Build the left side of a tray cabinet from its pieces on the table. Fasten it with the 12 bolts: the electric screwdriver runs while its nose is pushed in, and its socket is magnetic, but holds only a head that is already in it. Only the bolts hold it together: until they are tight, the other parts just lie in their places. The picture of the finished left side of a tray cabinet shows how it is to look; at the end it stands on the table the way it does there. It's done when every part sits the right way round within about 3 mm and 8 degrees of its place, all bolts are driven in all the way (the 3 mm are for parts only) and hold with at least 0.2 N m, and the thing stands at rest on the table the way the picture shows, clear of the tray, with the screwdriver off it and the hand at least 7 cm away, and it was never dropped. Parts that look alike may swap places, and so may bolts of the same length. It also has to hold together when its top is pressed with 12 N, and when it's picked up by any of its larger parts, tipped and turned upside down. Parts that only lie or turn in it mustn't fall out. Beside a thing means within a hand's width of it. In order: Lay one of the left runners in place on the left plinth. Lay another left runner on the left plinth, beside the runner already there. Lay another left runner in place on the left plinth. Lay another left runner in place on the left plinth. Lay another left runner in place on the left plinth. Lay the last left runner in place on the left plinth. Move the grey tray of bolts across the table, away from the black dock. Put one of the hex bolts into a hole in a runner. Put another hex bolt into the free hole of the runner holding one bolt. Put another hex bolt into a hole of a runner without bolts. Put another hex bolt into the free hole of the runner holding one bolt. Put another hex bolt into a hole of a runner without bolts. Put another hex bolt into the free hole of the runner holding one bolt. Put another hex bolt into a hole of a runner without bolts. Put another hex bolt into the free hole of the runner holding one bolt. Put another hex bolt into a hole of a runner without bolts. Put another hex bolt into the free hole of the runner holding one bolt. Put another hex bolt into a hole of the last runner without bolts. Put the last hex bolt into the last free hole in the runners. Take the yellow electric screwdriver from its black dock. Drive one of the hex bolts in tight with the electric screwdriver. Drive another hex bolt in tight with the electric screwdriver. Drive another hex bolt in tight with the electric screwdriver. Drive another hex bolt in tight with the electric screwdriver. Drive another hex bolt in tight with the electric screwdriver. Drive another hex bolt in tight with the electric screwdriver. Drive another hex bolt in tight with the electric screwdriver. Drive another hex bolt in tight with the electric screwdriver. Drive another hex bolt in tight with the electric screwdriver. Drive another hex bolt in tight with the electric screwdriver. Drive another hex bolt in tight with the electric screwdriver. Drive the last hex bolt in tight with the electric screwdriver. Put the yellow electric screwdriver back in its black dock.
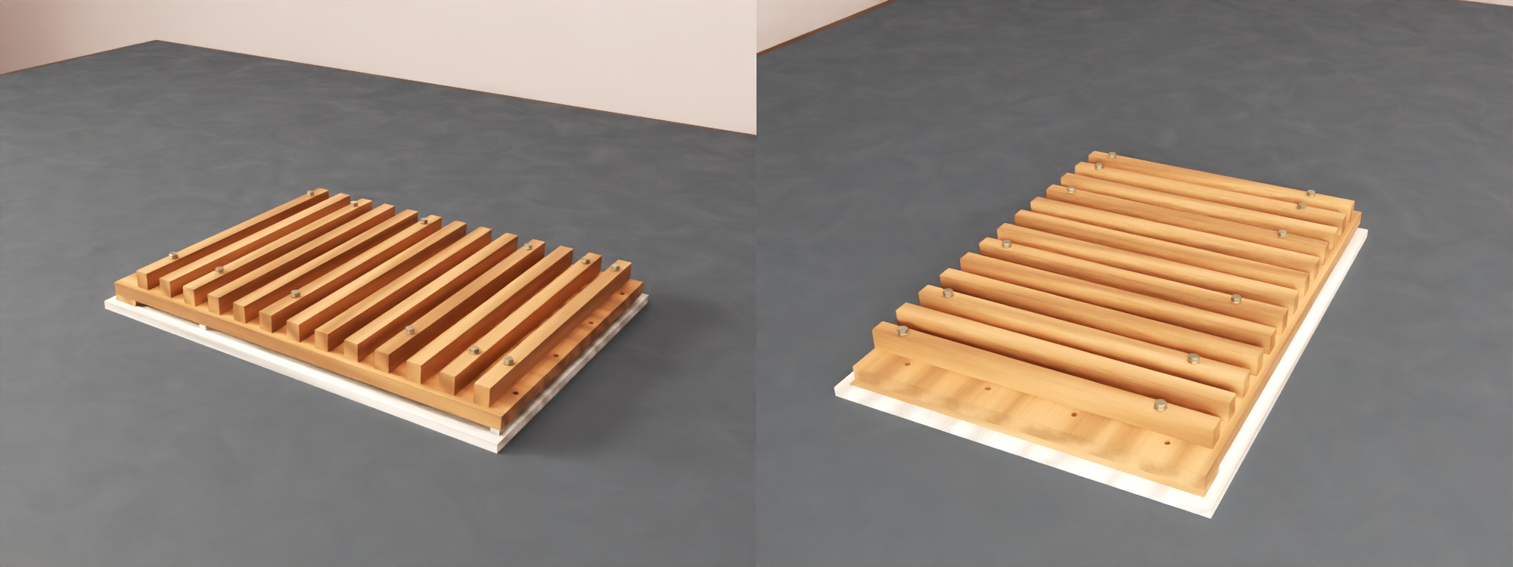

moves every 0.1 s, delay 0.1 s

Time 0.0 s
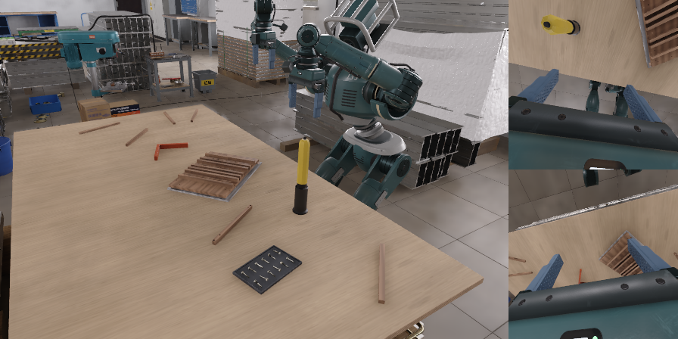C526 R512565623502600500550499413110e510545690 L539581519500600500449500586110e606559506

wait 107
R500499500 L500499500
R500494500e500494500 L500494500e500494500
R500485500e500485500 L500485500e500485500
R500478500e500477500 L500478500e500477500
R500475500e500474500 L500475500e500474500
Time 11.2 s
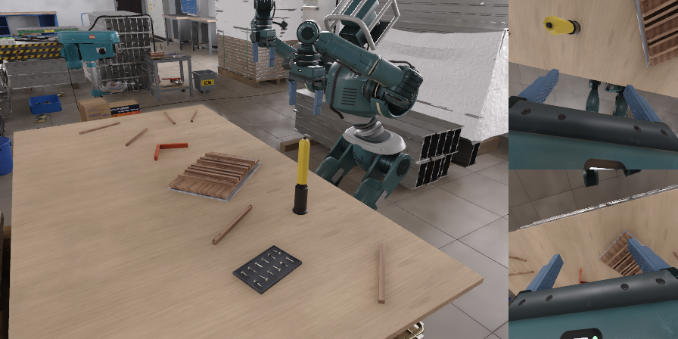C526 R512562623502600500550499413110e510542690 L539578519500600500449500586110e606556506

R500475500e499474500 L500475500e500475499
R500479500e499478501 L500479500e500479499
R500487500 L500487500
R500495500
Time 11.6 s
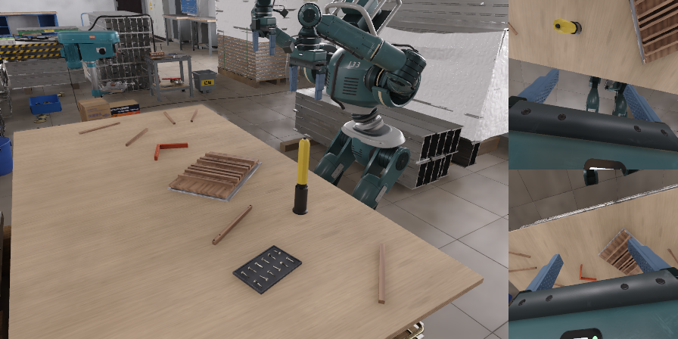C526 R512552623502600500550499413110e510532690 L539568519500600500449500586110e606545506

hold
hold
hold
hold
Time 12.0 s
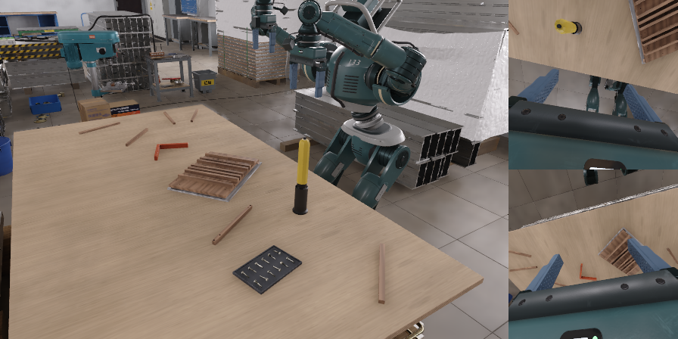C526 R512550623502600500550499413110e510531690 L539567519500600500449500586110e606544506

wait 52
B500501498
B499504494
B498508489
B497513483
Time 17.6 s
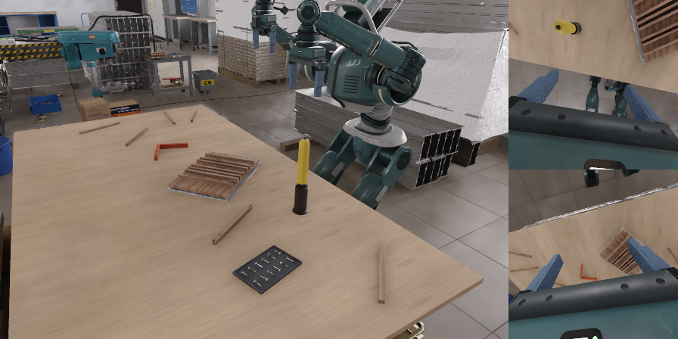C526 R512551624502600500549499413110e511531690 L538567519500600500450500587110e605544506

B496517477
B495520472
B495523468
B494526463
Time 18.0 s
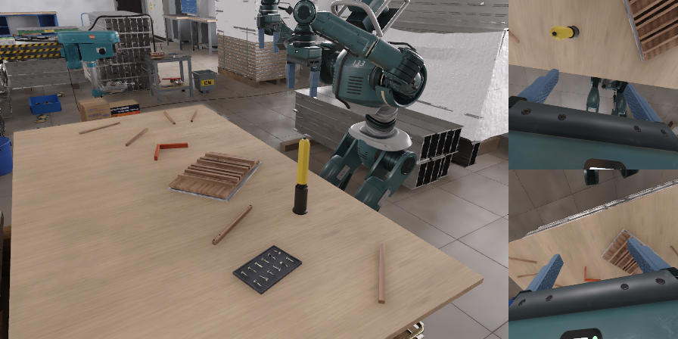C526 R517550625502600500542499409110e520531691 L536567519500600500457500590110e602544502

B494529459
B493532456
B493534453
B493535451
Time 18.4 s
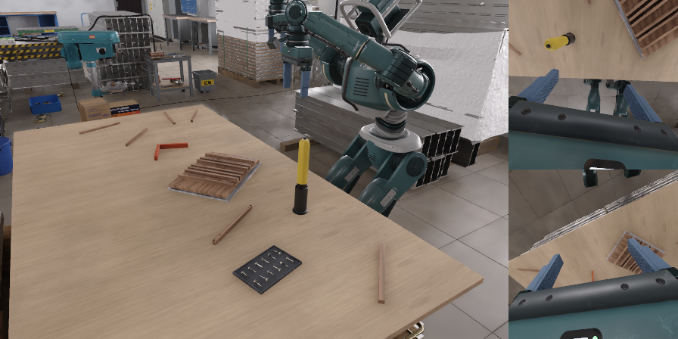C526 R528550628502600499529499404110e541531693 L530567520500600500470500596110e592544493

B493537449
B492538447
B492539446
B492539446
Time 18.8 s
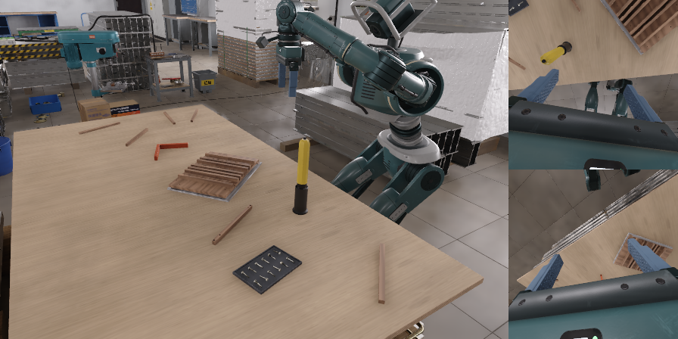C526 R539550629502600499513499401110e563531691 L524566522500600500486500599110e581544485

B493538447
B493537448
B492537449
B492535451
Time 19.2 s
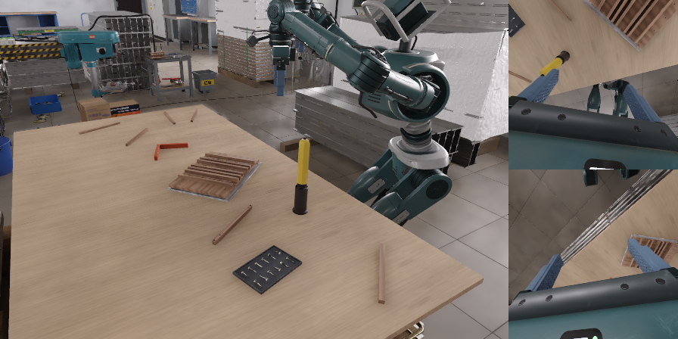C526 R549550628502600499499499400110e579531687 L519567524500600500500500600110e572544480

B493533454
B494531457
B494528461
B495525464
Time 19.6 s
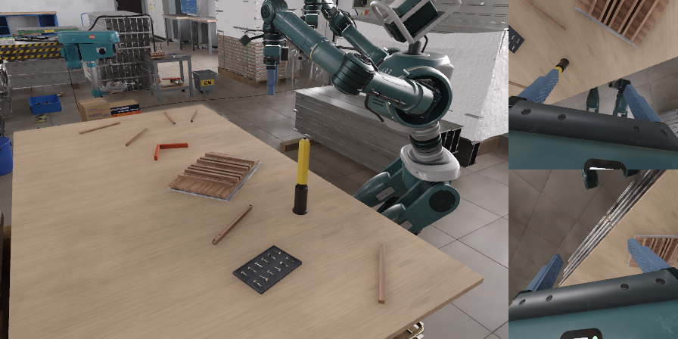C526 R559550626502600499485499401110e597531680 L515567527500600500514500599110e561544476

B495522469
B496519474
B496515479
B497511484
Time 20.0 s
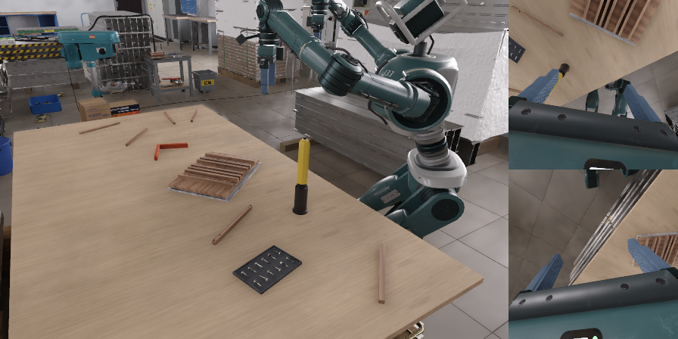C526 R565550624502600498476499403110e610531673 L512567529500600500523500597110e552544474

B498507490
hold
hold
hold
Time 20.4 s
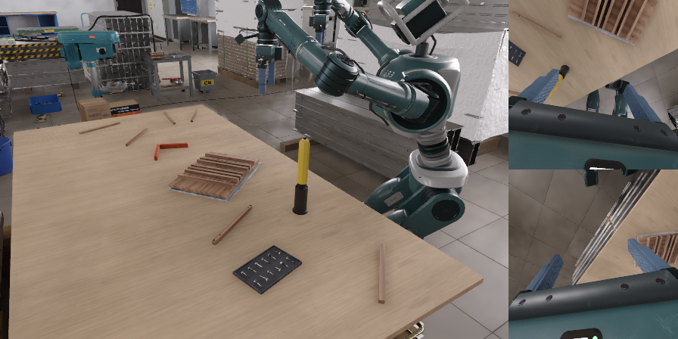C526 R566550623502600498474499403110e612531671 L512567530500600500525500597110e550544474

hold
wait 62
L500501498500500500460
L501505494500499500460
L501510488500497500460e507500486
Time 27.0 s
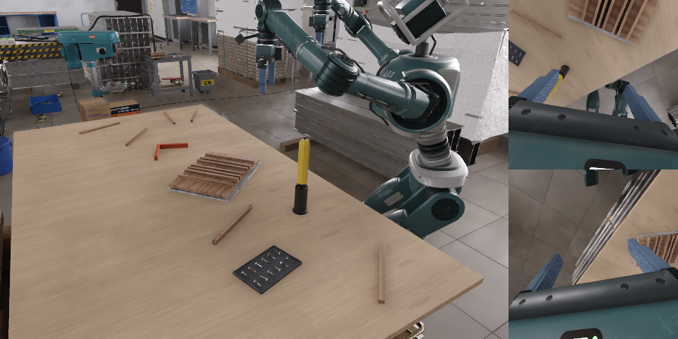C526 R566550623502600498474499403110e612531671 L512567530500600500525500597107e551544474

L501516480500495500460e513497478
L501521472500493500460e517497472
L501526466500492500460e519503468
L501529462500492500460
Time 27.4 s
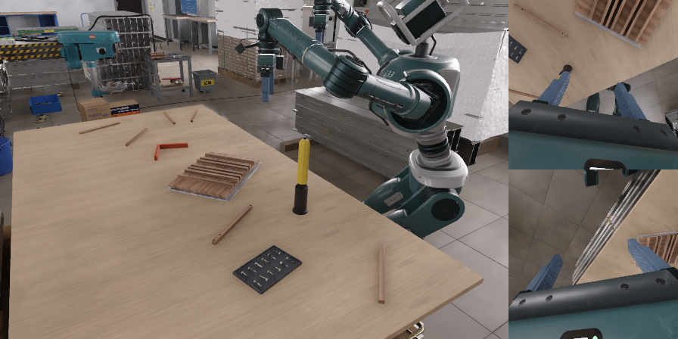C526 R566550623502600498474499403110e612531671 L512573522500600499518501598071e555544465

L502529460500492500500
L502529460500492500500
L502528460500491500500
L502529460500491500500
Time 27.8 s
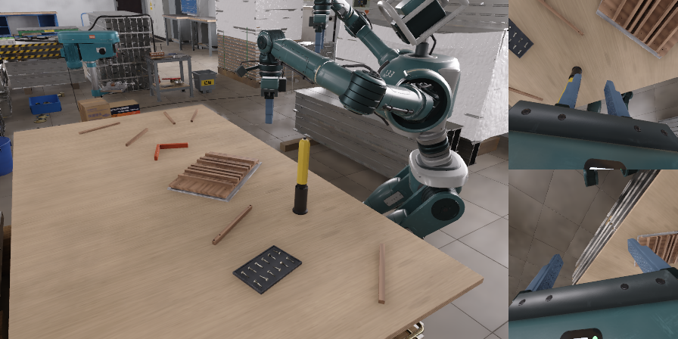C526 R566550623502600498474499403110e612531671 L513586505500600500506500600035e563551452

L502530462500492500500
L502530463500492500500
L502530462500491500500
L502529462500491500500
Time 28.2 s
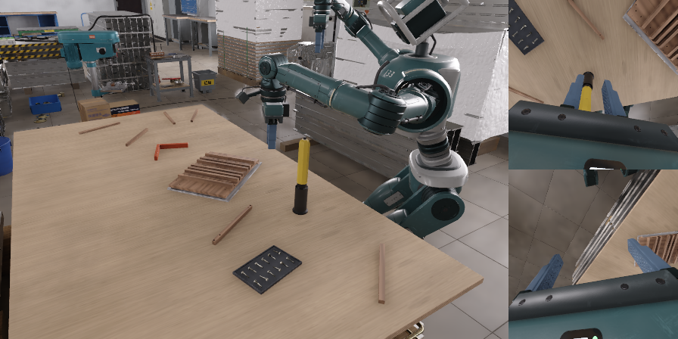C526 R566550623502600498474499403110e612531671 L514601486500600500492500600031e574561440

L503530461499492499500
L503529461499492500500
L502529461500491500500
L502529461500491500500
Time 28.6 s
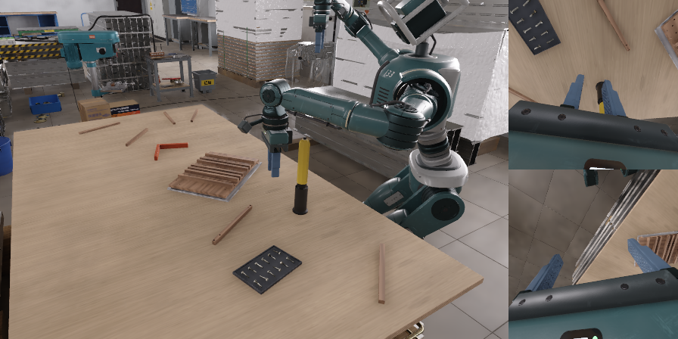C526 R566550623502600498474499403110e612531671 L515612471500600500481500598031e581565435

L502529461500492500500
L503527464500492500500
L502524468500493500500
L502520475499494501500
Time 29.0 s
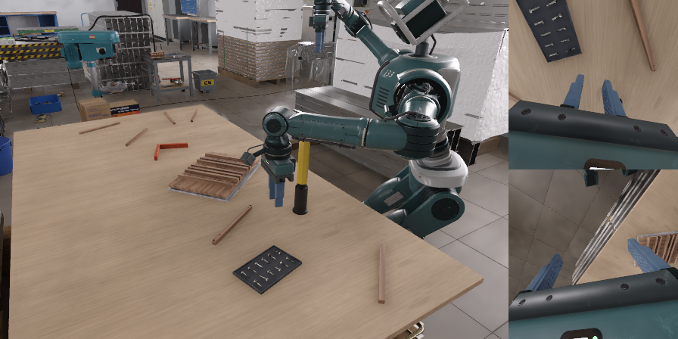C526 R566550623502600498474499403110e612531671 L516625454501600500468500595031e587569432

L501514483499496501500
L500508490500498500500
L500503495
hold
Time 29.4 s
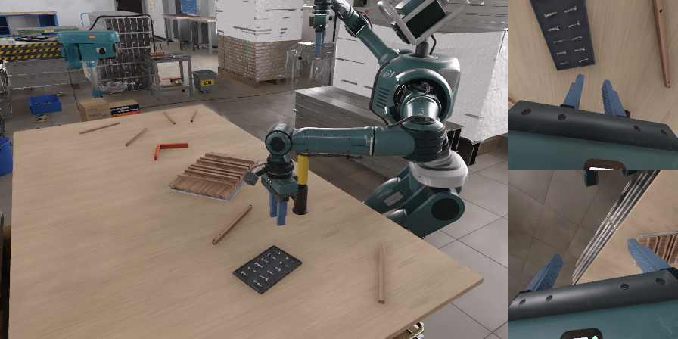C526 R566550623502600498474499403110e612531671 L516631446500600500462500593031e590570431

hold
hold
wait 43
R500500500500500500460 L499500501
R500502499499502498460 L495501503500497500500
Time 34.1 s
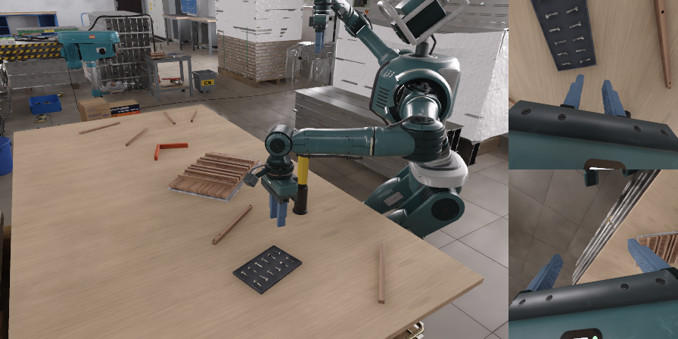C526 R566550623502600498474499403110e612531671 L516631445501600500462500593031e590570431

R500504498497505495460 L490503505500494500500
R500508496494510491460e501497498 L482505509500490500500
R500511493492514487460e504492497 L475507514500485500500
R500513491490518484460e502495497 L468509517500481500500
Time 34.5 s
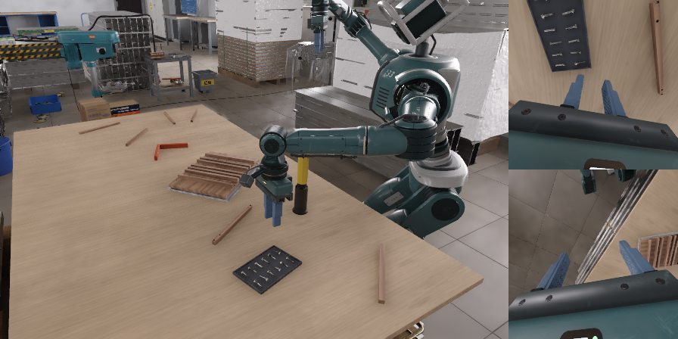C526 R566552622509599493466497406079e612530671 L512632448501600500454500589031e585569433

R500516490488521482465 L463509518500478500500e463494523
R499516490487523480500 L460509520499476500500
R499516490487523480500 L460509521499477501500
R498516489488522480500 L465513519500480501500
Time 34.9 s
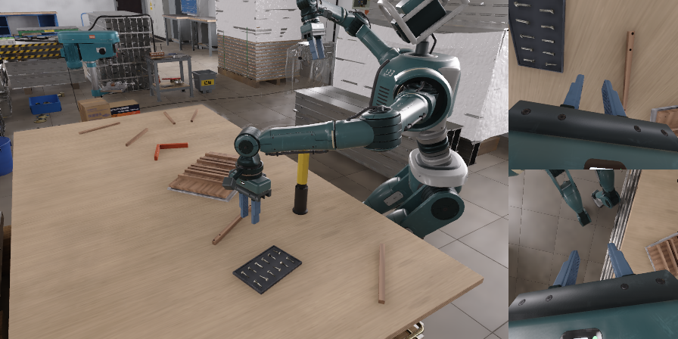C526 R566558618529591471438495421043e611531671 L496636455501600500428501570031e569567443

R497515489488522480500 L471515515500483501500
R497515490487523480500 L479516511500487501500
R497515490487523480500 L486515507500492501500
R496514490487522481500 L493511503
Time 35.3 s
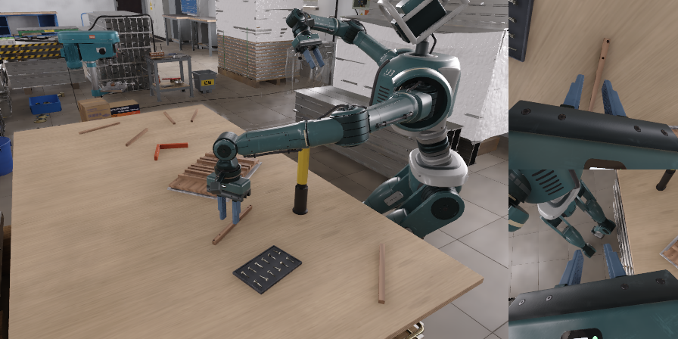C526 R564565613540572443415505447035e610540676 L483642462500600500413500549031e557571455

R494514489487522481500 L498508501
R494514490487522480500 L500504500500500500500
R494514491488523480500
R493514491488523480500
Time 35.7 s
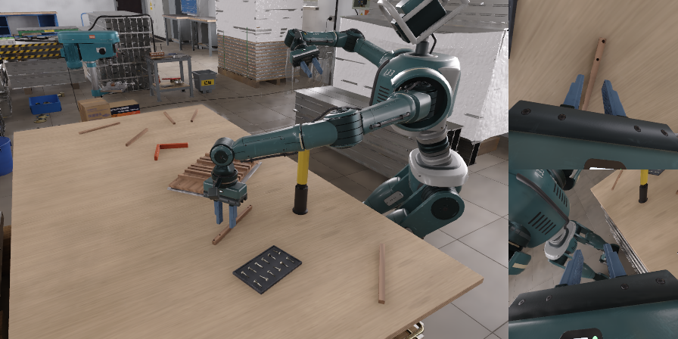C526 R562571609534547419406525475035e613549681 L481646463500600500411500546031e555573458

R492514491487522481500
R491515492487522481500e517517510
R491515492487523480500
R491514492488523480500
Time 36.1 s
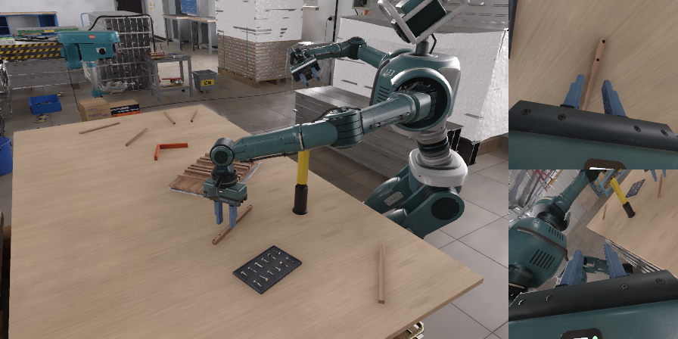C526 R558577605514522404413550499035e619557686 L481646463500600500411500546031e555573458

R491515493488522481500
R492515495489520483500
R493513497490517485500
R495509498493513489500
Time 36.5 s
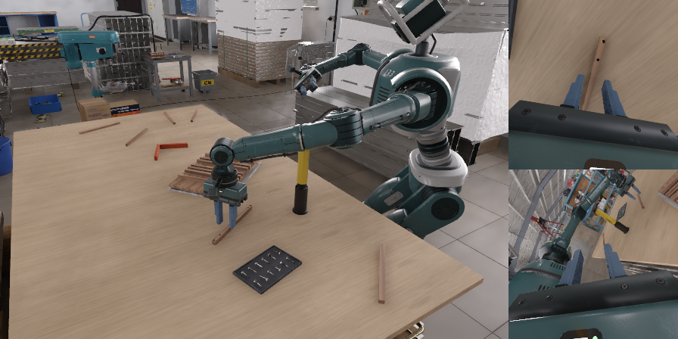C526 R554584603485504401434574513035e627565689 L481646463500600500411500546031e555573458

R496506498496508493500
R498503499498504496500
hold
hold
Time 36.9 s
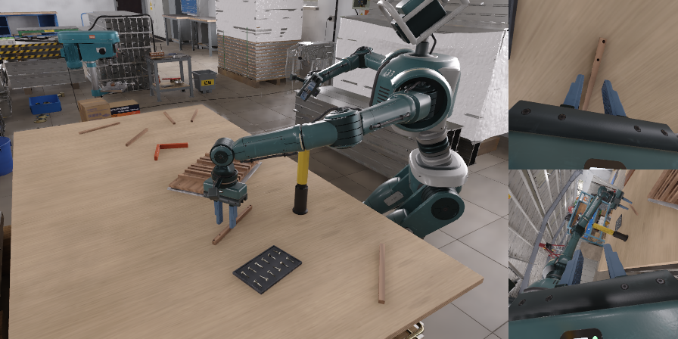C526 R552587602472499404445582515035e631568690 L481646463500600500411500546031e555573458

hold
hold
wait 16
L500502500
L499505499
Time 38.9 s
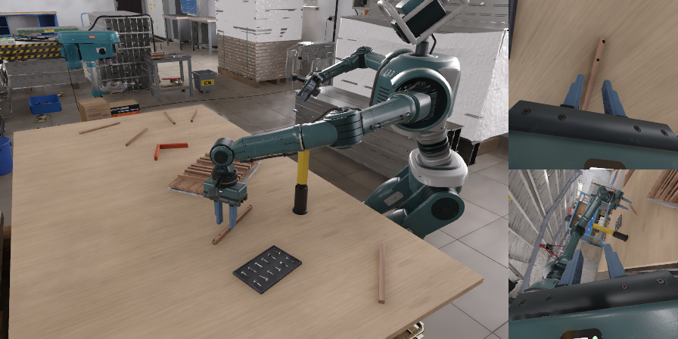C526 R552587602472499404445582515035e631568690 L481646463500600500411500546031e555573458

L499508499
L500511500
L501511500
L500509499
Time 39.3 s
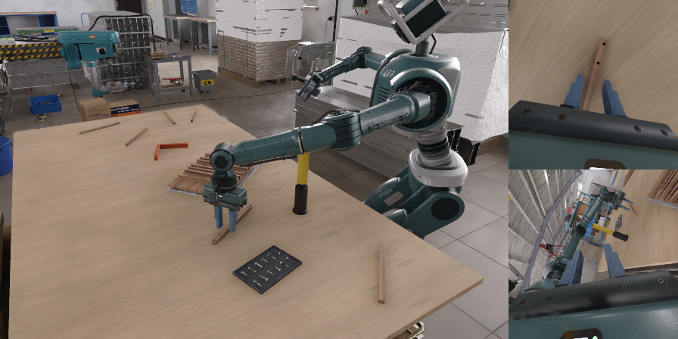C526 R552587602472499404445582515035e631568690 L481650463500600500411500546031e554575459

L500506499
hold
hold
L500500499500500500468
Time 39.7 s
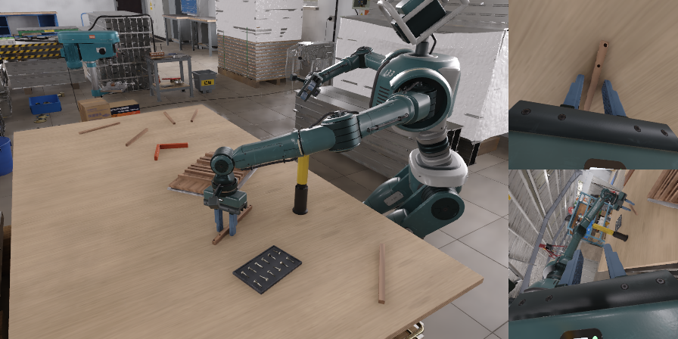C526 R552587602472499404445582515035e631568690 L481652462500600500411500546031e554576459

hold
hold
hold
hold
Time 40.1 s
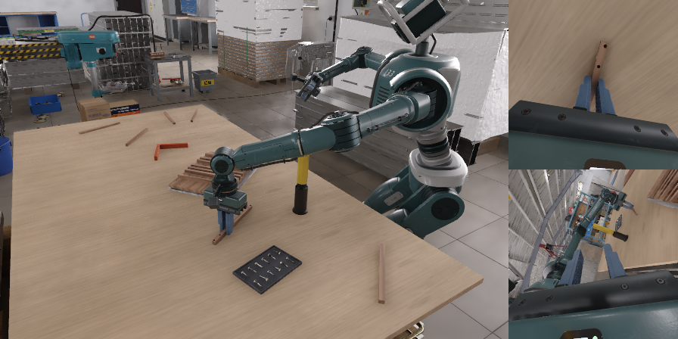C526 R552587602472499404445582515035e631568690 L481652462500600500411500547009e554576459

hold
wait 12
L500499500e499496500
Re499497500 L500496501
L500490501e502494497
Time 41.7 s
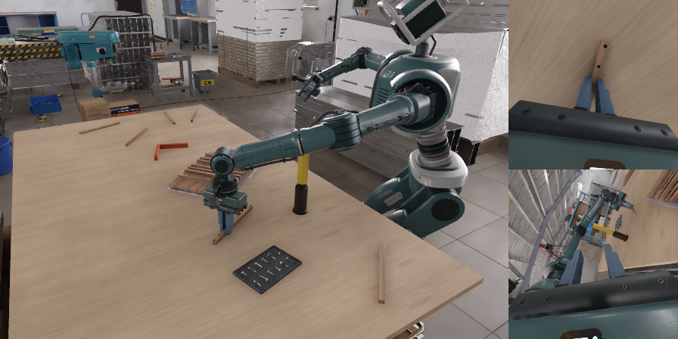C526 R552587602472499404446583515035e631568690 L481651462500600500411500547009e554574460

Re499497500 L500484500
L501479500e504493494
Re499496500 L500470503501499500500
L503470506502497499500e505490493
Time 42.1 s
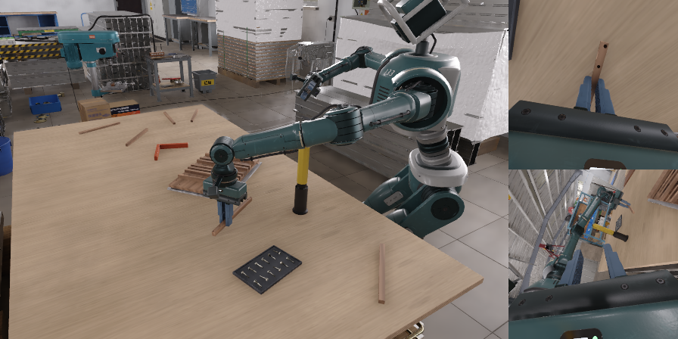C526 R552587602472499404445582515035e631567690 L482644463500600500411500546009e555571458

L505468514506492499500
L509472521509486497500
L512472529513480496500
L515474535516476495500
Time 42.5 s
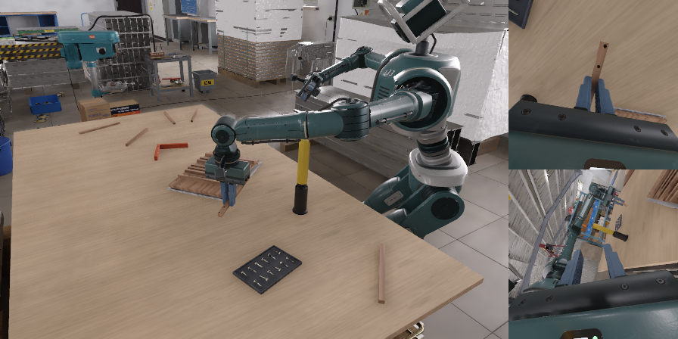C526 R552587602472499404445582515035e631568690 L484631470501599510405498531009e557567455

L517476538517474493500
L518477539517473491500
L518477538516473488500
L517478537515474486500
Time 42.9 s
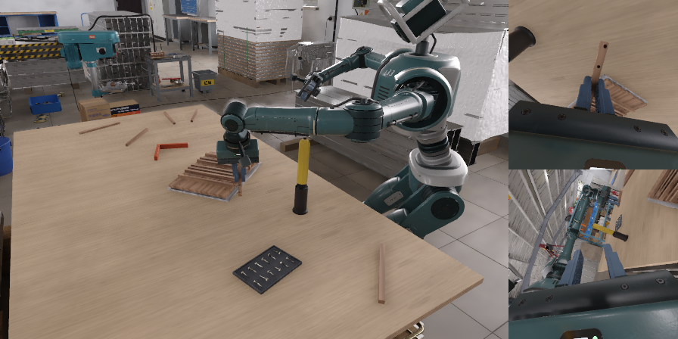C526 R552587602472499404445582515035e631568690 L492620486503594535400506492009e563565449

L516480537515475484500e505497496
Re500498500 L516481537514476482500
L516481536513477480500e503499497
L516482534512478478500
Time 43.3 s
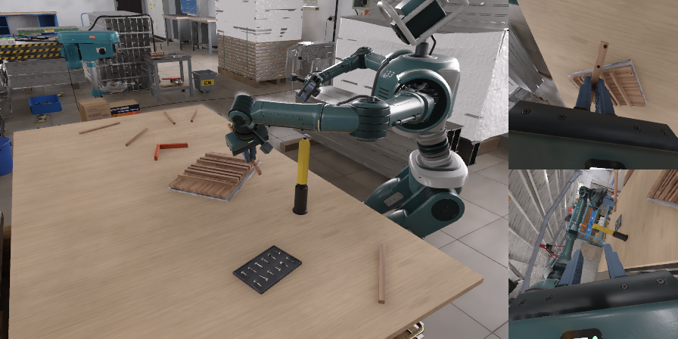C526 R552587602472499404445582515035e631568690 L499611502508583556415534461009e566564446

L517486532511479476500
L516484532509480475500
L515486532508481474500
L514486532508482473500
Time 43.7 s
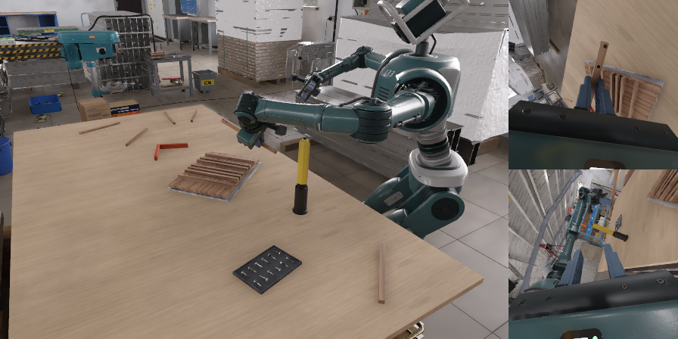C526 R552587602472499404445582515035e631567690 L507604518516567572453570445009e566565446

L514485531507483472500
L514484530506484472500
L515486529505485471500
L516488528504486470500e498497502
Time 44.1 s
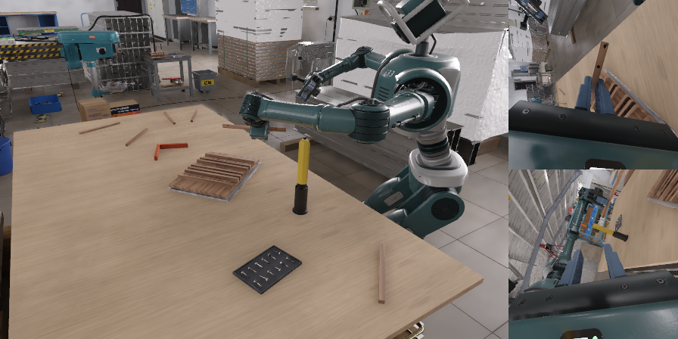C526 R552587602472499404445582515035e631567690 L513598530521554582495584446009e565565446

L515488528503487469500
L514488527502488469500
L514489526501489469500
L514489526501489468500
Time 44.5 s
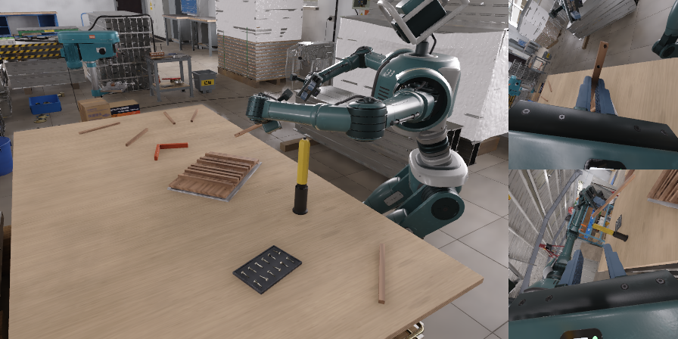C526 R552587602472499404445582515035e631567690 L521593544527538589548574454009e564564448

L513490526500490468500
L512491525499492468500
L512492526499492468500e493495508
L513492527498493468500
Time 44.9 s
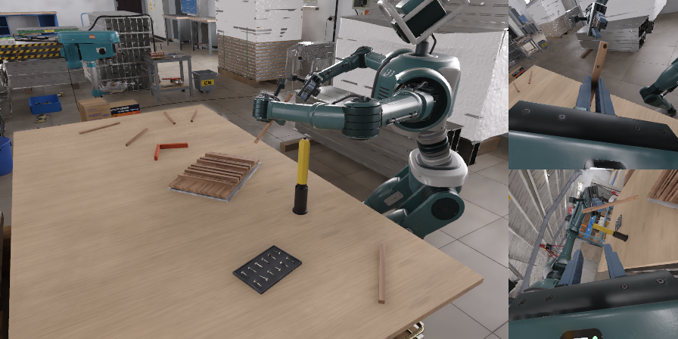C526 R552587602472499404445582515035e631567690 L526589554529526592580546461009e562564450

L512491526498493468500
L512492525498494467500
L512495525497494467500
L511496525496495468500
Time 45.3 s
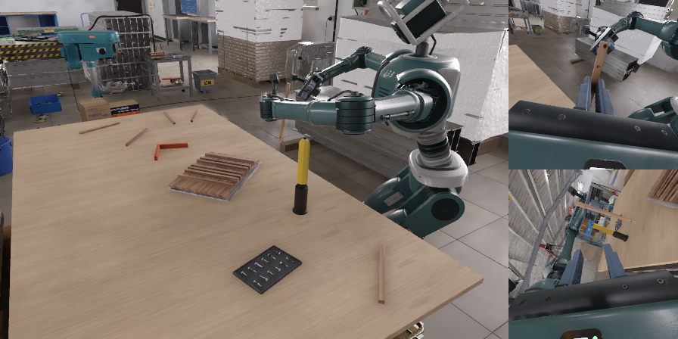C526 R552587602472499404445582515035e631568690 L532585565530515594595500470009e559563453

L511496525496496468500
L511496524495497467500
L511496524495497467500
L512496523495497468500e492495512
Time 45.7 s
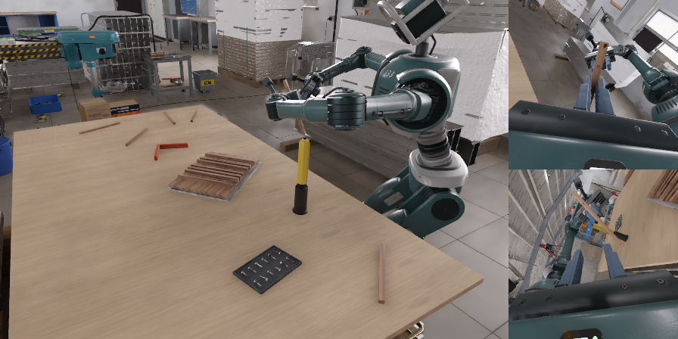C526 R552587602472499404445582515035e631568690 L536583576529507595585453477009e555562458

L511497520496497472500
L509497517497497477500
L505498512497498483500
L503499507498499489500
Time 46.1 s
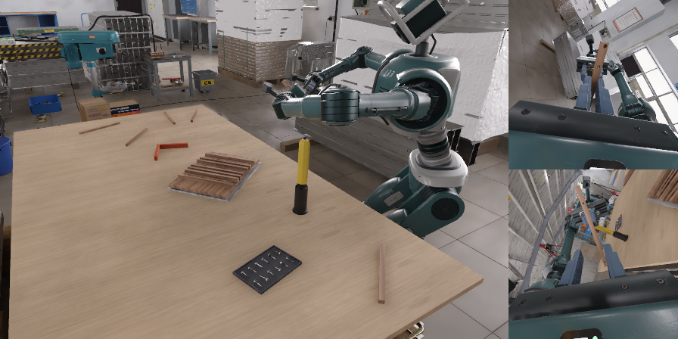C526 R552587602472499404445582515035e631568690 L541581585527502596561422485009e552561463

L501499503
L500500501500500499500
L500500500
hold
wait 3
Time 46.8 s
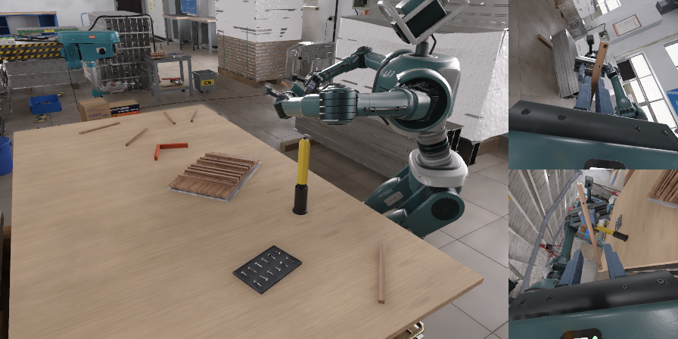C526 R552587602472499404445582515035e631568690 L541581586526501596556418486009e551561464

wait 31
R499500498
R498500494
R497500487500500501500
R497500480e486498496
R496500475
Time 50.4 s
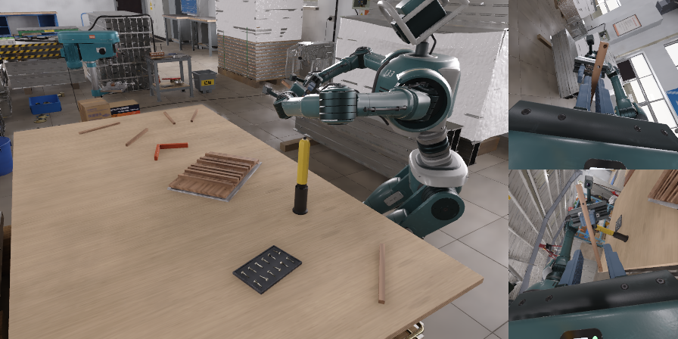C526 R551587599472499404445582515035e629568690 L541581586526501596556418486009e551561464

R494500472
R494500473
R495500478
R496500484
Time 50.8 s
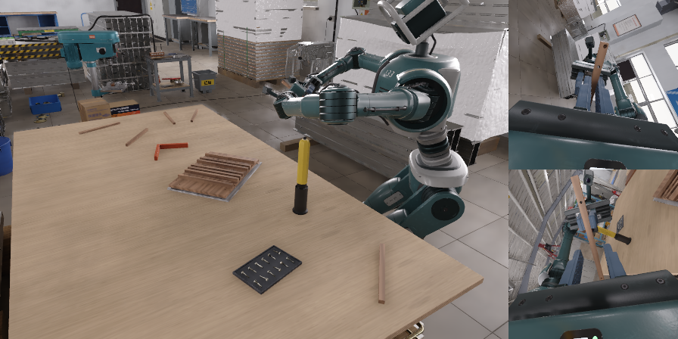C526 R549587587472499404445582515035e618569686 L541581586526501596556418486009e551561464

R497500488
R498499492
R498500495
hold
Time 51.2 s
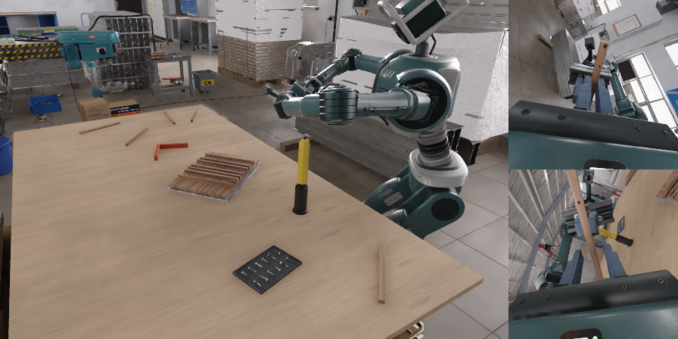C526 R548587582472499404445582515035e616569685 L541581586526501596556418486009e551561464

hold
R500500500500500500464
hold
hold
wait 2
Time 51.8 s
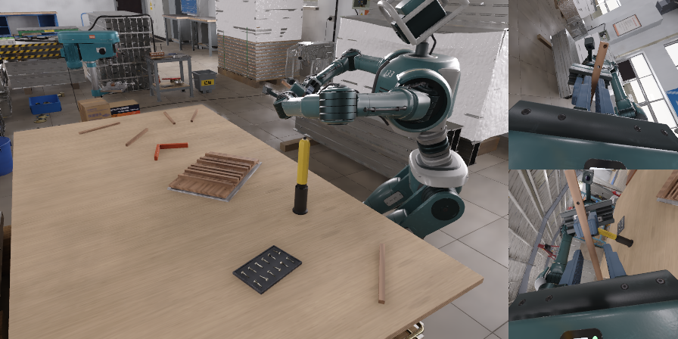C526 R547587582472499404445582516034e615570685 L541581586526501596556418486009e551561464

hold
hold
hold
hold
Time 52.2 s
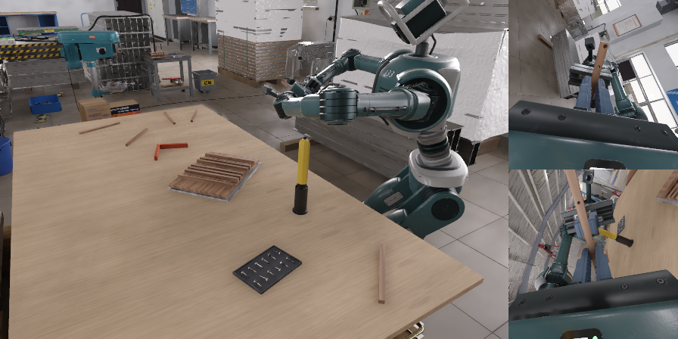C526 R547587582472499404445582515009e615570685 L541581586526501596556418486009e551561464

hold
hold
hold
hold
hold
hold
R500500500500500500500
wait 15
L500500500500500500523
hold
hold
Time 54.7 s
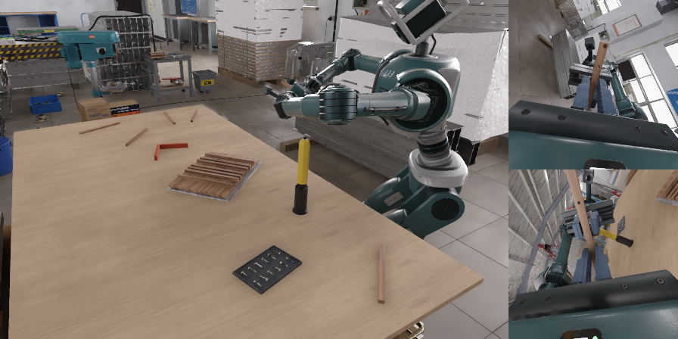C526 R547587582472499404445582515008e615570685 L541581586526501596556418486018e551561464

hold
hold
L499500497
L498500493
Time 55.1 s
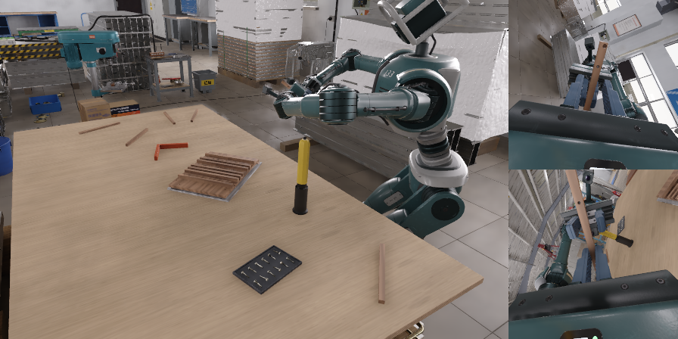C526 R547587582472499404445582515008e615570685 L541581586526501596556418486032e551561464

R500500501 L497500487
R500500502 L496500480
R501500503 L494500474
R502500505 L492500470
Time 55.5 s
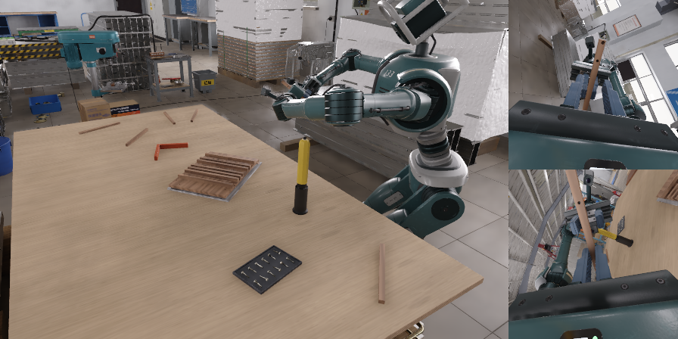C526 R547587582472499404445582515008e615569685 L539581579526501597556418486032e554560460

R502500506 L491499468
R501500506 L491498468
R501500505 L493493472
R501500504 L494485478
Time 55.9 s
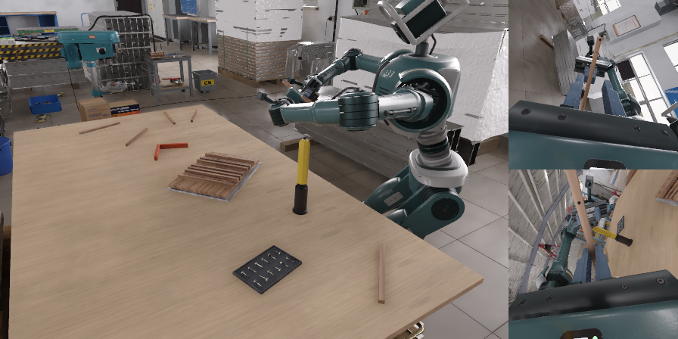C526 R548587585472499404445582515008e617569686 L536580565526501597556418486032e560560452

L495479486e509490493
L497476492
L499477497
L500483499
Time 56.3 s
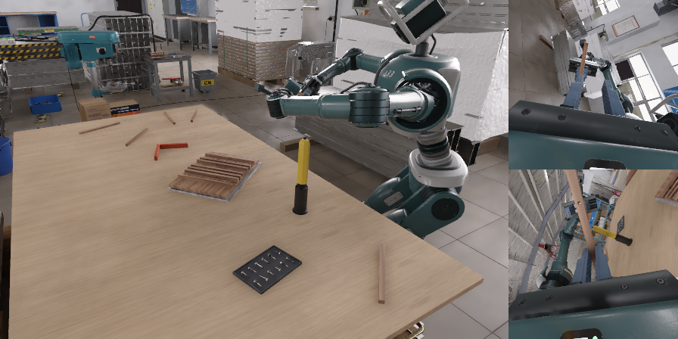C526 R548587585472499404445582515008e618569686 L534571560526501597556418486032e565557448

L500491500
L500497500
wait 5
B500500501
B500500509
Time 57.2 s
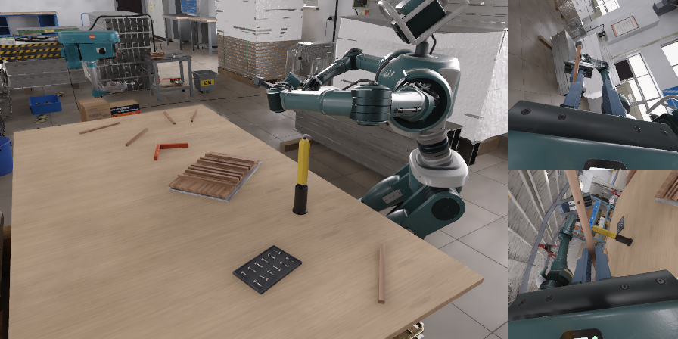C526 R548587585472499404445582515008e618569686 L534568559526501597556418486032e566555448

B500500522
B500499537
B500499550
B501499560
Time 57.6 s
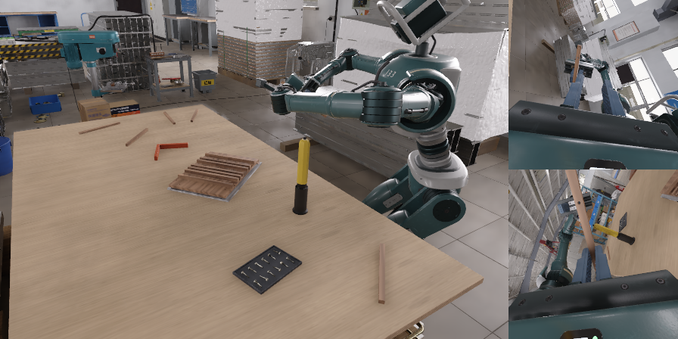C526 R547587580478499402444582512008e610569685 L534568553520501598556418489032e572555443

B501499568
B501498572
B500498572
B500499570
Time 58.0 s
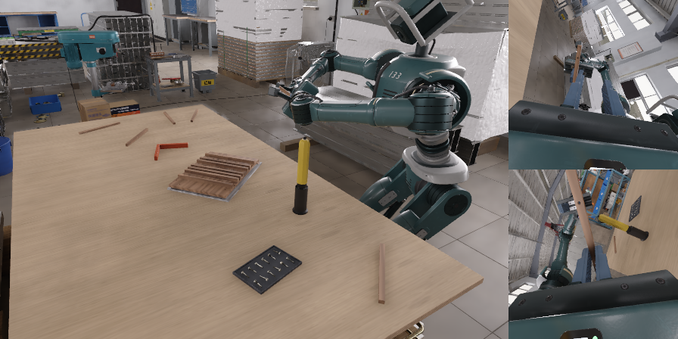C526 R544587560498499400443582500008e585569676 L536568531500501600557418501032e596555432

B500499564
B501499555
B501499543
B500500530
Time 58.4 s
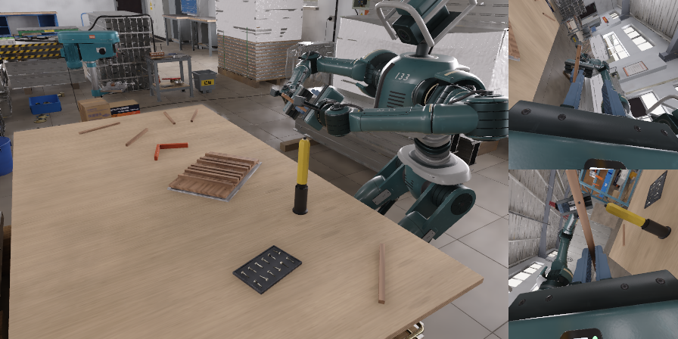C526 R545587539519499402444582488008e559569660 L544568510479501598556418513032e625555425

B500500516
hold
hold
hold
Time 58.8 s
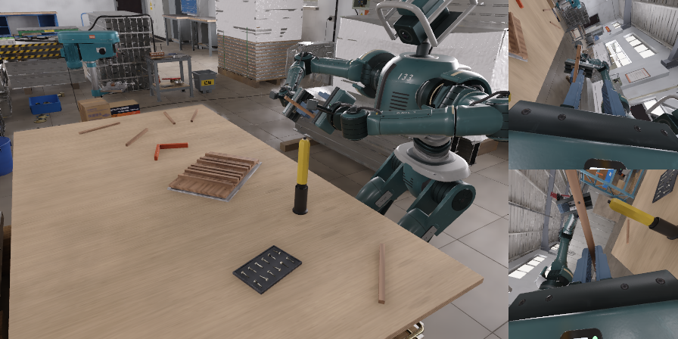C526 R546587535523499403444582486008e557569658 L546568506475501597555418515032e629555424

hold
hold
hold
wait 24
R496502501502500499500
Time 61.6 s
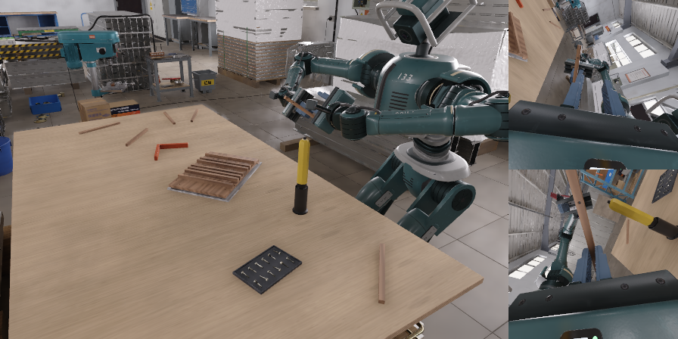C526 R546587536523499403444582486008e557569658 L546568506475501597555418515032e628555424

R492506503505499498500
R484511507509498496500
R476516509514498494500
R469522512518498493500
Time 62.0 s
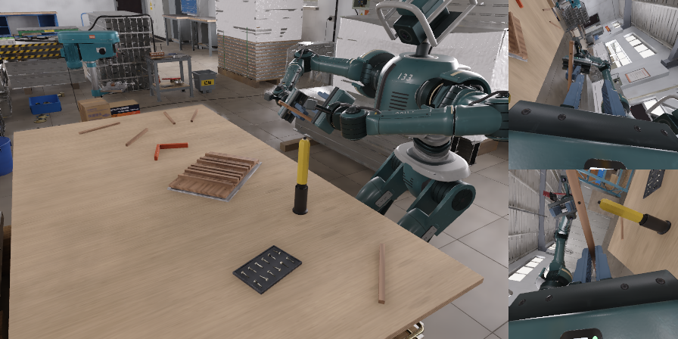C526 R541591538525507403448585493008e556566657 L546568506475501597555418515032e628555424

R464526515522498492500
R462528516524499491500
R461527516525502491500e489484476
R461527516527505492500e490491479
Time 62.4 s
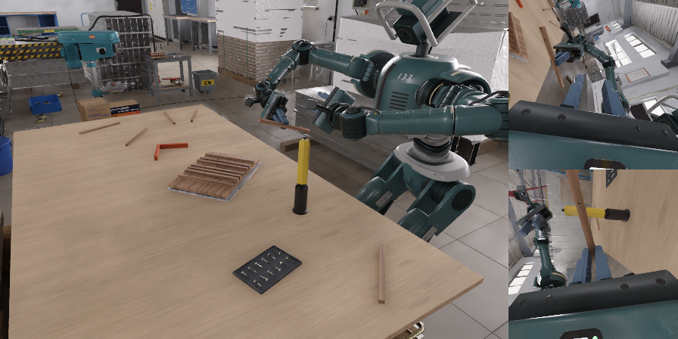C526 R525602544530534411460589521008e552556649 L546568506475501597555418515032e628555424

R462526517529508493500e491494479
R463526518530510494500e491495477
R463526518530511495500e490499474
R463524519529513496500e490499473
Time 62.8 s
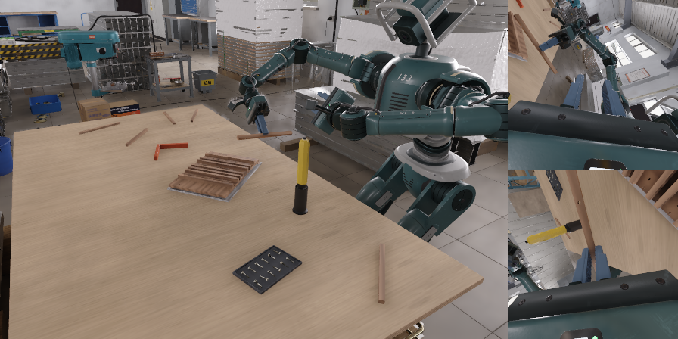C526 R509613552526566429474575561008e548553640 L546568506475501597555418515032e629556424

R464524519528516497500e490500473
R465522518526519499500e492502475
R467521516525520502500e493505476
R468520516525521503500e494506474
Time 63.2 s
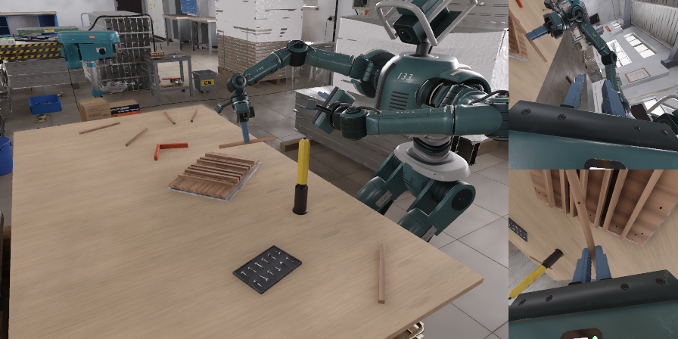C526 R491625562513591460499540592008e543555626 L546568506475501597555418515032e628555424

R469518516524522504500e494508471
R472518516522521504500e494513470
R475517515520518503500
R482517511515514502500e496518472
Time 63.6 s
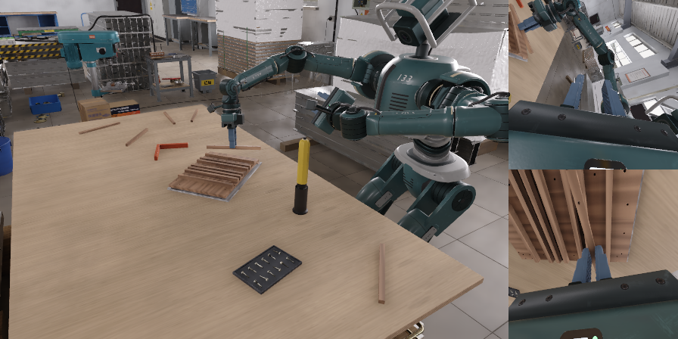C526 R480631568502599487524512596008e541558616 L546568506475501597555418515032e629556424

R488519507510509502500
R494519503505505501500
R497517501
R499512499501500500500
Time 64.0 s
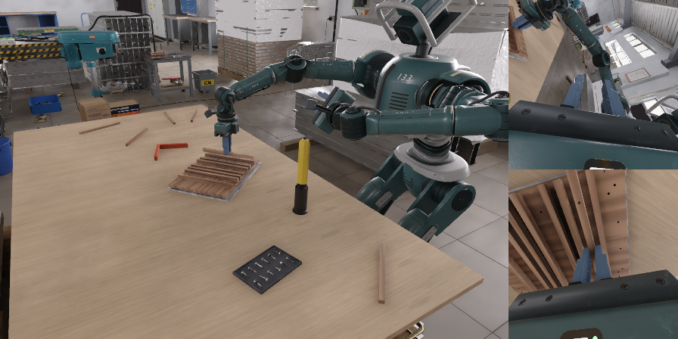C526 R475639571499600501536500593008e540566606 L546568506475501597555418515032e629556424

R500508499
hold
hold
hold
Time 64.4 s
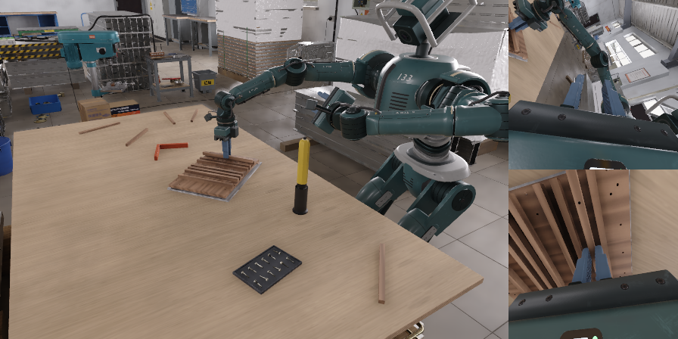C526 R475641571499600501536499593008e540568604 L546568506475501597555418515032e629556424

hold
hold
hold
hold
hold
hold
R500501500
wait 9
R500501499
R499503498
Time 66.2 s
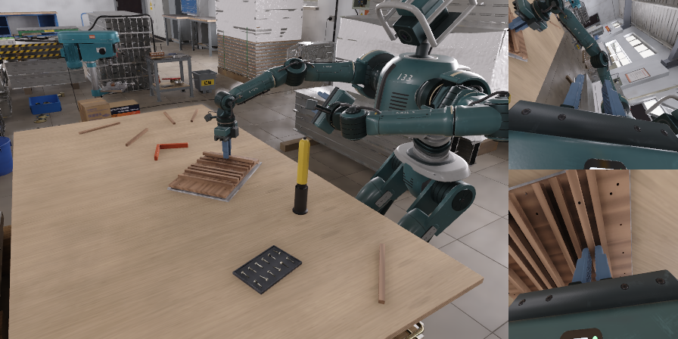C526 R475641571499600501536499593008e540568604 L546568506475501597555418515032e629556424

R499505499
R499505500
R499504500
R500504499
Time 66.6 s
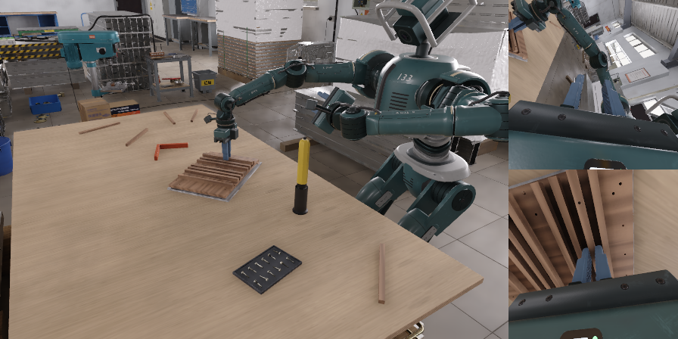C526 R475643571499600501536499593008e540570603 L546568506475501597555418515032e629556424

R500504500
R500503500
R500503500
hold
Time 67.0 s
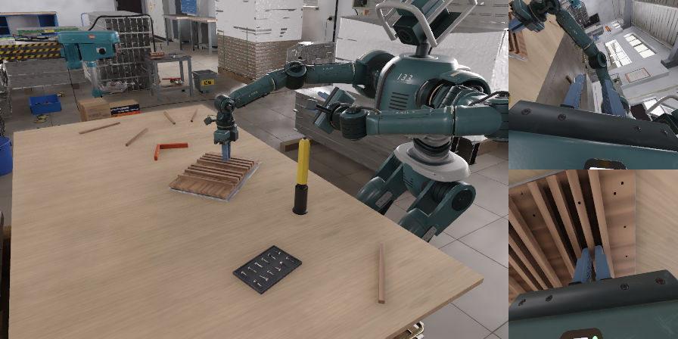C526 R475645570499600501536499593008e540571602 L546568506475501597555418515032e629556424

R500503500500500501500
hold
hold
hold
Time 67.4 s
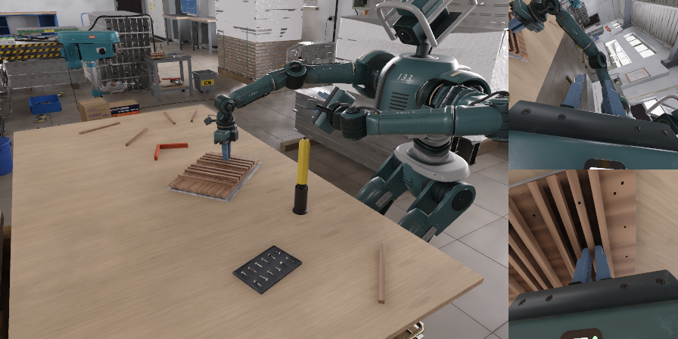C526 R475645570499600501536500593008e540571603 L546567506475501597555418515032e629556424

hold
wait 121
R500503500500500500515 L500501499500500501500
R500503500500500500504 L500503496499501504500
R500501500 L501505491497503508500
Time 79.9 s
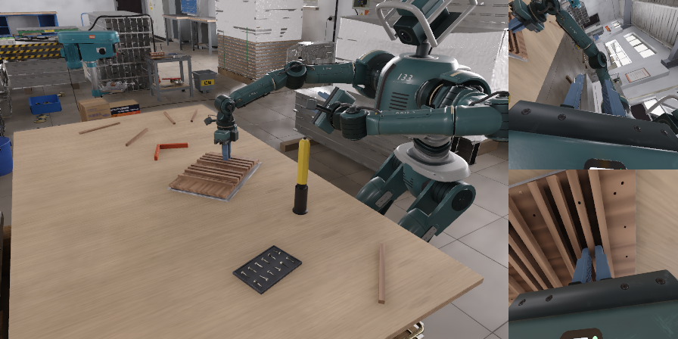C526 R475645570499600501536500593013e540571603 L546568506475501597556418515032e629556424

R500499500 L503508483495505515500
R500496500 L505511475493506521500
R500494500 L505515469491508526500
R500492500 L506519466490510530500
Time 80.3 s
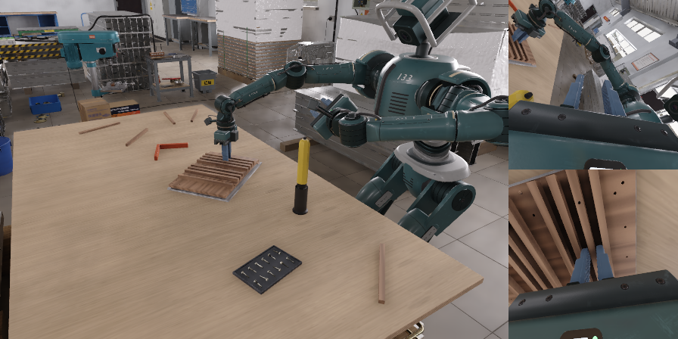C526 R475645570499600501536500593012e540570603 L547571499481503598572433516032e629558424

R500487500 L506525466490510532500e495506500
R500482500 L506529465490510532500
R500477500 L506532465490510531500
R501474500 L505535465490510531500
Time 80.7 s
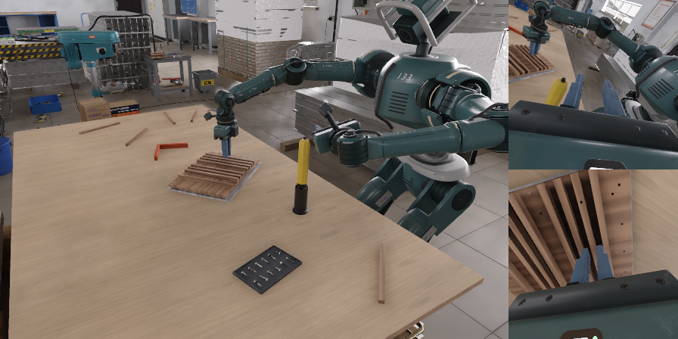C526 R475638570499600501536500593012e540565605 L551584481494514599598481509032e627562424

R500472500 L504538465489509531500
R500476500 L504538466490509530500
R500483500 L504540468490509529500
R500490500 L505541470491509528500
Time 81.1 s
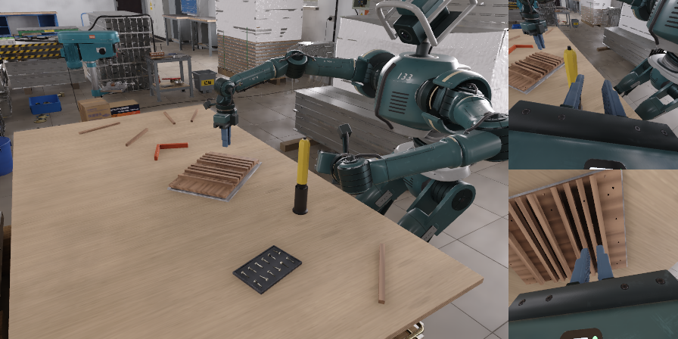C526 R475628570499600501536500593012e540560606 L552598468498525597598521496032e625566424

L505542470491508526500
R500499500 L505541471491507525500e494510502
Re500501499 L504537475492507522500
L503532480494506518500e494510502
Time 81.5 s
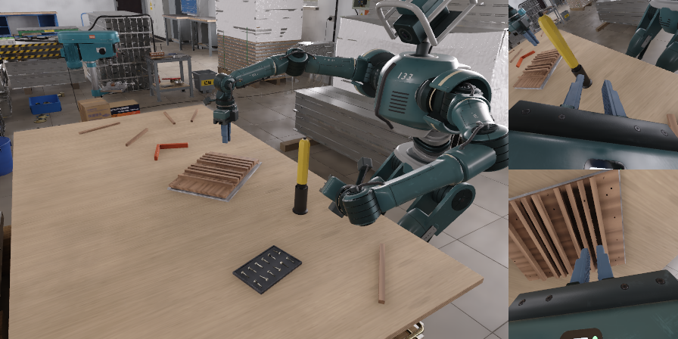C526 R475625570499600501536500593012e541558606 L554616454498537593580556479032e622572425

L501524486496504513500
L499511491497502509500
L501506496498501504500
hold
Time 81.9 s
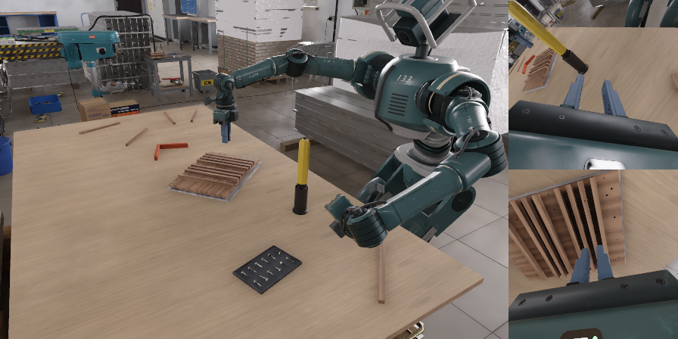C526 R475625570499600501536500593012e541560606 L555627448496543590565569470032e620575425

hold
hold
hold
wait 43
L501500498499500500500
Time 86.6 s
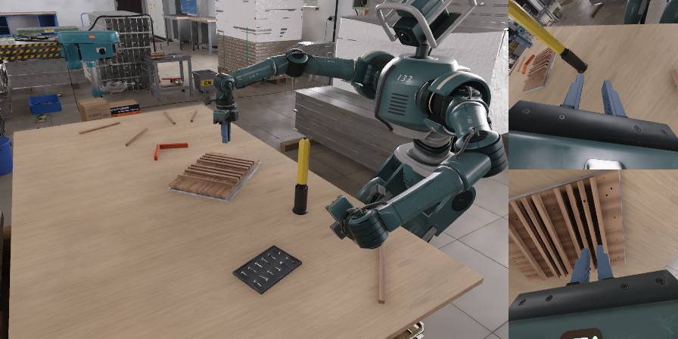C526 R475625570499600501536500593012e541560606 L555627447496543590565570470032e620576425

L505502495497499499500
L511504490493497498500
L518506483487494496500
L524507477482492494500
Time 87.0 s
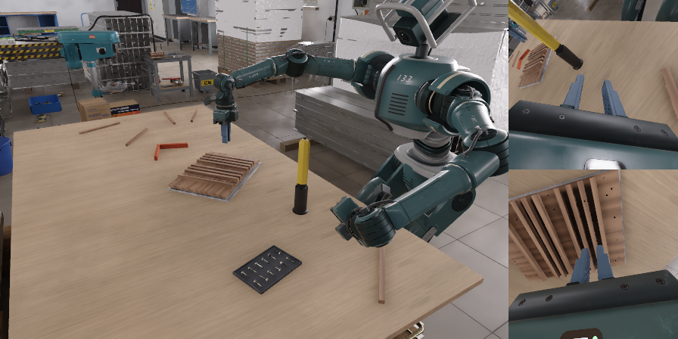C526 R475625570499600501536500593012e541560606 L558629444494550586567566466032e624574424

L530508471479491493500
L534509467477490492500
L536510465476490492500
L537509465476490492500
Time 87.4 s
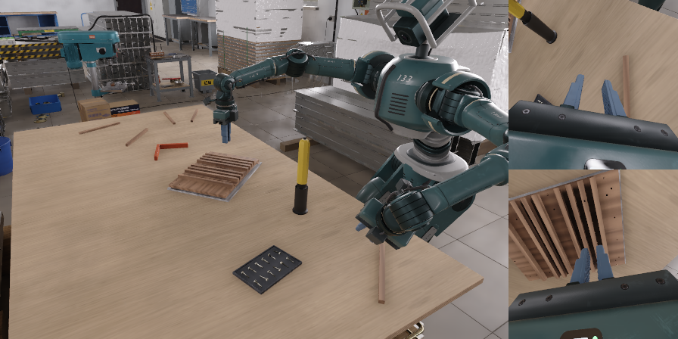C526 R475625570499600501536500593012e541560606 L574633429490579561580543458032e647569421

L536509466476490492500
L536509466475490492500
L536509466475490492500
L535508467477490492500
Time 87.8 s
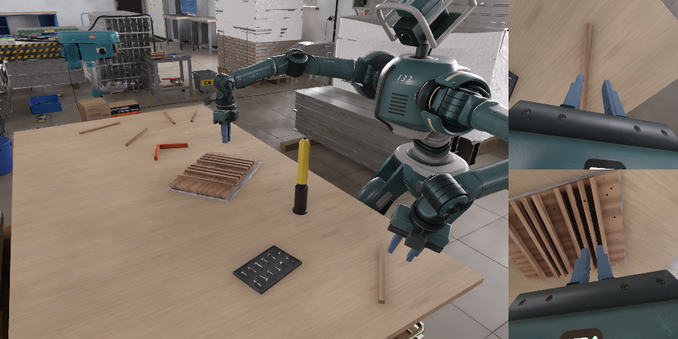C526 R475625570499600501536500593012e541560606 L590636414493596527590518460032e663572423

L531506470480491493500
L525504475483493494500
L517502483488496496500
L510502490493497498500e507505503
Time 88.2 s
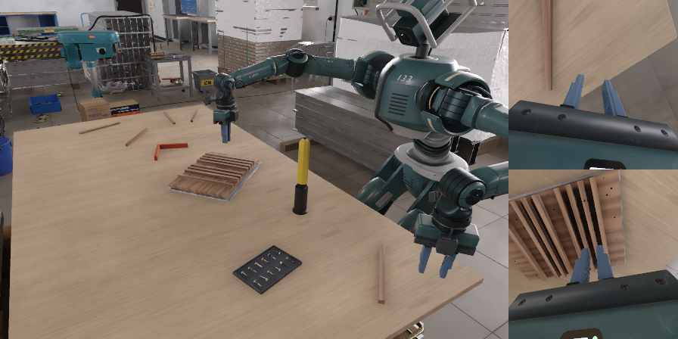C526 R475625570499600501536500593012e541560606 L600638403499600503595502468032e670574425

L505501496497499499500
hold
hold
hold
hold
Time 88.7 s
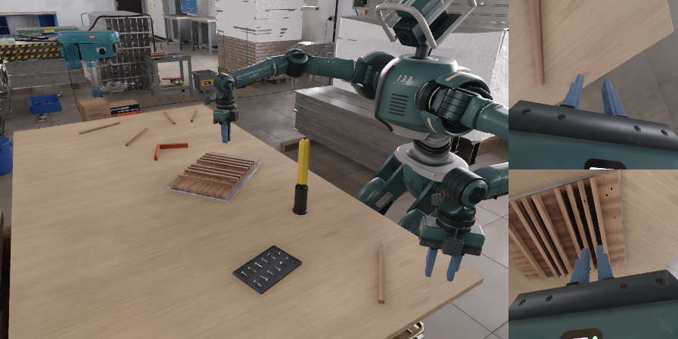C526 R475625570499600501536500593012e541560606 L602638402500600499595500469032e672575426

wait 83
R500499500500500500523 L499500500
R504497499499499501500 L495501501
R509494497497497502500 L489501503
R517489495495495504500 L481501506
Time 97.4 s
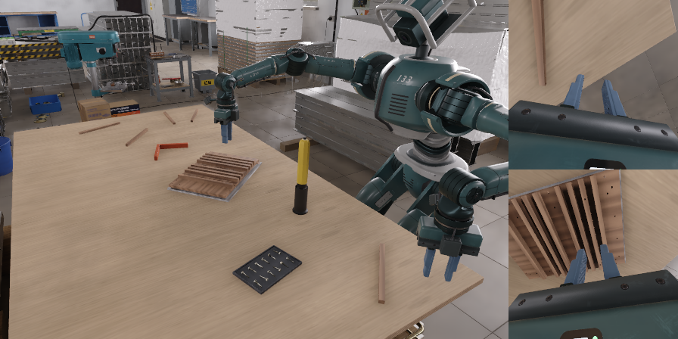C526 R476625570498600500535501594029e541559608 L600638402500600499595500469032e671575425

R524483493493492506500 L472501508
R531479491491490508500 L464501510500499500500
R535476489489489509500 L461502511
R537475488488488509500 L464505510e464489495
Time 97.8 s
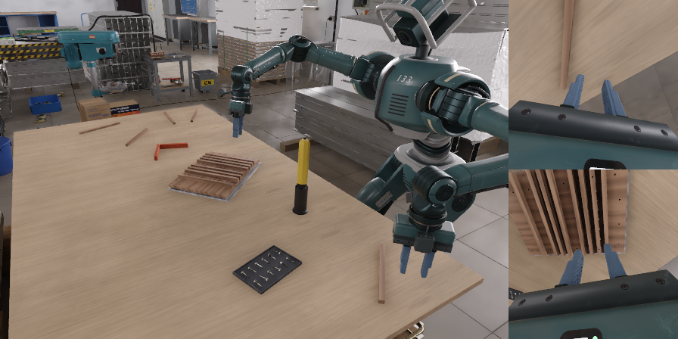C526 R488617566488599488522515596035e544549623 L587639406500600499595499470032e661572422

R538475487489488508500 L471509509
R539475487489488508500 L480512506
R539475487489488509500 L488513504
R539475488489488509500 L495511502
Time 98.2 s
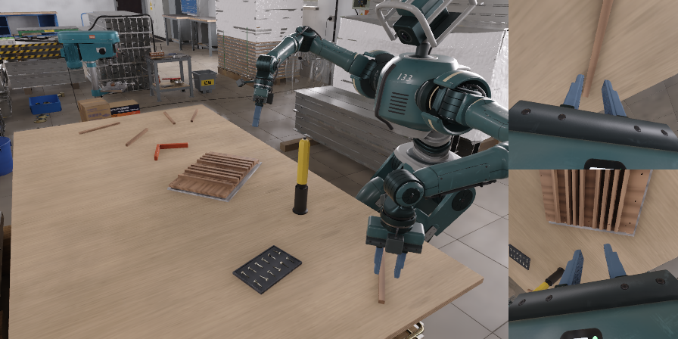C526 R506604560477591466499535594035e554541644 L576644409500600499595499470032e647569421

R539476489489488508500 L499508501
R538475489489488508500 L500505500
R539474490489488509500
R539474490489488509500e519502522
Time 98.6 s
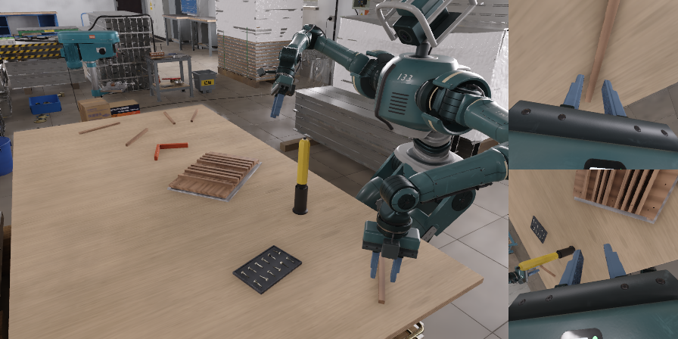C526 R521595556474582450480546586035e560541652 L576646409500600499595500470032e646569421

R539474491489488509500 Le499498500
R538474490489487509500
R537474489489488509500
R534478490490489507500
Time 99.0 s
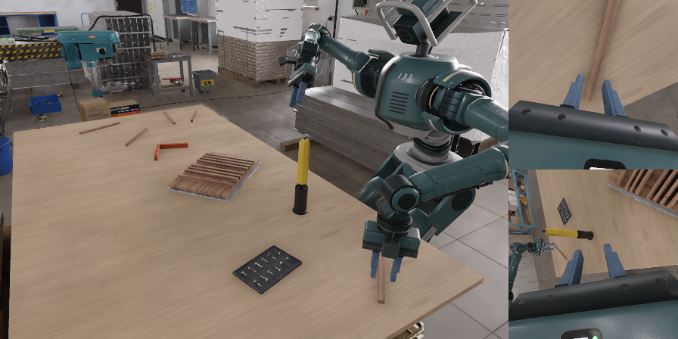C526 R538583551473569432458555572035e567541661 L576646409500600499595500470032e646569421

R529481492491491506500
R520487495494493505500
R511492497496496503500
R505495498498498501500
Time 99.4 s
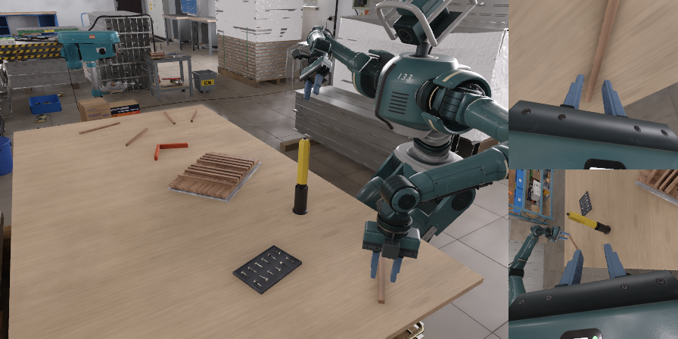C526 R549576548476558422445558560035e571543666 L576646409500600499595500470032e646569421

hold
hold
hold
hold
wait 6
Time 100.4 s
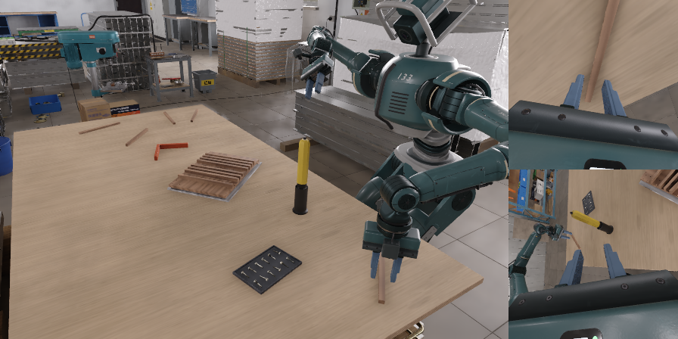C526 R549575548477557421444558559035e571544666 L576646409500600499595500470032e646569421

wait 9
L500501500
L500504500
L500507500
L500510500
L501511501
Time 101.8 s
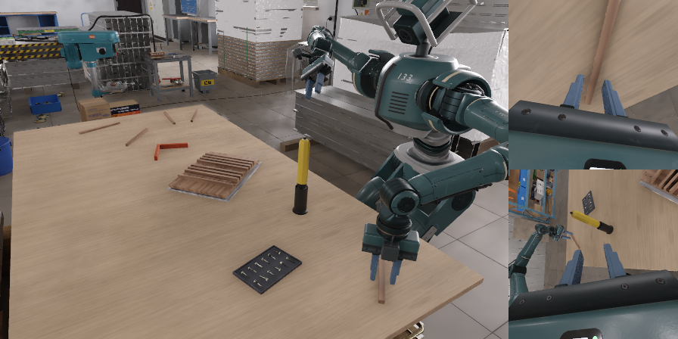C526 R549575548477557421444558559035e571544666 L576649409500600499595500470032e645569421

L500510501
L499507500
hold
hold
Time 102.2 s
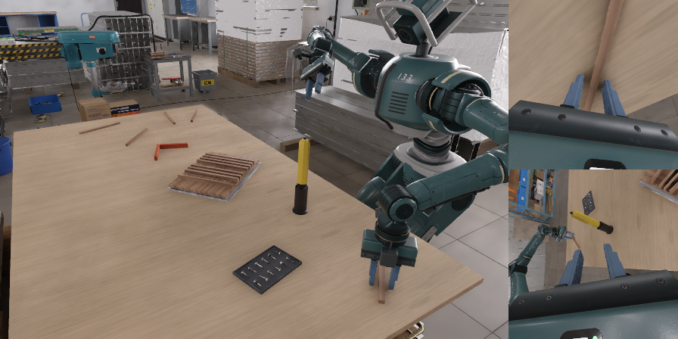C526 R549575548477557421444558559035e571544666 L575652410500600499595500470032e644570421

L500500500501500500468
hold
hold
hold
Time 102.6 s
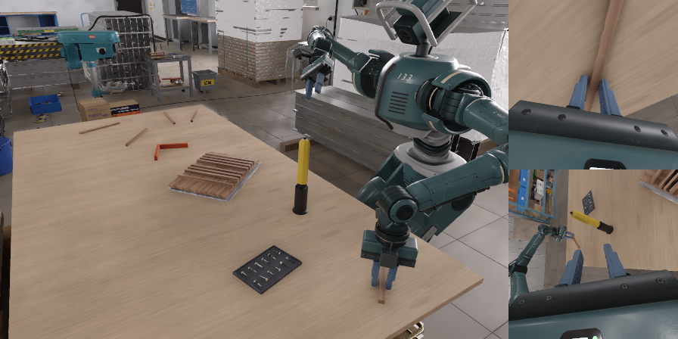C526 R549575548477557421444558559035e571544666 L575652410500600500595500470016e644570421

hold
hold
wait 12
L500497500
L500493500
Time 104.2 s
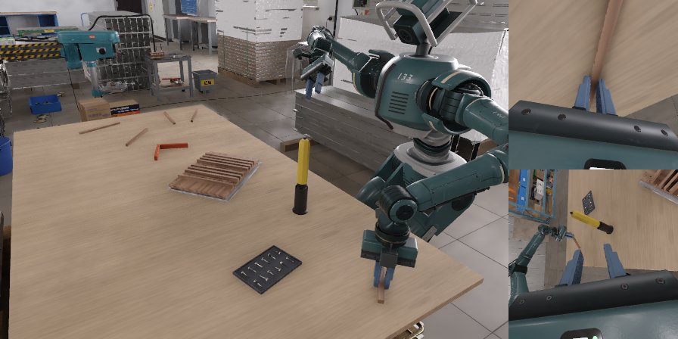C526 R549575548477557421444558559035e571544666 L576652410500600500595500469011e644570421

L500487500
L501480500
L500473501
L499469503500501500500
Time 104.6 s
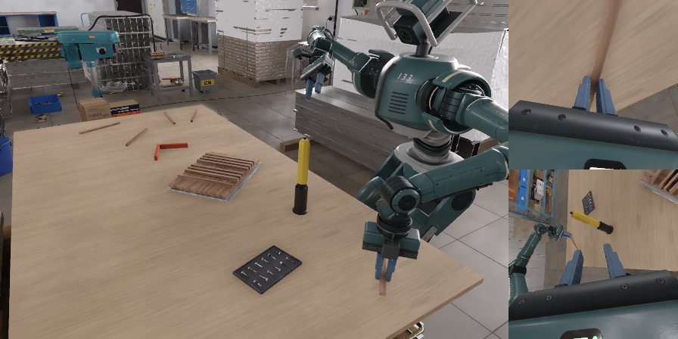C526 R549575548477557421444558559035e571544666 L576645410500600500595500470011e646569421

L497466508500503502500
L495466514500504503500
L493466522501506505500
L489465529502509507500
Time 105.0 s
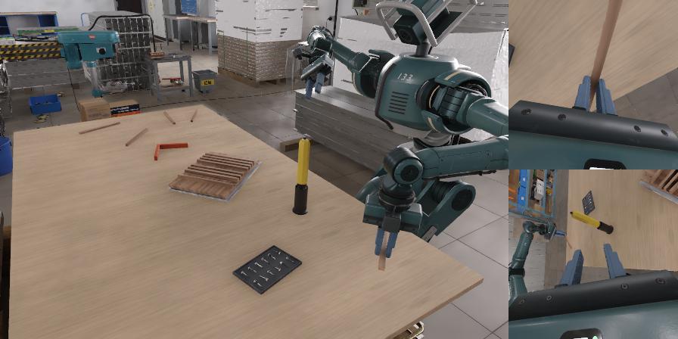C526 R549575548477557421444558559035e571544666 L573629416495600500593505464011e650567421

L488465534502510508500
L489465536502510508500
L489465537502510509500
L488465536502510509500
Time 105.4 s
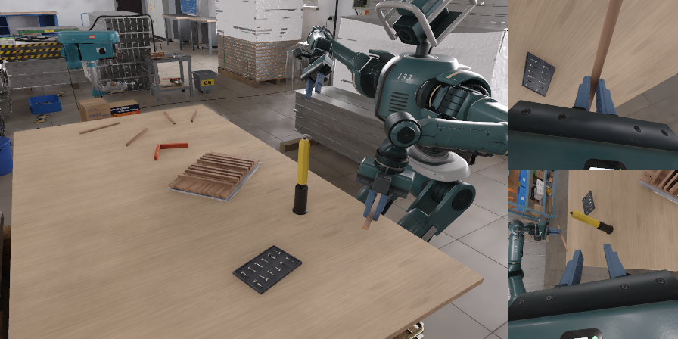C526 R549575548477557421444558559035e571544666 L569615429484599503586516452011e651566421

L487467537502510509500
L486469537502510509500e493490500
L486471539502511509500
L486473541502512510500
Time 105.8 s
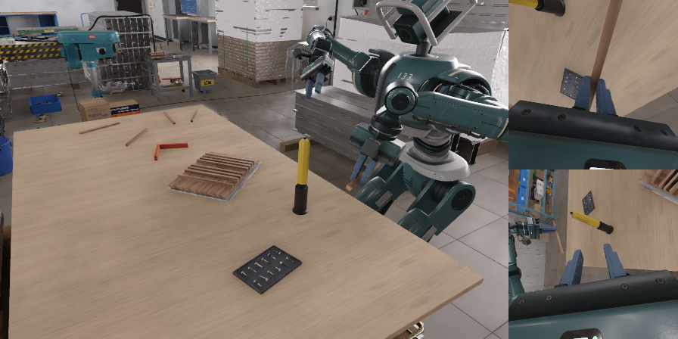C526 R549575548477557421444558559035e571543666 L563601445472595509575528440011e650564421

R500501500 L486477543502513511500
L484478545502513511500e487489502
L484478546502513511500
L486477547502513511500
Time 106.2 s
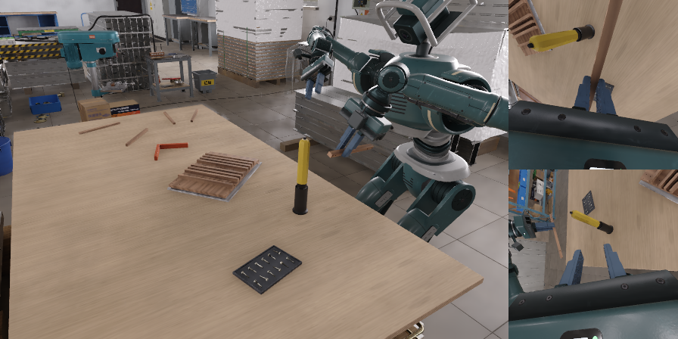C526 R549575548477557421444558559035e571544666 L556591464459590518557540428011e644559422

L487479547502513512500
L487482546502513512500
L486485546503513511500
L485489547503513511500
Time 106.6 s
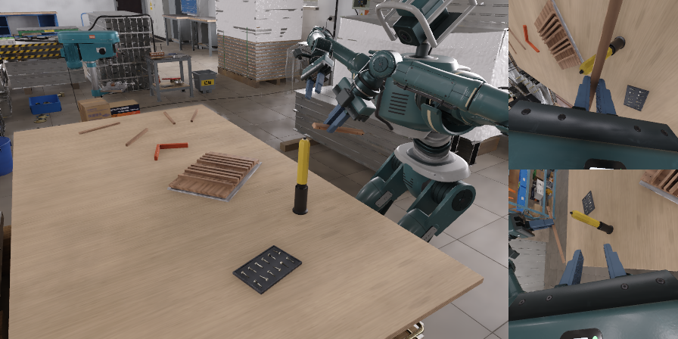C526 R549575548477557421444558559035e571544666 L550582485449581529534550420011e636555423

L486495548502513512500
L486499549502513512500e475493508
L485502549502514512500
L485503549502514512500
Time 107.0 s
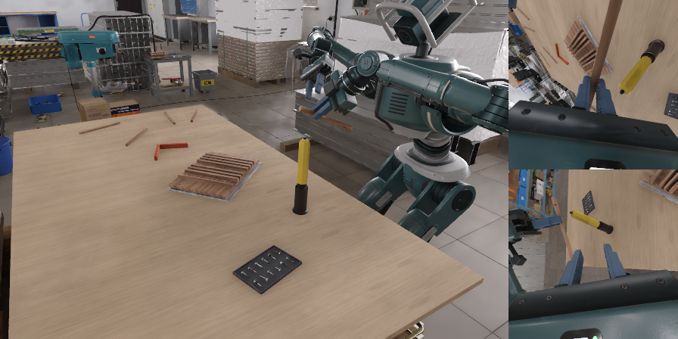C526 R549575548477557421444558559035e571544666 L542580509443570544505556418011e622551427

L487504546502513512500
L488504541502511511500
L490503531502508508500e478499510
L493502520501506505500
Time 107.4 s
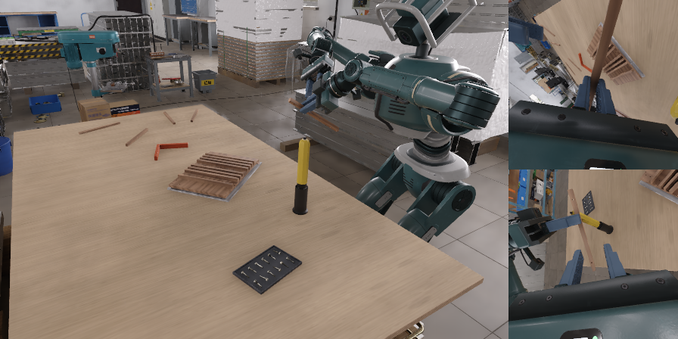C526 R549575548477557421444558559035e571544666 L538581526442560555484558420011e612551432

L496501511
L498501504501501501500
hold
hold
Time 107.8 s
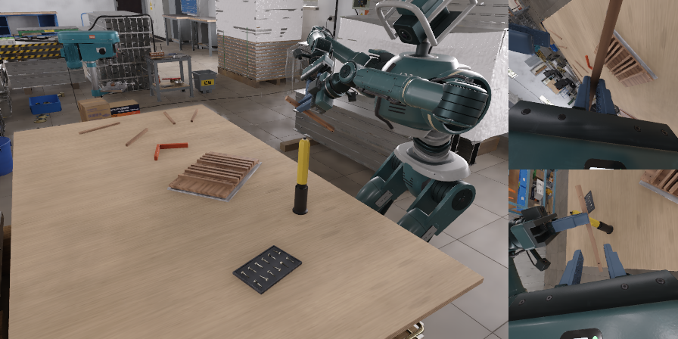C526 R549575548477557421444558559035e571543666 L536582530442558558479558421011e607551434

hold
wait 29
R499501498
R499503494
R497507489
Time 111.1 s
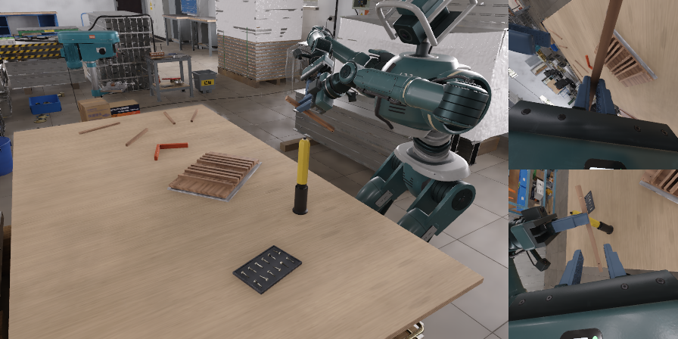C526 R549576547477557421444558559035e570543665 L536582530442558558479558421011e608551434

R495511483500500501500
R493514479
R493515476
R494514478
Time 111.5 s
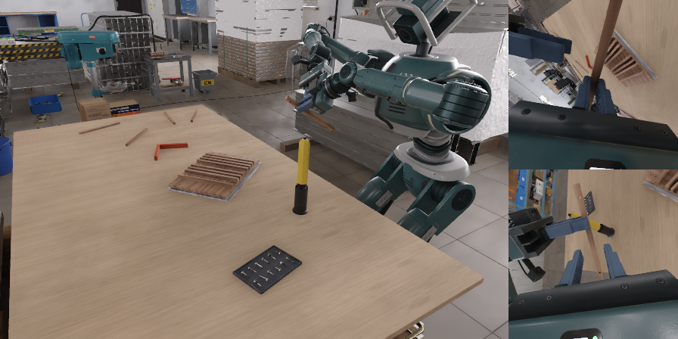C526 R547580540476557422443558559035e565540659 L536582530442558558479558421011e608551434

R496512482
R497509487500500501500e491497484
R497506491
R498504494
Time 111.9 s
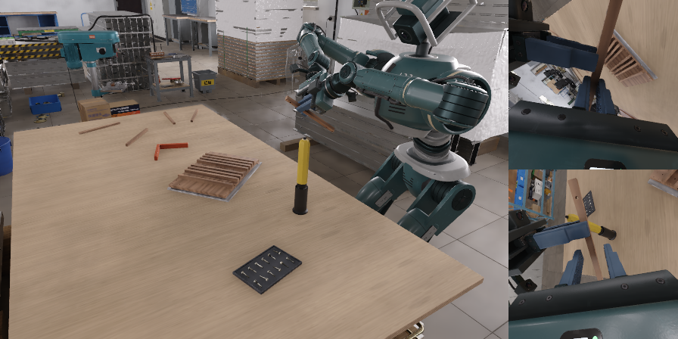C526 R545585532476557422443557559035e558539650 L536582530442558558479558421011e608551434

R498503496
hold
hold
R500500500500500500464
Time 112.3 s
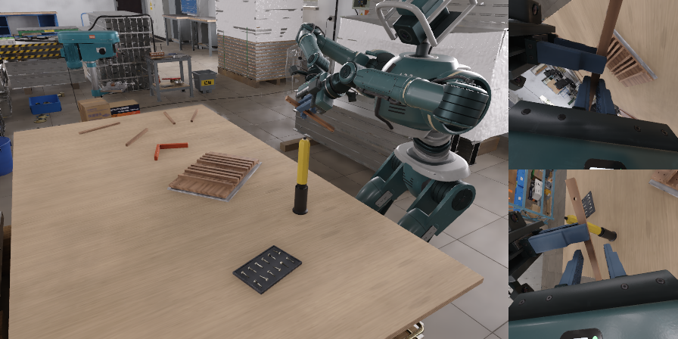C526 R544586531476557422443557559035e557539648 L536582530442558558479558421011e608551434

hold
hold
hold
hold
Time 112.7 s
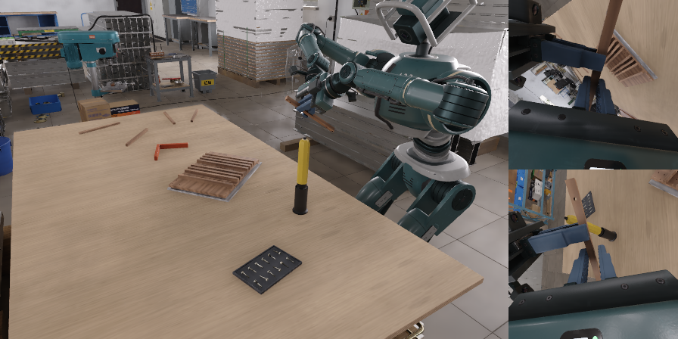C526 R544586531476557421443557559010e557539647 L536582530442557558479558421011e608551434

hold
hold
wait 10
L501499499499500500521
hold
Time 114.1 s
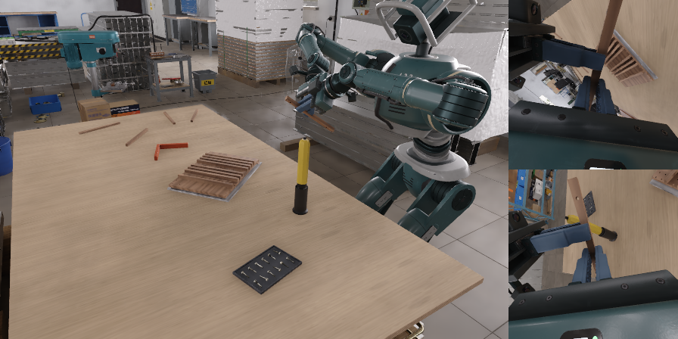C526 R544586531476557421443557559008e557539647 L536582530442558558479558421011e608551434

hold
hold
hold
L501498499
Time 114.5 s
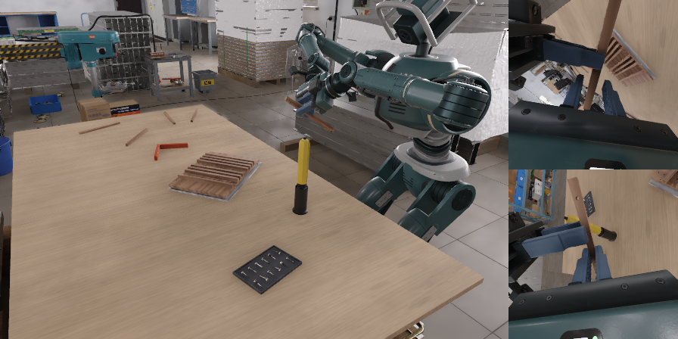C526 R544586531476557422443557559008e557539647 L536581530442558557479557421032e608551434

L503496497
R501499501 L507493493
R501498502 L511489488
R500498504501499501500 L515486485
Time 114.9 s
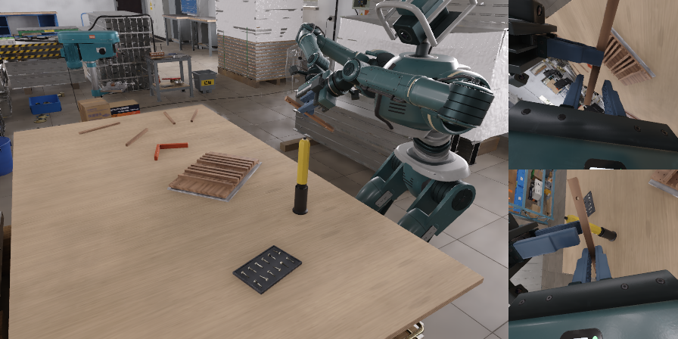C526 R544586531476557422443557559008e557539648 L538579528442558557479557421032e610551433

R499498507502498502500 L517483484
R494502511505497506500 L517482483
R488507514509495511500 L516482483
R481513516513493516500 L515483484
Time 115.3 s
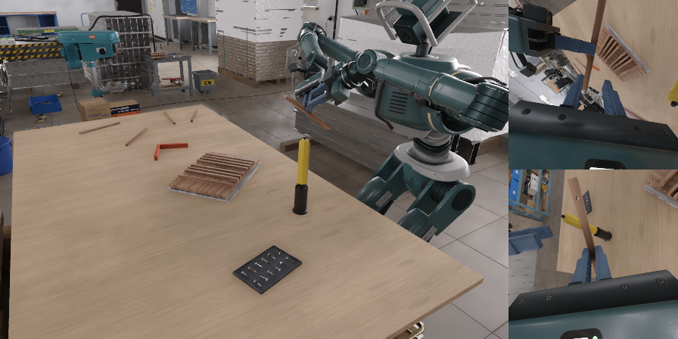C526 R543586535475560424437550560008e559539650 L546572520442558557479557421032e619551428

R476518518517491519500 L514485486
R472521520519488520500e501493496 L511489489
R470523520521486520500 L507493492
R469523520522485519500 L504496496
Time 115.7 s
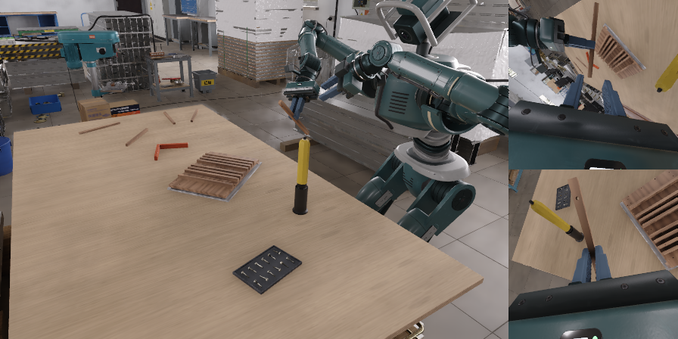C526 R530596544467571438417509555008e560536649 L551566514442558557479557421032e628552425

R469521519522484516500
R470521520522482514500e493507493
R472522521523480512500
R473522521522479510500
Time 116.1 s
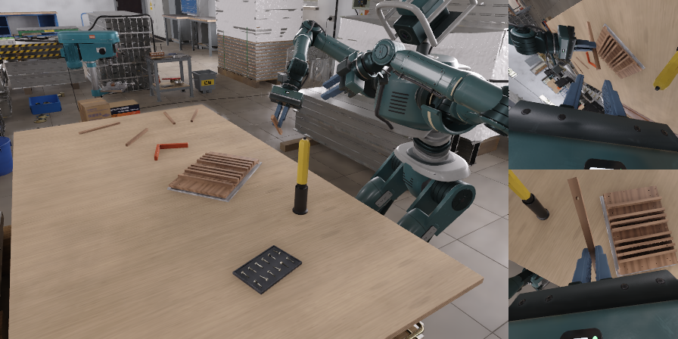C526 R519604551465581452408479532008e558537647 L552565514442558557479557421032e629552425

R473522520522477508500
R473522520522476505500
R473521520521475503500
R473521518519474502500
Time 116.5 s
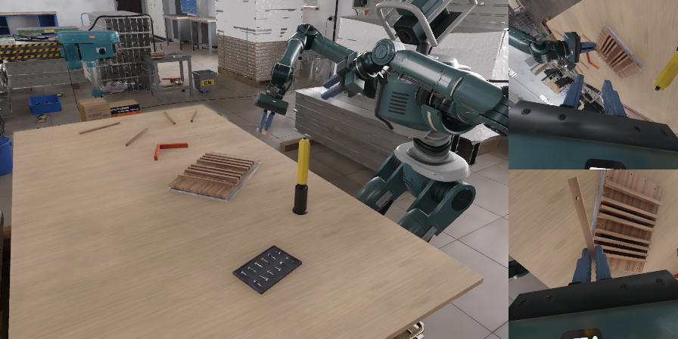C526 R506615561472591471407466484008e553541641 L552565514442558557479557421032e629552425

R473521517518473500500
R473521517516472498500
R475521519514472496500
R476521519513471495500
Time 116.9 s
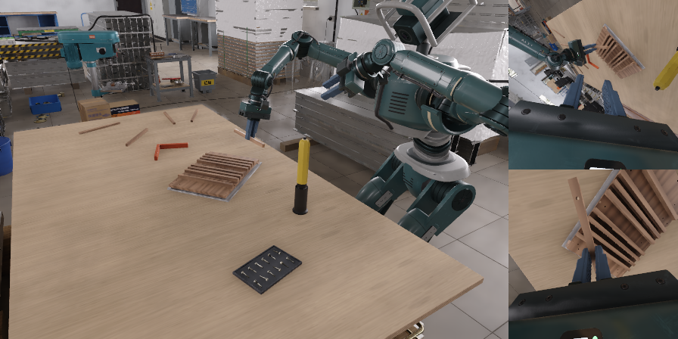C526 R496623568482597483420475446008e548546636 L552565514442558557479557421032e629552425

R476520517511470494500
R478520516509472493500
R481519515508475494500
R485519512506480495500
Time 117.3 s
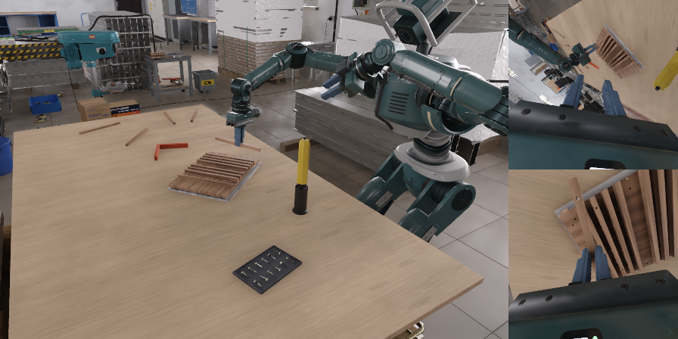C526 R487632576497600493448493415008e543556628 L552565514442558557479557421032e629552425

R489519508504487497500
R494518505502493498500
R497516502501497500500
R499512501
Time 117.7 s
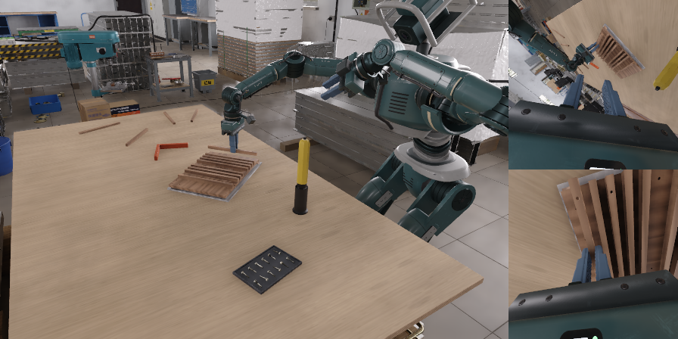C526 R483640579503600498464499407008e541564621 L552565514442558557479557421032e629552425

R499508501
R500504501
hold
hold
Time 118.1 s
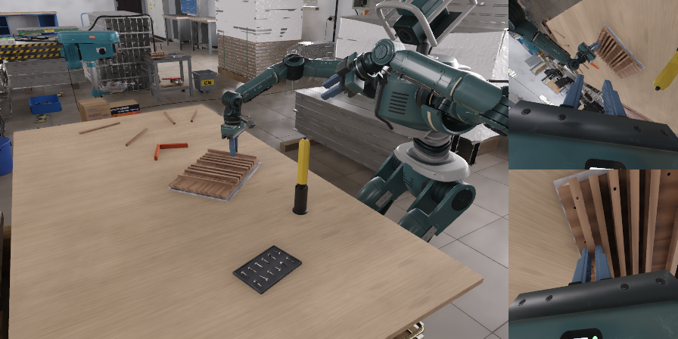C526 R483643579502600498464499407008e541566620 L552565514442558557479557421032e629552425

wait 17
R500501500
R500503500
R500504500
R499504500
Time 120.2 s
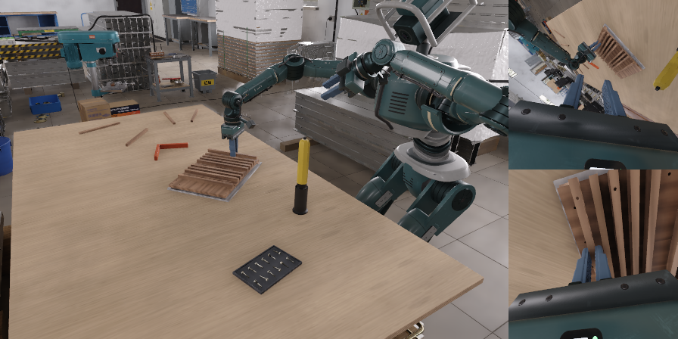C526 R483644579502600498464499407008e541566620 L552565514442558557479557421032e629552425

R499504500
hold
R500502500
R500502500
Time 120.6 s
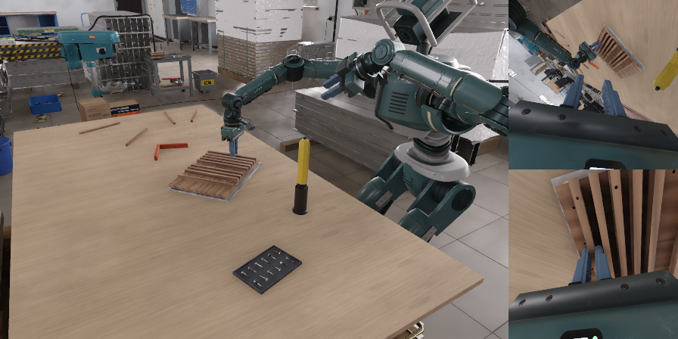C526 R482645579502600498464499407008e541567620 L552565514442558557479557421032e629552425

R500502500
R500502500
R500502500
hold
hold
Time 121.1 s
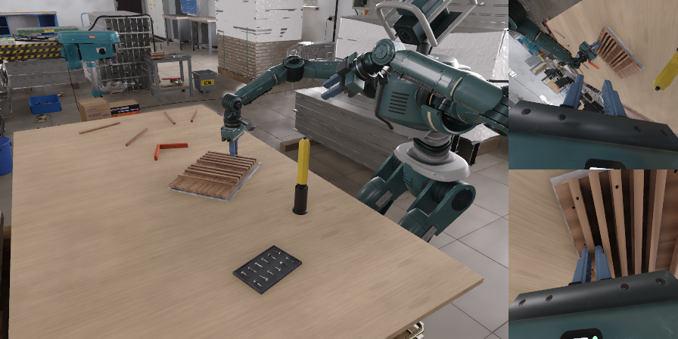C526 R482646579502600498464499407008e541567620 L552565514442558557479557421032e629552425

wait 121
R500502500500500500514
R500502500500500500504
hold
hold
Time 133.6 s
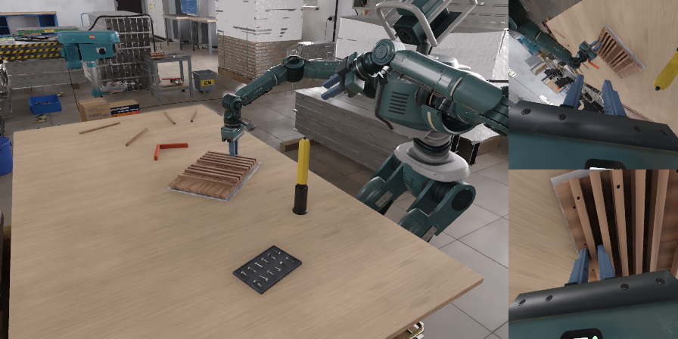C526 R483646579502600499464499407012e541568620 L552565514442558557479557421032e629552425

hold
R500499500
R500497500
R500494500
R500490500e500491499
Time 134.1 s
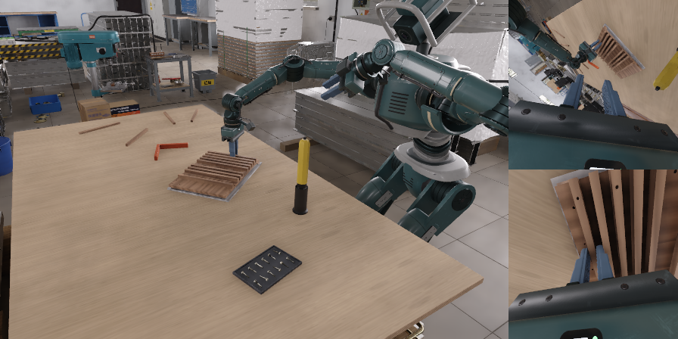C526 R482645579502600499464499407012e541567620 L552565514442558557479557421032e629552425

R500485500 Le502497500
R500479499
R500474500
R500474501
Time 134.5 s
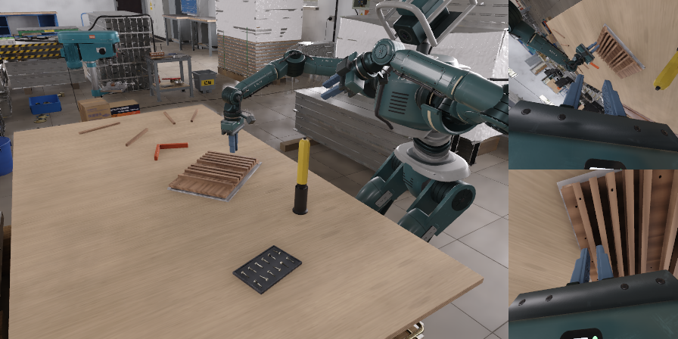C526 R483636579502600498464499407012e541561621 L552565514442558557479557421032e629551425

R499475500
R500479499
R500485500
R500491501
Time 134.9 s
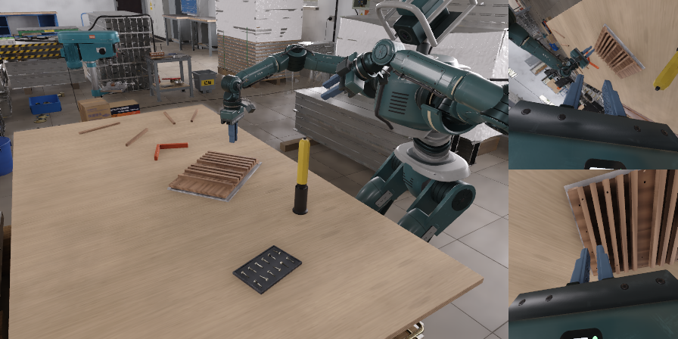C526 R482628579502600498464499407012e542557621 L552565514442558557479557421032e629552425

hold
hold
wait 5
B500499501
B500496503
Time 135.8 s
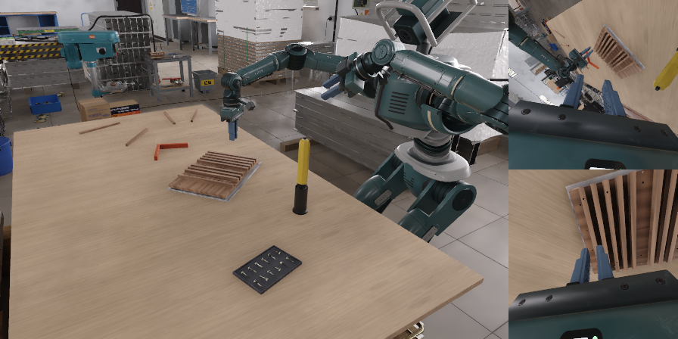C526 R482626579502600498464499407012e542556622 L552565514442558557479557421032e629552425

B500492506
B500489509
B500486511
B500482513
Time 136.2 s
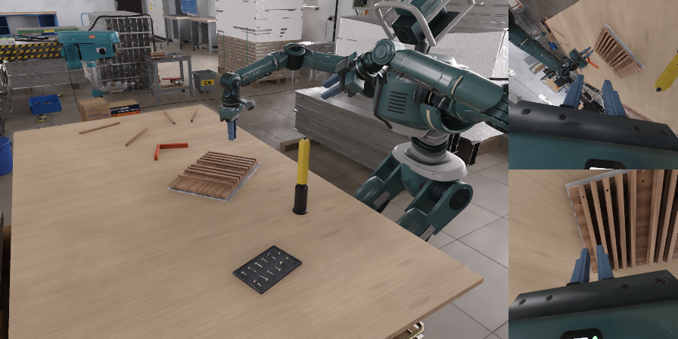C526 R481626579502600498466499406012e539556623 L552565516441558556481557420032e631552429

B501479516
B501476519
B501474521
B500472522
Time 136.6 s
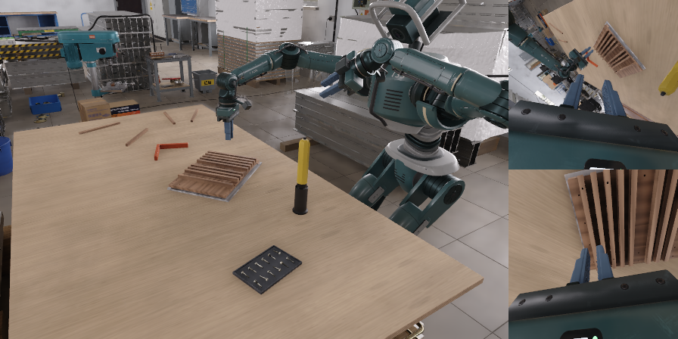C526 R477626580502600499471499404012e533556627 L551565520438558553485557420032e635552438

L500500500 B501470523
B501467525
B501465527
B501464528
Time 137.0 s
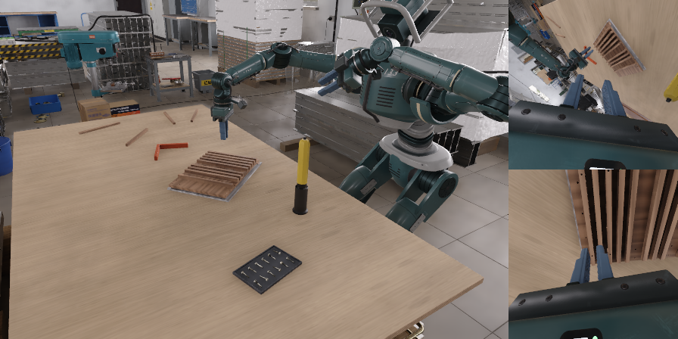C526 R473626581502600499477499403012e526556631 L550565525435558549490557419032e639552448

L500500500 B501463529
B501462530
B501461531
B502461531
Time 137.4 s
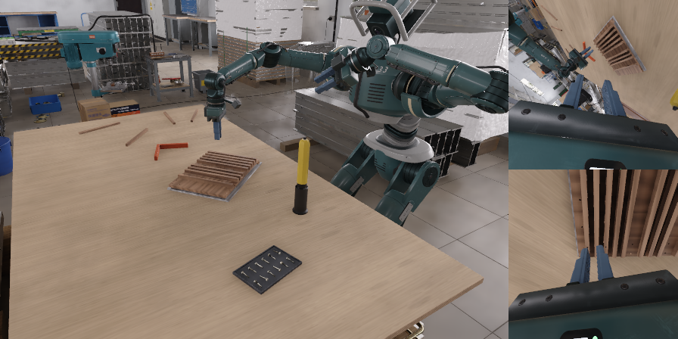C526 R467626581502600499485499401012e515556636 L549565533431558543497557418032e644552463

B502461530
B501461530
B501462530
B501463529
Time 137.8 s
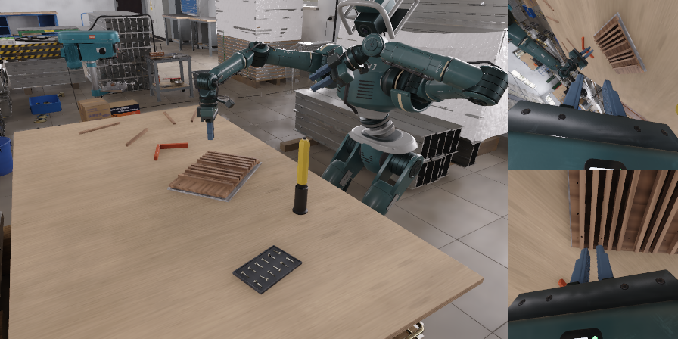C526 R459626581502600499496499400012e501556641 L546565541427558536506557418032e648552484

B501464528
B501466527
B501467525
B501469523
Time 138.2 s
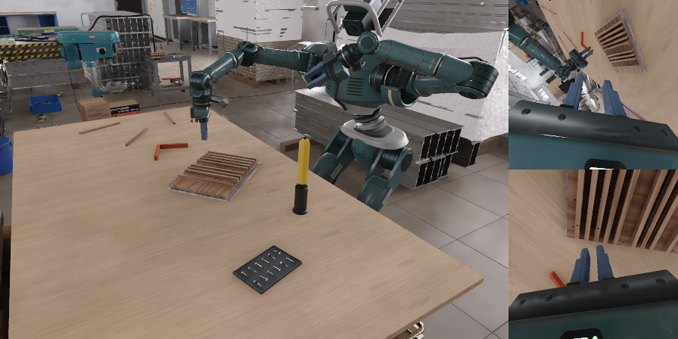C526 R454626580502600499503499400012e492556642 L543565547424558530512557419032e650552496

B501472522
B501475521
B500477518
B500479516
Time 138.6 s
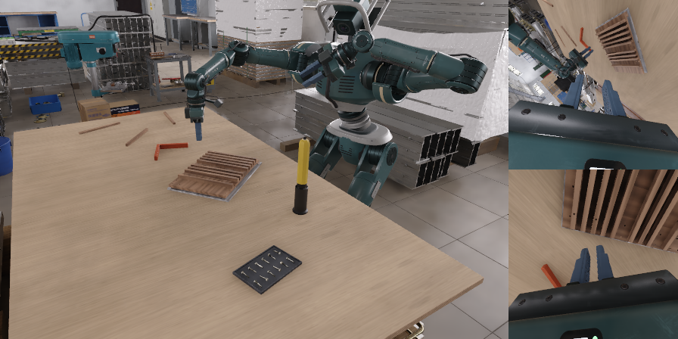C526 R449626579503600500511499401012e481556644 L540565553422558524518557420032e650552511

B500483513
B501486511
B500490508
B500493506
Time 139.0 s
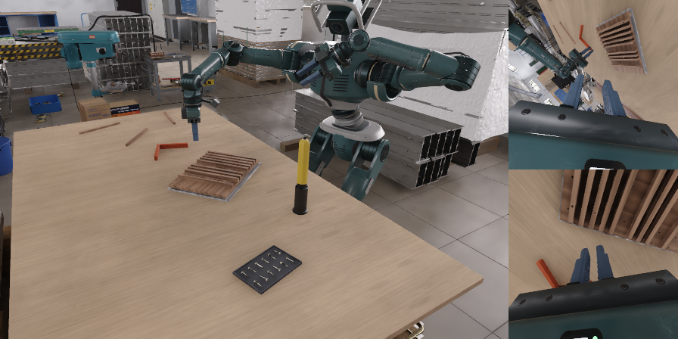C526 R446626578503600500515499401012e477556645 L539565555421558521521557421032e650552517

B500496503
B500498502
B498497503
B496493506
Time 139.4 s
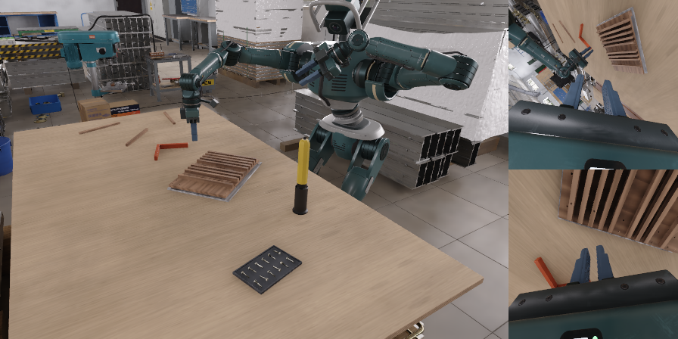C526 R446627578503600500515499401012e476556645 L538565556421558521522557421032e650552518

B493488510
B491484514
B490481517
B488478520
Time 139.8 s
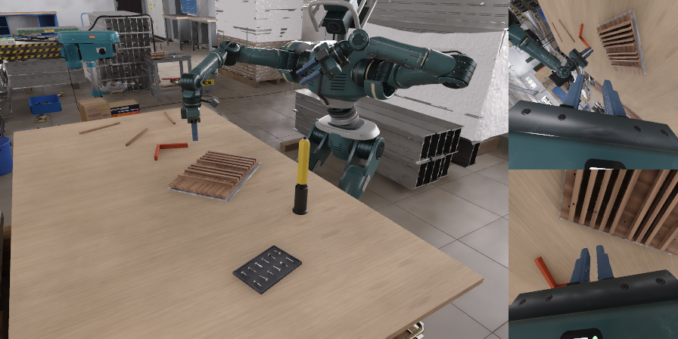C526 R446627579503600500518499402012e475556646 L539565560421558518524557422032e652552525

B486475523
B485472526
B484469528
B482467530
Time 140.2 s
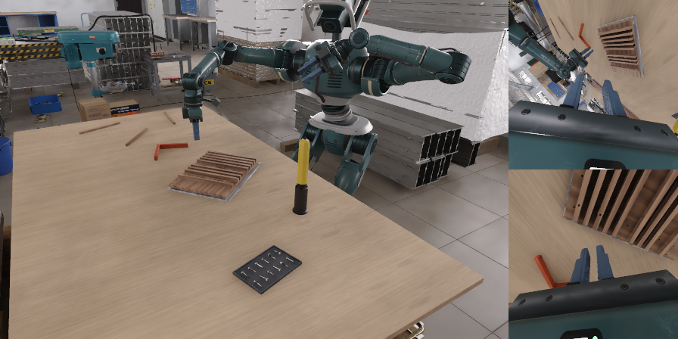C526 R447626580502600500525499403012e471556650 L542565568419558513529557423032e656552541

B481465532
B480464533
B480462534
B479461535
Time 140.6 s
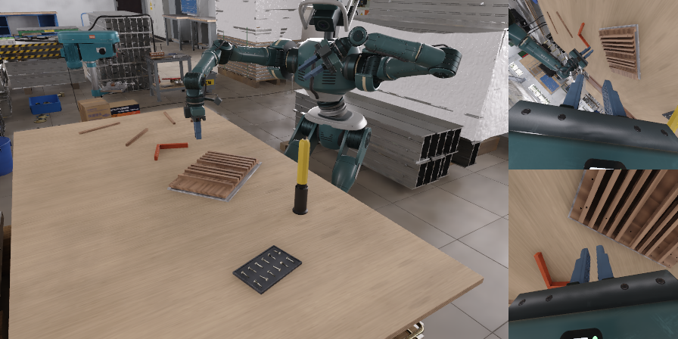C526 R449626583503600500534499406012e465556654 L544565579419558505536557427032e660552563

B479461536
B479461536
B480461535
B480462534
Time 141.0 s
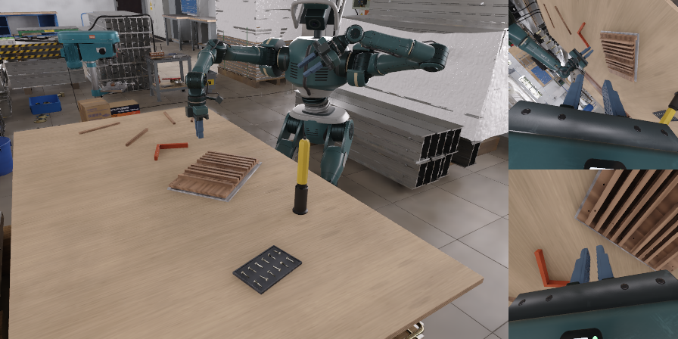C526 R450626585502600500544499410012e459556658 L545565592419558496544557431032e663552589

B480463534
B481465533
B482467531
B483469528
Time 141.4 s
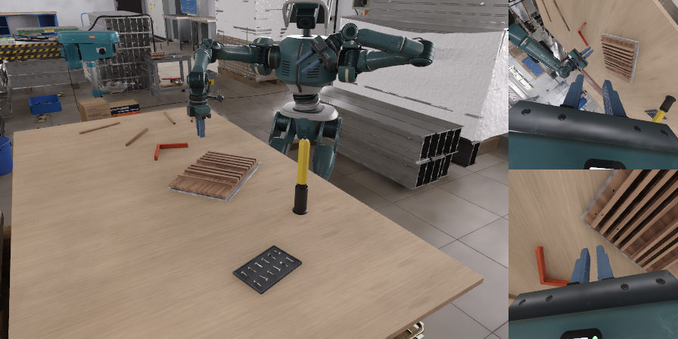C526 R451626588502600501554499416012e451556662 L544565606420558487552557436032e661552619

B484471526
B486474524
B487477521
B489480518
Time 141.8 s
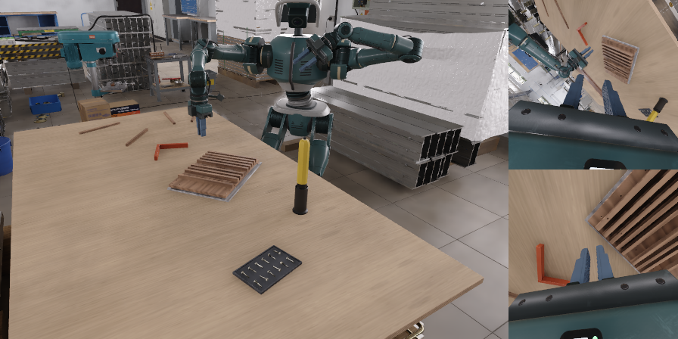C526 R451626591502600501560499420012e446556664 L543565615421558481556557441032e659552636

B491484515
B493488511
B495492508
B498495504
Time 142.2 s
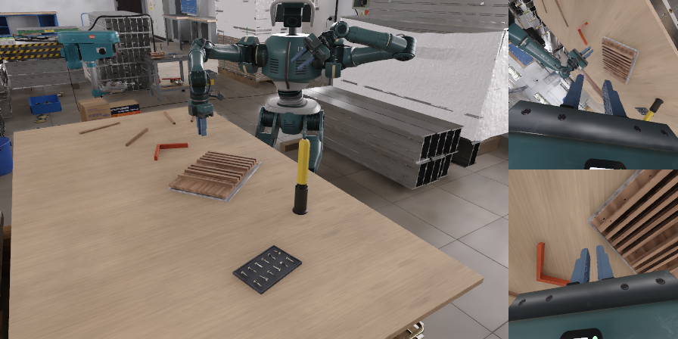C526 R451626592502600501563499423012e443556664 L542565620422558478559557443032e658552644

hold
hold
hold
hold
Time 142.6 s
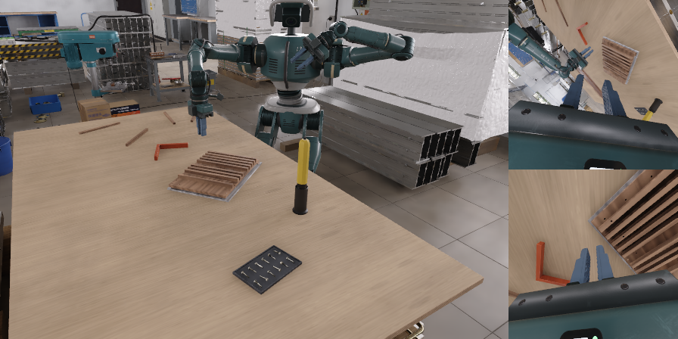C526 R451627592502600501564499423012e443556665 L542565620422558477559557443032e657552645

hold
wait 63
R499500501500501500519
R495501505500504500500
R488502510500509500500
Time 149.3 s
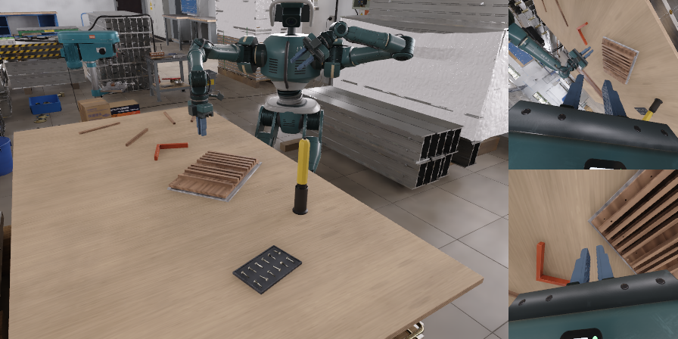C526 R451626592502600501564499423013e443556665 L542565621422558477559557443032e657552645

R480503517500516500500
R473504524500522500500
R468505530500527500500
R465507533500529500500
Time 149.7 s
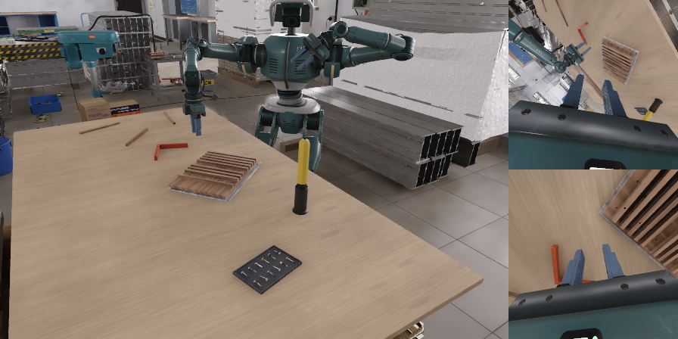C526 R443628599502600500545499411031e435555671 L542565621422558477559557443032e657552645

R463507533500531500500e474504533
R463507533500531500500
R464507533500531500500e479509533
R465507532500531500500
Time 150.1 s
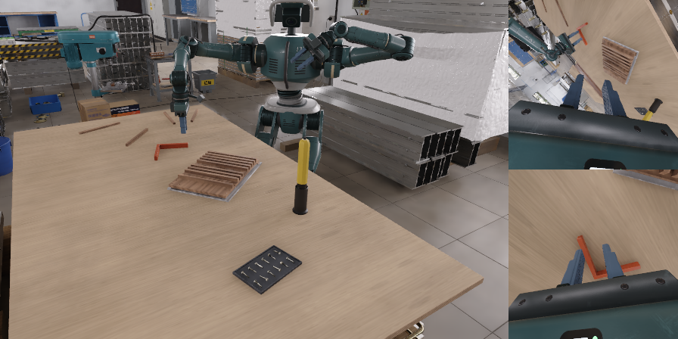C526 R427631613502600499501499400031e424556686 L542565621422558477559557443032e657552645

R463508533501531500500
R462507534501531500500
R462507534500531500500e487512533
R464506532500530500500
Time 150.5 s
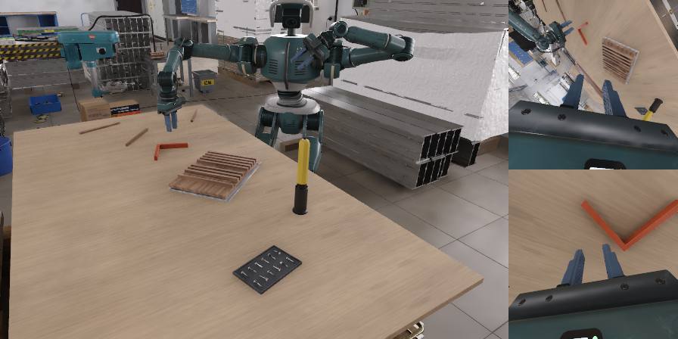C526 R411634627502600499455500411031e417559700 L542565621422558477559557443032e657552645

R468506528500526500500
R474505523500522500500
R481504516501515501500
R489503509501509501500
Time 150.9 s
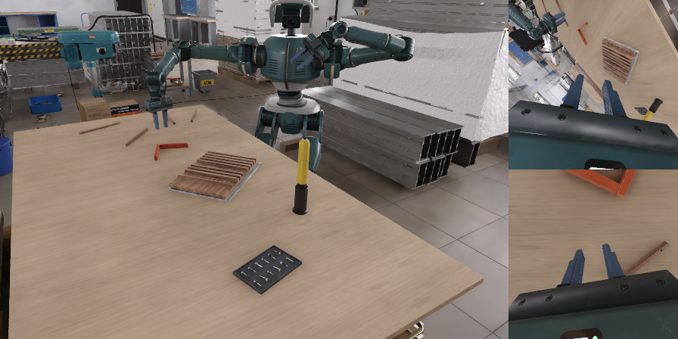C526 R396637641502600498422500438031e414564712 L542565621422558477559557443032e657552645

R496501504500504500500
hold
R500500500
hold
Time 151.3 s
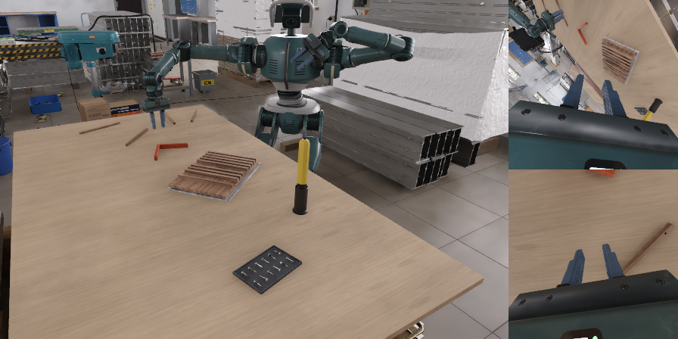C526 R394637642501600498418500442031e414564713 L542565621422558477559557443032e657552645

hold
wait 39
R499500500500501500500
R499500500500505500500
R498500500500510500500
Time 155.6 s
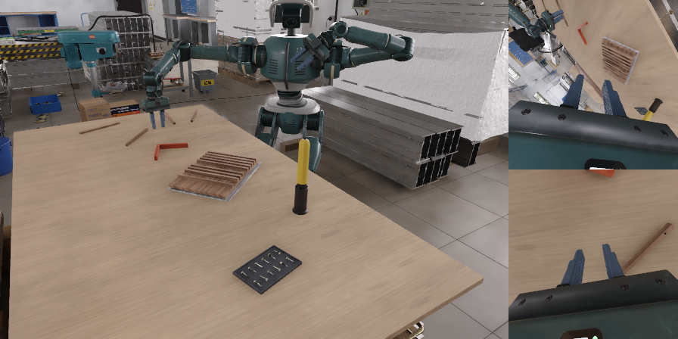C526 R394637642501600498418500443031e414564713 L542565621422558477559557443032e657552645

R497500500500517500500
R495500500500524500500
R494500500500530500500
R493500501500533500500
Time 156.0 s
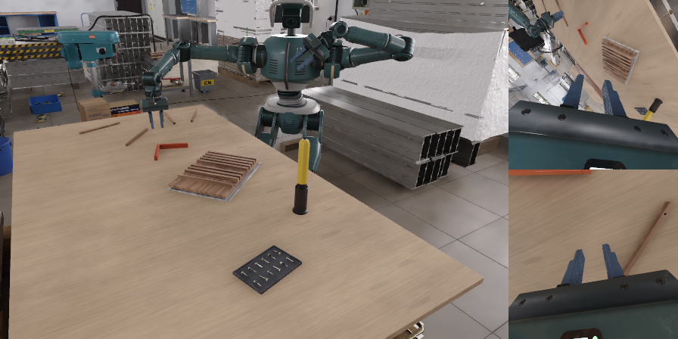C526 R392637642501600498405500470031e414564712 L542565621422558477559557443032e657552645

R492500501500534500500
R492500501501535501500
R492500501501535501500e501496496
R492499501500534500500
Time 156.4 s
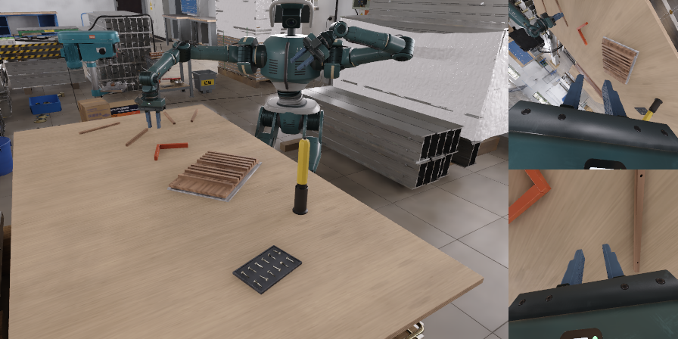C526 R389637643499600499402500521031e414564712 L542565621422558477559557443032e657552645

R491499501500534500500
R492500502500535500500
R491500502500535501500
R491500502500535501500
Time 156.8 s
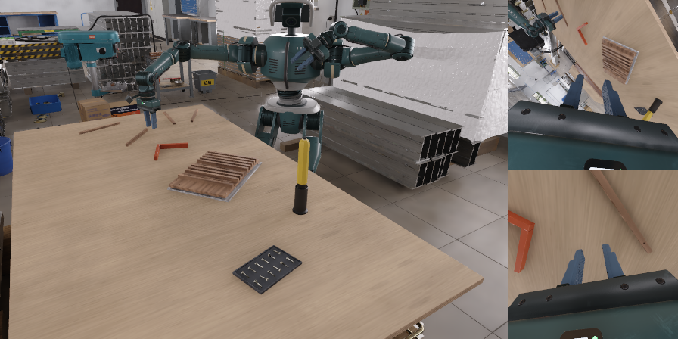C526 R385637643499600499426500567031e414564710 L542565621422558477559557443032e657552645

R491500501500534500500
R492501501500534500500
R492501501500535500500
R493501501500535500500
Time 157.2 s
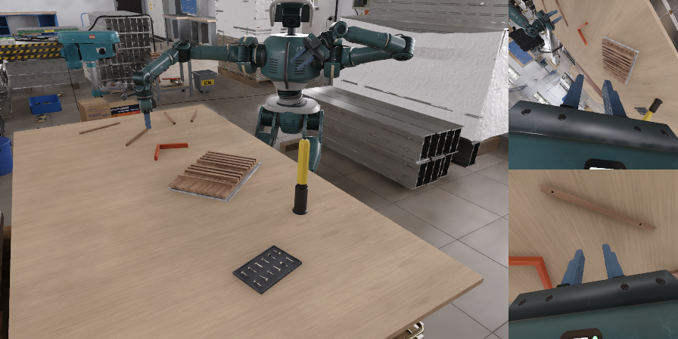C526 R381637644499600500469499595031e414564709 L542565621422558477559557443032e657552645

R493500502500534501500
R492500502500534501500
R491500502500535500500
R492500501500535500500
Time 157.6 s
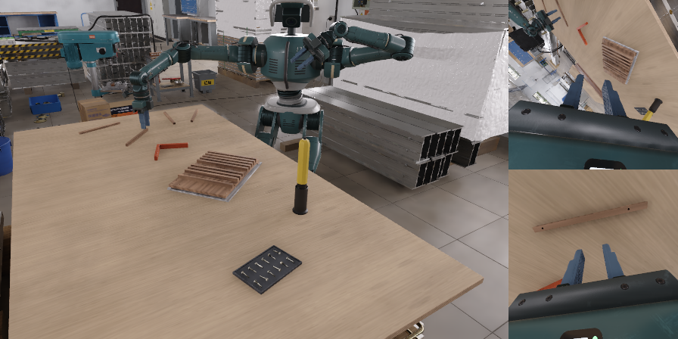C526 R377637646499600501521499598031e414564708 L542565621422558477559557443032e657552645

R492500501500534500500
R492500501500534500500
R491500501500535500500
R491499501500535501500
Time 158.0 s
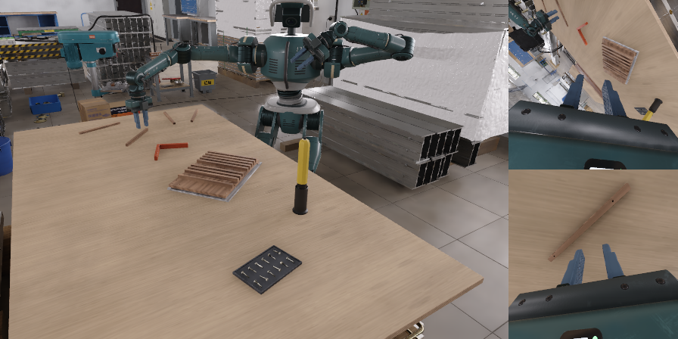C526 R374637646500600502567499574031e415565706 L542565621422558477559557443032e657552645

R491500501500534501500
R491501502500534500500
R492500501500535500500
R493500501500533500500
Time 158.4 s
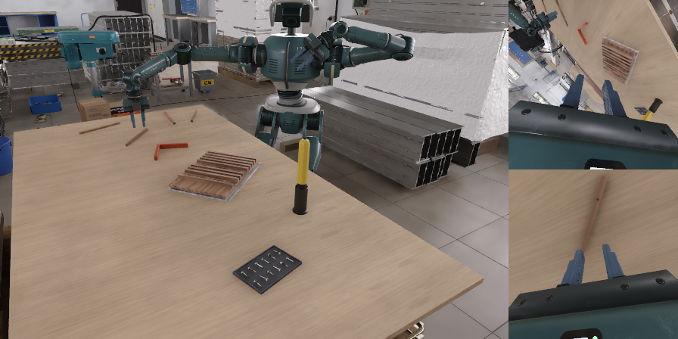C526 R370637647501600502595499530031e415566704 L542565621422558477559557443032e657552645

R493504501500529500500
R494508501500525500500
R496511500500518501500
R498512499500510501500
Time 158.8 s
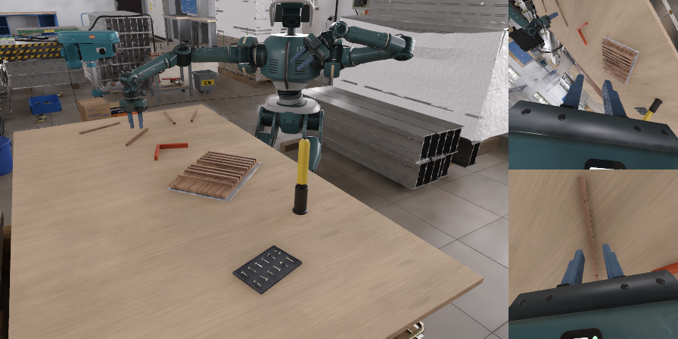C526 R368640647501600502599499489031e416567701 L542565621422558477559557443032e657552645

R499511500500504500500
R499508500
R499504500
hold
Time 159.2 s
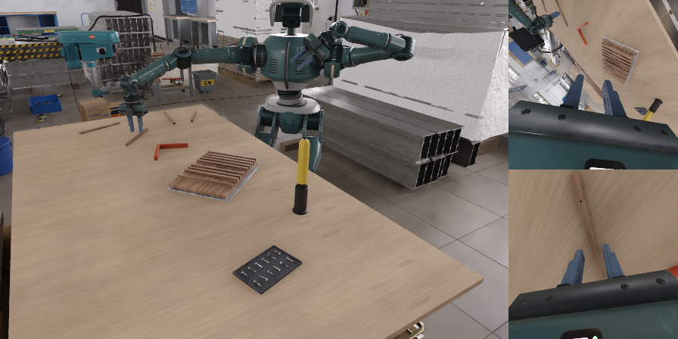C526 R368644647501600502599499483031e417570700 L542565621422558477559557443032e657552645

R500500500
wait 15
R500502500
R500505500
R500508500
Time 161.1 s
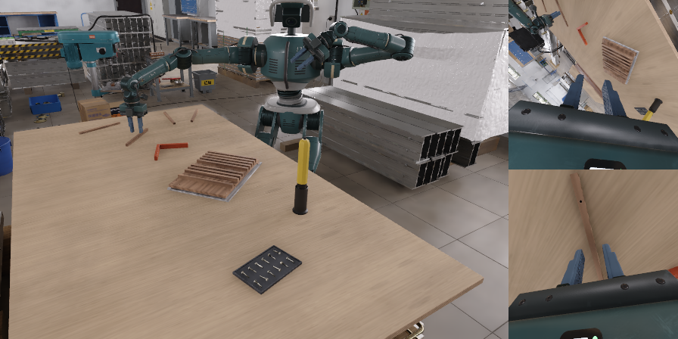C526 R367644647501600502599499483031e417570699 L542565621422558477559557443032e657552645

R500511501
R500512501
R499510500
R499506500
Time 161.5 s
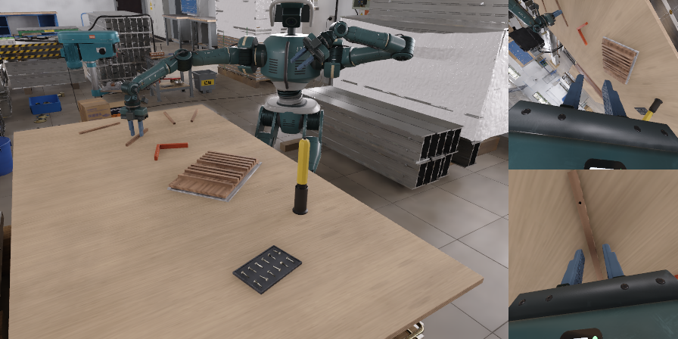C526 R367649648501600502599499483031e417572699 L542565621422558477559557443032e657552645

hold
R500501500
R500500500500501500468
R500500500
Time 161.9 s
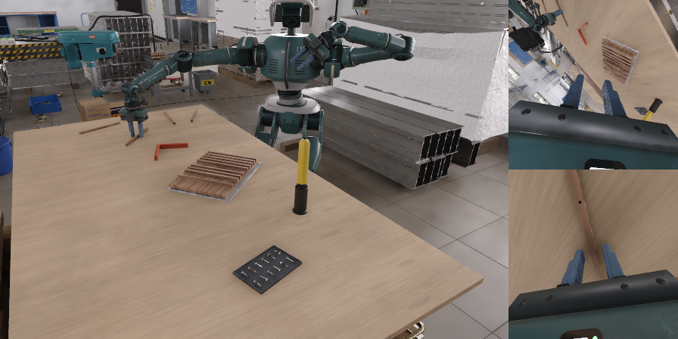C526 R367650648501600502599499483026e417573698 L542565621422558477559557443032e657552645

hold
hold
hold
hold
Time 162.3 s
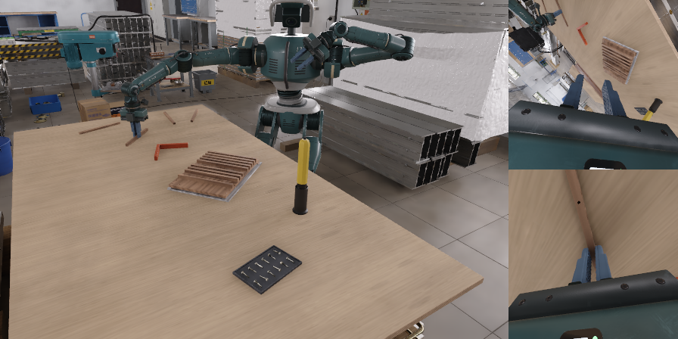C526 R367650648501600502598499483008e417573698 L542565621422558477559557443032e657552645

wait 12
R500499500
R500496500
R500491500
R501484500
R501478500
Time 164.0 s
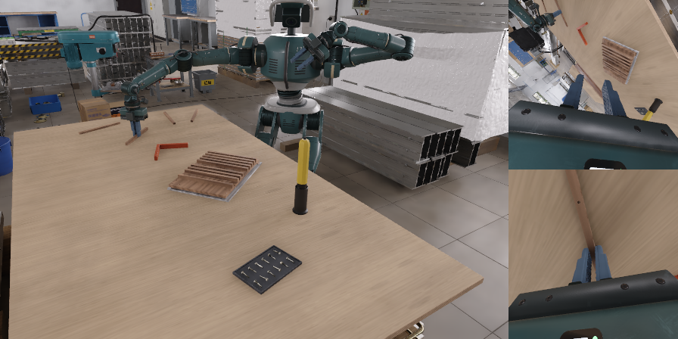C526 R367648648501600502598499483008e417572699 L542565621422558477559557443032e657552645

R501471500500499500500e497482508
R501467501 Le500499500
R501468500e498484508
R501474501500500500500 Le499504500
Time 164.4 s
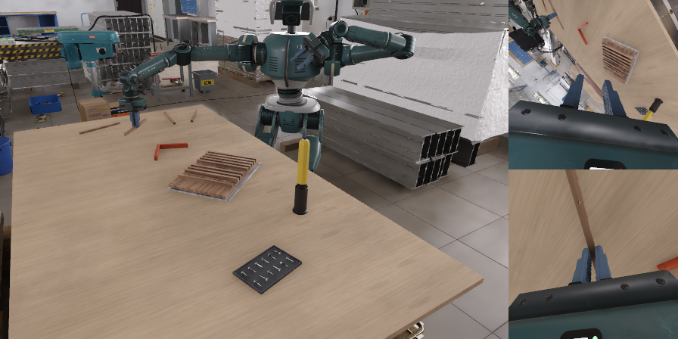C526 R368635648501600501599499483008e416565703 L542566621422558477559557443032e657551645

R501480499e501489502
R500490500
hold
hold
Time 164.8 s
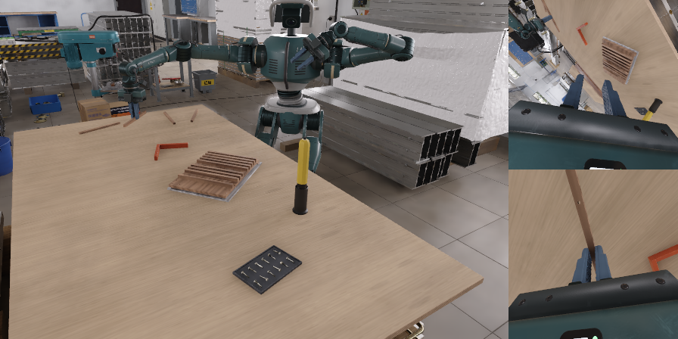C526 R368627648501600501599499483008e416562704 L542565621422558477559557443032e657552645

hold
hold
hold
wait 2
B502502509
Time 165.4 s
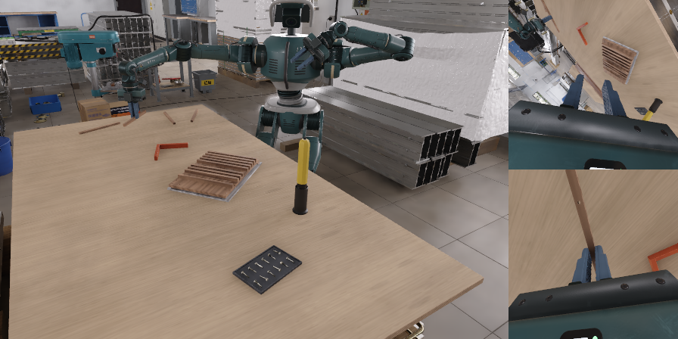C526 R368627648501600501599499483008e416562703 L542565621422558477559557443032e657552645

B506505526
B510508544
B513510555
B514511560
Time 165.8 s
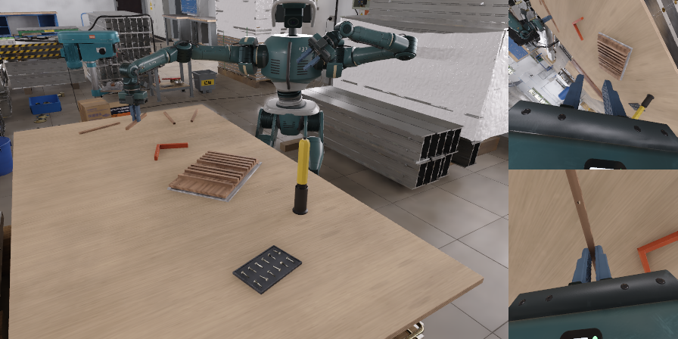C526 R377627628501600501600499493008e421562684 L553565617424558470564557449032e667552654

B513511556
B510509545
B506505529
B503502513
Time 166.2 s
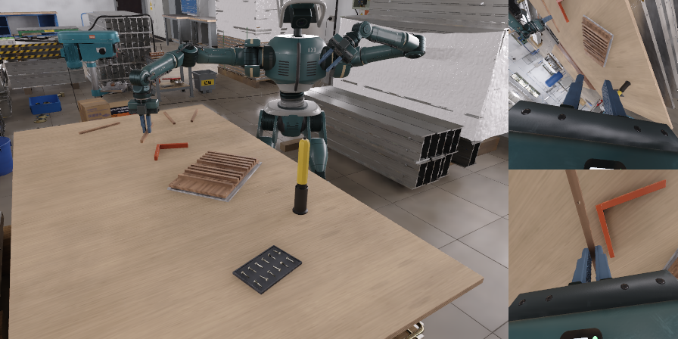C526 R395627598500600502600499507008e429562664 L571565613429558460571558459032e677552664

B504502514
B507503529
B512505547
B515507557
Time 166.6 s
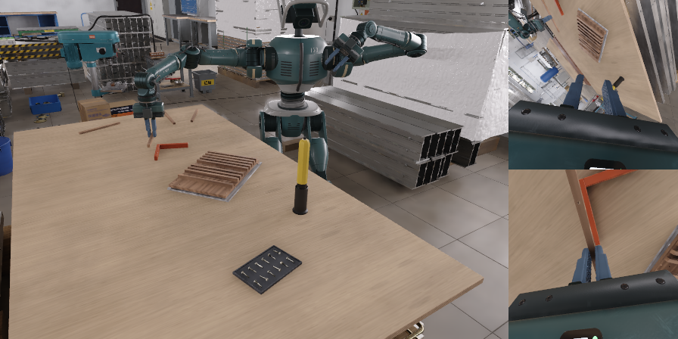C526 R403628587501600501599499513008e433562655 L578565612432558455573557463032e681552669

B516508560
B514507554
B511505543
B507503525
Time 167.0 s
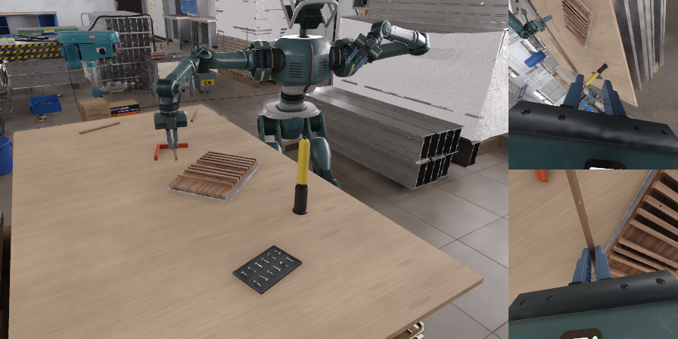C526 R431627557500600502595499530008e449562628 L598565611441558444578557476032e690552686

hold
hold
hold
hold
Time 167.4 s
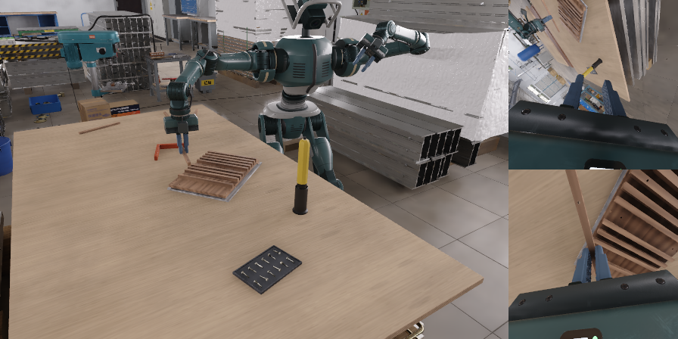C526 R439628550500600502594499534008e453562622 L603565612443558442579557480032e692552690

hold
hold
hold
hold
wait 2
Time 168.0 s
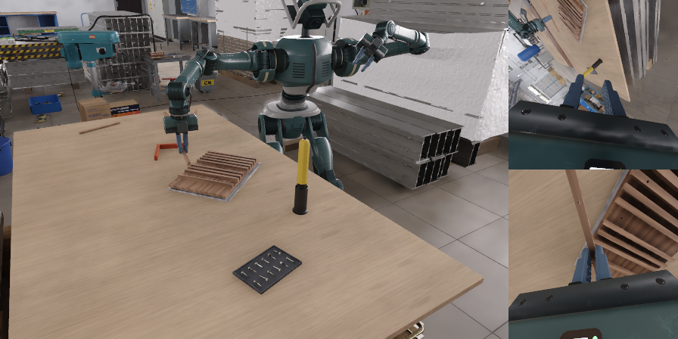C526 R439627550500600501594499534008e453562622 L603565612443558442579557480032e692552690

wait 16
R501500500500499500500
R505501501500496500500
R510502502500492500500
R518503503500486500500e494503506
R526504504500480500500
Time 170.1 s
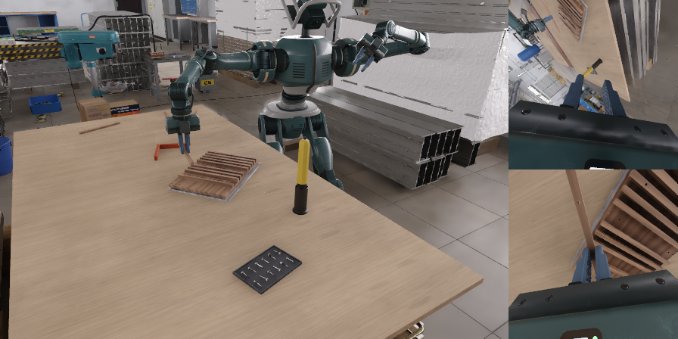C526 R442628550500600502591499542008e451562624 L603565612443558442579557480032e692552690

R532506506500475500500
R535507507500472500500
R536509507500471500500
R535510505501472500500
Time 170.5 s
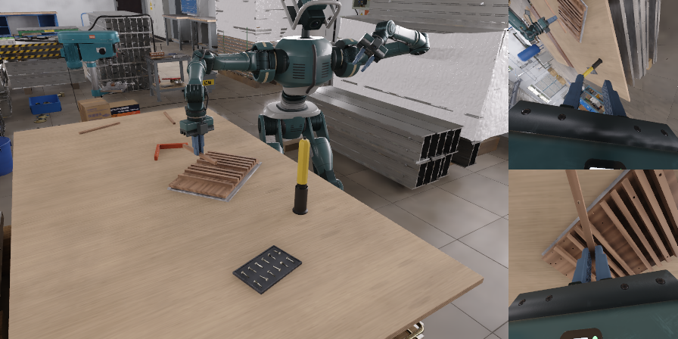C526 R454630552499600501572500569008e450562626 L603565612443558442579557480032e691552690

R530510504501476500500
R524511503500480499500
R516513503500487499500
R509515502500493500500
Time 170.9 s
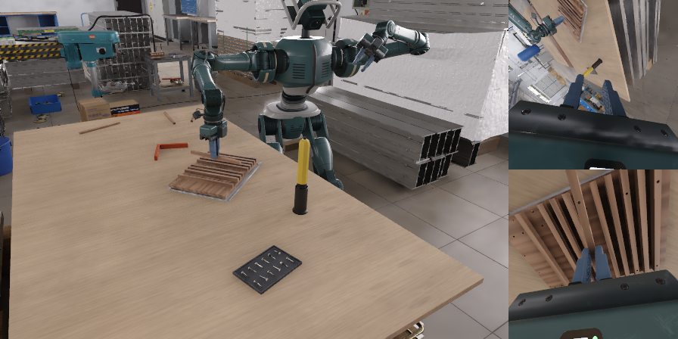C526 R467635554499600501542499591008e450563625 L603565612443558442579557480032e691553690

R504515501500497500500
R502513500
R500509499
R500505499
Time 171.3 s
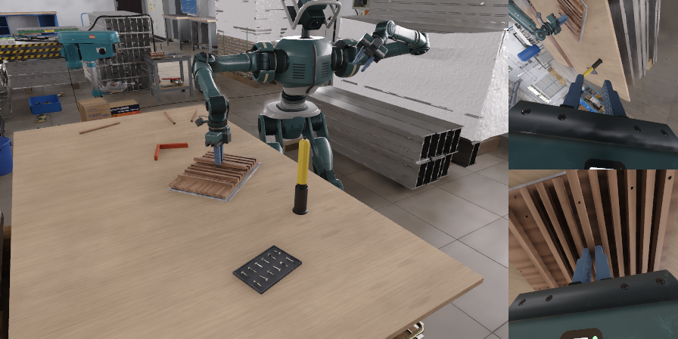C526 R469642555499600501536499593008e451565623 L603565612443558442579557480032e691553690

hold
hold
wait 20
R500501500
R499503500
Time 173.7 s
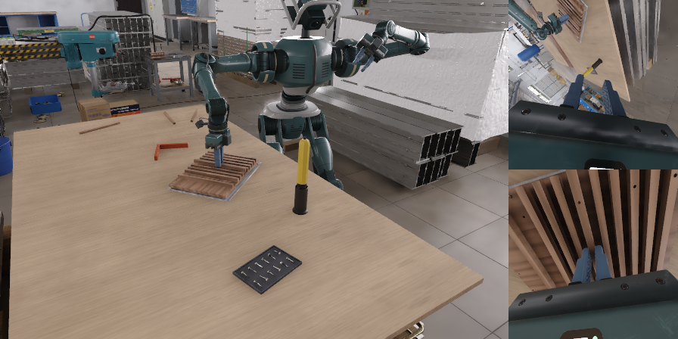C526 R469642554499600501536499593008e451565623 L603565612443558442579557480032e691553690

R499504501
R500503501
R500503500
hold
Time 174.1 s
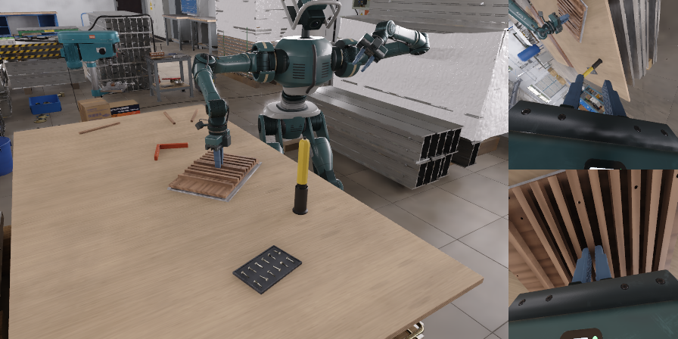C526 R469644555499600501536499593008e451566623 L603565612443558442579557480032e691553690

R500502500
R500502500
R500502500
R500502500
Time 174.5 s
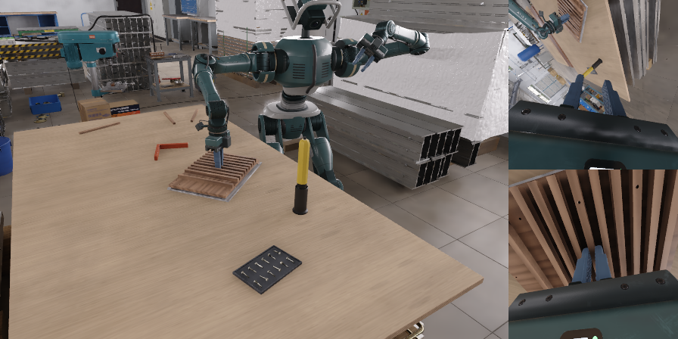C526 R469645555499600501536499593008e452566623 L603565612443558442579557480032e691553690

hold
hold
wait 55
R500501500500500500514
R500501500500500500504
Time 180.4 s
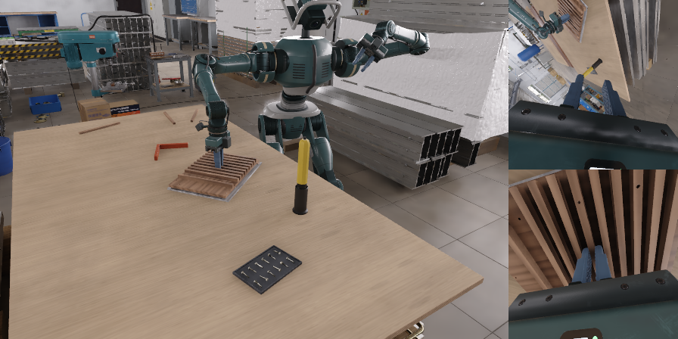C526 R469645555499600501536499593008e452566623 L603565612443558442579557480032e691553690

hold
hold
hold
R500499500
R500497500
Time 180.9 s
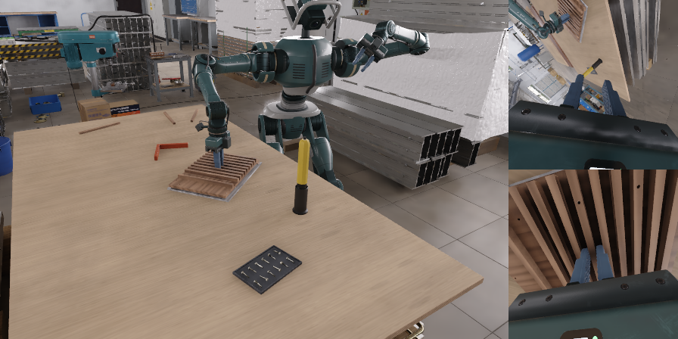C526 R469645555499600501536499593012e452566623 L603565612443558442579557480032e691553690

R500494500
R501491500
R501487500
R500482501
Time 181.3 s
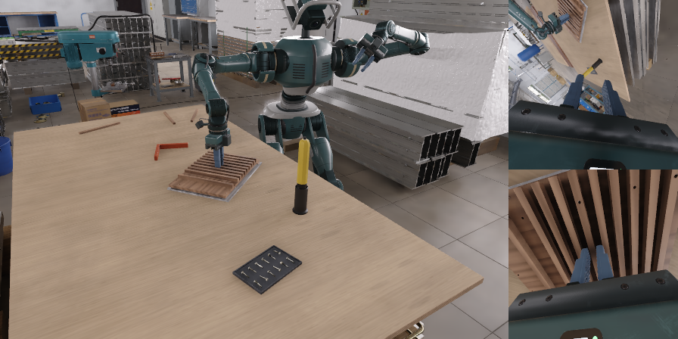C526 R469642555499600501536499593012e451566623 L603565612443558442579557480032e691553690

R500477501e498490504
R500473500
R500473500
R500477500
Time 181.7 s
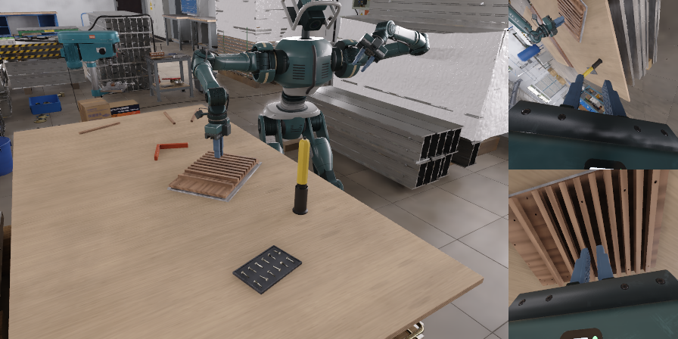C526 R469632555499600501536500593012e450562625 L603565612443558442579557480032e691553690

R500484500
R500489500
R500494500
hold
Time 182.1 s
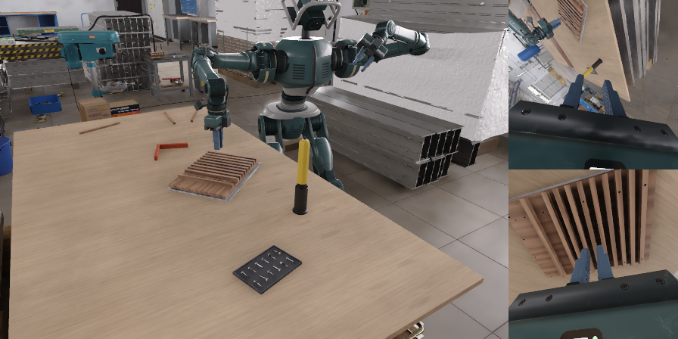C526 R469625555499600501536499593012e450560626 L603565612443558442579557480032e691553689

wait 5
B500500499
B501501494
B502502486
B503504478
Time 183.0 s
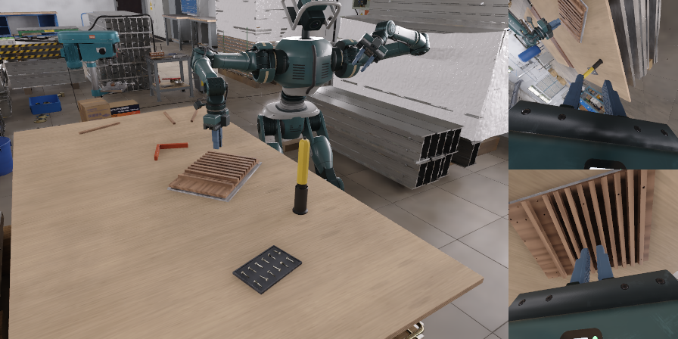C526 R467625557499600501538499593012e449560628 L602565611442558443579557478032e692553687

B504505470
B505506463
B506507456
B507508450
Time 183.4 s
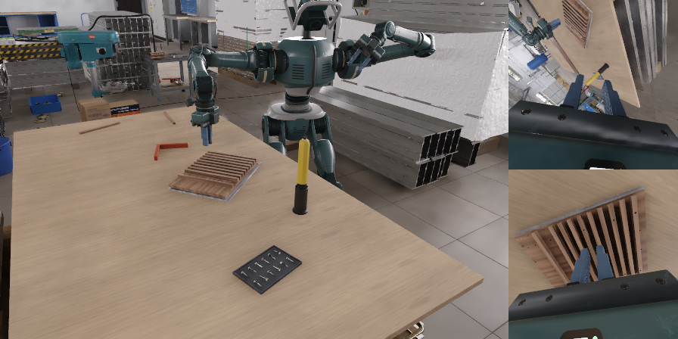C526 R456625564499600501546499589012e445560635 L596565606437558448577557471032e692553676

B508509443
B508510438
B509511433
B510511429
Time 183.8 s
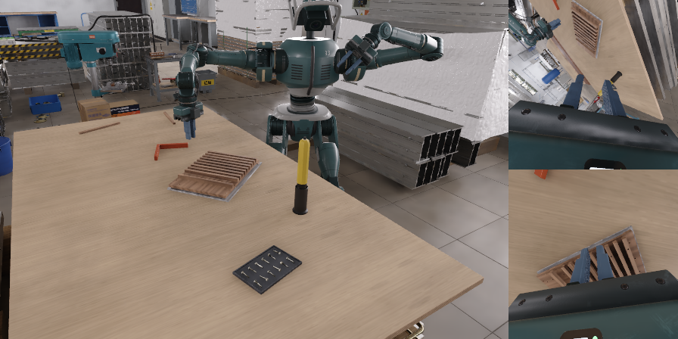C526 R436625585499600501563499578012e439560659 L581565598428558462569557456032e689553644

B511512425
B511513422
B511513420
B512513418
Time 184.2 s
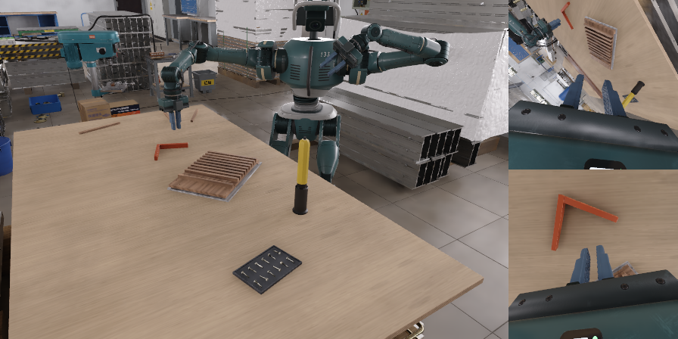C526 R420625610500600501577499563012e438560678 L564565592422558478559557443032e681553620

B512513416
B512513417
R500500500 B512513418
B511512419
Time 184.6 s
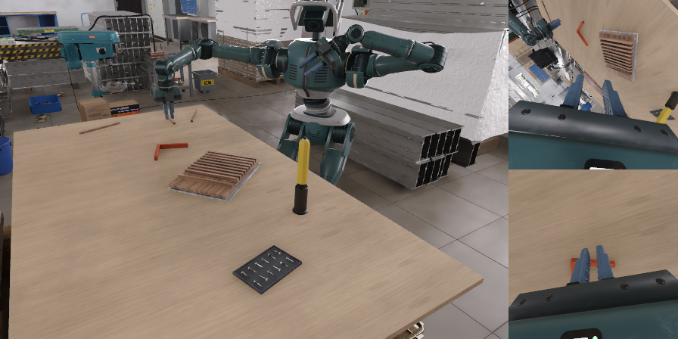C526 R406625648500600501592499539012e444560712 L540565591419558501540557429032e657553582

B511512421
B511512423
B510512427
B509511432
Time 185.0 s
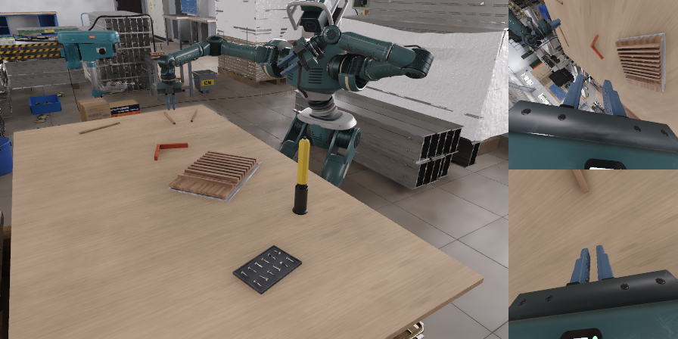C526 R404625682500600501599499517012e455560735 L521565595421558519523557421032e633553559

B509510436
B508509442
B507508448
B506508454
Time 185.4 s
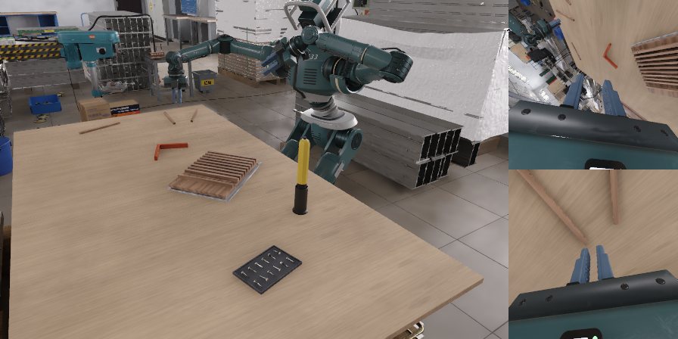C526 R407625705501600501600499501012e464560747 L508565601425558532510557419032e615553548

B506507461
B505505468
B503504476
B502503483
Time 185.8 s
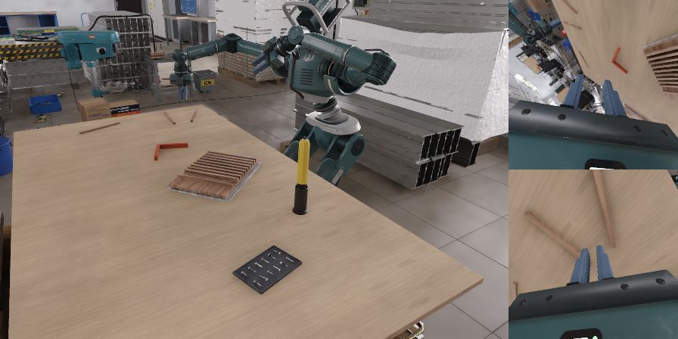C526 R411625720501600501599499489012e474560757 L500565605429558540501557418032e599553541

B501501491
hold
hold
hold
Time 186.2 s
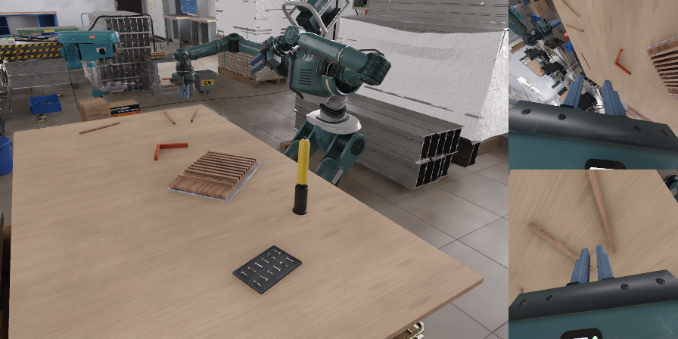C526 R412625724501600501599499487012e476560759 L498565607430558542499557418032e595553539

hold
hold
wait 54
R498501501500498500519
R495504502500495500500
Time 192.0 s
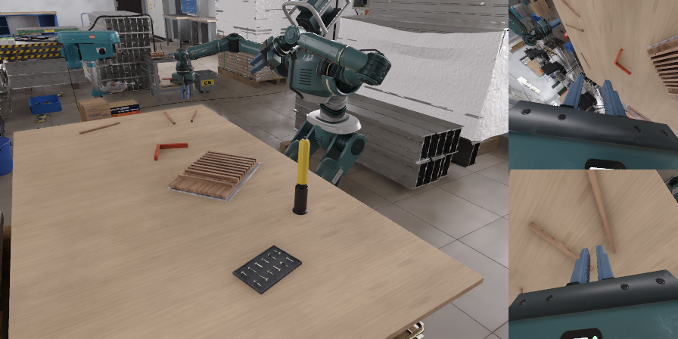C526 R412625724501600501599499487013e476560759 L498565607430558542499557418032e595553539

R490507503500489500500
R485510505500483500500
R480514508500477500500
R476517510500472500500
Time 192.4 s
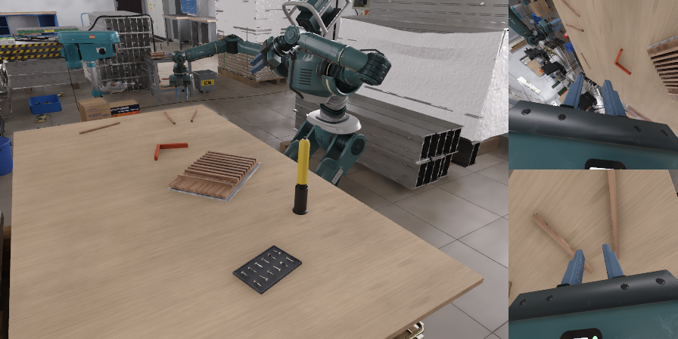C526 R406629726501600501600499507031e474561756 L498565607430558542499557418032e595553539

R475517509500472500500
R477516508500475501500
R482512507500480501500
R488508505500486501500
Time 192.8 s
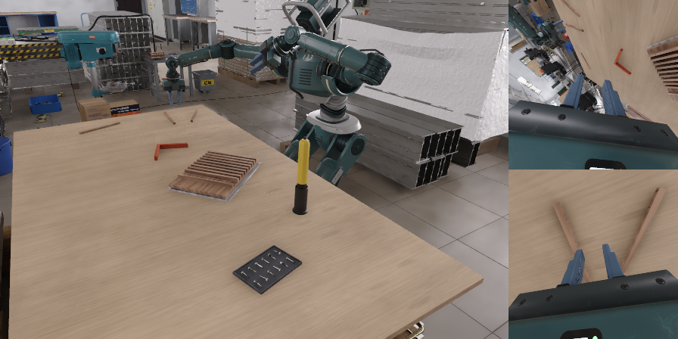C526 R396636730500600501589500545031e469566747 L498565607430558542499557418032e595553539

R493504502500492501500
hold
hold
R500500501
hold
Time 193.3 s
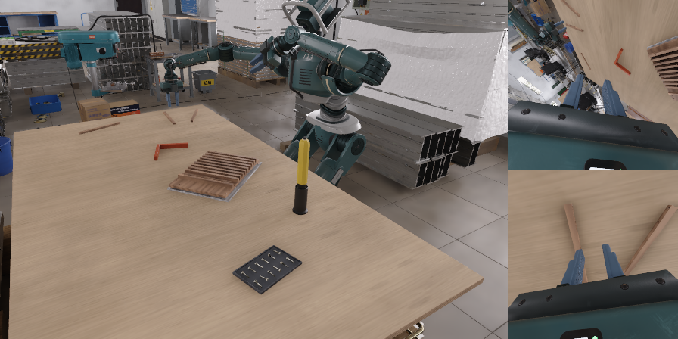C526 R393637731499600501584500554031e467569743 L498565607430558542499557418032e595553539

hold
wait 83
R502500499500501500500 L499501500501500499504
R506500497500503500500 L497504499502500496500
R512500494500508500500 L494509497505500491500
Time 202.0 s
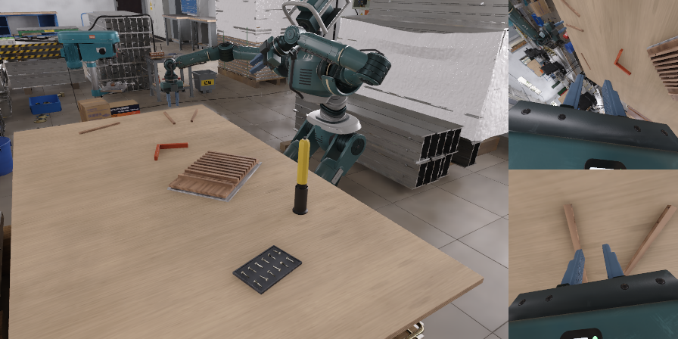C526 R394637730499600501585500553031e467568745 L498566607431558542500558419036e594553539

R521499491500513499500 L490513496508500485500
R530499487500518499500 L486518495511500480500
R538500485500522500500 L483521495514500476500
R541503485500523500500 L482523494515500473500
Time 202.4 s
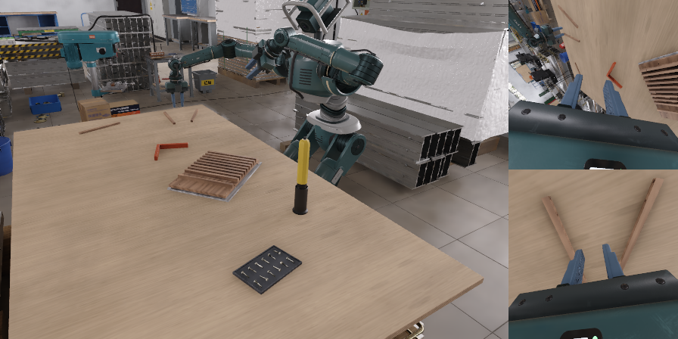C526 R403637727500600501593500537031e471566752 L494571605444566549512566426036e587553539

R537506486500522499500 L481523494515500472500
R529510489500518499500 L481522495515500472500
R519512493500512499500 L481521495515500472500
R511513496500506499500 L482519494515500473500
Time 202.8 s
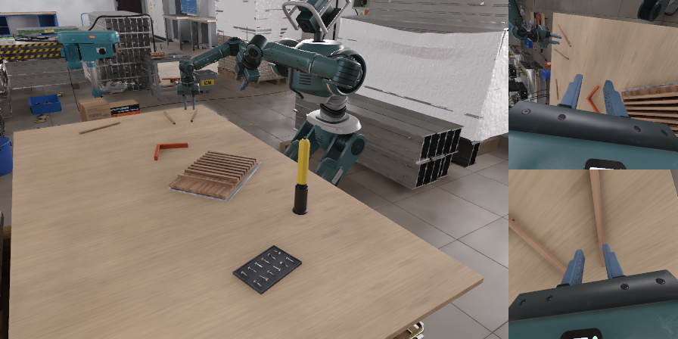C526 R419640720500600502600500504031e478565762 L486582603477570567545569443036e566558543

R504512498 L483517495513499476500
R500508499500501500500 L486514496510499481500
L490510497507500487500e479505511
L495506498504500492500
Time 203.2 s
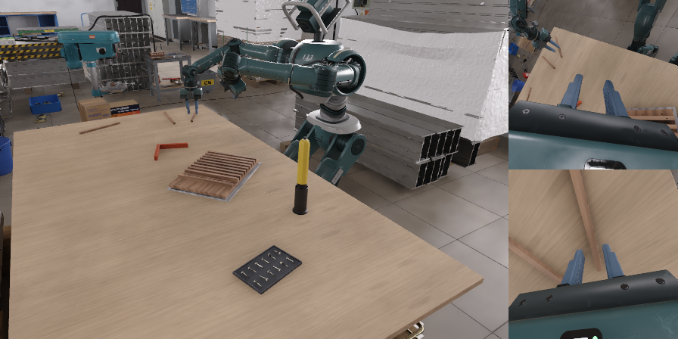C526 R421644719501600502600499500031e477566762 L480589601497562578566560455036e555562548

L498502499
hold
hold
hold
hold
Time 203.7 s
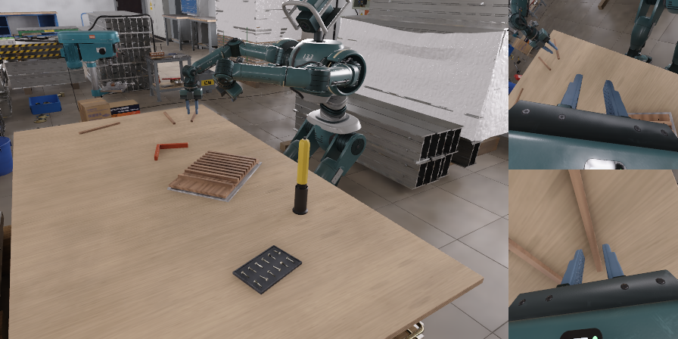C526 R421645720501600502600499500031e477566762 L479590601501559580570557457036e552563550

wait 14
R500501500
R501504499
R501507499
R500510499
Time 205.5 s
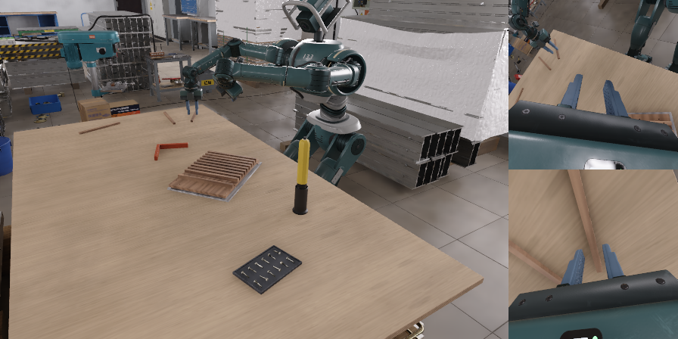C526 R421646719501600502600499500031e477566762 L479590601501559580570557457036e552563550

R500512499
R501511499
R500507500
R500503500
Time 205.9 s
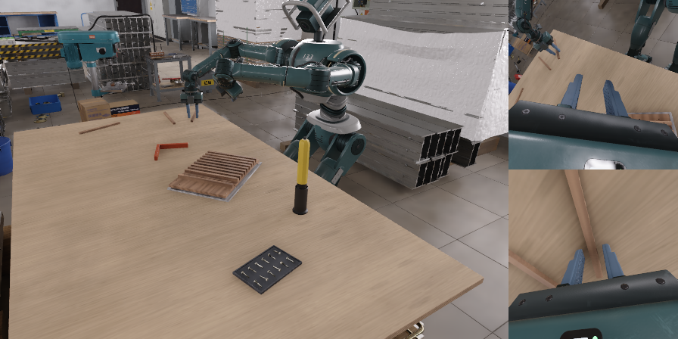C526 R421650719501600502600499500031e476567761 L479590601501559580570557457036e552563550

hold
hold
R500500500499500500468
hold
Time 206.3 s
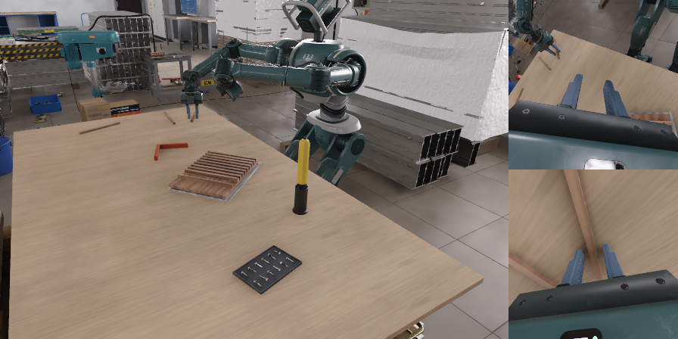C526 R421651719501600502600499500031e476568761 L479590601501559580570557457036e552563550

R500500500500500500500
hold
hold
hold
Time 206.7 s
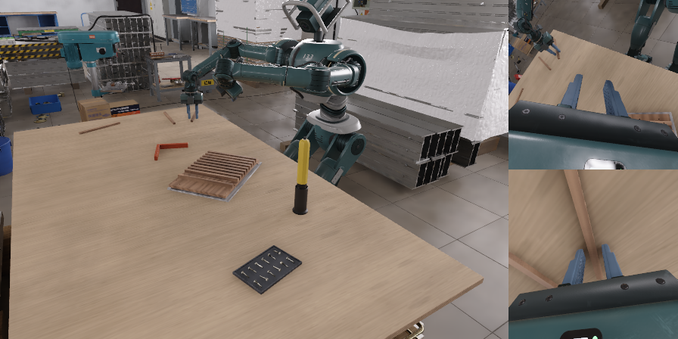C526 R421651719501600501600499500025e476568761 L479590601501559580570557457036e552563550

hold
hold
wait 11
R500499500
R500495500
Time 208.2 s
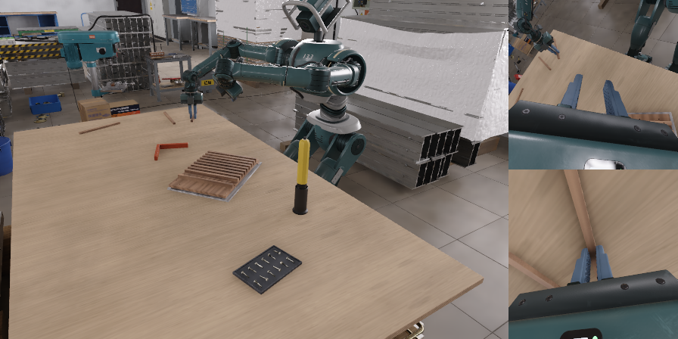C526 R421651719501600501600499500011e476568761 L479590601501559580570557457036e552563550

R500490500
R500483500
R500476500500499500500
R501471499500498500500
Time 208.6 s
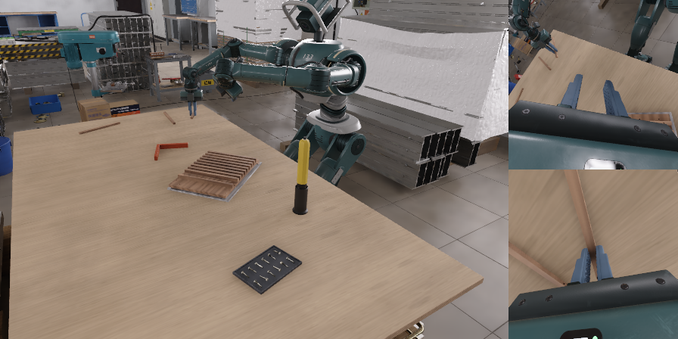C526 R421643719501600501600499500011e478566762 L479590601501559580570557457036e552563550

R502471496500494500500
R504477491499488500500
R506484486498482499500
R508489481498475499500
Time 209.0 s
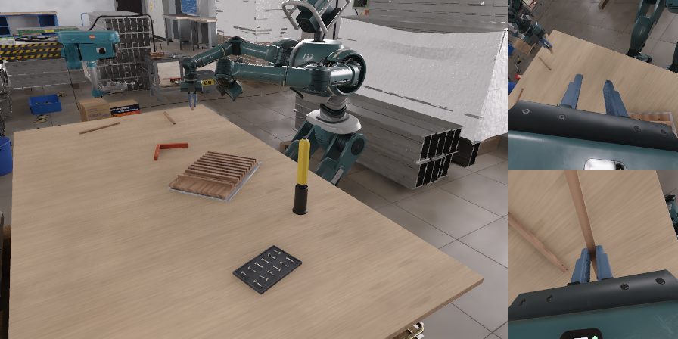C526 R423634716500600500599500513011e479564764 L479590601501559580570557457036e552563550

R510492477498470500500
R511494476497467500500
R512495476496467500500
R512495476496467500500
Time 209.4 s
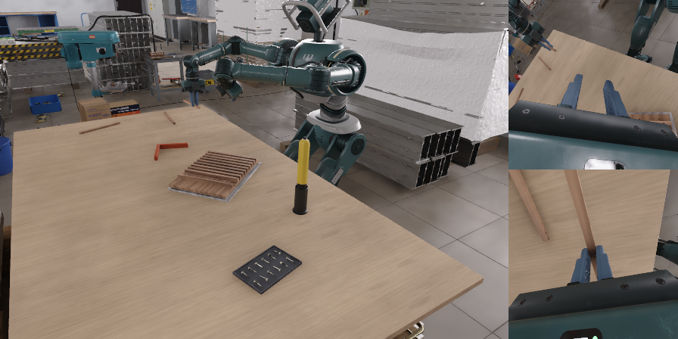C526 R426630706501600496583501556011e478564762 L479590601501559580570557457036e552563550

R512495476496467500500e496496493
R511494475495467500500
R511493475495467501500
R512493475495467501500
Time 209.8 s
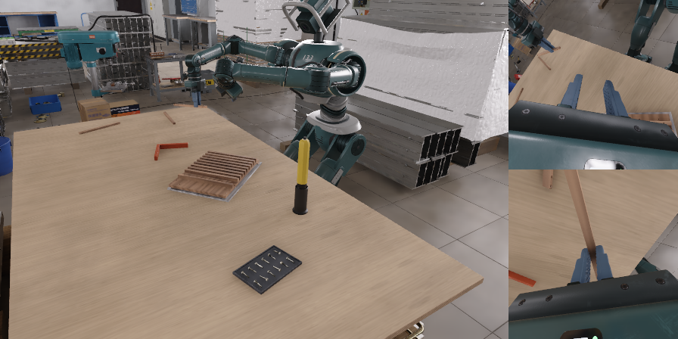C526 R432628694504599490540507591011e475562758 L479590601501559580570557457036e552563550

R512493474494467501500
R512494474493467501500
R512494475493467501500
R511494476493467502500e494497489
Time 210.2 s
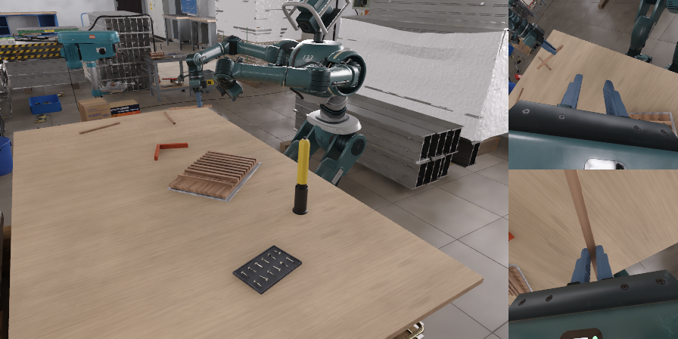C526 R437625683509598484491517598011e473563754 L479590601501560580570557457036e552563550

R511494476492468502500
R512494476492468502500
R512495476491468502500
R512495475490468502500
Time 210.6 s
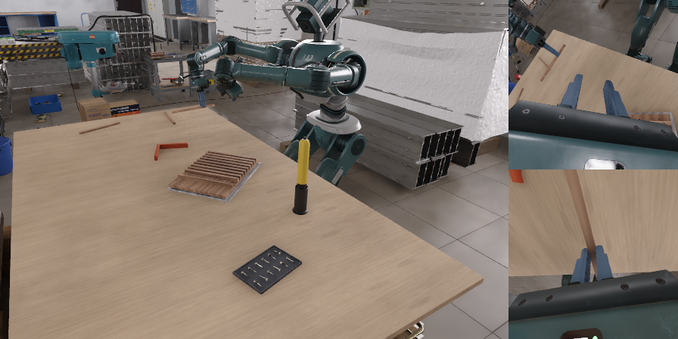C526 R442622672515596478446527580011e470562749 L479590601501559580570557457036e552563550

R512495475490468502500
R512494476489469503500
R512494477488469503500e495501488
R513495477488469503500
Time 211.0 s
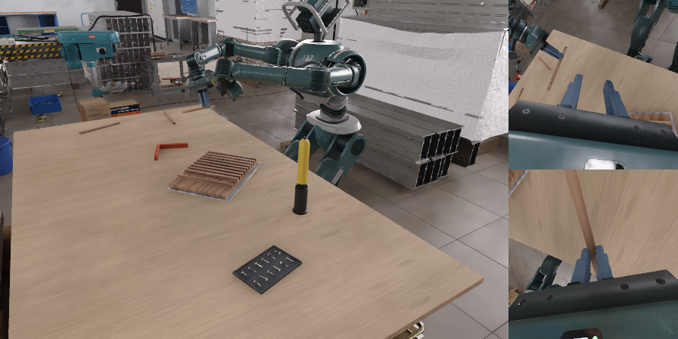C526 R447620661523593471415534541011e468564744 L479590601501560580570557457036e552563550

R513494475487469504500
R512494475486470504500
R512493476486470503500
R513493476485470503500
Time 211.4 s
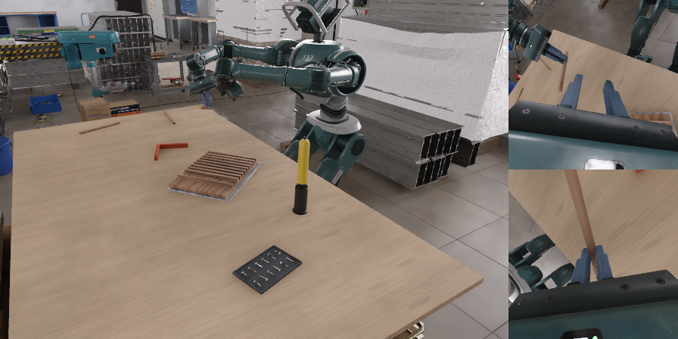C526 R453617650533588466406532491011e465566737 L479590601501560580570557457036e552563550

R512494476484471504500
R512493476483471505500
R513493476483472505500
R513493476482473504500e497507483
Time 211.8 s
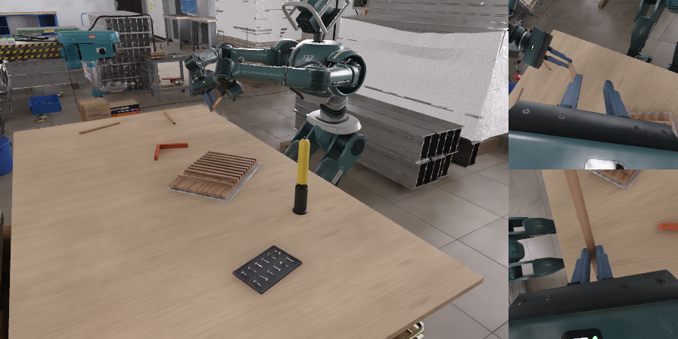C526 R458614641542582462415520451011e463569732 L479590601501560580570557457036e552563550

R513493476481473504500 Le500499500
R513492475480473505500
R514493475479474505500
R513495476478475504500
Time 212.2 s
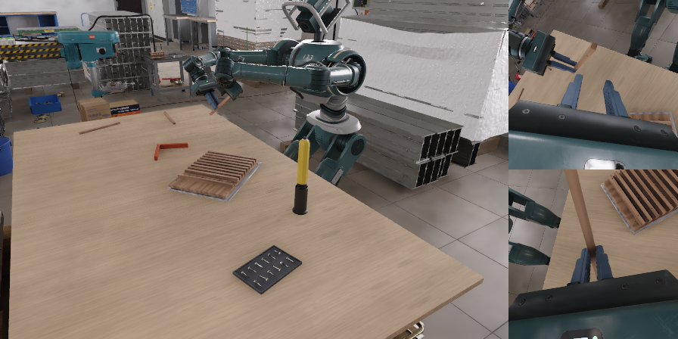C526 R464611630553574458442495419011e462572724 L479590601501560580570557457036e552563550

R513493476477475504500
R514492477477476505500
R511493480480481505500
R506496489489490502500
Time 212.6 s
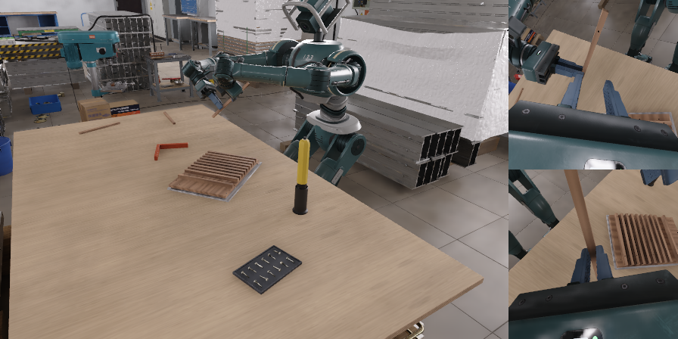C526 R470608620564563456475463411011e462578715 L479590601501560580570557457036e552563550

hold
hold
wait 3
R500500500500499501500
R503498494494494502500
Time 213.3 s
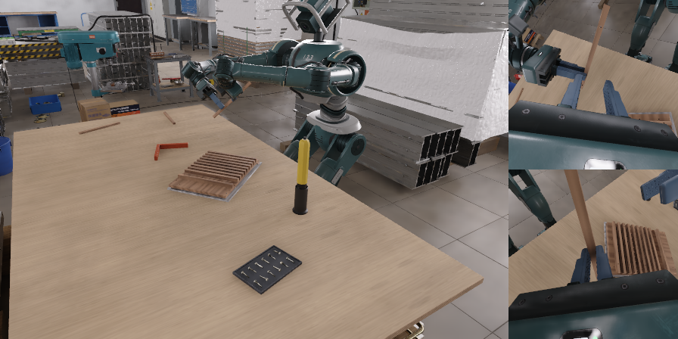C526 R471607619565561456480457412011e462580713 L479590601501559580570557457036e552563550

R506497487487488502500
R506497486487488502500
R505497490491491502500
R503498496495495501500
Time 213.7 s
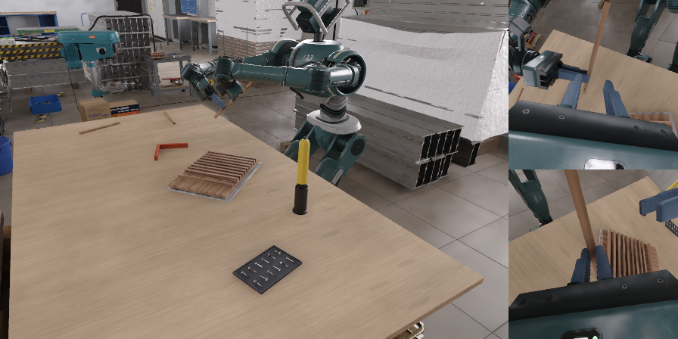C526 R473606614570557457495444418011e463582707 L479590601501559580570557457036e552563550

hold
R500500500
hold
hold
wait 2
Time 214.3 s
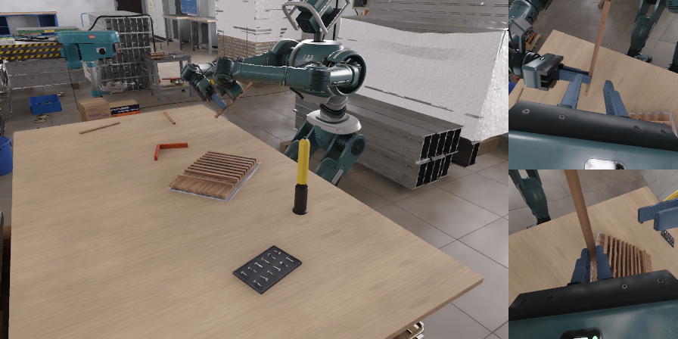C526 R473606614571556457497441419011e463583706 L479590601501559580570557457036e552563550

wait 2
B500500494
B499501480
B499501461
B498501447
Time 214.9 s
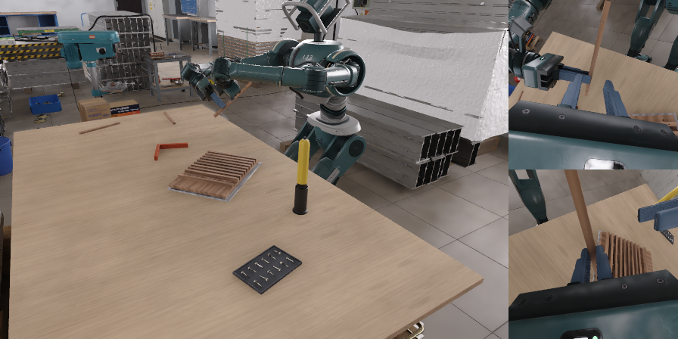C526 R471606618569556454494441419011e464583709 L476590604504559580568557454036e549563550

B498501442
B498502446
B499502457
B500501474
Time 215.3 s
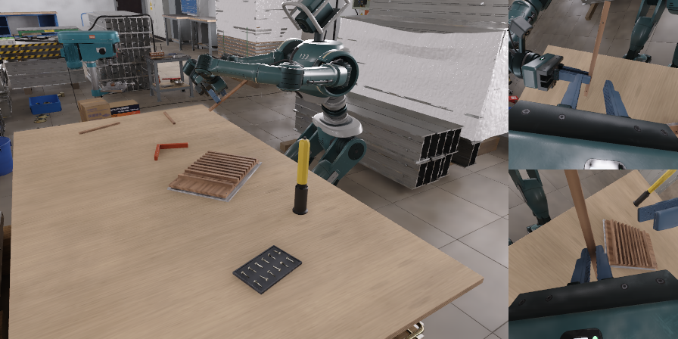C526 R464605637559556442480441422011e475583730 L467590623519560578559557442036e528563558

hold
hold
hold
hold
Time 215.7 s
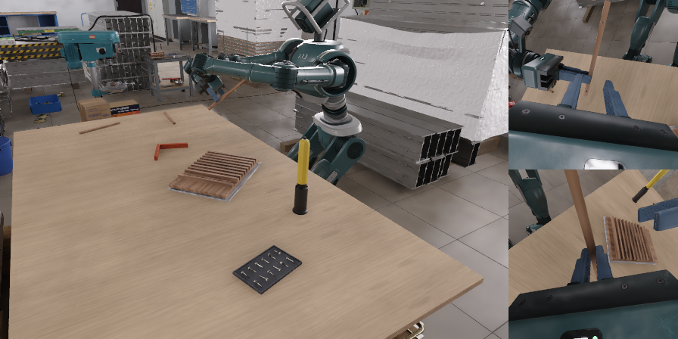C526 R464606639559556442479441422011e475583732 L466590625520559578558557442036e526563558

hold
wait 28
L501501501
L502503505
L503507510
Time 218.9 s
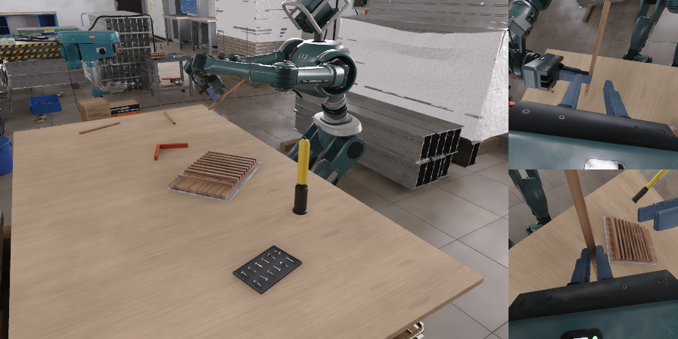C526 R464606639559556442479441422011e475583731 L467590625520559578558557442036e526563558

L504510515
L506512520
L507513523501500499500
L507513521
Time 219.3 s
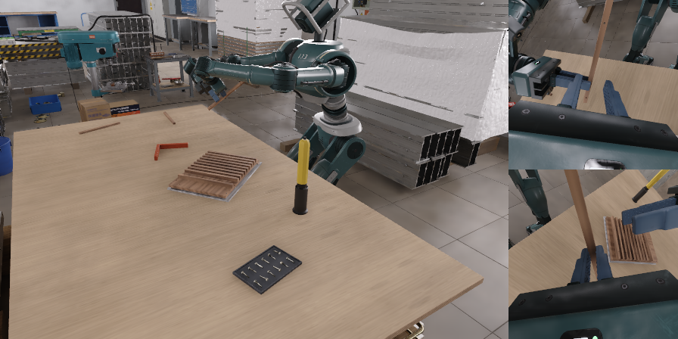C526 R464606639559556442479441422011e475583731 L469595633520559578558557442036e525565559

L506513518
L504510514
L503507510
L502505507
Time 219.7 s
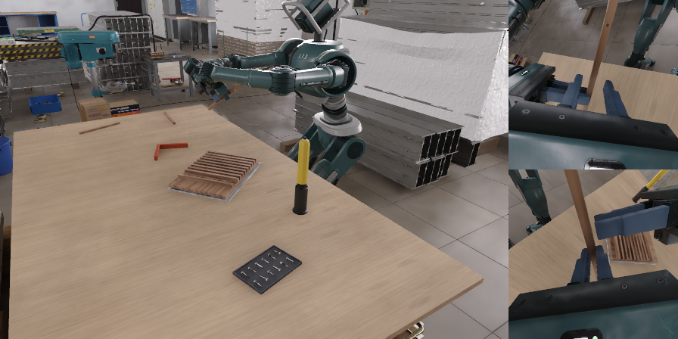C526 R464606639559556442479441422011e475583731 L471600640520559578558557442036e525567559

L501504505
hold
hold
L500500500500500500464
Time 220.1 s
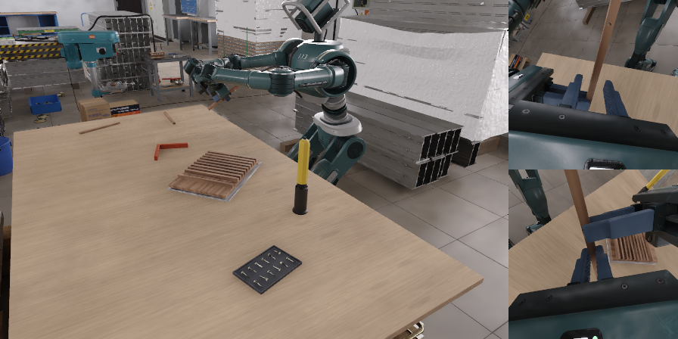C526 R464606639559556442479441422011e475583731 L472601642520559578558557442036e524568560

hold
hold
hold
hold
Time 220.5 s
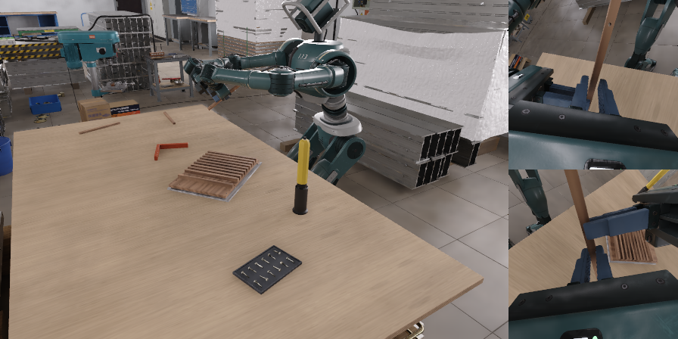C526 R464606639559556442479441422011e475583731 L472601642520559578558557442013e524568560

hold
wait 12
R500500500500500500521
hold
hold
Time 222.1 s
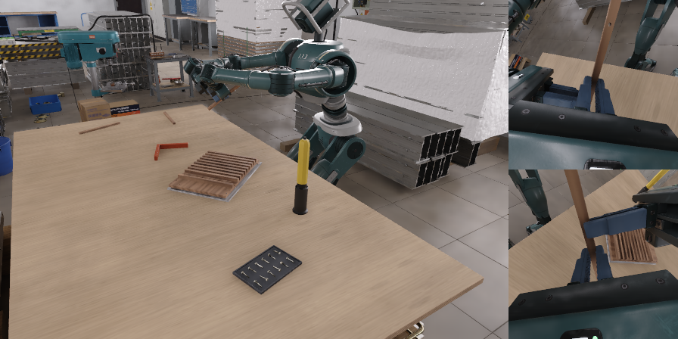C526 R464606639559556442479441422011e475583731 L472601642520559578558557442009e524568560

hold
hold
R498498502
R496496504
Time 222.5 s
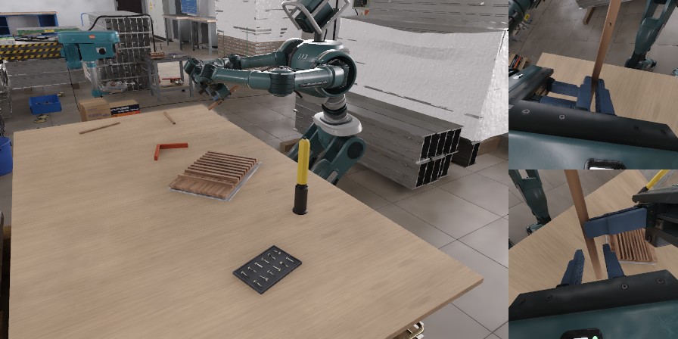C526 R464606639559556442479441422032e475583731 L472601642520559578558557442009e524568560

R493493507 L500499499
R489489511 L499498498
R485485515 L498498494499499500500
R483484517 L498498489499497499500
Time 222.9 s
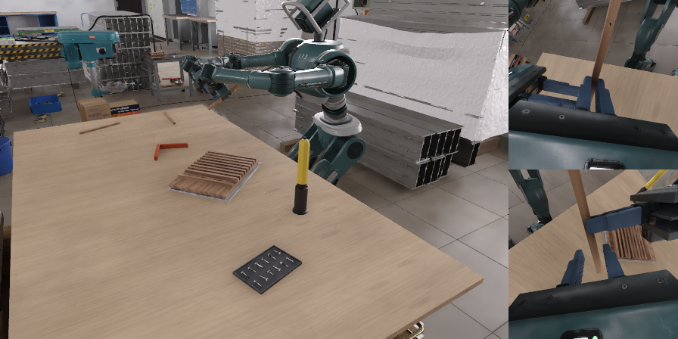C526 R461602642559556442479441422032e475581732 L471601641520559578558557442009e524568560

R482483518 L497501481497492496500
R482482517 L495505473495487494500
R484483516 L494510465493482492500
R486486514 L495514459492477490500
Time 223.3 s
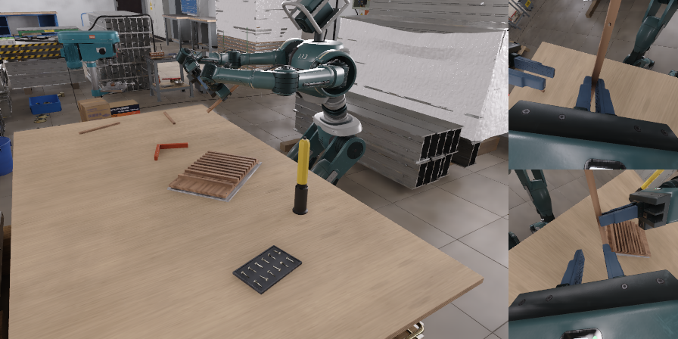C526 R453595650559556441479441422032e475577732 L470602633514561578567551447009e528566556

R489489510 L495517455490474488500
R493492506 L495517452490473488500
R497496503 L495517450490473488500e523488487
L496517450489473488500
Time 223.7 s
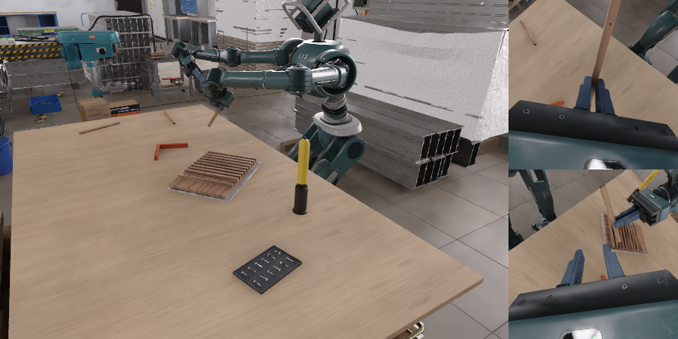C526 R448590654559556442479441422032e475574731 L468608614497570571590533471009e539564548

L496517451489473488500
L496517451490473488500
L497517450490473487500
L498516449489473487500
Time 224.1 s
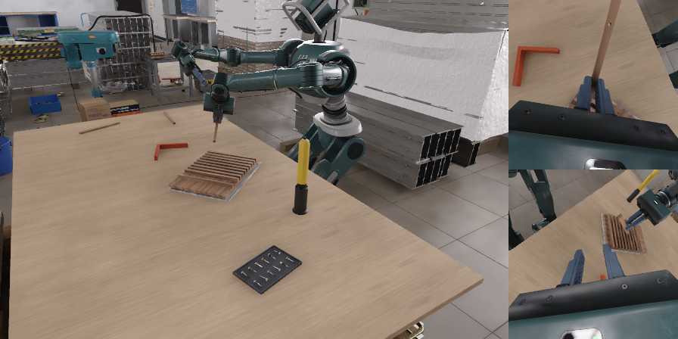C526 R448589655559556442479441422032e475574731 L466616593485582555599514507009e546559544

L498516449489473488500
L498517450489472488500
L498517451489473488500
L498517451489473488500
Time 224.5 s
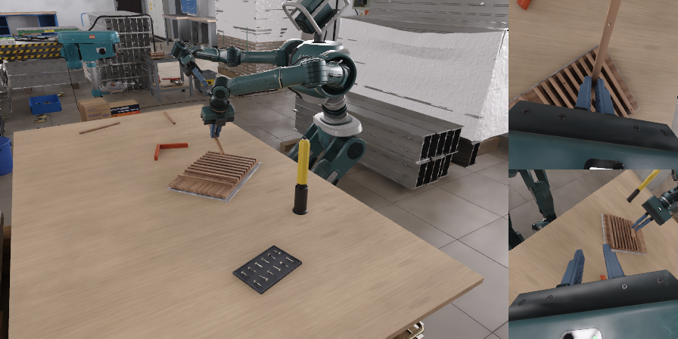C526 R448590654559556442479441422032e475574731 L465623570482592534589500546009e548557544

L498517450490473488500e487503506
L499516451490473488500
L499516455490475489500e481509509
L498517461490477490500
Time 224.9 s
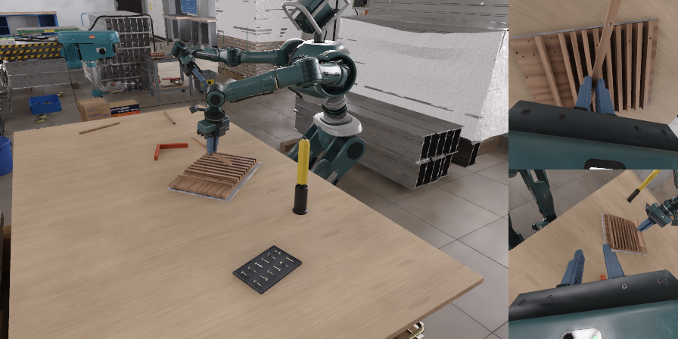C526 R448590654559556442479441422032e475574731 L464630549490599514562496578009e542557546

L499519470493482492500
L501518478495488494500
L502517487497493497500
L502515495
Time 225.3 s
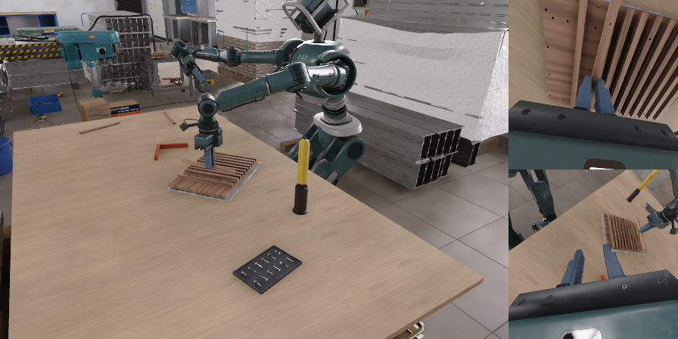C526 R448590655559556442479441422032e475574731 L464637535500600501538499593009e534563551

L501512498
L500508499
L500504500
hold
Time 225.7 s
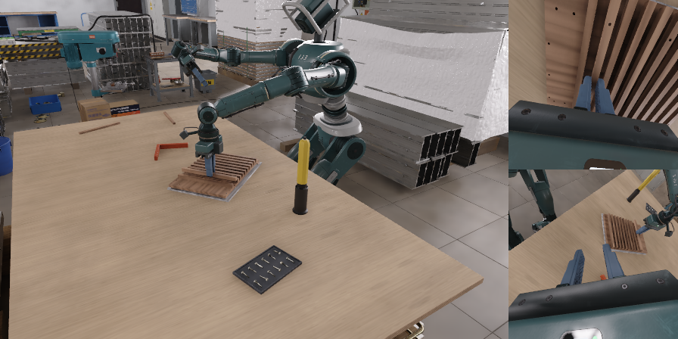C526 R448590654559556442479441422032e475574731 L465643533501600500536500593009e533565551

hold
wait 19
L499501500
L498503500
L498505500
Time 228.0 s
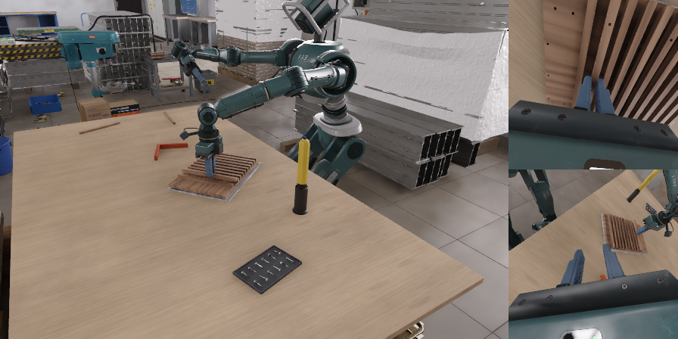C526 R448590655559556442479441422032e475574731 L465643533501600500536500593009e533566551

L499505500
L499504500
L500503500
L500503500
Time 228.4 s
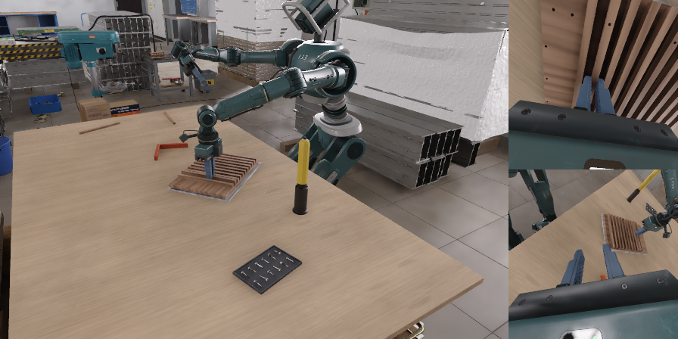C526 R448590654559556442479441422032e475574731 L464645533501600500536500593009e532567552

L500502499
L499502499
L500502500
L500502500
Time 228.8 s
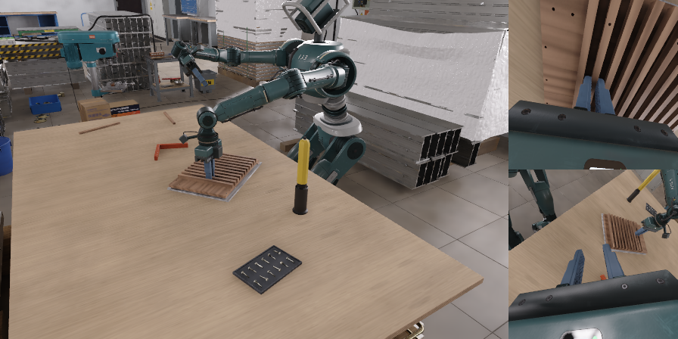C526 R448590655559556442479441422032e475574731 L464646533501600500536500593009e532568552

hold
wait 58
L500501500500500500515
L500501500500500500504
hold
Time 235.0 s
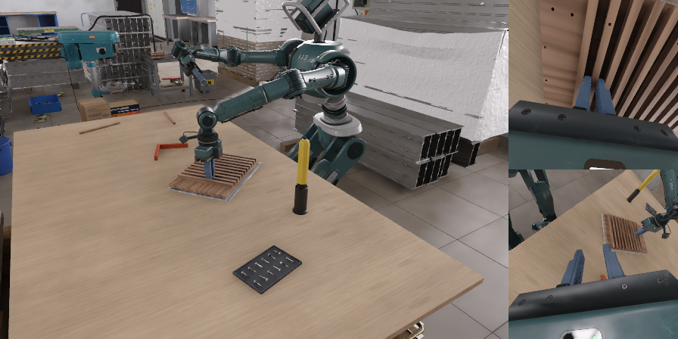C526 R448590655559556442479441422032e475574731 L464646533501600500536500593015e532568552

hold
L500497500
L500494499
L500491499
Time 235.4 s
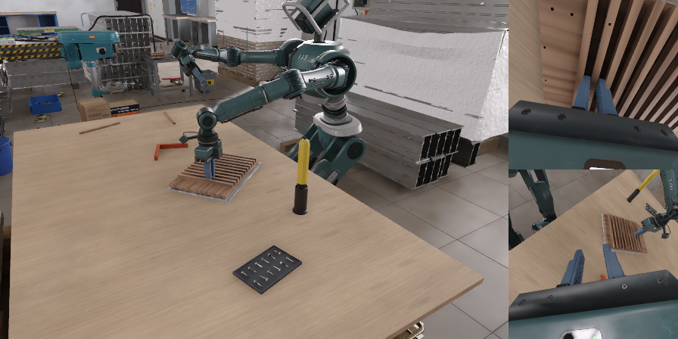C526 R448590654559556442479441422032e475574731 L464646533501600500536500593013e532568552

L500486500
L500481501
L500477501
L500475501
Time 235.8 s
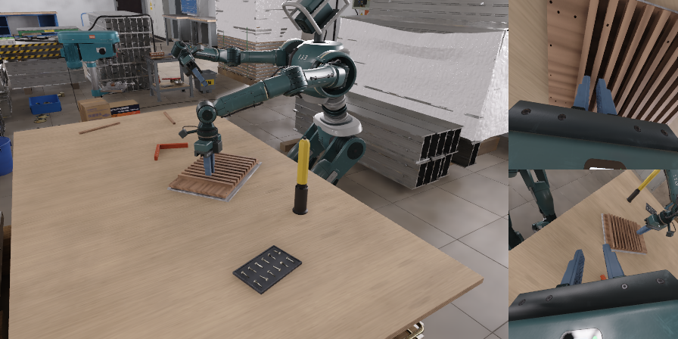C526 R448590654559556442479441422032e475574731 L464640533501600500536500593013e533565552

L499475500
L499477500
L500483500
L500489500
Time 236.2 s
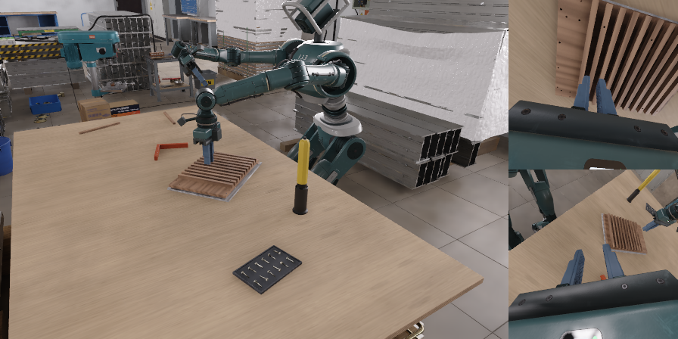C526 R448590655559556442479441422032e475574731 L464628533501600500536500593013e535559552

L500495499
hold
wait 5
B500499501
B501495505
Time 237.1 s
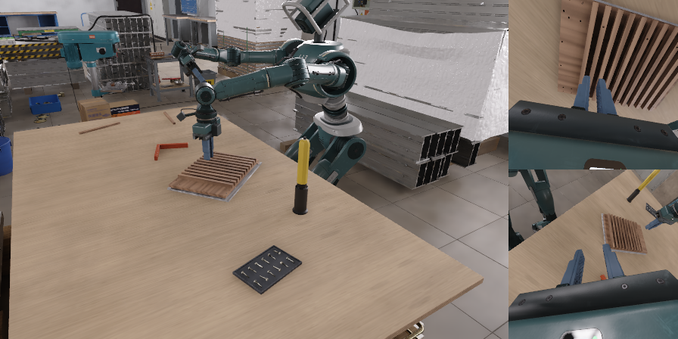C526 R448590655559556442479441422032e475574731 L464626533501600500536500593013e534559552

B502489510
L500500501 B502482515
B503477520
R500500501 B504473525
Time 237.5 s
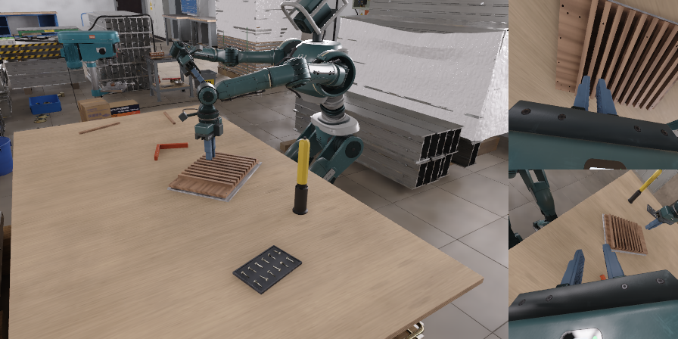C526 R447590655560556443481441421032e471574732 L466627534501600500533500594013e536559555

B505469528
B505466530
B506465531
B506466531
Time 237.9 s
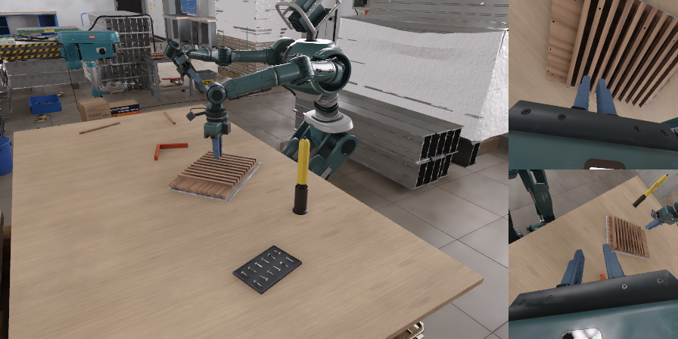C526 R443590656565556448487441420032e461574735 L472626537501600500525500597013e540558563

B505467530
B505468528
B505471526
B504476522
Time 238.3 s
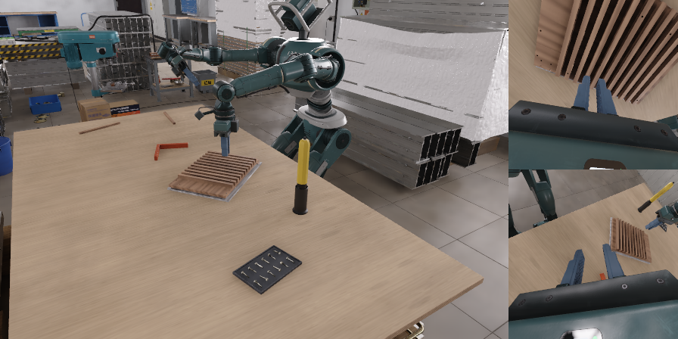C526 R439590658569556455495441419032e449574738 L478626542501600500516500599013e544558574

B503481518
B502487512
B501493507
hold
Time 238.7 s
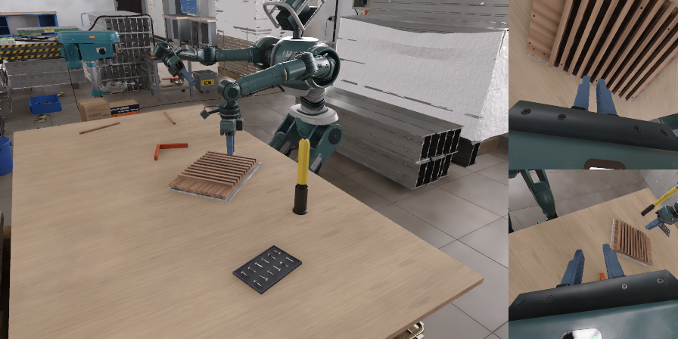C526 R436590658572556458499441419032e442574738 L482626544501600500511500599013e546558580

hold
hold
hold
hold
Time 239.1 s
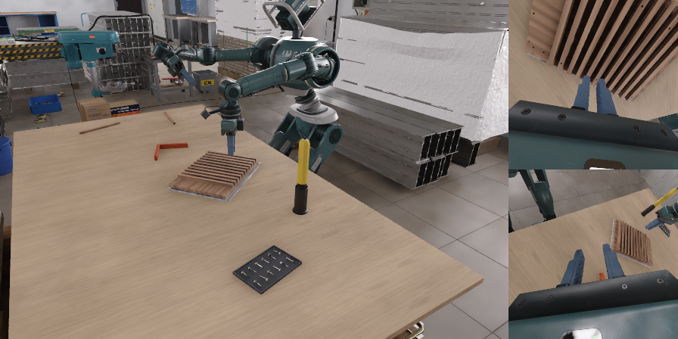C526 R436590658572556459500441419032e442574738 L482626544501600500511500599013e546558580

hold
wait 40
R500503503502502501500
R500507507504505502500
R499514515507510503500
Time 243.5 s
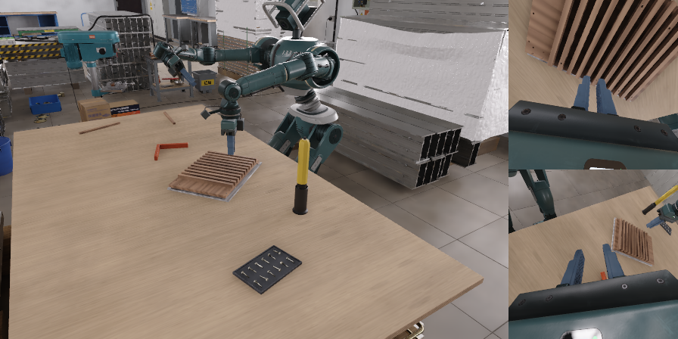C526 R436590658570558458498443418032e441574739 L482626544501600500511500599013e546558580

R498521522511515504500
R497527528515520505500
R497530533517523506500
R497531536518523506500
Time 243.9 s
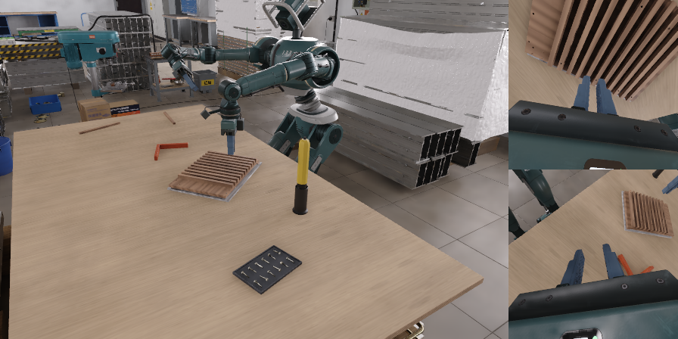C526 R435600668555570455480458411032e441575755 L482626544501600500511500599013e546558580

R496531537518523506500
R496532537518524507500
R497531538518524507500
R497530538519524507500
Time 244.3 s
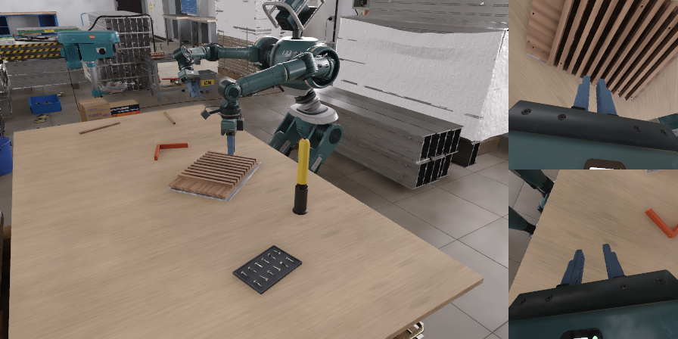C526 R434615684532586460451479415032e444574773 L482626544501600500510500599013e546559580

R498530537519524506500
R498530538518524506500
R498529539518524507500e507496515
R498526537517522506500
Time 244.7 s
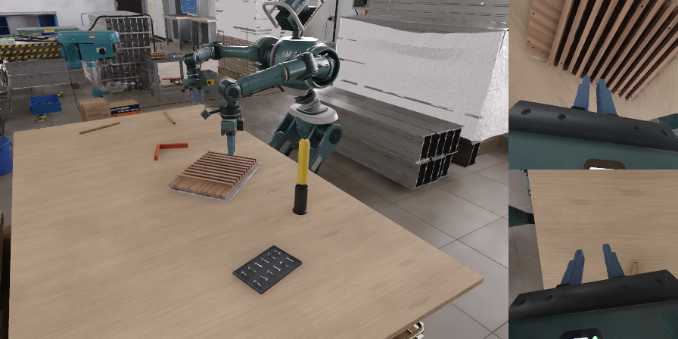C526 R433628701512597478425494434032e448573783 L482626544501600500511500599013e546559580

R499523532515519505500
R500518524511514504500
R500511515507509503500
R499505508504504501500
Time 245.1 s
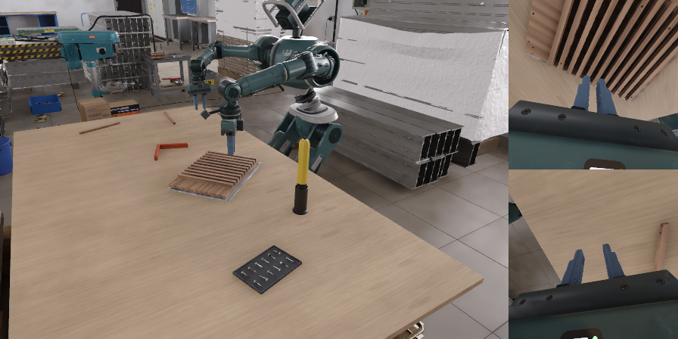C526 R432637713501600496411499455032e450573787 L482627544501600500511500599013e546558580

hold
R500500500500500500500
hold
hold
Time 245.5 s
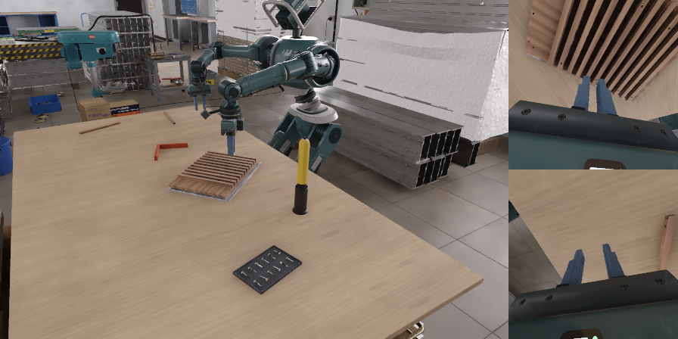C526 R432638714501600498410500457032e450573787 L482626544501600500511500599013e546558580

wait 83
L500500500500500500523
R496500499 L499498504500503501500
R491500498 L498496509499507503500
R482500496 L497492516499513506500
R473500494 L496489524498519508500
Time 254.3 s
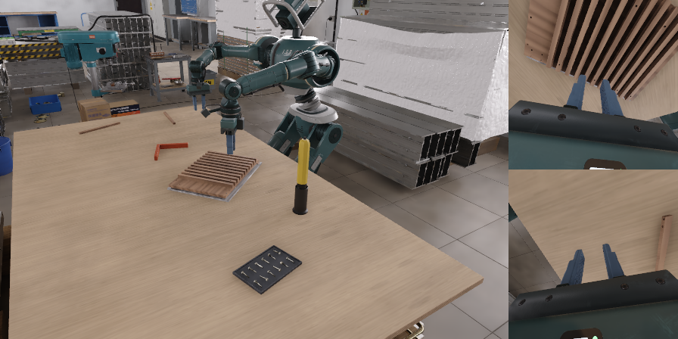C526 R430638714501600498410500457032e450574786 L482626546499600500515501599030e548557580

R464500492 L493485533498524511500
R459500493 L492482539498528512500
R457500492 L492481542497531513500
R458501491 L493481544497531513500
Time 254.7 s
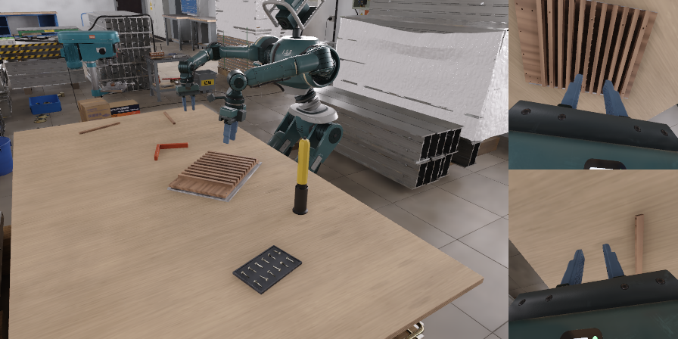C526 R413638711501600498410500457032e445574777 L479619562481598500553510584036e563552577

R462504491 L493481544498531513500
R467507493501500501500 L493481543498531513500
R476510496 L494480543498531514500
R484512498 L495480544498531514500e512500499
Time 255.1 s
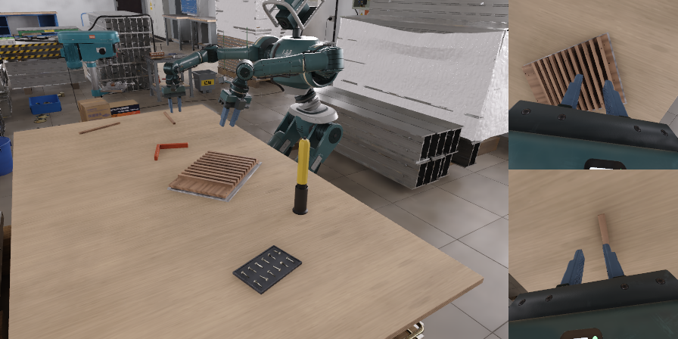C526 R399639707501600498410500457032e443576768 L476612578466594507579524556036e569553576

R491511499 L495480546498531513500
R496509500 L494481546497531513500
L494482544497531513500
R500501500 L494481543498531513500
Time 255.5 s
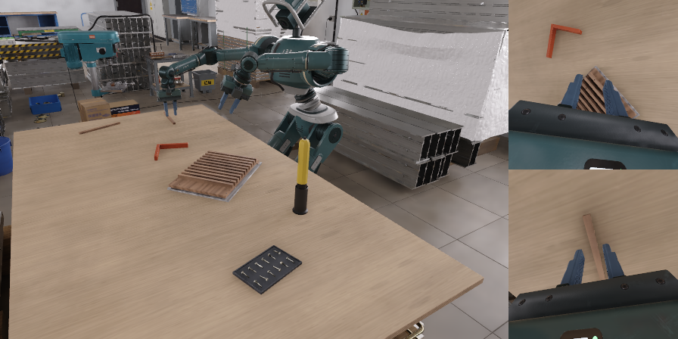C526 R395644707501600499410500457032e442578764 L473603598455586523589543514036e573553575

L495480544498531513500
L496481544498531513500
L496482544497531513500
L497482544497530513500
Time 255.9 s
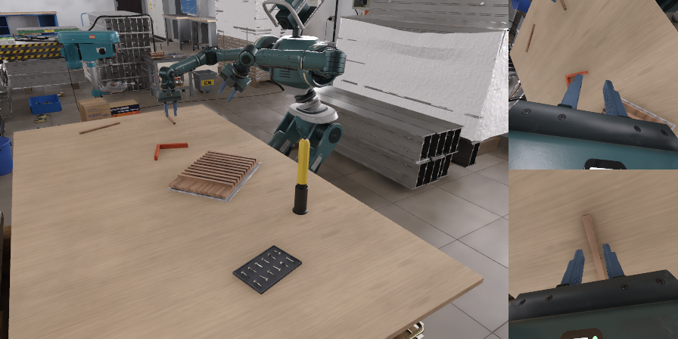C526 R395644707500600499410500457032e442578764 L471595617454578541576559472036e569554575

L498483541498528512500
L498485535499524511500e482499504
Re500498500 L498489525499518508500
L499493516499512505500
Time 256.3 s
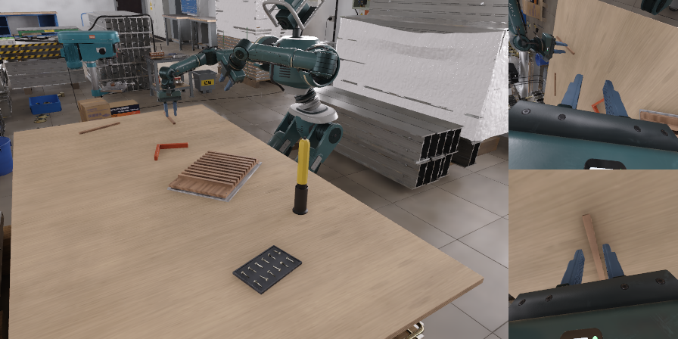C526 R395644707500600499410500457032e442578764 L470587634461572557546569444036e561555576

L500497509500506503500
L500500503500502501500
hold
hold
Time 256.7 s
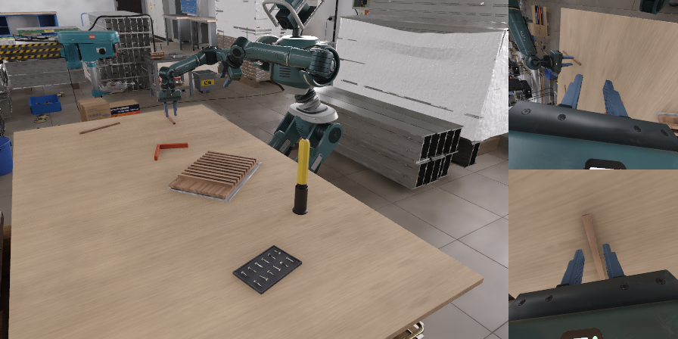C526 R395644707500600499410500457032e442577764 L469586639464571560536570438036e558554577

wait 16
R500501500
R500503500
R499507500
R499510500
R500512500
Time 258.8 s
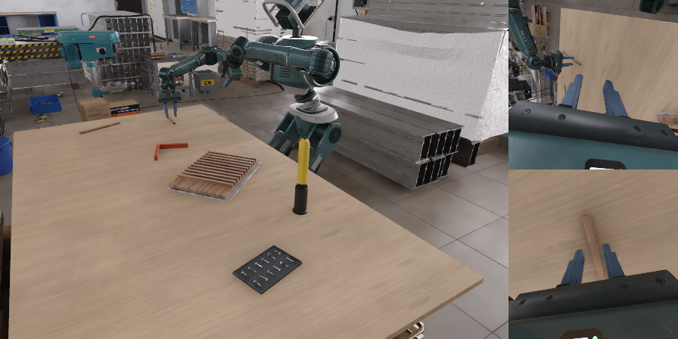C526 R395646707500600499410500457032e442578764 L469586639464571560536570439036e558554577

R500511500
R500509500
R500505500
hold
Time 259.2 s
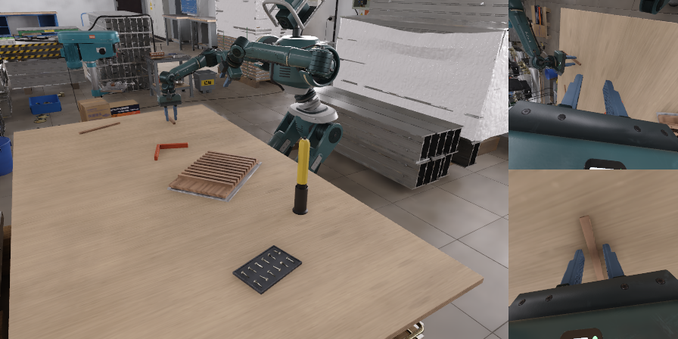C526 R395650707500600499410500457032e442580763 L469586639464571560536570439036e558554577

hold
R500500500499500500468
hold
hold
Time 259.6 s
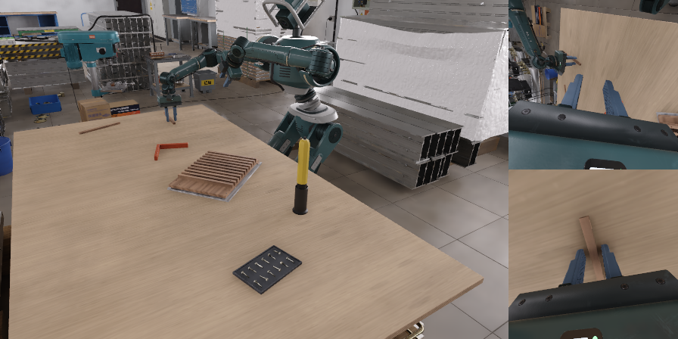C526 R395651707500600498410499457019e442580764 L469586639464571560536570439036e558554577

hold
hold
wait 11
R500499500
R500496500
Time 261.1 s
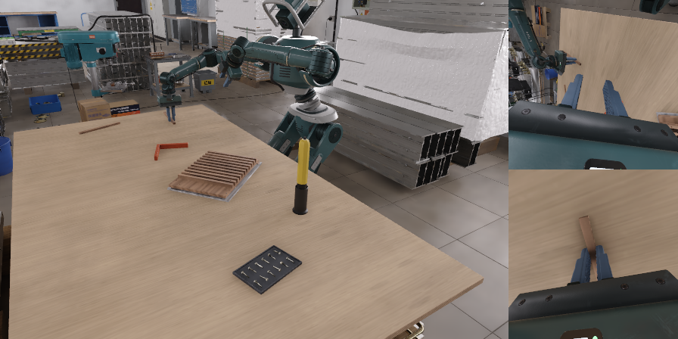C526 R395651707500600498410499457011e442580764 L469586639464571560536570439036e558554577

R500492500
R501485499
R501478499
R503472499500499500500
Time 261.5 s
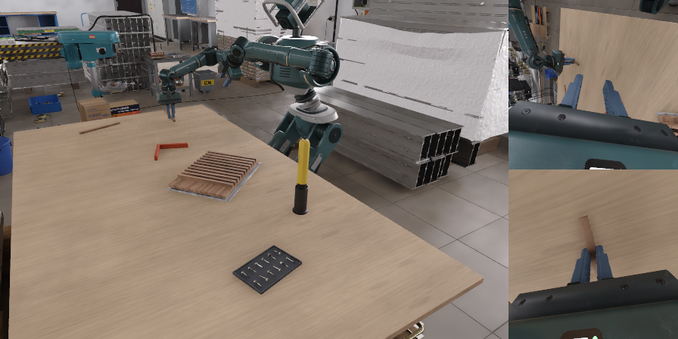C526 R395646707500600498410499456011e442579764 L469586639464571560536570439036e558554577

R505470498499497500500
R512472493497493501500
R519475488494488502500
R528478481491483502500
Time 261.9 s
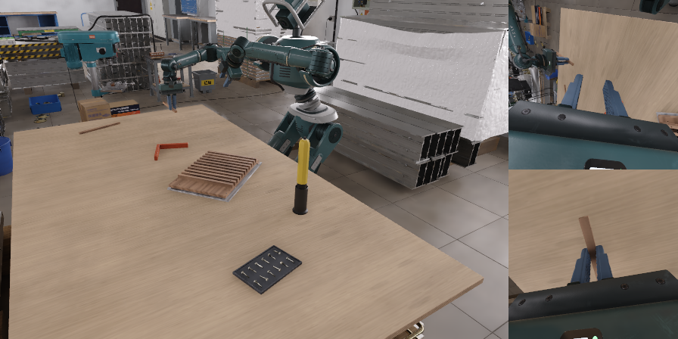C526 R399634705499600494414496450011e443574768 L469586639464571560536570439036e558554577

R535481476489479503500
R539483473488478503500
R540483473487477503500
R540483473487476503500e504498511
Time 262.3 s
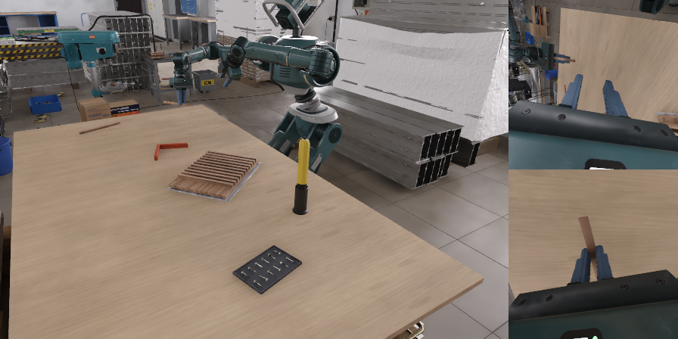C526 R416624693499597475437480425011e445572776 L469586639464571560536570439036e558554577

R540483473487476503500 Le500502500
R541483472487476503500e501500504
R542482472487476503500
R542479472487477503500
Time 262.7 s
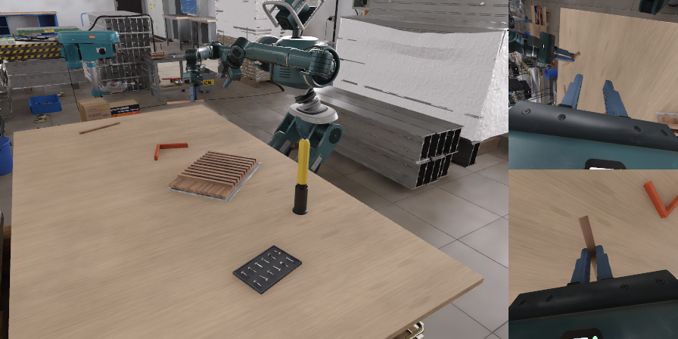C526 R432617682504591459464463414011e446573778 L469586639464571560536570439036e558555577

R543480471487477503500
R542480471487476503500
R542481472487476504500
R542481474487477504500
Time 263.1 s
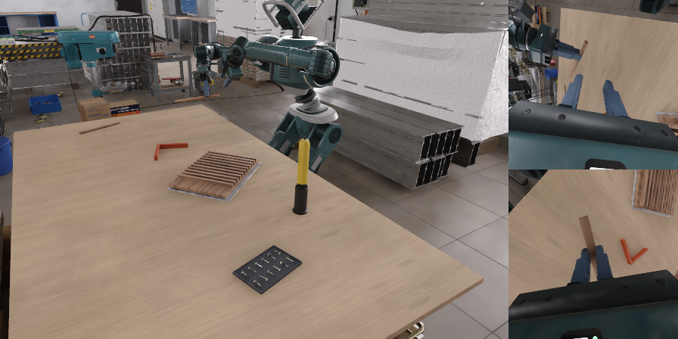C526 R453608669518581445502444417011e444574773 L469586639464571560536570439036e558554577

R541482475487477503500e495501483
R538483478488479503500 Le500500500
R533485483490482503500
R525489488493487502500
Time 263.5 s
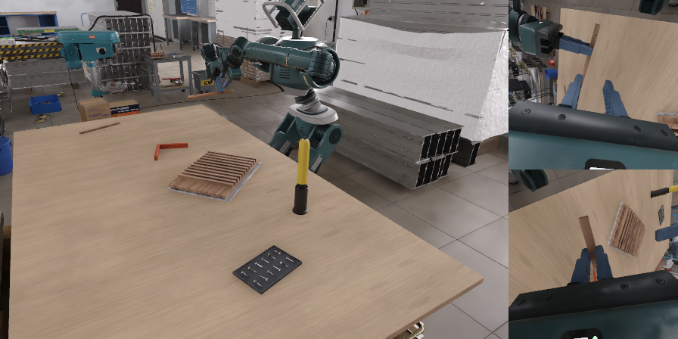C526 R468601660531573440527432431011e443574768 L469585639464571560536570439036e558555577

R516495492496491501500
R508497496
R503499499499499500500
hold
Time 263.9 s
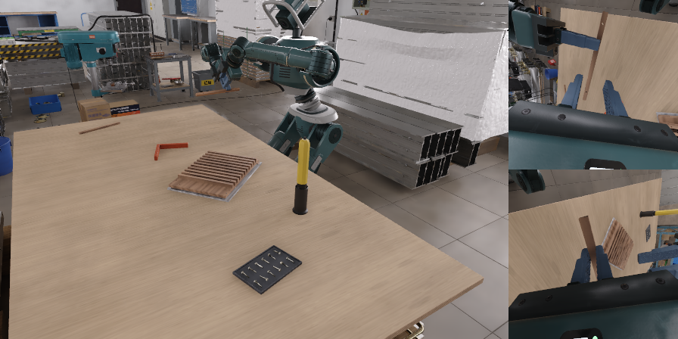C526 R474599657537570439535429439011e442574764 L469586639464571560536570439036e558554577

hold
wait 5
B500501498
B499505495
B497510490
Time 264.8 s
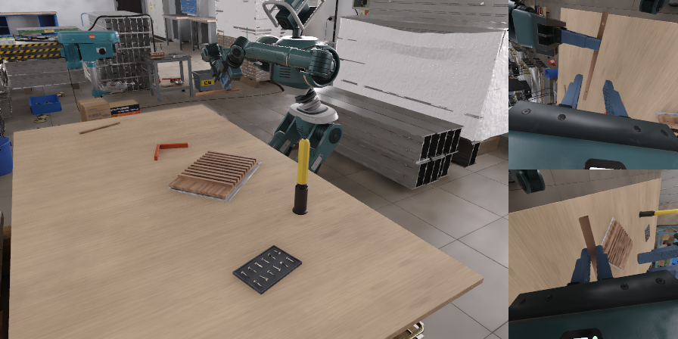C526 R474599657537570439535429439011e442574764 L469586639464571560536570438036e558554577

B496514485
B496518480
B495522476
B494525472
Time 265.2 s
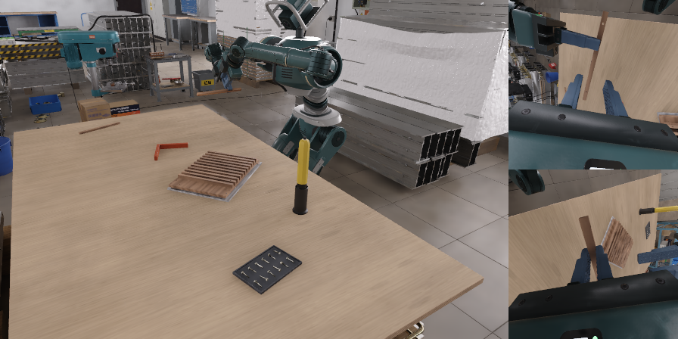C526 R476599657534570438532429437011e449574764 L471585639467571562533570437036e557554573

B493528469
B493531466
B493534464
B492536462
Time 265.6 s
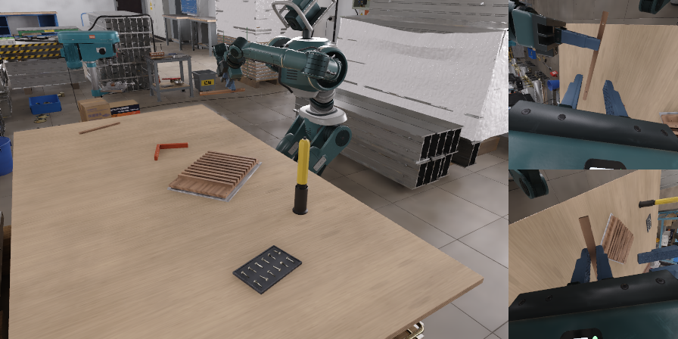C526 R480599656528570435526429435011e463574765 L473586638473571564527570434036e553554564

B491537460
B492538459
B492538458
R499500500 B492538458
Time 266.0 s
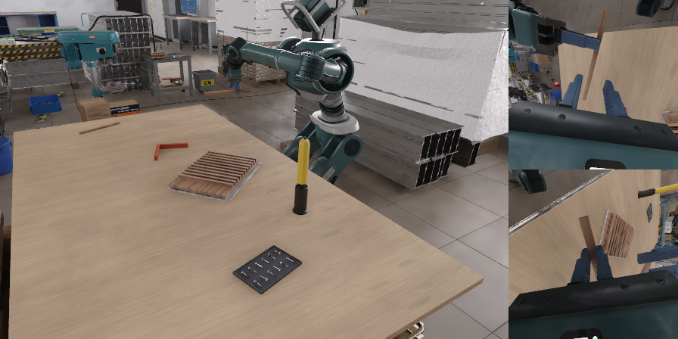C526 R485599653520570432518429432011e481574764 L476585636480571567519570431036e546554554

B492537460
B492536461
B492534463
B493532466
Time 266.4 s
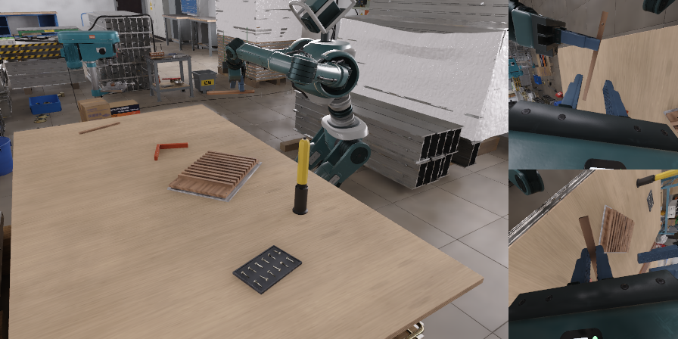C526 R490599650512570430510429430011e500574760 L479586634489571569511570430036e538554544

B493529469
B494525472
B495521476
B496518480
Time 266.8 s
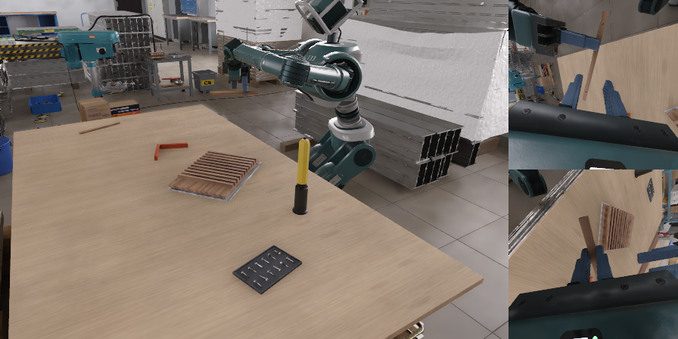C526 R493599647505570429503429430011e514574756 L481586632496571570504570429036e532554536

B496514484
B497510489
B499505494
hold
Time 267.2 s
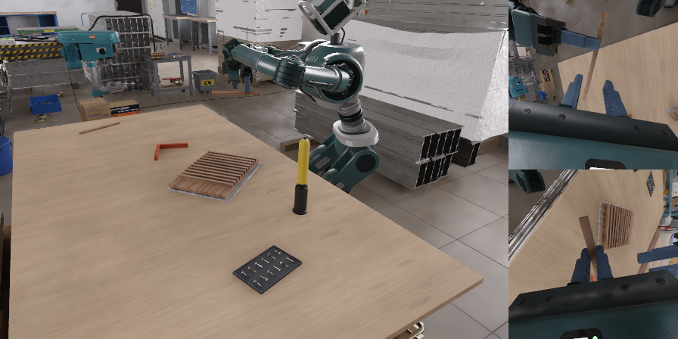C526 R495599645501570429499429430011e521574753 L482585631499571570500570429036e528554533

hold
hold
hold
hold
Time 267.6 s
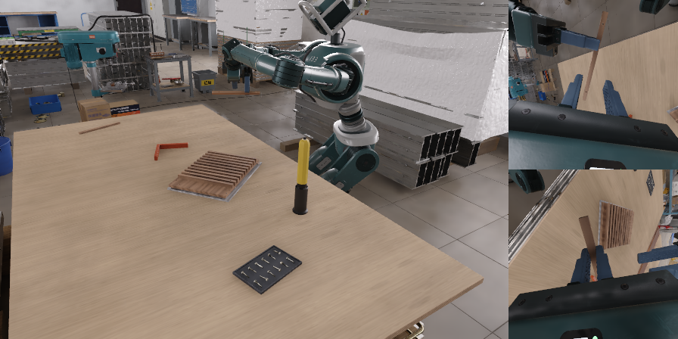C526 R495599645501570429499429430011e522574753 L482585632499571570500570429036e527554533

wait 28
L500501501
L500503503
L500506508
L500511514
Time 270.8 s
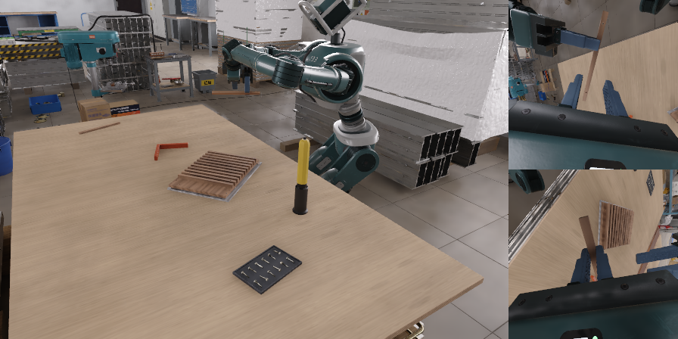C526 R495599645501570429499429430011e522574753 L482586632499571570500570429036e527555533

L501516518500501500500
L501519519
L500519519501500500500
L499517517501500500500
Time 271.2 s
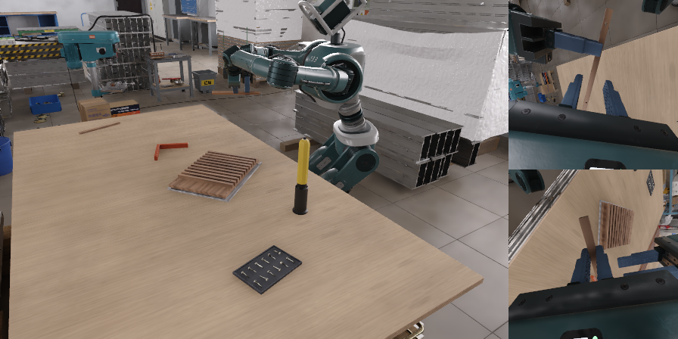C526 R495599645501570429499429430011e522574753 L482593640500571570499570429036e523556537

L499513513
L500510510
L500507507
L500504504
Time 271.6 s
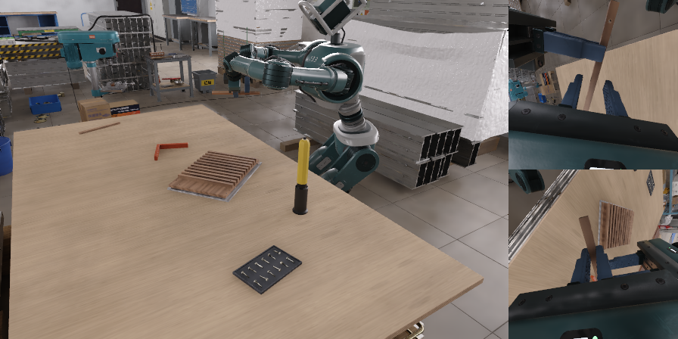C526 R495599645501570429499429430011e522574753 L482599646500571571499571429036e519558541

L500502502
L500501501
hold
L500500500500500500464
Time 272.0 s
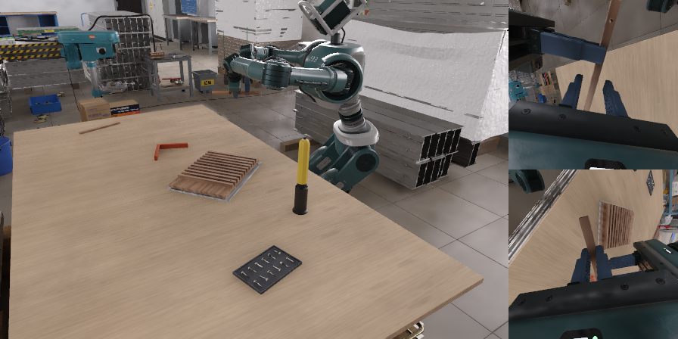C526 R495599645501570429499429430011e522574753 L482600647500571571499571429036e519558542

hold
hold
hold
hold
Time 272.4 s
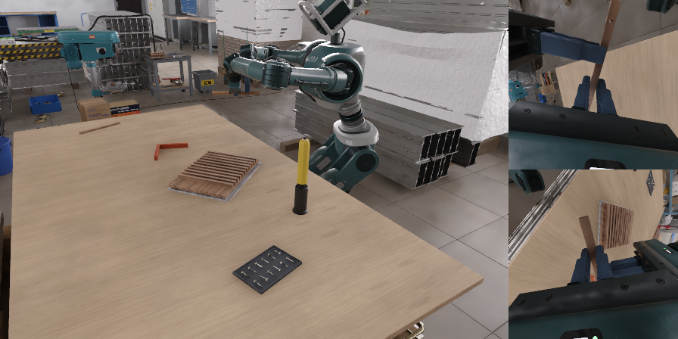C526 R495599645501570429499429430011e522574753 L482600647500571571499571429009e519558542

hold
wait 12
R500500500500500500521
hold
hold
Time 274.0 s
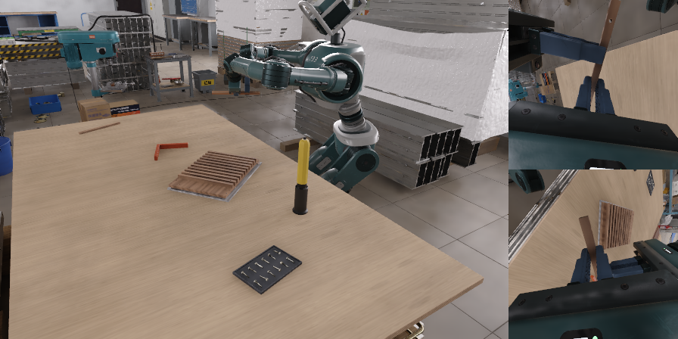C526 R495599645501570429499429430014e522574753 L482600647500571571499571429009e519558542

hold
hold
hold
R500499501
R500496503
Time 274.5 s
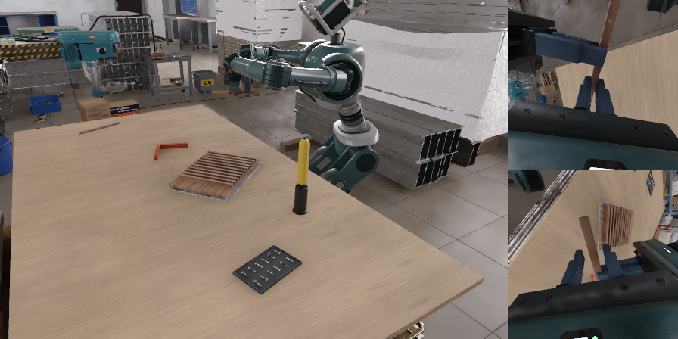C526 R495598645501570429499429430032e522574753 L482600647500571571499571429009e519558542

R500492507 L500500499
R500488512 L500498498
R500484517 L500497496
R500481521 L499497491499500500500
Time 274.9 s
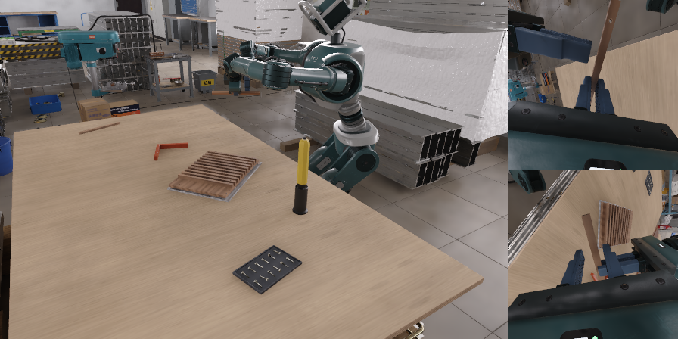C526 R495593650501570429499429430032e525572756 L482599646500571571499571429009e519558541

R501479522 L498499484498501500500
R501478522 L496502475496502501500
R500479520 L494507467494503501500
R500481518 L493512460493503501500
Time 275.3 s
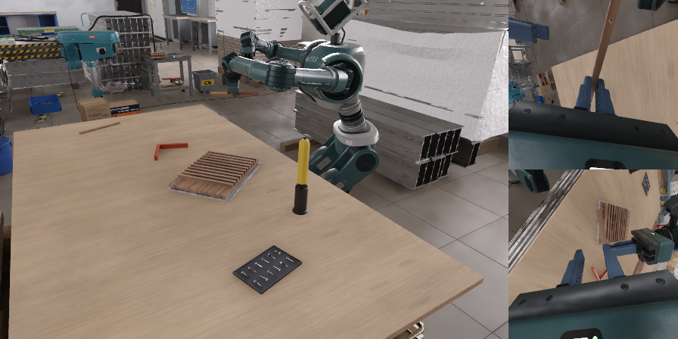C526 R495585659501570429499429430032e529571760 L481600637501574568497568426009e521558538

R500485514 L492515456492503501500e513502486
R500490509 L491517453491504502500
R500495505 L490516453491504502500
R500498502 L489516453491503502500
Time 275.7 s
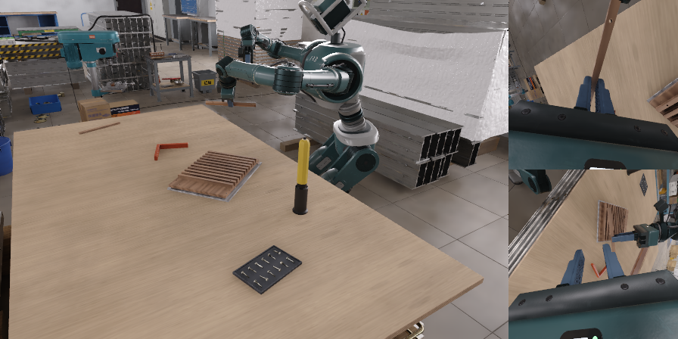C526 R495579664501570429499429430032e532569763 L477606618502581558491558419009e527560532

L490515454491504502500
L490515454491504501500
L490514453491503501500e507500494
L489514453491503502500
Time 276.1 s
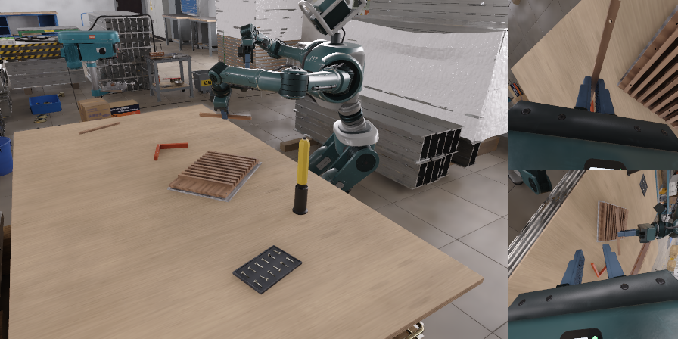C526 R495579665501570429499429430032e532568763 L473613597504588547486547413009e531562528

L490514453491504502500
L491515453491504502500
L492515453491504502500
L492515453491504502500
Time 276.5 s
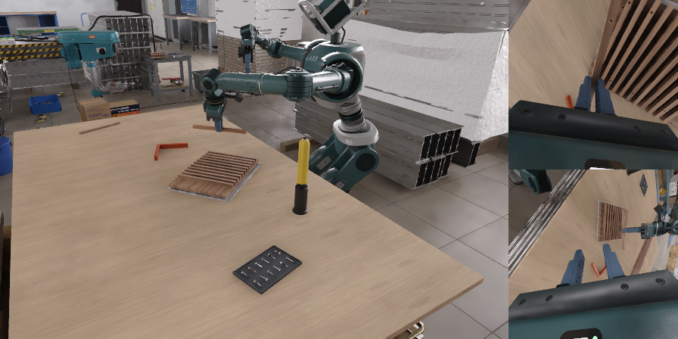C526 R495579665501570429499429430032e532568763 L468619574503594533479533408009e535563525

L491514454491503502500
L491514453491503502500e502500499
L491514452491504502500
L490514452491504502500
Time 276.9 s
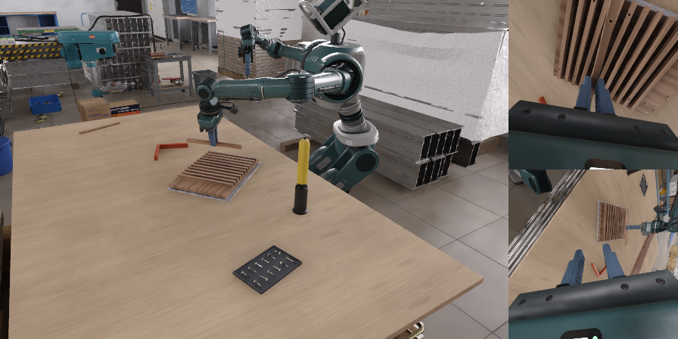C526 R495579665501570429499429430032e532569763 L464626553502598520473520406009e535564524

L490515452491503502500
L489515453491503502500
L490514456491504502500
L491515461492504502500
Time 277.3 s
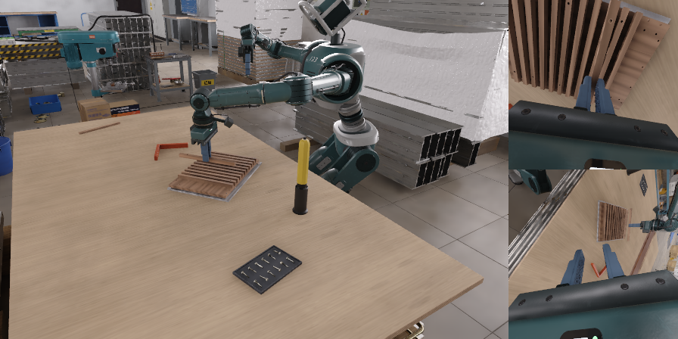C526 R495579664501570429499429430032e532569763 L460631534501600509468509406009e534566525

L493516469493502501500
L495517478495501501500
L497517488
L499516496
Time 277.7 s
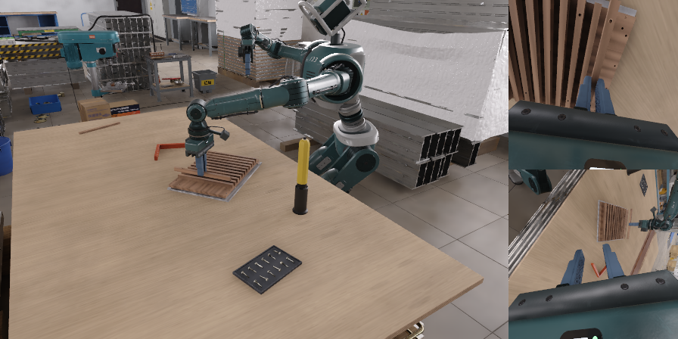C526 R495579665501570429499429430032e532569763 L457639522499600500465500406009e531569527

L500513500
L500509500
L500505500
hold
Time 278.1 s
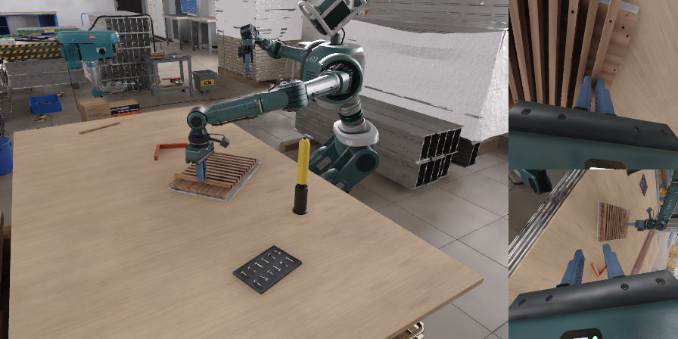C526 R495579665501570429499429430032e532569763 L457643522499600500465500406009e531571527

hold
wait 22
L500502500
L500504501499501501500
L500504501
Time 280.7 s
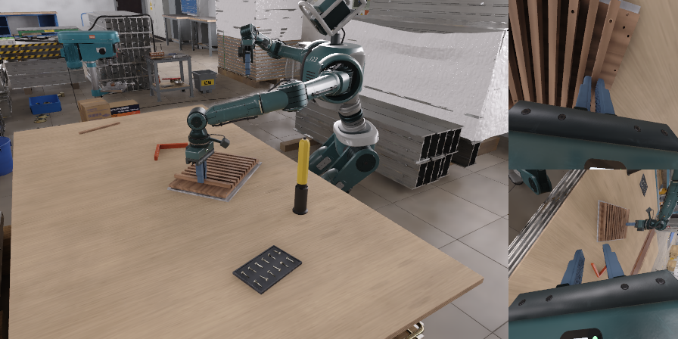C526 R495579665501570429499429430032e532569763 L457644522499600500465500406009e531571527

L501504500500500500500
L501503499
L500503500
L499502500
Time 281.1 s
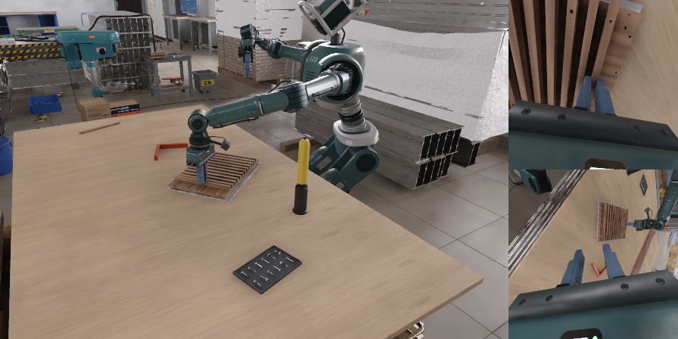C526 R495579665501570429499429430032e532569763 L458645522499600500464499407009e531572527

L500502500
L500502500e499497501
hold
hold
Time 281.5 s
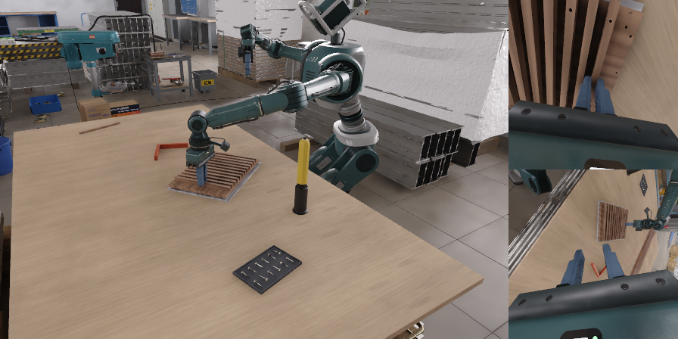C526 R495579664501570429499429430032e532568763 L457646522499600500464499407009e531571528

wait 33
L500501500
hold
hold
hold
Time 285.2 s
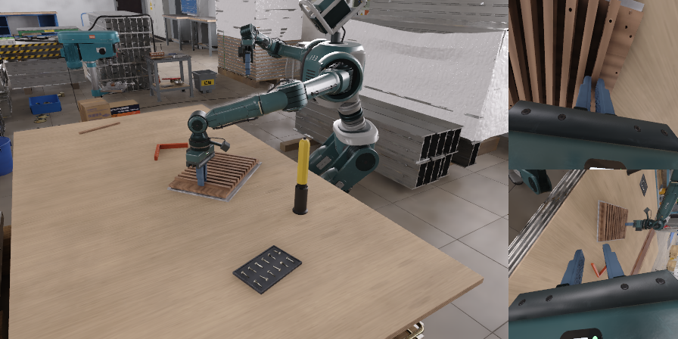C526 R495579665501570429499429430032e532568763 L457646522499600500464499407009e530571528

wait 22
L500501500500500500514
L500501500500500500504
hold
hold
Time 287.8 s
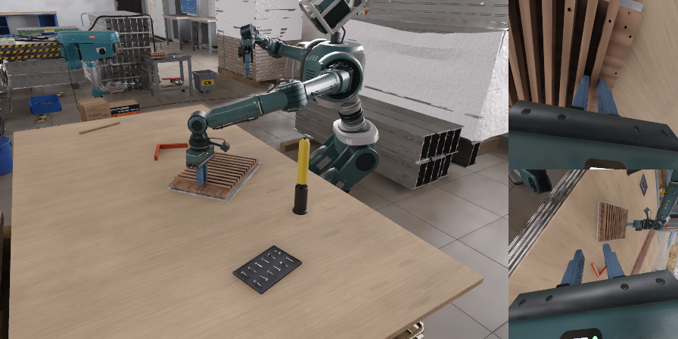C526 R495579664501570429499429430032e532568763 L458646522499600500464499407012e530572528

hold
L500499500
L500498500
L500495499
L500493499
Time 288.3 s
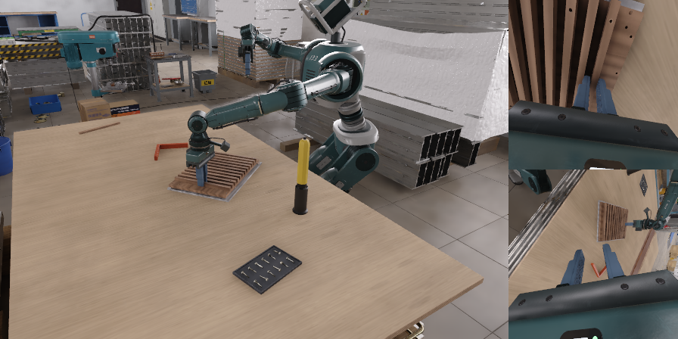C526 R495579665501570429499429430032e532568763 L458646522499600500464499407013e530571528

L500488500
L500484501
L500479501
L499474501
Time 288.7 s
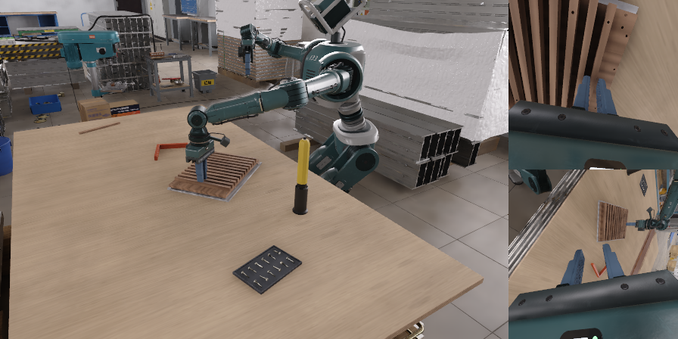C526 R495579665501570429499429430032e532568763 L458641522499600500464499407013e531569527

L499473501
L500475501
L501481500
L500487499
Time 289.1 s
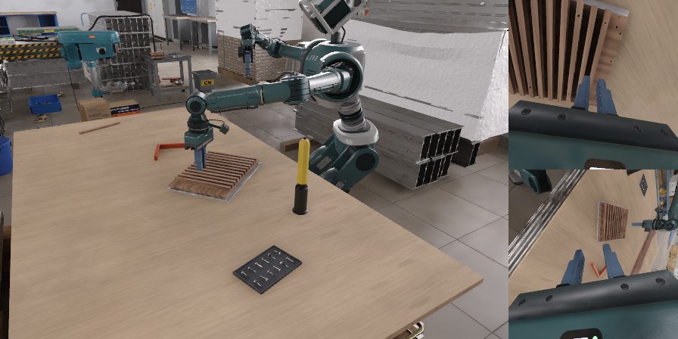C526 R495579665501570429499429430032e532568763 L457630522499600500464499407013e532565526

L500493499
hold
hold
hold
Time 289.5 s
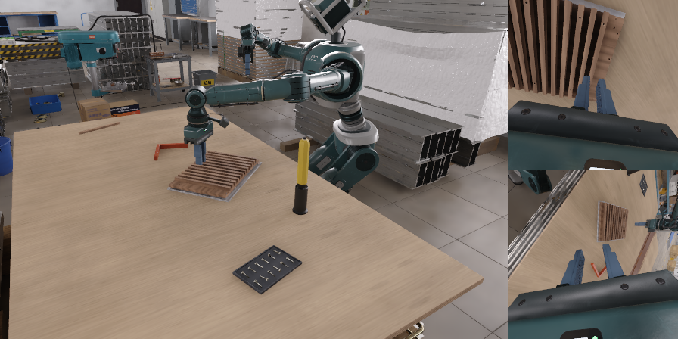C526 R495579665501570429499429430032e532568763 L457626522499600500464499407013e533564526

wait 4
B500499501
B500496504
B500494507
B500491510
B500489512
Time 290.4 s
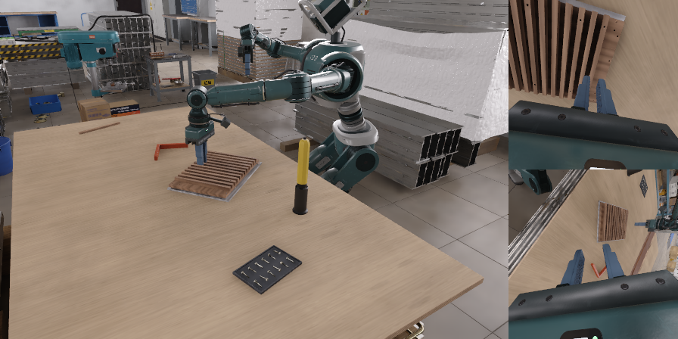C526 R495579665502570429500429430032e531568764 L459627522499600500465499406013e534564527

B500486515
B500484517
B500481520
B501479522
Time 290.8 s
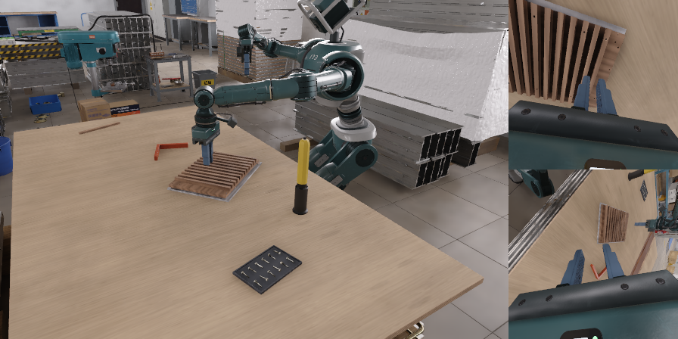C526 R494579666505570429503429430032e526568767 L464627522499600500469499405013e539564530

B501477525
B501476527
B500474529
B500472531
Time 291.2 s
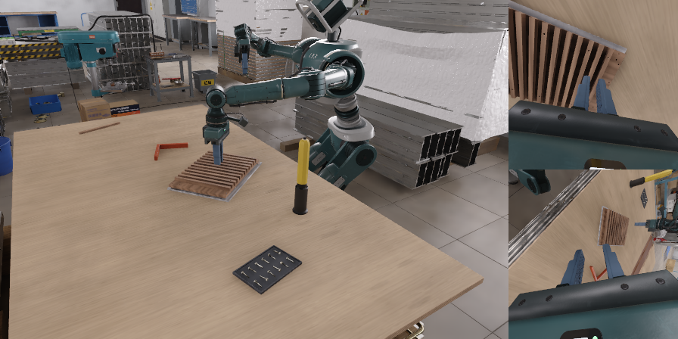C526 R493579669510570430508429430032e516568771 L473627523499600500477499403013e547564536

B501469533
B501468535
B501466537
R500500500 B501465538
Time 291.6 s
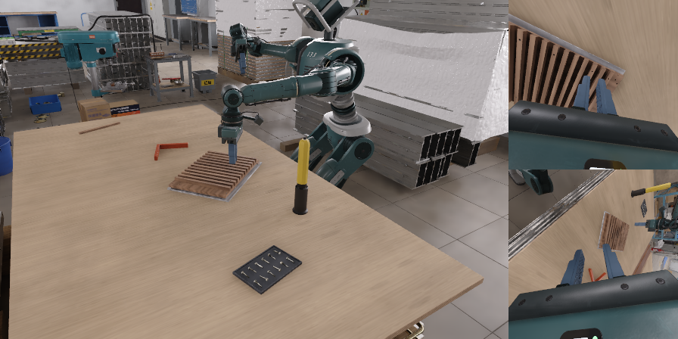C526 R490579672517570431515429431032e504568776 L486627524499600499486499401013e558564546

B501464539
B502463540
B502462542
B501461543
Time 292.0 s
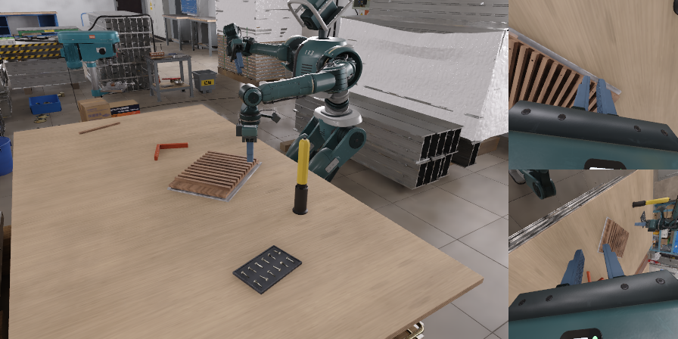C526 R487579675525570433523429434032e488568780 L500626528499600499498499400013e569564558

B501461543
B502461543
B502460543
B501460543
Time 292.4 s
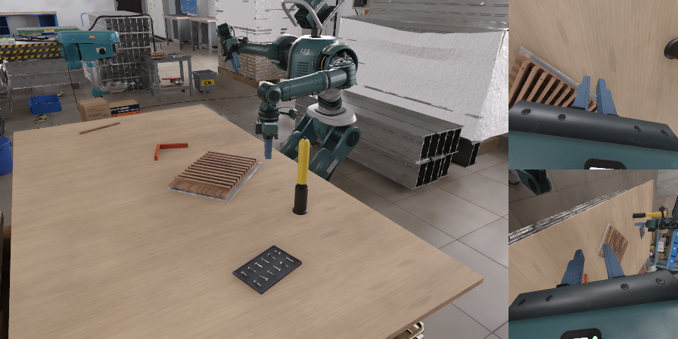C526 R483579678533570437532429437032e470568782 L515626534499600499511499401013e580564573

B501460543
B501460544
B502460543
B502461542
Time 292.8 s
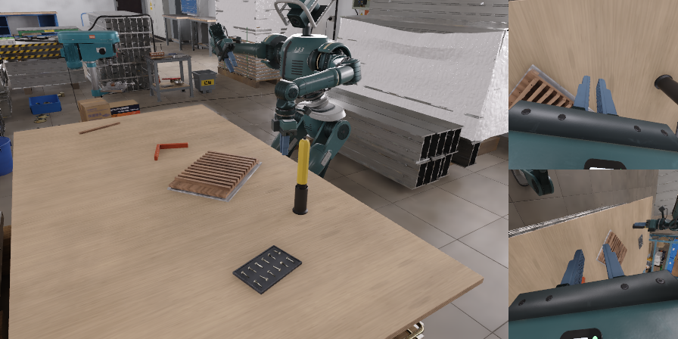C526 R479579681542570442540429442032e452568783 L530626542499600499524499403013e589564589

B501462541
B501463541
B501464540
B501465539
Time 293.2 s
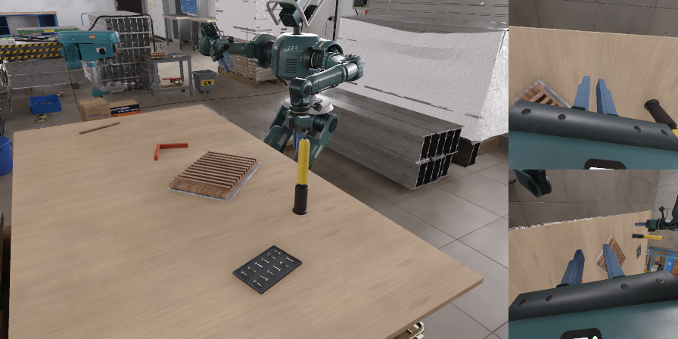C526 R474579683548570448547429447032e435568781 L542626552499600499536499407013e595564606

B501466537
B501468535
B501470533
B501471531
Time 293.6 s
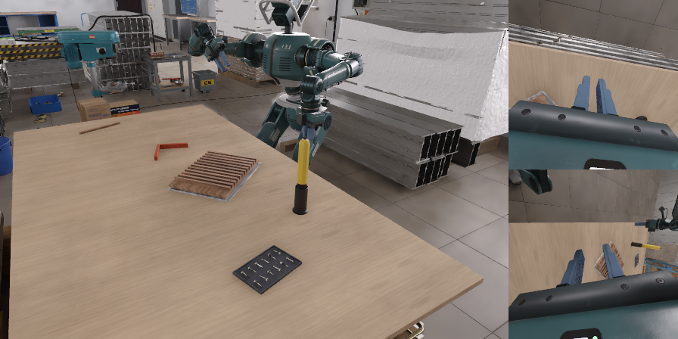C526 R470579684554570454552429453032e420568777 L552626562499600499547499412013e599564621

B501472529
B501475528
B500477525
B500479523
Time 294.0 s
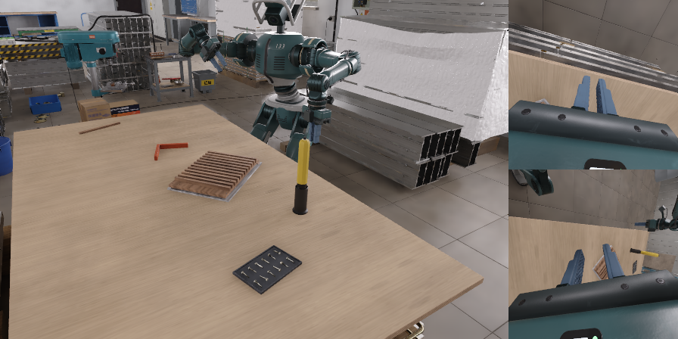C526 R466579685558570459556429458032e408568772 L559626571500600499555499416013e600564634

B500481520
B500484518
B500486515
B501488513
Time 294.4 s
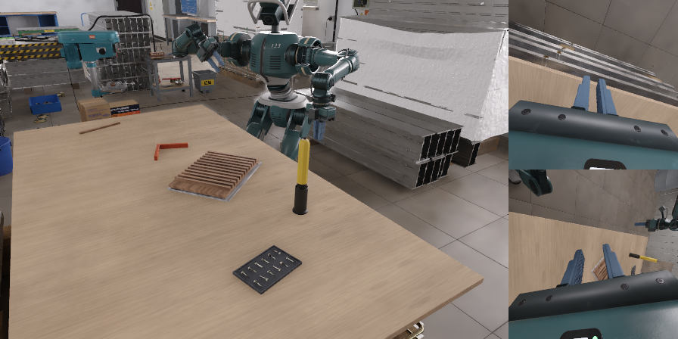C526 R464579685561570463559429462032e399568768 L565626578500600499560499420013e601564644

B501491510
B500494507
B499496505
hold
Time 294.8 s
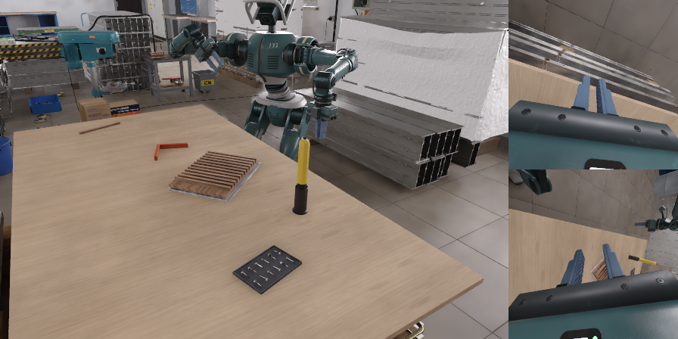C526 R463579685562570465560429464032e397568767 L566627580500600499562499422013e601564647

hold
hold
hold
hold
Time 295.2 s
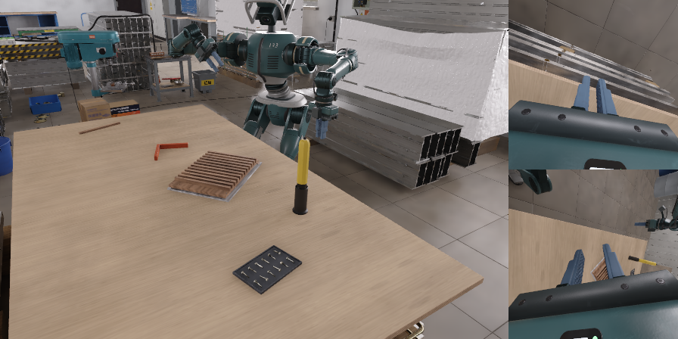C526 R463579685562570465560429464032e396568767 L567626581500600499563499422013e601564648

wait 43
R498501499500502499500
R493503497501505498500
R486507495502511496500
R478511492502518493500
R471515490502524491500
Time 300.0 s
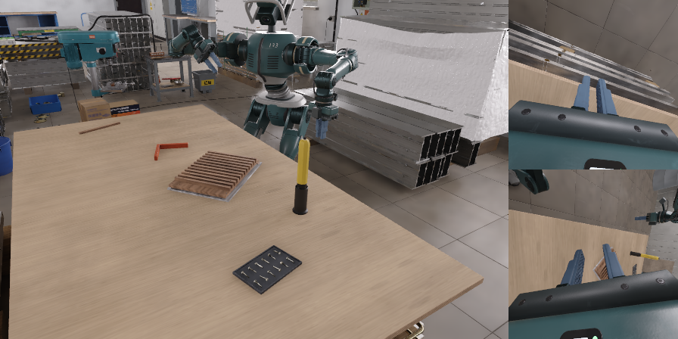C526 R460581684561569461555428458032e396569769 L567627581500600499563499422013e601564648

R466518489503529489500
R462520488504531488500
R461521487504532488500
R461521487504532489500
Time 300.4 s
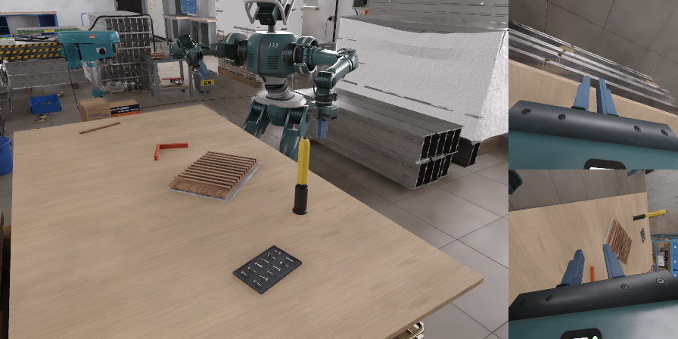C526 R445588679551562440521424438032e395572781 L567626581500600499563499422013e601564648

R460521488504532489500
R458521489504532488500
R458520490503532488500
R459521490503532488500e500500502
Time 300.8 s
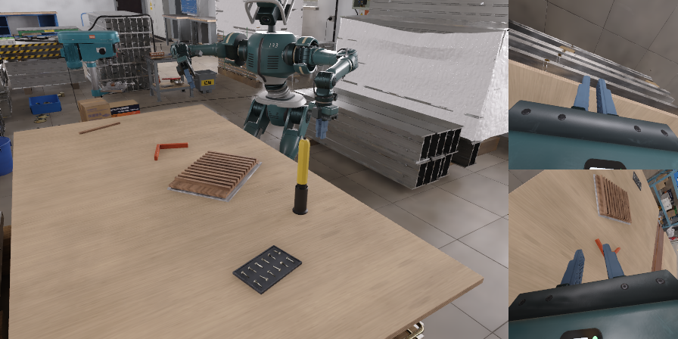C526 R428597673529559425476428434032e396574787 L567626581500600499563499422013e601564648

R459521490504532488500
R459520491504532488500
R460522491504532488500
R459523491504533488500
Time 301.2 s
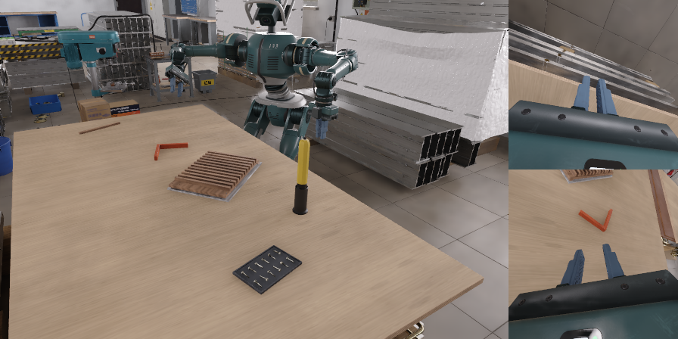C526 R410606669502561421436440452032e396575787 L567627581500600499563499422013e601565648

R459523492504533488500
R460522493504532488500
R460522493504532488500
R461522494504533488500
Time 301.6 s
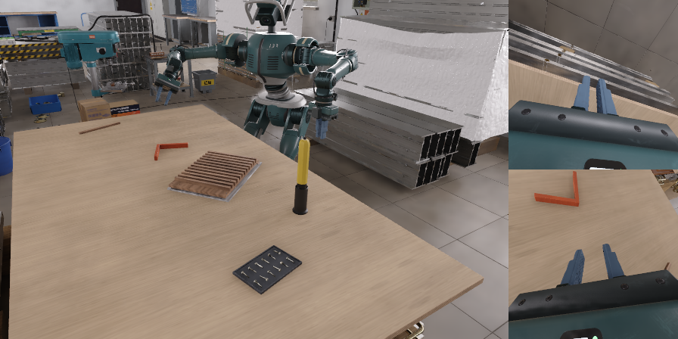C526 R392616666477568430411456486032e396579779 L567626581500600499563499422013e601565648

R462523494504533488500
R462523494504532488500
R462523494504532488500
R465522495504530489500
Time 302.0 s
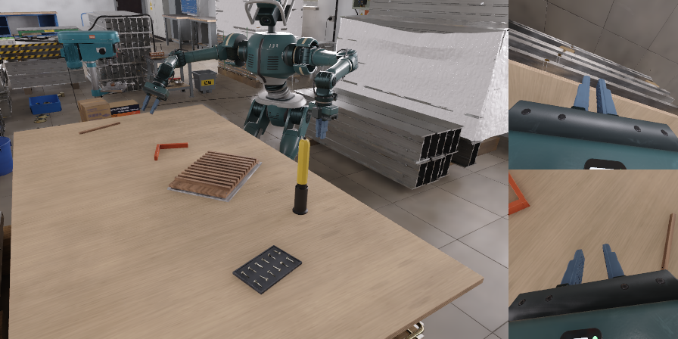C526 R374626663461577450408472529032e397582765 L567626581500600499563499422013e601565648

R470520495503527490500
R477516496502521492500
R485511498502514495500
R492505499501508497500
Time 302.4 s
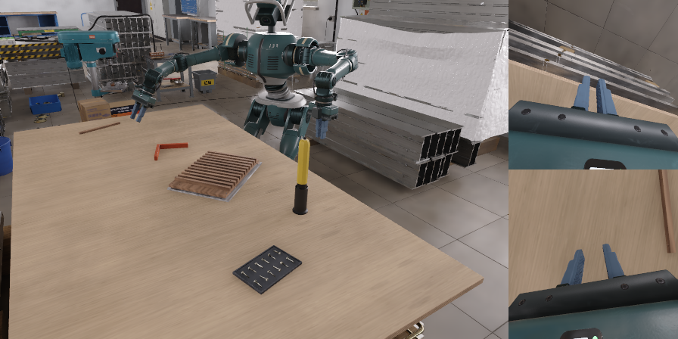C526 R360635661457585470423483562032e402585750 L567627581500600499563499422013e601565648

R497501499
hold
hold
hold
hold
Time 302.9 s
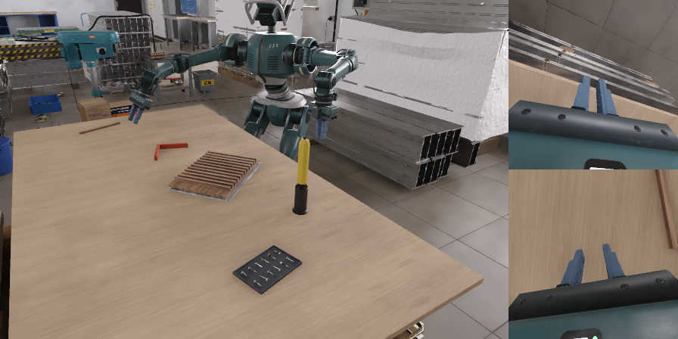C526 R358636661457587474427484567032e403585747 L567627581500600499563499422013e601565648

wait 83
R498500502 L498499502501500500523
R495500505 L494498505502499500500
R489500509 L486495511504497501500
R482500514 L477491518507496502500
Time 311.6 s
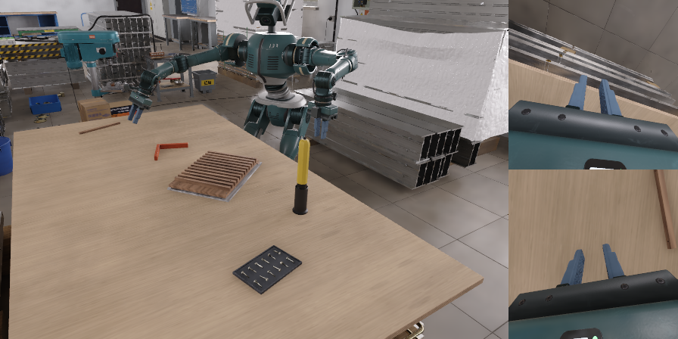C526 R357636662457587474427484567032e403585748 L566626582500600500563500422027e601565648

R476500520 L470488524509495502500
R470500524e494495514 L466485528511493502500
R466500526 L463483531512492502500
R464500527 L461483532513493503500
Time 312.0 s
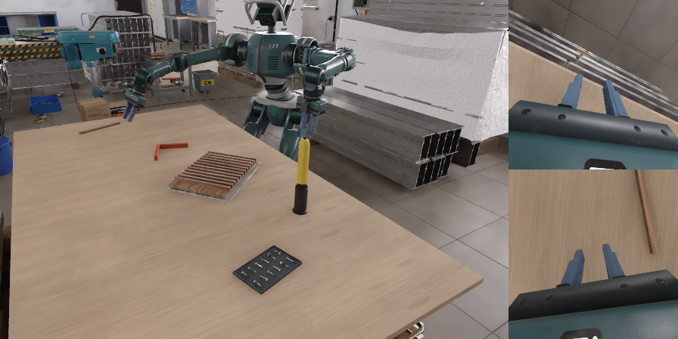C526 R347636670457587474427484567032e401584753 L554621592496599513569512429036e597563647

R465501527 L461483532513493503500
R466500527 L461482533513493503500e486494496
R469502525 L461481533513493503500
R474505521500500501500 L461482532513492502500
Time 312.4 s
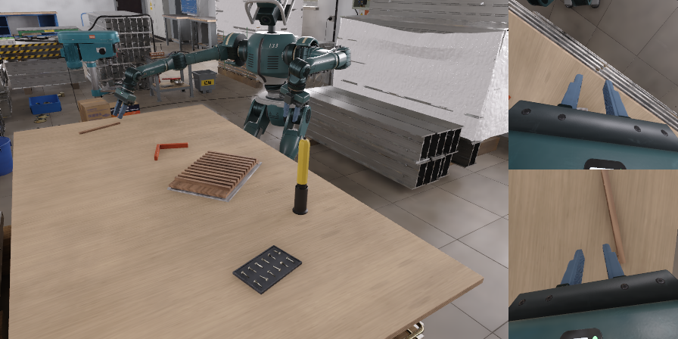C526 R332636681457587474427485567032e399583756 L536614606490595530576527441036e592561645

R480509515 L460483532513492502500
R486512509 L461483531513493503500
R493512505 L461483531513493503500
R497510502 L461482531513492503500
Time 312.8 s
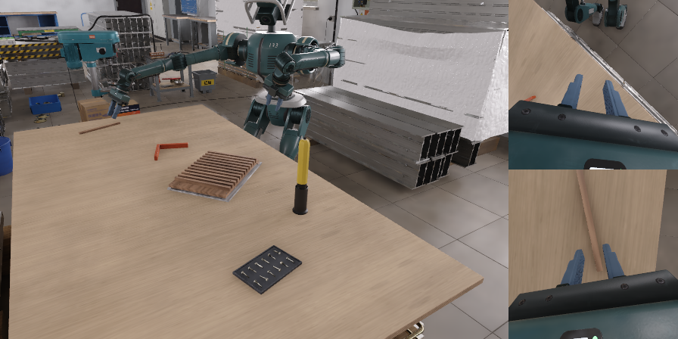C526 R323640689457586474427484567032e400584755 L519606620482587546581540456036e585560644

R499506501 L461481531513492503500e486497498
R500503500 L462480529513493503500
L462480529512493503500
L461482529512492503500
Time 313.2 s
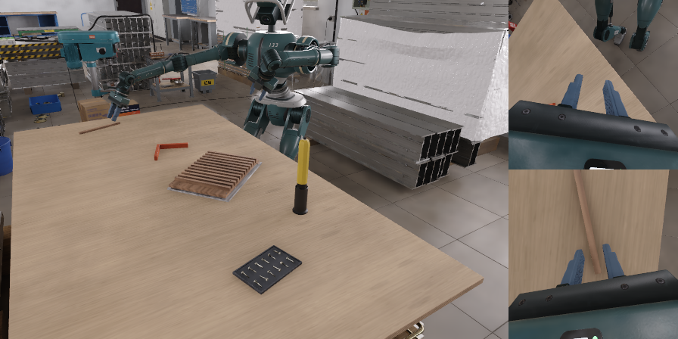C526 R322643689457586474427484567032e401585754 L502598634473576559583550474036e579559643

L462483528512493503500
L466486525511494502500
L474489519509495502500
L483492513506496502500
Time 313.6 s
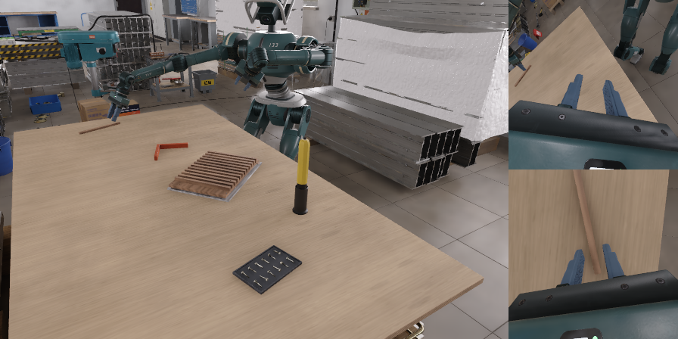C526 R322643689457586474427484567032e401585754 L485590647463563569583556494036e571561642

L490495508503498501500
L496498504
hold
hold
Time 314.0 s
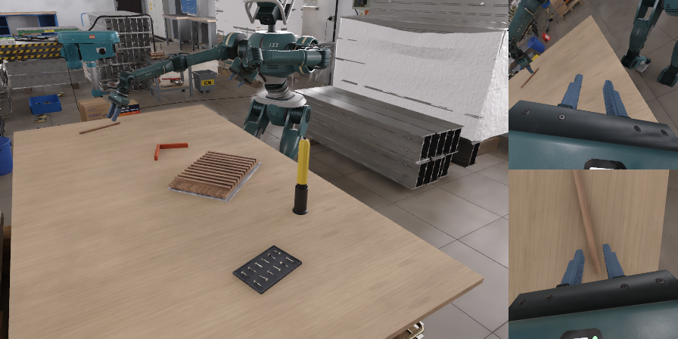C526 R322643689457586474427484567032e401585754 L481589650461559570582557498036e570561642

hold
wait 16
R500503500
R500507500
R500511499
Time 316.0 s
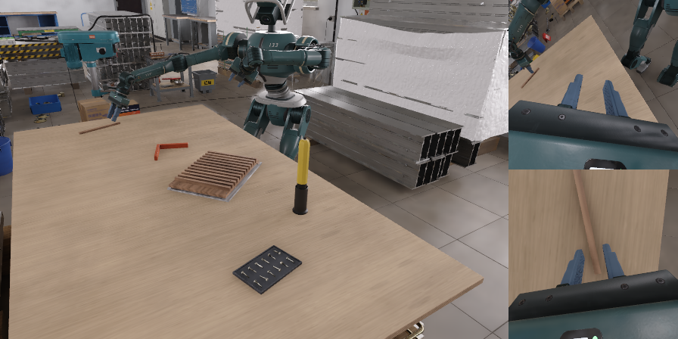C526 R322644689457586474427484567032e401586753 L481589650460559570582557498036e571561642

R500512499
R500510500
R499507501
R500504500
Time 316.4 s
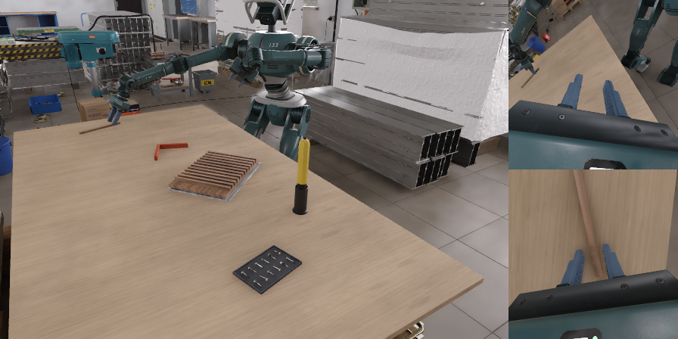C526 R322648689457586474427484567032e402587752 L481589650460559570582557498036e571561642

hold
hold
R500500501501500500468
hold
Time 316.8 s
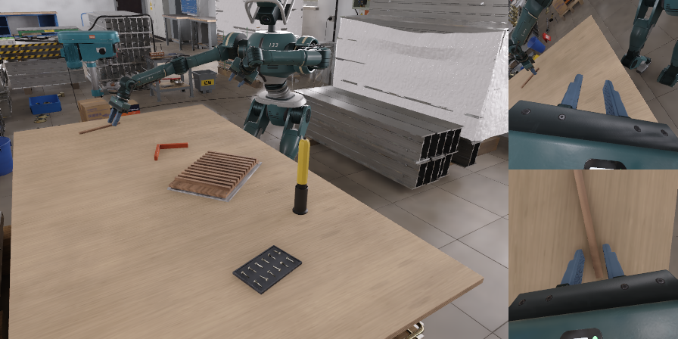C526 R322649689457586474427484567032e402588751 L481589650460559570582557498036e571561642

hold
hold
hold
hold
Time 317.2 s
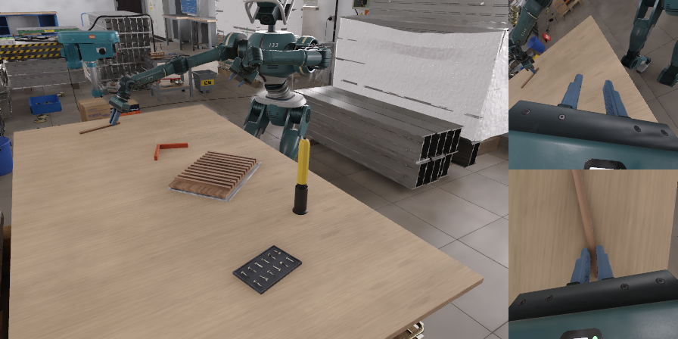C526 R322649689457586474427483567012e402588751 L481589650460559570582557498036e571561642

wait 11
R499499500
R499496500
R500490499
R500481499
R500475499
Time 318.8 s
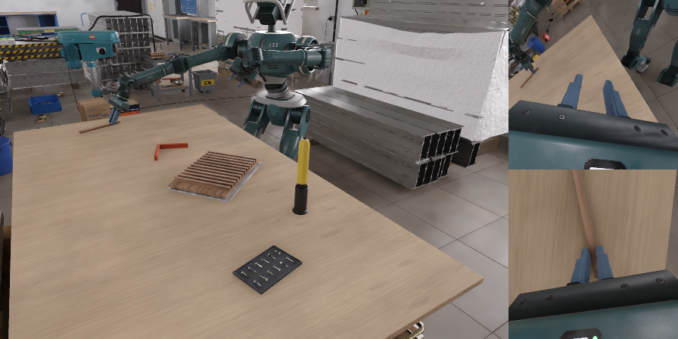C526 R322646689457586475427483567012e401586752 L481589650460559570582557498036e571561642

R502472500499499499500
R507472501499500498500
R516474500500500496500
R527478498500500494500
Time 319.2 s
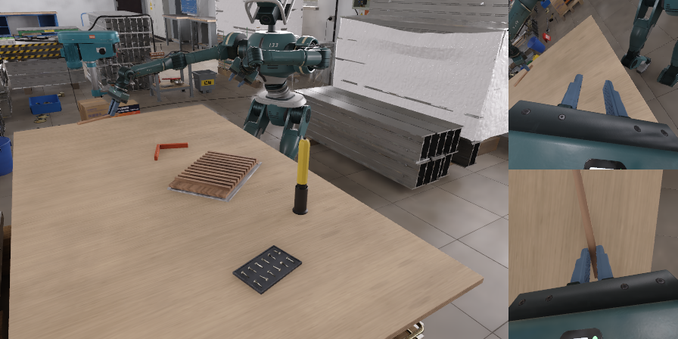C526 R323635689458587473427485567012e399582757 L481589650460559570582557498036e571561642

R538482497499501493500
R545485497499501491500
R548487497500501490500
R548487496499501489500
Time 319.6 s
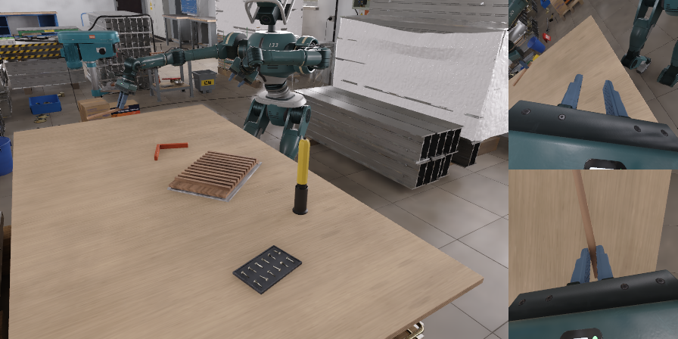C526 R338627688466590473426493567012e397579766 L481589650460559570582557498036e571561642

R549487496499501489500
R550487495499501489500
R551486495500501490500
R550487495500501490500
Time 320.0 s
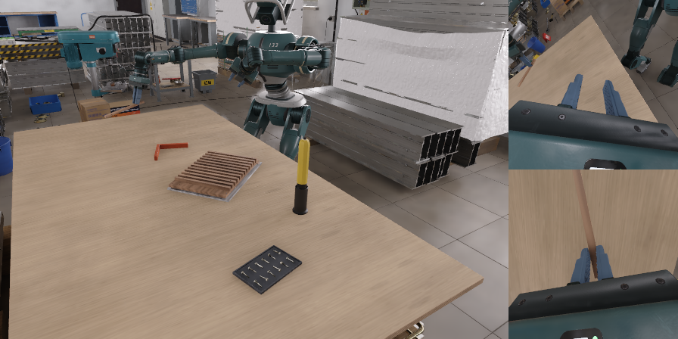C526 R359621687480594472427505569012e396578772 L481589650460559570582557498036e571561642

R548487495499501490500
R547487494499501489500
R548487494499501489500
R550487494499500489500
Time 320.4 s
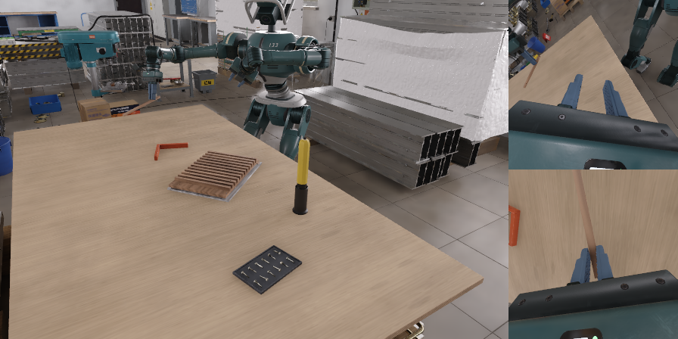C526 R380615684493596472430515570012e396577773 L481589650460559570582557498036e571561642

R550487495499500490500
R550487496499501490500
R550486496500501490500
R550486496500501490500
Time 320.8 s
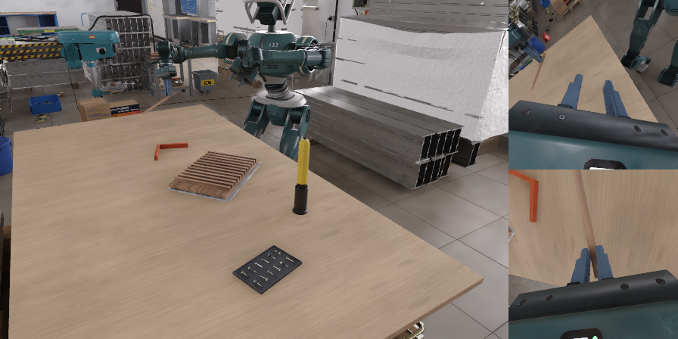C526 R402610682507595470434527570012e396577771 L481589650460559570582557498036e571561642

R549487495499501490500
R549487495499501490500
R548487495499500490500e502497488
R549486495499500490500
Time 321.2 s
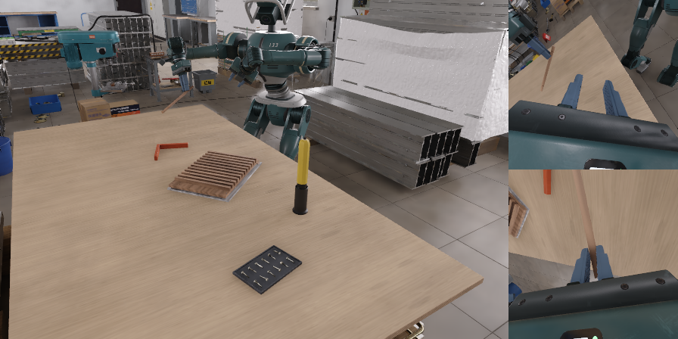C526 R423604680520593469440536571012e397577766 L481589650460559570582557498036e571561642

R550486495499501490500
R550486495499501490500
R549486496499501490500
R548487496499501490500
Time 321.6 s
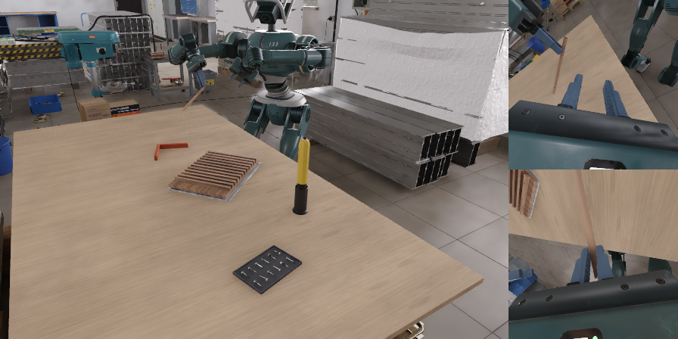C526 R448597678534588468447547571012e398577757 L481589650460559570582557498036e571560642

R549486495499501490500
R547485495499501490500
R541486497499500491500
R533489499499500493500
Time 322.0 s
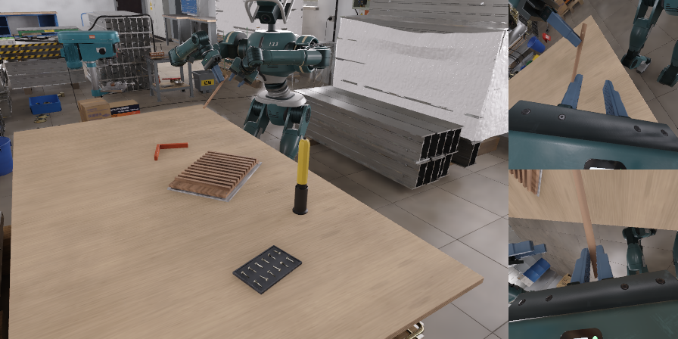C526 R466592676545583466455554571012e401577750 L481589650460559570582557498036e571560642

R523493499500500495500
R513496499500500497500
hold
R501500500
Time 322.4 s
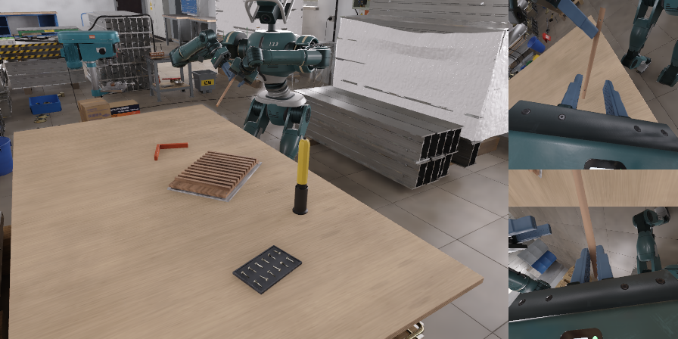C526 R477588675551579466459557571012e403577745 L481589650460559570582557498036e571560642

hold
hold
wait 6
B500503498
B500505495
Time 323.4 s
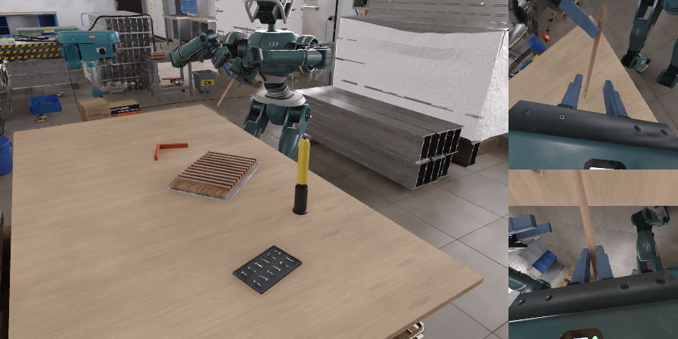C526 R477589675551579466460557571012e404577745 L481589650461559570582557498036e571560642

B500508492
B500510490
B500512488
B500514486
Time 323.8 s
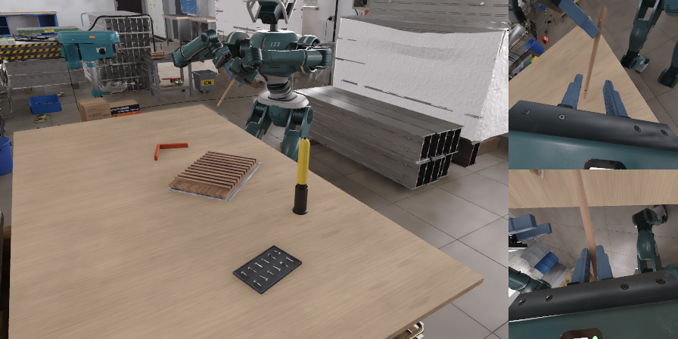C526 R478589675550579464461557572012e406577746 L481589650462559571582557496036e571560640

B500516484
B501518482
B501520480
B500523478
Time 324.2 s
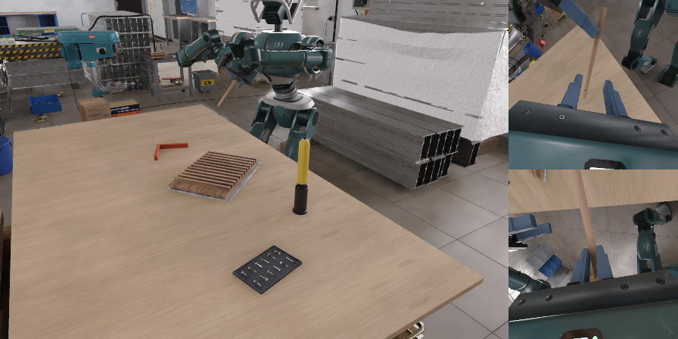C526 R480588674549579462465557574012e411577748 L482589648466559573582557492036e571560634

B500525476
B501526474
B501528473
B501530471
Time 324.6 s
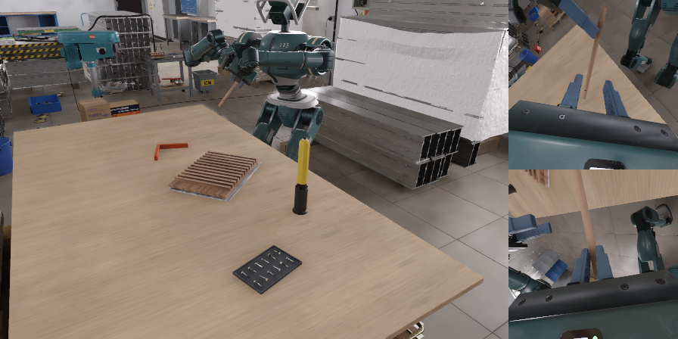C526 R483589671546579458471557576012e419577751 L483589646472559575581557486036e571560626

B501531469
B501532468
B501534467
B501536465
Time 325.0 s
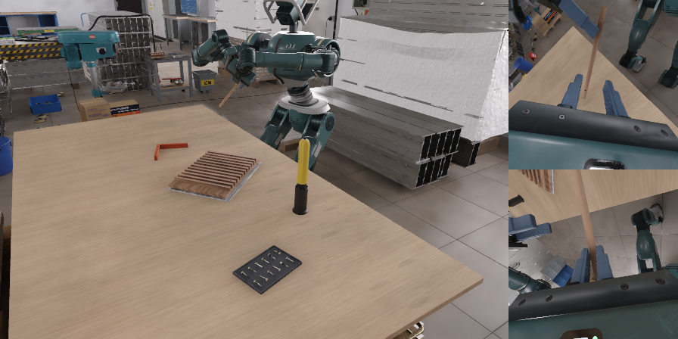C526 R486589669541579454478557579012e430577753 L484589643479559578579557478036e569560615

B501536464
B501537463
B501538463
B501539462
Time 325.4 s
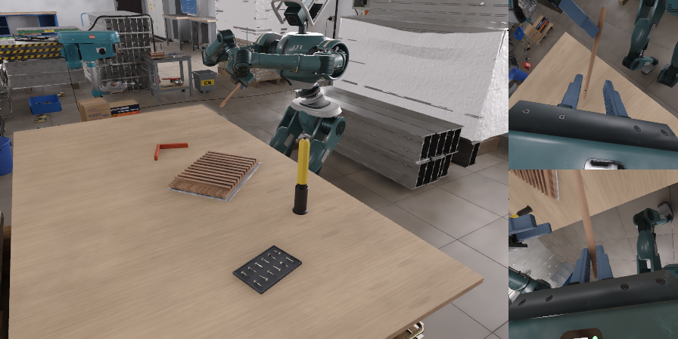C526 R490589665536579450487557581012e443577755 L485589640488559579576557469036e566560603

B502539461
B502540461
B501540461
B501540460
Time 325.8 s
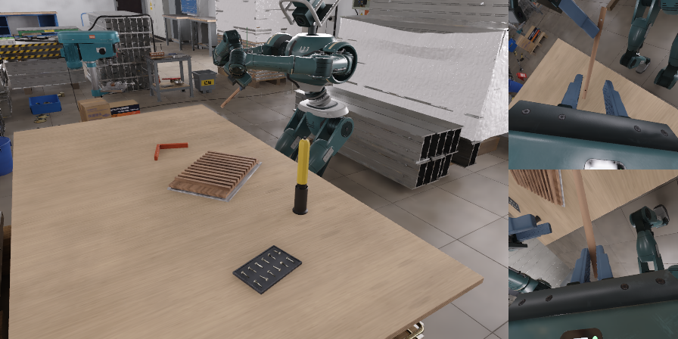C526 R493589660530579446497557582012e458577756 L485589636497559580572557461036e562560590

B502540460
B502540460
L500500499501499500500 B501540461
B501540462
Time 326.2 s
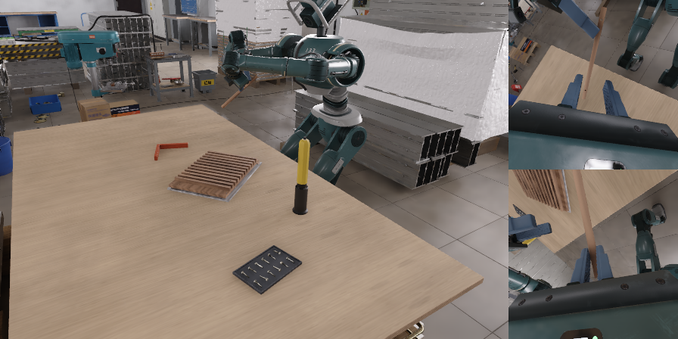C526 R496589655523579443507557582012e472577755 L485589632507559580567557452036e556560577

L500500500500500500500 B501539462
B502538462
B502537463
B501537464
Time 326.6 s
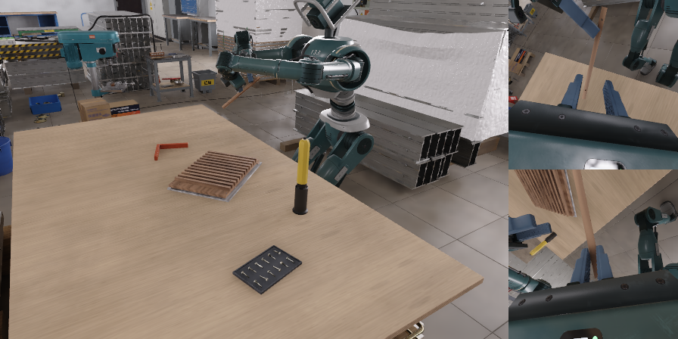C526 R498589650516579440516557580012e486577752 L485589629516559579561557445036e549560565

B501536465
B501535466
B501533467
B501532469
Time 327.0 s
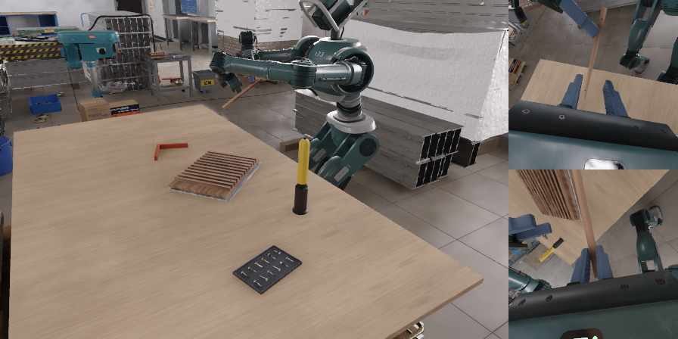C526 R500589645510579439524557578012e499577747 L484589625524559577555557439036e541560555

B501530470
B501528472
B500527474
B500525475
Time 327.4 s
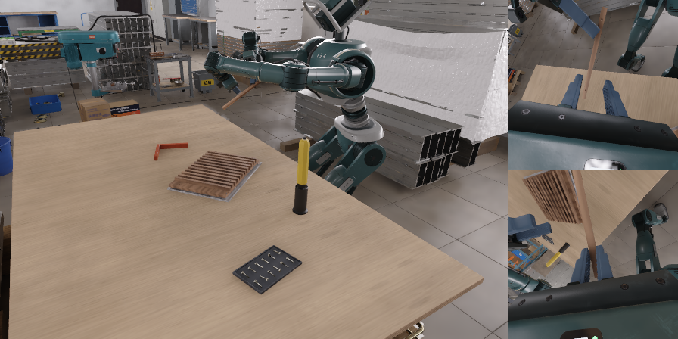C526 R501589641505579438531557576012e509577743 L483589623531559575550557434036e533560548

B500523477
L500500501 B501521479
B501520481
B500517483
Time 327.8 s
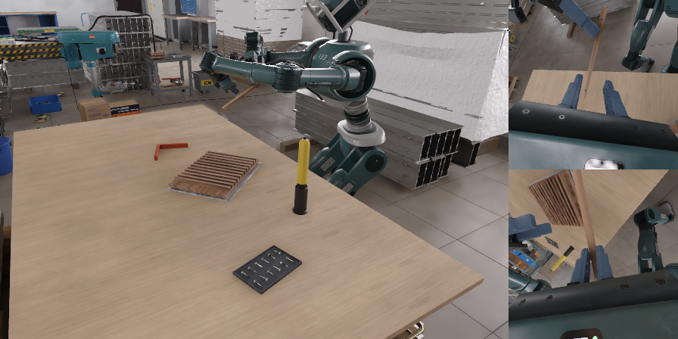C526 R501589638500579438536557573012e516577739 L482589621536559572545557431036e527560542

B500515485
B500513487
B500511490
B500508492
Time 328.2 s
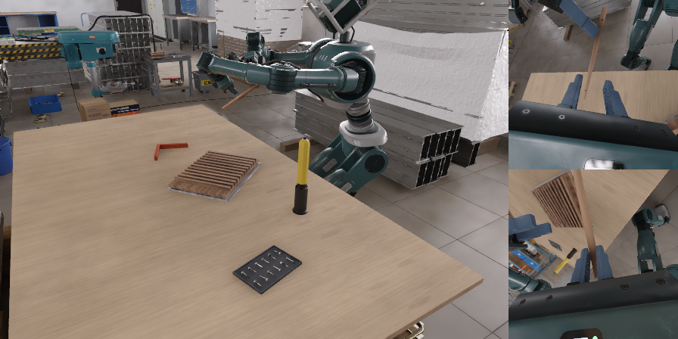C526 R501589636498579438539557572012e521577736 L482589620539559571542557429036e522560539

B500506494
hold
hold
hold
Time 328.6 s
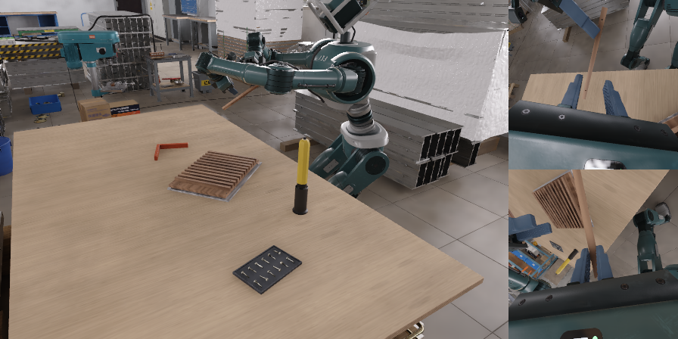C526 R501589635497579438540557571012e523577734 L482589619540559570541557429036e521560538

hold
hold
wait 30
L502502503
L504504506
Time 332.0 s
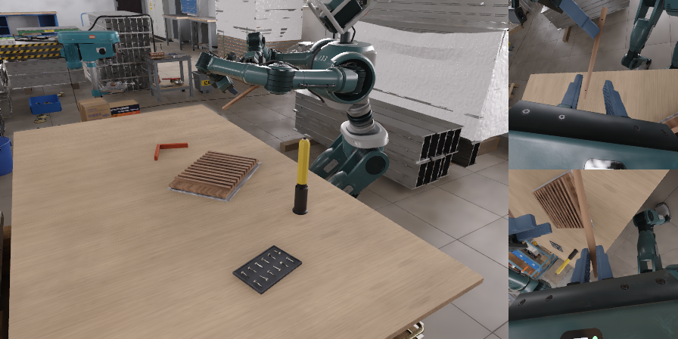C526 R501589635497579438540557571012e523577734 L482589620540559570541557429036e521560538

L507507511
L509510515
L511513519
L511514520
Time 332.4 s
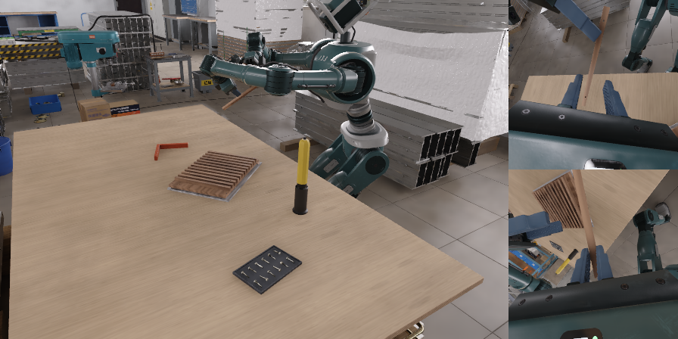C526 R501589635497579438540557571012e523577734 L485592625540559570541557429036e521561538

L510512517501500499500
L509510514
L507507511500500500500
L505506508
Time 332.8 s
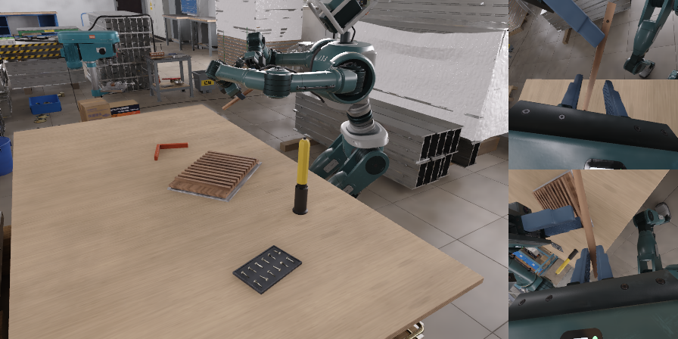C526 R501589635497579438540557571012e523577734 L489597632540558571541557429036e520564539

L503504506
L502503504
hold
hold
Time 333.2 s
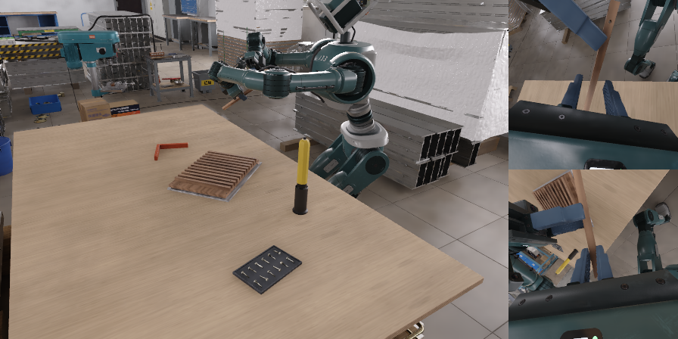C526 R501589635497579438540557571012e523577734 L491599634540558570541557429036e519565540

L499500500500500500464
hold
L500500500
hold
hold
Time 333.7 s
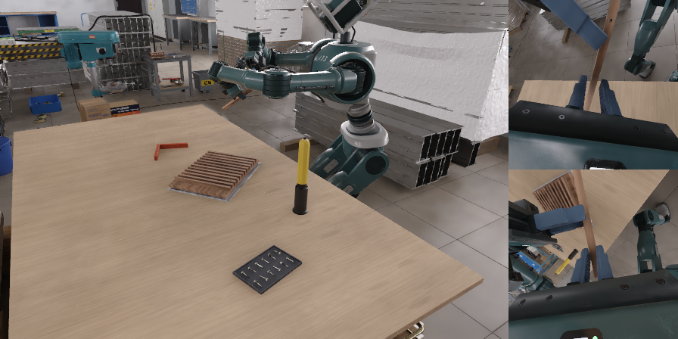C526 R501589635497579438540557571012e523577734 L491599634540558570541557429018e519565540

hold
hold
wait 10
R500500500500500500520
hold
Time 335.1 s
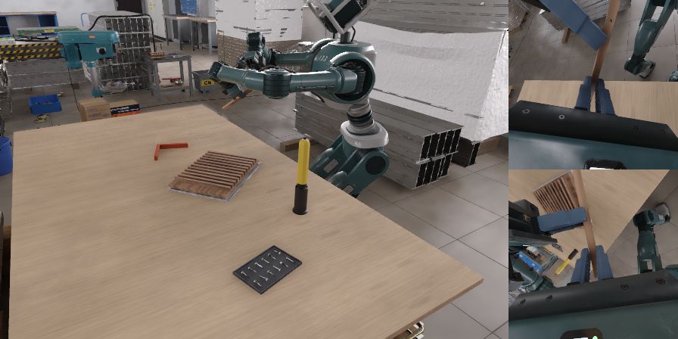C526 R501589635497579438540557571012e523577734 L491599634540559570541557429009e519565540

hold
hold
hold
R500497502
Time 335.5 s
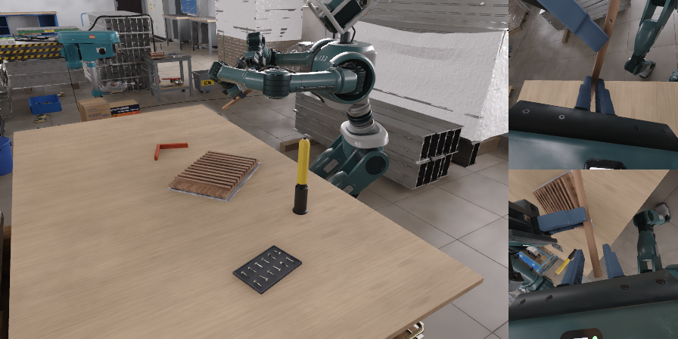C526 R501589635497579438540557571032e523577734 L491599634540558570541557429009e519565540

R500494505
R500489509 L499500499
R500484513 L498499497
R500479516 L497498493
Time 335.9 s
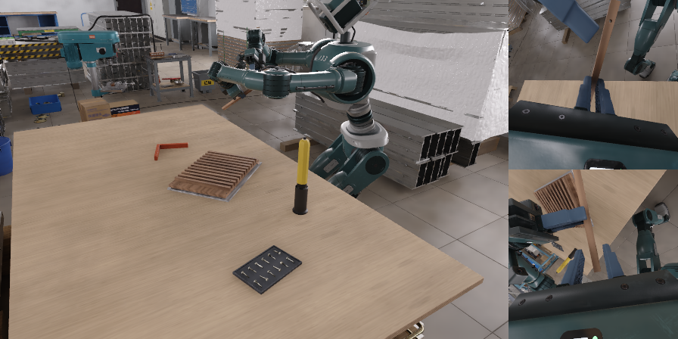C526 R501585638497579438540557571032e524576736 L490599634540558570541557429009e519565540

R501477518 L496498488499501501500
R501476519 L494501479497503503500
R500476519 L491506470495504505500
R501478518 L488511462494505507500
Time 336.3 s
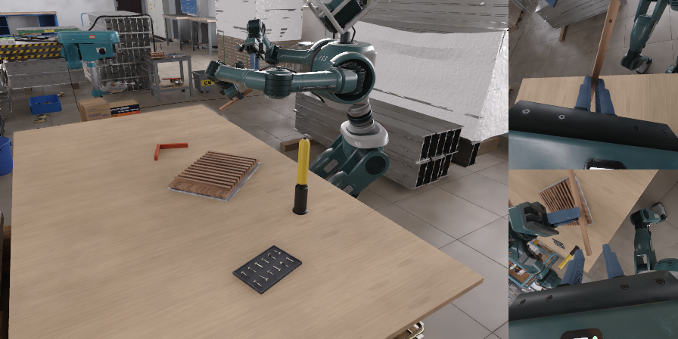C526 R502575646497579438540558571032e526572739 L488599627540562568537556426009e520564539

R501481515 L487514456493506508500
R501486511 L487516453492507509500
R500492506 L487518452492507509500e506496491
R500496503 L487519452492507508500
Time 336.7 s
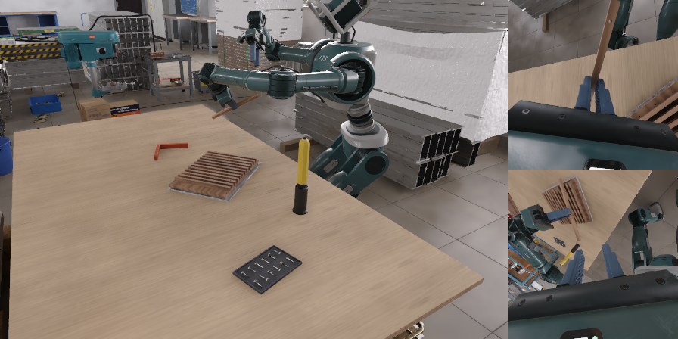C526 R502568652497579438540558571032e528568742 L482605607538573557523552418009e523563534

L487519452492507509500
L486518452492507509500
L486517451492507509500
L487515453492507508500
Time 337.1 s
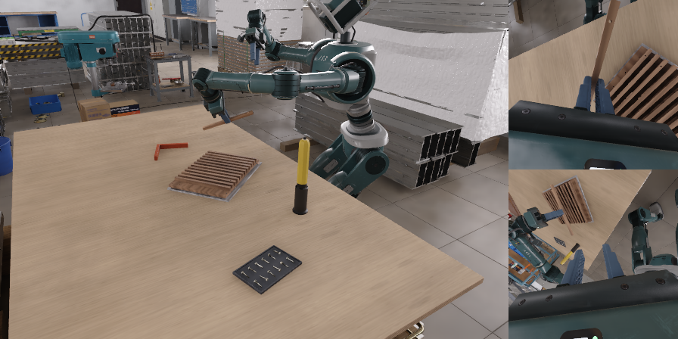C526 R502567652497579438540558571032e528568742 L476613586533584544508544411009e525563531

L487515453491507509500
L487516453491507509500
L486516453492507509500
L486516452492507509500e504499496
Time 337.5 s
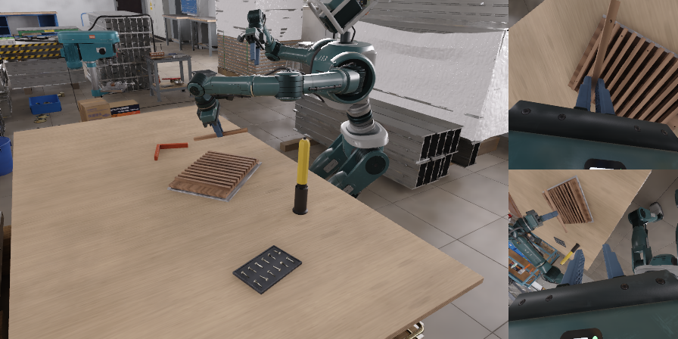C526 R502567652497579438540558571032e528568742 L470620565526592530493533406009e527563528

Re500500500 L486516451492507509500
L486514451492507509500
L486515450492507509500
L486516450492507509500
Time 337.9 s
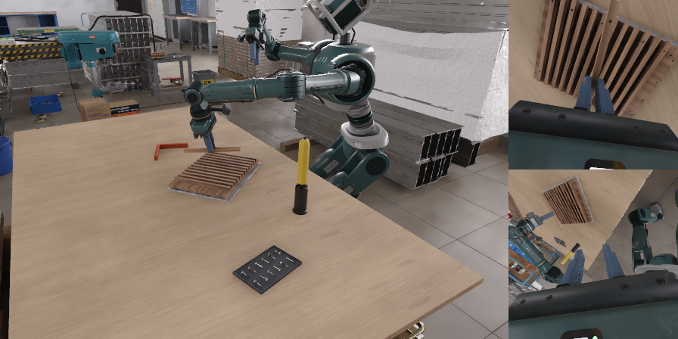C526 R502567652497579438540558571032e528568742 L464626543516597517479520404009e529564526

L485516452492507509500
L485515457492506509500
L487515463493505507500
L491517473495504505500
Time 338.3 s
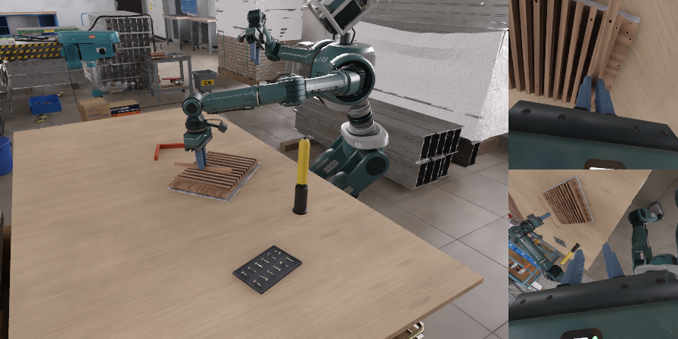C526 R502567652497579438540558571032e528568742 L458633523504600504468506405009e529567525

L494518482497503504500
L496517491498501503500
L498515497499500501500
L499511501
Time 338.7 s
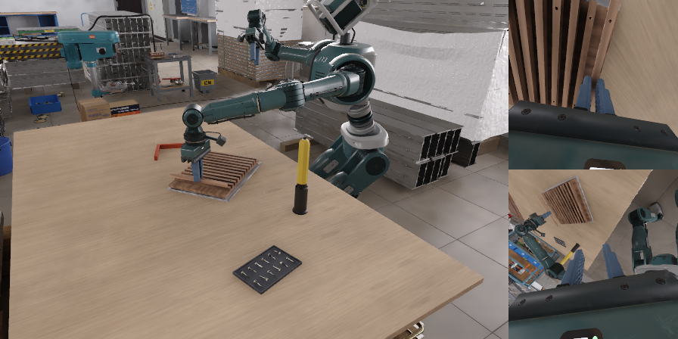C526 R502567652497579438540557571032e528568742 L455640516500600500465500407009e529571526

L500508502
hold
hold
hold
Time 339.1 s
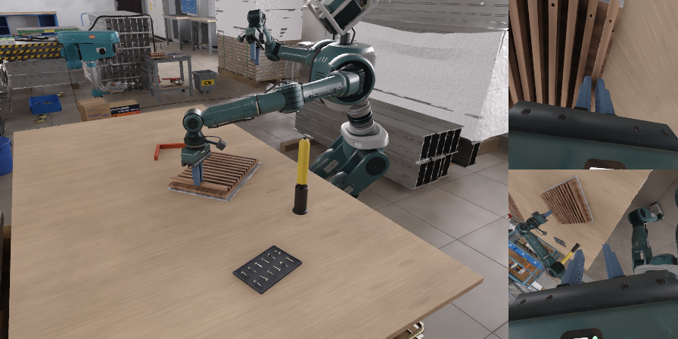C526 R502567652497579438540558571032e528568742 L455643517500600500464500407009e528572527

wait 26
L501501500
L501503499
L501504499
L500504500
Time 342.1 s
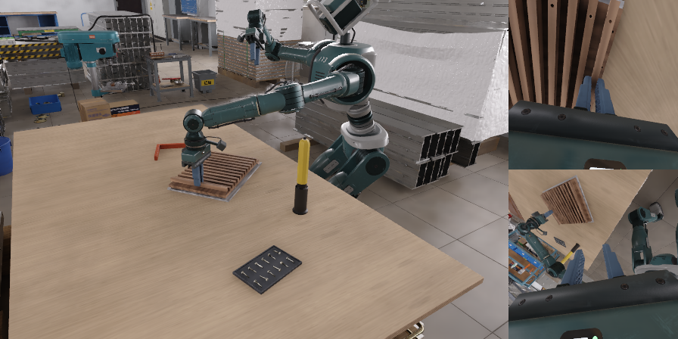C526 R502567652497579438540557571032e528568742 L455644516500600500464500407009e528573527

L500504500
L500503500
L501503500
hold
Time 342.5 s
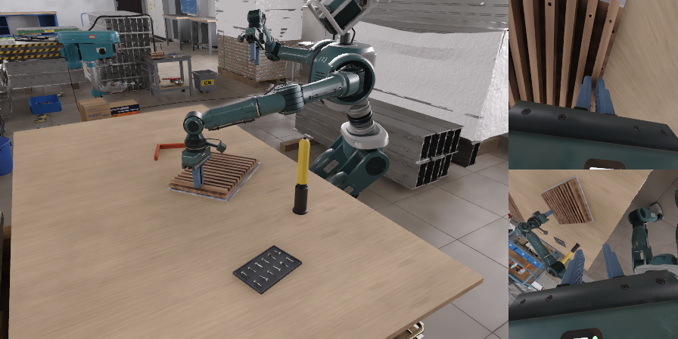C526 R502567652497579438540557571032e528568742 L455645516500600500464500407009e528574527

L500502500
L500502500
L500502500
hold
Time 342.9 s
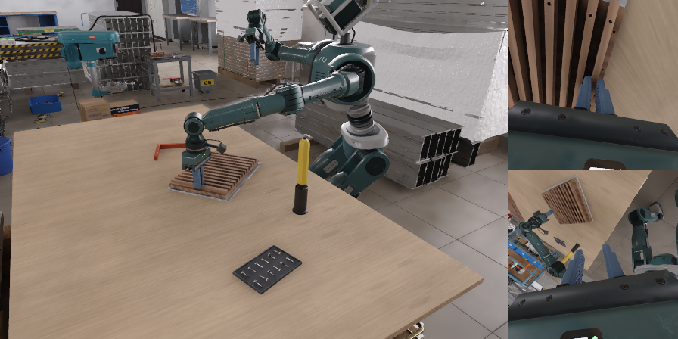C526 R502567653497579438540558571032e528568742 L455646517500600500464500407009e528574527

hold
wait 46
R499500500 L500501500500500500515
R496500504500501500500 L500501500500500500504
R493500509500503500500
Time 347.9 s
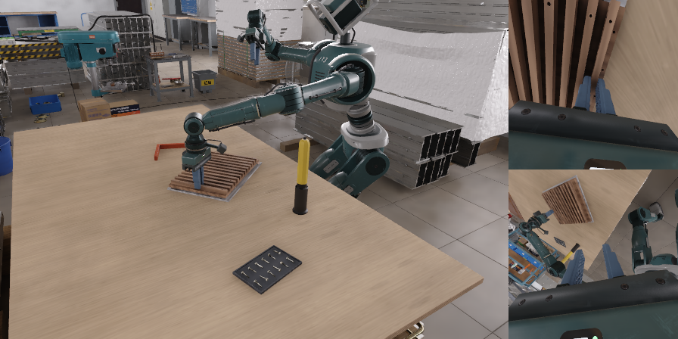C526 R502567653497579438540558571032e528568742 L456646516500600500464500407015e528574527

R487500517500506500500 L500499502
R482500524500508500500 L500496501
R477501531500509500500 L500493500
R473501536500511500500 L500491500
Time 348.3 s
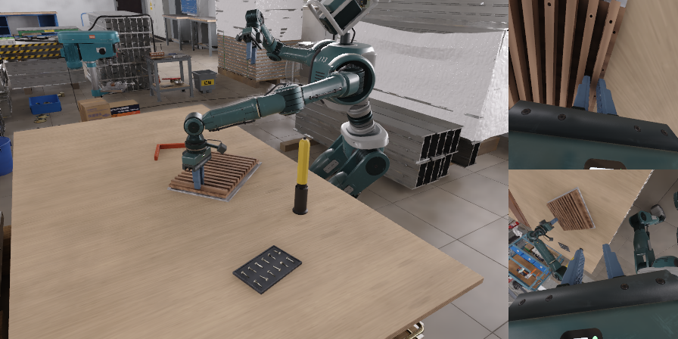C526 R497567659492579439546557568032e532568746 L456646517500600500464500407013e528574527

R472501537500512500500 L500487500
R472501536500512500500 L500483500
R472501536500511500500 L500477500
R473500536500511500500 L501474500
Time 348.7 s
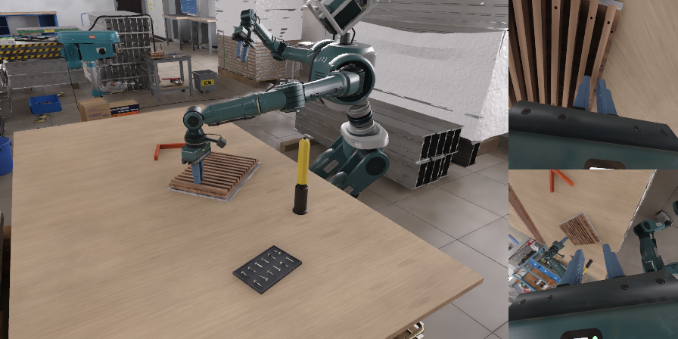C526 R485567675482578441557558559032e537569751 L455640517500600500464500407013e529571526

R476500533501511500500 L500473500
R480499528501509500500 L500477500
R485500519500506501500 L500484500
R490500512500504501500 L499490499
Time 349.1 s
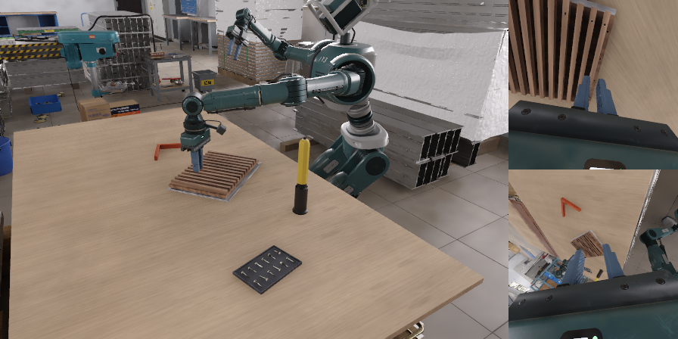C526 R475567690474579444565557550032e540569753 L456629517500600500464500407013e530566525

L500495499
R499500501
hold
hold
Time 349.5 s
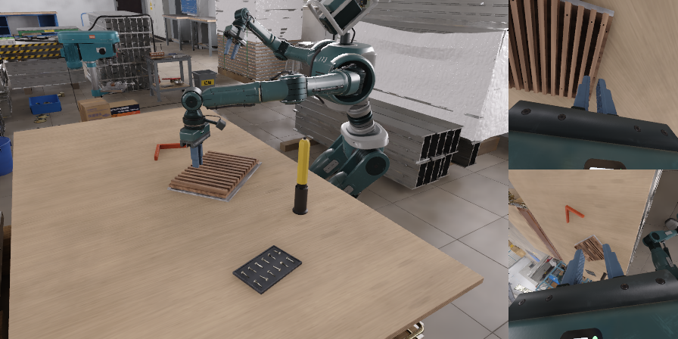C526 R472567693471579445566558548032e540569753 L456626516500600500464500407013e530565525

hold
R500500500
hold
B499501500
B497506500
B492513500
B488521500
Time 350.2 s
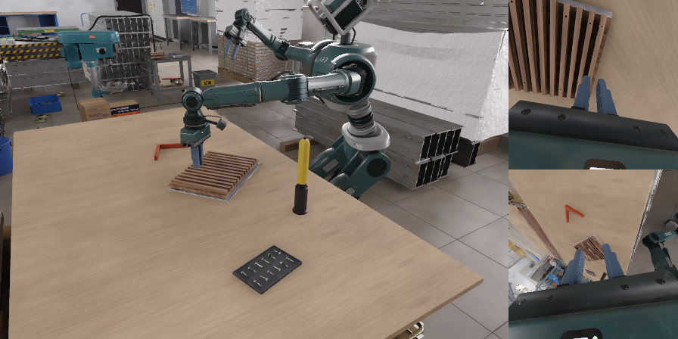C526 R473568691471578445566558548032e542569751 L457626514500600500464500407013e532565522

B485527500
B483531499
B482532499
B482530499
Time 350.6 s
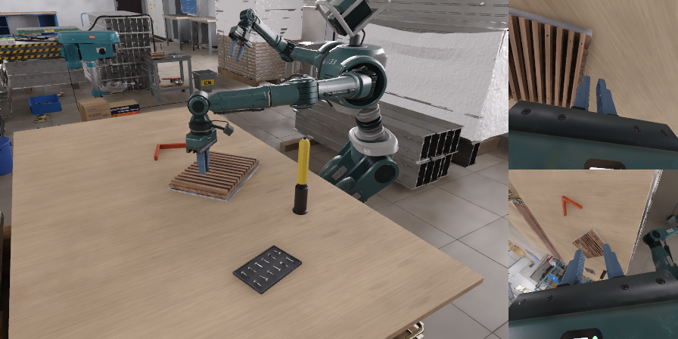C526 R480567679471579445566558548032e547569742 L463626503500600500464500407013e537565513

B484527500
B487522500
B491515500
B496507500
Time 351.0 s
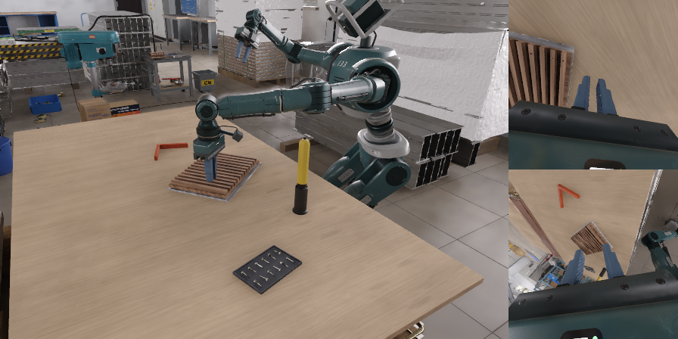C526 R487567668471579446566558548032e554569730 L470626492500600500464500407013e544565501

hold
hold
hold
hold
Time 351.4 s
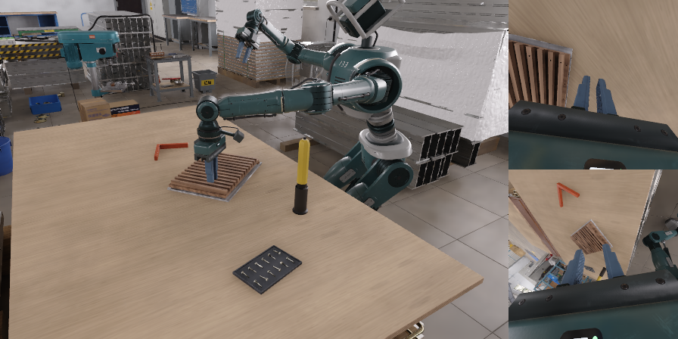C526 R487567668471579445566558547032e555569728 L470626491500600500464500407013e545565499

hold
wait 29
L502501496500498500500
L505502492500496501540
L510503483499492503540
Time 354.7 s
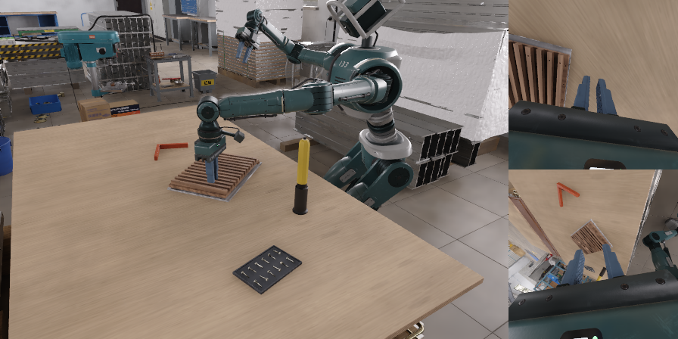C526 R487567668471579445566558548032e555569728 L471627490499600500466500406013e545565499

L514504475499488504540
L518506469499484504540
L521506465499482505540
L522506461499481505540
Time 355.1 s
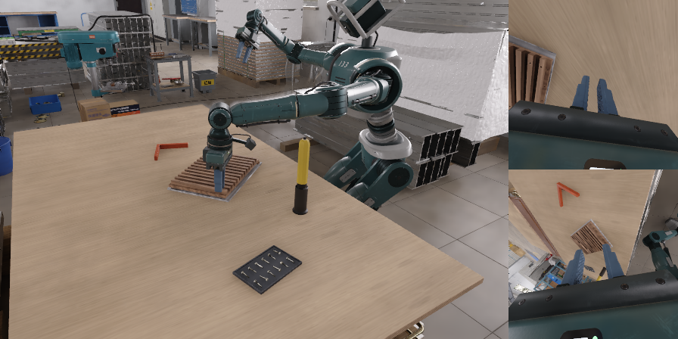C526 R487567668471578445566558548032e555569728 L479629477493600497489496401024e556566489

L523507460499481505540
L523508460499481505540
L523509460499481505540
L523509460499480506540
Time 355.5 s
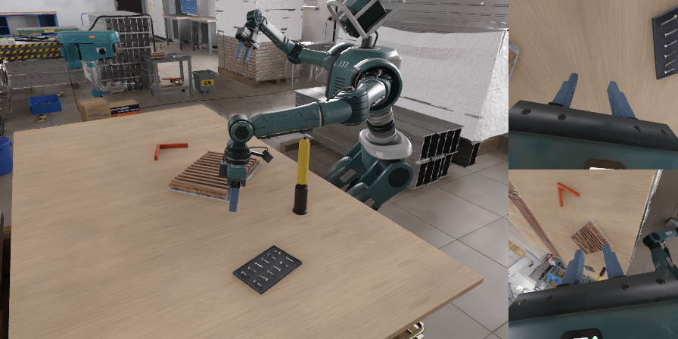C526 R487567668471578445566558547032e555569728 L489632459486599493518495402060e568568482

L523509462499480506540
L524508462498481505540
L524507461498481505532
L525507461499481505500
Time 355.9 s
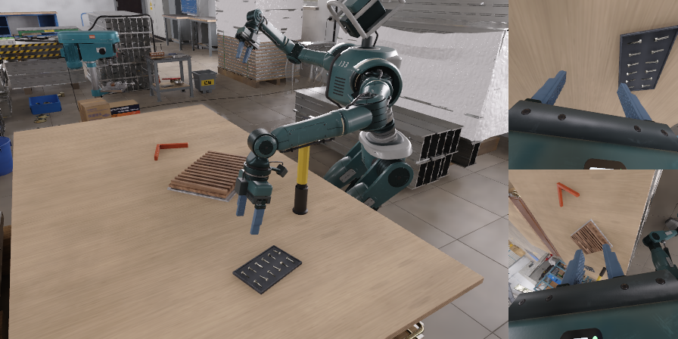C526 R487567668471578445566558547032e555569728 L499636442481597486546496412096e578570478

L525507461499481505500
L522509465499483505500
L517512472499486504500
L511514481499491503500
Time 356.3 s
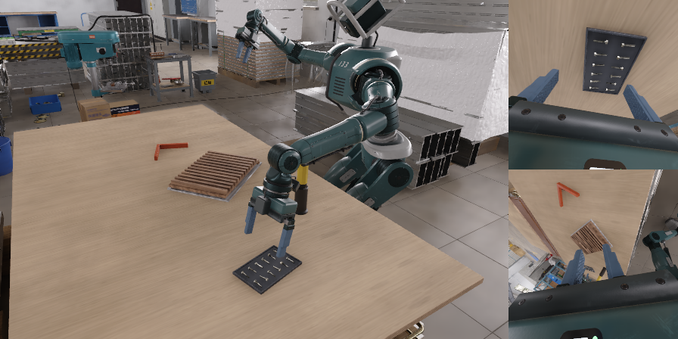C526 R487567668471578445566558548032e555569728 L509640427478595480567500426110e583571476

L506515489499495501500
L503513495499497500500
L500510498
L500505499
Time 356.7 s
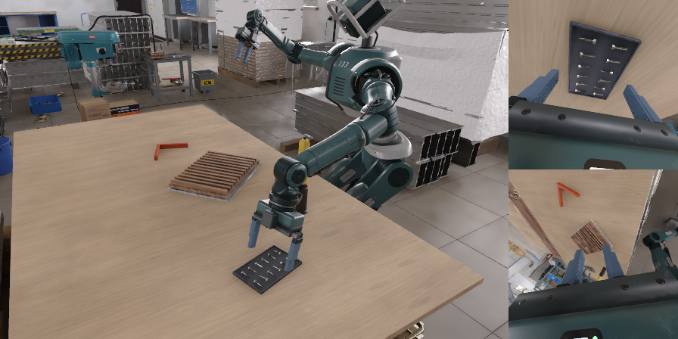C526 R487567668471579445566558548032e555569728 L511645424478595477571499430110e582573476

hold
hold
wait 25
L500502500
L500504500
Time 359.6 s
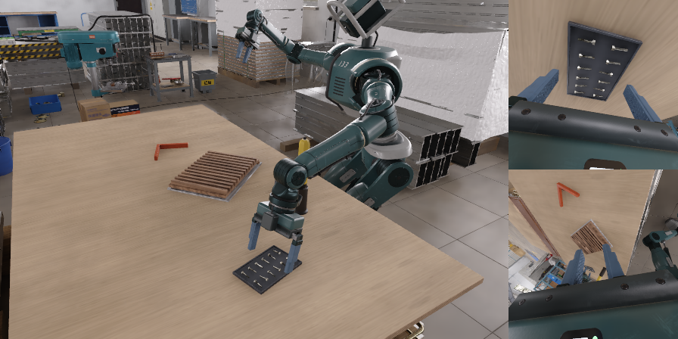C526 R487567668471579445566558548032e555569728 L511646424478595477571499430110e582573476

L499507500
L499509499500500501500
L500510499
L500508499
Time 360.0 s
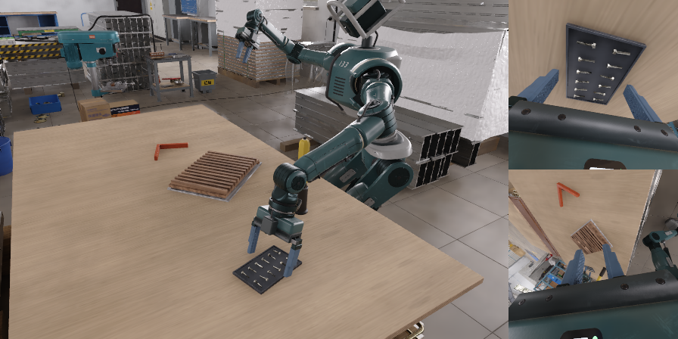C526 R487567668471579445566558548032e555569728 L510650424478595477571500430110e581574477

L500505500
L500503501
hold
L500501500
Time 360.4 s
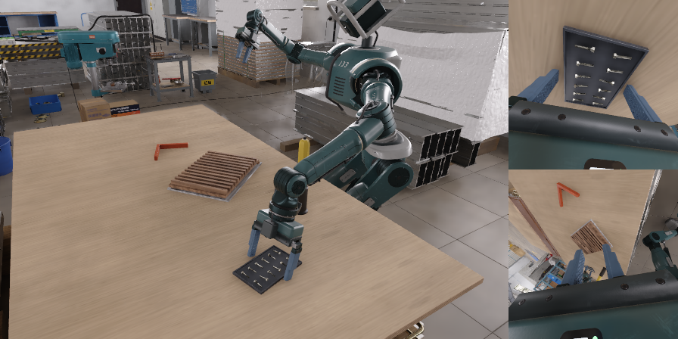C526 R487567668471579445566558548032e555569728 L510651424478595477571500430110e581574477

L500500500500500500460
L500500500500500500460
L500500500500500500460
L500500500500500500460
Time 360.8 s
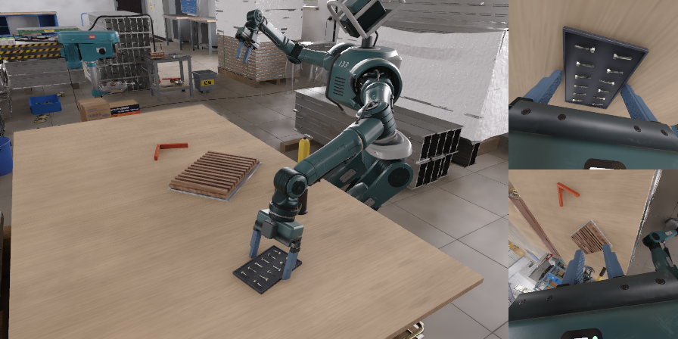C526 R487567668471579445566558548032e555569728 L511651424478595477571500430096e581574477

L500500500500500500490
L500500500500500500490
L500500500500500500490
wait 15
L499499500
L499498500
L499495500
L499491500
L499483500
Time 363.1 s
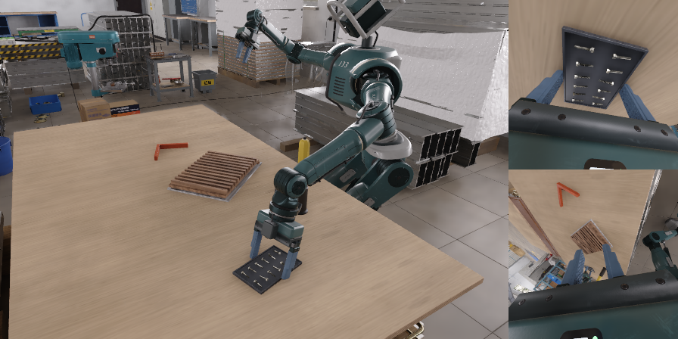C526 R487567667471579445566558548032e555569728 L511651424478595477571500430096e581574477

L500474500
L500469500
L501467499
L501466500
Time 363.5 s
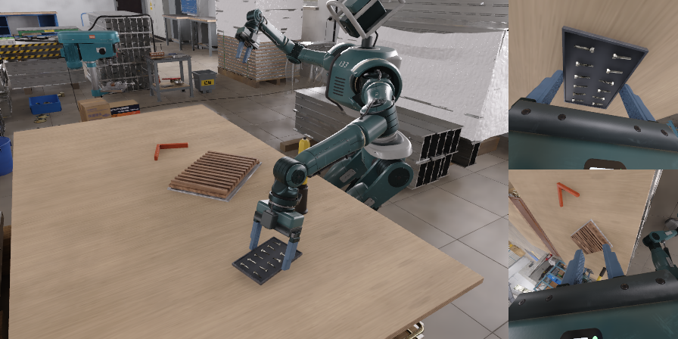C526 R487567667471579445566558548032e555569728 L510643424478595478571500430096e583572476

L501465501
L501465501e504491499
L501465500
L502465500499500500500
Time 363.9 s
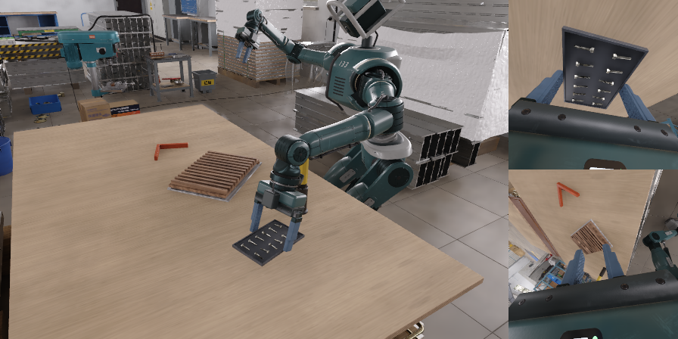C526 R487567667471579445566558548032e556568728 L511627423478595478571500430096e586568475

L502465501
L501467501
L500470501
L500477501
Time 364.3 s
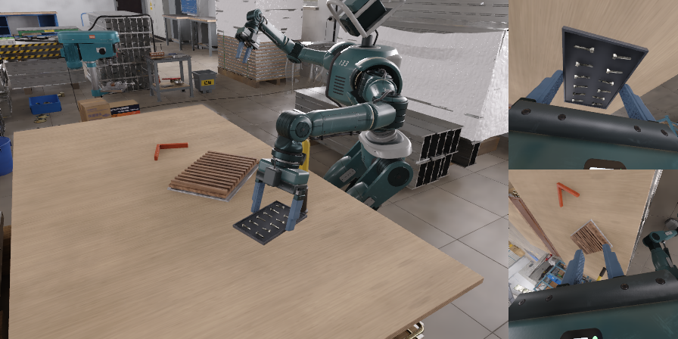C526 R487567667471579445566558548032e556568728 L512615423479595477571499430096e587567475

L500484502
L500491501
hold
hold
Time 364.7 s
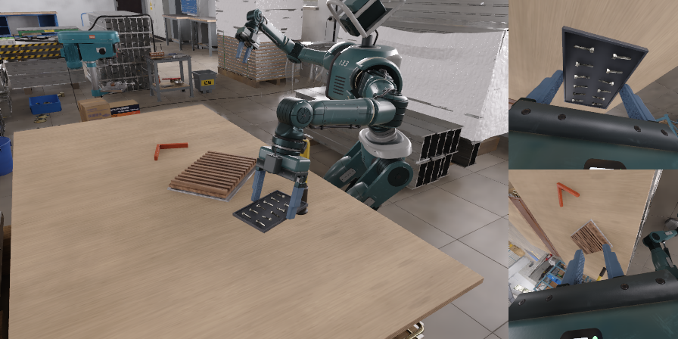C526 R487567667471579445566558548032e556568728 L512609424479595477571499430096e586566475

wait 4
B500499500
B502496498
B506491495
B510486493
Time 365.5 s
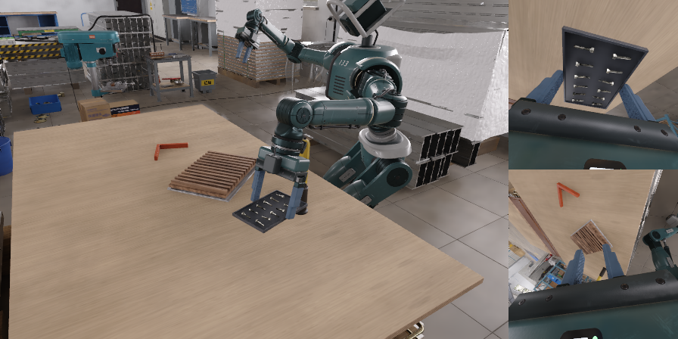C526 R487567669471579446567558547032e555568730 L510610425479595477571499430096e584566477

B514480490
B517475488
B519472486
B520469484
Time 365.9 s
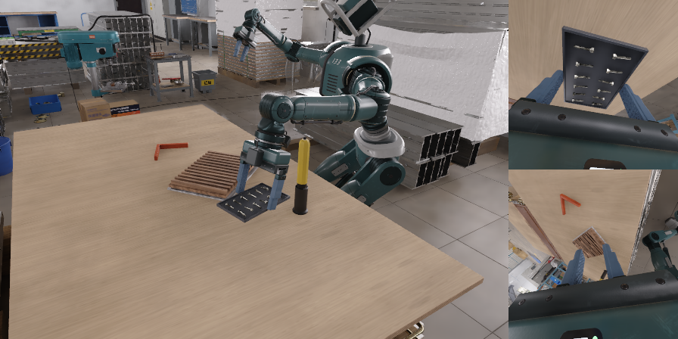C526 R482567682469579447568558545032e553568743 L498609438478595478569499427096e573566489

B522466482
B524464482
B524464482
B523464482
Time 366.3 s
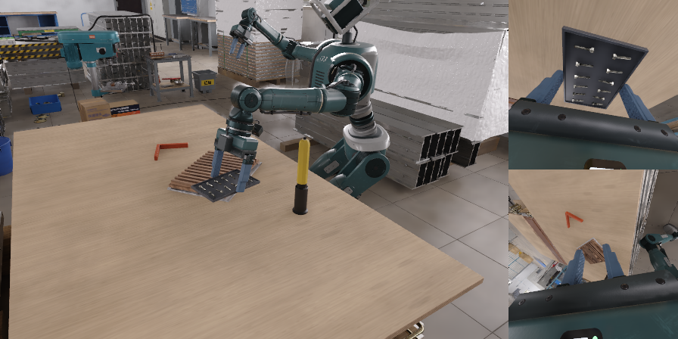C526 R477567701466579448570558542032e551568756 L482609456477595479565499424096e560566502

B523465482
B522467483
B520470485
B517473487
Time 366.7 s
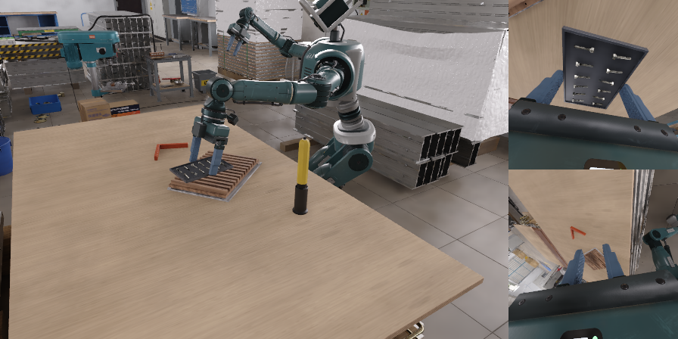C526 R472567727463579450573558538032e549568779 L462609482476595480561499421096e542566525

B515478489
B512483491
B508488494
B504493497
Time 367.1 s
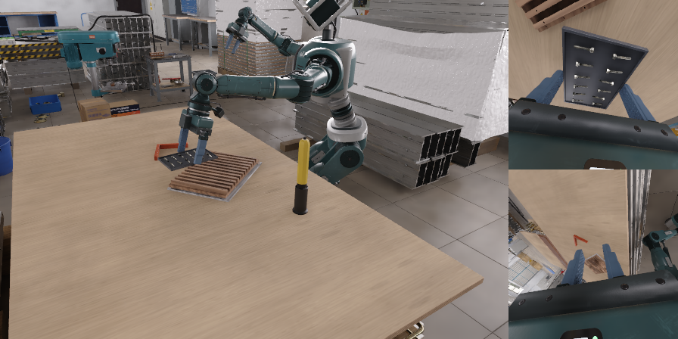C526 R470567739462579451574558535032e548568787 L453609495475595481558499419096e535566533

hold
hold
hold
hold
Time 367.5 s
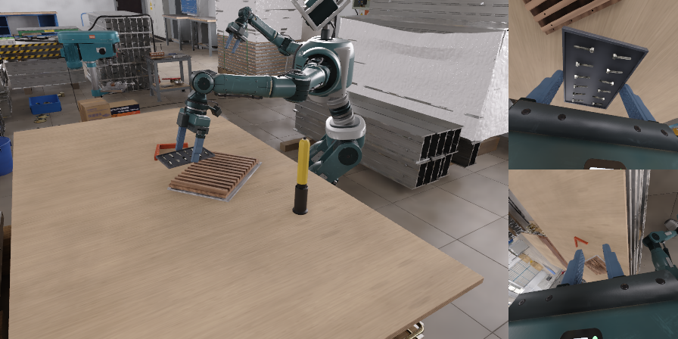C526 R470567742462579451574558535032e548568790 L451609497475595481558499419096e534566535

hold
hold
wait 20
L501496502
L502497506500501500500
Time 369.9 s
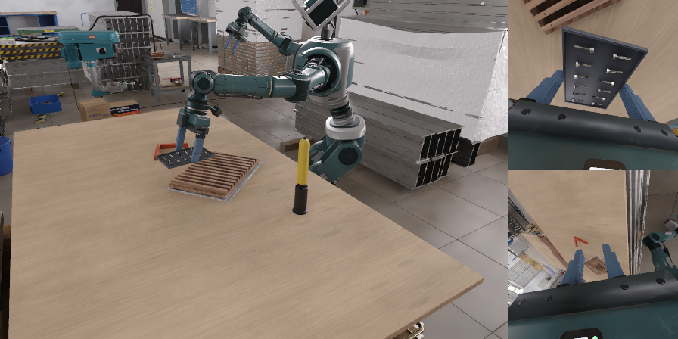C526 R470567742462579451574558535032e548568790 L451609497475595481558499419096e534566535

L502497510500503500500
L502497516500504501500
L502496522500505501500
L503496529500507500500
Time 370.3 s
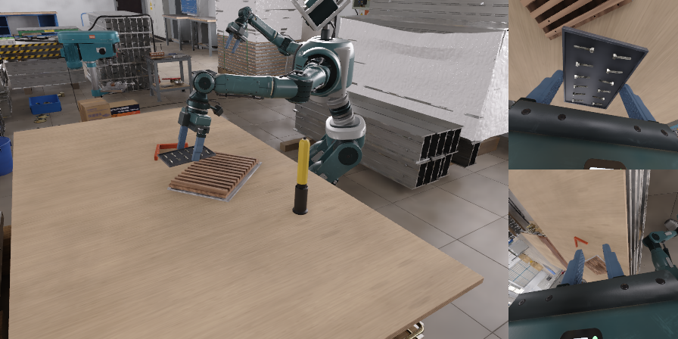C526 R470567742462579451574558535032e548568790 L452610501474595482555499416096e536566534

L503496534500509500500
L503495538500510501500
L503495540500510501500
L504496542500511500500
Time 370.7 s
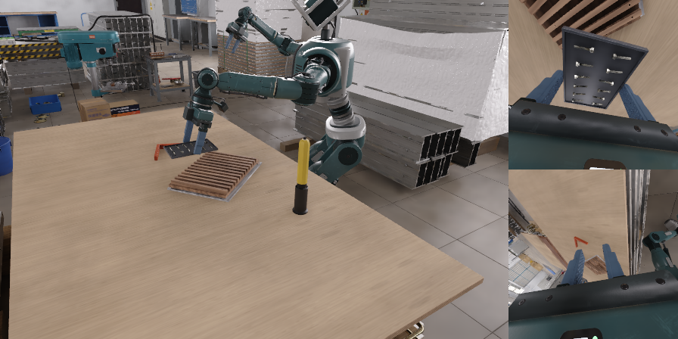C526 R470567742462579451574558535032e548568790 L452609515472595486544500410096e541568533

L504496543500511500500
L504496542500511500500
L504496541500510500500
L504497541500510500500
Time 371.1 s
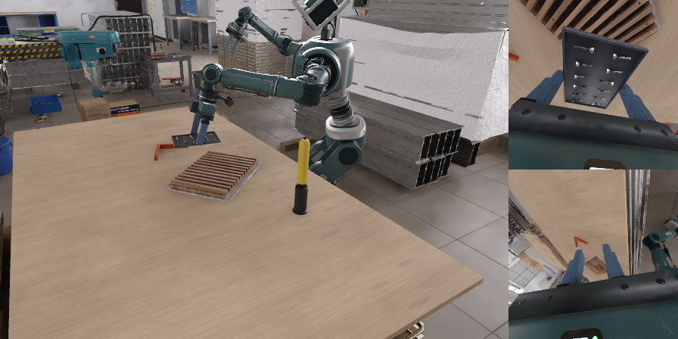C526 R470567742462579451574558535032e548568790 L454609534470595490529499404096e544568532

L505497542500511501500
L505497542500511501500
L505497541500511500500
L504497542500511500500
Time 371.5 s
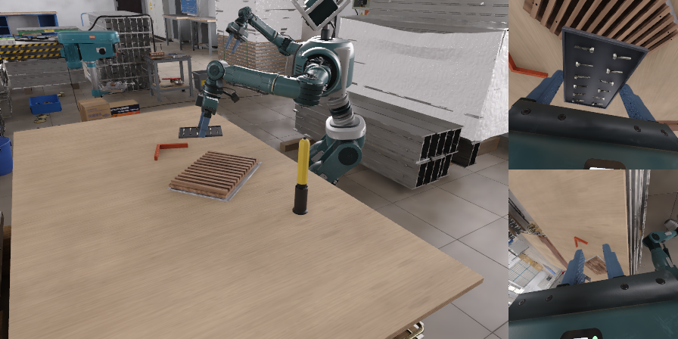C526 R470567742462579451574558535032e548568790 L455609552469595495513499401096e543568532

L504496542500511500500
L504496541501511501500
L504497541501510501500
L505497541500510500500e486494505
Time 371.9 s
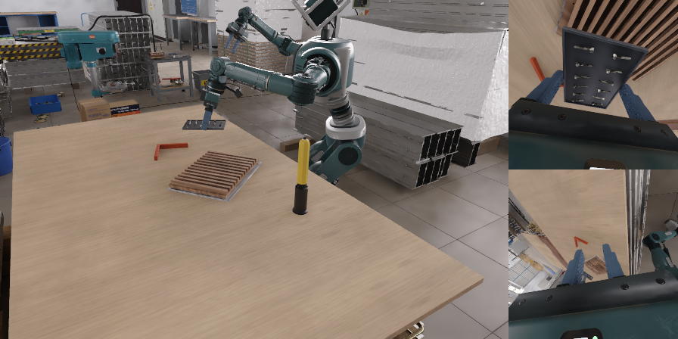C526 R470567742462579451574558535032e548568790 L457609570469595501497500400096e539568533

L505497541500511500500
L505496541500511501500
L505497541500511500500e482494509
L504496541500511500500
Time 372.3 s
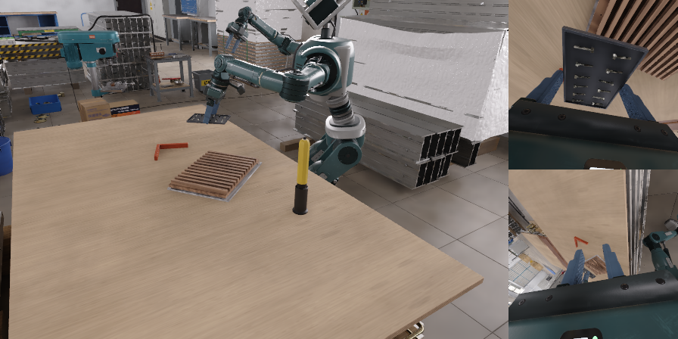C526 R470567742462579451574558535032e549568790 L459609588469595506481500402096e532566536

L504496540500510501500
L505496541500510501500
L504496541500511500500
L504496541501511500500
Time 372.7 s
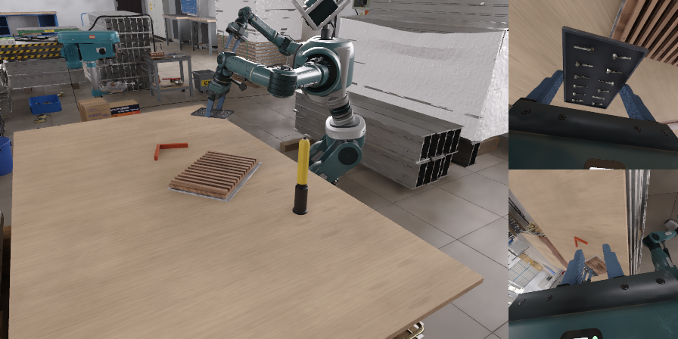C526 R470567742462579451574558535032e548568790 L460609606470595510465499406096e522563541

L504497541501511501500e477492518
L504498542500511501500
L504499542500511501500
L505499542501510500500
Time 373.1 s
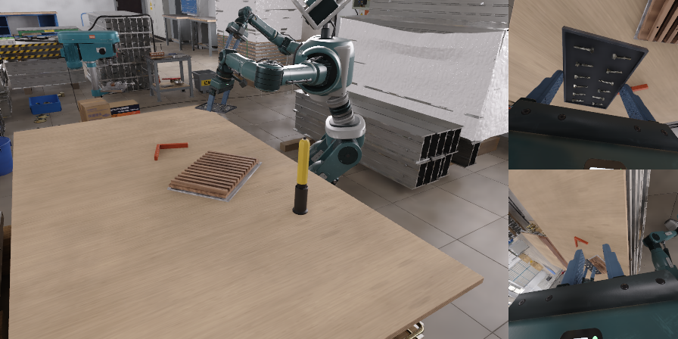C526 R470567742462579451574558535032e549568790 L462609624472595515450499413096e511560550

L505497540501510500500e479494525
L505498537500510500500
L504501533500509501500
L504504528501507501500
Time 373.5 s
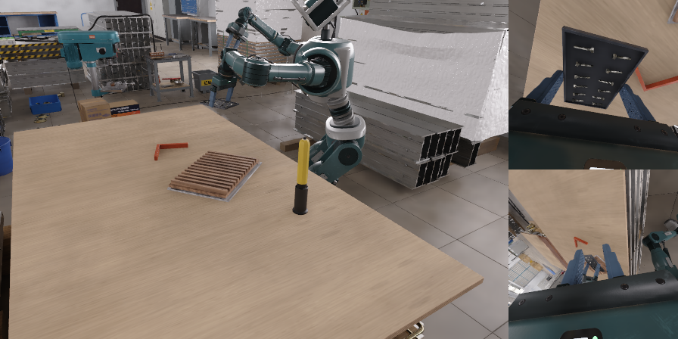C526 R470568742462579451574558535032e548569789 L464610642476595519437500422096e502559561

L503508522501506500500
L502511515500504500500
L502514509500502501500
L502517504
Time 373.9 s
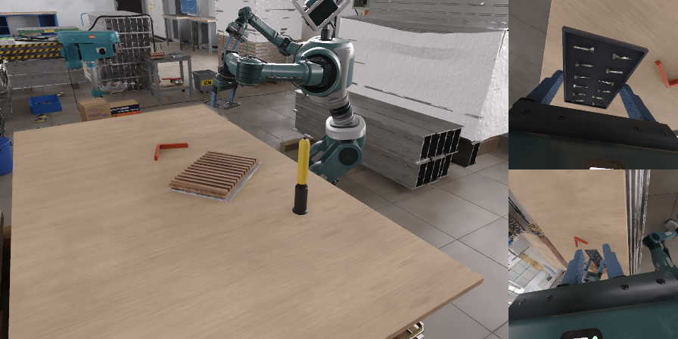C526 R470567742462579451574558535032e548568789 L465614652477595522430500428096e497560568

L501517500e499506500
L501518499
L501519499
L501521500
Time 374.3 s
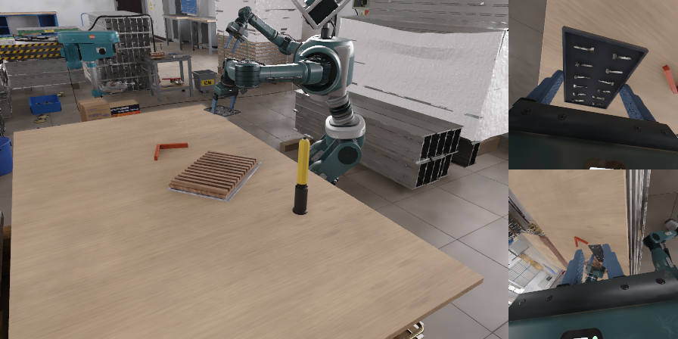C526 R470567742462578451574558535032e549567790 L465623653477595522430499429096e496564568

L500519500
L501519500
L502519499
L502520500e499507502
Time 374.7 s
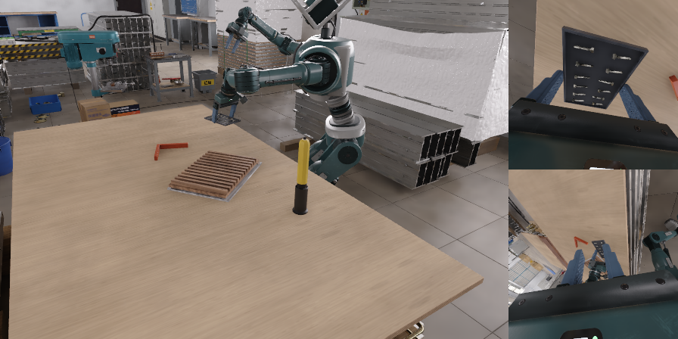C526 R470567742462579451574558535032e549568790 L465633653477595522430499429096e495569569

L501518500
L499516501
L500514500
L501511500
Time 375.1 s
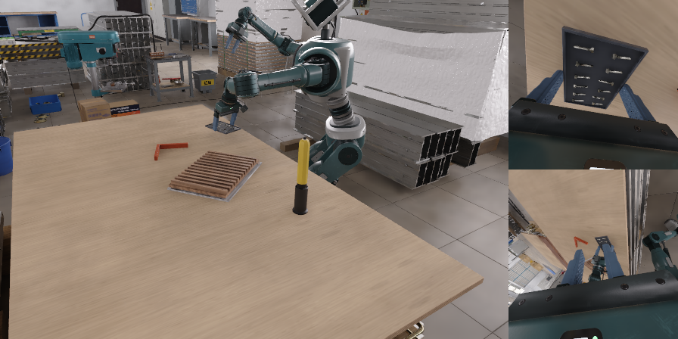C526 R470567742462579451574558535032e548568790 L465644653477595522430500429096e495574570

L501507500
L500504500
L500502499
hold
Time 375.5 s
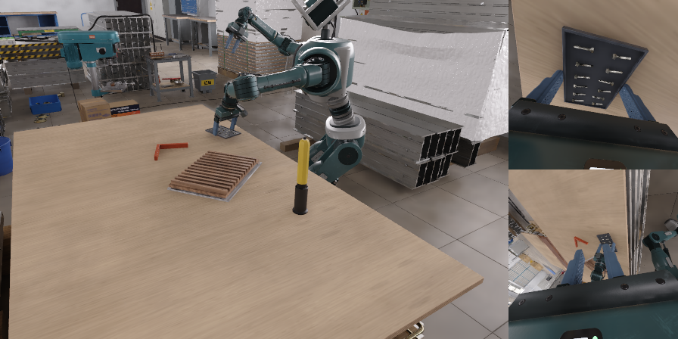C526 R470567742462579451574558535032e548568790 L465647653477595522430499429096e495575571

hold
hold
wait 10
L501499500
L501501500
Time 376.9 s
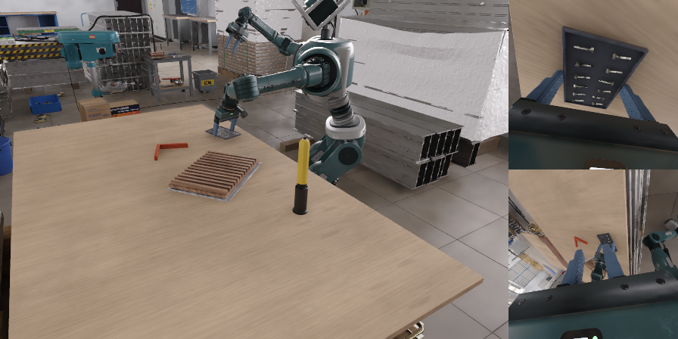C526 R470567742462579451574558535032e548568790 L465648653477595522430500429096e495576571

L501503500
L500503500
L500502500
L500500500
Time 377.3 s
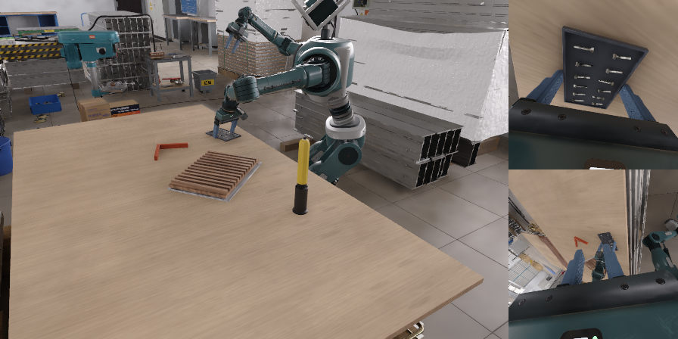C526 R470567742462579451574558535032e548568790 L465651653477595522430499429096e495577571

L501500500
hold
L501499500
L500502500500501500514
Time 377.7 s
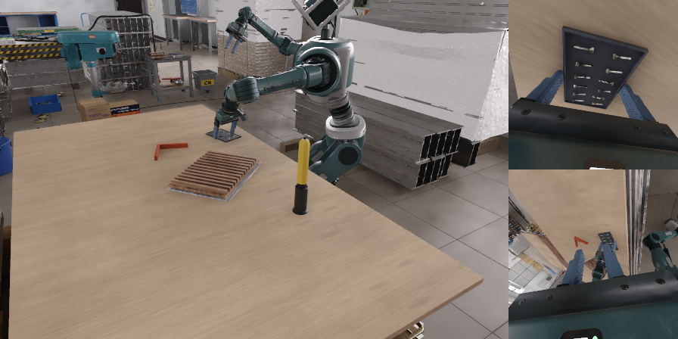C526 R470567742462579451574558535032e548568790 L465651653477595522430500429096e495577571

hold
hold
hold
hold
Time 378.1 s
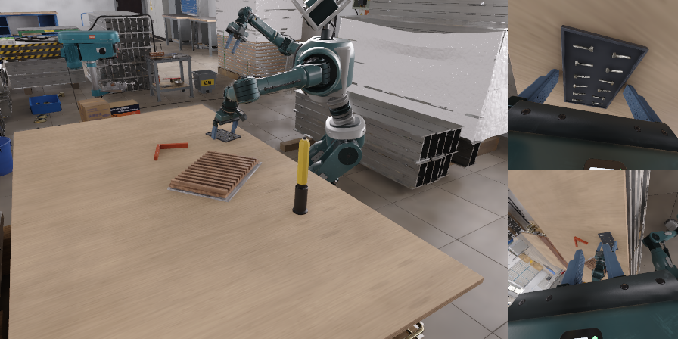C526 R470567742462579451574558535032e548568790 L465651653477595523429500429109e495577571

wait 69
L501501500
L501498500
L501493500
L500486500
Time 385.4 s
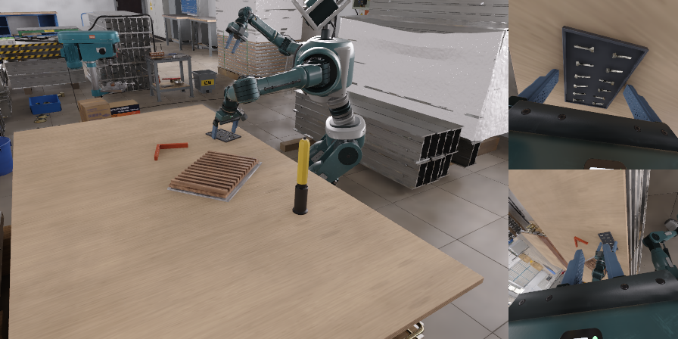C526 R470567742462579451574558535032e548568790 L465651653477595522429500429110e495577571

L500480500e500488497
L498476500501503500500
L497477501503507500460
L495482503505513500460
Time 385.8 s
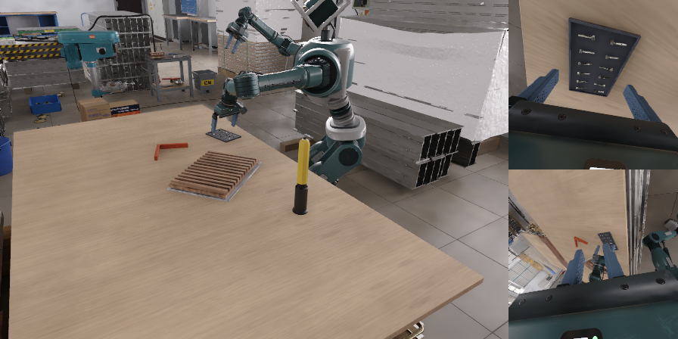C526 R470567742462578451574558535032e548569789 L465642654478594524427500432110e495573570

L495490503507518500460
L493496503510523500460
L492501503511527501460
L492502503511528501460
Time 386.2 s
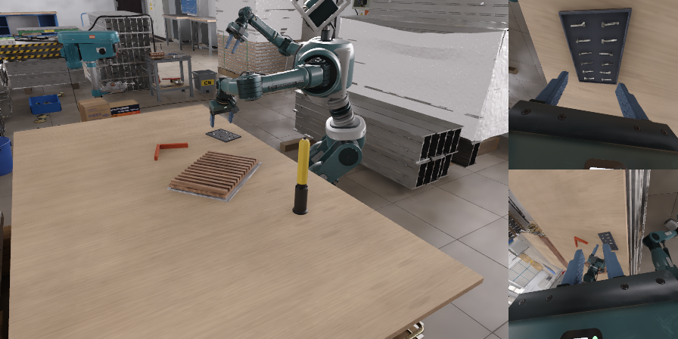C526 R470567742462578451574558535032e548569789 L462638655488591541410507456076e498573565

L493502503512528501460
L494503502512528501460
L494503501511529501462
L494502501511529501500
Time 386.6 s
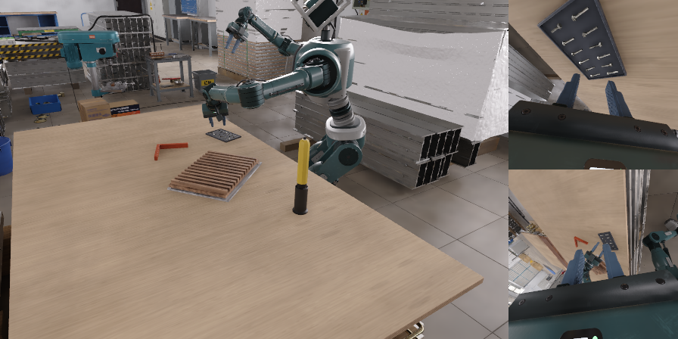C526 R470567742462579451574558535032e548569789 L459639657511581557401510504035e498582565

L494501501512529501500e492513519
L494501500512529501500
L494503500511527502500
L495508500509523501500
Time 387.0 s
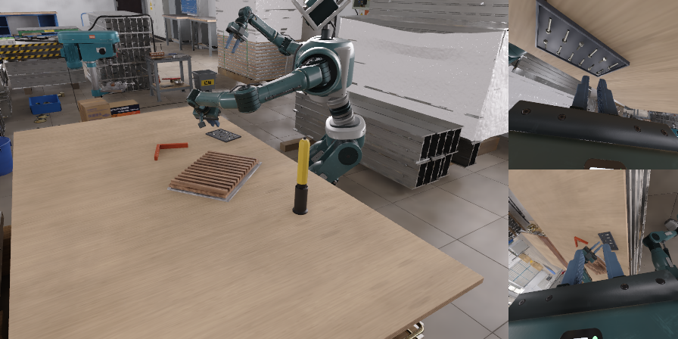C526 R470567742462579451574558535032e548568790 L457640657533572561409506542015e495586572

L495510500507518501500
L497513500505512501500
L499514499502507501500
L499512499
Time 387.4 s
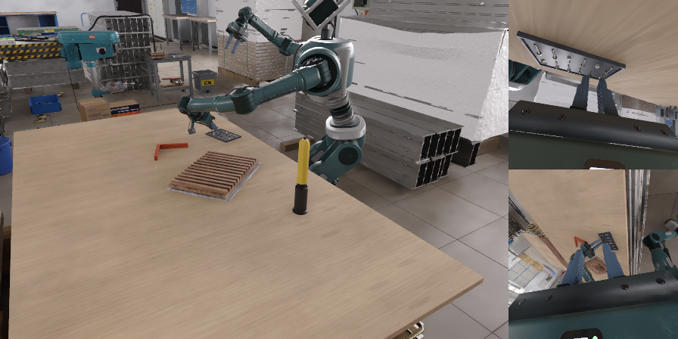C526 R470567742462579451574558535032e548568790 L456644657547567558422500562015e492591584

L500508499
L500504499500500500500
hold
hold
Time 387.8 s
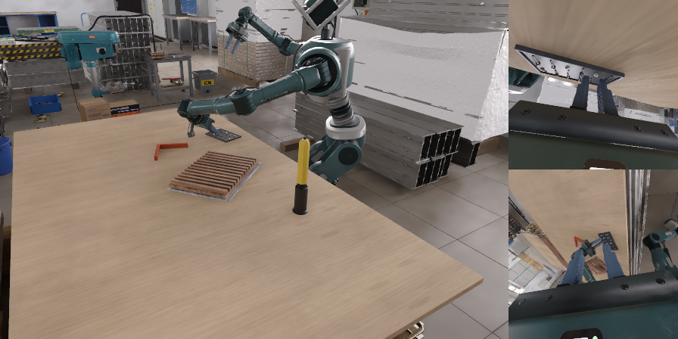C526 R470567742462579451574558535032e548568790 L456647657547567557423500564015e492592586

hold
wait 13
L500502501
L500503501
L499504501
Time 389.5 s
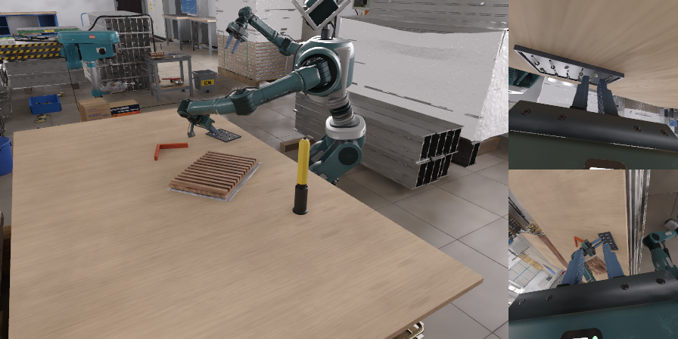C526 R470567742462579451574558535032e548568790 L456648657547567557423500563015e492592586

L499505501
L500505501
L500504501
hold
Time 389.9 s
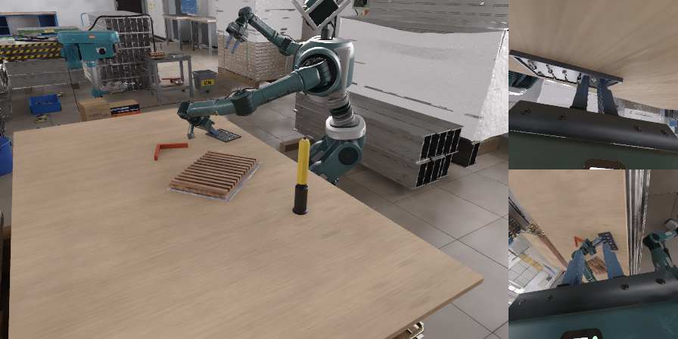C526 R470567742462579451574558535032e548568790 L455649657547567557423500564015e492593587

hold
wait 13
L500502499500500500485
hold
hold
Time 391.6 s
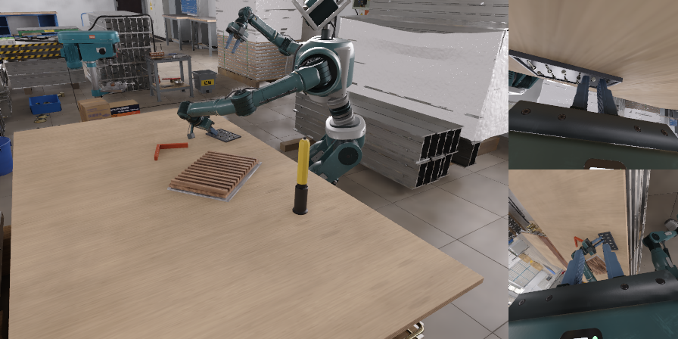C526 R470567742462579451574558535032e548568790 L455649657548567558423500564007e492594587

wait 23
L500501500
L500498500
L501491499
L501482498
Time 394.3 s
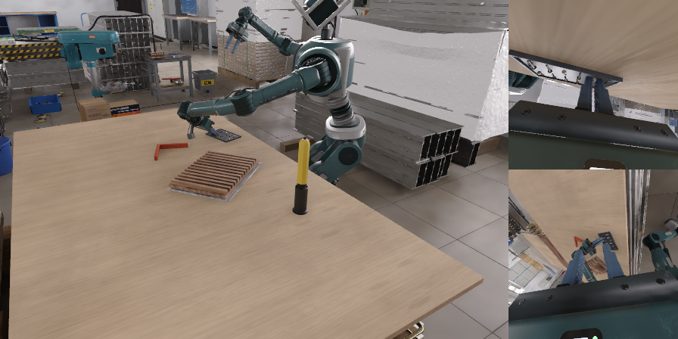C526 R470567742462579451574558535032e548568790 L455649657547567557423500564006e492593587

L501478492498500501500
L502478484496500502500
L504482473494501504500
L506489463492502505500
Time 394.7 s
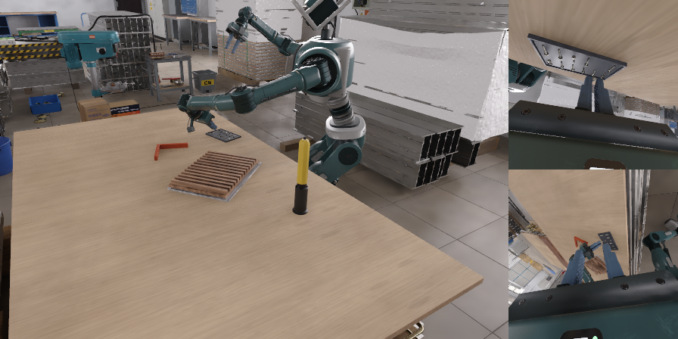C526 R470567742462578451574558535032e548568790 L456641654546569555423501563006e492589581

L507494455490502506500
L507498450488502507500
L507500448488502508500e517483467
L508501448488502508500
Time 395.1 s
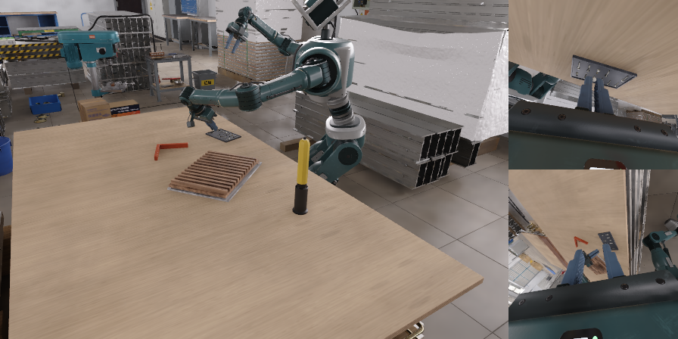C526 R470567742462578451574558535032e548568790 L458637635540581543424502565006e498583567

L509501448488502507500
L509500448488502507500
L508500448488502508500
L508500447487502508500
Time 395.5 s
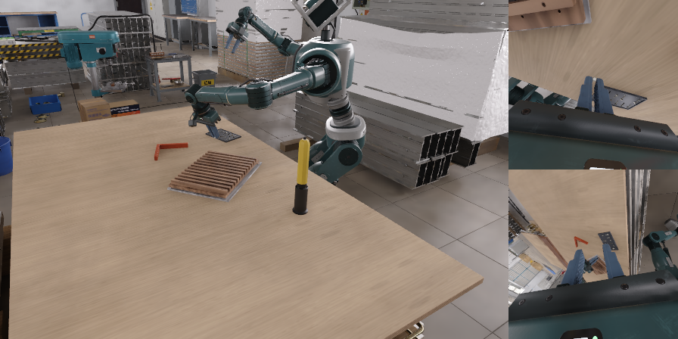C526 R470567742462578451574558535032e548569789 L462638609529592525425505566006e510576551

L508499447487502508500
L507497447488502507500
L507497447488502507500e527491481
L507497447488502508500
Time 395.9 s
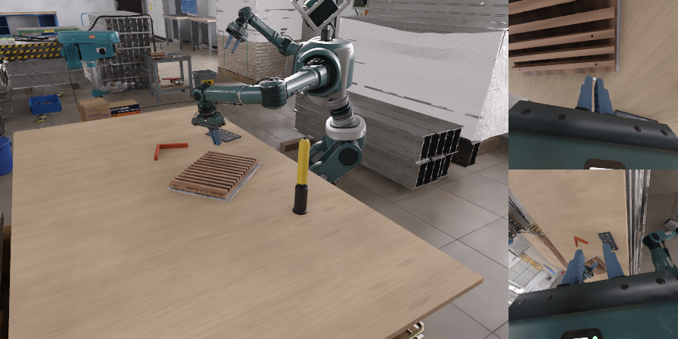C526 R470567742462578451574558535032e548569789 L465637589519598509427508567006e518574544

L507497447488502508500
L508498446487502508500
L508498446487501508500
L508498447488501508500
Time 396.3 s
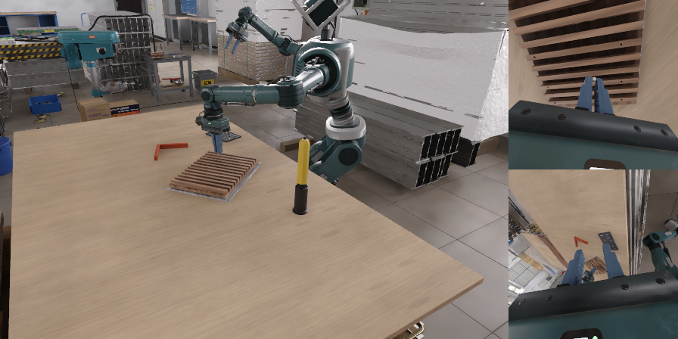C526 R470567742462579451574558535032e548569789 L469636562506599488427512568006e535571535

L507498448488502508500
L506498448488502508500
L506497448488502508500
L507496448487502508500
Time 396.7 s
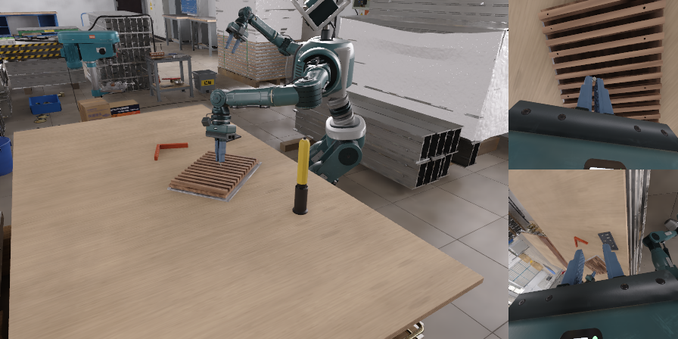C526 R470567742462578451574558535032e548569789 L472635539493595471427515567006e548570531

L507496450488502507500
L506497453489501507500
L504501461491501506500
L503505472493501505500
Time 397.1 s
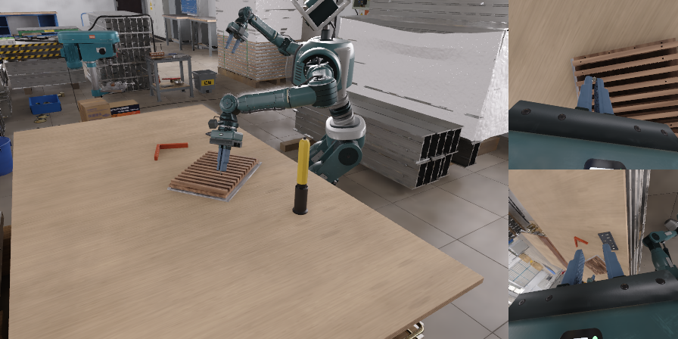C526 R470567742462578451574558535032e548569789 L474633518483588455427519566006e557568530

L502509483495501503500
L501511492
L501511498
L501508500
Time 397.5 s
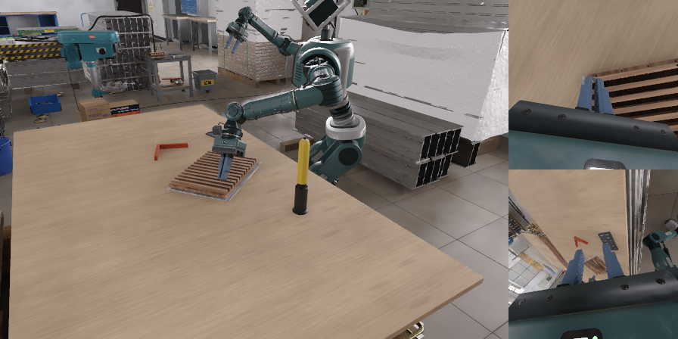C526 R470567742462579451574558535032e548569789 L475637511479585451427520566006e558568530

L500504500
hold
hold
hold
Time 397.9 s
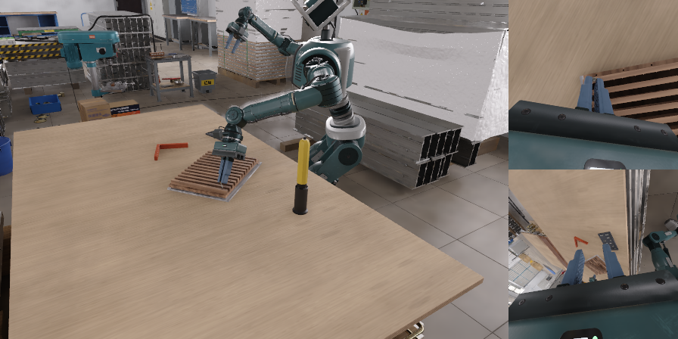C526 R470567742462579451574558535032e548569789 L475639511479585451427520566006e558568530

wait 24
L500502500
L500503500
L500504499
L500503499
L500502500
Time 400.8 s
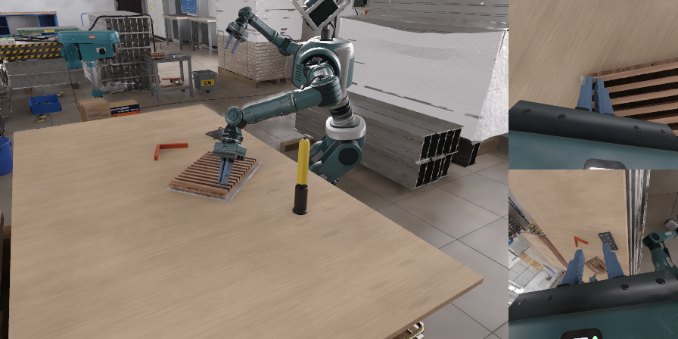C526 R470567742462579451574558535032e548569789 L475640511479585451427520566006e557568530

L501502501500500501500
L501501501501500503500e507503500
Re500499500 L501500500502500506500
L500500499503500508500
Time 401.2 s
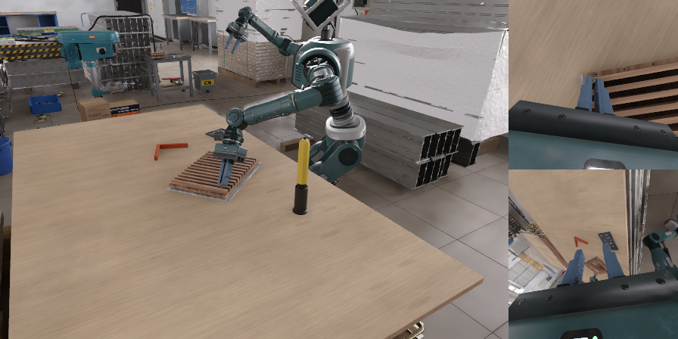C526 R470567742462579451574558535032e548569789 L475641511477584451427518566006e558568530

L501500499504500508500e513499500
L501501500503500508500
L501500500503500508500
L501500499503500508500
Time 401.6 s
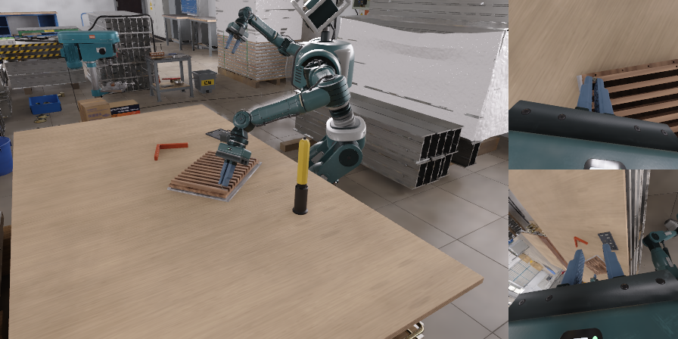C526 R470567742462579451574558535032e548569789 L475641511466583456425505567006e565568530

L501501499503500508500
L500501500502500505500
hold
hold
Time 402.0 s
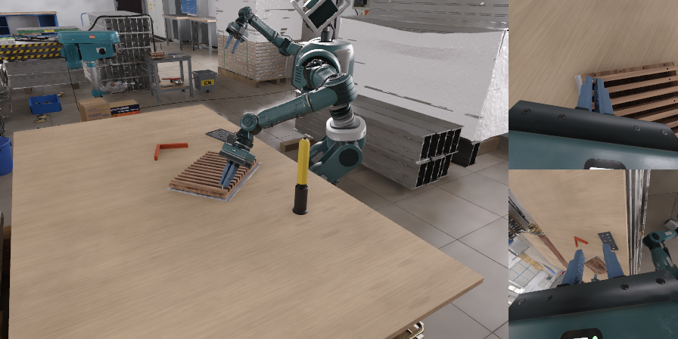C526 R470567742462578451574558535032e548569789 L476641511458581459425496567006e568567530

L500500500
hold
hold
hold
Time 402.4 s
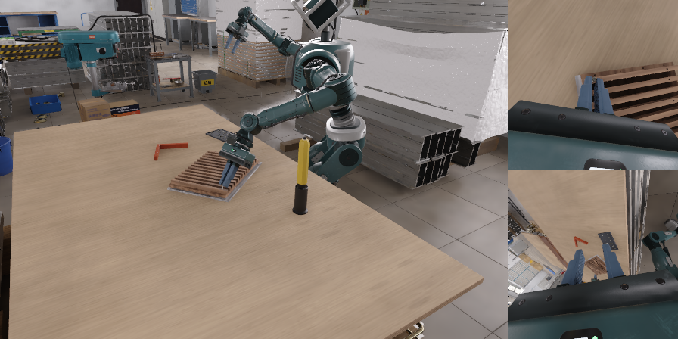C526 R470567742462579451574558535032e548569789 L476641511458581459425496567006e568567530

hold
hold
hold
hold
hold
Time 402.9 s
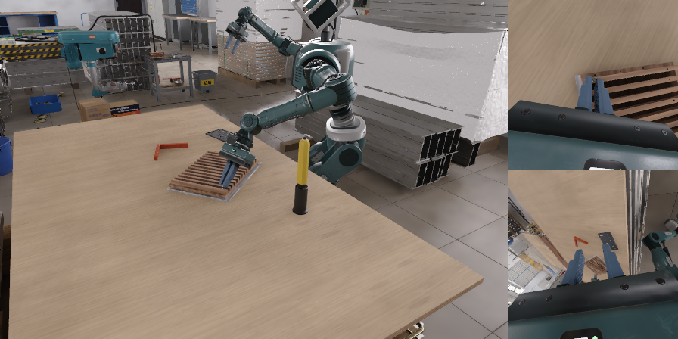C526 R470567742462579451574558535032e548569789 L476641511458581459425496567006e568567530

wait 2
L500501500
L500502500
L500502500
L500502500500500500514
L500501500500500500506
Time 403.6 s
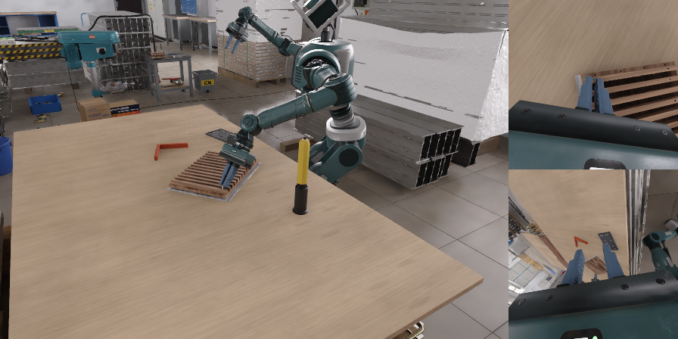C526 R470567742462579451574558535032e548569789 L476642511458581459425496567006e568567530

hold
hold
hold
L500498500
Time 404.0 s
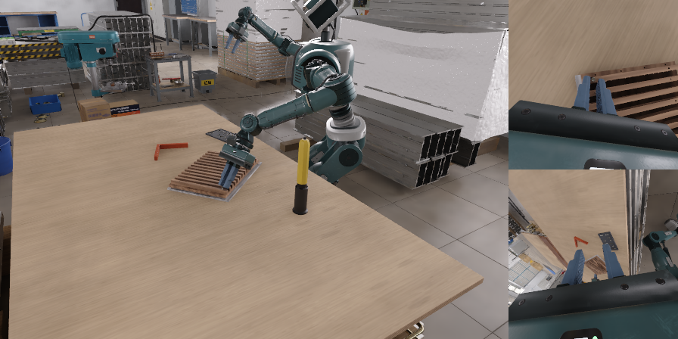C526 R470567742462579451574558535032e548569789 L476642511458581459426496567012e568567530

L500496500
L500491500
L499487501
L500484505501500499500
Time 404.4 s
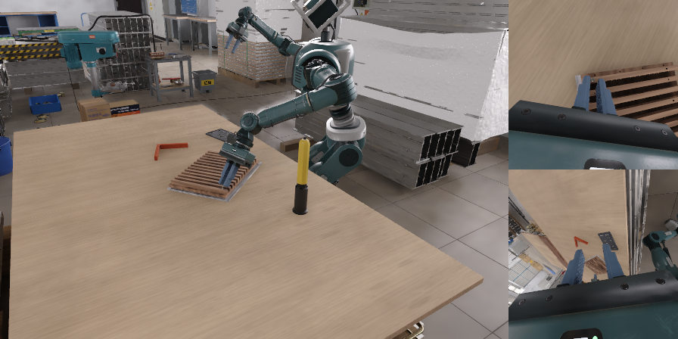C526 R470567742462579451574558535032e548569789 L476640511458581459426496567012e569567530

L499484510503500498503
L498488520505500496500
L497493530507500493500
L496499539509500491500
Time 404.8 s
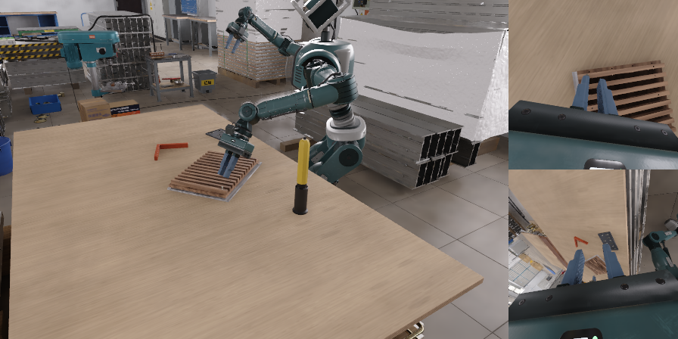C526 R470567742462579451574558535032e548569789 L475633518462585463425495566015e568566530

L496504546510501490500
L495506549511500490500
L494506548511500490500
L495505549512501489500
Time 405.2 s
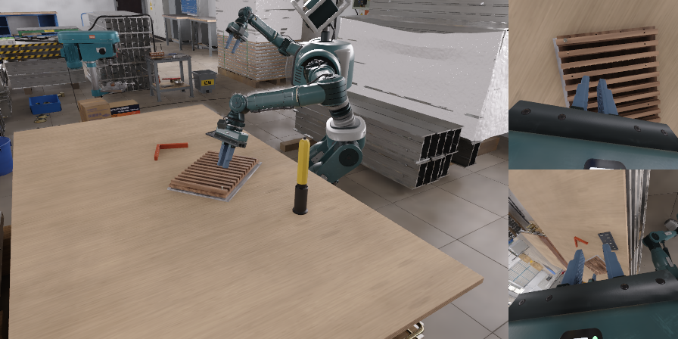C526 R470567742462579451574558535032e548569789 L473634535473593475425496566015e560568530

L496505550512501489500
L496504551511500489500
L495505551511500489500
L496504550512500490500
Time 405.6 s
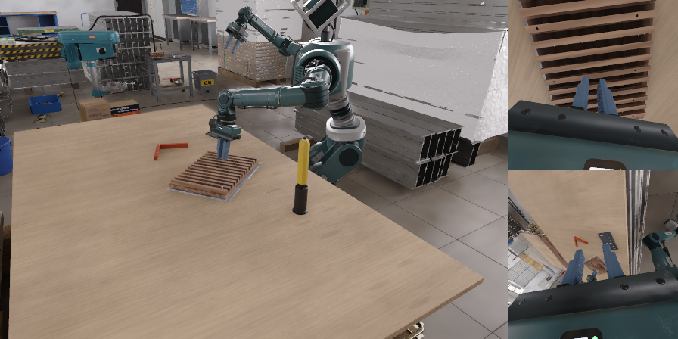C526 R470567742462579451574558535032e548569789 L471637560491599493425498566015e543572532

L497502550512500490500
L497501550511501490500e468504512
L496501551511501489500
L495501551512500490500
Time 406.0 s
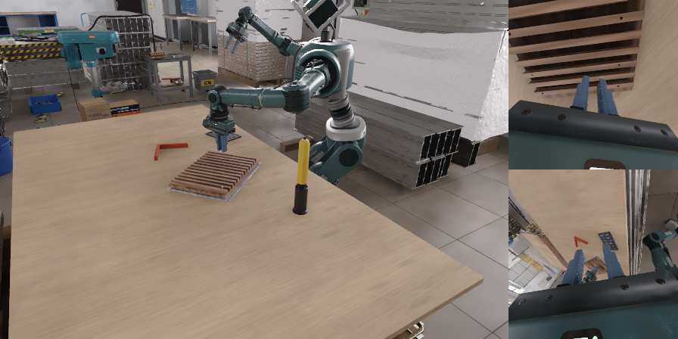C526 R470567742462579451574558535032e548569789 L470638579505600509425498566015e533574536

L494502550512500490500
L495501549511501490500e469507519
L496501550511501489500
L495500549512500490500
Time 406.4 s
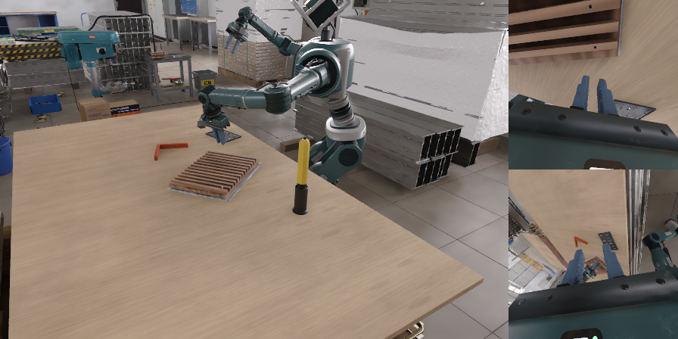C526 R470567742462579451574558535032e548569789 L468639601521595525425499566015e519578544

L496501549512500490500
L495502549511500490500
L494501551511500490500
L495501549512500490500
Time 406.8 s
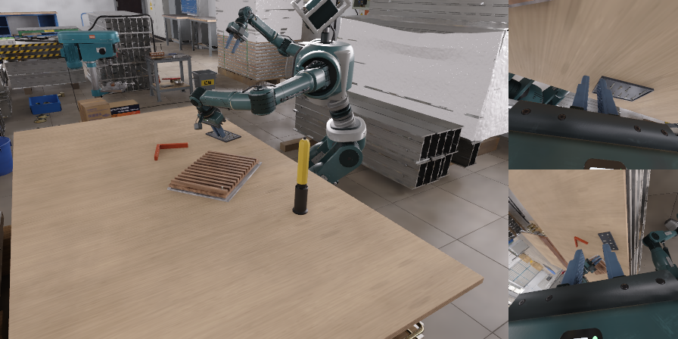C526 R470567742462579451574558535032e548570789 L466639626537583542425500566015e504584558

L496502547511500490500
L496506540509500492500
L496510531508500494500
L497512520505500496500
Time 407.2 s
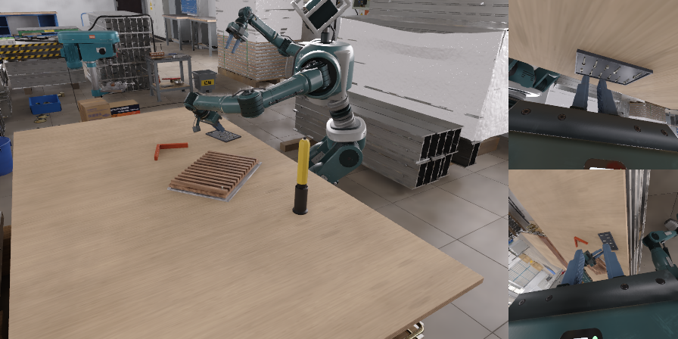C526 R470567742462579451574558535032e548570789 L464641645548570553425501566015e497591571

L499513511503500498500
L500512504
L500509501
L500505500
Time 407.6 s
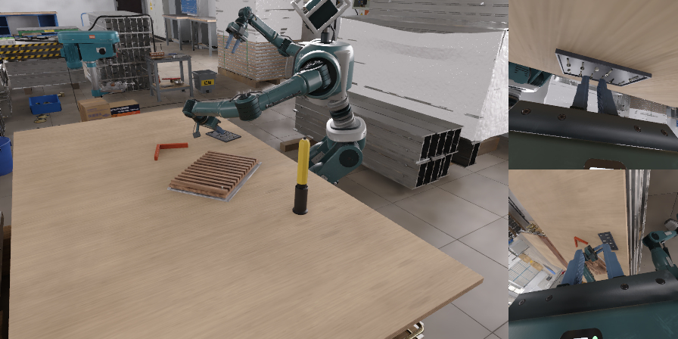C526 R470567742462579451574558535032e548570789 L464646649550566556425500566015e496594574

hold
hold
hold
hold
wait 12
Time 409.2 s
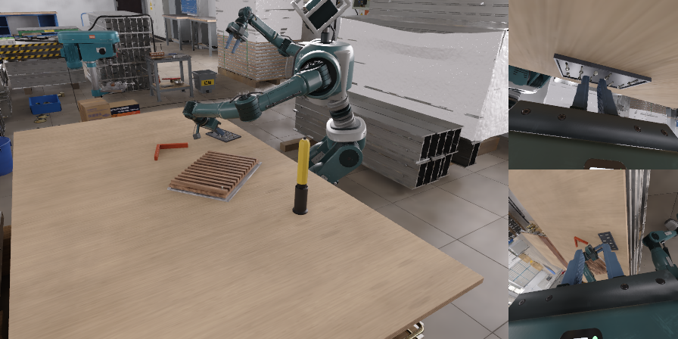C526 R470567742462579451574558535032e548570789 L464647649549567556425500566015e496594574

L500501500
L500502500
L500504500
L500506500
L500506501
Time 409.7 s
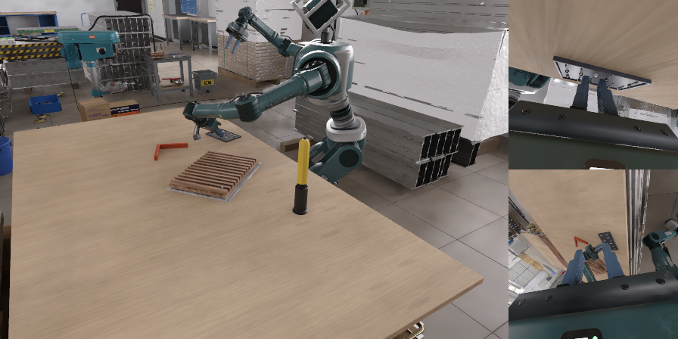C526 R470567742462579451574558535032e548570789 L464648649549567556425500566015e496595574

L500504501
L500502500
hold
L500501500500500500485
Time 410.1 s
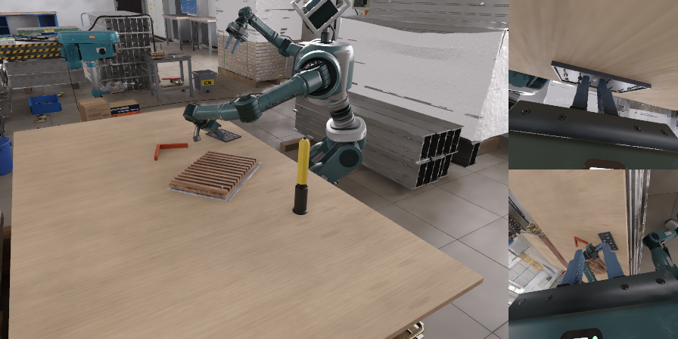C526 R470567742462578451574558535032e548570789 L464649649550567556425500566015e496596575

hold
hold
hold
hold
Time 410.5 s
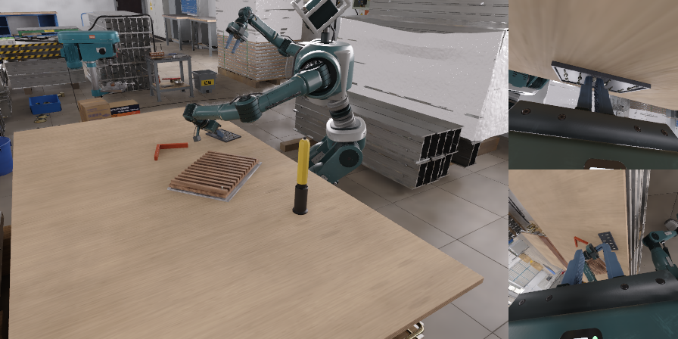C526 R470567742462578451574558535032e548570789 L464649649550566556425500566006e496596575

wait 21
L500499500
L500496500
L499490500
L500483498
L499479492498499501500
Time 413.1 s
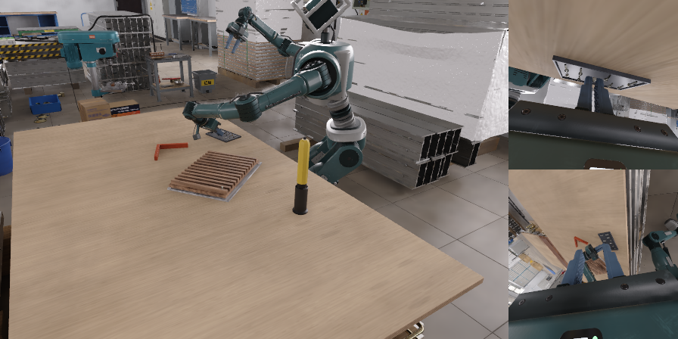C526 R470567742462579451574558535032e548570789 L464645649549567556425500566006e496594573

L497479485495498503500
L494484474492496505500
L492491463489494507500
L490496454487493509500
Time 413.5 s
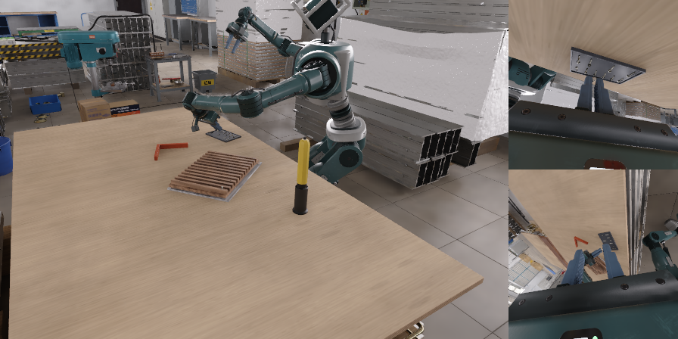C526 R470567742462578451574558535032e548570789 L462639640543574552422501563006e498589568

L490498450486493510500
L490499448485493510500
L489499448485493510500
L488498448485492510500e517485480
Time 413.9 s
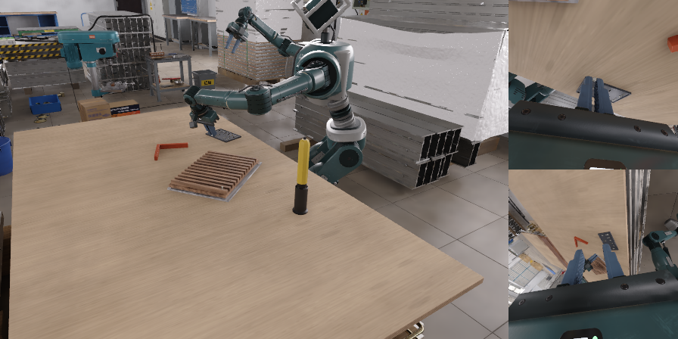C526 R470567742462578451574558535032e548570789 L456638615523590536415501552006e507581554

L488498448485492510500
L488498447485493511500
L490498447485493510500
L490498447485492510500
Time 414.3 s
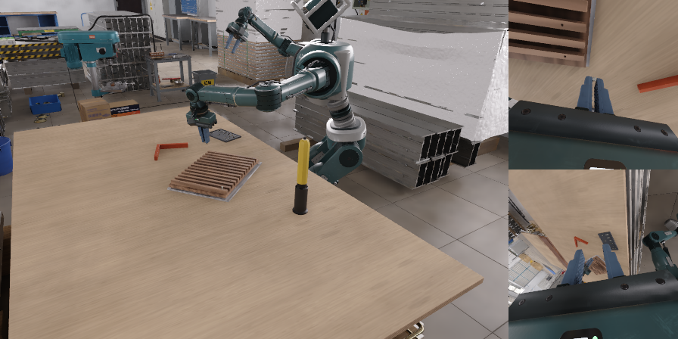C526 R470567742462578451574558535032e548570789 L452637595507598519410498543006e513578548

L490499447485492510500
L490498446485492511500
L489497445485492511500
L489497445485492510500
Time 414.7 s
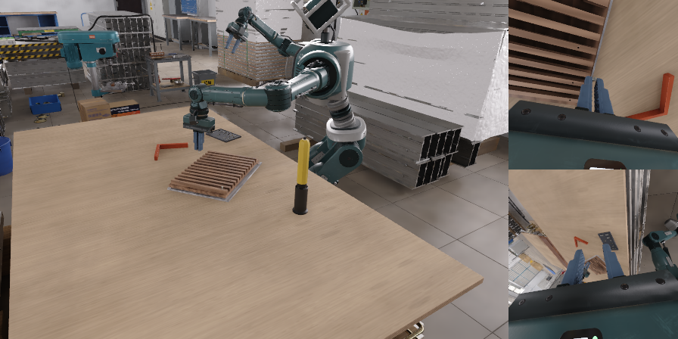C526 R470567742462578451574558535032e548570789 L447636571490599497406492533006e520576542

L490497445484492510500
L491496446484493511500
L491495447485493511500
L491495450486493510500
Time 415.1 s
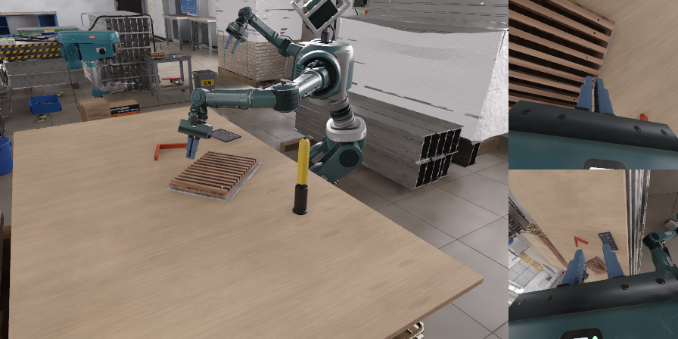C526 R470567742462578451574558535032e548570789 L443634547477593473405484525006e526575539

L491496453487493509500
L493501461489494508500
L496506472491495506500
L498510483494497504500e499499500
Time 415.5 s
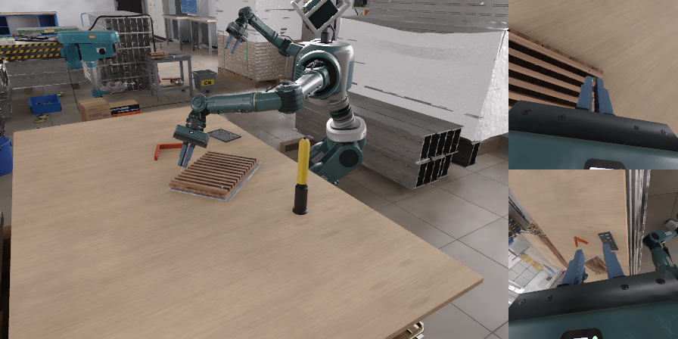C526 R470567742462578451574558535032e548570789 L439633528469583454405475520006e529576537

L499512492
L499511498
L500509501
L500504501
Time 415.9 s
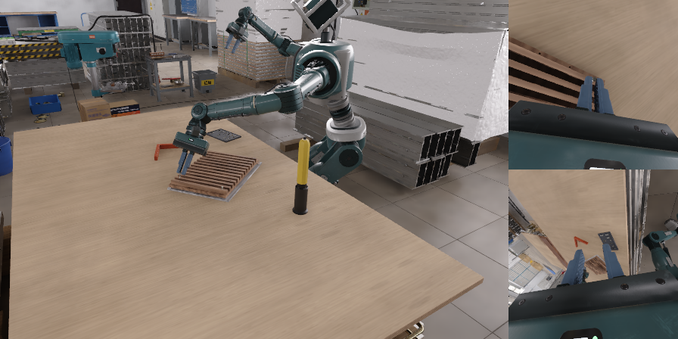C526 R470567742462579451574558535032e548569789 L439638525468581451405474519006e529576538

hold
hold
L500501500
hold
hold
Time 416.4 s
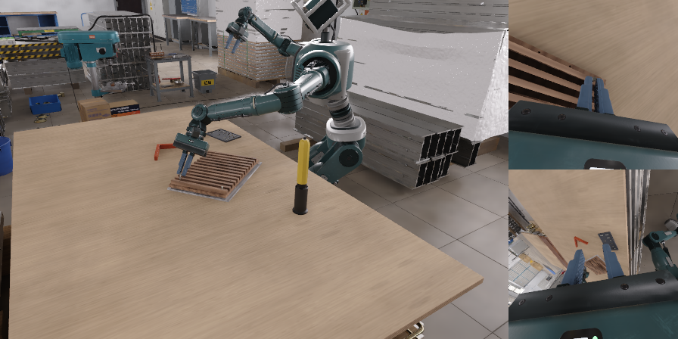C526 R470567742462579451574558535032e548569789 L439639525468581451405474519006e529576538

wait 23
L499502500
L499504500
L499504500
L500503500
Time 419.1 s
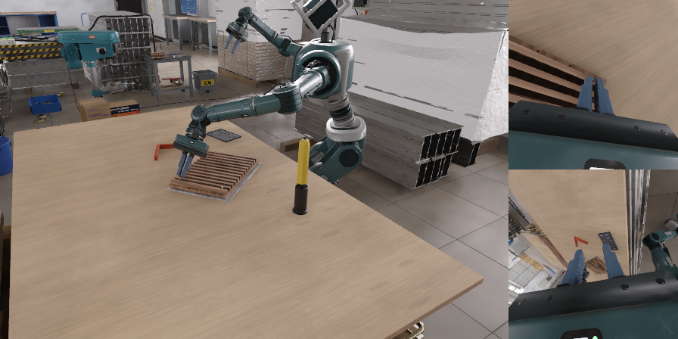C526 R470567742462579451574558535032e548569789 L438640525468581451405474519006e528576538

hold
L500501500499500498500
L500501500498500495500
L500501500497500493500
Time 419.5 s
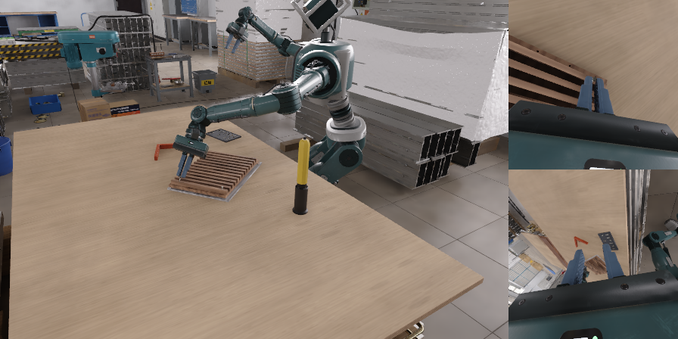C526 R470567742462578451574558535032e548569789 L438640525470581449405477520006e527577539

L499500500497500492500
L499500500497500492500
L499500500497500492500
L500501500496500492500
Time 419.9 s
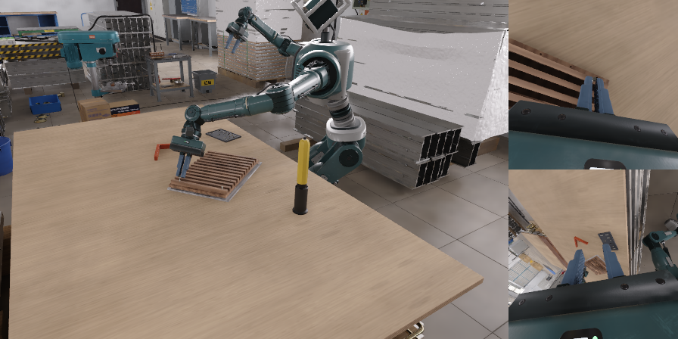C526 R470567742462579451574558535032e548569789 L438641525479582446403488520006e523577541

L499501500497500492500
L499501500498500493500
hold
hold
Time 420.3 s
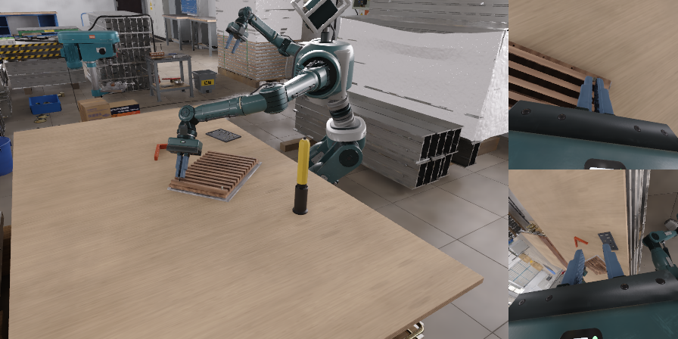C526 R470567742462579451574558535032e548569789 L438641525488581443402500520006e517578545

hold
hold
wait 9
L500501500
L500502500
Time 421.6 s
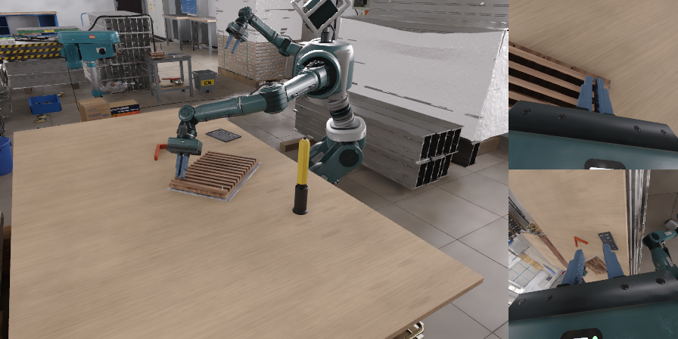C526 R470567742462579451574558535032e548569789 L438641525488581443402499520006e517578545

L500503500
L500503500500500500515
L500501500500500500506
hold
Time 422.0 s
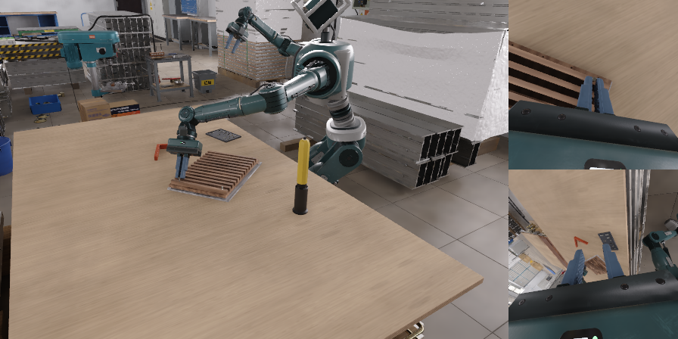C526 R470567742462579451574558535032e548569789 L438642525488581443402499520010e517578545

hold
hold
L501498500
L501496500
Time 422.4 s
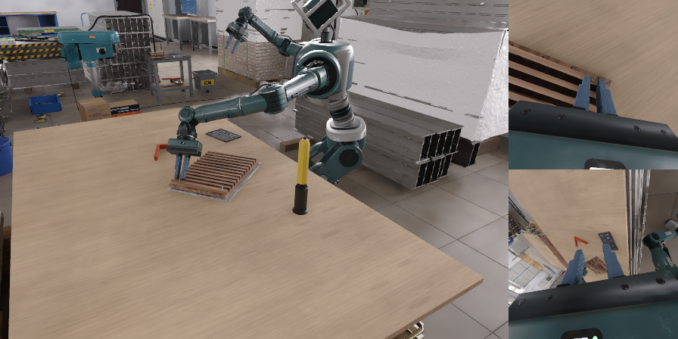C526 R470567742462579451574558535032e548569789 L438642525488581443402499521012e517578545

L500491500
L500487501
L501485506502501499500
L504485513504501498503
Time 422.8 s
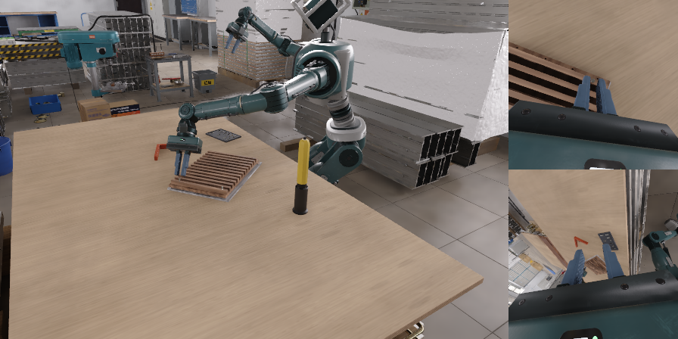C526 R470567742462579451574558535032e548569789 L438638525487581443402499521012e518577544

L507488525507502496500
L510494536511503494500
L513500544514505493500
L515503549515505492500
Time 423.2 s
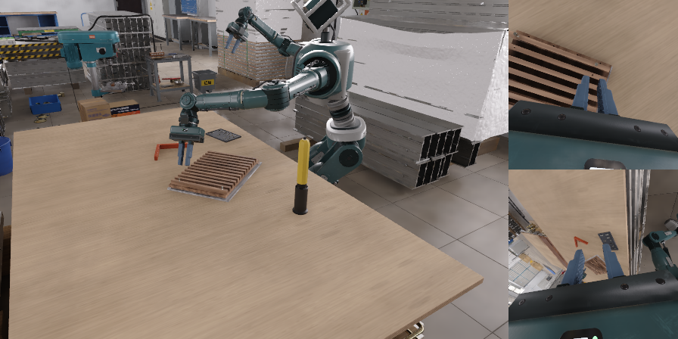C526 R470567742462579451574558535032e548569789 L441634536491587452403503524015e519575543

L517505552516505491500
L518506553517505491500e498498501
L518506552517505492500
L517504553516505492500
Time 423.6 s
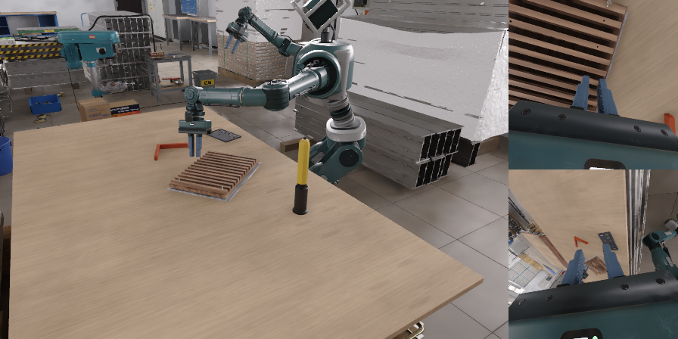C526 R470567742462579451574558535032e548569789 L449636560500597477406508534015e519575544

L517505554516505491500
L517505554517506491500
L517505553517506491500
L516503553517505491500
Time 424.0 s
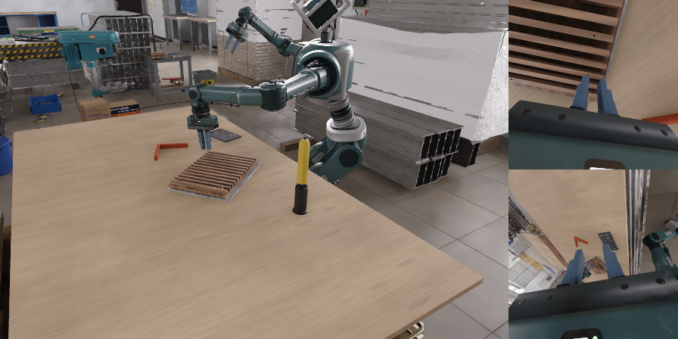C526 R470567742462579451574558535032e548569789 L456637581510599498410510542015e516576545

L516502553517505491500
L516501553517505492500e489505510
L516501552516505492500
L516501552516505492500
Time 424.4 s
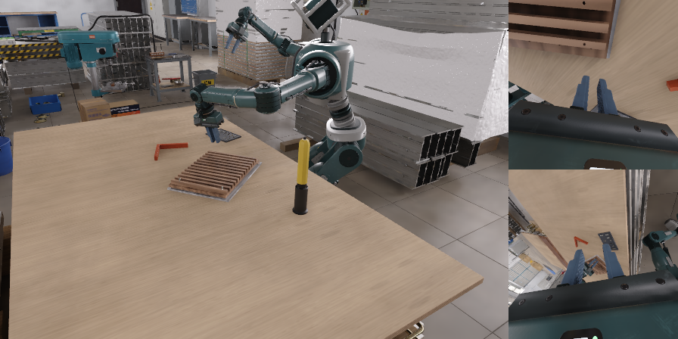C526 R470567742462579451574558535032e548569789 L463638604523595521415510552015e512579549

L516502551517505492500
L516501551517505492500
L516500551516506492500e487512516
L516501549516505492500
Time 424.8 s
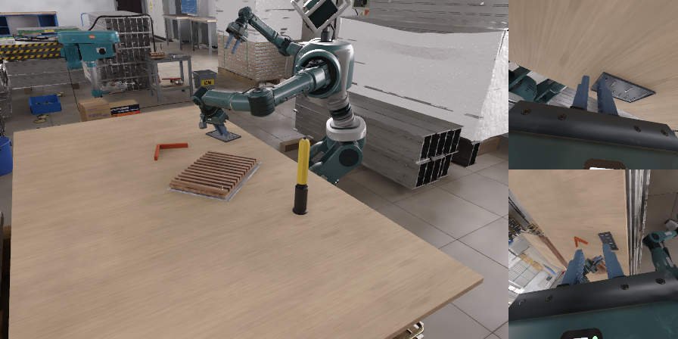C526 R470567742462579451574558535032e548569789 L471639627537584540420506560015e507584555

L514504543514504493500
L512509534511503494500
L508513522507501496500
L505515512504500498500
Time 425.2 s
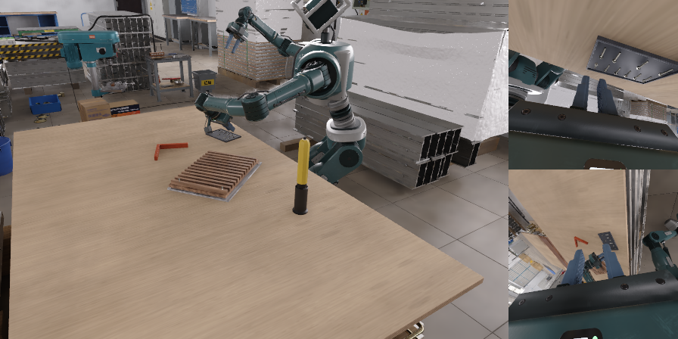C526 R470567742462578451574558535032e548570789 L477641646548570553425502566015e502591562

L503513504
L502509501501500500500
L501505500
hold
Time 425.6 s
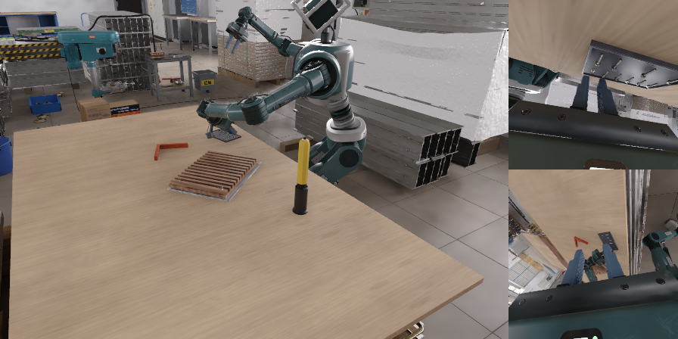C526 R470567742462578451574558535032e548570789 L479646649550567556425500566015e502595564

hold
hold
hold
hold
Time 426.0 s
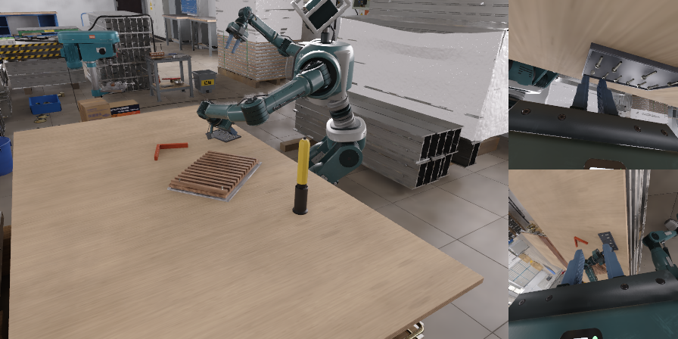C526 R470567742462579451574558535032e548570789 L479646649550566556425500566015e502595564

hold
hold
hold
hold
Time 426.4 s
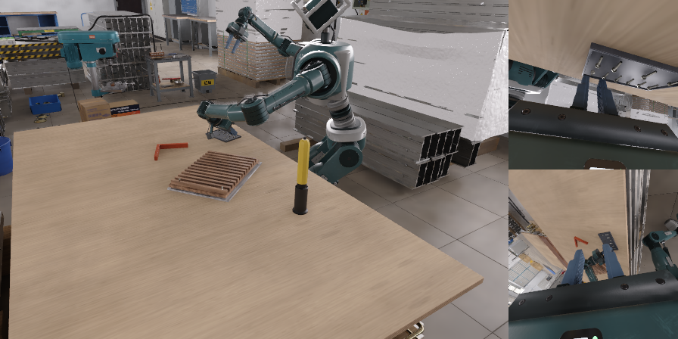C526 R470567742462579451574558535032e548570789 L479646649550566556425500566015e502595564

hold
hold
hold
hold
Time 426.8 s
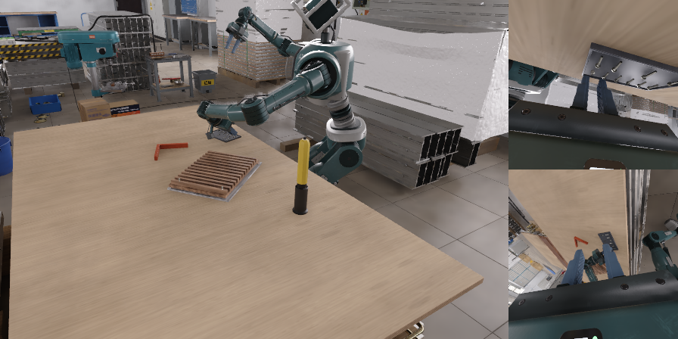C526 R470567742462579451574558535032e548570789 L479646649550567556425500566015e502595564

hold
hold
hold
hold
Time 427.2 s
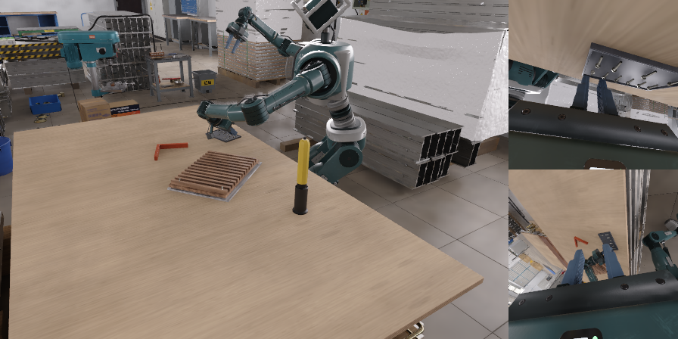C526 R470567742462579451574558535032e548570789 L479646649550567556425500566015e502595564

hold
hold
L500500499500499500500
L501501499
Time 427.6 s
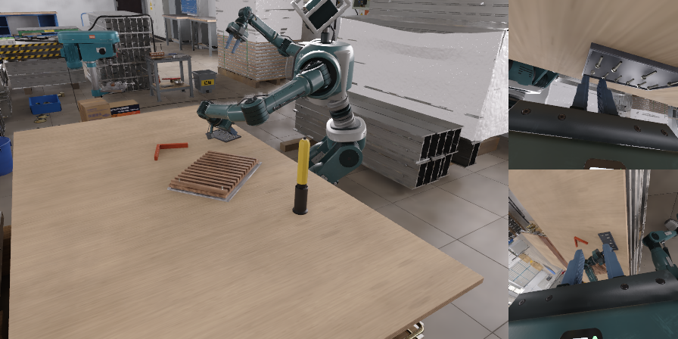C526 R470567742462579451574558535032e548570789 L479646649550567556425500566015e502595564

L502501498500499500500
L501502498500498500500
L500502499
L500503500
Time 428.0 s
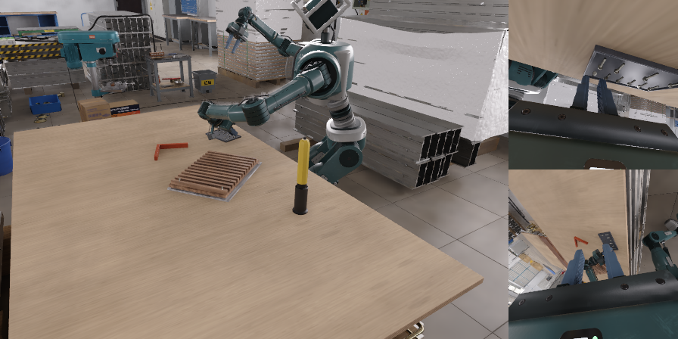C526 R470567742462578451574558535032e548570789 L479647648548567557424500564015e503595563

L500503500
L500503500500500500494
L500502500500501500500
L499501500500503500500
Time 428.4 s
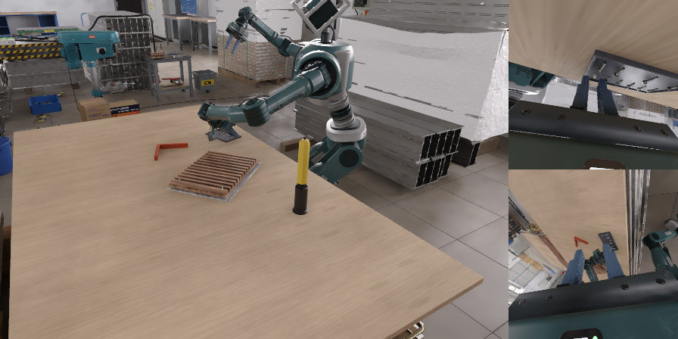C526 R470567742462579451574558535032e548570789 L479648648548566557424500564013e503595563

L499500501500505500500
L499500502500506500500
L499500501500505500500
L499500501500503500500
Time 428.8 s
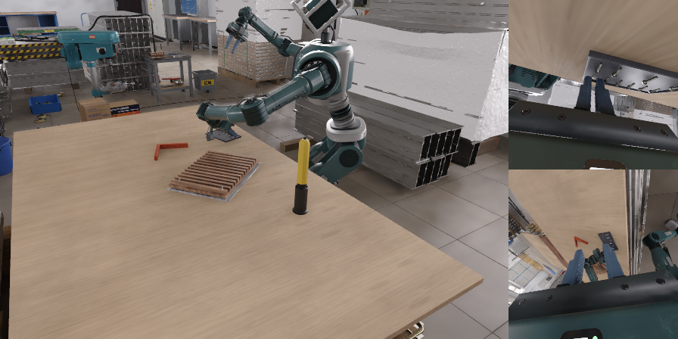C526 R470567742462579451574558535032e548570789 L479648649552566553429500570008e501596566

L500500501500502500500
L500501500
L500502500
L500503500
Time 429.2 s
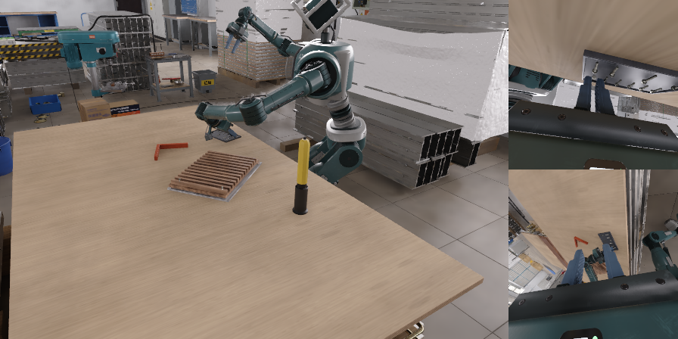C526 R470567742462579451574558535032e548570789 L479649649554566552430500572008e501596567

hold
L500502499
hold
hold
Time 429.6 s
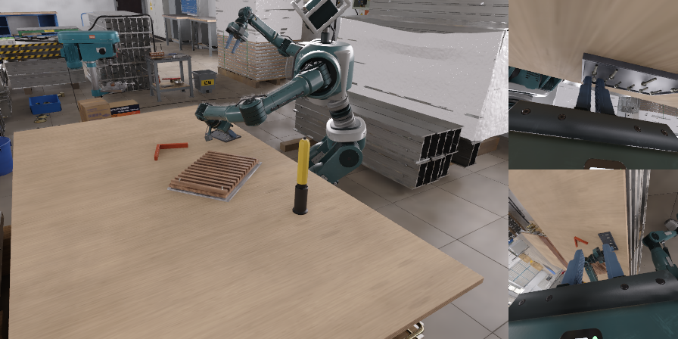C526 R470567742462578451574558535032e548570789 L479649649554566552430500572008e501596567

hold
hold
hold
hold
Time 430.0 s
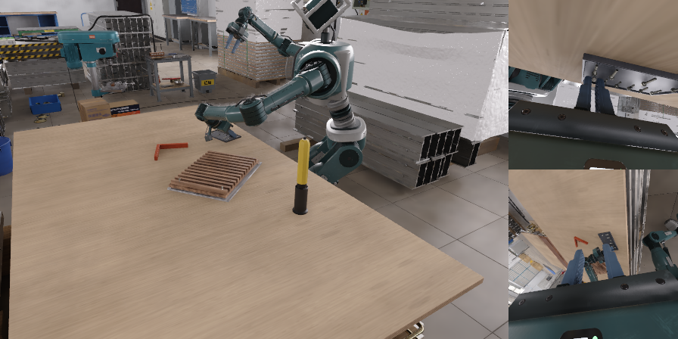C526 R470567742462578451574558535032e548570789 L479649649554566552430500572008e501596567

hold
hold
hold
hold
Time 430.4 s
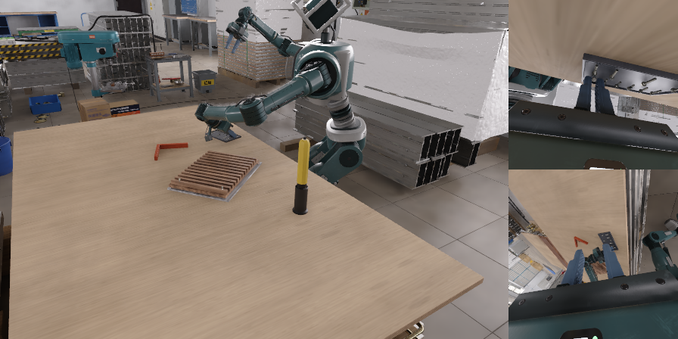C526 R470567742462578451574558535032e548570789 L479649649554566552430500572008e501596567

hold
hold
hold
hold
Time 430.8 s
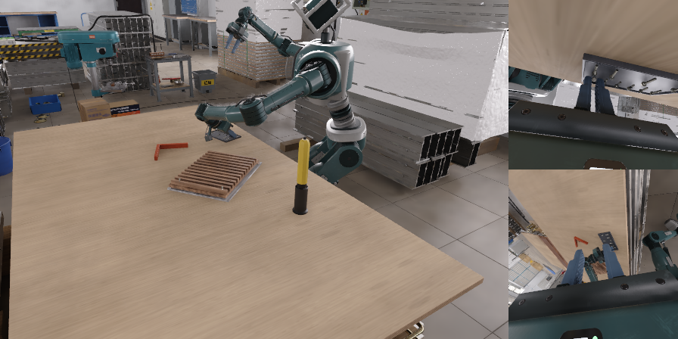C526 R470567742462578451574558535032e548570789 L479649649554566552430500572008e501596567

hold
L500501500499500500492
hold
hold
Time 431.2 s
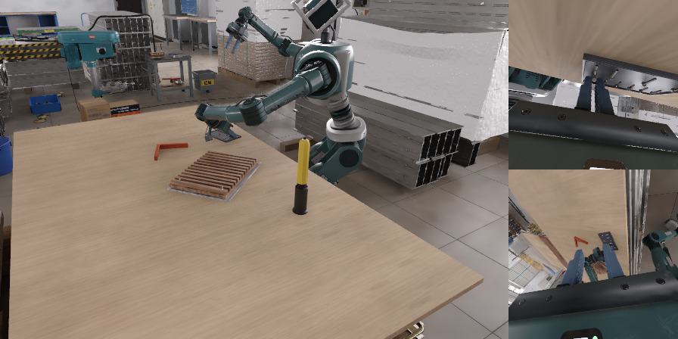C526 R470567742462578451574558535032e548570789 L479649649554566552430500572006e501596567

hold
hold
hold
hold
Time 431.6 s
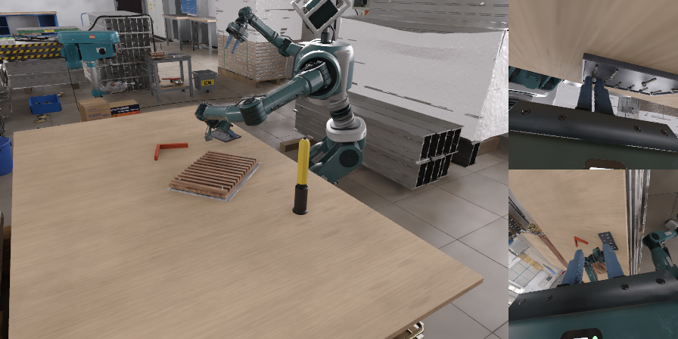C526 R470567742462578451574558535032e548570789 L479649649554566552430501572006e501596567

hold
hold
hold
hold
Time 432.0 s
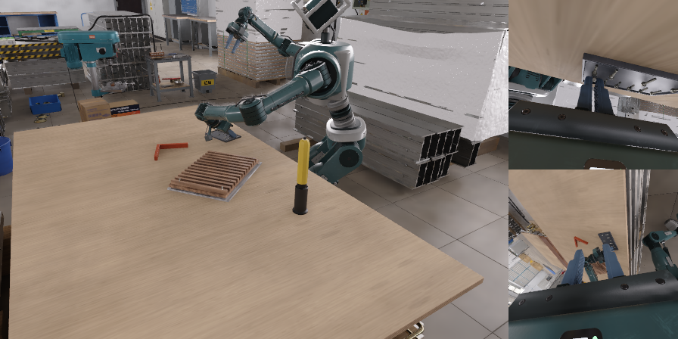C526 R470567742462578451574558535032e548570789 L479649649554566552430501572006e501596567

hold
hold
hold
hold
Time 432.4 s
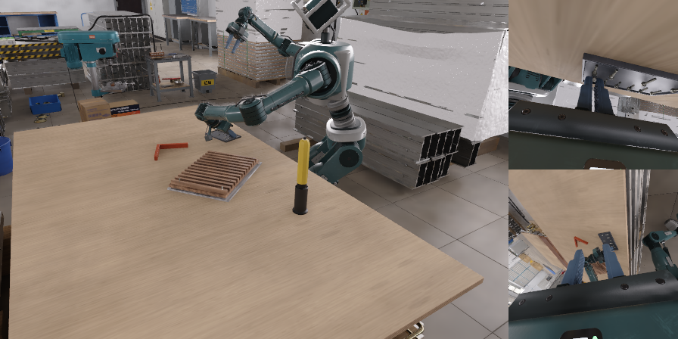C526 R470567742462578451574558535032e548570789 L479649649554566552430501572006e501596567

hold
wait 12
L500498500
L500494500
L500487499
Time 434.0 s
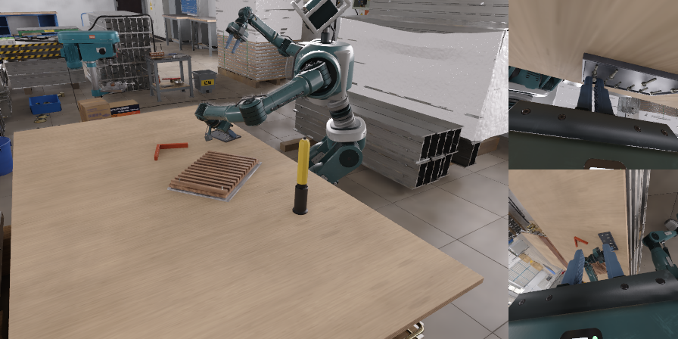C526 R470567742462579451574558535032e548570789 L479649649554567552430501572006e501596567

L500481497500500501500
L501478490498501503500
L502480481496502504500
L501486469494503506500e509481481
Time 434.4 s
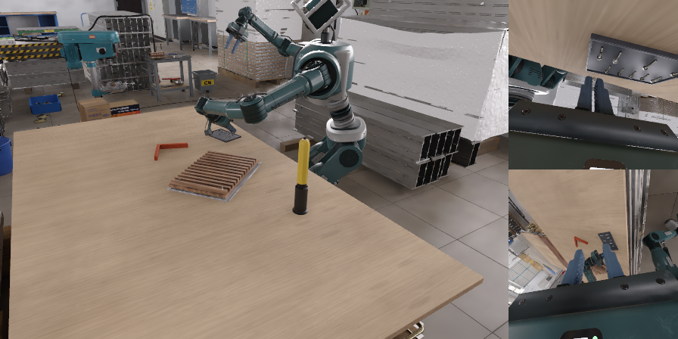C526 R470567742462578451574558535032e548570789 L479641646552569550431500572006e502591563

L500493458491503508500
L500497451490504509500
L500499448489504510500
L499499447489504510500
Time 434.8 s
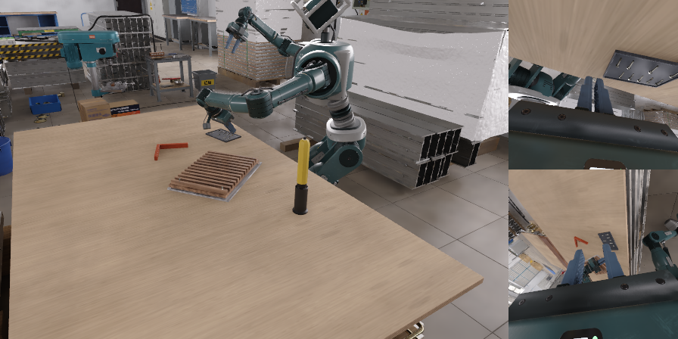C526 R470567742462578451574558535032e548570789 L479638627545581538434501576006e509584552

L499499448489504510500
L500499448489505510500
L500499447488505510500
L500498447489504510500
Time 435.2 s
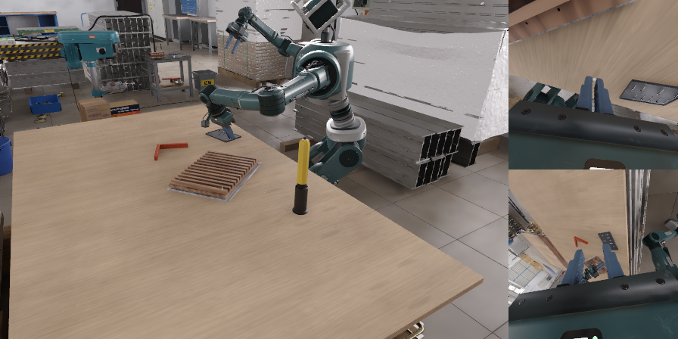C526 R470567742462578451574558535032e548570789 L479637604533592521439504579006e520579543

L500498448489504510500
L500497448489504511500
L500497448489504511500
L500497448488504510500
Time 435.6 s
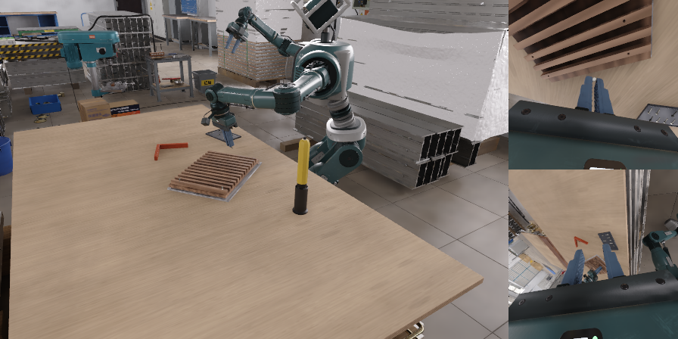C526 R470567742462578451574558535032e548570789 L478636584520598506442507581006e529576537

L501497449488504510500
L500496449489504510500
L500496449489504510500
L499496448489504510500
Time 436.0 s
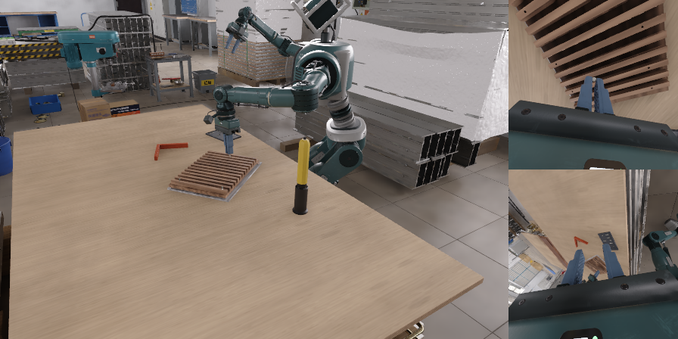C526 R470567742462578451574558535032e548570789 L478635561505599488446512583006e543573532

L499496447489505511500e531495495
L499496447489504511500
L498496449489504511500
L499497453489504510500e524496499
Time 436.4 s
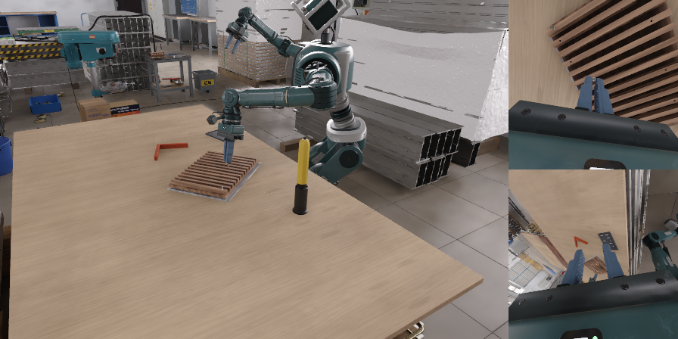C526 R470567742462579451574558535032e547570789 L478633535486595471449518584006e559569530

L500500458491503509500
L499504468493502507500
L500508477495502504500
L500510488497501502500
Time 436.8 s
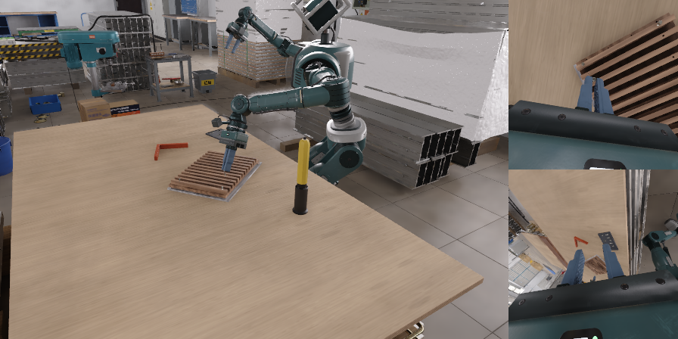C526 R470567742462579451574558535032e547570789 L477633520474589461451523584006e565569530

L500511496
L500509500
L500506500
hold
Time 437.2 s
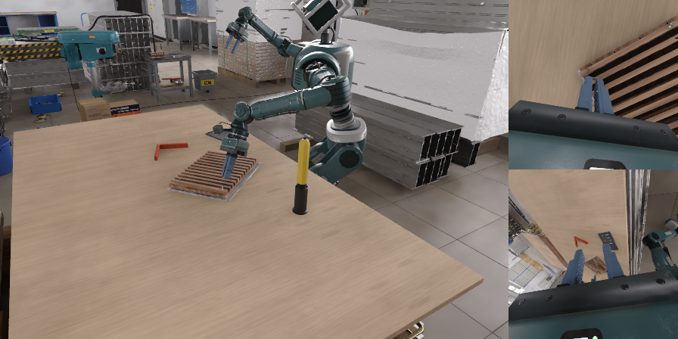C526 R470567742462579451574558535032e547570789 L477637516472587459451524584006e565568530

L500501500
hold
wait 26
L500502499
L501504499
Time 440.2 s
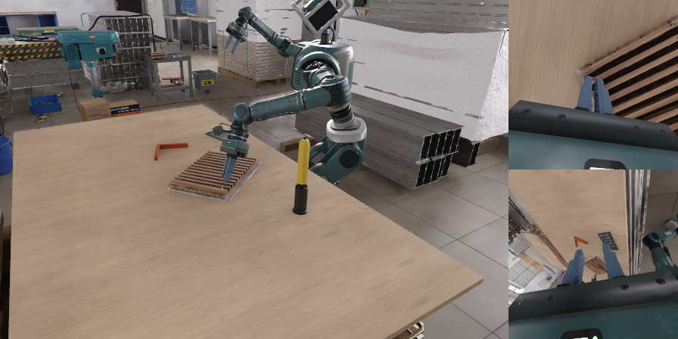C526 R470567742462579451574558535032e547570789 L477638516473587459451524584006e564568530

L501505499
L500504500
L499503500
L500502500500500501500
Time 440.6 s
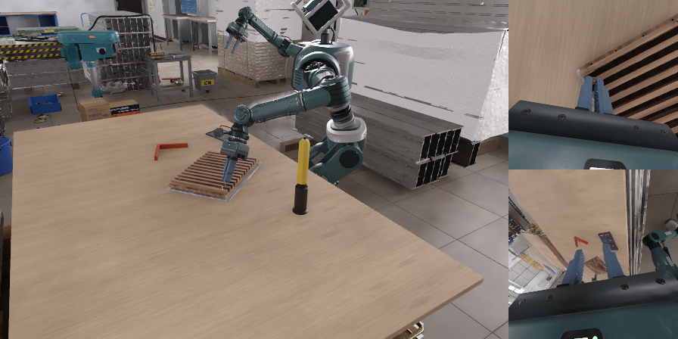C526 R470567742462579451574558535032e547570789 L477640516472587459451524584006e564568530

L500502500501500504500
L501502499503500507500
L501501499503500508500
L501500500503500508500
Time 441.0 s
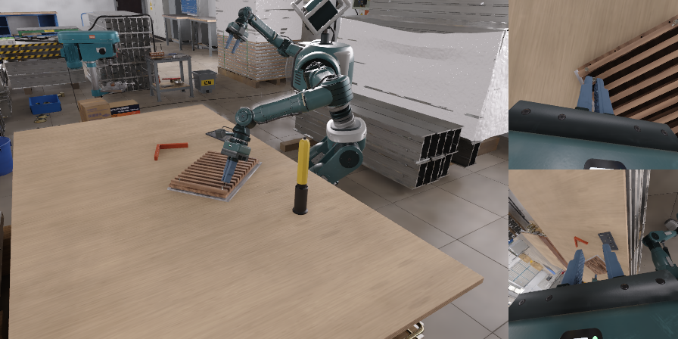C526 R470567742462579451574558535032e547570789 L477641516466586462450518585006e568567530

L500500500503500508500
L500501500503500508500
L501501500503500508500
L501501500503500507500
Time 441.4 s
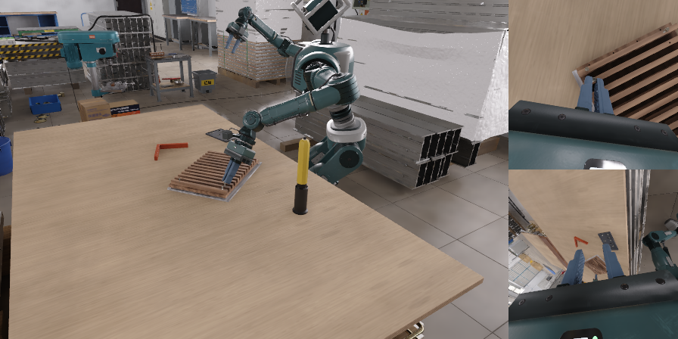C526 R470567742462578451574558535032e547570789 L478641516456583465448508585006e573566531

L501500500502500504500
hold
L500500500
hold
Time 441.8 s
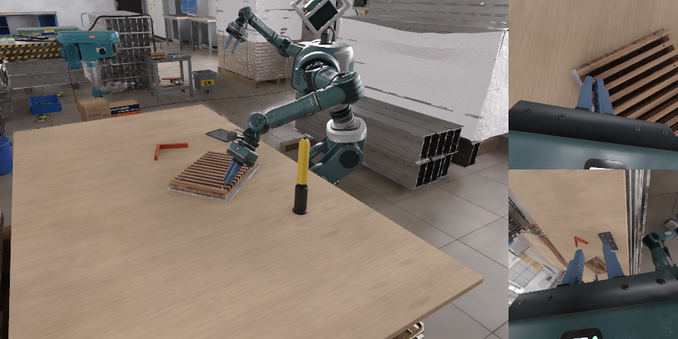C526 R470567742462579451574558535032e547570789 L478641516451581467448503585006e574566531

hold
hold
hold
hold
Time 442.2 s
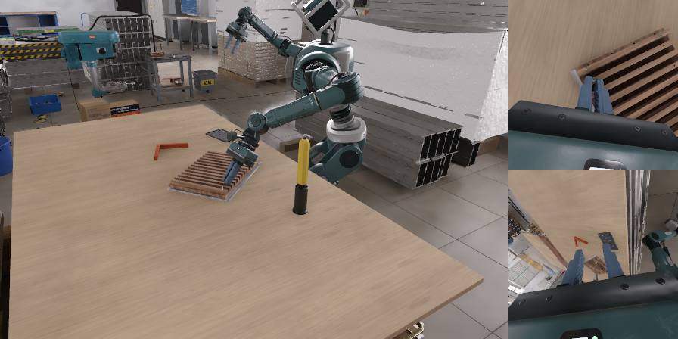C526 R470567742462579451574558535032e547570789 L478641516452581467448503585006e574566531

hold
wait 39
L500501500
hold
L500502500
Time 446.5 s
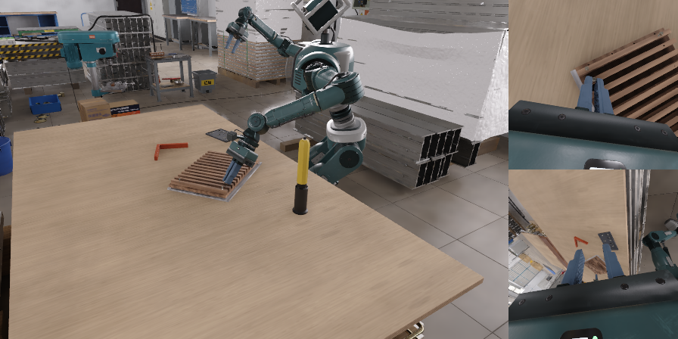C526 R470567742462579451574558535032e547570789 L478641516452581467448503585006e574566531

L500502500
L500502500500500500515
L500501500500500500506
hold
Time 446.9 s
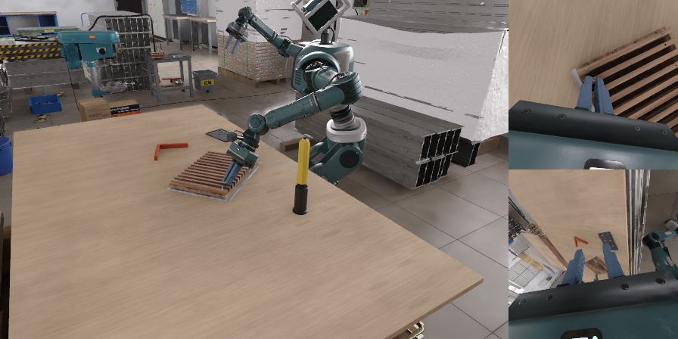C526 R470567742462579451574558535032e547570789 L478642516452581467448503585015e574566531

hold
hold
hold
L500499500
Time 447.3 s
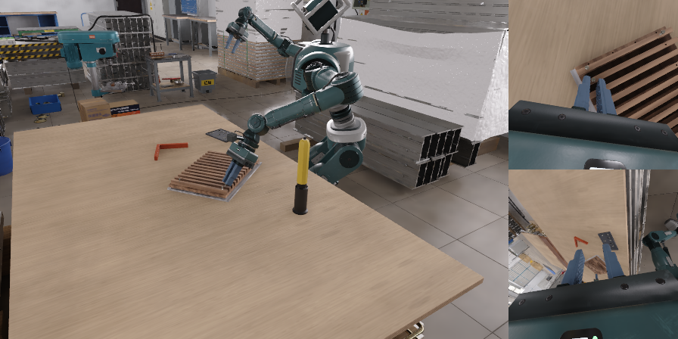C526 R470567742462579451574558535032e547570789 L478642516452581467448503585012e574566531

L500497500
L500493500
L500489500
L500485503
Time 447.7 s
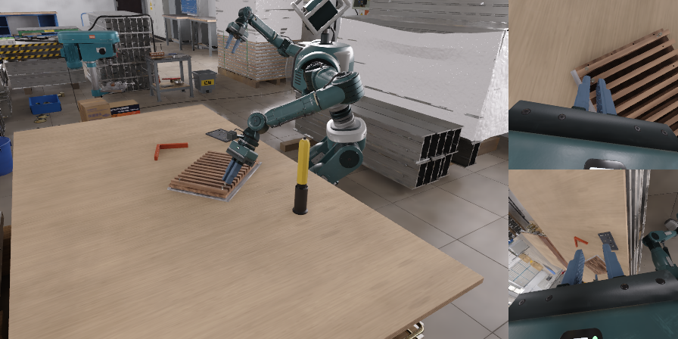C526 R470567742462579451574558535032e547570789 L478639516452581467448503585012e575565531

L499483509501499499500e505501501
L498485519503499498503
L497490529505498497500
L495496538507498496500
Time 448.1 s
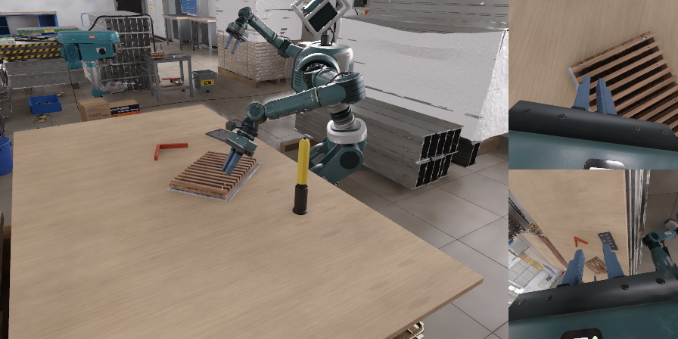C526 R470567742462579451574558535032e547571789 L477633522454583469447502585015e575566531

L493501546509498495500
L493503550509497495500
L495504551509497495500
L496505552509497495500
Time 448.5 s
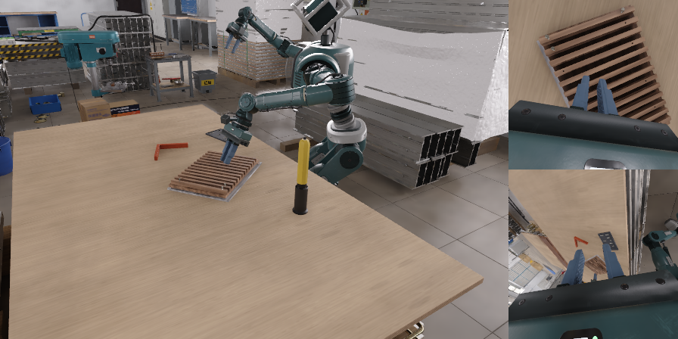C526 R470567742462579451574558535032e547571789 L475634545462590479443494582015e565568530

L496505552509497495500
L495505550507497495500
L494504547504497495500
L493503547501498496500e458511506
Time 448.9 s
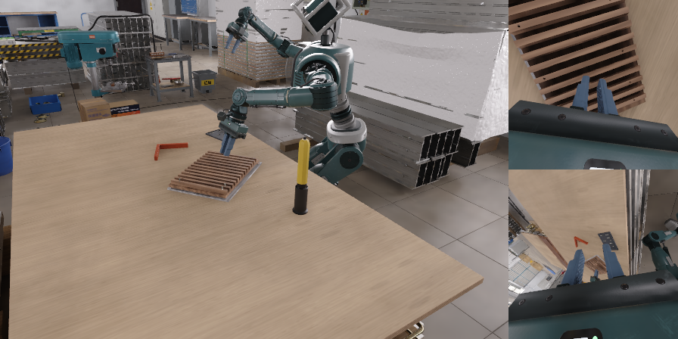C526 R470567742462579451574558535032e547571789 L473635564468594487439491578015e555571530

L493503547498498498500
L493504548497498498500e451511515
L494505549497498498500
L493503549496498498500e448511525
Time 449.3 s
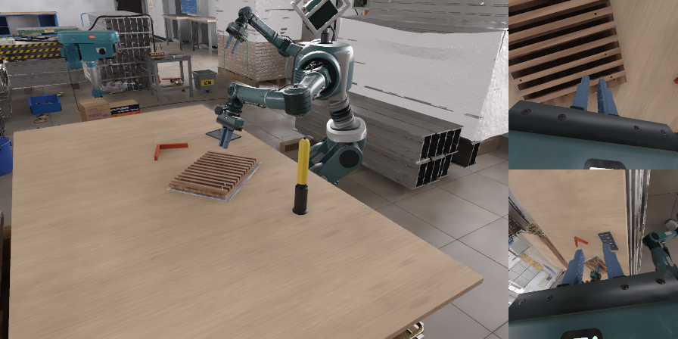C526 R470567742462578451574558535032e548569789 L470637588473595483435496576015e530578537

L494503548496498498500
L494501548496497500500
L494501548495497502500
L493502549493498504500
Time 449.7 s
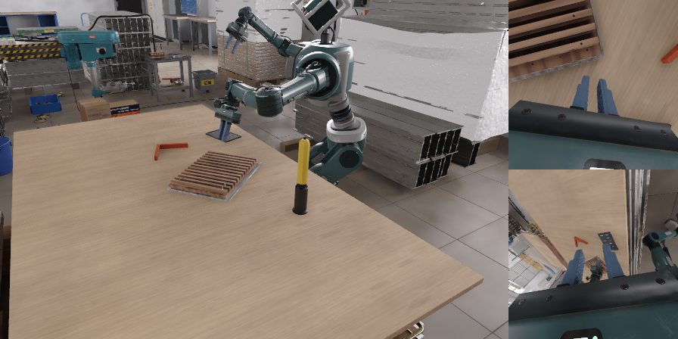C526 R470567742462579451574558535032e547570789 L467638606474594476433500574015e514582547

L492502548492498507500
L493502548492498509500e464502553
L493502548492498510500e466489558
L493501549492498510500e469480563
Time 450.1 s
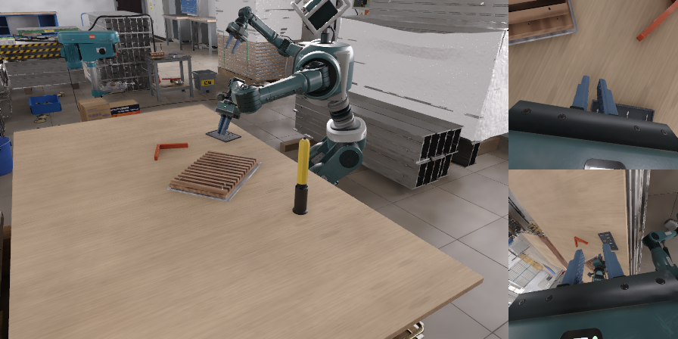C526 R470567742462579451574558535032e547570789 L464639627466587464430502572015e496585569

L492501547492498509500e476476566
L492502543492498509500e484477564
L493507536494499508500e492483558
Re501500500 L495513526496499505500e497490544
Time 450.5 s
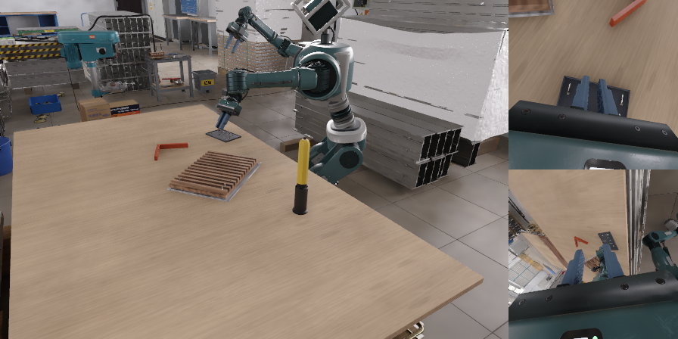C526 R470567742462579451574558535032e547570789 L460640648454575452428500569015e485575603

L496514516498499503500
L498513508499500502500
L500508503
L502507501
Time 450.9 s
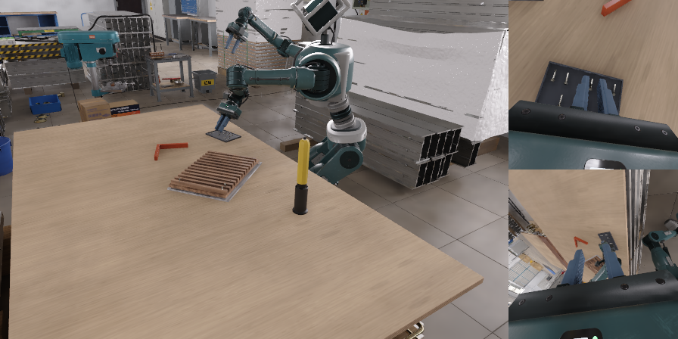C526 R470567742462579451574558535032e547570789 L459646653452572450427499568015e485575611

hold
hold
hold
hold
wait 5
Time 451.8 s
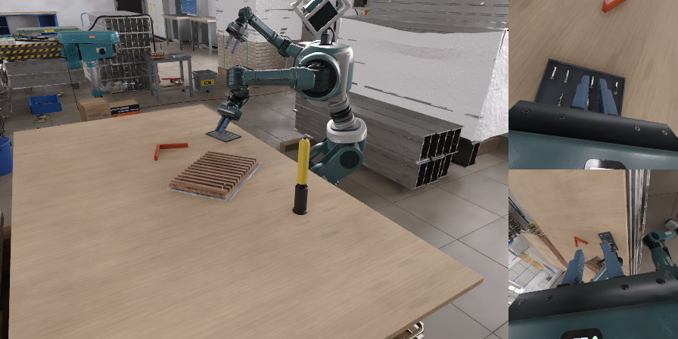C526 R470567742462579451574558535032e547570789 L459646653452572450427499568015e485576611

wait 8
L499501500
L499503500
L500505500
L500506500
L500506500
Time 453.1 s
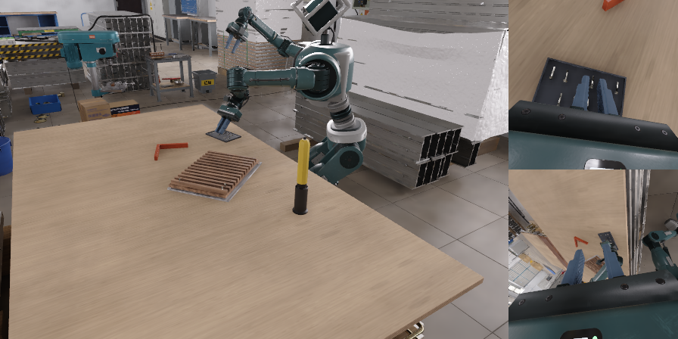C526 R470567742462579451574558535032e547570789 L459648653452572450427499568015e485577611

L500505500
L500504500
L500503500
hold
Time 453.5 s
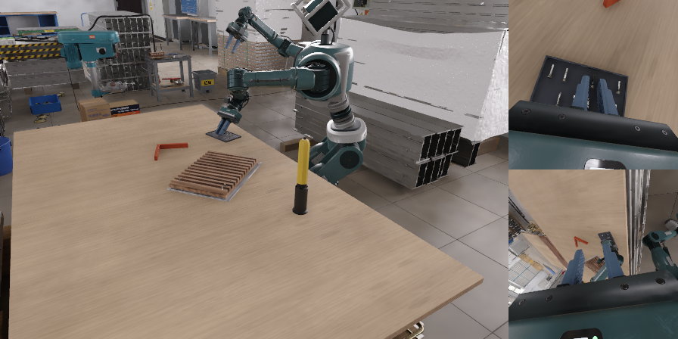C526 R470567742462578451574558535032e547570789 L459650653452572450427499568015e485578612

L500503500500500499500
L500503500500500499485
hold
hold
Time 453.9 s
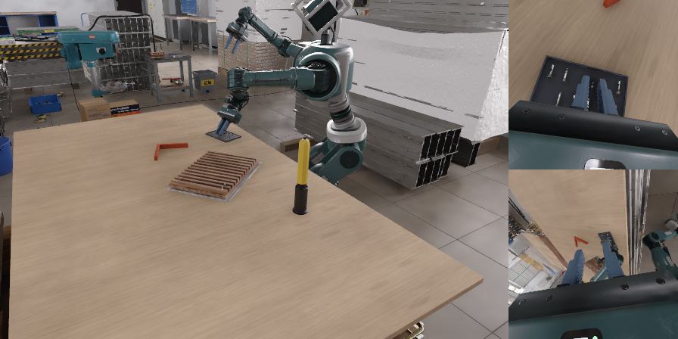C526 R470567742462578451574558535032e547570789 L459650653452572450427500568006e485578612

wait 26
L500501500
L500498500
L500491499
L500483498501499501500
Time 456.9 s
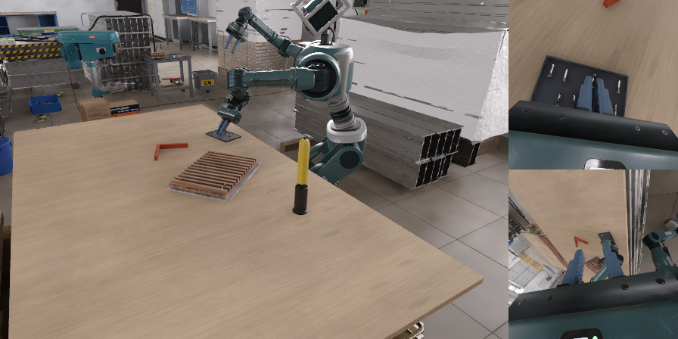C526 R470567742462579451574558535032e547570789 L459649653452572450427500568006e485578612

L498479494502496503500e500480494
L496478488504492505500e500474490
Re500501500 L496482479508486508500
L496489471512481511500e502490468
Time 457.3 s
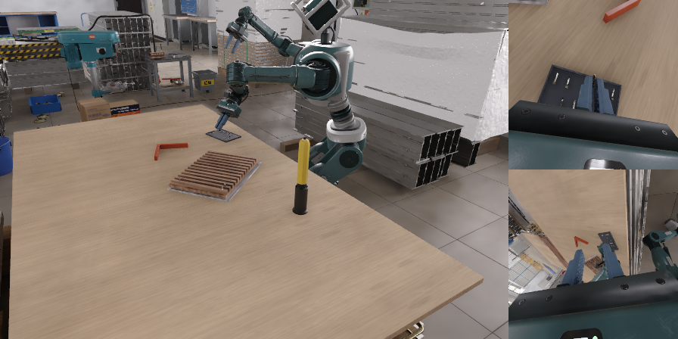C526 R470567742462578451574558535032e548569789 L458641650452572450423494564006e485570609

L495494464515478513500
L494495461516476515500
L494498460516475516500
L494498461516474516500
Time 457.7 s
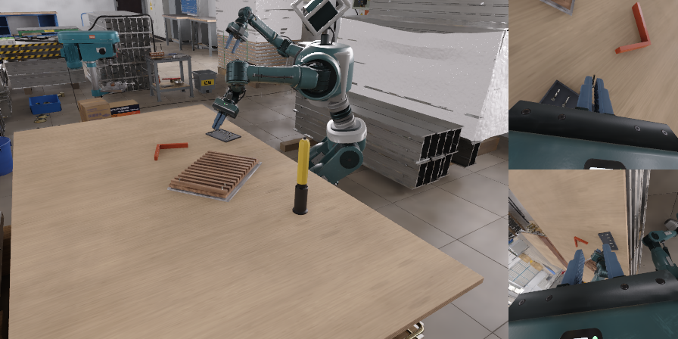C526 R470567742462578451574558535032e547570789 L456637633454574451411464528006e488568588

L495498461516474515500
L495499460515475515500
L495498459515475516500
L494496459516474516500
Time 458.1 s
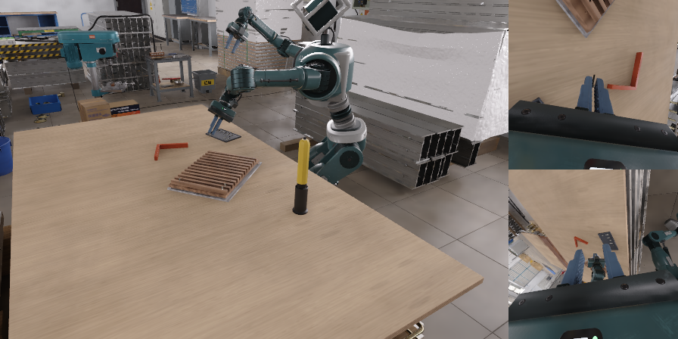C526 R470567742462578451574558535032e547570789 L453636615456576452420442483006e495570570

L494496460516474516500
L494497460515475516500
L494498459515475516500
L493499458515474516500e527503471
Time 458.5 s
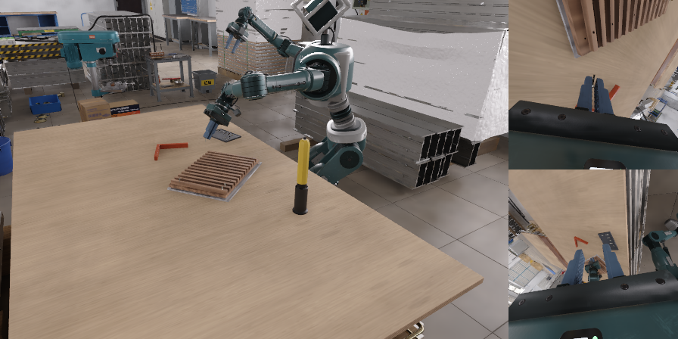C526 R470567742462578451574558535032e547570789 L451634599456576453446436446006e503572558

L493499458515474516500
L494499459515474516500
L495498458515474517500
L495498458515475517500
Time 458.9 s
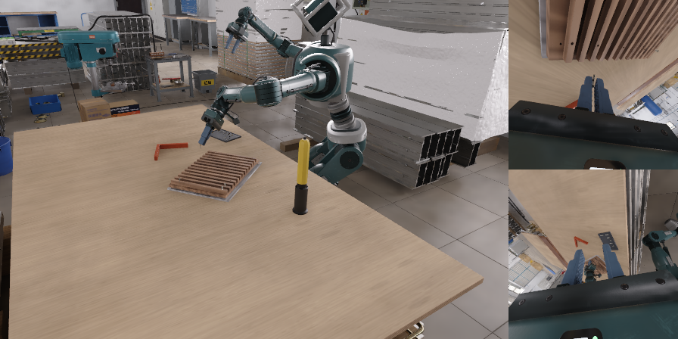C526 R470567742462578451574558535032e547571789 L449634578455577454494446416006e518574544

L494497457515475516500
L494497456515475516500
L494497456515474517500
L494497456514474517500e521498490
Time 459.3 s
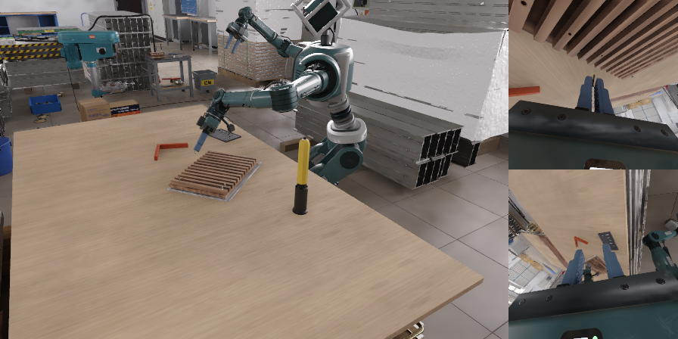C526 R470567742462578451574558535032e547571789 L447633562454576454533467412006e527575539

L494498457515475516500
L494498458515475516500
L494499460514475516500
L494500464513477515500
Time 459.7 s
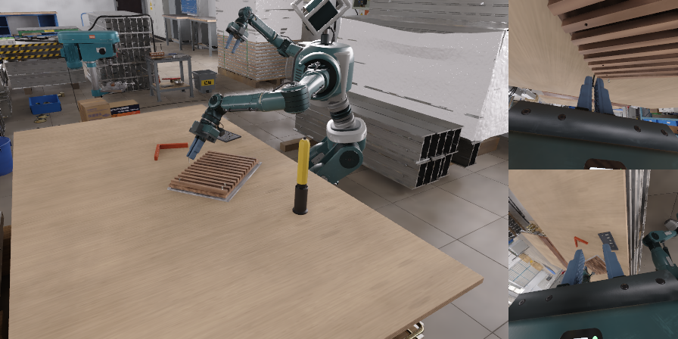C526 R470567742462578451574558535032e547570789 L444632543453575454569499428006e535575535

L495504471510482512500
L497508479507487509500
L498510488504492505500
L499511494502497502500
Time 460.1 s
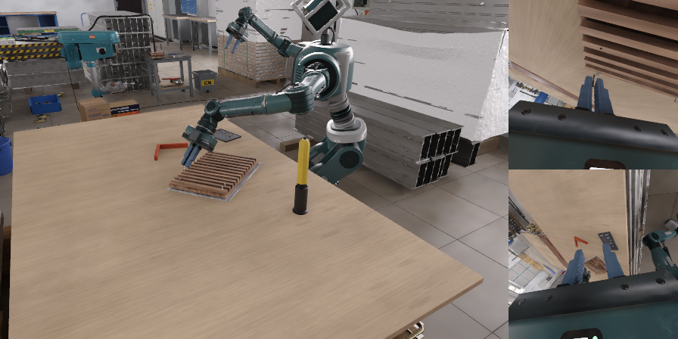C526 R470567742462579451574558535032e547570789 L442634530453574452585523452006e537576534

L500510499
L500508500
L500504501500500500500
hold
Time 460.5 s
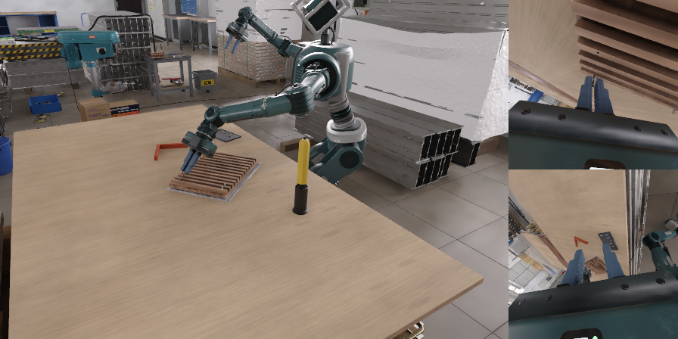C526 R470567742462579451574558535032e547570789 L442638528453574452585525454006e537576534

hold
hold
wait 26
L499502500499500501500
L498504501
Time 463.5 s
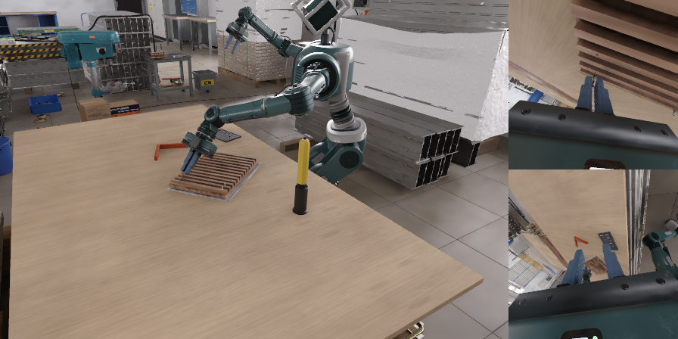C526 R470567742462579451574558535032e547570789 L442639529453574452585525455006e537576534

L499504501499500501500
L500503500
hold
L500502500499500499500
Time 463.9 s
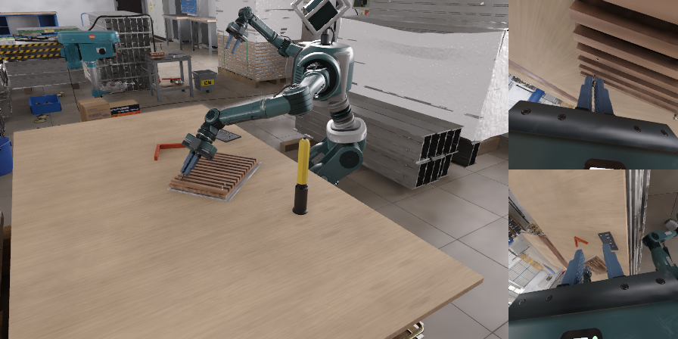C526 R470567742462579451574558535032e547570789 L442640529452573451585526454006e536576534

L500502500498500496500
L500501501497500494500
L500500501497500493500
L500500500497500492500
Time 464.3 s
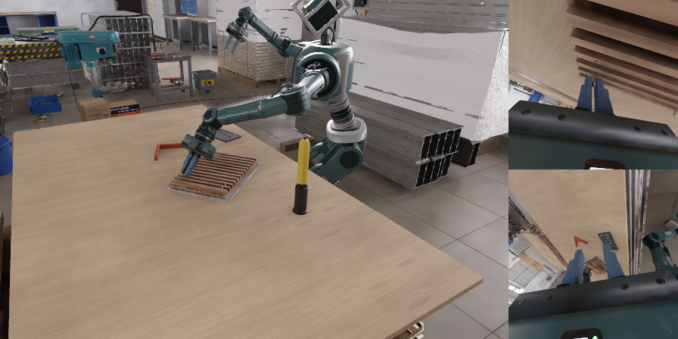C526 R470567742462579451574558535032e547570789 L442641529457574449587518453006e533577536

L500500500497500492500
L500501501497500492500
L500501500496500492500
L500501500497500493500
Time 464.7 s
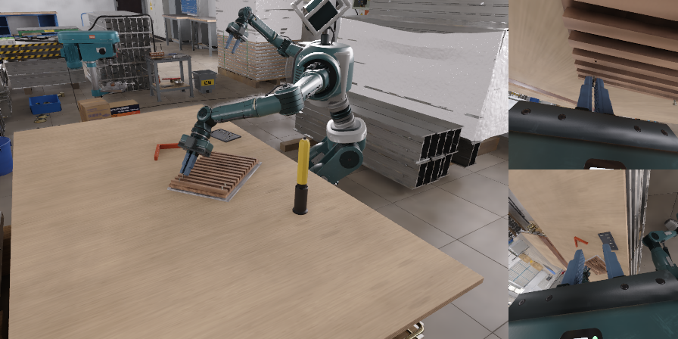C526 R470567742462579451574558535032e547570789 L442641529466576445588504453006e528577538

L500501500498500495500
hold
hold
hold
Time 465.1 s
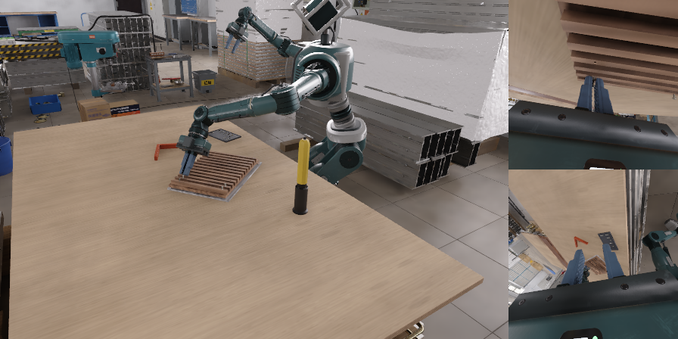C526 R470567742462579451574558535032e547570789 L441641529470577443588500453006e526577539

hold
hold
hold
hold
hold
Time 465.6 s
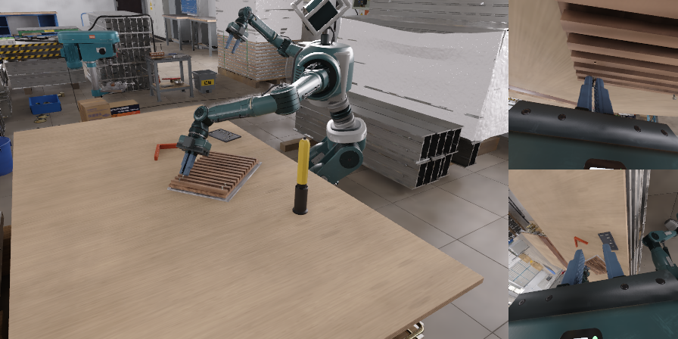C526 R470567742462579451574558535032e547570789 L441641529469577443588500453006e526577539

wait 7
L500501500
L500502500
L500503500
L500503500500500500514
L500502500500500500506
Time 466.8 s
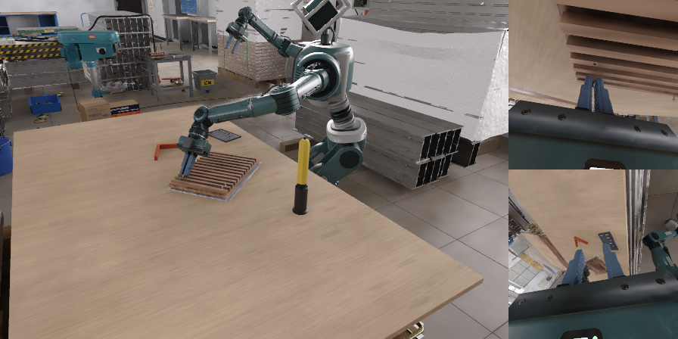C526 R470567742462579451574558535032e547570789 L441642529470577443588500453007e526577539

hold
L500498500
L500496500
L500492500
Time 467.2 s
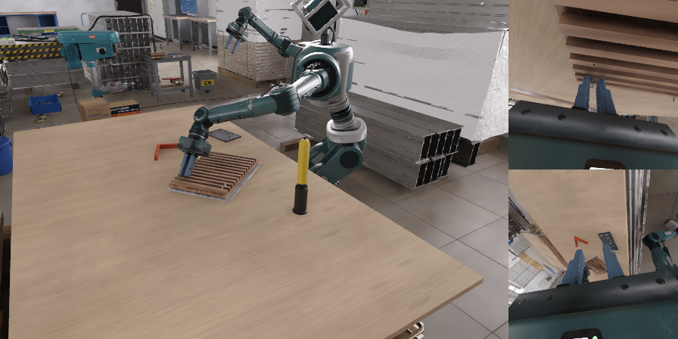C526 R470567742462579451574558535032e547570789 L442642529470577443588500453012e526578539

L500489500
L501485502500501499500
L502483506499504498503
L504485514498510495500e504493498
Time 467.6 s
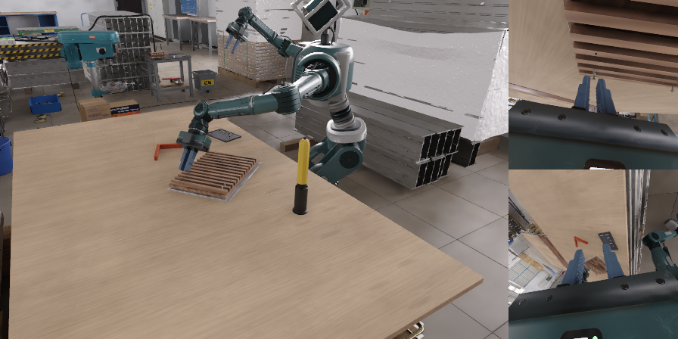C526 R470567742462579451574558535032e547570789 L442636530470577444587499451013e527577538

L505488523497516492500
L508493531496522489500
L510499537495526487500
L511503541494528486500
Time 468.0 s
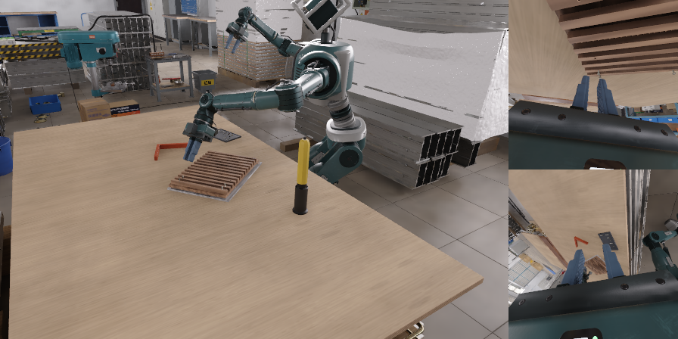C526 R470567742462578451574558535032e548570789 L444632541465578448570485430015e529574537

L511505542494529485500
L511505542494529485500
L511505542494529486500
L512505542493529486500e489497506
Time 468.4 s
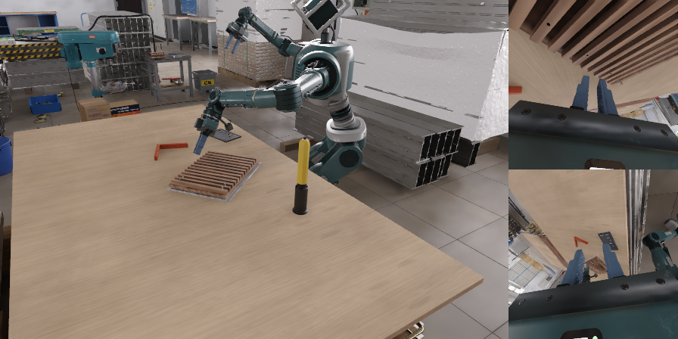C526 R470567742462579451574558535032e548570789 L450634562462582458523464409015e527575538

Re498502499 L513504542492528486500
L512503542491528486500e482497510
L512503542490528487500
L512502542489528488500
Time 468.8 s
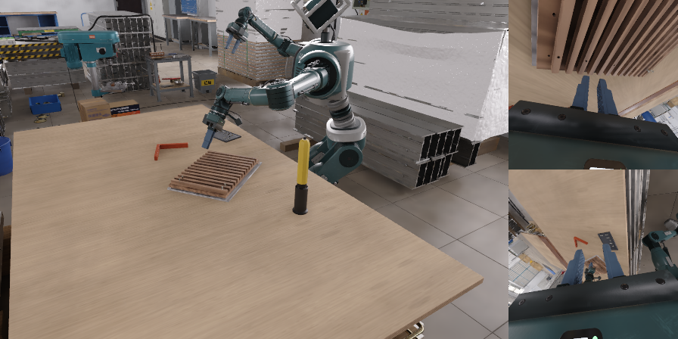C526 R470567742462579451574558535032e547570789 L454635578462584462482453414015e522574541

L513503541488528488500e475497518
Re498503499 L511502541488528488500
L511502541488528488500
L511503541488528488500e472496527
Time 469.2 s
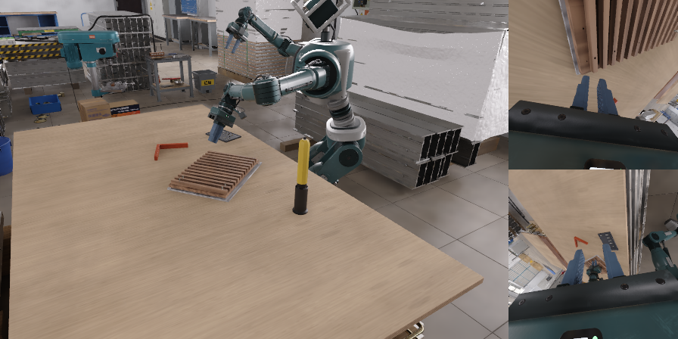C526 R470568742462579451574558535032e547570789 L460636598461584463436446445015e509573551

L511503541487527488500
L512503540486527488500
L512503539485526488500
L512503539484525488500
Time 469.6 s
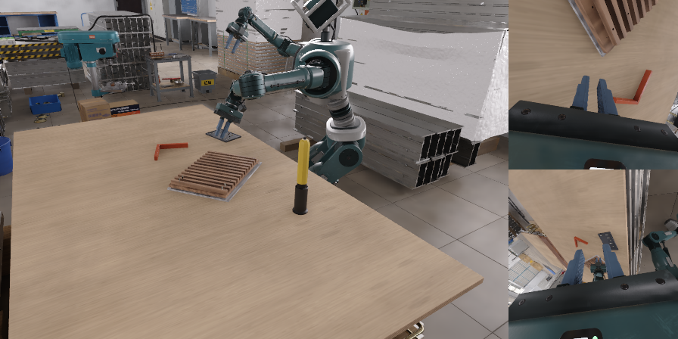C526 R470567742462579451574558535032e547570789 L464637614461584462414452482015e500572562

L512503539483525488500e476495548
Re500501500 L512502539482525489500e479489553
L511500539482525489500e483484557
L511500539482525489500e488483559
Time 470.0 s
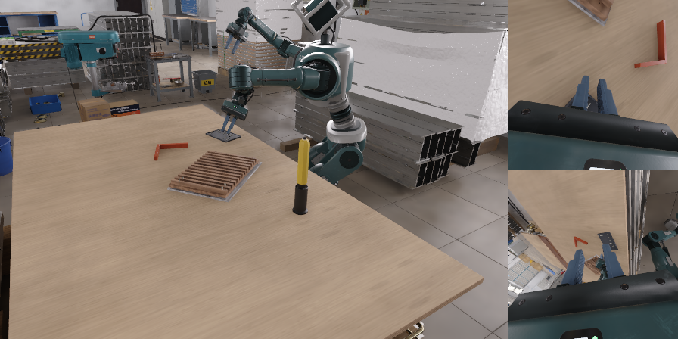C526 R470568742462579451574558535032e547571789 L469639632459579455409468527015e489569583

L511503538483524489500e493485559
L510507534485521490500
L508509529488517492500
L506512519492512495500
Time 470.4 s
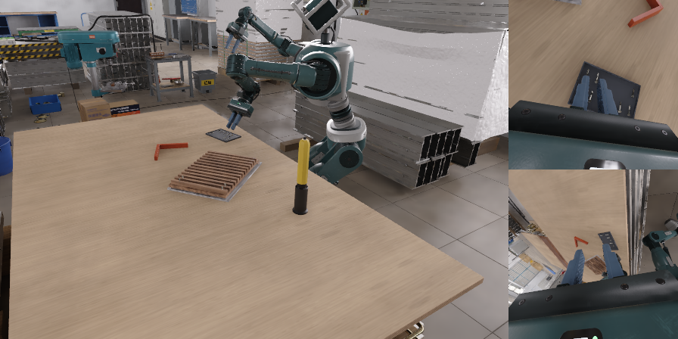C526 R470567742462578451574558535032e548570789 L474641647454574450421493561015e486564608

L503514511496507497500
L501513505498503499500
L500509502
L500505500
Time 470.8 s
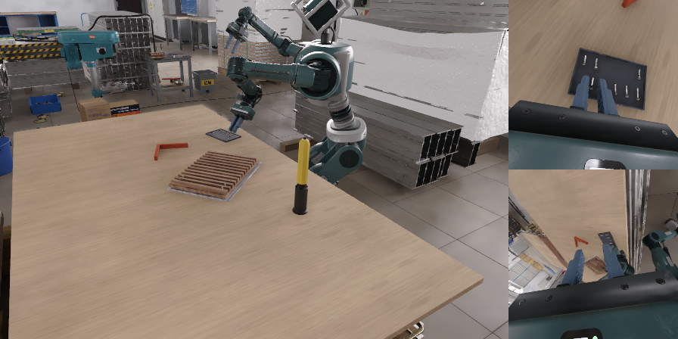C526 R470567742462579451574558535032e548570789 L475646652452572449427500569015e486568616

hold
hold
hold
hold
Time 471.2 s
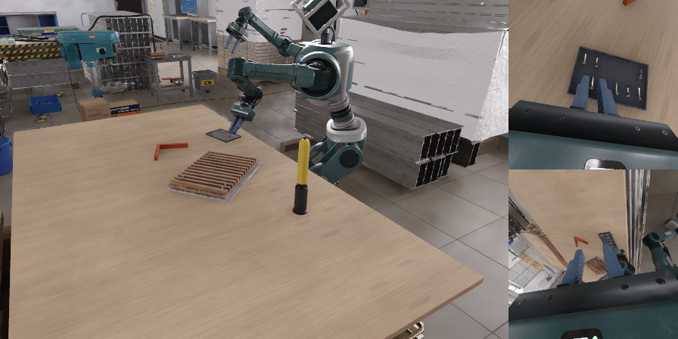C526 R470567742462579451574558535032e548570789 L475647652452572450427500569015e486568617

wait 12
L500501500
L500502500
L500504500
L500506500
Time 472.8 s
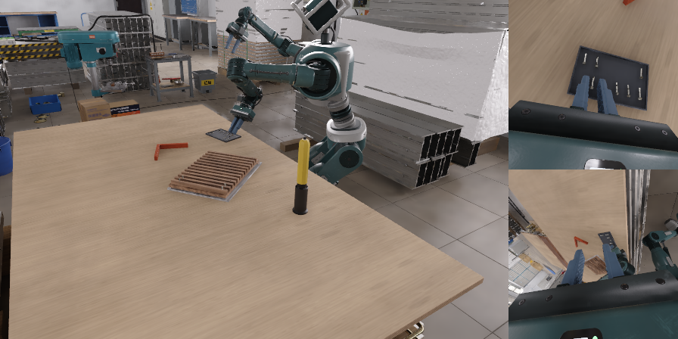C526 R470567742462579451574558535032e548570789 L475647652452572450427500569015e486569617

L500507500
L500505501
L500503501
hold
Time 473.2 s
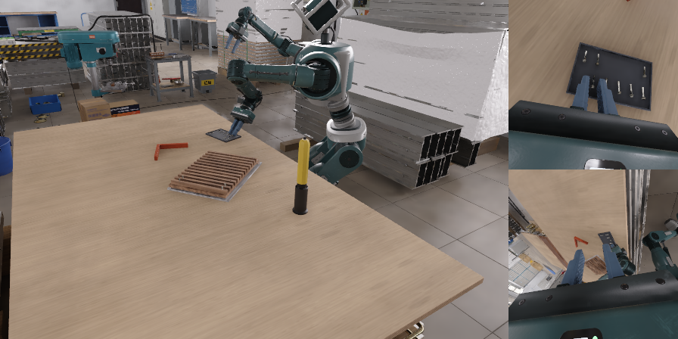C526 R470567742462578451574558535032e548570789 L475650652452572449427500568015e486570617

L500502500501500500485
hold
L501502500500500499500
hold
hold
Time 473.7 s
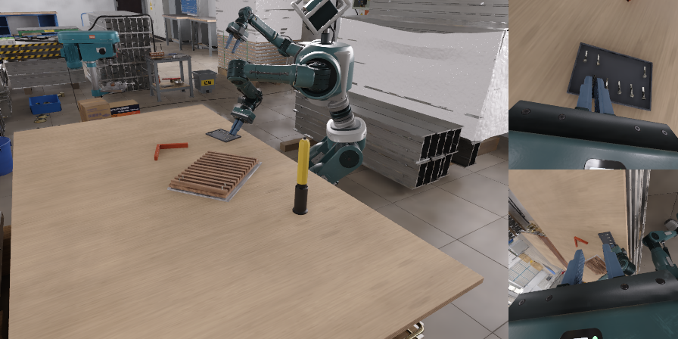C526 R470567742462578451574558535032e548570789 L475650652452572449427500568006e486570617

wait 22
L500501500
L500499501
L500493501
L500485500
L500480496501499500500
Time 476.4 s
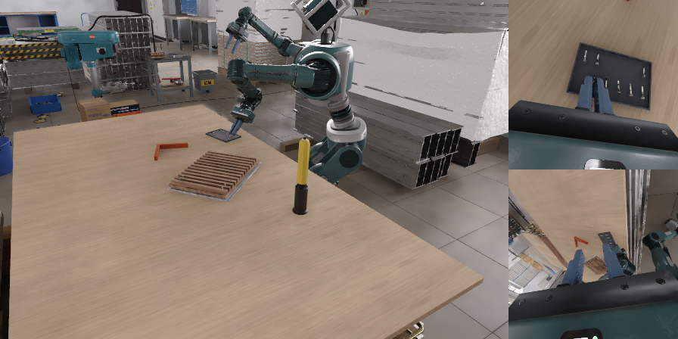C526 R470567742462579451574558535032e548570789 L475648652453572450427500568006e486570617

L500478489503497499500
L501481480506495498500
L502488468509493496500
L502493460511491495500
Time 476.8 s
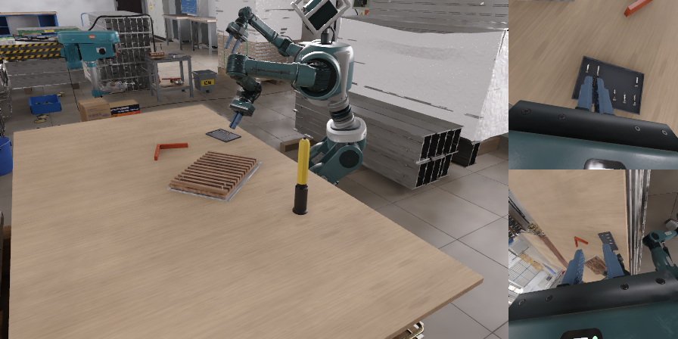C526 R470567742462578451574558535032e548570789 L475639646457577452424497564006e486562603

L503496456512490495500
L503498455513489495500
L503499454513489494500
L503499453513489494500
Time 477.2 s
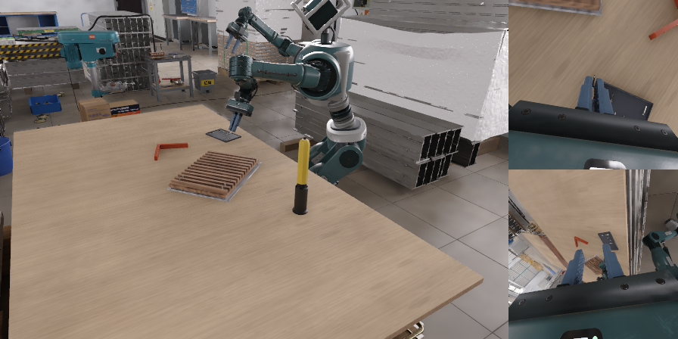C526 R470567742462578451574558535032e548570789 L477638626470588463414492551006e494561573

L502499453513489494500e542503437
L502499453513489494500
L502499455513489495500
L502499455513489495500
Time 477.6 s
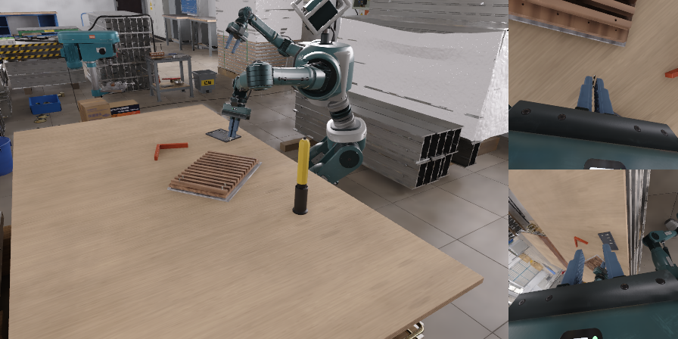C526 R470567742462578451574558535032e548570789 L477637608482595476407492537006e509563553

L502499455513489494500
L502498454513489494500
L501497453513489495500
L501497453513489495500
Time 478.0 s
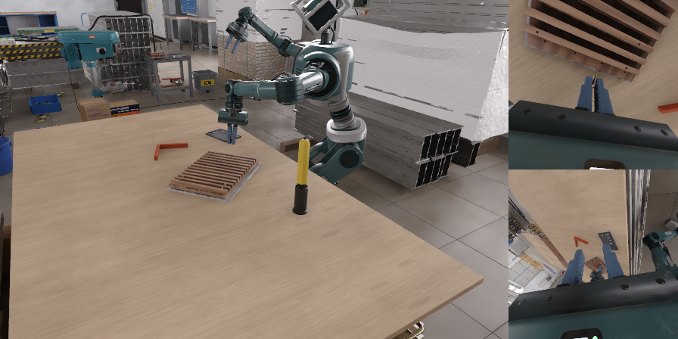C526 R470567742462578451574558535032e547570789 L478637589493600493402494519006e532570536

L502497454513489494500
L502497455513489494500
L502497454513489494500
L501497453513489495500
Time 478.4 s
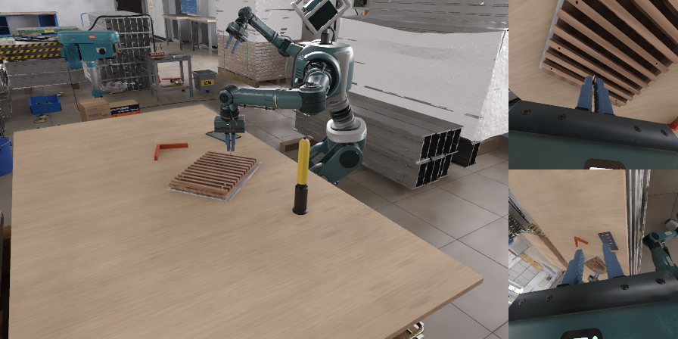C526 R470567742462578451574558535032e547570789 L479635566501599516400501500006e550576531

L502497453513489495500
L502496454513489494500e502504500
L500496454513490494500
L499497455512490495500
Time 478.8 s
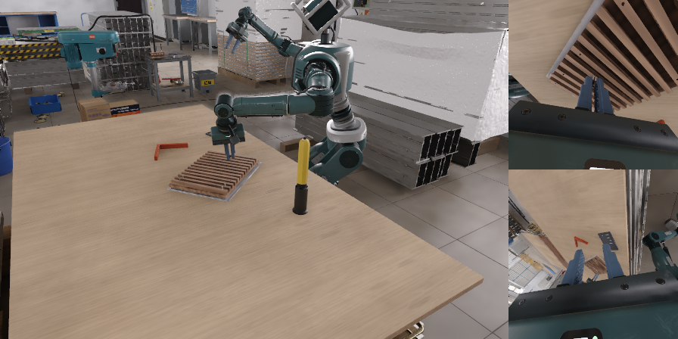C526 R470567742462578451574558535032e547570789 L480634548505594534401510486006e553577530

L500499458511490495500
L500501464510491495500
L499505473507494496500e477492505
L500508483504496498500
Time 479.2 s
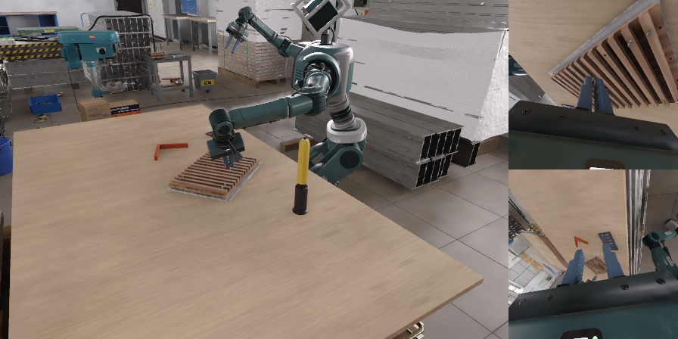C526 R470567742462578451574558535032e547570789 L480633530506586551406521475006e545575532

L501511491
L501512496500499500500
L500509499
L500505500
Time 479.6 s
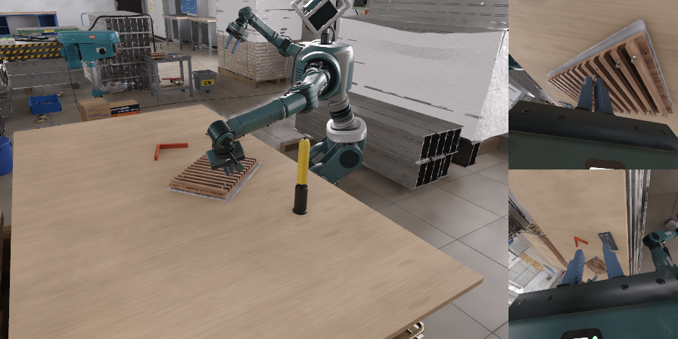C526 R470567742462578451574558535032e548570789 L480637525506584555407524473006e540574533

L500502500
hold
hold
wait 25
L500502500
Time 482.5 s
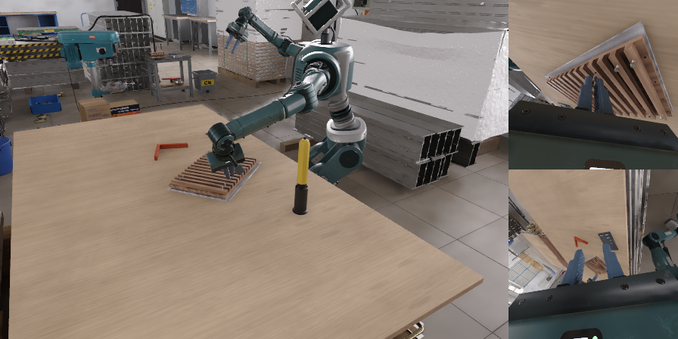C526 R470567742462579451574558535032e548570789 L480638525505584554407524472006e540574533

L501504500501500500500
L501505500
L500504501
hold
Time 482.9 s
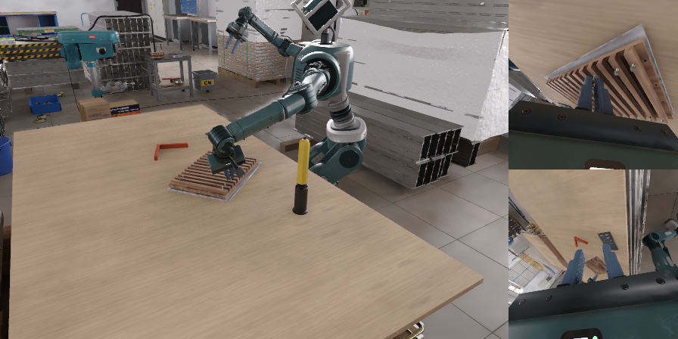C526 R470567742462579451574558535032e548570789 L481640525505583555407524473006e539574533

L500502500
L500501499501500502500
L501501499502500505500
L501501500503500508500
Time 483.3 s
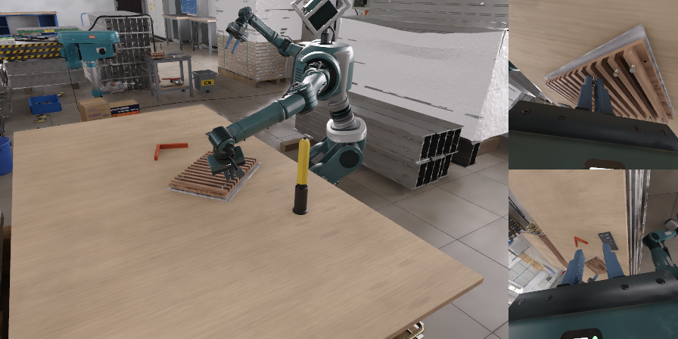C526 R470567742462579451574558535032e548570789 L480641525504583556406522473006e539575533

L500500501503500508500
L500500500503499508500
L501501500503500508500
L501502500503500508500
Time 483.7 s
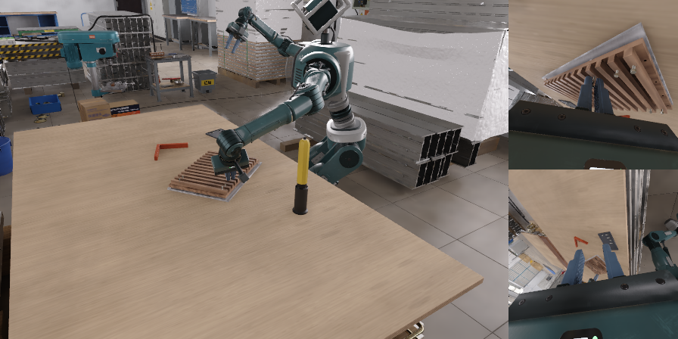C526 R470567742462578451574558535032e547570789 L481641525492580560404511473006e545575532

L501501500503500508500
L500500500502500506500
L500500500
hold
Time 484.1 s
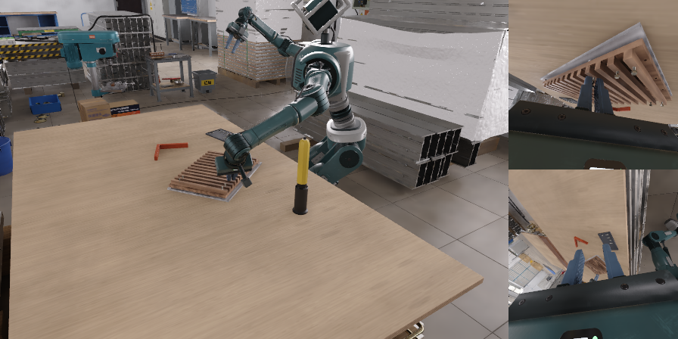C526 R470567742462578451574558535032e548570789 L481641525486577562404504474006e548576531

hold
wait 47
L500501500
hold
L500501500500500500514
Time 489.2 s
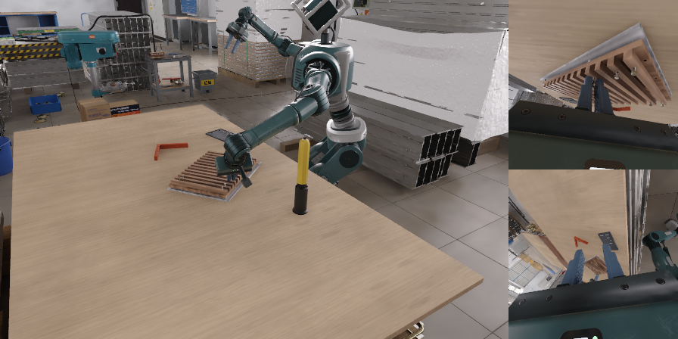C526 R470567742462579451574558535032e548570789 L481641525486577562404504474006e548576531

L500501500500500500506
hold
hold
hold
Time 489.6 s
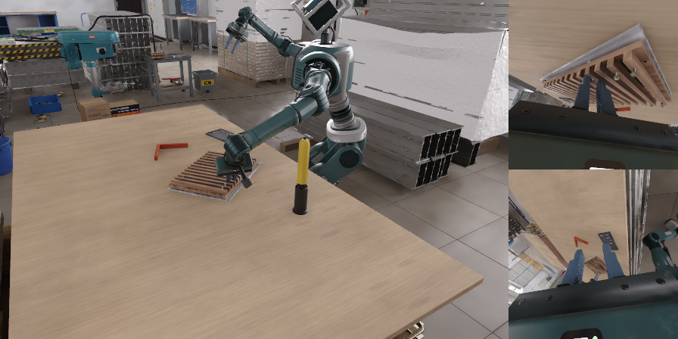C526 R470567742462579451574558535032e548570789 L481642525486577562404504474012e548576531

L500498500
L500497500
L500493500
L500488500
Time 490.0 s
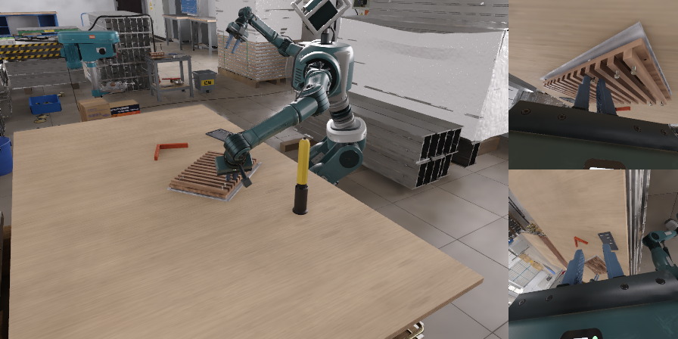C526 R470567742462579451574558535032e548570789 L481641525486577562404504474012e548576531

L500485503500499498500
L500484508499498494503
L500487517497496488500
L502491527495494482500
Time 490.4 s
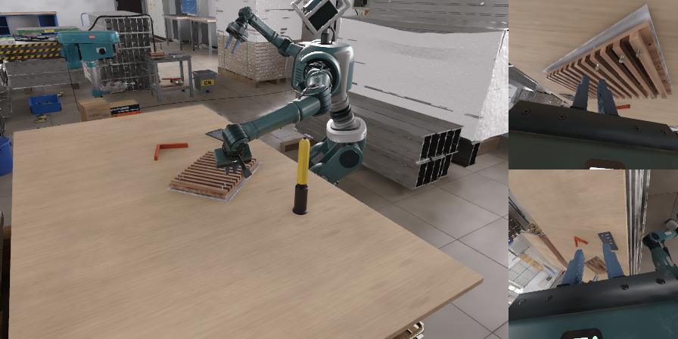C526 R470567742462579451574558535032e548570789 L481634529491579560405512470015e551575531

L502497534492491477500
L502502540490489473500
L501504543487488473500
L501503542484487475500
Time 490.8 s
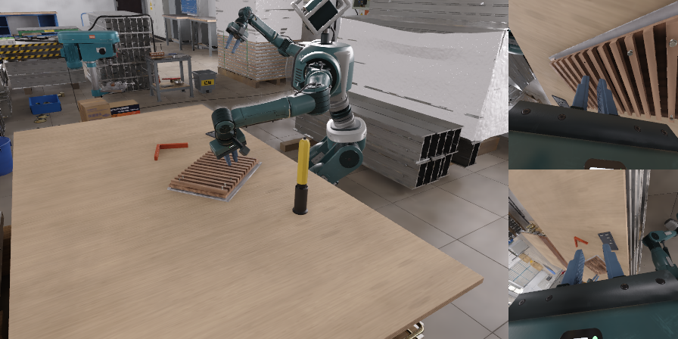C526 R470567742462579451574558535032e548570789 L482634543511586550418536455015e550575531

L501503542481485477500
L500504543479484480500
L500505544476484484500e471494509
Re499502499 L500505543474484488500
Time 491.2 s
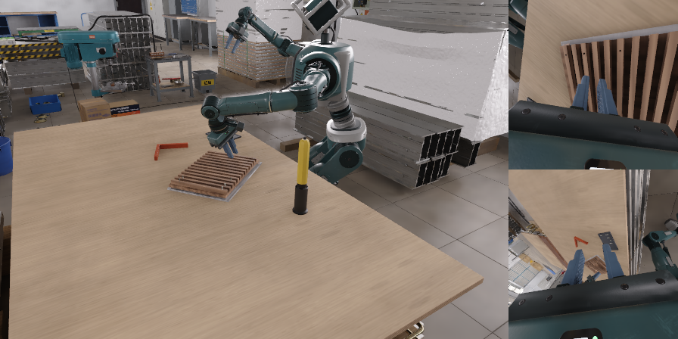C526 R470567742462579451574558535032e547570789 L482636561530591528444541428015e540574533

L499504543473483492500e466491514
Re498502499 L499504543473483495500
L498502543473483500500e460486523
L499504542472482503500
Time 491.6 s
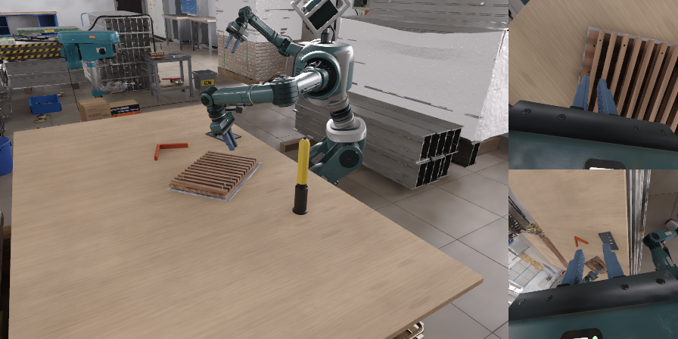C526 R470567742462579451574558535032e548569789 L482638580537593498467511406015e525571539

L496501543473483508500
L496503544474483511500
L495502545476483515500e460490544
L494502544478484519500
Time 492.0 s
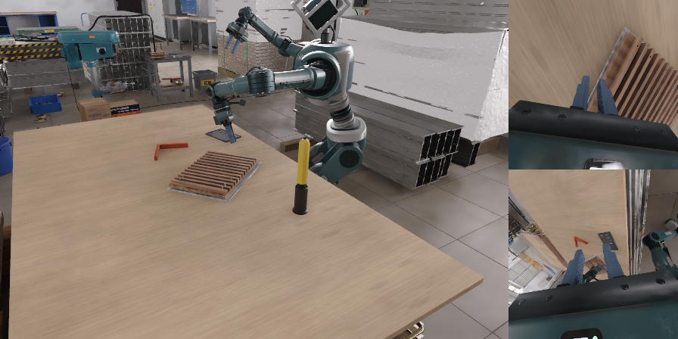C526 R470567742462579451574558535032e547570789 L481638601526590466497465406015e503566559

L493501543481485522500
L492501542484486524500
L492502542487486527500
L493501543489487529500
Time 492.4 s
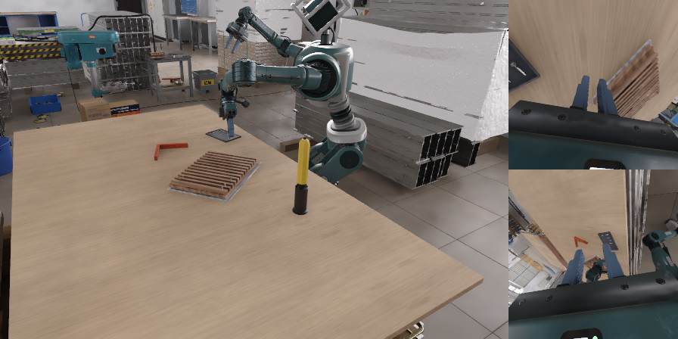C526 R470567742462579451574558535032e547570789 L478638617507585448528449419015e493564575

L494502544493488530500
L494502545497489531500
L494502544500491531500
L494501545503492531500
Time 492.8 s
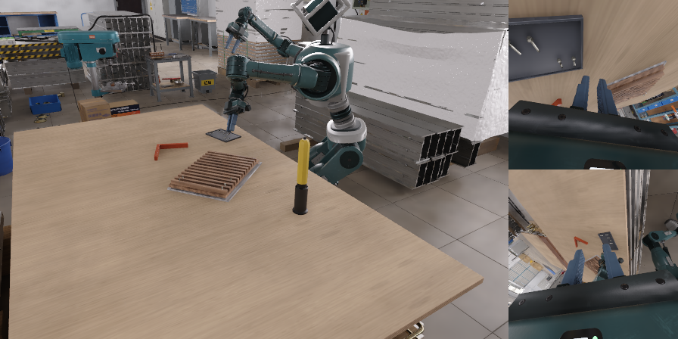C526 R470567742462579451574558535032e547570789 L475639636479577440562463431015e486564599

L494504540505493528500
L495508533505495523500
L496512523504497516500
L498514513503498510500
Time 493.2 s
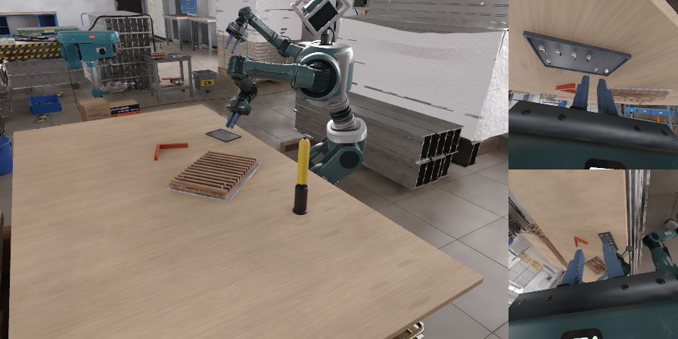C526 R470567742462579451574558535032e547570789 L473641653456568442576494436015e486567619

L498513505
L499510501
L500506500
L500503500500500500500
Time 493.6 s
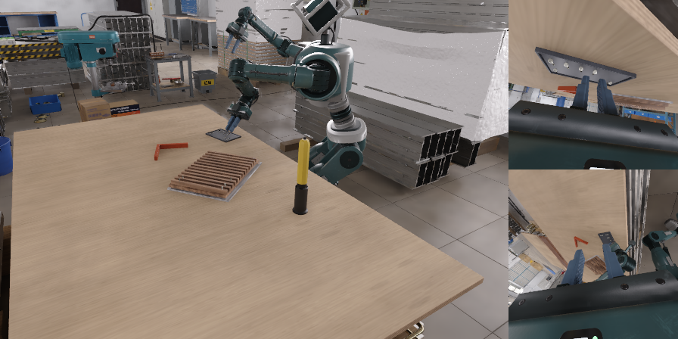C526 R470567742462579451574558535032e547570789 L472646655453566442577500437015e487571623

hold
hold
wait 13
L500501500
L500502500
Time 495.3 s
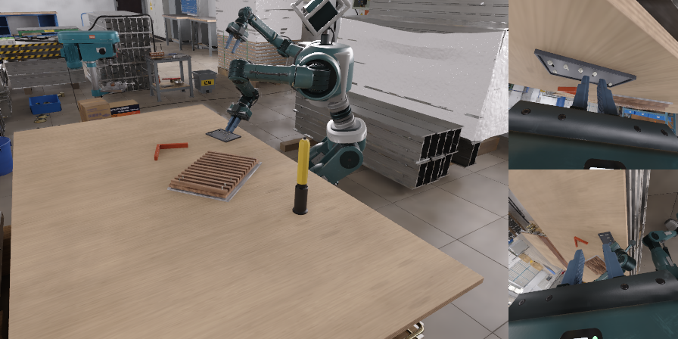C526 R470567742462579451574558535032e547570789 L472647655453566442577500437015e487571623

L500504500
L500505500e500500503
Re501499500 L500505500
L500504500e500501502
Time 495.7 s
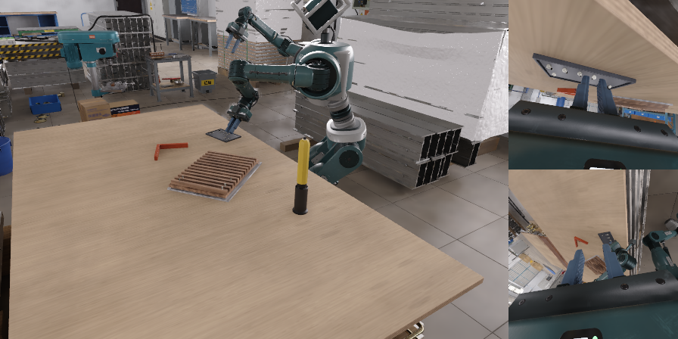C526 R470567742461578451574558535032e547570789 L472648655453566442577500437015e487572624

Re498503499 L500503500
hold
hold
L499500500500500500485
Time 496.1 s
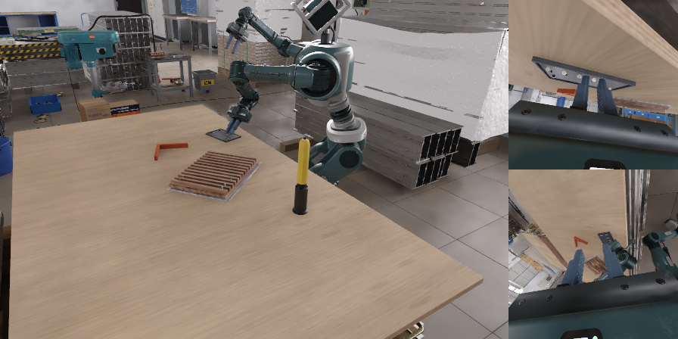C526 R470567742462579451574558535032e547570789 L472649655453566442577500437015e487573624

hold
hold
hold
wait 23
L500497500
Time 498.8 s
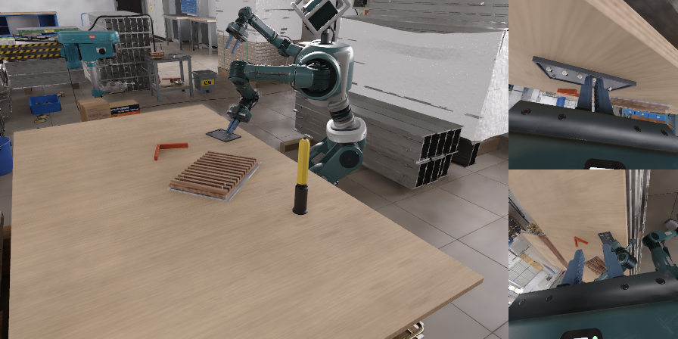C526 R470567742462579451574558535032e547570789 L472649655453566442577500437006e487573624

L500493500
L500486499
L499481496500501499500
L498478490499504496500
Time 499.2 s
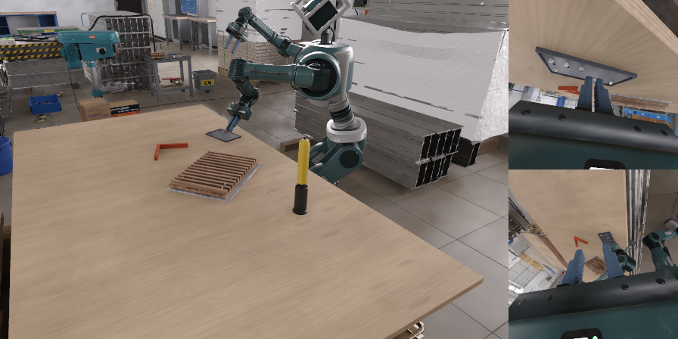C526 R470567742462578451574558535032e547570789 L472645655452566442577500436006e487570623

L497479483498507493500
L493486473497511490500
L490492464496515487500e501480457
L489496459496517485500
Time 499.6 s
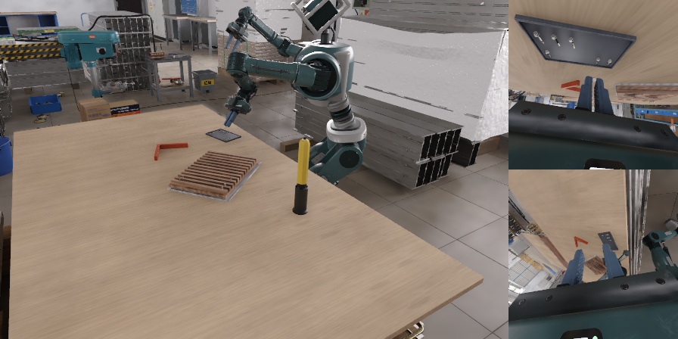C526 R470567742462578451574558535032e547570789 L469637643453571447564486425006e486560608

L489498458496518484500
L489499456495518484500
L489499455495518484500
L489498455495519484500
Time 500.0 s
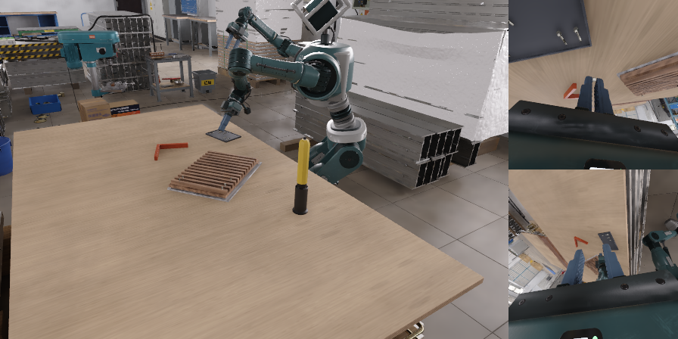C526 R470567742462578451574558535032e547570789 L464636626457577453540470414006e489556591

L489497455495519484500e522501448
L490498454495519484500e524511447
L490498454495519483500
L490498454495519484500e527512460
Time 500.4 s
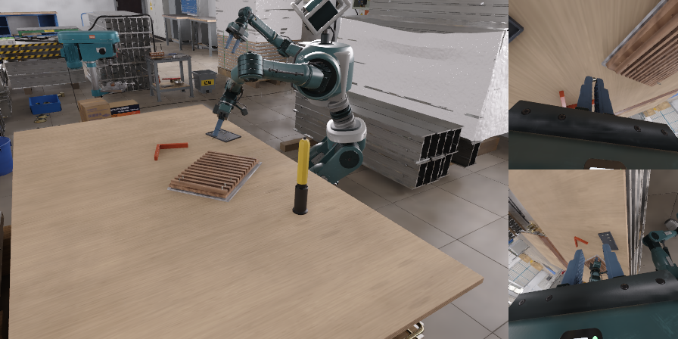C526 R470567742462578451574558535032e547570789 L460635607465584459506458409006e498557568

L490497455495519484500
L490497454495519484500
L489495453495519484500
L489496453495519483500e518509481
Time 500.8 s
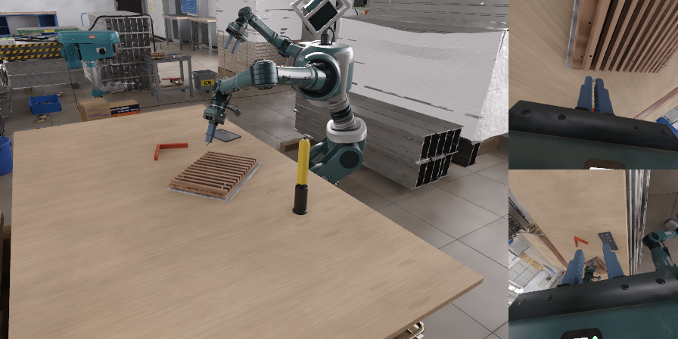C526 R470567742462578451574558535032e547570789 L455634586475588461470454416006e509560553

L489497454495519483500
L489498453495519484500
L488497453495519484500
L489497453495519484500
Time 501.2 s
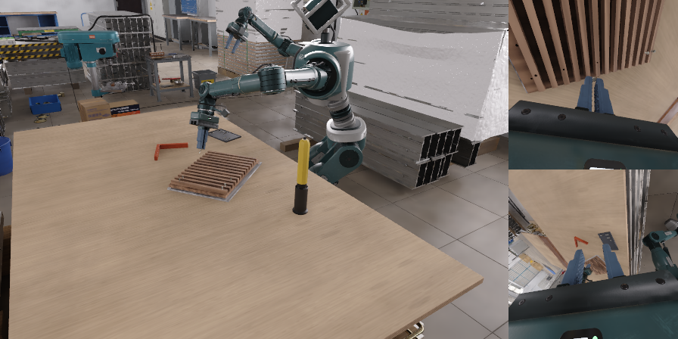C526 R470567742462578451574558535032e547570789 L450633566486591460438461432006e516563546

L490497454495519484500
L491498457495518485500
L492500463496516487500
L494505472497512491500e497507502
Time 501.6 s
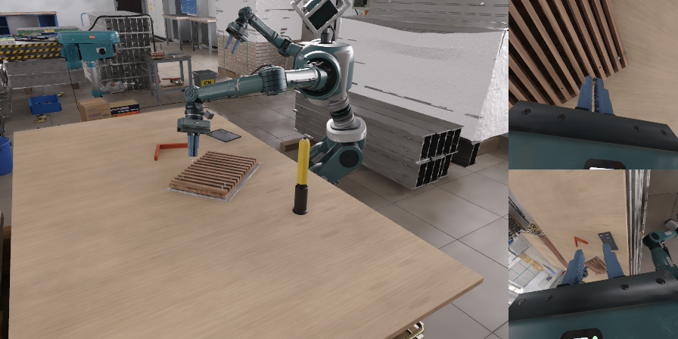C526 R470567742462578451574558535032e547570789 L445632547496590456415474454006e516564546

L497509482498508494500
L499511491498504497500
L500510498499501499500
L501509500
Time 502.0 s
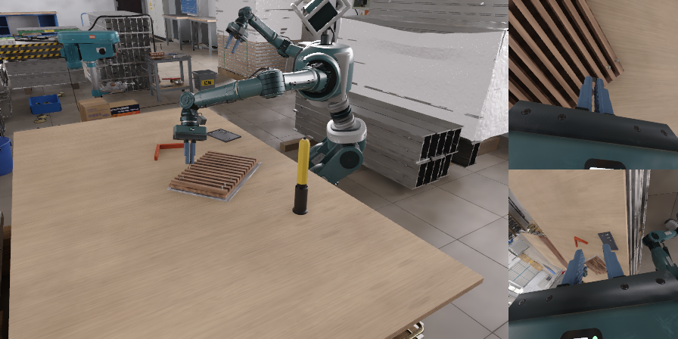C526 R470567742462579451574558535032e547571789 L444636540499588453409480464006e515566547

L500506501
hold
L500500500
hold
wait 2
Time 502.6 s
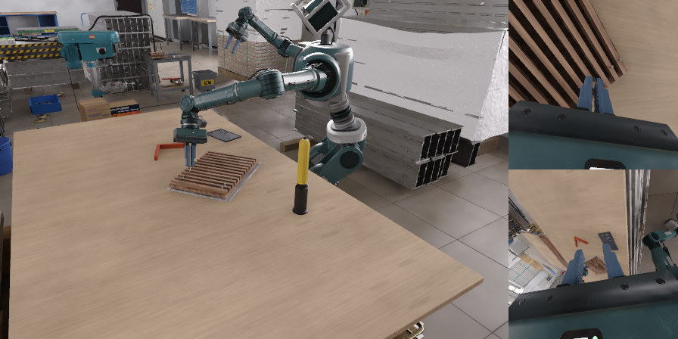C526 R470567742462579451574558535032e547571789 L444638540499588453409480464006e514567547

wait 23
L500501500
L499503500
L498504500
L499504500
L500503501
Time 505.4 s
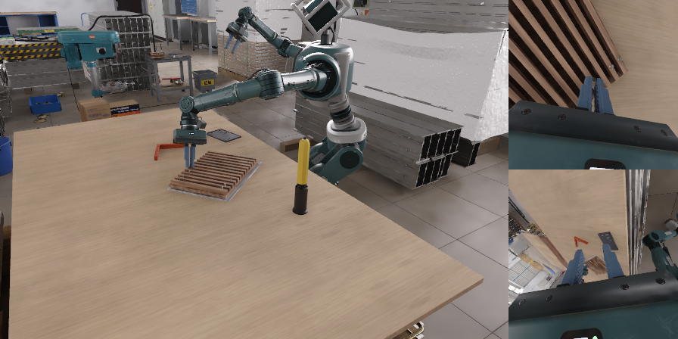C526 R470567742462579451574558535032e547571789 L444639540499588453409480464006e514567548

L500502501
L500501501500500498500
L500502500499500495500
L499501500497500493500
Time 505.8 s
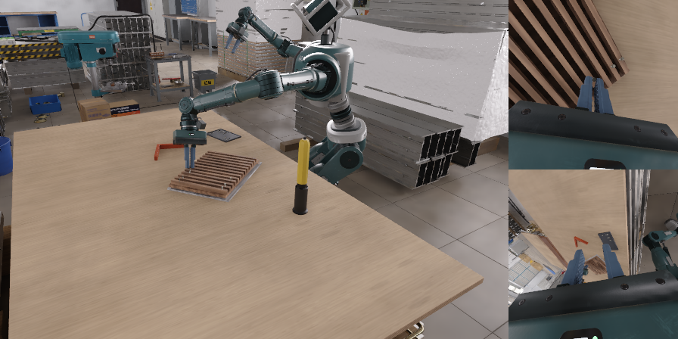C526 R470567742462579451574558535032e547571789 L444640540502588453408483464006e512568549

L499500500497500492500
L499501500497500492500
L499501500497500492500
L499501500497500492500
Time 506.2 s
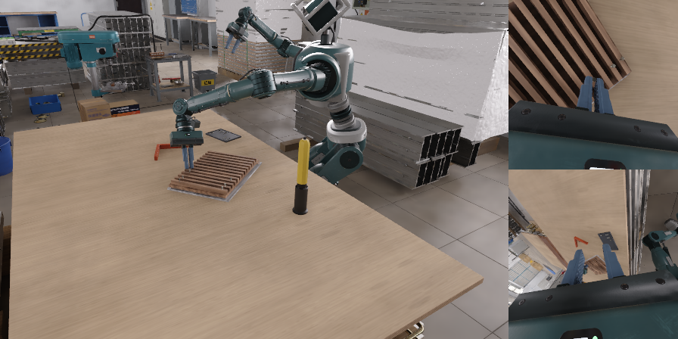C526 R470567742462579451574558535032e547571789 L444640540512585449407491464006e508568553

L499501500497500492500
L499501500497500494500
hold
hold
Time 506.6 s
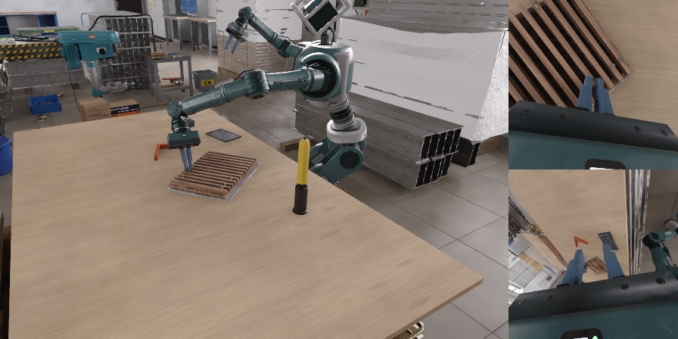C526 R470567742462579451574558535032e547571789 L443641540520581446407499464006e502570559

hold
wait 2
L500500500500500499500
hold
hold
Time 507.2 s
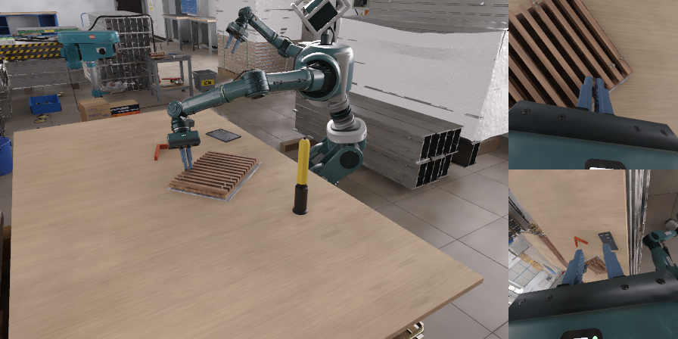C526 R470567742462579451574558535032e547571789 L443641540521581446407500464006e502570559

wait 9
L500501500
L500502500
L500502500500500500514
L500502500500500500506
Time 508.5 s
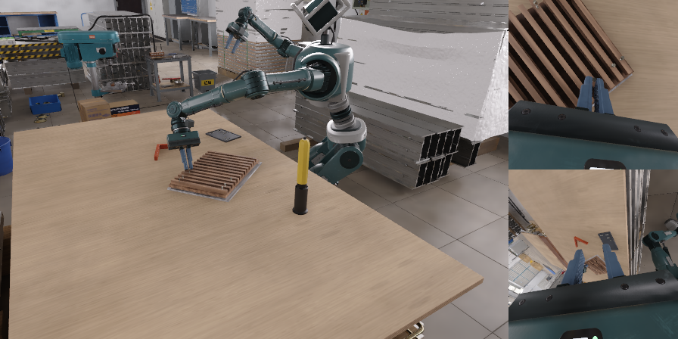C526 R470567742462579451574558535032e547571789 L443641540521581446407500464007e502570560

hold
L500499500
L500496500
L500492500
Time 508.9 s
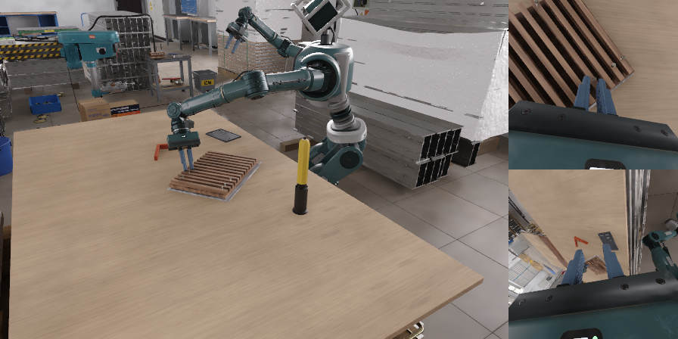C526 R470567742462579451574558535032e547571789 L443642540521581446407500464012e502570560

L501488500
L501484503500499502500
L502482508499498504503
L503485517497494507500
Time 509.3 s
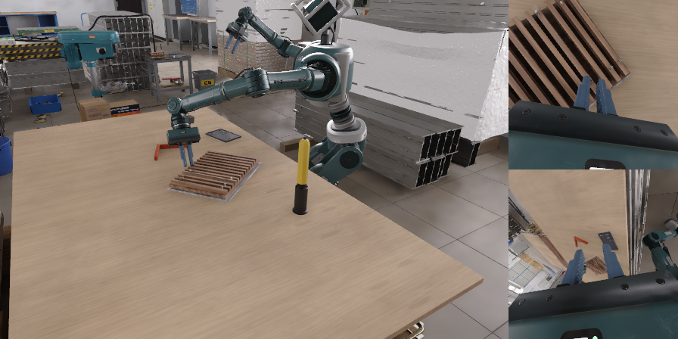C526 R470567742462579451574558535032e547571789 L444637541520582446407499464012e503568558

L505490525496490511500
L506495534495487515500
L507499541493485519500
L508502545493484521500
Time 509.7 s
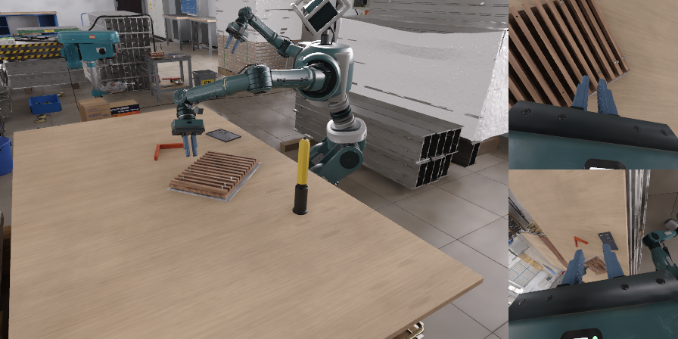C526 R470567742462579451574558535032e547571789 L446632553512581443416478450015e505564557

L510502546495483522500
L511503546496482522500e491497510
L510504547497482522500
L510505548498483522500
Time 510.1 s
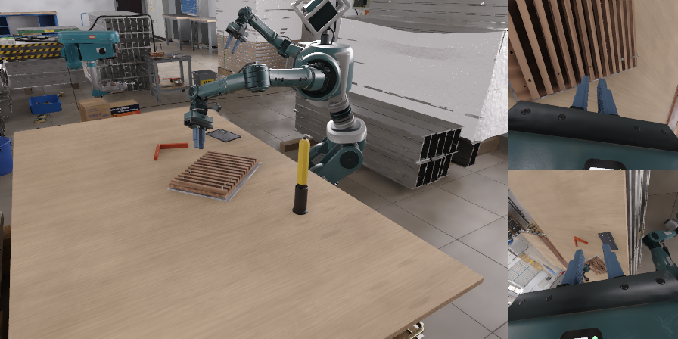C526 R470567742462579451574558535032e547570789 L450632571502579439439452437015e503564559

L510506547499484523500
L509504546500484523500
L509504545501483523500
L509504546502483523500e484503529
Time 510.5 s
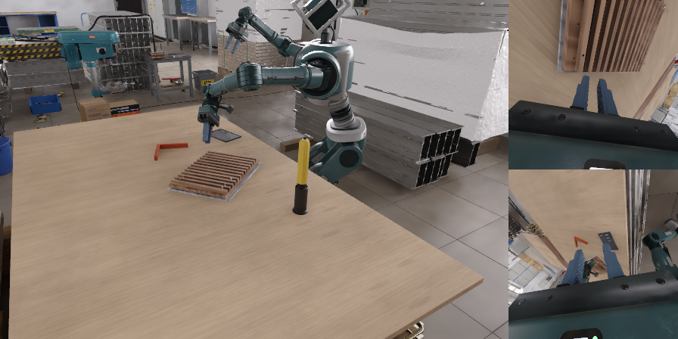C526 R470567742462579451574558535032e548570789 L454634591490577436475436427015e497565567

L509504548503484523500
L509504548504485523500e485496538
L509504546504485523500
L508502546505485523500e489496542
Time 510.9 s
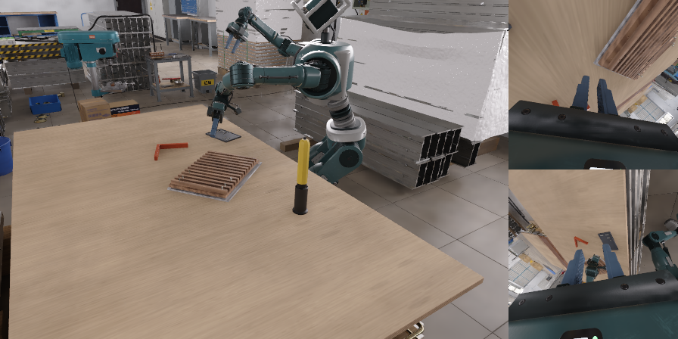C526 R470567742462579451574558535032e548570789 L458636612479574436515438423015e490566582

L508503546507485523500e491496543
L508503547508485523500e494494546
L509504548509485522500e497497547
L509504547510486522500
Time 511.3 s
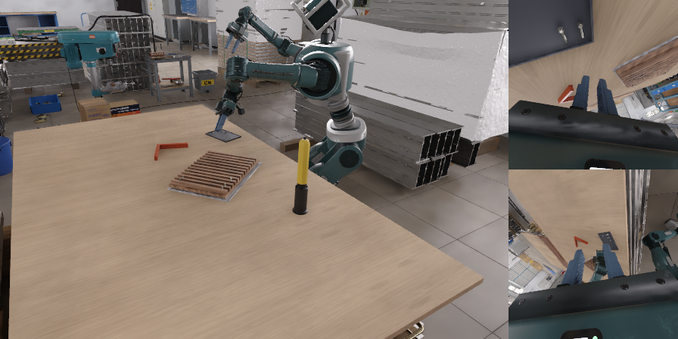C526 R470567742462579451574558535032e547570789 L463637635466570437555461426015e486564606

L509504546510486521500e502502544
L508507541509488519500e504501543
L507510534508490516500
L505513523506493511500
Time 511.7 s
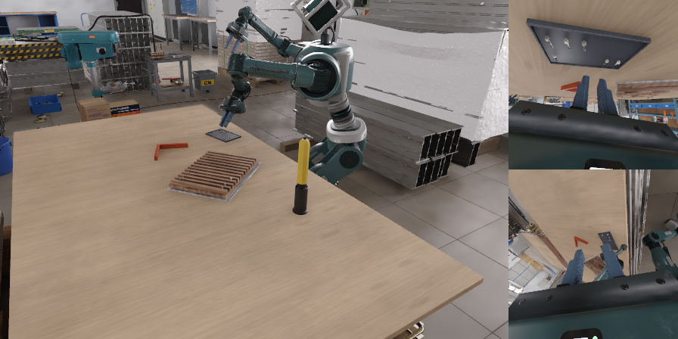C526 R470567742462579451574558535032e547570789 L466639652458568440574487434015e487565620

L503515513504497506500
L501513505502499503500
L500509501
L500505500
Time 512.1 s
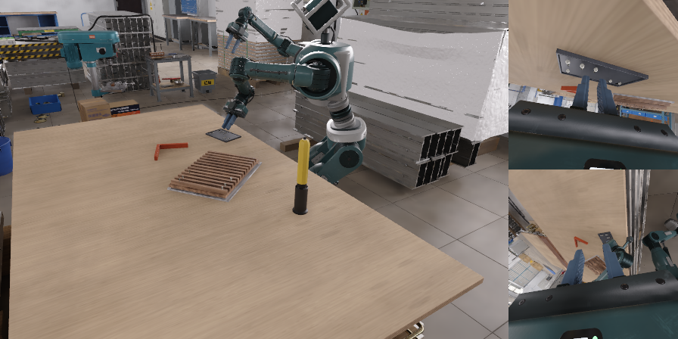C526 R470567742462579451574558535032e547570789 L468645659454567441579500439015e488570627

hold
hold
hold
hold
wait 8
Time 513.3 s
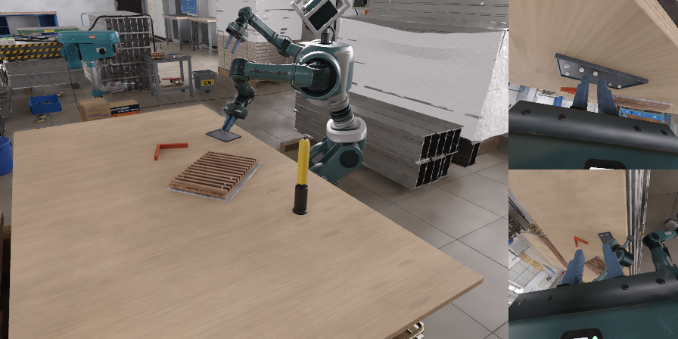C526 R470567742462579451574558535032e547570789 L468647659454567441579500439015e488571628

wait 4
L500501500
L500502500
L500503500
L500504500
L500505500
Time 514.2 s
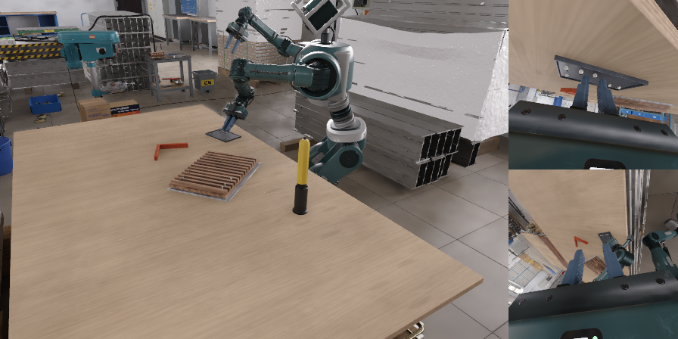C526 R470567742462579451574558535032e547570789 L468648659454567441579500439015e488571628

L500504500
L500503500
hold
hold
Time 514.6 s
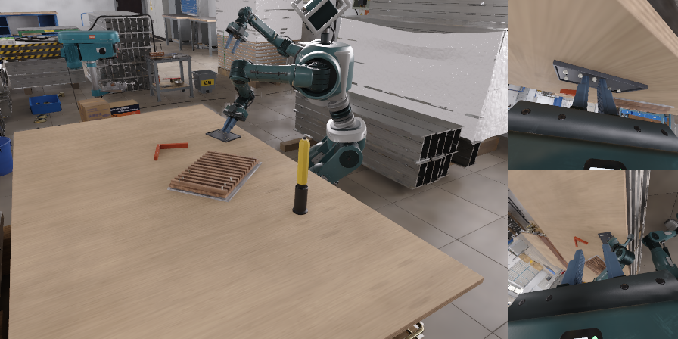C526 R470567742462579451574558535032e547570789 L468649659454567441579500439015e488572628

L500500500500500500485
hold
hold
hold
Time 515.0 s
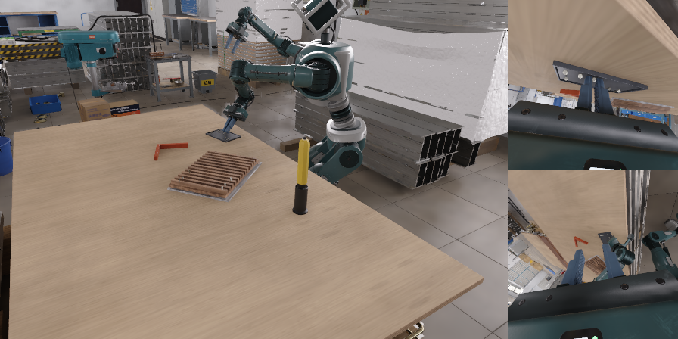C526 R470567742462579451574558535032e547570789 L468649659454567441579500439006e488573628

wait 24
L500498500
L500494499
L500487499
L501481497501499499500
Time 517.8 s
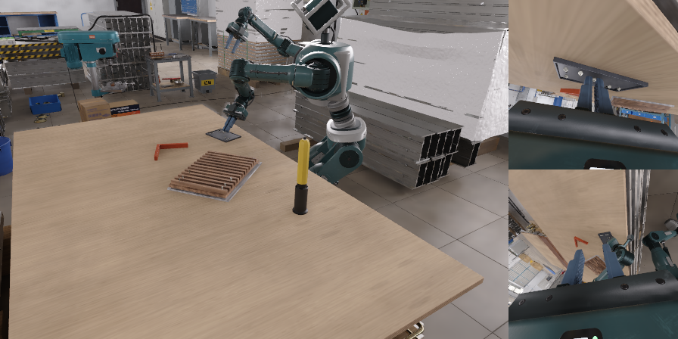C526 R470567742462579451574558535032e547570789 L468646659454567441579500439006e488571627

L502479491503498498500
L503481482505497497500
L505487471508496495500
L507492463511494493500
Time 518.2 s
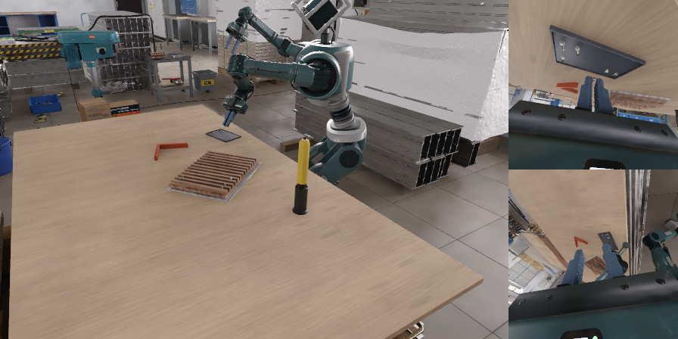C526 R470567742462578451574558535032e547570789 L469639653458572444581501441006e487566620

L509496457513493492500
L509498455514493492500e508492433
L508499454514493492500
L508499455514493491500
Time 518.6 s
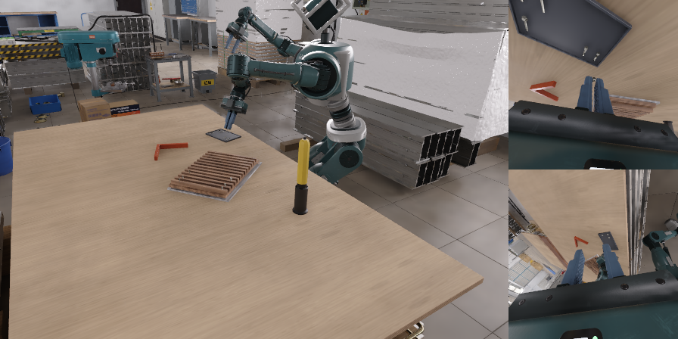C526 R470567742462578451574558535032e547570789 L473638635472586457587502450006e487561593

L509499455513493491500
L509497454513493492500
L509497454514493492500
L508498454514493491500
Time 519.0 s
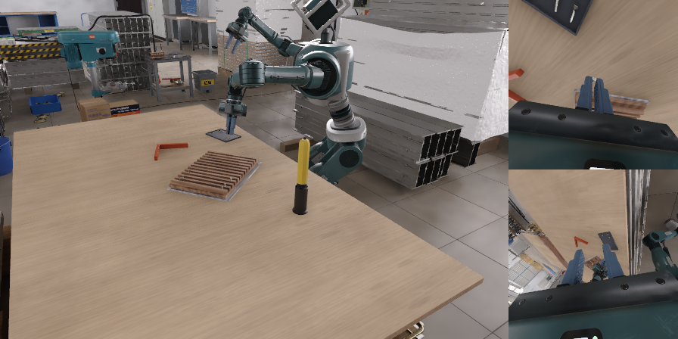C526 R470567742462578451574558535032e548570789 L477637615488596474591500460006e500562563

L508498455514493491500
L508498455514492492500
L508498455514493492500
L508498456514493492500
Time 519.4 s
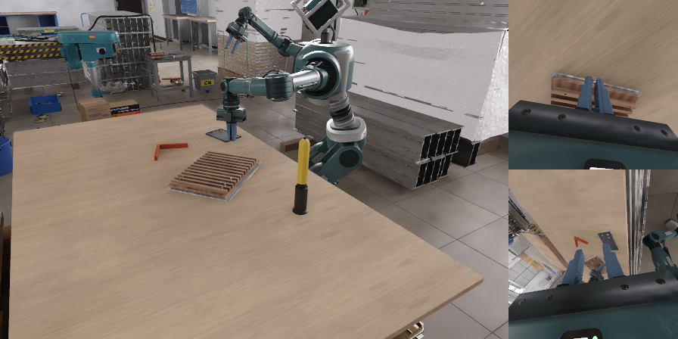C526 R470567742462578451574558535032e548570789 L481636593504600497595496470006e527569539

L509497456513493491500
L509496456513493491500
L508495456514493492500
L508495456514493492500
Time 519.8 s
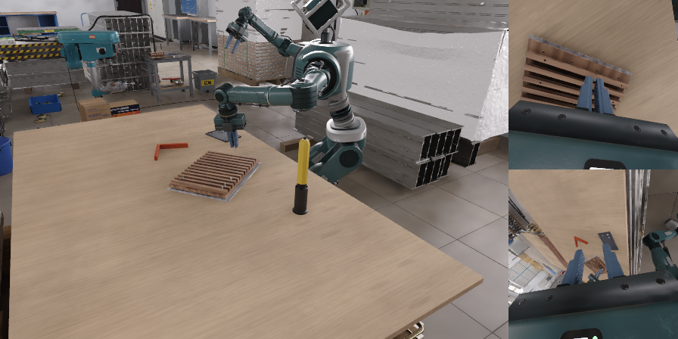C526 R470567742462578451574558535032e548570789 L484634576515598517597489478006e540572533

L508495455514493491500e517508496
L507495456513493491500
L507497458512494492500
L507500463511495494500
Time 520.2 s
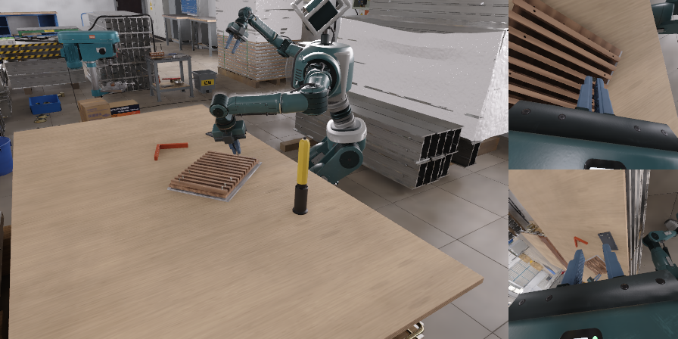C526 R470567742462579451574558535032e547570789 L488632557524589538597481486006e548575531

L505505472509496495500
L503509481505497496500
L501511490502498498500
L500511496
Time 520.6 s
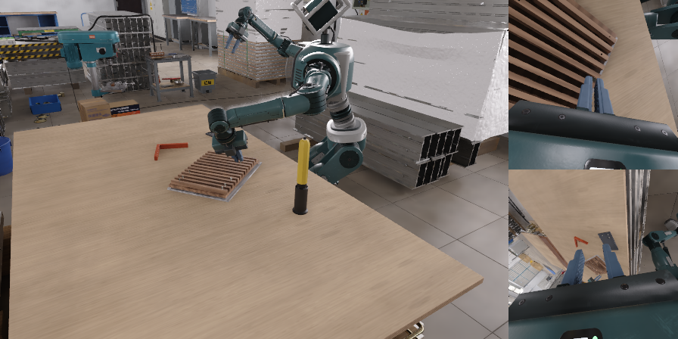C526 R470567742462579451574558535032e547570789 L490635546527582550596475489006e547575531

L499509498
L499506499
L500503500
hold
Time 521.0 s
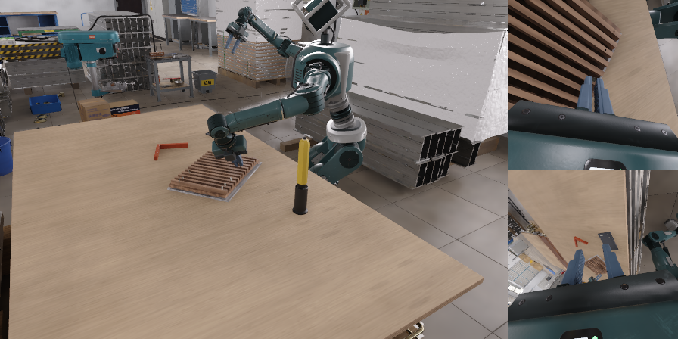C526 R470567742462579451574558535032e547570789 L490638545527582550596475489006e545575532

hold
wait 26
L500502500
L500504501
L500504501
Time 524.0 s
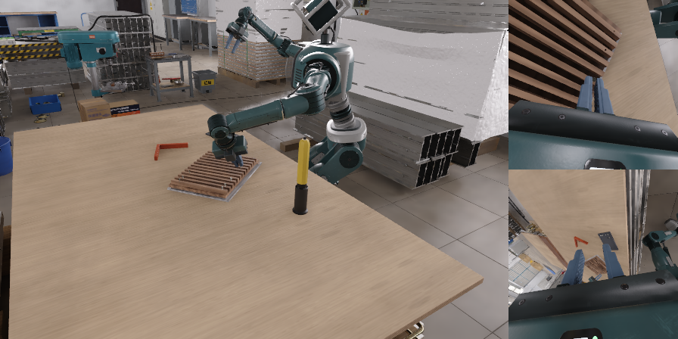C526 R470567742462579451574558535032e547570789 L490638546527582550596475489006e545575532

L500503500
L500503500
hold
L501501500501500502500
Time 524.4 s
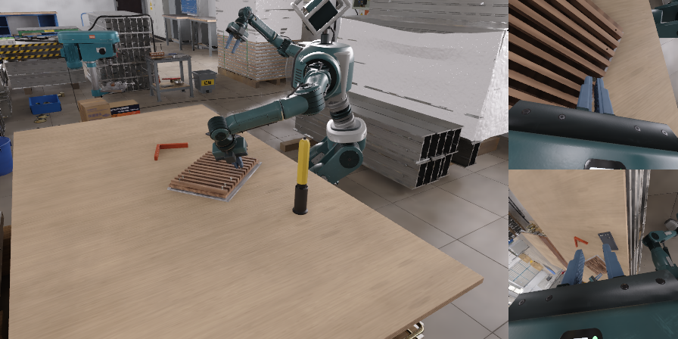C526 R470567742462579451574558535032e547570789 L490640546527582550596475489006e545575532

L501501500503500506500
L501501499503500508500
L500500499503500508500
L500500499503500508500
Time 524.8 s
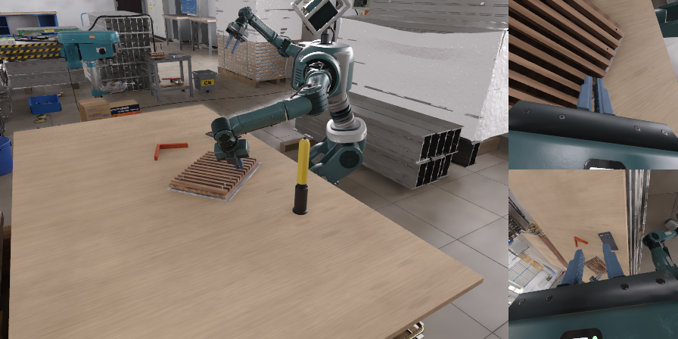C526 R470567742462579451574558535032e547570789 L490640546521583552598483488006e548575531

L500500500503500508500
L501501500503500508500
L501501500503500508500
L500501500502500505500
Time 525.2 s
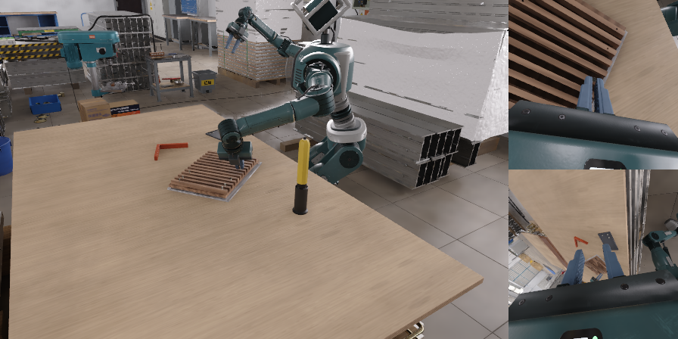C526 R470567742462578451574558535032e547570789 L490641546511582556599495487006e554576530

L500500500501500502500
hold
hold
hold
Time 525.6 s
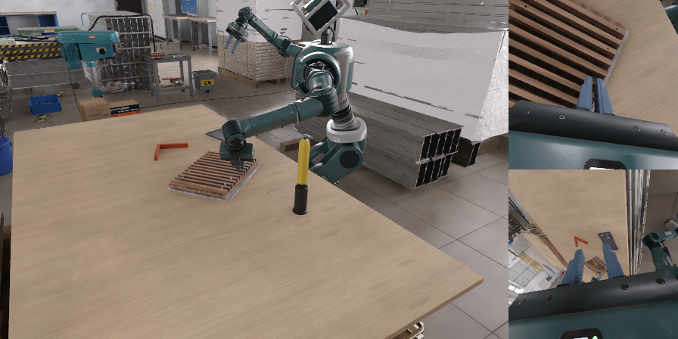C526 R470567742462579451574558535032e547570789 L490641546507581558599500487006e556576530

hold
hold
hold
hold
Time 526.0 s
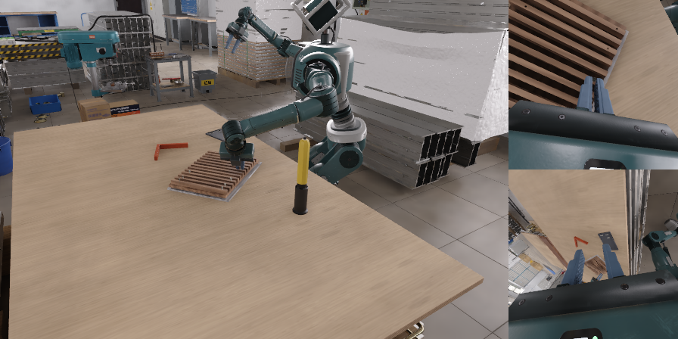C526 R470567742462579451574558535032e547570789 L490641546507581558599500487006e556576530

hold
hold
hold
hold
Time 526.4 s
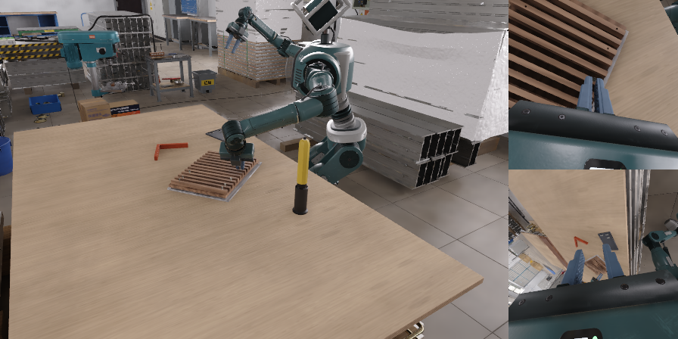C526 R470567742462579451574558535032e547570789 L490641546507581558599500487006e556576530

hold
hold
hold
hold
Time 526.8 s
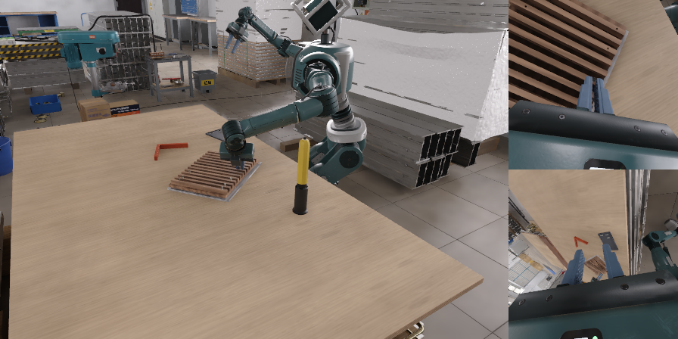C526 R470567742462579451574558535032e547570789 L490641546507581558599500487006e556576530

hold
hold
hold
hold
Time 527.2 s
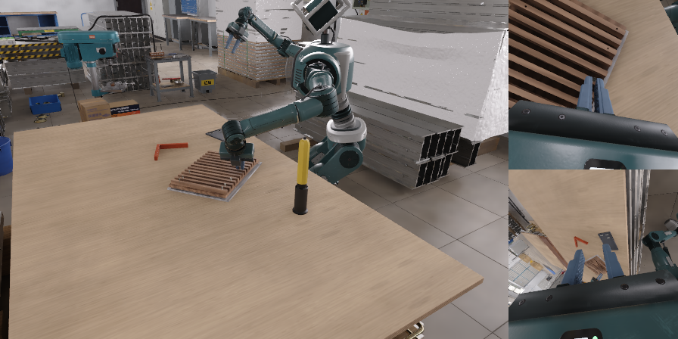C526 R470567742462579451574558535032e547570789 L490641546507581558599500487006e556576530

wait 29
L500501500
L500502500
L500502500
L500502500500500500514
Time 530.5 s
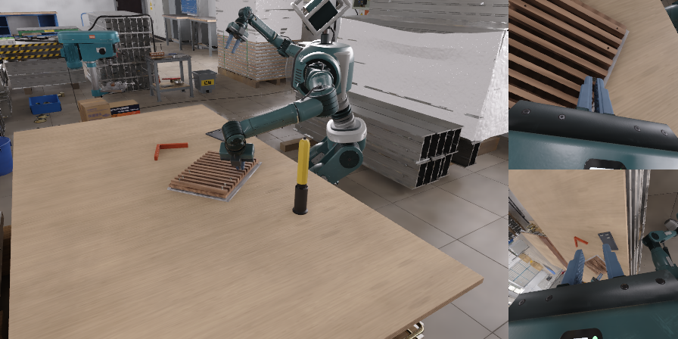C526 R470567742462579451574558535032e547570789 L490641546507581558599500487006e556576530

L500502500500500500506
hold
hold
L500499500
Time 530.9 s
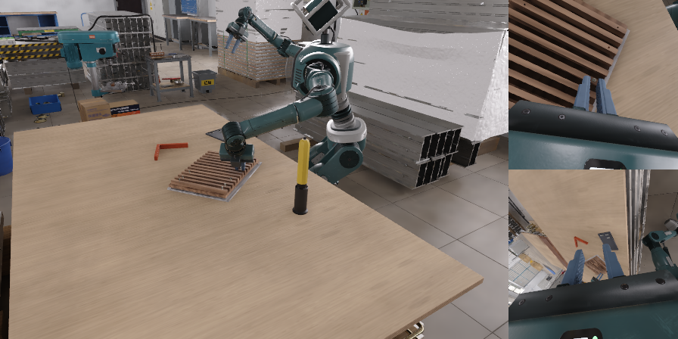C526 R470567742462579451574558535032e547570789 L490642546507581558599500487012e555576530

L500498500
L500496500
L500491500
L499486500
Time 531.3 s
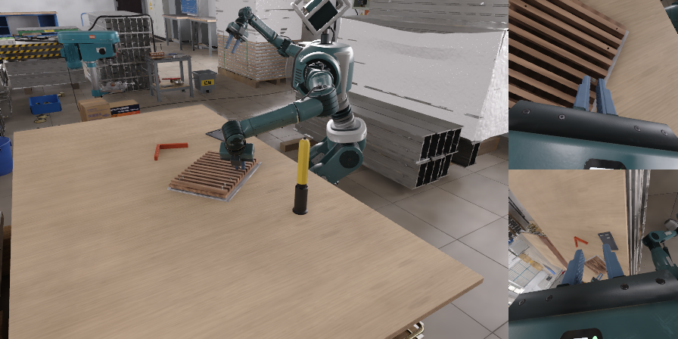C526 R470567742462579451574558535032e547570789 L490640546507581558599500487012e556576530

L499484505499501499500
L498484511496502498500
L498488520493504496500
L497493530490506495500
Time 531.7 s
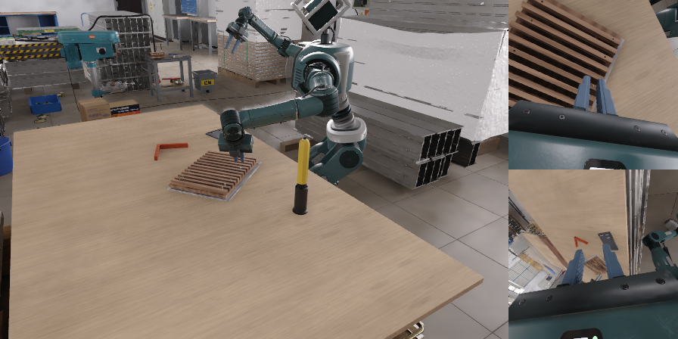C526 R470567742462579451574558535032e547570789 L490634549510583554599498486012e557576530

L496499538488508494500
L495502543486509493500
L495504545485509492500
L494504545485509492500
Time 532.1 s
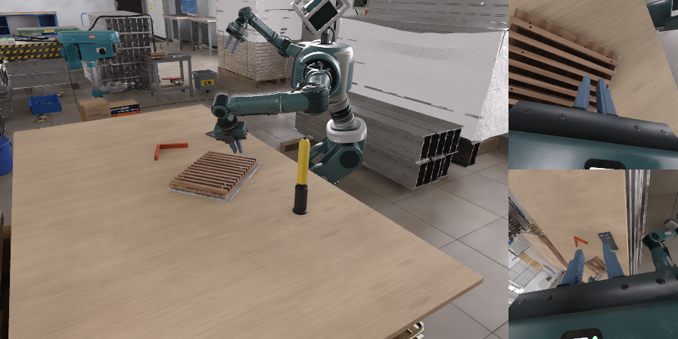C526 R470567742462579451574558535032e547570789 L488633565524591535596484475012e549575531

L493505545485509494500
L492504545484508496500e452492519
Re500500500 L491503545483508499500
L491503546483508502500e452491528
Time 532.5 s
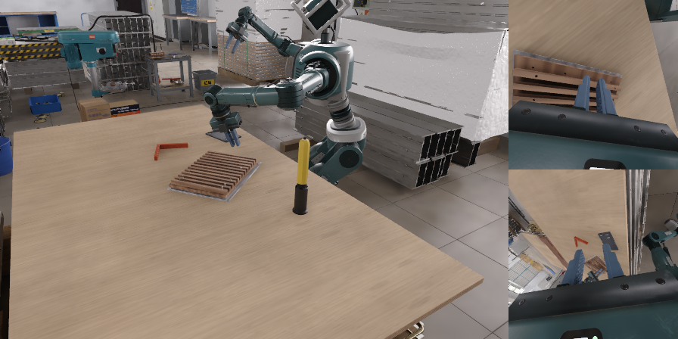C526 R470567742462578451574558535032e547570789 L485635585534594509590470469012e529573537

Re499502499 L491504545483508505500
L491504545484509507500e455490538
L491505544483509507500
L488502545483508508500
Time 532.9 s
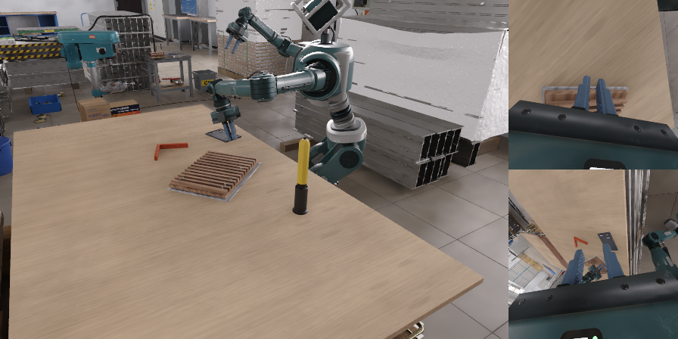C526 R470567742462579451574558535032e547570789 L480637607524594477588469465012e504568557

L489504545484508508500
L489503546486509510500
L489503547488510512500e475495560
L489503547489510514500
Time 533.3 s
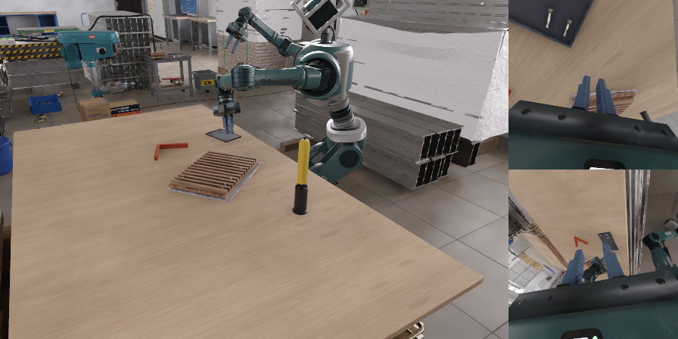C526 R470567742462579451574558535032e547570789 L475638624509590456588472461012e492568576

L488502547490511516500
L487502547491511517500
L487502546492511518500
L487502545493511517500
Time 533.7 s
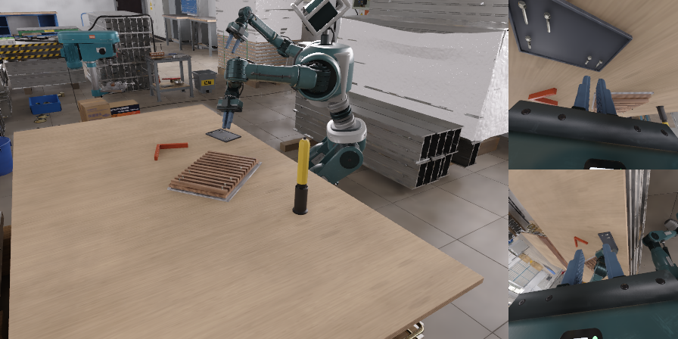C526 R470567742462579451574558535032e547570789 L470639645480580444586487450012e486567603

L488505540493510515500
L490510534494508512500
L493514523497505508500
L496515512499503504500
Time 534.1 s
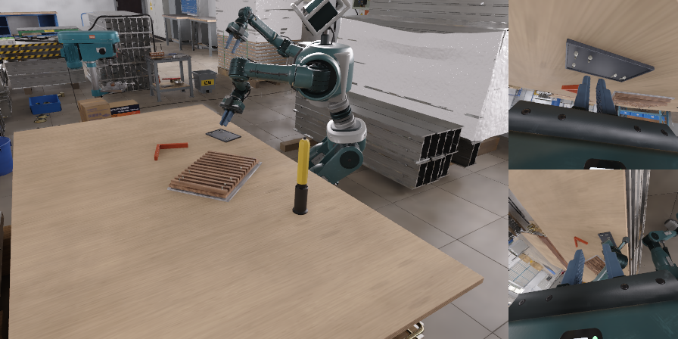C526 R470567742462579451574558535032e547570789 L465642661457568441580499440012e487570625

L498512504499502502500
L499508501
L500504500
hold
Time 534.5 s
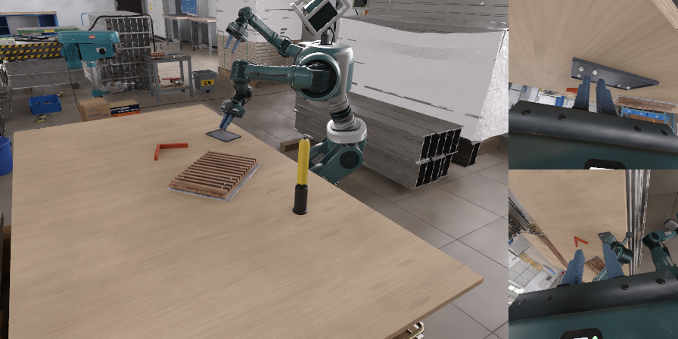C526 R470567742462579451574558535032e547570789 L464646663453566441578500438012e488573630

hold
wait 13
L500501500500500500503
L500502500
L500503500
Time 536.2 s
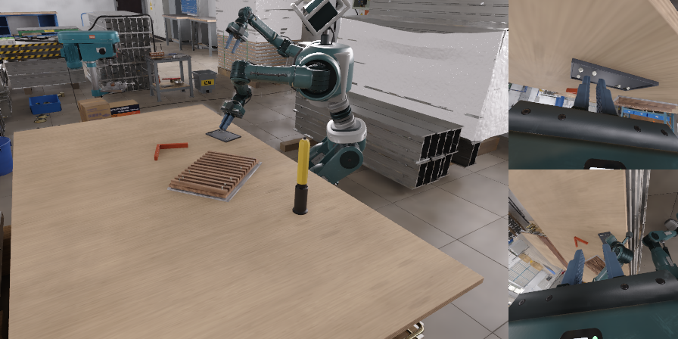C526 R470567742462579451574558535032e547570789 L464647663454566441578500438015e488574630

L500504500
L500505500
L499505500500501500500
L499504500
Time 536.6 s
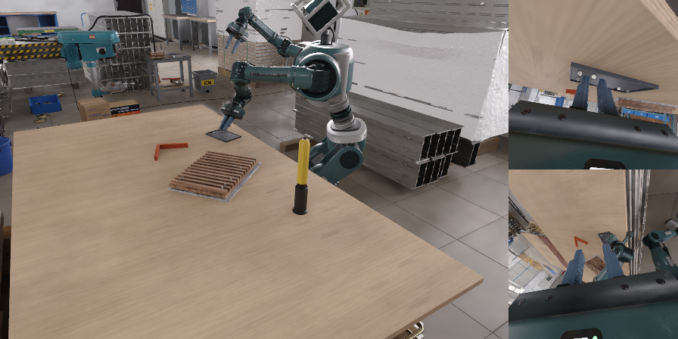C526 R470567742462579451574558535032e547570789 L464648663454566441578500438015e489575630

hold
L500501500
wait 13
L500501500501500499485
hold
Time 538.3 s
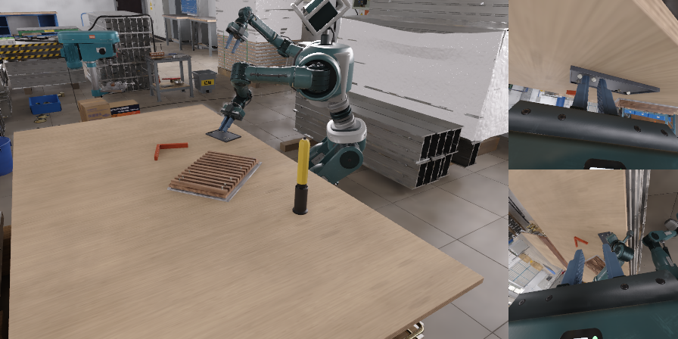C526 R470567742462578451574558535032e547570789 L464649663453566442578500437015e489575630

L500501500500500500500
hold
hold
hold
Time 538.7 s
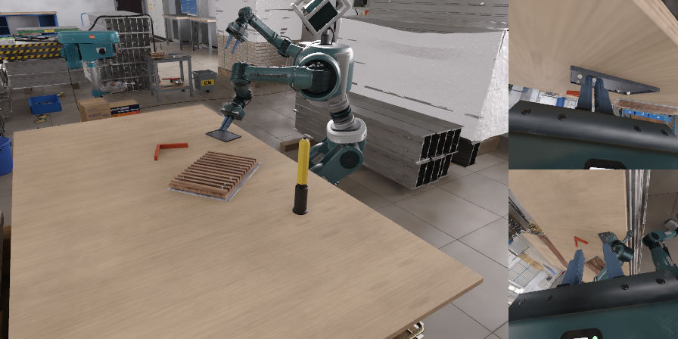C526 R470567742462578451574558535032e547570789 L464649663453566442578500437006e489575630

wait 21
L500499500
L499496500
L499488499
L499481498500501499500
L499478492499504496500
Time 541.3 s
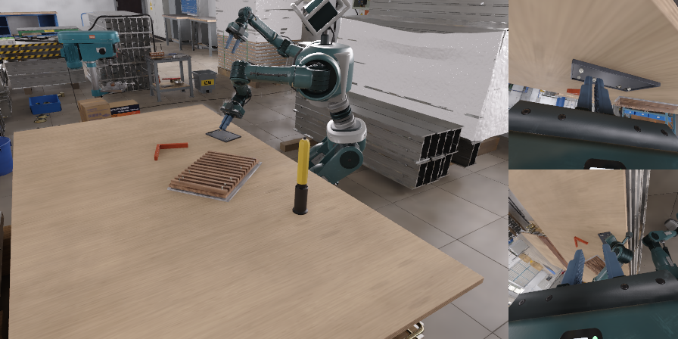C526 R470567742462579451574558535032e547570789 L464646663453567442578500437006e488574629

L498478484498507494500
L497483473497512490500
L495489463495516485500
L493495457495519482500e499480451
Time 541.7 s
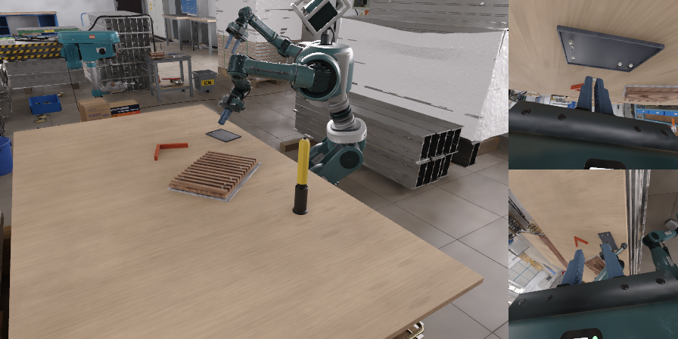C526 R470567742462578451574558535032e547570789 L463637654453570446567489427006e487565619

L493498455495521481500
L494498454494522481500
L494498452494523480500
L494497452494522480500
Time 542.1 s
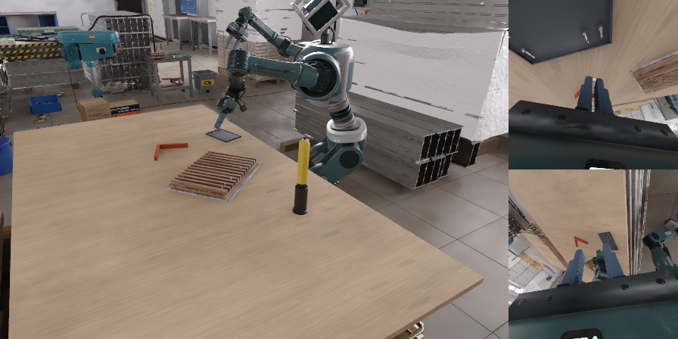C526 R470567742462578451574558535032e547570789 L459636634459579454534466412006e487558597

L495498452494522480500
L497498451494522481500
L497496451494523481500e523502453
L497496450494523480500
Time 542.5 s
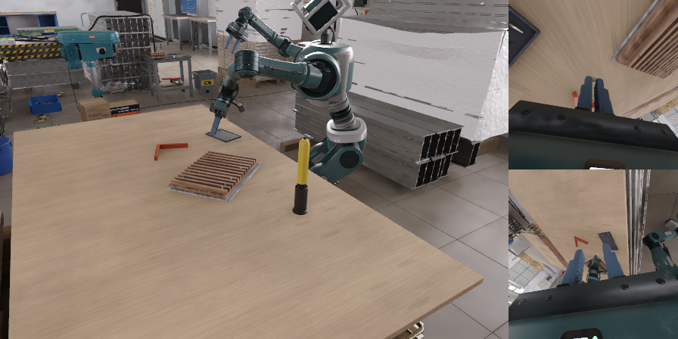C526 R470567742462578451574558535032e547570789 L457635613469585459492454411006e495555575

L496497450494522480500e524508463
L496497451494522480500e523512467
L497496451494523480500
L497496451494523481500
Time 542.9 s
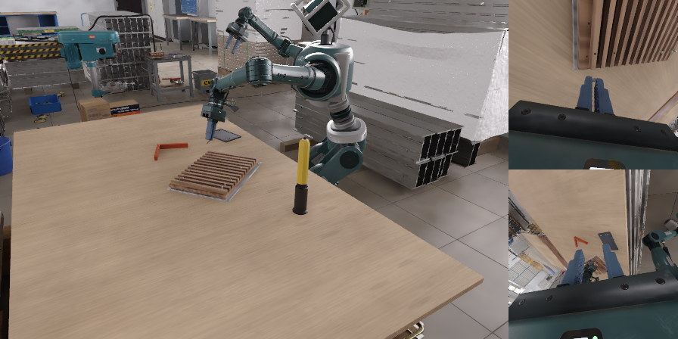C526 R470567742462579451574558535032e547570789 L455634591482590460451456425006e505559557

L497497450494523481500e517509481
L496498453494521481500
L496499457495520483500
L496502466496516486500
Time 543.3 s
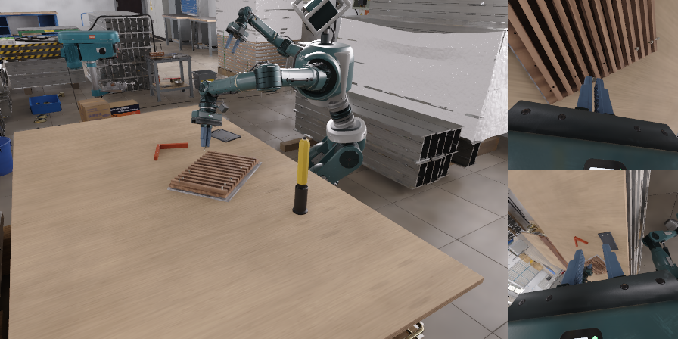C526 R470567742462578451574558535032e547570789 L453633568495589456416472453006e513562548

L497505474497512490500
L498509485498507495500
L499511494499503498500
L500510500e498507501
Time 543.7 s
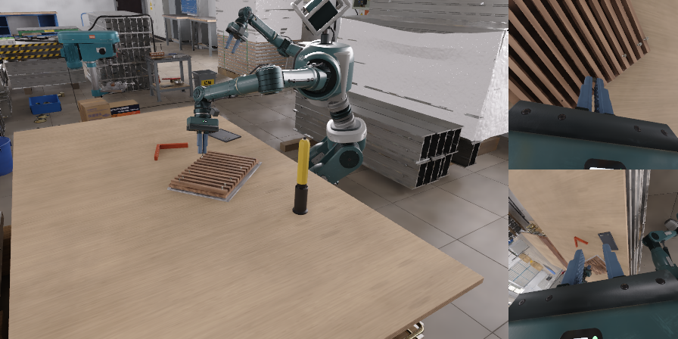C526 R470567742462579451574558535032e547570789 L453636561498588453409479463006e514563548

L499507502
hold
hold
L500500500
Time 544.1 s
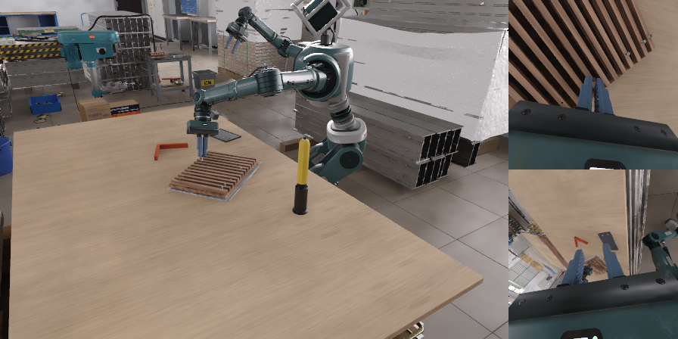C526 R470567742462578451574558535032e547571789 L452638561498588453409479464006e513565548

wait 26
L500501500
L500502500
L499504500
L499504500
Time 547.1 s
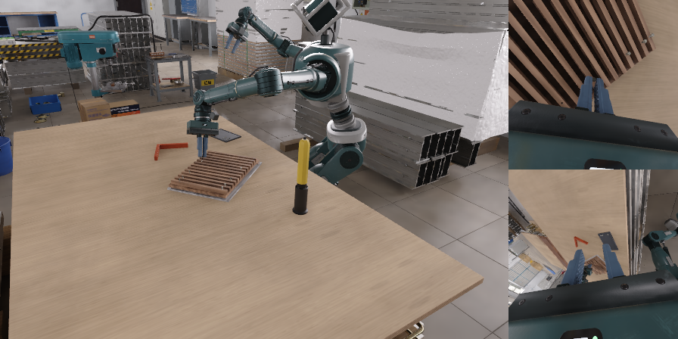C526 R470567742462579451574558535032e547571789 L452639561498588453409479464006e513566548

L499503500
L500502500
hold
L500502499498500497500
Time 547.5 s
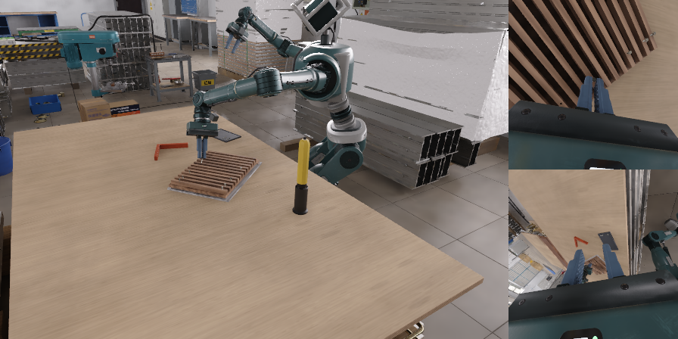C526 R470567742462579451574558535032e547571789 L452640561498588453409479464006e513566549

L500502499497500493500
L500502500497500491500
L500501500497500492500
L500500500497500492500
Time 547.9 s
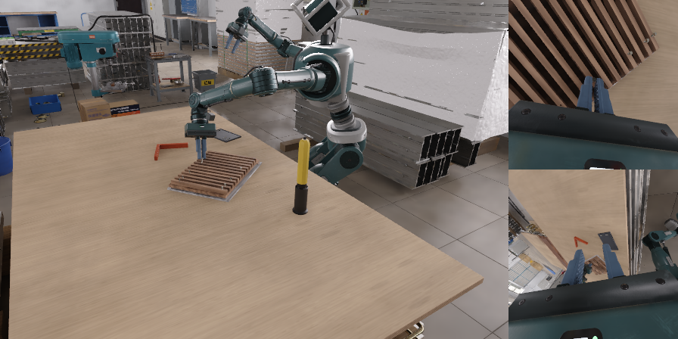C526 R470567742462579451574558535032e547571789 L452640561507586450407486465006e509566552

L499501501497500492500
L499501501497500492500
L499501500497500493500
L499501500498500495500
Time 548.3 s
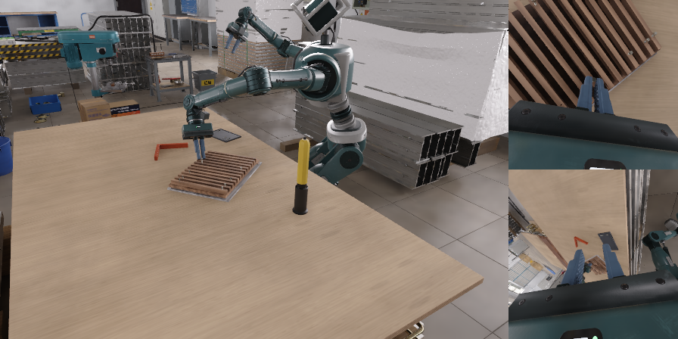C526 R470567742462579451574558535032e547571789 L452641561517582446406496465006e504566557

hold
hold
hold
hold
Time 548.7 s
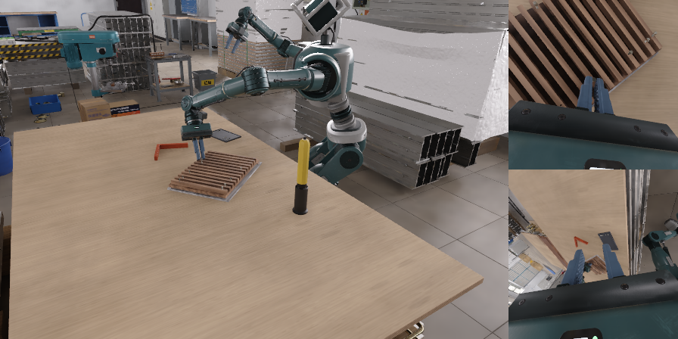C526 R470567742462579451574558535032e547571789 L452641561519581445406498465006e502567559

hold
hold
hold
hold
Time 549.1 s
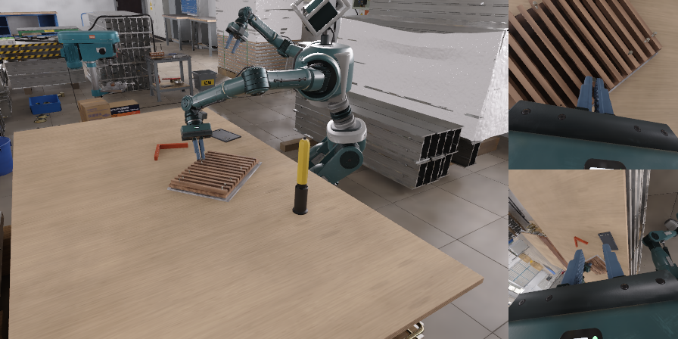C526 R470567742462579451574558535032e547571789 L452641561519581445406498465006e502567559

hold
hold
hold
hold
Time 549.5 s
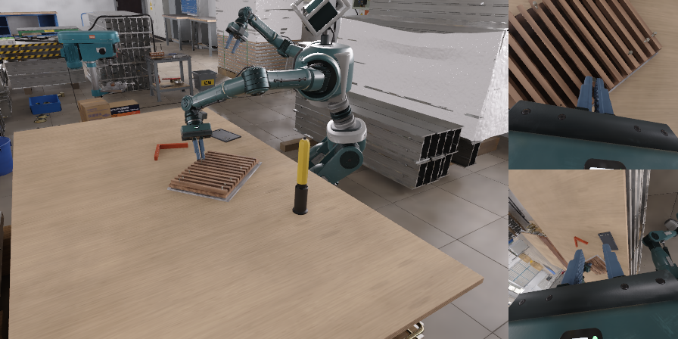C526 R470567742462579451574558535032e547571789 L452641561519581445406498465006e502567559

hold
L500502500
L500503500
L500503500500500500514
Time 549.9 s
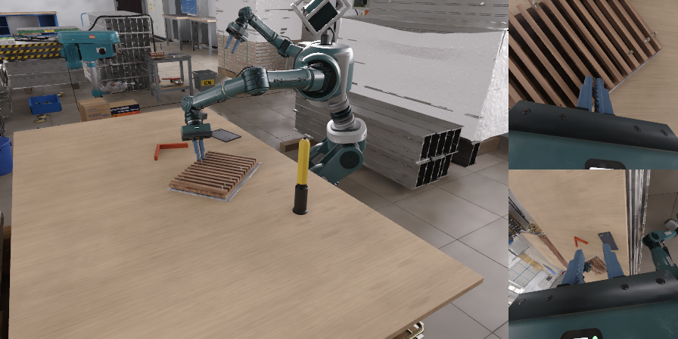C526 R470567742462579451574558535032e547571789 L452641561519581445406498465006e502567559

L500501500500500500506
hold
L500500500
hold
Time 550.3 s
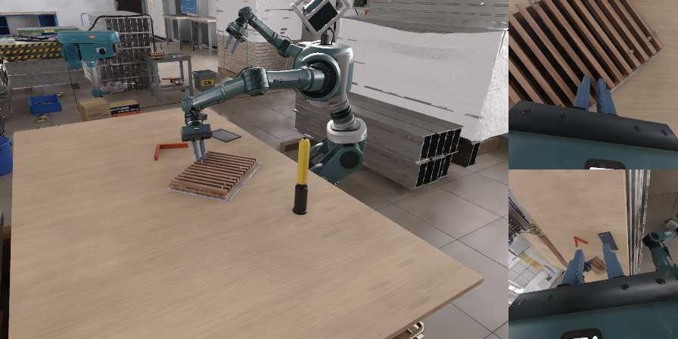C526 R470567742462579451574558535032e547571789 L452642561519581445406498465012e502567559

L500499500
L500497500
L500492500
L500486500
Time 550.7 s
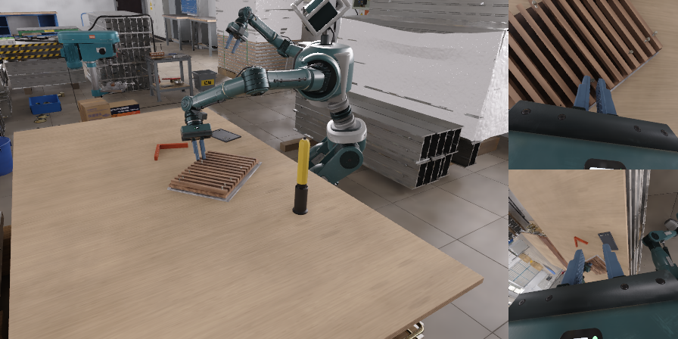C526 R470567742462579451574558535032e547571789 L452641561519581445406498465012e502567559

L500483504501498502500
L500482511502496505503
L500487522503491510500
L500493533504486515500
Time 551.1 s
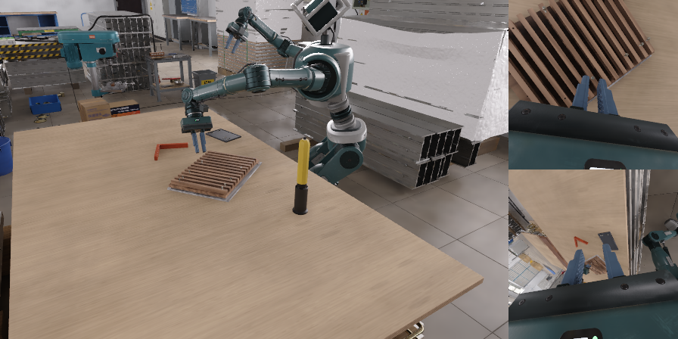C526 R470567742462579451574558535032e547571789 L452633566516584448410492458015e504564558

L500500542505482519500
L499504549507480522500
L500506553508478523500
L500506553507478523500
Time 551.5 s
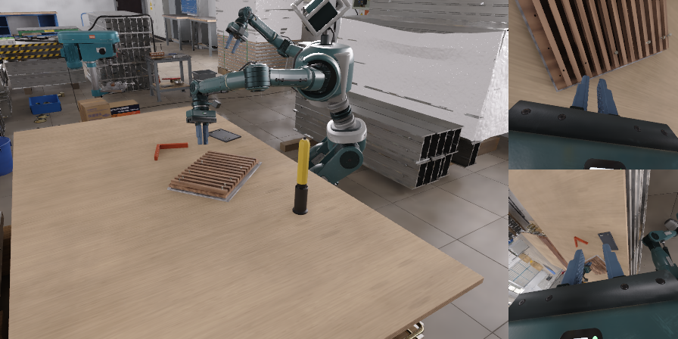C526 R470567742462579451574558535032e547571789 L451634586501591460432471433015e503564559

L500507553507478523500
L500507552508478524500
L500506551508478524500e487500518
L499504550508477524500
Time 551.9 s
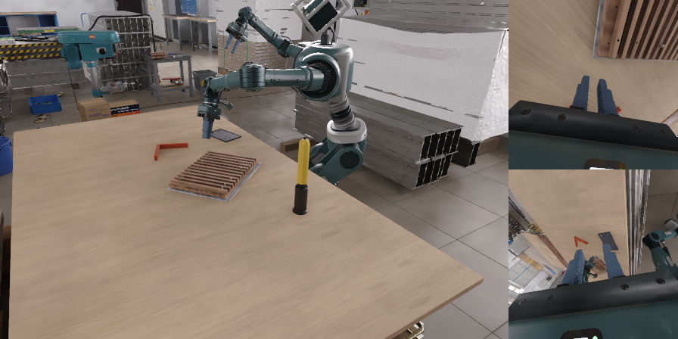C526 R470567742462579451574558535032e547570789 L452637609480592467469462413015e498565565

L499504549507477524500
L499505550507478523500
L499504551508478524500
L500502550508477524500
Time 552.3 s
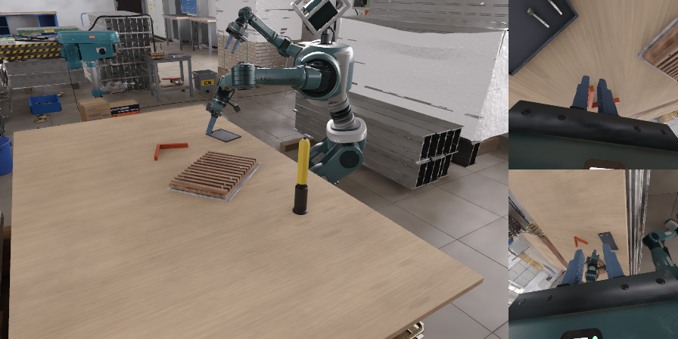C526 R470567742462579451574558535032e547570789 L451638628461586467507467406015e492566576

L500502549508478524500
L500502549507478523500e488512557
L501505543506479520500
L501510536505481517500
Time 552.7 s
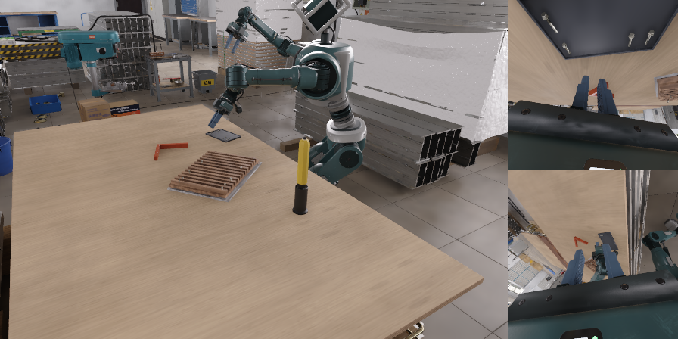C526 R470567742462578451574558535032e547570789 L452639652444572459550490414015e485573604

L501514525503485512500
L500514515502488507500
L499512507501492504500
L499509502500495501500
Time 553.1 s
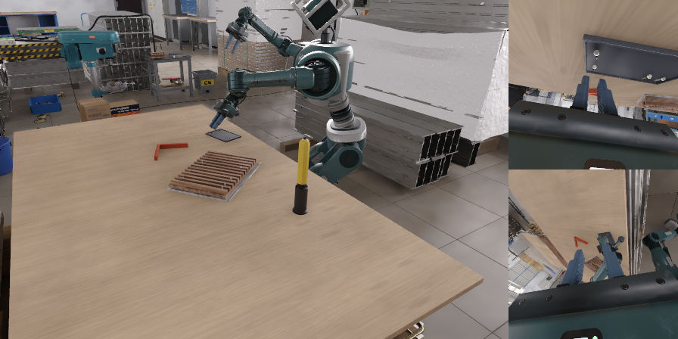C526 R470567742462579451574558535032e548570789 L452645659444567451565500424015e486580616

L499505500
L500502500
hold
hold
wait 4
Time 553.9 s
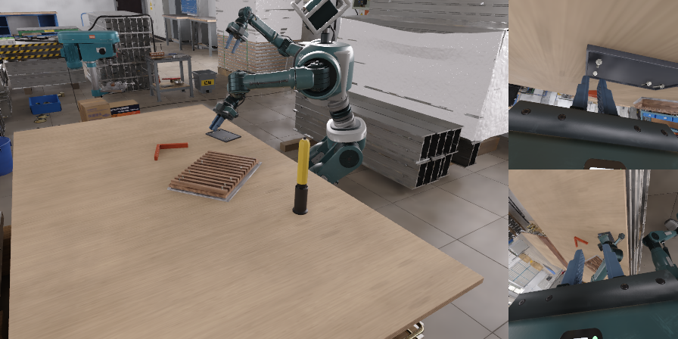C526 R470567742462579451574558535032e548570789 L452647659445567450567500426015e486582618

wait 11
L500501500
L500502500
L500504500500499500500
L500504500
L500503500500499500494
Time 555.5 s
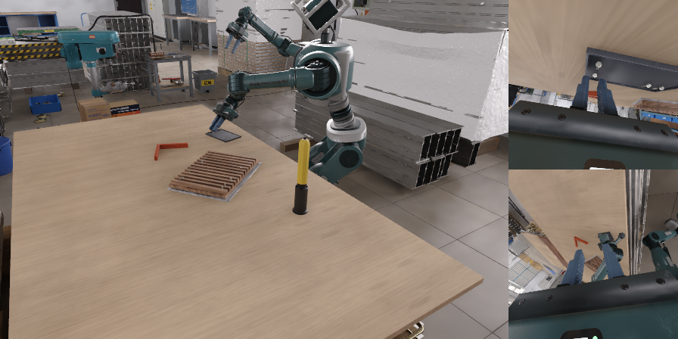C526 R470567742462579451574558535032e548570789 L452648659445567449568500426015e486582618

L501501500500501500500
L501500500500503500500
L500500499500505500500
L501500498500507500500
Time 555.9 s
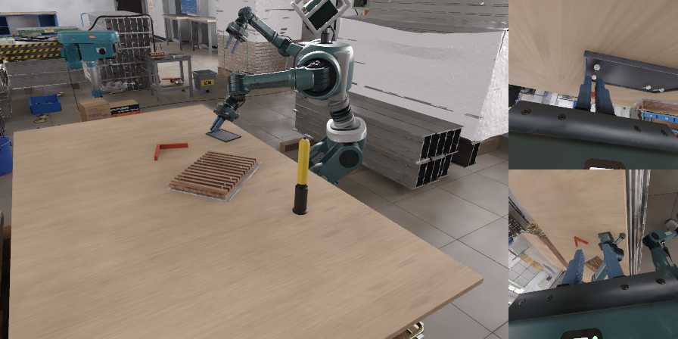C526 R470567742462578451574558535032e548570789 L452648659443567451565499424008e486582617

L501500498501506500500
L501500499501504500500
L500501500
L500502500
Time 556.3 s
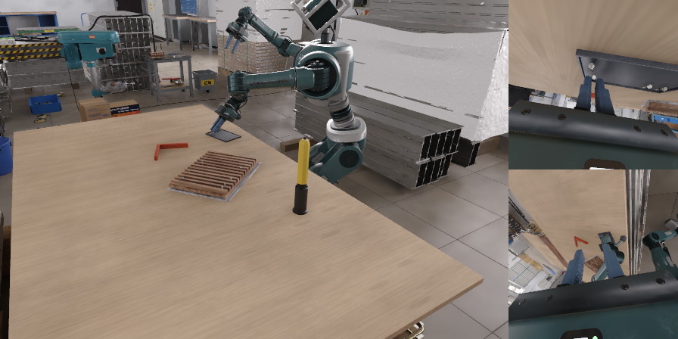C526 R470567742462578451574558535032e548570789 L453648659440567456560500420008e486582615

L500502499
L500502499
L500502500
L500502500
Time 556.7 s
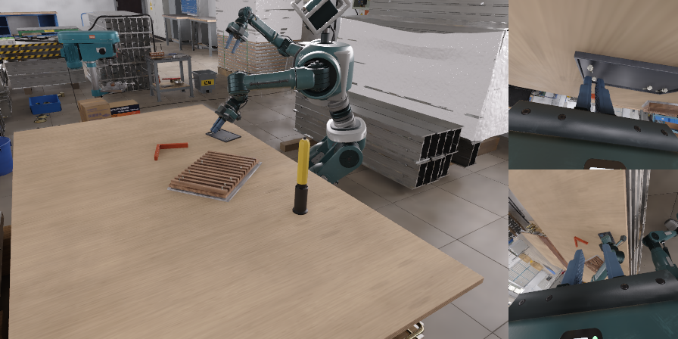C526 R470567742462579451574558535032e548570789 L452649659440567456560500420008e486582615

hold
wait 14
L500501500500500500492
hold
hold
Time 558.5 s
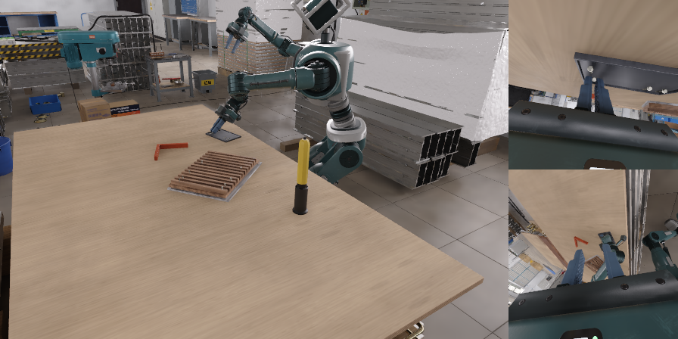C526 R470567742462578451574558535032e548570789 L452649659440567456560500420006e486582615

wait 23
L500500500
L500498500
L500492500
L500484499
L502480495501499499500
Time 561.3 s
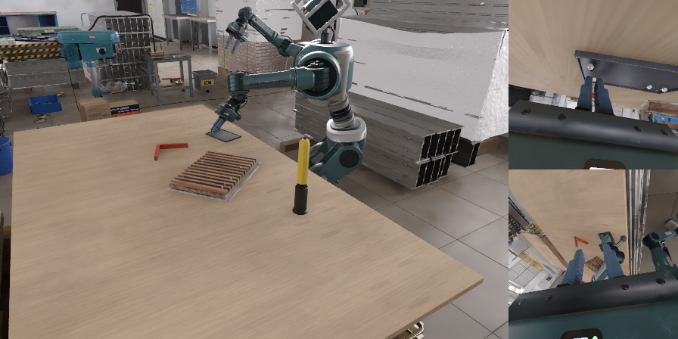C526 R470567742462579451574558535032e548570789 L453648659440567456560500420006e486581614

L505478488503497497500
L509481480506495494500
L512487471509493492500
L515494463511491490500e505492450
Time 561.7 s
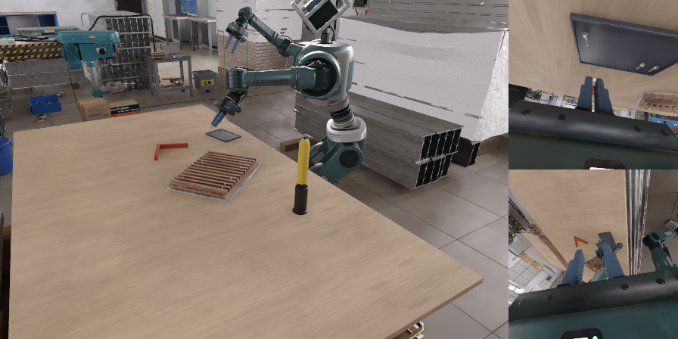C526 R470567742462578451574558535032e548570789 L456638652447573458564502423006e485576601

Re498502499 L518497458513490488500
L520499456514490487500e515498440
L519500456513490487500
L518497457513489487500
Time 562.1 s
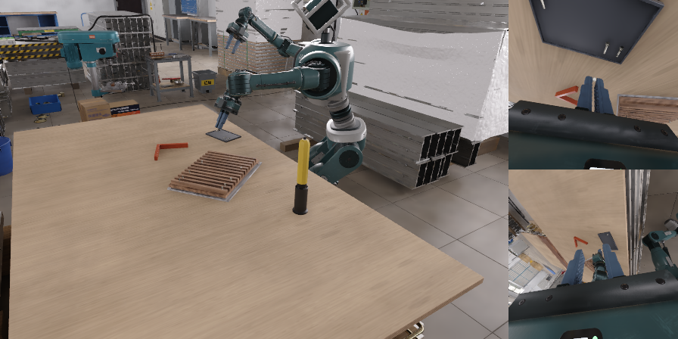C526 R470568742462579451574558535032e547571789 L463638634466588467575504434006e492574576

L519499457514489487500
L518499458514490487500
L518498457513490488500
L519497457513489488500
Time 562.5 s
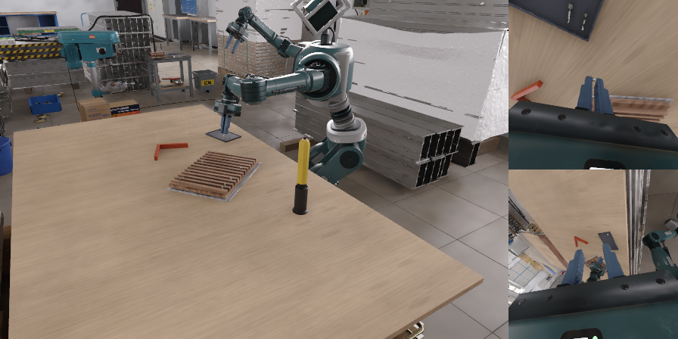C526 R470567742462578451574558535032e547571789 L472637615489598483585501447006e508575553

L520497458514489487500
L519497458514490487500
L517496459514490488500
L517496459513490487500
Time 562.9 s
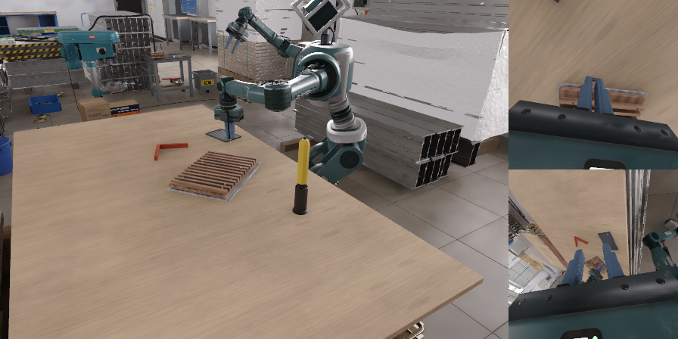C526 R470567742462578451574558535032e547571789 L479636599506600501591495459006e523575541

L518496459513490487500
L518496458513489487500
L517496459514489488500
L516496460513490488500
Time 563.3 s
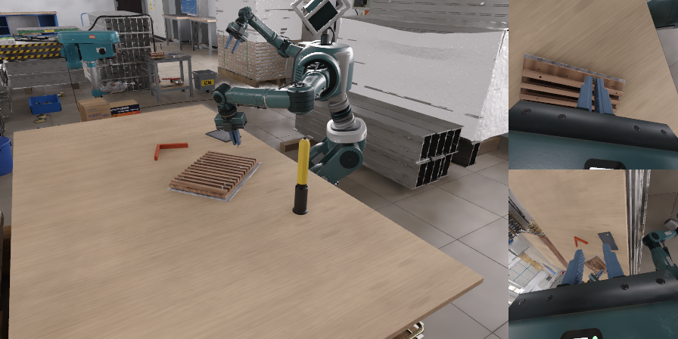C526 R470567742462578451574558535032e547571789 L487634581523594524595484472006e540575533

L515497462512491489500
L513500468510493490500
L510505476507495493500
L507509485504496495500
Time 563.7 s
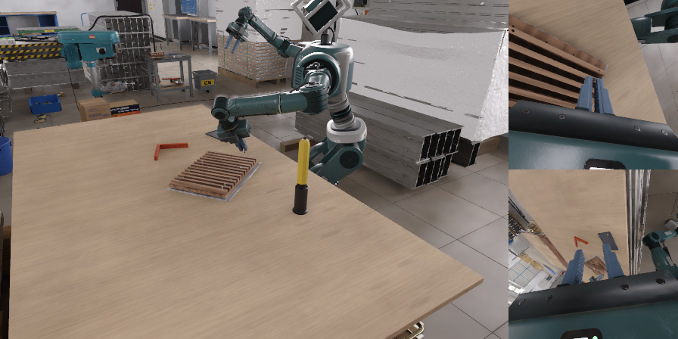C526 R470567742462578451574558535032e547571789 L494632566533583544594473481006e548574531

L504511493502498498500
L501511498
L500508500
L499504500
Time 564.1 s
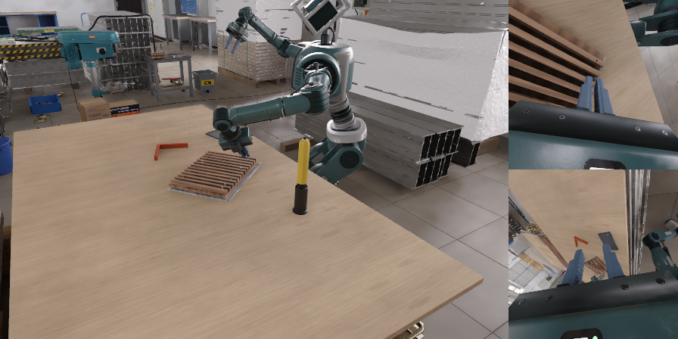C526 R470567742462579451574558535032e547571789 L496637561535580549594470483006e549574531

L499502500
L500501500
hold
hold
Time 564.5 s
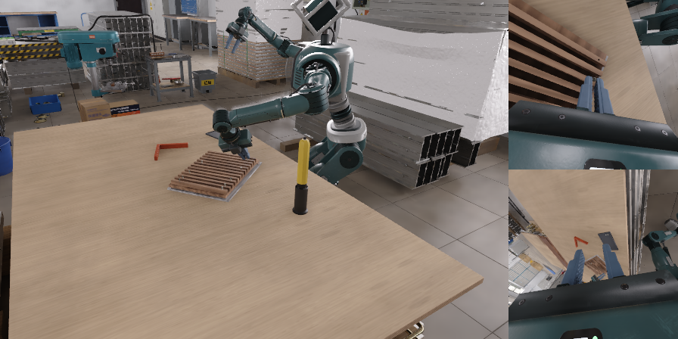C526 R470567742462579451574558535032e547571789 L496638562535580549594470483006e548575531

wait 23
L500501500
L501503500
L501504500
L500504500
L500503500
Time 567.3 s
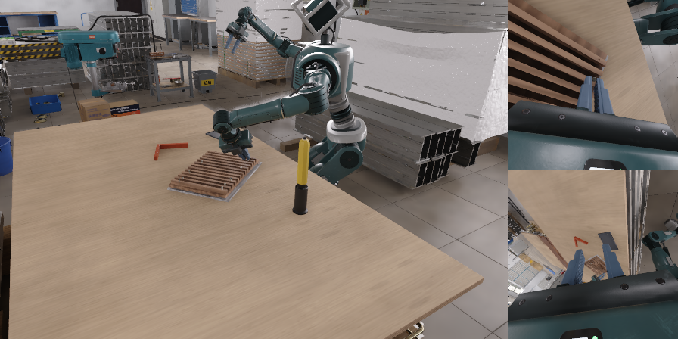C526 R470567742462579451574558535032e547571789 L496639562535580549594470483006e548575531

L500502500
L500501500501500501500
L500501500502500504500
L500501499503500507500
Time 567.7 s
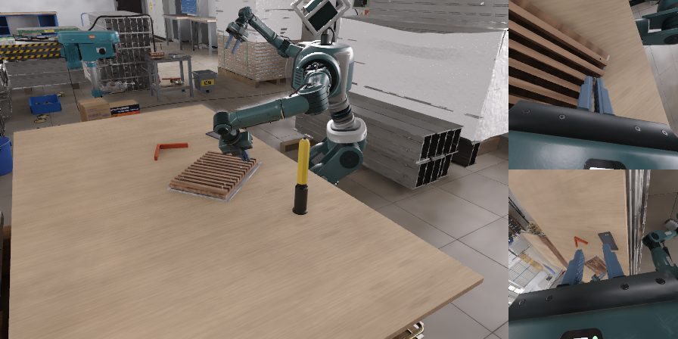C526 R470567742462579451574558535032e547571789 L496640562534580549594470483006e548575531

L501500499503500508500
L501500500503500508500
L501500500503500508500
L501501500503500508500
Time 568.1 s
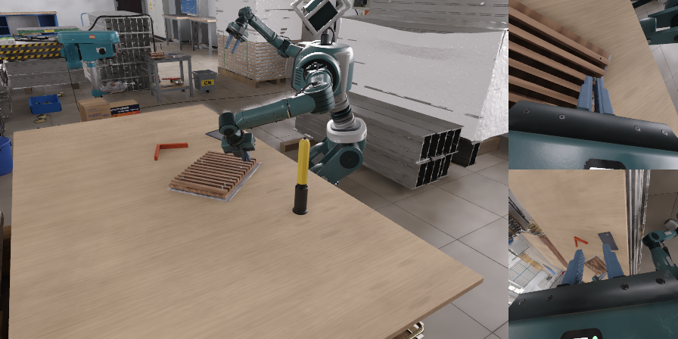C526 R470567742462578451574558535032e547571789 L496640561525581553597482481006e553574530

L501501500503500508500
L501501499503499507500e512502499
Re502498501
Le502501500
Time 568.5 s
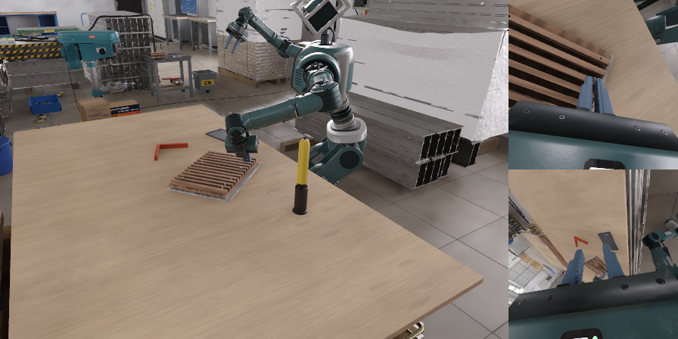C526 R470567742462578451574558535032e547571789 L497641561516581556598494481006e558573530

hold
hold
hold
hold
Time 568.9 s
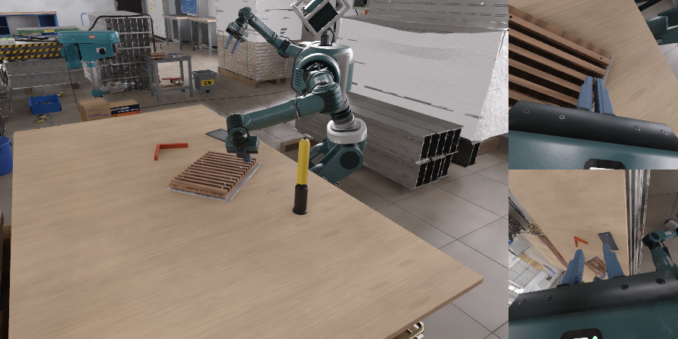C526 R470567742462579451574558535032e547571789 L497641561515581557598495482006e559573530

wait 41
L500501500
L500502501
L500502501
L500502500500501500514
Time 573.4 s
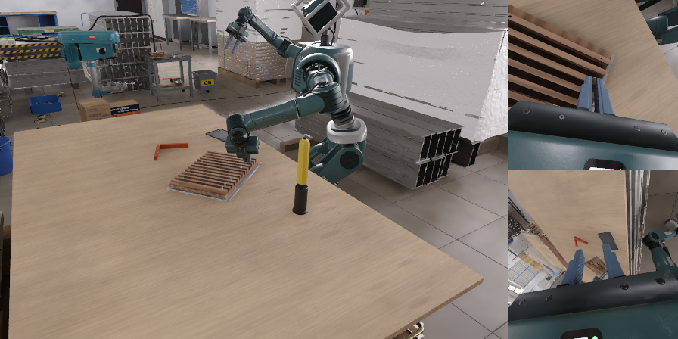C526 R470567742462579451574558535032e547571789 L497641561515581557598495482006e559573530

L500501500500500500506
L500501500500500500500
L500500500
hold
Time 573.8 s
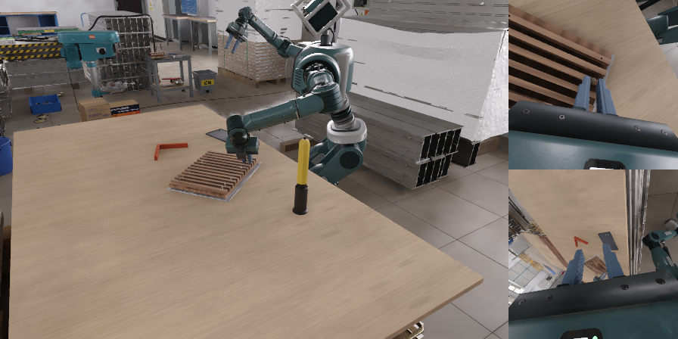C526 R470567742462579451574558535032e547571789 L497642561515581557598495481012e558573530

L499498500
L499496499
L500491499
L500487500
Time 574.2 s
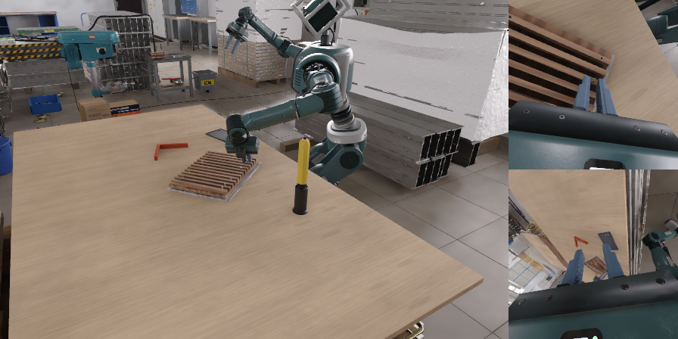C526 R470567742462579451574558535032e547571789 L496641561515581557598495481012e558573530

L499484505498501501500
L497484511496502502503
L493487521493503504500
L489493530490504507500
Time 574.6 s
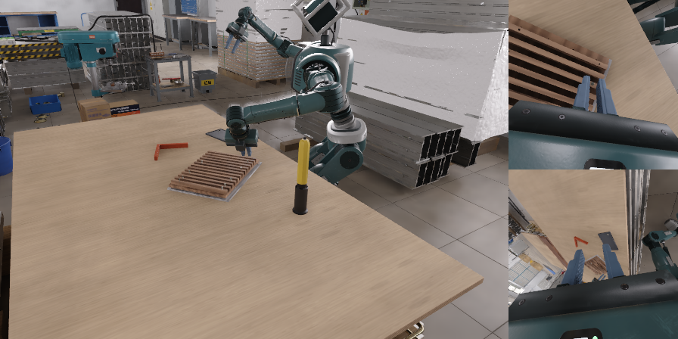C526 R470567742462579451574558535032e547571789 L496635563515583554598495480015e560573530

L488500537487506508500
L487504542486507509500
L486505544485507509500
L486505543485507510500
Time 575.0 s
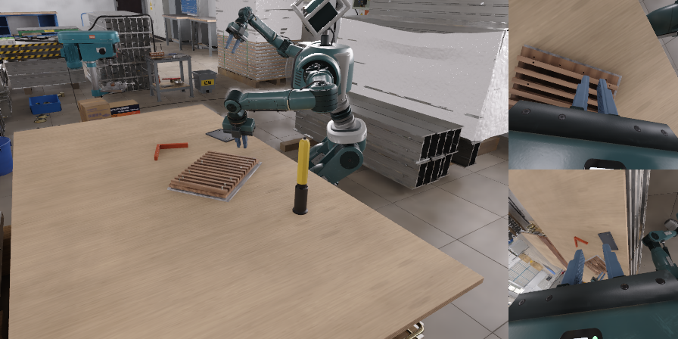C526 R470567742462579451574558535032e547571789 L490634581507594534595503470015e551574531

L485505544485507510500
L485505545484507510500
L485505545484507510500e444508522
L484505545485507510500
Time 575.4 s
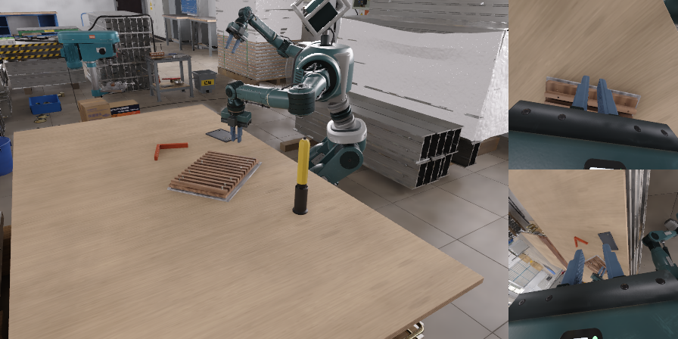C526 R470567742462579451574558535032e547571789 L484636598497599514591508460015e536577535

L484505545485507509500
L485505545484507509500e442506545
Re499501499 L485503545484507510500
L485503545485508510500e451502557
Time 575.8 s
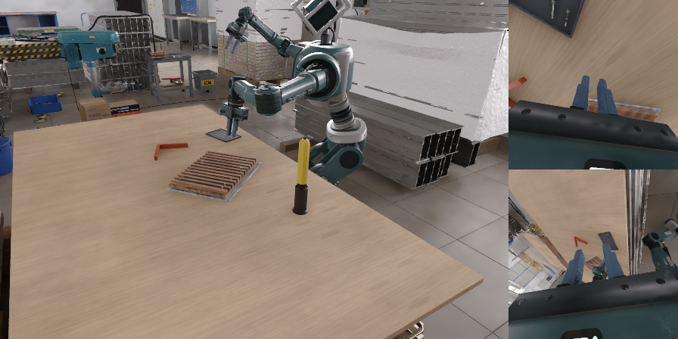C526 R470567742462579451574558535032e547570789 L477638617483598492585510448015e510580551

L485503545485508510500
L485501545484507510500
L486502545484507510500
L485502545485507510500e479487570
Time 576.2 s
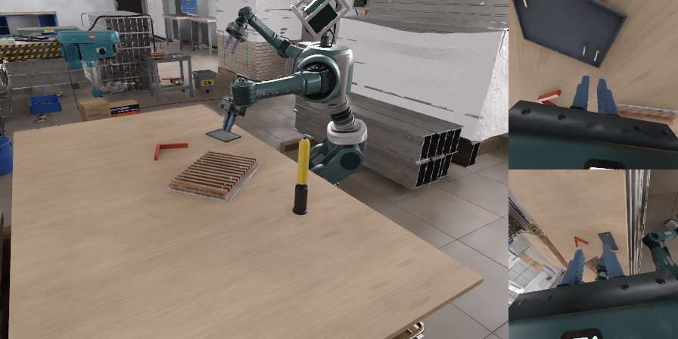C526 R470567742462579451574558535032e546571788 L469639639465589470576508436015e489581585

Re501499501 L485502545485507509500e486476573
L485502545485507509500e494477573
L487505540487504508500e501487566
L490511533490501506500
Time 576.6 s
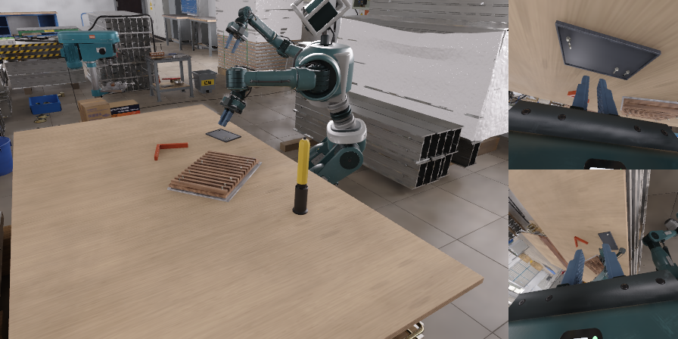C526 R470567742462578451574558535032e547570789 L463639656451575456569503428015e485574609

L493514523494498503500
L496515513497496502500
L498512506499495501500
L499509502500496500500
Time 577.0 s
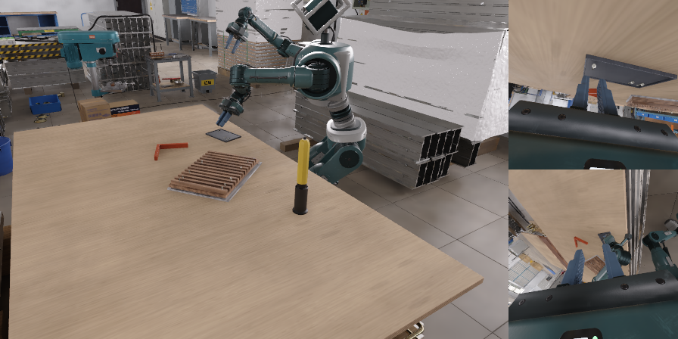C526 R470567742462579451574558535032e547570789 L460645667448566446572500430015e488578629

hold
hold
hold
hold
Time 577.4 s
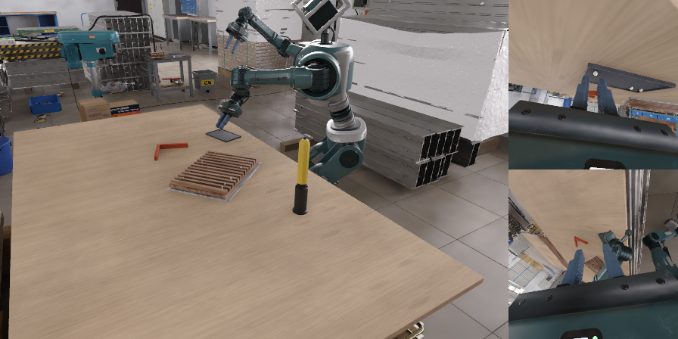C526 R470567742462579451574558535032e547570789 L460647667449566445574500432015e488579629

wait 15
L500501500
L501503500
L501504500500499500500
L500504500
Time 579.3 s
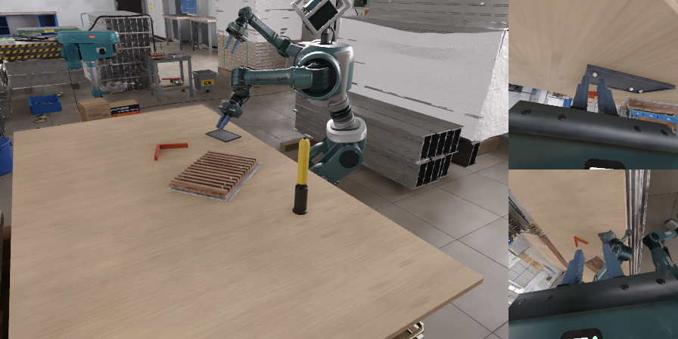C526 R470567742462579451574558535032e547570789 L460647667450567445574500432015e488580629

L500502500500501500494
L500501500500503500500
L500500499500504500500
L501500498500506500500
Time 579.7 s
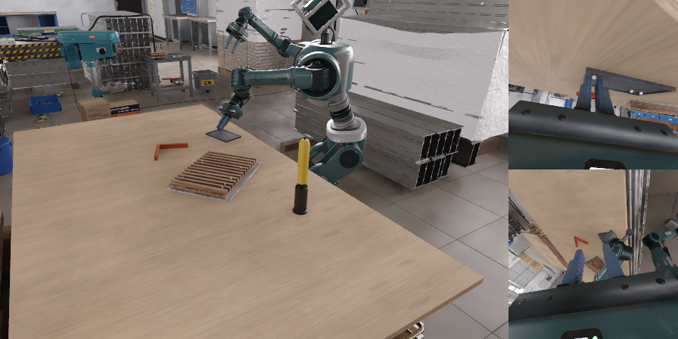C526 R470567742462579451574558535032e547570789 L460648667448566446572500430008e488580628

L501500498500507500500
L501500499500506500500
L501500499500504500500
hold
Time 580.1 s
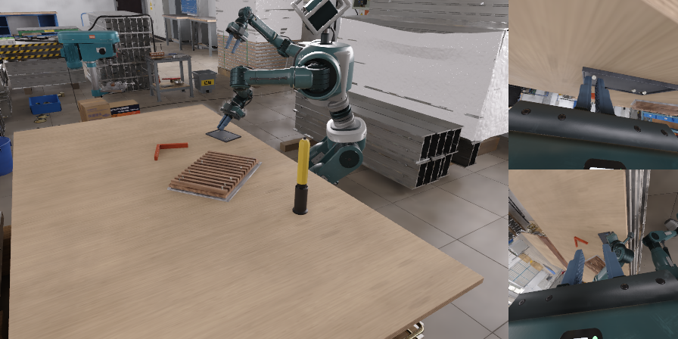C526 R470567742462578451574558535032e547570789 L460648666444566451566500425008e488579626

L500501500
L499503501
L500503501
L500502500
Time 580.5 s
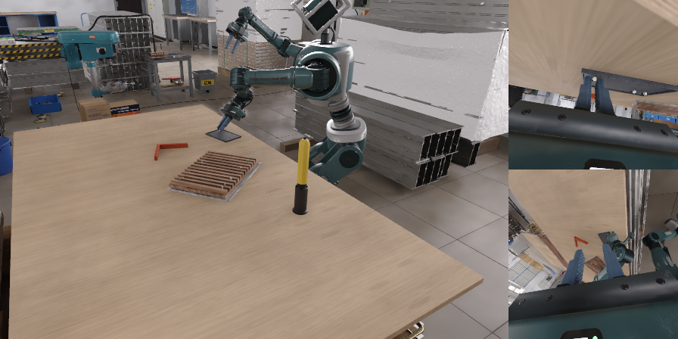C526 R470567742462579451574558535032e547570789 L460649666443566451565500424008e488579626

hold
hold
hold
hold
hold
hold
L500501500
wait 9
L500501500500500500492
hold
hold
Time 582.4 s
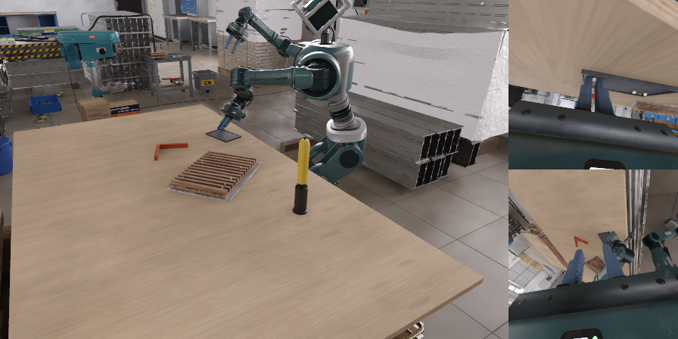C526 R470567742462579451574558535032e547570789 L460649666443566451565500424006e488579626

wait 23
L500499500
L500497500
L500490499
L500483499500500499500
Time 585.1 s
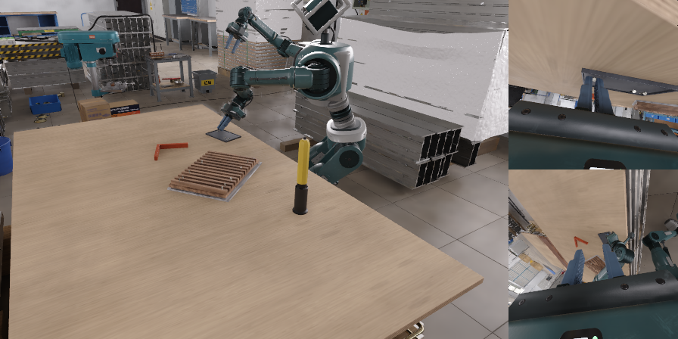C526 R470567742462579451574558535032e547570789 L460648666443566451565500424006e488579626

L500478494499503497500
L499478488498506494500
L498481477497510490500
L499487467495515486500
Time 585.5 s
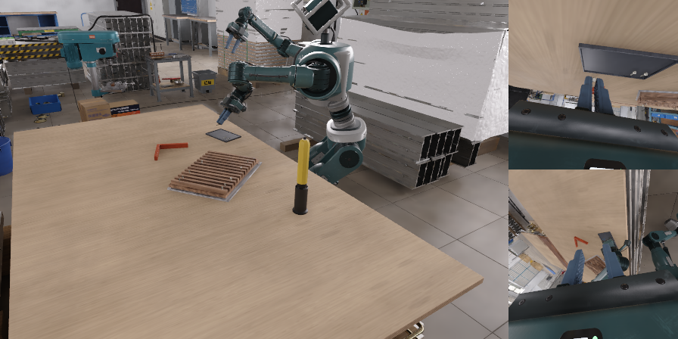C526 R470567742462578451574558535032e547570789 L460639662445569454560494420006e486573621

L499492459494519482500
L499496454493521480500
L498498453492522479500
L499498454492522479500e512486449
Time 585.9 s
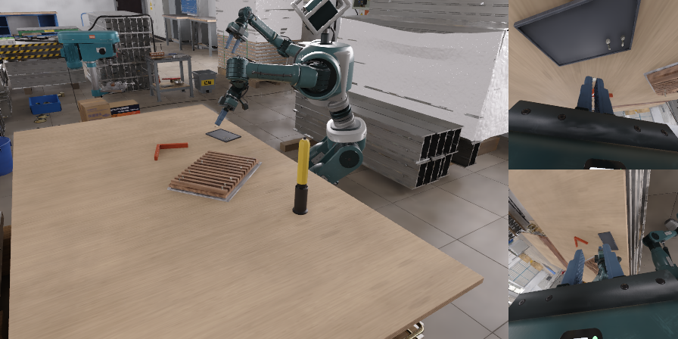C526 R470567742462578451574558535032e547570789 L459636642454580462525471408006e487564593

L499497454493522479500
L500497452493522479500
L500498451493522479500
L500497453492522480500
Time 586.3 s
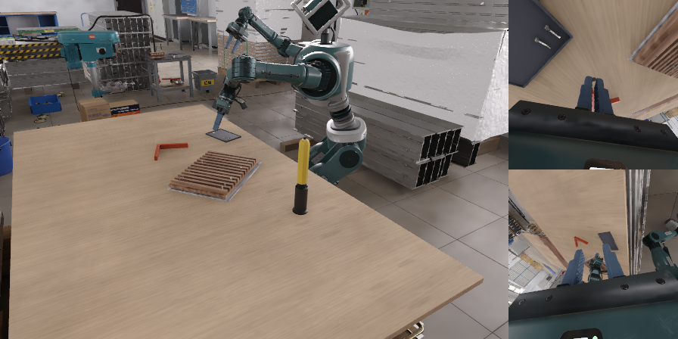C526 R470567742462578451574558535032e547570789 L459635623467588466488460409006e493560577

L500496452492523480500
L501497451492523479500e520495472
L501496450493522479500
L500494450493522479500
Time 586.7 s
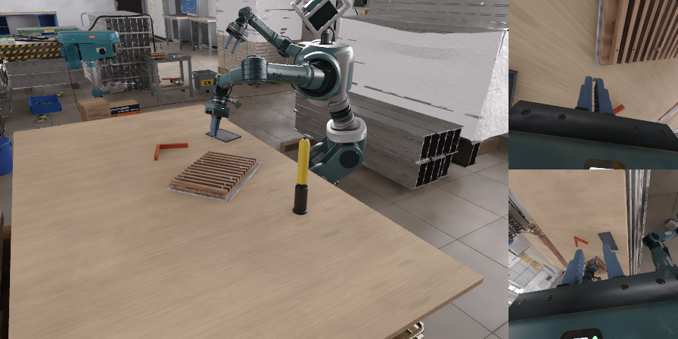C526 R470567742462578451574558535032e547570789 L459634602483592464447461425006e501559562

L499494453493522480500
L500497457493520481500
L501502465494516485500
L500506474496512489500
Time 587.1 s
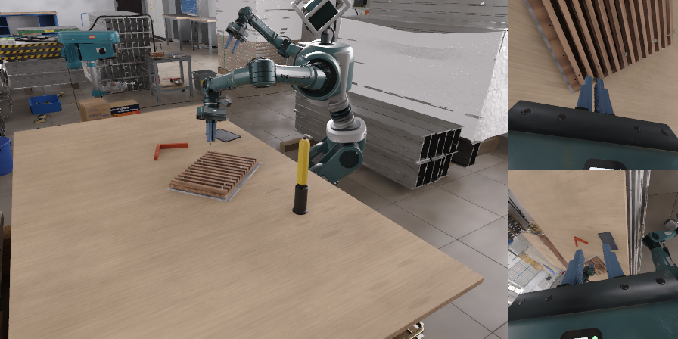C526 R470567742462578451574558535032e547570789 L459632583498591458418474448006e508559554

L500509483497508494500
L500512493
L500511498499501499500
L500507500
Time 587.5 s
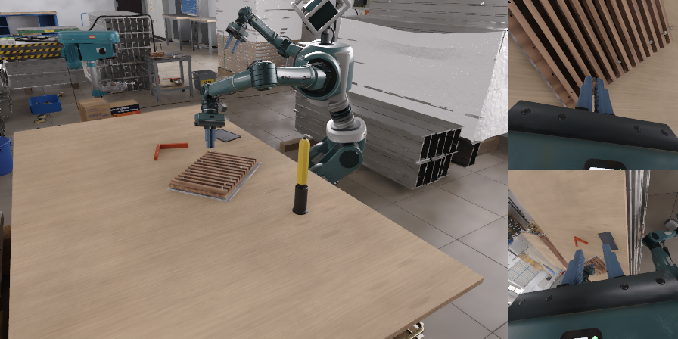C526 R470567742462579451574558535032e547570789 L459637577501589454412479457006e509561553

L500504500
hold
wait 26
L499501500
L499503500
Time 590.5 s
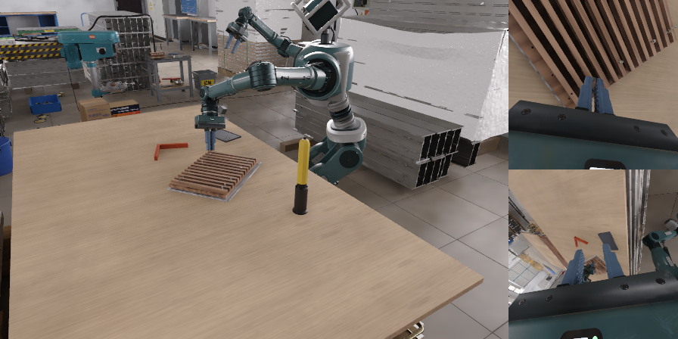C526 R470567742462579451574558535032e547570789 L459638577502589454412480458006e508562553

L499504500
L499504500
hold
L500502500
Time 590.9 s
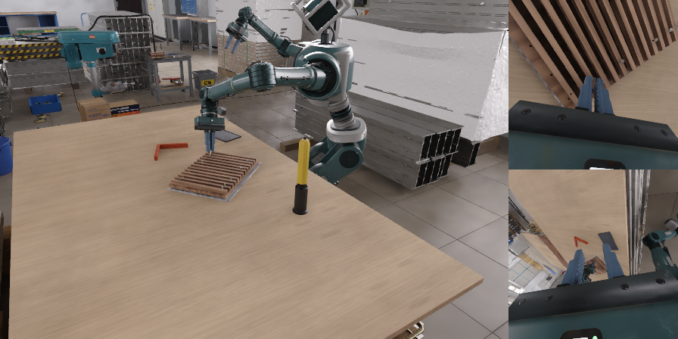C526 R470567742462579451574558535032e547570789 L458640577502589454412480458006e508562554

L500501499500500499500
L500501499499500495500
L499501500497500493500
L499501501497500492500
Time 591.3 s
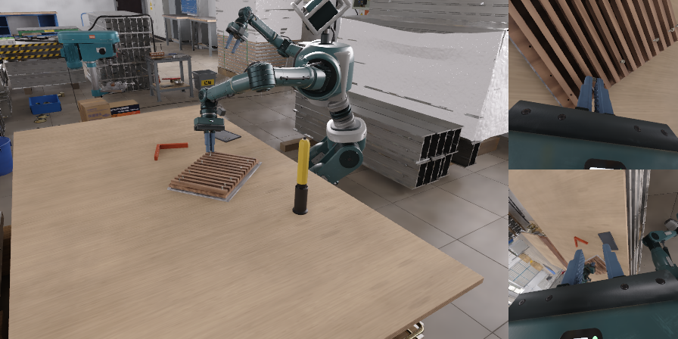C526 R470567742462579451574558535032e547570789 L458640576506588453411483458006e505563556

L500501500497500492500
L499501501497500492500
L499501501497500492500
L499501500497500492500
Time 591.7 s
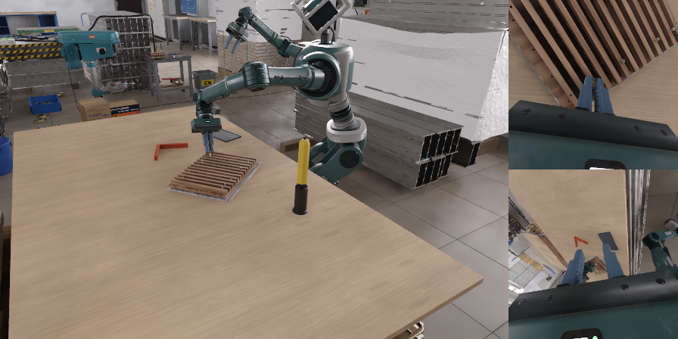C526 R470567742462579451574558535032e547570789 L458641577516584449409492458006e501564562

L499500500497500494500
hold
L500500500500501499500
hold
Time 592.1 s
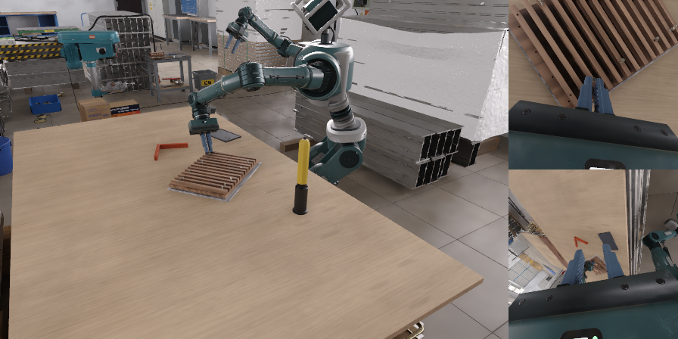C526 R470567742462579451574558535032e547570789 L457641577522581446409497458006e499564564

L500500500500500500500
hold
hold
hold
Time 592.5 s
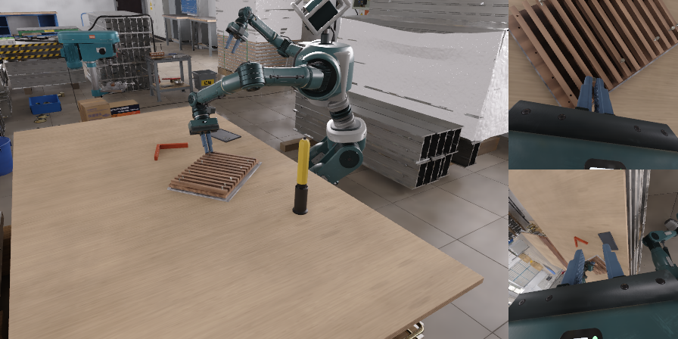C526 R470567742462579451574558535032e547570789 L458641577522581446409498459006e499564564

hold
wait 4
L500501500
L500502500
L500503500
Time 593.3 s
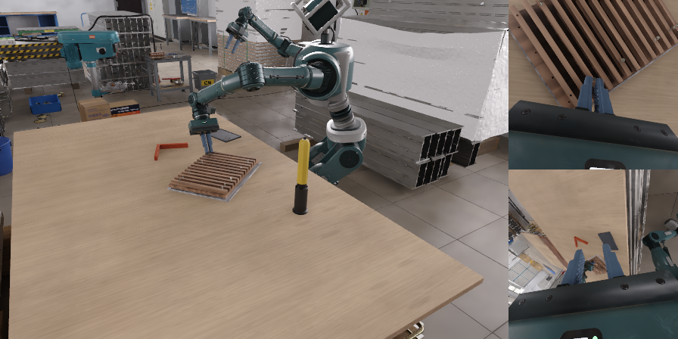C526 R470567742462579451574558535032e547570789 L458641577522581446409498459006e499564564

L500503500500500500514
L500502500500500500506
L500500500
L500498500
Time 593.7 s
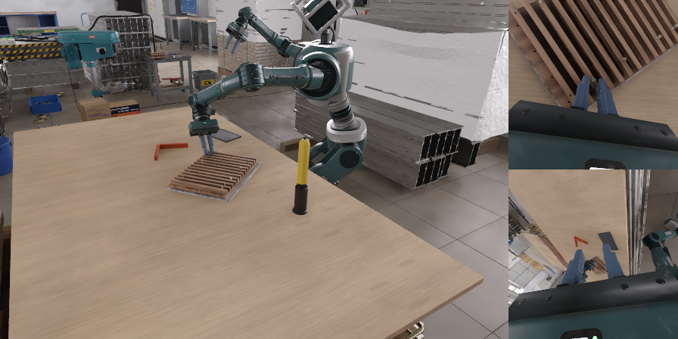C526 R470567742462579451574558535032e547570789 L458642577522581446409498459012e499565564

L501496500
L501492500
L500488501
L500485504501502500500
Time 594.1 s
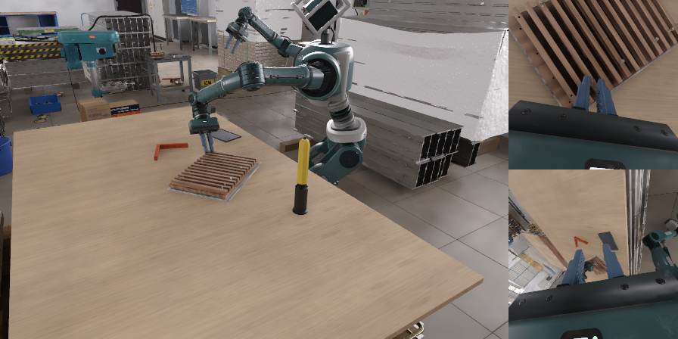C526 R470567742462579451574558535032e547570789 L458639577522581446409497459012e499564564

L500484509503505499500
L502487519506510499500
L504493529509515498500
L504499539511519498500
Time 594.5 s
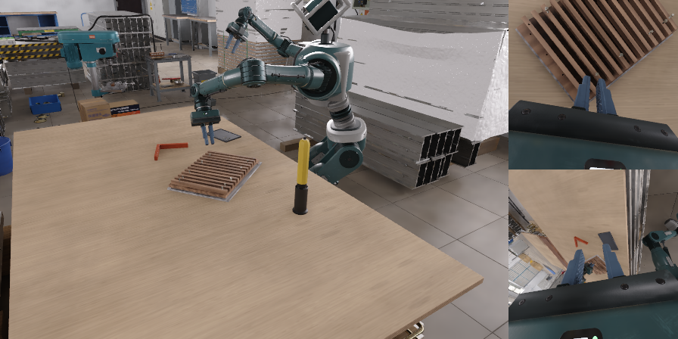C526 R470567742462579451574558535032e547570789 L458634583517585449405501469012e500561563

L504504547513523498500
L505508552515526497500e495499508
L506508552516526497500
L506507551516525497500
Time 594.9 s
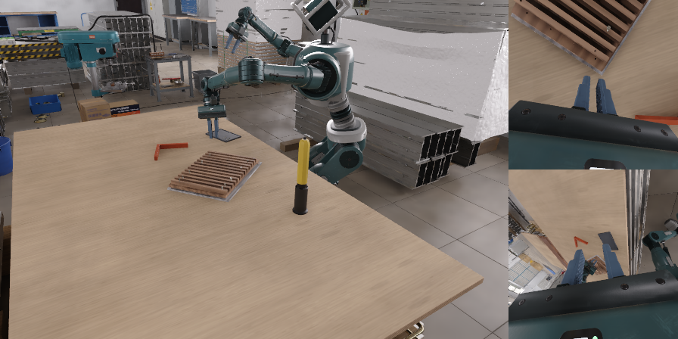C526 R470567742462579451574558535032e547571789 L460636604505593463400508506012e499560565

L506507552516526497500
L506507552515526498500
L506507551515525498500e492505513
L506510546513522498500
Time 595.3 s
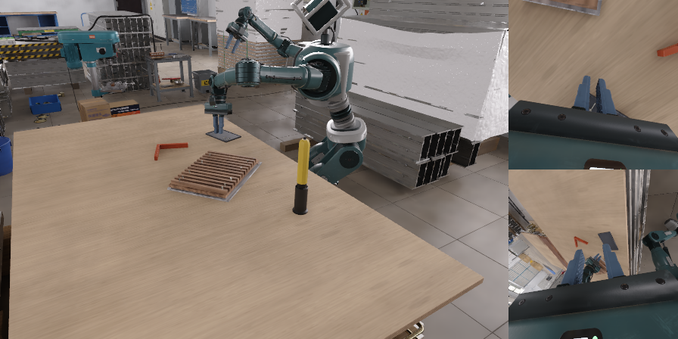C526 R470567742462579451574558535032e547571789 L463639627499599485411506545012e496563569

L506513538511517498500
L505515526508512498500
L503516514505507499500
L501514506503503500500
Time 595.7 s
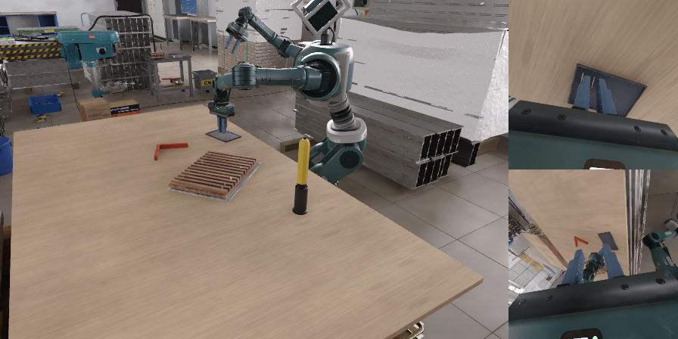C526 R470567742462579451574558535032e547571789 L466644642500600499424501565012e493566575

L501510501
L500505500
L500502500
hold
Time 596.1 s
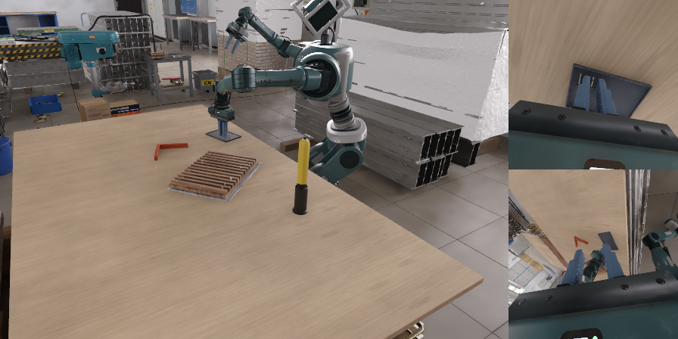C526 R470567742462579451574558535032e547571789 L466648643500600501425499566012e492569575

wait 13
L500500500500500499497
L500501500500500499506
hold
L500502500
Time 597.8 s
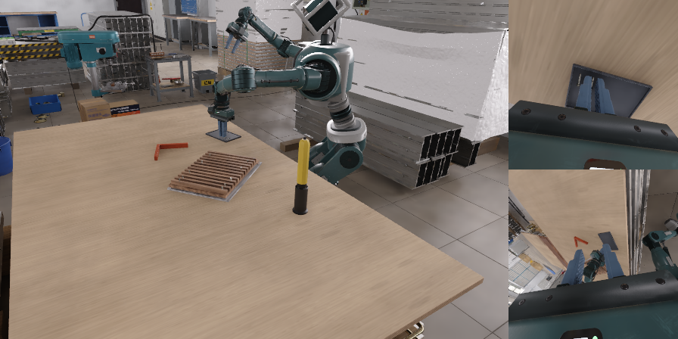C526 R470567742462579451574558535032e547571789 L466648643501600501425500566008e492569575

L500503500
L501504500
L501504500
L501505499
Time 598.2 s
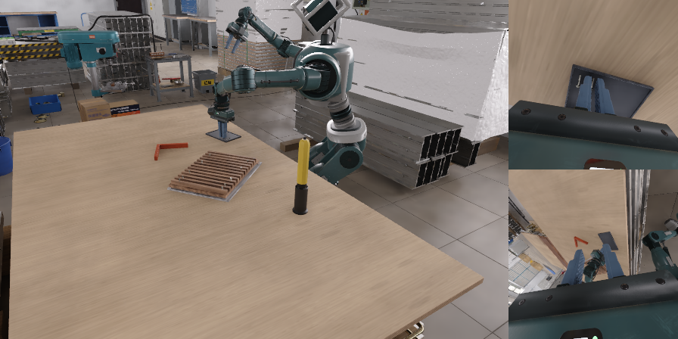C526 R470567742462579451574558535032e547571789 L466649643501600501425500566008e492570575

L500505499
L500504500
L499503501
hold
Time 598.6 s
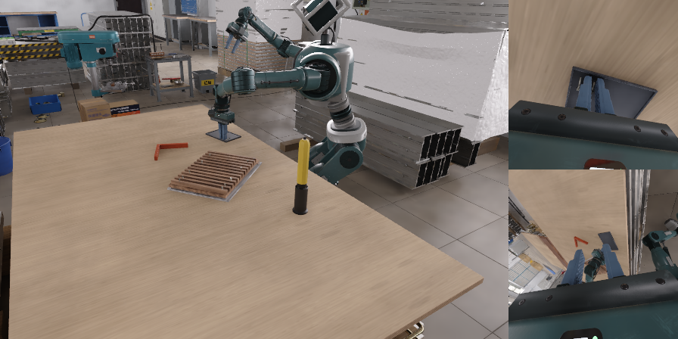C526 R470567742462579451574558535032e547571789 L466651643501600501425500566008e492571576

hold
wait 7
L500502500500501500492
hold
L500502500500500500500
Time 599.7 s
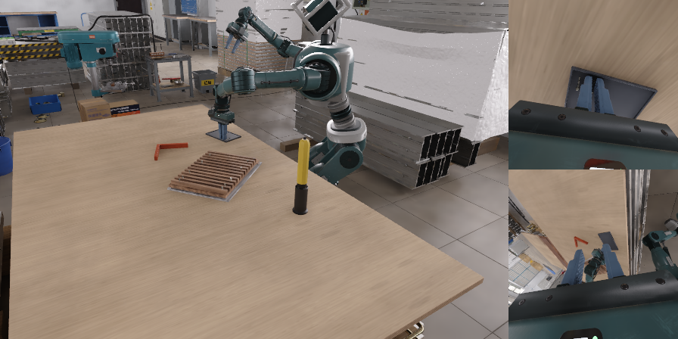C526 R470567742462578451574558535032e547571789 L466651643500600501425500566003e492571576

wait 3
L501501500
L500500500
L500498500
L500493500
L500488500
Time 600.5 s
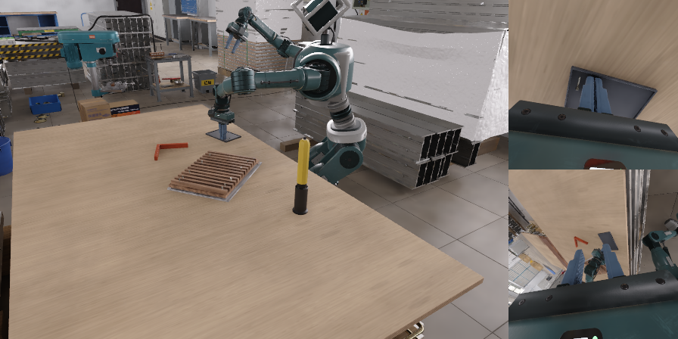C526 R470567742462579451574558535032e547571789 L466651643500600501425500566002e492571576

L500486499
L500487499
L500490500
L500493500
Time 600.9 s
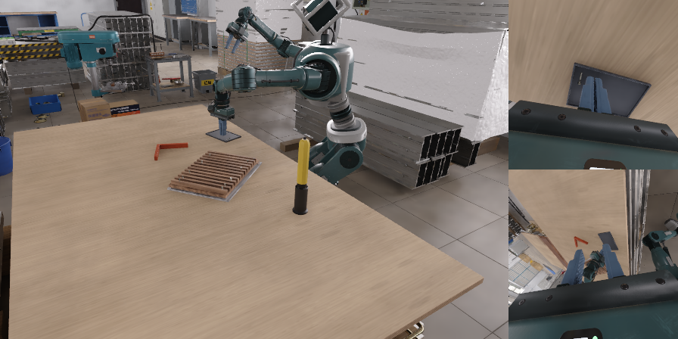C526 R470567742462578451574558535032e547571789 L466645643500600501425500566002e493568575

hold
L500499500
hold
hold
hold
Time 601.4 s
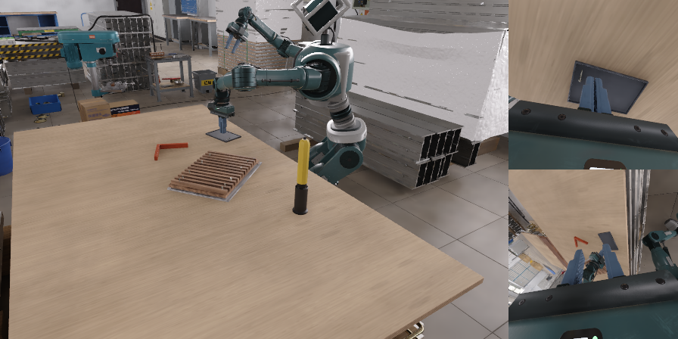C526 R470567742462579451574558535032e547571789 L466644643500600501425500566002e493568575

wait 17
L498500502
L495500506500501500500
L492502510500503500500
L490504513500503500500
L490506512500503501500
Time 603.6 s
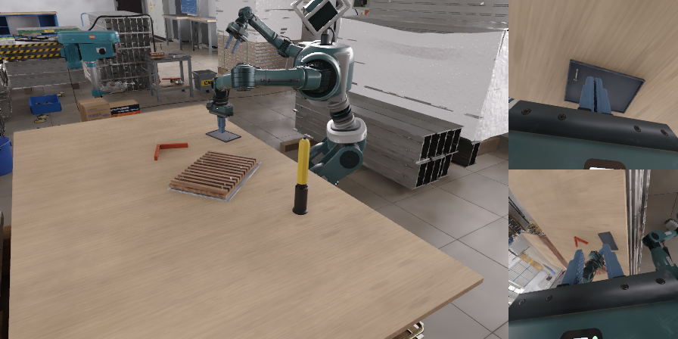C526 R470567742462579451574558535032e547571789 L464644645500600500426500568002e491568577

L491507510e495501512
L494507506500502500500
L497506502
L500505501
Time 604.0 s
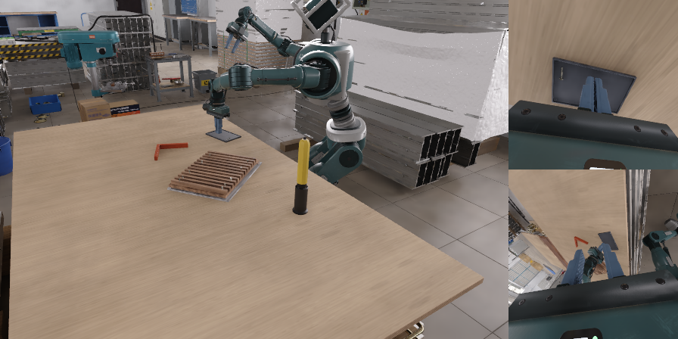C526 R470567742462578451574558535032e548570789 L460647649500600500429500570002e489569583

L500501500
hold
hold
hold
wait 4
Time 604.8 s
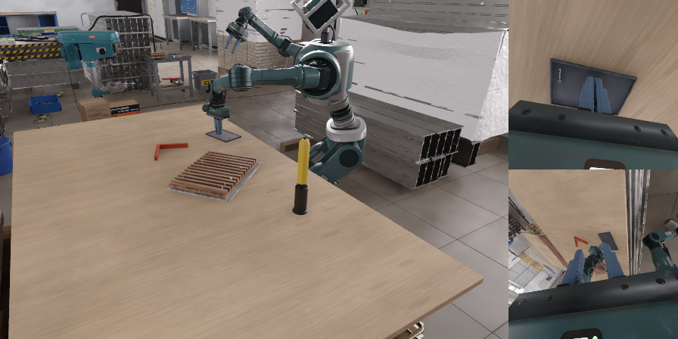C526 R470567742462579451574558535032e547570789 L460648649500600500429500570002e489570583

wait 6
L500502500
L499503500
L499505500
L500507500
L501507500
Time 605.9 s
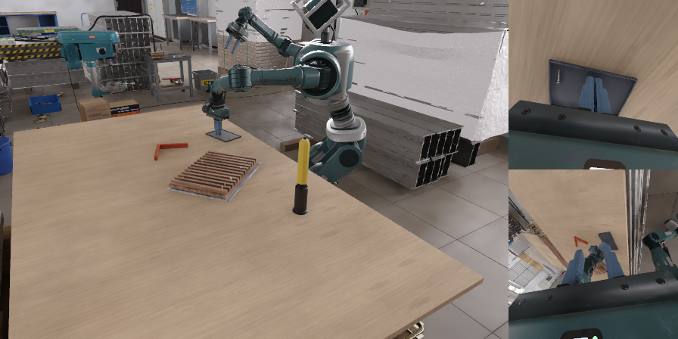C526 R470567742462579451574558535032e547570789 L460650649500600500429500571002e489571583

L501505500501499500514
L500503500501499499507
L500501500500500500500
hold
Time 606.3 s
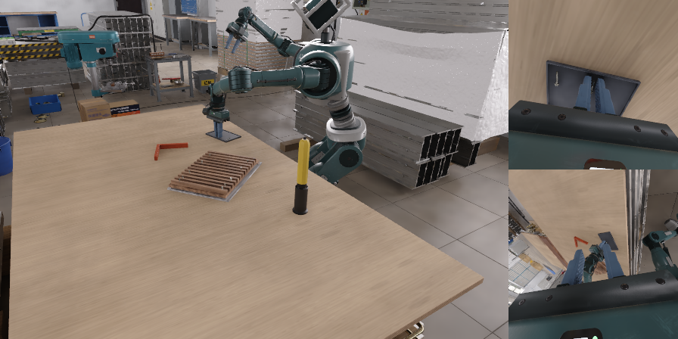C526 R470567742462579451574558535032e547570789 L460651649501600501428500570011e489572583

hold
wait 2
L500499500
L500498500
L500496500
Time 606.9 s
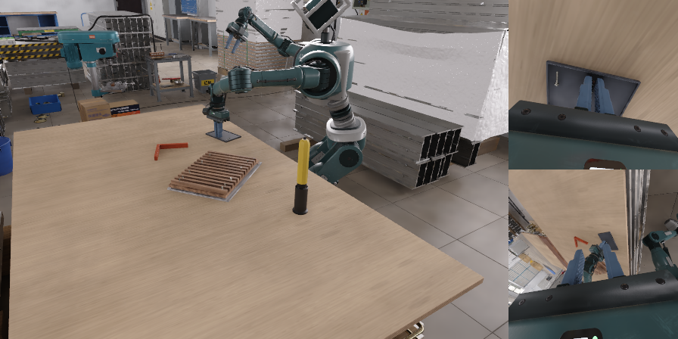C526 R470567742462579451574558535032e547570789 L460651649500600501429500570007e489571583

L500494501
L500493501
L500493500
L499494499
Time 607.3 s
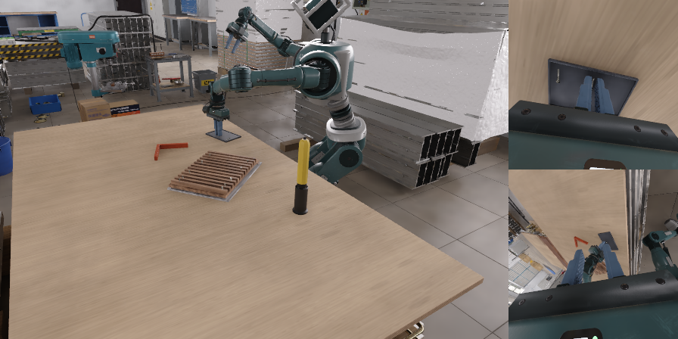C526 R470567742462579451574558535032e547570789 L460649650500600501429500570007e489570583

L499496500
hold
hold
L500500500
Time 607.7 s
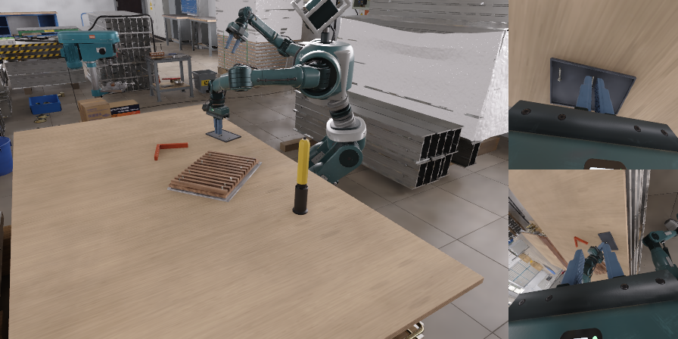C526 R470567742462579451574558535032e547570789 L460647650500600501429500570007e489570583

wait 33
L500499500
L500496500
L500493500
L500490500497500503500
L501489500492500507508
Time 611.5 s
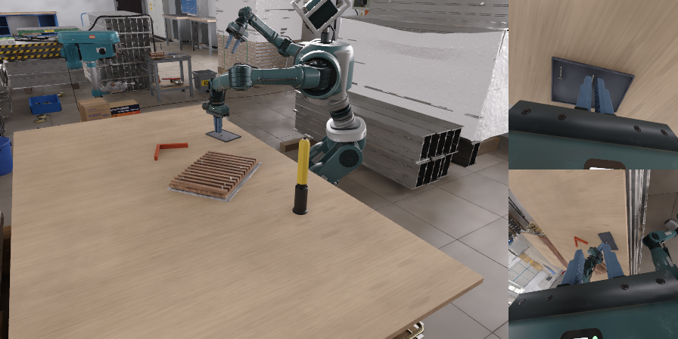C526 R470567742462579451574558535032e547570789 L460645649498600499429499570007e489568583

L502490501487500512500
L502492502482499517500
L502495503478499521500e494482543
L502498503477499522500
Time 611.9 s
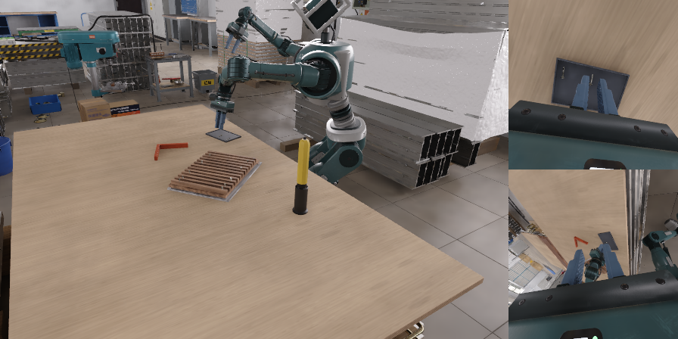C526 R470567742462579451574558535032e547570789 L461641650475593474428500570015e487561595

L502501502479499520500
L503505502482499517500
L503511502488500511500
L501513502493500506500
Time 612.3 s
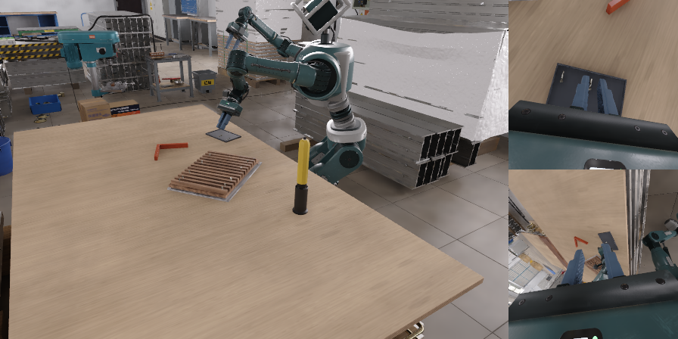C526 R470567742462579451574558535032e547570789 L462642651455576453428500569015e486560611

L500512500
L500509500
L501505499500500500500
hold
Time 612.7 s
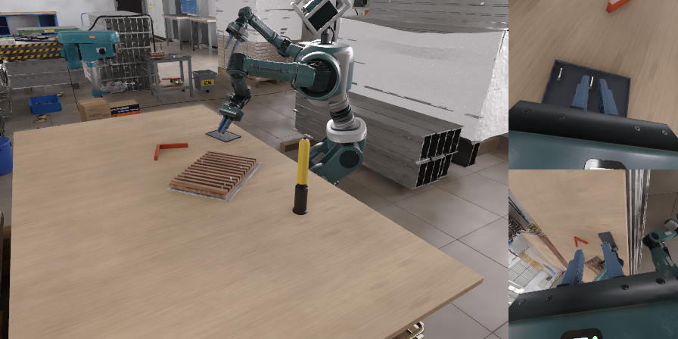C526 R470567742462579451574558535032e547570789 L462647651453572450427500569015e486564616

hold
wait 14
L500501500
L499502500
L499504500
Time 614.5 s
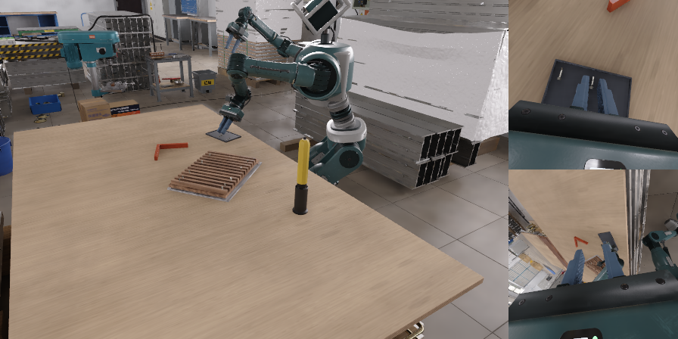C526 R470567742462579451574558535032e547570789 L462647651452572450427500569015e486564616

L500506500
L501506500
L500504500
L500502500
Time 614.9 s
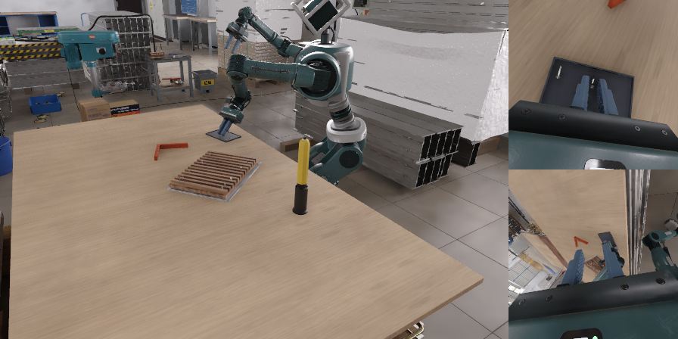C526 R470567742462579451574558535032e547570789 L462649651452572450427500569015e486566617

L500501500
L500501500500500500485
hold
hold
hold
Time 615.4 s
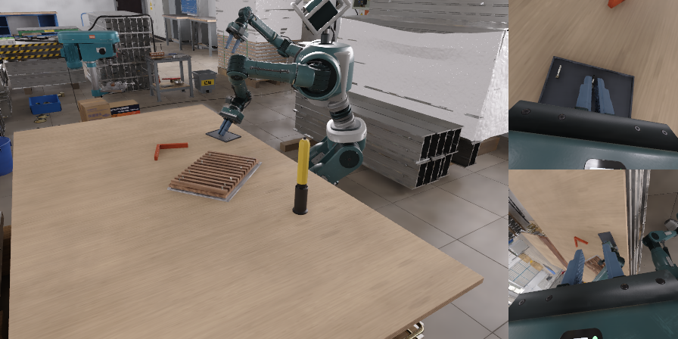C526 R470567742462578451574558535032e547570789 L462650651452572450427500569006e486566617

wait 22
L500500500
L500497500
L500491499
L500484499
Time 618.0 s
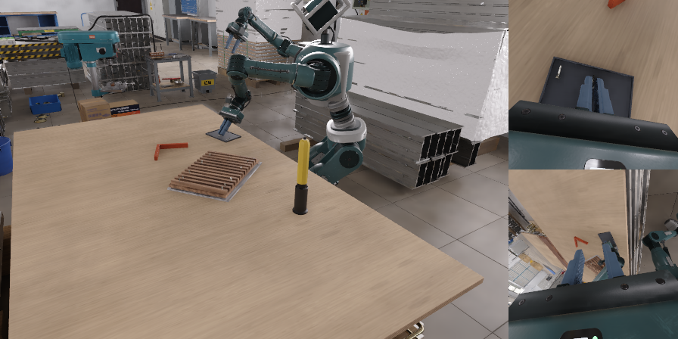C526 R470567742462579451574558535032e547570789 L462649651452572450427500569006e486566617

L502480496502499499500
L505478489505497497500
L510481480508495494500
L514487472512494491500
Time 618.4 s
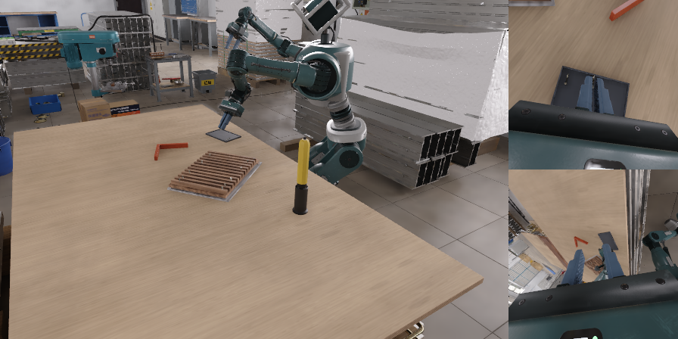C526 R470567742462578451574558535032e547570789 L463640648456576453426498567006e486560611

L517493464515492489500
L519496458517491487500
L521498457518491487500
L520499458518490487500e534504427
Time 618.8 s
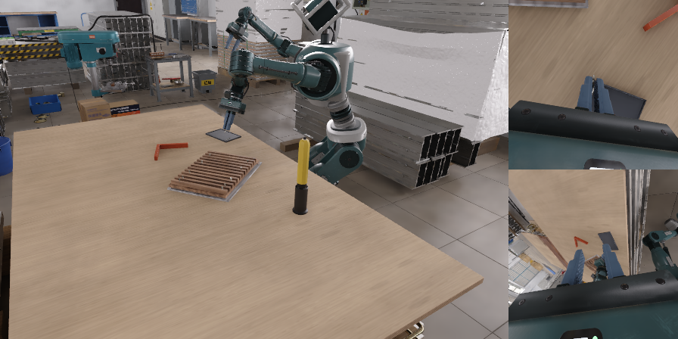C526 R470567742462578451574558535032e547571789 L471637631475592469418497557006e491557584

L519499458518490487500
L519497457518490486500
L519497456518490486500
L518497456518491487500
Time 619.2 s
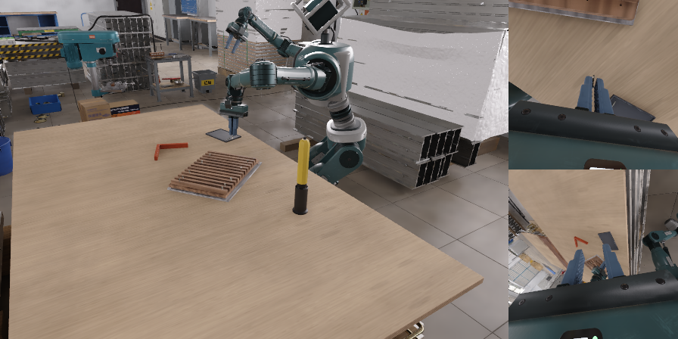C526 R470567742462578451574558535032e547570789 L480636613498600494410501544006e509561553

L518497458518491487500
L518497459518490487500
L519497459518490487500
L518496460518491487500
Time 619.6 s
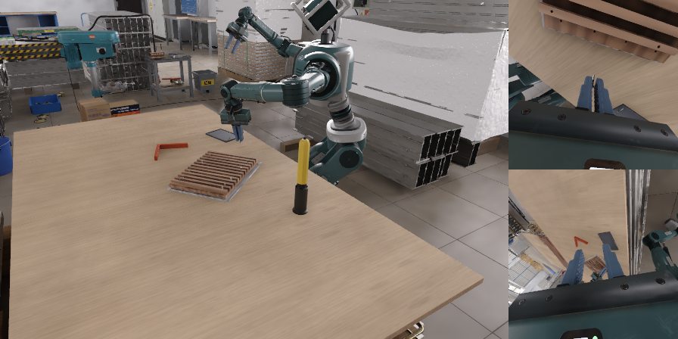C526 R470567742462578451574558535032e547570789 L488635595516596522405508532006e534570535

L517496461517491487500
L516497463516492488500
L514500468513493489500
L510504476510495492500
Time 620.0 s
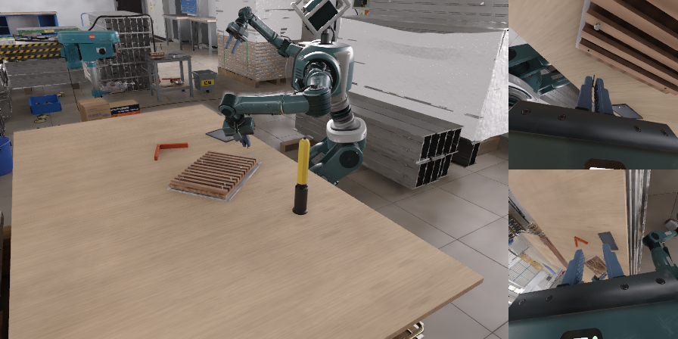C526 R470567742462578451574558535032e547570789 L496634577529581551404520521006e553577530

L507509485506497495500
L504511493
L502510498500500499500
L500508499
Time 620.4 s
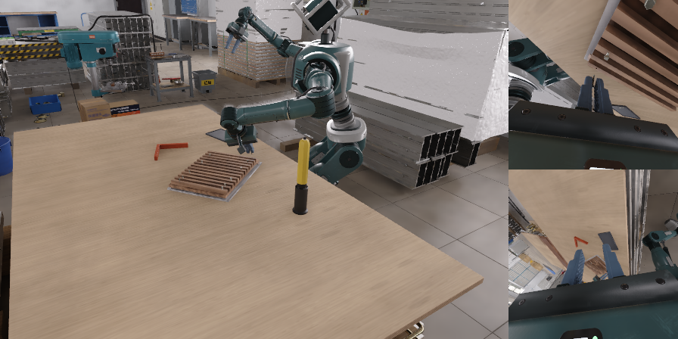C526 R470567742462578451574558535032e547570789 L498637573531577556405524520006e554577530

L499505500
hold
L500501500
hold
hold
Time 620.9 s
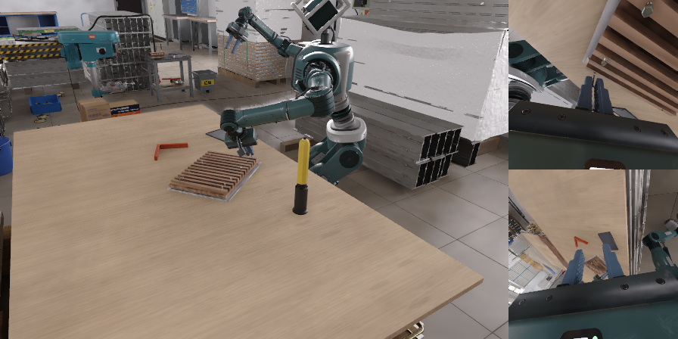C526 R470567742462579451574558535032e547570789 L498639573531577556405524520006e553577530

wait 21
L501502500
L501503500
L501503500
L500503500
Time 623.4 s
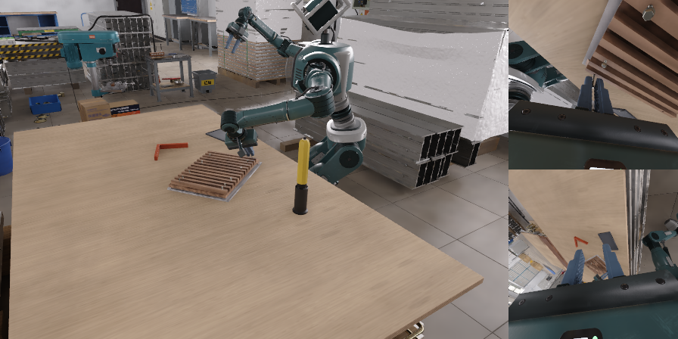C526 R470567742462579451574558535032e547570789 L498640573531577556405524520006e553577530

hold
L500501500501500502500
L500501500502500505500
L501500500503500507500e514508499
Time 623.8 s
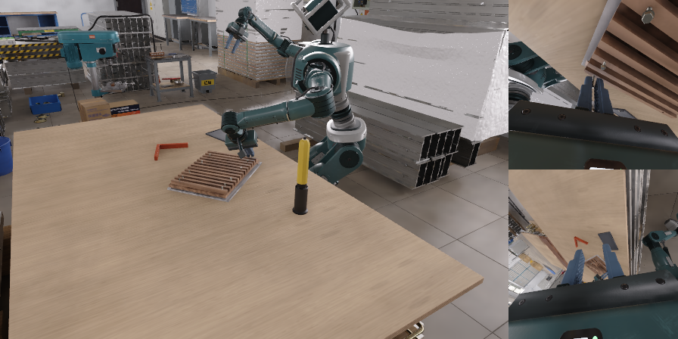C526 R470567742462579451574558535032e547570789 L498641573530577556405522521006e553577530

L500500500503500508500
L500500500503500508500
L500500500504500508500
L501501500504500509500
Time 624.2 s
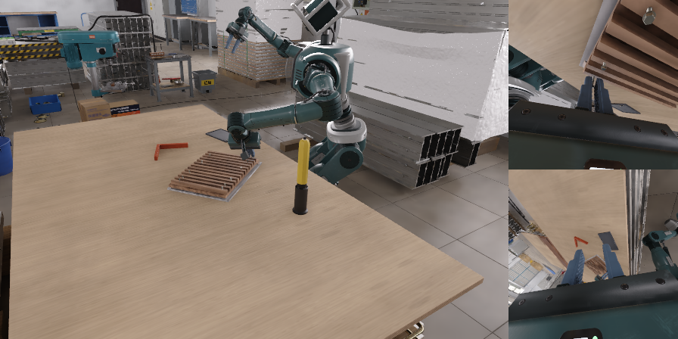C526 R470567742462578451574558535032e547571789 L499641573521577560403509521006e559580530

L501501500503500509500
L500501500502500506500
L500500500
hold
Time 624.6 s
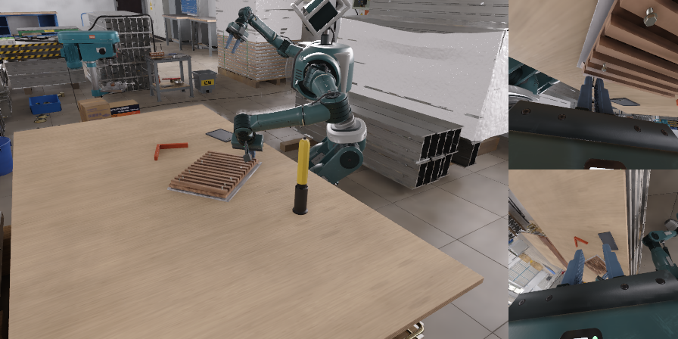C526 R470567742462578451574558535032e547571789 L499641573513576563402498522006e565581530

hold
hold
hold
hold
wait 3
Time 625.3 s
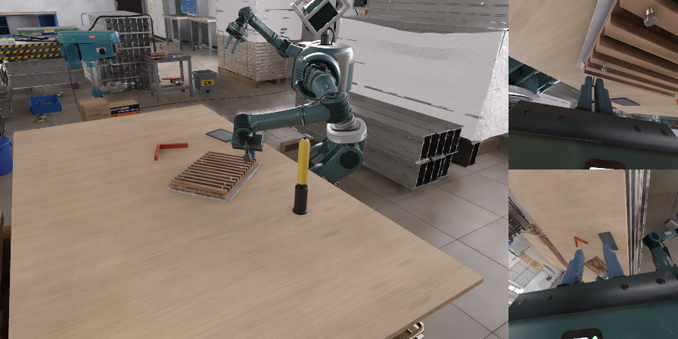C526 R470567742462579451574558535032e547571789 L499641573513576563402499522006e565581530

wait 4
L500500500500499501500
hold
L500500500500500500500
hold
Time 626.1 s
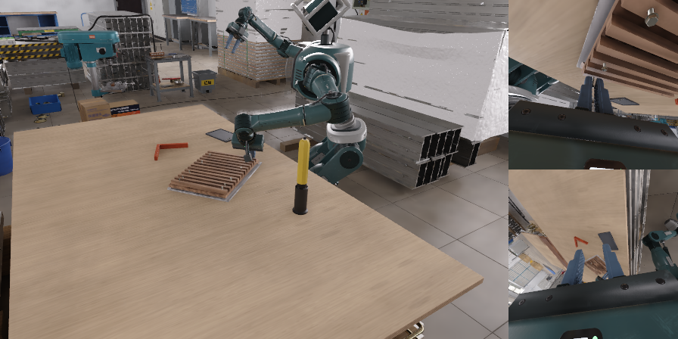C526 R470567742462579451574558535032e547571789 L499641573512577563402498521006e566581530

hold
hold
hold
hold
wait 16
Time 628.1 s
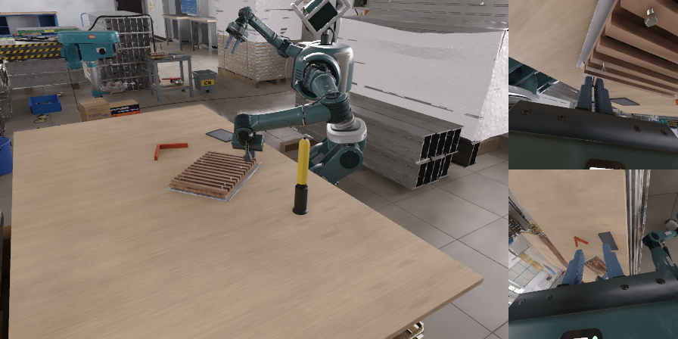C526 R470567742462579451574558535032e547571789 L499641573512577563402498521006e565581530

hold
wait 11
L500501500
L500502500
L500503500
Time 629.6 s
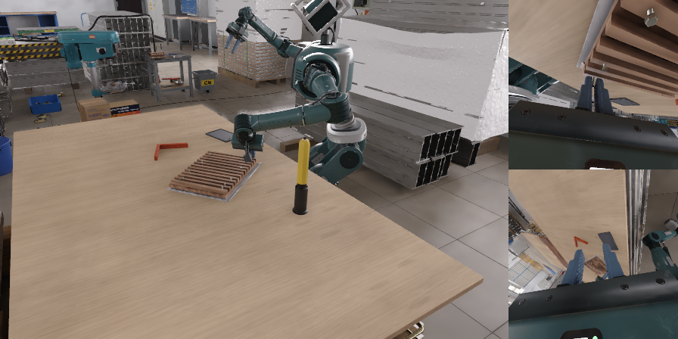C526 R470567742462579451574558535032e547571789 L499641573512577563402498521006e565581530

L500503500
L500502500500500500514
L500501500500500500506
hold
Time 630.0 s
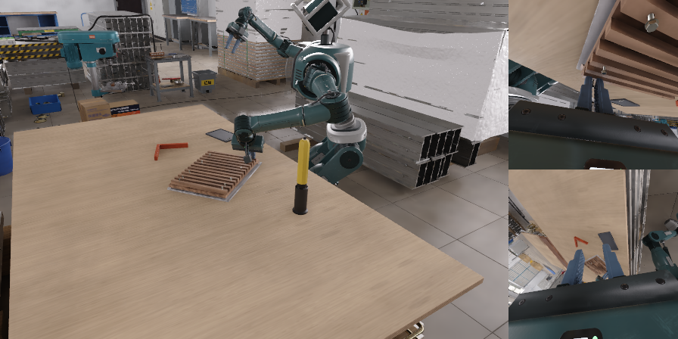C526 R470567742462579451574558535032e547571789 L499642573512576563402498521007e565581530

hold
hold
L500498499
L500494499
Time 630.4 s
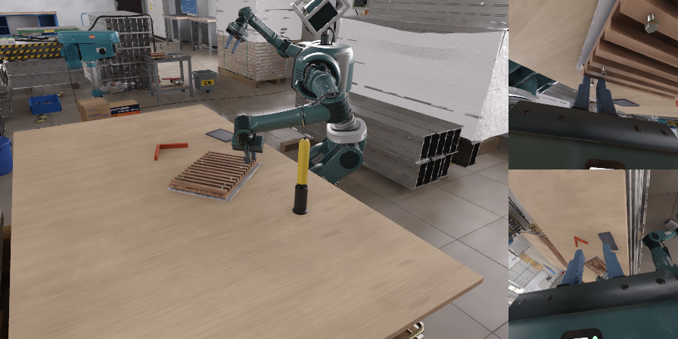C526 R470567742462579451574558535032e547571789 L499642573512576563402498521012e565581530

L500489500
L499485502499499499500
L499483503498498497500
L498484505495496494503
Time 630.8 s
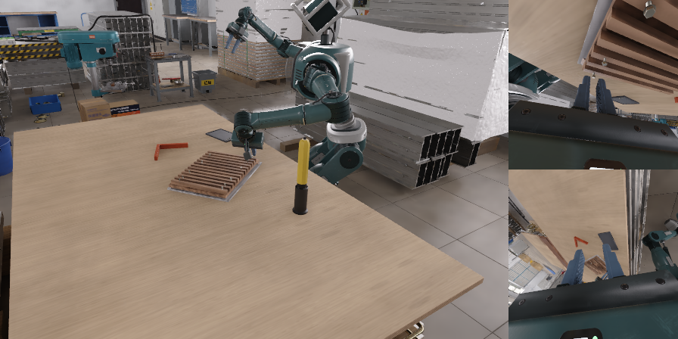C526 R470567742462579451574558535032e547571789 L499638573512577563402499521012e566581530

L498488509491493489500
L497494514486489485500
L496500517483486482500
L495503519481484481500
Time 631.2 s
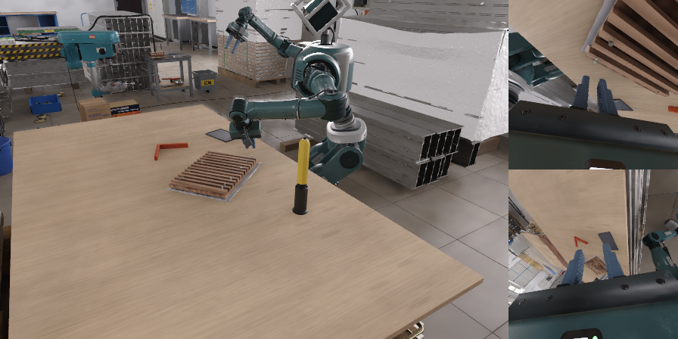C526 R470567742462579451574558535032e547571789 L498633577519584551402519506015e558578530

L495504519479483483500
L495504520477482485500
L495503520476480487500
L494503521476479490500
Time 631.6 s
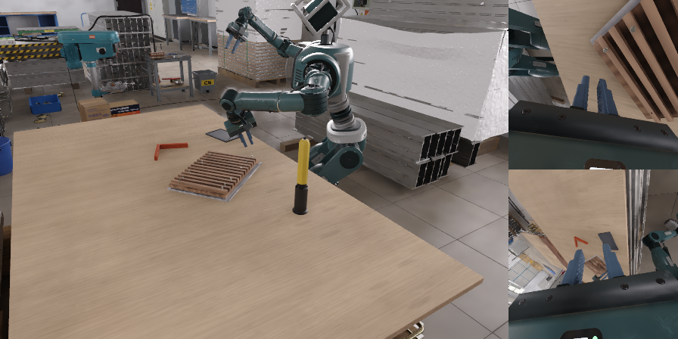C526 R470567742462579451574558535032e547571789 L496634584529590532410538476015e546575532

L493503520475479493500
L492503520475479496500e460489517
L492503520475479499500
L492503521475479502500
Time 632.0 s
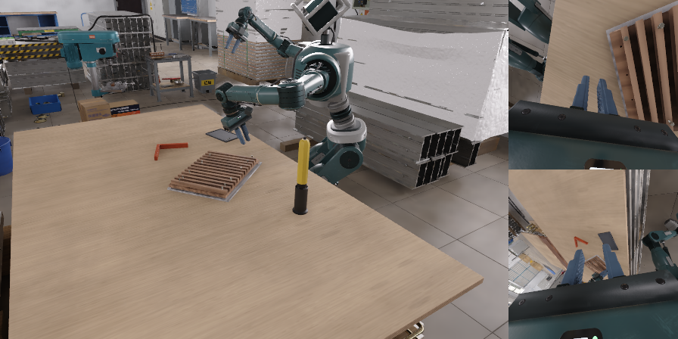C526 R470567742462579451574558535032e547571789 L493636593533594508428530437015e529572538

L492504521475479505500e462489527
L491503520476478508500
L490502520477478510500
L491502521479479513500
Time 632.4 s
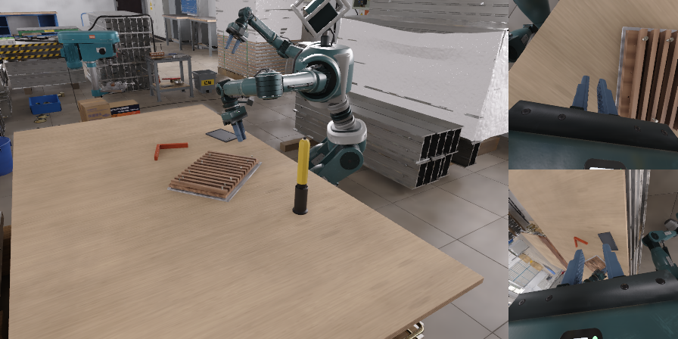C526 R470567742462579451574558535032e546572788 L489637602527594479455493411015e508566553

L491503522480479516500
L490502521482480518500
L489502521484480520500
L489503522486481523500
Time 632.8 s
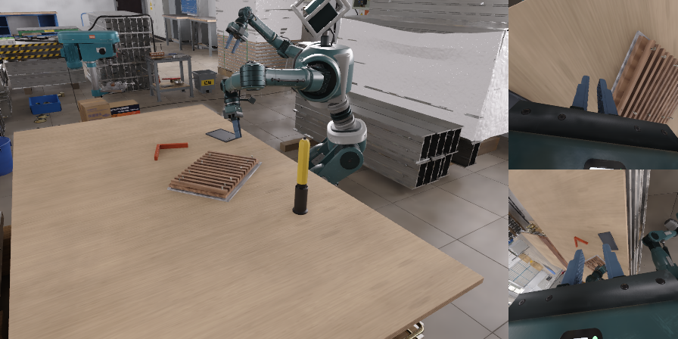C526 R470567742462579451574558535032e546571788 L485638610515591461485463408015e499564565

L489502523487482524500
L489501523490482526500
L489501523493483528500
L490501524496484529500
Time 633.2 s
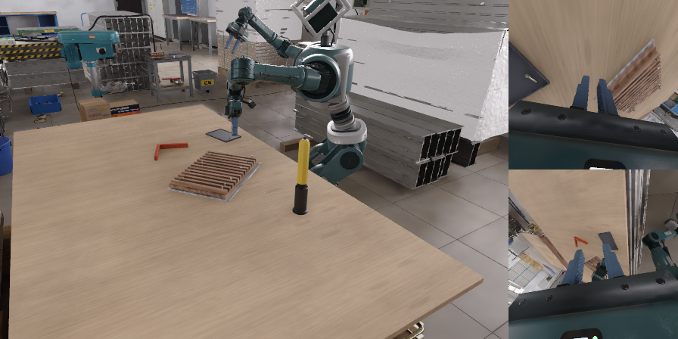C526 R470567742462579451574558535032e546571788 L480638620497584446526448418015e491562582

L490501524498485529500
L490501523501486529500
L490502524504488529500
L491504522505490527500
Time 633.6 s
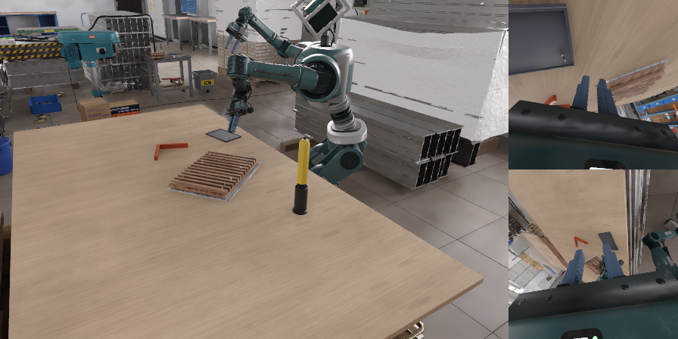C526 R470567742462579451574558535032e546571788 L476638630474576440563466430015e487563597

L493507517505493523500
L495511512504497517500
L497513508503501511500
L499513504501503505500
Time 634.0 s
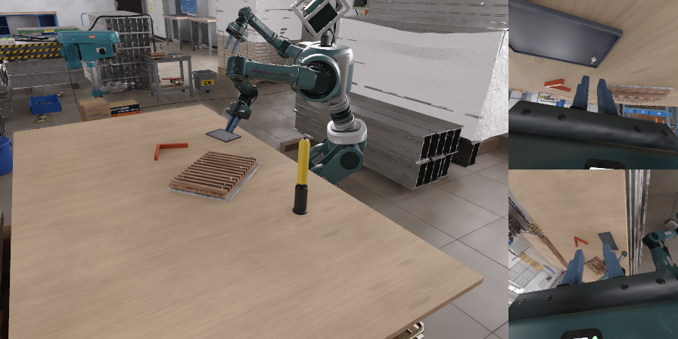C526 R470567742462579451574558535032e546571788 L473642638456568442577495436015e486566607

L500510501501504502500
L501507499
L501503499500501500500
hold
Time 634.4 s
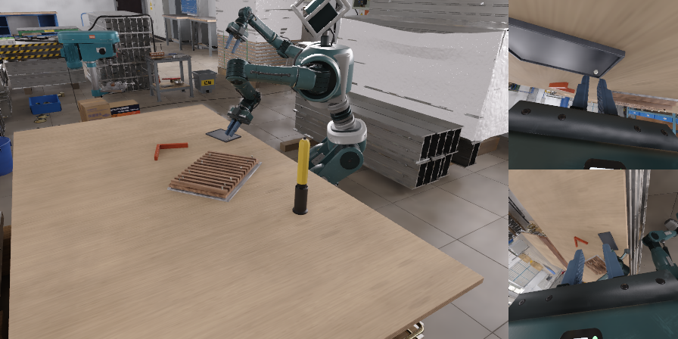C526 R470567742462579451574558535032e546572788 L473646639450566445574500433015e485569609

hold
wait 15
L500501500
L500502500
L500504499
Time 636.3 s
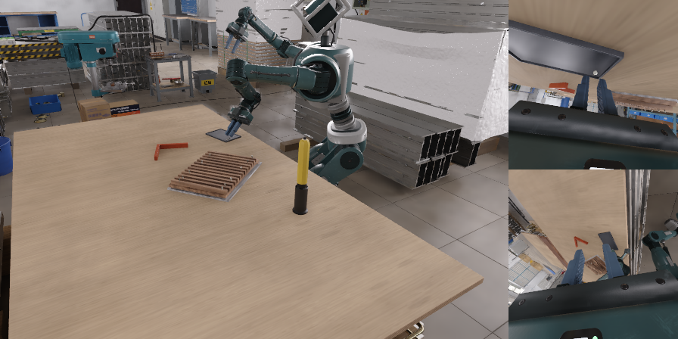C526 R470567742462579451574558535032e546572788 L473646639450566445574500433015e485569609

L499504499500499500500
L499503500500498500494
L500502501500498500500
L500501501500497500500
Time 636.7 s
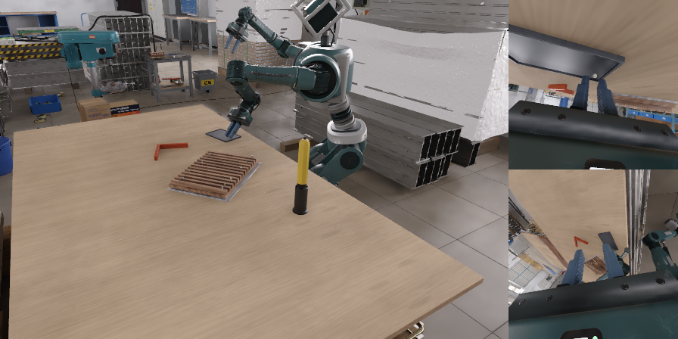C526 R470567742462579451574558535032e546572788 L472648639450566444575500434014e485570609

L499500500500495500500
L498500501500494500500
L498500501500495500500
L499500500500497500500
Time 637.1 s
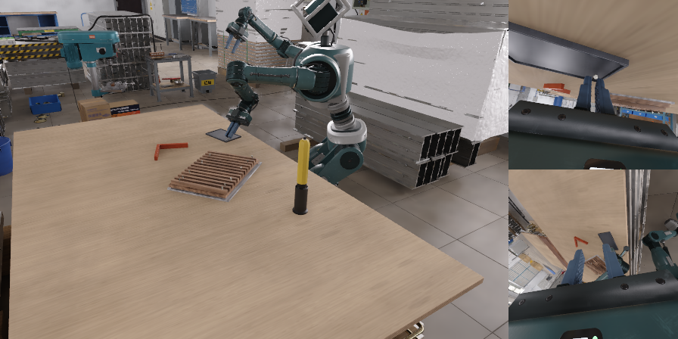C526 R470567742462579451574558535032e546572788 L472648639454566441579500439008e485571610

L500501500
L500502500
L500502500
L500502500
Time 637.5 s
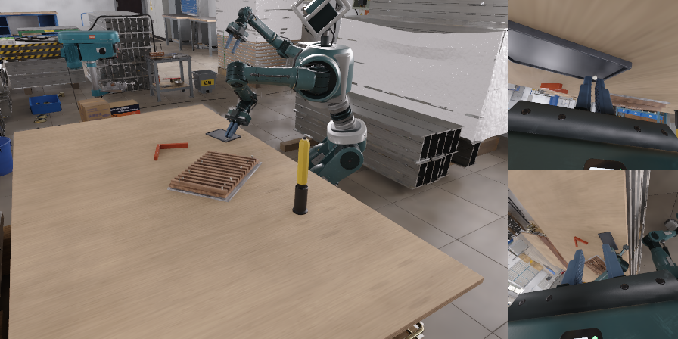C526 R470567742462579451574558535032e546572788 L472648639456566439581500441008e485572610

L500502500
L500502500
hold
hold
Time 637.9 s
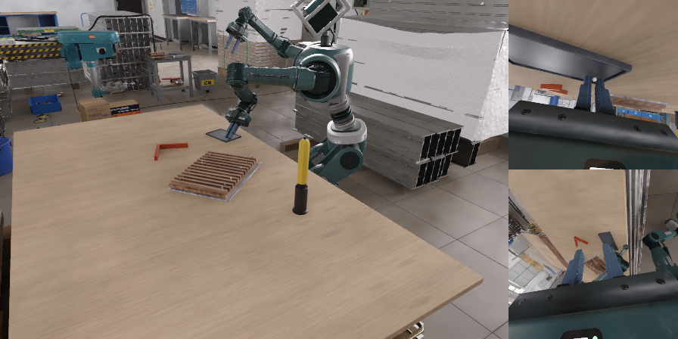C526 R470567742462578451574558535032e546572788 L472649639456566439581500441008e485572610

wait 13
L499500500500500500492
hold
hold
hold
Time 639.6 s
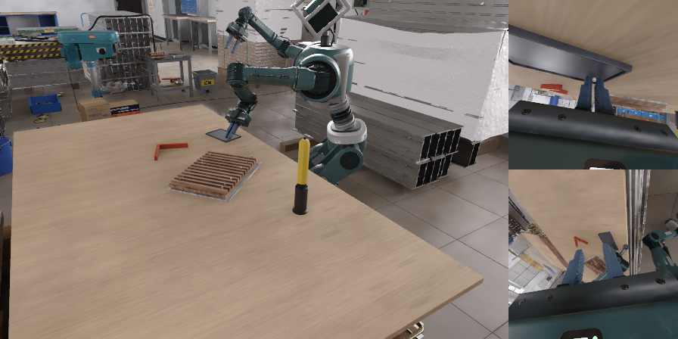C526 R470567742462579451574558535032e546572788 L472649639456566439581500441006e485572610

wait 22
L500499500
L500497500
L500492499
L500485499
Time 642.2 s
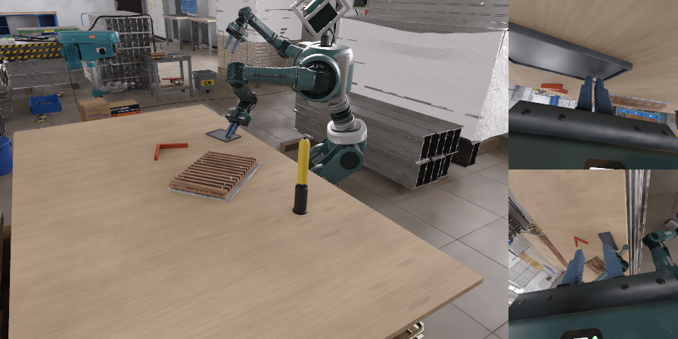C526 R470567742462579451574558535032e546572788 L472648639456566440581500441006e485572610

L500481496502500498500
L499479491506500496500
L497482483510501494500
L495488474515502490500
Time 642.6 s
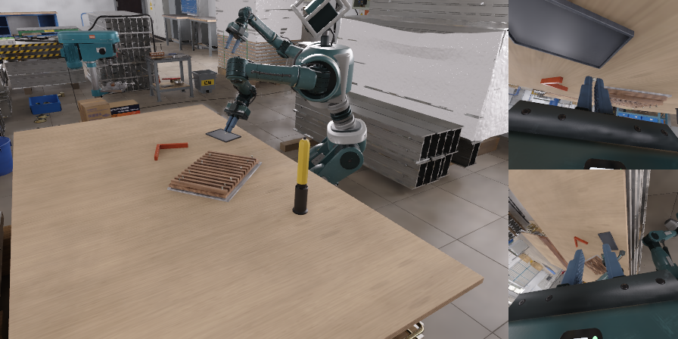C526 R470567742462578451574558535032e546572788 L471640637458572444580501441006e486566604

L494492468520503487500
L492495464523504486500
L492497462524504485500e541503421
L493497460524503484500
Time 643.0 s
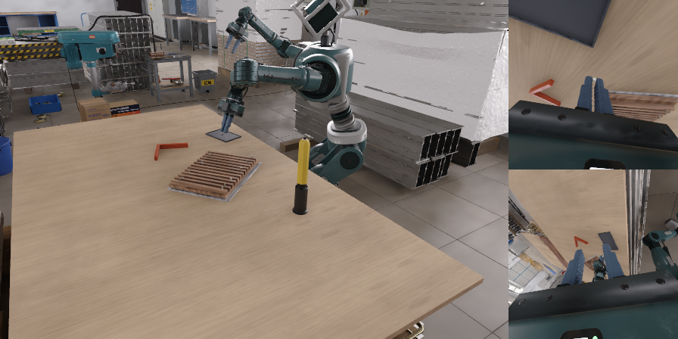C526 R470567742462578451574558535032e546572788 L469637622472591471578503437006e494562573

L494496461524503485500
L493495462525504485500
L493494462524504485500
L494494461524504485500
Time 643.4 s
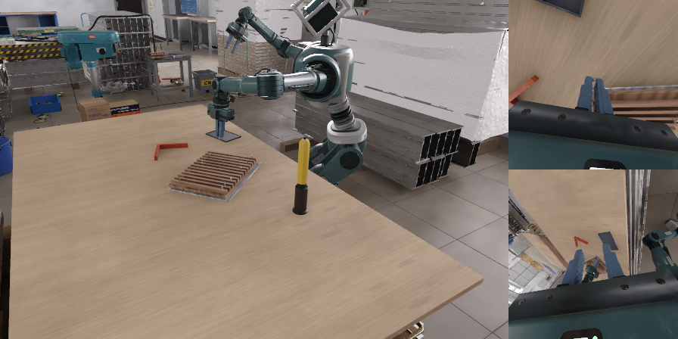C526 R470567742462578451574558535032e546571788 L466635606495600507576509436006e514567547

L495494463523504485500
L495495466522504487500
L496498471518503489500
L498504479513502492500
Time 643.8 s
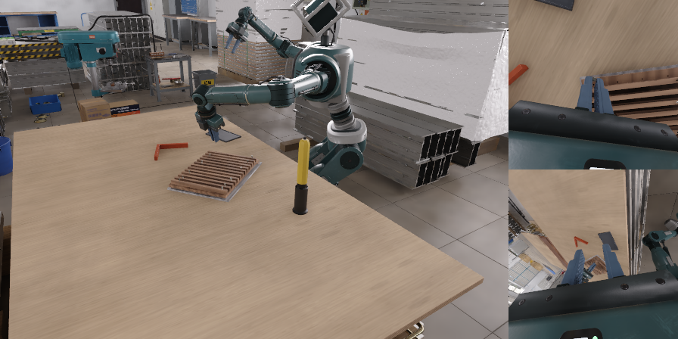C526 R470567742462578451574558535032e546571788 L464633590516591539575515436006e523572541

L499508488508502496500
L500511495503501498500
L501510499
L500508500
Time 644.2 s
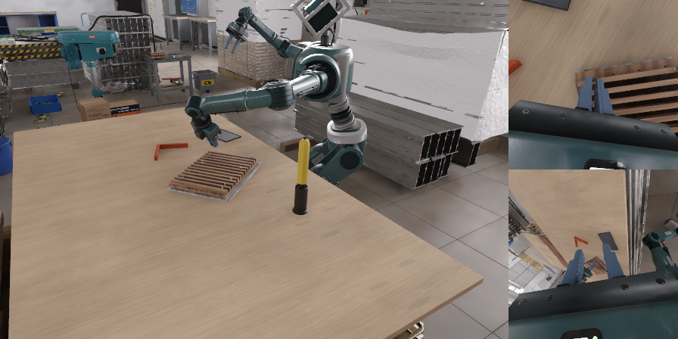C526 R470567742462579451574558535032e546571788 L464637586523585548575516436006e522574541

L500505500
hold
hold
hold
hold
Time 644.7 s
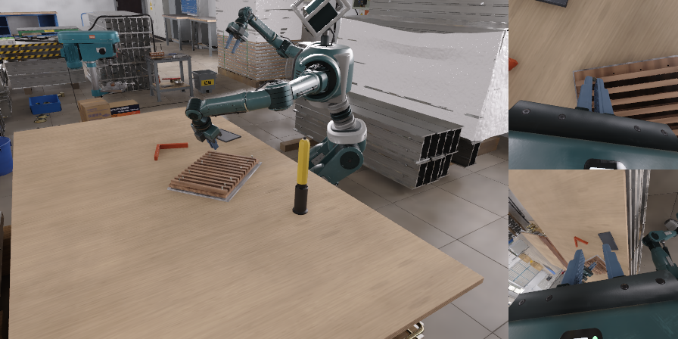C526 R470567742462579451574558535032e546571788 L464638586523585548575516436006e521575542

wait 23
L500502500
L499504500
L499504500
L499503500
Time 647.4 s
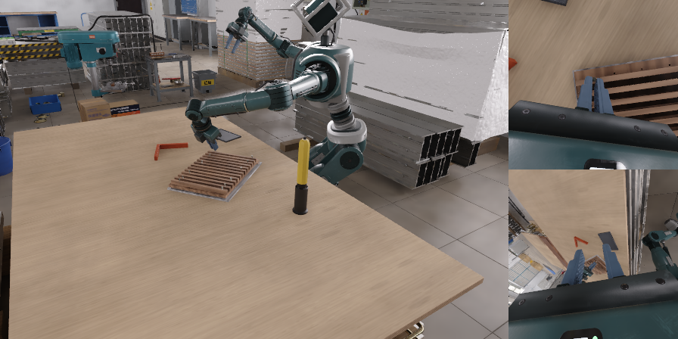C526 R470567742462579451574558535032e546571788 L463640586523585548575516436006e521575542

L500502499
hold
L500501499500500498500
L500501500498500495500
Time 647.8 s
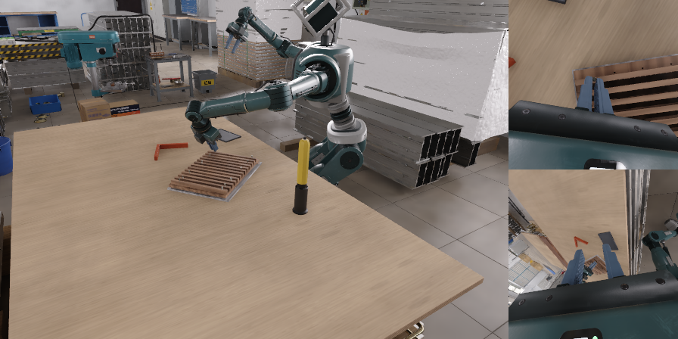C526 R470567742462579451574558535032e546571788 L463640585523585548575516436006e521575542

L499501500497500492500
L499500500497500492500
L500501500497500492500e486497511
Re500500500 L500502500497501492500
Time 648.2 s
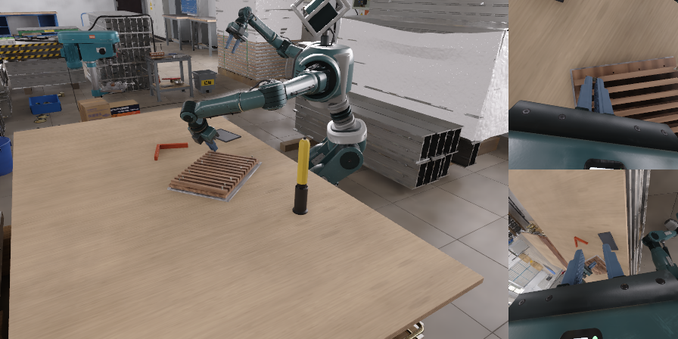C526 R470567742462579451574558535032e546571788 L463640585532584544576505436006e516575545

L499502500496501492500e485499512
L499502500496500492500
L500500500498500494500
L500500500499500497500
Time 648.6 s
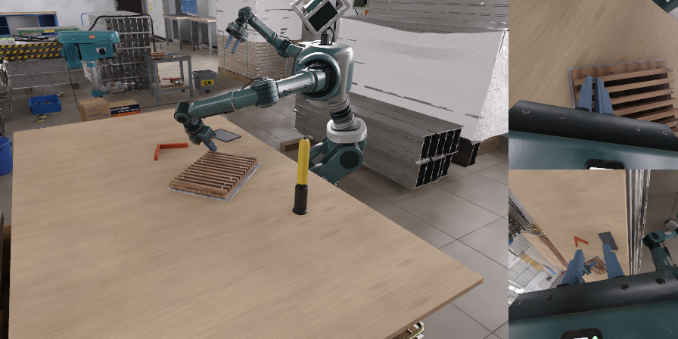C526 R470567742462578451574558535032e547571789 L463641585542581540576493435006e510575550

L500500499
hold
hold
hold
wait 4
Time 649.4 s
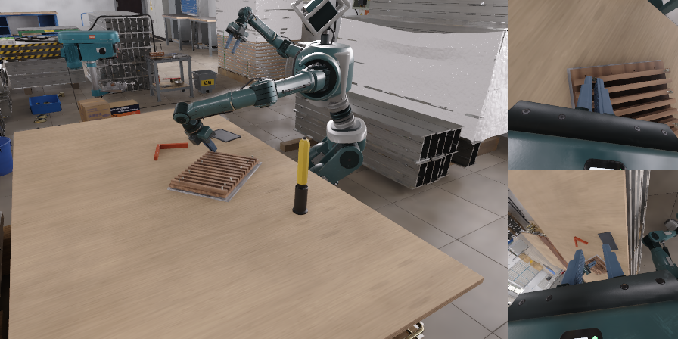C526 R470567742462578451574558535032e547571789 L463641585543581540576491435006e509575551

hold
hold
hold
hold
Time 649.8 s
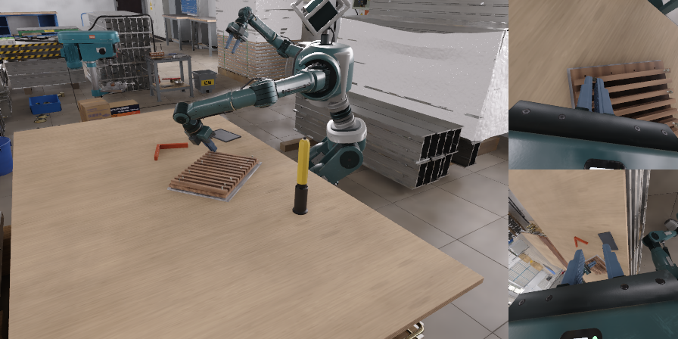C526 R470567742462578451574558535032e547571789 L463641585543581540576491435006e509575551

hold
hold
hold
hold
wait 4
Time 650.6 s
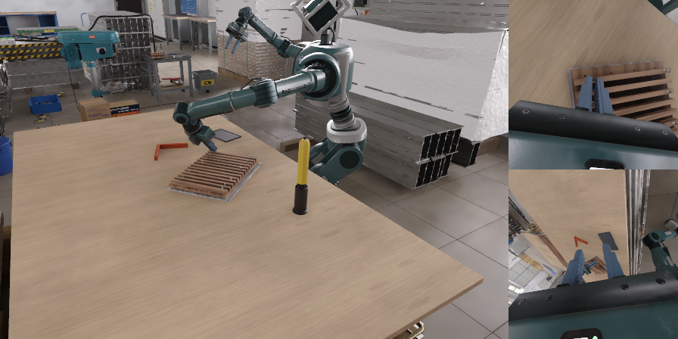C526 R470567742462578451574558535032e547571789 L463641585543581540576492435006e509575551

hold
hold
hold
hold
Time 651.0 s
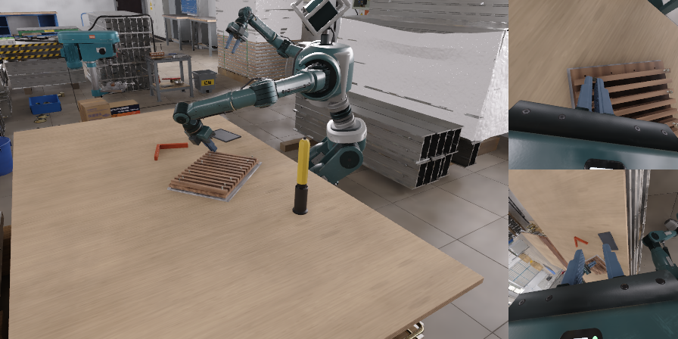C526 R470567742462578451574558535032e547571789 L463641585543581540576492435006e509575551

hold
hold
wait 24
L500501500
L500502500
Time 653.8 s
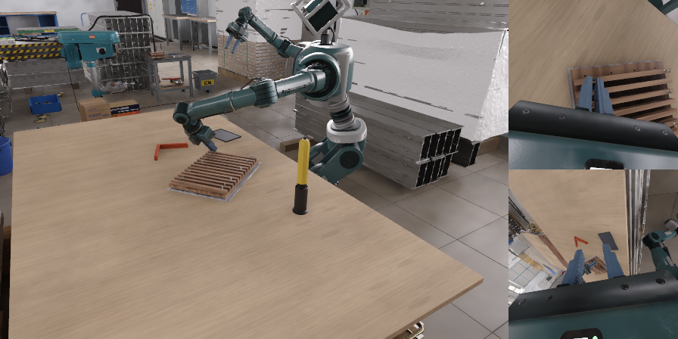C526 R470567742462578451574558535032e547571789 L463641585543581540576491435006e509575551

L500502500
L500502500500500500515
L500501500500500500506
hold
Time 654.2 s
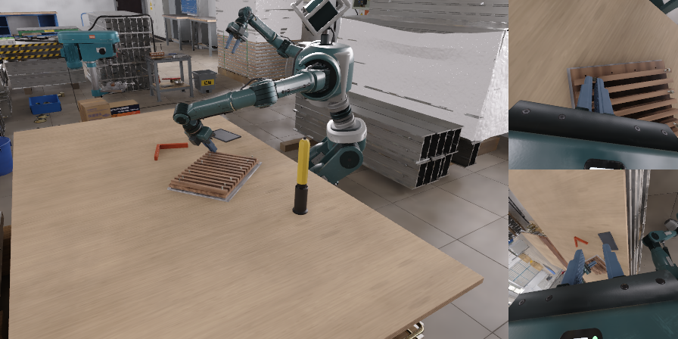C526 R470567742462579451574558535032e547571789 L463642585543581540576491435009e509575551

L499499501
L499497501
L500492500
L500488499
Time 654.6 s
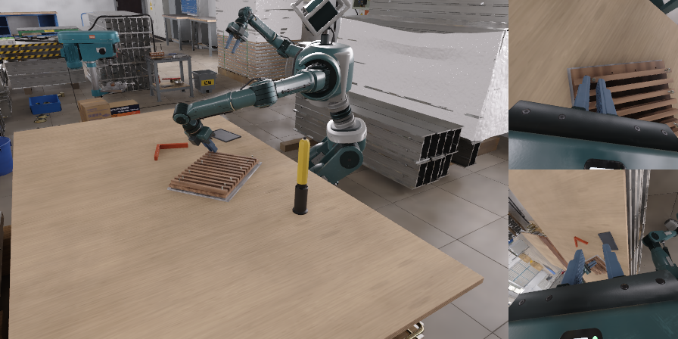C526 R470567742462579451574558535032e547571789 L463641586543581540576491435012e509575551

L500484500
L501482500
L501484500
L500488500
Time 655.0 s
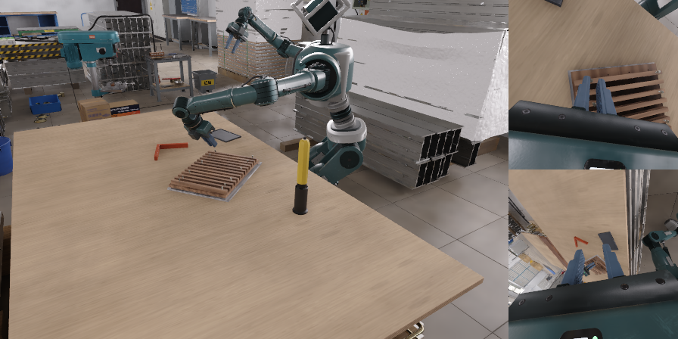C526 R470567742462579451574558535032e547571789 L463635586543581540576491435012e510573550

L500494500
hold
hold
hold
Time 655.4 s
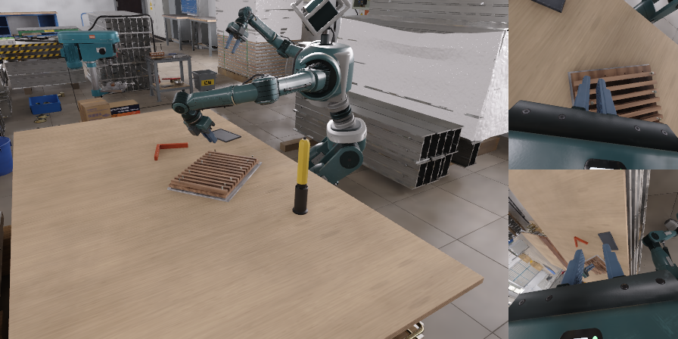C526 R470567742462579451574558535032e547571789 L463632585543581540576491435012e511572550

hold
hold
hold
hold
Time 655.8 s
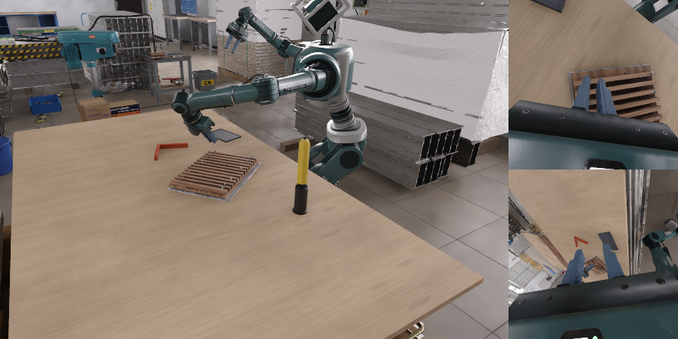C526 R470567742462579451574558535032e547571789 L463632585543581540576491435012e511572550

hold
hold
hold
hold
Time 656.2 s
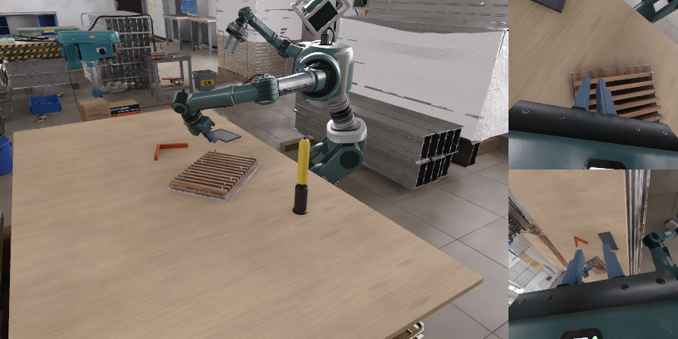C526 R470567742462579451574558535032e547571789 L463632585543581540576491435012e511572550

hold
hold
hold
hold
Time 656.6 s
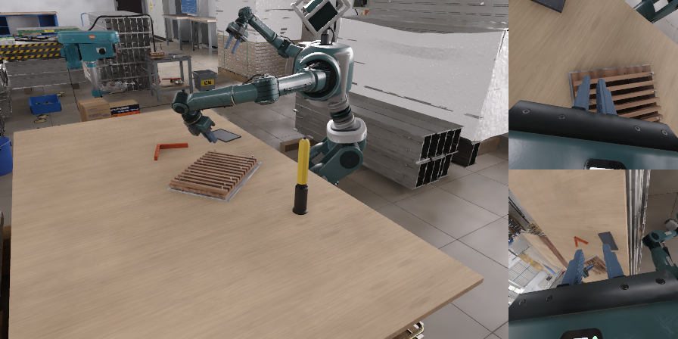C526 R470567742462579451574558535032e547571789 L463632585543581540576491435012e511572550

hold
hold
hold
hold
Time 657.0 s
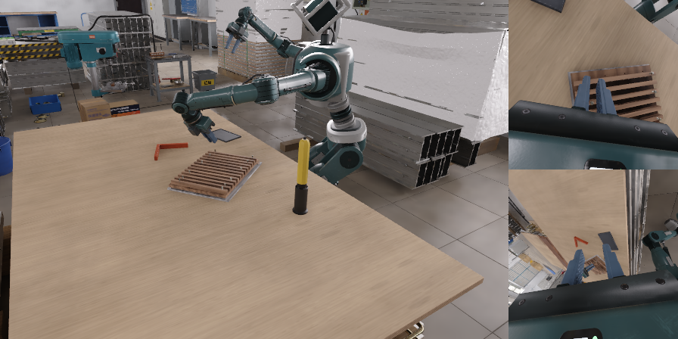C526 R470567742462579451574558535032e547571789 L463632585543581540576491435012e511572550

hold
hold
hold
hold
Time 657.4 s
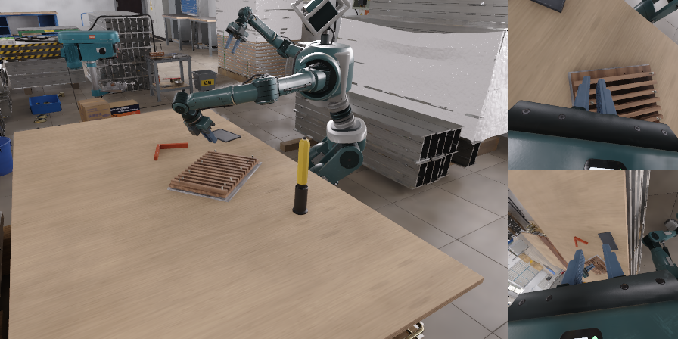C526 R470567742462579451574558535032e547571789 L463632585543581540576491435012e511572550

hold
hold
hold
hold
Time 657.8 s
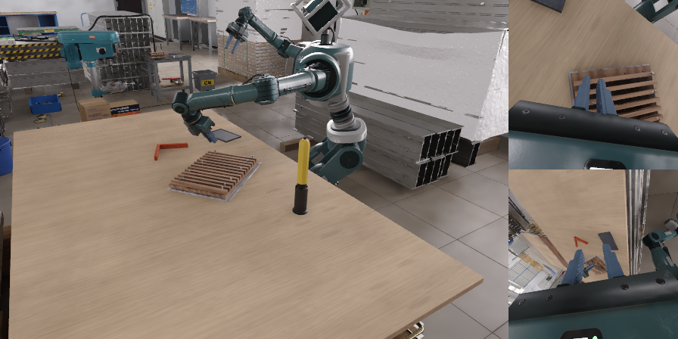C526 R470567742462579451574558535032e547571789 L463632585543581540576491435012e511572550

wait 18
R500497500 L500497500
R500493500e500493500 L500492500e500492500
R500487500e501486500 L500487500e500485500
R500482500e501481501 L500482500e499480501
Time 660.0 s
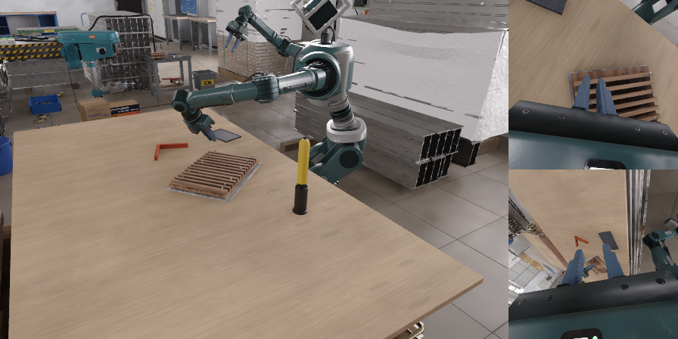C526 R470565742462578451574558535032e546570788 L463629585543581540576491435012e511571550

R500477500e500477500 L500478500e500477500
R500473500e500472500 L500473501e500472500
R500470500e500469500 L500470500e500469500
R500467500e500467501 L500467500e500467500
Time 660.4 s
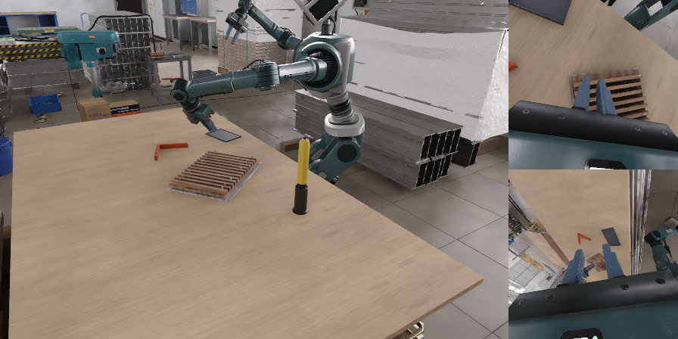C526 R470554742462579451574558535032e547560788 L463618586543581540576491435012e511561550

R500465500e500465501 L500465500e500465500
R500464500e500464501 L500464500e499464499
R500464500e500464502 L500464500e499464499
R500466500e499466502 L500466500e499465498
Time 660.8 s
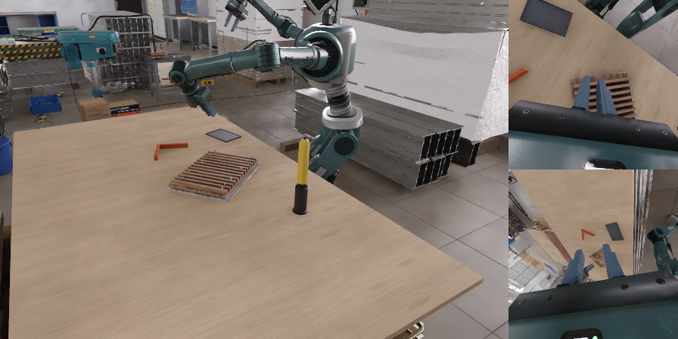C526 R470539742462578451574558535032e547544788 L463603585543581540576491436012e511546550

R500468499e499468503 L500468500e499467498
R500471500e499470504 L500471500e498469497
R500474500e499474504 L500475500e498473497
R500479500e498478505 L499479500e498477496
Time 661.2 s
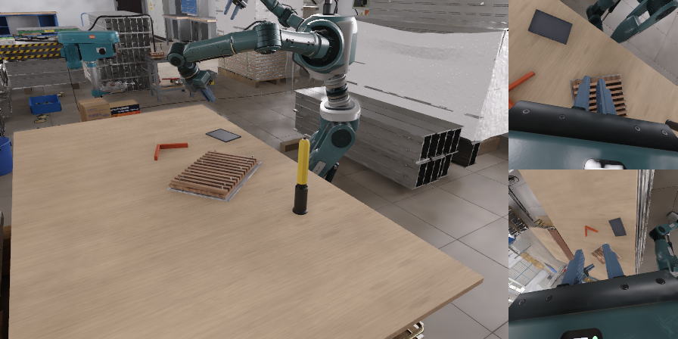C526 R470525742462578451574558535032e547530787 L463589585543581540576492436012e511532551

R500484500e498483505 L499484500e498483496
R500490500e499489505 L500489500e499488496
R500495500
hold
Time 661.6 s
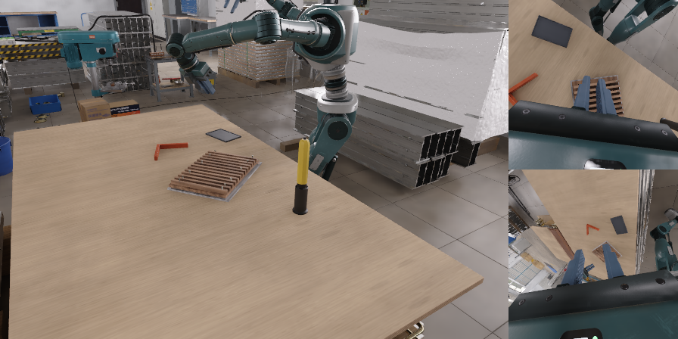C526 R470519742462578451574558535032e547522788 L463583585543581540576491435012e511523551

hold
hold
hold
hold
hold
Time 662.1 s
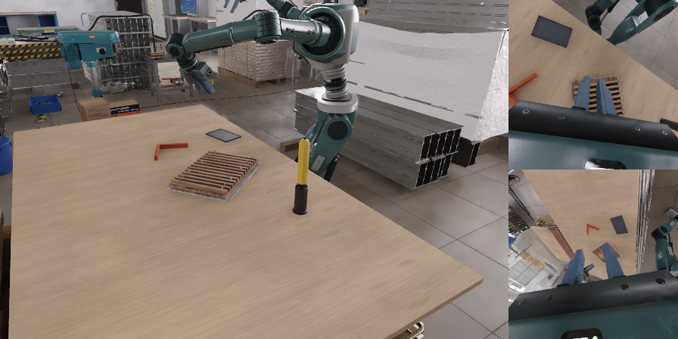C526 R470519742462578451574558535032e547523788 L463583585543581540576491435012e511524551

hold
R500500500
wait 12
B497504502
B493510506
B489516510
B485521513
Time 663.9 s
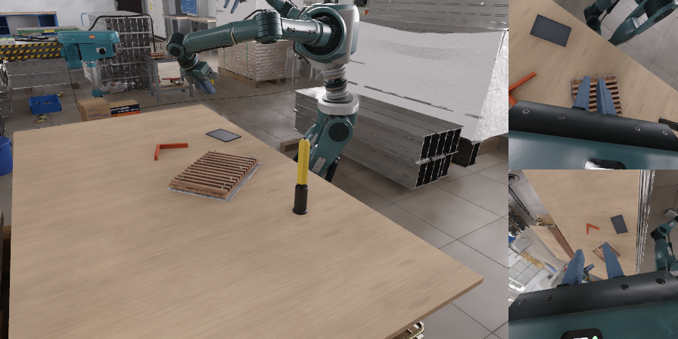C526 R470519738462578451573558536032e547523783 L465583581543581540577491436012e514524545

B482526516
B479530518
B477533520
B476534521
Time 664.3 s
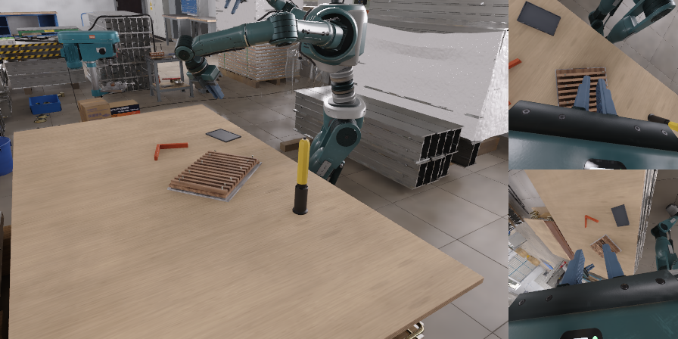C526 R472519722464578449572558539032e547523772 L474583565541581542579491440012e523524533

B476534521
B476533520
B478532519
B480529518
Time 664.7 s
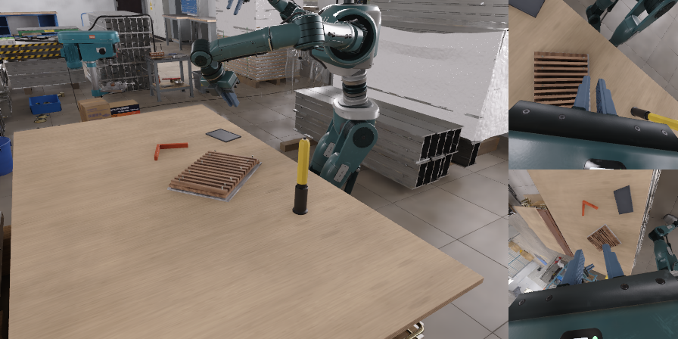C526 R477519698468579447569558543032e548523753 L488583542538581545583491445012e540524513

B483524515
B486519512
B490513508
B495508505
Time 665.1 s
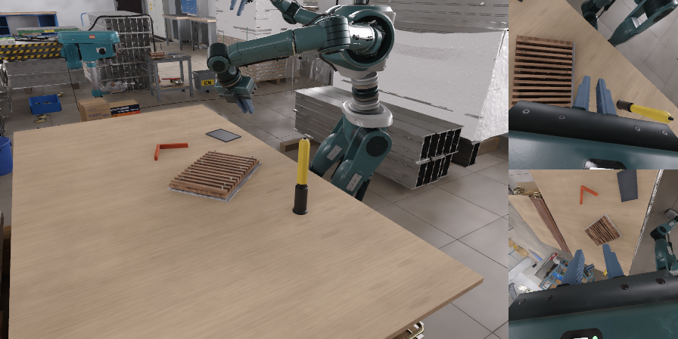C526 R481519680470579446567558547032e549523739 L500583525536581546585492449012e552524499

hold
hold
hold
hold
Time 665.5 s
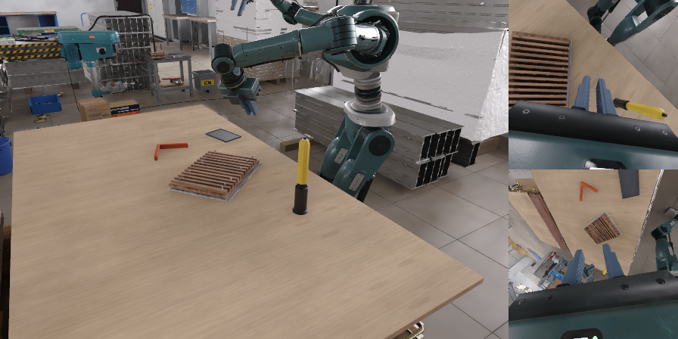C526 R482519678471579446567558547032e550523736 L502583522536581547586491450012e555524496

hold
hold
hold
hold
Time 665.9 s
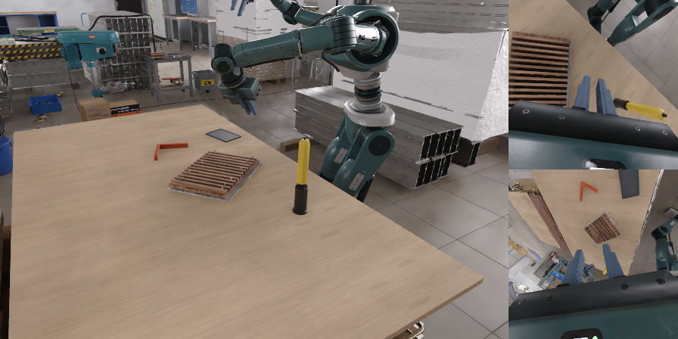C526 R482519678471578445567558547032e550523736 L502583522536581547586491449012e555524496

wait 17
L500500500500500500540
L502500499500503500540
L504500498500508501540
L507500497501514502534
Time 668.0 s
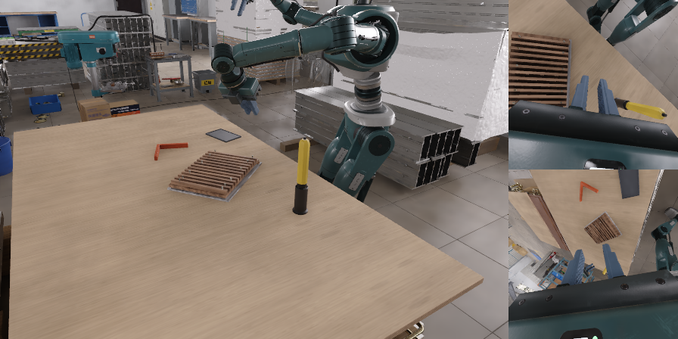C526 R482519678471578445567558547032e550523736 L502583522536581546585491448021e555524496

L510499495501520503500
L514499494501526504500
L516499493501530504500
L517499492501532504500
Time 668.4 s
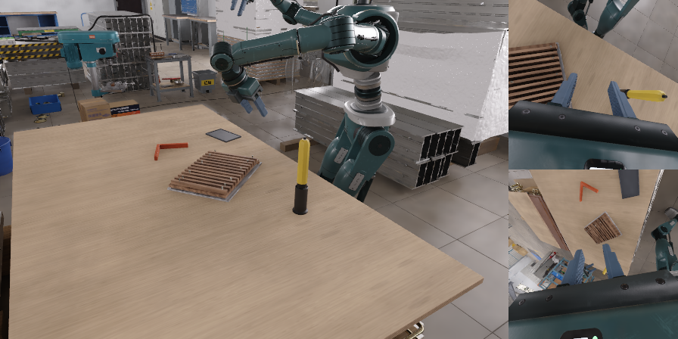C526 R482519678471578445567558547032e550523736 L507583520546582533562496422055e554523497

L516499492501532504500
L516499492502532504500
L515499492502532504500e509495496
L515499492501532504500
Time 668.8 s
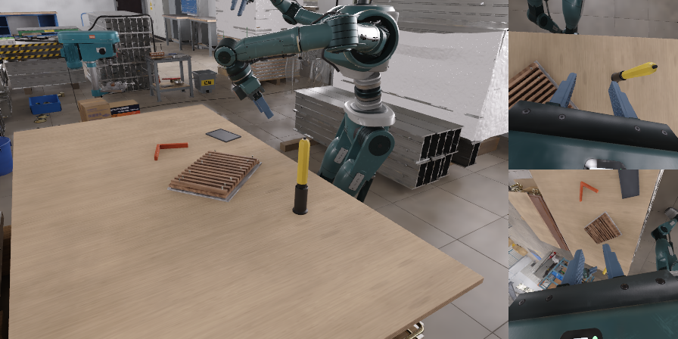C526 R482519678471578445567558547032e550523736 L513583516552585513524500403055e556523495

L515500492501532504500
L514500492502532504500
L513499492502532504500
L513499493501532504500
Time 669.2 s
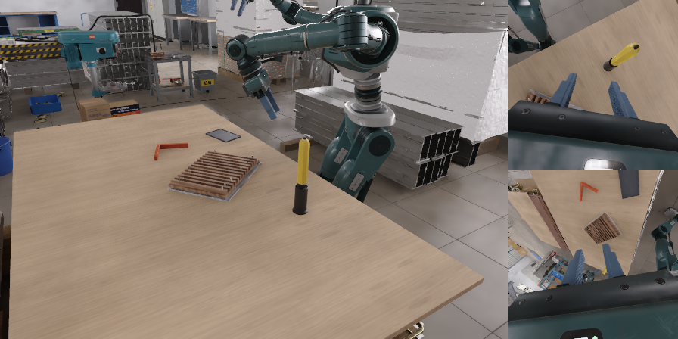C526 R482519678471578445567558547032e549523736 L519582513547588491476503403055e562522493

L512499493501531504500
L511500492501531504500e522503491
L511501491502530504500
L513503487502525503500
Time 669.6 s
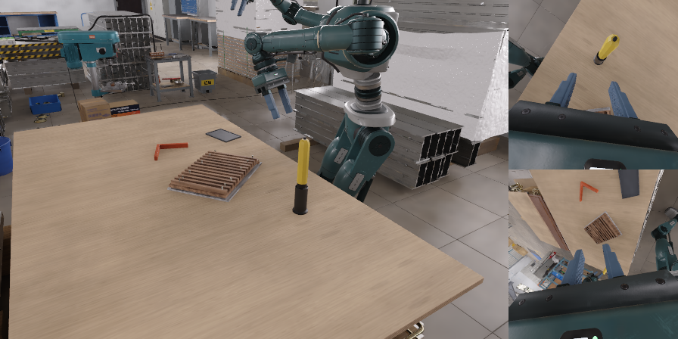C526 R482519678471578445567558547032e549523736 L524582509532591472433501425055e571524488

L515506482501519502500
L515509478500512501500
L515510477500506501500
L512508482
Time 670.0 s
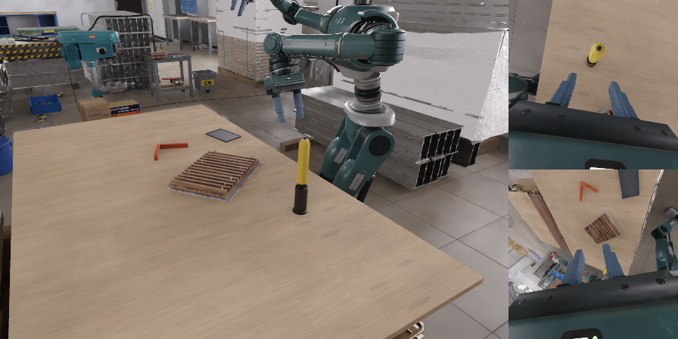C526 R482519678471578445567558547032e550523736 L529584502520592466414499449055e584530484

L508506488
L504503494
L501501498
hold
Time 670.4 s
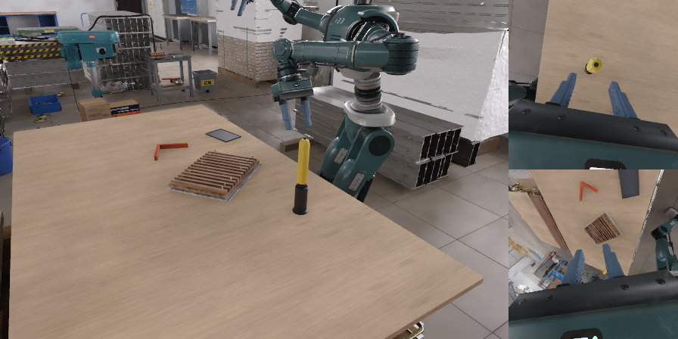C526 R482519678471578445567558547032e550523736 L533587496519592466413499450055e591534484

L500500500
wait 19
L501502499500502500500
L501505498500505500500
L503511496500510500500
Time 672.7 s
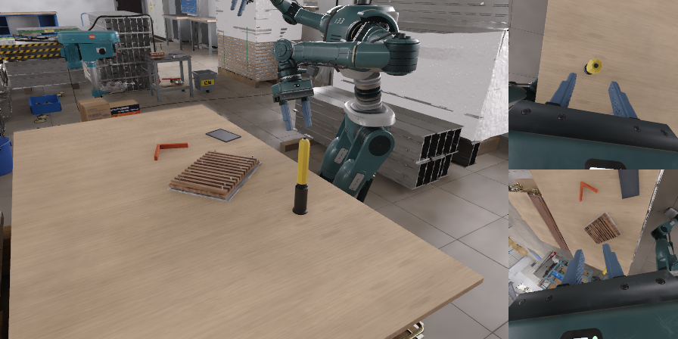C526 R482519678471578445567558547032e550523736 L533588496518592465412499452055e591534484

L505516495500514500500
L506520493500517500500
L505523492500517499500
L504525491500513499500
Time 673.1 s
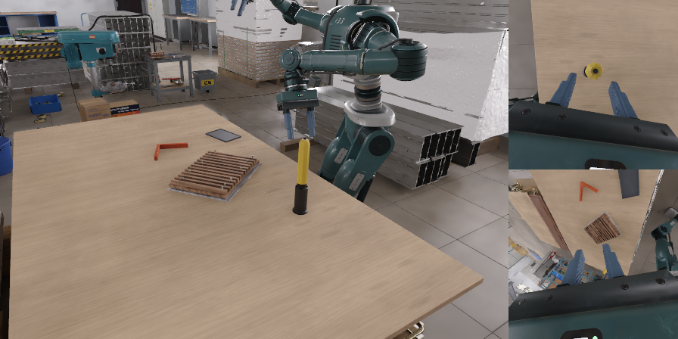C526 R482519678471578445567558547032e550523736 L535595494510592462404499472055e597537484

L503525490501509500500
L502523490e506498500
L501522491
L501518493
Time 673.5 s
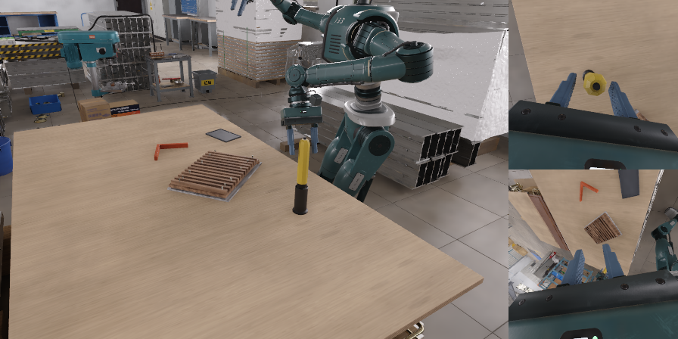C526 R482519678471578445567558547032e550523736 L536606490507592462401500483055e601539484

L501513494
L501508496
L501505498
hold
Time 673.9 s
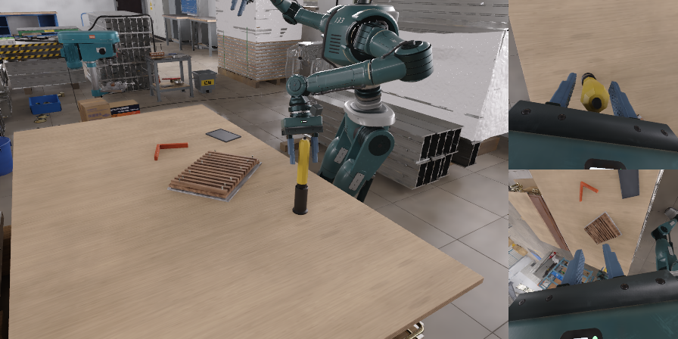C526 R482519678471578445567558547032e550523736 L537611487507592462402500483055e601538484

hold
L500500500500500500460
L500500500500500500460
L500500500500500500460
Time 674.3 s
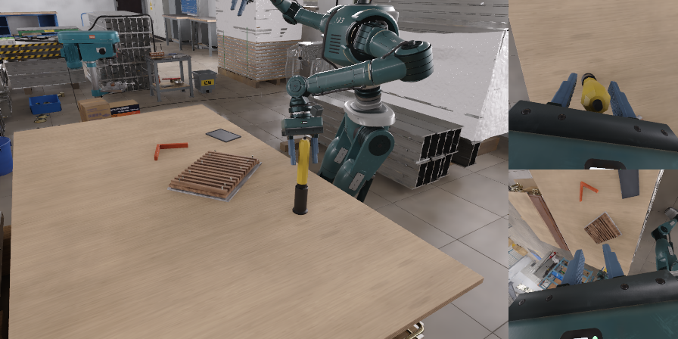C526 R482519678471578445567558547032e550523736 L537611487507592462402500483044e601538484

L500500500500500500460
L500500500500500500465
hold
hold
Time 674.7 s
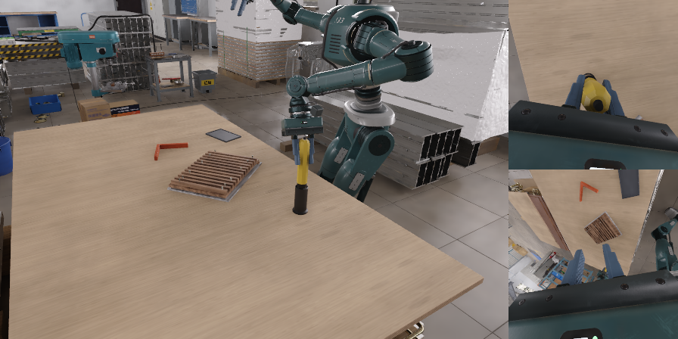C526 R482519678471578445567558547032e550523736 L537611487507592462402500483029e601538484

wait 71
L500499500
L500497500
L500493500
L500489500
L500483500
L500479500
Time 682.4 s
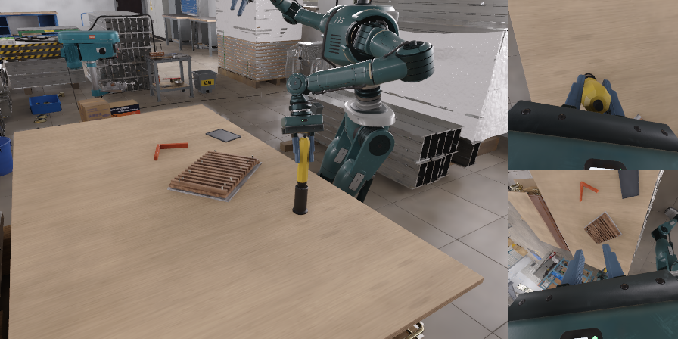C526 R482519678471578445567558547032e550523736 L537609487507592462402500483029e602538484

L500476501
L500474501
L500472501
L500472501
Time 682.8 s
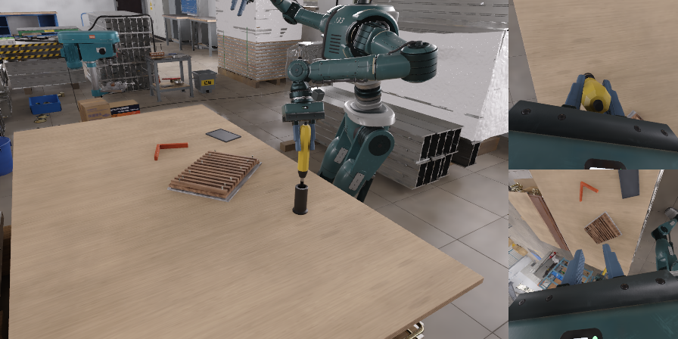C526 R482519678471578445567558547032e550523736 L537599487507592462402500483029e604539484

L499473500
L499476500
L500481500e499504500
L500487500
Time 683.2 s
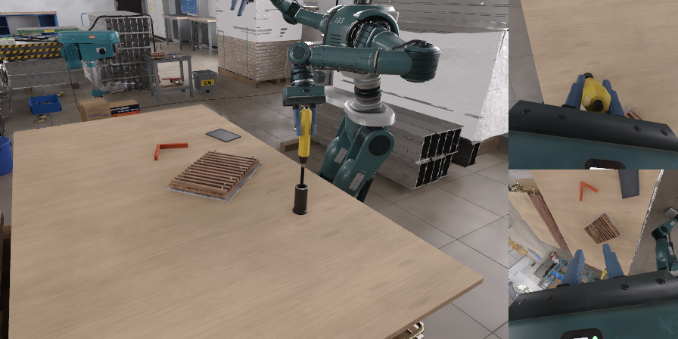C526 R482519678471578445567558547032e550523736 L537588487507592462402500482029e604538484

L500492500
hold
hold
hold
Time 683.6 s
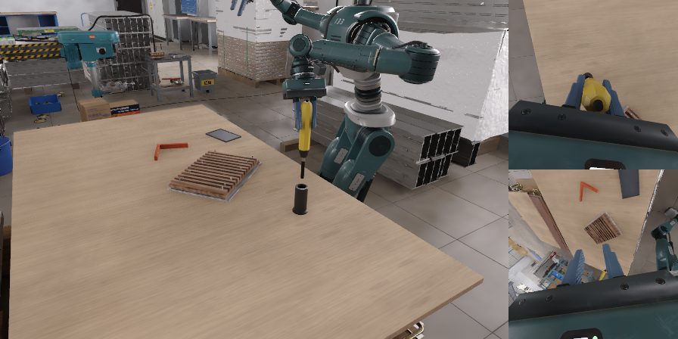C526 R482519678471578445567558547032e549523736 L537584487507592462402500482029e604539484

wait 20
L499499500500501500500
L495499501500503500500
L490500503500506500500
L480501507500511500500
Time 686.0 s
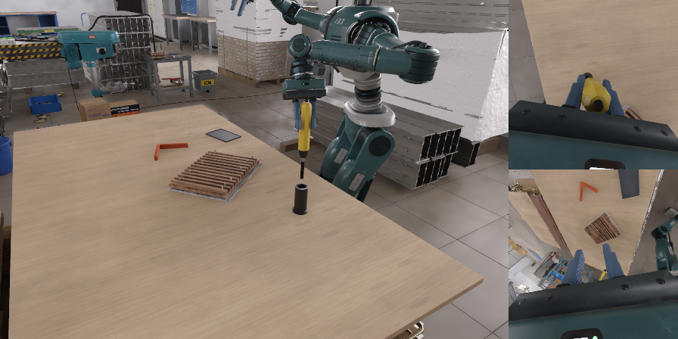C526 R482519678471578445567558547032e549523736 L536584487506592462401500484029e604539484

L470501509500516500500
L461501511500521501500
L456501513500524501500
L454500514500526501500
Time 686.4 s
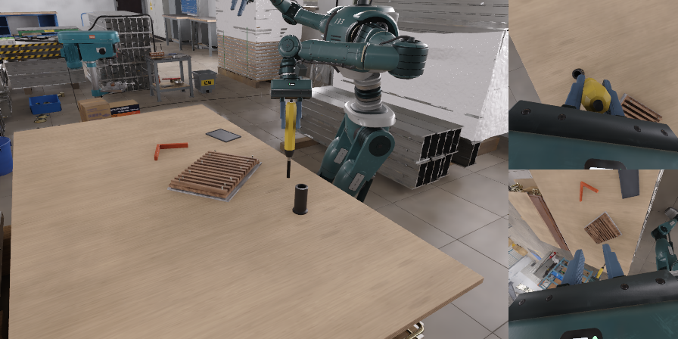C526 R482519678471579446567558547032e549523736 L521586492495592462401500512029e592535484

L453499515500526501500e470486503
L453500516500526500500
L452502517500526500500
L453503517500526501500e470491508
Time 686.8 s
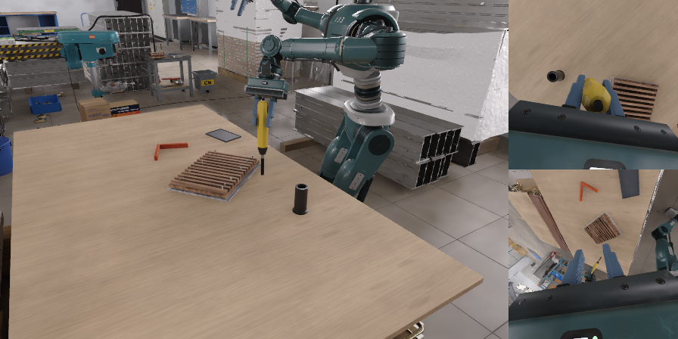C526 R482519678471579446566558547032e550522736 L503586498483592465410500545029e581530485

L453501517500525501500
L456500515500524501500
L460502513501522501500
L467507510500518501500
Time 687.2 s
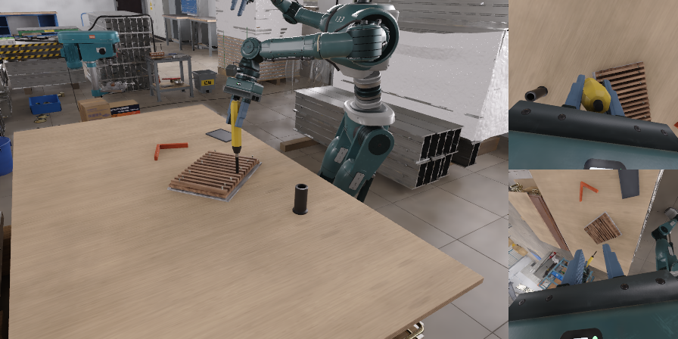C526 R482519678471579446567558547032e550522737 L483588505471592474433500574029e568527489

L477512507500513500500
L487514504500507500500
L495514501e495500503
L499512501
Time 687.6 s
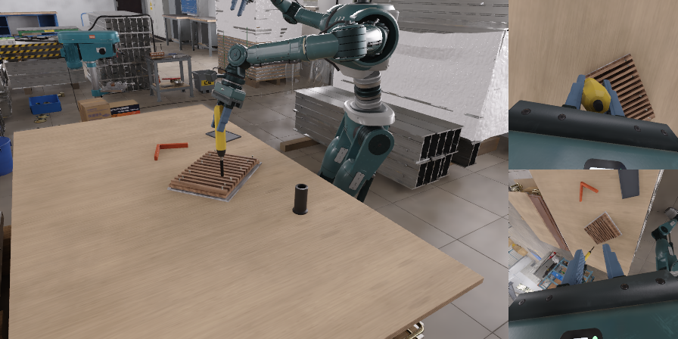C526 R482519678471579446567558547032e550522736 L472594509467592481450500586029e560528493

L500507500500500500500
L501503500
hold
hold
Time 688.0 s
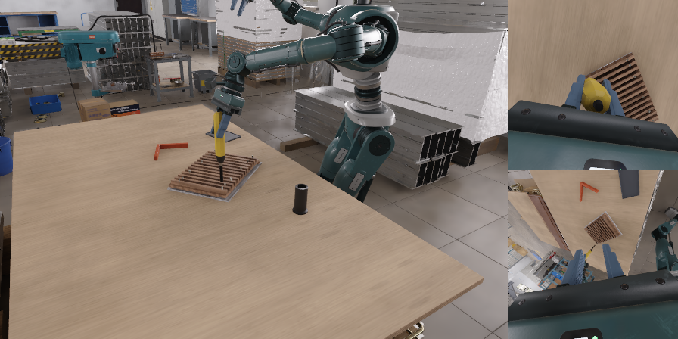C526 R482519678471578445567558547032e550523736 L472597509467592481450500587029e560528493

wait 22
L500500500
L501504500
L501508500
L502509500
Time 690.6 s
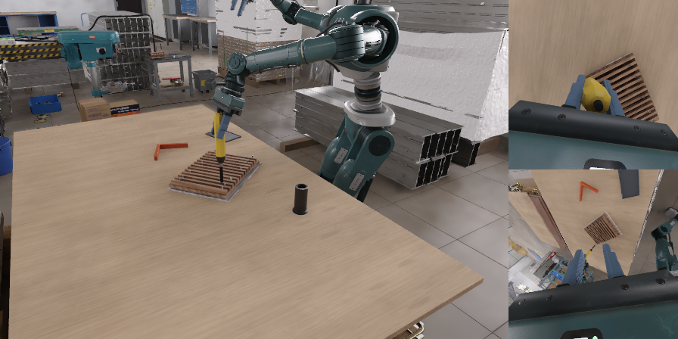C526 R482519678471578445567558547032e550523736 L473598509467592481450500586029e560528493

L501507500
L501504500
L500502500
L500501501
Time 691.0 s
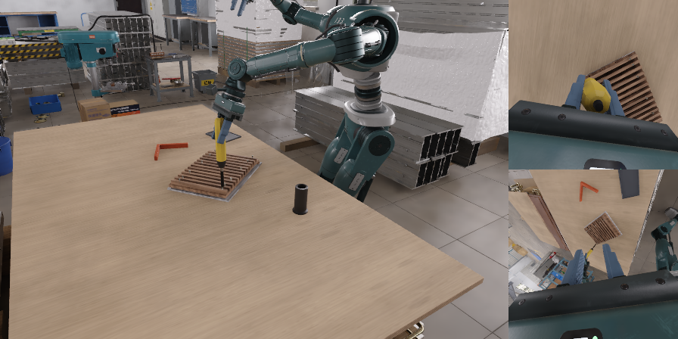C526 R482519678471578445567558547032e550523736 L473602509467592481450500587029e559530493

L500501501
hold
L501501500
hold
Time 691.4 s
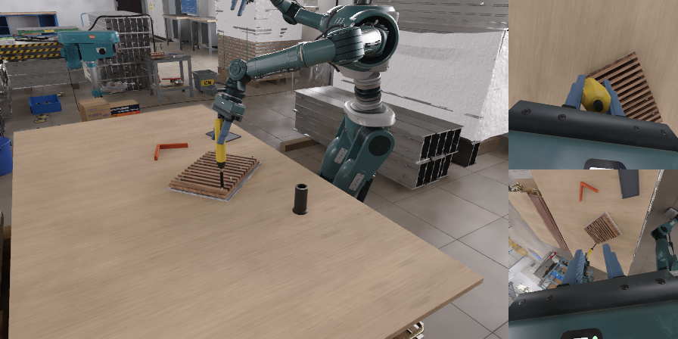C526 R482519678471578445567558547032e550523736 L473602509466592481450500587029e559530493

L500502500
L499502501
L498502501
L498501501
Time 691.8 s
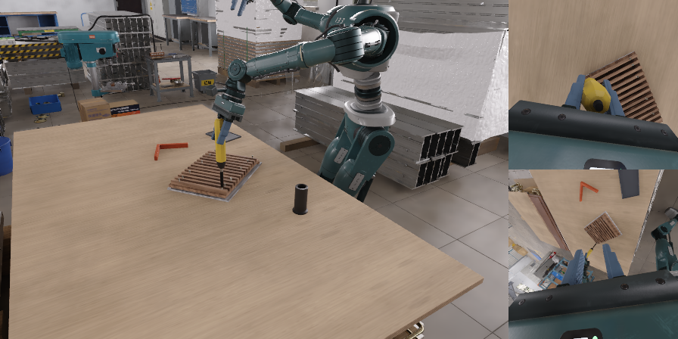C526 R482519678471578445567558547032e550523736 L473602509466592481450500587029e559530493

L498501501
hold
hold
L500502500
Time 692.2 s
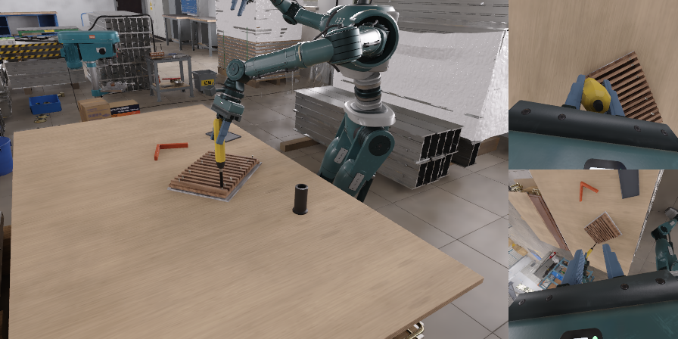C526 R482519678471578445567558547032e550523736 L472602509467592480450500587029e558530494

hold
L500502499
hold
hold
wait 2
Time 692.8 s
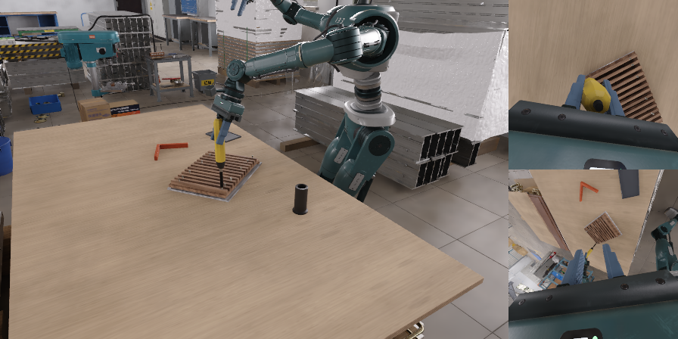C526 R482519678470578445567558547032e550523736 L472602509467592481450500587029e558530493

hold
hold
L500501500
L500497500
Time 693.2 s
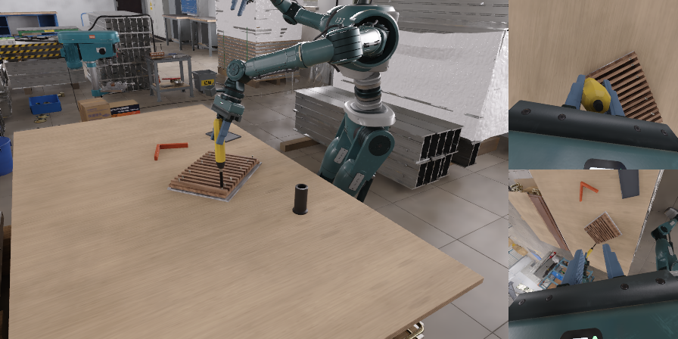C526 R482519678471578445567558547032e550523736 L472602509467592481450500587029e558530493

L500492500
L500486500
L500484501
L500489500
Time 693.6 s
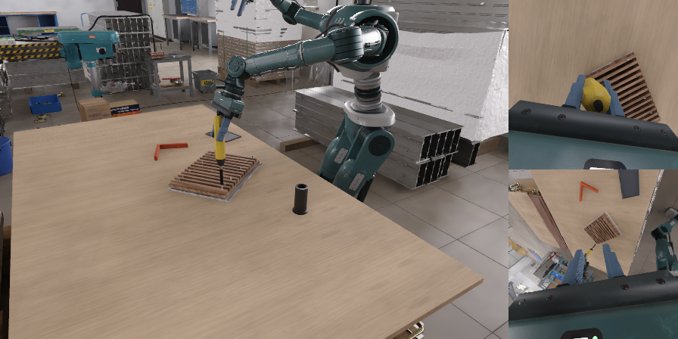C526 R482519678471579445567558547032e550523736 L472599509467592481450500587029e559529493

L500495500
hold
hold
hold
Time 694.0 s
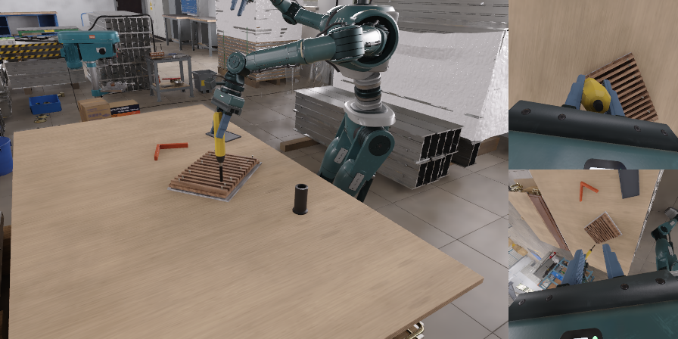C526 R482519678471578445567558547032e550523736 L472597509467592481450500586029e560529493

hold
hold
hold
hold
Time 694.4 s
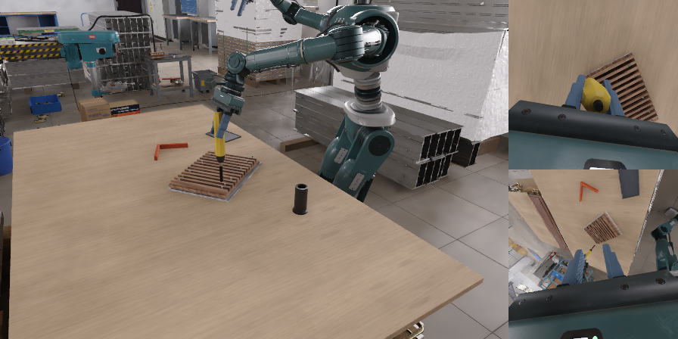C526 R482519678471578445567558547032e550523736 L472597509467592481450500586029e560529493

hold
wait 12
L501500500
L502504500
L502508500
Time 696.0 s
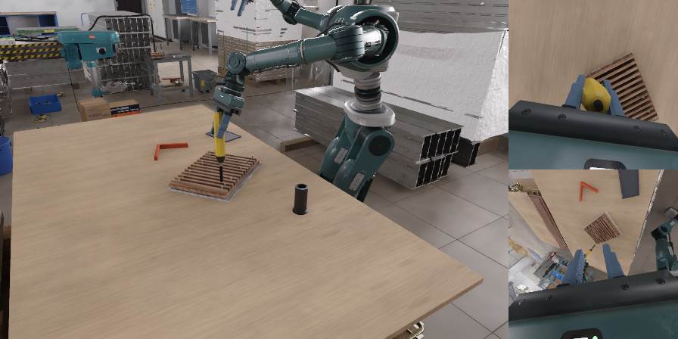C526 R482519678471578445567558547032e550523736 L473598509467592481450500587029e560529493

L501509501
L500506501
L500503500
L501501500
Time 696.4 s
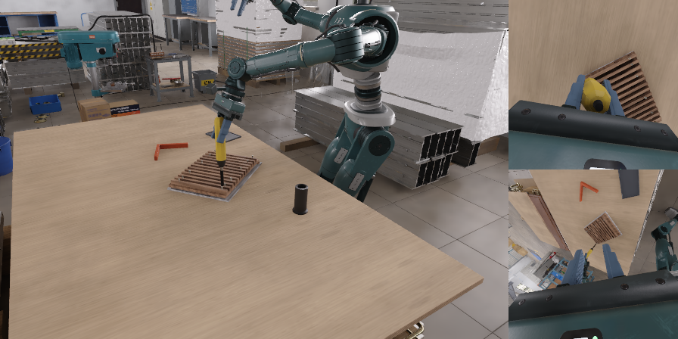C526 R482519678471579445567558547032e550523736 L473601509467592481450500586029e559530493

L501501501
L501501501
hold
L500501500
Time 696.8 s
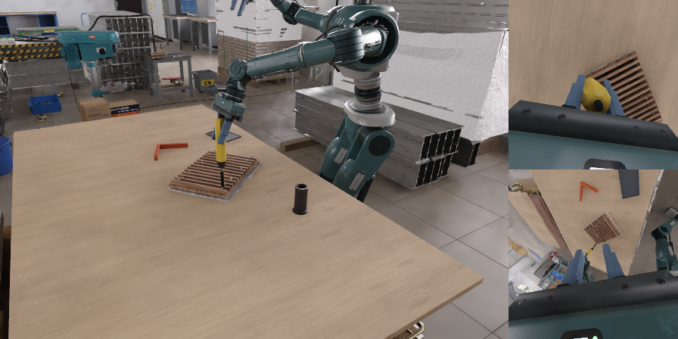C526 R482519678471578445567558547032e550523736 L473602509467592481450500587029e559530493

L499501500
hold
L498501500
L498502500
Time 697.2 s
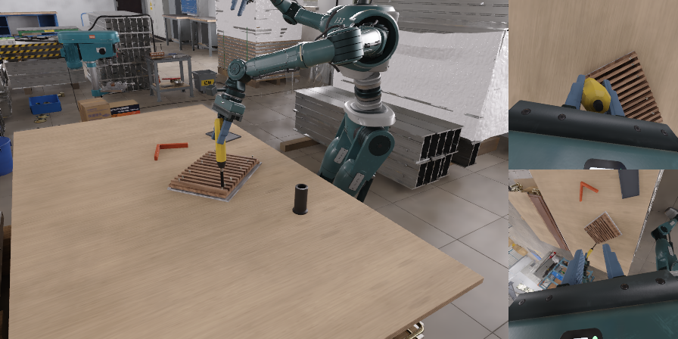C526 R482519678471578445567558547032e550523736 L473602509467592481450500586029e559530493

L498502501
L498501501
L498501500
hold
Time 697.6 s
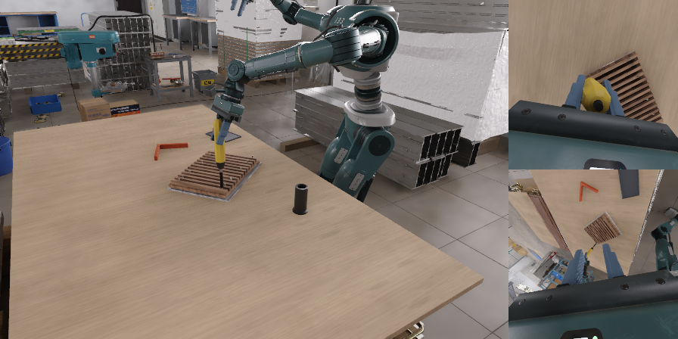C526 R482519678471578445567558547032e550523736 L472603509467592480450501587029e558530494

L500499500
L500500500
hold
hold
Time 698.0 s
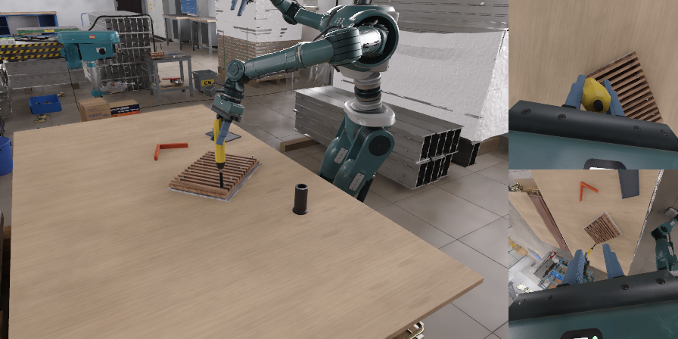C526 R482519678471578445567558547032e550523736 L472603509467592480450501587029e558530494

hold
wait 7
L500500500
L501501500
L501502500
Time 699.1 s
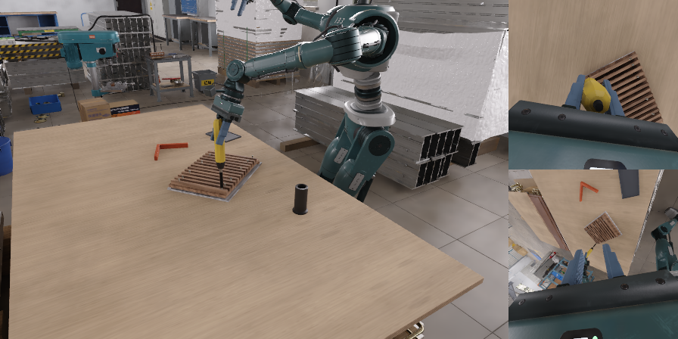C526 R482519678471578445567558547032e550523736 L472603509467592480450501587029e558530494

L501503500
L501504500
L501504501
L501504501
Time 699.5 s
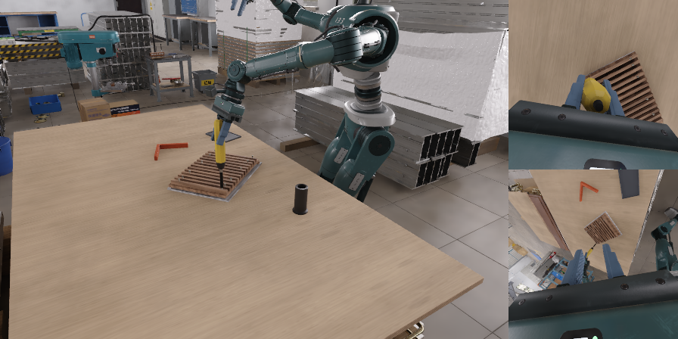C526 R482519678471578445567558547032e550523736 L472603509467592480450500587029e559530493

L501504500
L501504500
L500504501
L500505501
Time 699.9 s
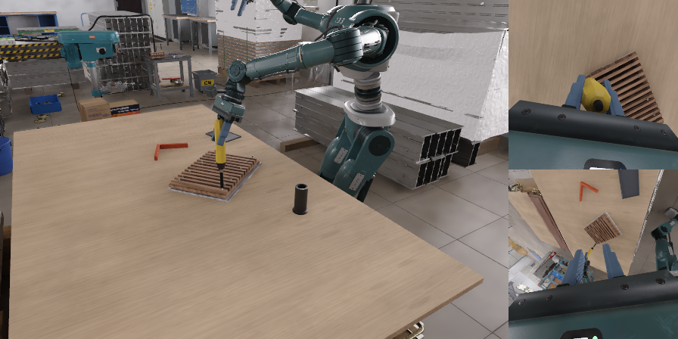C526 R482519678471578445567558547032e550523736 L473603509466592480450500587029e559530493

hold
L500504500
L499505500
hold
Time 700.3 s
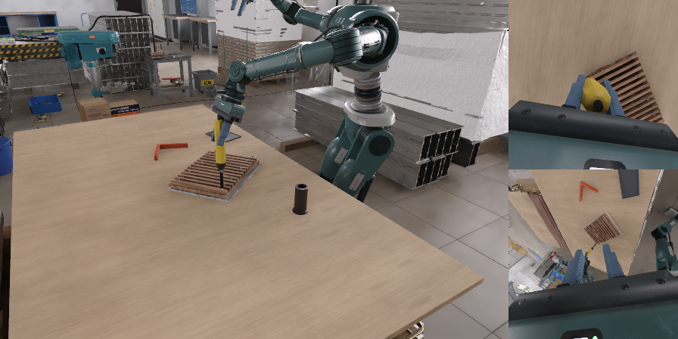C526 R482519678470578445567558547032e550523736 L472603509467592480450501586029e558531493

L500504500
L501504499
hold
hold
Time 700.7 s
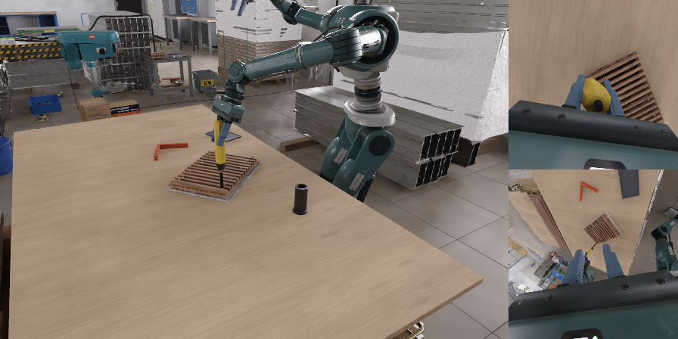C526 R482519678470578445567558547032e550523736 L472604509467592480450500587029e558531493

L501505500
hold
hold
L500505499
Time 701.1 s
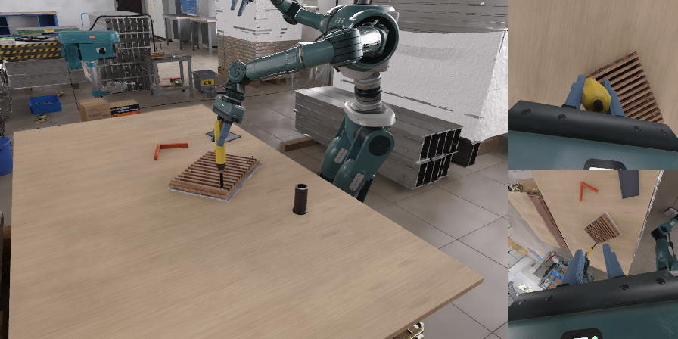C526 R482519678470578445567558547032e550523736 L472604509466592480450500586029e558531493

hold
hold
hold
hold
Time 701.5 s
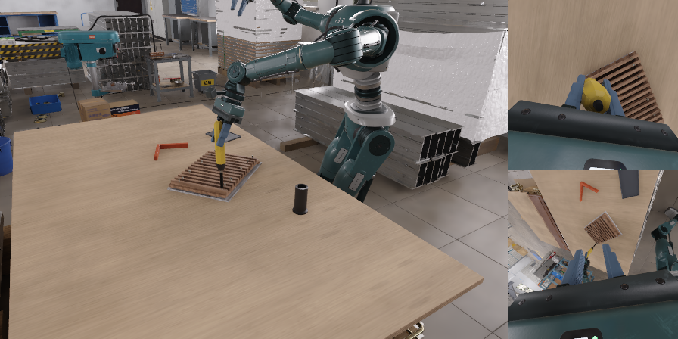C526 R482519678470578445567558547032e550523736 L472604509467592481450500587029e558531493

hold
hold
hold
hold
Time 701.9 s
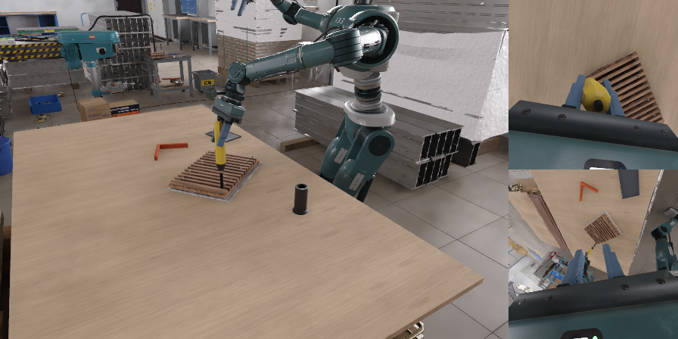C526 R482519678470578445567558547032e550523736 L472604509467592481450500587029e558531493

hold
hold
hold
hold
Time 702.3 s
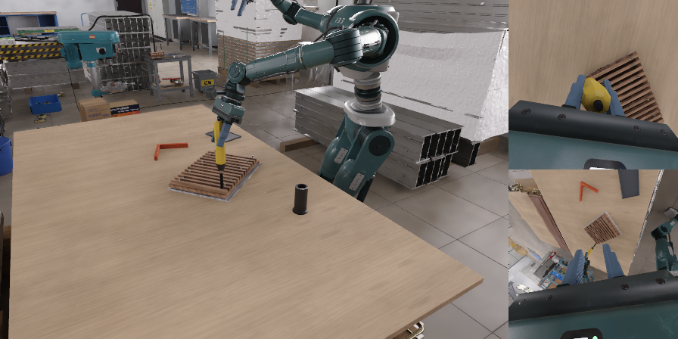C526 R482519678470578445567558547032e550523736 L472604509467592481450500587029e558531493

hold
hold
hold
hold
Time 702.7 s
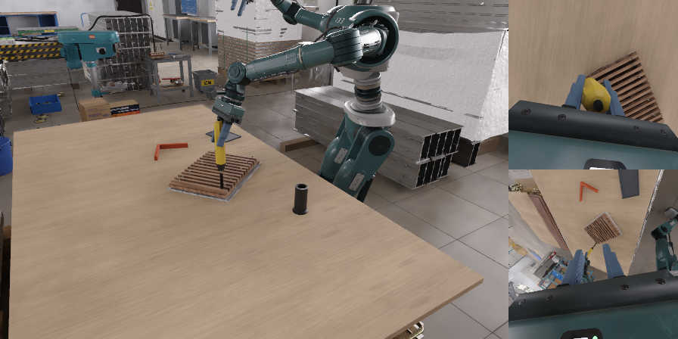C526 R482519678470578445567558547032e550523736 L472604509467592481450500587029e558531493

hold
hold
hold
hold
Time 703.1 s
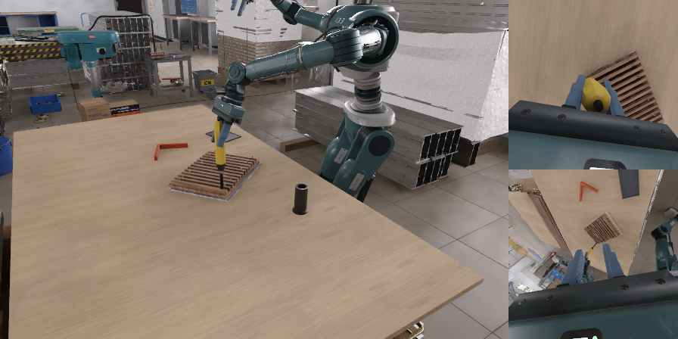C526 R482519678470578445567558547032e550523736 L472604509467592481450500587029e558531493

hold
L500504500
L500505500
hold
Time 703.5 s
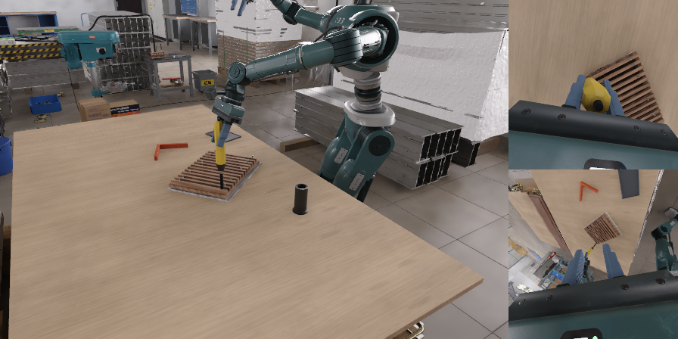C526 R482519678470578445567558547032e550523736 L472604509467592481450500587029e558531493

hold
hold
hold
L501504500
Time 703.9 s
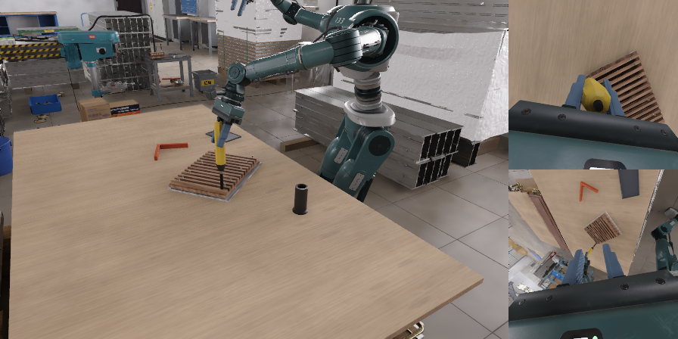C526 R482519678470578445567558547032e550523736 L472604509467592481450500587029e558531493

hold
hold
hold
hold
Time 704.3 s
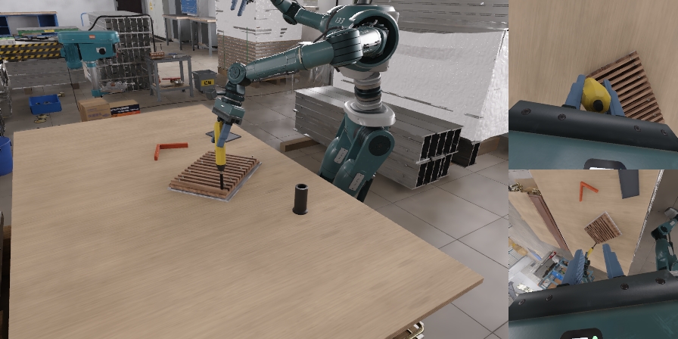C526 R482519678470578445567558547032e550523736 L472605509467592480450500587029e558531493

L500504500
hold
hold
hold
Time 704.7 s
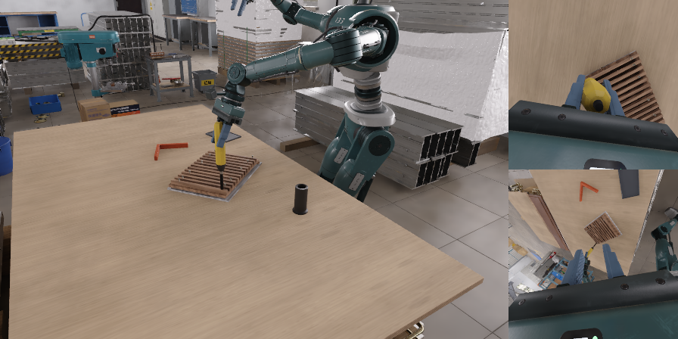C526 R482519678470578445567558547032e550523736 L472605509467592480450500586029e558531493

L500504500
L501505500
hold
hold
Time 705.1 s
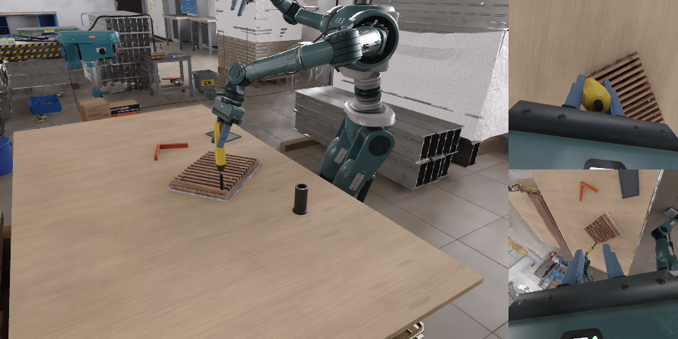C526 R482519678470578445567558547032e550523736 L472605509466592480449500586029e558531493

hold
hold
hold
hold
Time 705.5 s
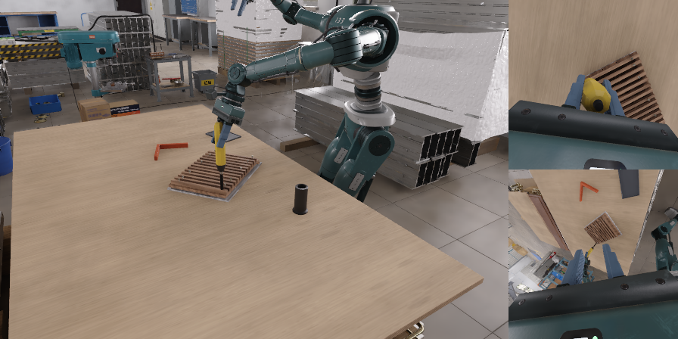C526 R482519678470578445567558547032e550523736 L472605509466592480450500586029e558531493

hold
hold
hold
hold
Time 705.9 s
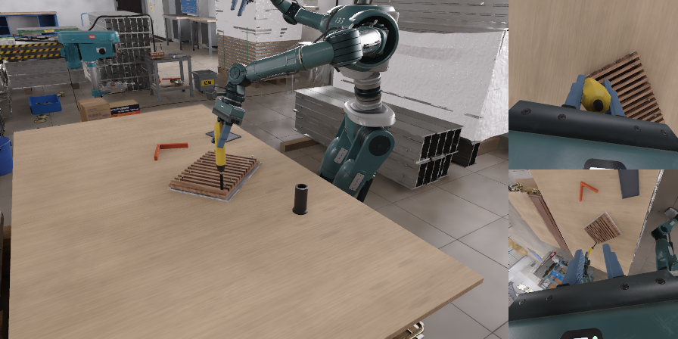C526 R482519678470578445567558547032e550523736 L472605509466592480450500586029e558531493

hold
L501505501
hold
hold
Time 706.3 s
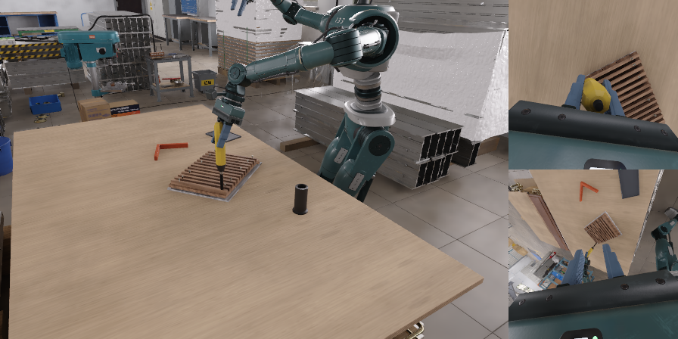C526 R482519678470578445567558547032e550523736 L472605509466592480450500586029e558531493

hold
hold
L500504500
L501502501
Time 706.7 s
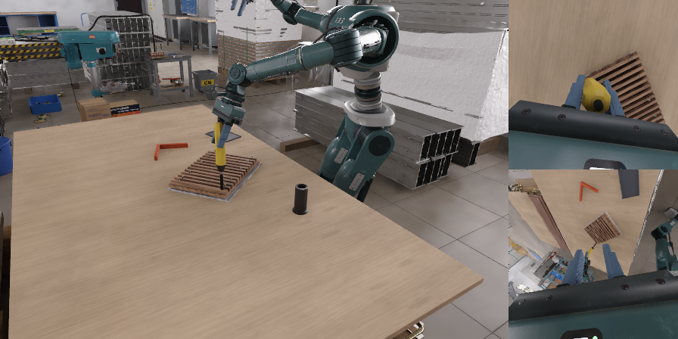C526 R482519678470578445567558547032e550523736 L472605509466592480450500586029e558531493

L501500501501499500500
L501499500501497500500
L500498500501496500500
L500496501
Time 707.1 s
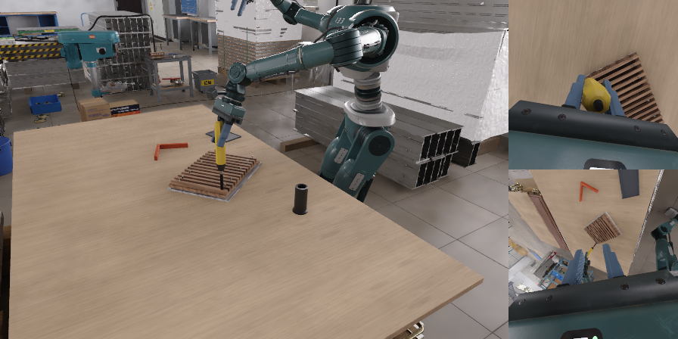C526 R482519678471578445567558547032e550523736 L473604509466592479448500585029e558531493

hold
L500495501
hold
hold
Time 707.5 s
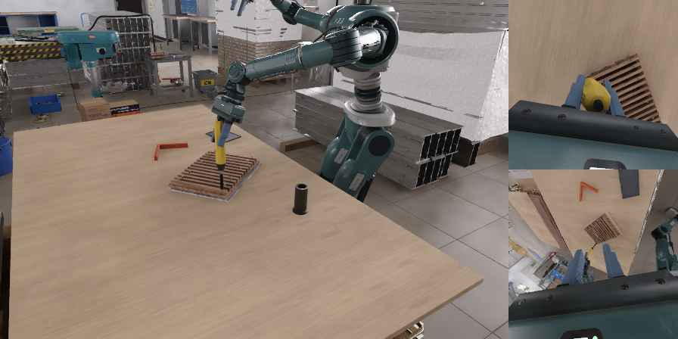C526 R482519678471579446567558547032e550523736 L472604509467592479446500584029e558531493

hold
hold
hold
hold
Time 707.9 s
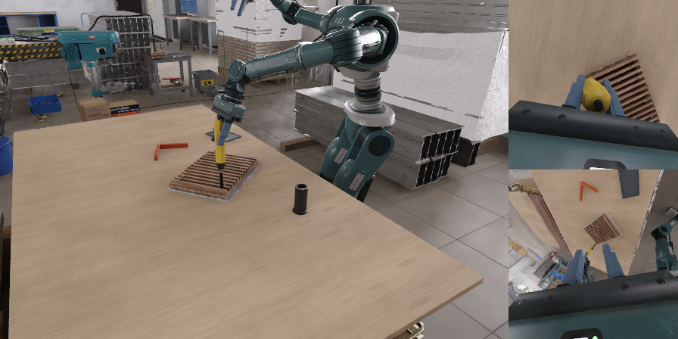C526 R482519678471578445567558547032e550523736 L472603509467592479446499584029e558531493

hold
hold
hold
hold
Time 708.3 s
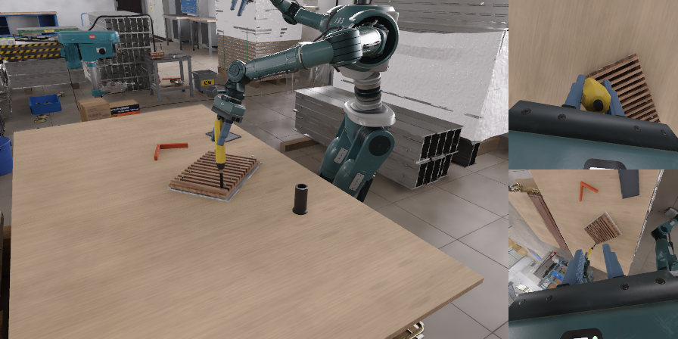C526 R482519678471578445567558547032e550523736 L472603509467592479446500584029e558531493

hold
hold
hold
hold
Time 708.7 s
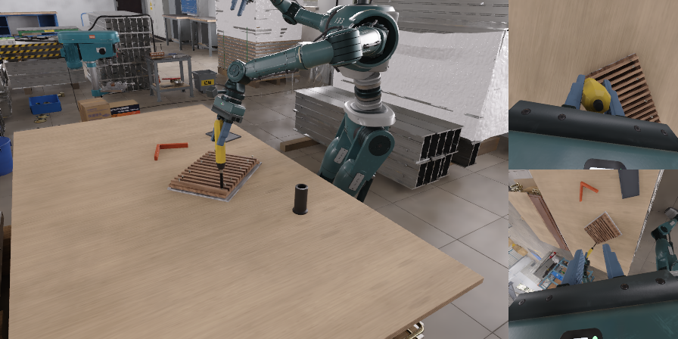C526 R482519678471578445567558547032e550523736 L472603509467592479446500584029e558531493

hold
hold
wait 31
L500497500
L501494501
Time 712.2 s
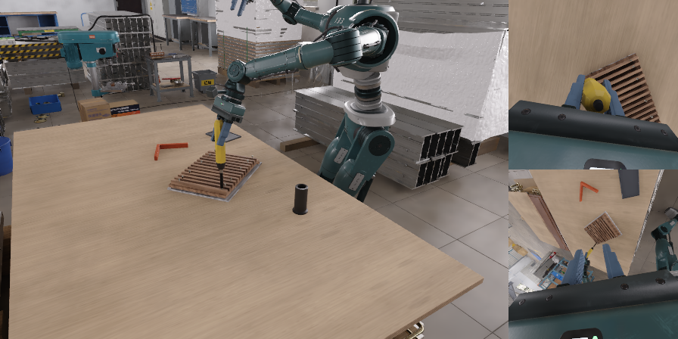C526 R482519678471578445567558547032e550523736 L472603509467592479446500584029e558531493

L502491503500501500500
L503489506e502493500
Re500500500 L504488509500502500500
L504489510500503500500e502496499
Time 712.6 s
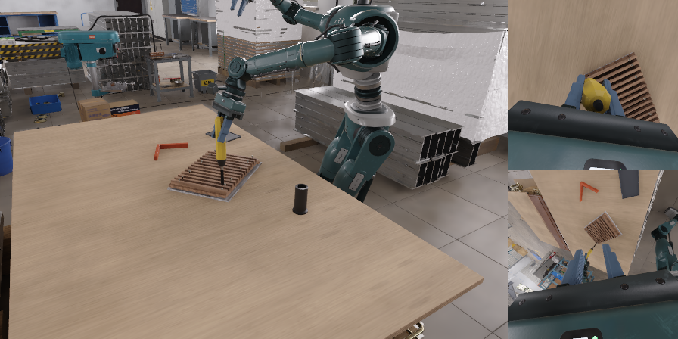C526 R482519678471578445567558547032e549523736 L473600511467592480447500585029e559528493

L503491508500502500500
L503496506
L501497503500501500500
hold
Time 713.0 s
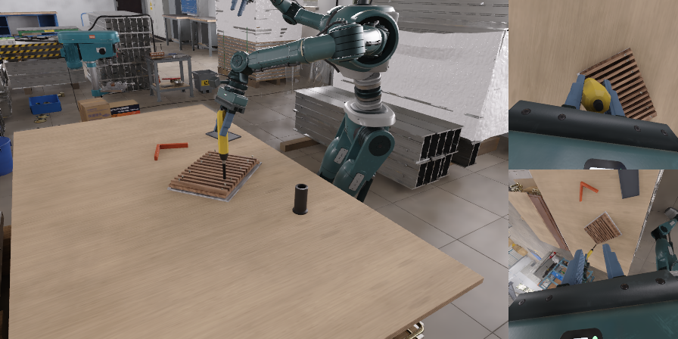C526 R482519678471579446567558547032e550523736 L475597514466592481450500586029e560528493

hold
hold
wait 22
L500502501
L501507501
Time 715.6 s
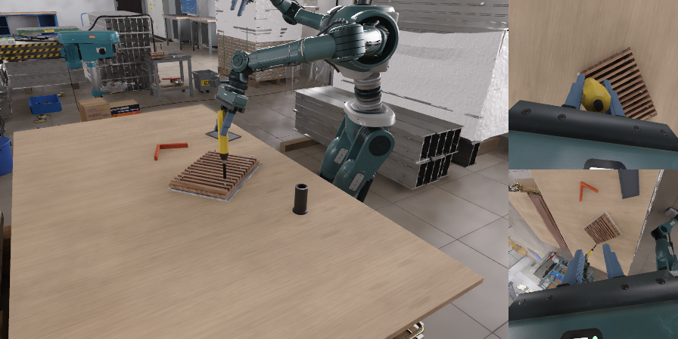C526 R482519678471578445567558547032e550523736 L475597514466592481450500587029e560528493

L501509500
L501508500
L500505501
L500502500
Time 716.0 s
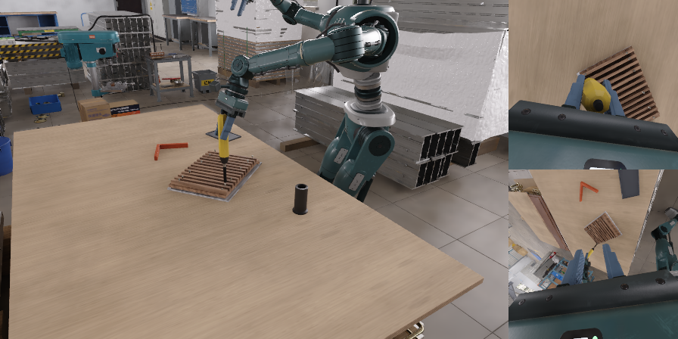C526 R482519678471579445567558547032e550523736 L475601514466592481450500587029e559529493

L500501500
hold
L501500500
L501501500
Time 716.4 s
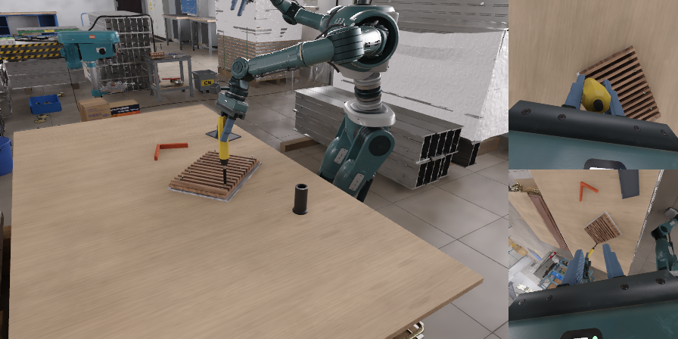C526 R482519678471578445567558547032e550523736 L475602514466592481450500587029e559529493

L500501500
L499501500
L499501501
L498501501
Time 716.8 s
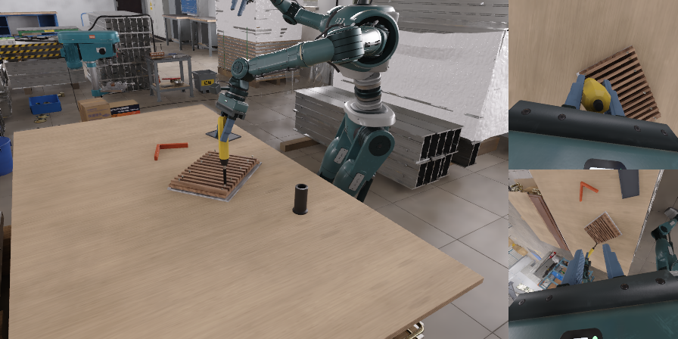C526 R482519678471578445567558547032e550523736 L475602514466592481450500587029e559529493

hold
L498501500
hold
hold
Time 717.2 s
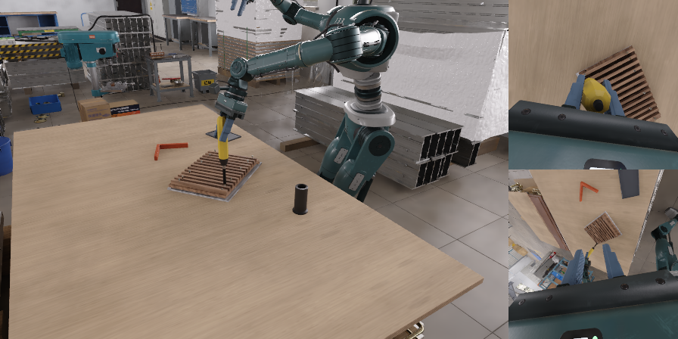C526 R482519678471578445567558547032e550523736 L474602514467592481450500587029e558529494

L500501500
L501501500
hold
hold
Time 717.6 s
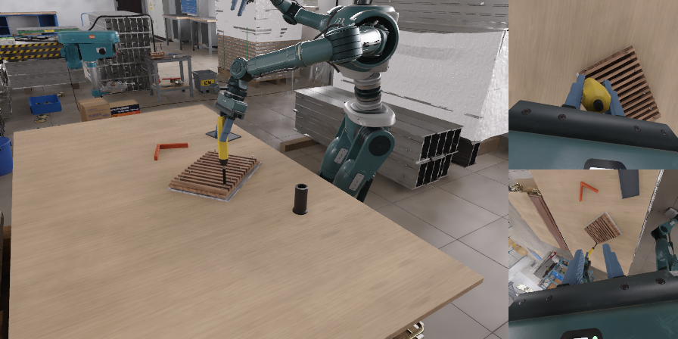C526 R482519678471578445567558547032e550523736 L474602514466592481450500587029e558529493

hold
hold
hold
hold
hold
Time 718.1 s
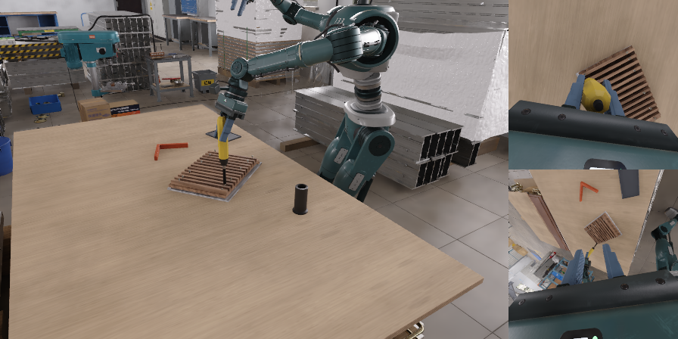C526 R482519678471578445567558547032e550523736 L474602514466592481450500587029e558529493

hold
L500498499
L500493499
L500487500
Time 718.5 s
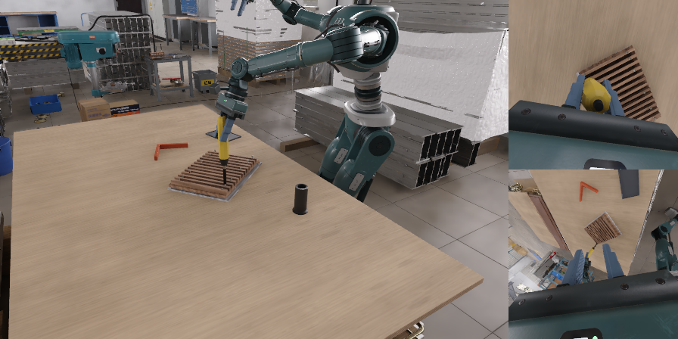C526 R482519678471578445567558547032e550523736 L475602514467592481450500587029e559529493

L500483501
L500488501
hold
L500498500
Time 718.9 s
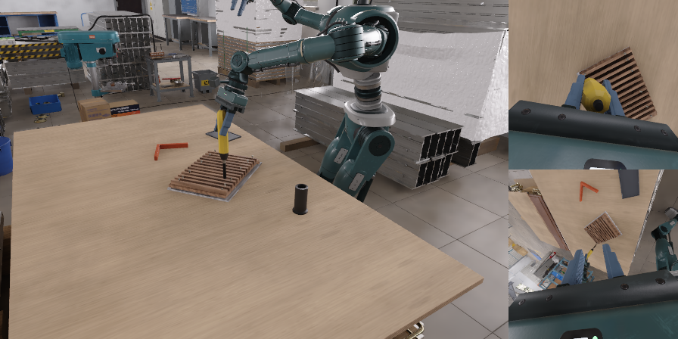C526 R482519678471578445567558547032e549523736 L474597514466592481450500587029e560528493

hold
hold
hold
hold
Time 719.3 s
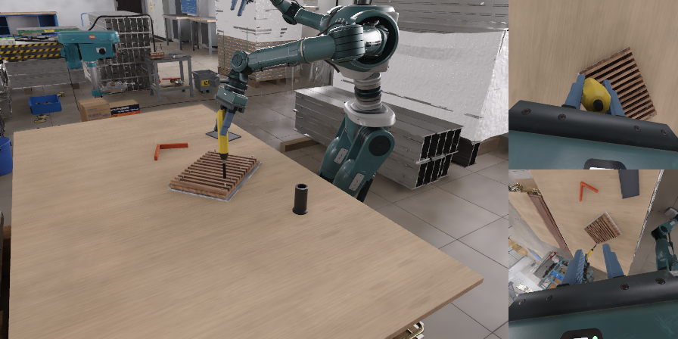C526 R482519678471578445567558547032e549523736 L474597514466592481450500587029e560528493

hold
hold
hold
hold
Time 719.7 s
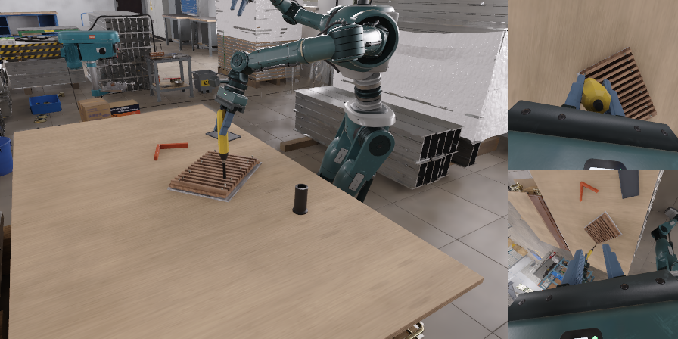C526 R482519678471578445567558547032e549523736 L474597514466592481450500587029e560528493

hold
hold
hold
hold
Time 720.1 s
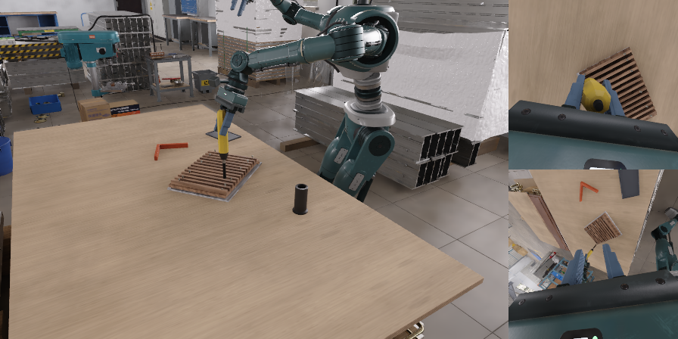C526 R482519678471578445567558547032e550523736 L474597514466592481450500587029e560528493

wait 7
L501501500
L502505500
L502509500
L502509500
L501506500
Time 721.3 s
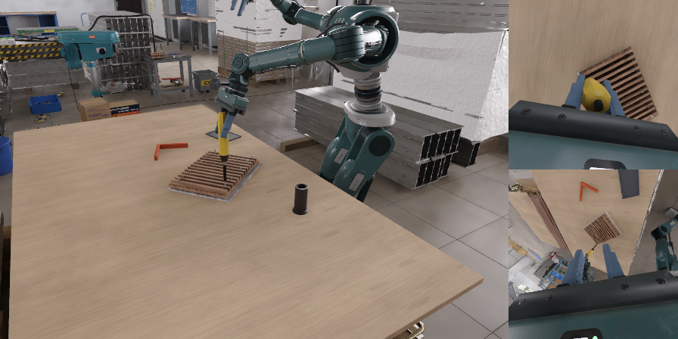C526 R482519678471578445567558547032e550523736 L475599514466592481450500587029e560529493

L501503500
L500501500
L500501500
hold
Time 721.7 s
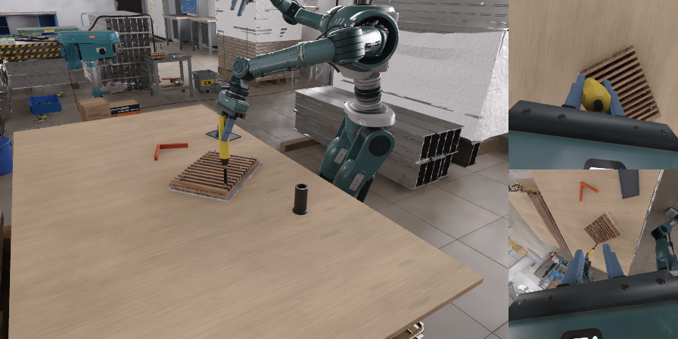C526 R482519678471578445567558547032e550523736 L475602514466592481450500587029e559530493

L500500500
L500501500
hold
L499501500
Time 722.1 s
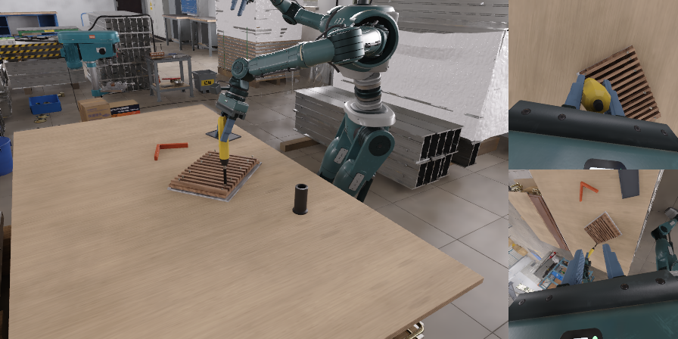C526 R482519678471578445567558547032e550523736 L475602514466592481450500587029e559530493

L498501501
hold
L498501501
L498501501
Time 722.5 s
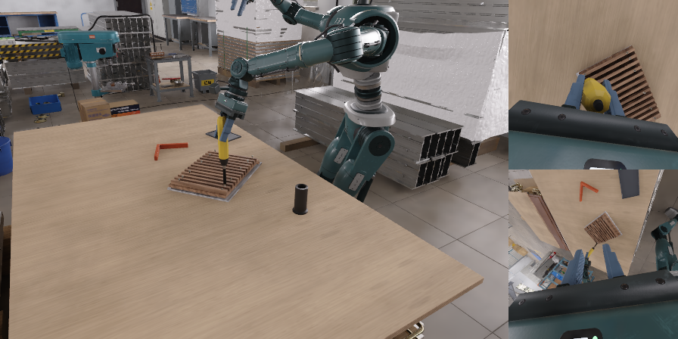C526 R482519678471578445567558547032e550523736 L474602514466592481450500587029e558530493

hold
hold
L500501499
L501501499
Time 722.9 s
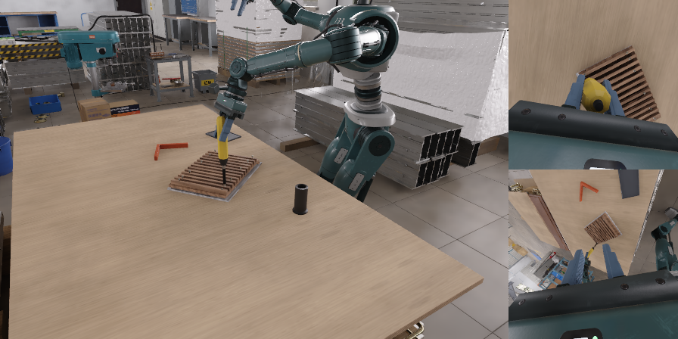C526 R482519678471578445567558547032e550523736 L474602514467592481450500587029e558530494

hold
hold
hold
hold
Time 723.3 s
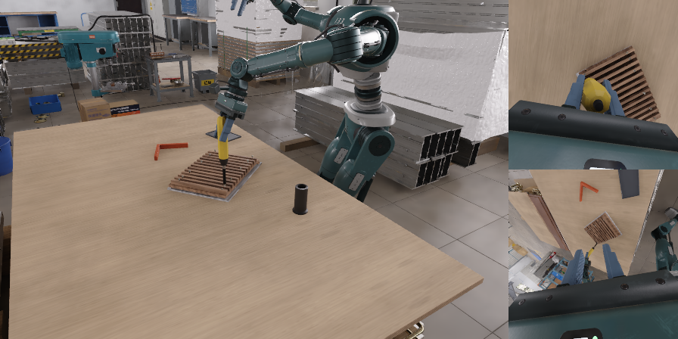C526 R482519678471578445567558547032e550523736 L474602514466592481450500587029e559530493

hold
hold
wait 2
L500498500500499500500
L500494500500496500500
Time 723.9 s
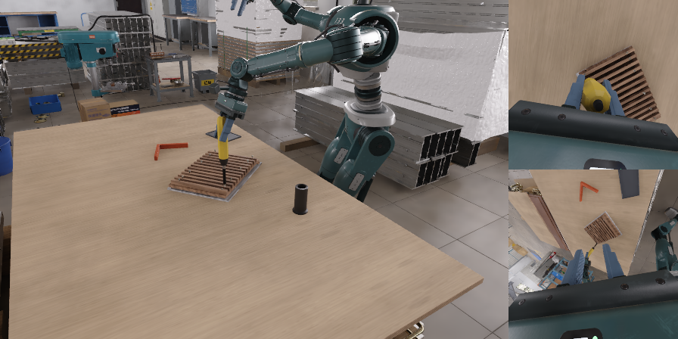C526 R482519678471578445567558547032e550523736 L474602514466592481450500587029e559530493

L501489499500490500500
L501486499500484501500
L501488499500483501500
L501492499500487500500
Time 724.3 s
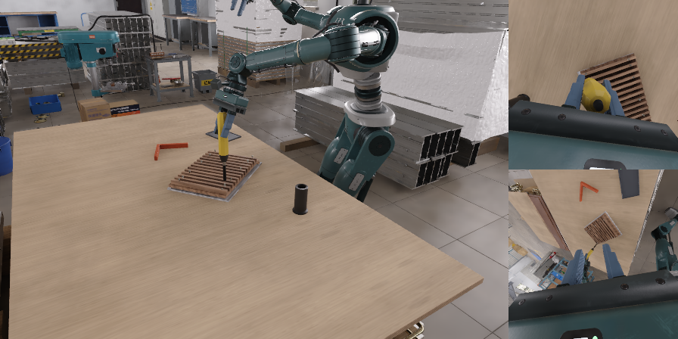C526 R482519678471578445567558547032e549523736 L475598514470592475436500577029e557529494

L501496499500493500500
hold
hold
hold
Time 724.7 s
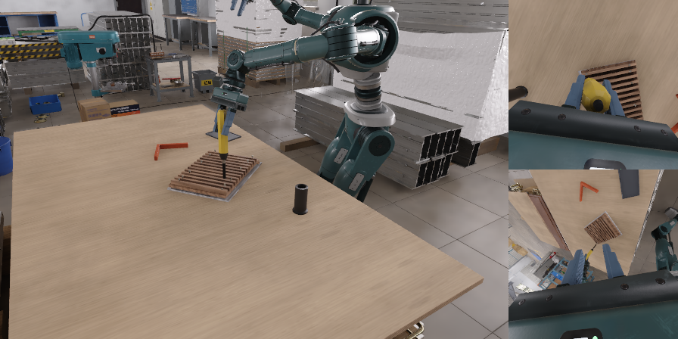C526 R482519678471578445567558547032e549523736 L475597513472592472429500570029e556528495

hold
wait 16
L501502500
L502507500
L502510500e499500501
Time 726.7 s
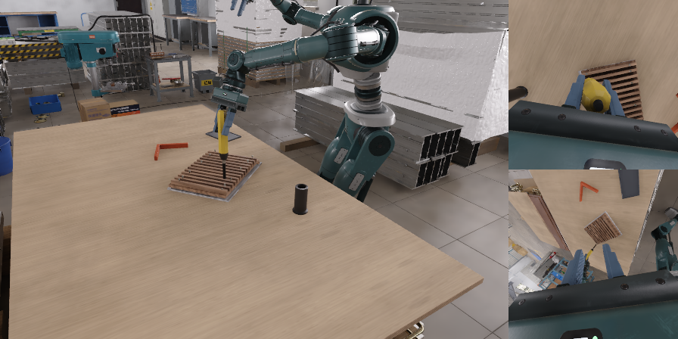C526 R482519678471578445567558547032e550523736 L475597513472592473429500571029e556528495

L501508500
L500504501
hold
L500501500
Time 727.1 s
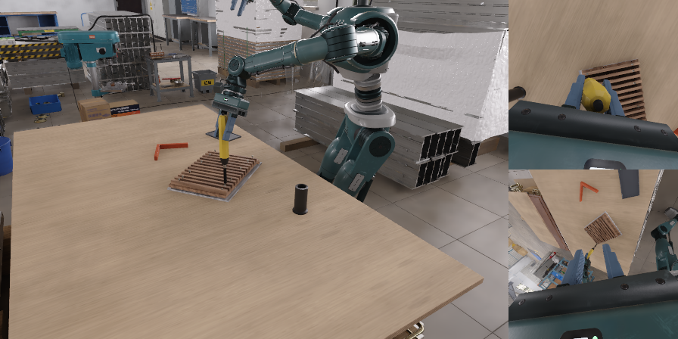C526 R482519678471578445567558547032e549523736 L475601513472592473429500571029e556529495

L500501500
hold
L500500501
L500501501
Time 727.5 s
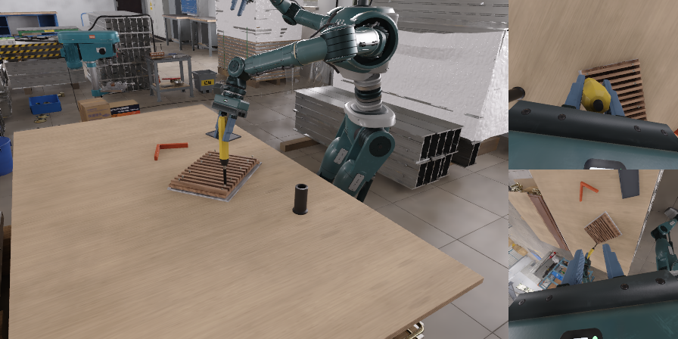C526 R482519678471578445567558547032e549523736 L475602513472592473429500571029e556529495

L499501500
L499501500
L499501501
L498502501
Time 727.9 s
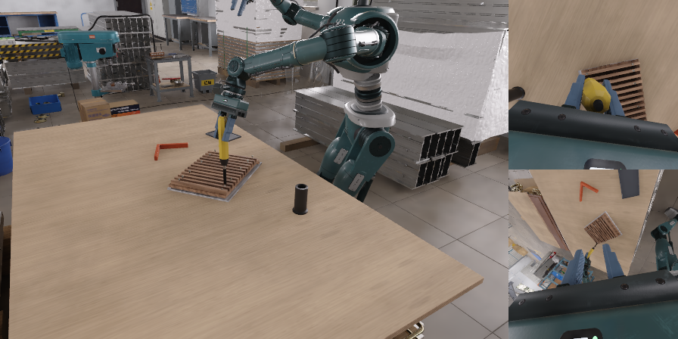C526 R482519678471578445567558547032e549523736 L475602513472592473429500571029e555529496

L497502501
hold
hold
hold
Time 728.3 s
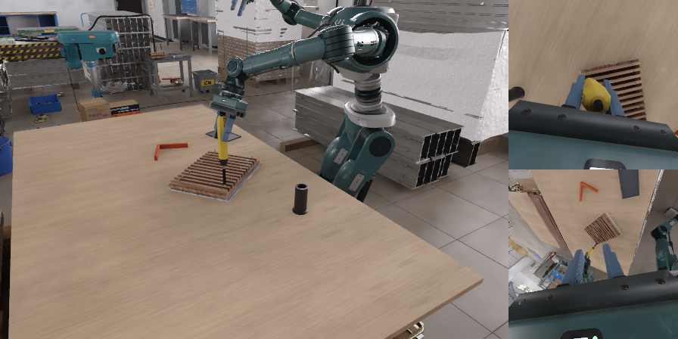C526 R482519678471578445567558547032e549523736 L474602514473592472429501571029e554529496

L500501500
hold
hold
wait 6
L500497500
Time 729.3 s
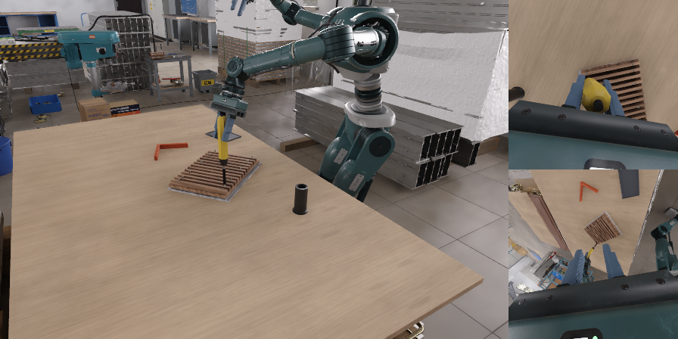C526 R482519678471578445567558547032e549523736 L474602514473592472429500571029e554529496

L500493500
L501487499
L502483500
L501488500
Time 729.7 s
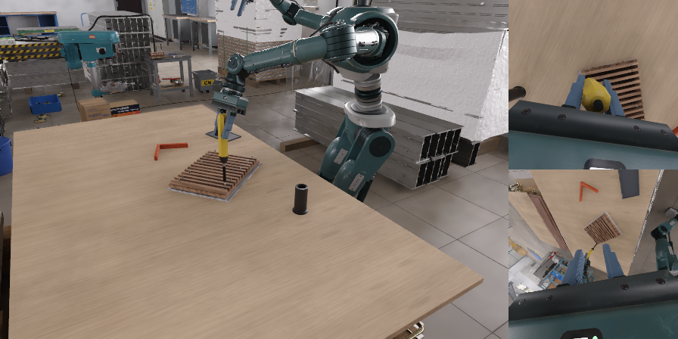C526 R482519678471579445567558547032e549523736 L475599513472592473429500571029e555528495

L500495500
hold
hold
hold
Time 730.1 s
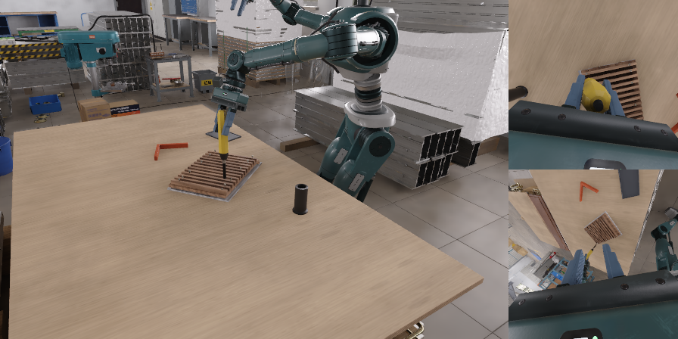C526 R482519678471578445567558547032e549523736 L475597513472592473429500571029e556528495

hold
hold
hold
hold
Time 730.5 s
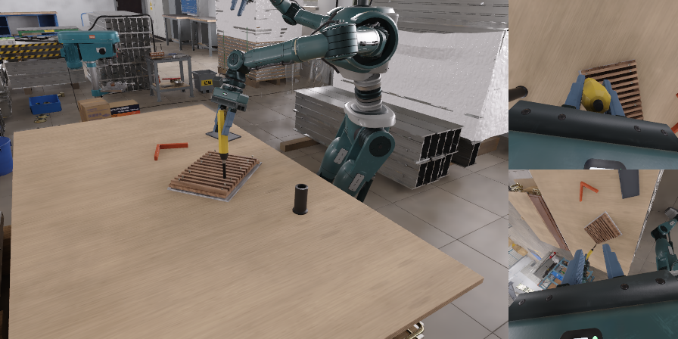C526 R482519678471578445567558547032e549523736 L475597513472592473429500571029e556528495

hold
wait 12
L501503500
L502507500
L502509500
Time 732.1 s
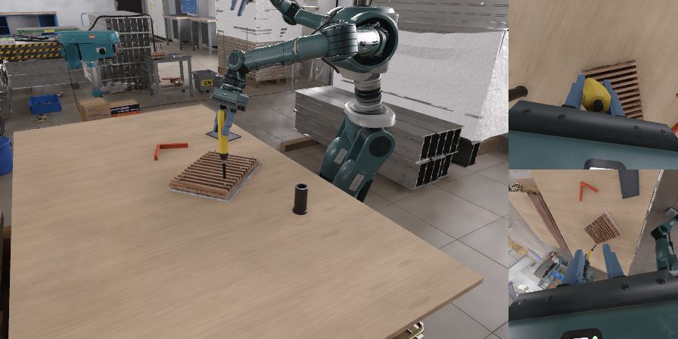C526 R482519678471578445567558547032e549523736 L475598513472592473429500571029e556528495

L501507500
L500504501
L500502501
L500501501
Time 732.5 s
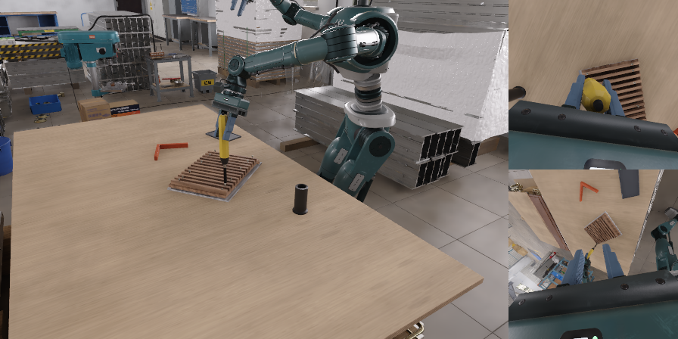C526 R482519678471578445567558547032e549523736 L475601513472592473429500571029e556529495

L500501500
hold
L500500501
L500500501
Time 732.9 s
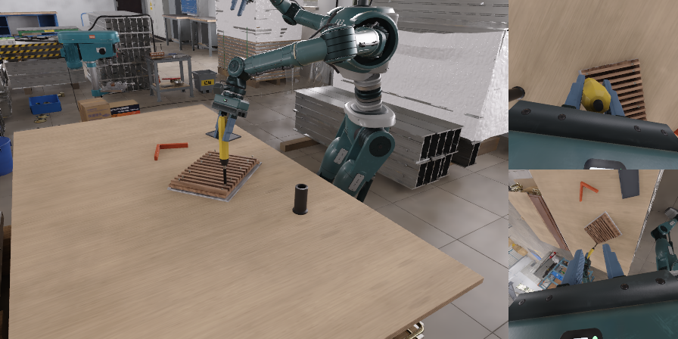C526 R482519678471578445567558547032e549523736 L475602513472592473429500571029e555529495

L499500501
hold
L499501501
L498501501
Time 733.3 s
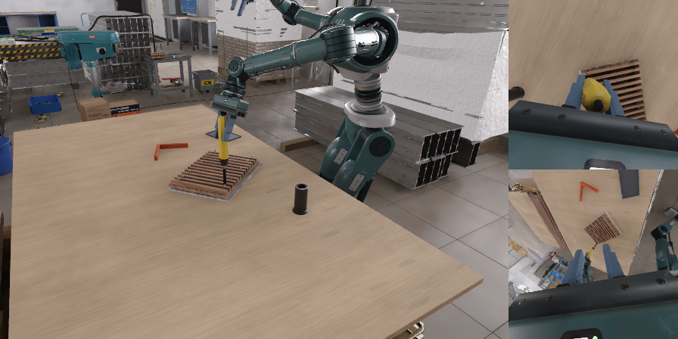C526 R482519678471578445567558547032e549523736 L475602514472592472429500571029e555529496

L497501501
L497501500501500500500
hold
L499499501
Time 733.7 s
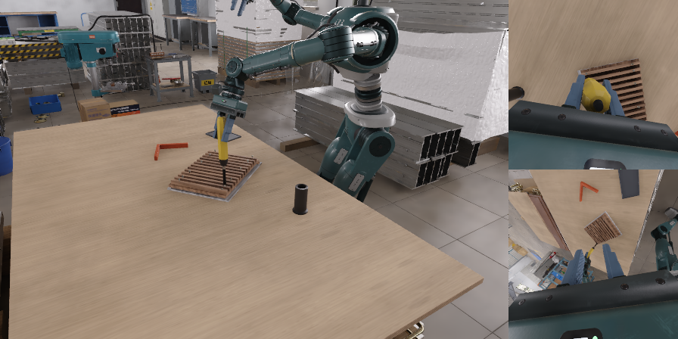C526 R482519678471578445567558547032e549523736 L474603514473592472429501571029e554529496

L501499501
hold
hold
hold
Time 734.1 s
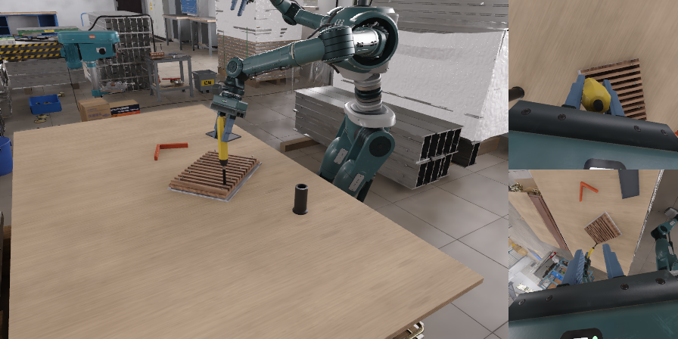C526 R482519678471578445567558547032e549523736 L474603514473592472429501571029e554529496

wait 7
L500500500
hold
L501501500
L501502500
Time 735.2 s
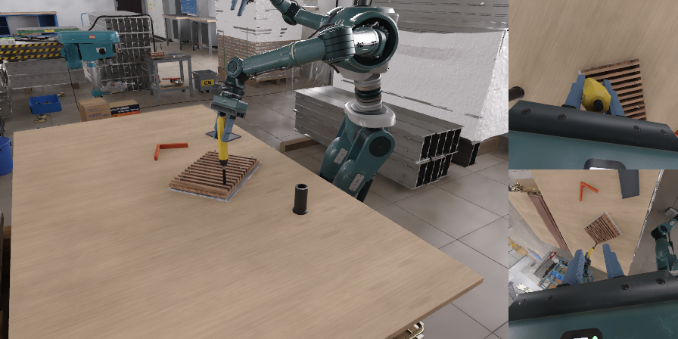C526 R482519678471578445567558547032e549523736 L474603514473592472429500571029e554529496

L501504500
hold
L501504499
L501504500
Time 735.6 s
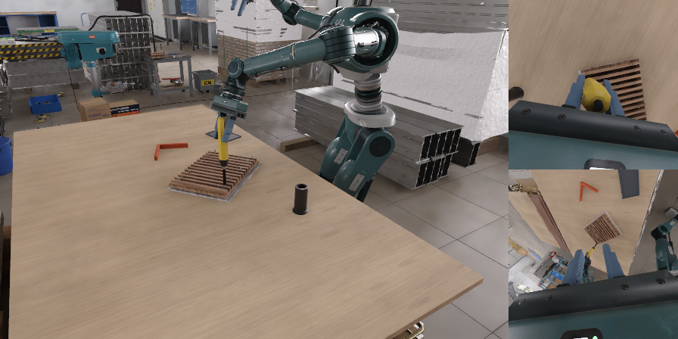C526 R482519678470578445567558547032e549523736 L475603514472592472429500571029e554530496

L501504500
L501504501
hold
hold
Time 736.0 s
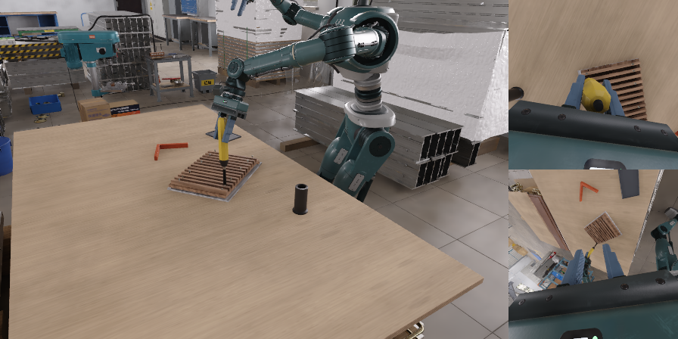C526 R482519678470578445567558547032e549523736 L475603514472592472429500571029e554530496

L500504500
L500505500
hold
hold
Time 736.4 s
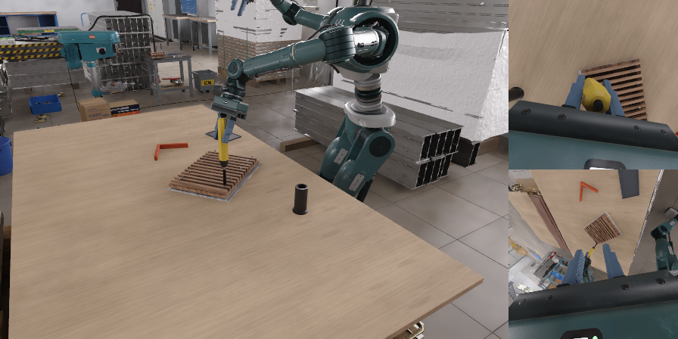C526 R482519678470578445567558547032e549523736 L475603514472592472429500571029e554530496

L501504499
hold
hold
L501505500
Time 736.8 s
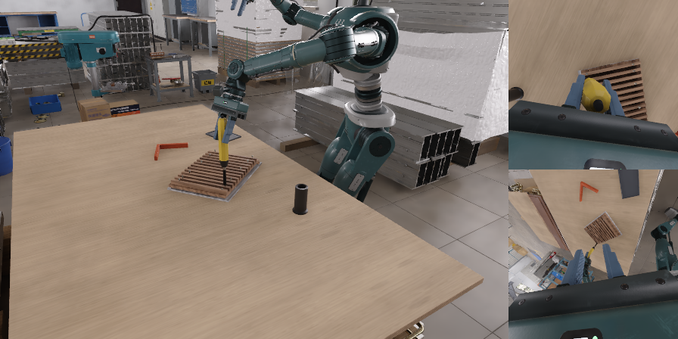C526 R482519678470578445567558547032e549523736 L475604513472592472429500571029e555530496

hold
hold
hold
hold
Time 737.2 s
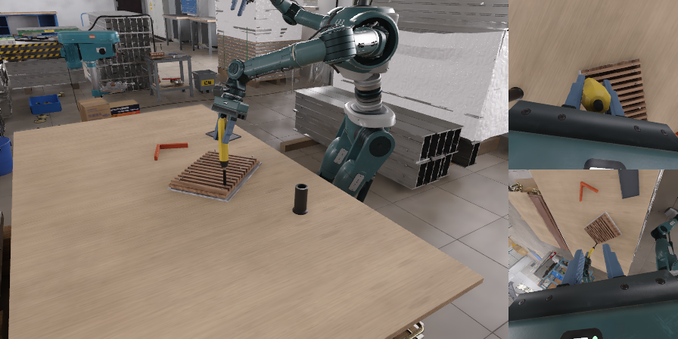C526 R482519678470578445567558547032e549523736 L475604513472592472429500571029e555530496

hold
hold
hold
hold
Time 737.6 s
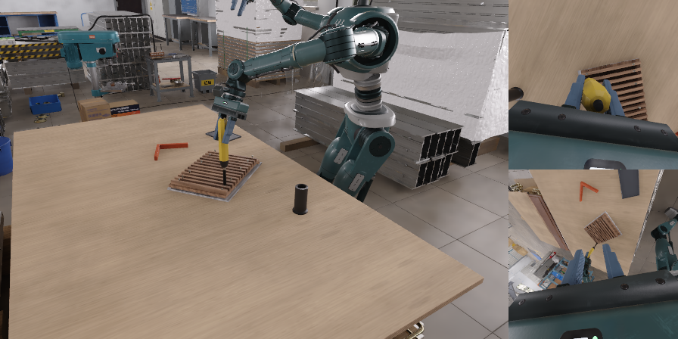C526 R482519678470578445567558547032e549523736 L475604513472592472429500571029e555530496

hold
hold
hold
hold
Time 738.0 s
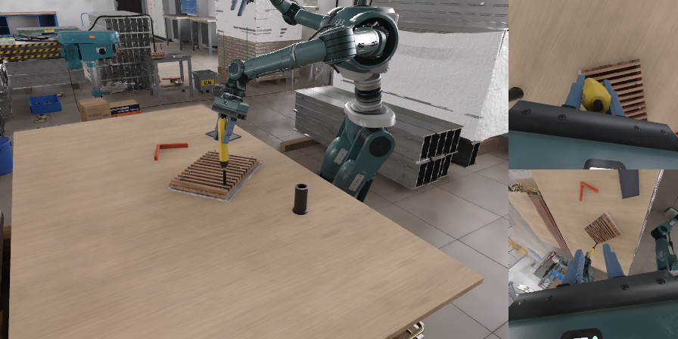C526 R482519678470578445567558547032e549523736 L475604513472592472429500571029e555530496

hold
hold
hold
hold
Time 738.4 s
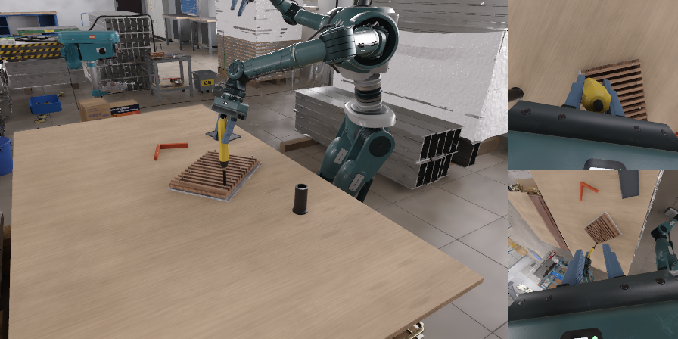C526 R482519678470578445567558547032e549523736 L475604513472592472429500571029e555530496

hold
hold
hold
hold
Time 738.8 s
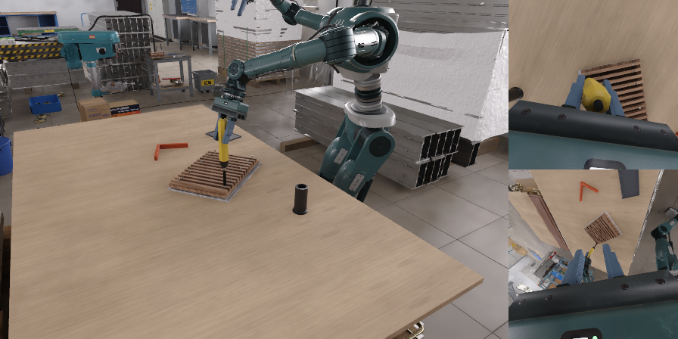C526 R482519678470578445567558547032e549523736 L475604513472592472429500571029e555530496

hold
hold
hold
hold
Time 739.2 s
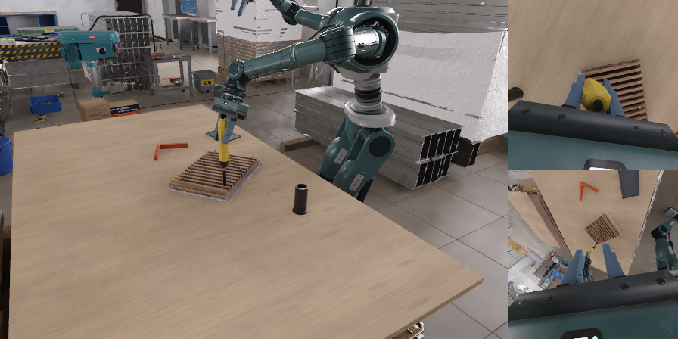C526 R482519678470578445567558547032e549523736 L475604513472592472429500571029e555530496

L500504501
hold
hold
L501504500
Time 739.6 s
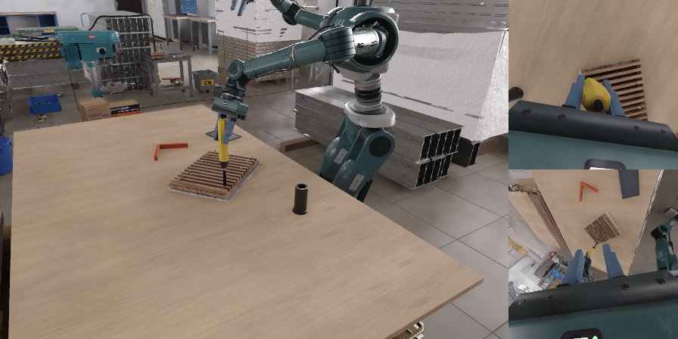C526 R482519678470578445567558547032e549523736 L475604514472592472429500571029e554530496

hold
hold
L500504500
L500505500
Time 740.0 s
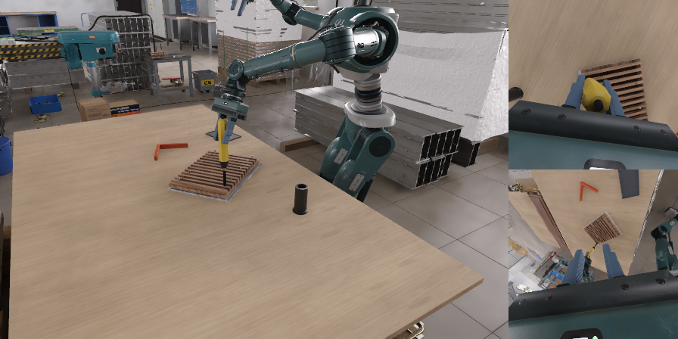C526 R482519678470578445567558547032e549523736 L475604513472592472429500571029e554530496

hold
hold
hold
hold
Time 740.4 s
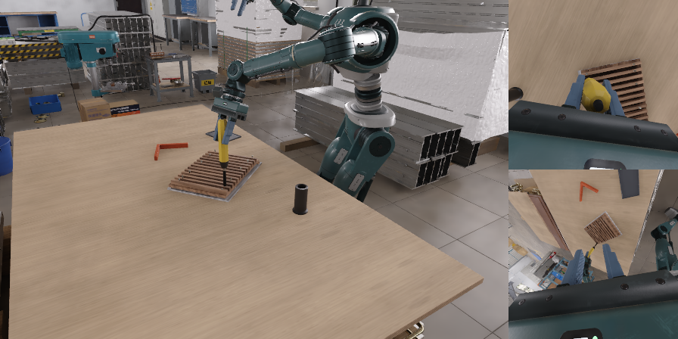C526 R482519678470578445567558547032e549523736 L475604513472592472429500571029e554530496

hold
L501505500
hold
hold
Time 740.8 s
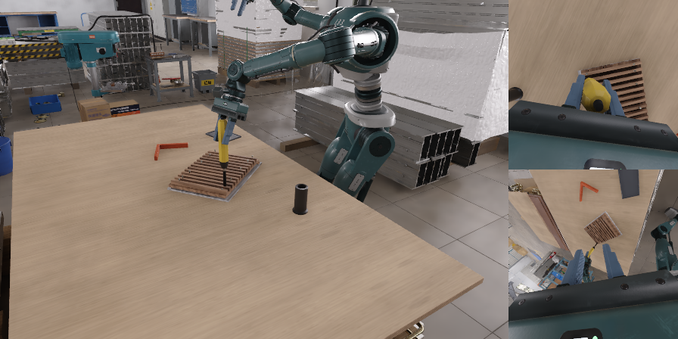C526 R482519678470578445567558547032e549523736 L475605513472592472429500571029e554530496

hold
hold
hold
hold
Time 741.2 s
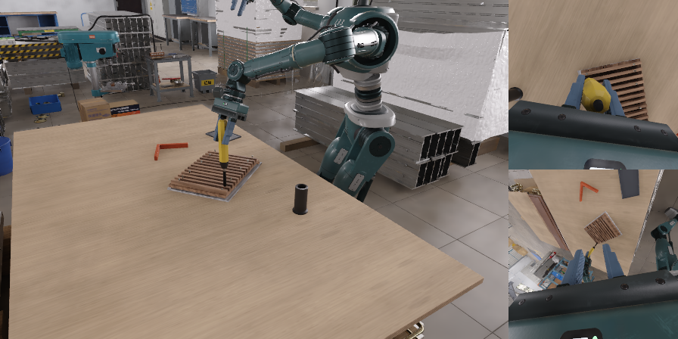C526 R482519678470578445567558547032e549523736 L475605513472592472429500571029e554530496

hold
hold
hold
hold
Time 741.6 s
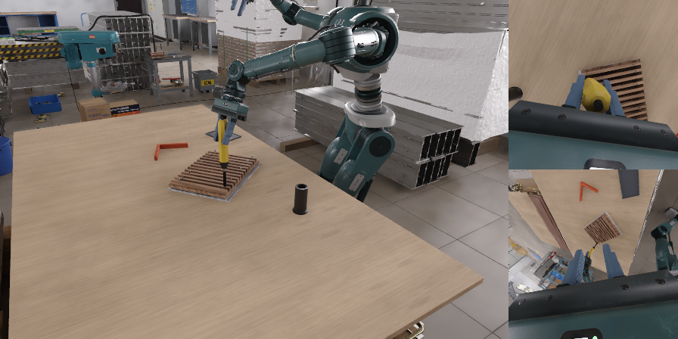C526 R482519678470578445567558547032e549523736 L475605513472592472428500570029e554530496

L501505501
hold
L500505500
hold
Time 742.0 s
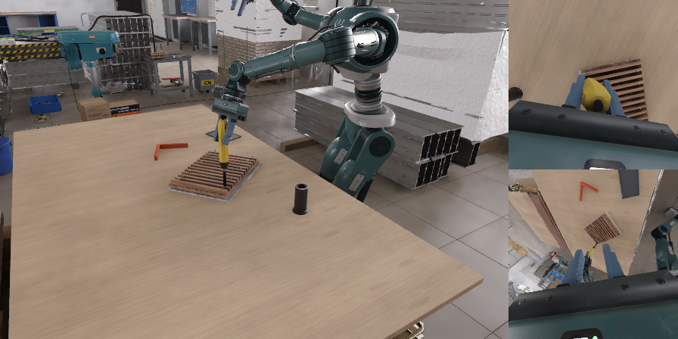C526 R482519678470578445567558547032e549523736 L475605513472592472429500571029e554530496

L501504500
hold
hold
L501505500
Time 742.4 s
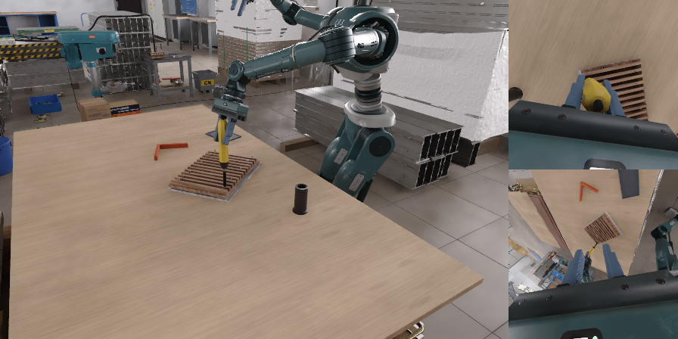C526 R482519678470578445567558547032e549523736 L475605513472592472429500571029e554530496

hold
hold
hold
L501503500
L501501501
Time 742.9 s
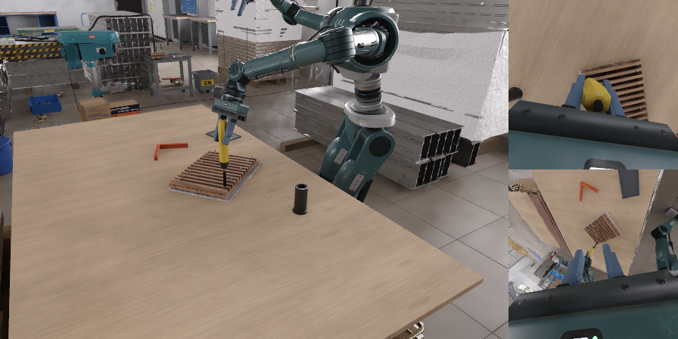C526 R482519678470578445567558547032e549523736 L475605513472592472429500571029e554530496

L501500501501498500500
L501499500501496500500
L500498500501496499500
L500496501
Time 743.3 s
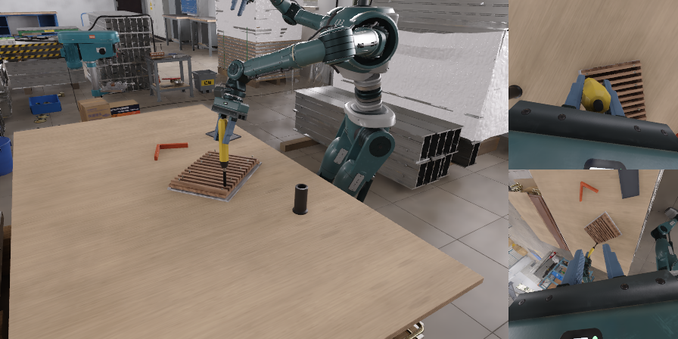C526 R482519678471579445567558547032e549523736 L475604513473592471426500567029e554530496

hold
L501495501
hold
L500498500
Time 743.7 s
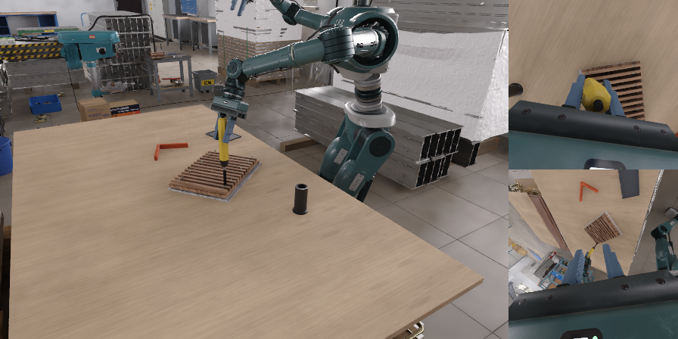C526 R482519678471578445567558547032e549523736 L475603514474592472426500567029e554530496

hold
hold
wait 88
L501497501
L501495502
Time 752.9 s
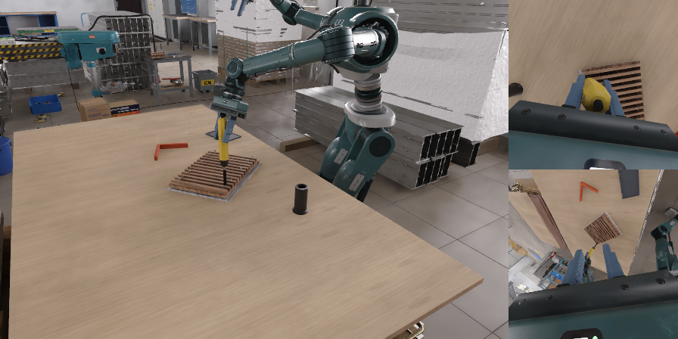C526 R482519678471578445567558547032e549523736 L475603513474592472426500567029e554530496

L502491506500501500500
L504489512500502500500
L506489517500502501500
L507490520500502500500
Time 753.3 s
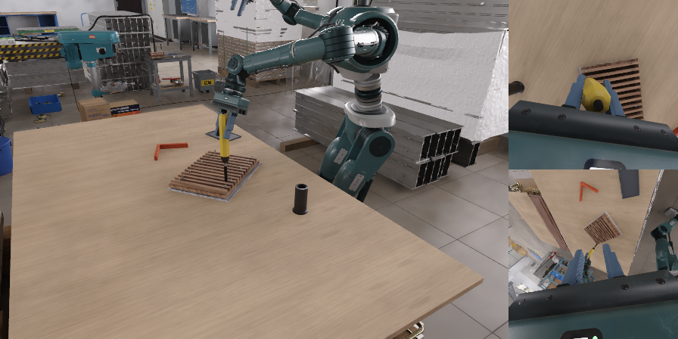C526 R482519678471578445567558547032e549523736 L476600517473592472427500569029e555529496

L506492517500502500500e498493502
L504494513500502500500
L503497507
hold
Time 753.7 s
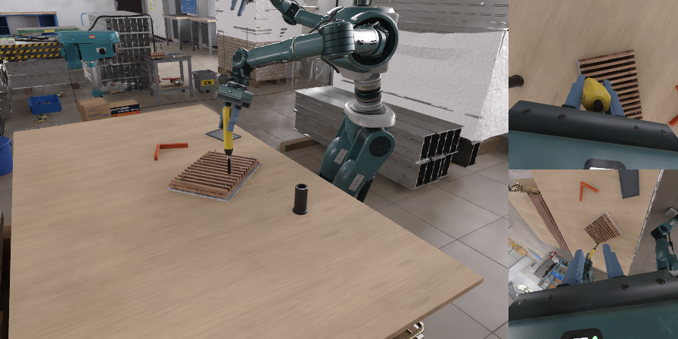C526 R482519678471578445567558547032e549523736 L479597524472592473429500571029e554527496

hold
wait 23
L501501500
L502506500
L502509500
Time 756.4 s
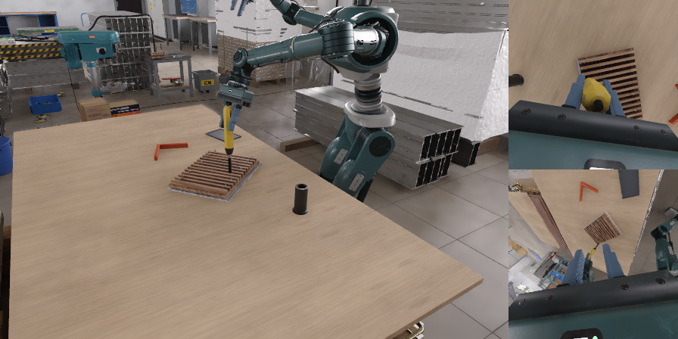C526 R482519678471578445567558547032e549523736 L479597524472592473429499571029e554527496

L501508500
L500505500
L500502500
L501501500
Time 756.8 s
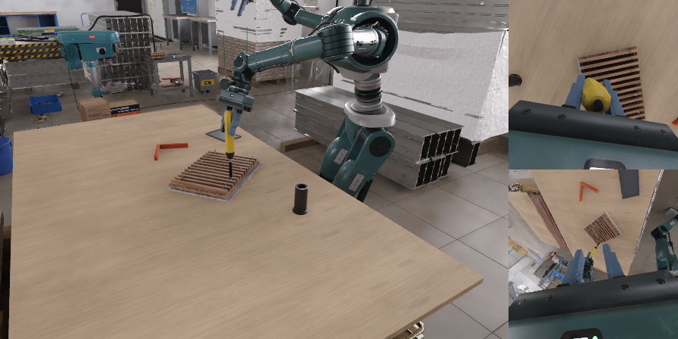C526 R482519678471578445567558547032e549523736 L479601524472592473429500571029e554528496

hold
L501501500
L500501501
hold
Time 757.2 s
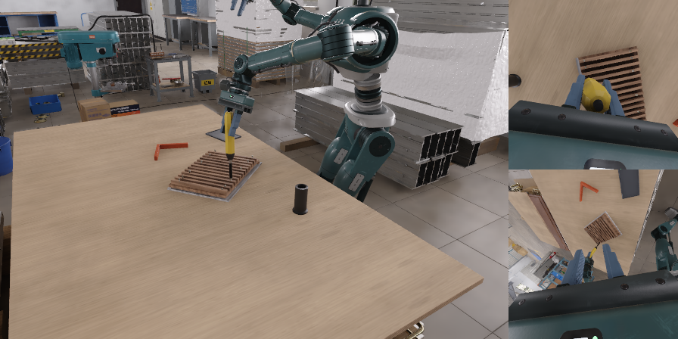C526 R482519678471578445567558547032e549523736 L479602524472592473429499571029e554528496

L499500501
hold
L499500500
L499500500
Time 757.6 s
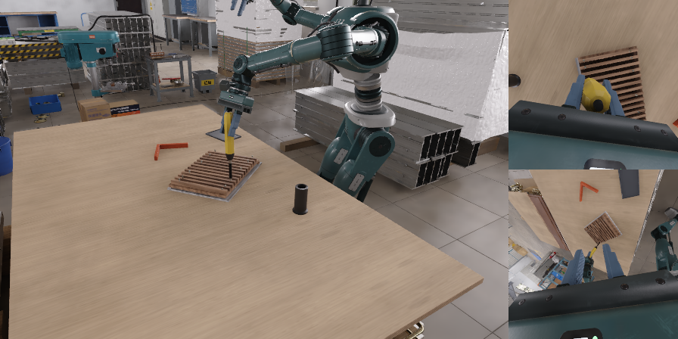C526 R482519678471578445567558547032e549523736 L479602524473592473429500571029e553528497

L499499501
L499499501
hold
hold
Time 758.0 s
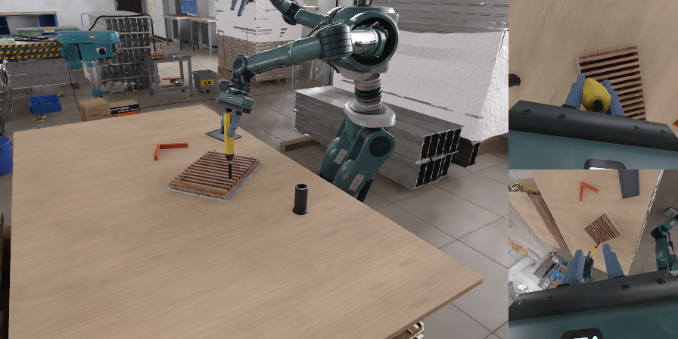C526 R482519678471578445567558547032e549523736 L479603524473592473429500571029e553529497

hold
L501499500
hold
hold
hold
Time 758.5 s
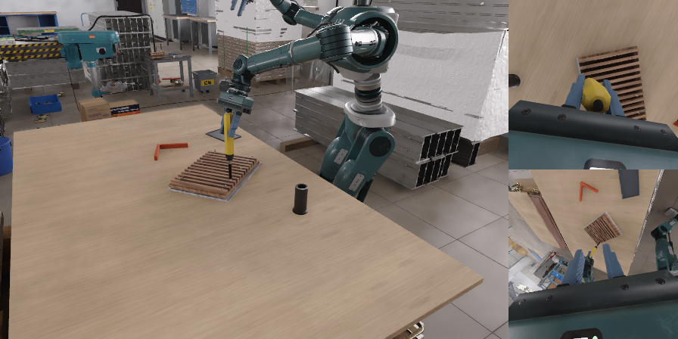C526 R482519678471578445567558547032e549523736 L479603524473592473429500571029e553529497

hold
hold
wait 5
L500500500
L501501500
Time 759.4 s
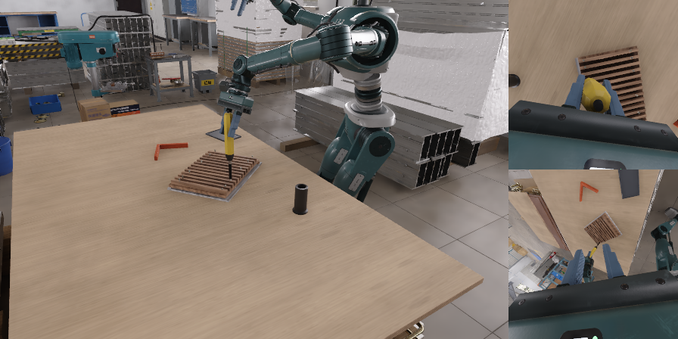C526 R482519678471578445567558547032e549523736 L479603524473592473429500571029e553529497

L501502500
L501503500
L501504499
L501504499
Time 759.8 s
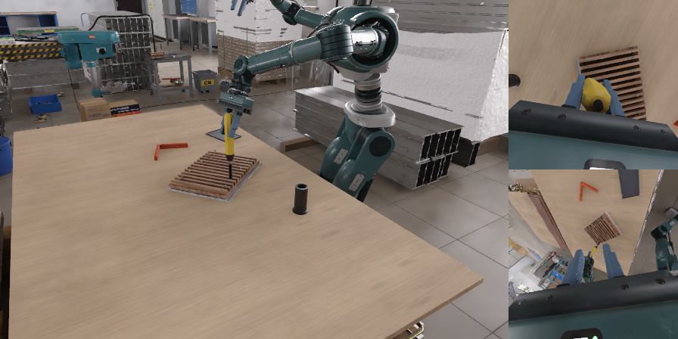C526 R482519678470578445567558547032e549523736 L479603524472592473429500571029e553529497

L501504499
hold
L501504500
hold
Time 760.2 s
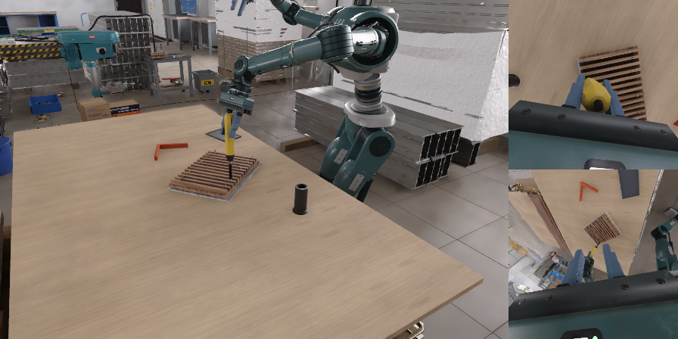C526 R482519678470578445567558547032e549523736 L479603524472592473429499571029e553529497

L500504500
L500505500
hold
hold
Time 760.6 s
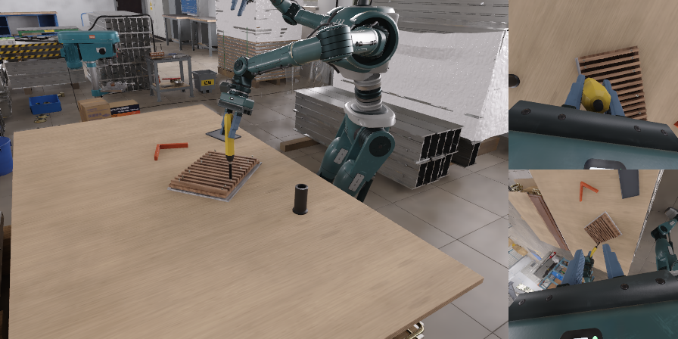C526 R482519678470578445567558547032e549523736 L479603524472592472429500571029e553529497

L500504499
hold
hold
hold
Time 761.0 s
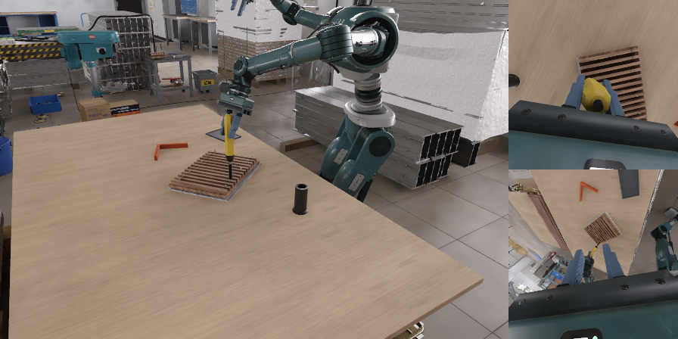C526 R482519678470578445567558547032e549523736 L479604524472592473429500571029e553529497

L500504500
L501505500
hold
hold
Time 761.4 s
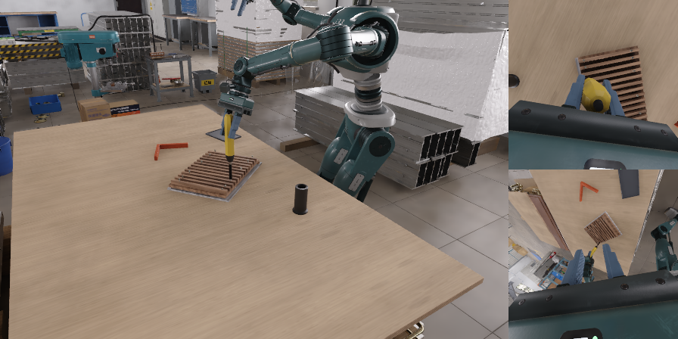C526 R482519678470578445567558547032e549523736 L479604524472592472429500571029e553529497

hold
hold
hold
hold
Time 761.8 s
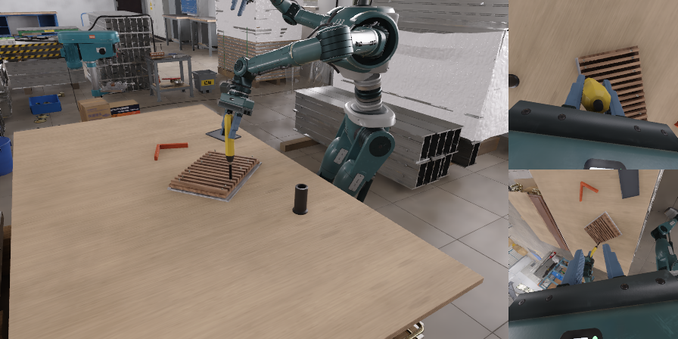C526 R482519678470578445567558547032e549523736 L479604524472592472429500571029e553529497

hold
hold
hold
hold
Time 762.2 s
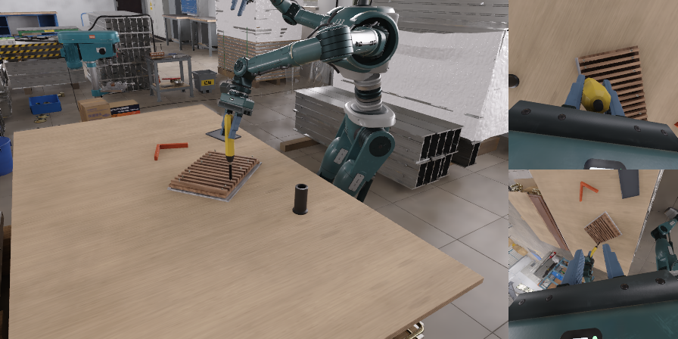C526 R482519678470578445567558547032e549523736 L479604524472592472429500571029e553529497

hold
hold
hold
hold
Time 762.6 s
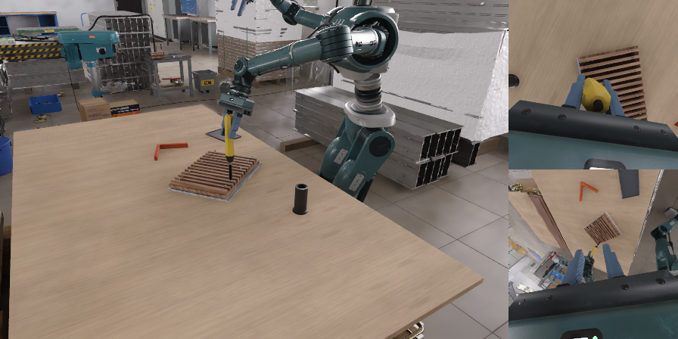C526 R482519678470578445567558547032e549523736 L479604524472592472429500571029e553529497

hold
hold
hold
hold
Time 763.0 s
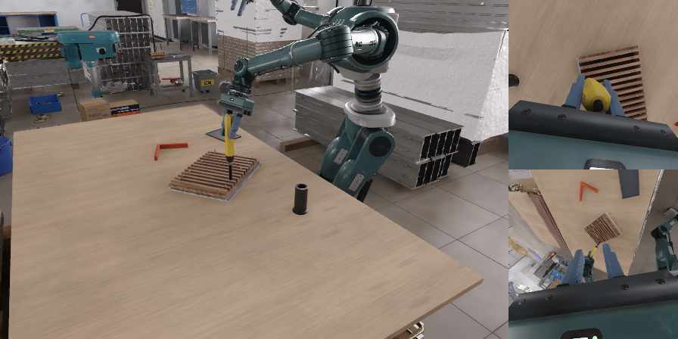C526 R482519678470578445567558547032e549523736 L479604524472592473429500571029e553529497

hold
hold
hold
hold
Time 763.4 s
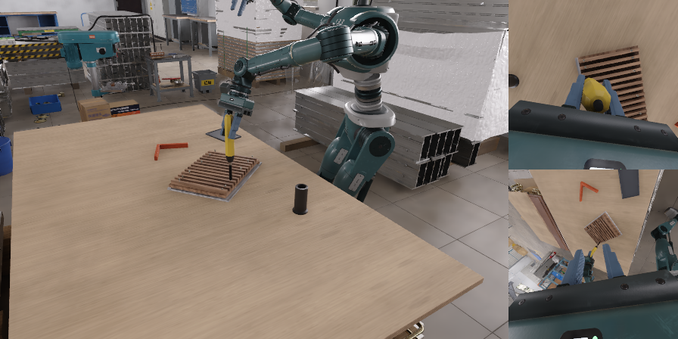C526 R482519678470578445567558547032e549523736 L479604524472592473429500571029e553529497

hold
L500504500
L500505500
hold
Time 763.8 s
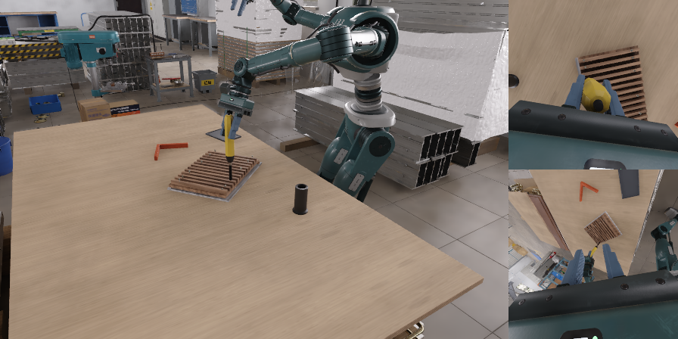C526 R482519678470578445567558547032e549523736 L479604524472592472429500571029e553529497

hold
L501504500
hold
hold
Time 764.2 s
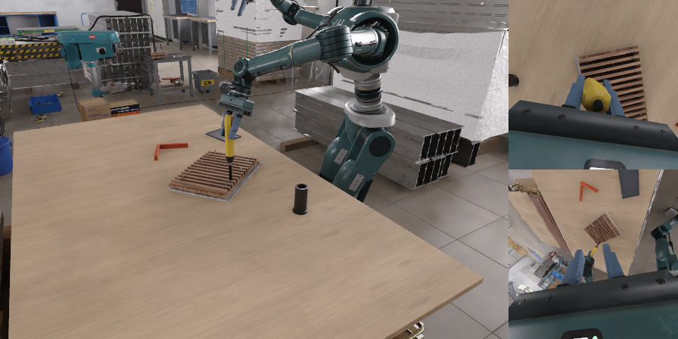C526 R482519678470578445567558547032e549523736 L479604524472592472429500571029e553529497

hold
hold
hold
hold
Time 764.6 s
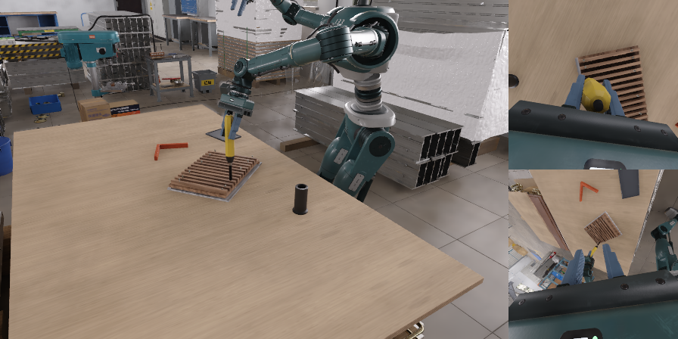C526 R482519678470578445567558547032e549523736 L479604524472592472429500571029e553529497

hold
L501504499
hold
hold
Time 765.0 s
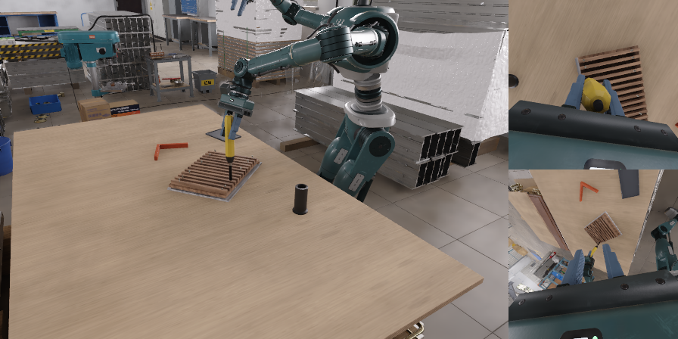C526 R482519678470578445567558547032e549523736 L479605524472592473429499571029e553529497

L501504500
hold
hold
hold
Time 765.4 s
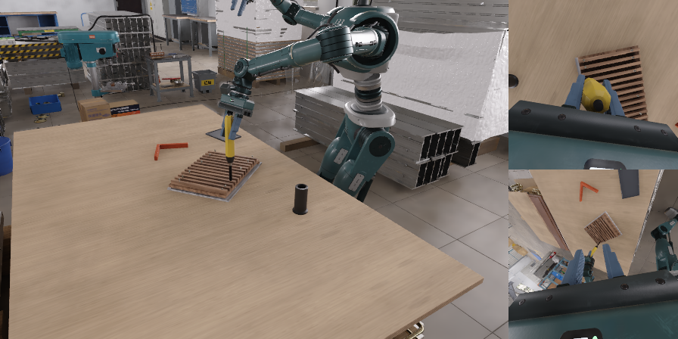C526 R482519678470578445567558547032e549523736 L479605524472592472429499571029e553530497

hold
hold
L500504500
hold
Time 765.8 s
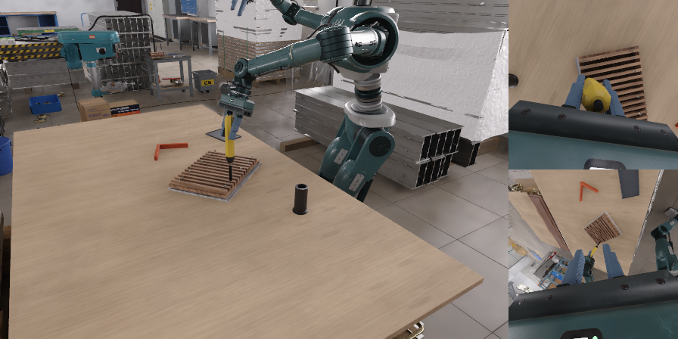C526 R482519678470578445567558547032e549523736 L479605524472592472429499570029e553530497

hold
hold
hold
hold
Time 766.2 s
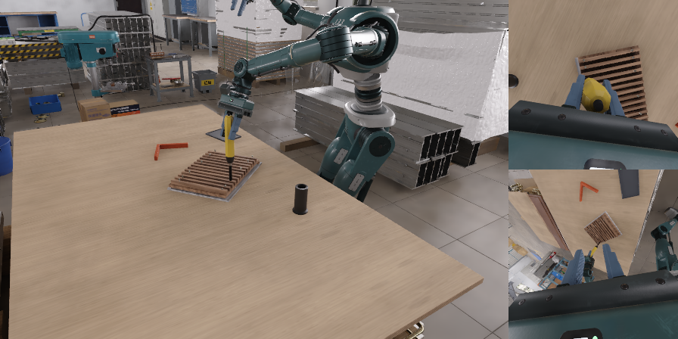C526 R482519678470578445567558547032e549523736 L479605524472592472429500571029e553530497

hold
hold
hold
L501505500
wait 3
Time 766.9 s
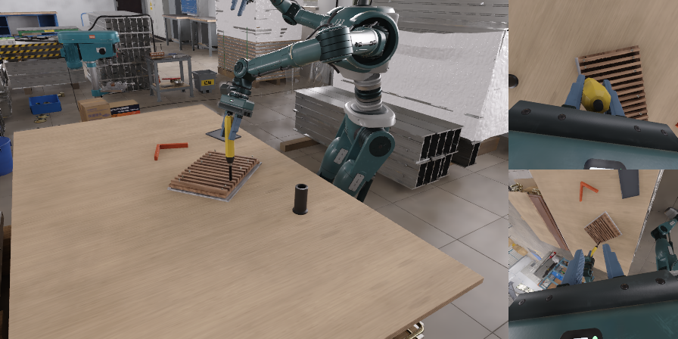C526 R482519678470578445567558547032e549523736 L479605524472592472429500571029e553530497

hold
L500504499
L500502499
L501500499
L501499500500497500500
L501498500500495500500
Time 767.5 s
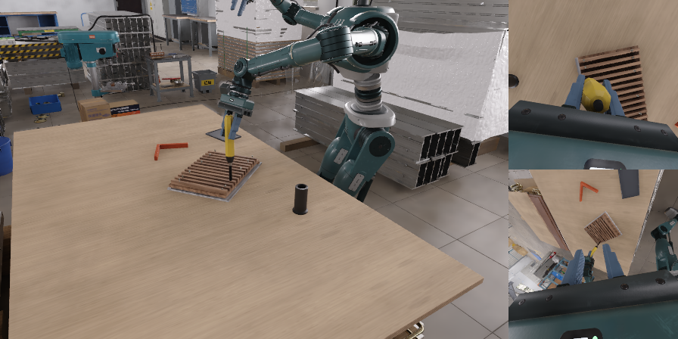C526 R482519678471578445567558547032e549523736 L479604524472592473429499570029e553530497

L501497500
L501495500
L500494500
hold
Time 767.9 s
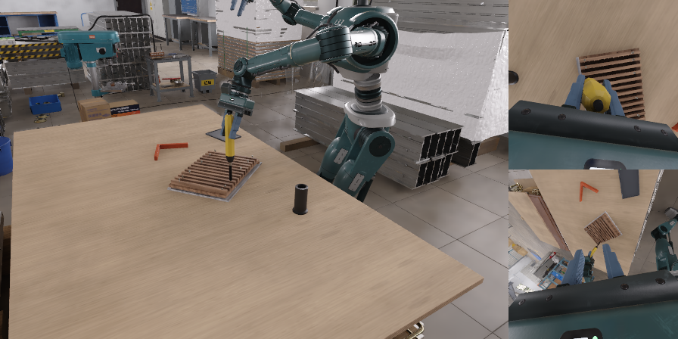C526 R482519678471579446567558547032e549523736 L479604523473592472426499567029e553529497

L500498501
hold
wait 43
L501497501
L501495502
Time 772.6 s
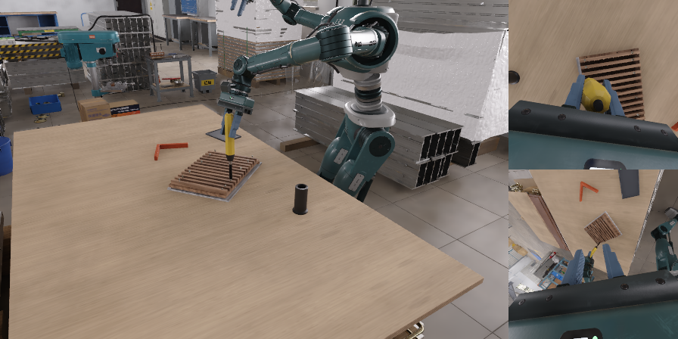C526 R482519678471578445567558547032e549523736 L479603524473592471426499567029e553529497

L503493508
L506491515500501500500
L509490525500502500500
L511490532500502500500
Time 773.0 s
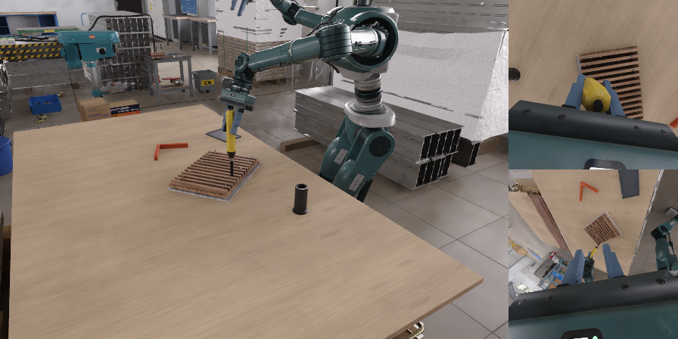C526 R482519678471578445567558547032e549523736 L481600528473592472427499568029e552528498

L512492534500502499500e489493509
L510494531500502499500
L508496523
L506497514500501500500
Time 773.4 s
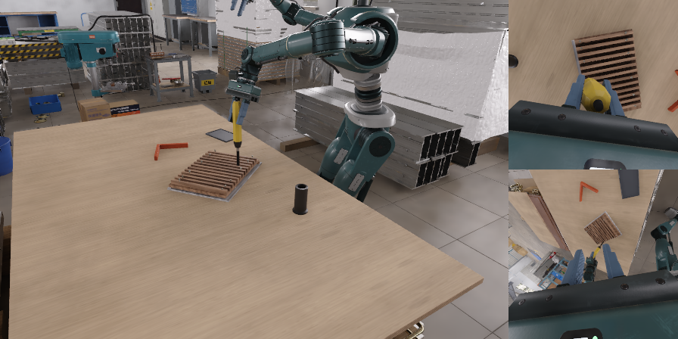C526 R482519678471579445567558547032e549523736 L485597541473592473429500570029e548526501

L504498507
L501498503
hold
hold
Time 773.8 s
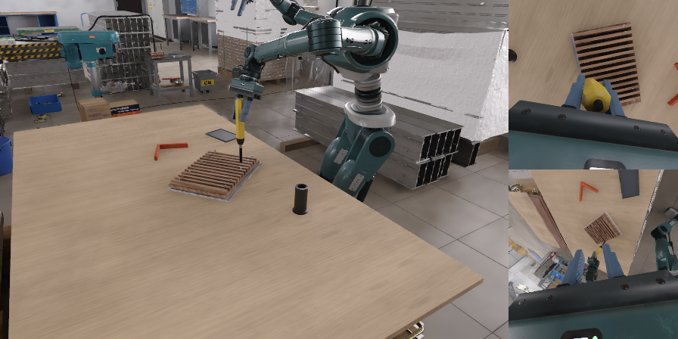C526 R482519678471578445567558547032e549523736 L487597545473592473429500571029e547526502

hold
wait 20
L500501500
L500506499
L501509499
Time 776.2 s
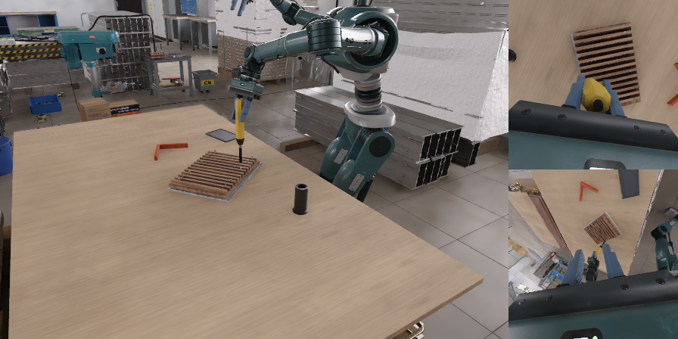C526 R482519678471578445567558547032e549523736 L487597545473592473429500571029e547526502

L501508499
L500506499
L500503499
L501502500
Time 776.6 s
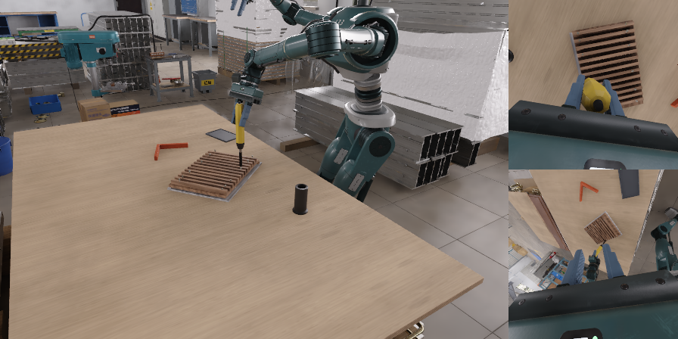C526 R482519678471578445567558547032e549523736 L487601544473592473429500571029e547527502

L501501500
L501501500
L500501501
hold
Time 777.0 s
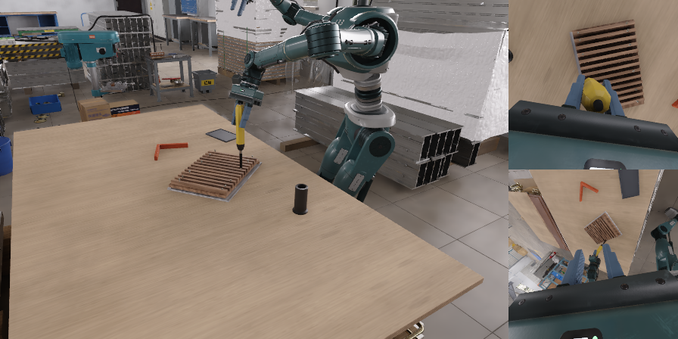C526 R482519678471578445567558547032e549523736 L487602544472592473429500571029e547528502

hold
L499500500
L499500501
L499500501
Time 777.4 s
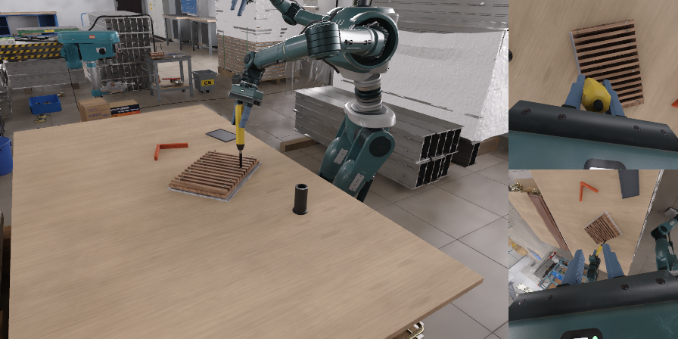C526 R482519678471578445567558547032e549523736 L487602545473592473429500571029e546528502

L499501501
L499501501
L499501501
hold
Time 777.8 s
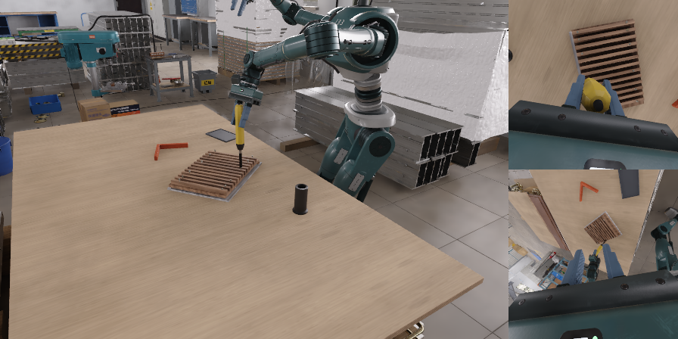C526 R482519678471578445567558547032e549523736 L487602545473592472429500571029e545528503

L500502500
hold
hold
hold
hold
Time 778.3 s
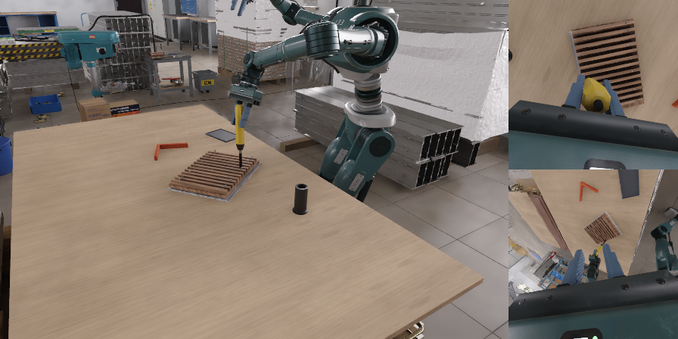C526 R482519678471578445567558547032e549523736 L487602545473592473429500571029e546528503

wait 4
L500501500
L500497500
L500492500
L500486500
L501484500
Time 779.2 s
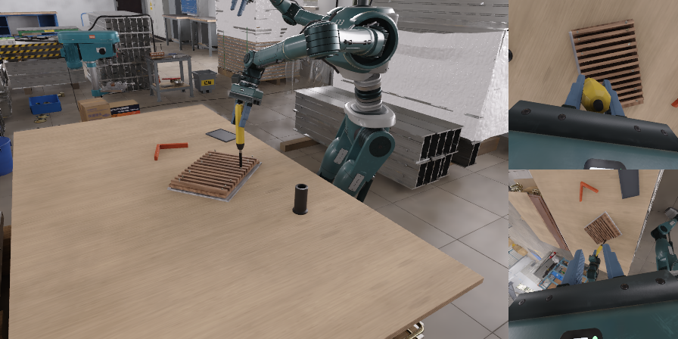C526 R482519678471579445567558547032e549523736 L487601545473592473429500571029e546527502

L501489500
hold
hold
L500499500
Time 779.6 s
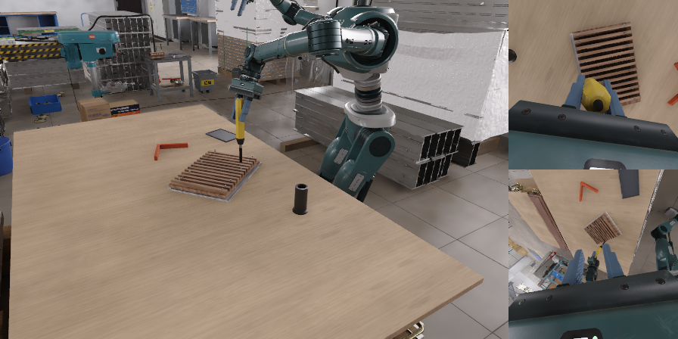C526 R482519678471578445567558547032e549523736 L487597545473592473429500571029e547526502

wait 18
L501502500
L501507499
L501510499
L501508500
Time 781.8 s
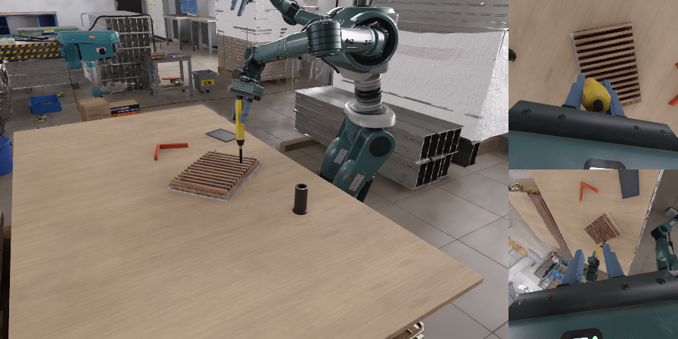C526 R482519678471578445567558547032e549523736 L487599544473592473429500571029e547527502

L501505501e498499501
L500502501
L500501500
hold
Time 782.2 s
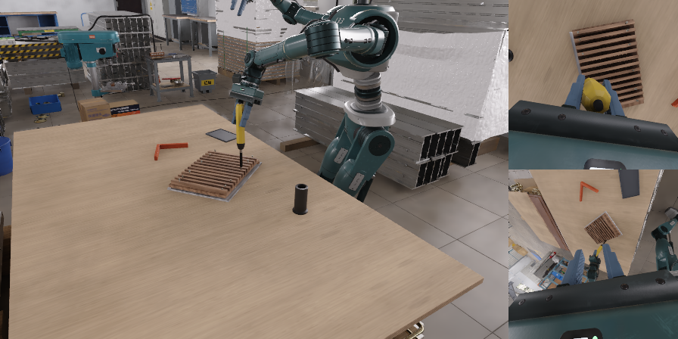C526 R482519678471579445567558547032e550523736 L487602545473592473429500571029e546527502

L501500500
L500500500
L500501501
L499501501
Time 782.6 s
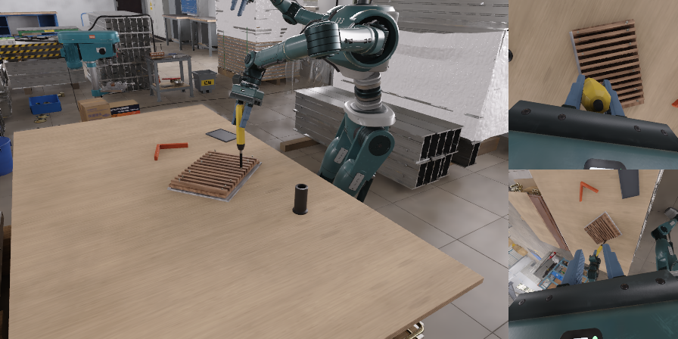C526 R482519678471578445567558547032e550523736 L487602544472592473429500571029e546527502

L498501501
L498501501
L498501501
L498501501
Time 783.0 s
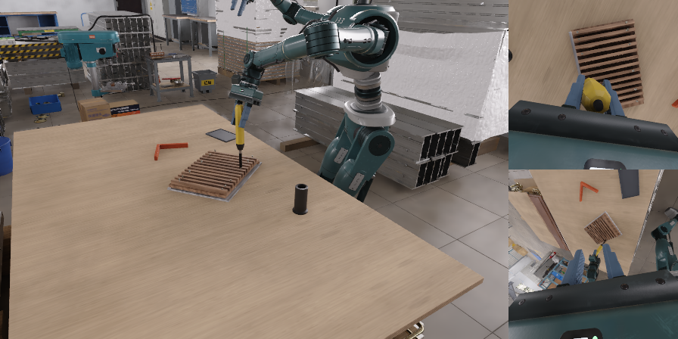C526 R482519678471578445567558547032e550523736 L487602545473592473429500571029e546527503

L498501501
hold
L499501500
L500501499
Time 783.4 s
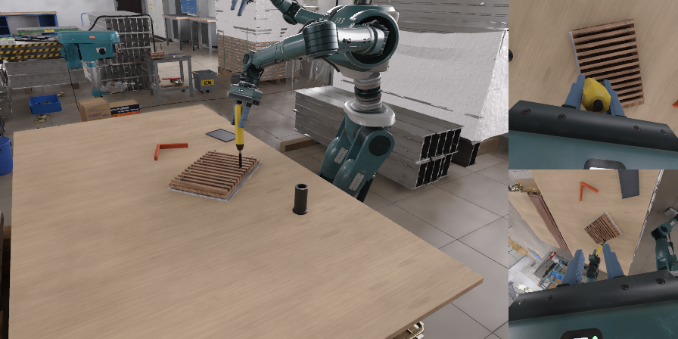C526 R482519678471578445567558547032e550523736 L486602545473592472429501571029e545527503

L501501499
hold
hold
hold
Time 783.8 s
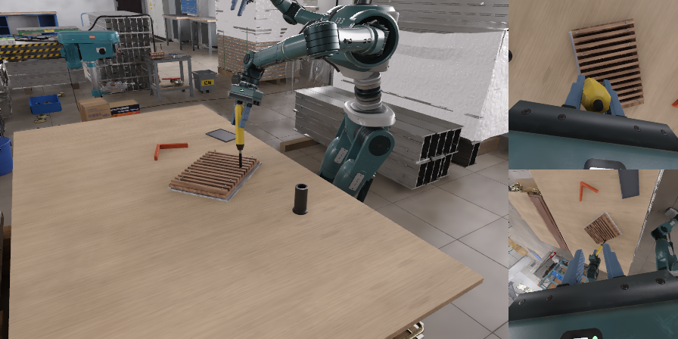C526 R482519678471578445567558547032e550523736 L487602545473592473429500571029e545527503

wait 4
L499499500
L499495500500501501500
L499491501500507501500
L500487502500515501500
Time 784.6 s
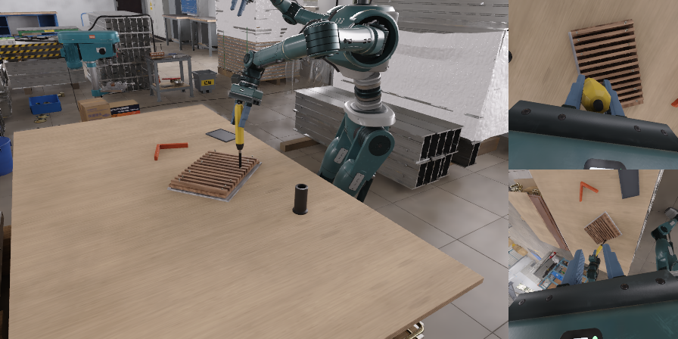C526 R482519678471579445567558547032e550523736 L486601545472592473431500572029e546527502

L500488501500517500500
L501491501500515500500
L500494501500509500500
hold
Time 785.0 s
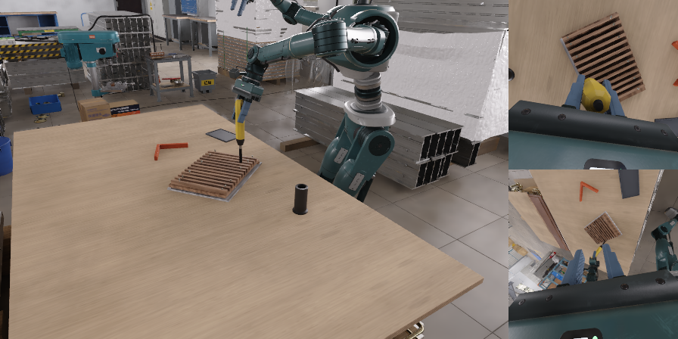C526 R482519678471578445567558547032e550523736 L487597546466592480449500586029e550526499

hold
hold
hold
hold
L501499500
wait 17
L501502501
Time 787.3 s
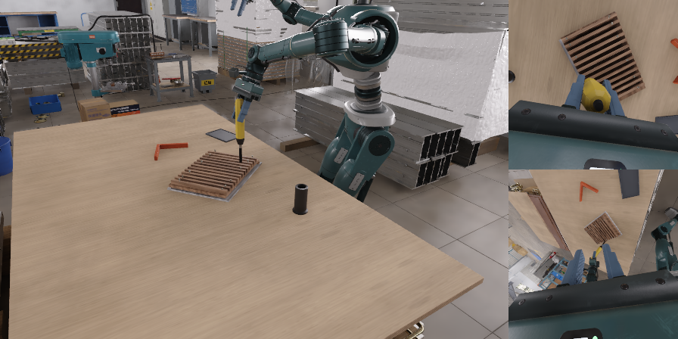C526 R482519678471578445567558547032e550523736 L487597546466592481449500586029e551526499

L501507501
L501510501
L501508500
L501505500
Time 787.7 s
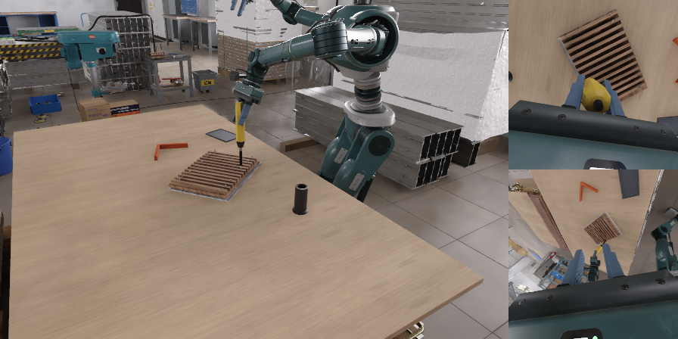C526 R482519678471578445567558547032e550523736 L487600546466592481449500586029e550527499

L500502500
L500501500
L500501500
L501501500
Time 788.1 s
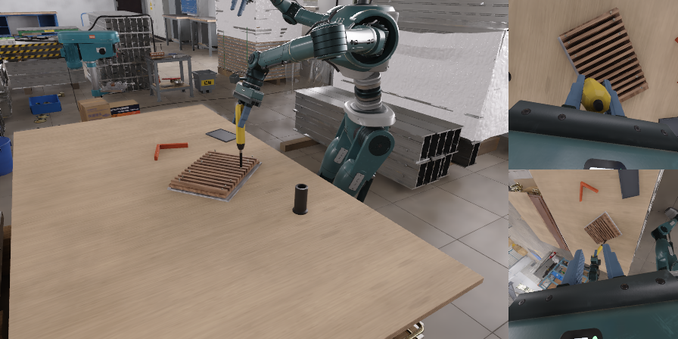C526 R482519678471578445567558547032e550523736 L487602546466592481449500586029e550528499

L501501500
hold
L500501500
L499501500
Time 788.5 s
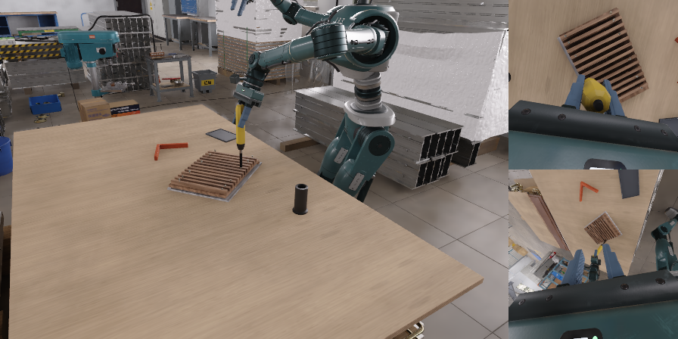C526 R482519678471578445567558547032e550523736 L487602546466592480449500586029e550528499

L498501500
L498502500
L497502500
hold
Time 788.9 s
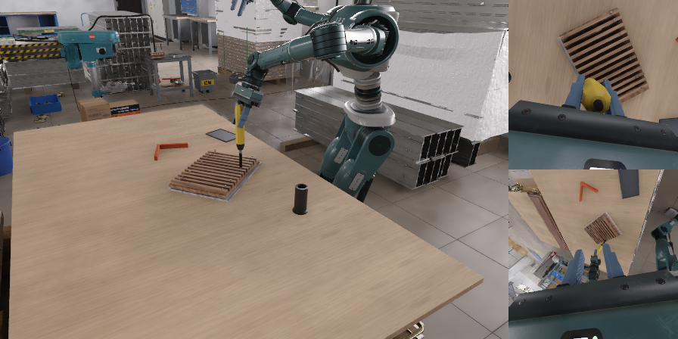C526 R482519678471578445567558547032e550523736 L486602546467592480449500586029e549528499

L498501500
hold
L500501501
hold
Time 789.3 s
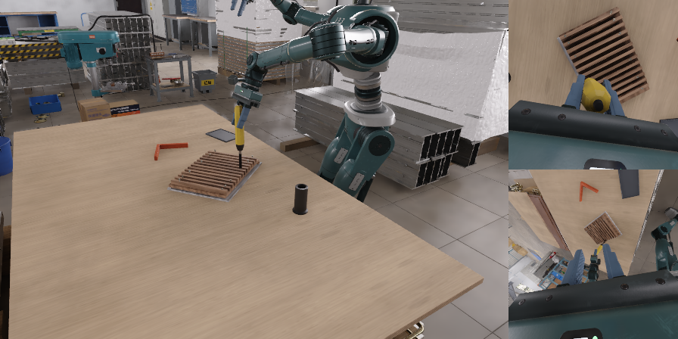C526 R482519678471578445567558547032e550523736 L486603546467592480449500586029e549528500

hold
hold
hold
hold
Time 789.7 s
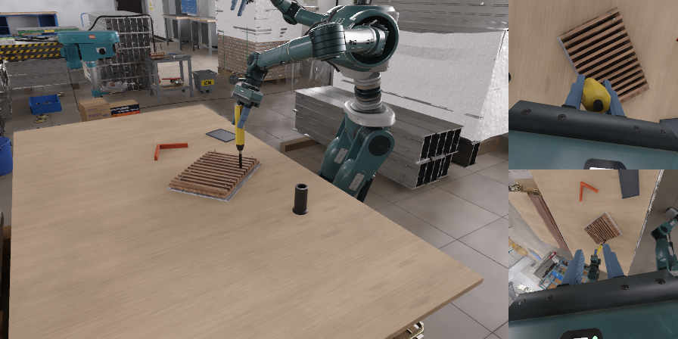C526 R482519678471578445567558547032e550523736 L486603546467592480449500586029e549528500

hold
hold
hold
hold
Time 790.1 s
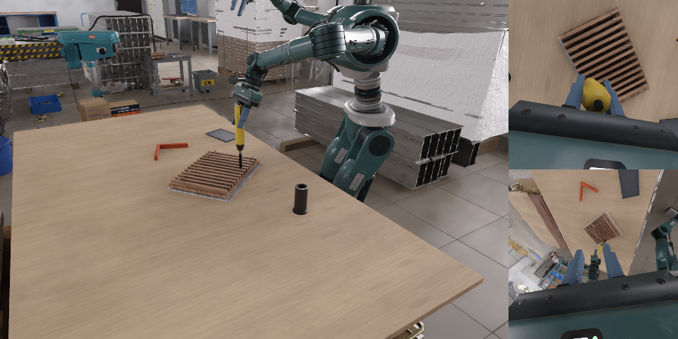C526 R482519678471578445567558547032e550523736 L486603546467592480449500586029e549528500

hold
L500500500
hold
L501501500
L501502500
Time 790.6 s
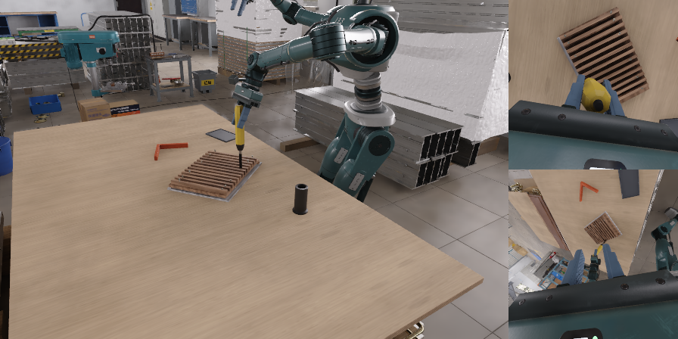C526 R482519678471578445567558547032e550523736 L486603546467592480449500586029e549528500

L501503499
L500504499
L500504499
L501504499
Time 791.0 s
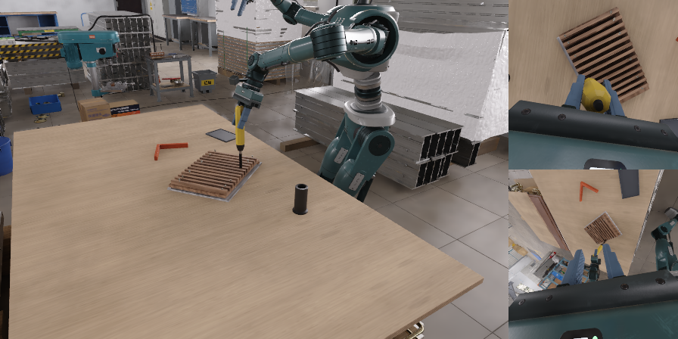C526 R482519678471578445567558547032e550523736 L487603546466592480449500586029e549528499

hold
hold
L500504500
hold
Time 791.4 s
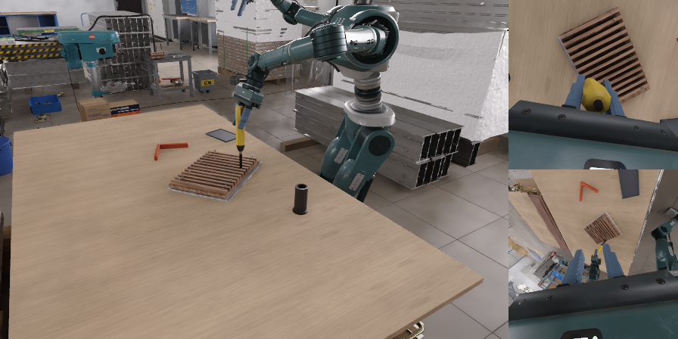C526 R482519678471578445567558547032e550523736 L487603546466592480449500586029e549529499

L500504500
L500504500
hold
L500504499
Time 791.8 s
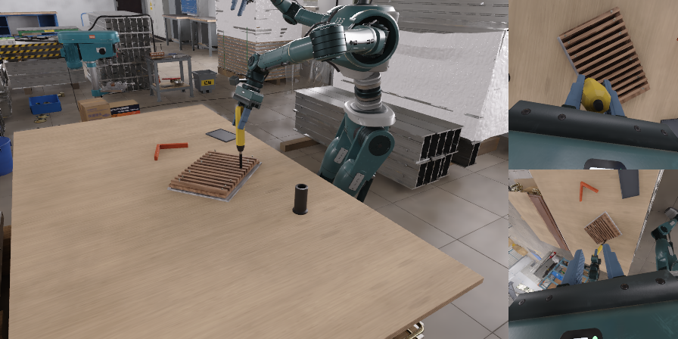C526 R482519678470578445567558547032e550523736 L487603546466592480449500586029e549529499

hold
L500505499
hold
hold
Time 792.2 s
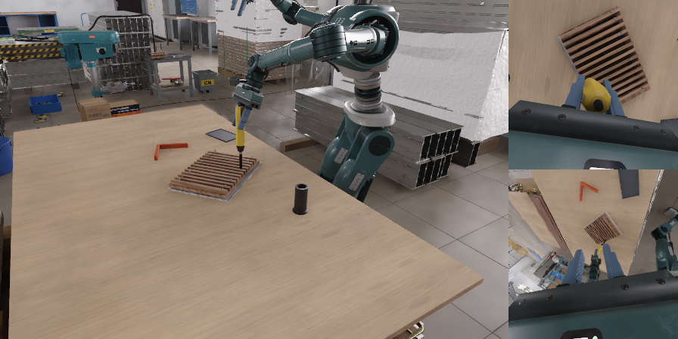C526 R482519678470578445567558547032e550523736 L487604546466592480449500586029e549529499

hold
hold
L500504500
hold
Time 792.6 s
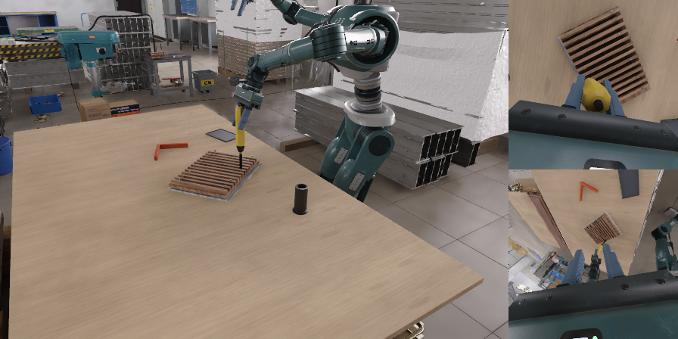C526 R482519678470578445567558547032e550523736 L487604546466592480449500586029e549529499

hold
hold
hold
hold
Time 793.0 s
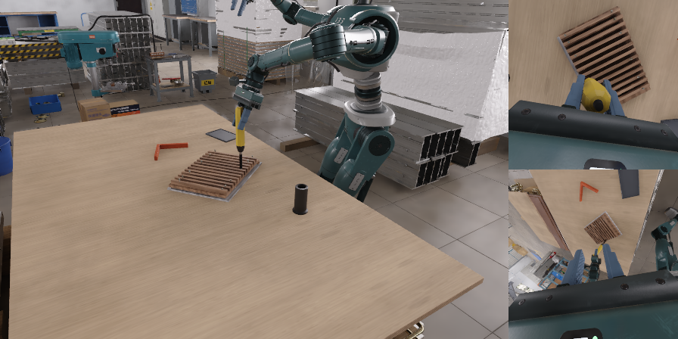C526 R482519678470578445567558547032e550523736 L487604546466592480449500586029e549529499

hold
hold
hold
hold
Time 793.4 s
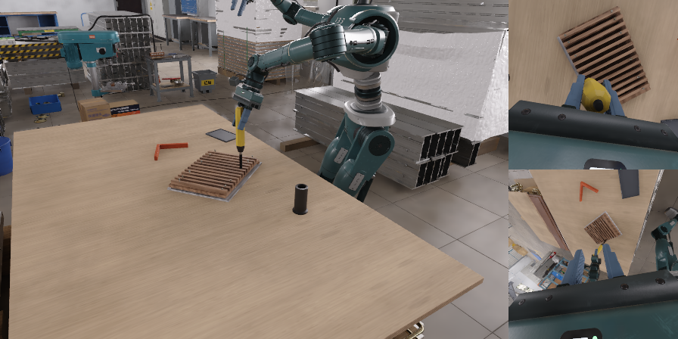C526 R482519678470578445567558547032e550523736 L487604546466592480449500586029e549529500

hold
hold
hold
hold
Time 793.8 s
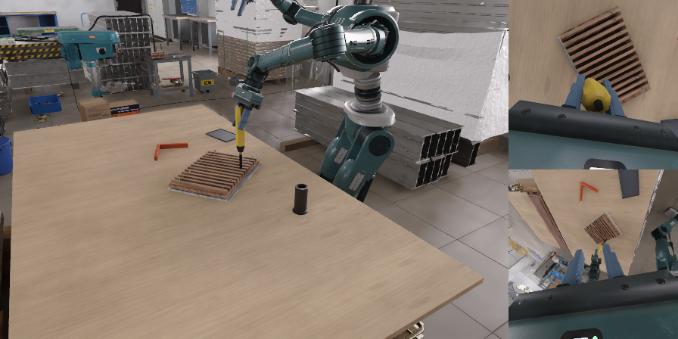C526 R482519678470578445567558547032e550523736 L487604546466592480449500586029e549529500

hold
hold
hold
hold
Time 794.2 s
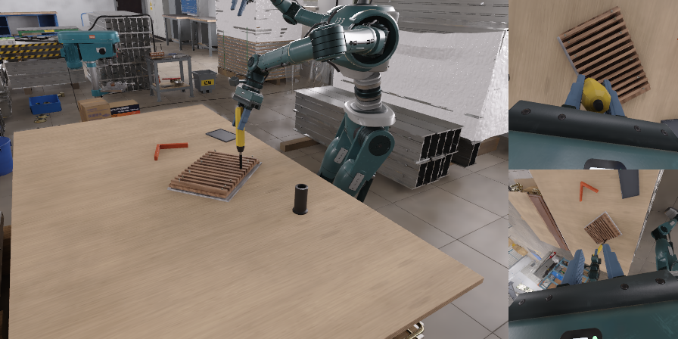C526 R482519678470578445567558547032e550523736 L487604546466592480449500586029e549529499

hold
hold
hold
hold
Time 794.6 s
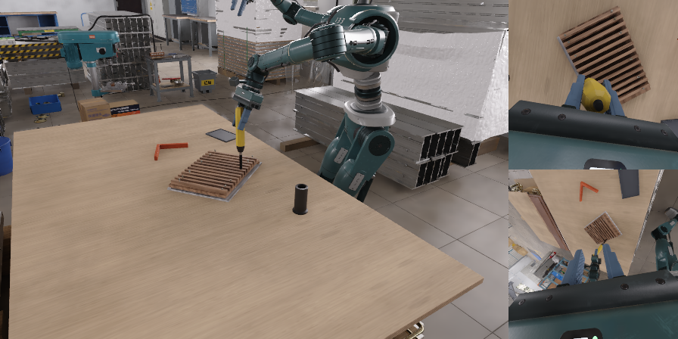C526 R482519678470578445567558547032e550523736 L487604546466592480449500586029e549529499

hold
L501504500
hold
hold
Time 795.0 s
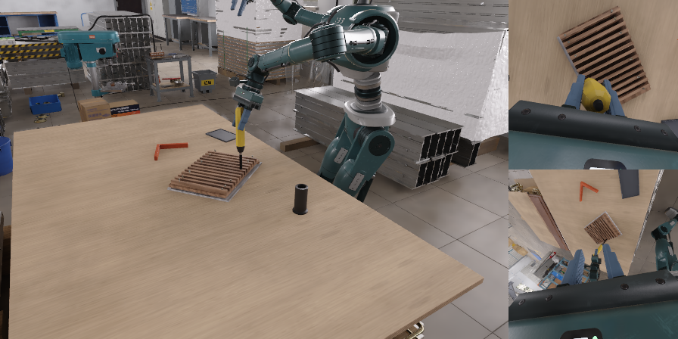C526 R482519678470578445567558547032e550523736 L487604546466592480450500586029e549529499

hold
hold
L500504500
hold
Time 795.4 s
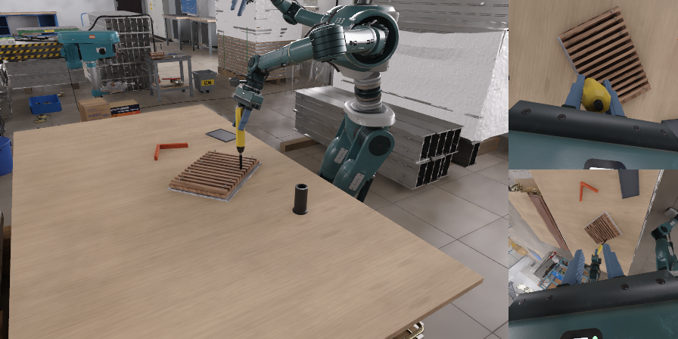C526 R482519678470578445567558547032e550523736 L487604546466592480450500586029e549529499

hold
L500504499
hold
hold
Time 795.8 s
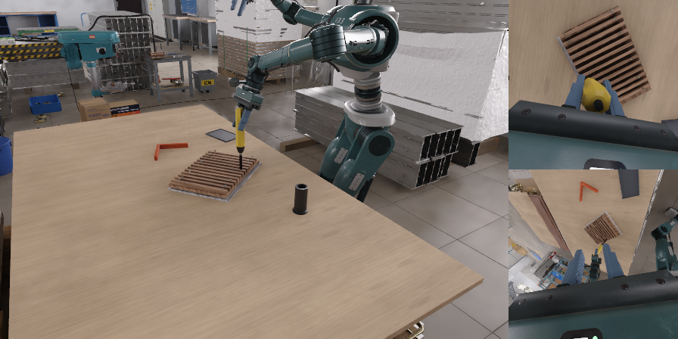C526 R482519678470578445567558547032e550523736 L487605546466592480450500586029e549529500

hold
hold
hold
hold
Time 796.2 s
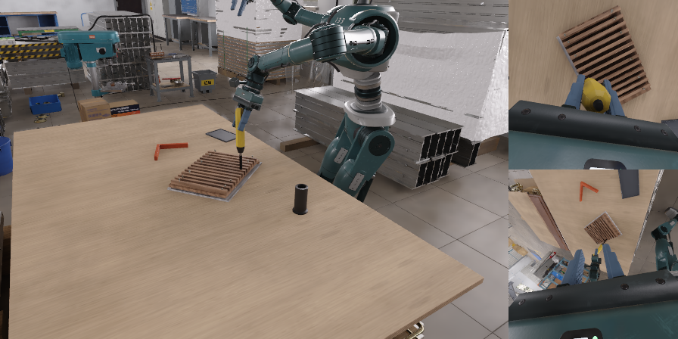C526 R482519678470578445567558547032e550523736 L487605546466592480450500586029e549529499

hold
hold
hold
hold
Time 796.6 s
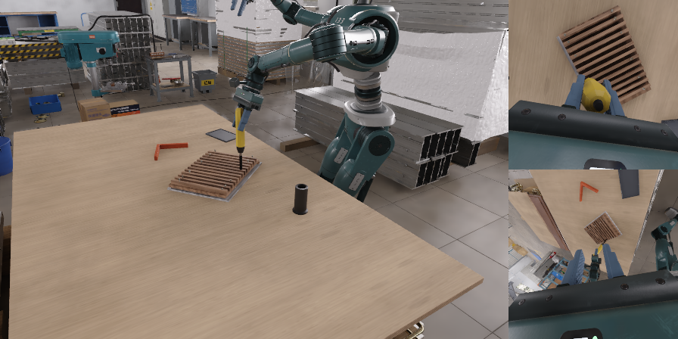C526 R482519678470578445567558547032e550523736 L487605546466592480449500586029e549529499

hold
L500504500
hold
hold
L500504500
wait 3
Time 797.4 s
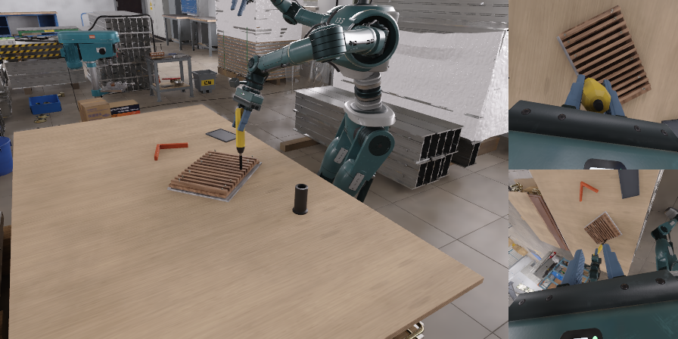C526 R482519678470578445567558547032e550523736 L487605546466592480449500586029e549529500

hold
hold
hold
hold
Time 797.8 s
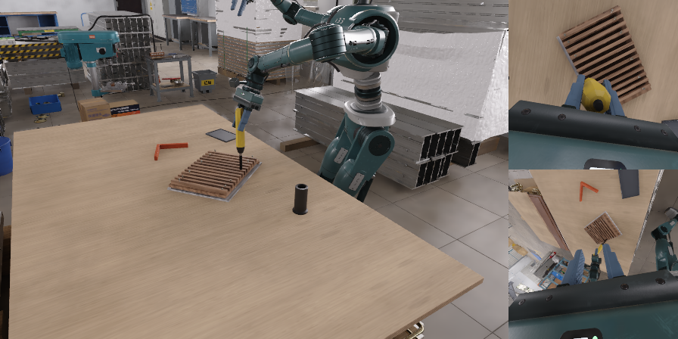C526 R482519678470578445567558547032e550523736 L487605546466592480449500586029e549529500

hold
hold
hold
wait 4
L501501499
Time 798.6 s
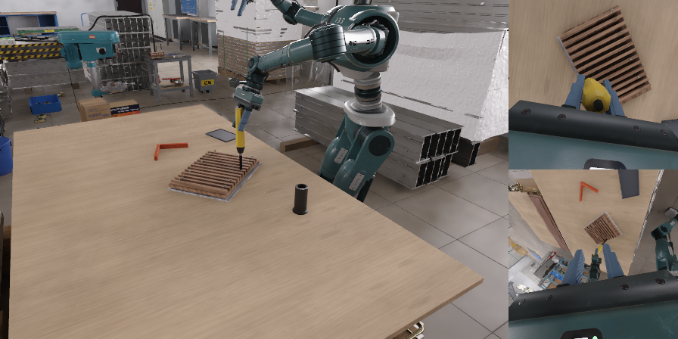C526 R482519678470578445567558547032e550523736 L487605546466592480450500586029e549529500

L501499499
L501499499501497500500
L501498499500496500500
L501496500500497500500
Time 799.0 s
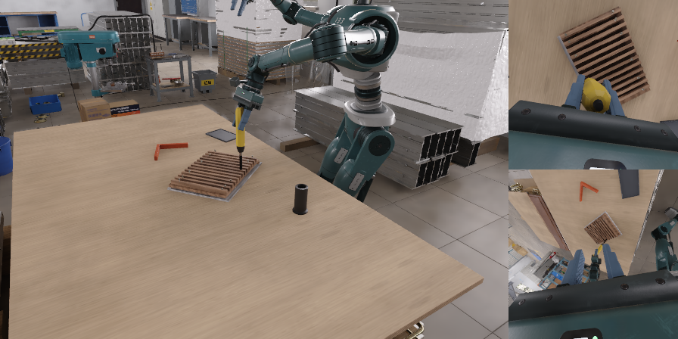C526 R482519678471578445567558547032e550523736 L487604545466592480447499585029e549529499

L501495501
L500495501
hold
hold
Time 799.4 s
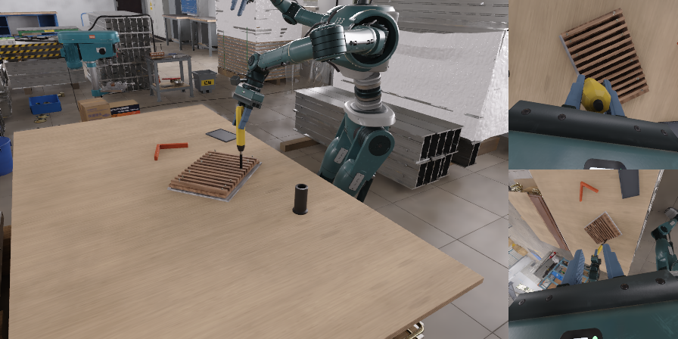C526 R482519678471578445567558547032e550523736 L487603546467592479446499584029e549529499

hold
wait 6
L501497500
L501495500
L502493504
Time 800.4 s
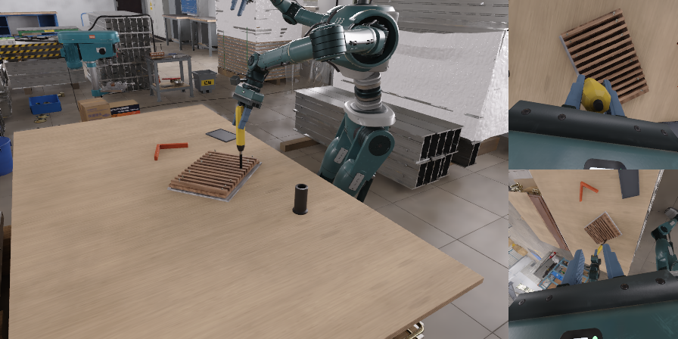C526 R482519678471578445567558547032e550523736 L487603545467592479446499584029e550528499

L503492509500501500500
L506491517500502500500e493493506
L509490524500502500500
L511491526500502500500
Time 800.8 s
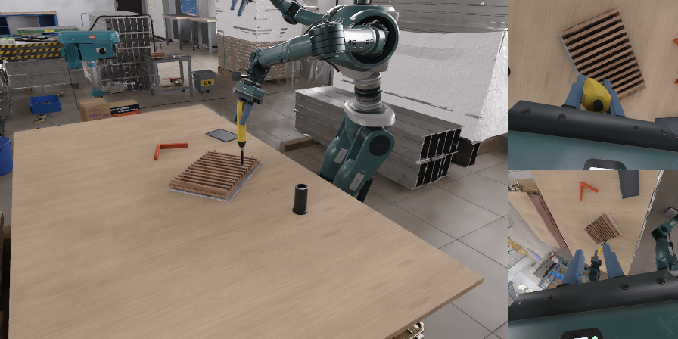C526 R482519678471579445567558547032e550522736 L488600549466592480447499585029e548527500

L511493525500502500500
L508495519
L505496513500501500500
L503498507
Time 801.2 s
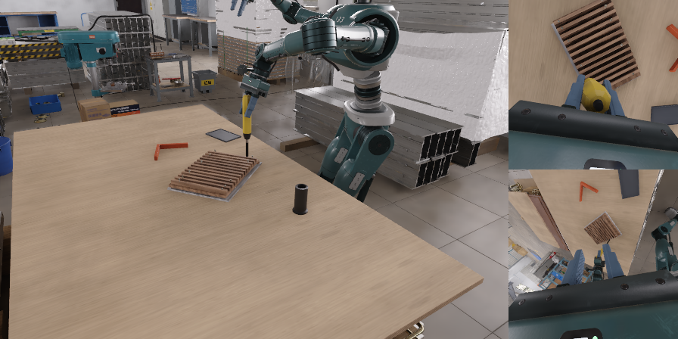C526 R482519678471579446567558547032e550522736 L493597559466592480449499586029e544525504

hold
hold
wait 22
L500500500
L501505500
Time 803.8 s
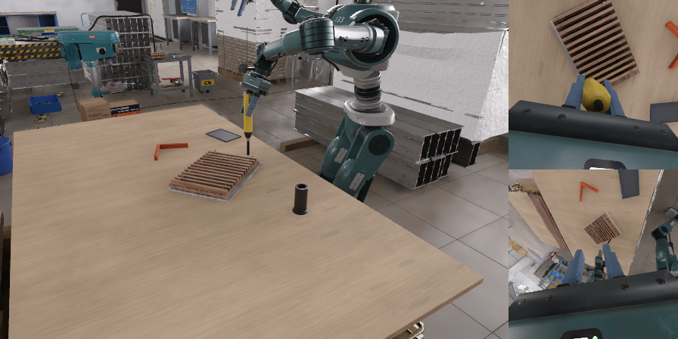C526 R482519678471578445567558547032e550522736 L493597561466592481450499586029e543525505

L501510500
L501510500
L500506500
L500503501
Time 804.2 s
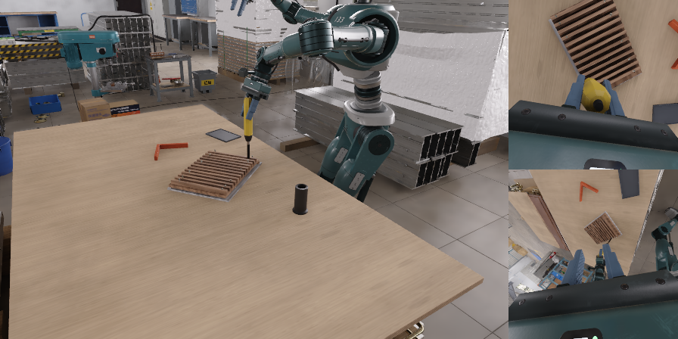C526 R482519678471579445567558547032e550522736 L493601561466592481450500586029e542527506

L500501501
L500501501
L500501500
L500501500
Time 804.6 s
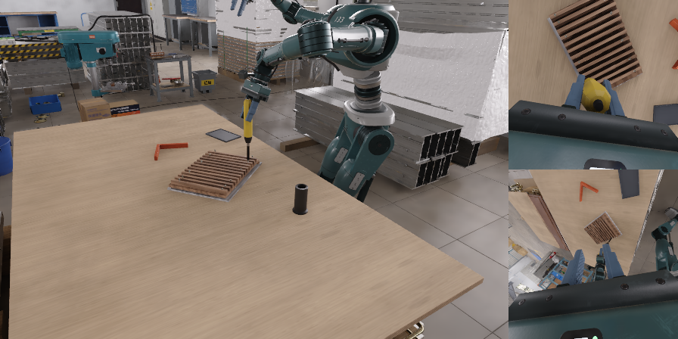C526 R482519678471578445567558547032e550522736 L493602561466592481450499586029e542528506

hold
L500501500
L499501500
L498501500
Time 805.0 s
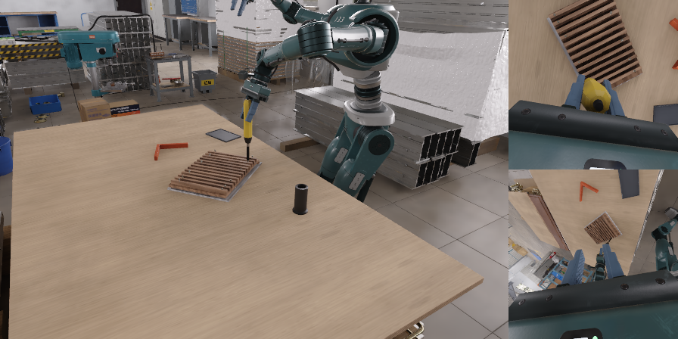C526 R482519678471578445567558547032e550522736 L493602561466592481450499586029e542528506

L498501500
L498501500500500500500
L498501500
hold
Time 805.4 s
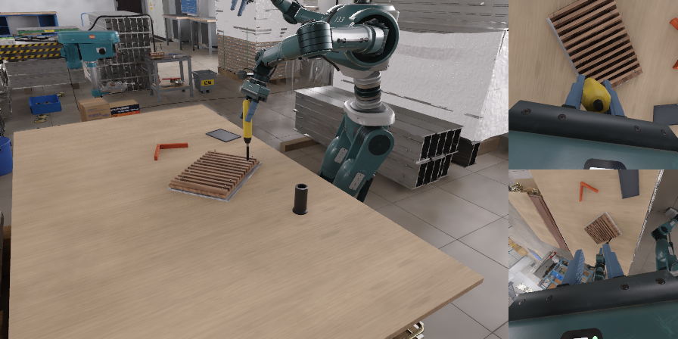C526 R482519678471578445567558547032e550522736 L493602561467592481450500586029e541528506

hold
L500501500
L501501499
hold
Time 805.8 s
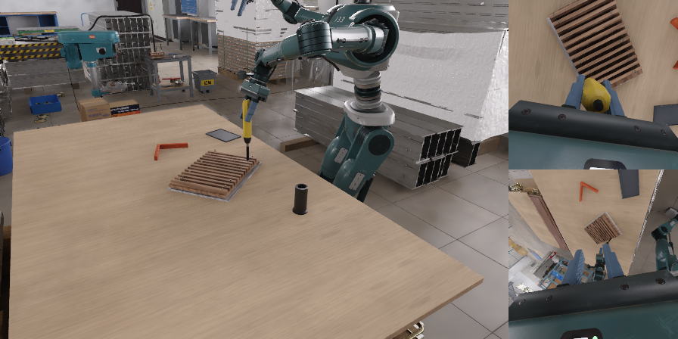C526 R482519678471578445567558547032e550522736 L492602561467592481450500586029e541528506

hold
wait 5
L500500500
L500496499
L500491499
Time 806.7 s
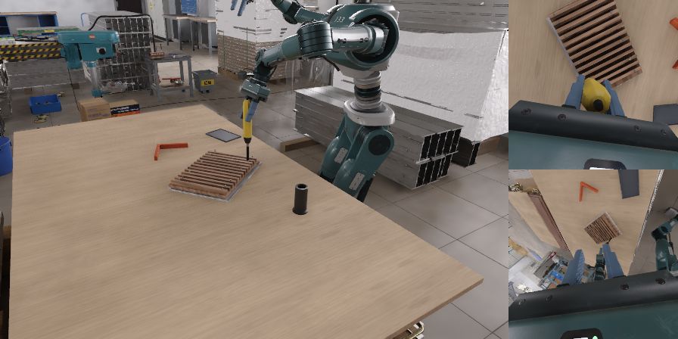C526 R482519678471578445567558547032e550522736 L493602561466592481450499586029e542528506

L500486500
L500486501e502491499
L500491500
hold
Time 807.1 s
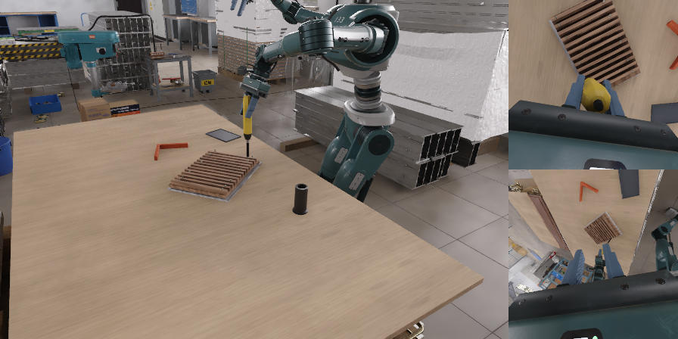C526 R482519678471578445567558547032e550522736 L493598561466592481450500586029e542526506

hold
hold
hold
hold
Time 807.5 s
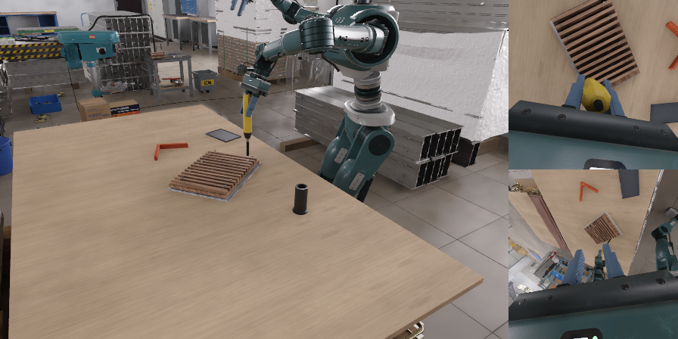C526 R482519678471578445567558547032e550522736 L493597561466592481450500586029e543525506

hold
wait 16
L501502500
L502507501
L502510501
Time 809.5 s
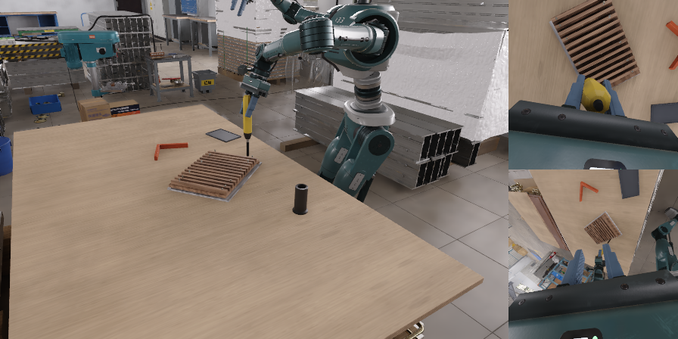C526 R482519678471578445567558547032e550522736 L493598561466592481450500586029e543525506

L501508501
L501505500
L500502500
L500501500
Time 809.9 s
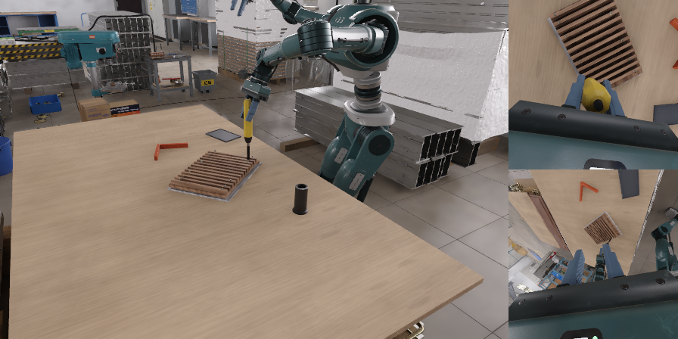C526 R482519678471578445567558547032e550522736 L493602561466592481450500586029e542527506

hold
L500500501
L500501501
hold
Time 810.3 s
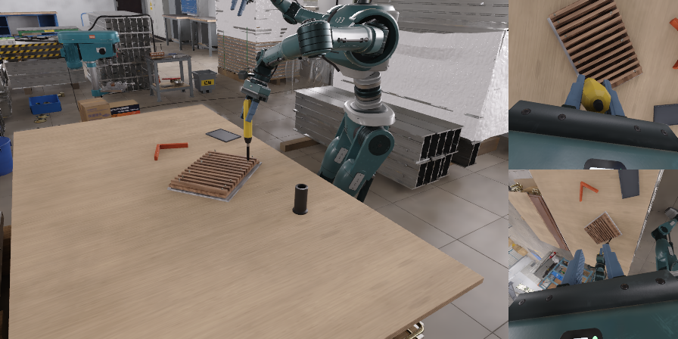C526 R482519678471578445567558547032e550522736 L493602561466592481450500586029e542527506

hold
L499501500
L498501501
L497501501
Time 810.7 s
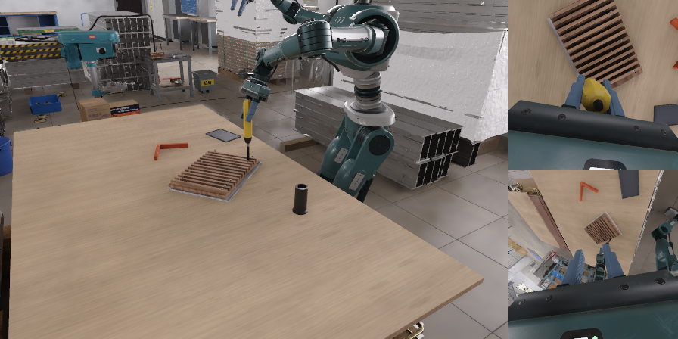C526 R482519678471578445567558547032e550522736 L493602561466592480450500586029e541527506

hold
L498501500
L498501500
hold
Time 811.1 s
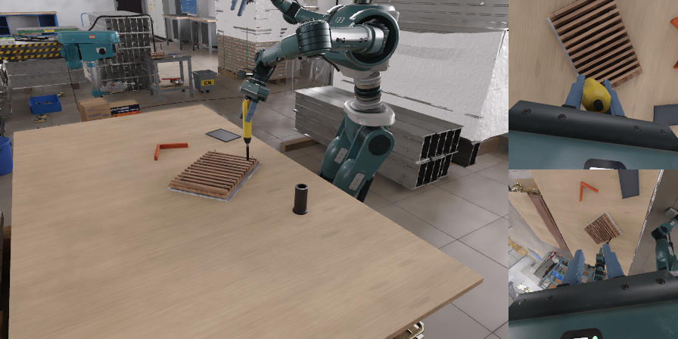C526 R482519678471578445567558547032e550522736 L492602562467592480450500586029e541527507

L499501499
L500501499
hold
hold
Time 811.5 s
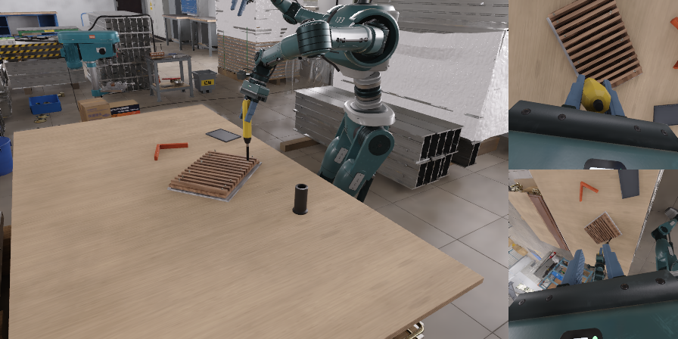C526 R482519678471578445567558547032e550522736 L492602562467592481450500586029e541527507

hold
hold
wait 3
L499498500
L499495500500499501500
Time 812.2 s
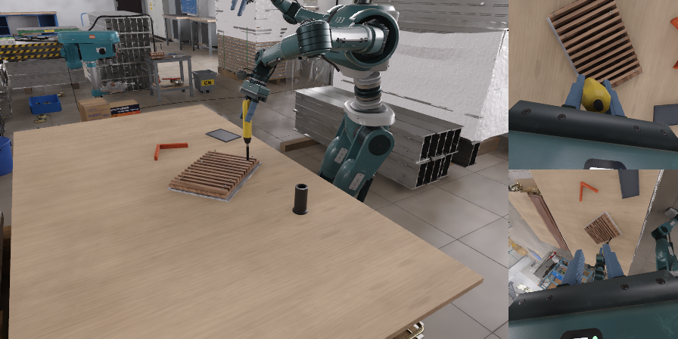C526 R482519678471578445567558547032e550522736 L492602562467592481450500586029e541527507

L500491499500493501500
L502487498500486500500
L502487499500484500500
L502490499500485500500
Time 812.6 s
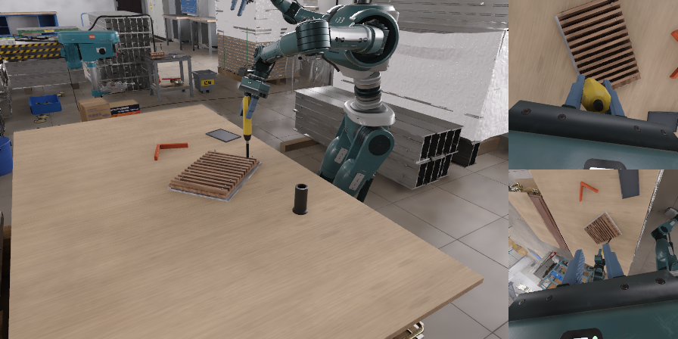C526 R482519678471578445567558547032e550522736 L493598561470592475436500577029e540526508

L502495499500490500500
hold
L500499500500499500500
L500499501
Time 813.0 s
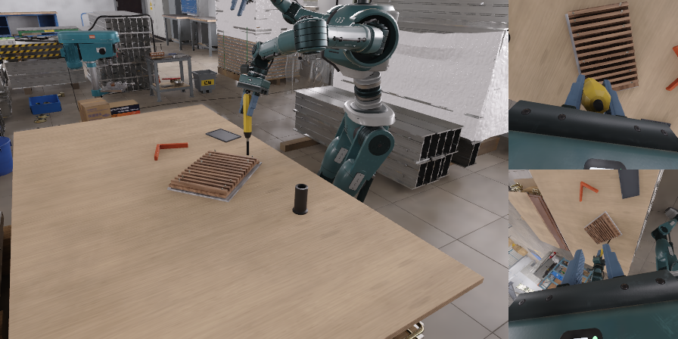C526 R482519678471578445567558547032e550522736 L493597560472592473429500571029e539526509

hold
hold
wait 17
L501503499
L502508499
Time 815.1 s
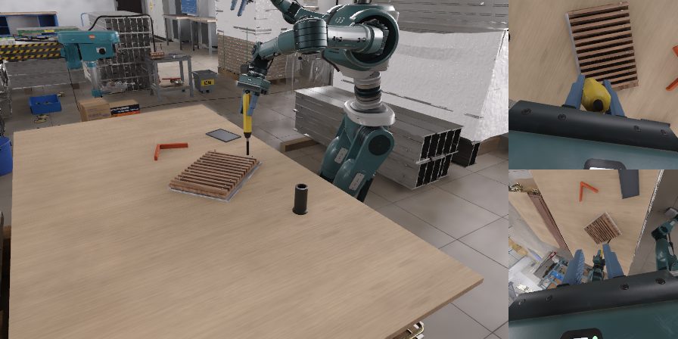C526 R482519678471578445567558547032e550522736 L493597561472592473429500571029e539526509

L502509499
L501507500
L500504500
L501502500
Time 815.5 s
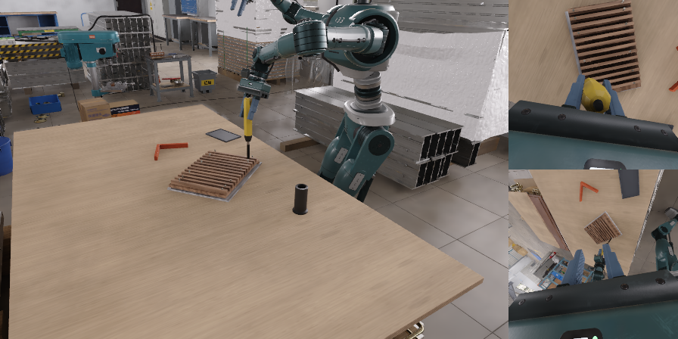C526 R482519678471578445567558547032e550522736 L494601560472592473429500571029e539528509

L501501500
L501502500e499497501
L500501500
L500500500
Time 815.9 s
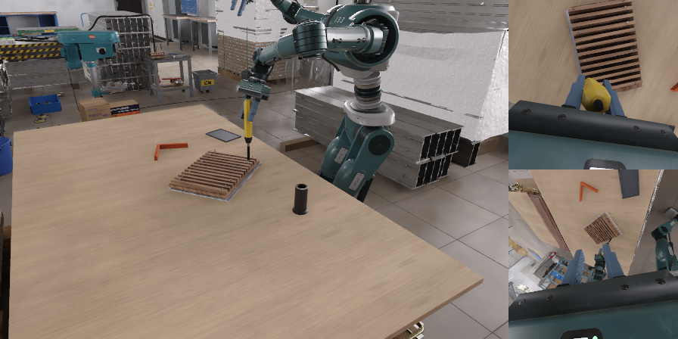C526 R482519678471578445567558547032e550522736 L494602560472592473429500571029e539527509

L499500500
L499501501
L498501501
L498501501
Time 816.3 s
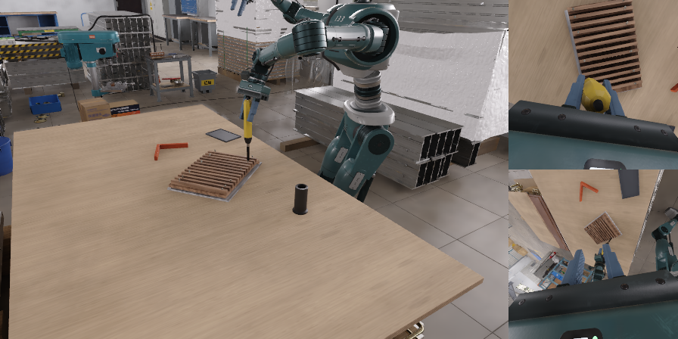C526 R482519678471578445567558547032e550522737 L493602560472592473429500571029e538527510

L497501501
L497501501
L497501501
hold
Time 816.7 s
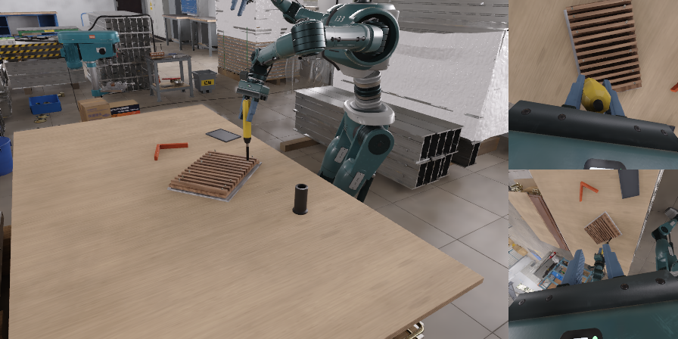C526 R482519678471578445567558547032e550522737 L493602561473592473429500571029e538527510

L499499500
L500499500
hold
L500499500
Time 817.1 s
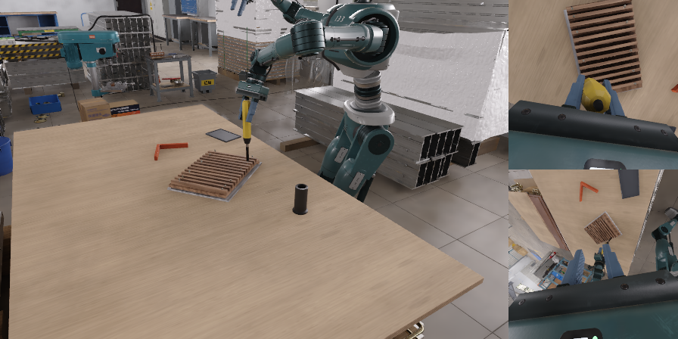C526 R482519678471578445567558547032e550522737 L492603561473592473429501571029e538527510

hold
hold
hold
hold
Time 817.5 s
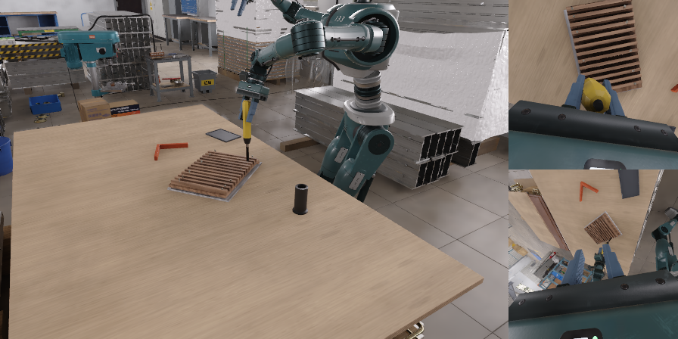C526 R482519678471578445567558547032e550522737 L492603561473592473429500571029e538527510

hold
hold
hold
hold
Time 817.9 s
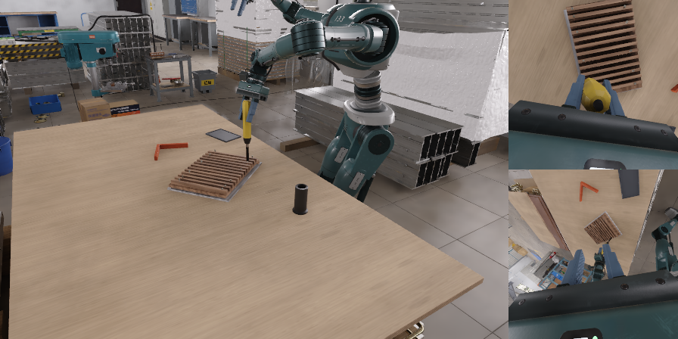C526 R482519678471578445567558547032e550522737 L492603561473592473429500571029e538527510

hold
L500500500
L501501500
L501503500
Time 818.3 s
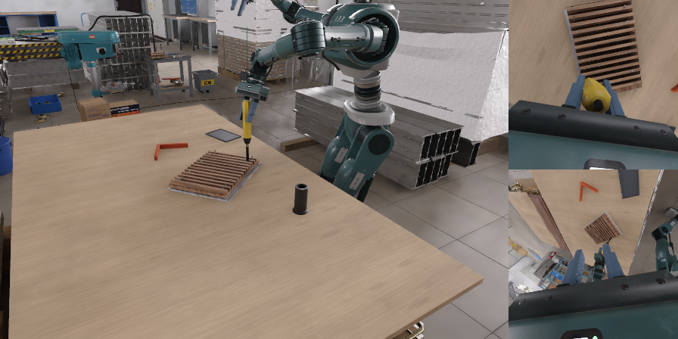C526 R482519678471578445567558547032e550522737 L493603561473592473429500571029e538527510

L501504500
hold
L500504500
L500504499
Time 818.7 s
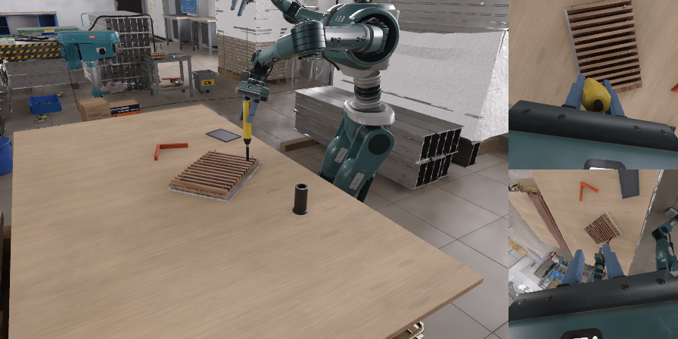C526 R482519678470578445567558547032e550522737 L493603561472592473429500571029e538528510

hold
L501504500
hold
hold
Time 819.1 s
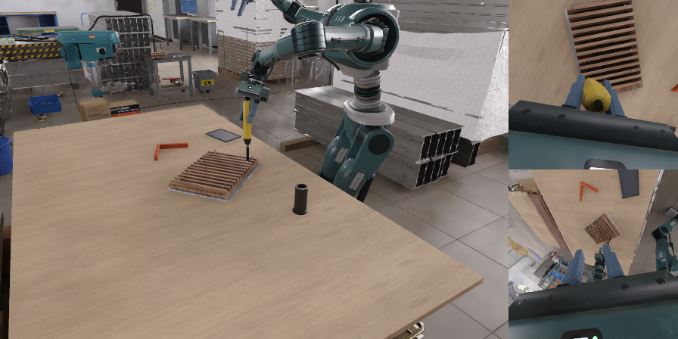C526 R482519678471578445567558547032e550522737 L493603561472592472429500571029e538528510

hold
L499504500
hold
L499504500
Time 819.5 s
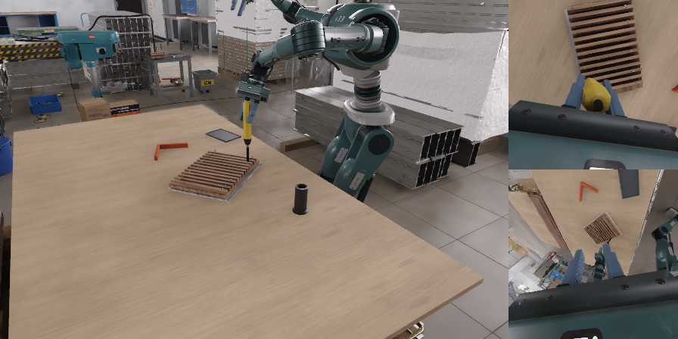C526 R482519678470578445567558547032e550522737 L493603561473592472429500571029e538528510

L499504499
L500505499
hold
hold
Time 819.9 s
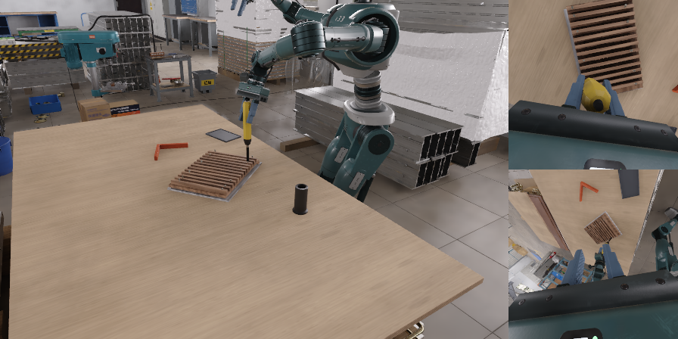C526 R482519678470578445567558547032e550522737 L493604560473592472429500571029e538528510

hold
hold
hold
L500504500
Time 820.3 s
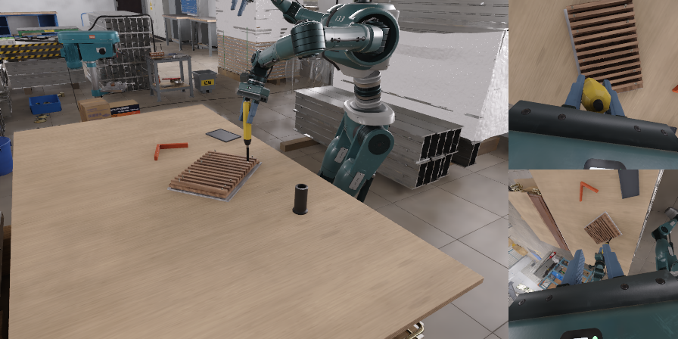C526 R482519678470578445567558547032e550522737 L493604560473592472429500571029e538528510

hold
hold
hold
hold
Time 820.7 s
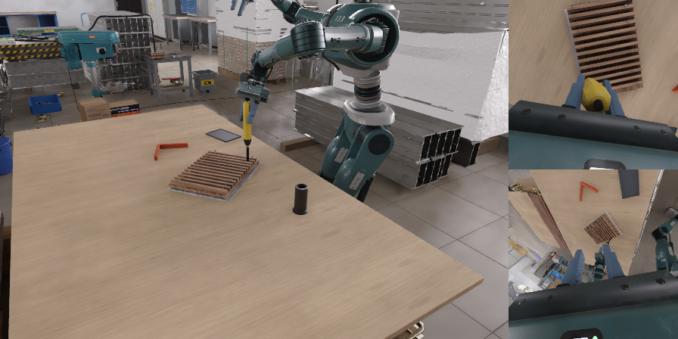C526 R482519678470578445567558547032e550522737 L493604561473592472429500571029e538528510

hold
hold
hold
hold
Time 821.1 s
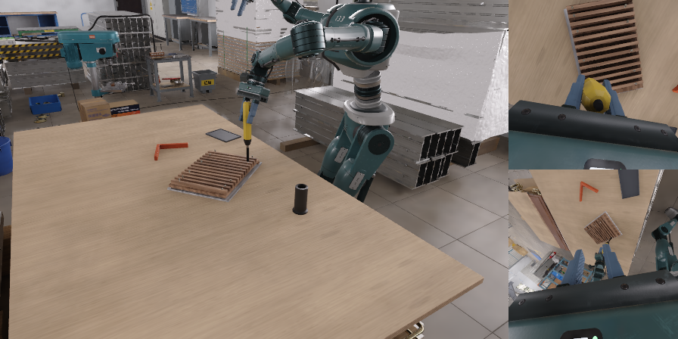C526 R482519678470578445567558547032e550522737 L493604561473592472429500571029e538528510

hold
hold
hold
hold
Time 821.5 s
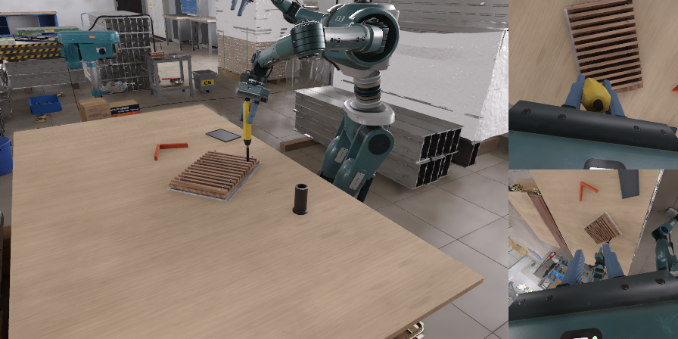C526 R482519678470578445567558547032e550522737 L493604561473592472429500571029e538528510

hold
hold
hold
hold
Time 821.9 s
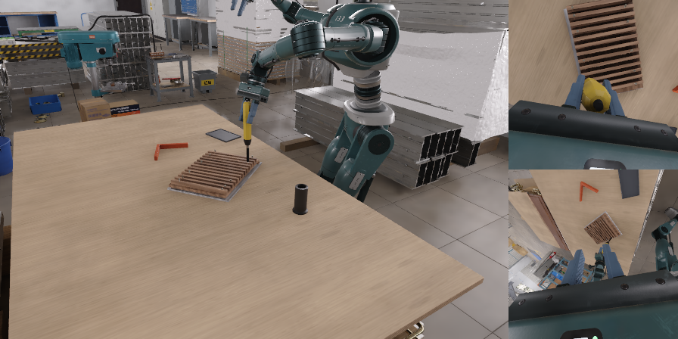C526 R482519678470578445567558547032e550522737 L493604561473592472429500571029e537528510

hold
hold
hold
L500504500
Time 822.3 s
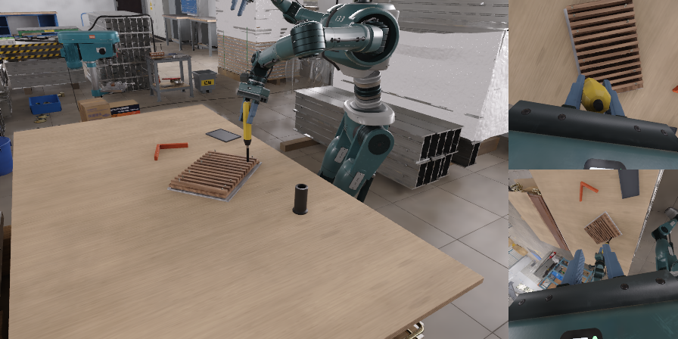C526 R482519678471578445567558547032e550522737 L493604561473592472429500571029e537528510

hold
L500504500
L500504499
hold
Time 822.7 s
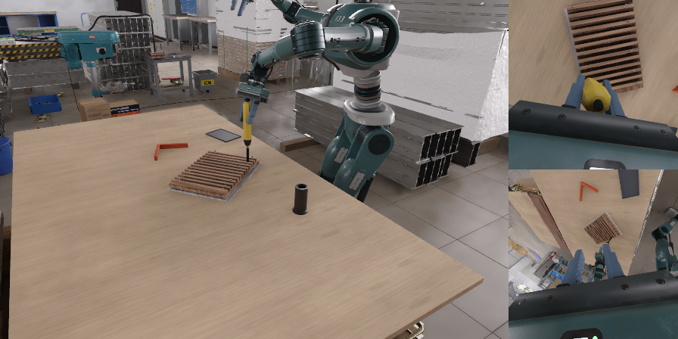C526 R482519678470578445567558547032e550522737 L493604561473592472429500571029e537528510

hold
L500504500
hold
hold
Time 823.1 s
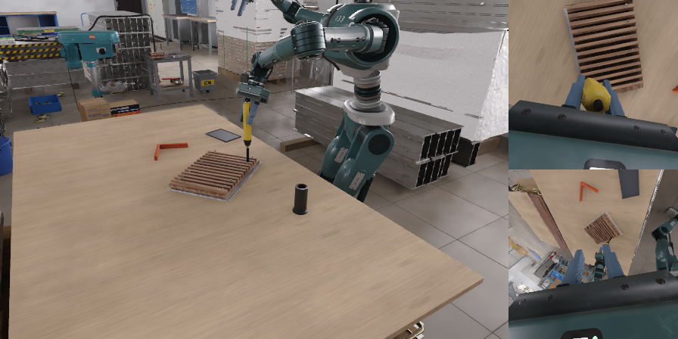C526 R482519678470578445567558547032e550522737 L493604560473592473429500571029e538528510

hold
hold
hold
hold
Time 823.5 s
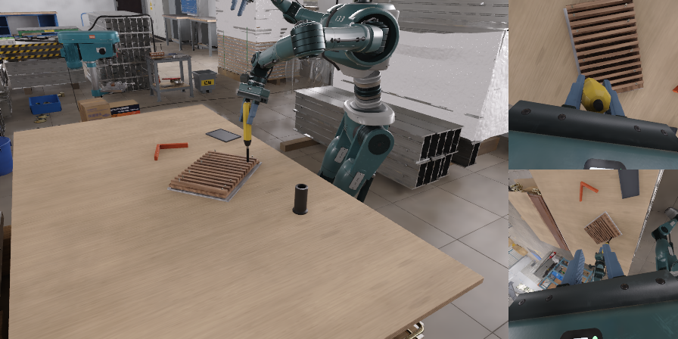C526 R482519678470578445567558547032e550522737 L493605560473592473429500571029e538528510

hold
L500504500
hold
hold
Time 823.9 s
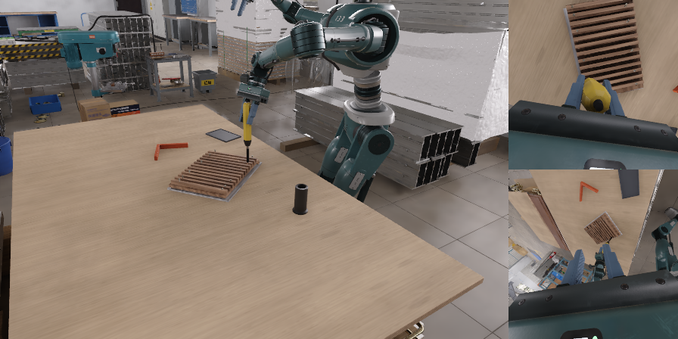C526 R482519678470578445567558547032e550522737 L493605561473592472429500571029e538529510

hold
hold
hold
hold
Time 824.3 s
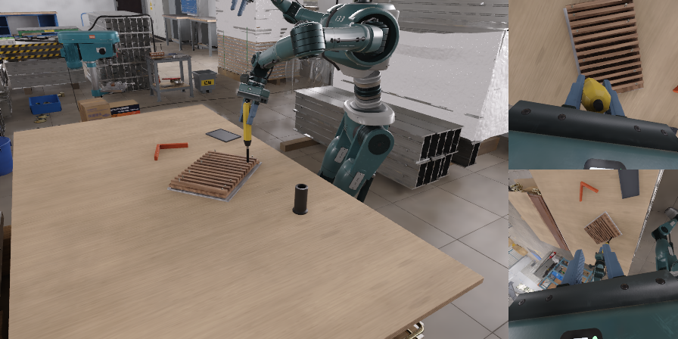C526 R482519678470578445567558547032e550522737 L493605561473592472429500571029e537529510

L500504500
hold
hold
L500504499
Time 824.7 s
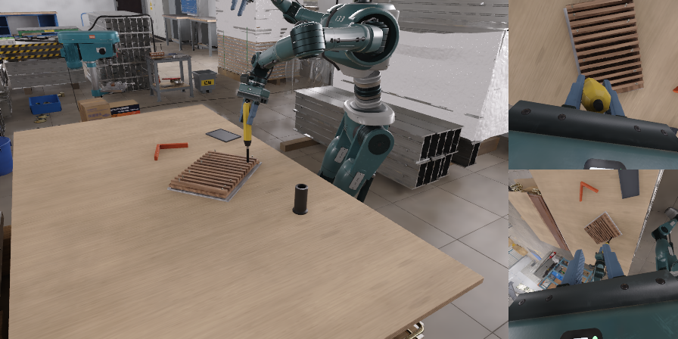C526 R482519678470578445567558547032e550522737 L493605561473592472429500571029e537529511

hold
hold
L500504500
hold
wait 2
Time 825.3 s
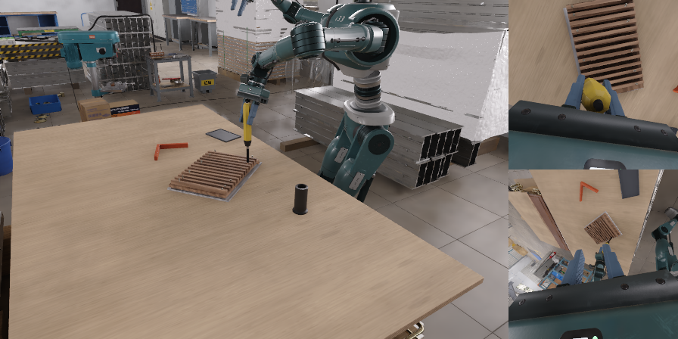C526 R482519678470578445567558547032e550522737 L493605560473592472429500571029e537529510

hold
hold
L500505500
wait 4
L500502500
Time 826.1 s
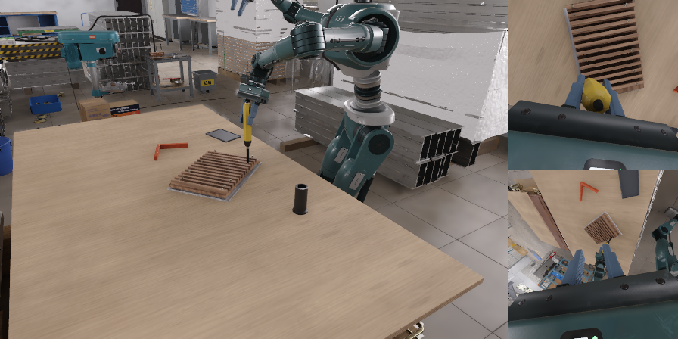C526 R482519678470578445567558547032e550522737 L493605561473592472429500571029e537529511

L500500500
L500499500501498500500
L500499499501496500500
L500498500500496500500
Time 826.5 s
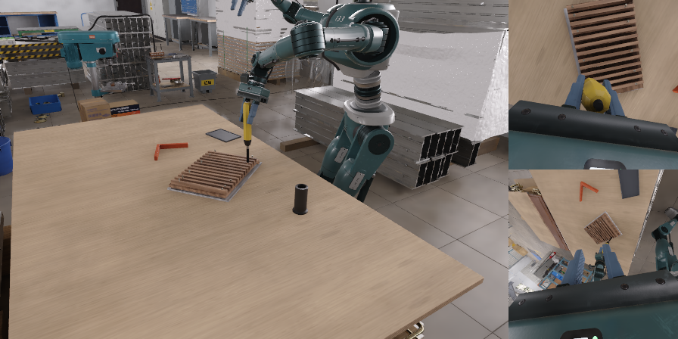C526 R482519678471578445567558547032e550522737 L493604560473592472428500570029e537528510

L500496500
L500495500500500501500
hold
hold
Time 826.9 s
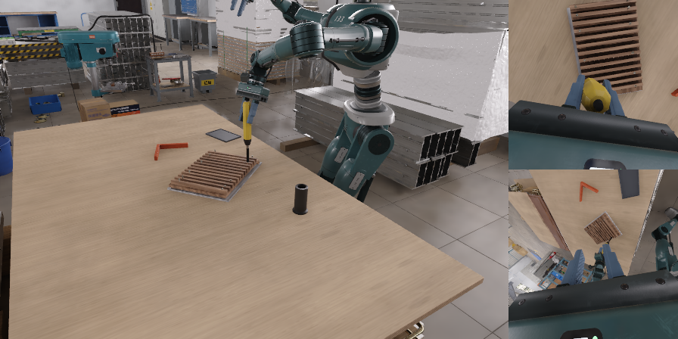C526 R482519678471579445567558547032e550522737 L493603560474592472426500567029e537528511

hold
hold
hold
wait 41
L500497500
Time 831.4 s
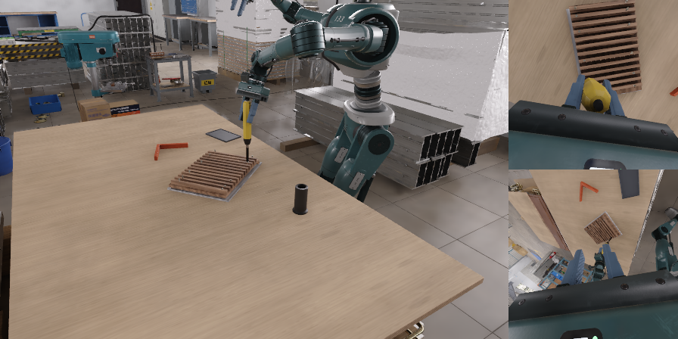C526 R482519678471578445567558547032e550522737 L493603560473592472426500568029e537528511

L501495501
L502492506
L504490512500501500500
L506489517500502500500
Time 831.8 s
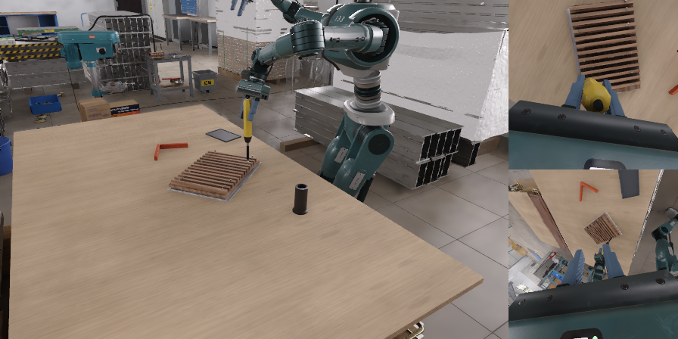C526 R482519678471579446567558547032e550522737 L493601562473592472426499568029e537527511

L508489519500503500500
L508491518
L506495514500501500500
L503498508500501500500
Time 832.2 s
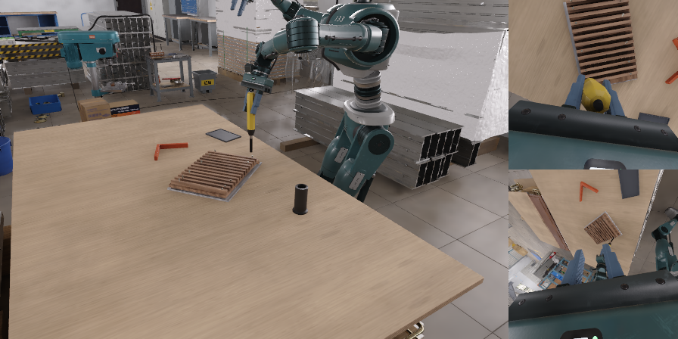C526 R482519678471578445567558547032e550522737 L497597570472592472429499570029e534526515

hold
hold
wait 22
L501500501
L502505501
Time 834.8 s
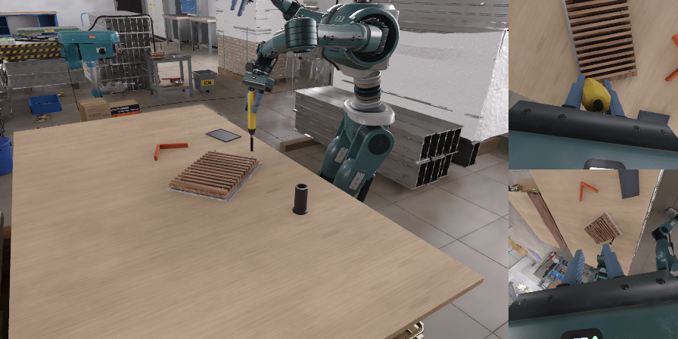C526 R482519678471578445567558547032e550522737 L497597571472592473429499570029e533526516

L503509500
L502508500
L501505500
L500503500
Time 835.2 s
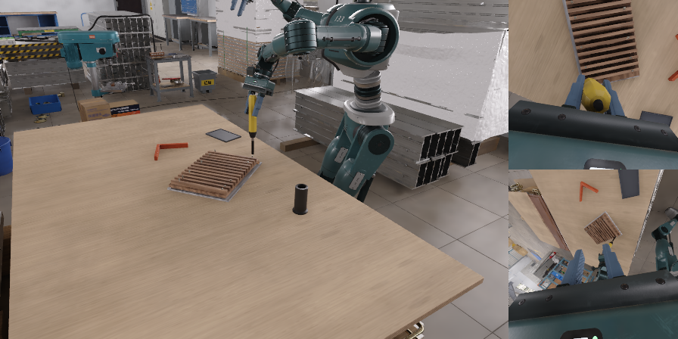C526 R482519678471578445567558547032e550522737 L498601571472592473429499570029e533528516

L500502500
L500501500
L500501500
hold
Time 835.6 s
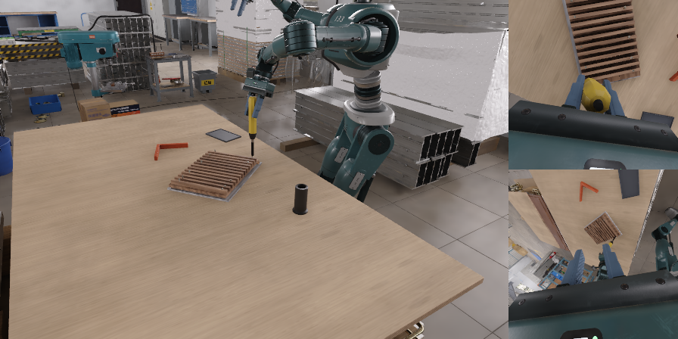C526 R482519678471578445567558547032e550522737 L498602571472592473429499571029e533528516

L500501500
hold
L499501501
hold
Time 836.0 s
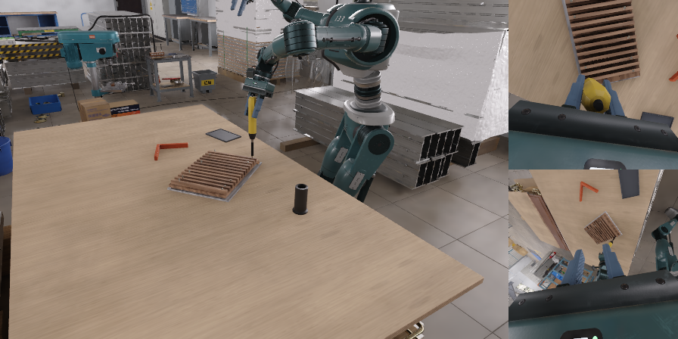C526 R482519678471578445567558547032e550522737 L497602571472592473429500570029e533528517

L498501501
L498501500
L498501500
L498499500
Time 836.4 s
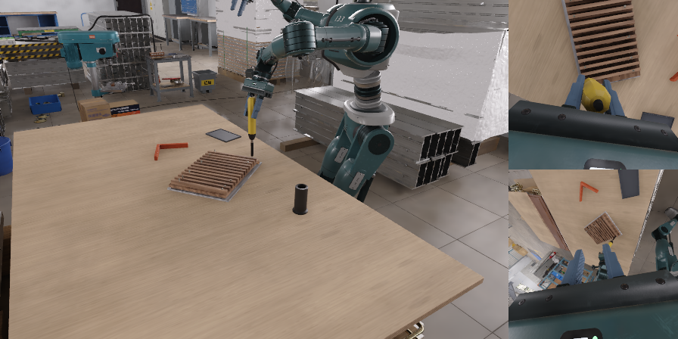C526 R482519678471578445567558547032e550522737 L497603571473592473429500570029e533528517

hold
L500499501
hold
L500499500
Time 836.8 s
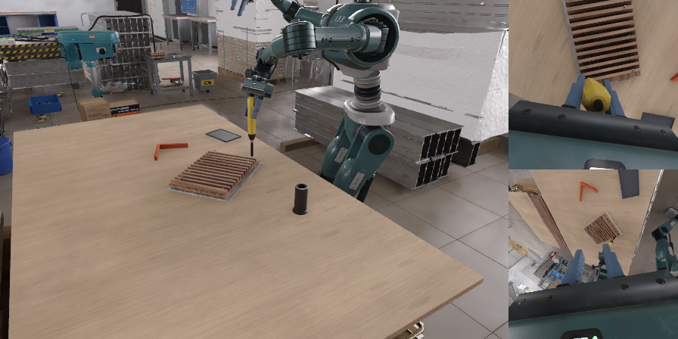C526 R482519678471578445567558547032e550522737 L497603571473592472429500570029e532528517

hold
hold
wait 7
L500500500
hold
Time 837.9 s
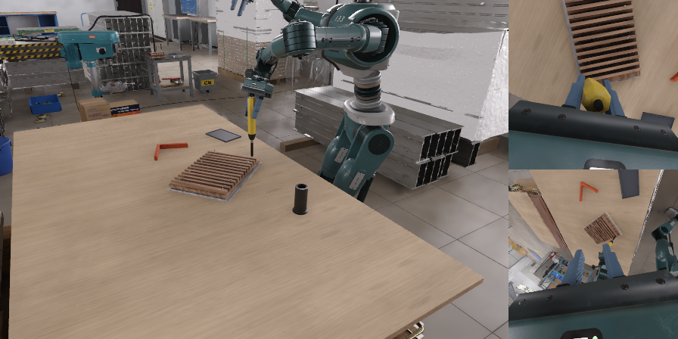C526 R482519678471578445567558547032e550522737 L497603571473592473429500570029e533528517

L500501500
L501503500
hold
L500504500
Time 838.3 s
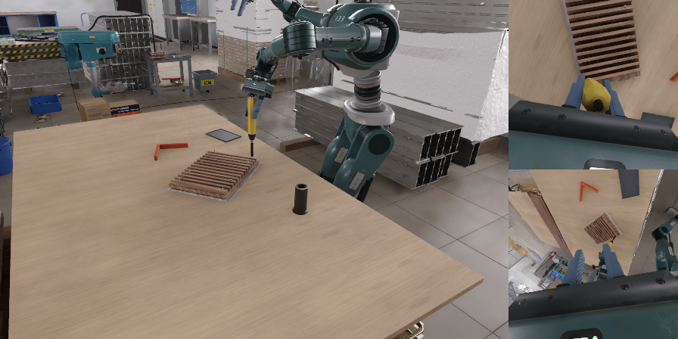C526 R482519678470578445567558547032e550522737 L497603571472592473429500570029e533529517

L500504499
hold
hold
L500504500
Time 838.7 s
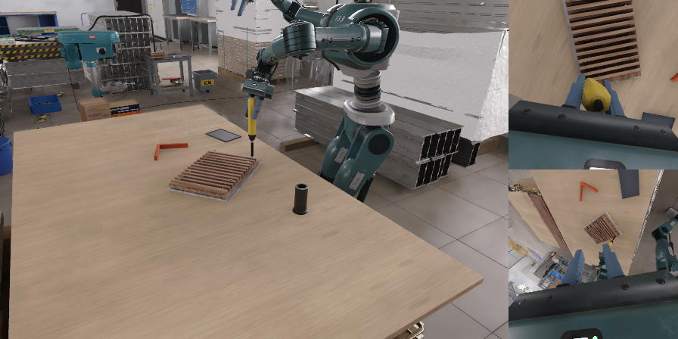C526 R482519678470578445567558547032e550522737 L497603571472592473429500571029e533529517

hold
hold
hold
L499504500
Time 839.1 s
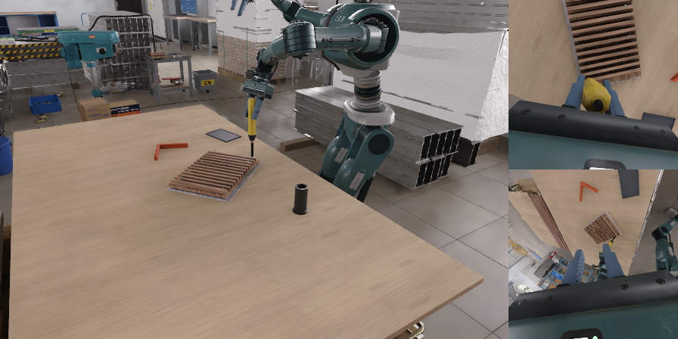C526 R482519678471578445567558547032e550522737 L497603571472592472429500570029e532529517

hold
hold
L500504499
hold
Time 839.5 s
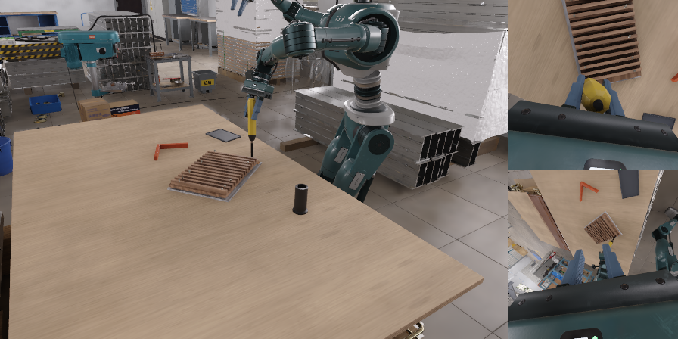C526 R482519678470578445567558547032e550522737 L497604571473592472429500570029e532529517

hold
hold
hold
L499504499
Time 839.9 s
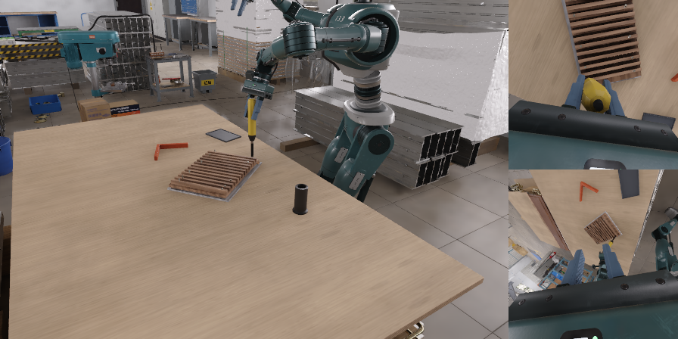C526 R482519678470578445567558547032e550522737 L497604571473592473429500570029e533529517

hold
hold
hold
hold
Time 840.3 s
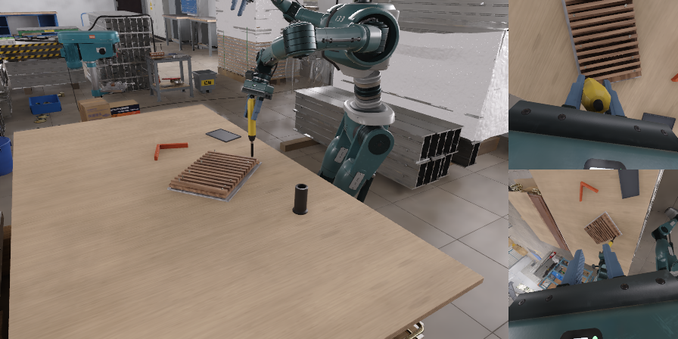C526 R482519678470578445567558547032e550522737 L497604571473592473429500570029e533529517

hold
hold
hold
hold
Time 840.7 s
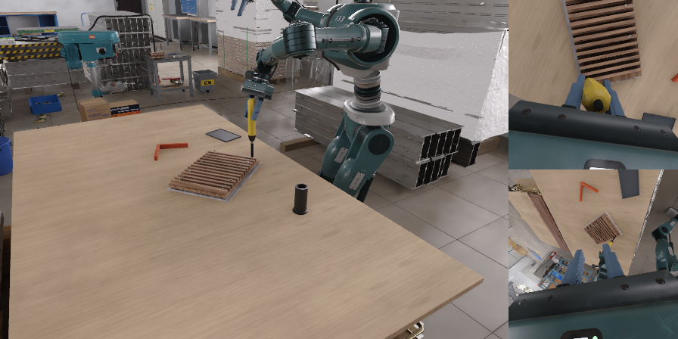C526 R482519678470578445567558547032e550522737 L497604571473592473429500570029e533529517

hold
hold
hold
hold
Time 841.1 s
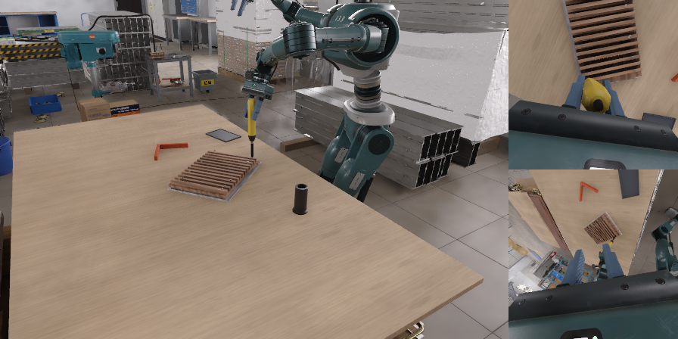C526 R482519678470578445567558547032e550522737 L497604571473592473429500570029e533529517

hold
hold
hold
hold
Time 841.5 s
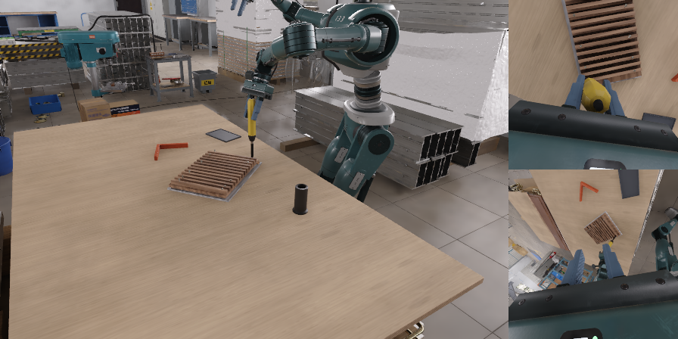C526 R482519678470578445567558547032e550522737 L497604571473592473429500570029e533529517

hold
hold
hold
hold
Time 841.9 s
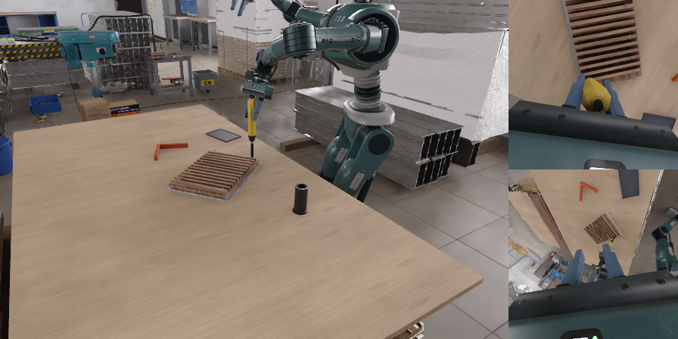C526 R482519678470578445567558547032e550522737 L497604571473592473429500570029e533529517

hold
hold
L500503500
hold
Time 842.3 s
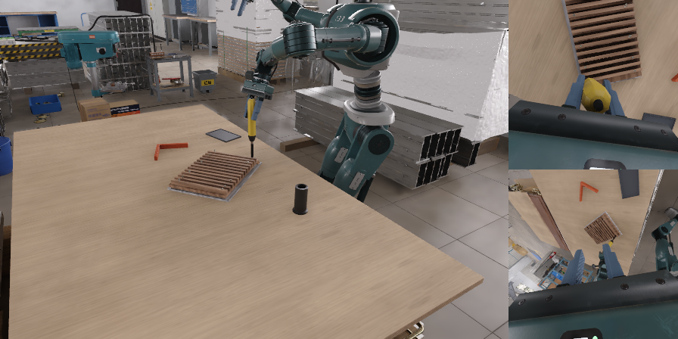C526 R482519678471578445567558547032e550522737 L497604571473592473429500570029e533529517

L500504500
hold
hold
hold
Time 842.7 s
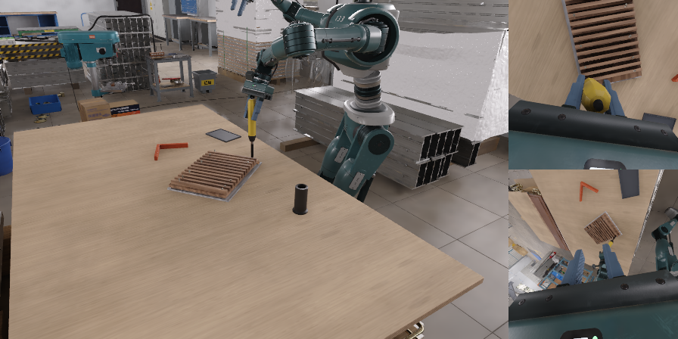C526 R482519678470578445567558547032e550522737 L497604571473592473429500570029e532529517

hold
L500504500
hold
hold
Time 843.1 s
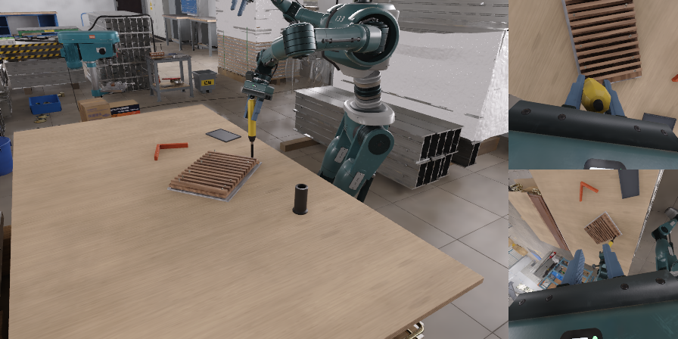C526 R482519678470578445567558547032e550522737 L497605571473592473429500570029e532529517

hold
hold
hold
L500504500
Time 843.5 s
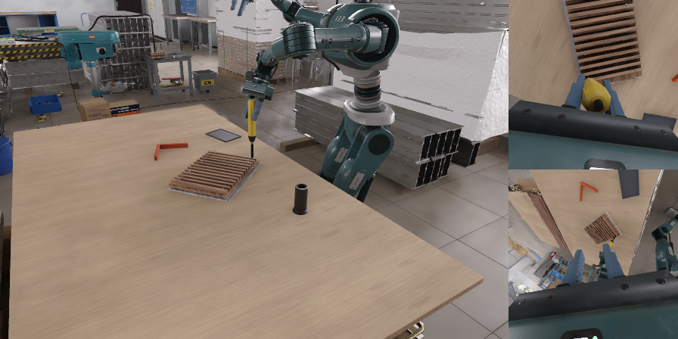C526 R482519678470578445567558547032e550522737 L497605571473592473429500570029e532530517

hold
hold
hold
hold
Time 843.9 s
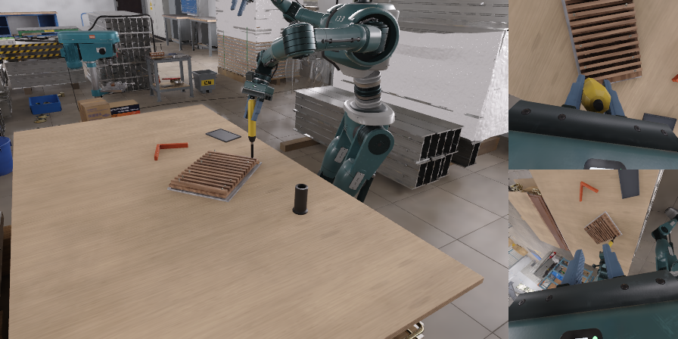C526 R482519678470578445567558547032e550522737 L497605571472592472429500570029e532530517

hold
hold
L500504500
hold
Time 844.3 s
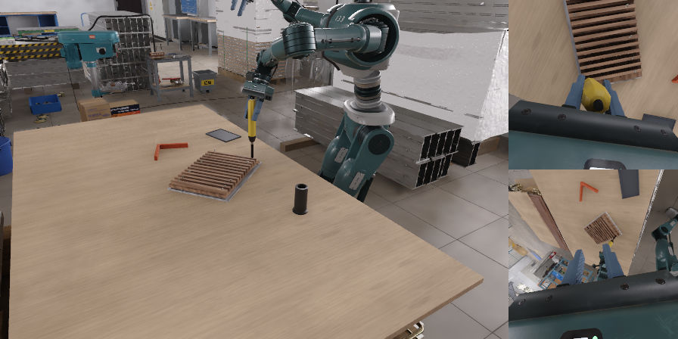C526 R482519678470578445567558547032e550522737 L497605571473592472428500570029e532530517

hold
L500505500
L500504500
hold
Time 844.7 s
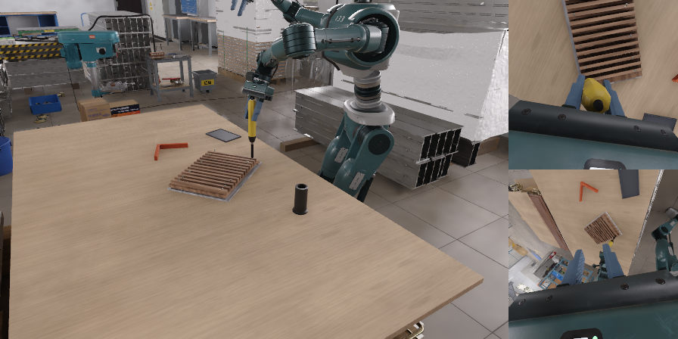C526 R482519678470578445567558547032e550522737 L497605571472592472429500570029e532530517

hold
L499504500
hold
hold
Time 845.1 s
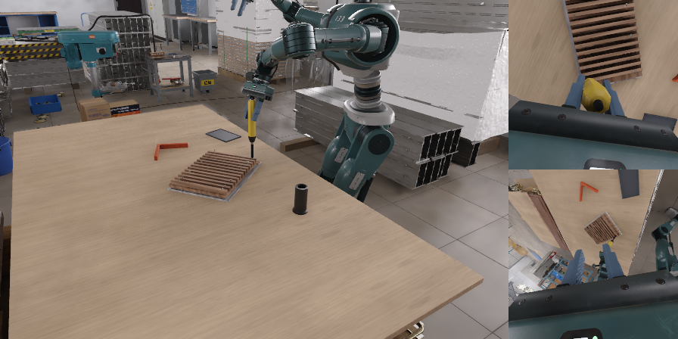C526 R482519678470578445567558547032e550522737 L497605571473592472429500570029e532530517

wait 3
L500502499
L500500499
L500499500500498500500
L500499500500496500500
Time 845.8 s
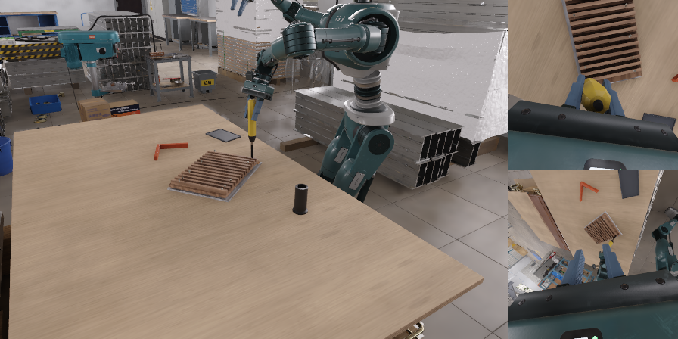C526 R482519678471578445567558547032e550522737 L497604571473592473429500570029e532530517

L501498500
L501496500500499501500
L500495500
hold
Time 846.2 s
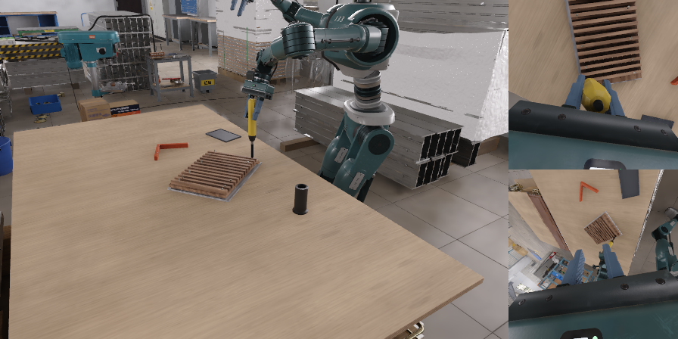C526 R482519678471579445567558547032e550522737 L497604571473592472426499568029e532529517

hold
hold
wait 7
L500497500
L499495501
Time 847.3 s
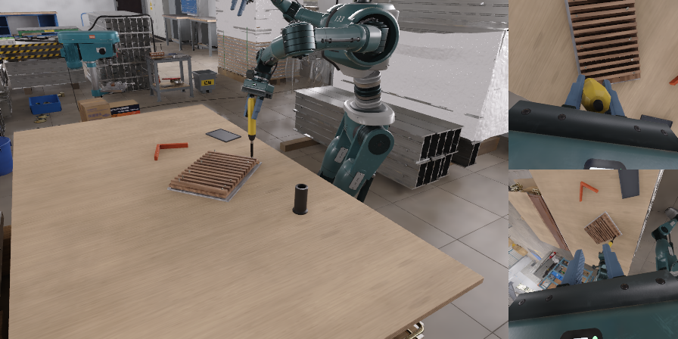C526 R482519678471578445567558547032e550522737 L497603571473592472426499568029e532529517

L493493503
L485492506e495493509
L476492509
L469493512500501500500
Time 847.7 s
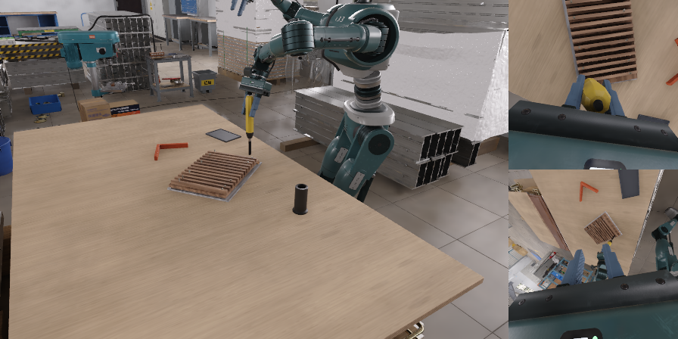C526 R482519678471579446567558547032e550522736 L494601572473592472426499568029e531527519

L464493514
L461495515500502500500
L460496517
L461497516501502501500
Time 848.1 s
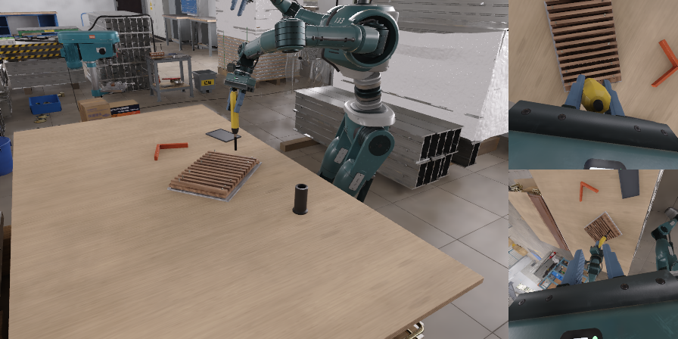C526 R482519678471578446567558547032e550523736 L479599578473592472427500569029e526527528

L465497514
L469497512
L478497509500501500500
L487497506
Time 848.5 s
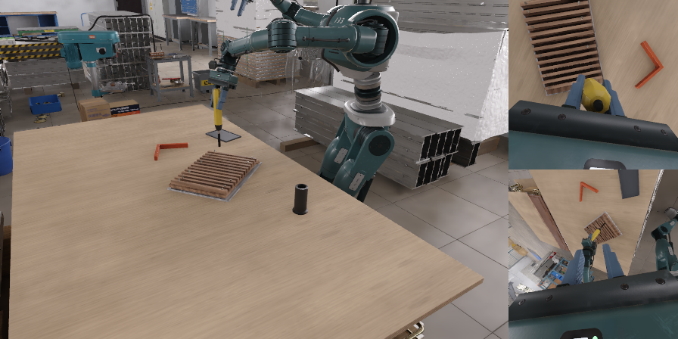C526 R482519678471579446567558547032e550523736 L462598584473592473429499570029e521529541

hold
L499498501
hold
hold
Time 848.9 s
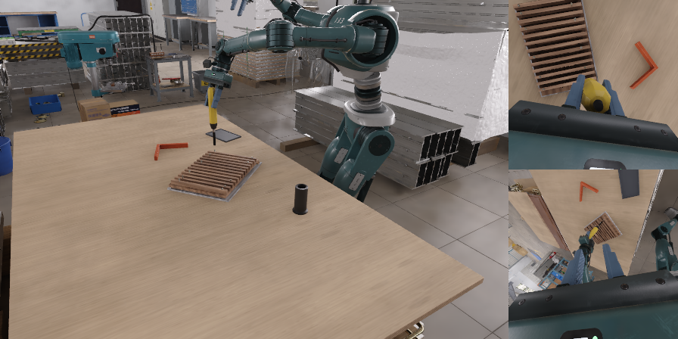C526 R482519678471578445567558547032e550523736 L460597585473592473429500570029e521529542

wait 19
L500499500
L500503500
L499507500
L499508500
L500507500
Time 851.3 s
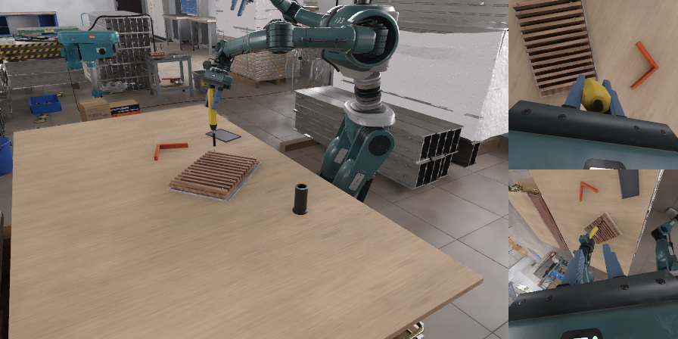C526 R482519678471578445567558547032e550523736 L459599585473592473429500570029e521530543

L500505500
L500504500
L501502500
L501502500
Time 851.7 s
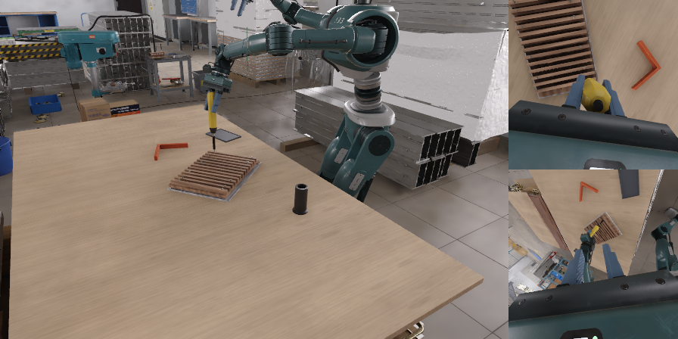C526 R482519678471578445567558547032e550523736 L459602585472592473429500571029e521532543

L501502499
L501503499
L500504499
L500505499
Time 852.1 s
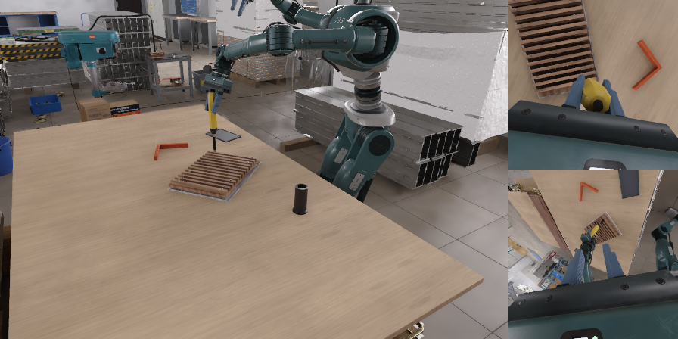C526 R482519678470578445567558547032e550523736 L460602585472592473429499570029e521532543

L500505500
hold
L501505499
L501505498
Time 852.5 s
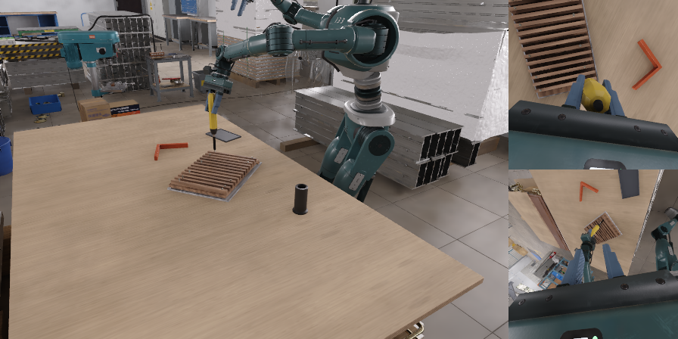C526 R482519678470578445567558547032e550523736 L460603586473593474429499571029e521533543

hold
L499504501
L501505501
L501506500
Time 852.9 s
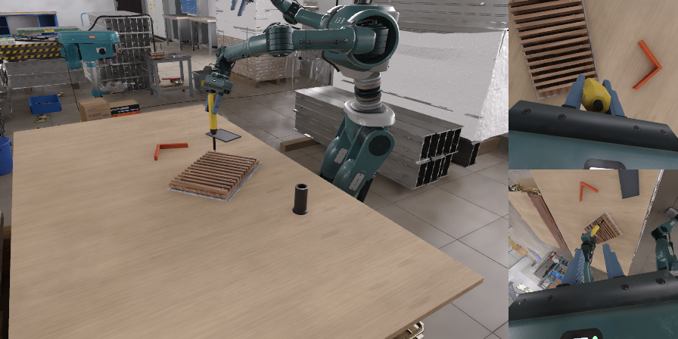C526 R482519678471578445567558547032e550523736 L460603585472592473429499571029e521532543

hold
hold
L498506500
hold
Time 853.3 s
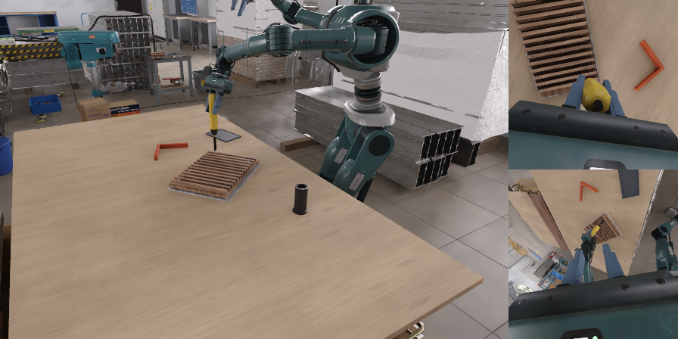C526 R482519678470578445567558547032e550523736 L460603585472592472429500570029e521533543

L499505499
L500505499
hold
hold
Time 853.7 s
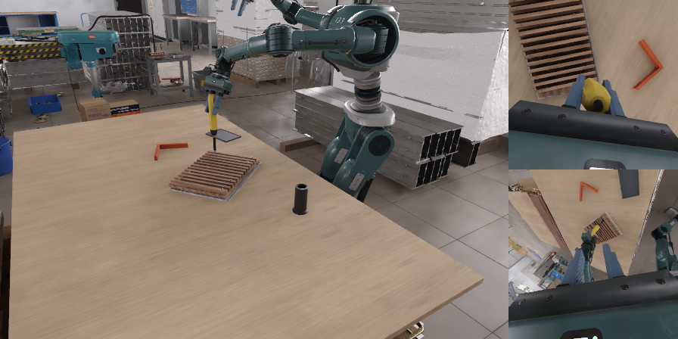C526 R482519678470578445567558547032e550523736 L460604585472592473429500570029e521533543

hold
L501505500
hold
hold
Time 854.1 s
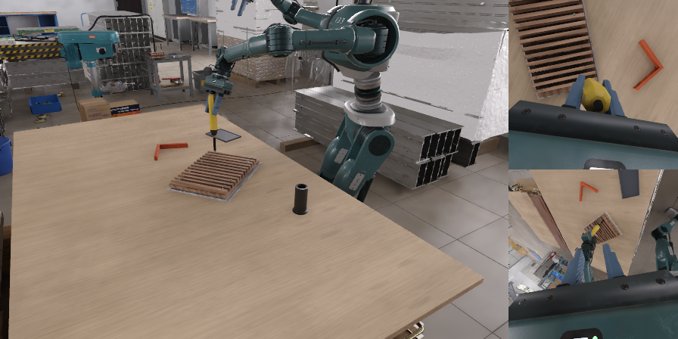C526 R482519678470578445567558547032e550523736 L460604585472592473429499570029e521533543

hold
hold
hold
hold
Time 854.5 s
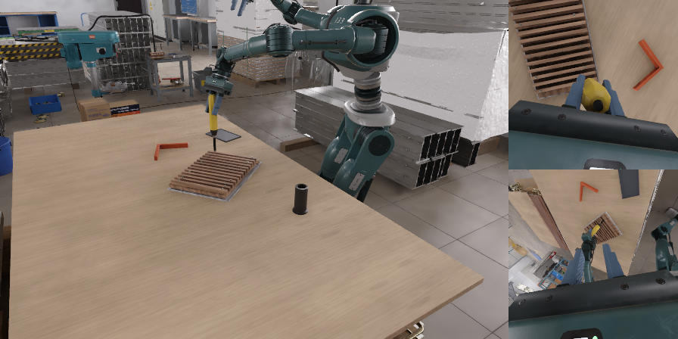C526 R482519678470578445567558547032e550523736 L460604585472592473429499570029e521533543

hold
hold
hold
hold
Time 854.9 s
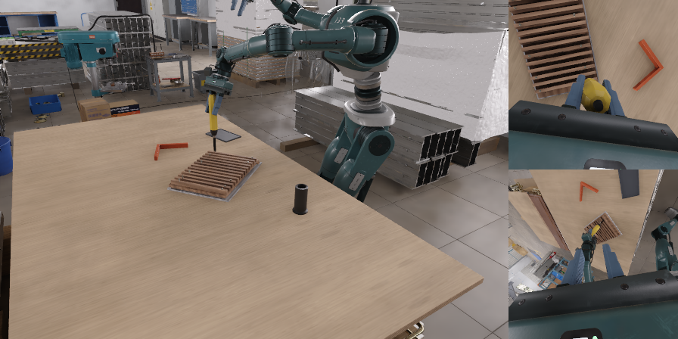C526 R482519678470578445567558547032e550523736 L460604585472592473429499570029e521533543

L500505499
hold
hold
hold
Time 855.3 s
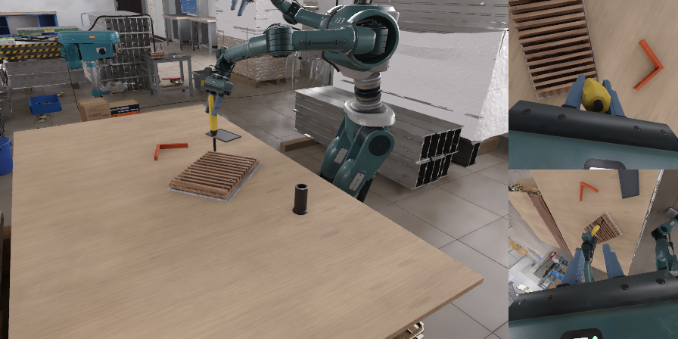C526 R482519678470578445567558547032e550523736 L460604585472592473429499571029e521533543

hold
hold
hold
hold
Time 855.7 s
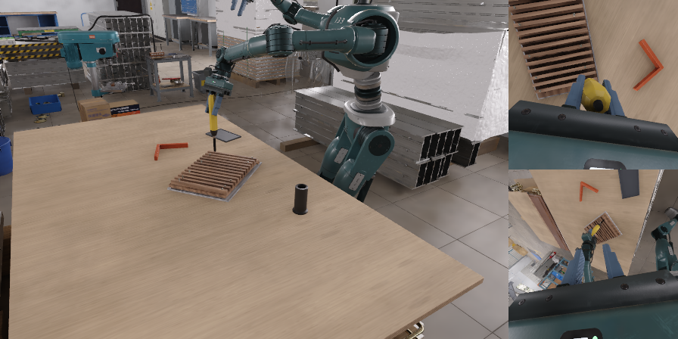C526 R482519678470578445567558547032e550523736 L460604585472592473429499571029e521533543

hold
L501505499
hold
hold
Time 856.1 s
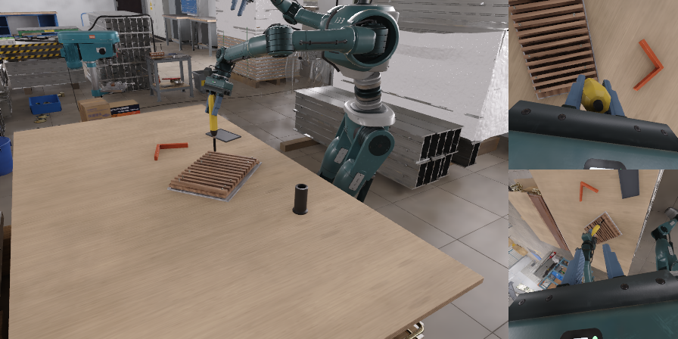C526 R482519678470578445567558547032e550523736 L460604585472592473429499571029e521533543

hold
hold
L501505500
hold
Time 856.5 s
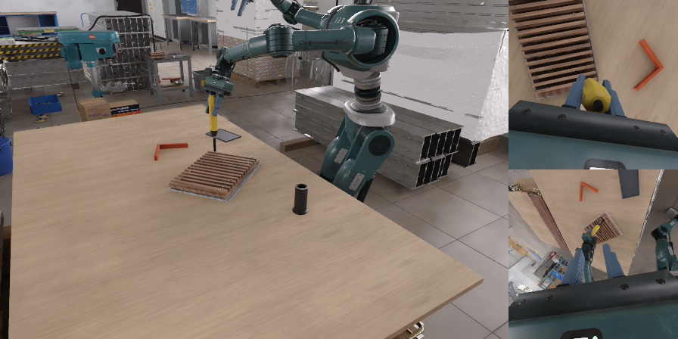C526 R482519678470578445567558547032e550523736 L460604585472592473429499570029e521533543

hold
L500504500
hold
L500505499
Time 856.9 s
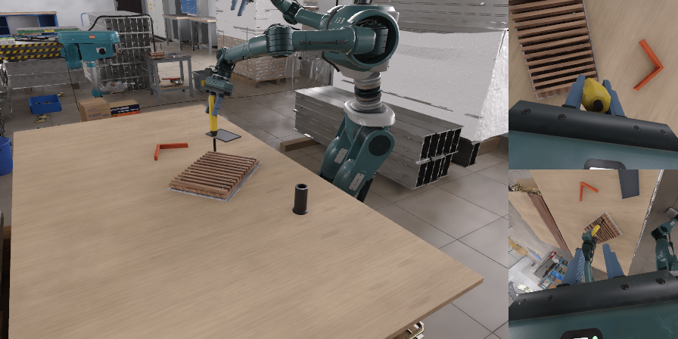C526 R482519678470578445567558547032e550523736 L460604585472592473429499570029e521533543

hold
hold
L500505500
hold
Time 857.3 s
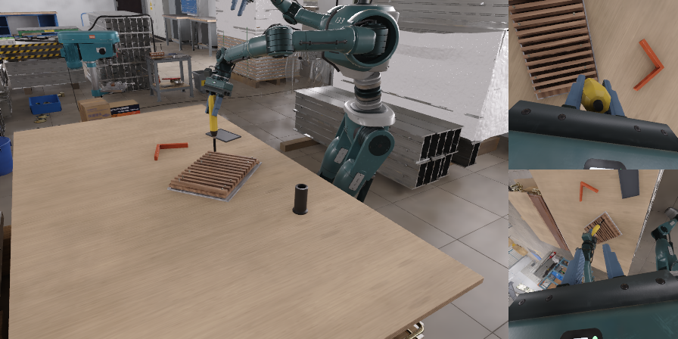C526 R482519678470578445567558547032e550523736 L460605585472592473429499571029e521533543

hold
hold
hold
hold
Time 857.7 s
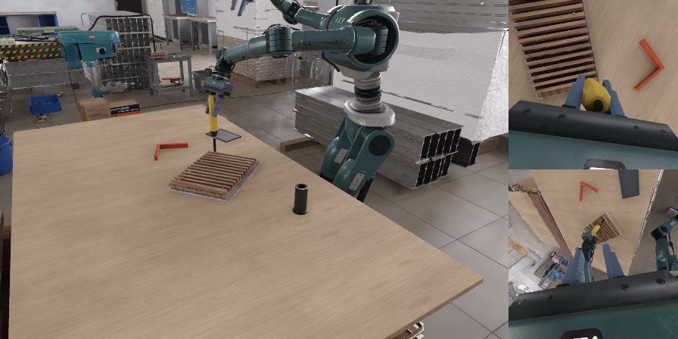C526 R482519678470578445567558547032e550523736 L460605585472592473429500571029e521534543

hold
hold
L500505499
hold
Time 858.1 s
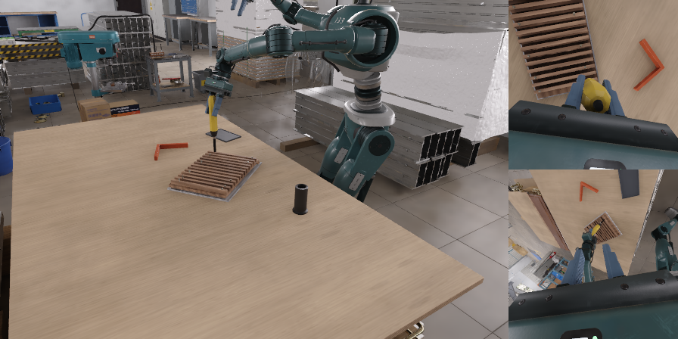C526 R482519678470578445567558547032e550523736 L460605585472592473429500571029e521534543

hold
hold
hold
L500505500
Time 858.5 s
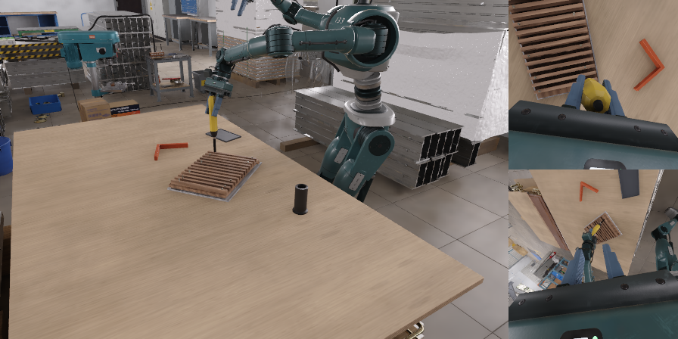C526 R482519678470578445567558547032e550523736 L460605585472592473429499571029e521534543

hold
hold
hold
L500504500
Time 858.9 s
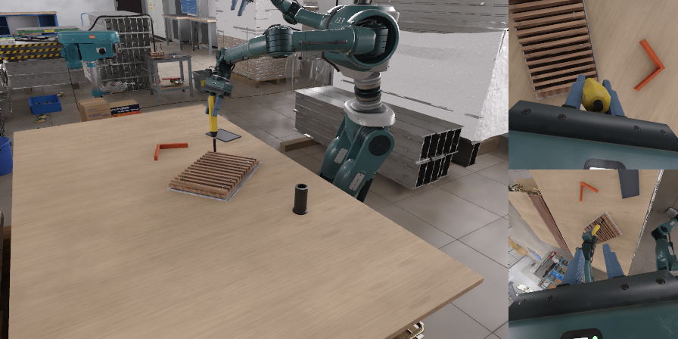C526 R482519678470578445567558547032e550523736 L460605585472592473429500570029e521534543

L501502500
L501499500
L500499499500498500500
L500498499500496500500
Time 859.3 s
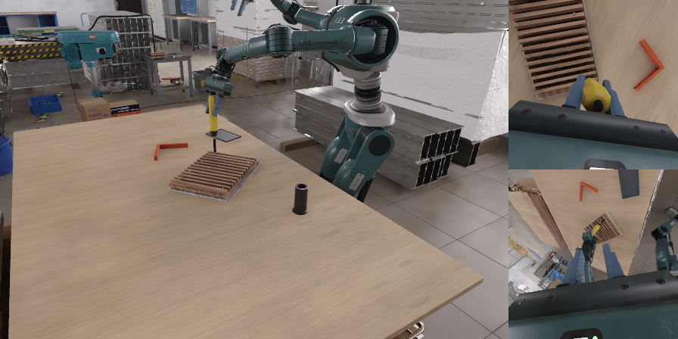C526 R482519678471578445567558547032e550523736 L460604585472592473429499570029e521533543

L500497499500496500500
L500495500
L500494500
hold
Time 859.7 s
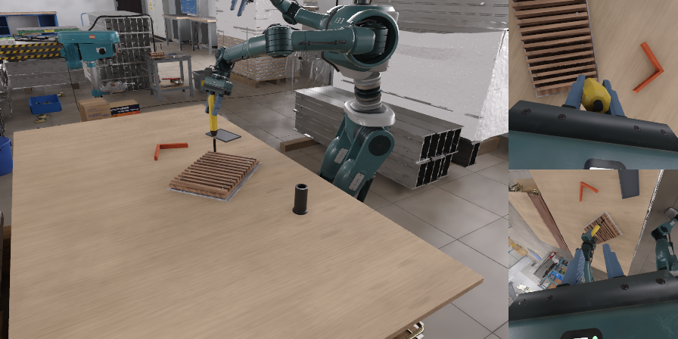C526 R482519678471579445567558547032e550523736 L460604585474592472426499567029e521533543

hold
hold
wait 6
L500498500
L500496500
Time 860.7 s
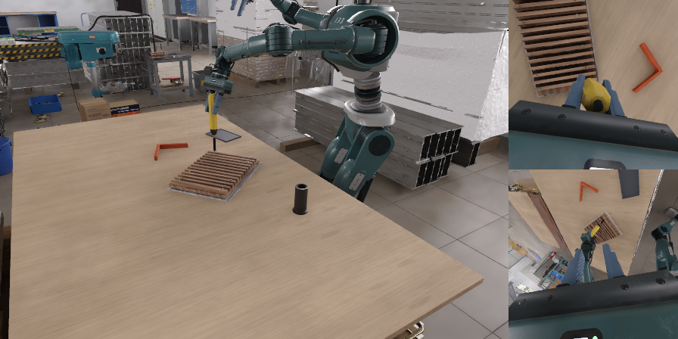C526 R482519678471578445567558547032e550523736 L460603585473592471426499567029e521533543

L499493497500501500500
L497491492
L495490486500502500500
L493489482500502500500
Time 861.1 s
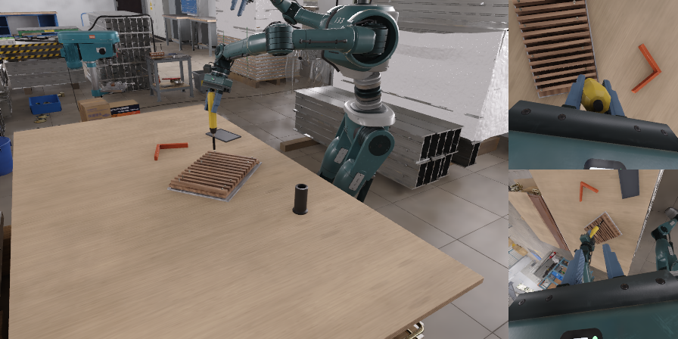C526 R482519678471578445567558547032e550523736 L459600583473592472427500568029e521531541

L492490481500502500500
L494493484500502500500
L496496490
hold
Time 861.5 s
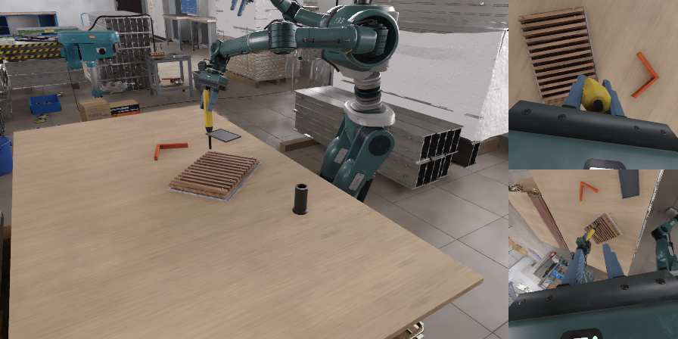C526 R482519678471578445567558547032e550523736 L456597576473592473429500570029e522530537

L500498499
hold
hold
hold
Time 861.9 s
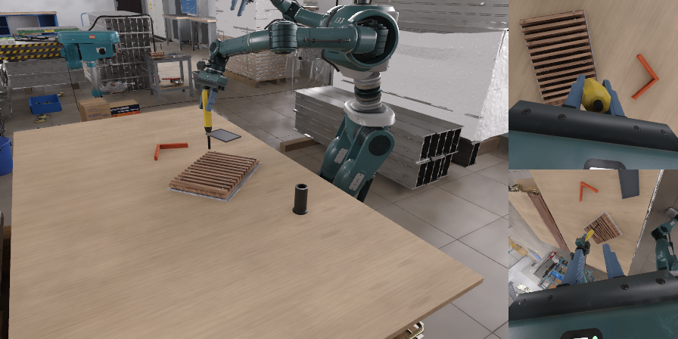C526 R482519678471578445567558547032e550523736 L456597575473592473429500570029e523530536

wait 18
L500500500
L500504500
L500508500
L500509500
L500507501
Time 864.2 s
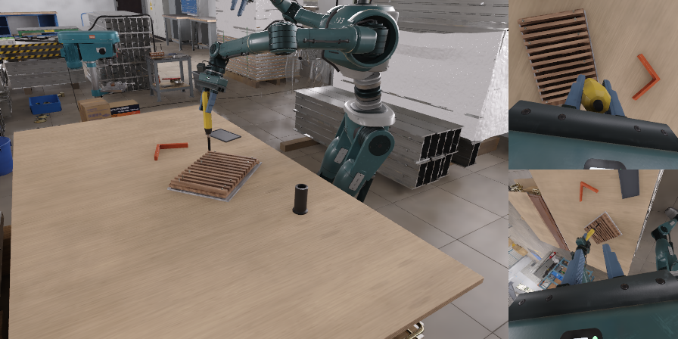C526 R482519678471578445567558547032e550523736 L456599574473592473429500570029e523531537

L501504501
L501503501
L500502500
L500502500
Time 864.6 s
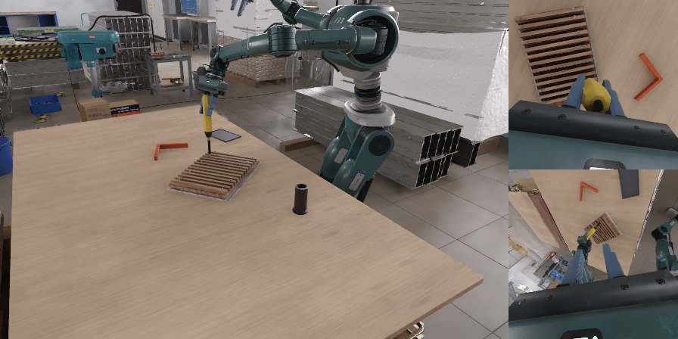C526 R482519678471578445567558547032e550523736 L456602575473592473429500570029e522532537

hold
L500501500
L500502500
L501503500
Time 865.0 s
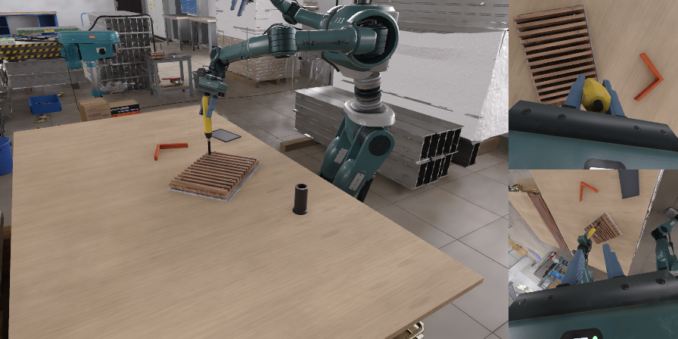C526 R482519678471578445567558547032e550523736 L456603575473592473429500570029e522533537

L501504500
hold
L501504500
hold
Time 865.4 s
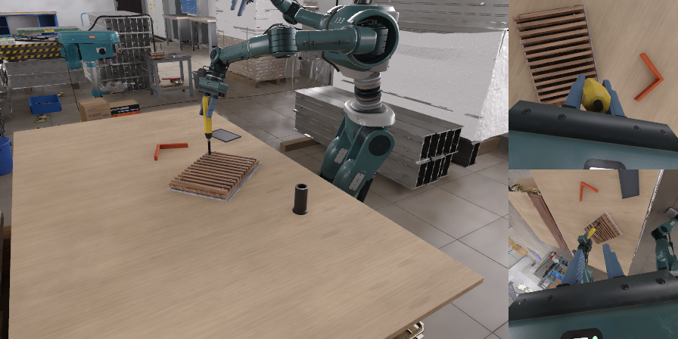C526 R482519678471578445567558547032e550523736 L456603575472592473429499570029e522533537

L501505500
hold
L500504501
hold
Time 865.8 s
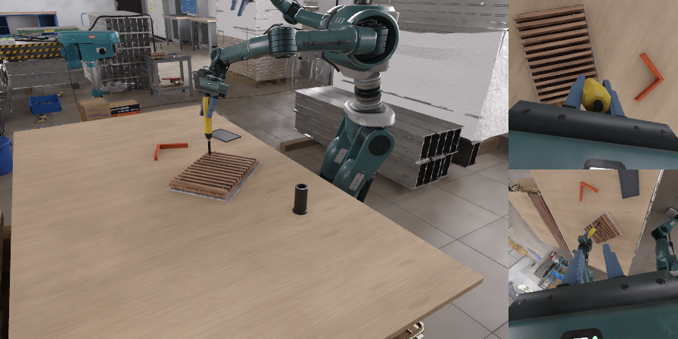C526 R482519678471578445567558547032e550523736 L456603575472592473429499570029e522533537

L500504500500501500500
hold
L500504499
L500505499
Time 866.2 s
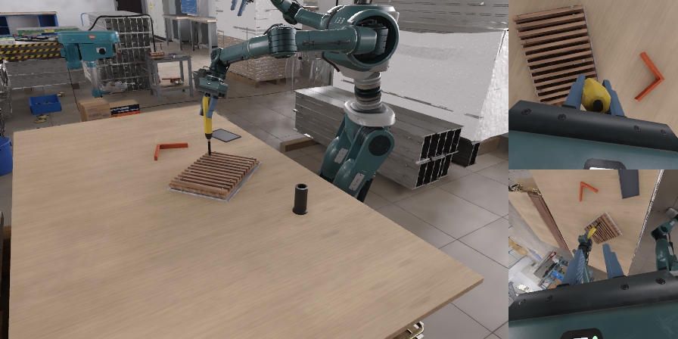C526 R482519678470578445567558547032e550523736 L456603575472592472429500571029e522533537

hold
hold
hold
hold
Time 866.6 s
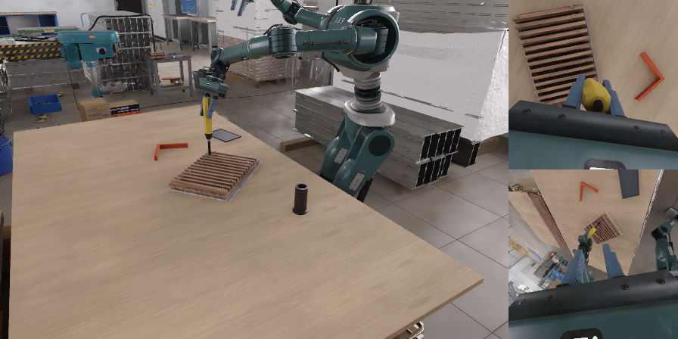C526 R482519678470578445567558547032e550523736 L456604575472592473429500571029e522533537

hold
L500505499
hold
hold
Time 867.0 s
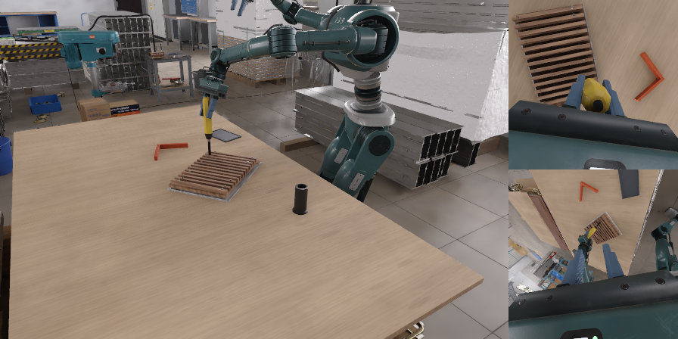C526 R482519678470578445567558547032e550523736 L456604575472592473429500571029e522533537

hold
hold
hold
hold
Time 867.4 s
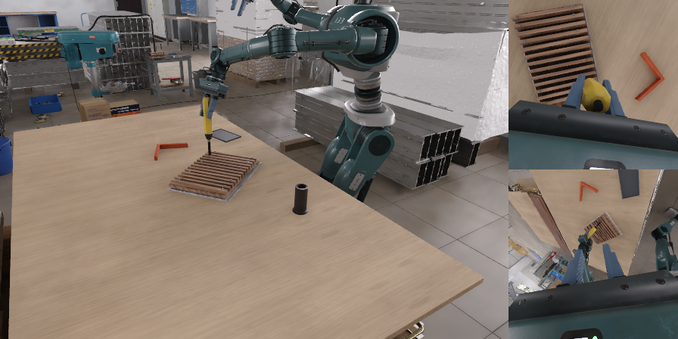C526 R482519678470578445567558547032e550523736 L456604575472592473429500571029e522533537

hold
hold
hold
L501505500
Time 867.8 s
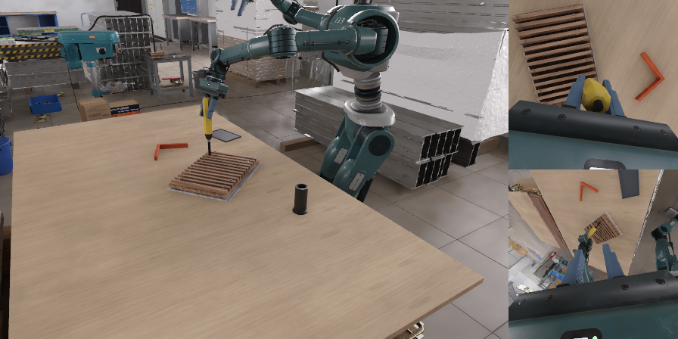C526 R482519678470578445567558547032e550523736 L456604575472592473429500571029e522533537

hold
hold
L500504499
hold
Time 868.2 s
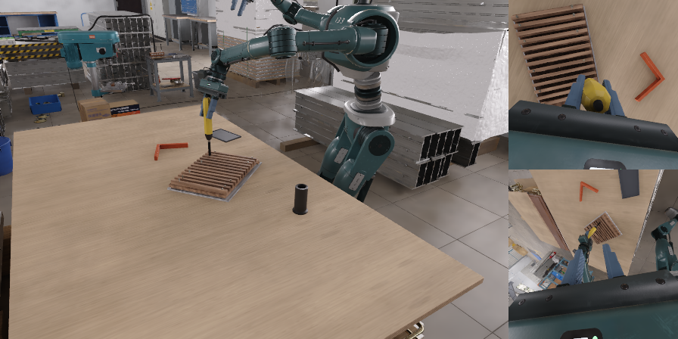C526 R482519678470578445567558547032e550523736 L456604575472592473429499571029e522533537

hold
L500505499
hold
hold
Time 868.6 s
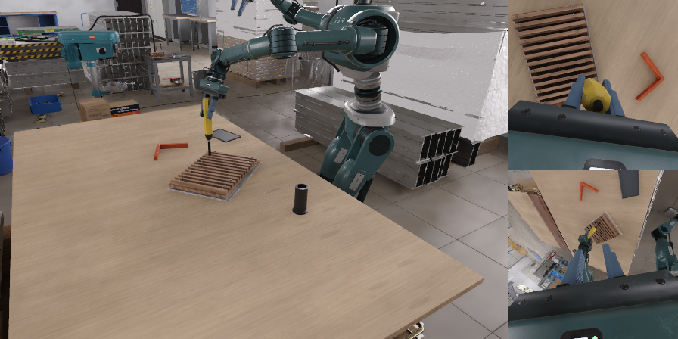C526 R482519678470578445567558547032e550523736 L456604575472592473429499571029e522533537

hold
L501504500
hold
hold
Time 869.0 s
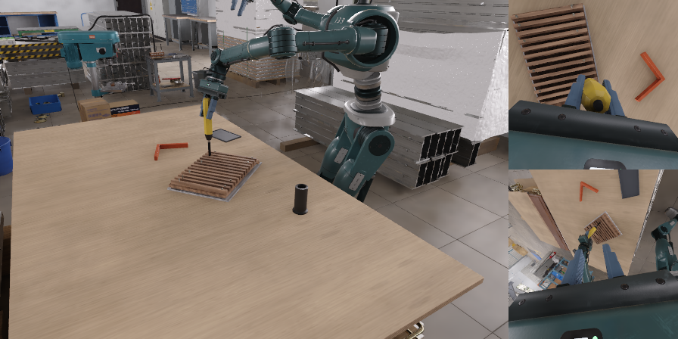C526 R482519678470578445567558547032e550523736 L456604575472592473429499571029e522533537

L500505499
hold
hold
hold
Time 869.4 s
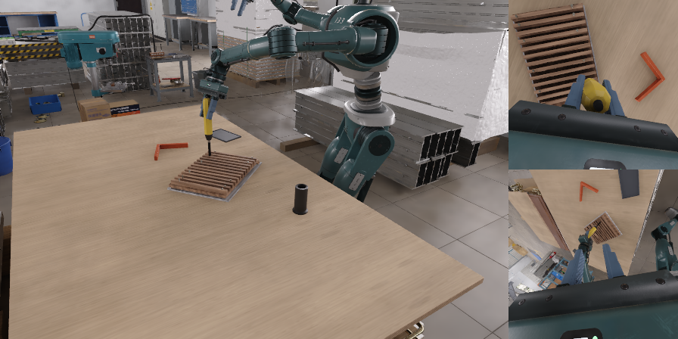C526 R482519678470578445567558547032e550523736 L456604575472592473429499571029e522534537

hold
hold
hold
hold
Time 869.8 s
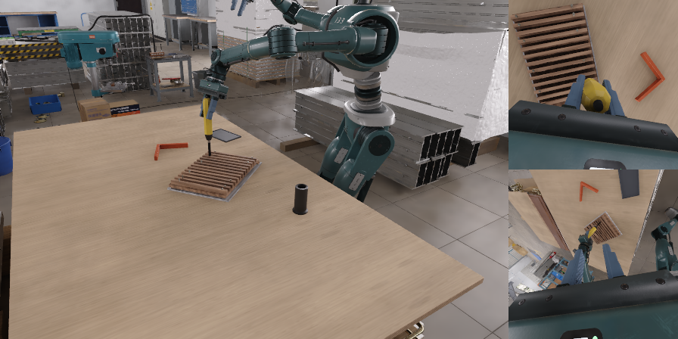C526 R482519678470578445567558547032e550523736 L456605575472592473429499571029e522534537

hold
hold
L501505499
hold
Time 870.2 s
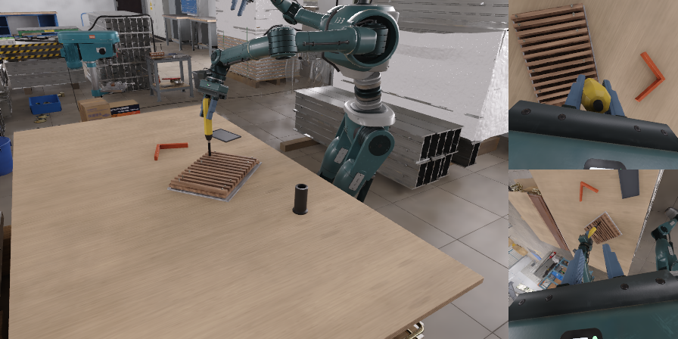C526 R482519678470578445567558547032e550523736 L456605575472592473429499571029e522534537

hold
L500505500
hold
hold
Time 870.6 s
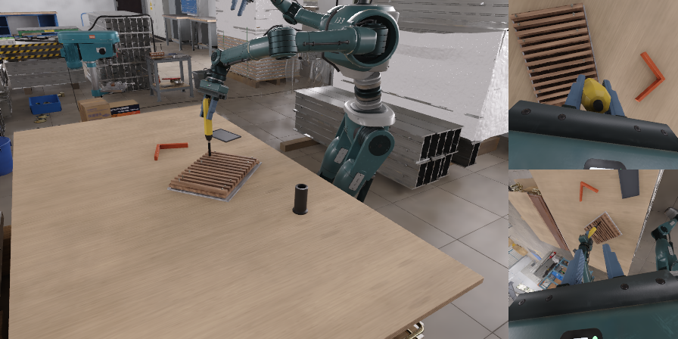C526 R482519678470578445567558547032e550523736 L456605575472592473429499571029e522534537

hold
hold
L500504499
hold
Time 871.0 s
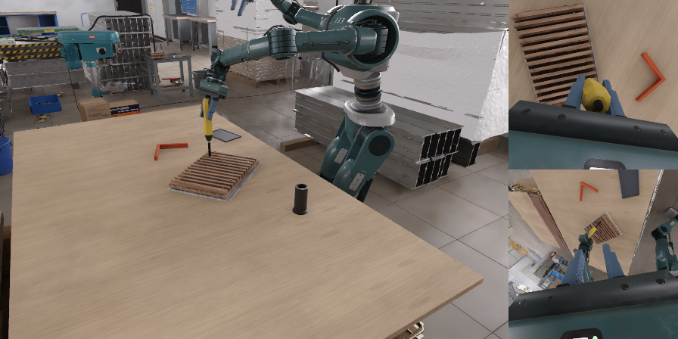C526 R482519678470578445567558547032e550523736 L456605575472592472429499570029e522534538

hold
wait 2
L500503499
L501501499
L501500499500498500500
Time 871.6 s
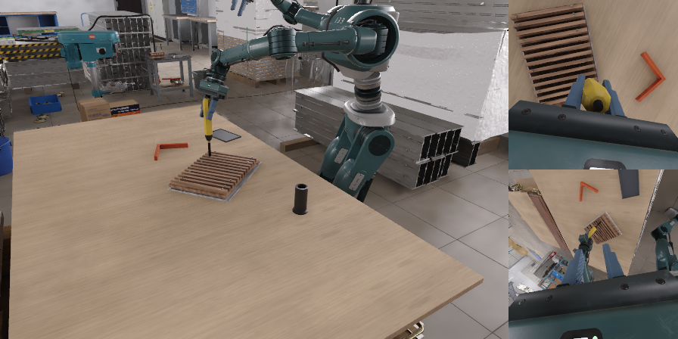C526 R482519678470578445567558547032e550523736 L456605575472592473429499571029e522534537

L500499499500496500500
L500498499500496499500
L500496500
L501495500
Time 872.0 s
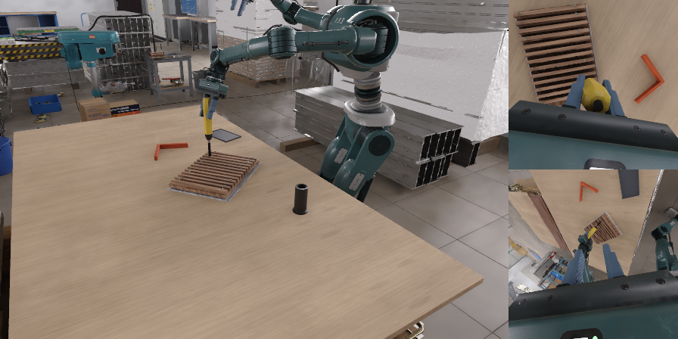C526 R482519678471578445567558547032e550523736 L456604575473592472427499568029e522533538

hold
hold
hold
hold
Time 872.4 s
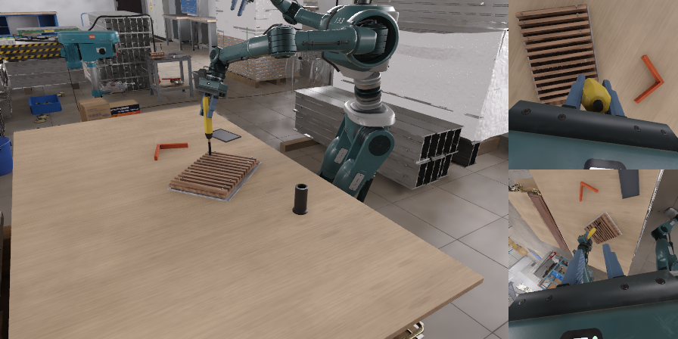C526 R482519678471578445567558547032e550523736 L456603574474592472426500568029e522533538

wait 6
L500497500
L499495499
L498493496
L496492491
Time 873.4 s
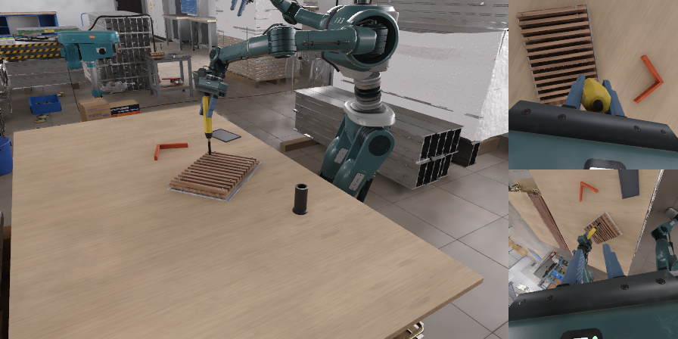C526 R482519678471578445567558547032e550523736 L456602574474592472426500568029e522533538

L493490483500501500500
L491490477500502501500
L490491474500503501500
L491493476
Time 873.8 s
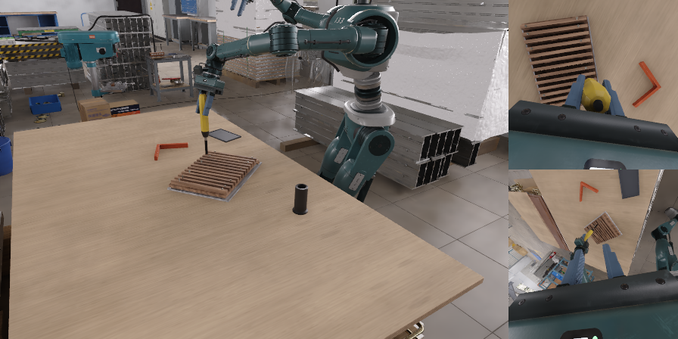C526 R482519678471578445567558547032e550523736 L453599568473592472427500568029e523531534

L493495483500501500500
L495497489500501500500
L497498495
L499498498
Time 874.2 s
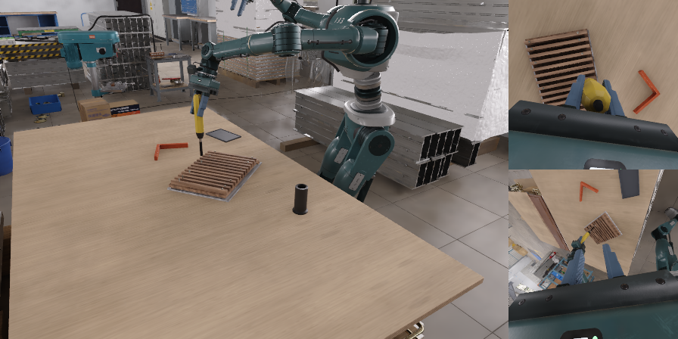C526 R482519678471578445567558547032e550523736 L450597560472592473429499570029e525531530

hold
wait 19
L501499500
L501503500
L500506501
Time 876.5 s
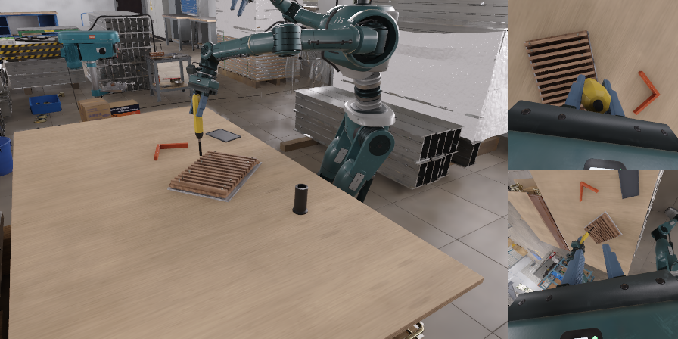C526 R482519678471578445567558547032e550523736 L449597559472592473429499571029e525531530

L500508501
L500507500
L501506500
L501504501
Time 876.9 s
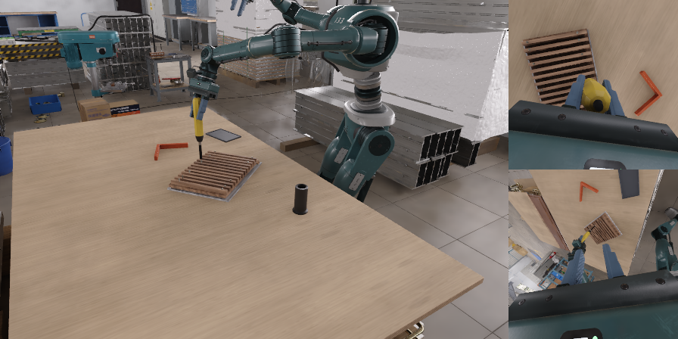C526 R482519678471578445567558547032e550523736 L449600559472592473429499571029e525532531

L500502501
L500502500
hold
L502502500
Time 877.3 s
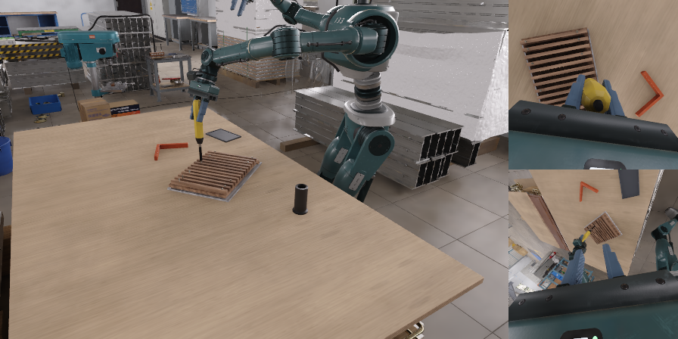C526 R482519678471578445567558547032e550523736 L449602559472592473429499571029e525533531

L501504499
L501505499
L501505499
L501506499
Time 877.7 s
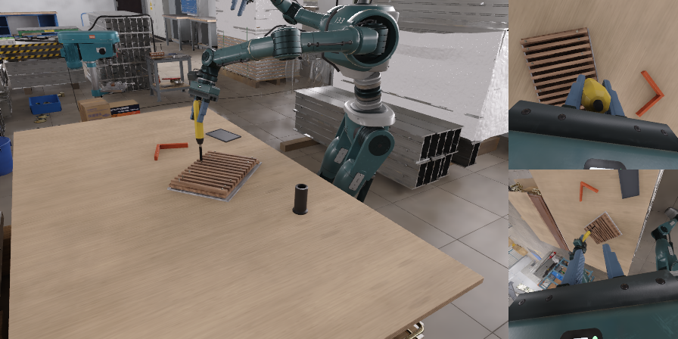C526 R482519678470578445567558547032e550523736 L450602559472592473429499571029e525533531

hold
hold
hold
L499505501
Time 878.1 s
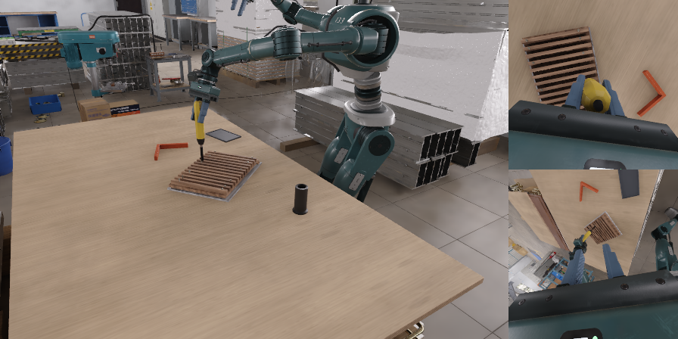C526 R482519678470578445567558547032e550523736 L450603559473592473429500570029e525534531

hold
L500505500
L500504500
hold
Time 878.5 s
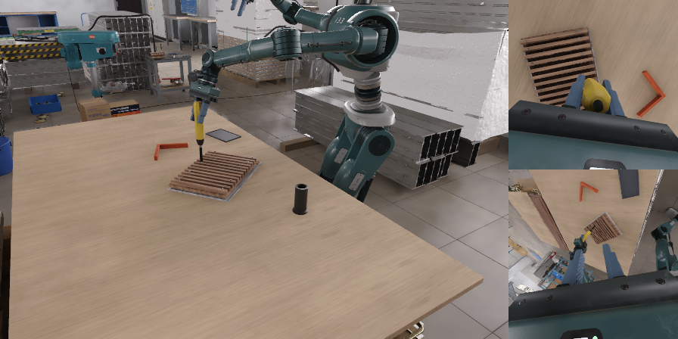C526 R482519678470578445567558547032e550523736 L450603559472592473429499571029e525534531

hold
L500505499
hold
hold
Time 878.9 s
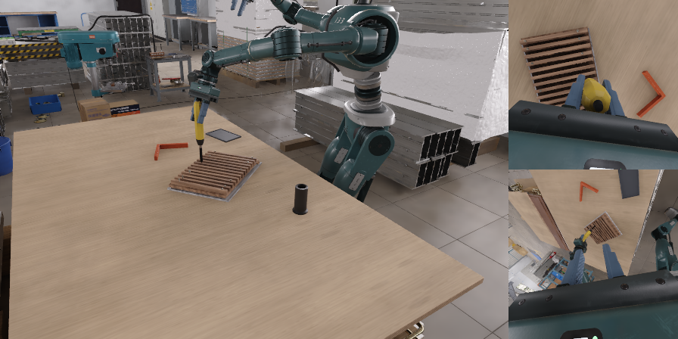C526 R482519678470578445567558547032e550523736 L450603559472592473429499571029e525534531

hold
hold
L500505500
hold
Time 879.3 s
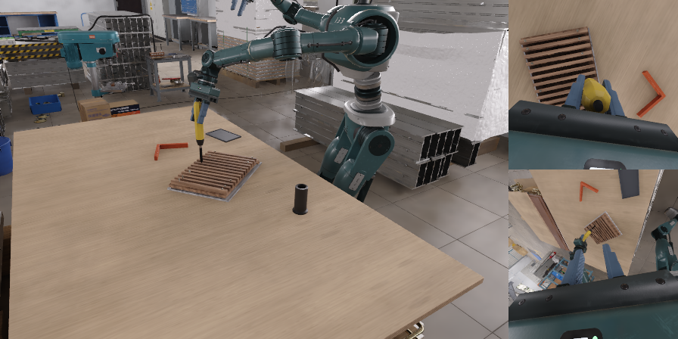C526 R482519678470578445567558547032e550523736 L450604559472592473429499571029e525534531

hold
hold
hold
hold
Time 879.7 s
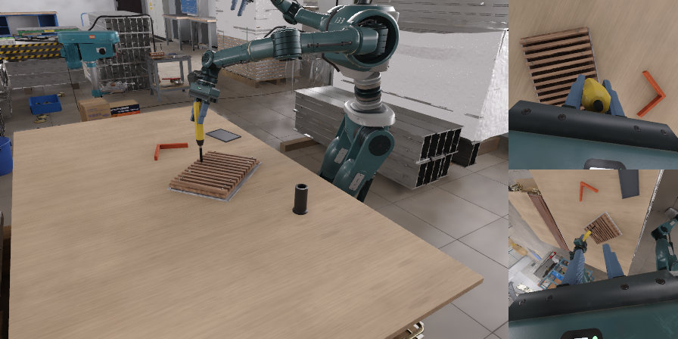C526 R482519678470578445567558547032e550523736 L450604559472592473429500571029e525534531

hold
hold
hold
hold
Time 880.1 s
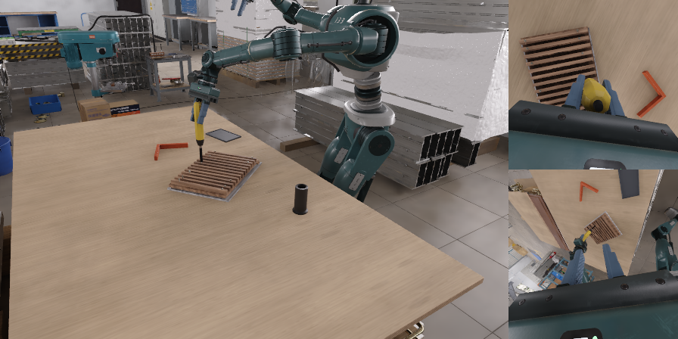C526 R482519678470578445567558547032e550523736 L450604559472592473429500571029e525534531

hold
L500505499
hold
hold
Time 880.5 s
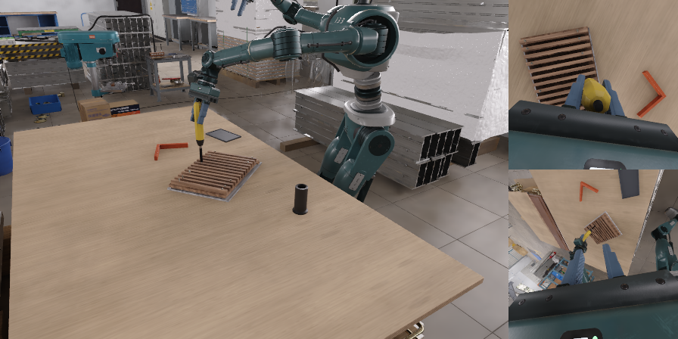C526 R482519678470578445567558547032e550523736 L450604559472592473429499571029e525534531

hold
hold
L501505500
hold
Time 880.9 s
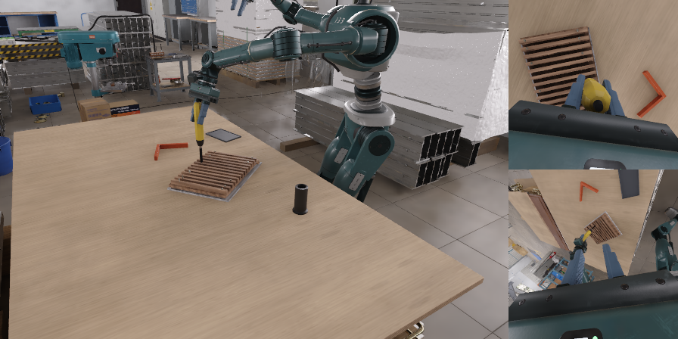C526 R482519678470578445567558547032e550523736 L450604559472592473429499571029e525534531

hold
L500505499
hold
hold
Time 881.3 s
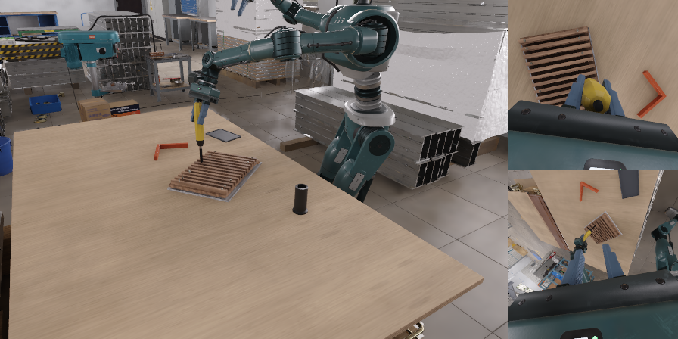C526 R482519678470578445567558547032e550523736 L450604559472592473429499571029e525534531

L501505500
L500505500
hold
hold
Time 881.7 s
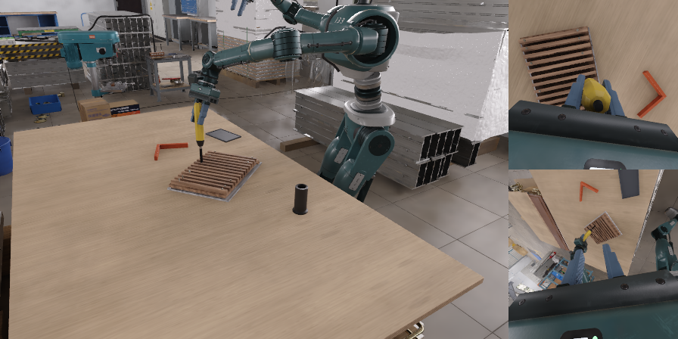C526 R482519678470578445567558547032e550523736 L450604559472592473429499571029e525534531

hold
hold
L500505499
hold
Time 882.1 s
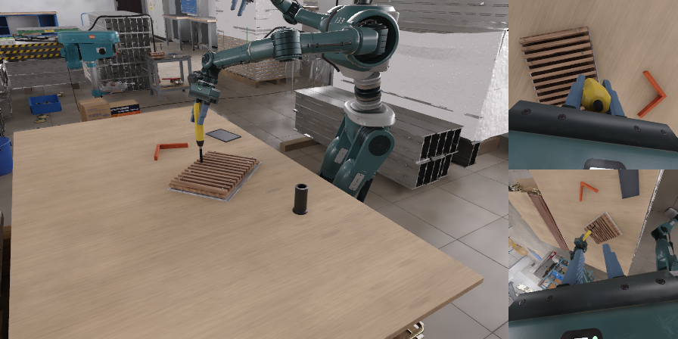C526 R482519678470578445567558547032e550523736 L450604559472592473429499571029e525534531

hold
L500505500
hold
hold
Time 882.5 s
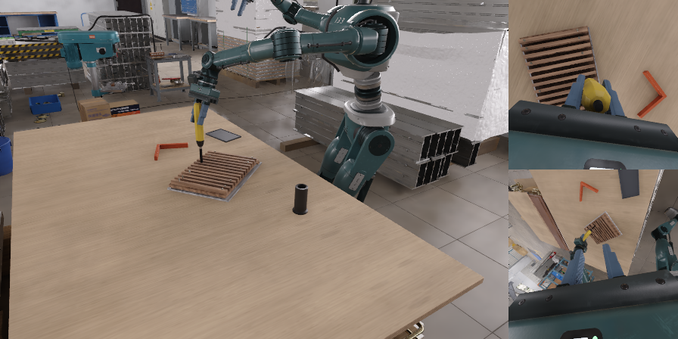C526 R482519678470578445567558547032e550523736 L450605559472592473429499571029e525534531

hold
hold
hold
hold
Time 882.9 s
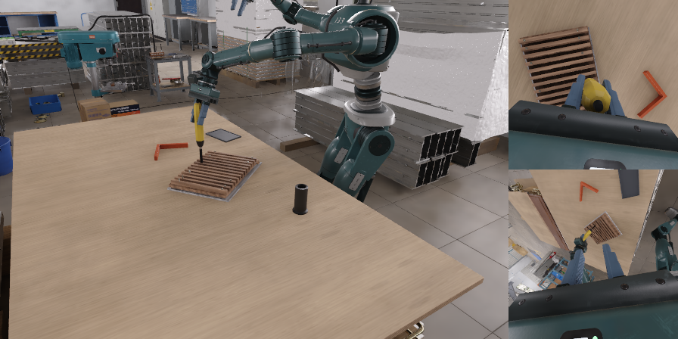C526 R482519678470578445567558547032e550523736 L450605559472592473429500571029e525534531

L501505499
hold
hold
hold
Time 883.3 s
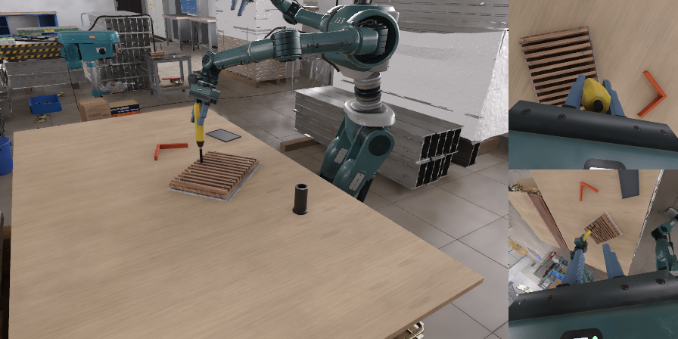C526 R482519678470578445567558547032e550523736 L450605559472592473429499571029e525535531

hold
hold
hold
hold
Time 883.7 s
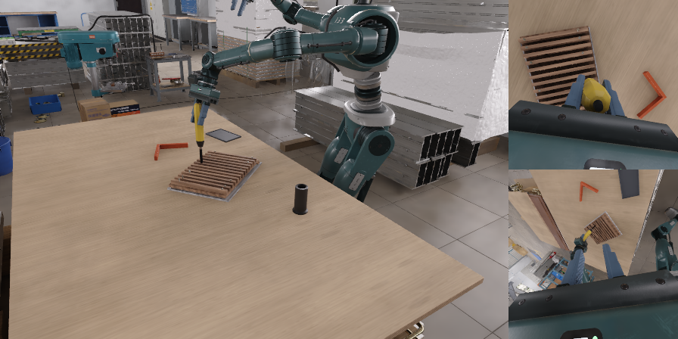C526 R482519678470578445567558547032e550523736 L450605559472592473429499570029e525535531

hold
hold
L500502499
L500500499
L501499500500498500500
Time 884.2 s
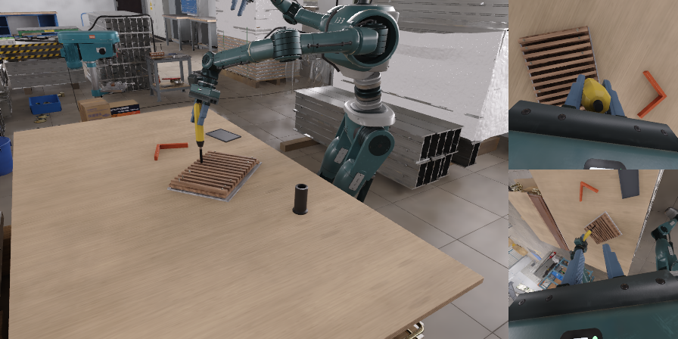C526 R482519678470578445567558547032e550523736 L450605559472592473429499571029e525534531

L501498500500496500500
L501497500
L501495500500498499500
L501494500
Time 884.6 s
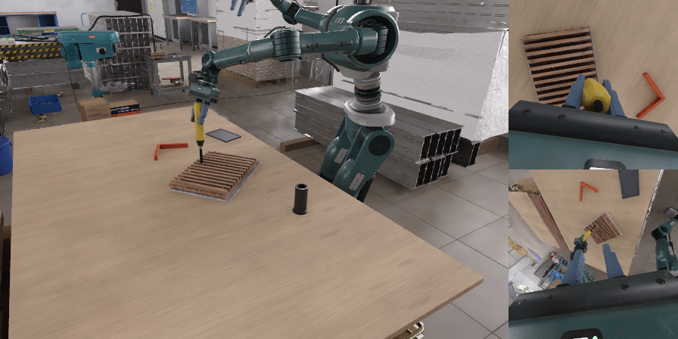C526 R482519678471578445567558547032e550523736 L450604559473592472427499568029e525534531

hold
hold
hold
hold
hold
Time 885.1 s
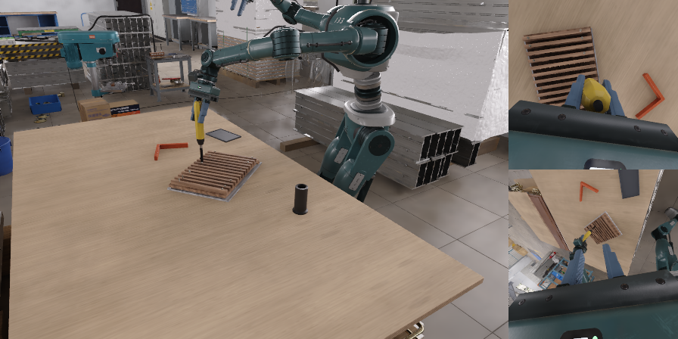C526 R482519678471578445567558547032e550523736 L450603559474592472426500567029e524534531

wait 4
L500498500
L500496500
L498494496
L496492490500501501500
L492490481
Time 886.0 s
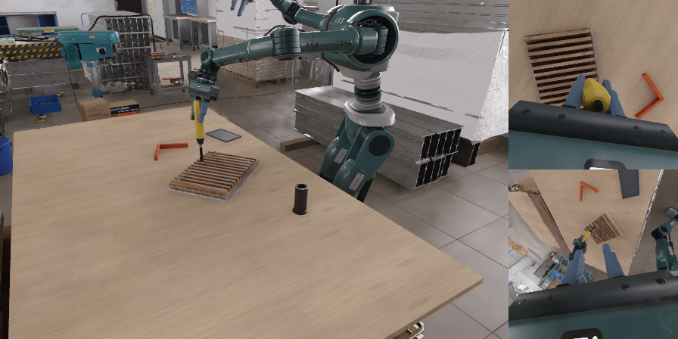C526 R482519678471578445567558547032e550523736 L450602558474592472426500567029e525533531

L489490472500502500500
L487491467500502500500
L487493468500502500500
L489495474500502500500
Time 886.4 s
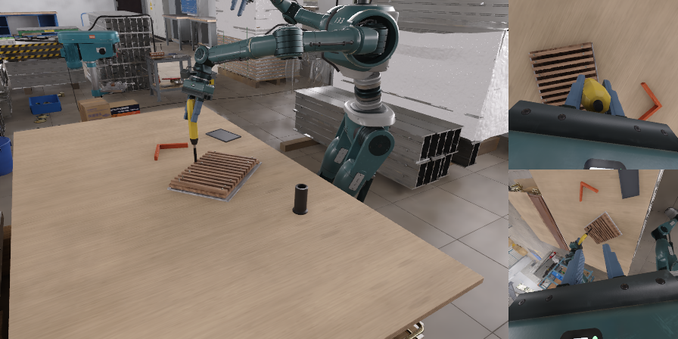C526 R482519678471578445567558547032e550523736 L445598547473592472428500569029e526532528

L493497482
L496498489
hold
hold
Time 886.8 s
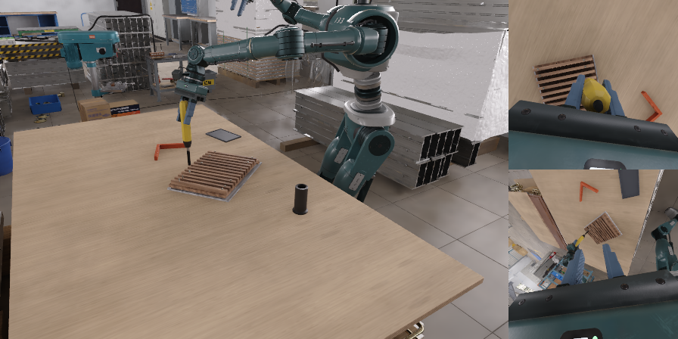C526 R482519678471578445567558547032e550523736 L442597538473592473429500570029e527533527

hold
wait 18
L500500500
L500503500
L500506501
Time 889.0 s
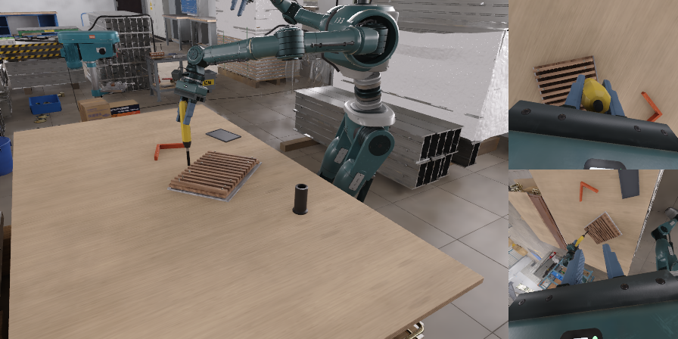C526 R482519678471578445567558547032e550523736 L442598538472592473429500570029e527533527

L500507501
L500507500
L500505500
L500503500500501500500
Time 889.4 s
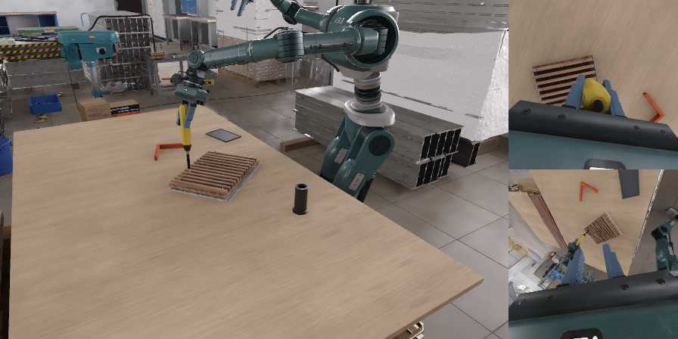C526 R482519678471578445567558547032e550523736 L441601538473592473429500570029e526535527

L501501501
L501501500
L500502500
L500503500
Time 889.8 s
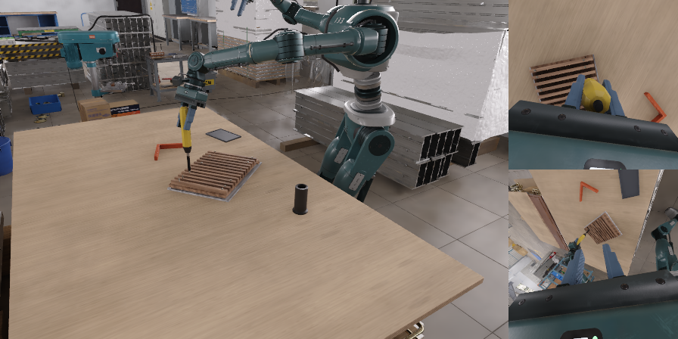C526 R482519678471578445567558547032e550523736 L442602538472592473429500571029e526535527

L500503500
L501505500
L501505500
L501505500
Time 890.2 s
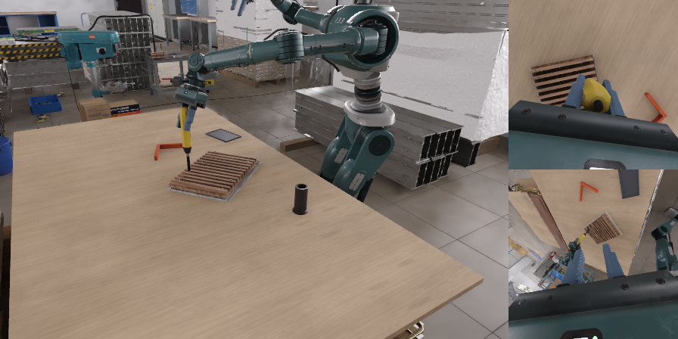C526 R482519678470578445567558547032e550523736 L442603538472592473429500571029e526536527

hold
L501504500
hold
L500505500
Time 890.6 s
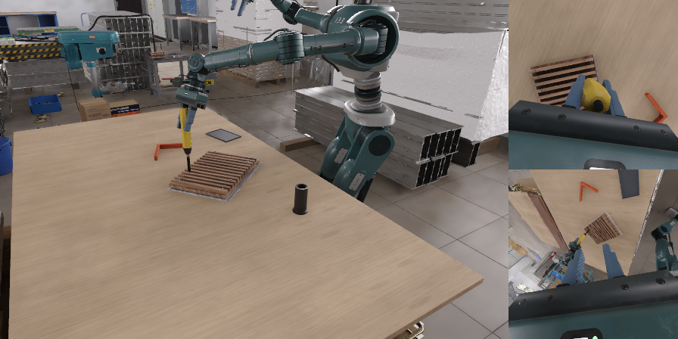C526 R482519678471578445567558547032e550523736 L442603538472592472429500571029e526536527

hold
hold
L500504500
hold
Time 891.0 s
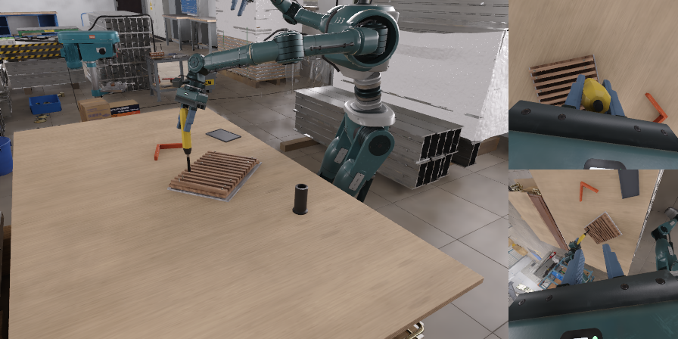C526 R482519678470578445567558547032e550523736 L442603538472592472429500571029e526536528

L500505499
hold
hold
hold
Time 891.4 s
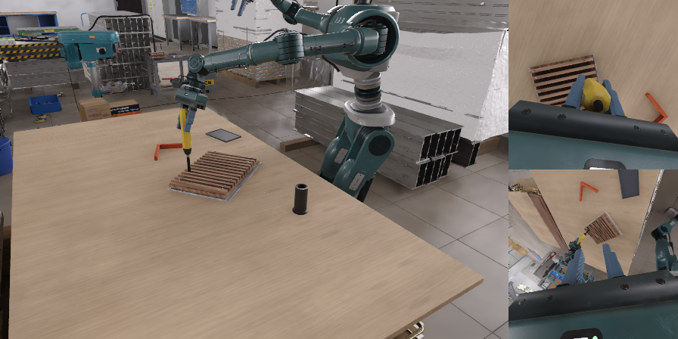C526 R482519678470578445567558547032e550523736 L441603538472592473429500571029e526536528

hold
hold
hold
L501505500
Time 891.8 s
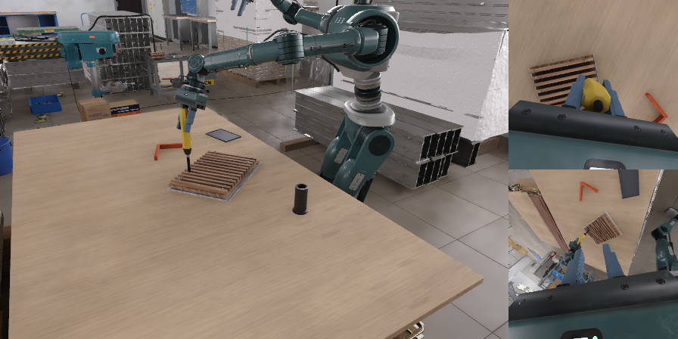C526 R482519678470578445567558547032e550523736 L441604538472592473429500571029e526536528

hold
hold
hold
hold
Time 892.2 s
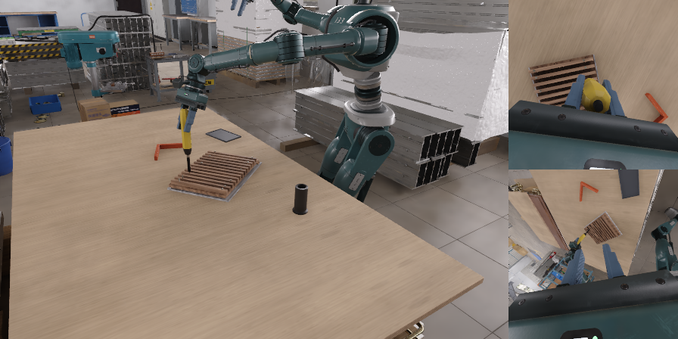C526 R482519678470578445567558547032e550523736 L442604538472592473429500571029e526536527

hold
hold
hold
hold
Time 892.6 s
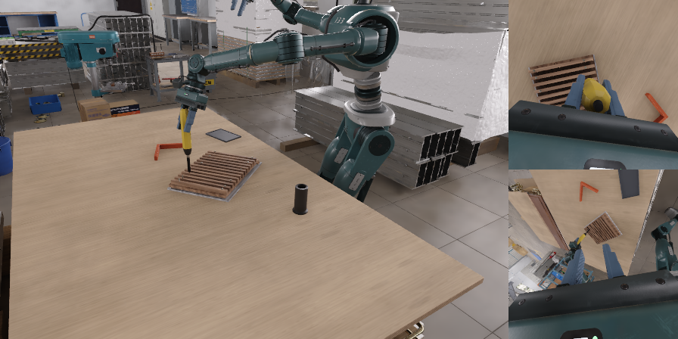C526 R482519678470578445567558547032e550523736 L442604538472592473429500571029e526536527

L500505499
hold
L500505500
hold
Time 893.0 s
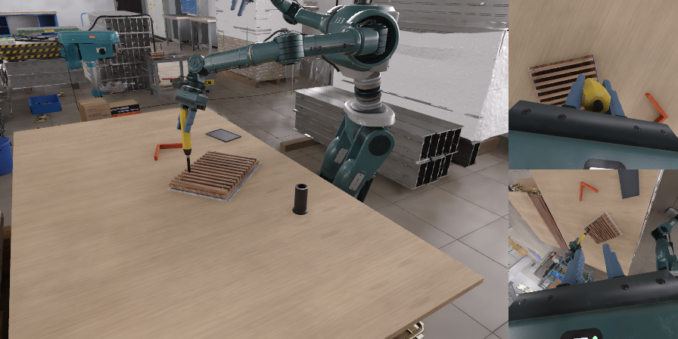C526 R482519678470578445567558547032e550523736 L442604538472592473429500571029e526536528

L501505500
hold
hold
L500505500
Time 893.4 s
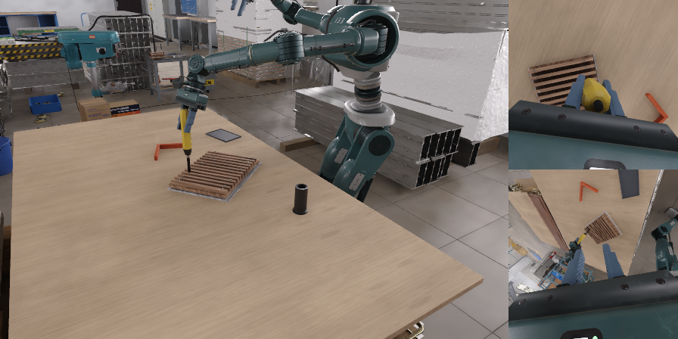C526 R482519678470578445567558547032e550523736 L442604538472592473429500571029e526536527

hold
hold
hold
L501505500
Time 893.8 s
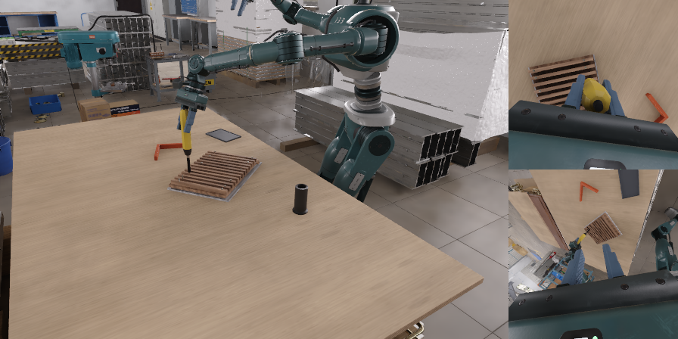C526 R482519678470578445567558547032e550523736 L442604538472592473429500571029e526536528

hold
L500505500500500500500
hold
hold
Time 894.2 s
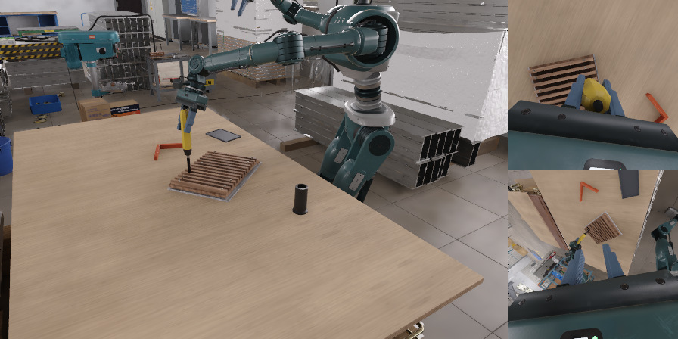C526 R482519678470578445567558547032e550523736 L442604538472592473429500571029e526536528

L500505499
hold
hold
hold
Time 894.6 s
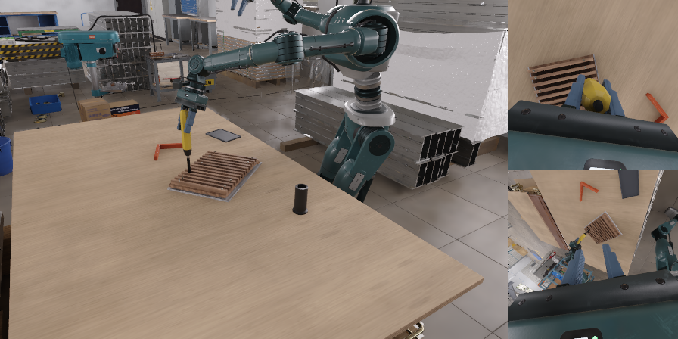C526 R482519678470578445567558547032e550523736 L442604538472592473429500571029e526537528

hold
L500505499
hold
L500505500
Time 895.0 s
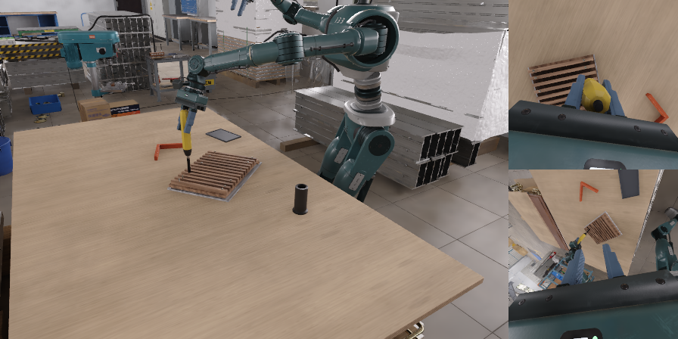C526 R482519678470578445567558547032e550523736 L442605538472592473429500571029e526537528

hold
hold
L500505499
hold
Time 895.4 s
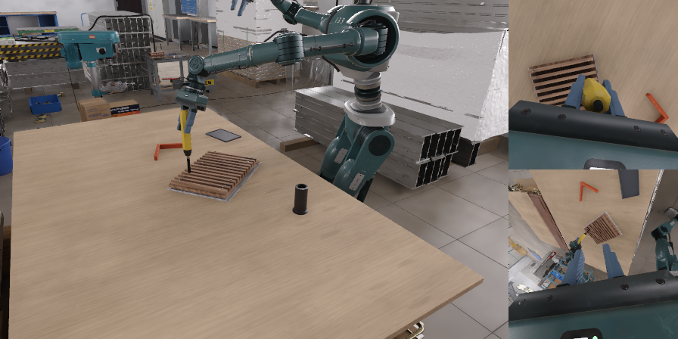C526 R482519678470578445567558547032e550523736 L442605538472592473429500571029e526537528

hold
L500505500
hold
hold
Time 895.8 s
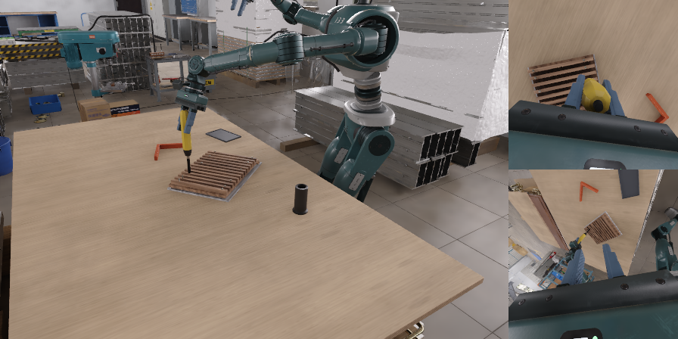C526 R482519678470578445567558547032e550523736 L442605538472592473429500571029e526537528

hold
hold
hold
L501504500
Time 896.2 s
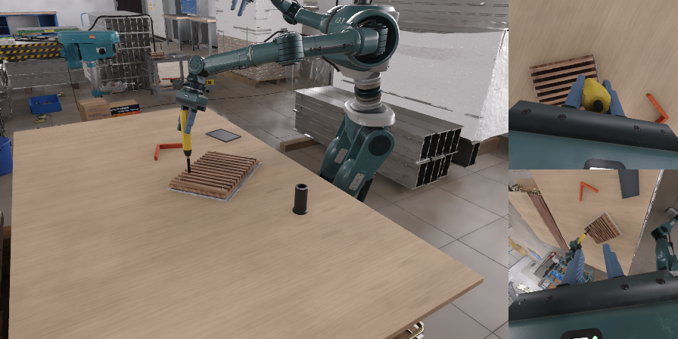C526 R482519678470578445567558547032e550523736 L442605538472592472429500571029e526537528

L501501500
L500500499500499500500
L500499499500496500500
L501498499500496500500
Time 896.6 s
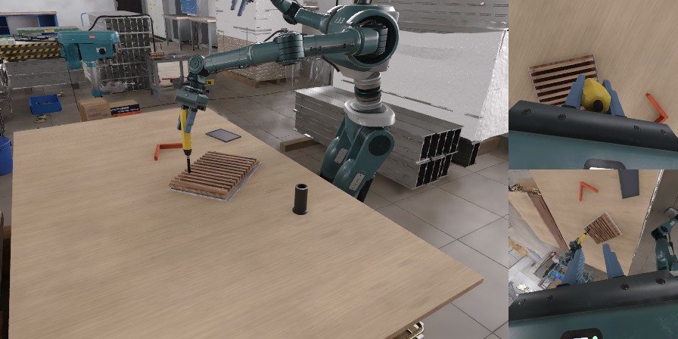C526 R482519678471578445567558547032e550523736 L442604538472592472428499570029e526536528

L501496499500498500500
L500495500
L500494500
hold
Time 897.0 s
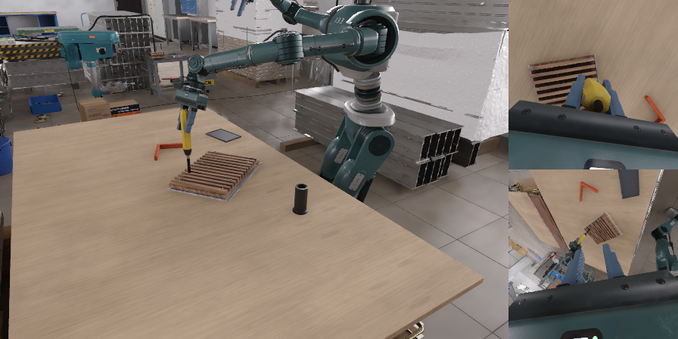C526 R482519678471579446567558547032e550523736 L442604538473592472426499568029e526536528

hold
hold
hold
hold
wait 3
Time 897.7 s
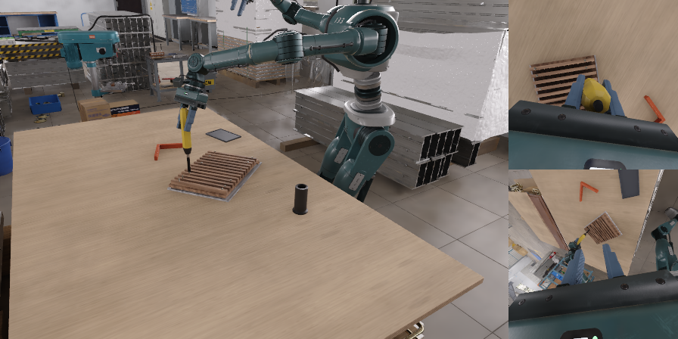C526 R482519678471578445567558547032e550523736 L442603538473592472426499568029e526536528

hold
L500497500
L500495499
L498492494
L496489488500501500500
L494488482500502500500
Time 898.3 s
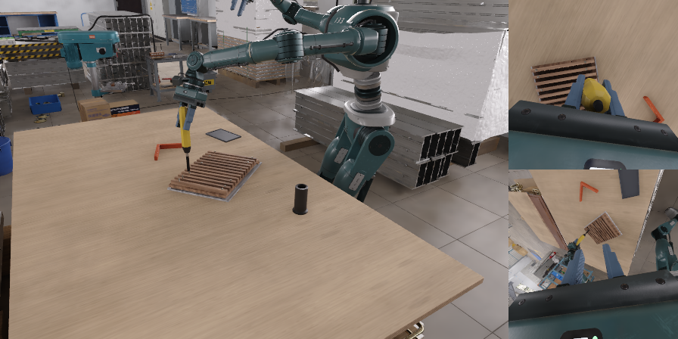C526 R482519678471578445567558547032e550523736 L441601536473592472426500568029e526535527

L492489480500503500500
L493491483
L494494488500502500500
L497497494
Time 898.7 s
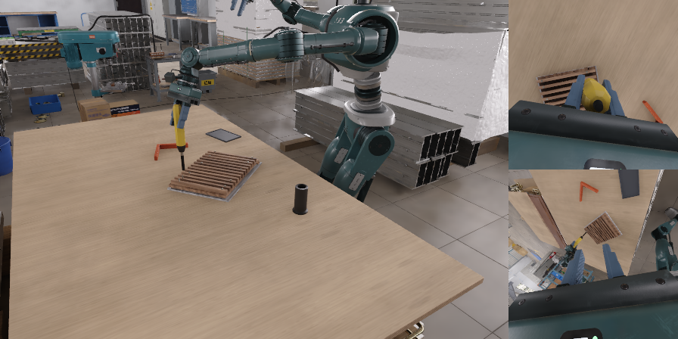C526 R482519678471579445567558547032e550523736 L438597528473592473429500570029e526534527

hold
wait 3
L500498500
hold
hold
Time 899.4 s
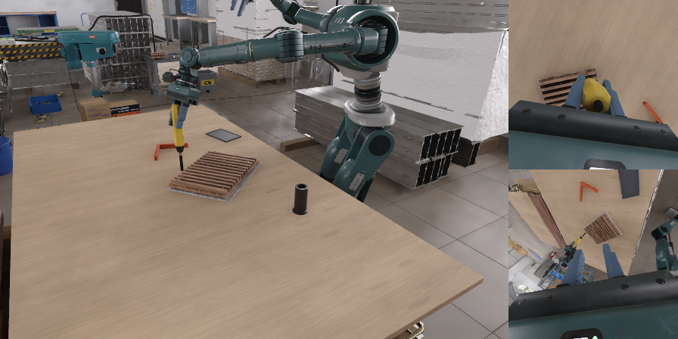C526 R482519678471578445567558547032e550523736 L437597527472592473429500571029e526534527

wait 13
L500501500
L500506501
L500509502
L500508501
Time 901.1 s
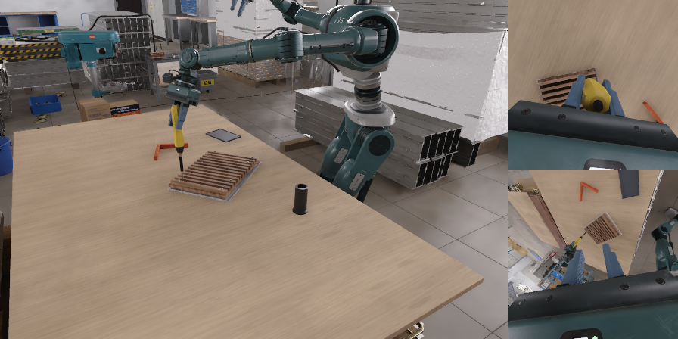C526 R482519678471578445567558547032e550523736 L437599528473592473429500571029e526536528

L500506500
L500505501
L500503501
L500502500
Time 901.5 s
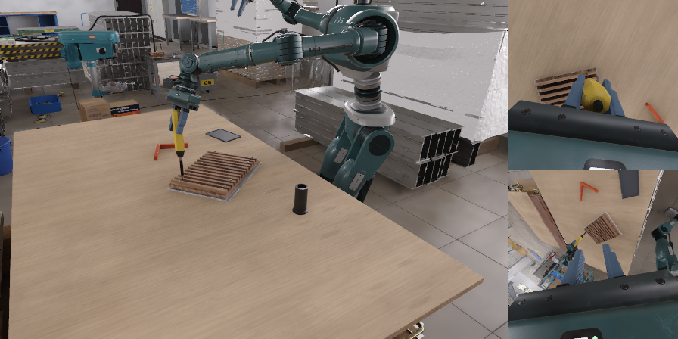C526 R482519678471579445567558547032e550523736 L437602528472592473429500571029e526537529

L500501500
L500502500
L500503500
L501505500
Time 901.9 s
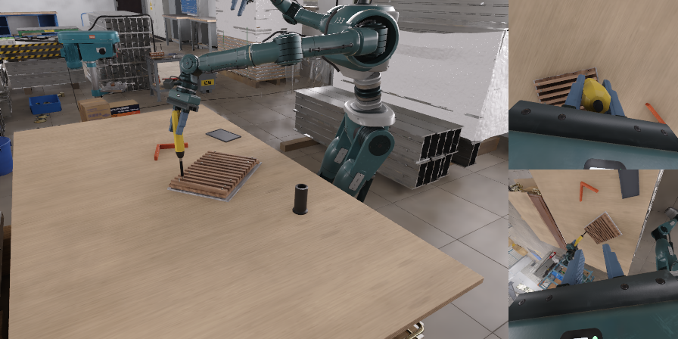C526 R482519678470578445567558547032e550523736 L437602528472592473429500571029e526537529

L501506500
hold
L500505499
L500505499
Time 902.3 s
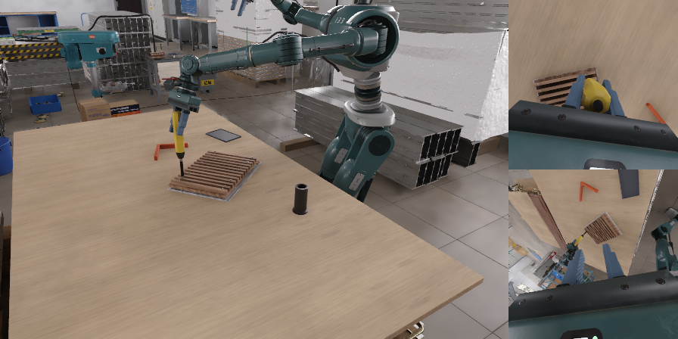C526 R482519678470578445567558547032e550523736 L437603528472592473429500571029e526538529

L501504500
hold
L500504500
hold
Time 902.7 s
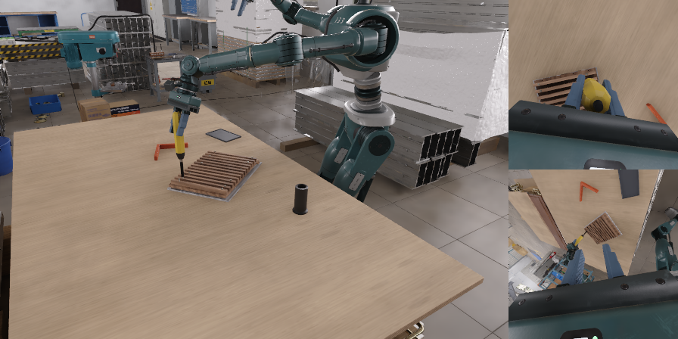C526 R482519678470578445567558547032e550523736 L438603528472592473429500571029e526538529

L500504500500500500500
hold
L500504499
L500505499
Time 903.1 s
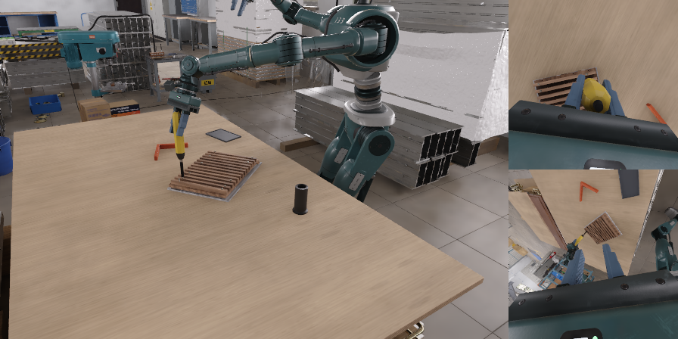C526 R482519678470578445567558547032e550523736 L438603528472592472429500571029e526538529

hold
L500505500
hold
L500505500
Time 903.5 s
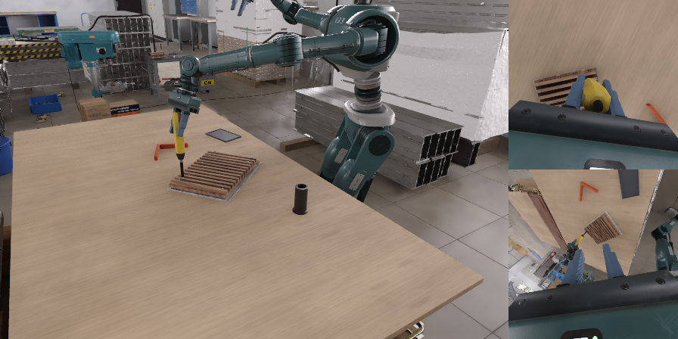C526 R482519678470578445567558547032e550523736 L438603528472592473429500571029e526538529

hold
L500505500
hold
L500505500
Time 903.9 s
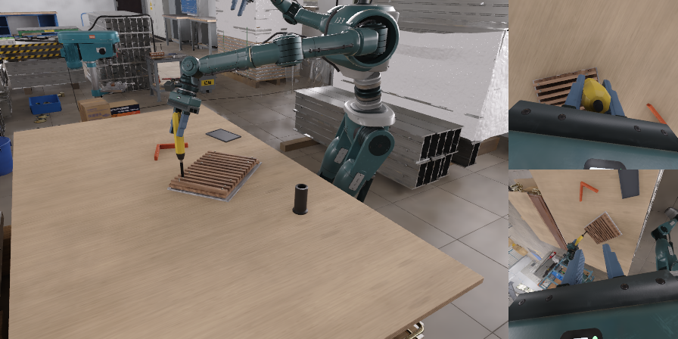C526 R482519678470578445567558547032e550523736 L438604528472592472429500571029e526538529

hold
hold
hold
hold
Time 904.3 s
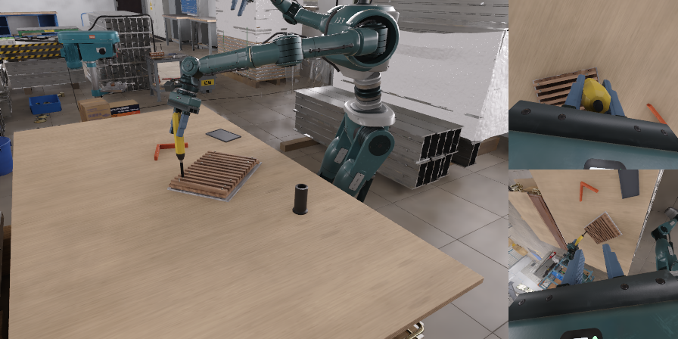C526 R482519678470578445567558547032e550523736 L438604528472592472429500571029e526538529

hold
hold
hold
L500505499
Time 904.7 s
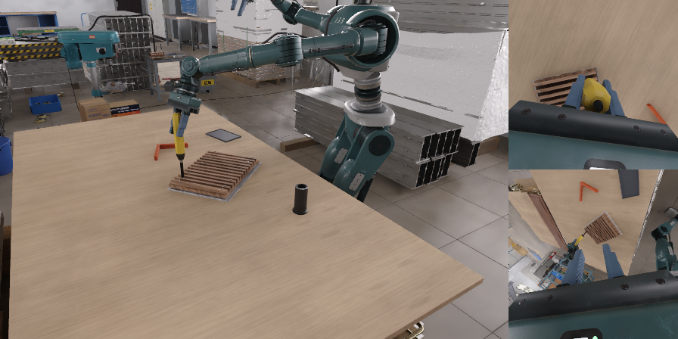C526 R482519678470578445567558547032e550523736 L438604528472592472429500571029e526538529

hold
hold
L500505499
hold
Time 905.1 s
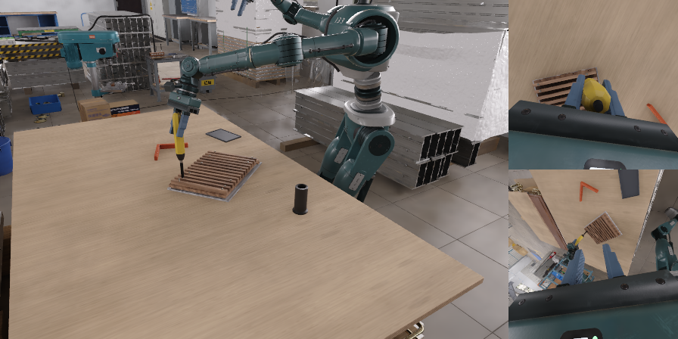C526 R482519678470578445567558547032e550523736 L437604528472592473429500571029e526538529

hold
hold
L500505500
hold
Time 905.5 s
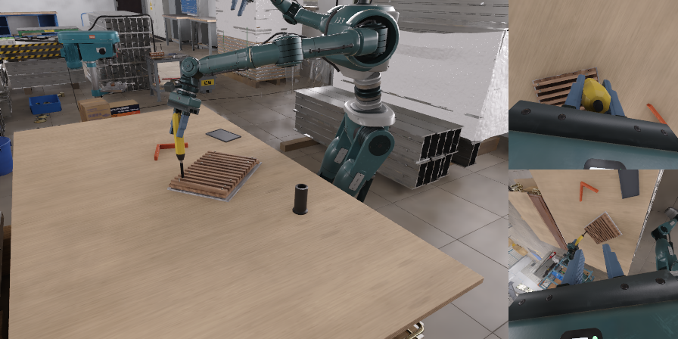C526 R482519678470578445567558547032e550523736 L437604528472592473429500571029e526538529

hold
hold
hold
hold
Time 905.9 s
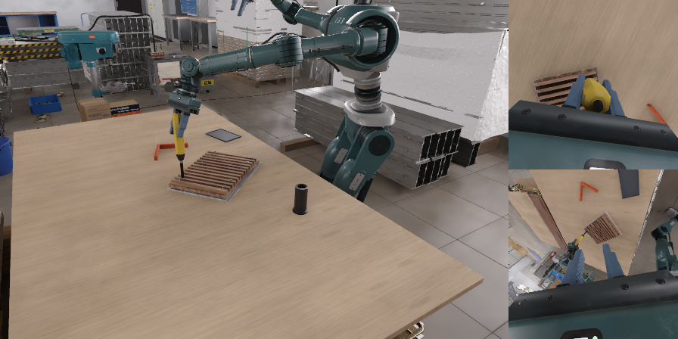C526 R482519678470578445567558547032e550523736 L437604528472592473429500571029e526538529

L501505500
hold
hold
hold
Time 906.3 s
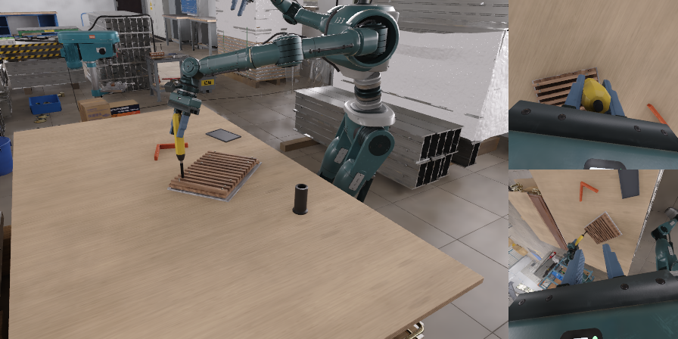C526 R482519678470578445567558547032e550523736 L438604528472592472429500571029e526538528

hold
hold
L500505500
hold
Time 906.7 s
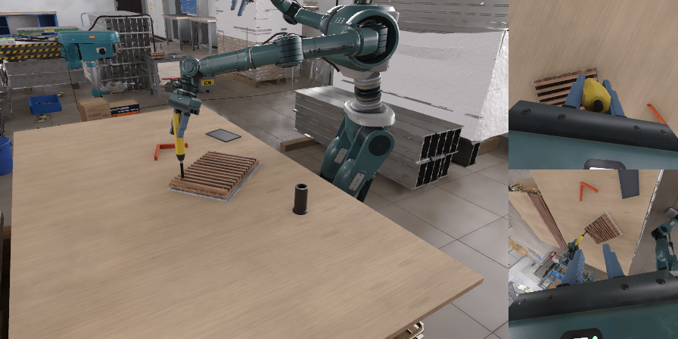C526 R482519678470578445567558547032e550523736 L438604528472592472429500571029e526538528

hold
hold
hold
L500505500
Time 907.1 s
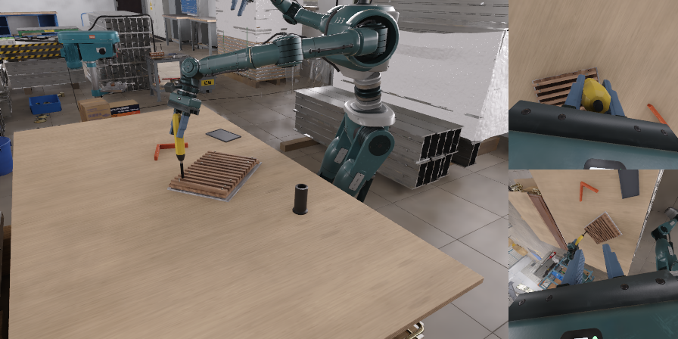C526 R482519678470578445567558547032e550523736 L438605528472592472429500571029e526538529

hold
L500505500
hold
hold
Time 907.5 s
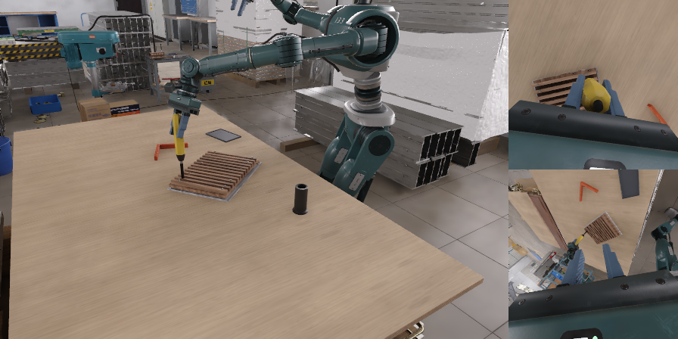C526 R482519678470578445567558547032e550523736 L437605528472592472429500571029e526539529

hold
hold
hold
L500505500
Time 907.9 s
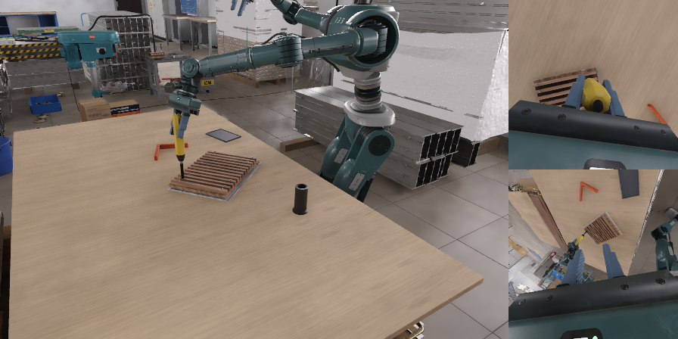C526 R482519678470578445567558547032e550523736 L437605528472592472429500571029e526539529

hold
L500505500
hold
hold
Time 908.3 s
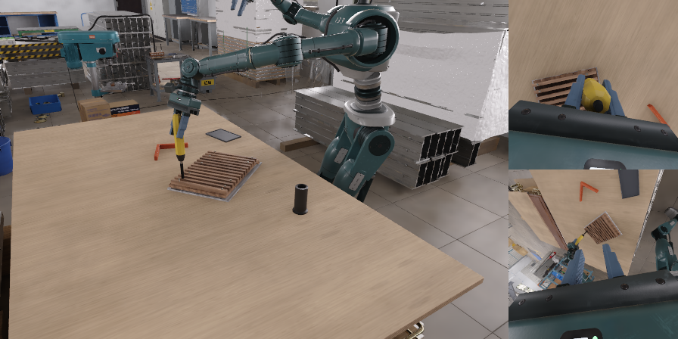C526 R482519678470578445567558547032e550523736 L437605528472592472429500571029e526539529

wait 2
L500504500
L500502500
L500500499500498500500
L501499499500496500500
L501498499500496500500
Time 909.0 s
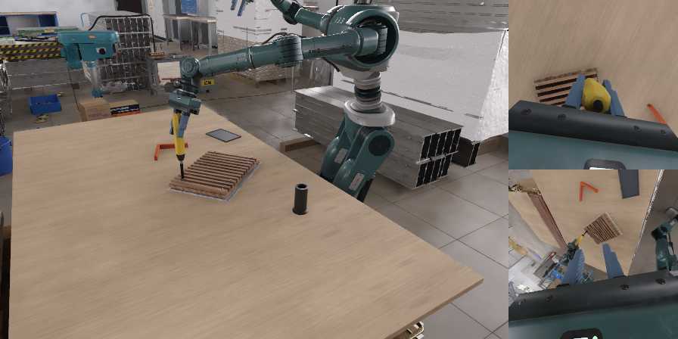C526 R482519678471578445567558547032e550523736 L437604528472592472429500570029e526538529

L500496499
L500495500
hold
L501496500
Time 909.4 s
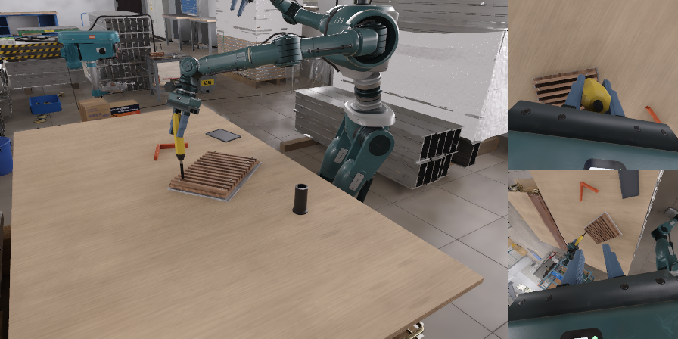C526 R482519678471579446567558547032e550523736 L438604527474592472426500568029e525538529

hold
hold
hold
hold
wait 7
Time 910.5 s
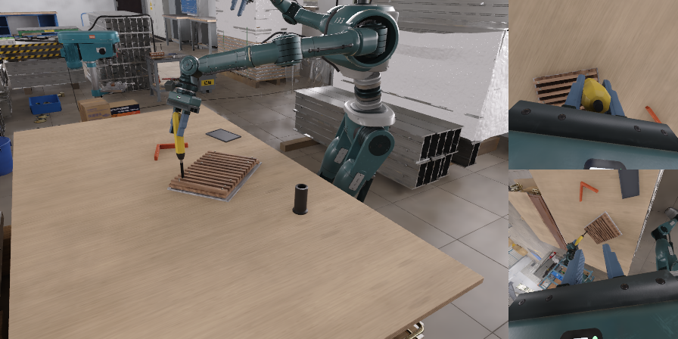C526 R482519678471578445567558547032e550523736 L438603527473592471426500568029e526538529

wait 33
L500498500
L500496500
L499493499
L498490497500501500500
L497489494
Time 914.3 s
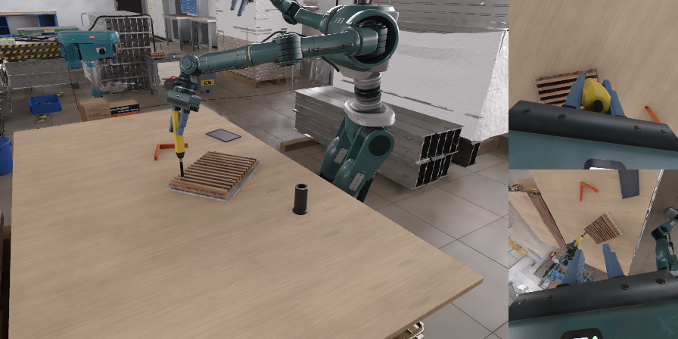C526 R482519678471578445567558547032e550523736 L437601527473592471427500568029e525537529

L496488491500502500500
L496490491500503500500
L496492492
L497495494500501501500
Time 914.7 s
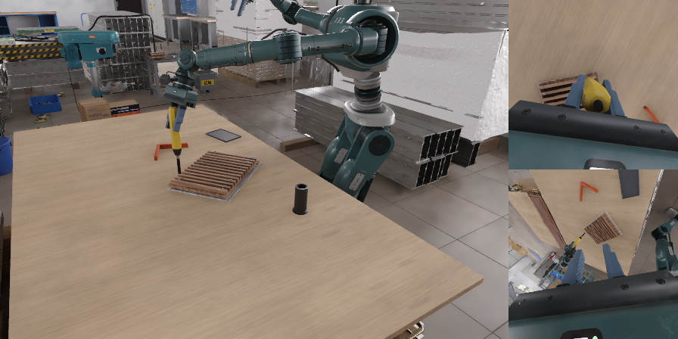C526 R482519678471578445567558547032e550523736 L436598523473592472429500570029e525536529

hold
hold
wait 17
L501499501
L501503501
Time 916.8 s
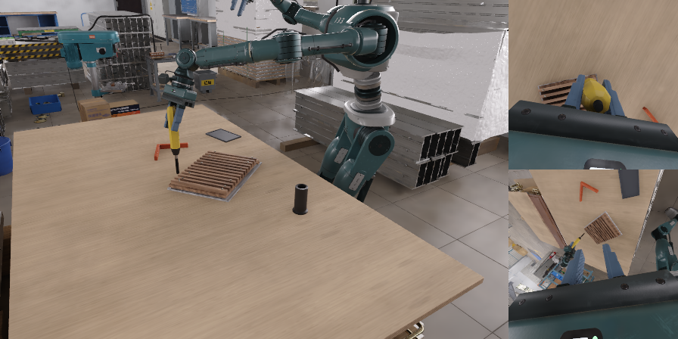C526 R482519678471578445567558547032e550523736 L435597522472592472429499570029e525536529

L500507501
L501509501
L501508501
L501505500
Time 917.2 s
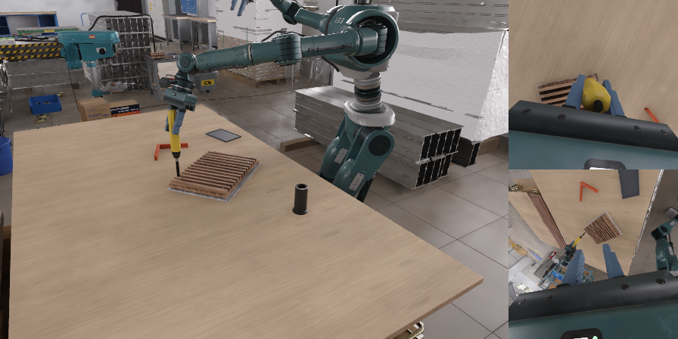C526 R482519678471579445567558547032e550523736 L435600523472592472429500570029e525537530

L500503500
L500502500
L501502500
L501502500
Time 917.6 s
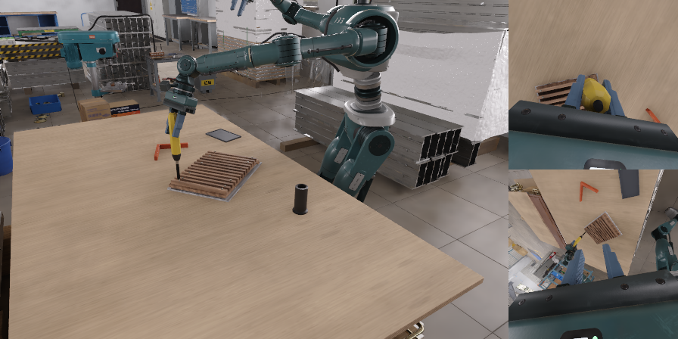C526 R482519678471578445567558547032e550523736 L435602523472592472429499570029e525538530

L501503500
L501504500
L501505500
L501505500
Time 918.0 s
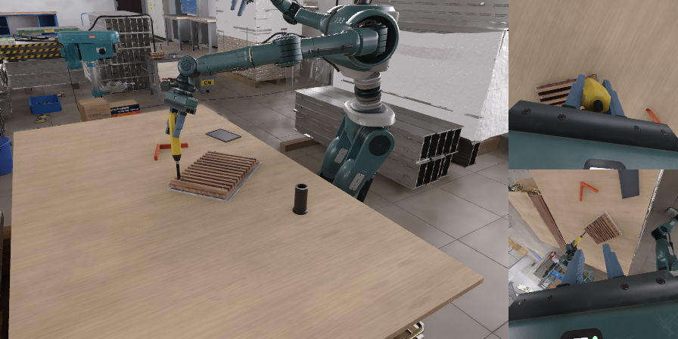C526 R482519678471578445567558547032e550523736 L436602523472592472429499570029e525538530

L500505500
L501505500
L501505499
L500505499
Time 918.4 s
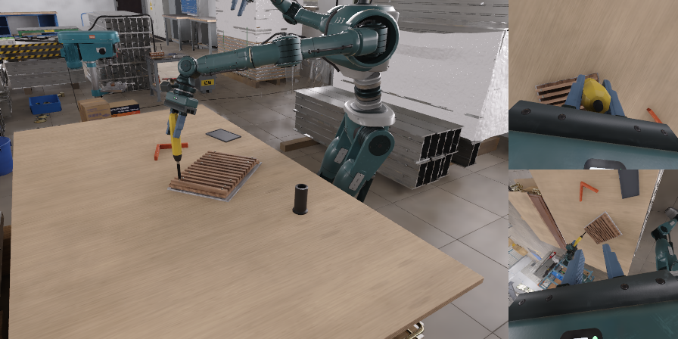C526 R482519678470578445567558547032e550523736 L436603523472592472429500570029e525539530

hold
L500506501
hold
hold
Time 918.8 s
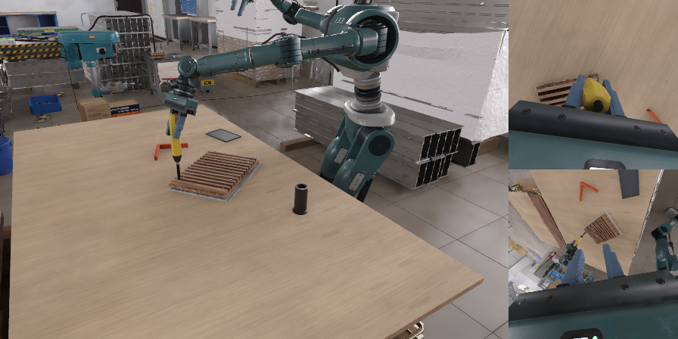C526 R482519678470578445567558547032e550523736 L436603523472592472429500570029e525539530

L500505500
hold
hold
L500505500
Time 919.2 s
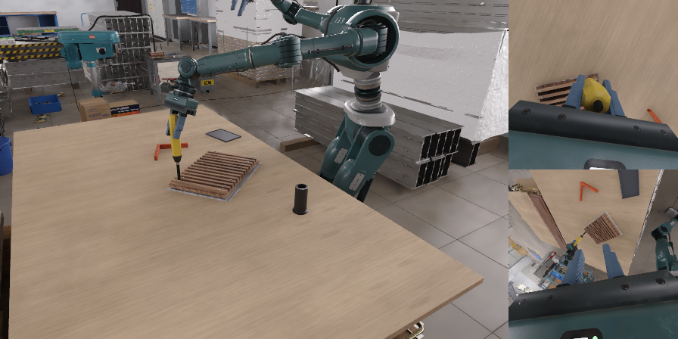C526 R482519678470578445567558547032e550523736 L436603523472592472429500570029e525539530

hold
hold
L500505500
hold
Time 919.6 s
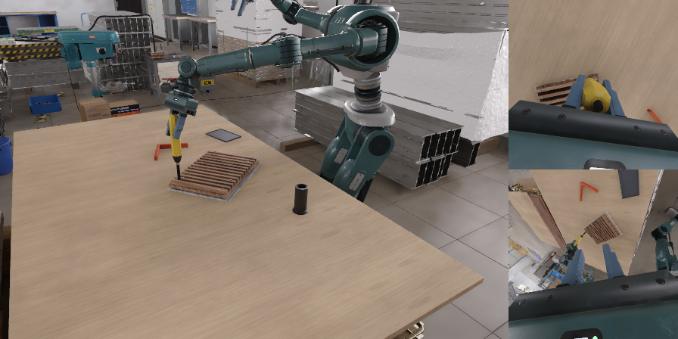C526 R482519678470578445567558547032e550523736 L436604523472592472429500570029e525539530

hold
L500505500
hold
hold
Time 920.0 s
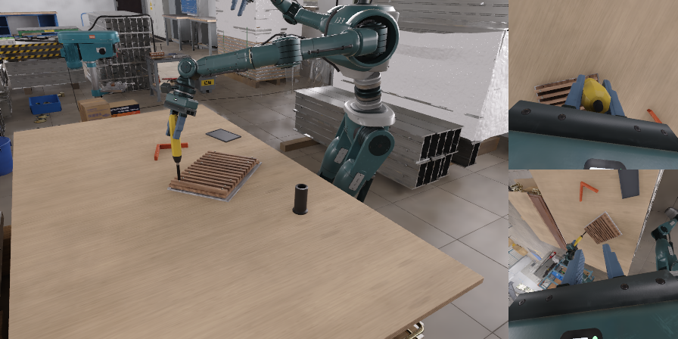C526 R482519678470578445567558547032e550523736 L436604523472592472429500570029e525539530

hold
hold
hold
hold
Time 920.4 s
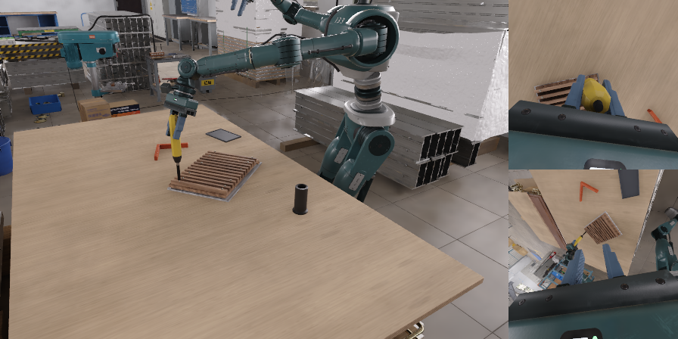C526 R482519678470578445567558547032e550523736 L436604523472592472429500570029e525539530

hold
L500505500
L500506500
hold
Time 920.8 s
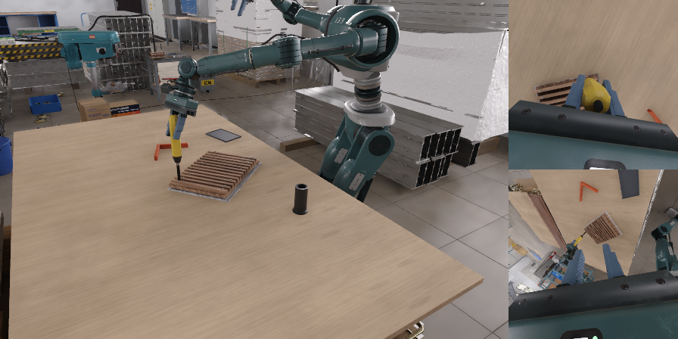C526 R482519678470578445567558547032e550523736 L436604523472592472429500570029e525539530

hold
hold
L501505500
hold
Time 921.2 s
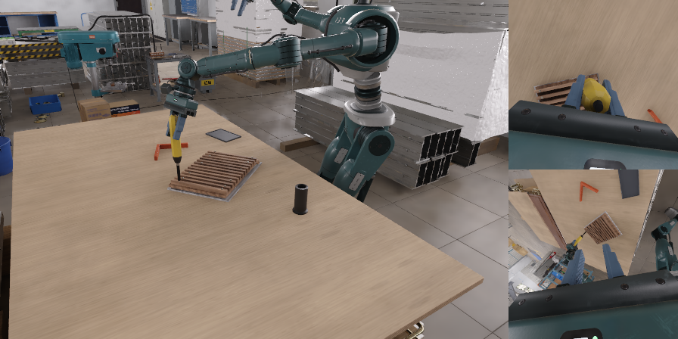C526 R482519678470578445567558547032e550523736 L436604523472592472429500570029e525539530

hold
hold
hold
hold
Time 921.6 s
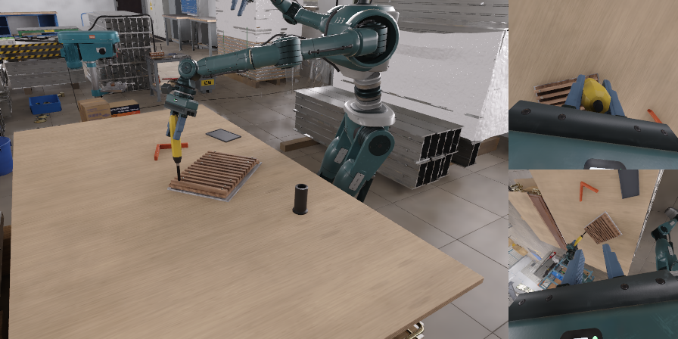C526 R482519678470578445567558547032e550523736 L436604523472592472429499570029e525539530

hold
L500505500
hold
hold
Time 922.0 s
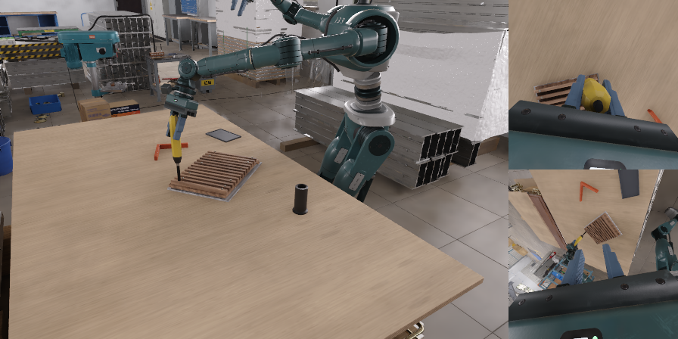C526 R482519678470578445567558547032e550523736 L436604523472592472429499570029e525539530

hold
L500505500
hold
hold
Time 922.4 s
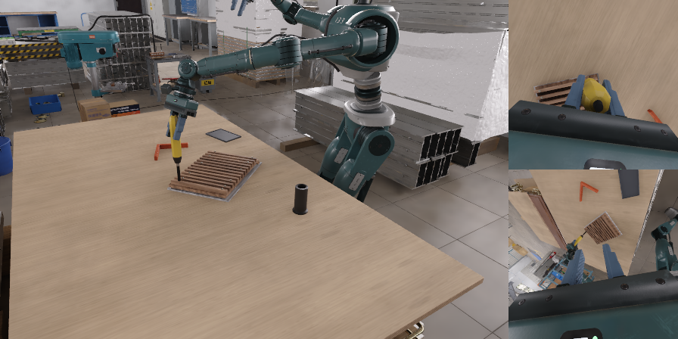C526 R482519678470578445567558547032e550523736 L436605523472592472429499570029e525540530

hold
hold
hold
L501505500
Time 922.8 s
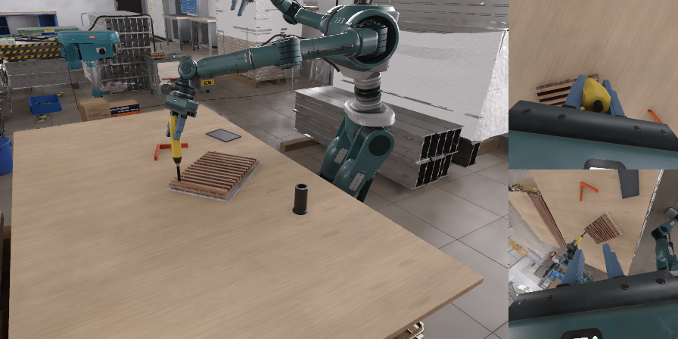C526 R482519678470578445567558547032e550523736 L436605523472592472429499570029e525540530

hold
L500505500
hold
hold
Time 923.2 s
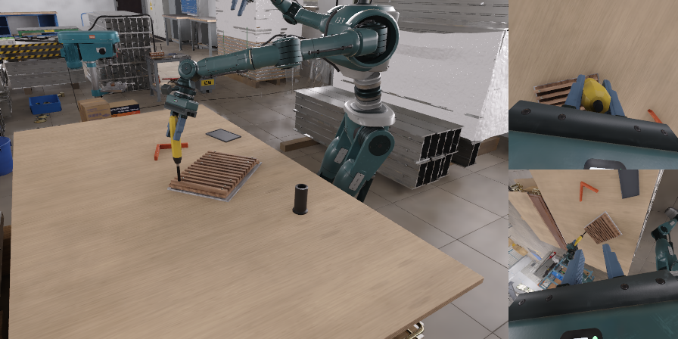C526 R482519678470578445567558547032e550523736 L436605523472592472429499570029e525540530

hold
hold
hold
hold
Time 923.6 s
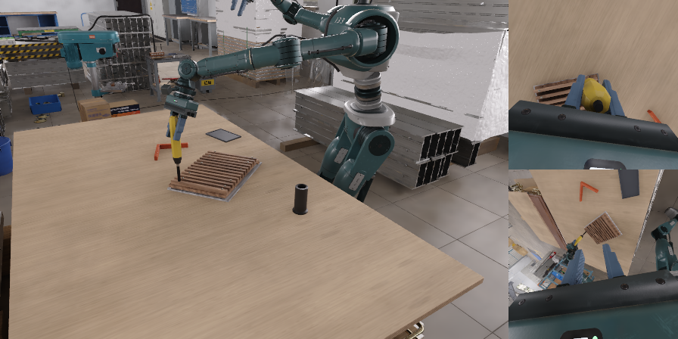C526 R482519678470578445567558547032e550523736 L436605523472592472428499570029e525540530

hold
hold
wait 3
L501502500
L501500500
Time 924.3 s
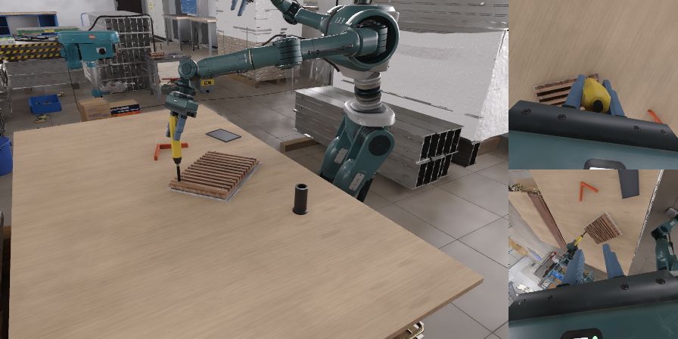C526 R482519678470578445567558547032e550523736 L436605523472592472429499570029e525540530

L500499500500497499500
L500498500500496499500
L500496501
L501494500
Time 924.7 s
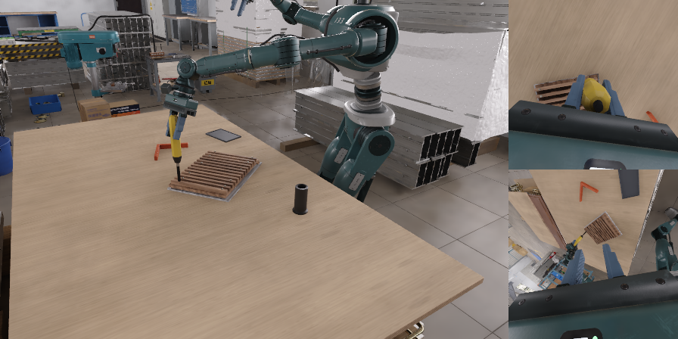C526 R482519678471579445567558547032e550523736 L436604523473592471426500568029e525539531

hold
hold
L500499501
hold
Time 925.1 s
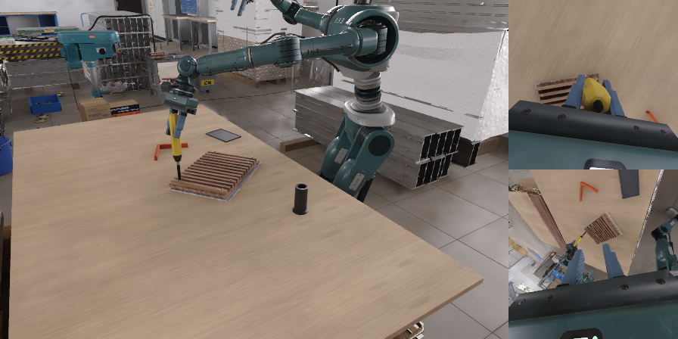C526 R482519678471578445567558547032e550523736 L436603522473592471426500568029e525539531

L500499501500499500500
hold
hold
hold
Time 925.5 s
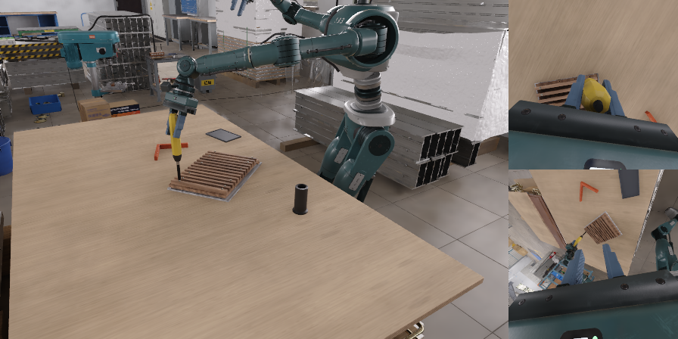C526 R482519678471579445567558547032e550523736 L436603523474592471426500567029e525539531

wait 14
L500497500
L500493500
L500486500
L501478500
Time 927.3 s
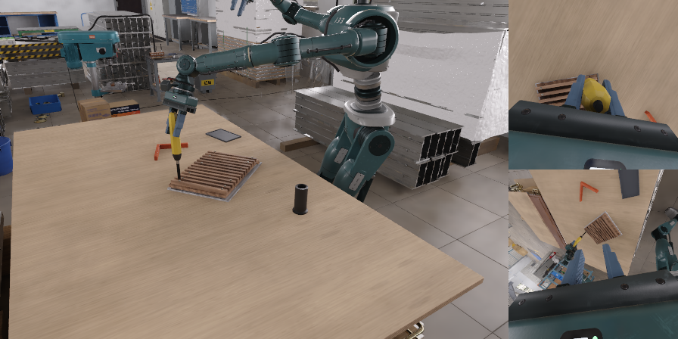C526 R482519678471579445567558547032e550523736 L436601523474592471426500567029e525538531

L502472500
L504468499
L510470497500499500500
L519476494500497500500
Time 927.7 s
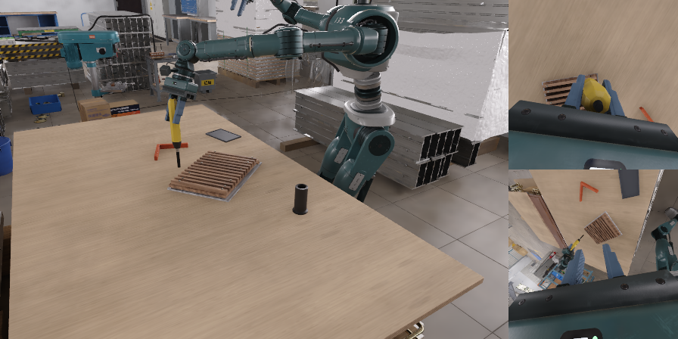C526 R482519678471578445567558547032e550523736 L438588522474592471426500567029e527531526

L529484490500495500500e521484467
L538491486500494500500
L544496484501493500500
L547499483501493499500
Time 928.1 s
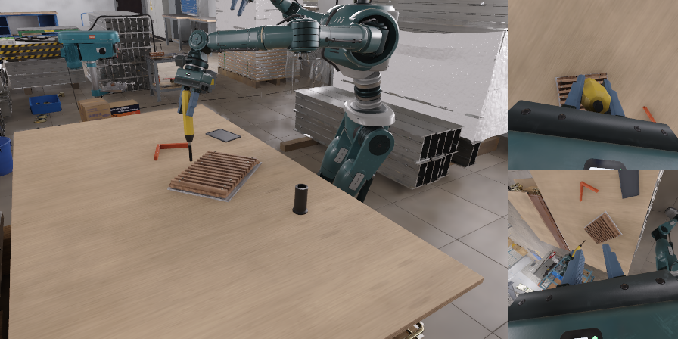C526 R482519678471578445567558547032e550522736 L450584517475592469421499561029e535526514

L548499483500493499500
L549500483500492499500
L549500484500492500500
L549500485500493500500
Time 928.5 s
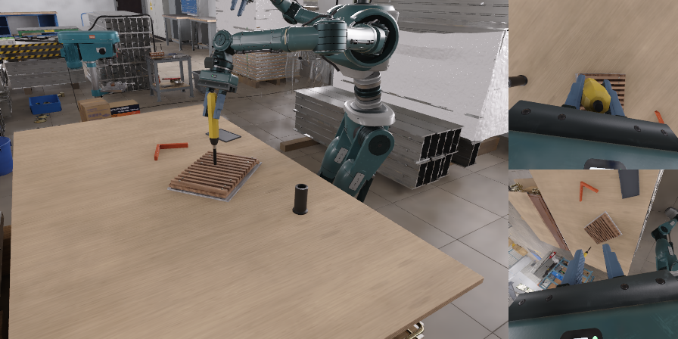C526 R482519678471578445567558547032e550522736 L474584509479592467414499551029e554526496

L549500484500493499500
L548499484500492499500
L547499483500492500500
L546500483500493500500
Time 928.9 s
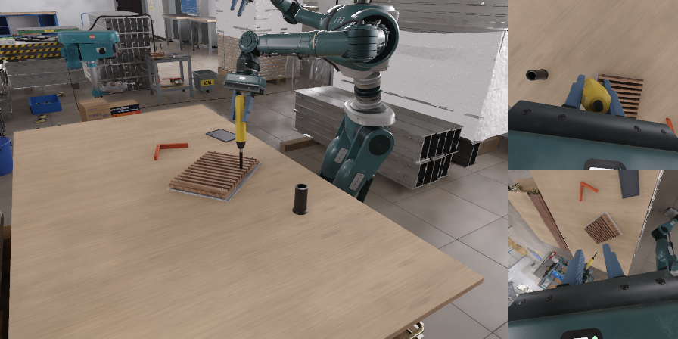C526 R482519678471578445567558547032e550522736 L492584503482592465410499543029e567528489

L547500484500493499500
L547499484500492499500
L547499483500492500500
L549499482500493500500e548516498
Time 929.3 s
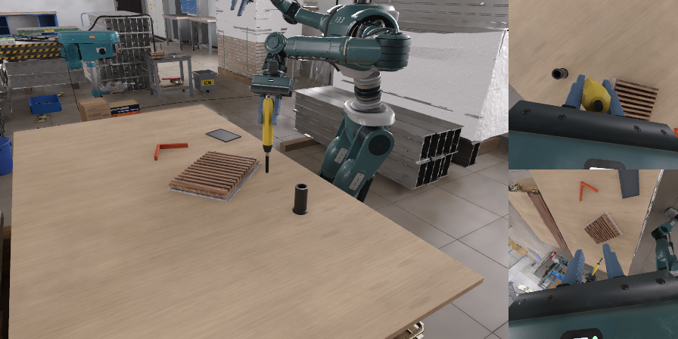C526 R482519678471578445567558547032e550522736 L512584496486592463405499533029e586532484

L547500483500493499500
L540500486500493499500e539516504
L530500490500495499500
L520500494500497500500
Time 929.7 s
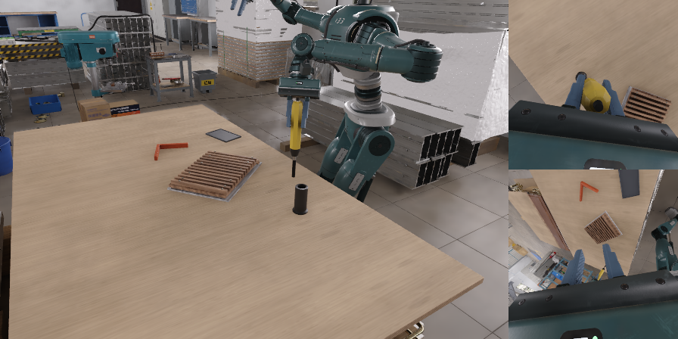C526 R482519678471578445567558547032e550523736 L531584489490592462403499523029e606539484

L513500496
hold
hold
hold
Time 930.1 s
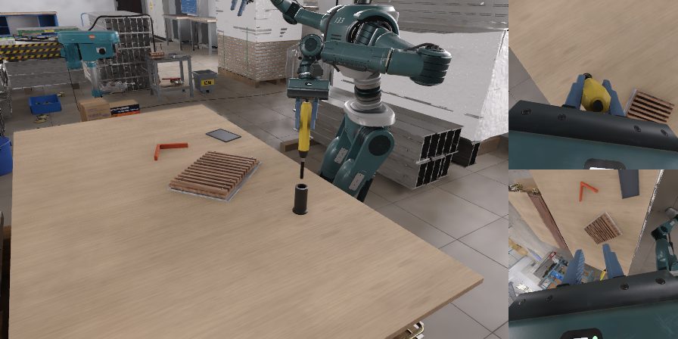C526 R482519678471579445567558547032e550523736 L535584487491592462402499521029e612541485

hold
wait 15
L501502500
L501506501
L501511501
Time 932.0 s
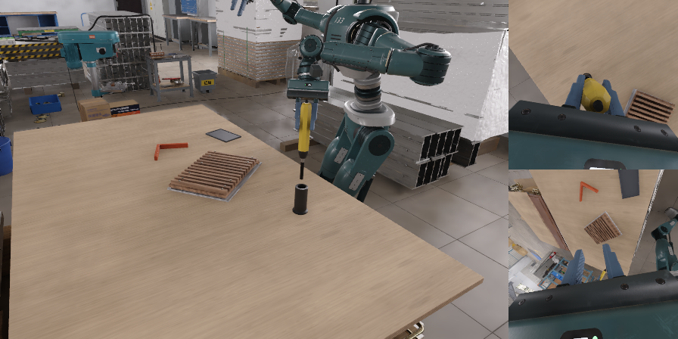C526 R482519678471578445567558547032e550523736 L535585487491592462402499521029e612541485

L501516500
L501521501
L501525501
L500526501e498500500
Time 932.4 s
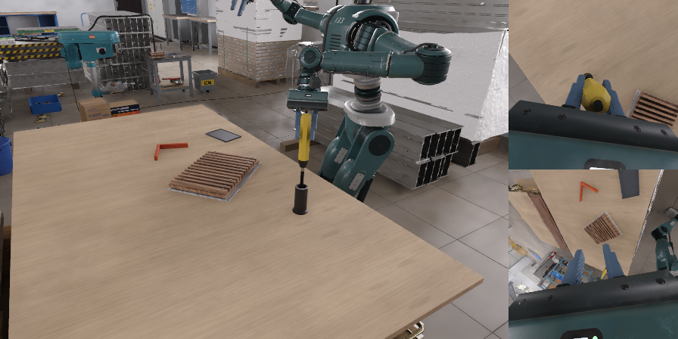C526 R482519678471578445567558547032e550523736 L536593487491592462402499521029e613540485

L500525500
L500523500
L500521500
L500517500
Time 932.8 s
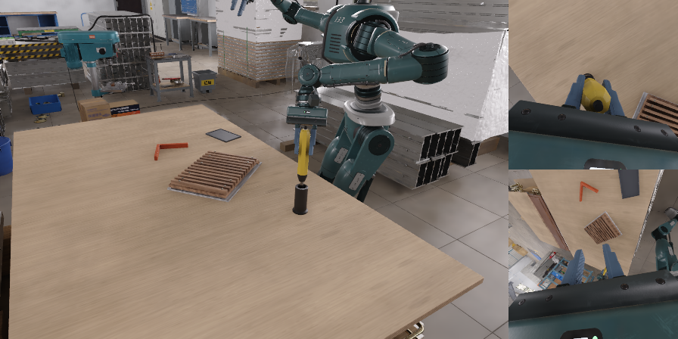C526 R482519678471579446567558547032e550522736 L536605487491592462402499521029e612540485

L500513500
L500509500
L500505500
L500502500
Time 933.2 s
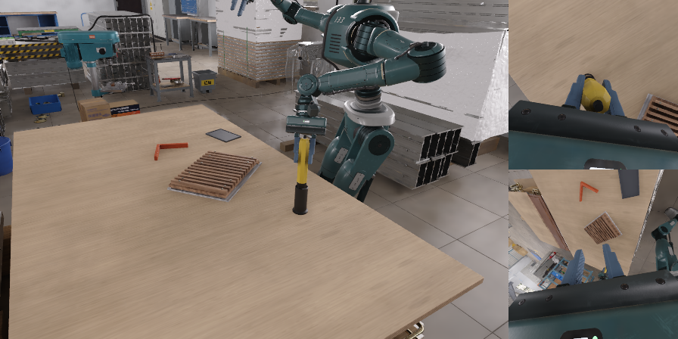C526 R482519678471578445567558547032e550522736 L536611487491592462402500521029e609539485

L500501500
hold
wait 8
L500501500499500500527
hold
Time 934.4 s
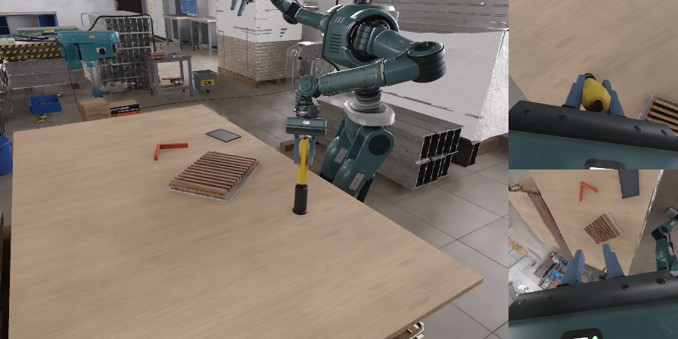C526 R482519678471578445567558547032e550522736 L536611487491592462402500522030e609539485

hold
L500500500
hold
hold
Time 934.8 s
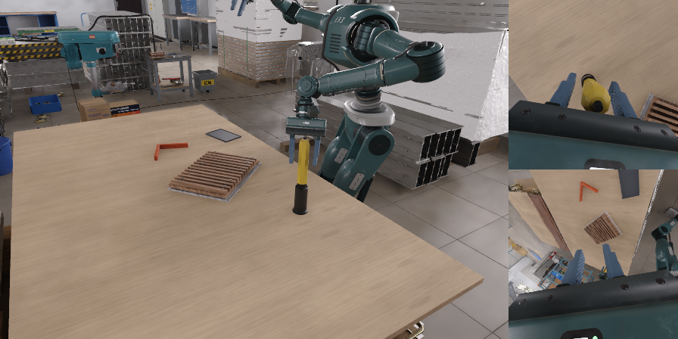C526 R482519678471578445567558547032e550522736 L536611487491592462402500522056e609538485

hold
L501497501
L501493503e504504501
L502487506
L503481508
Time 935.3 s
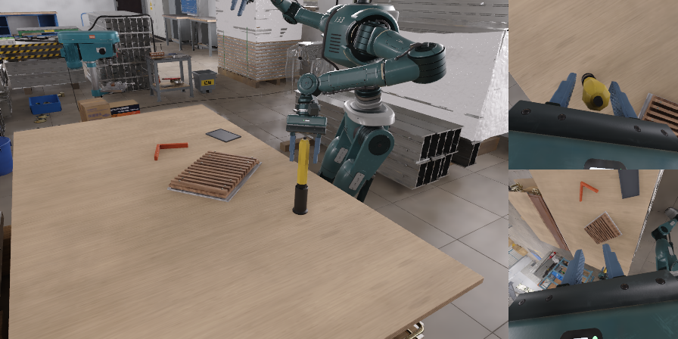C526 R482519678471578445567558547032e550522736 L536609488491592462402500521056e610539485

L503476510
L502473512
L502473512
L502473512
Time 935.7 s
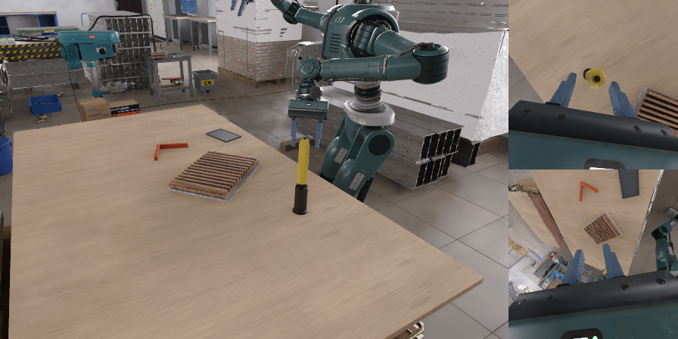C526 R482519678471578445567558547032e550522736 L537598493491592462402500521056e612540485

L503473512e498503500
L503473512
L503476510
L502479508
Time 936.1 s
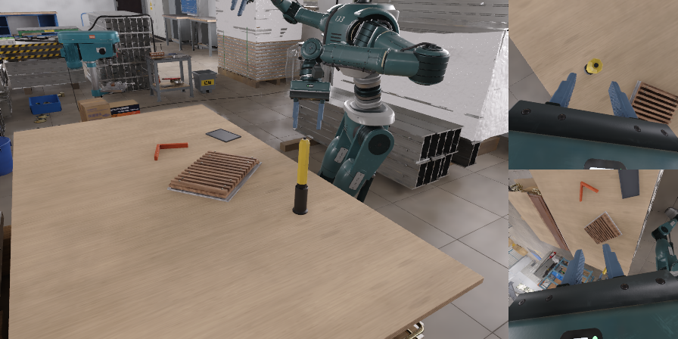C526 R482519678471578445567558547032e550522737 L538586498491592462402499521056e611540485

L501485505
L500491503
L500496502
L500498501
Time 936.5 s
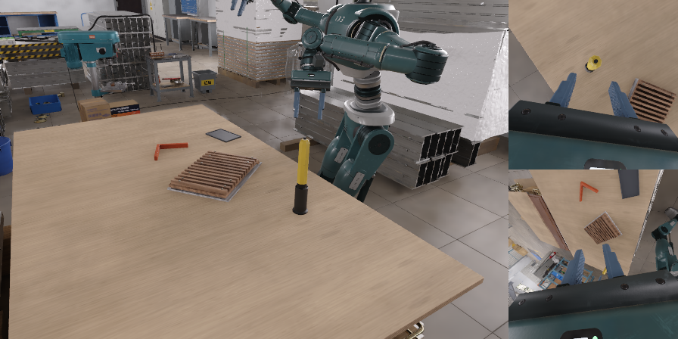C526 R482519678471578445567558547032e550522737 L539581500491592462402500521056e609540485

hold
hold
hold
hold
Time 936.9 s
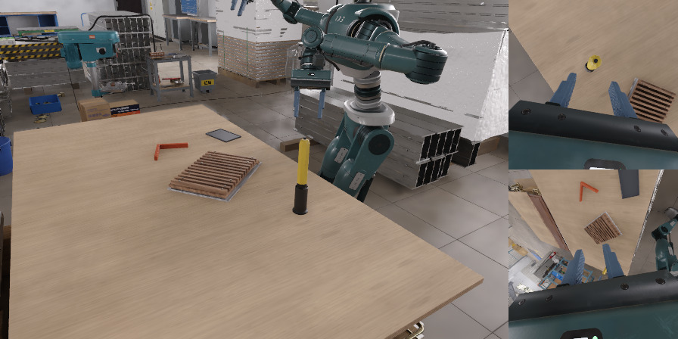C526 R482519678471578445567558547032e550522737 L539580500491592462402500521056e609540485

hold
hold
hold
hold
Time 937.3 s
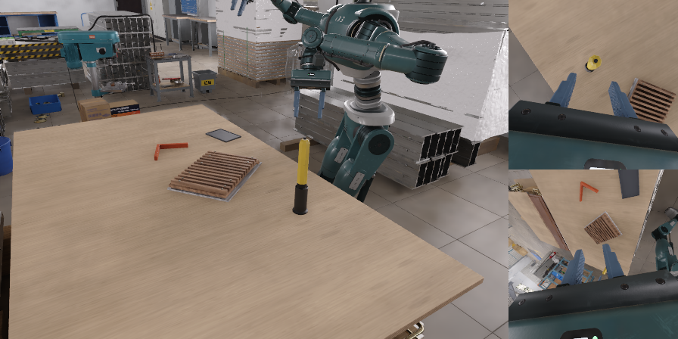C526 R482519678471578445567558547032e550522737 L539580500491592462402500521056e609540485

done
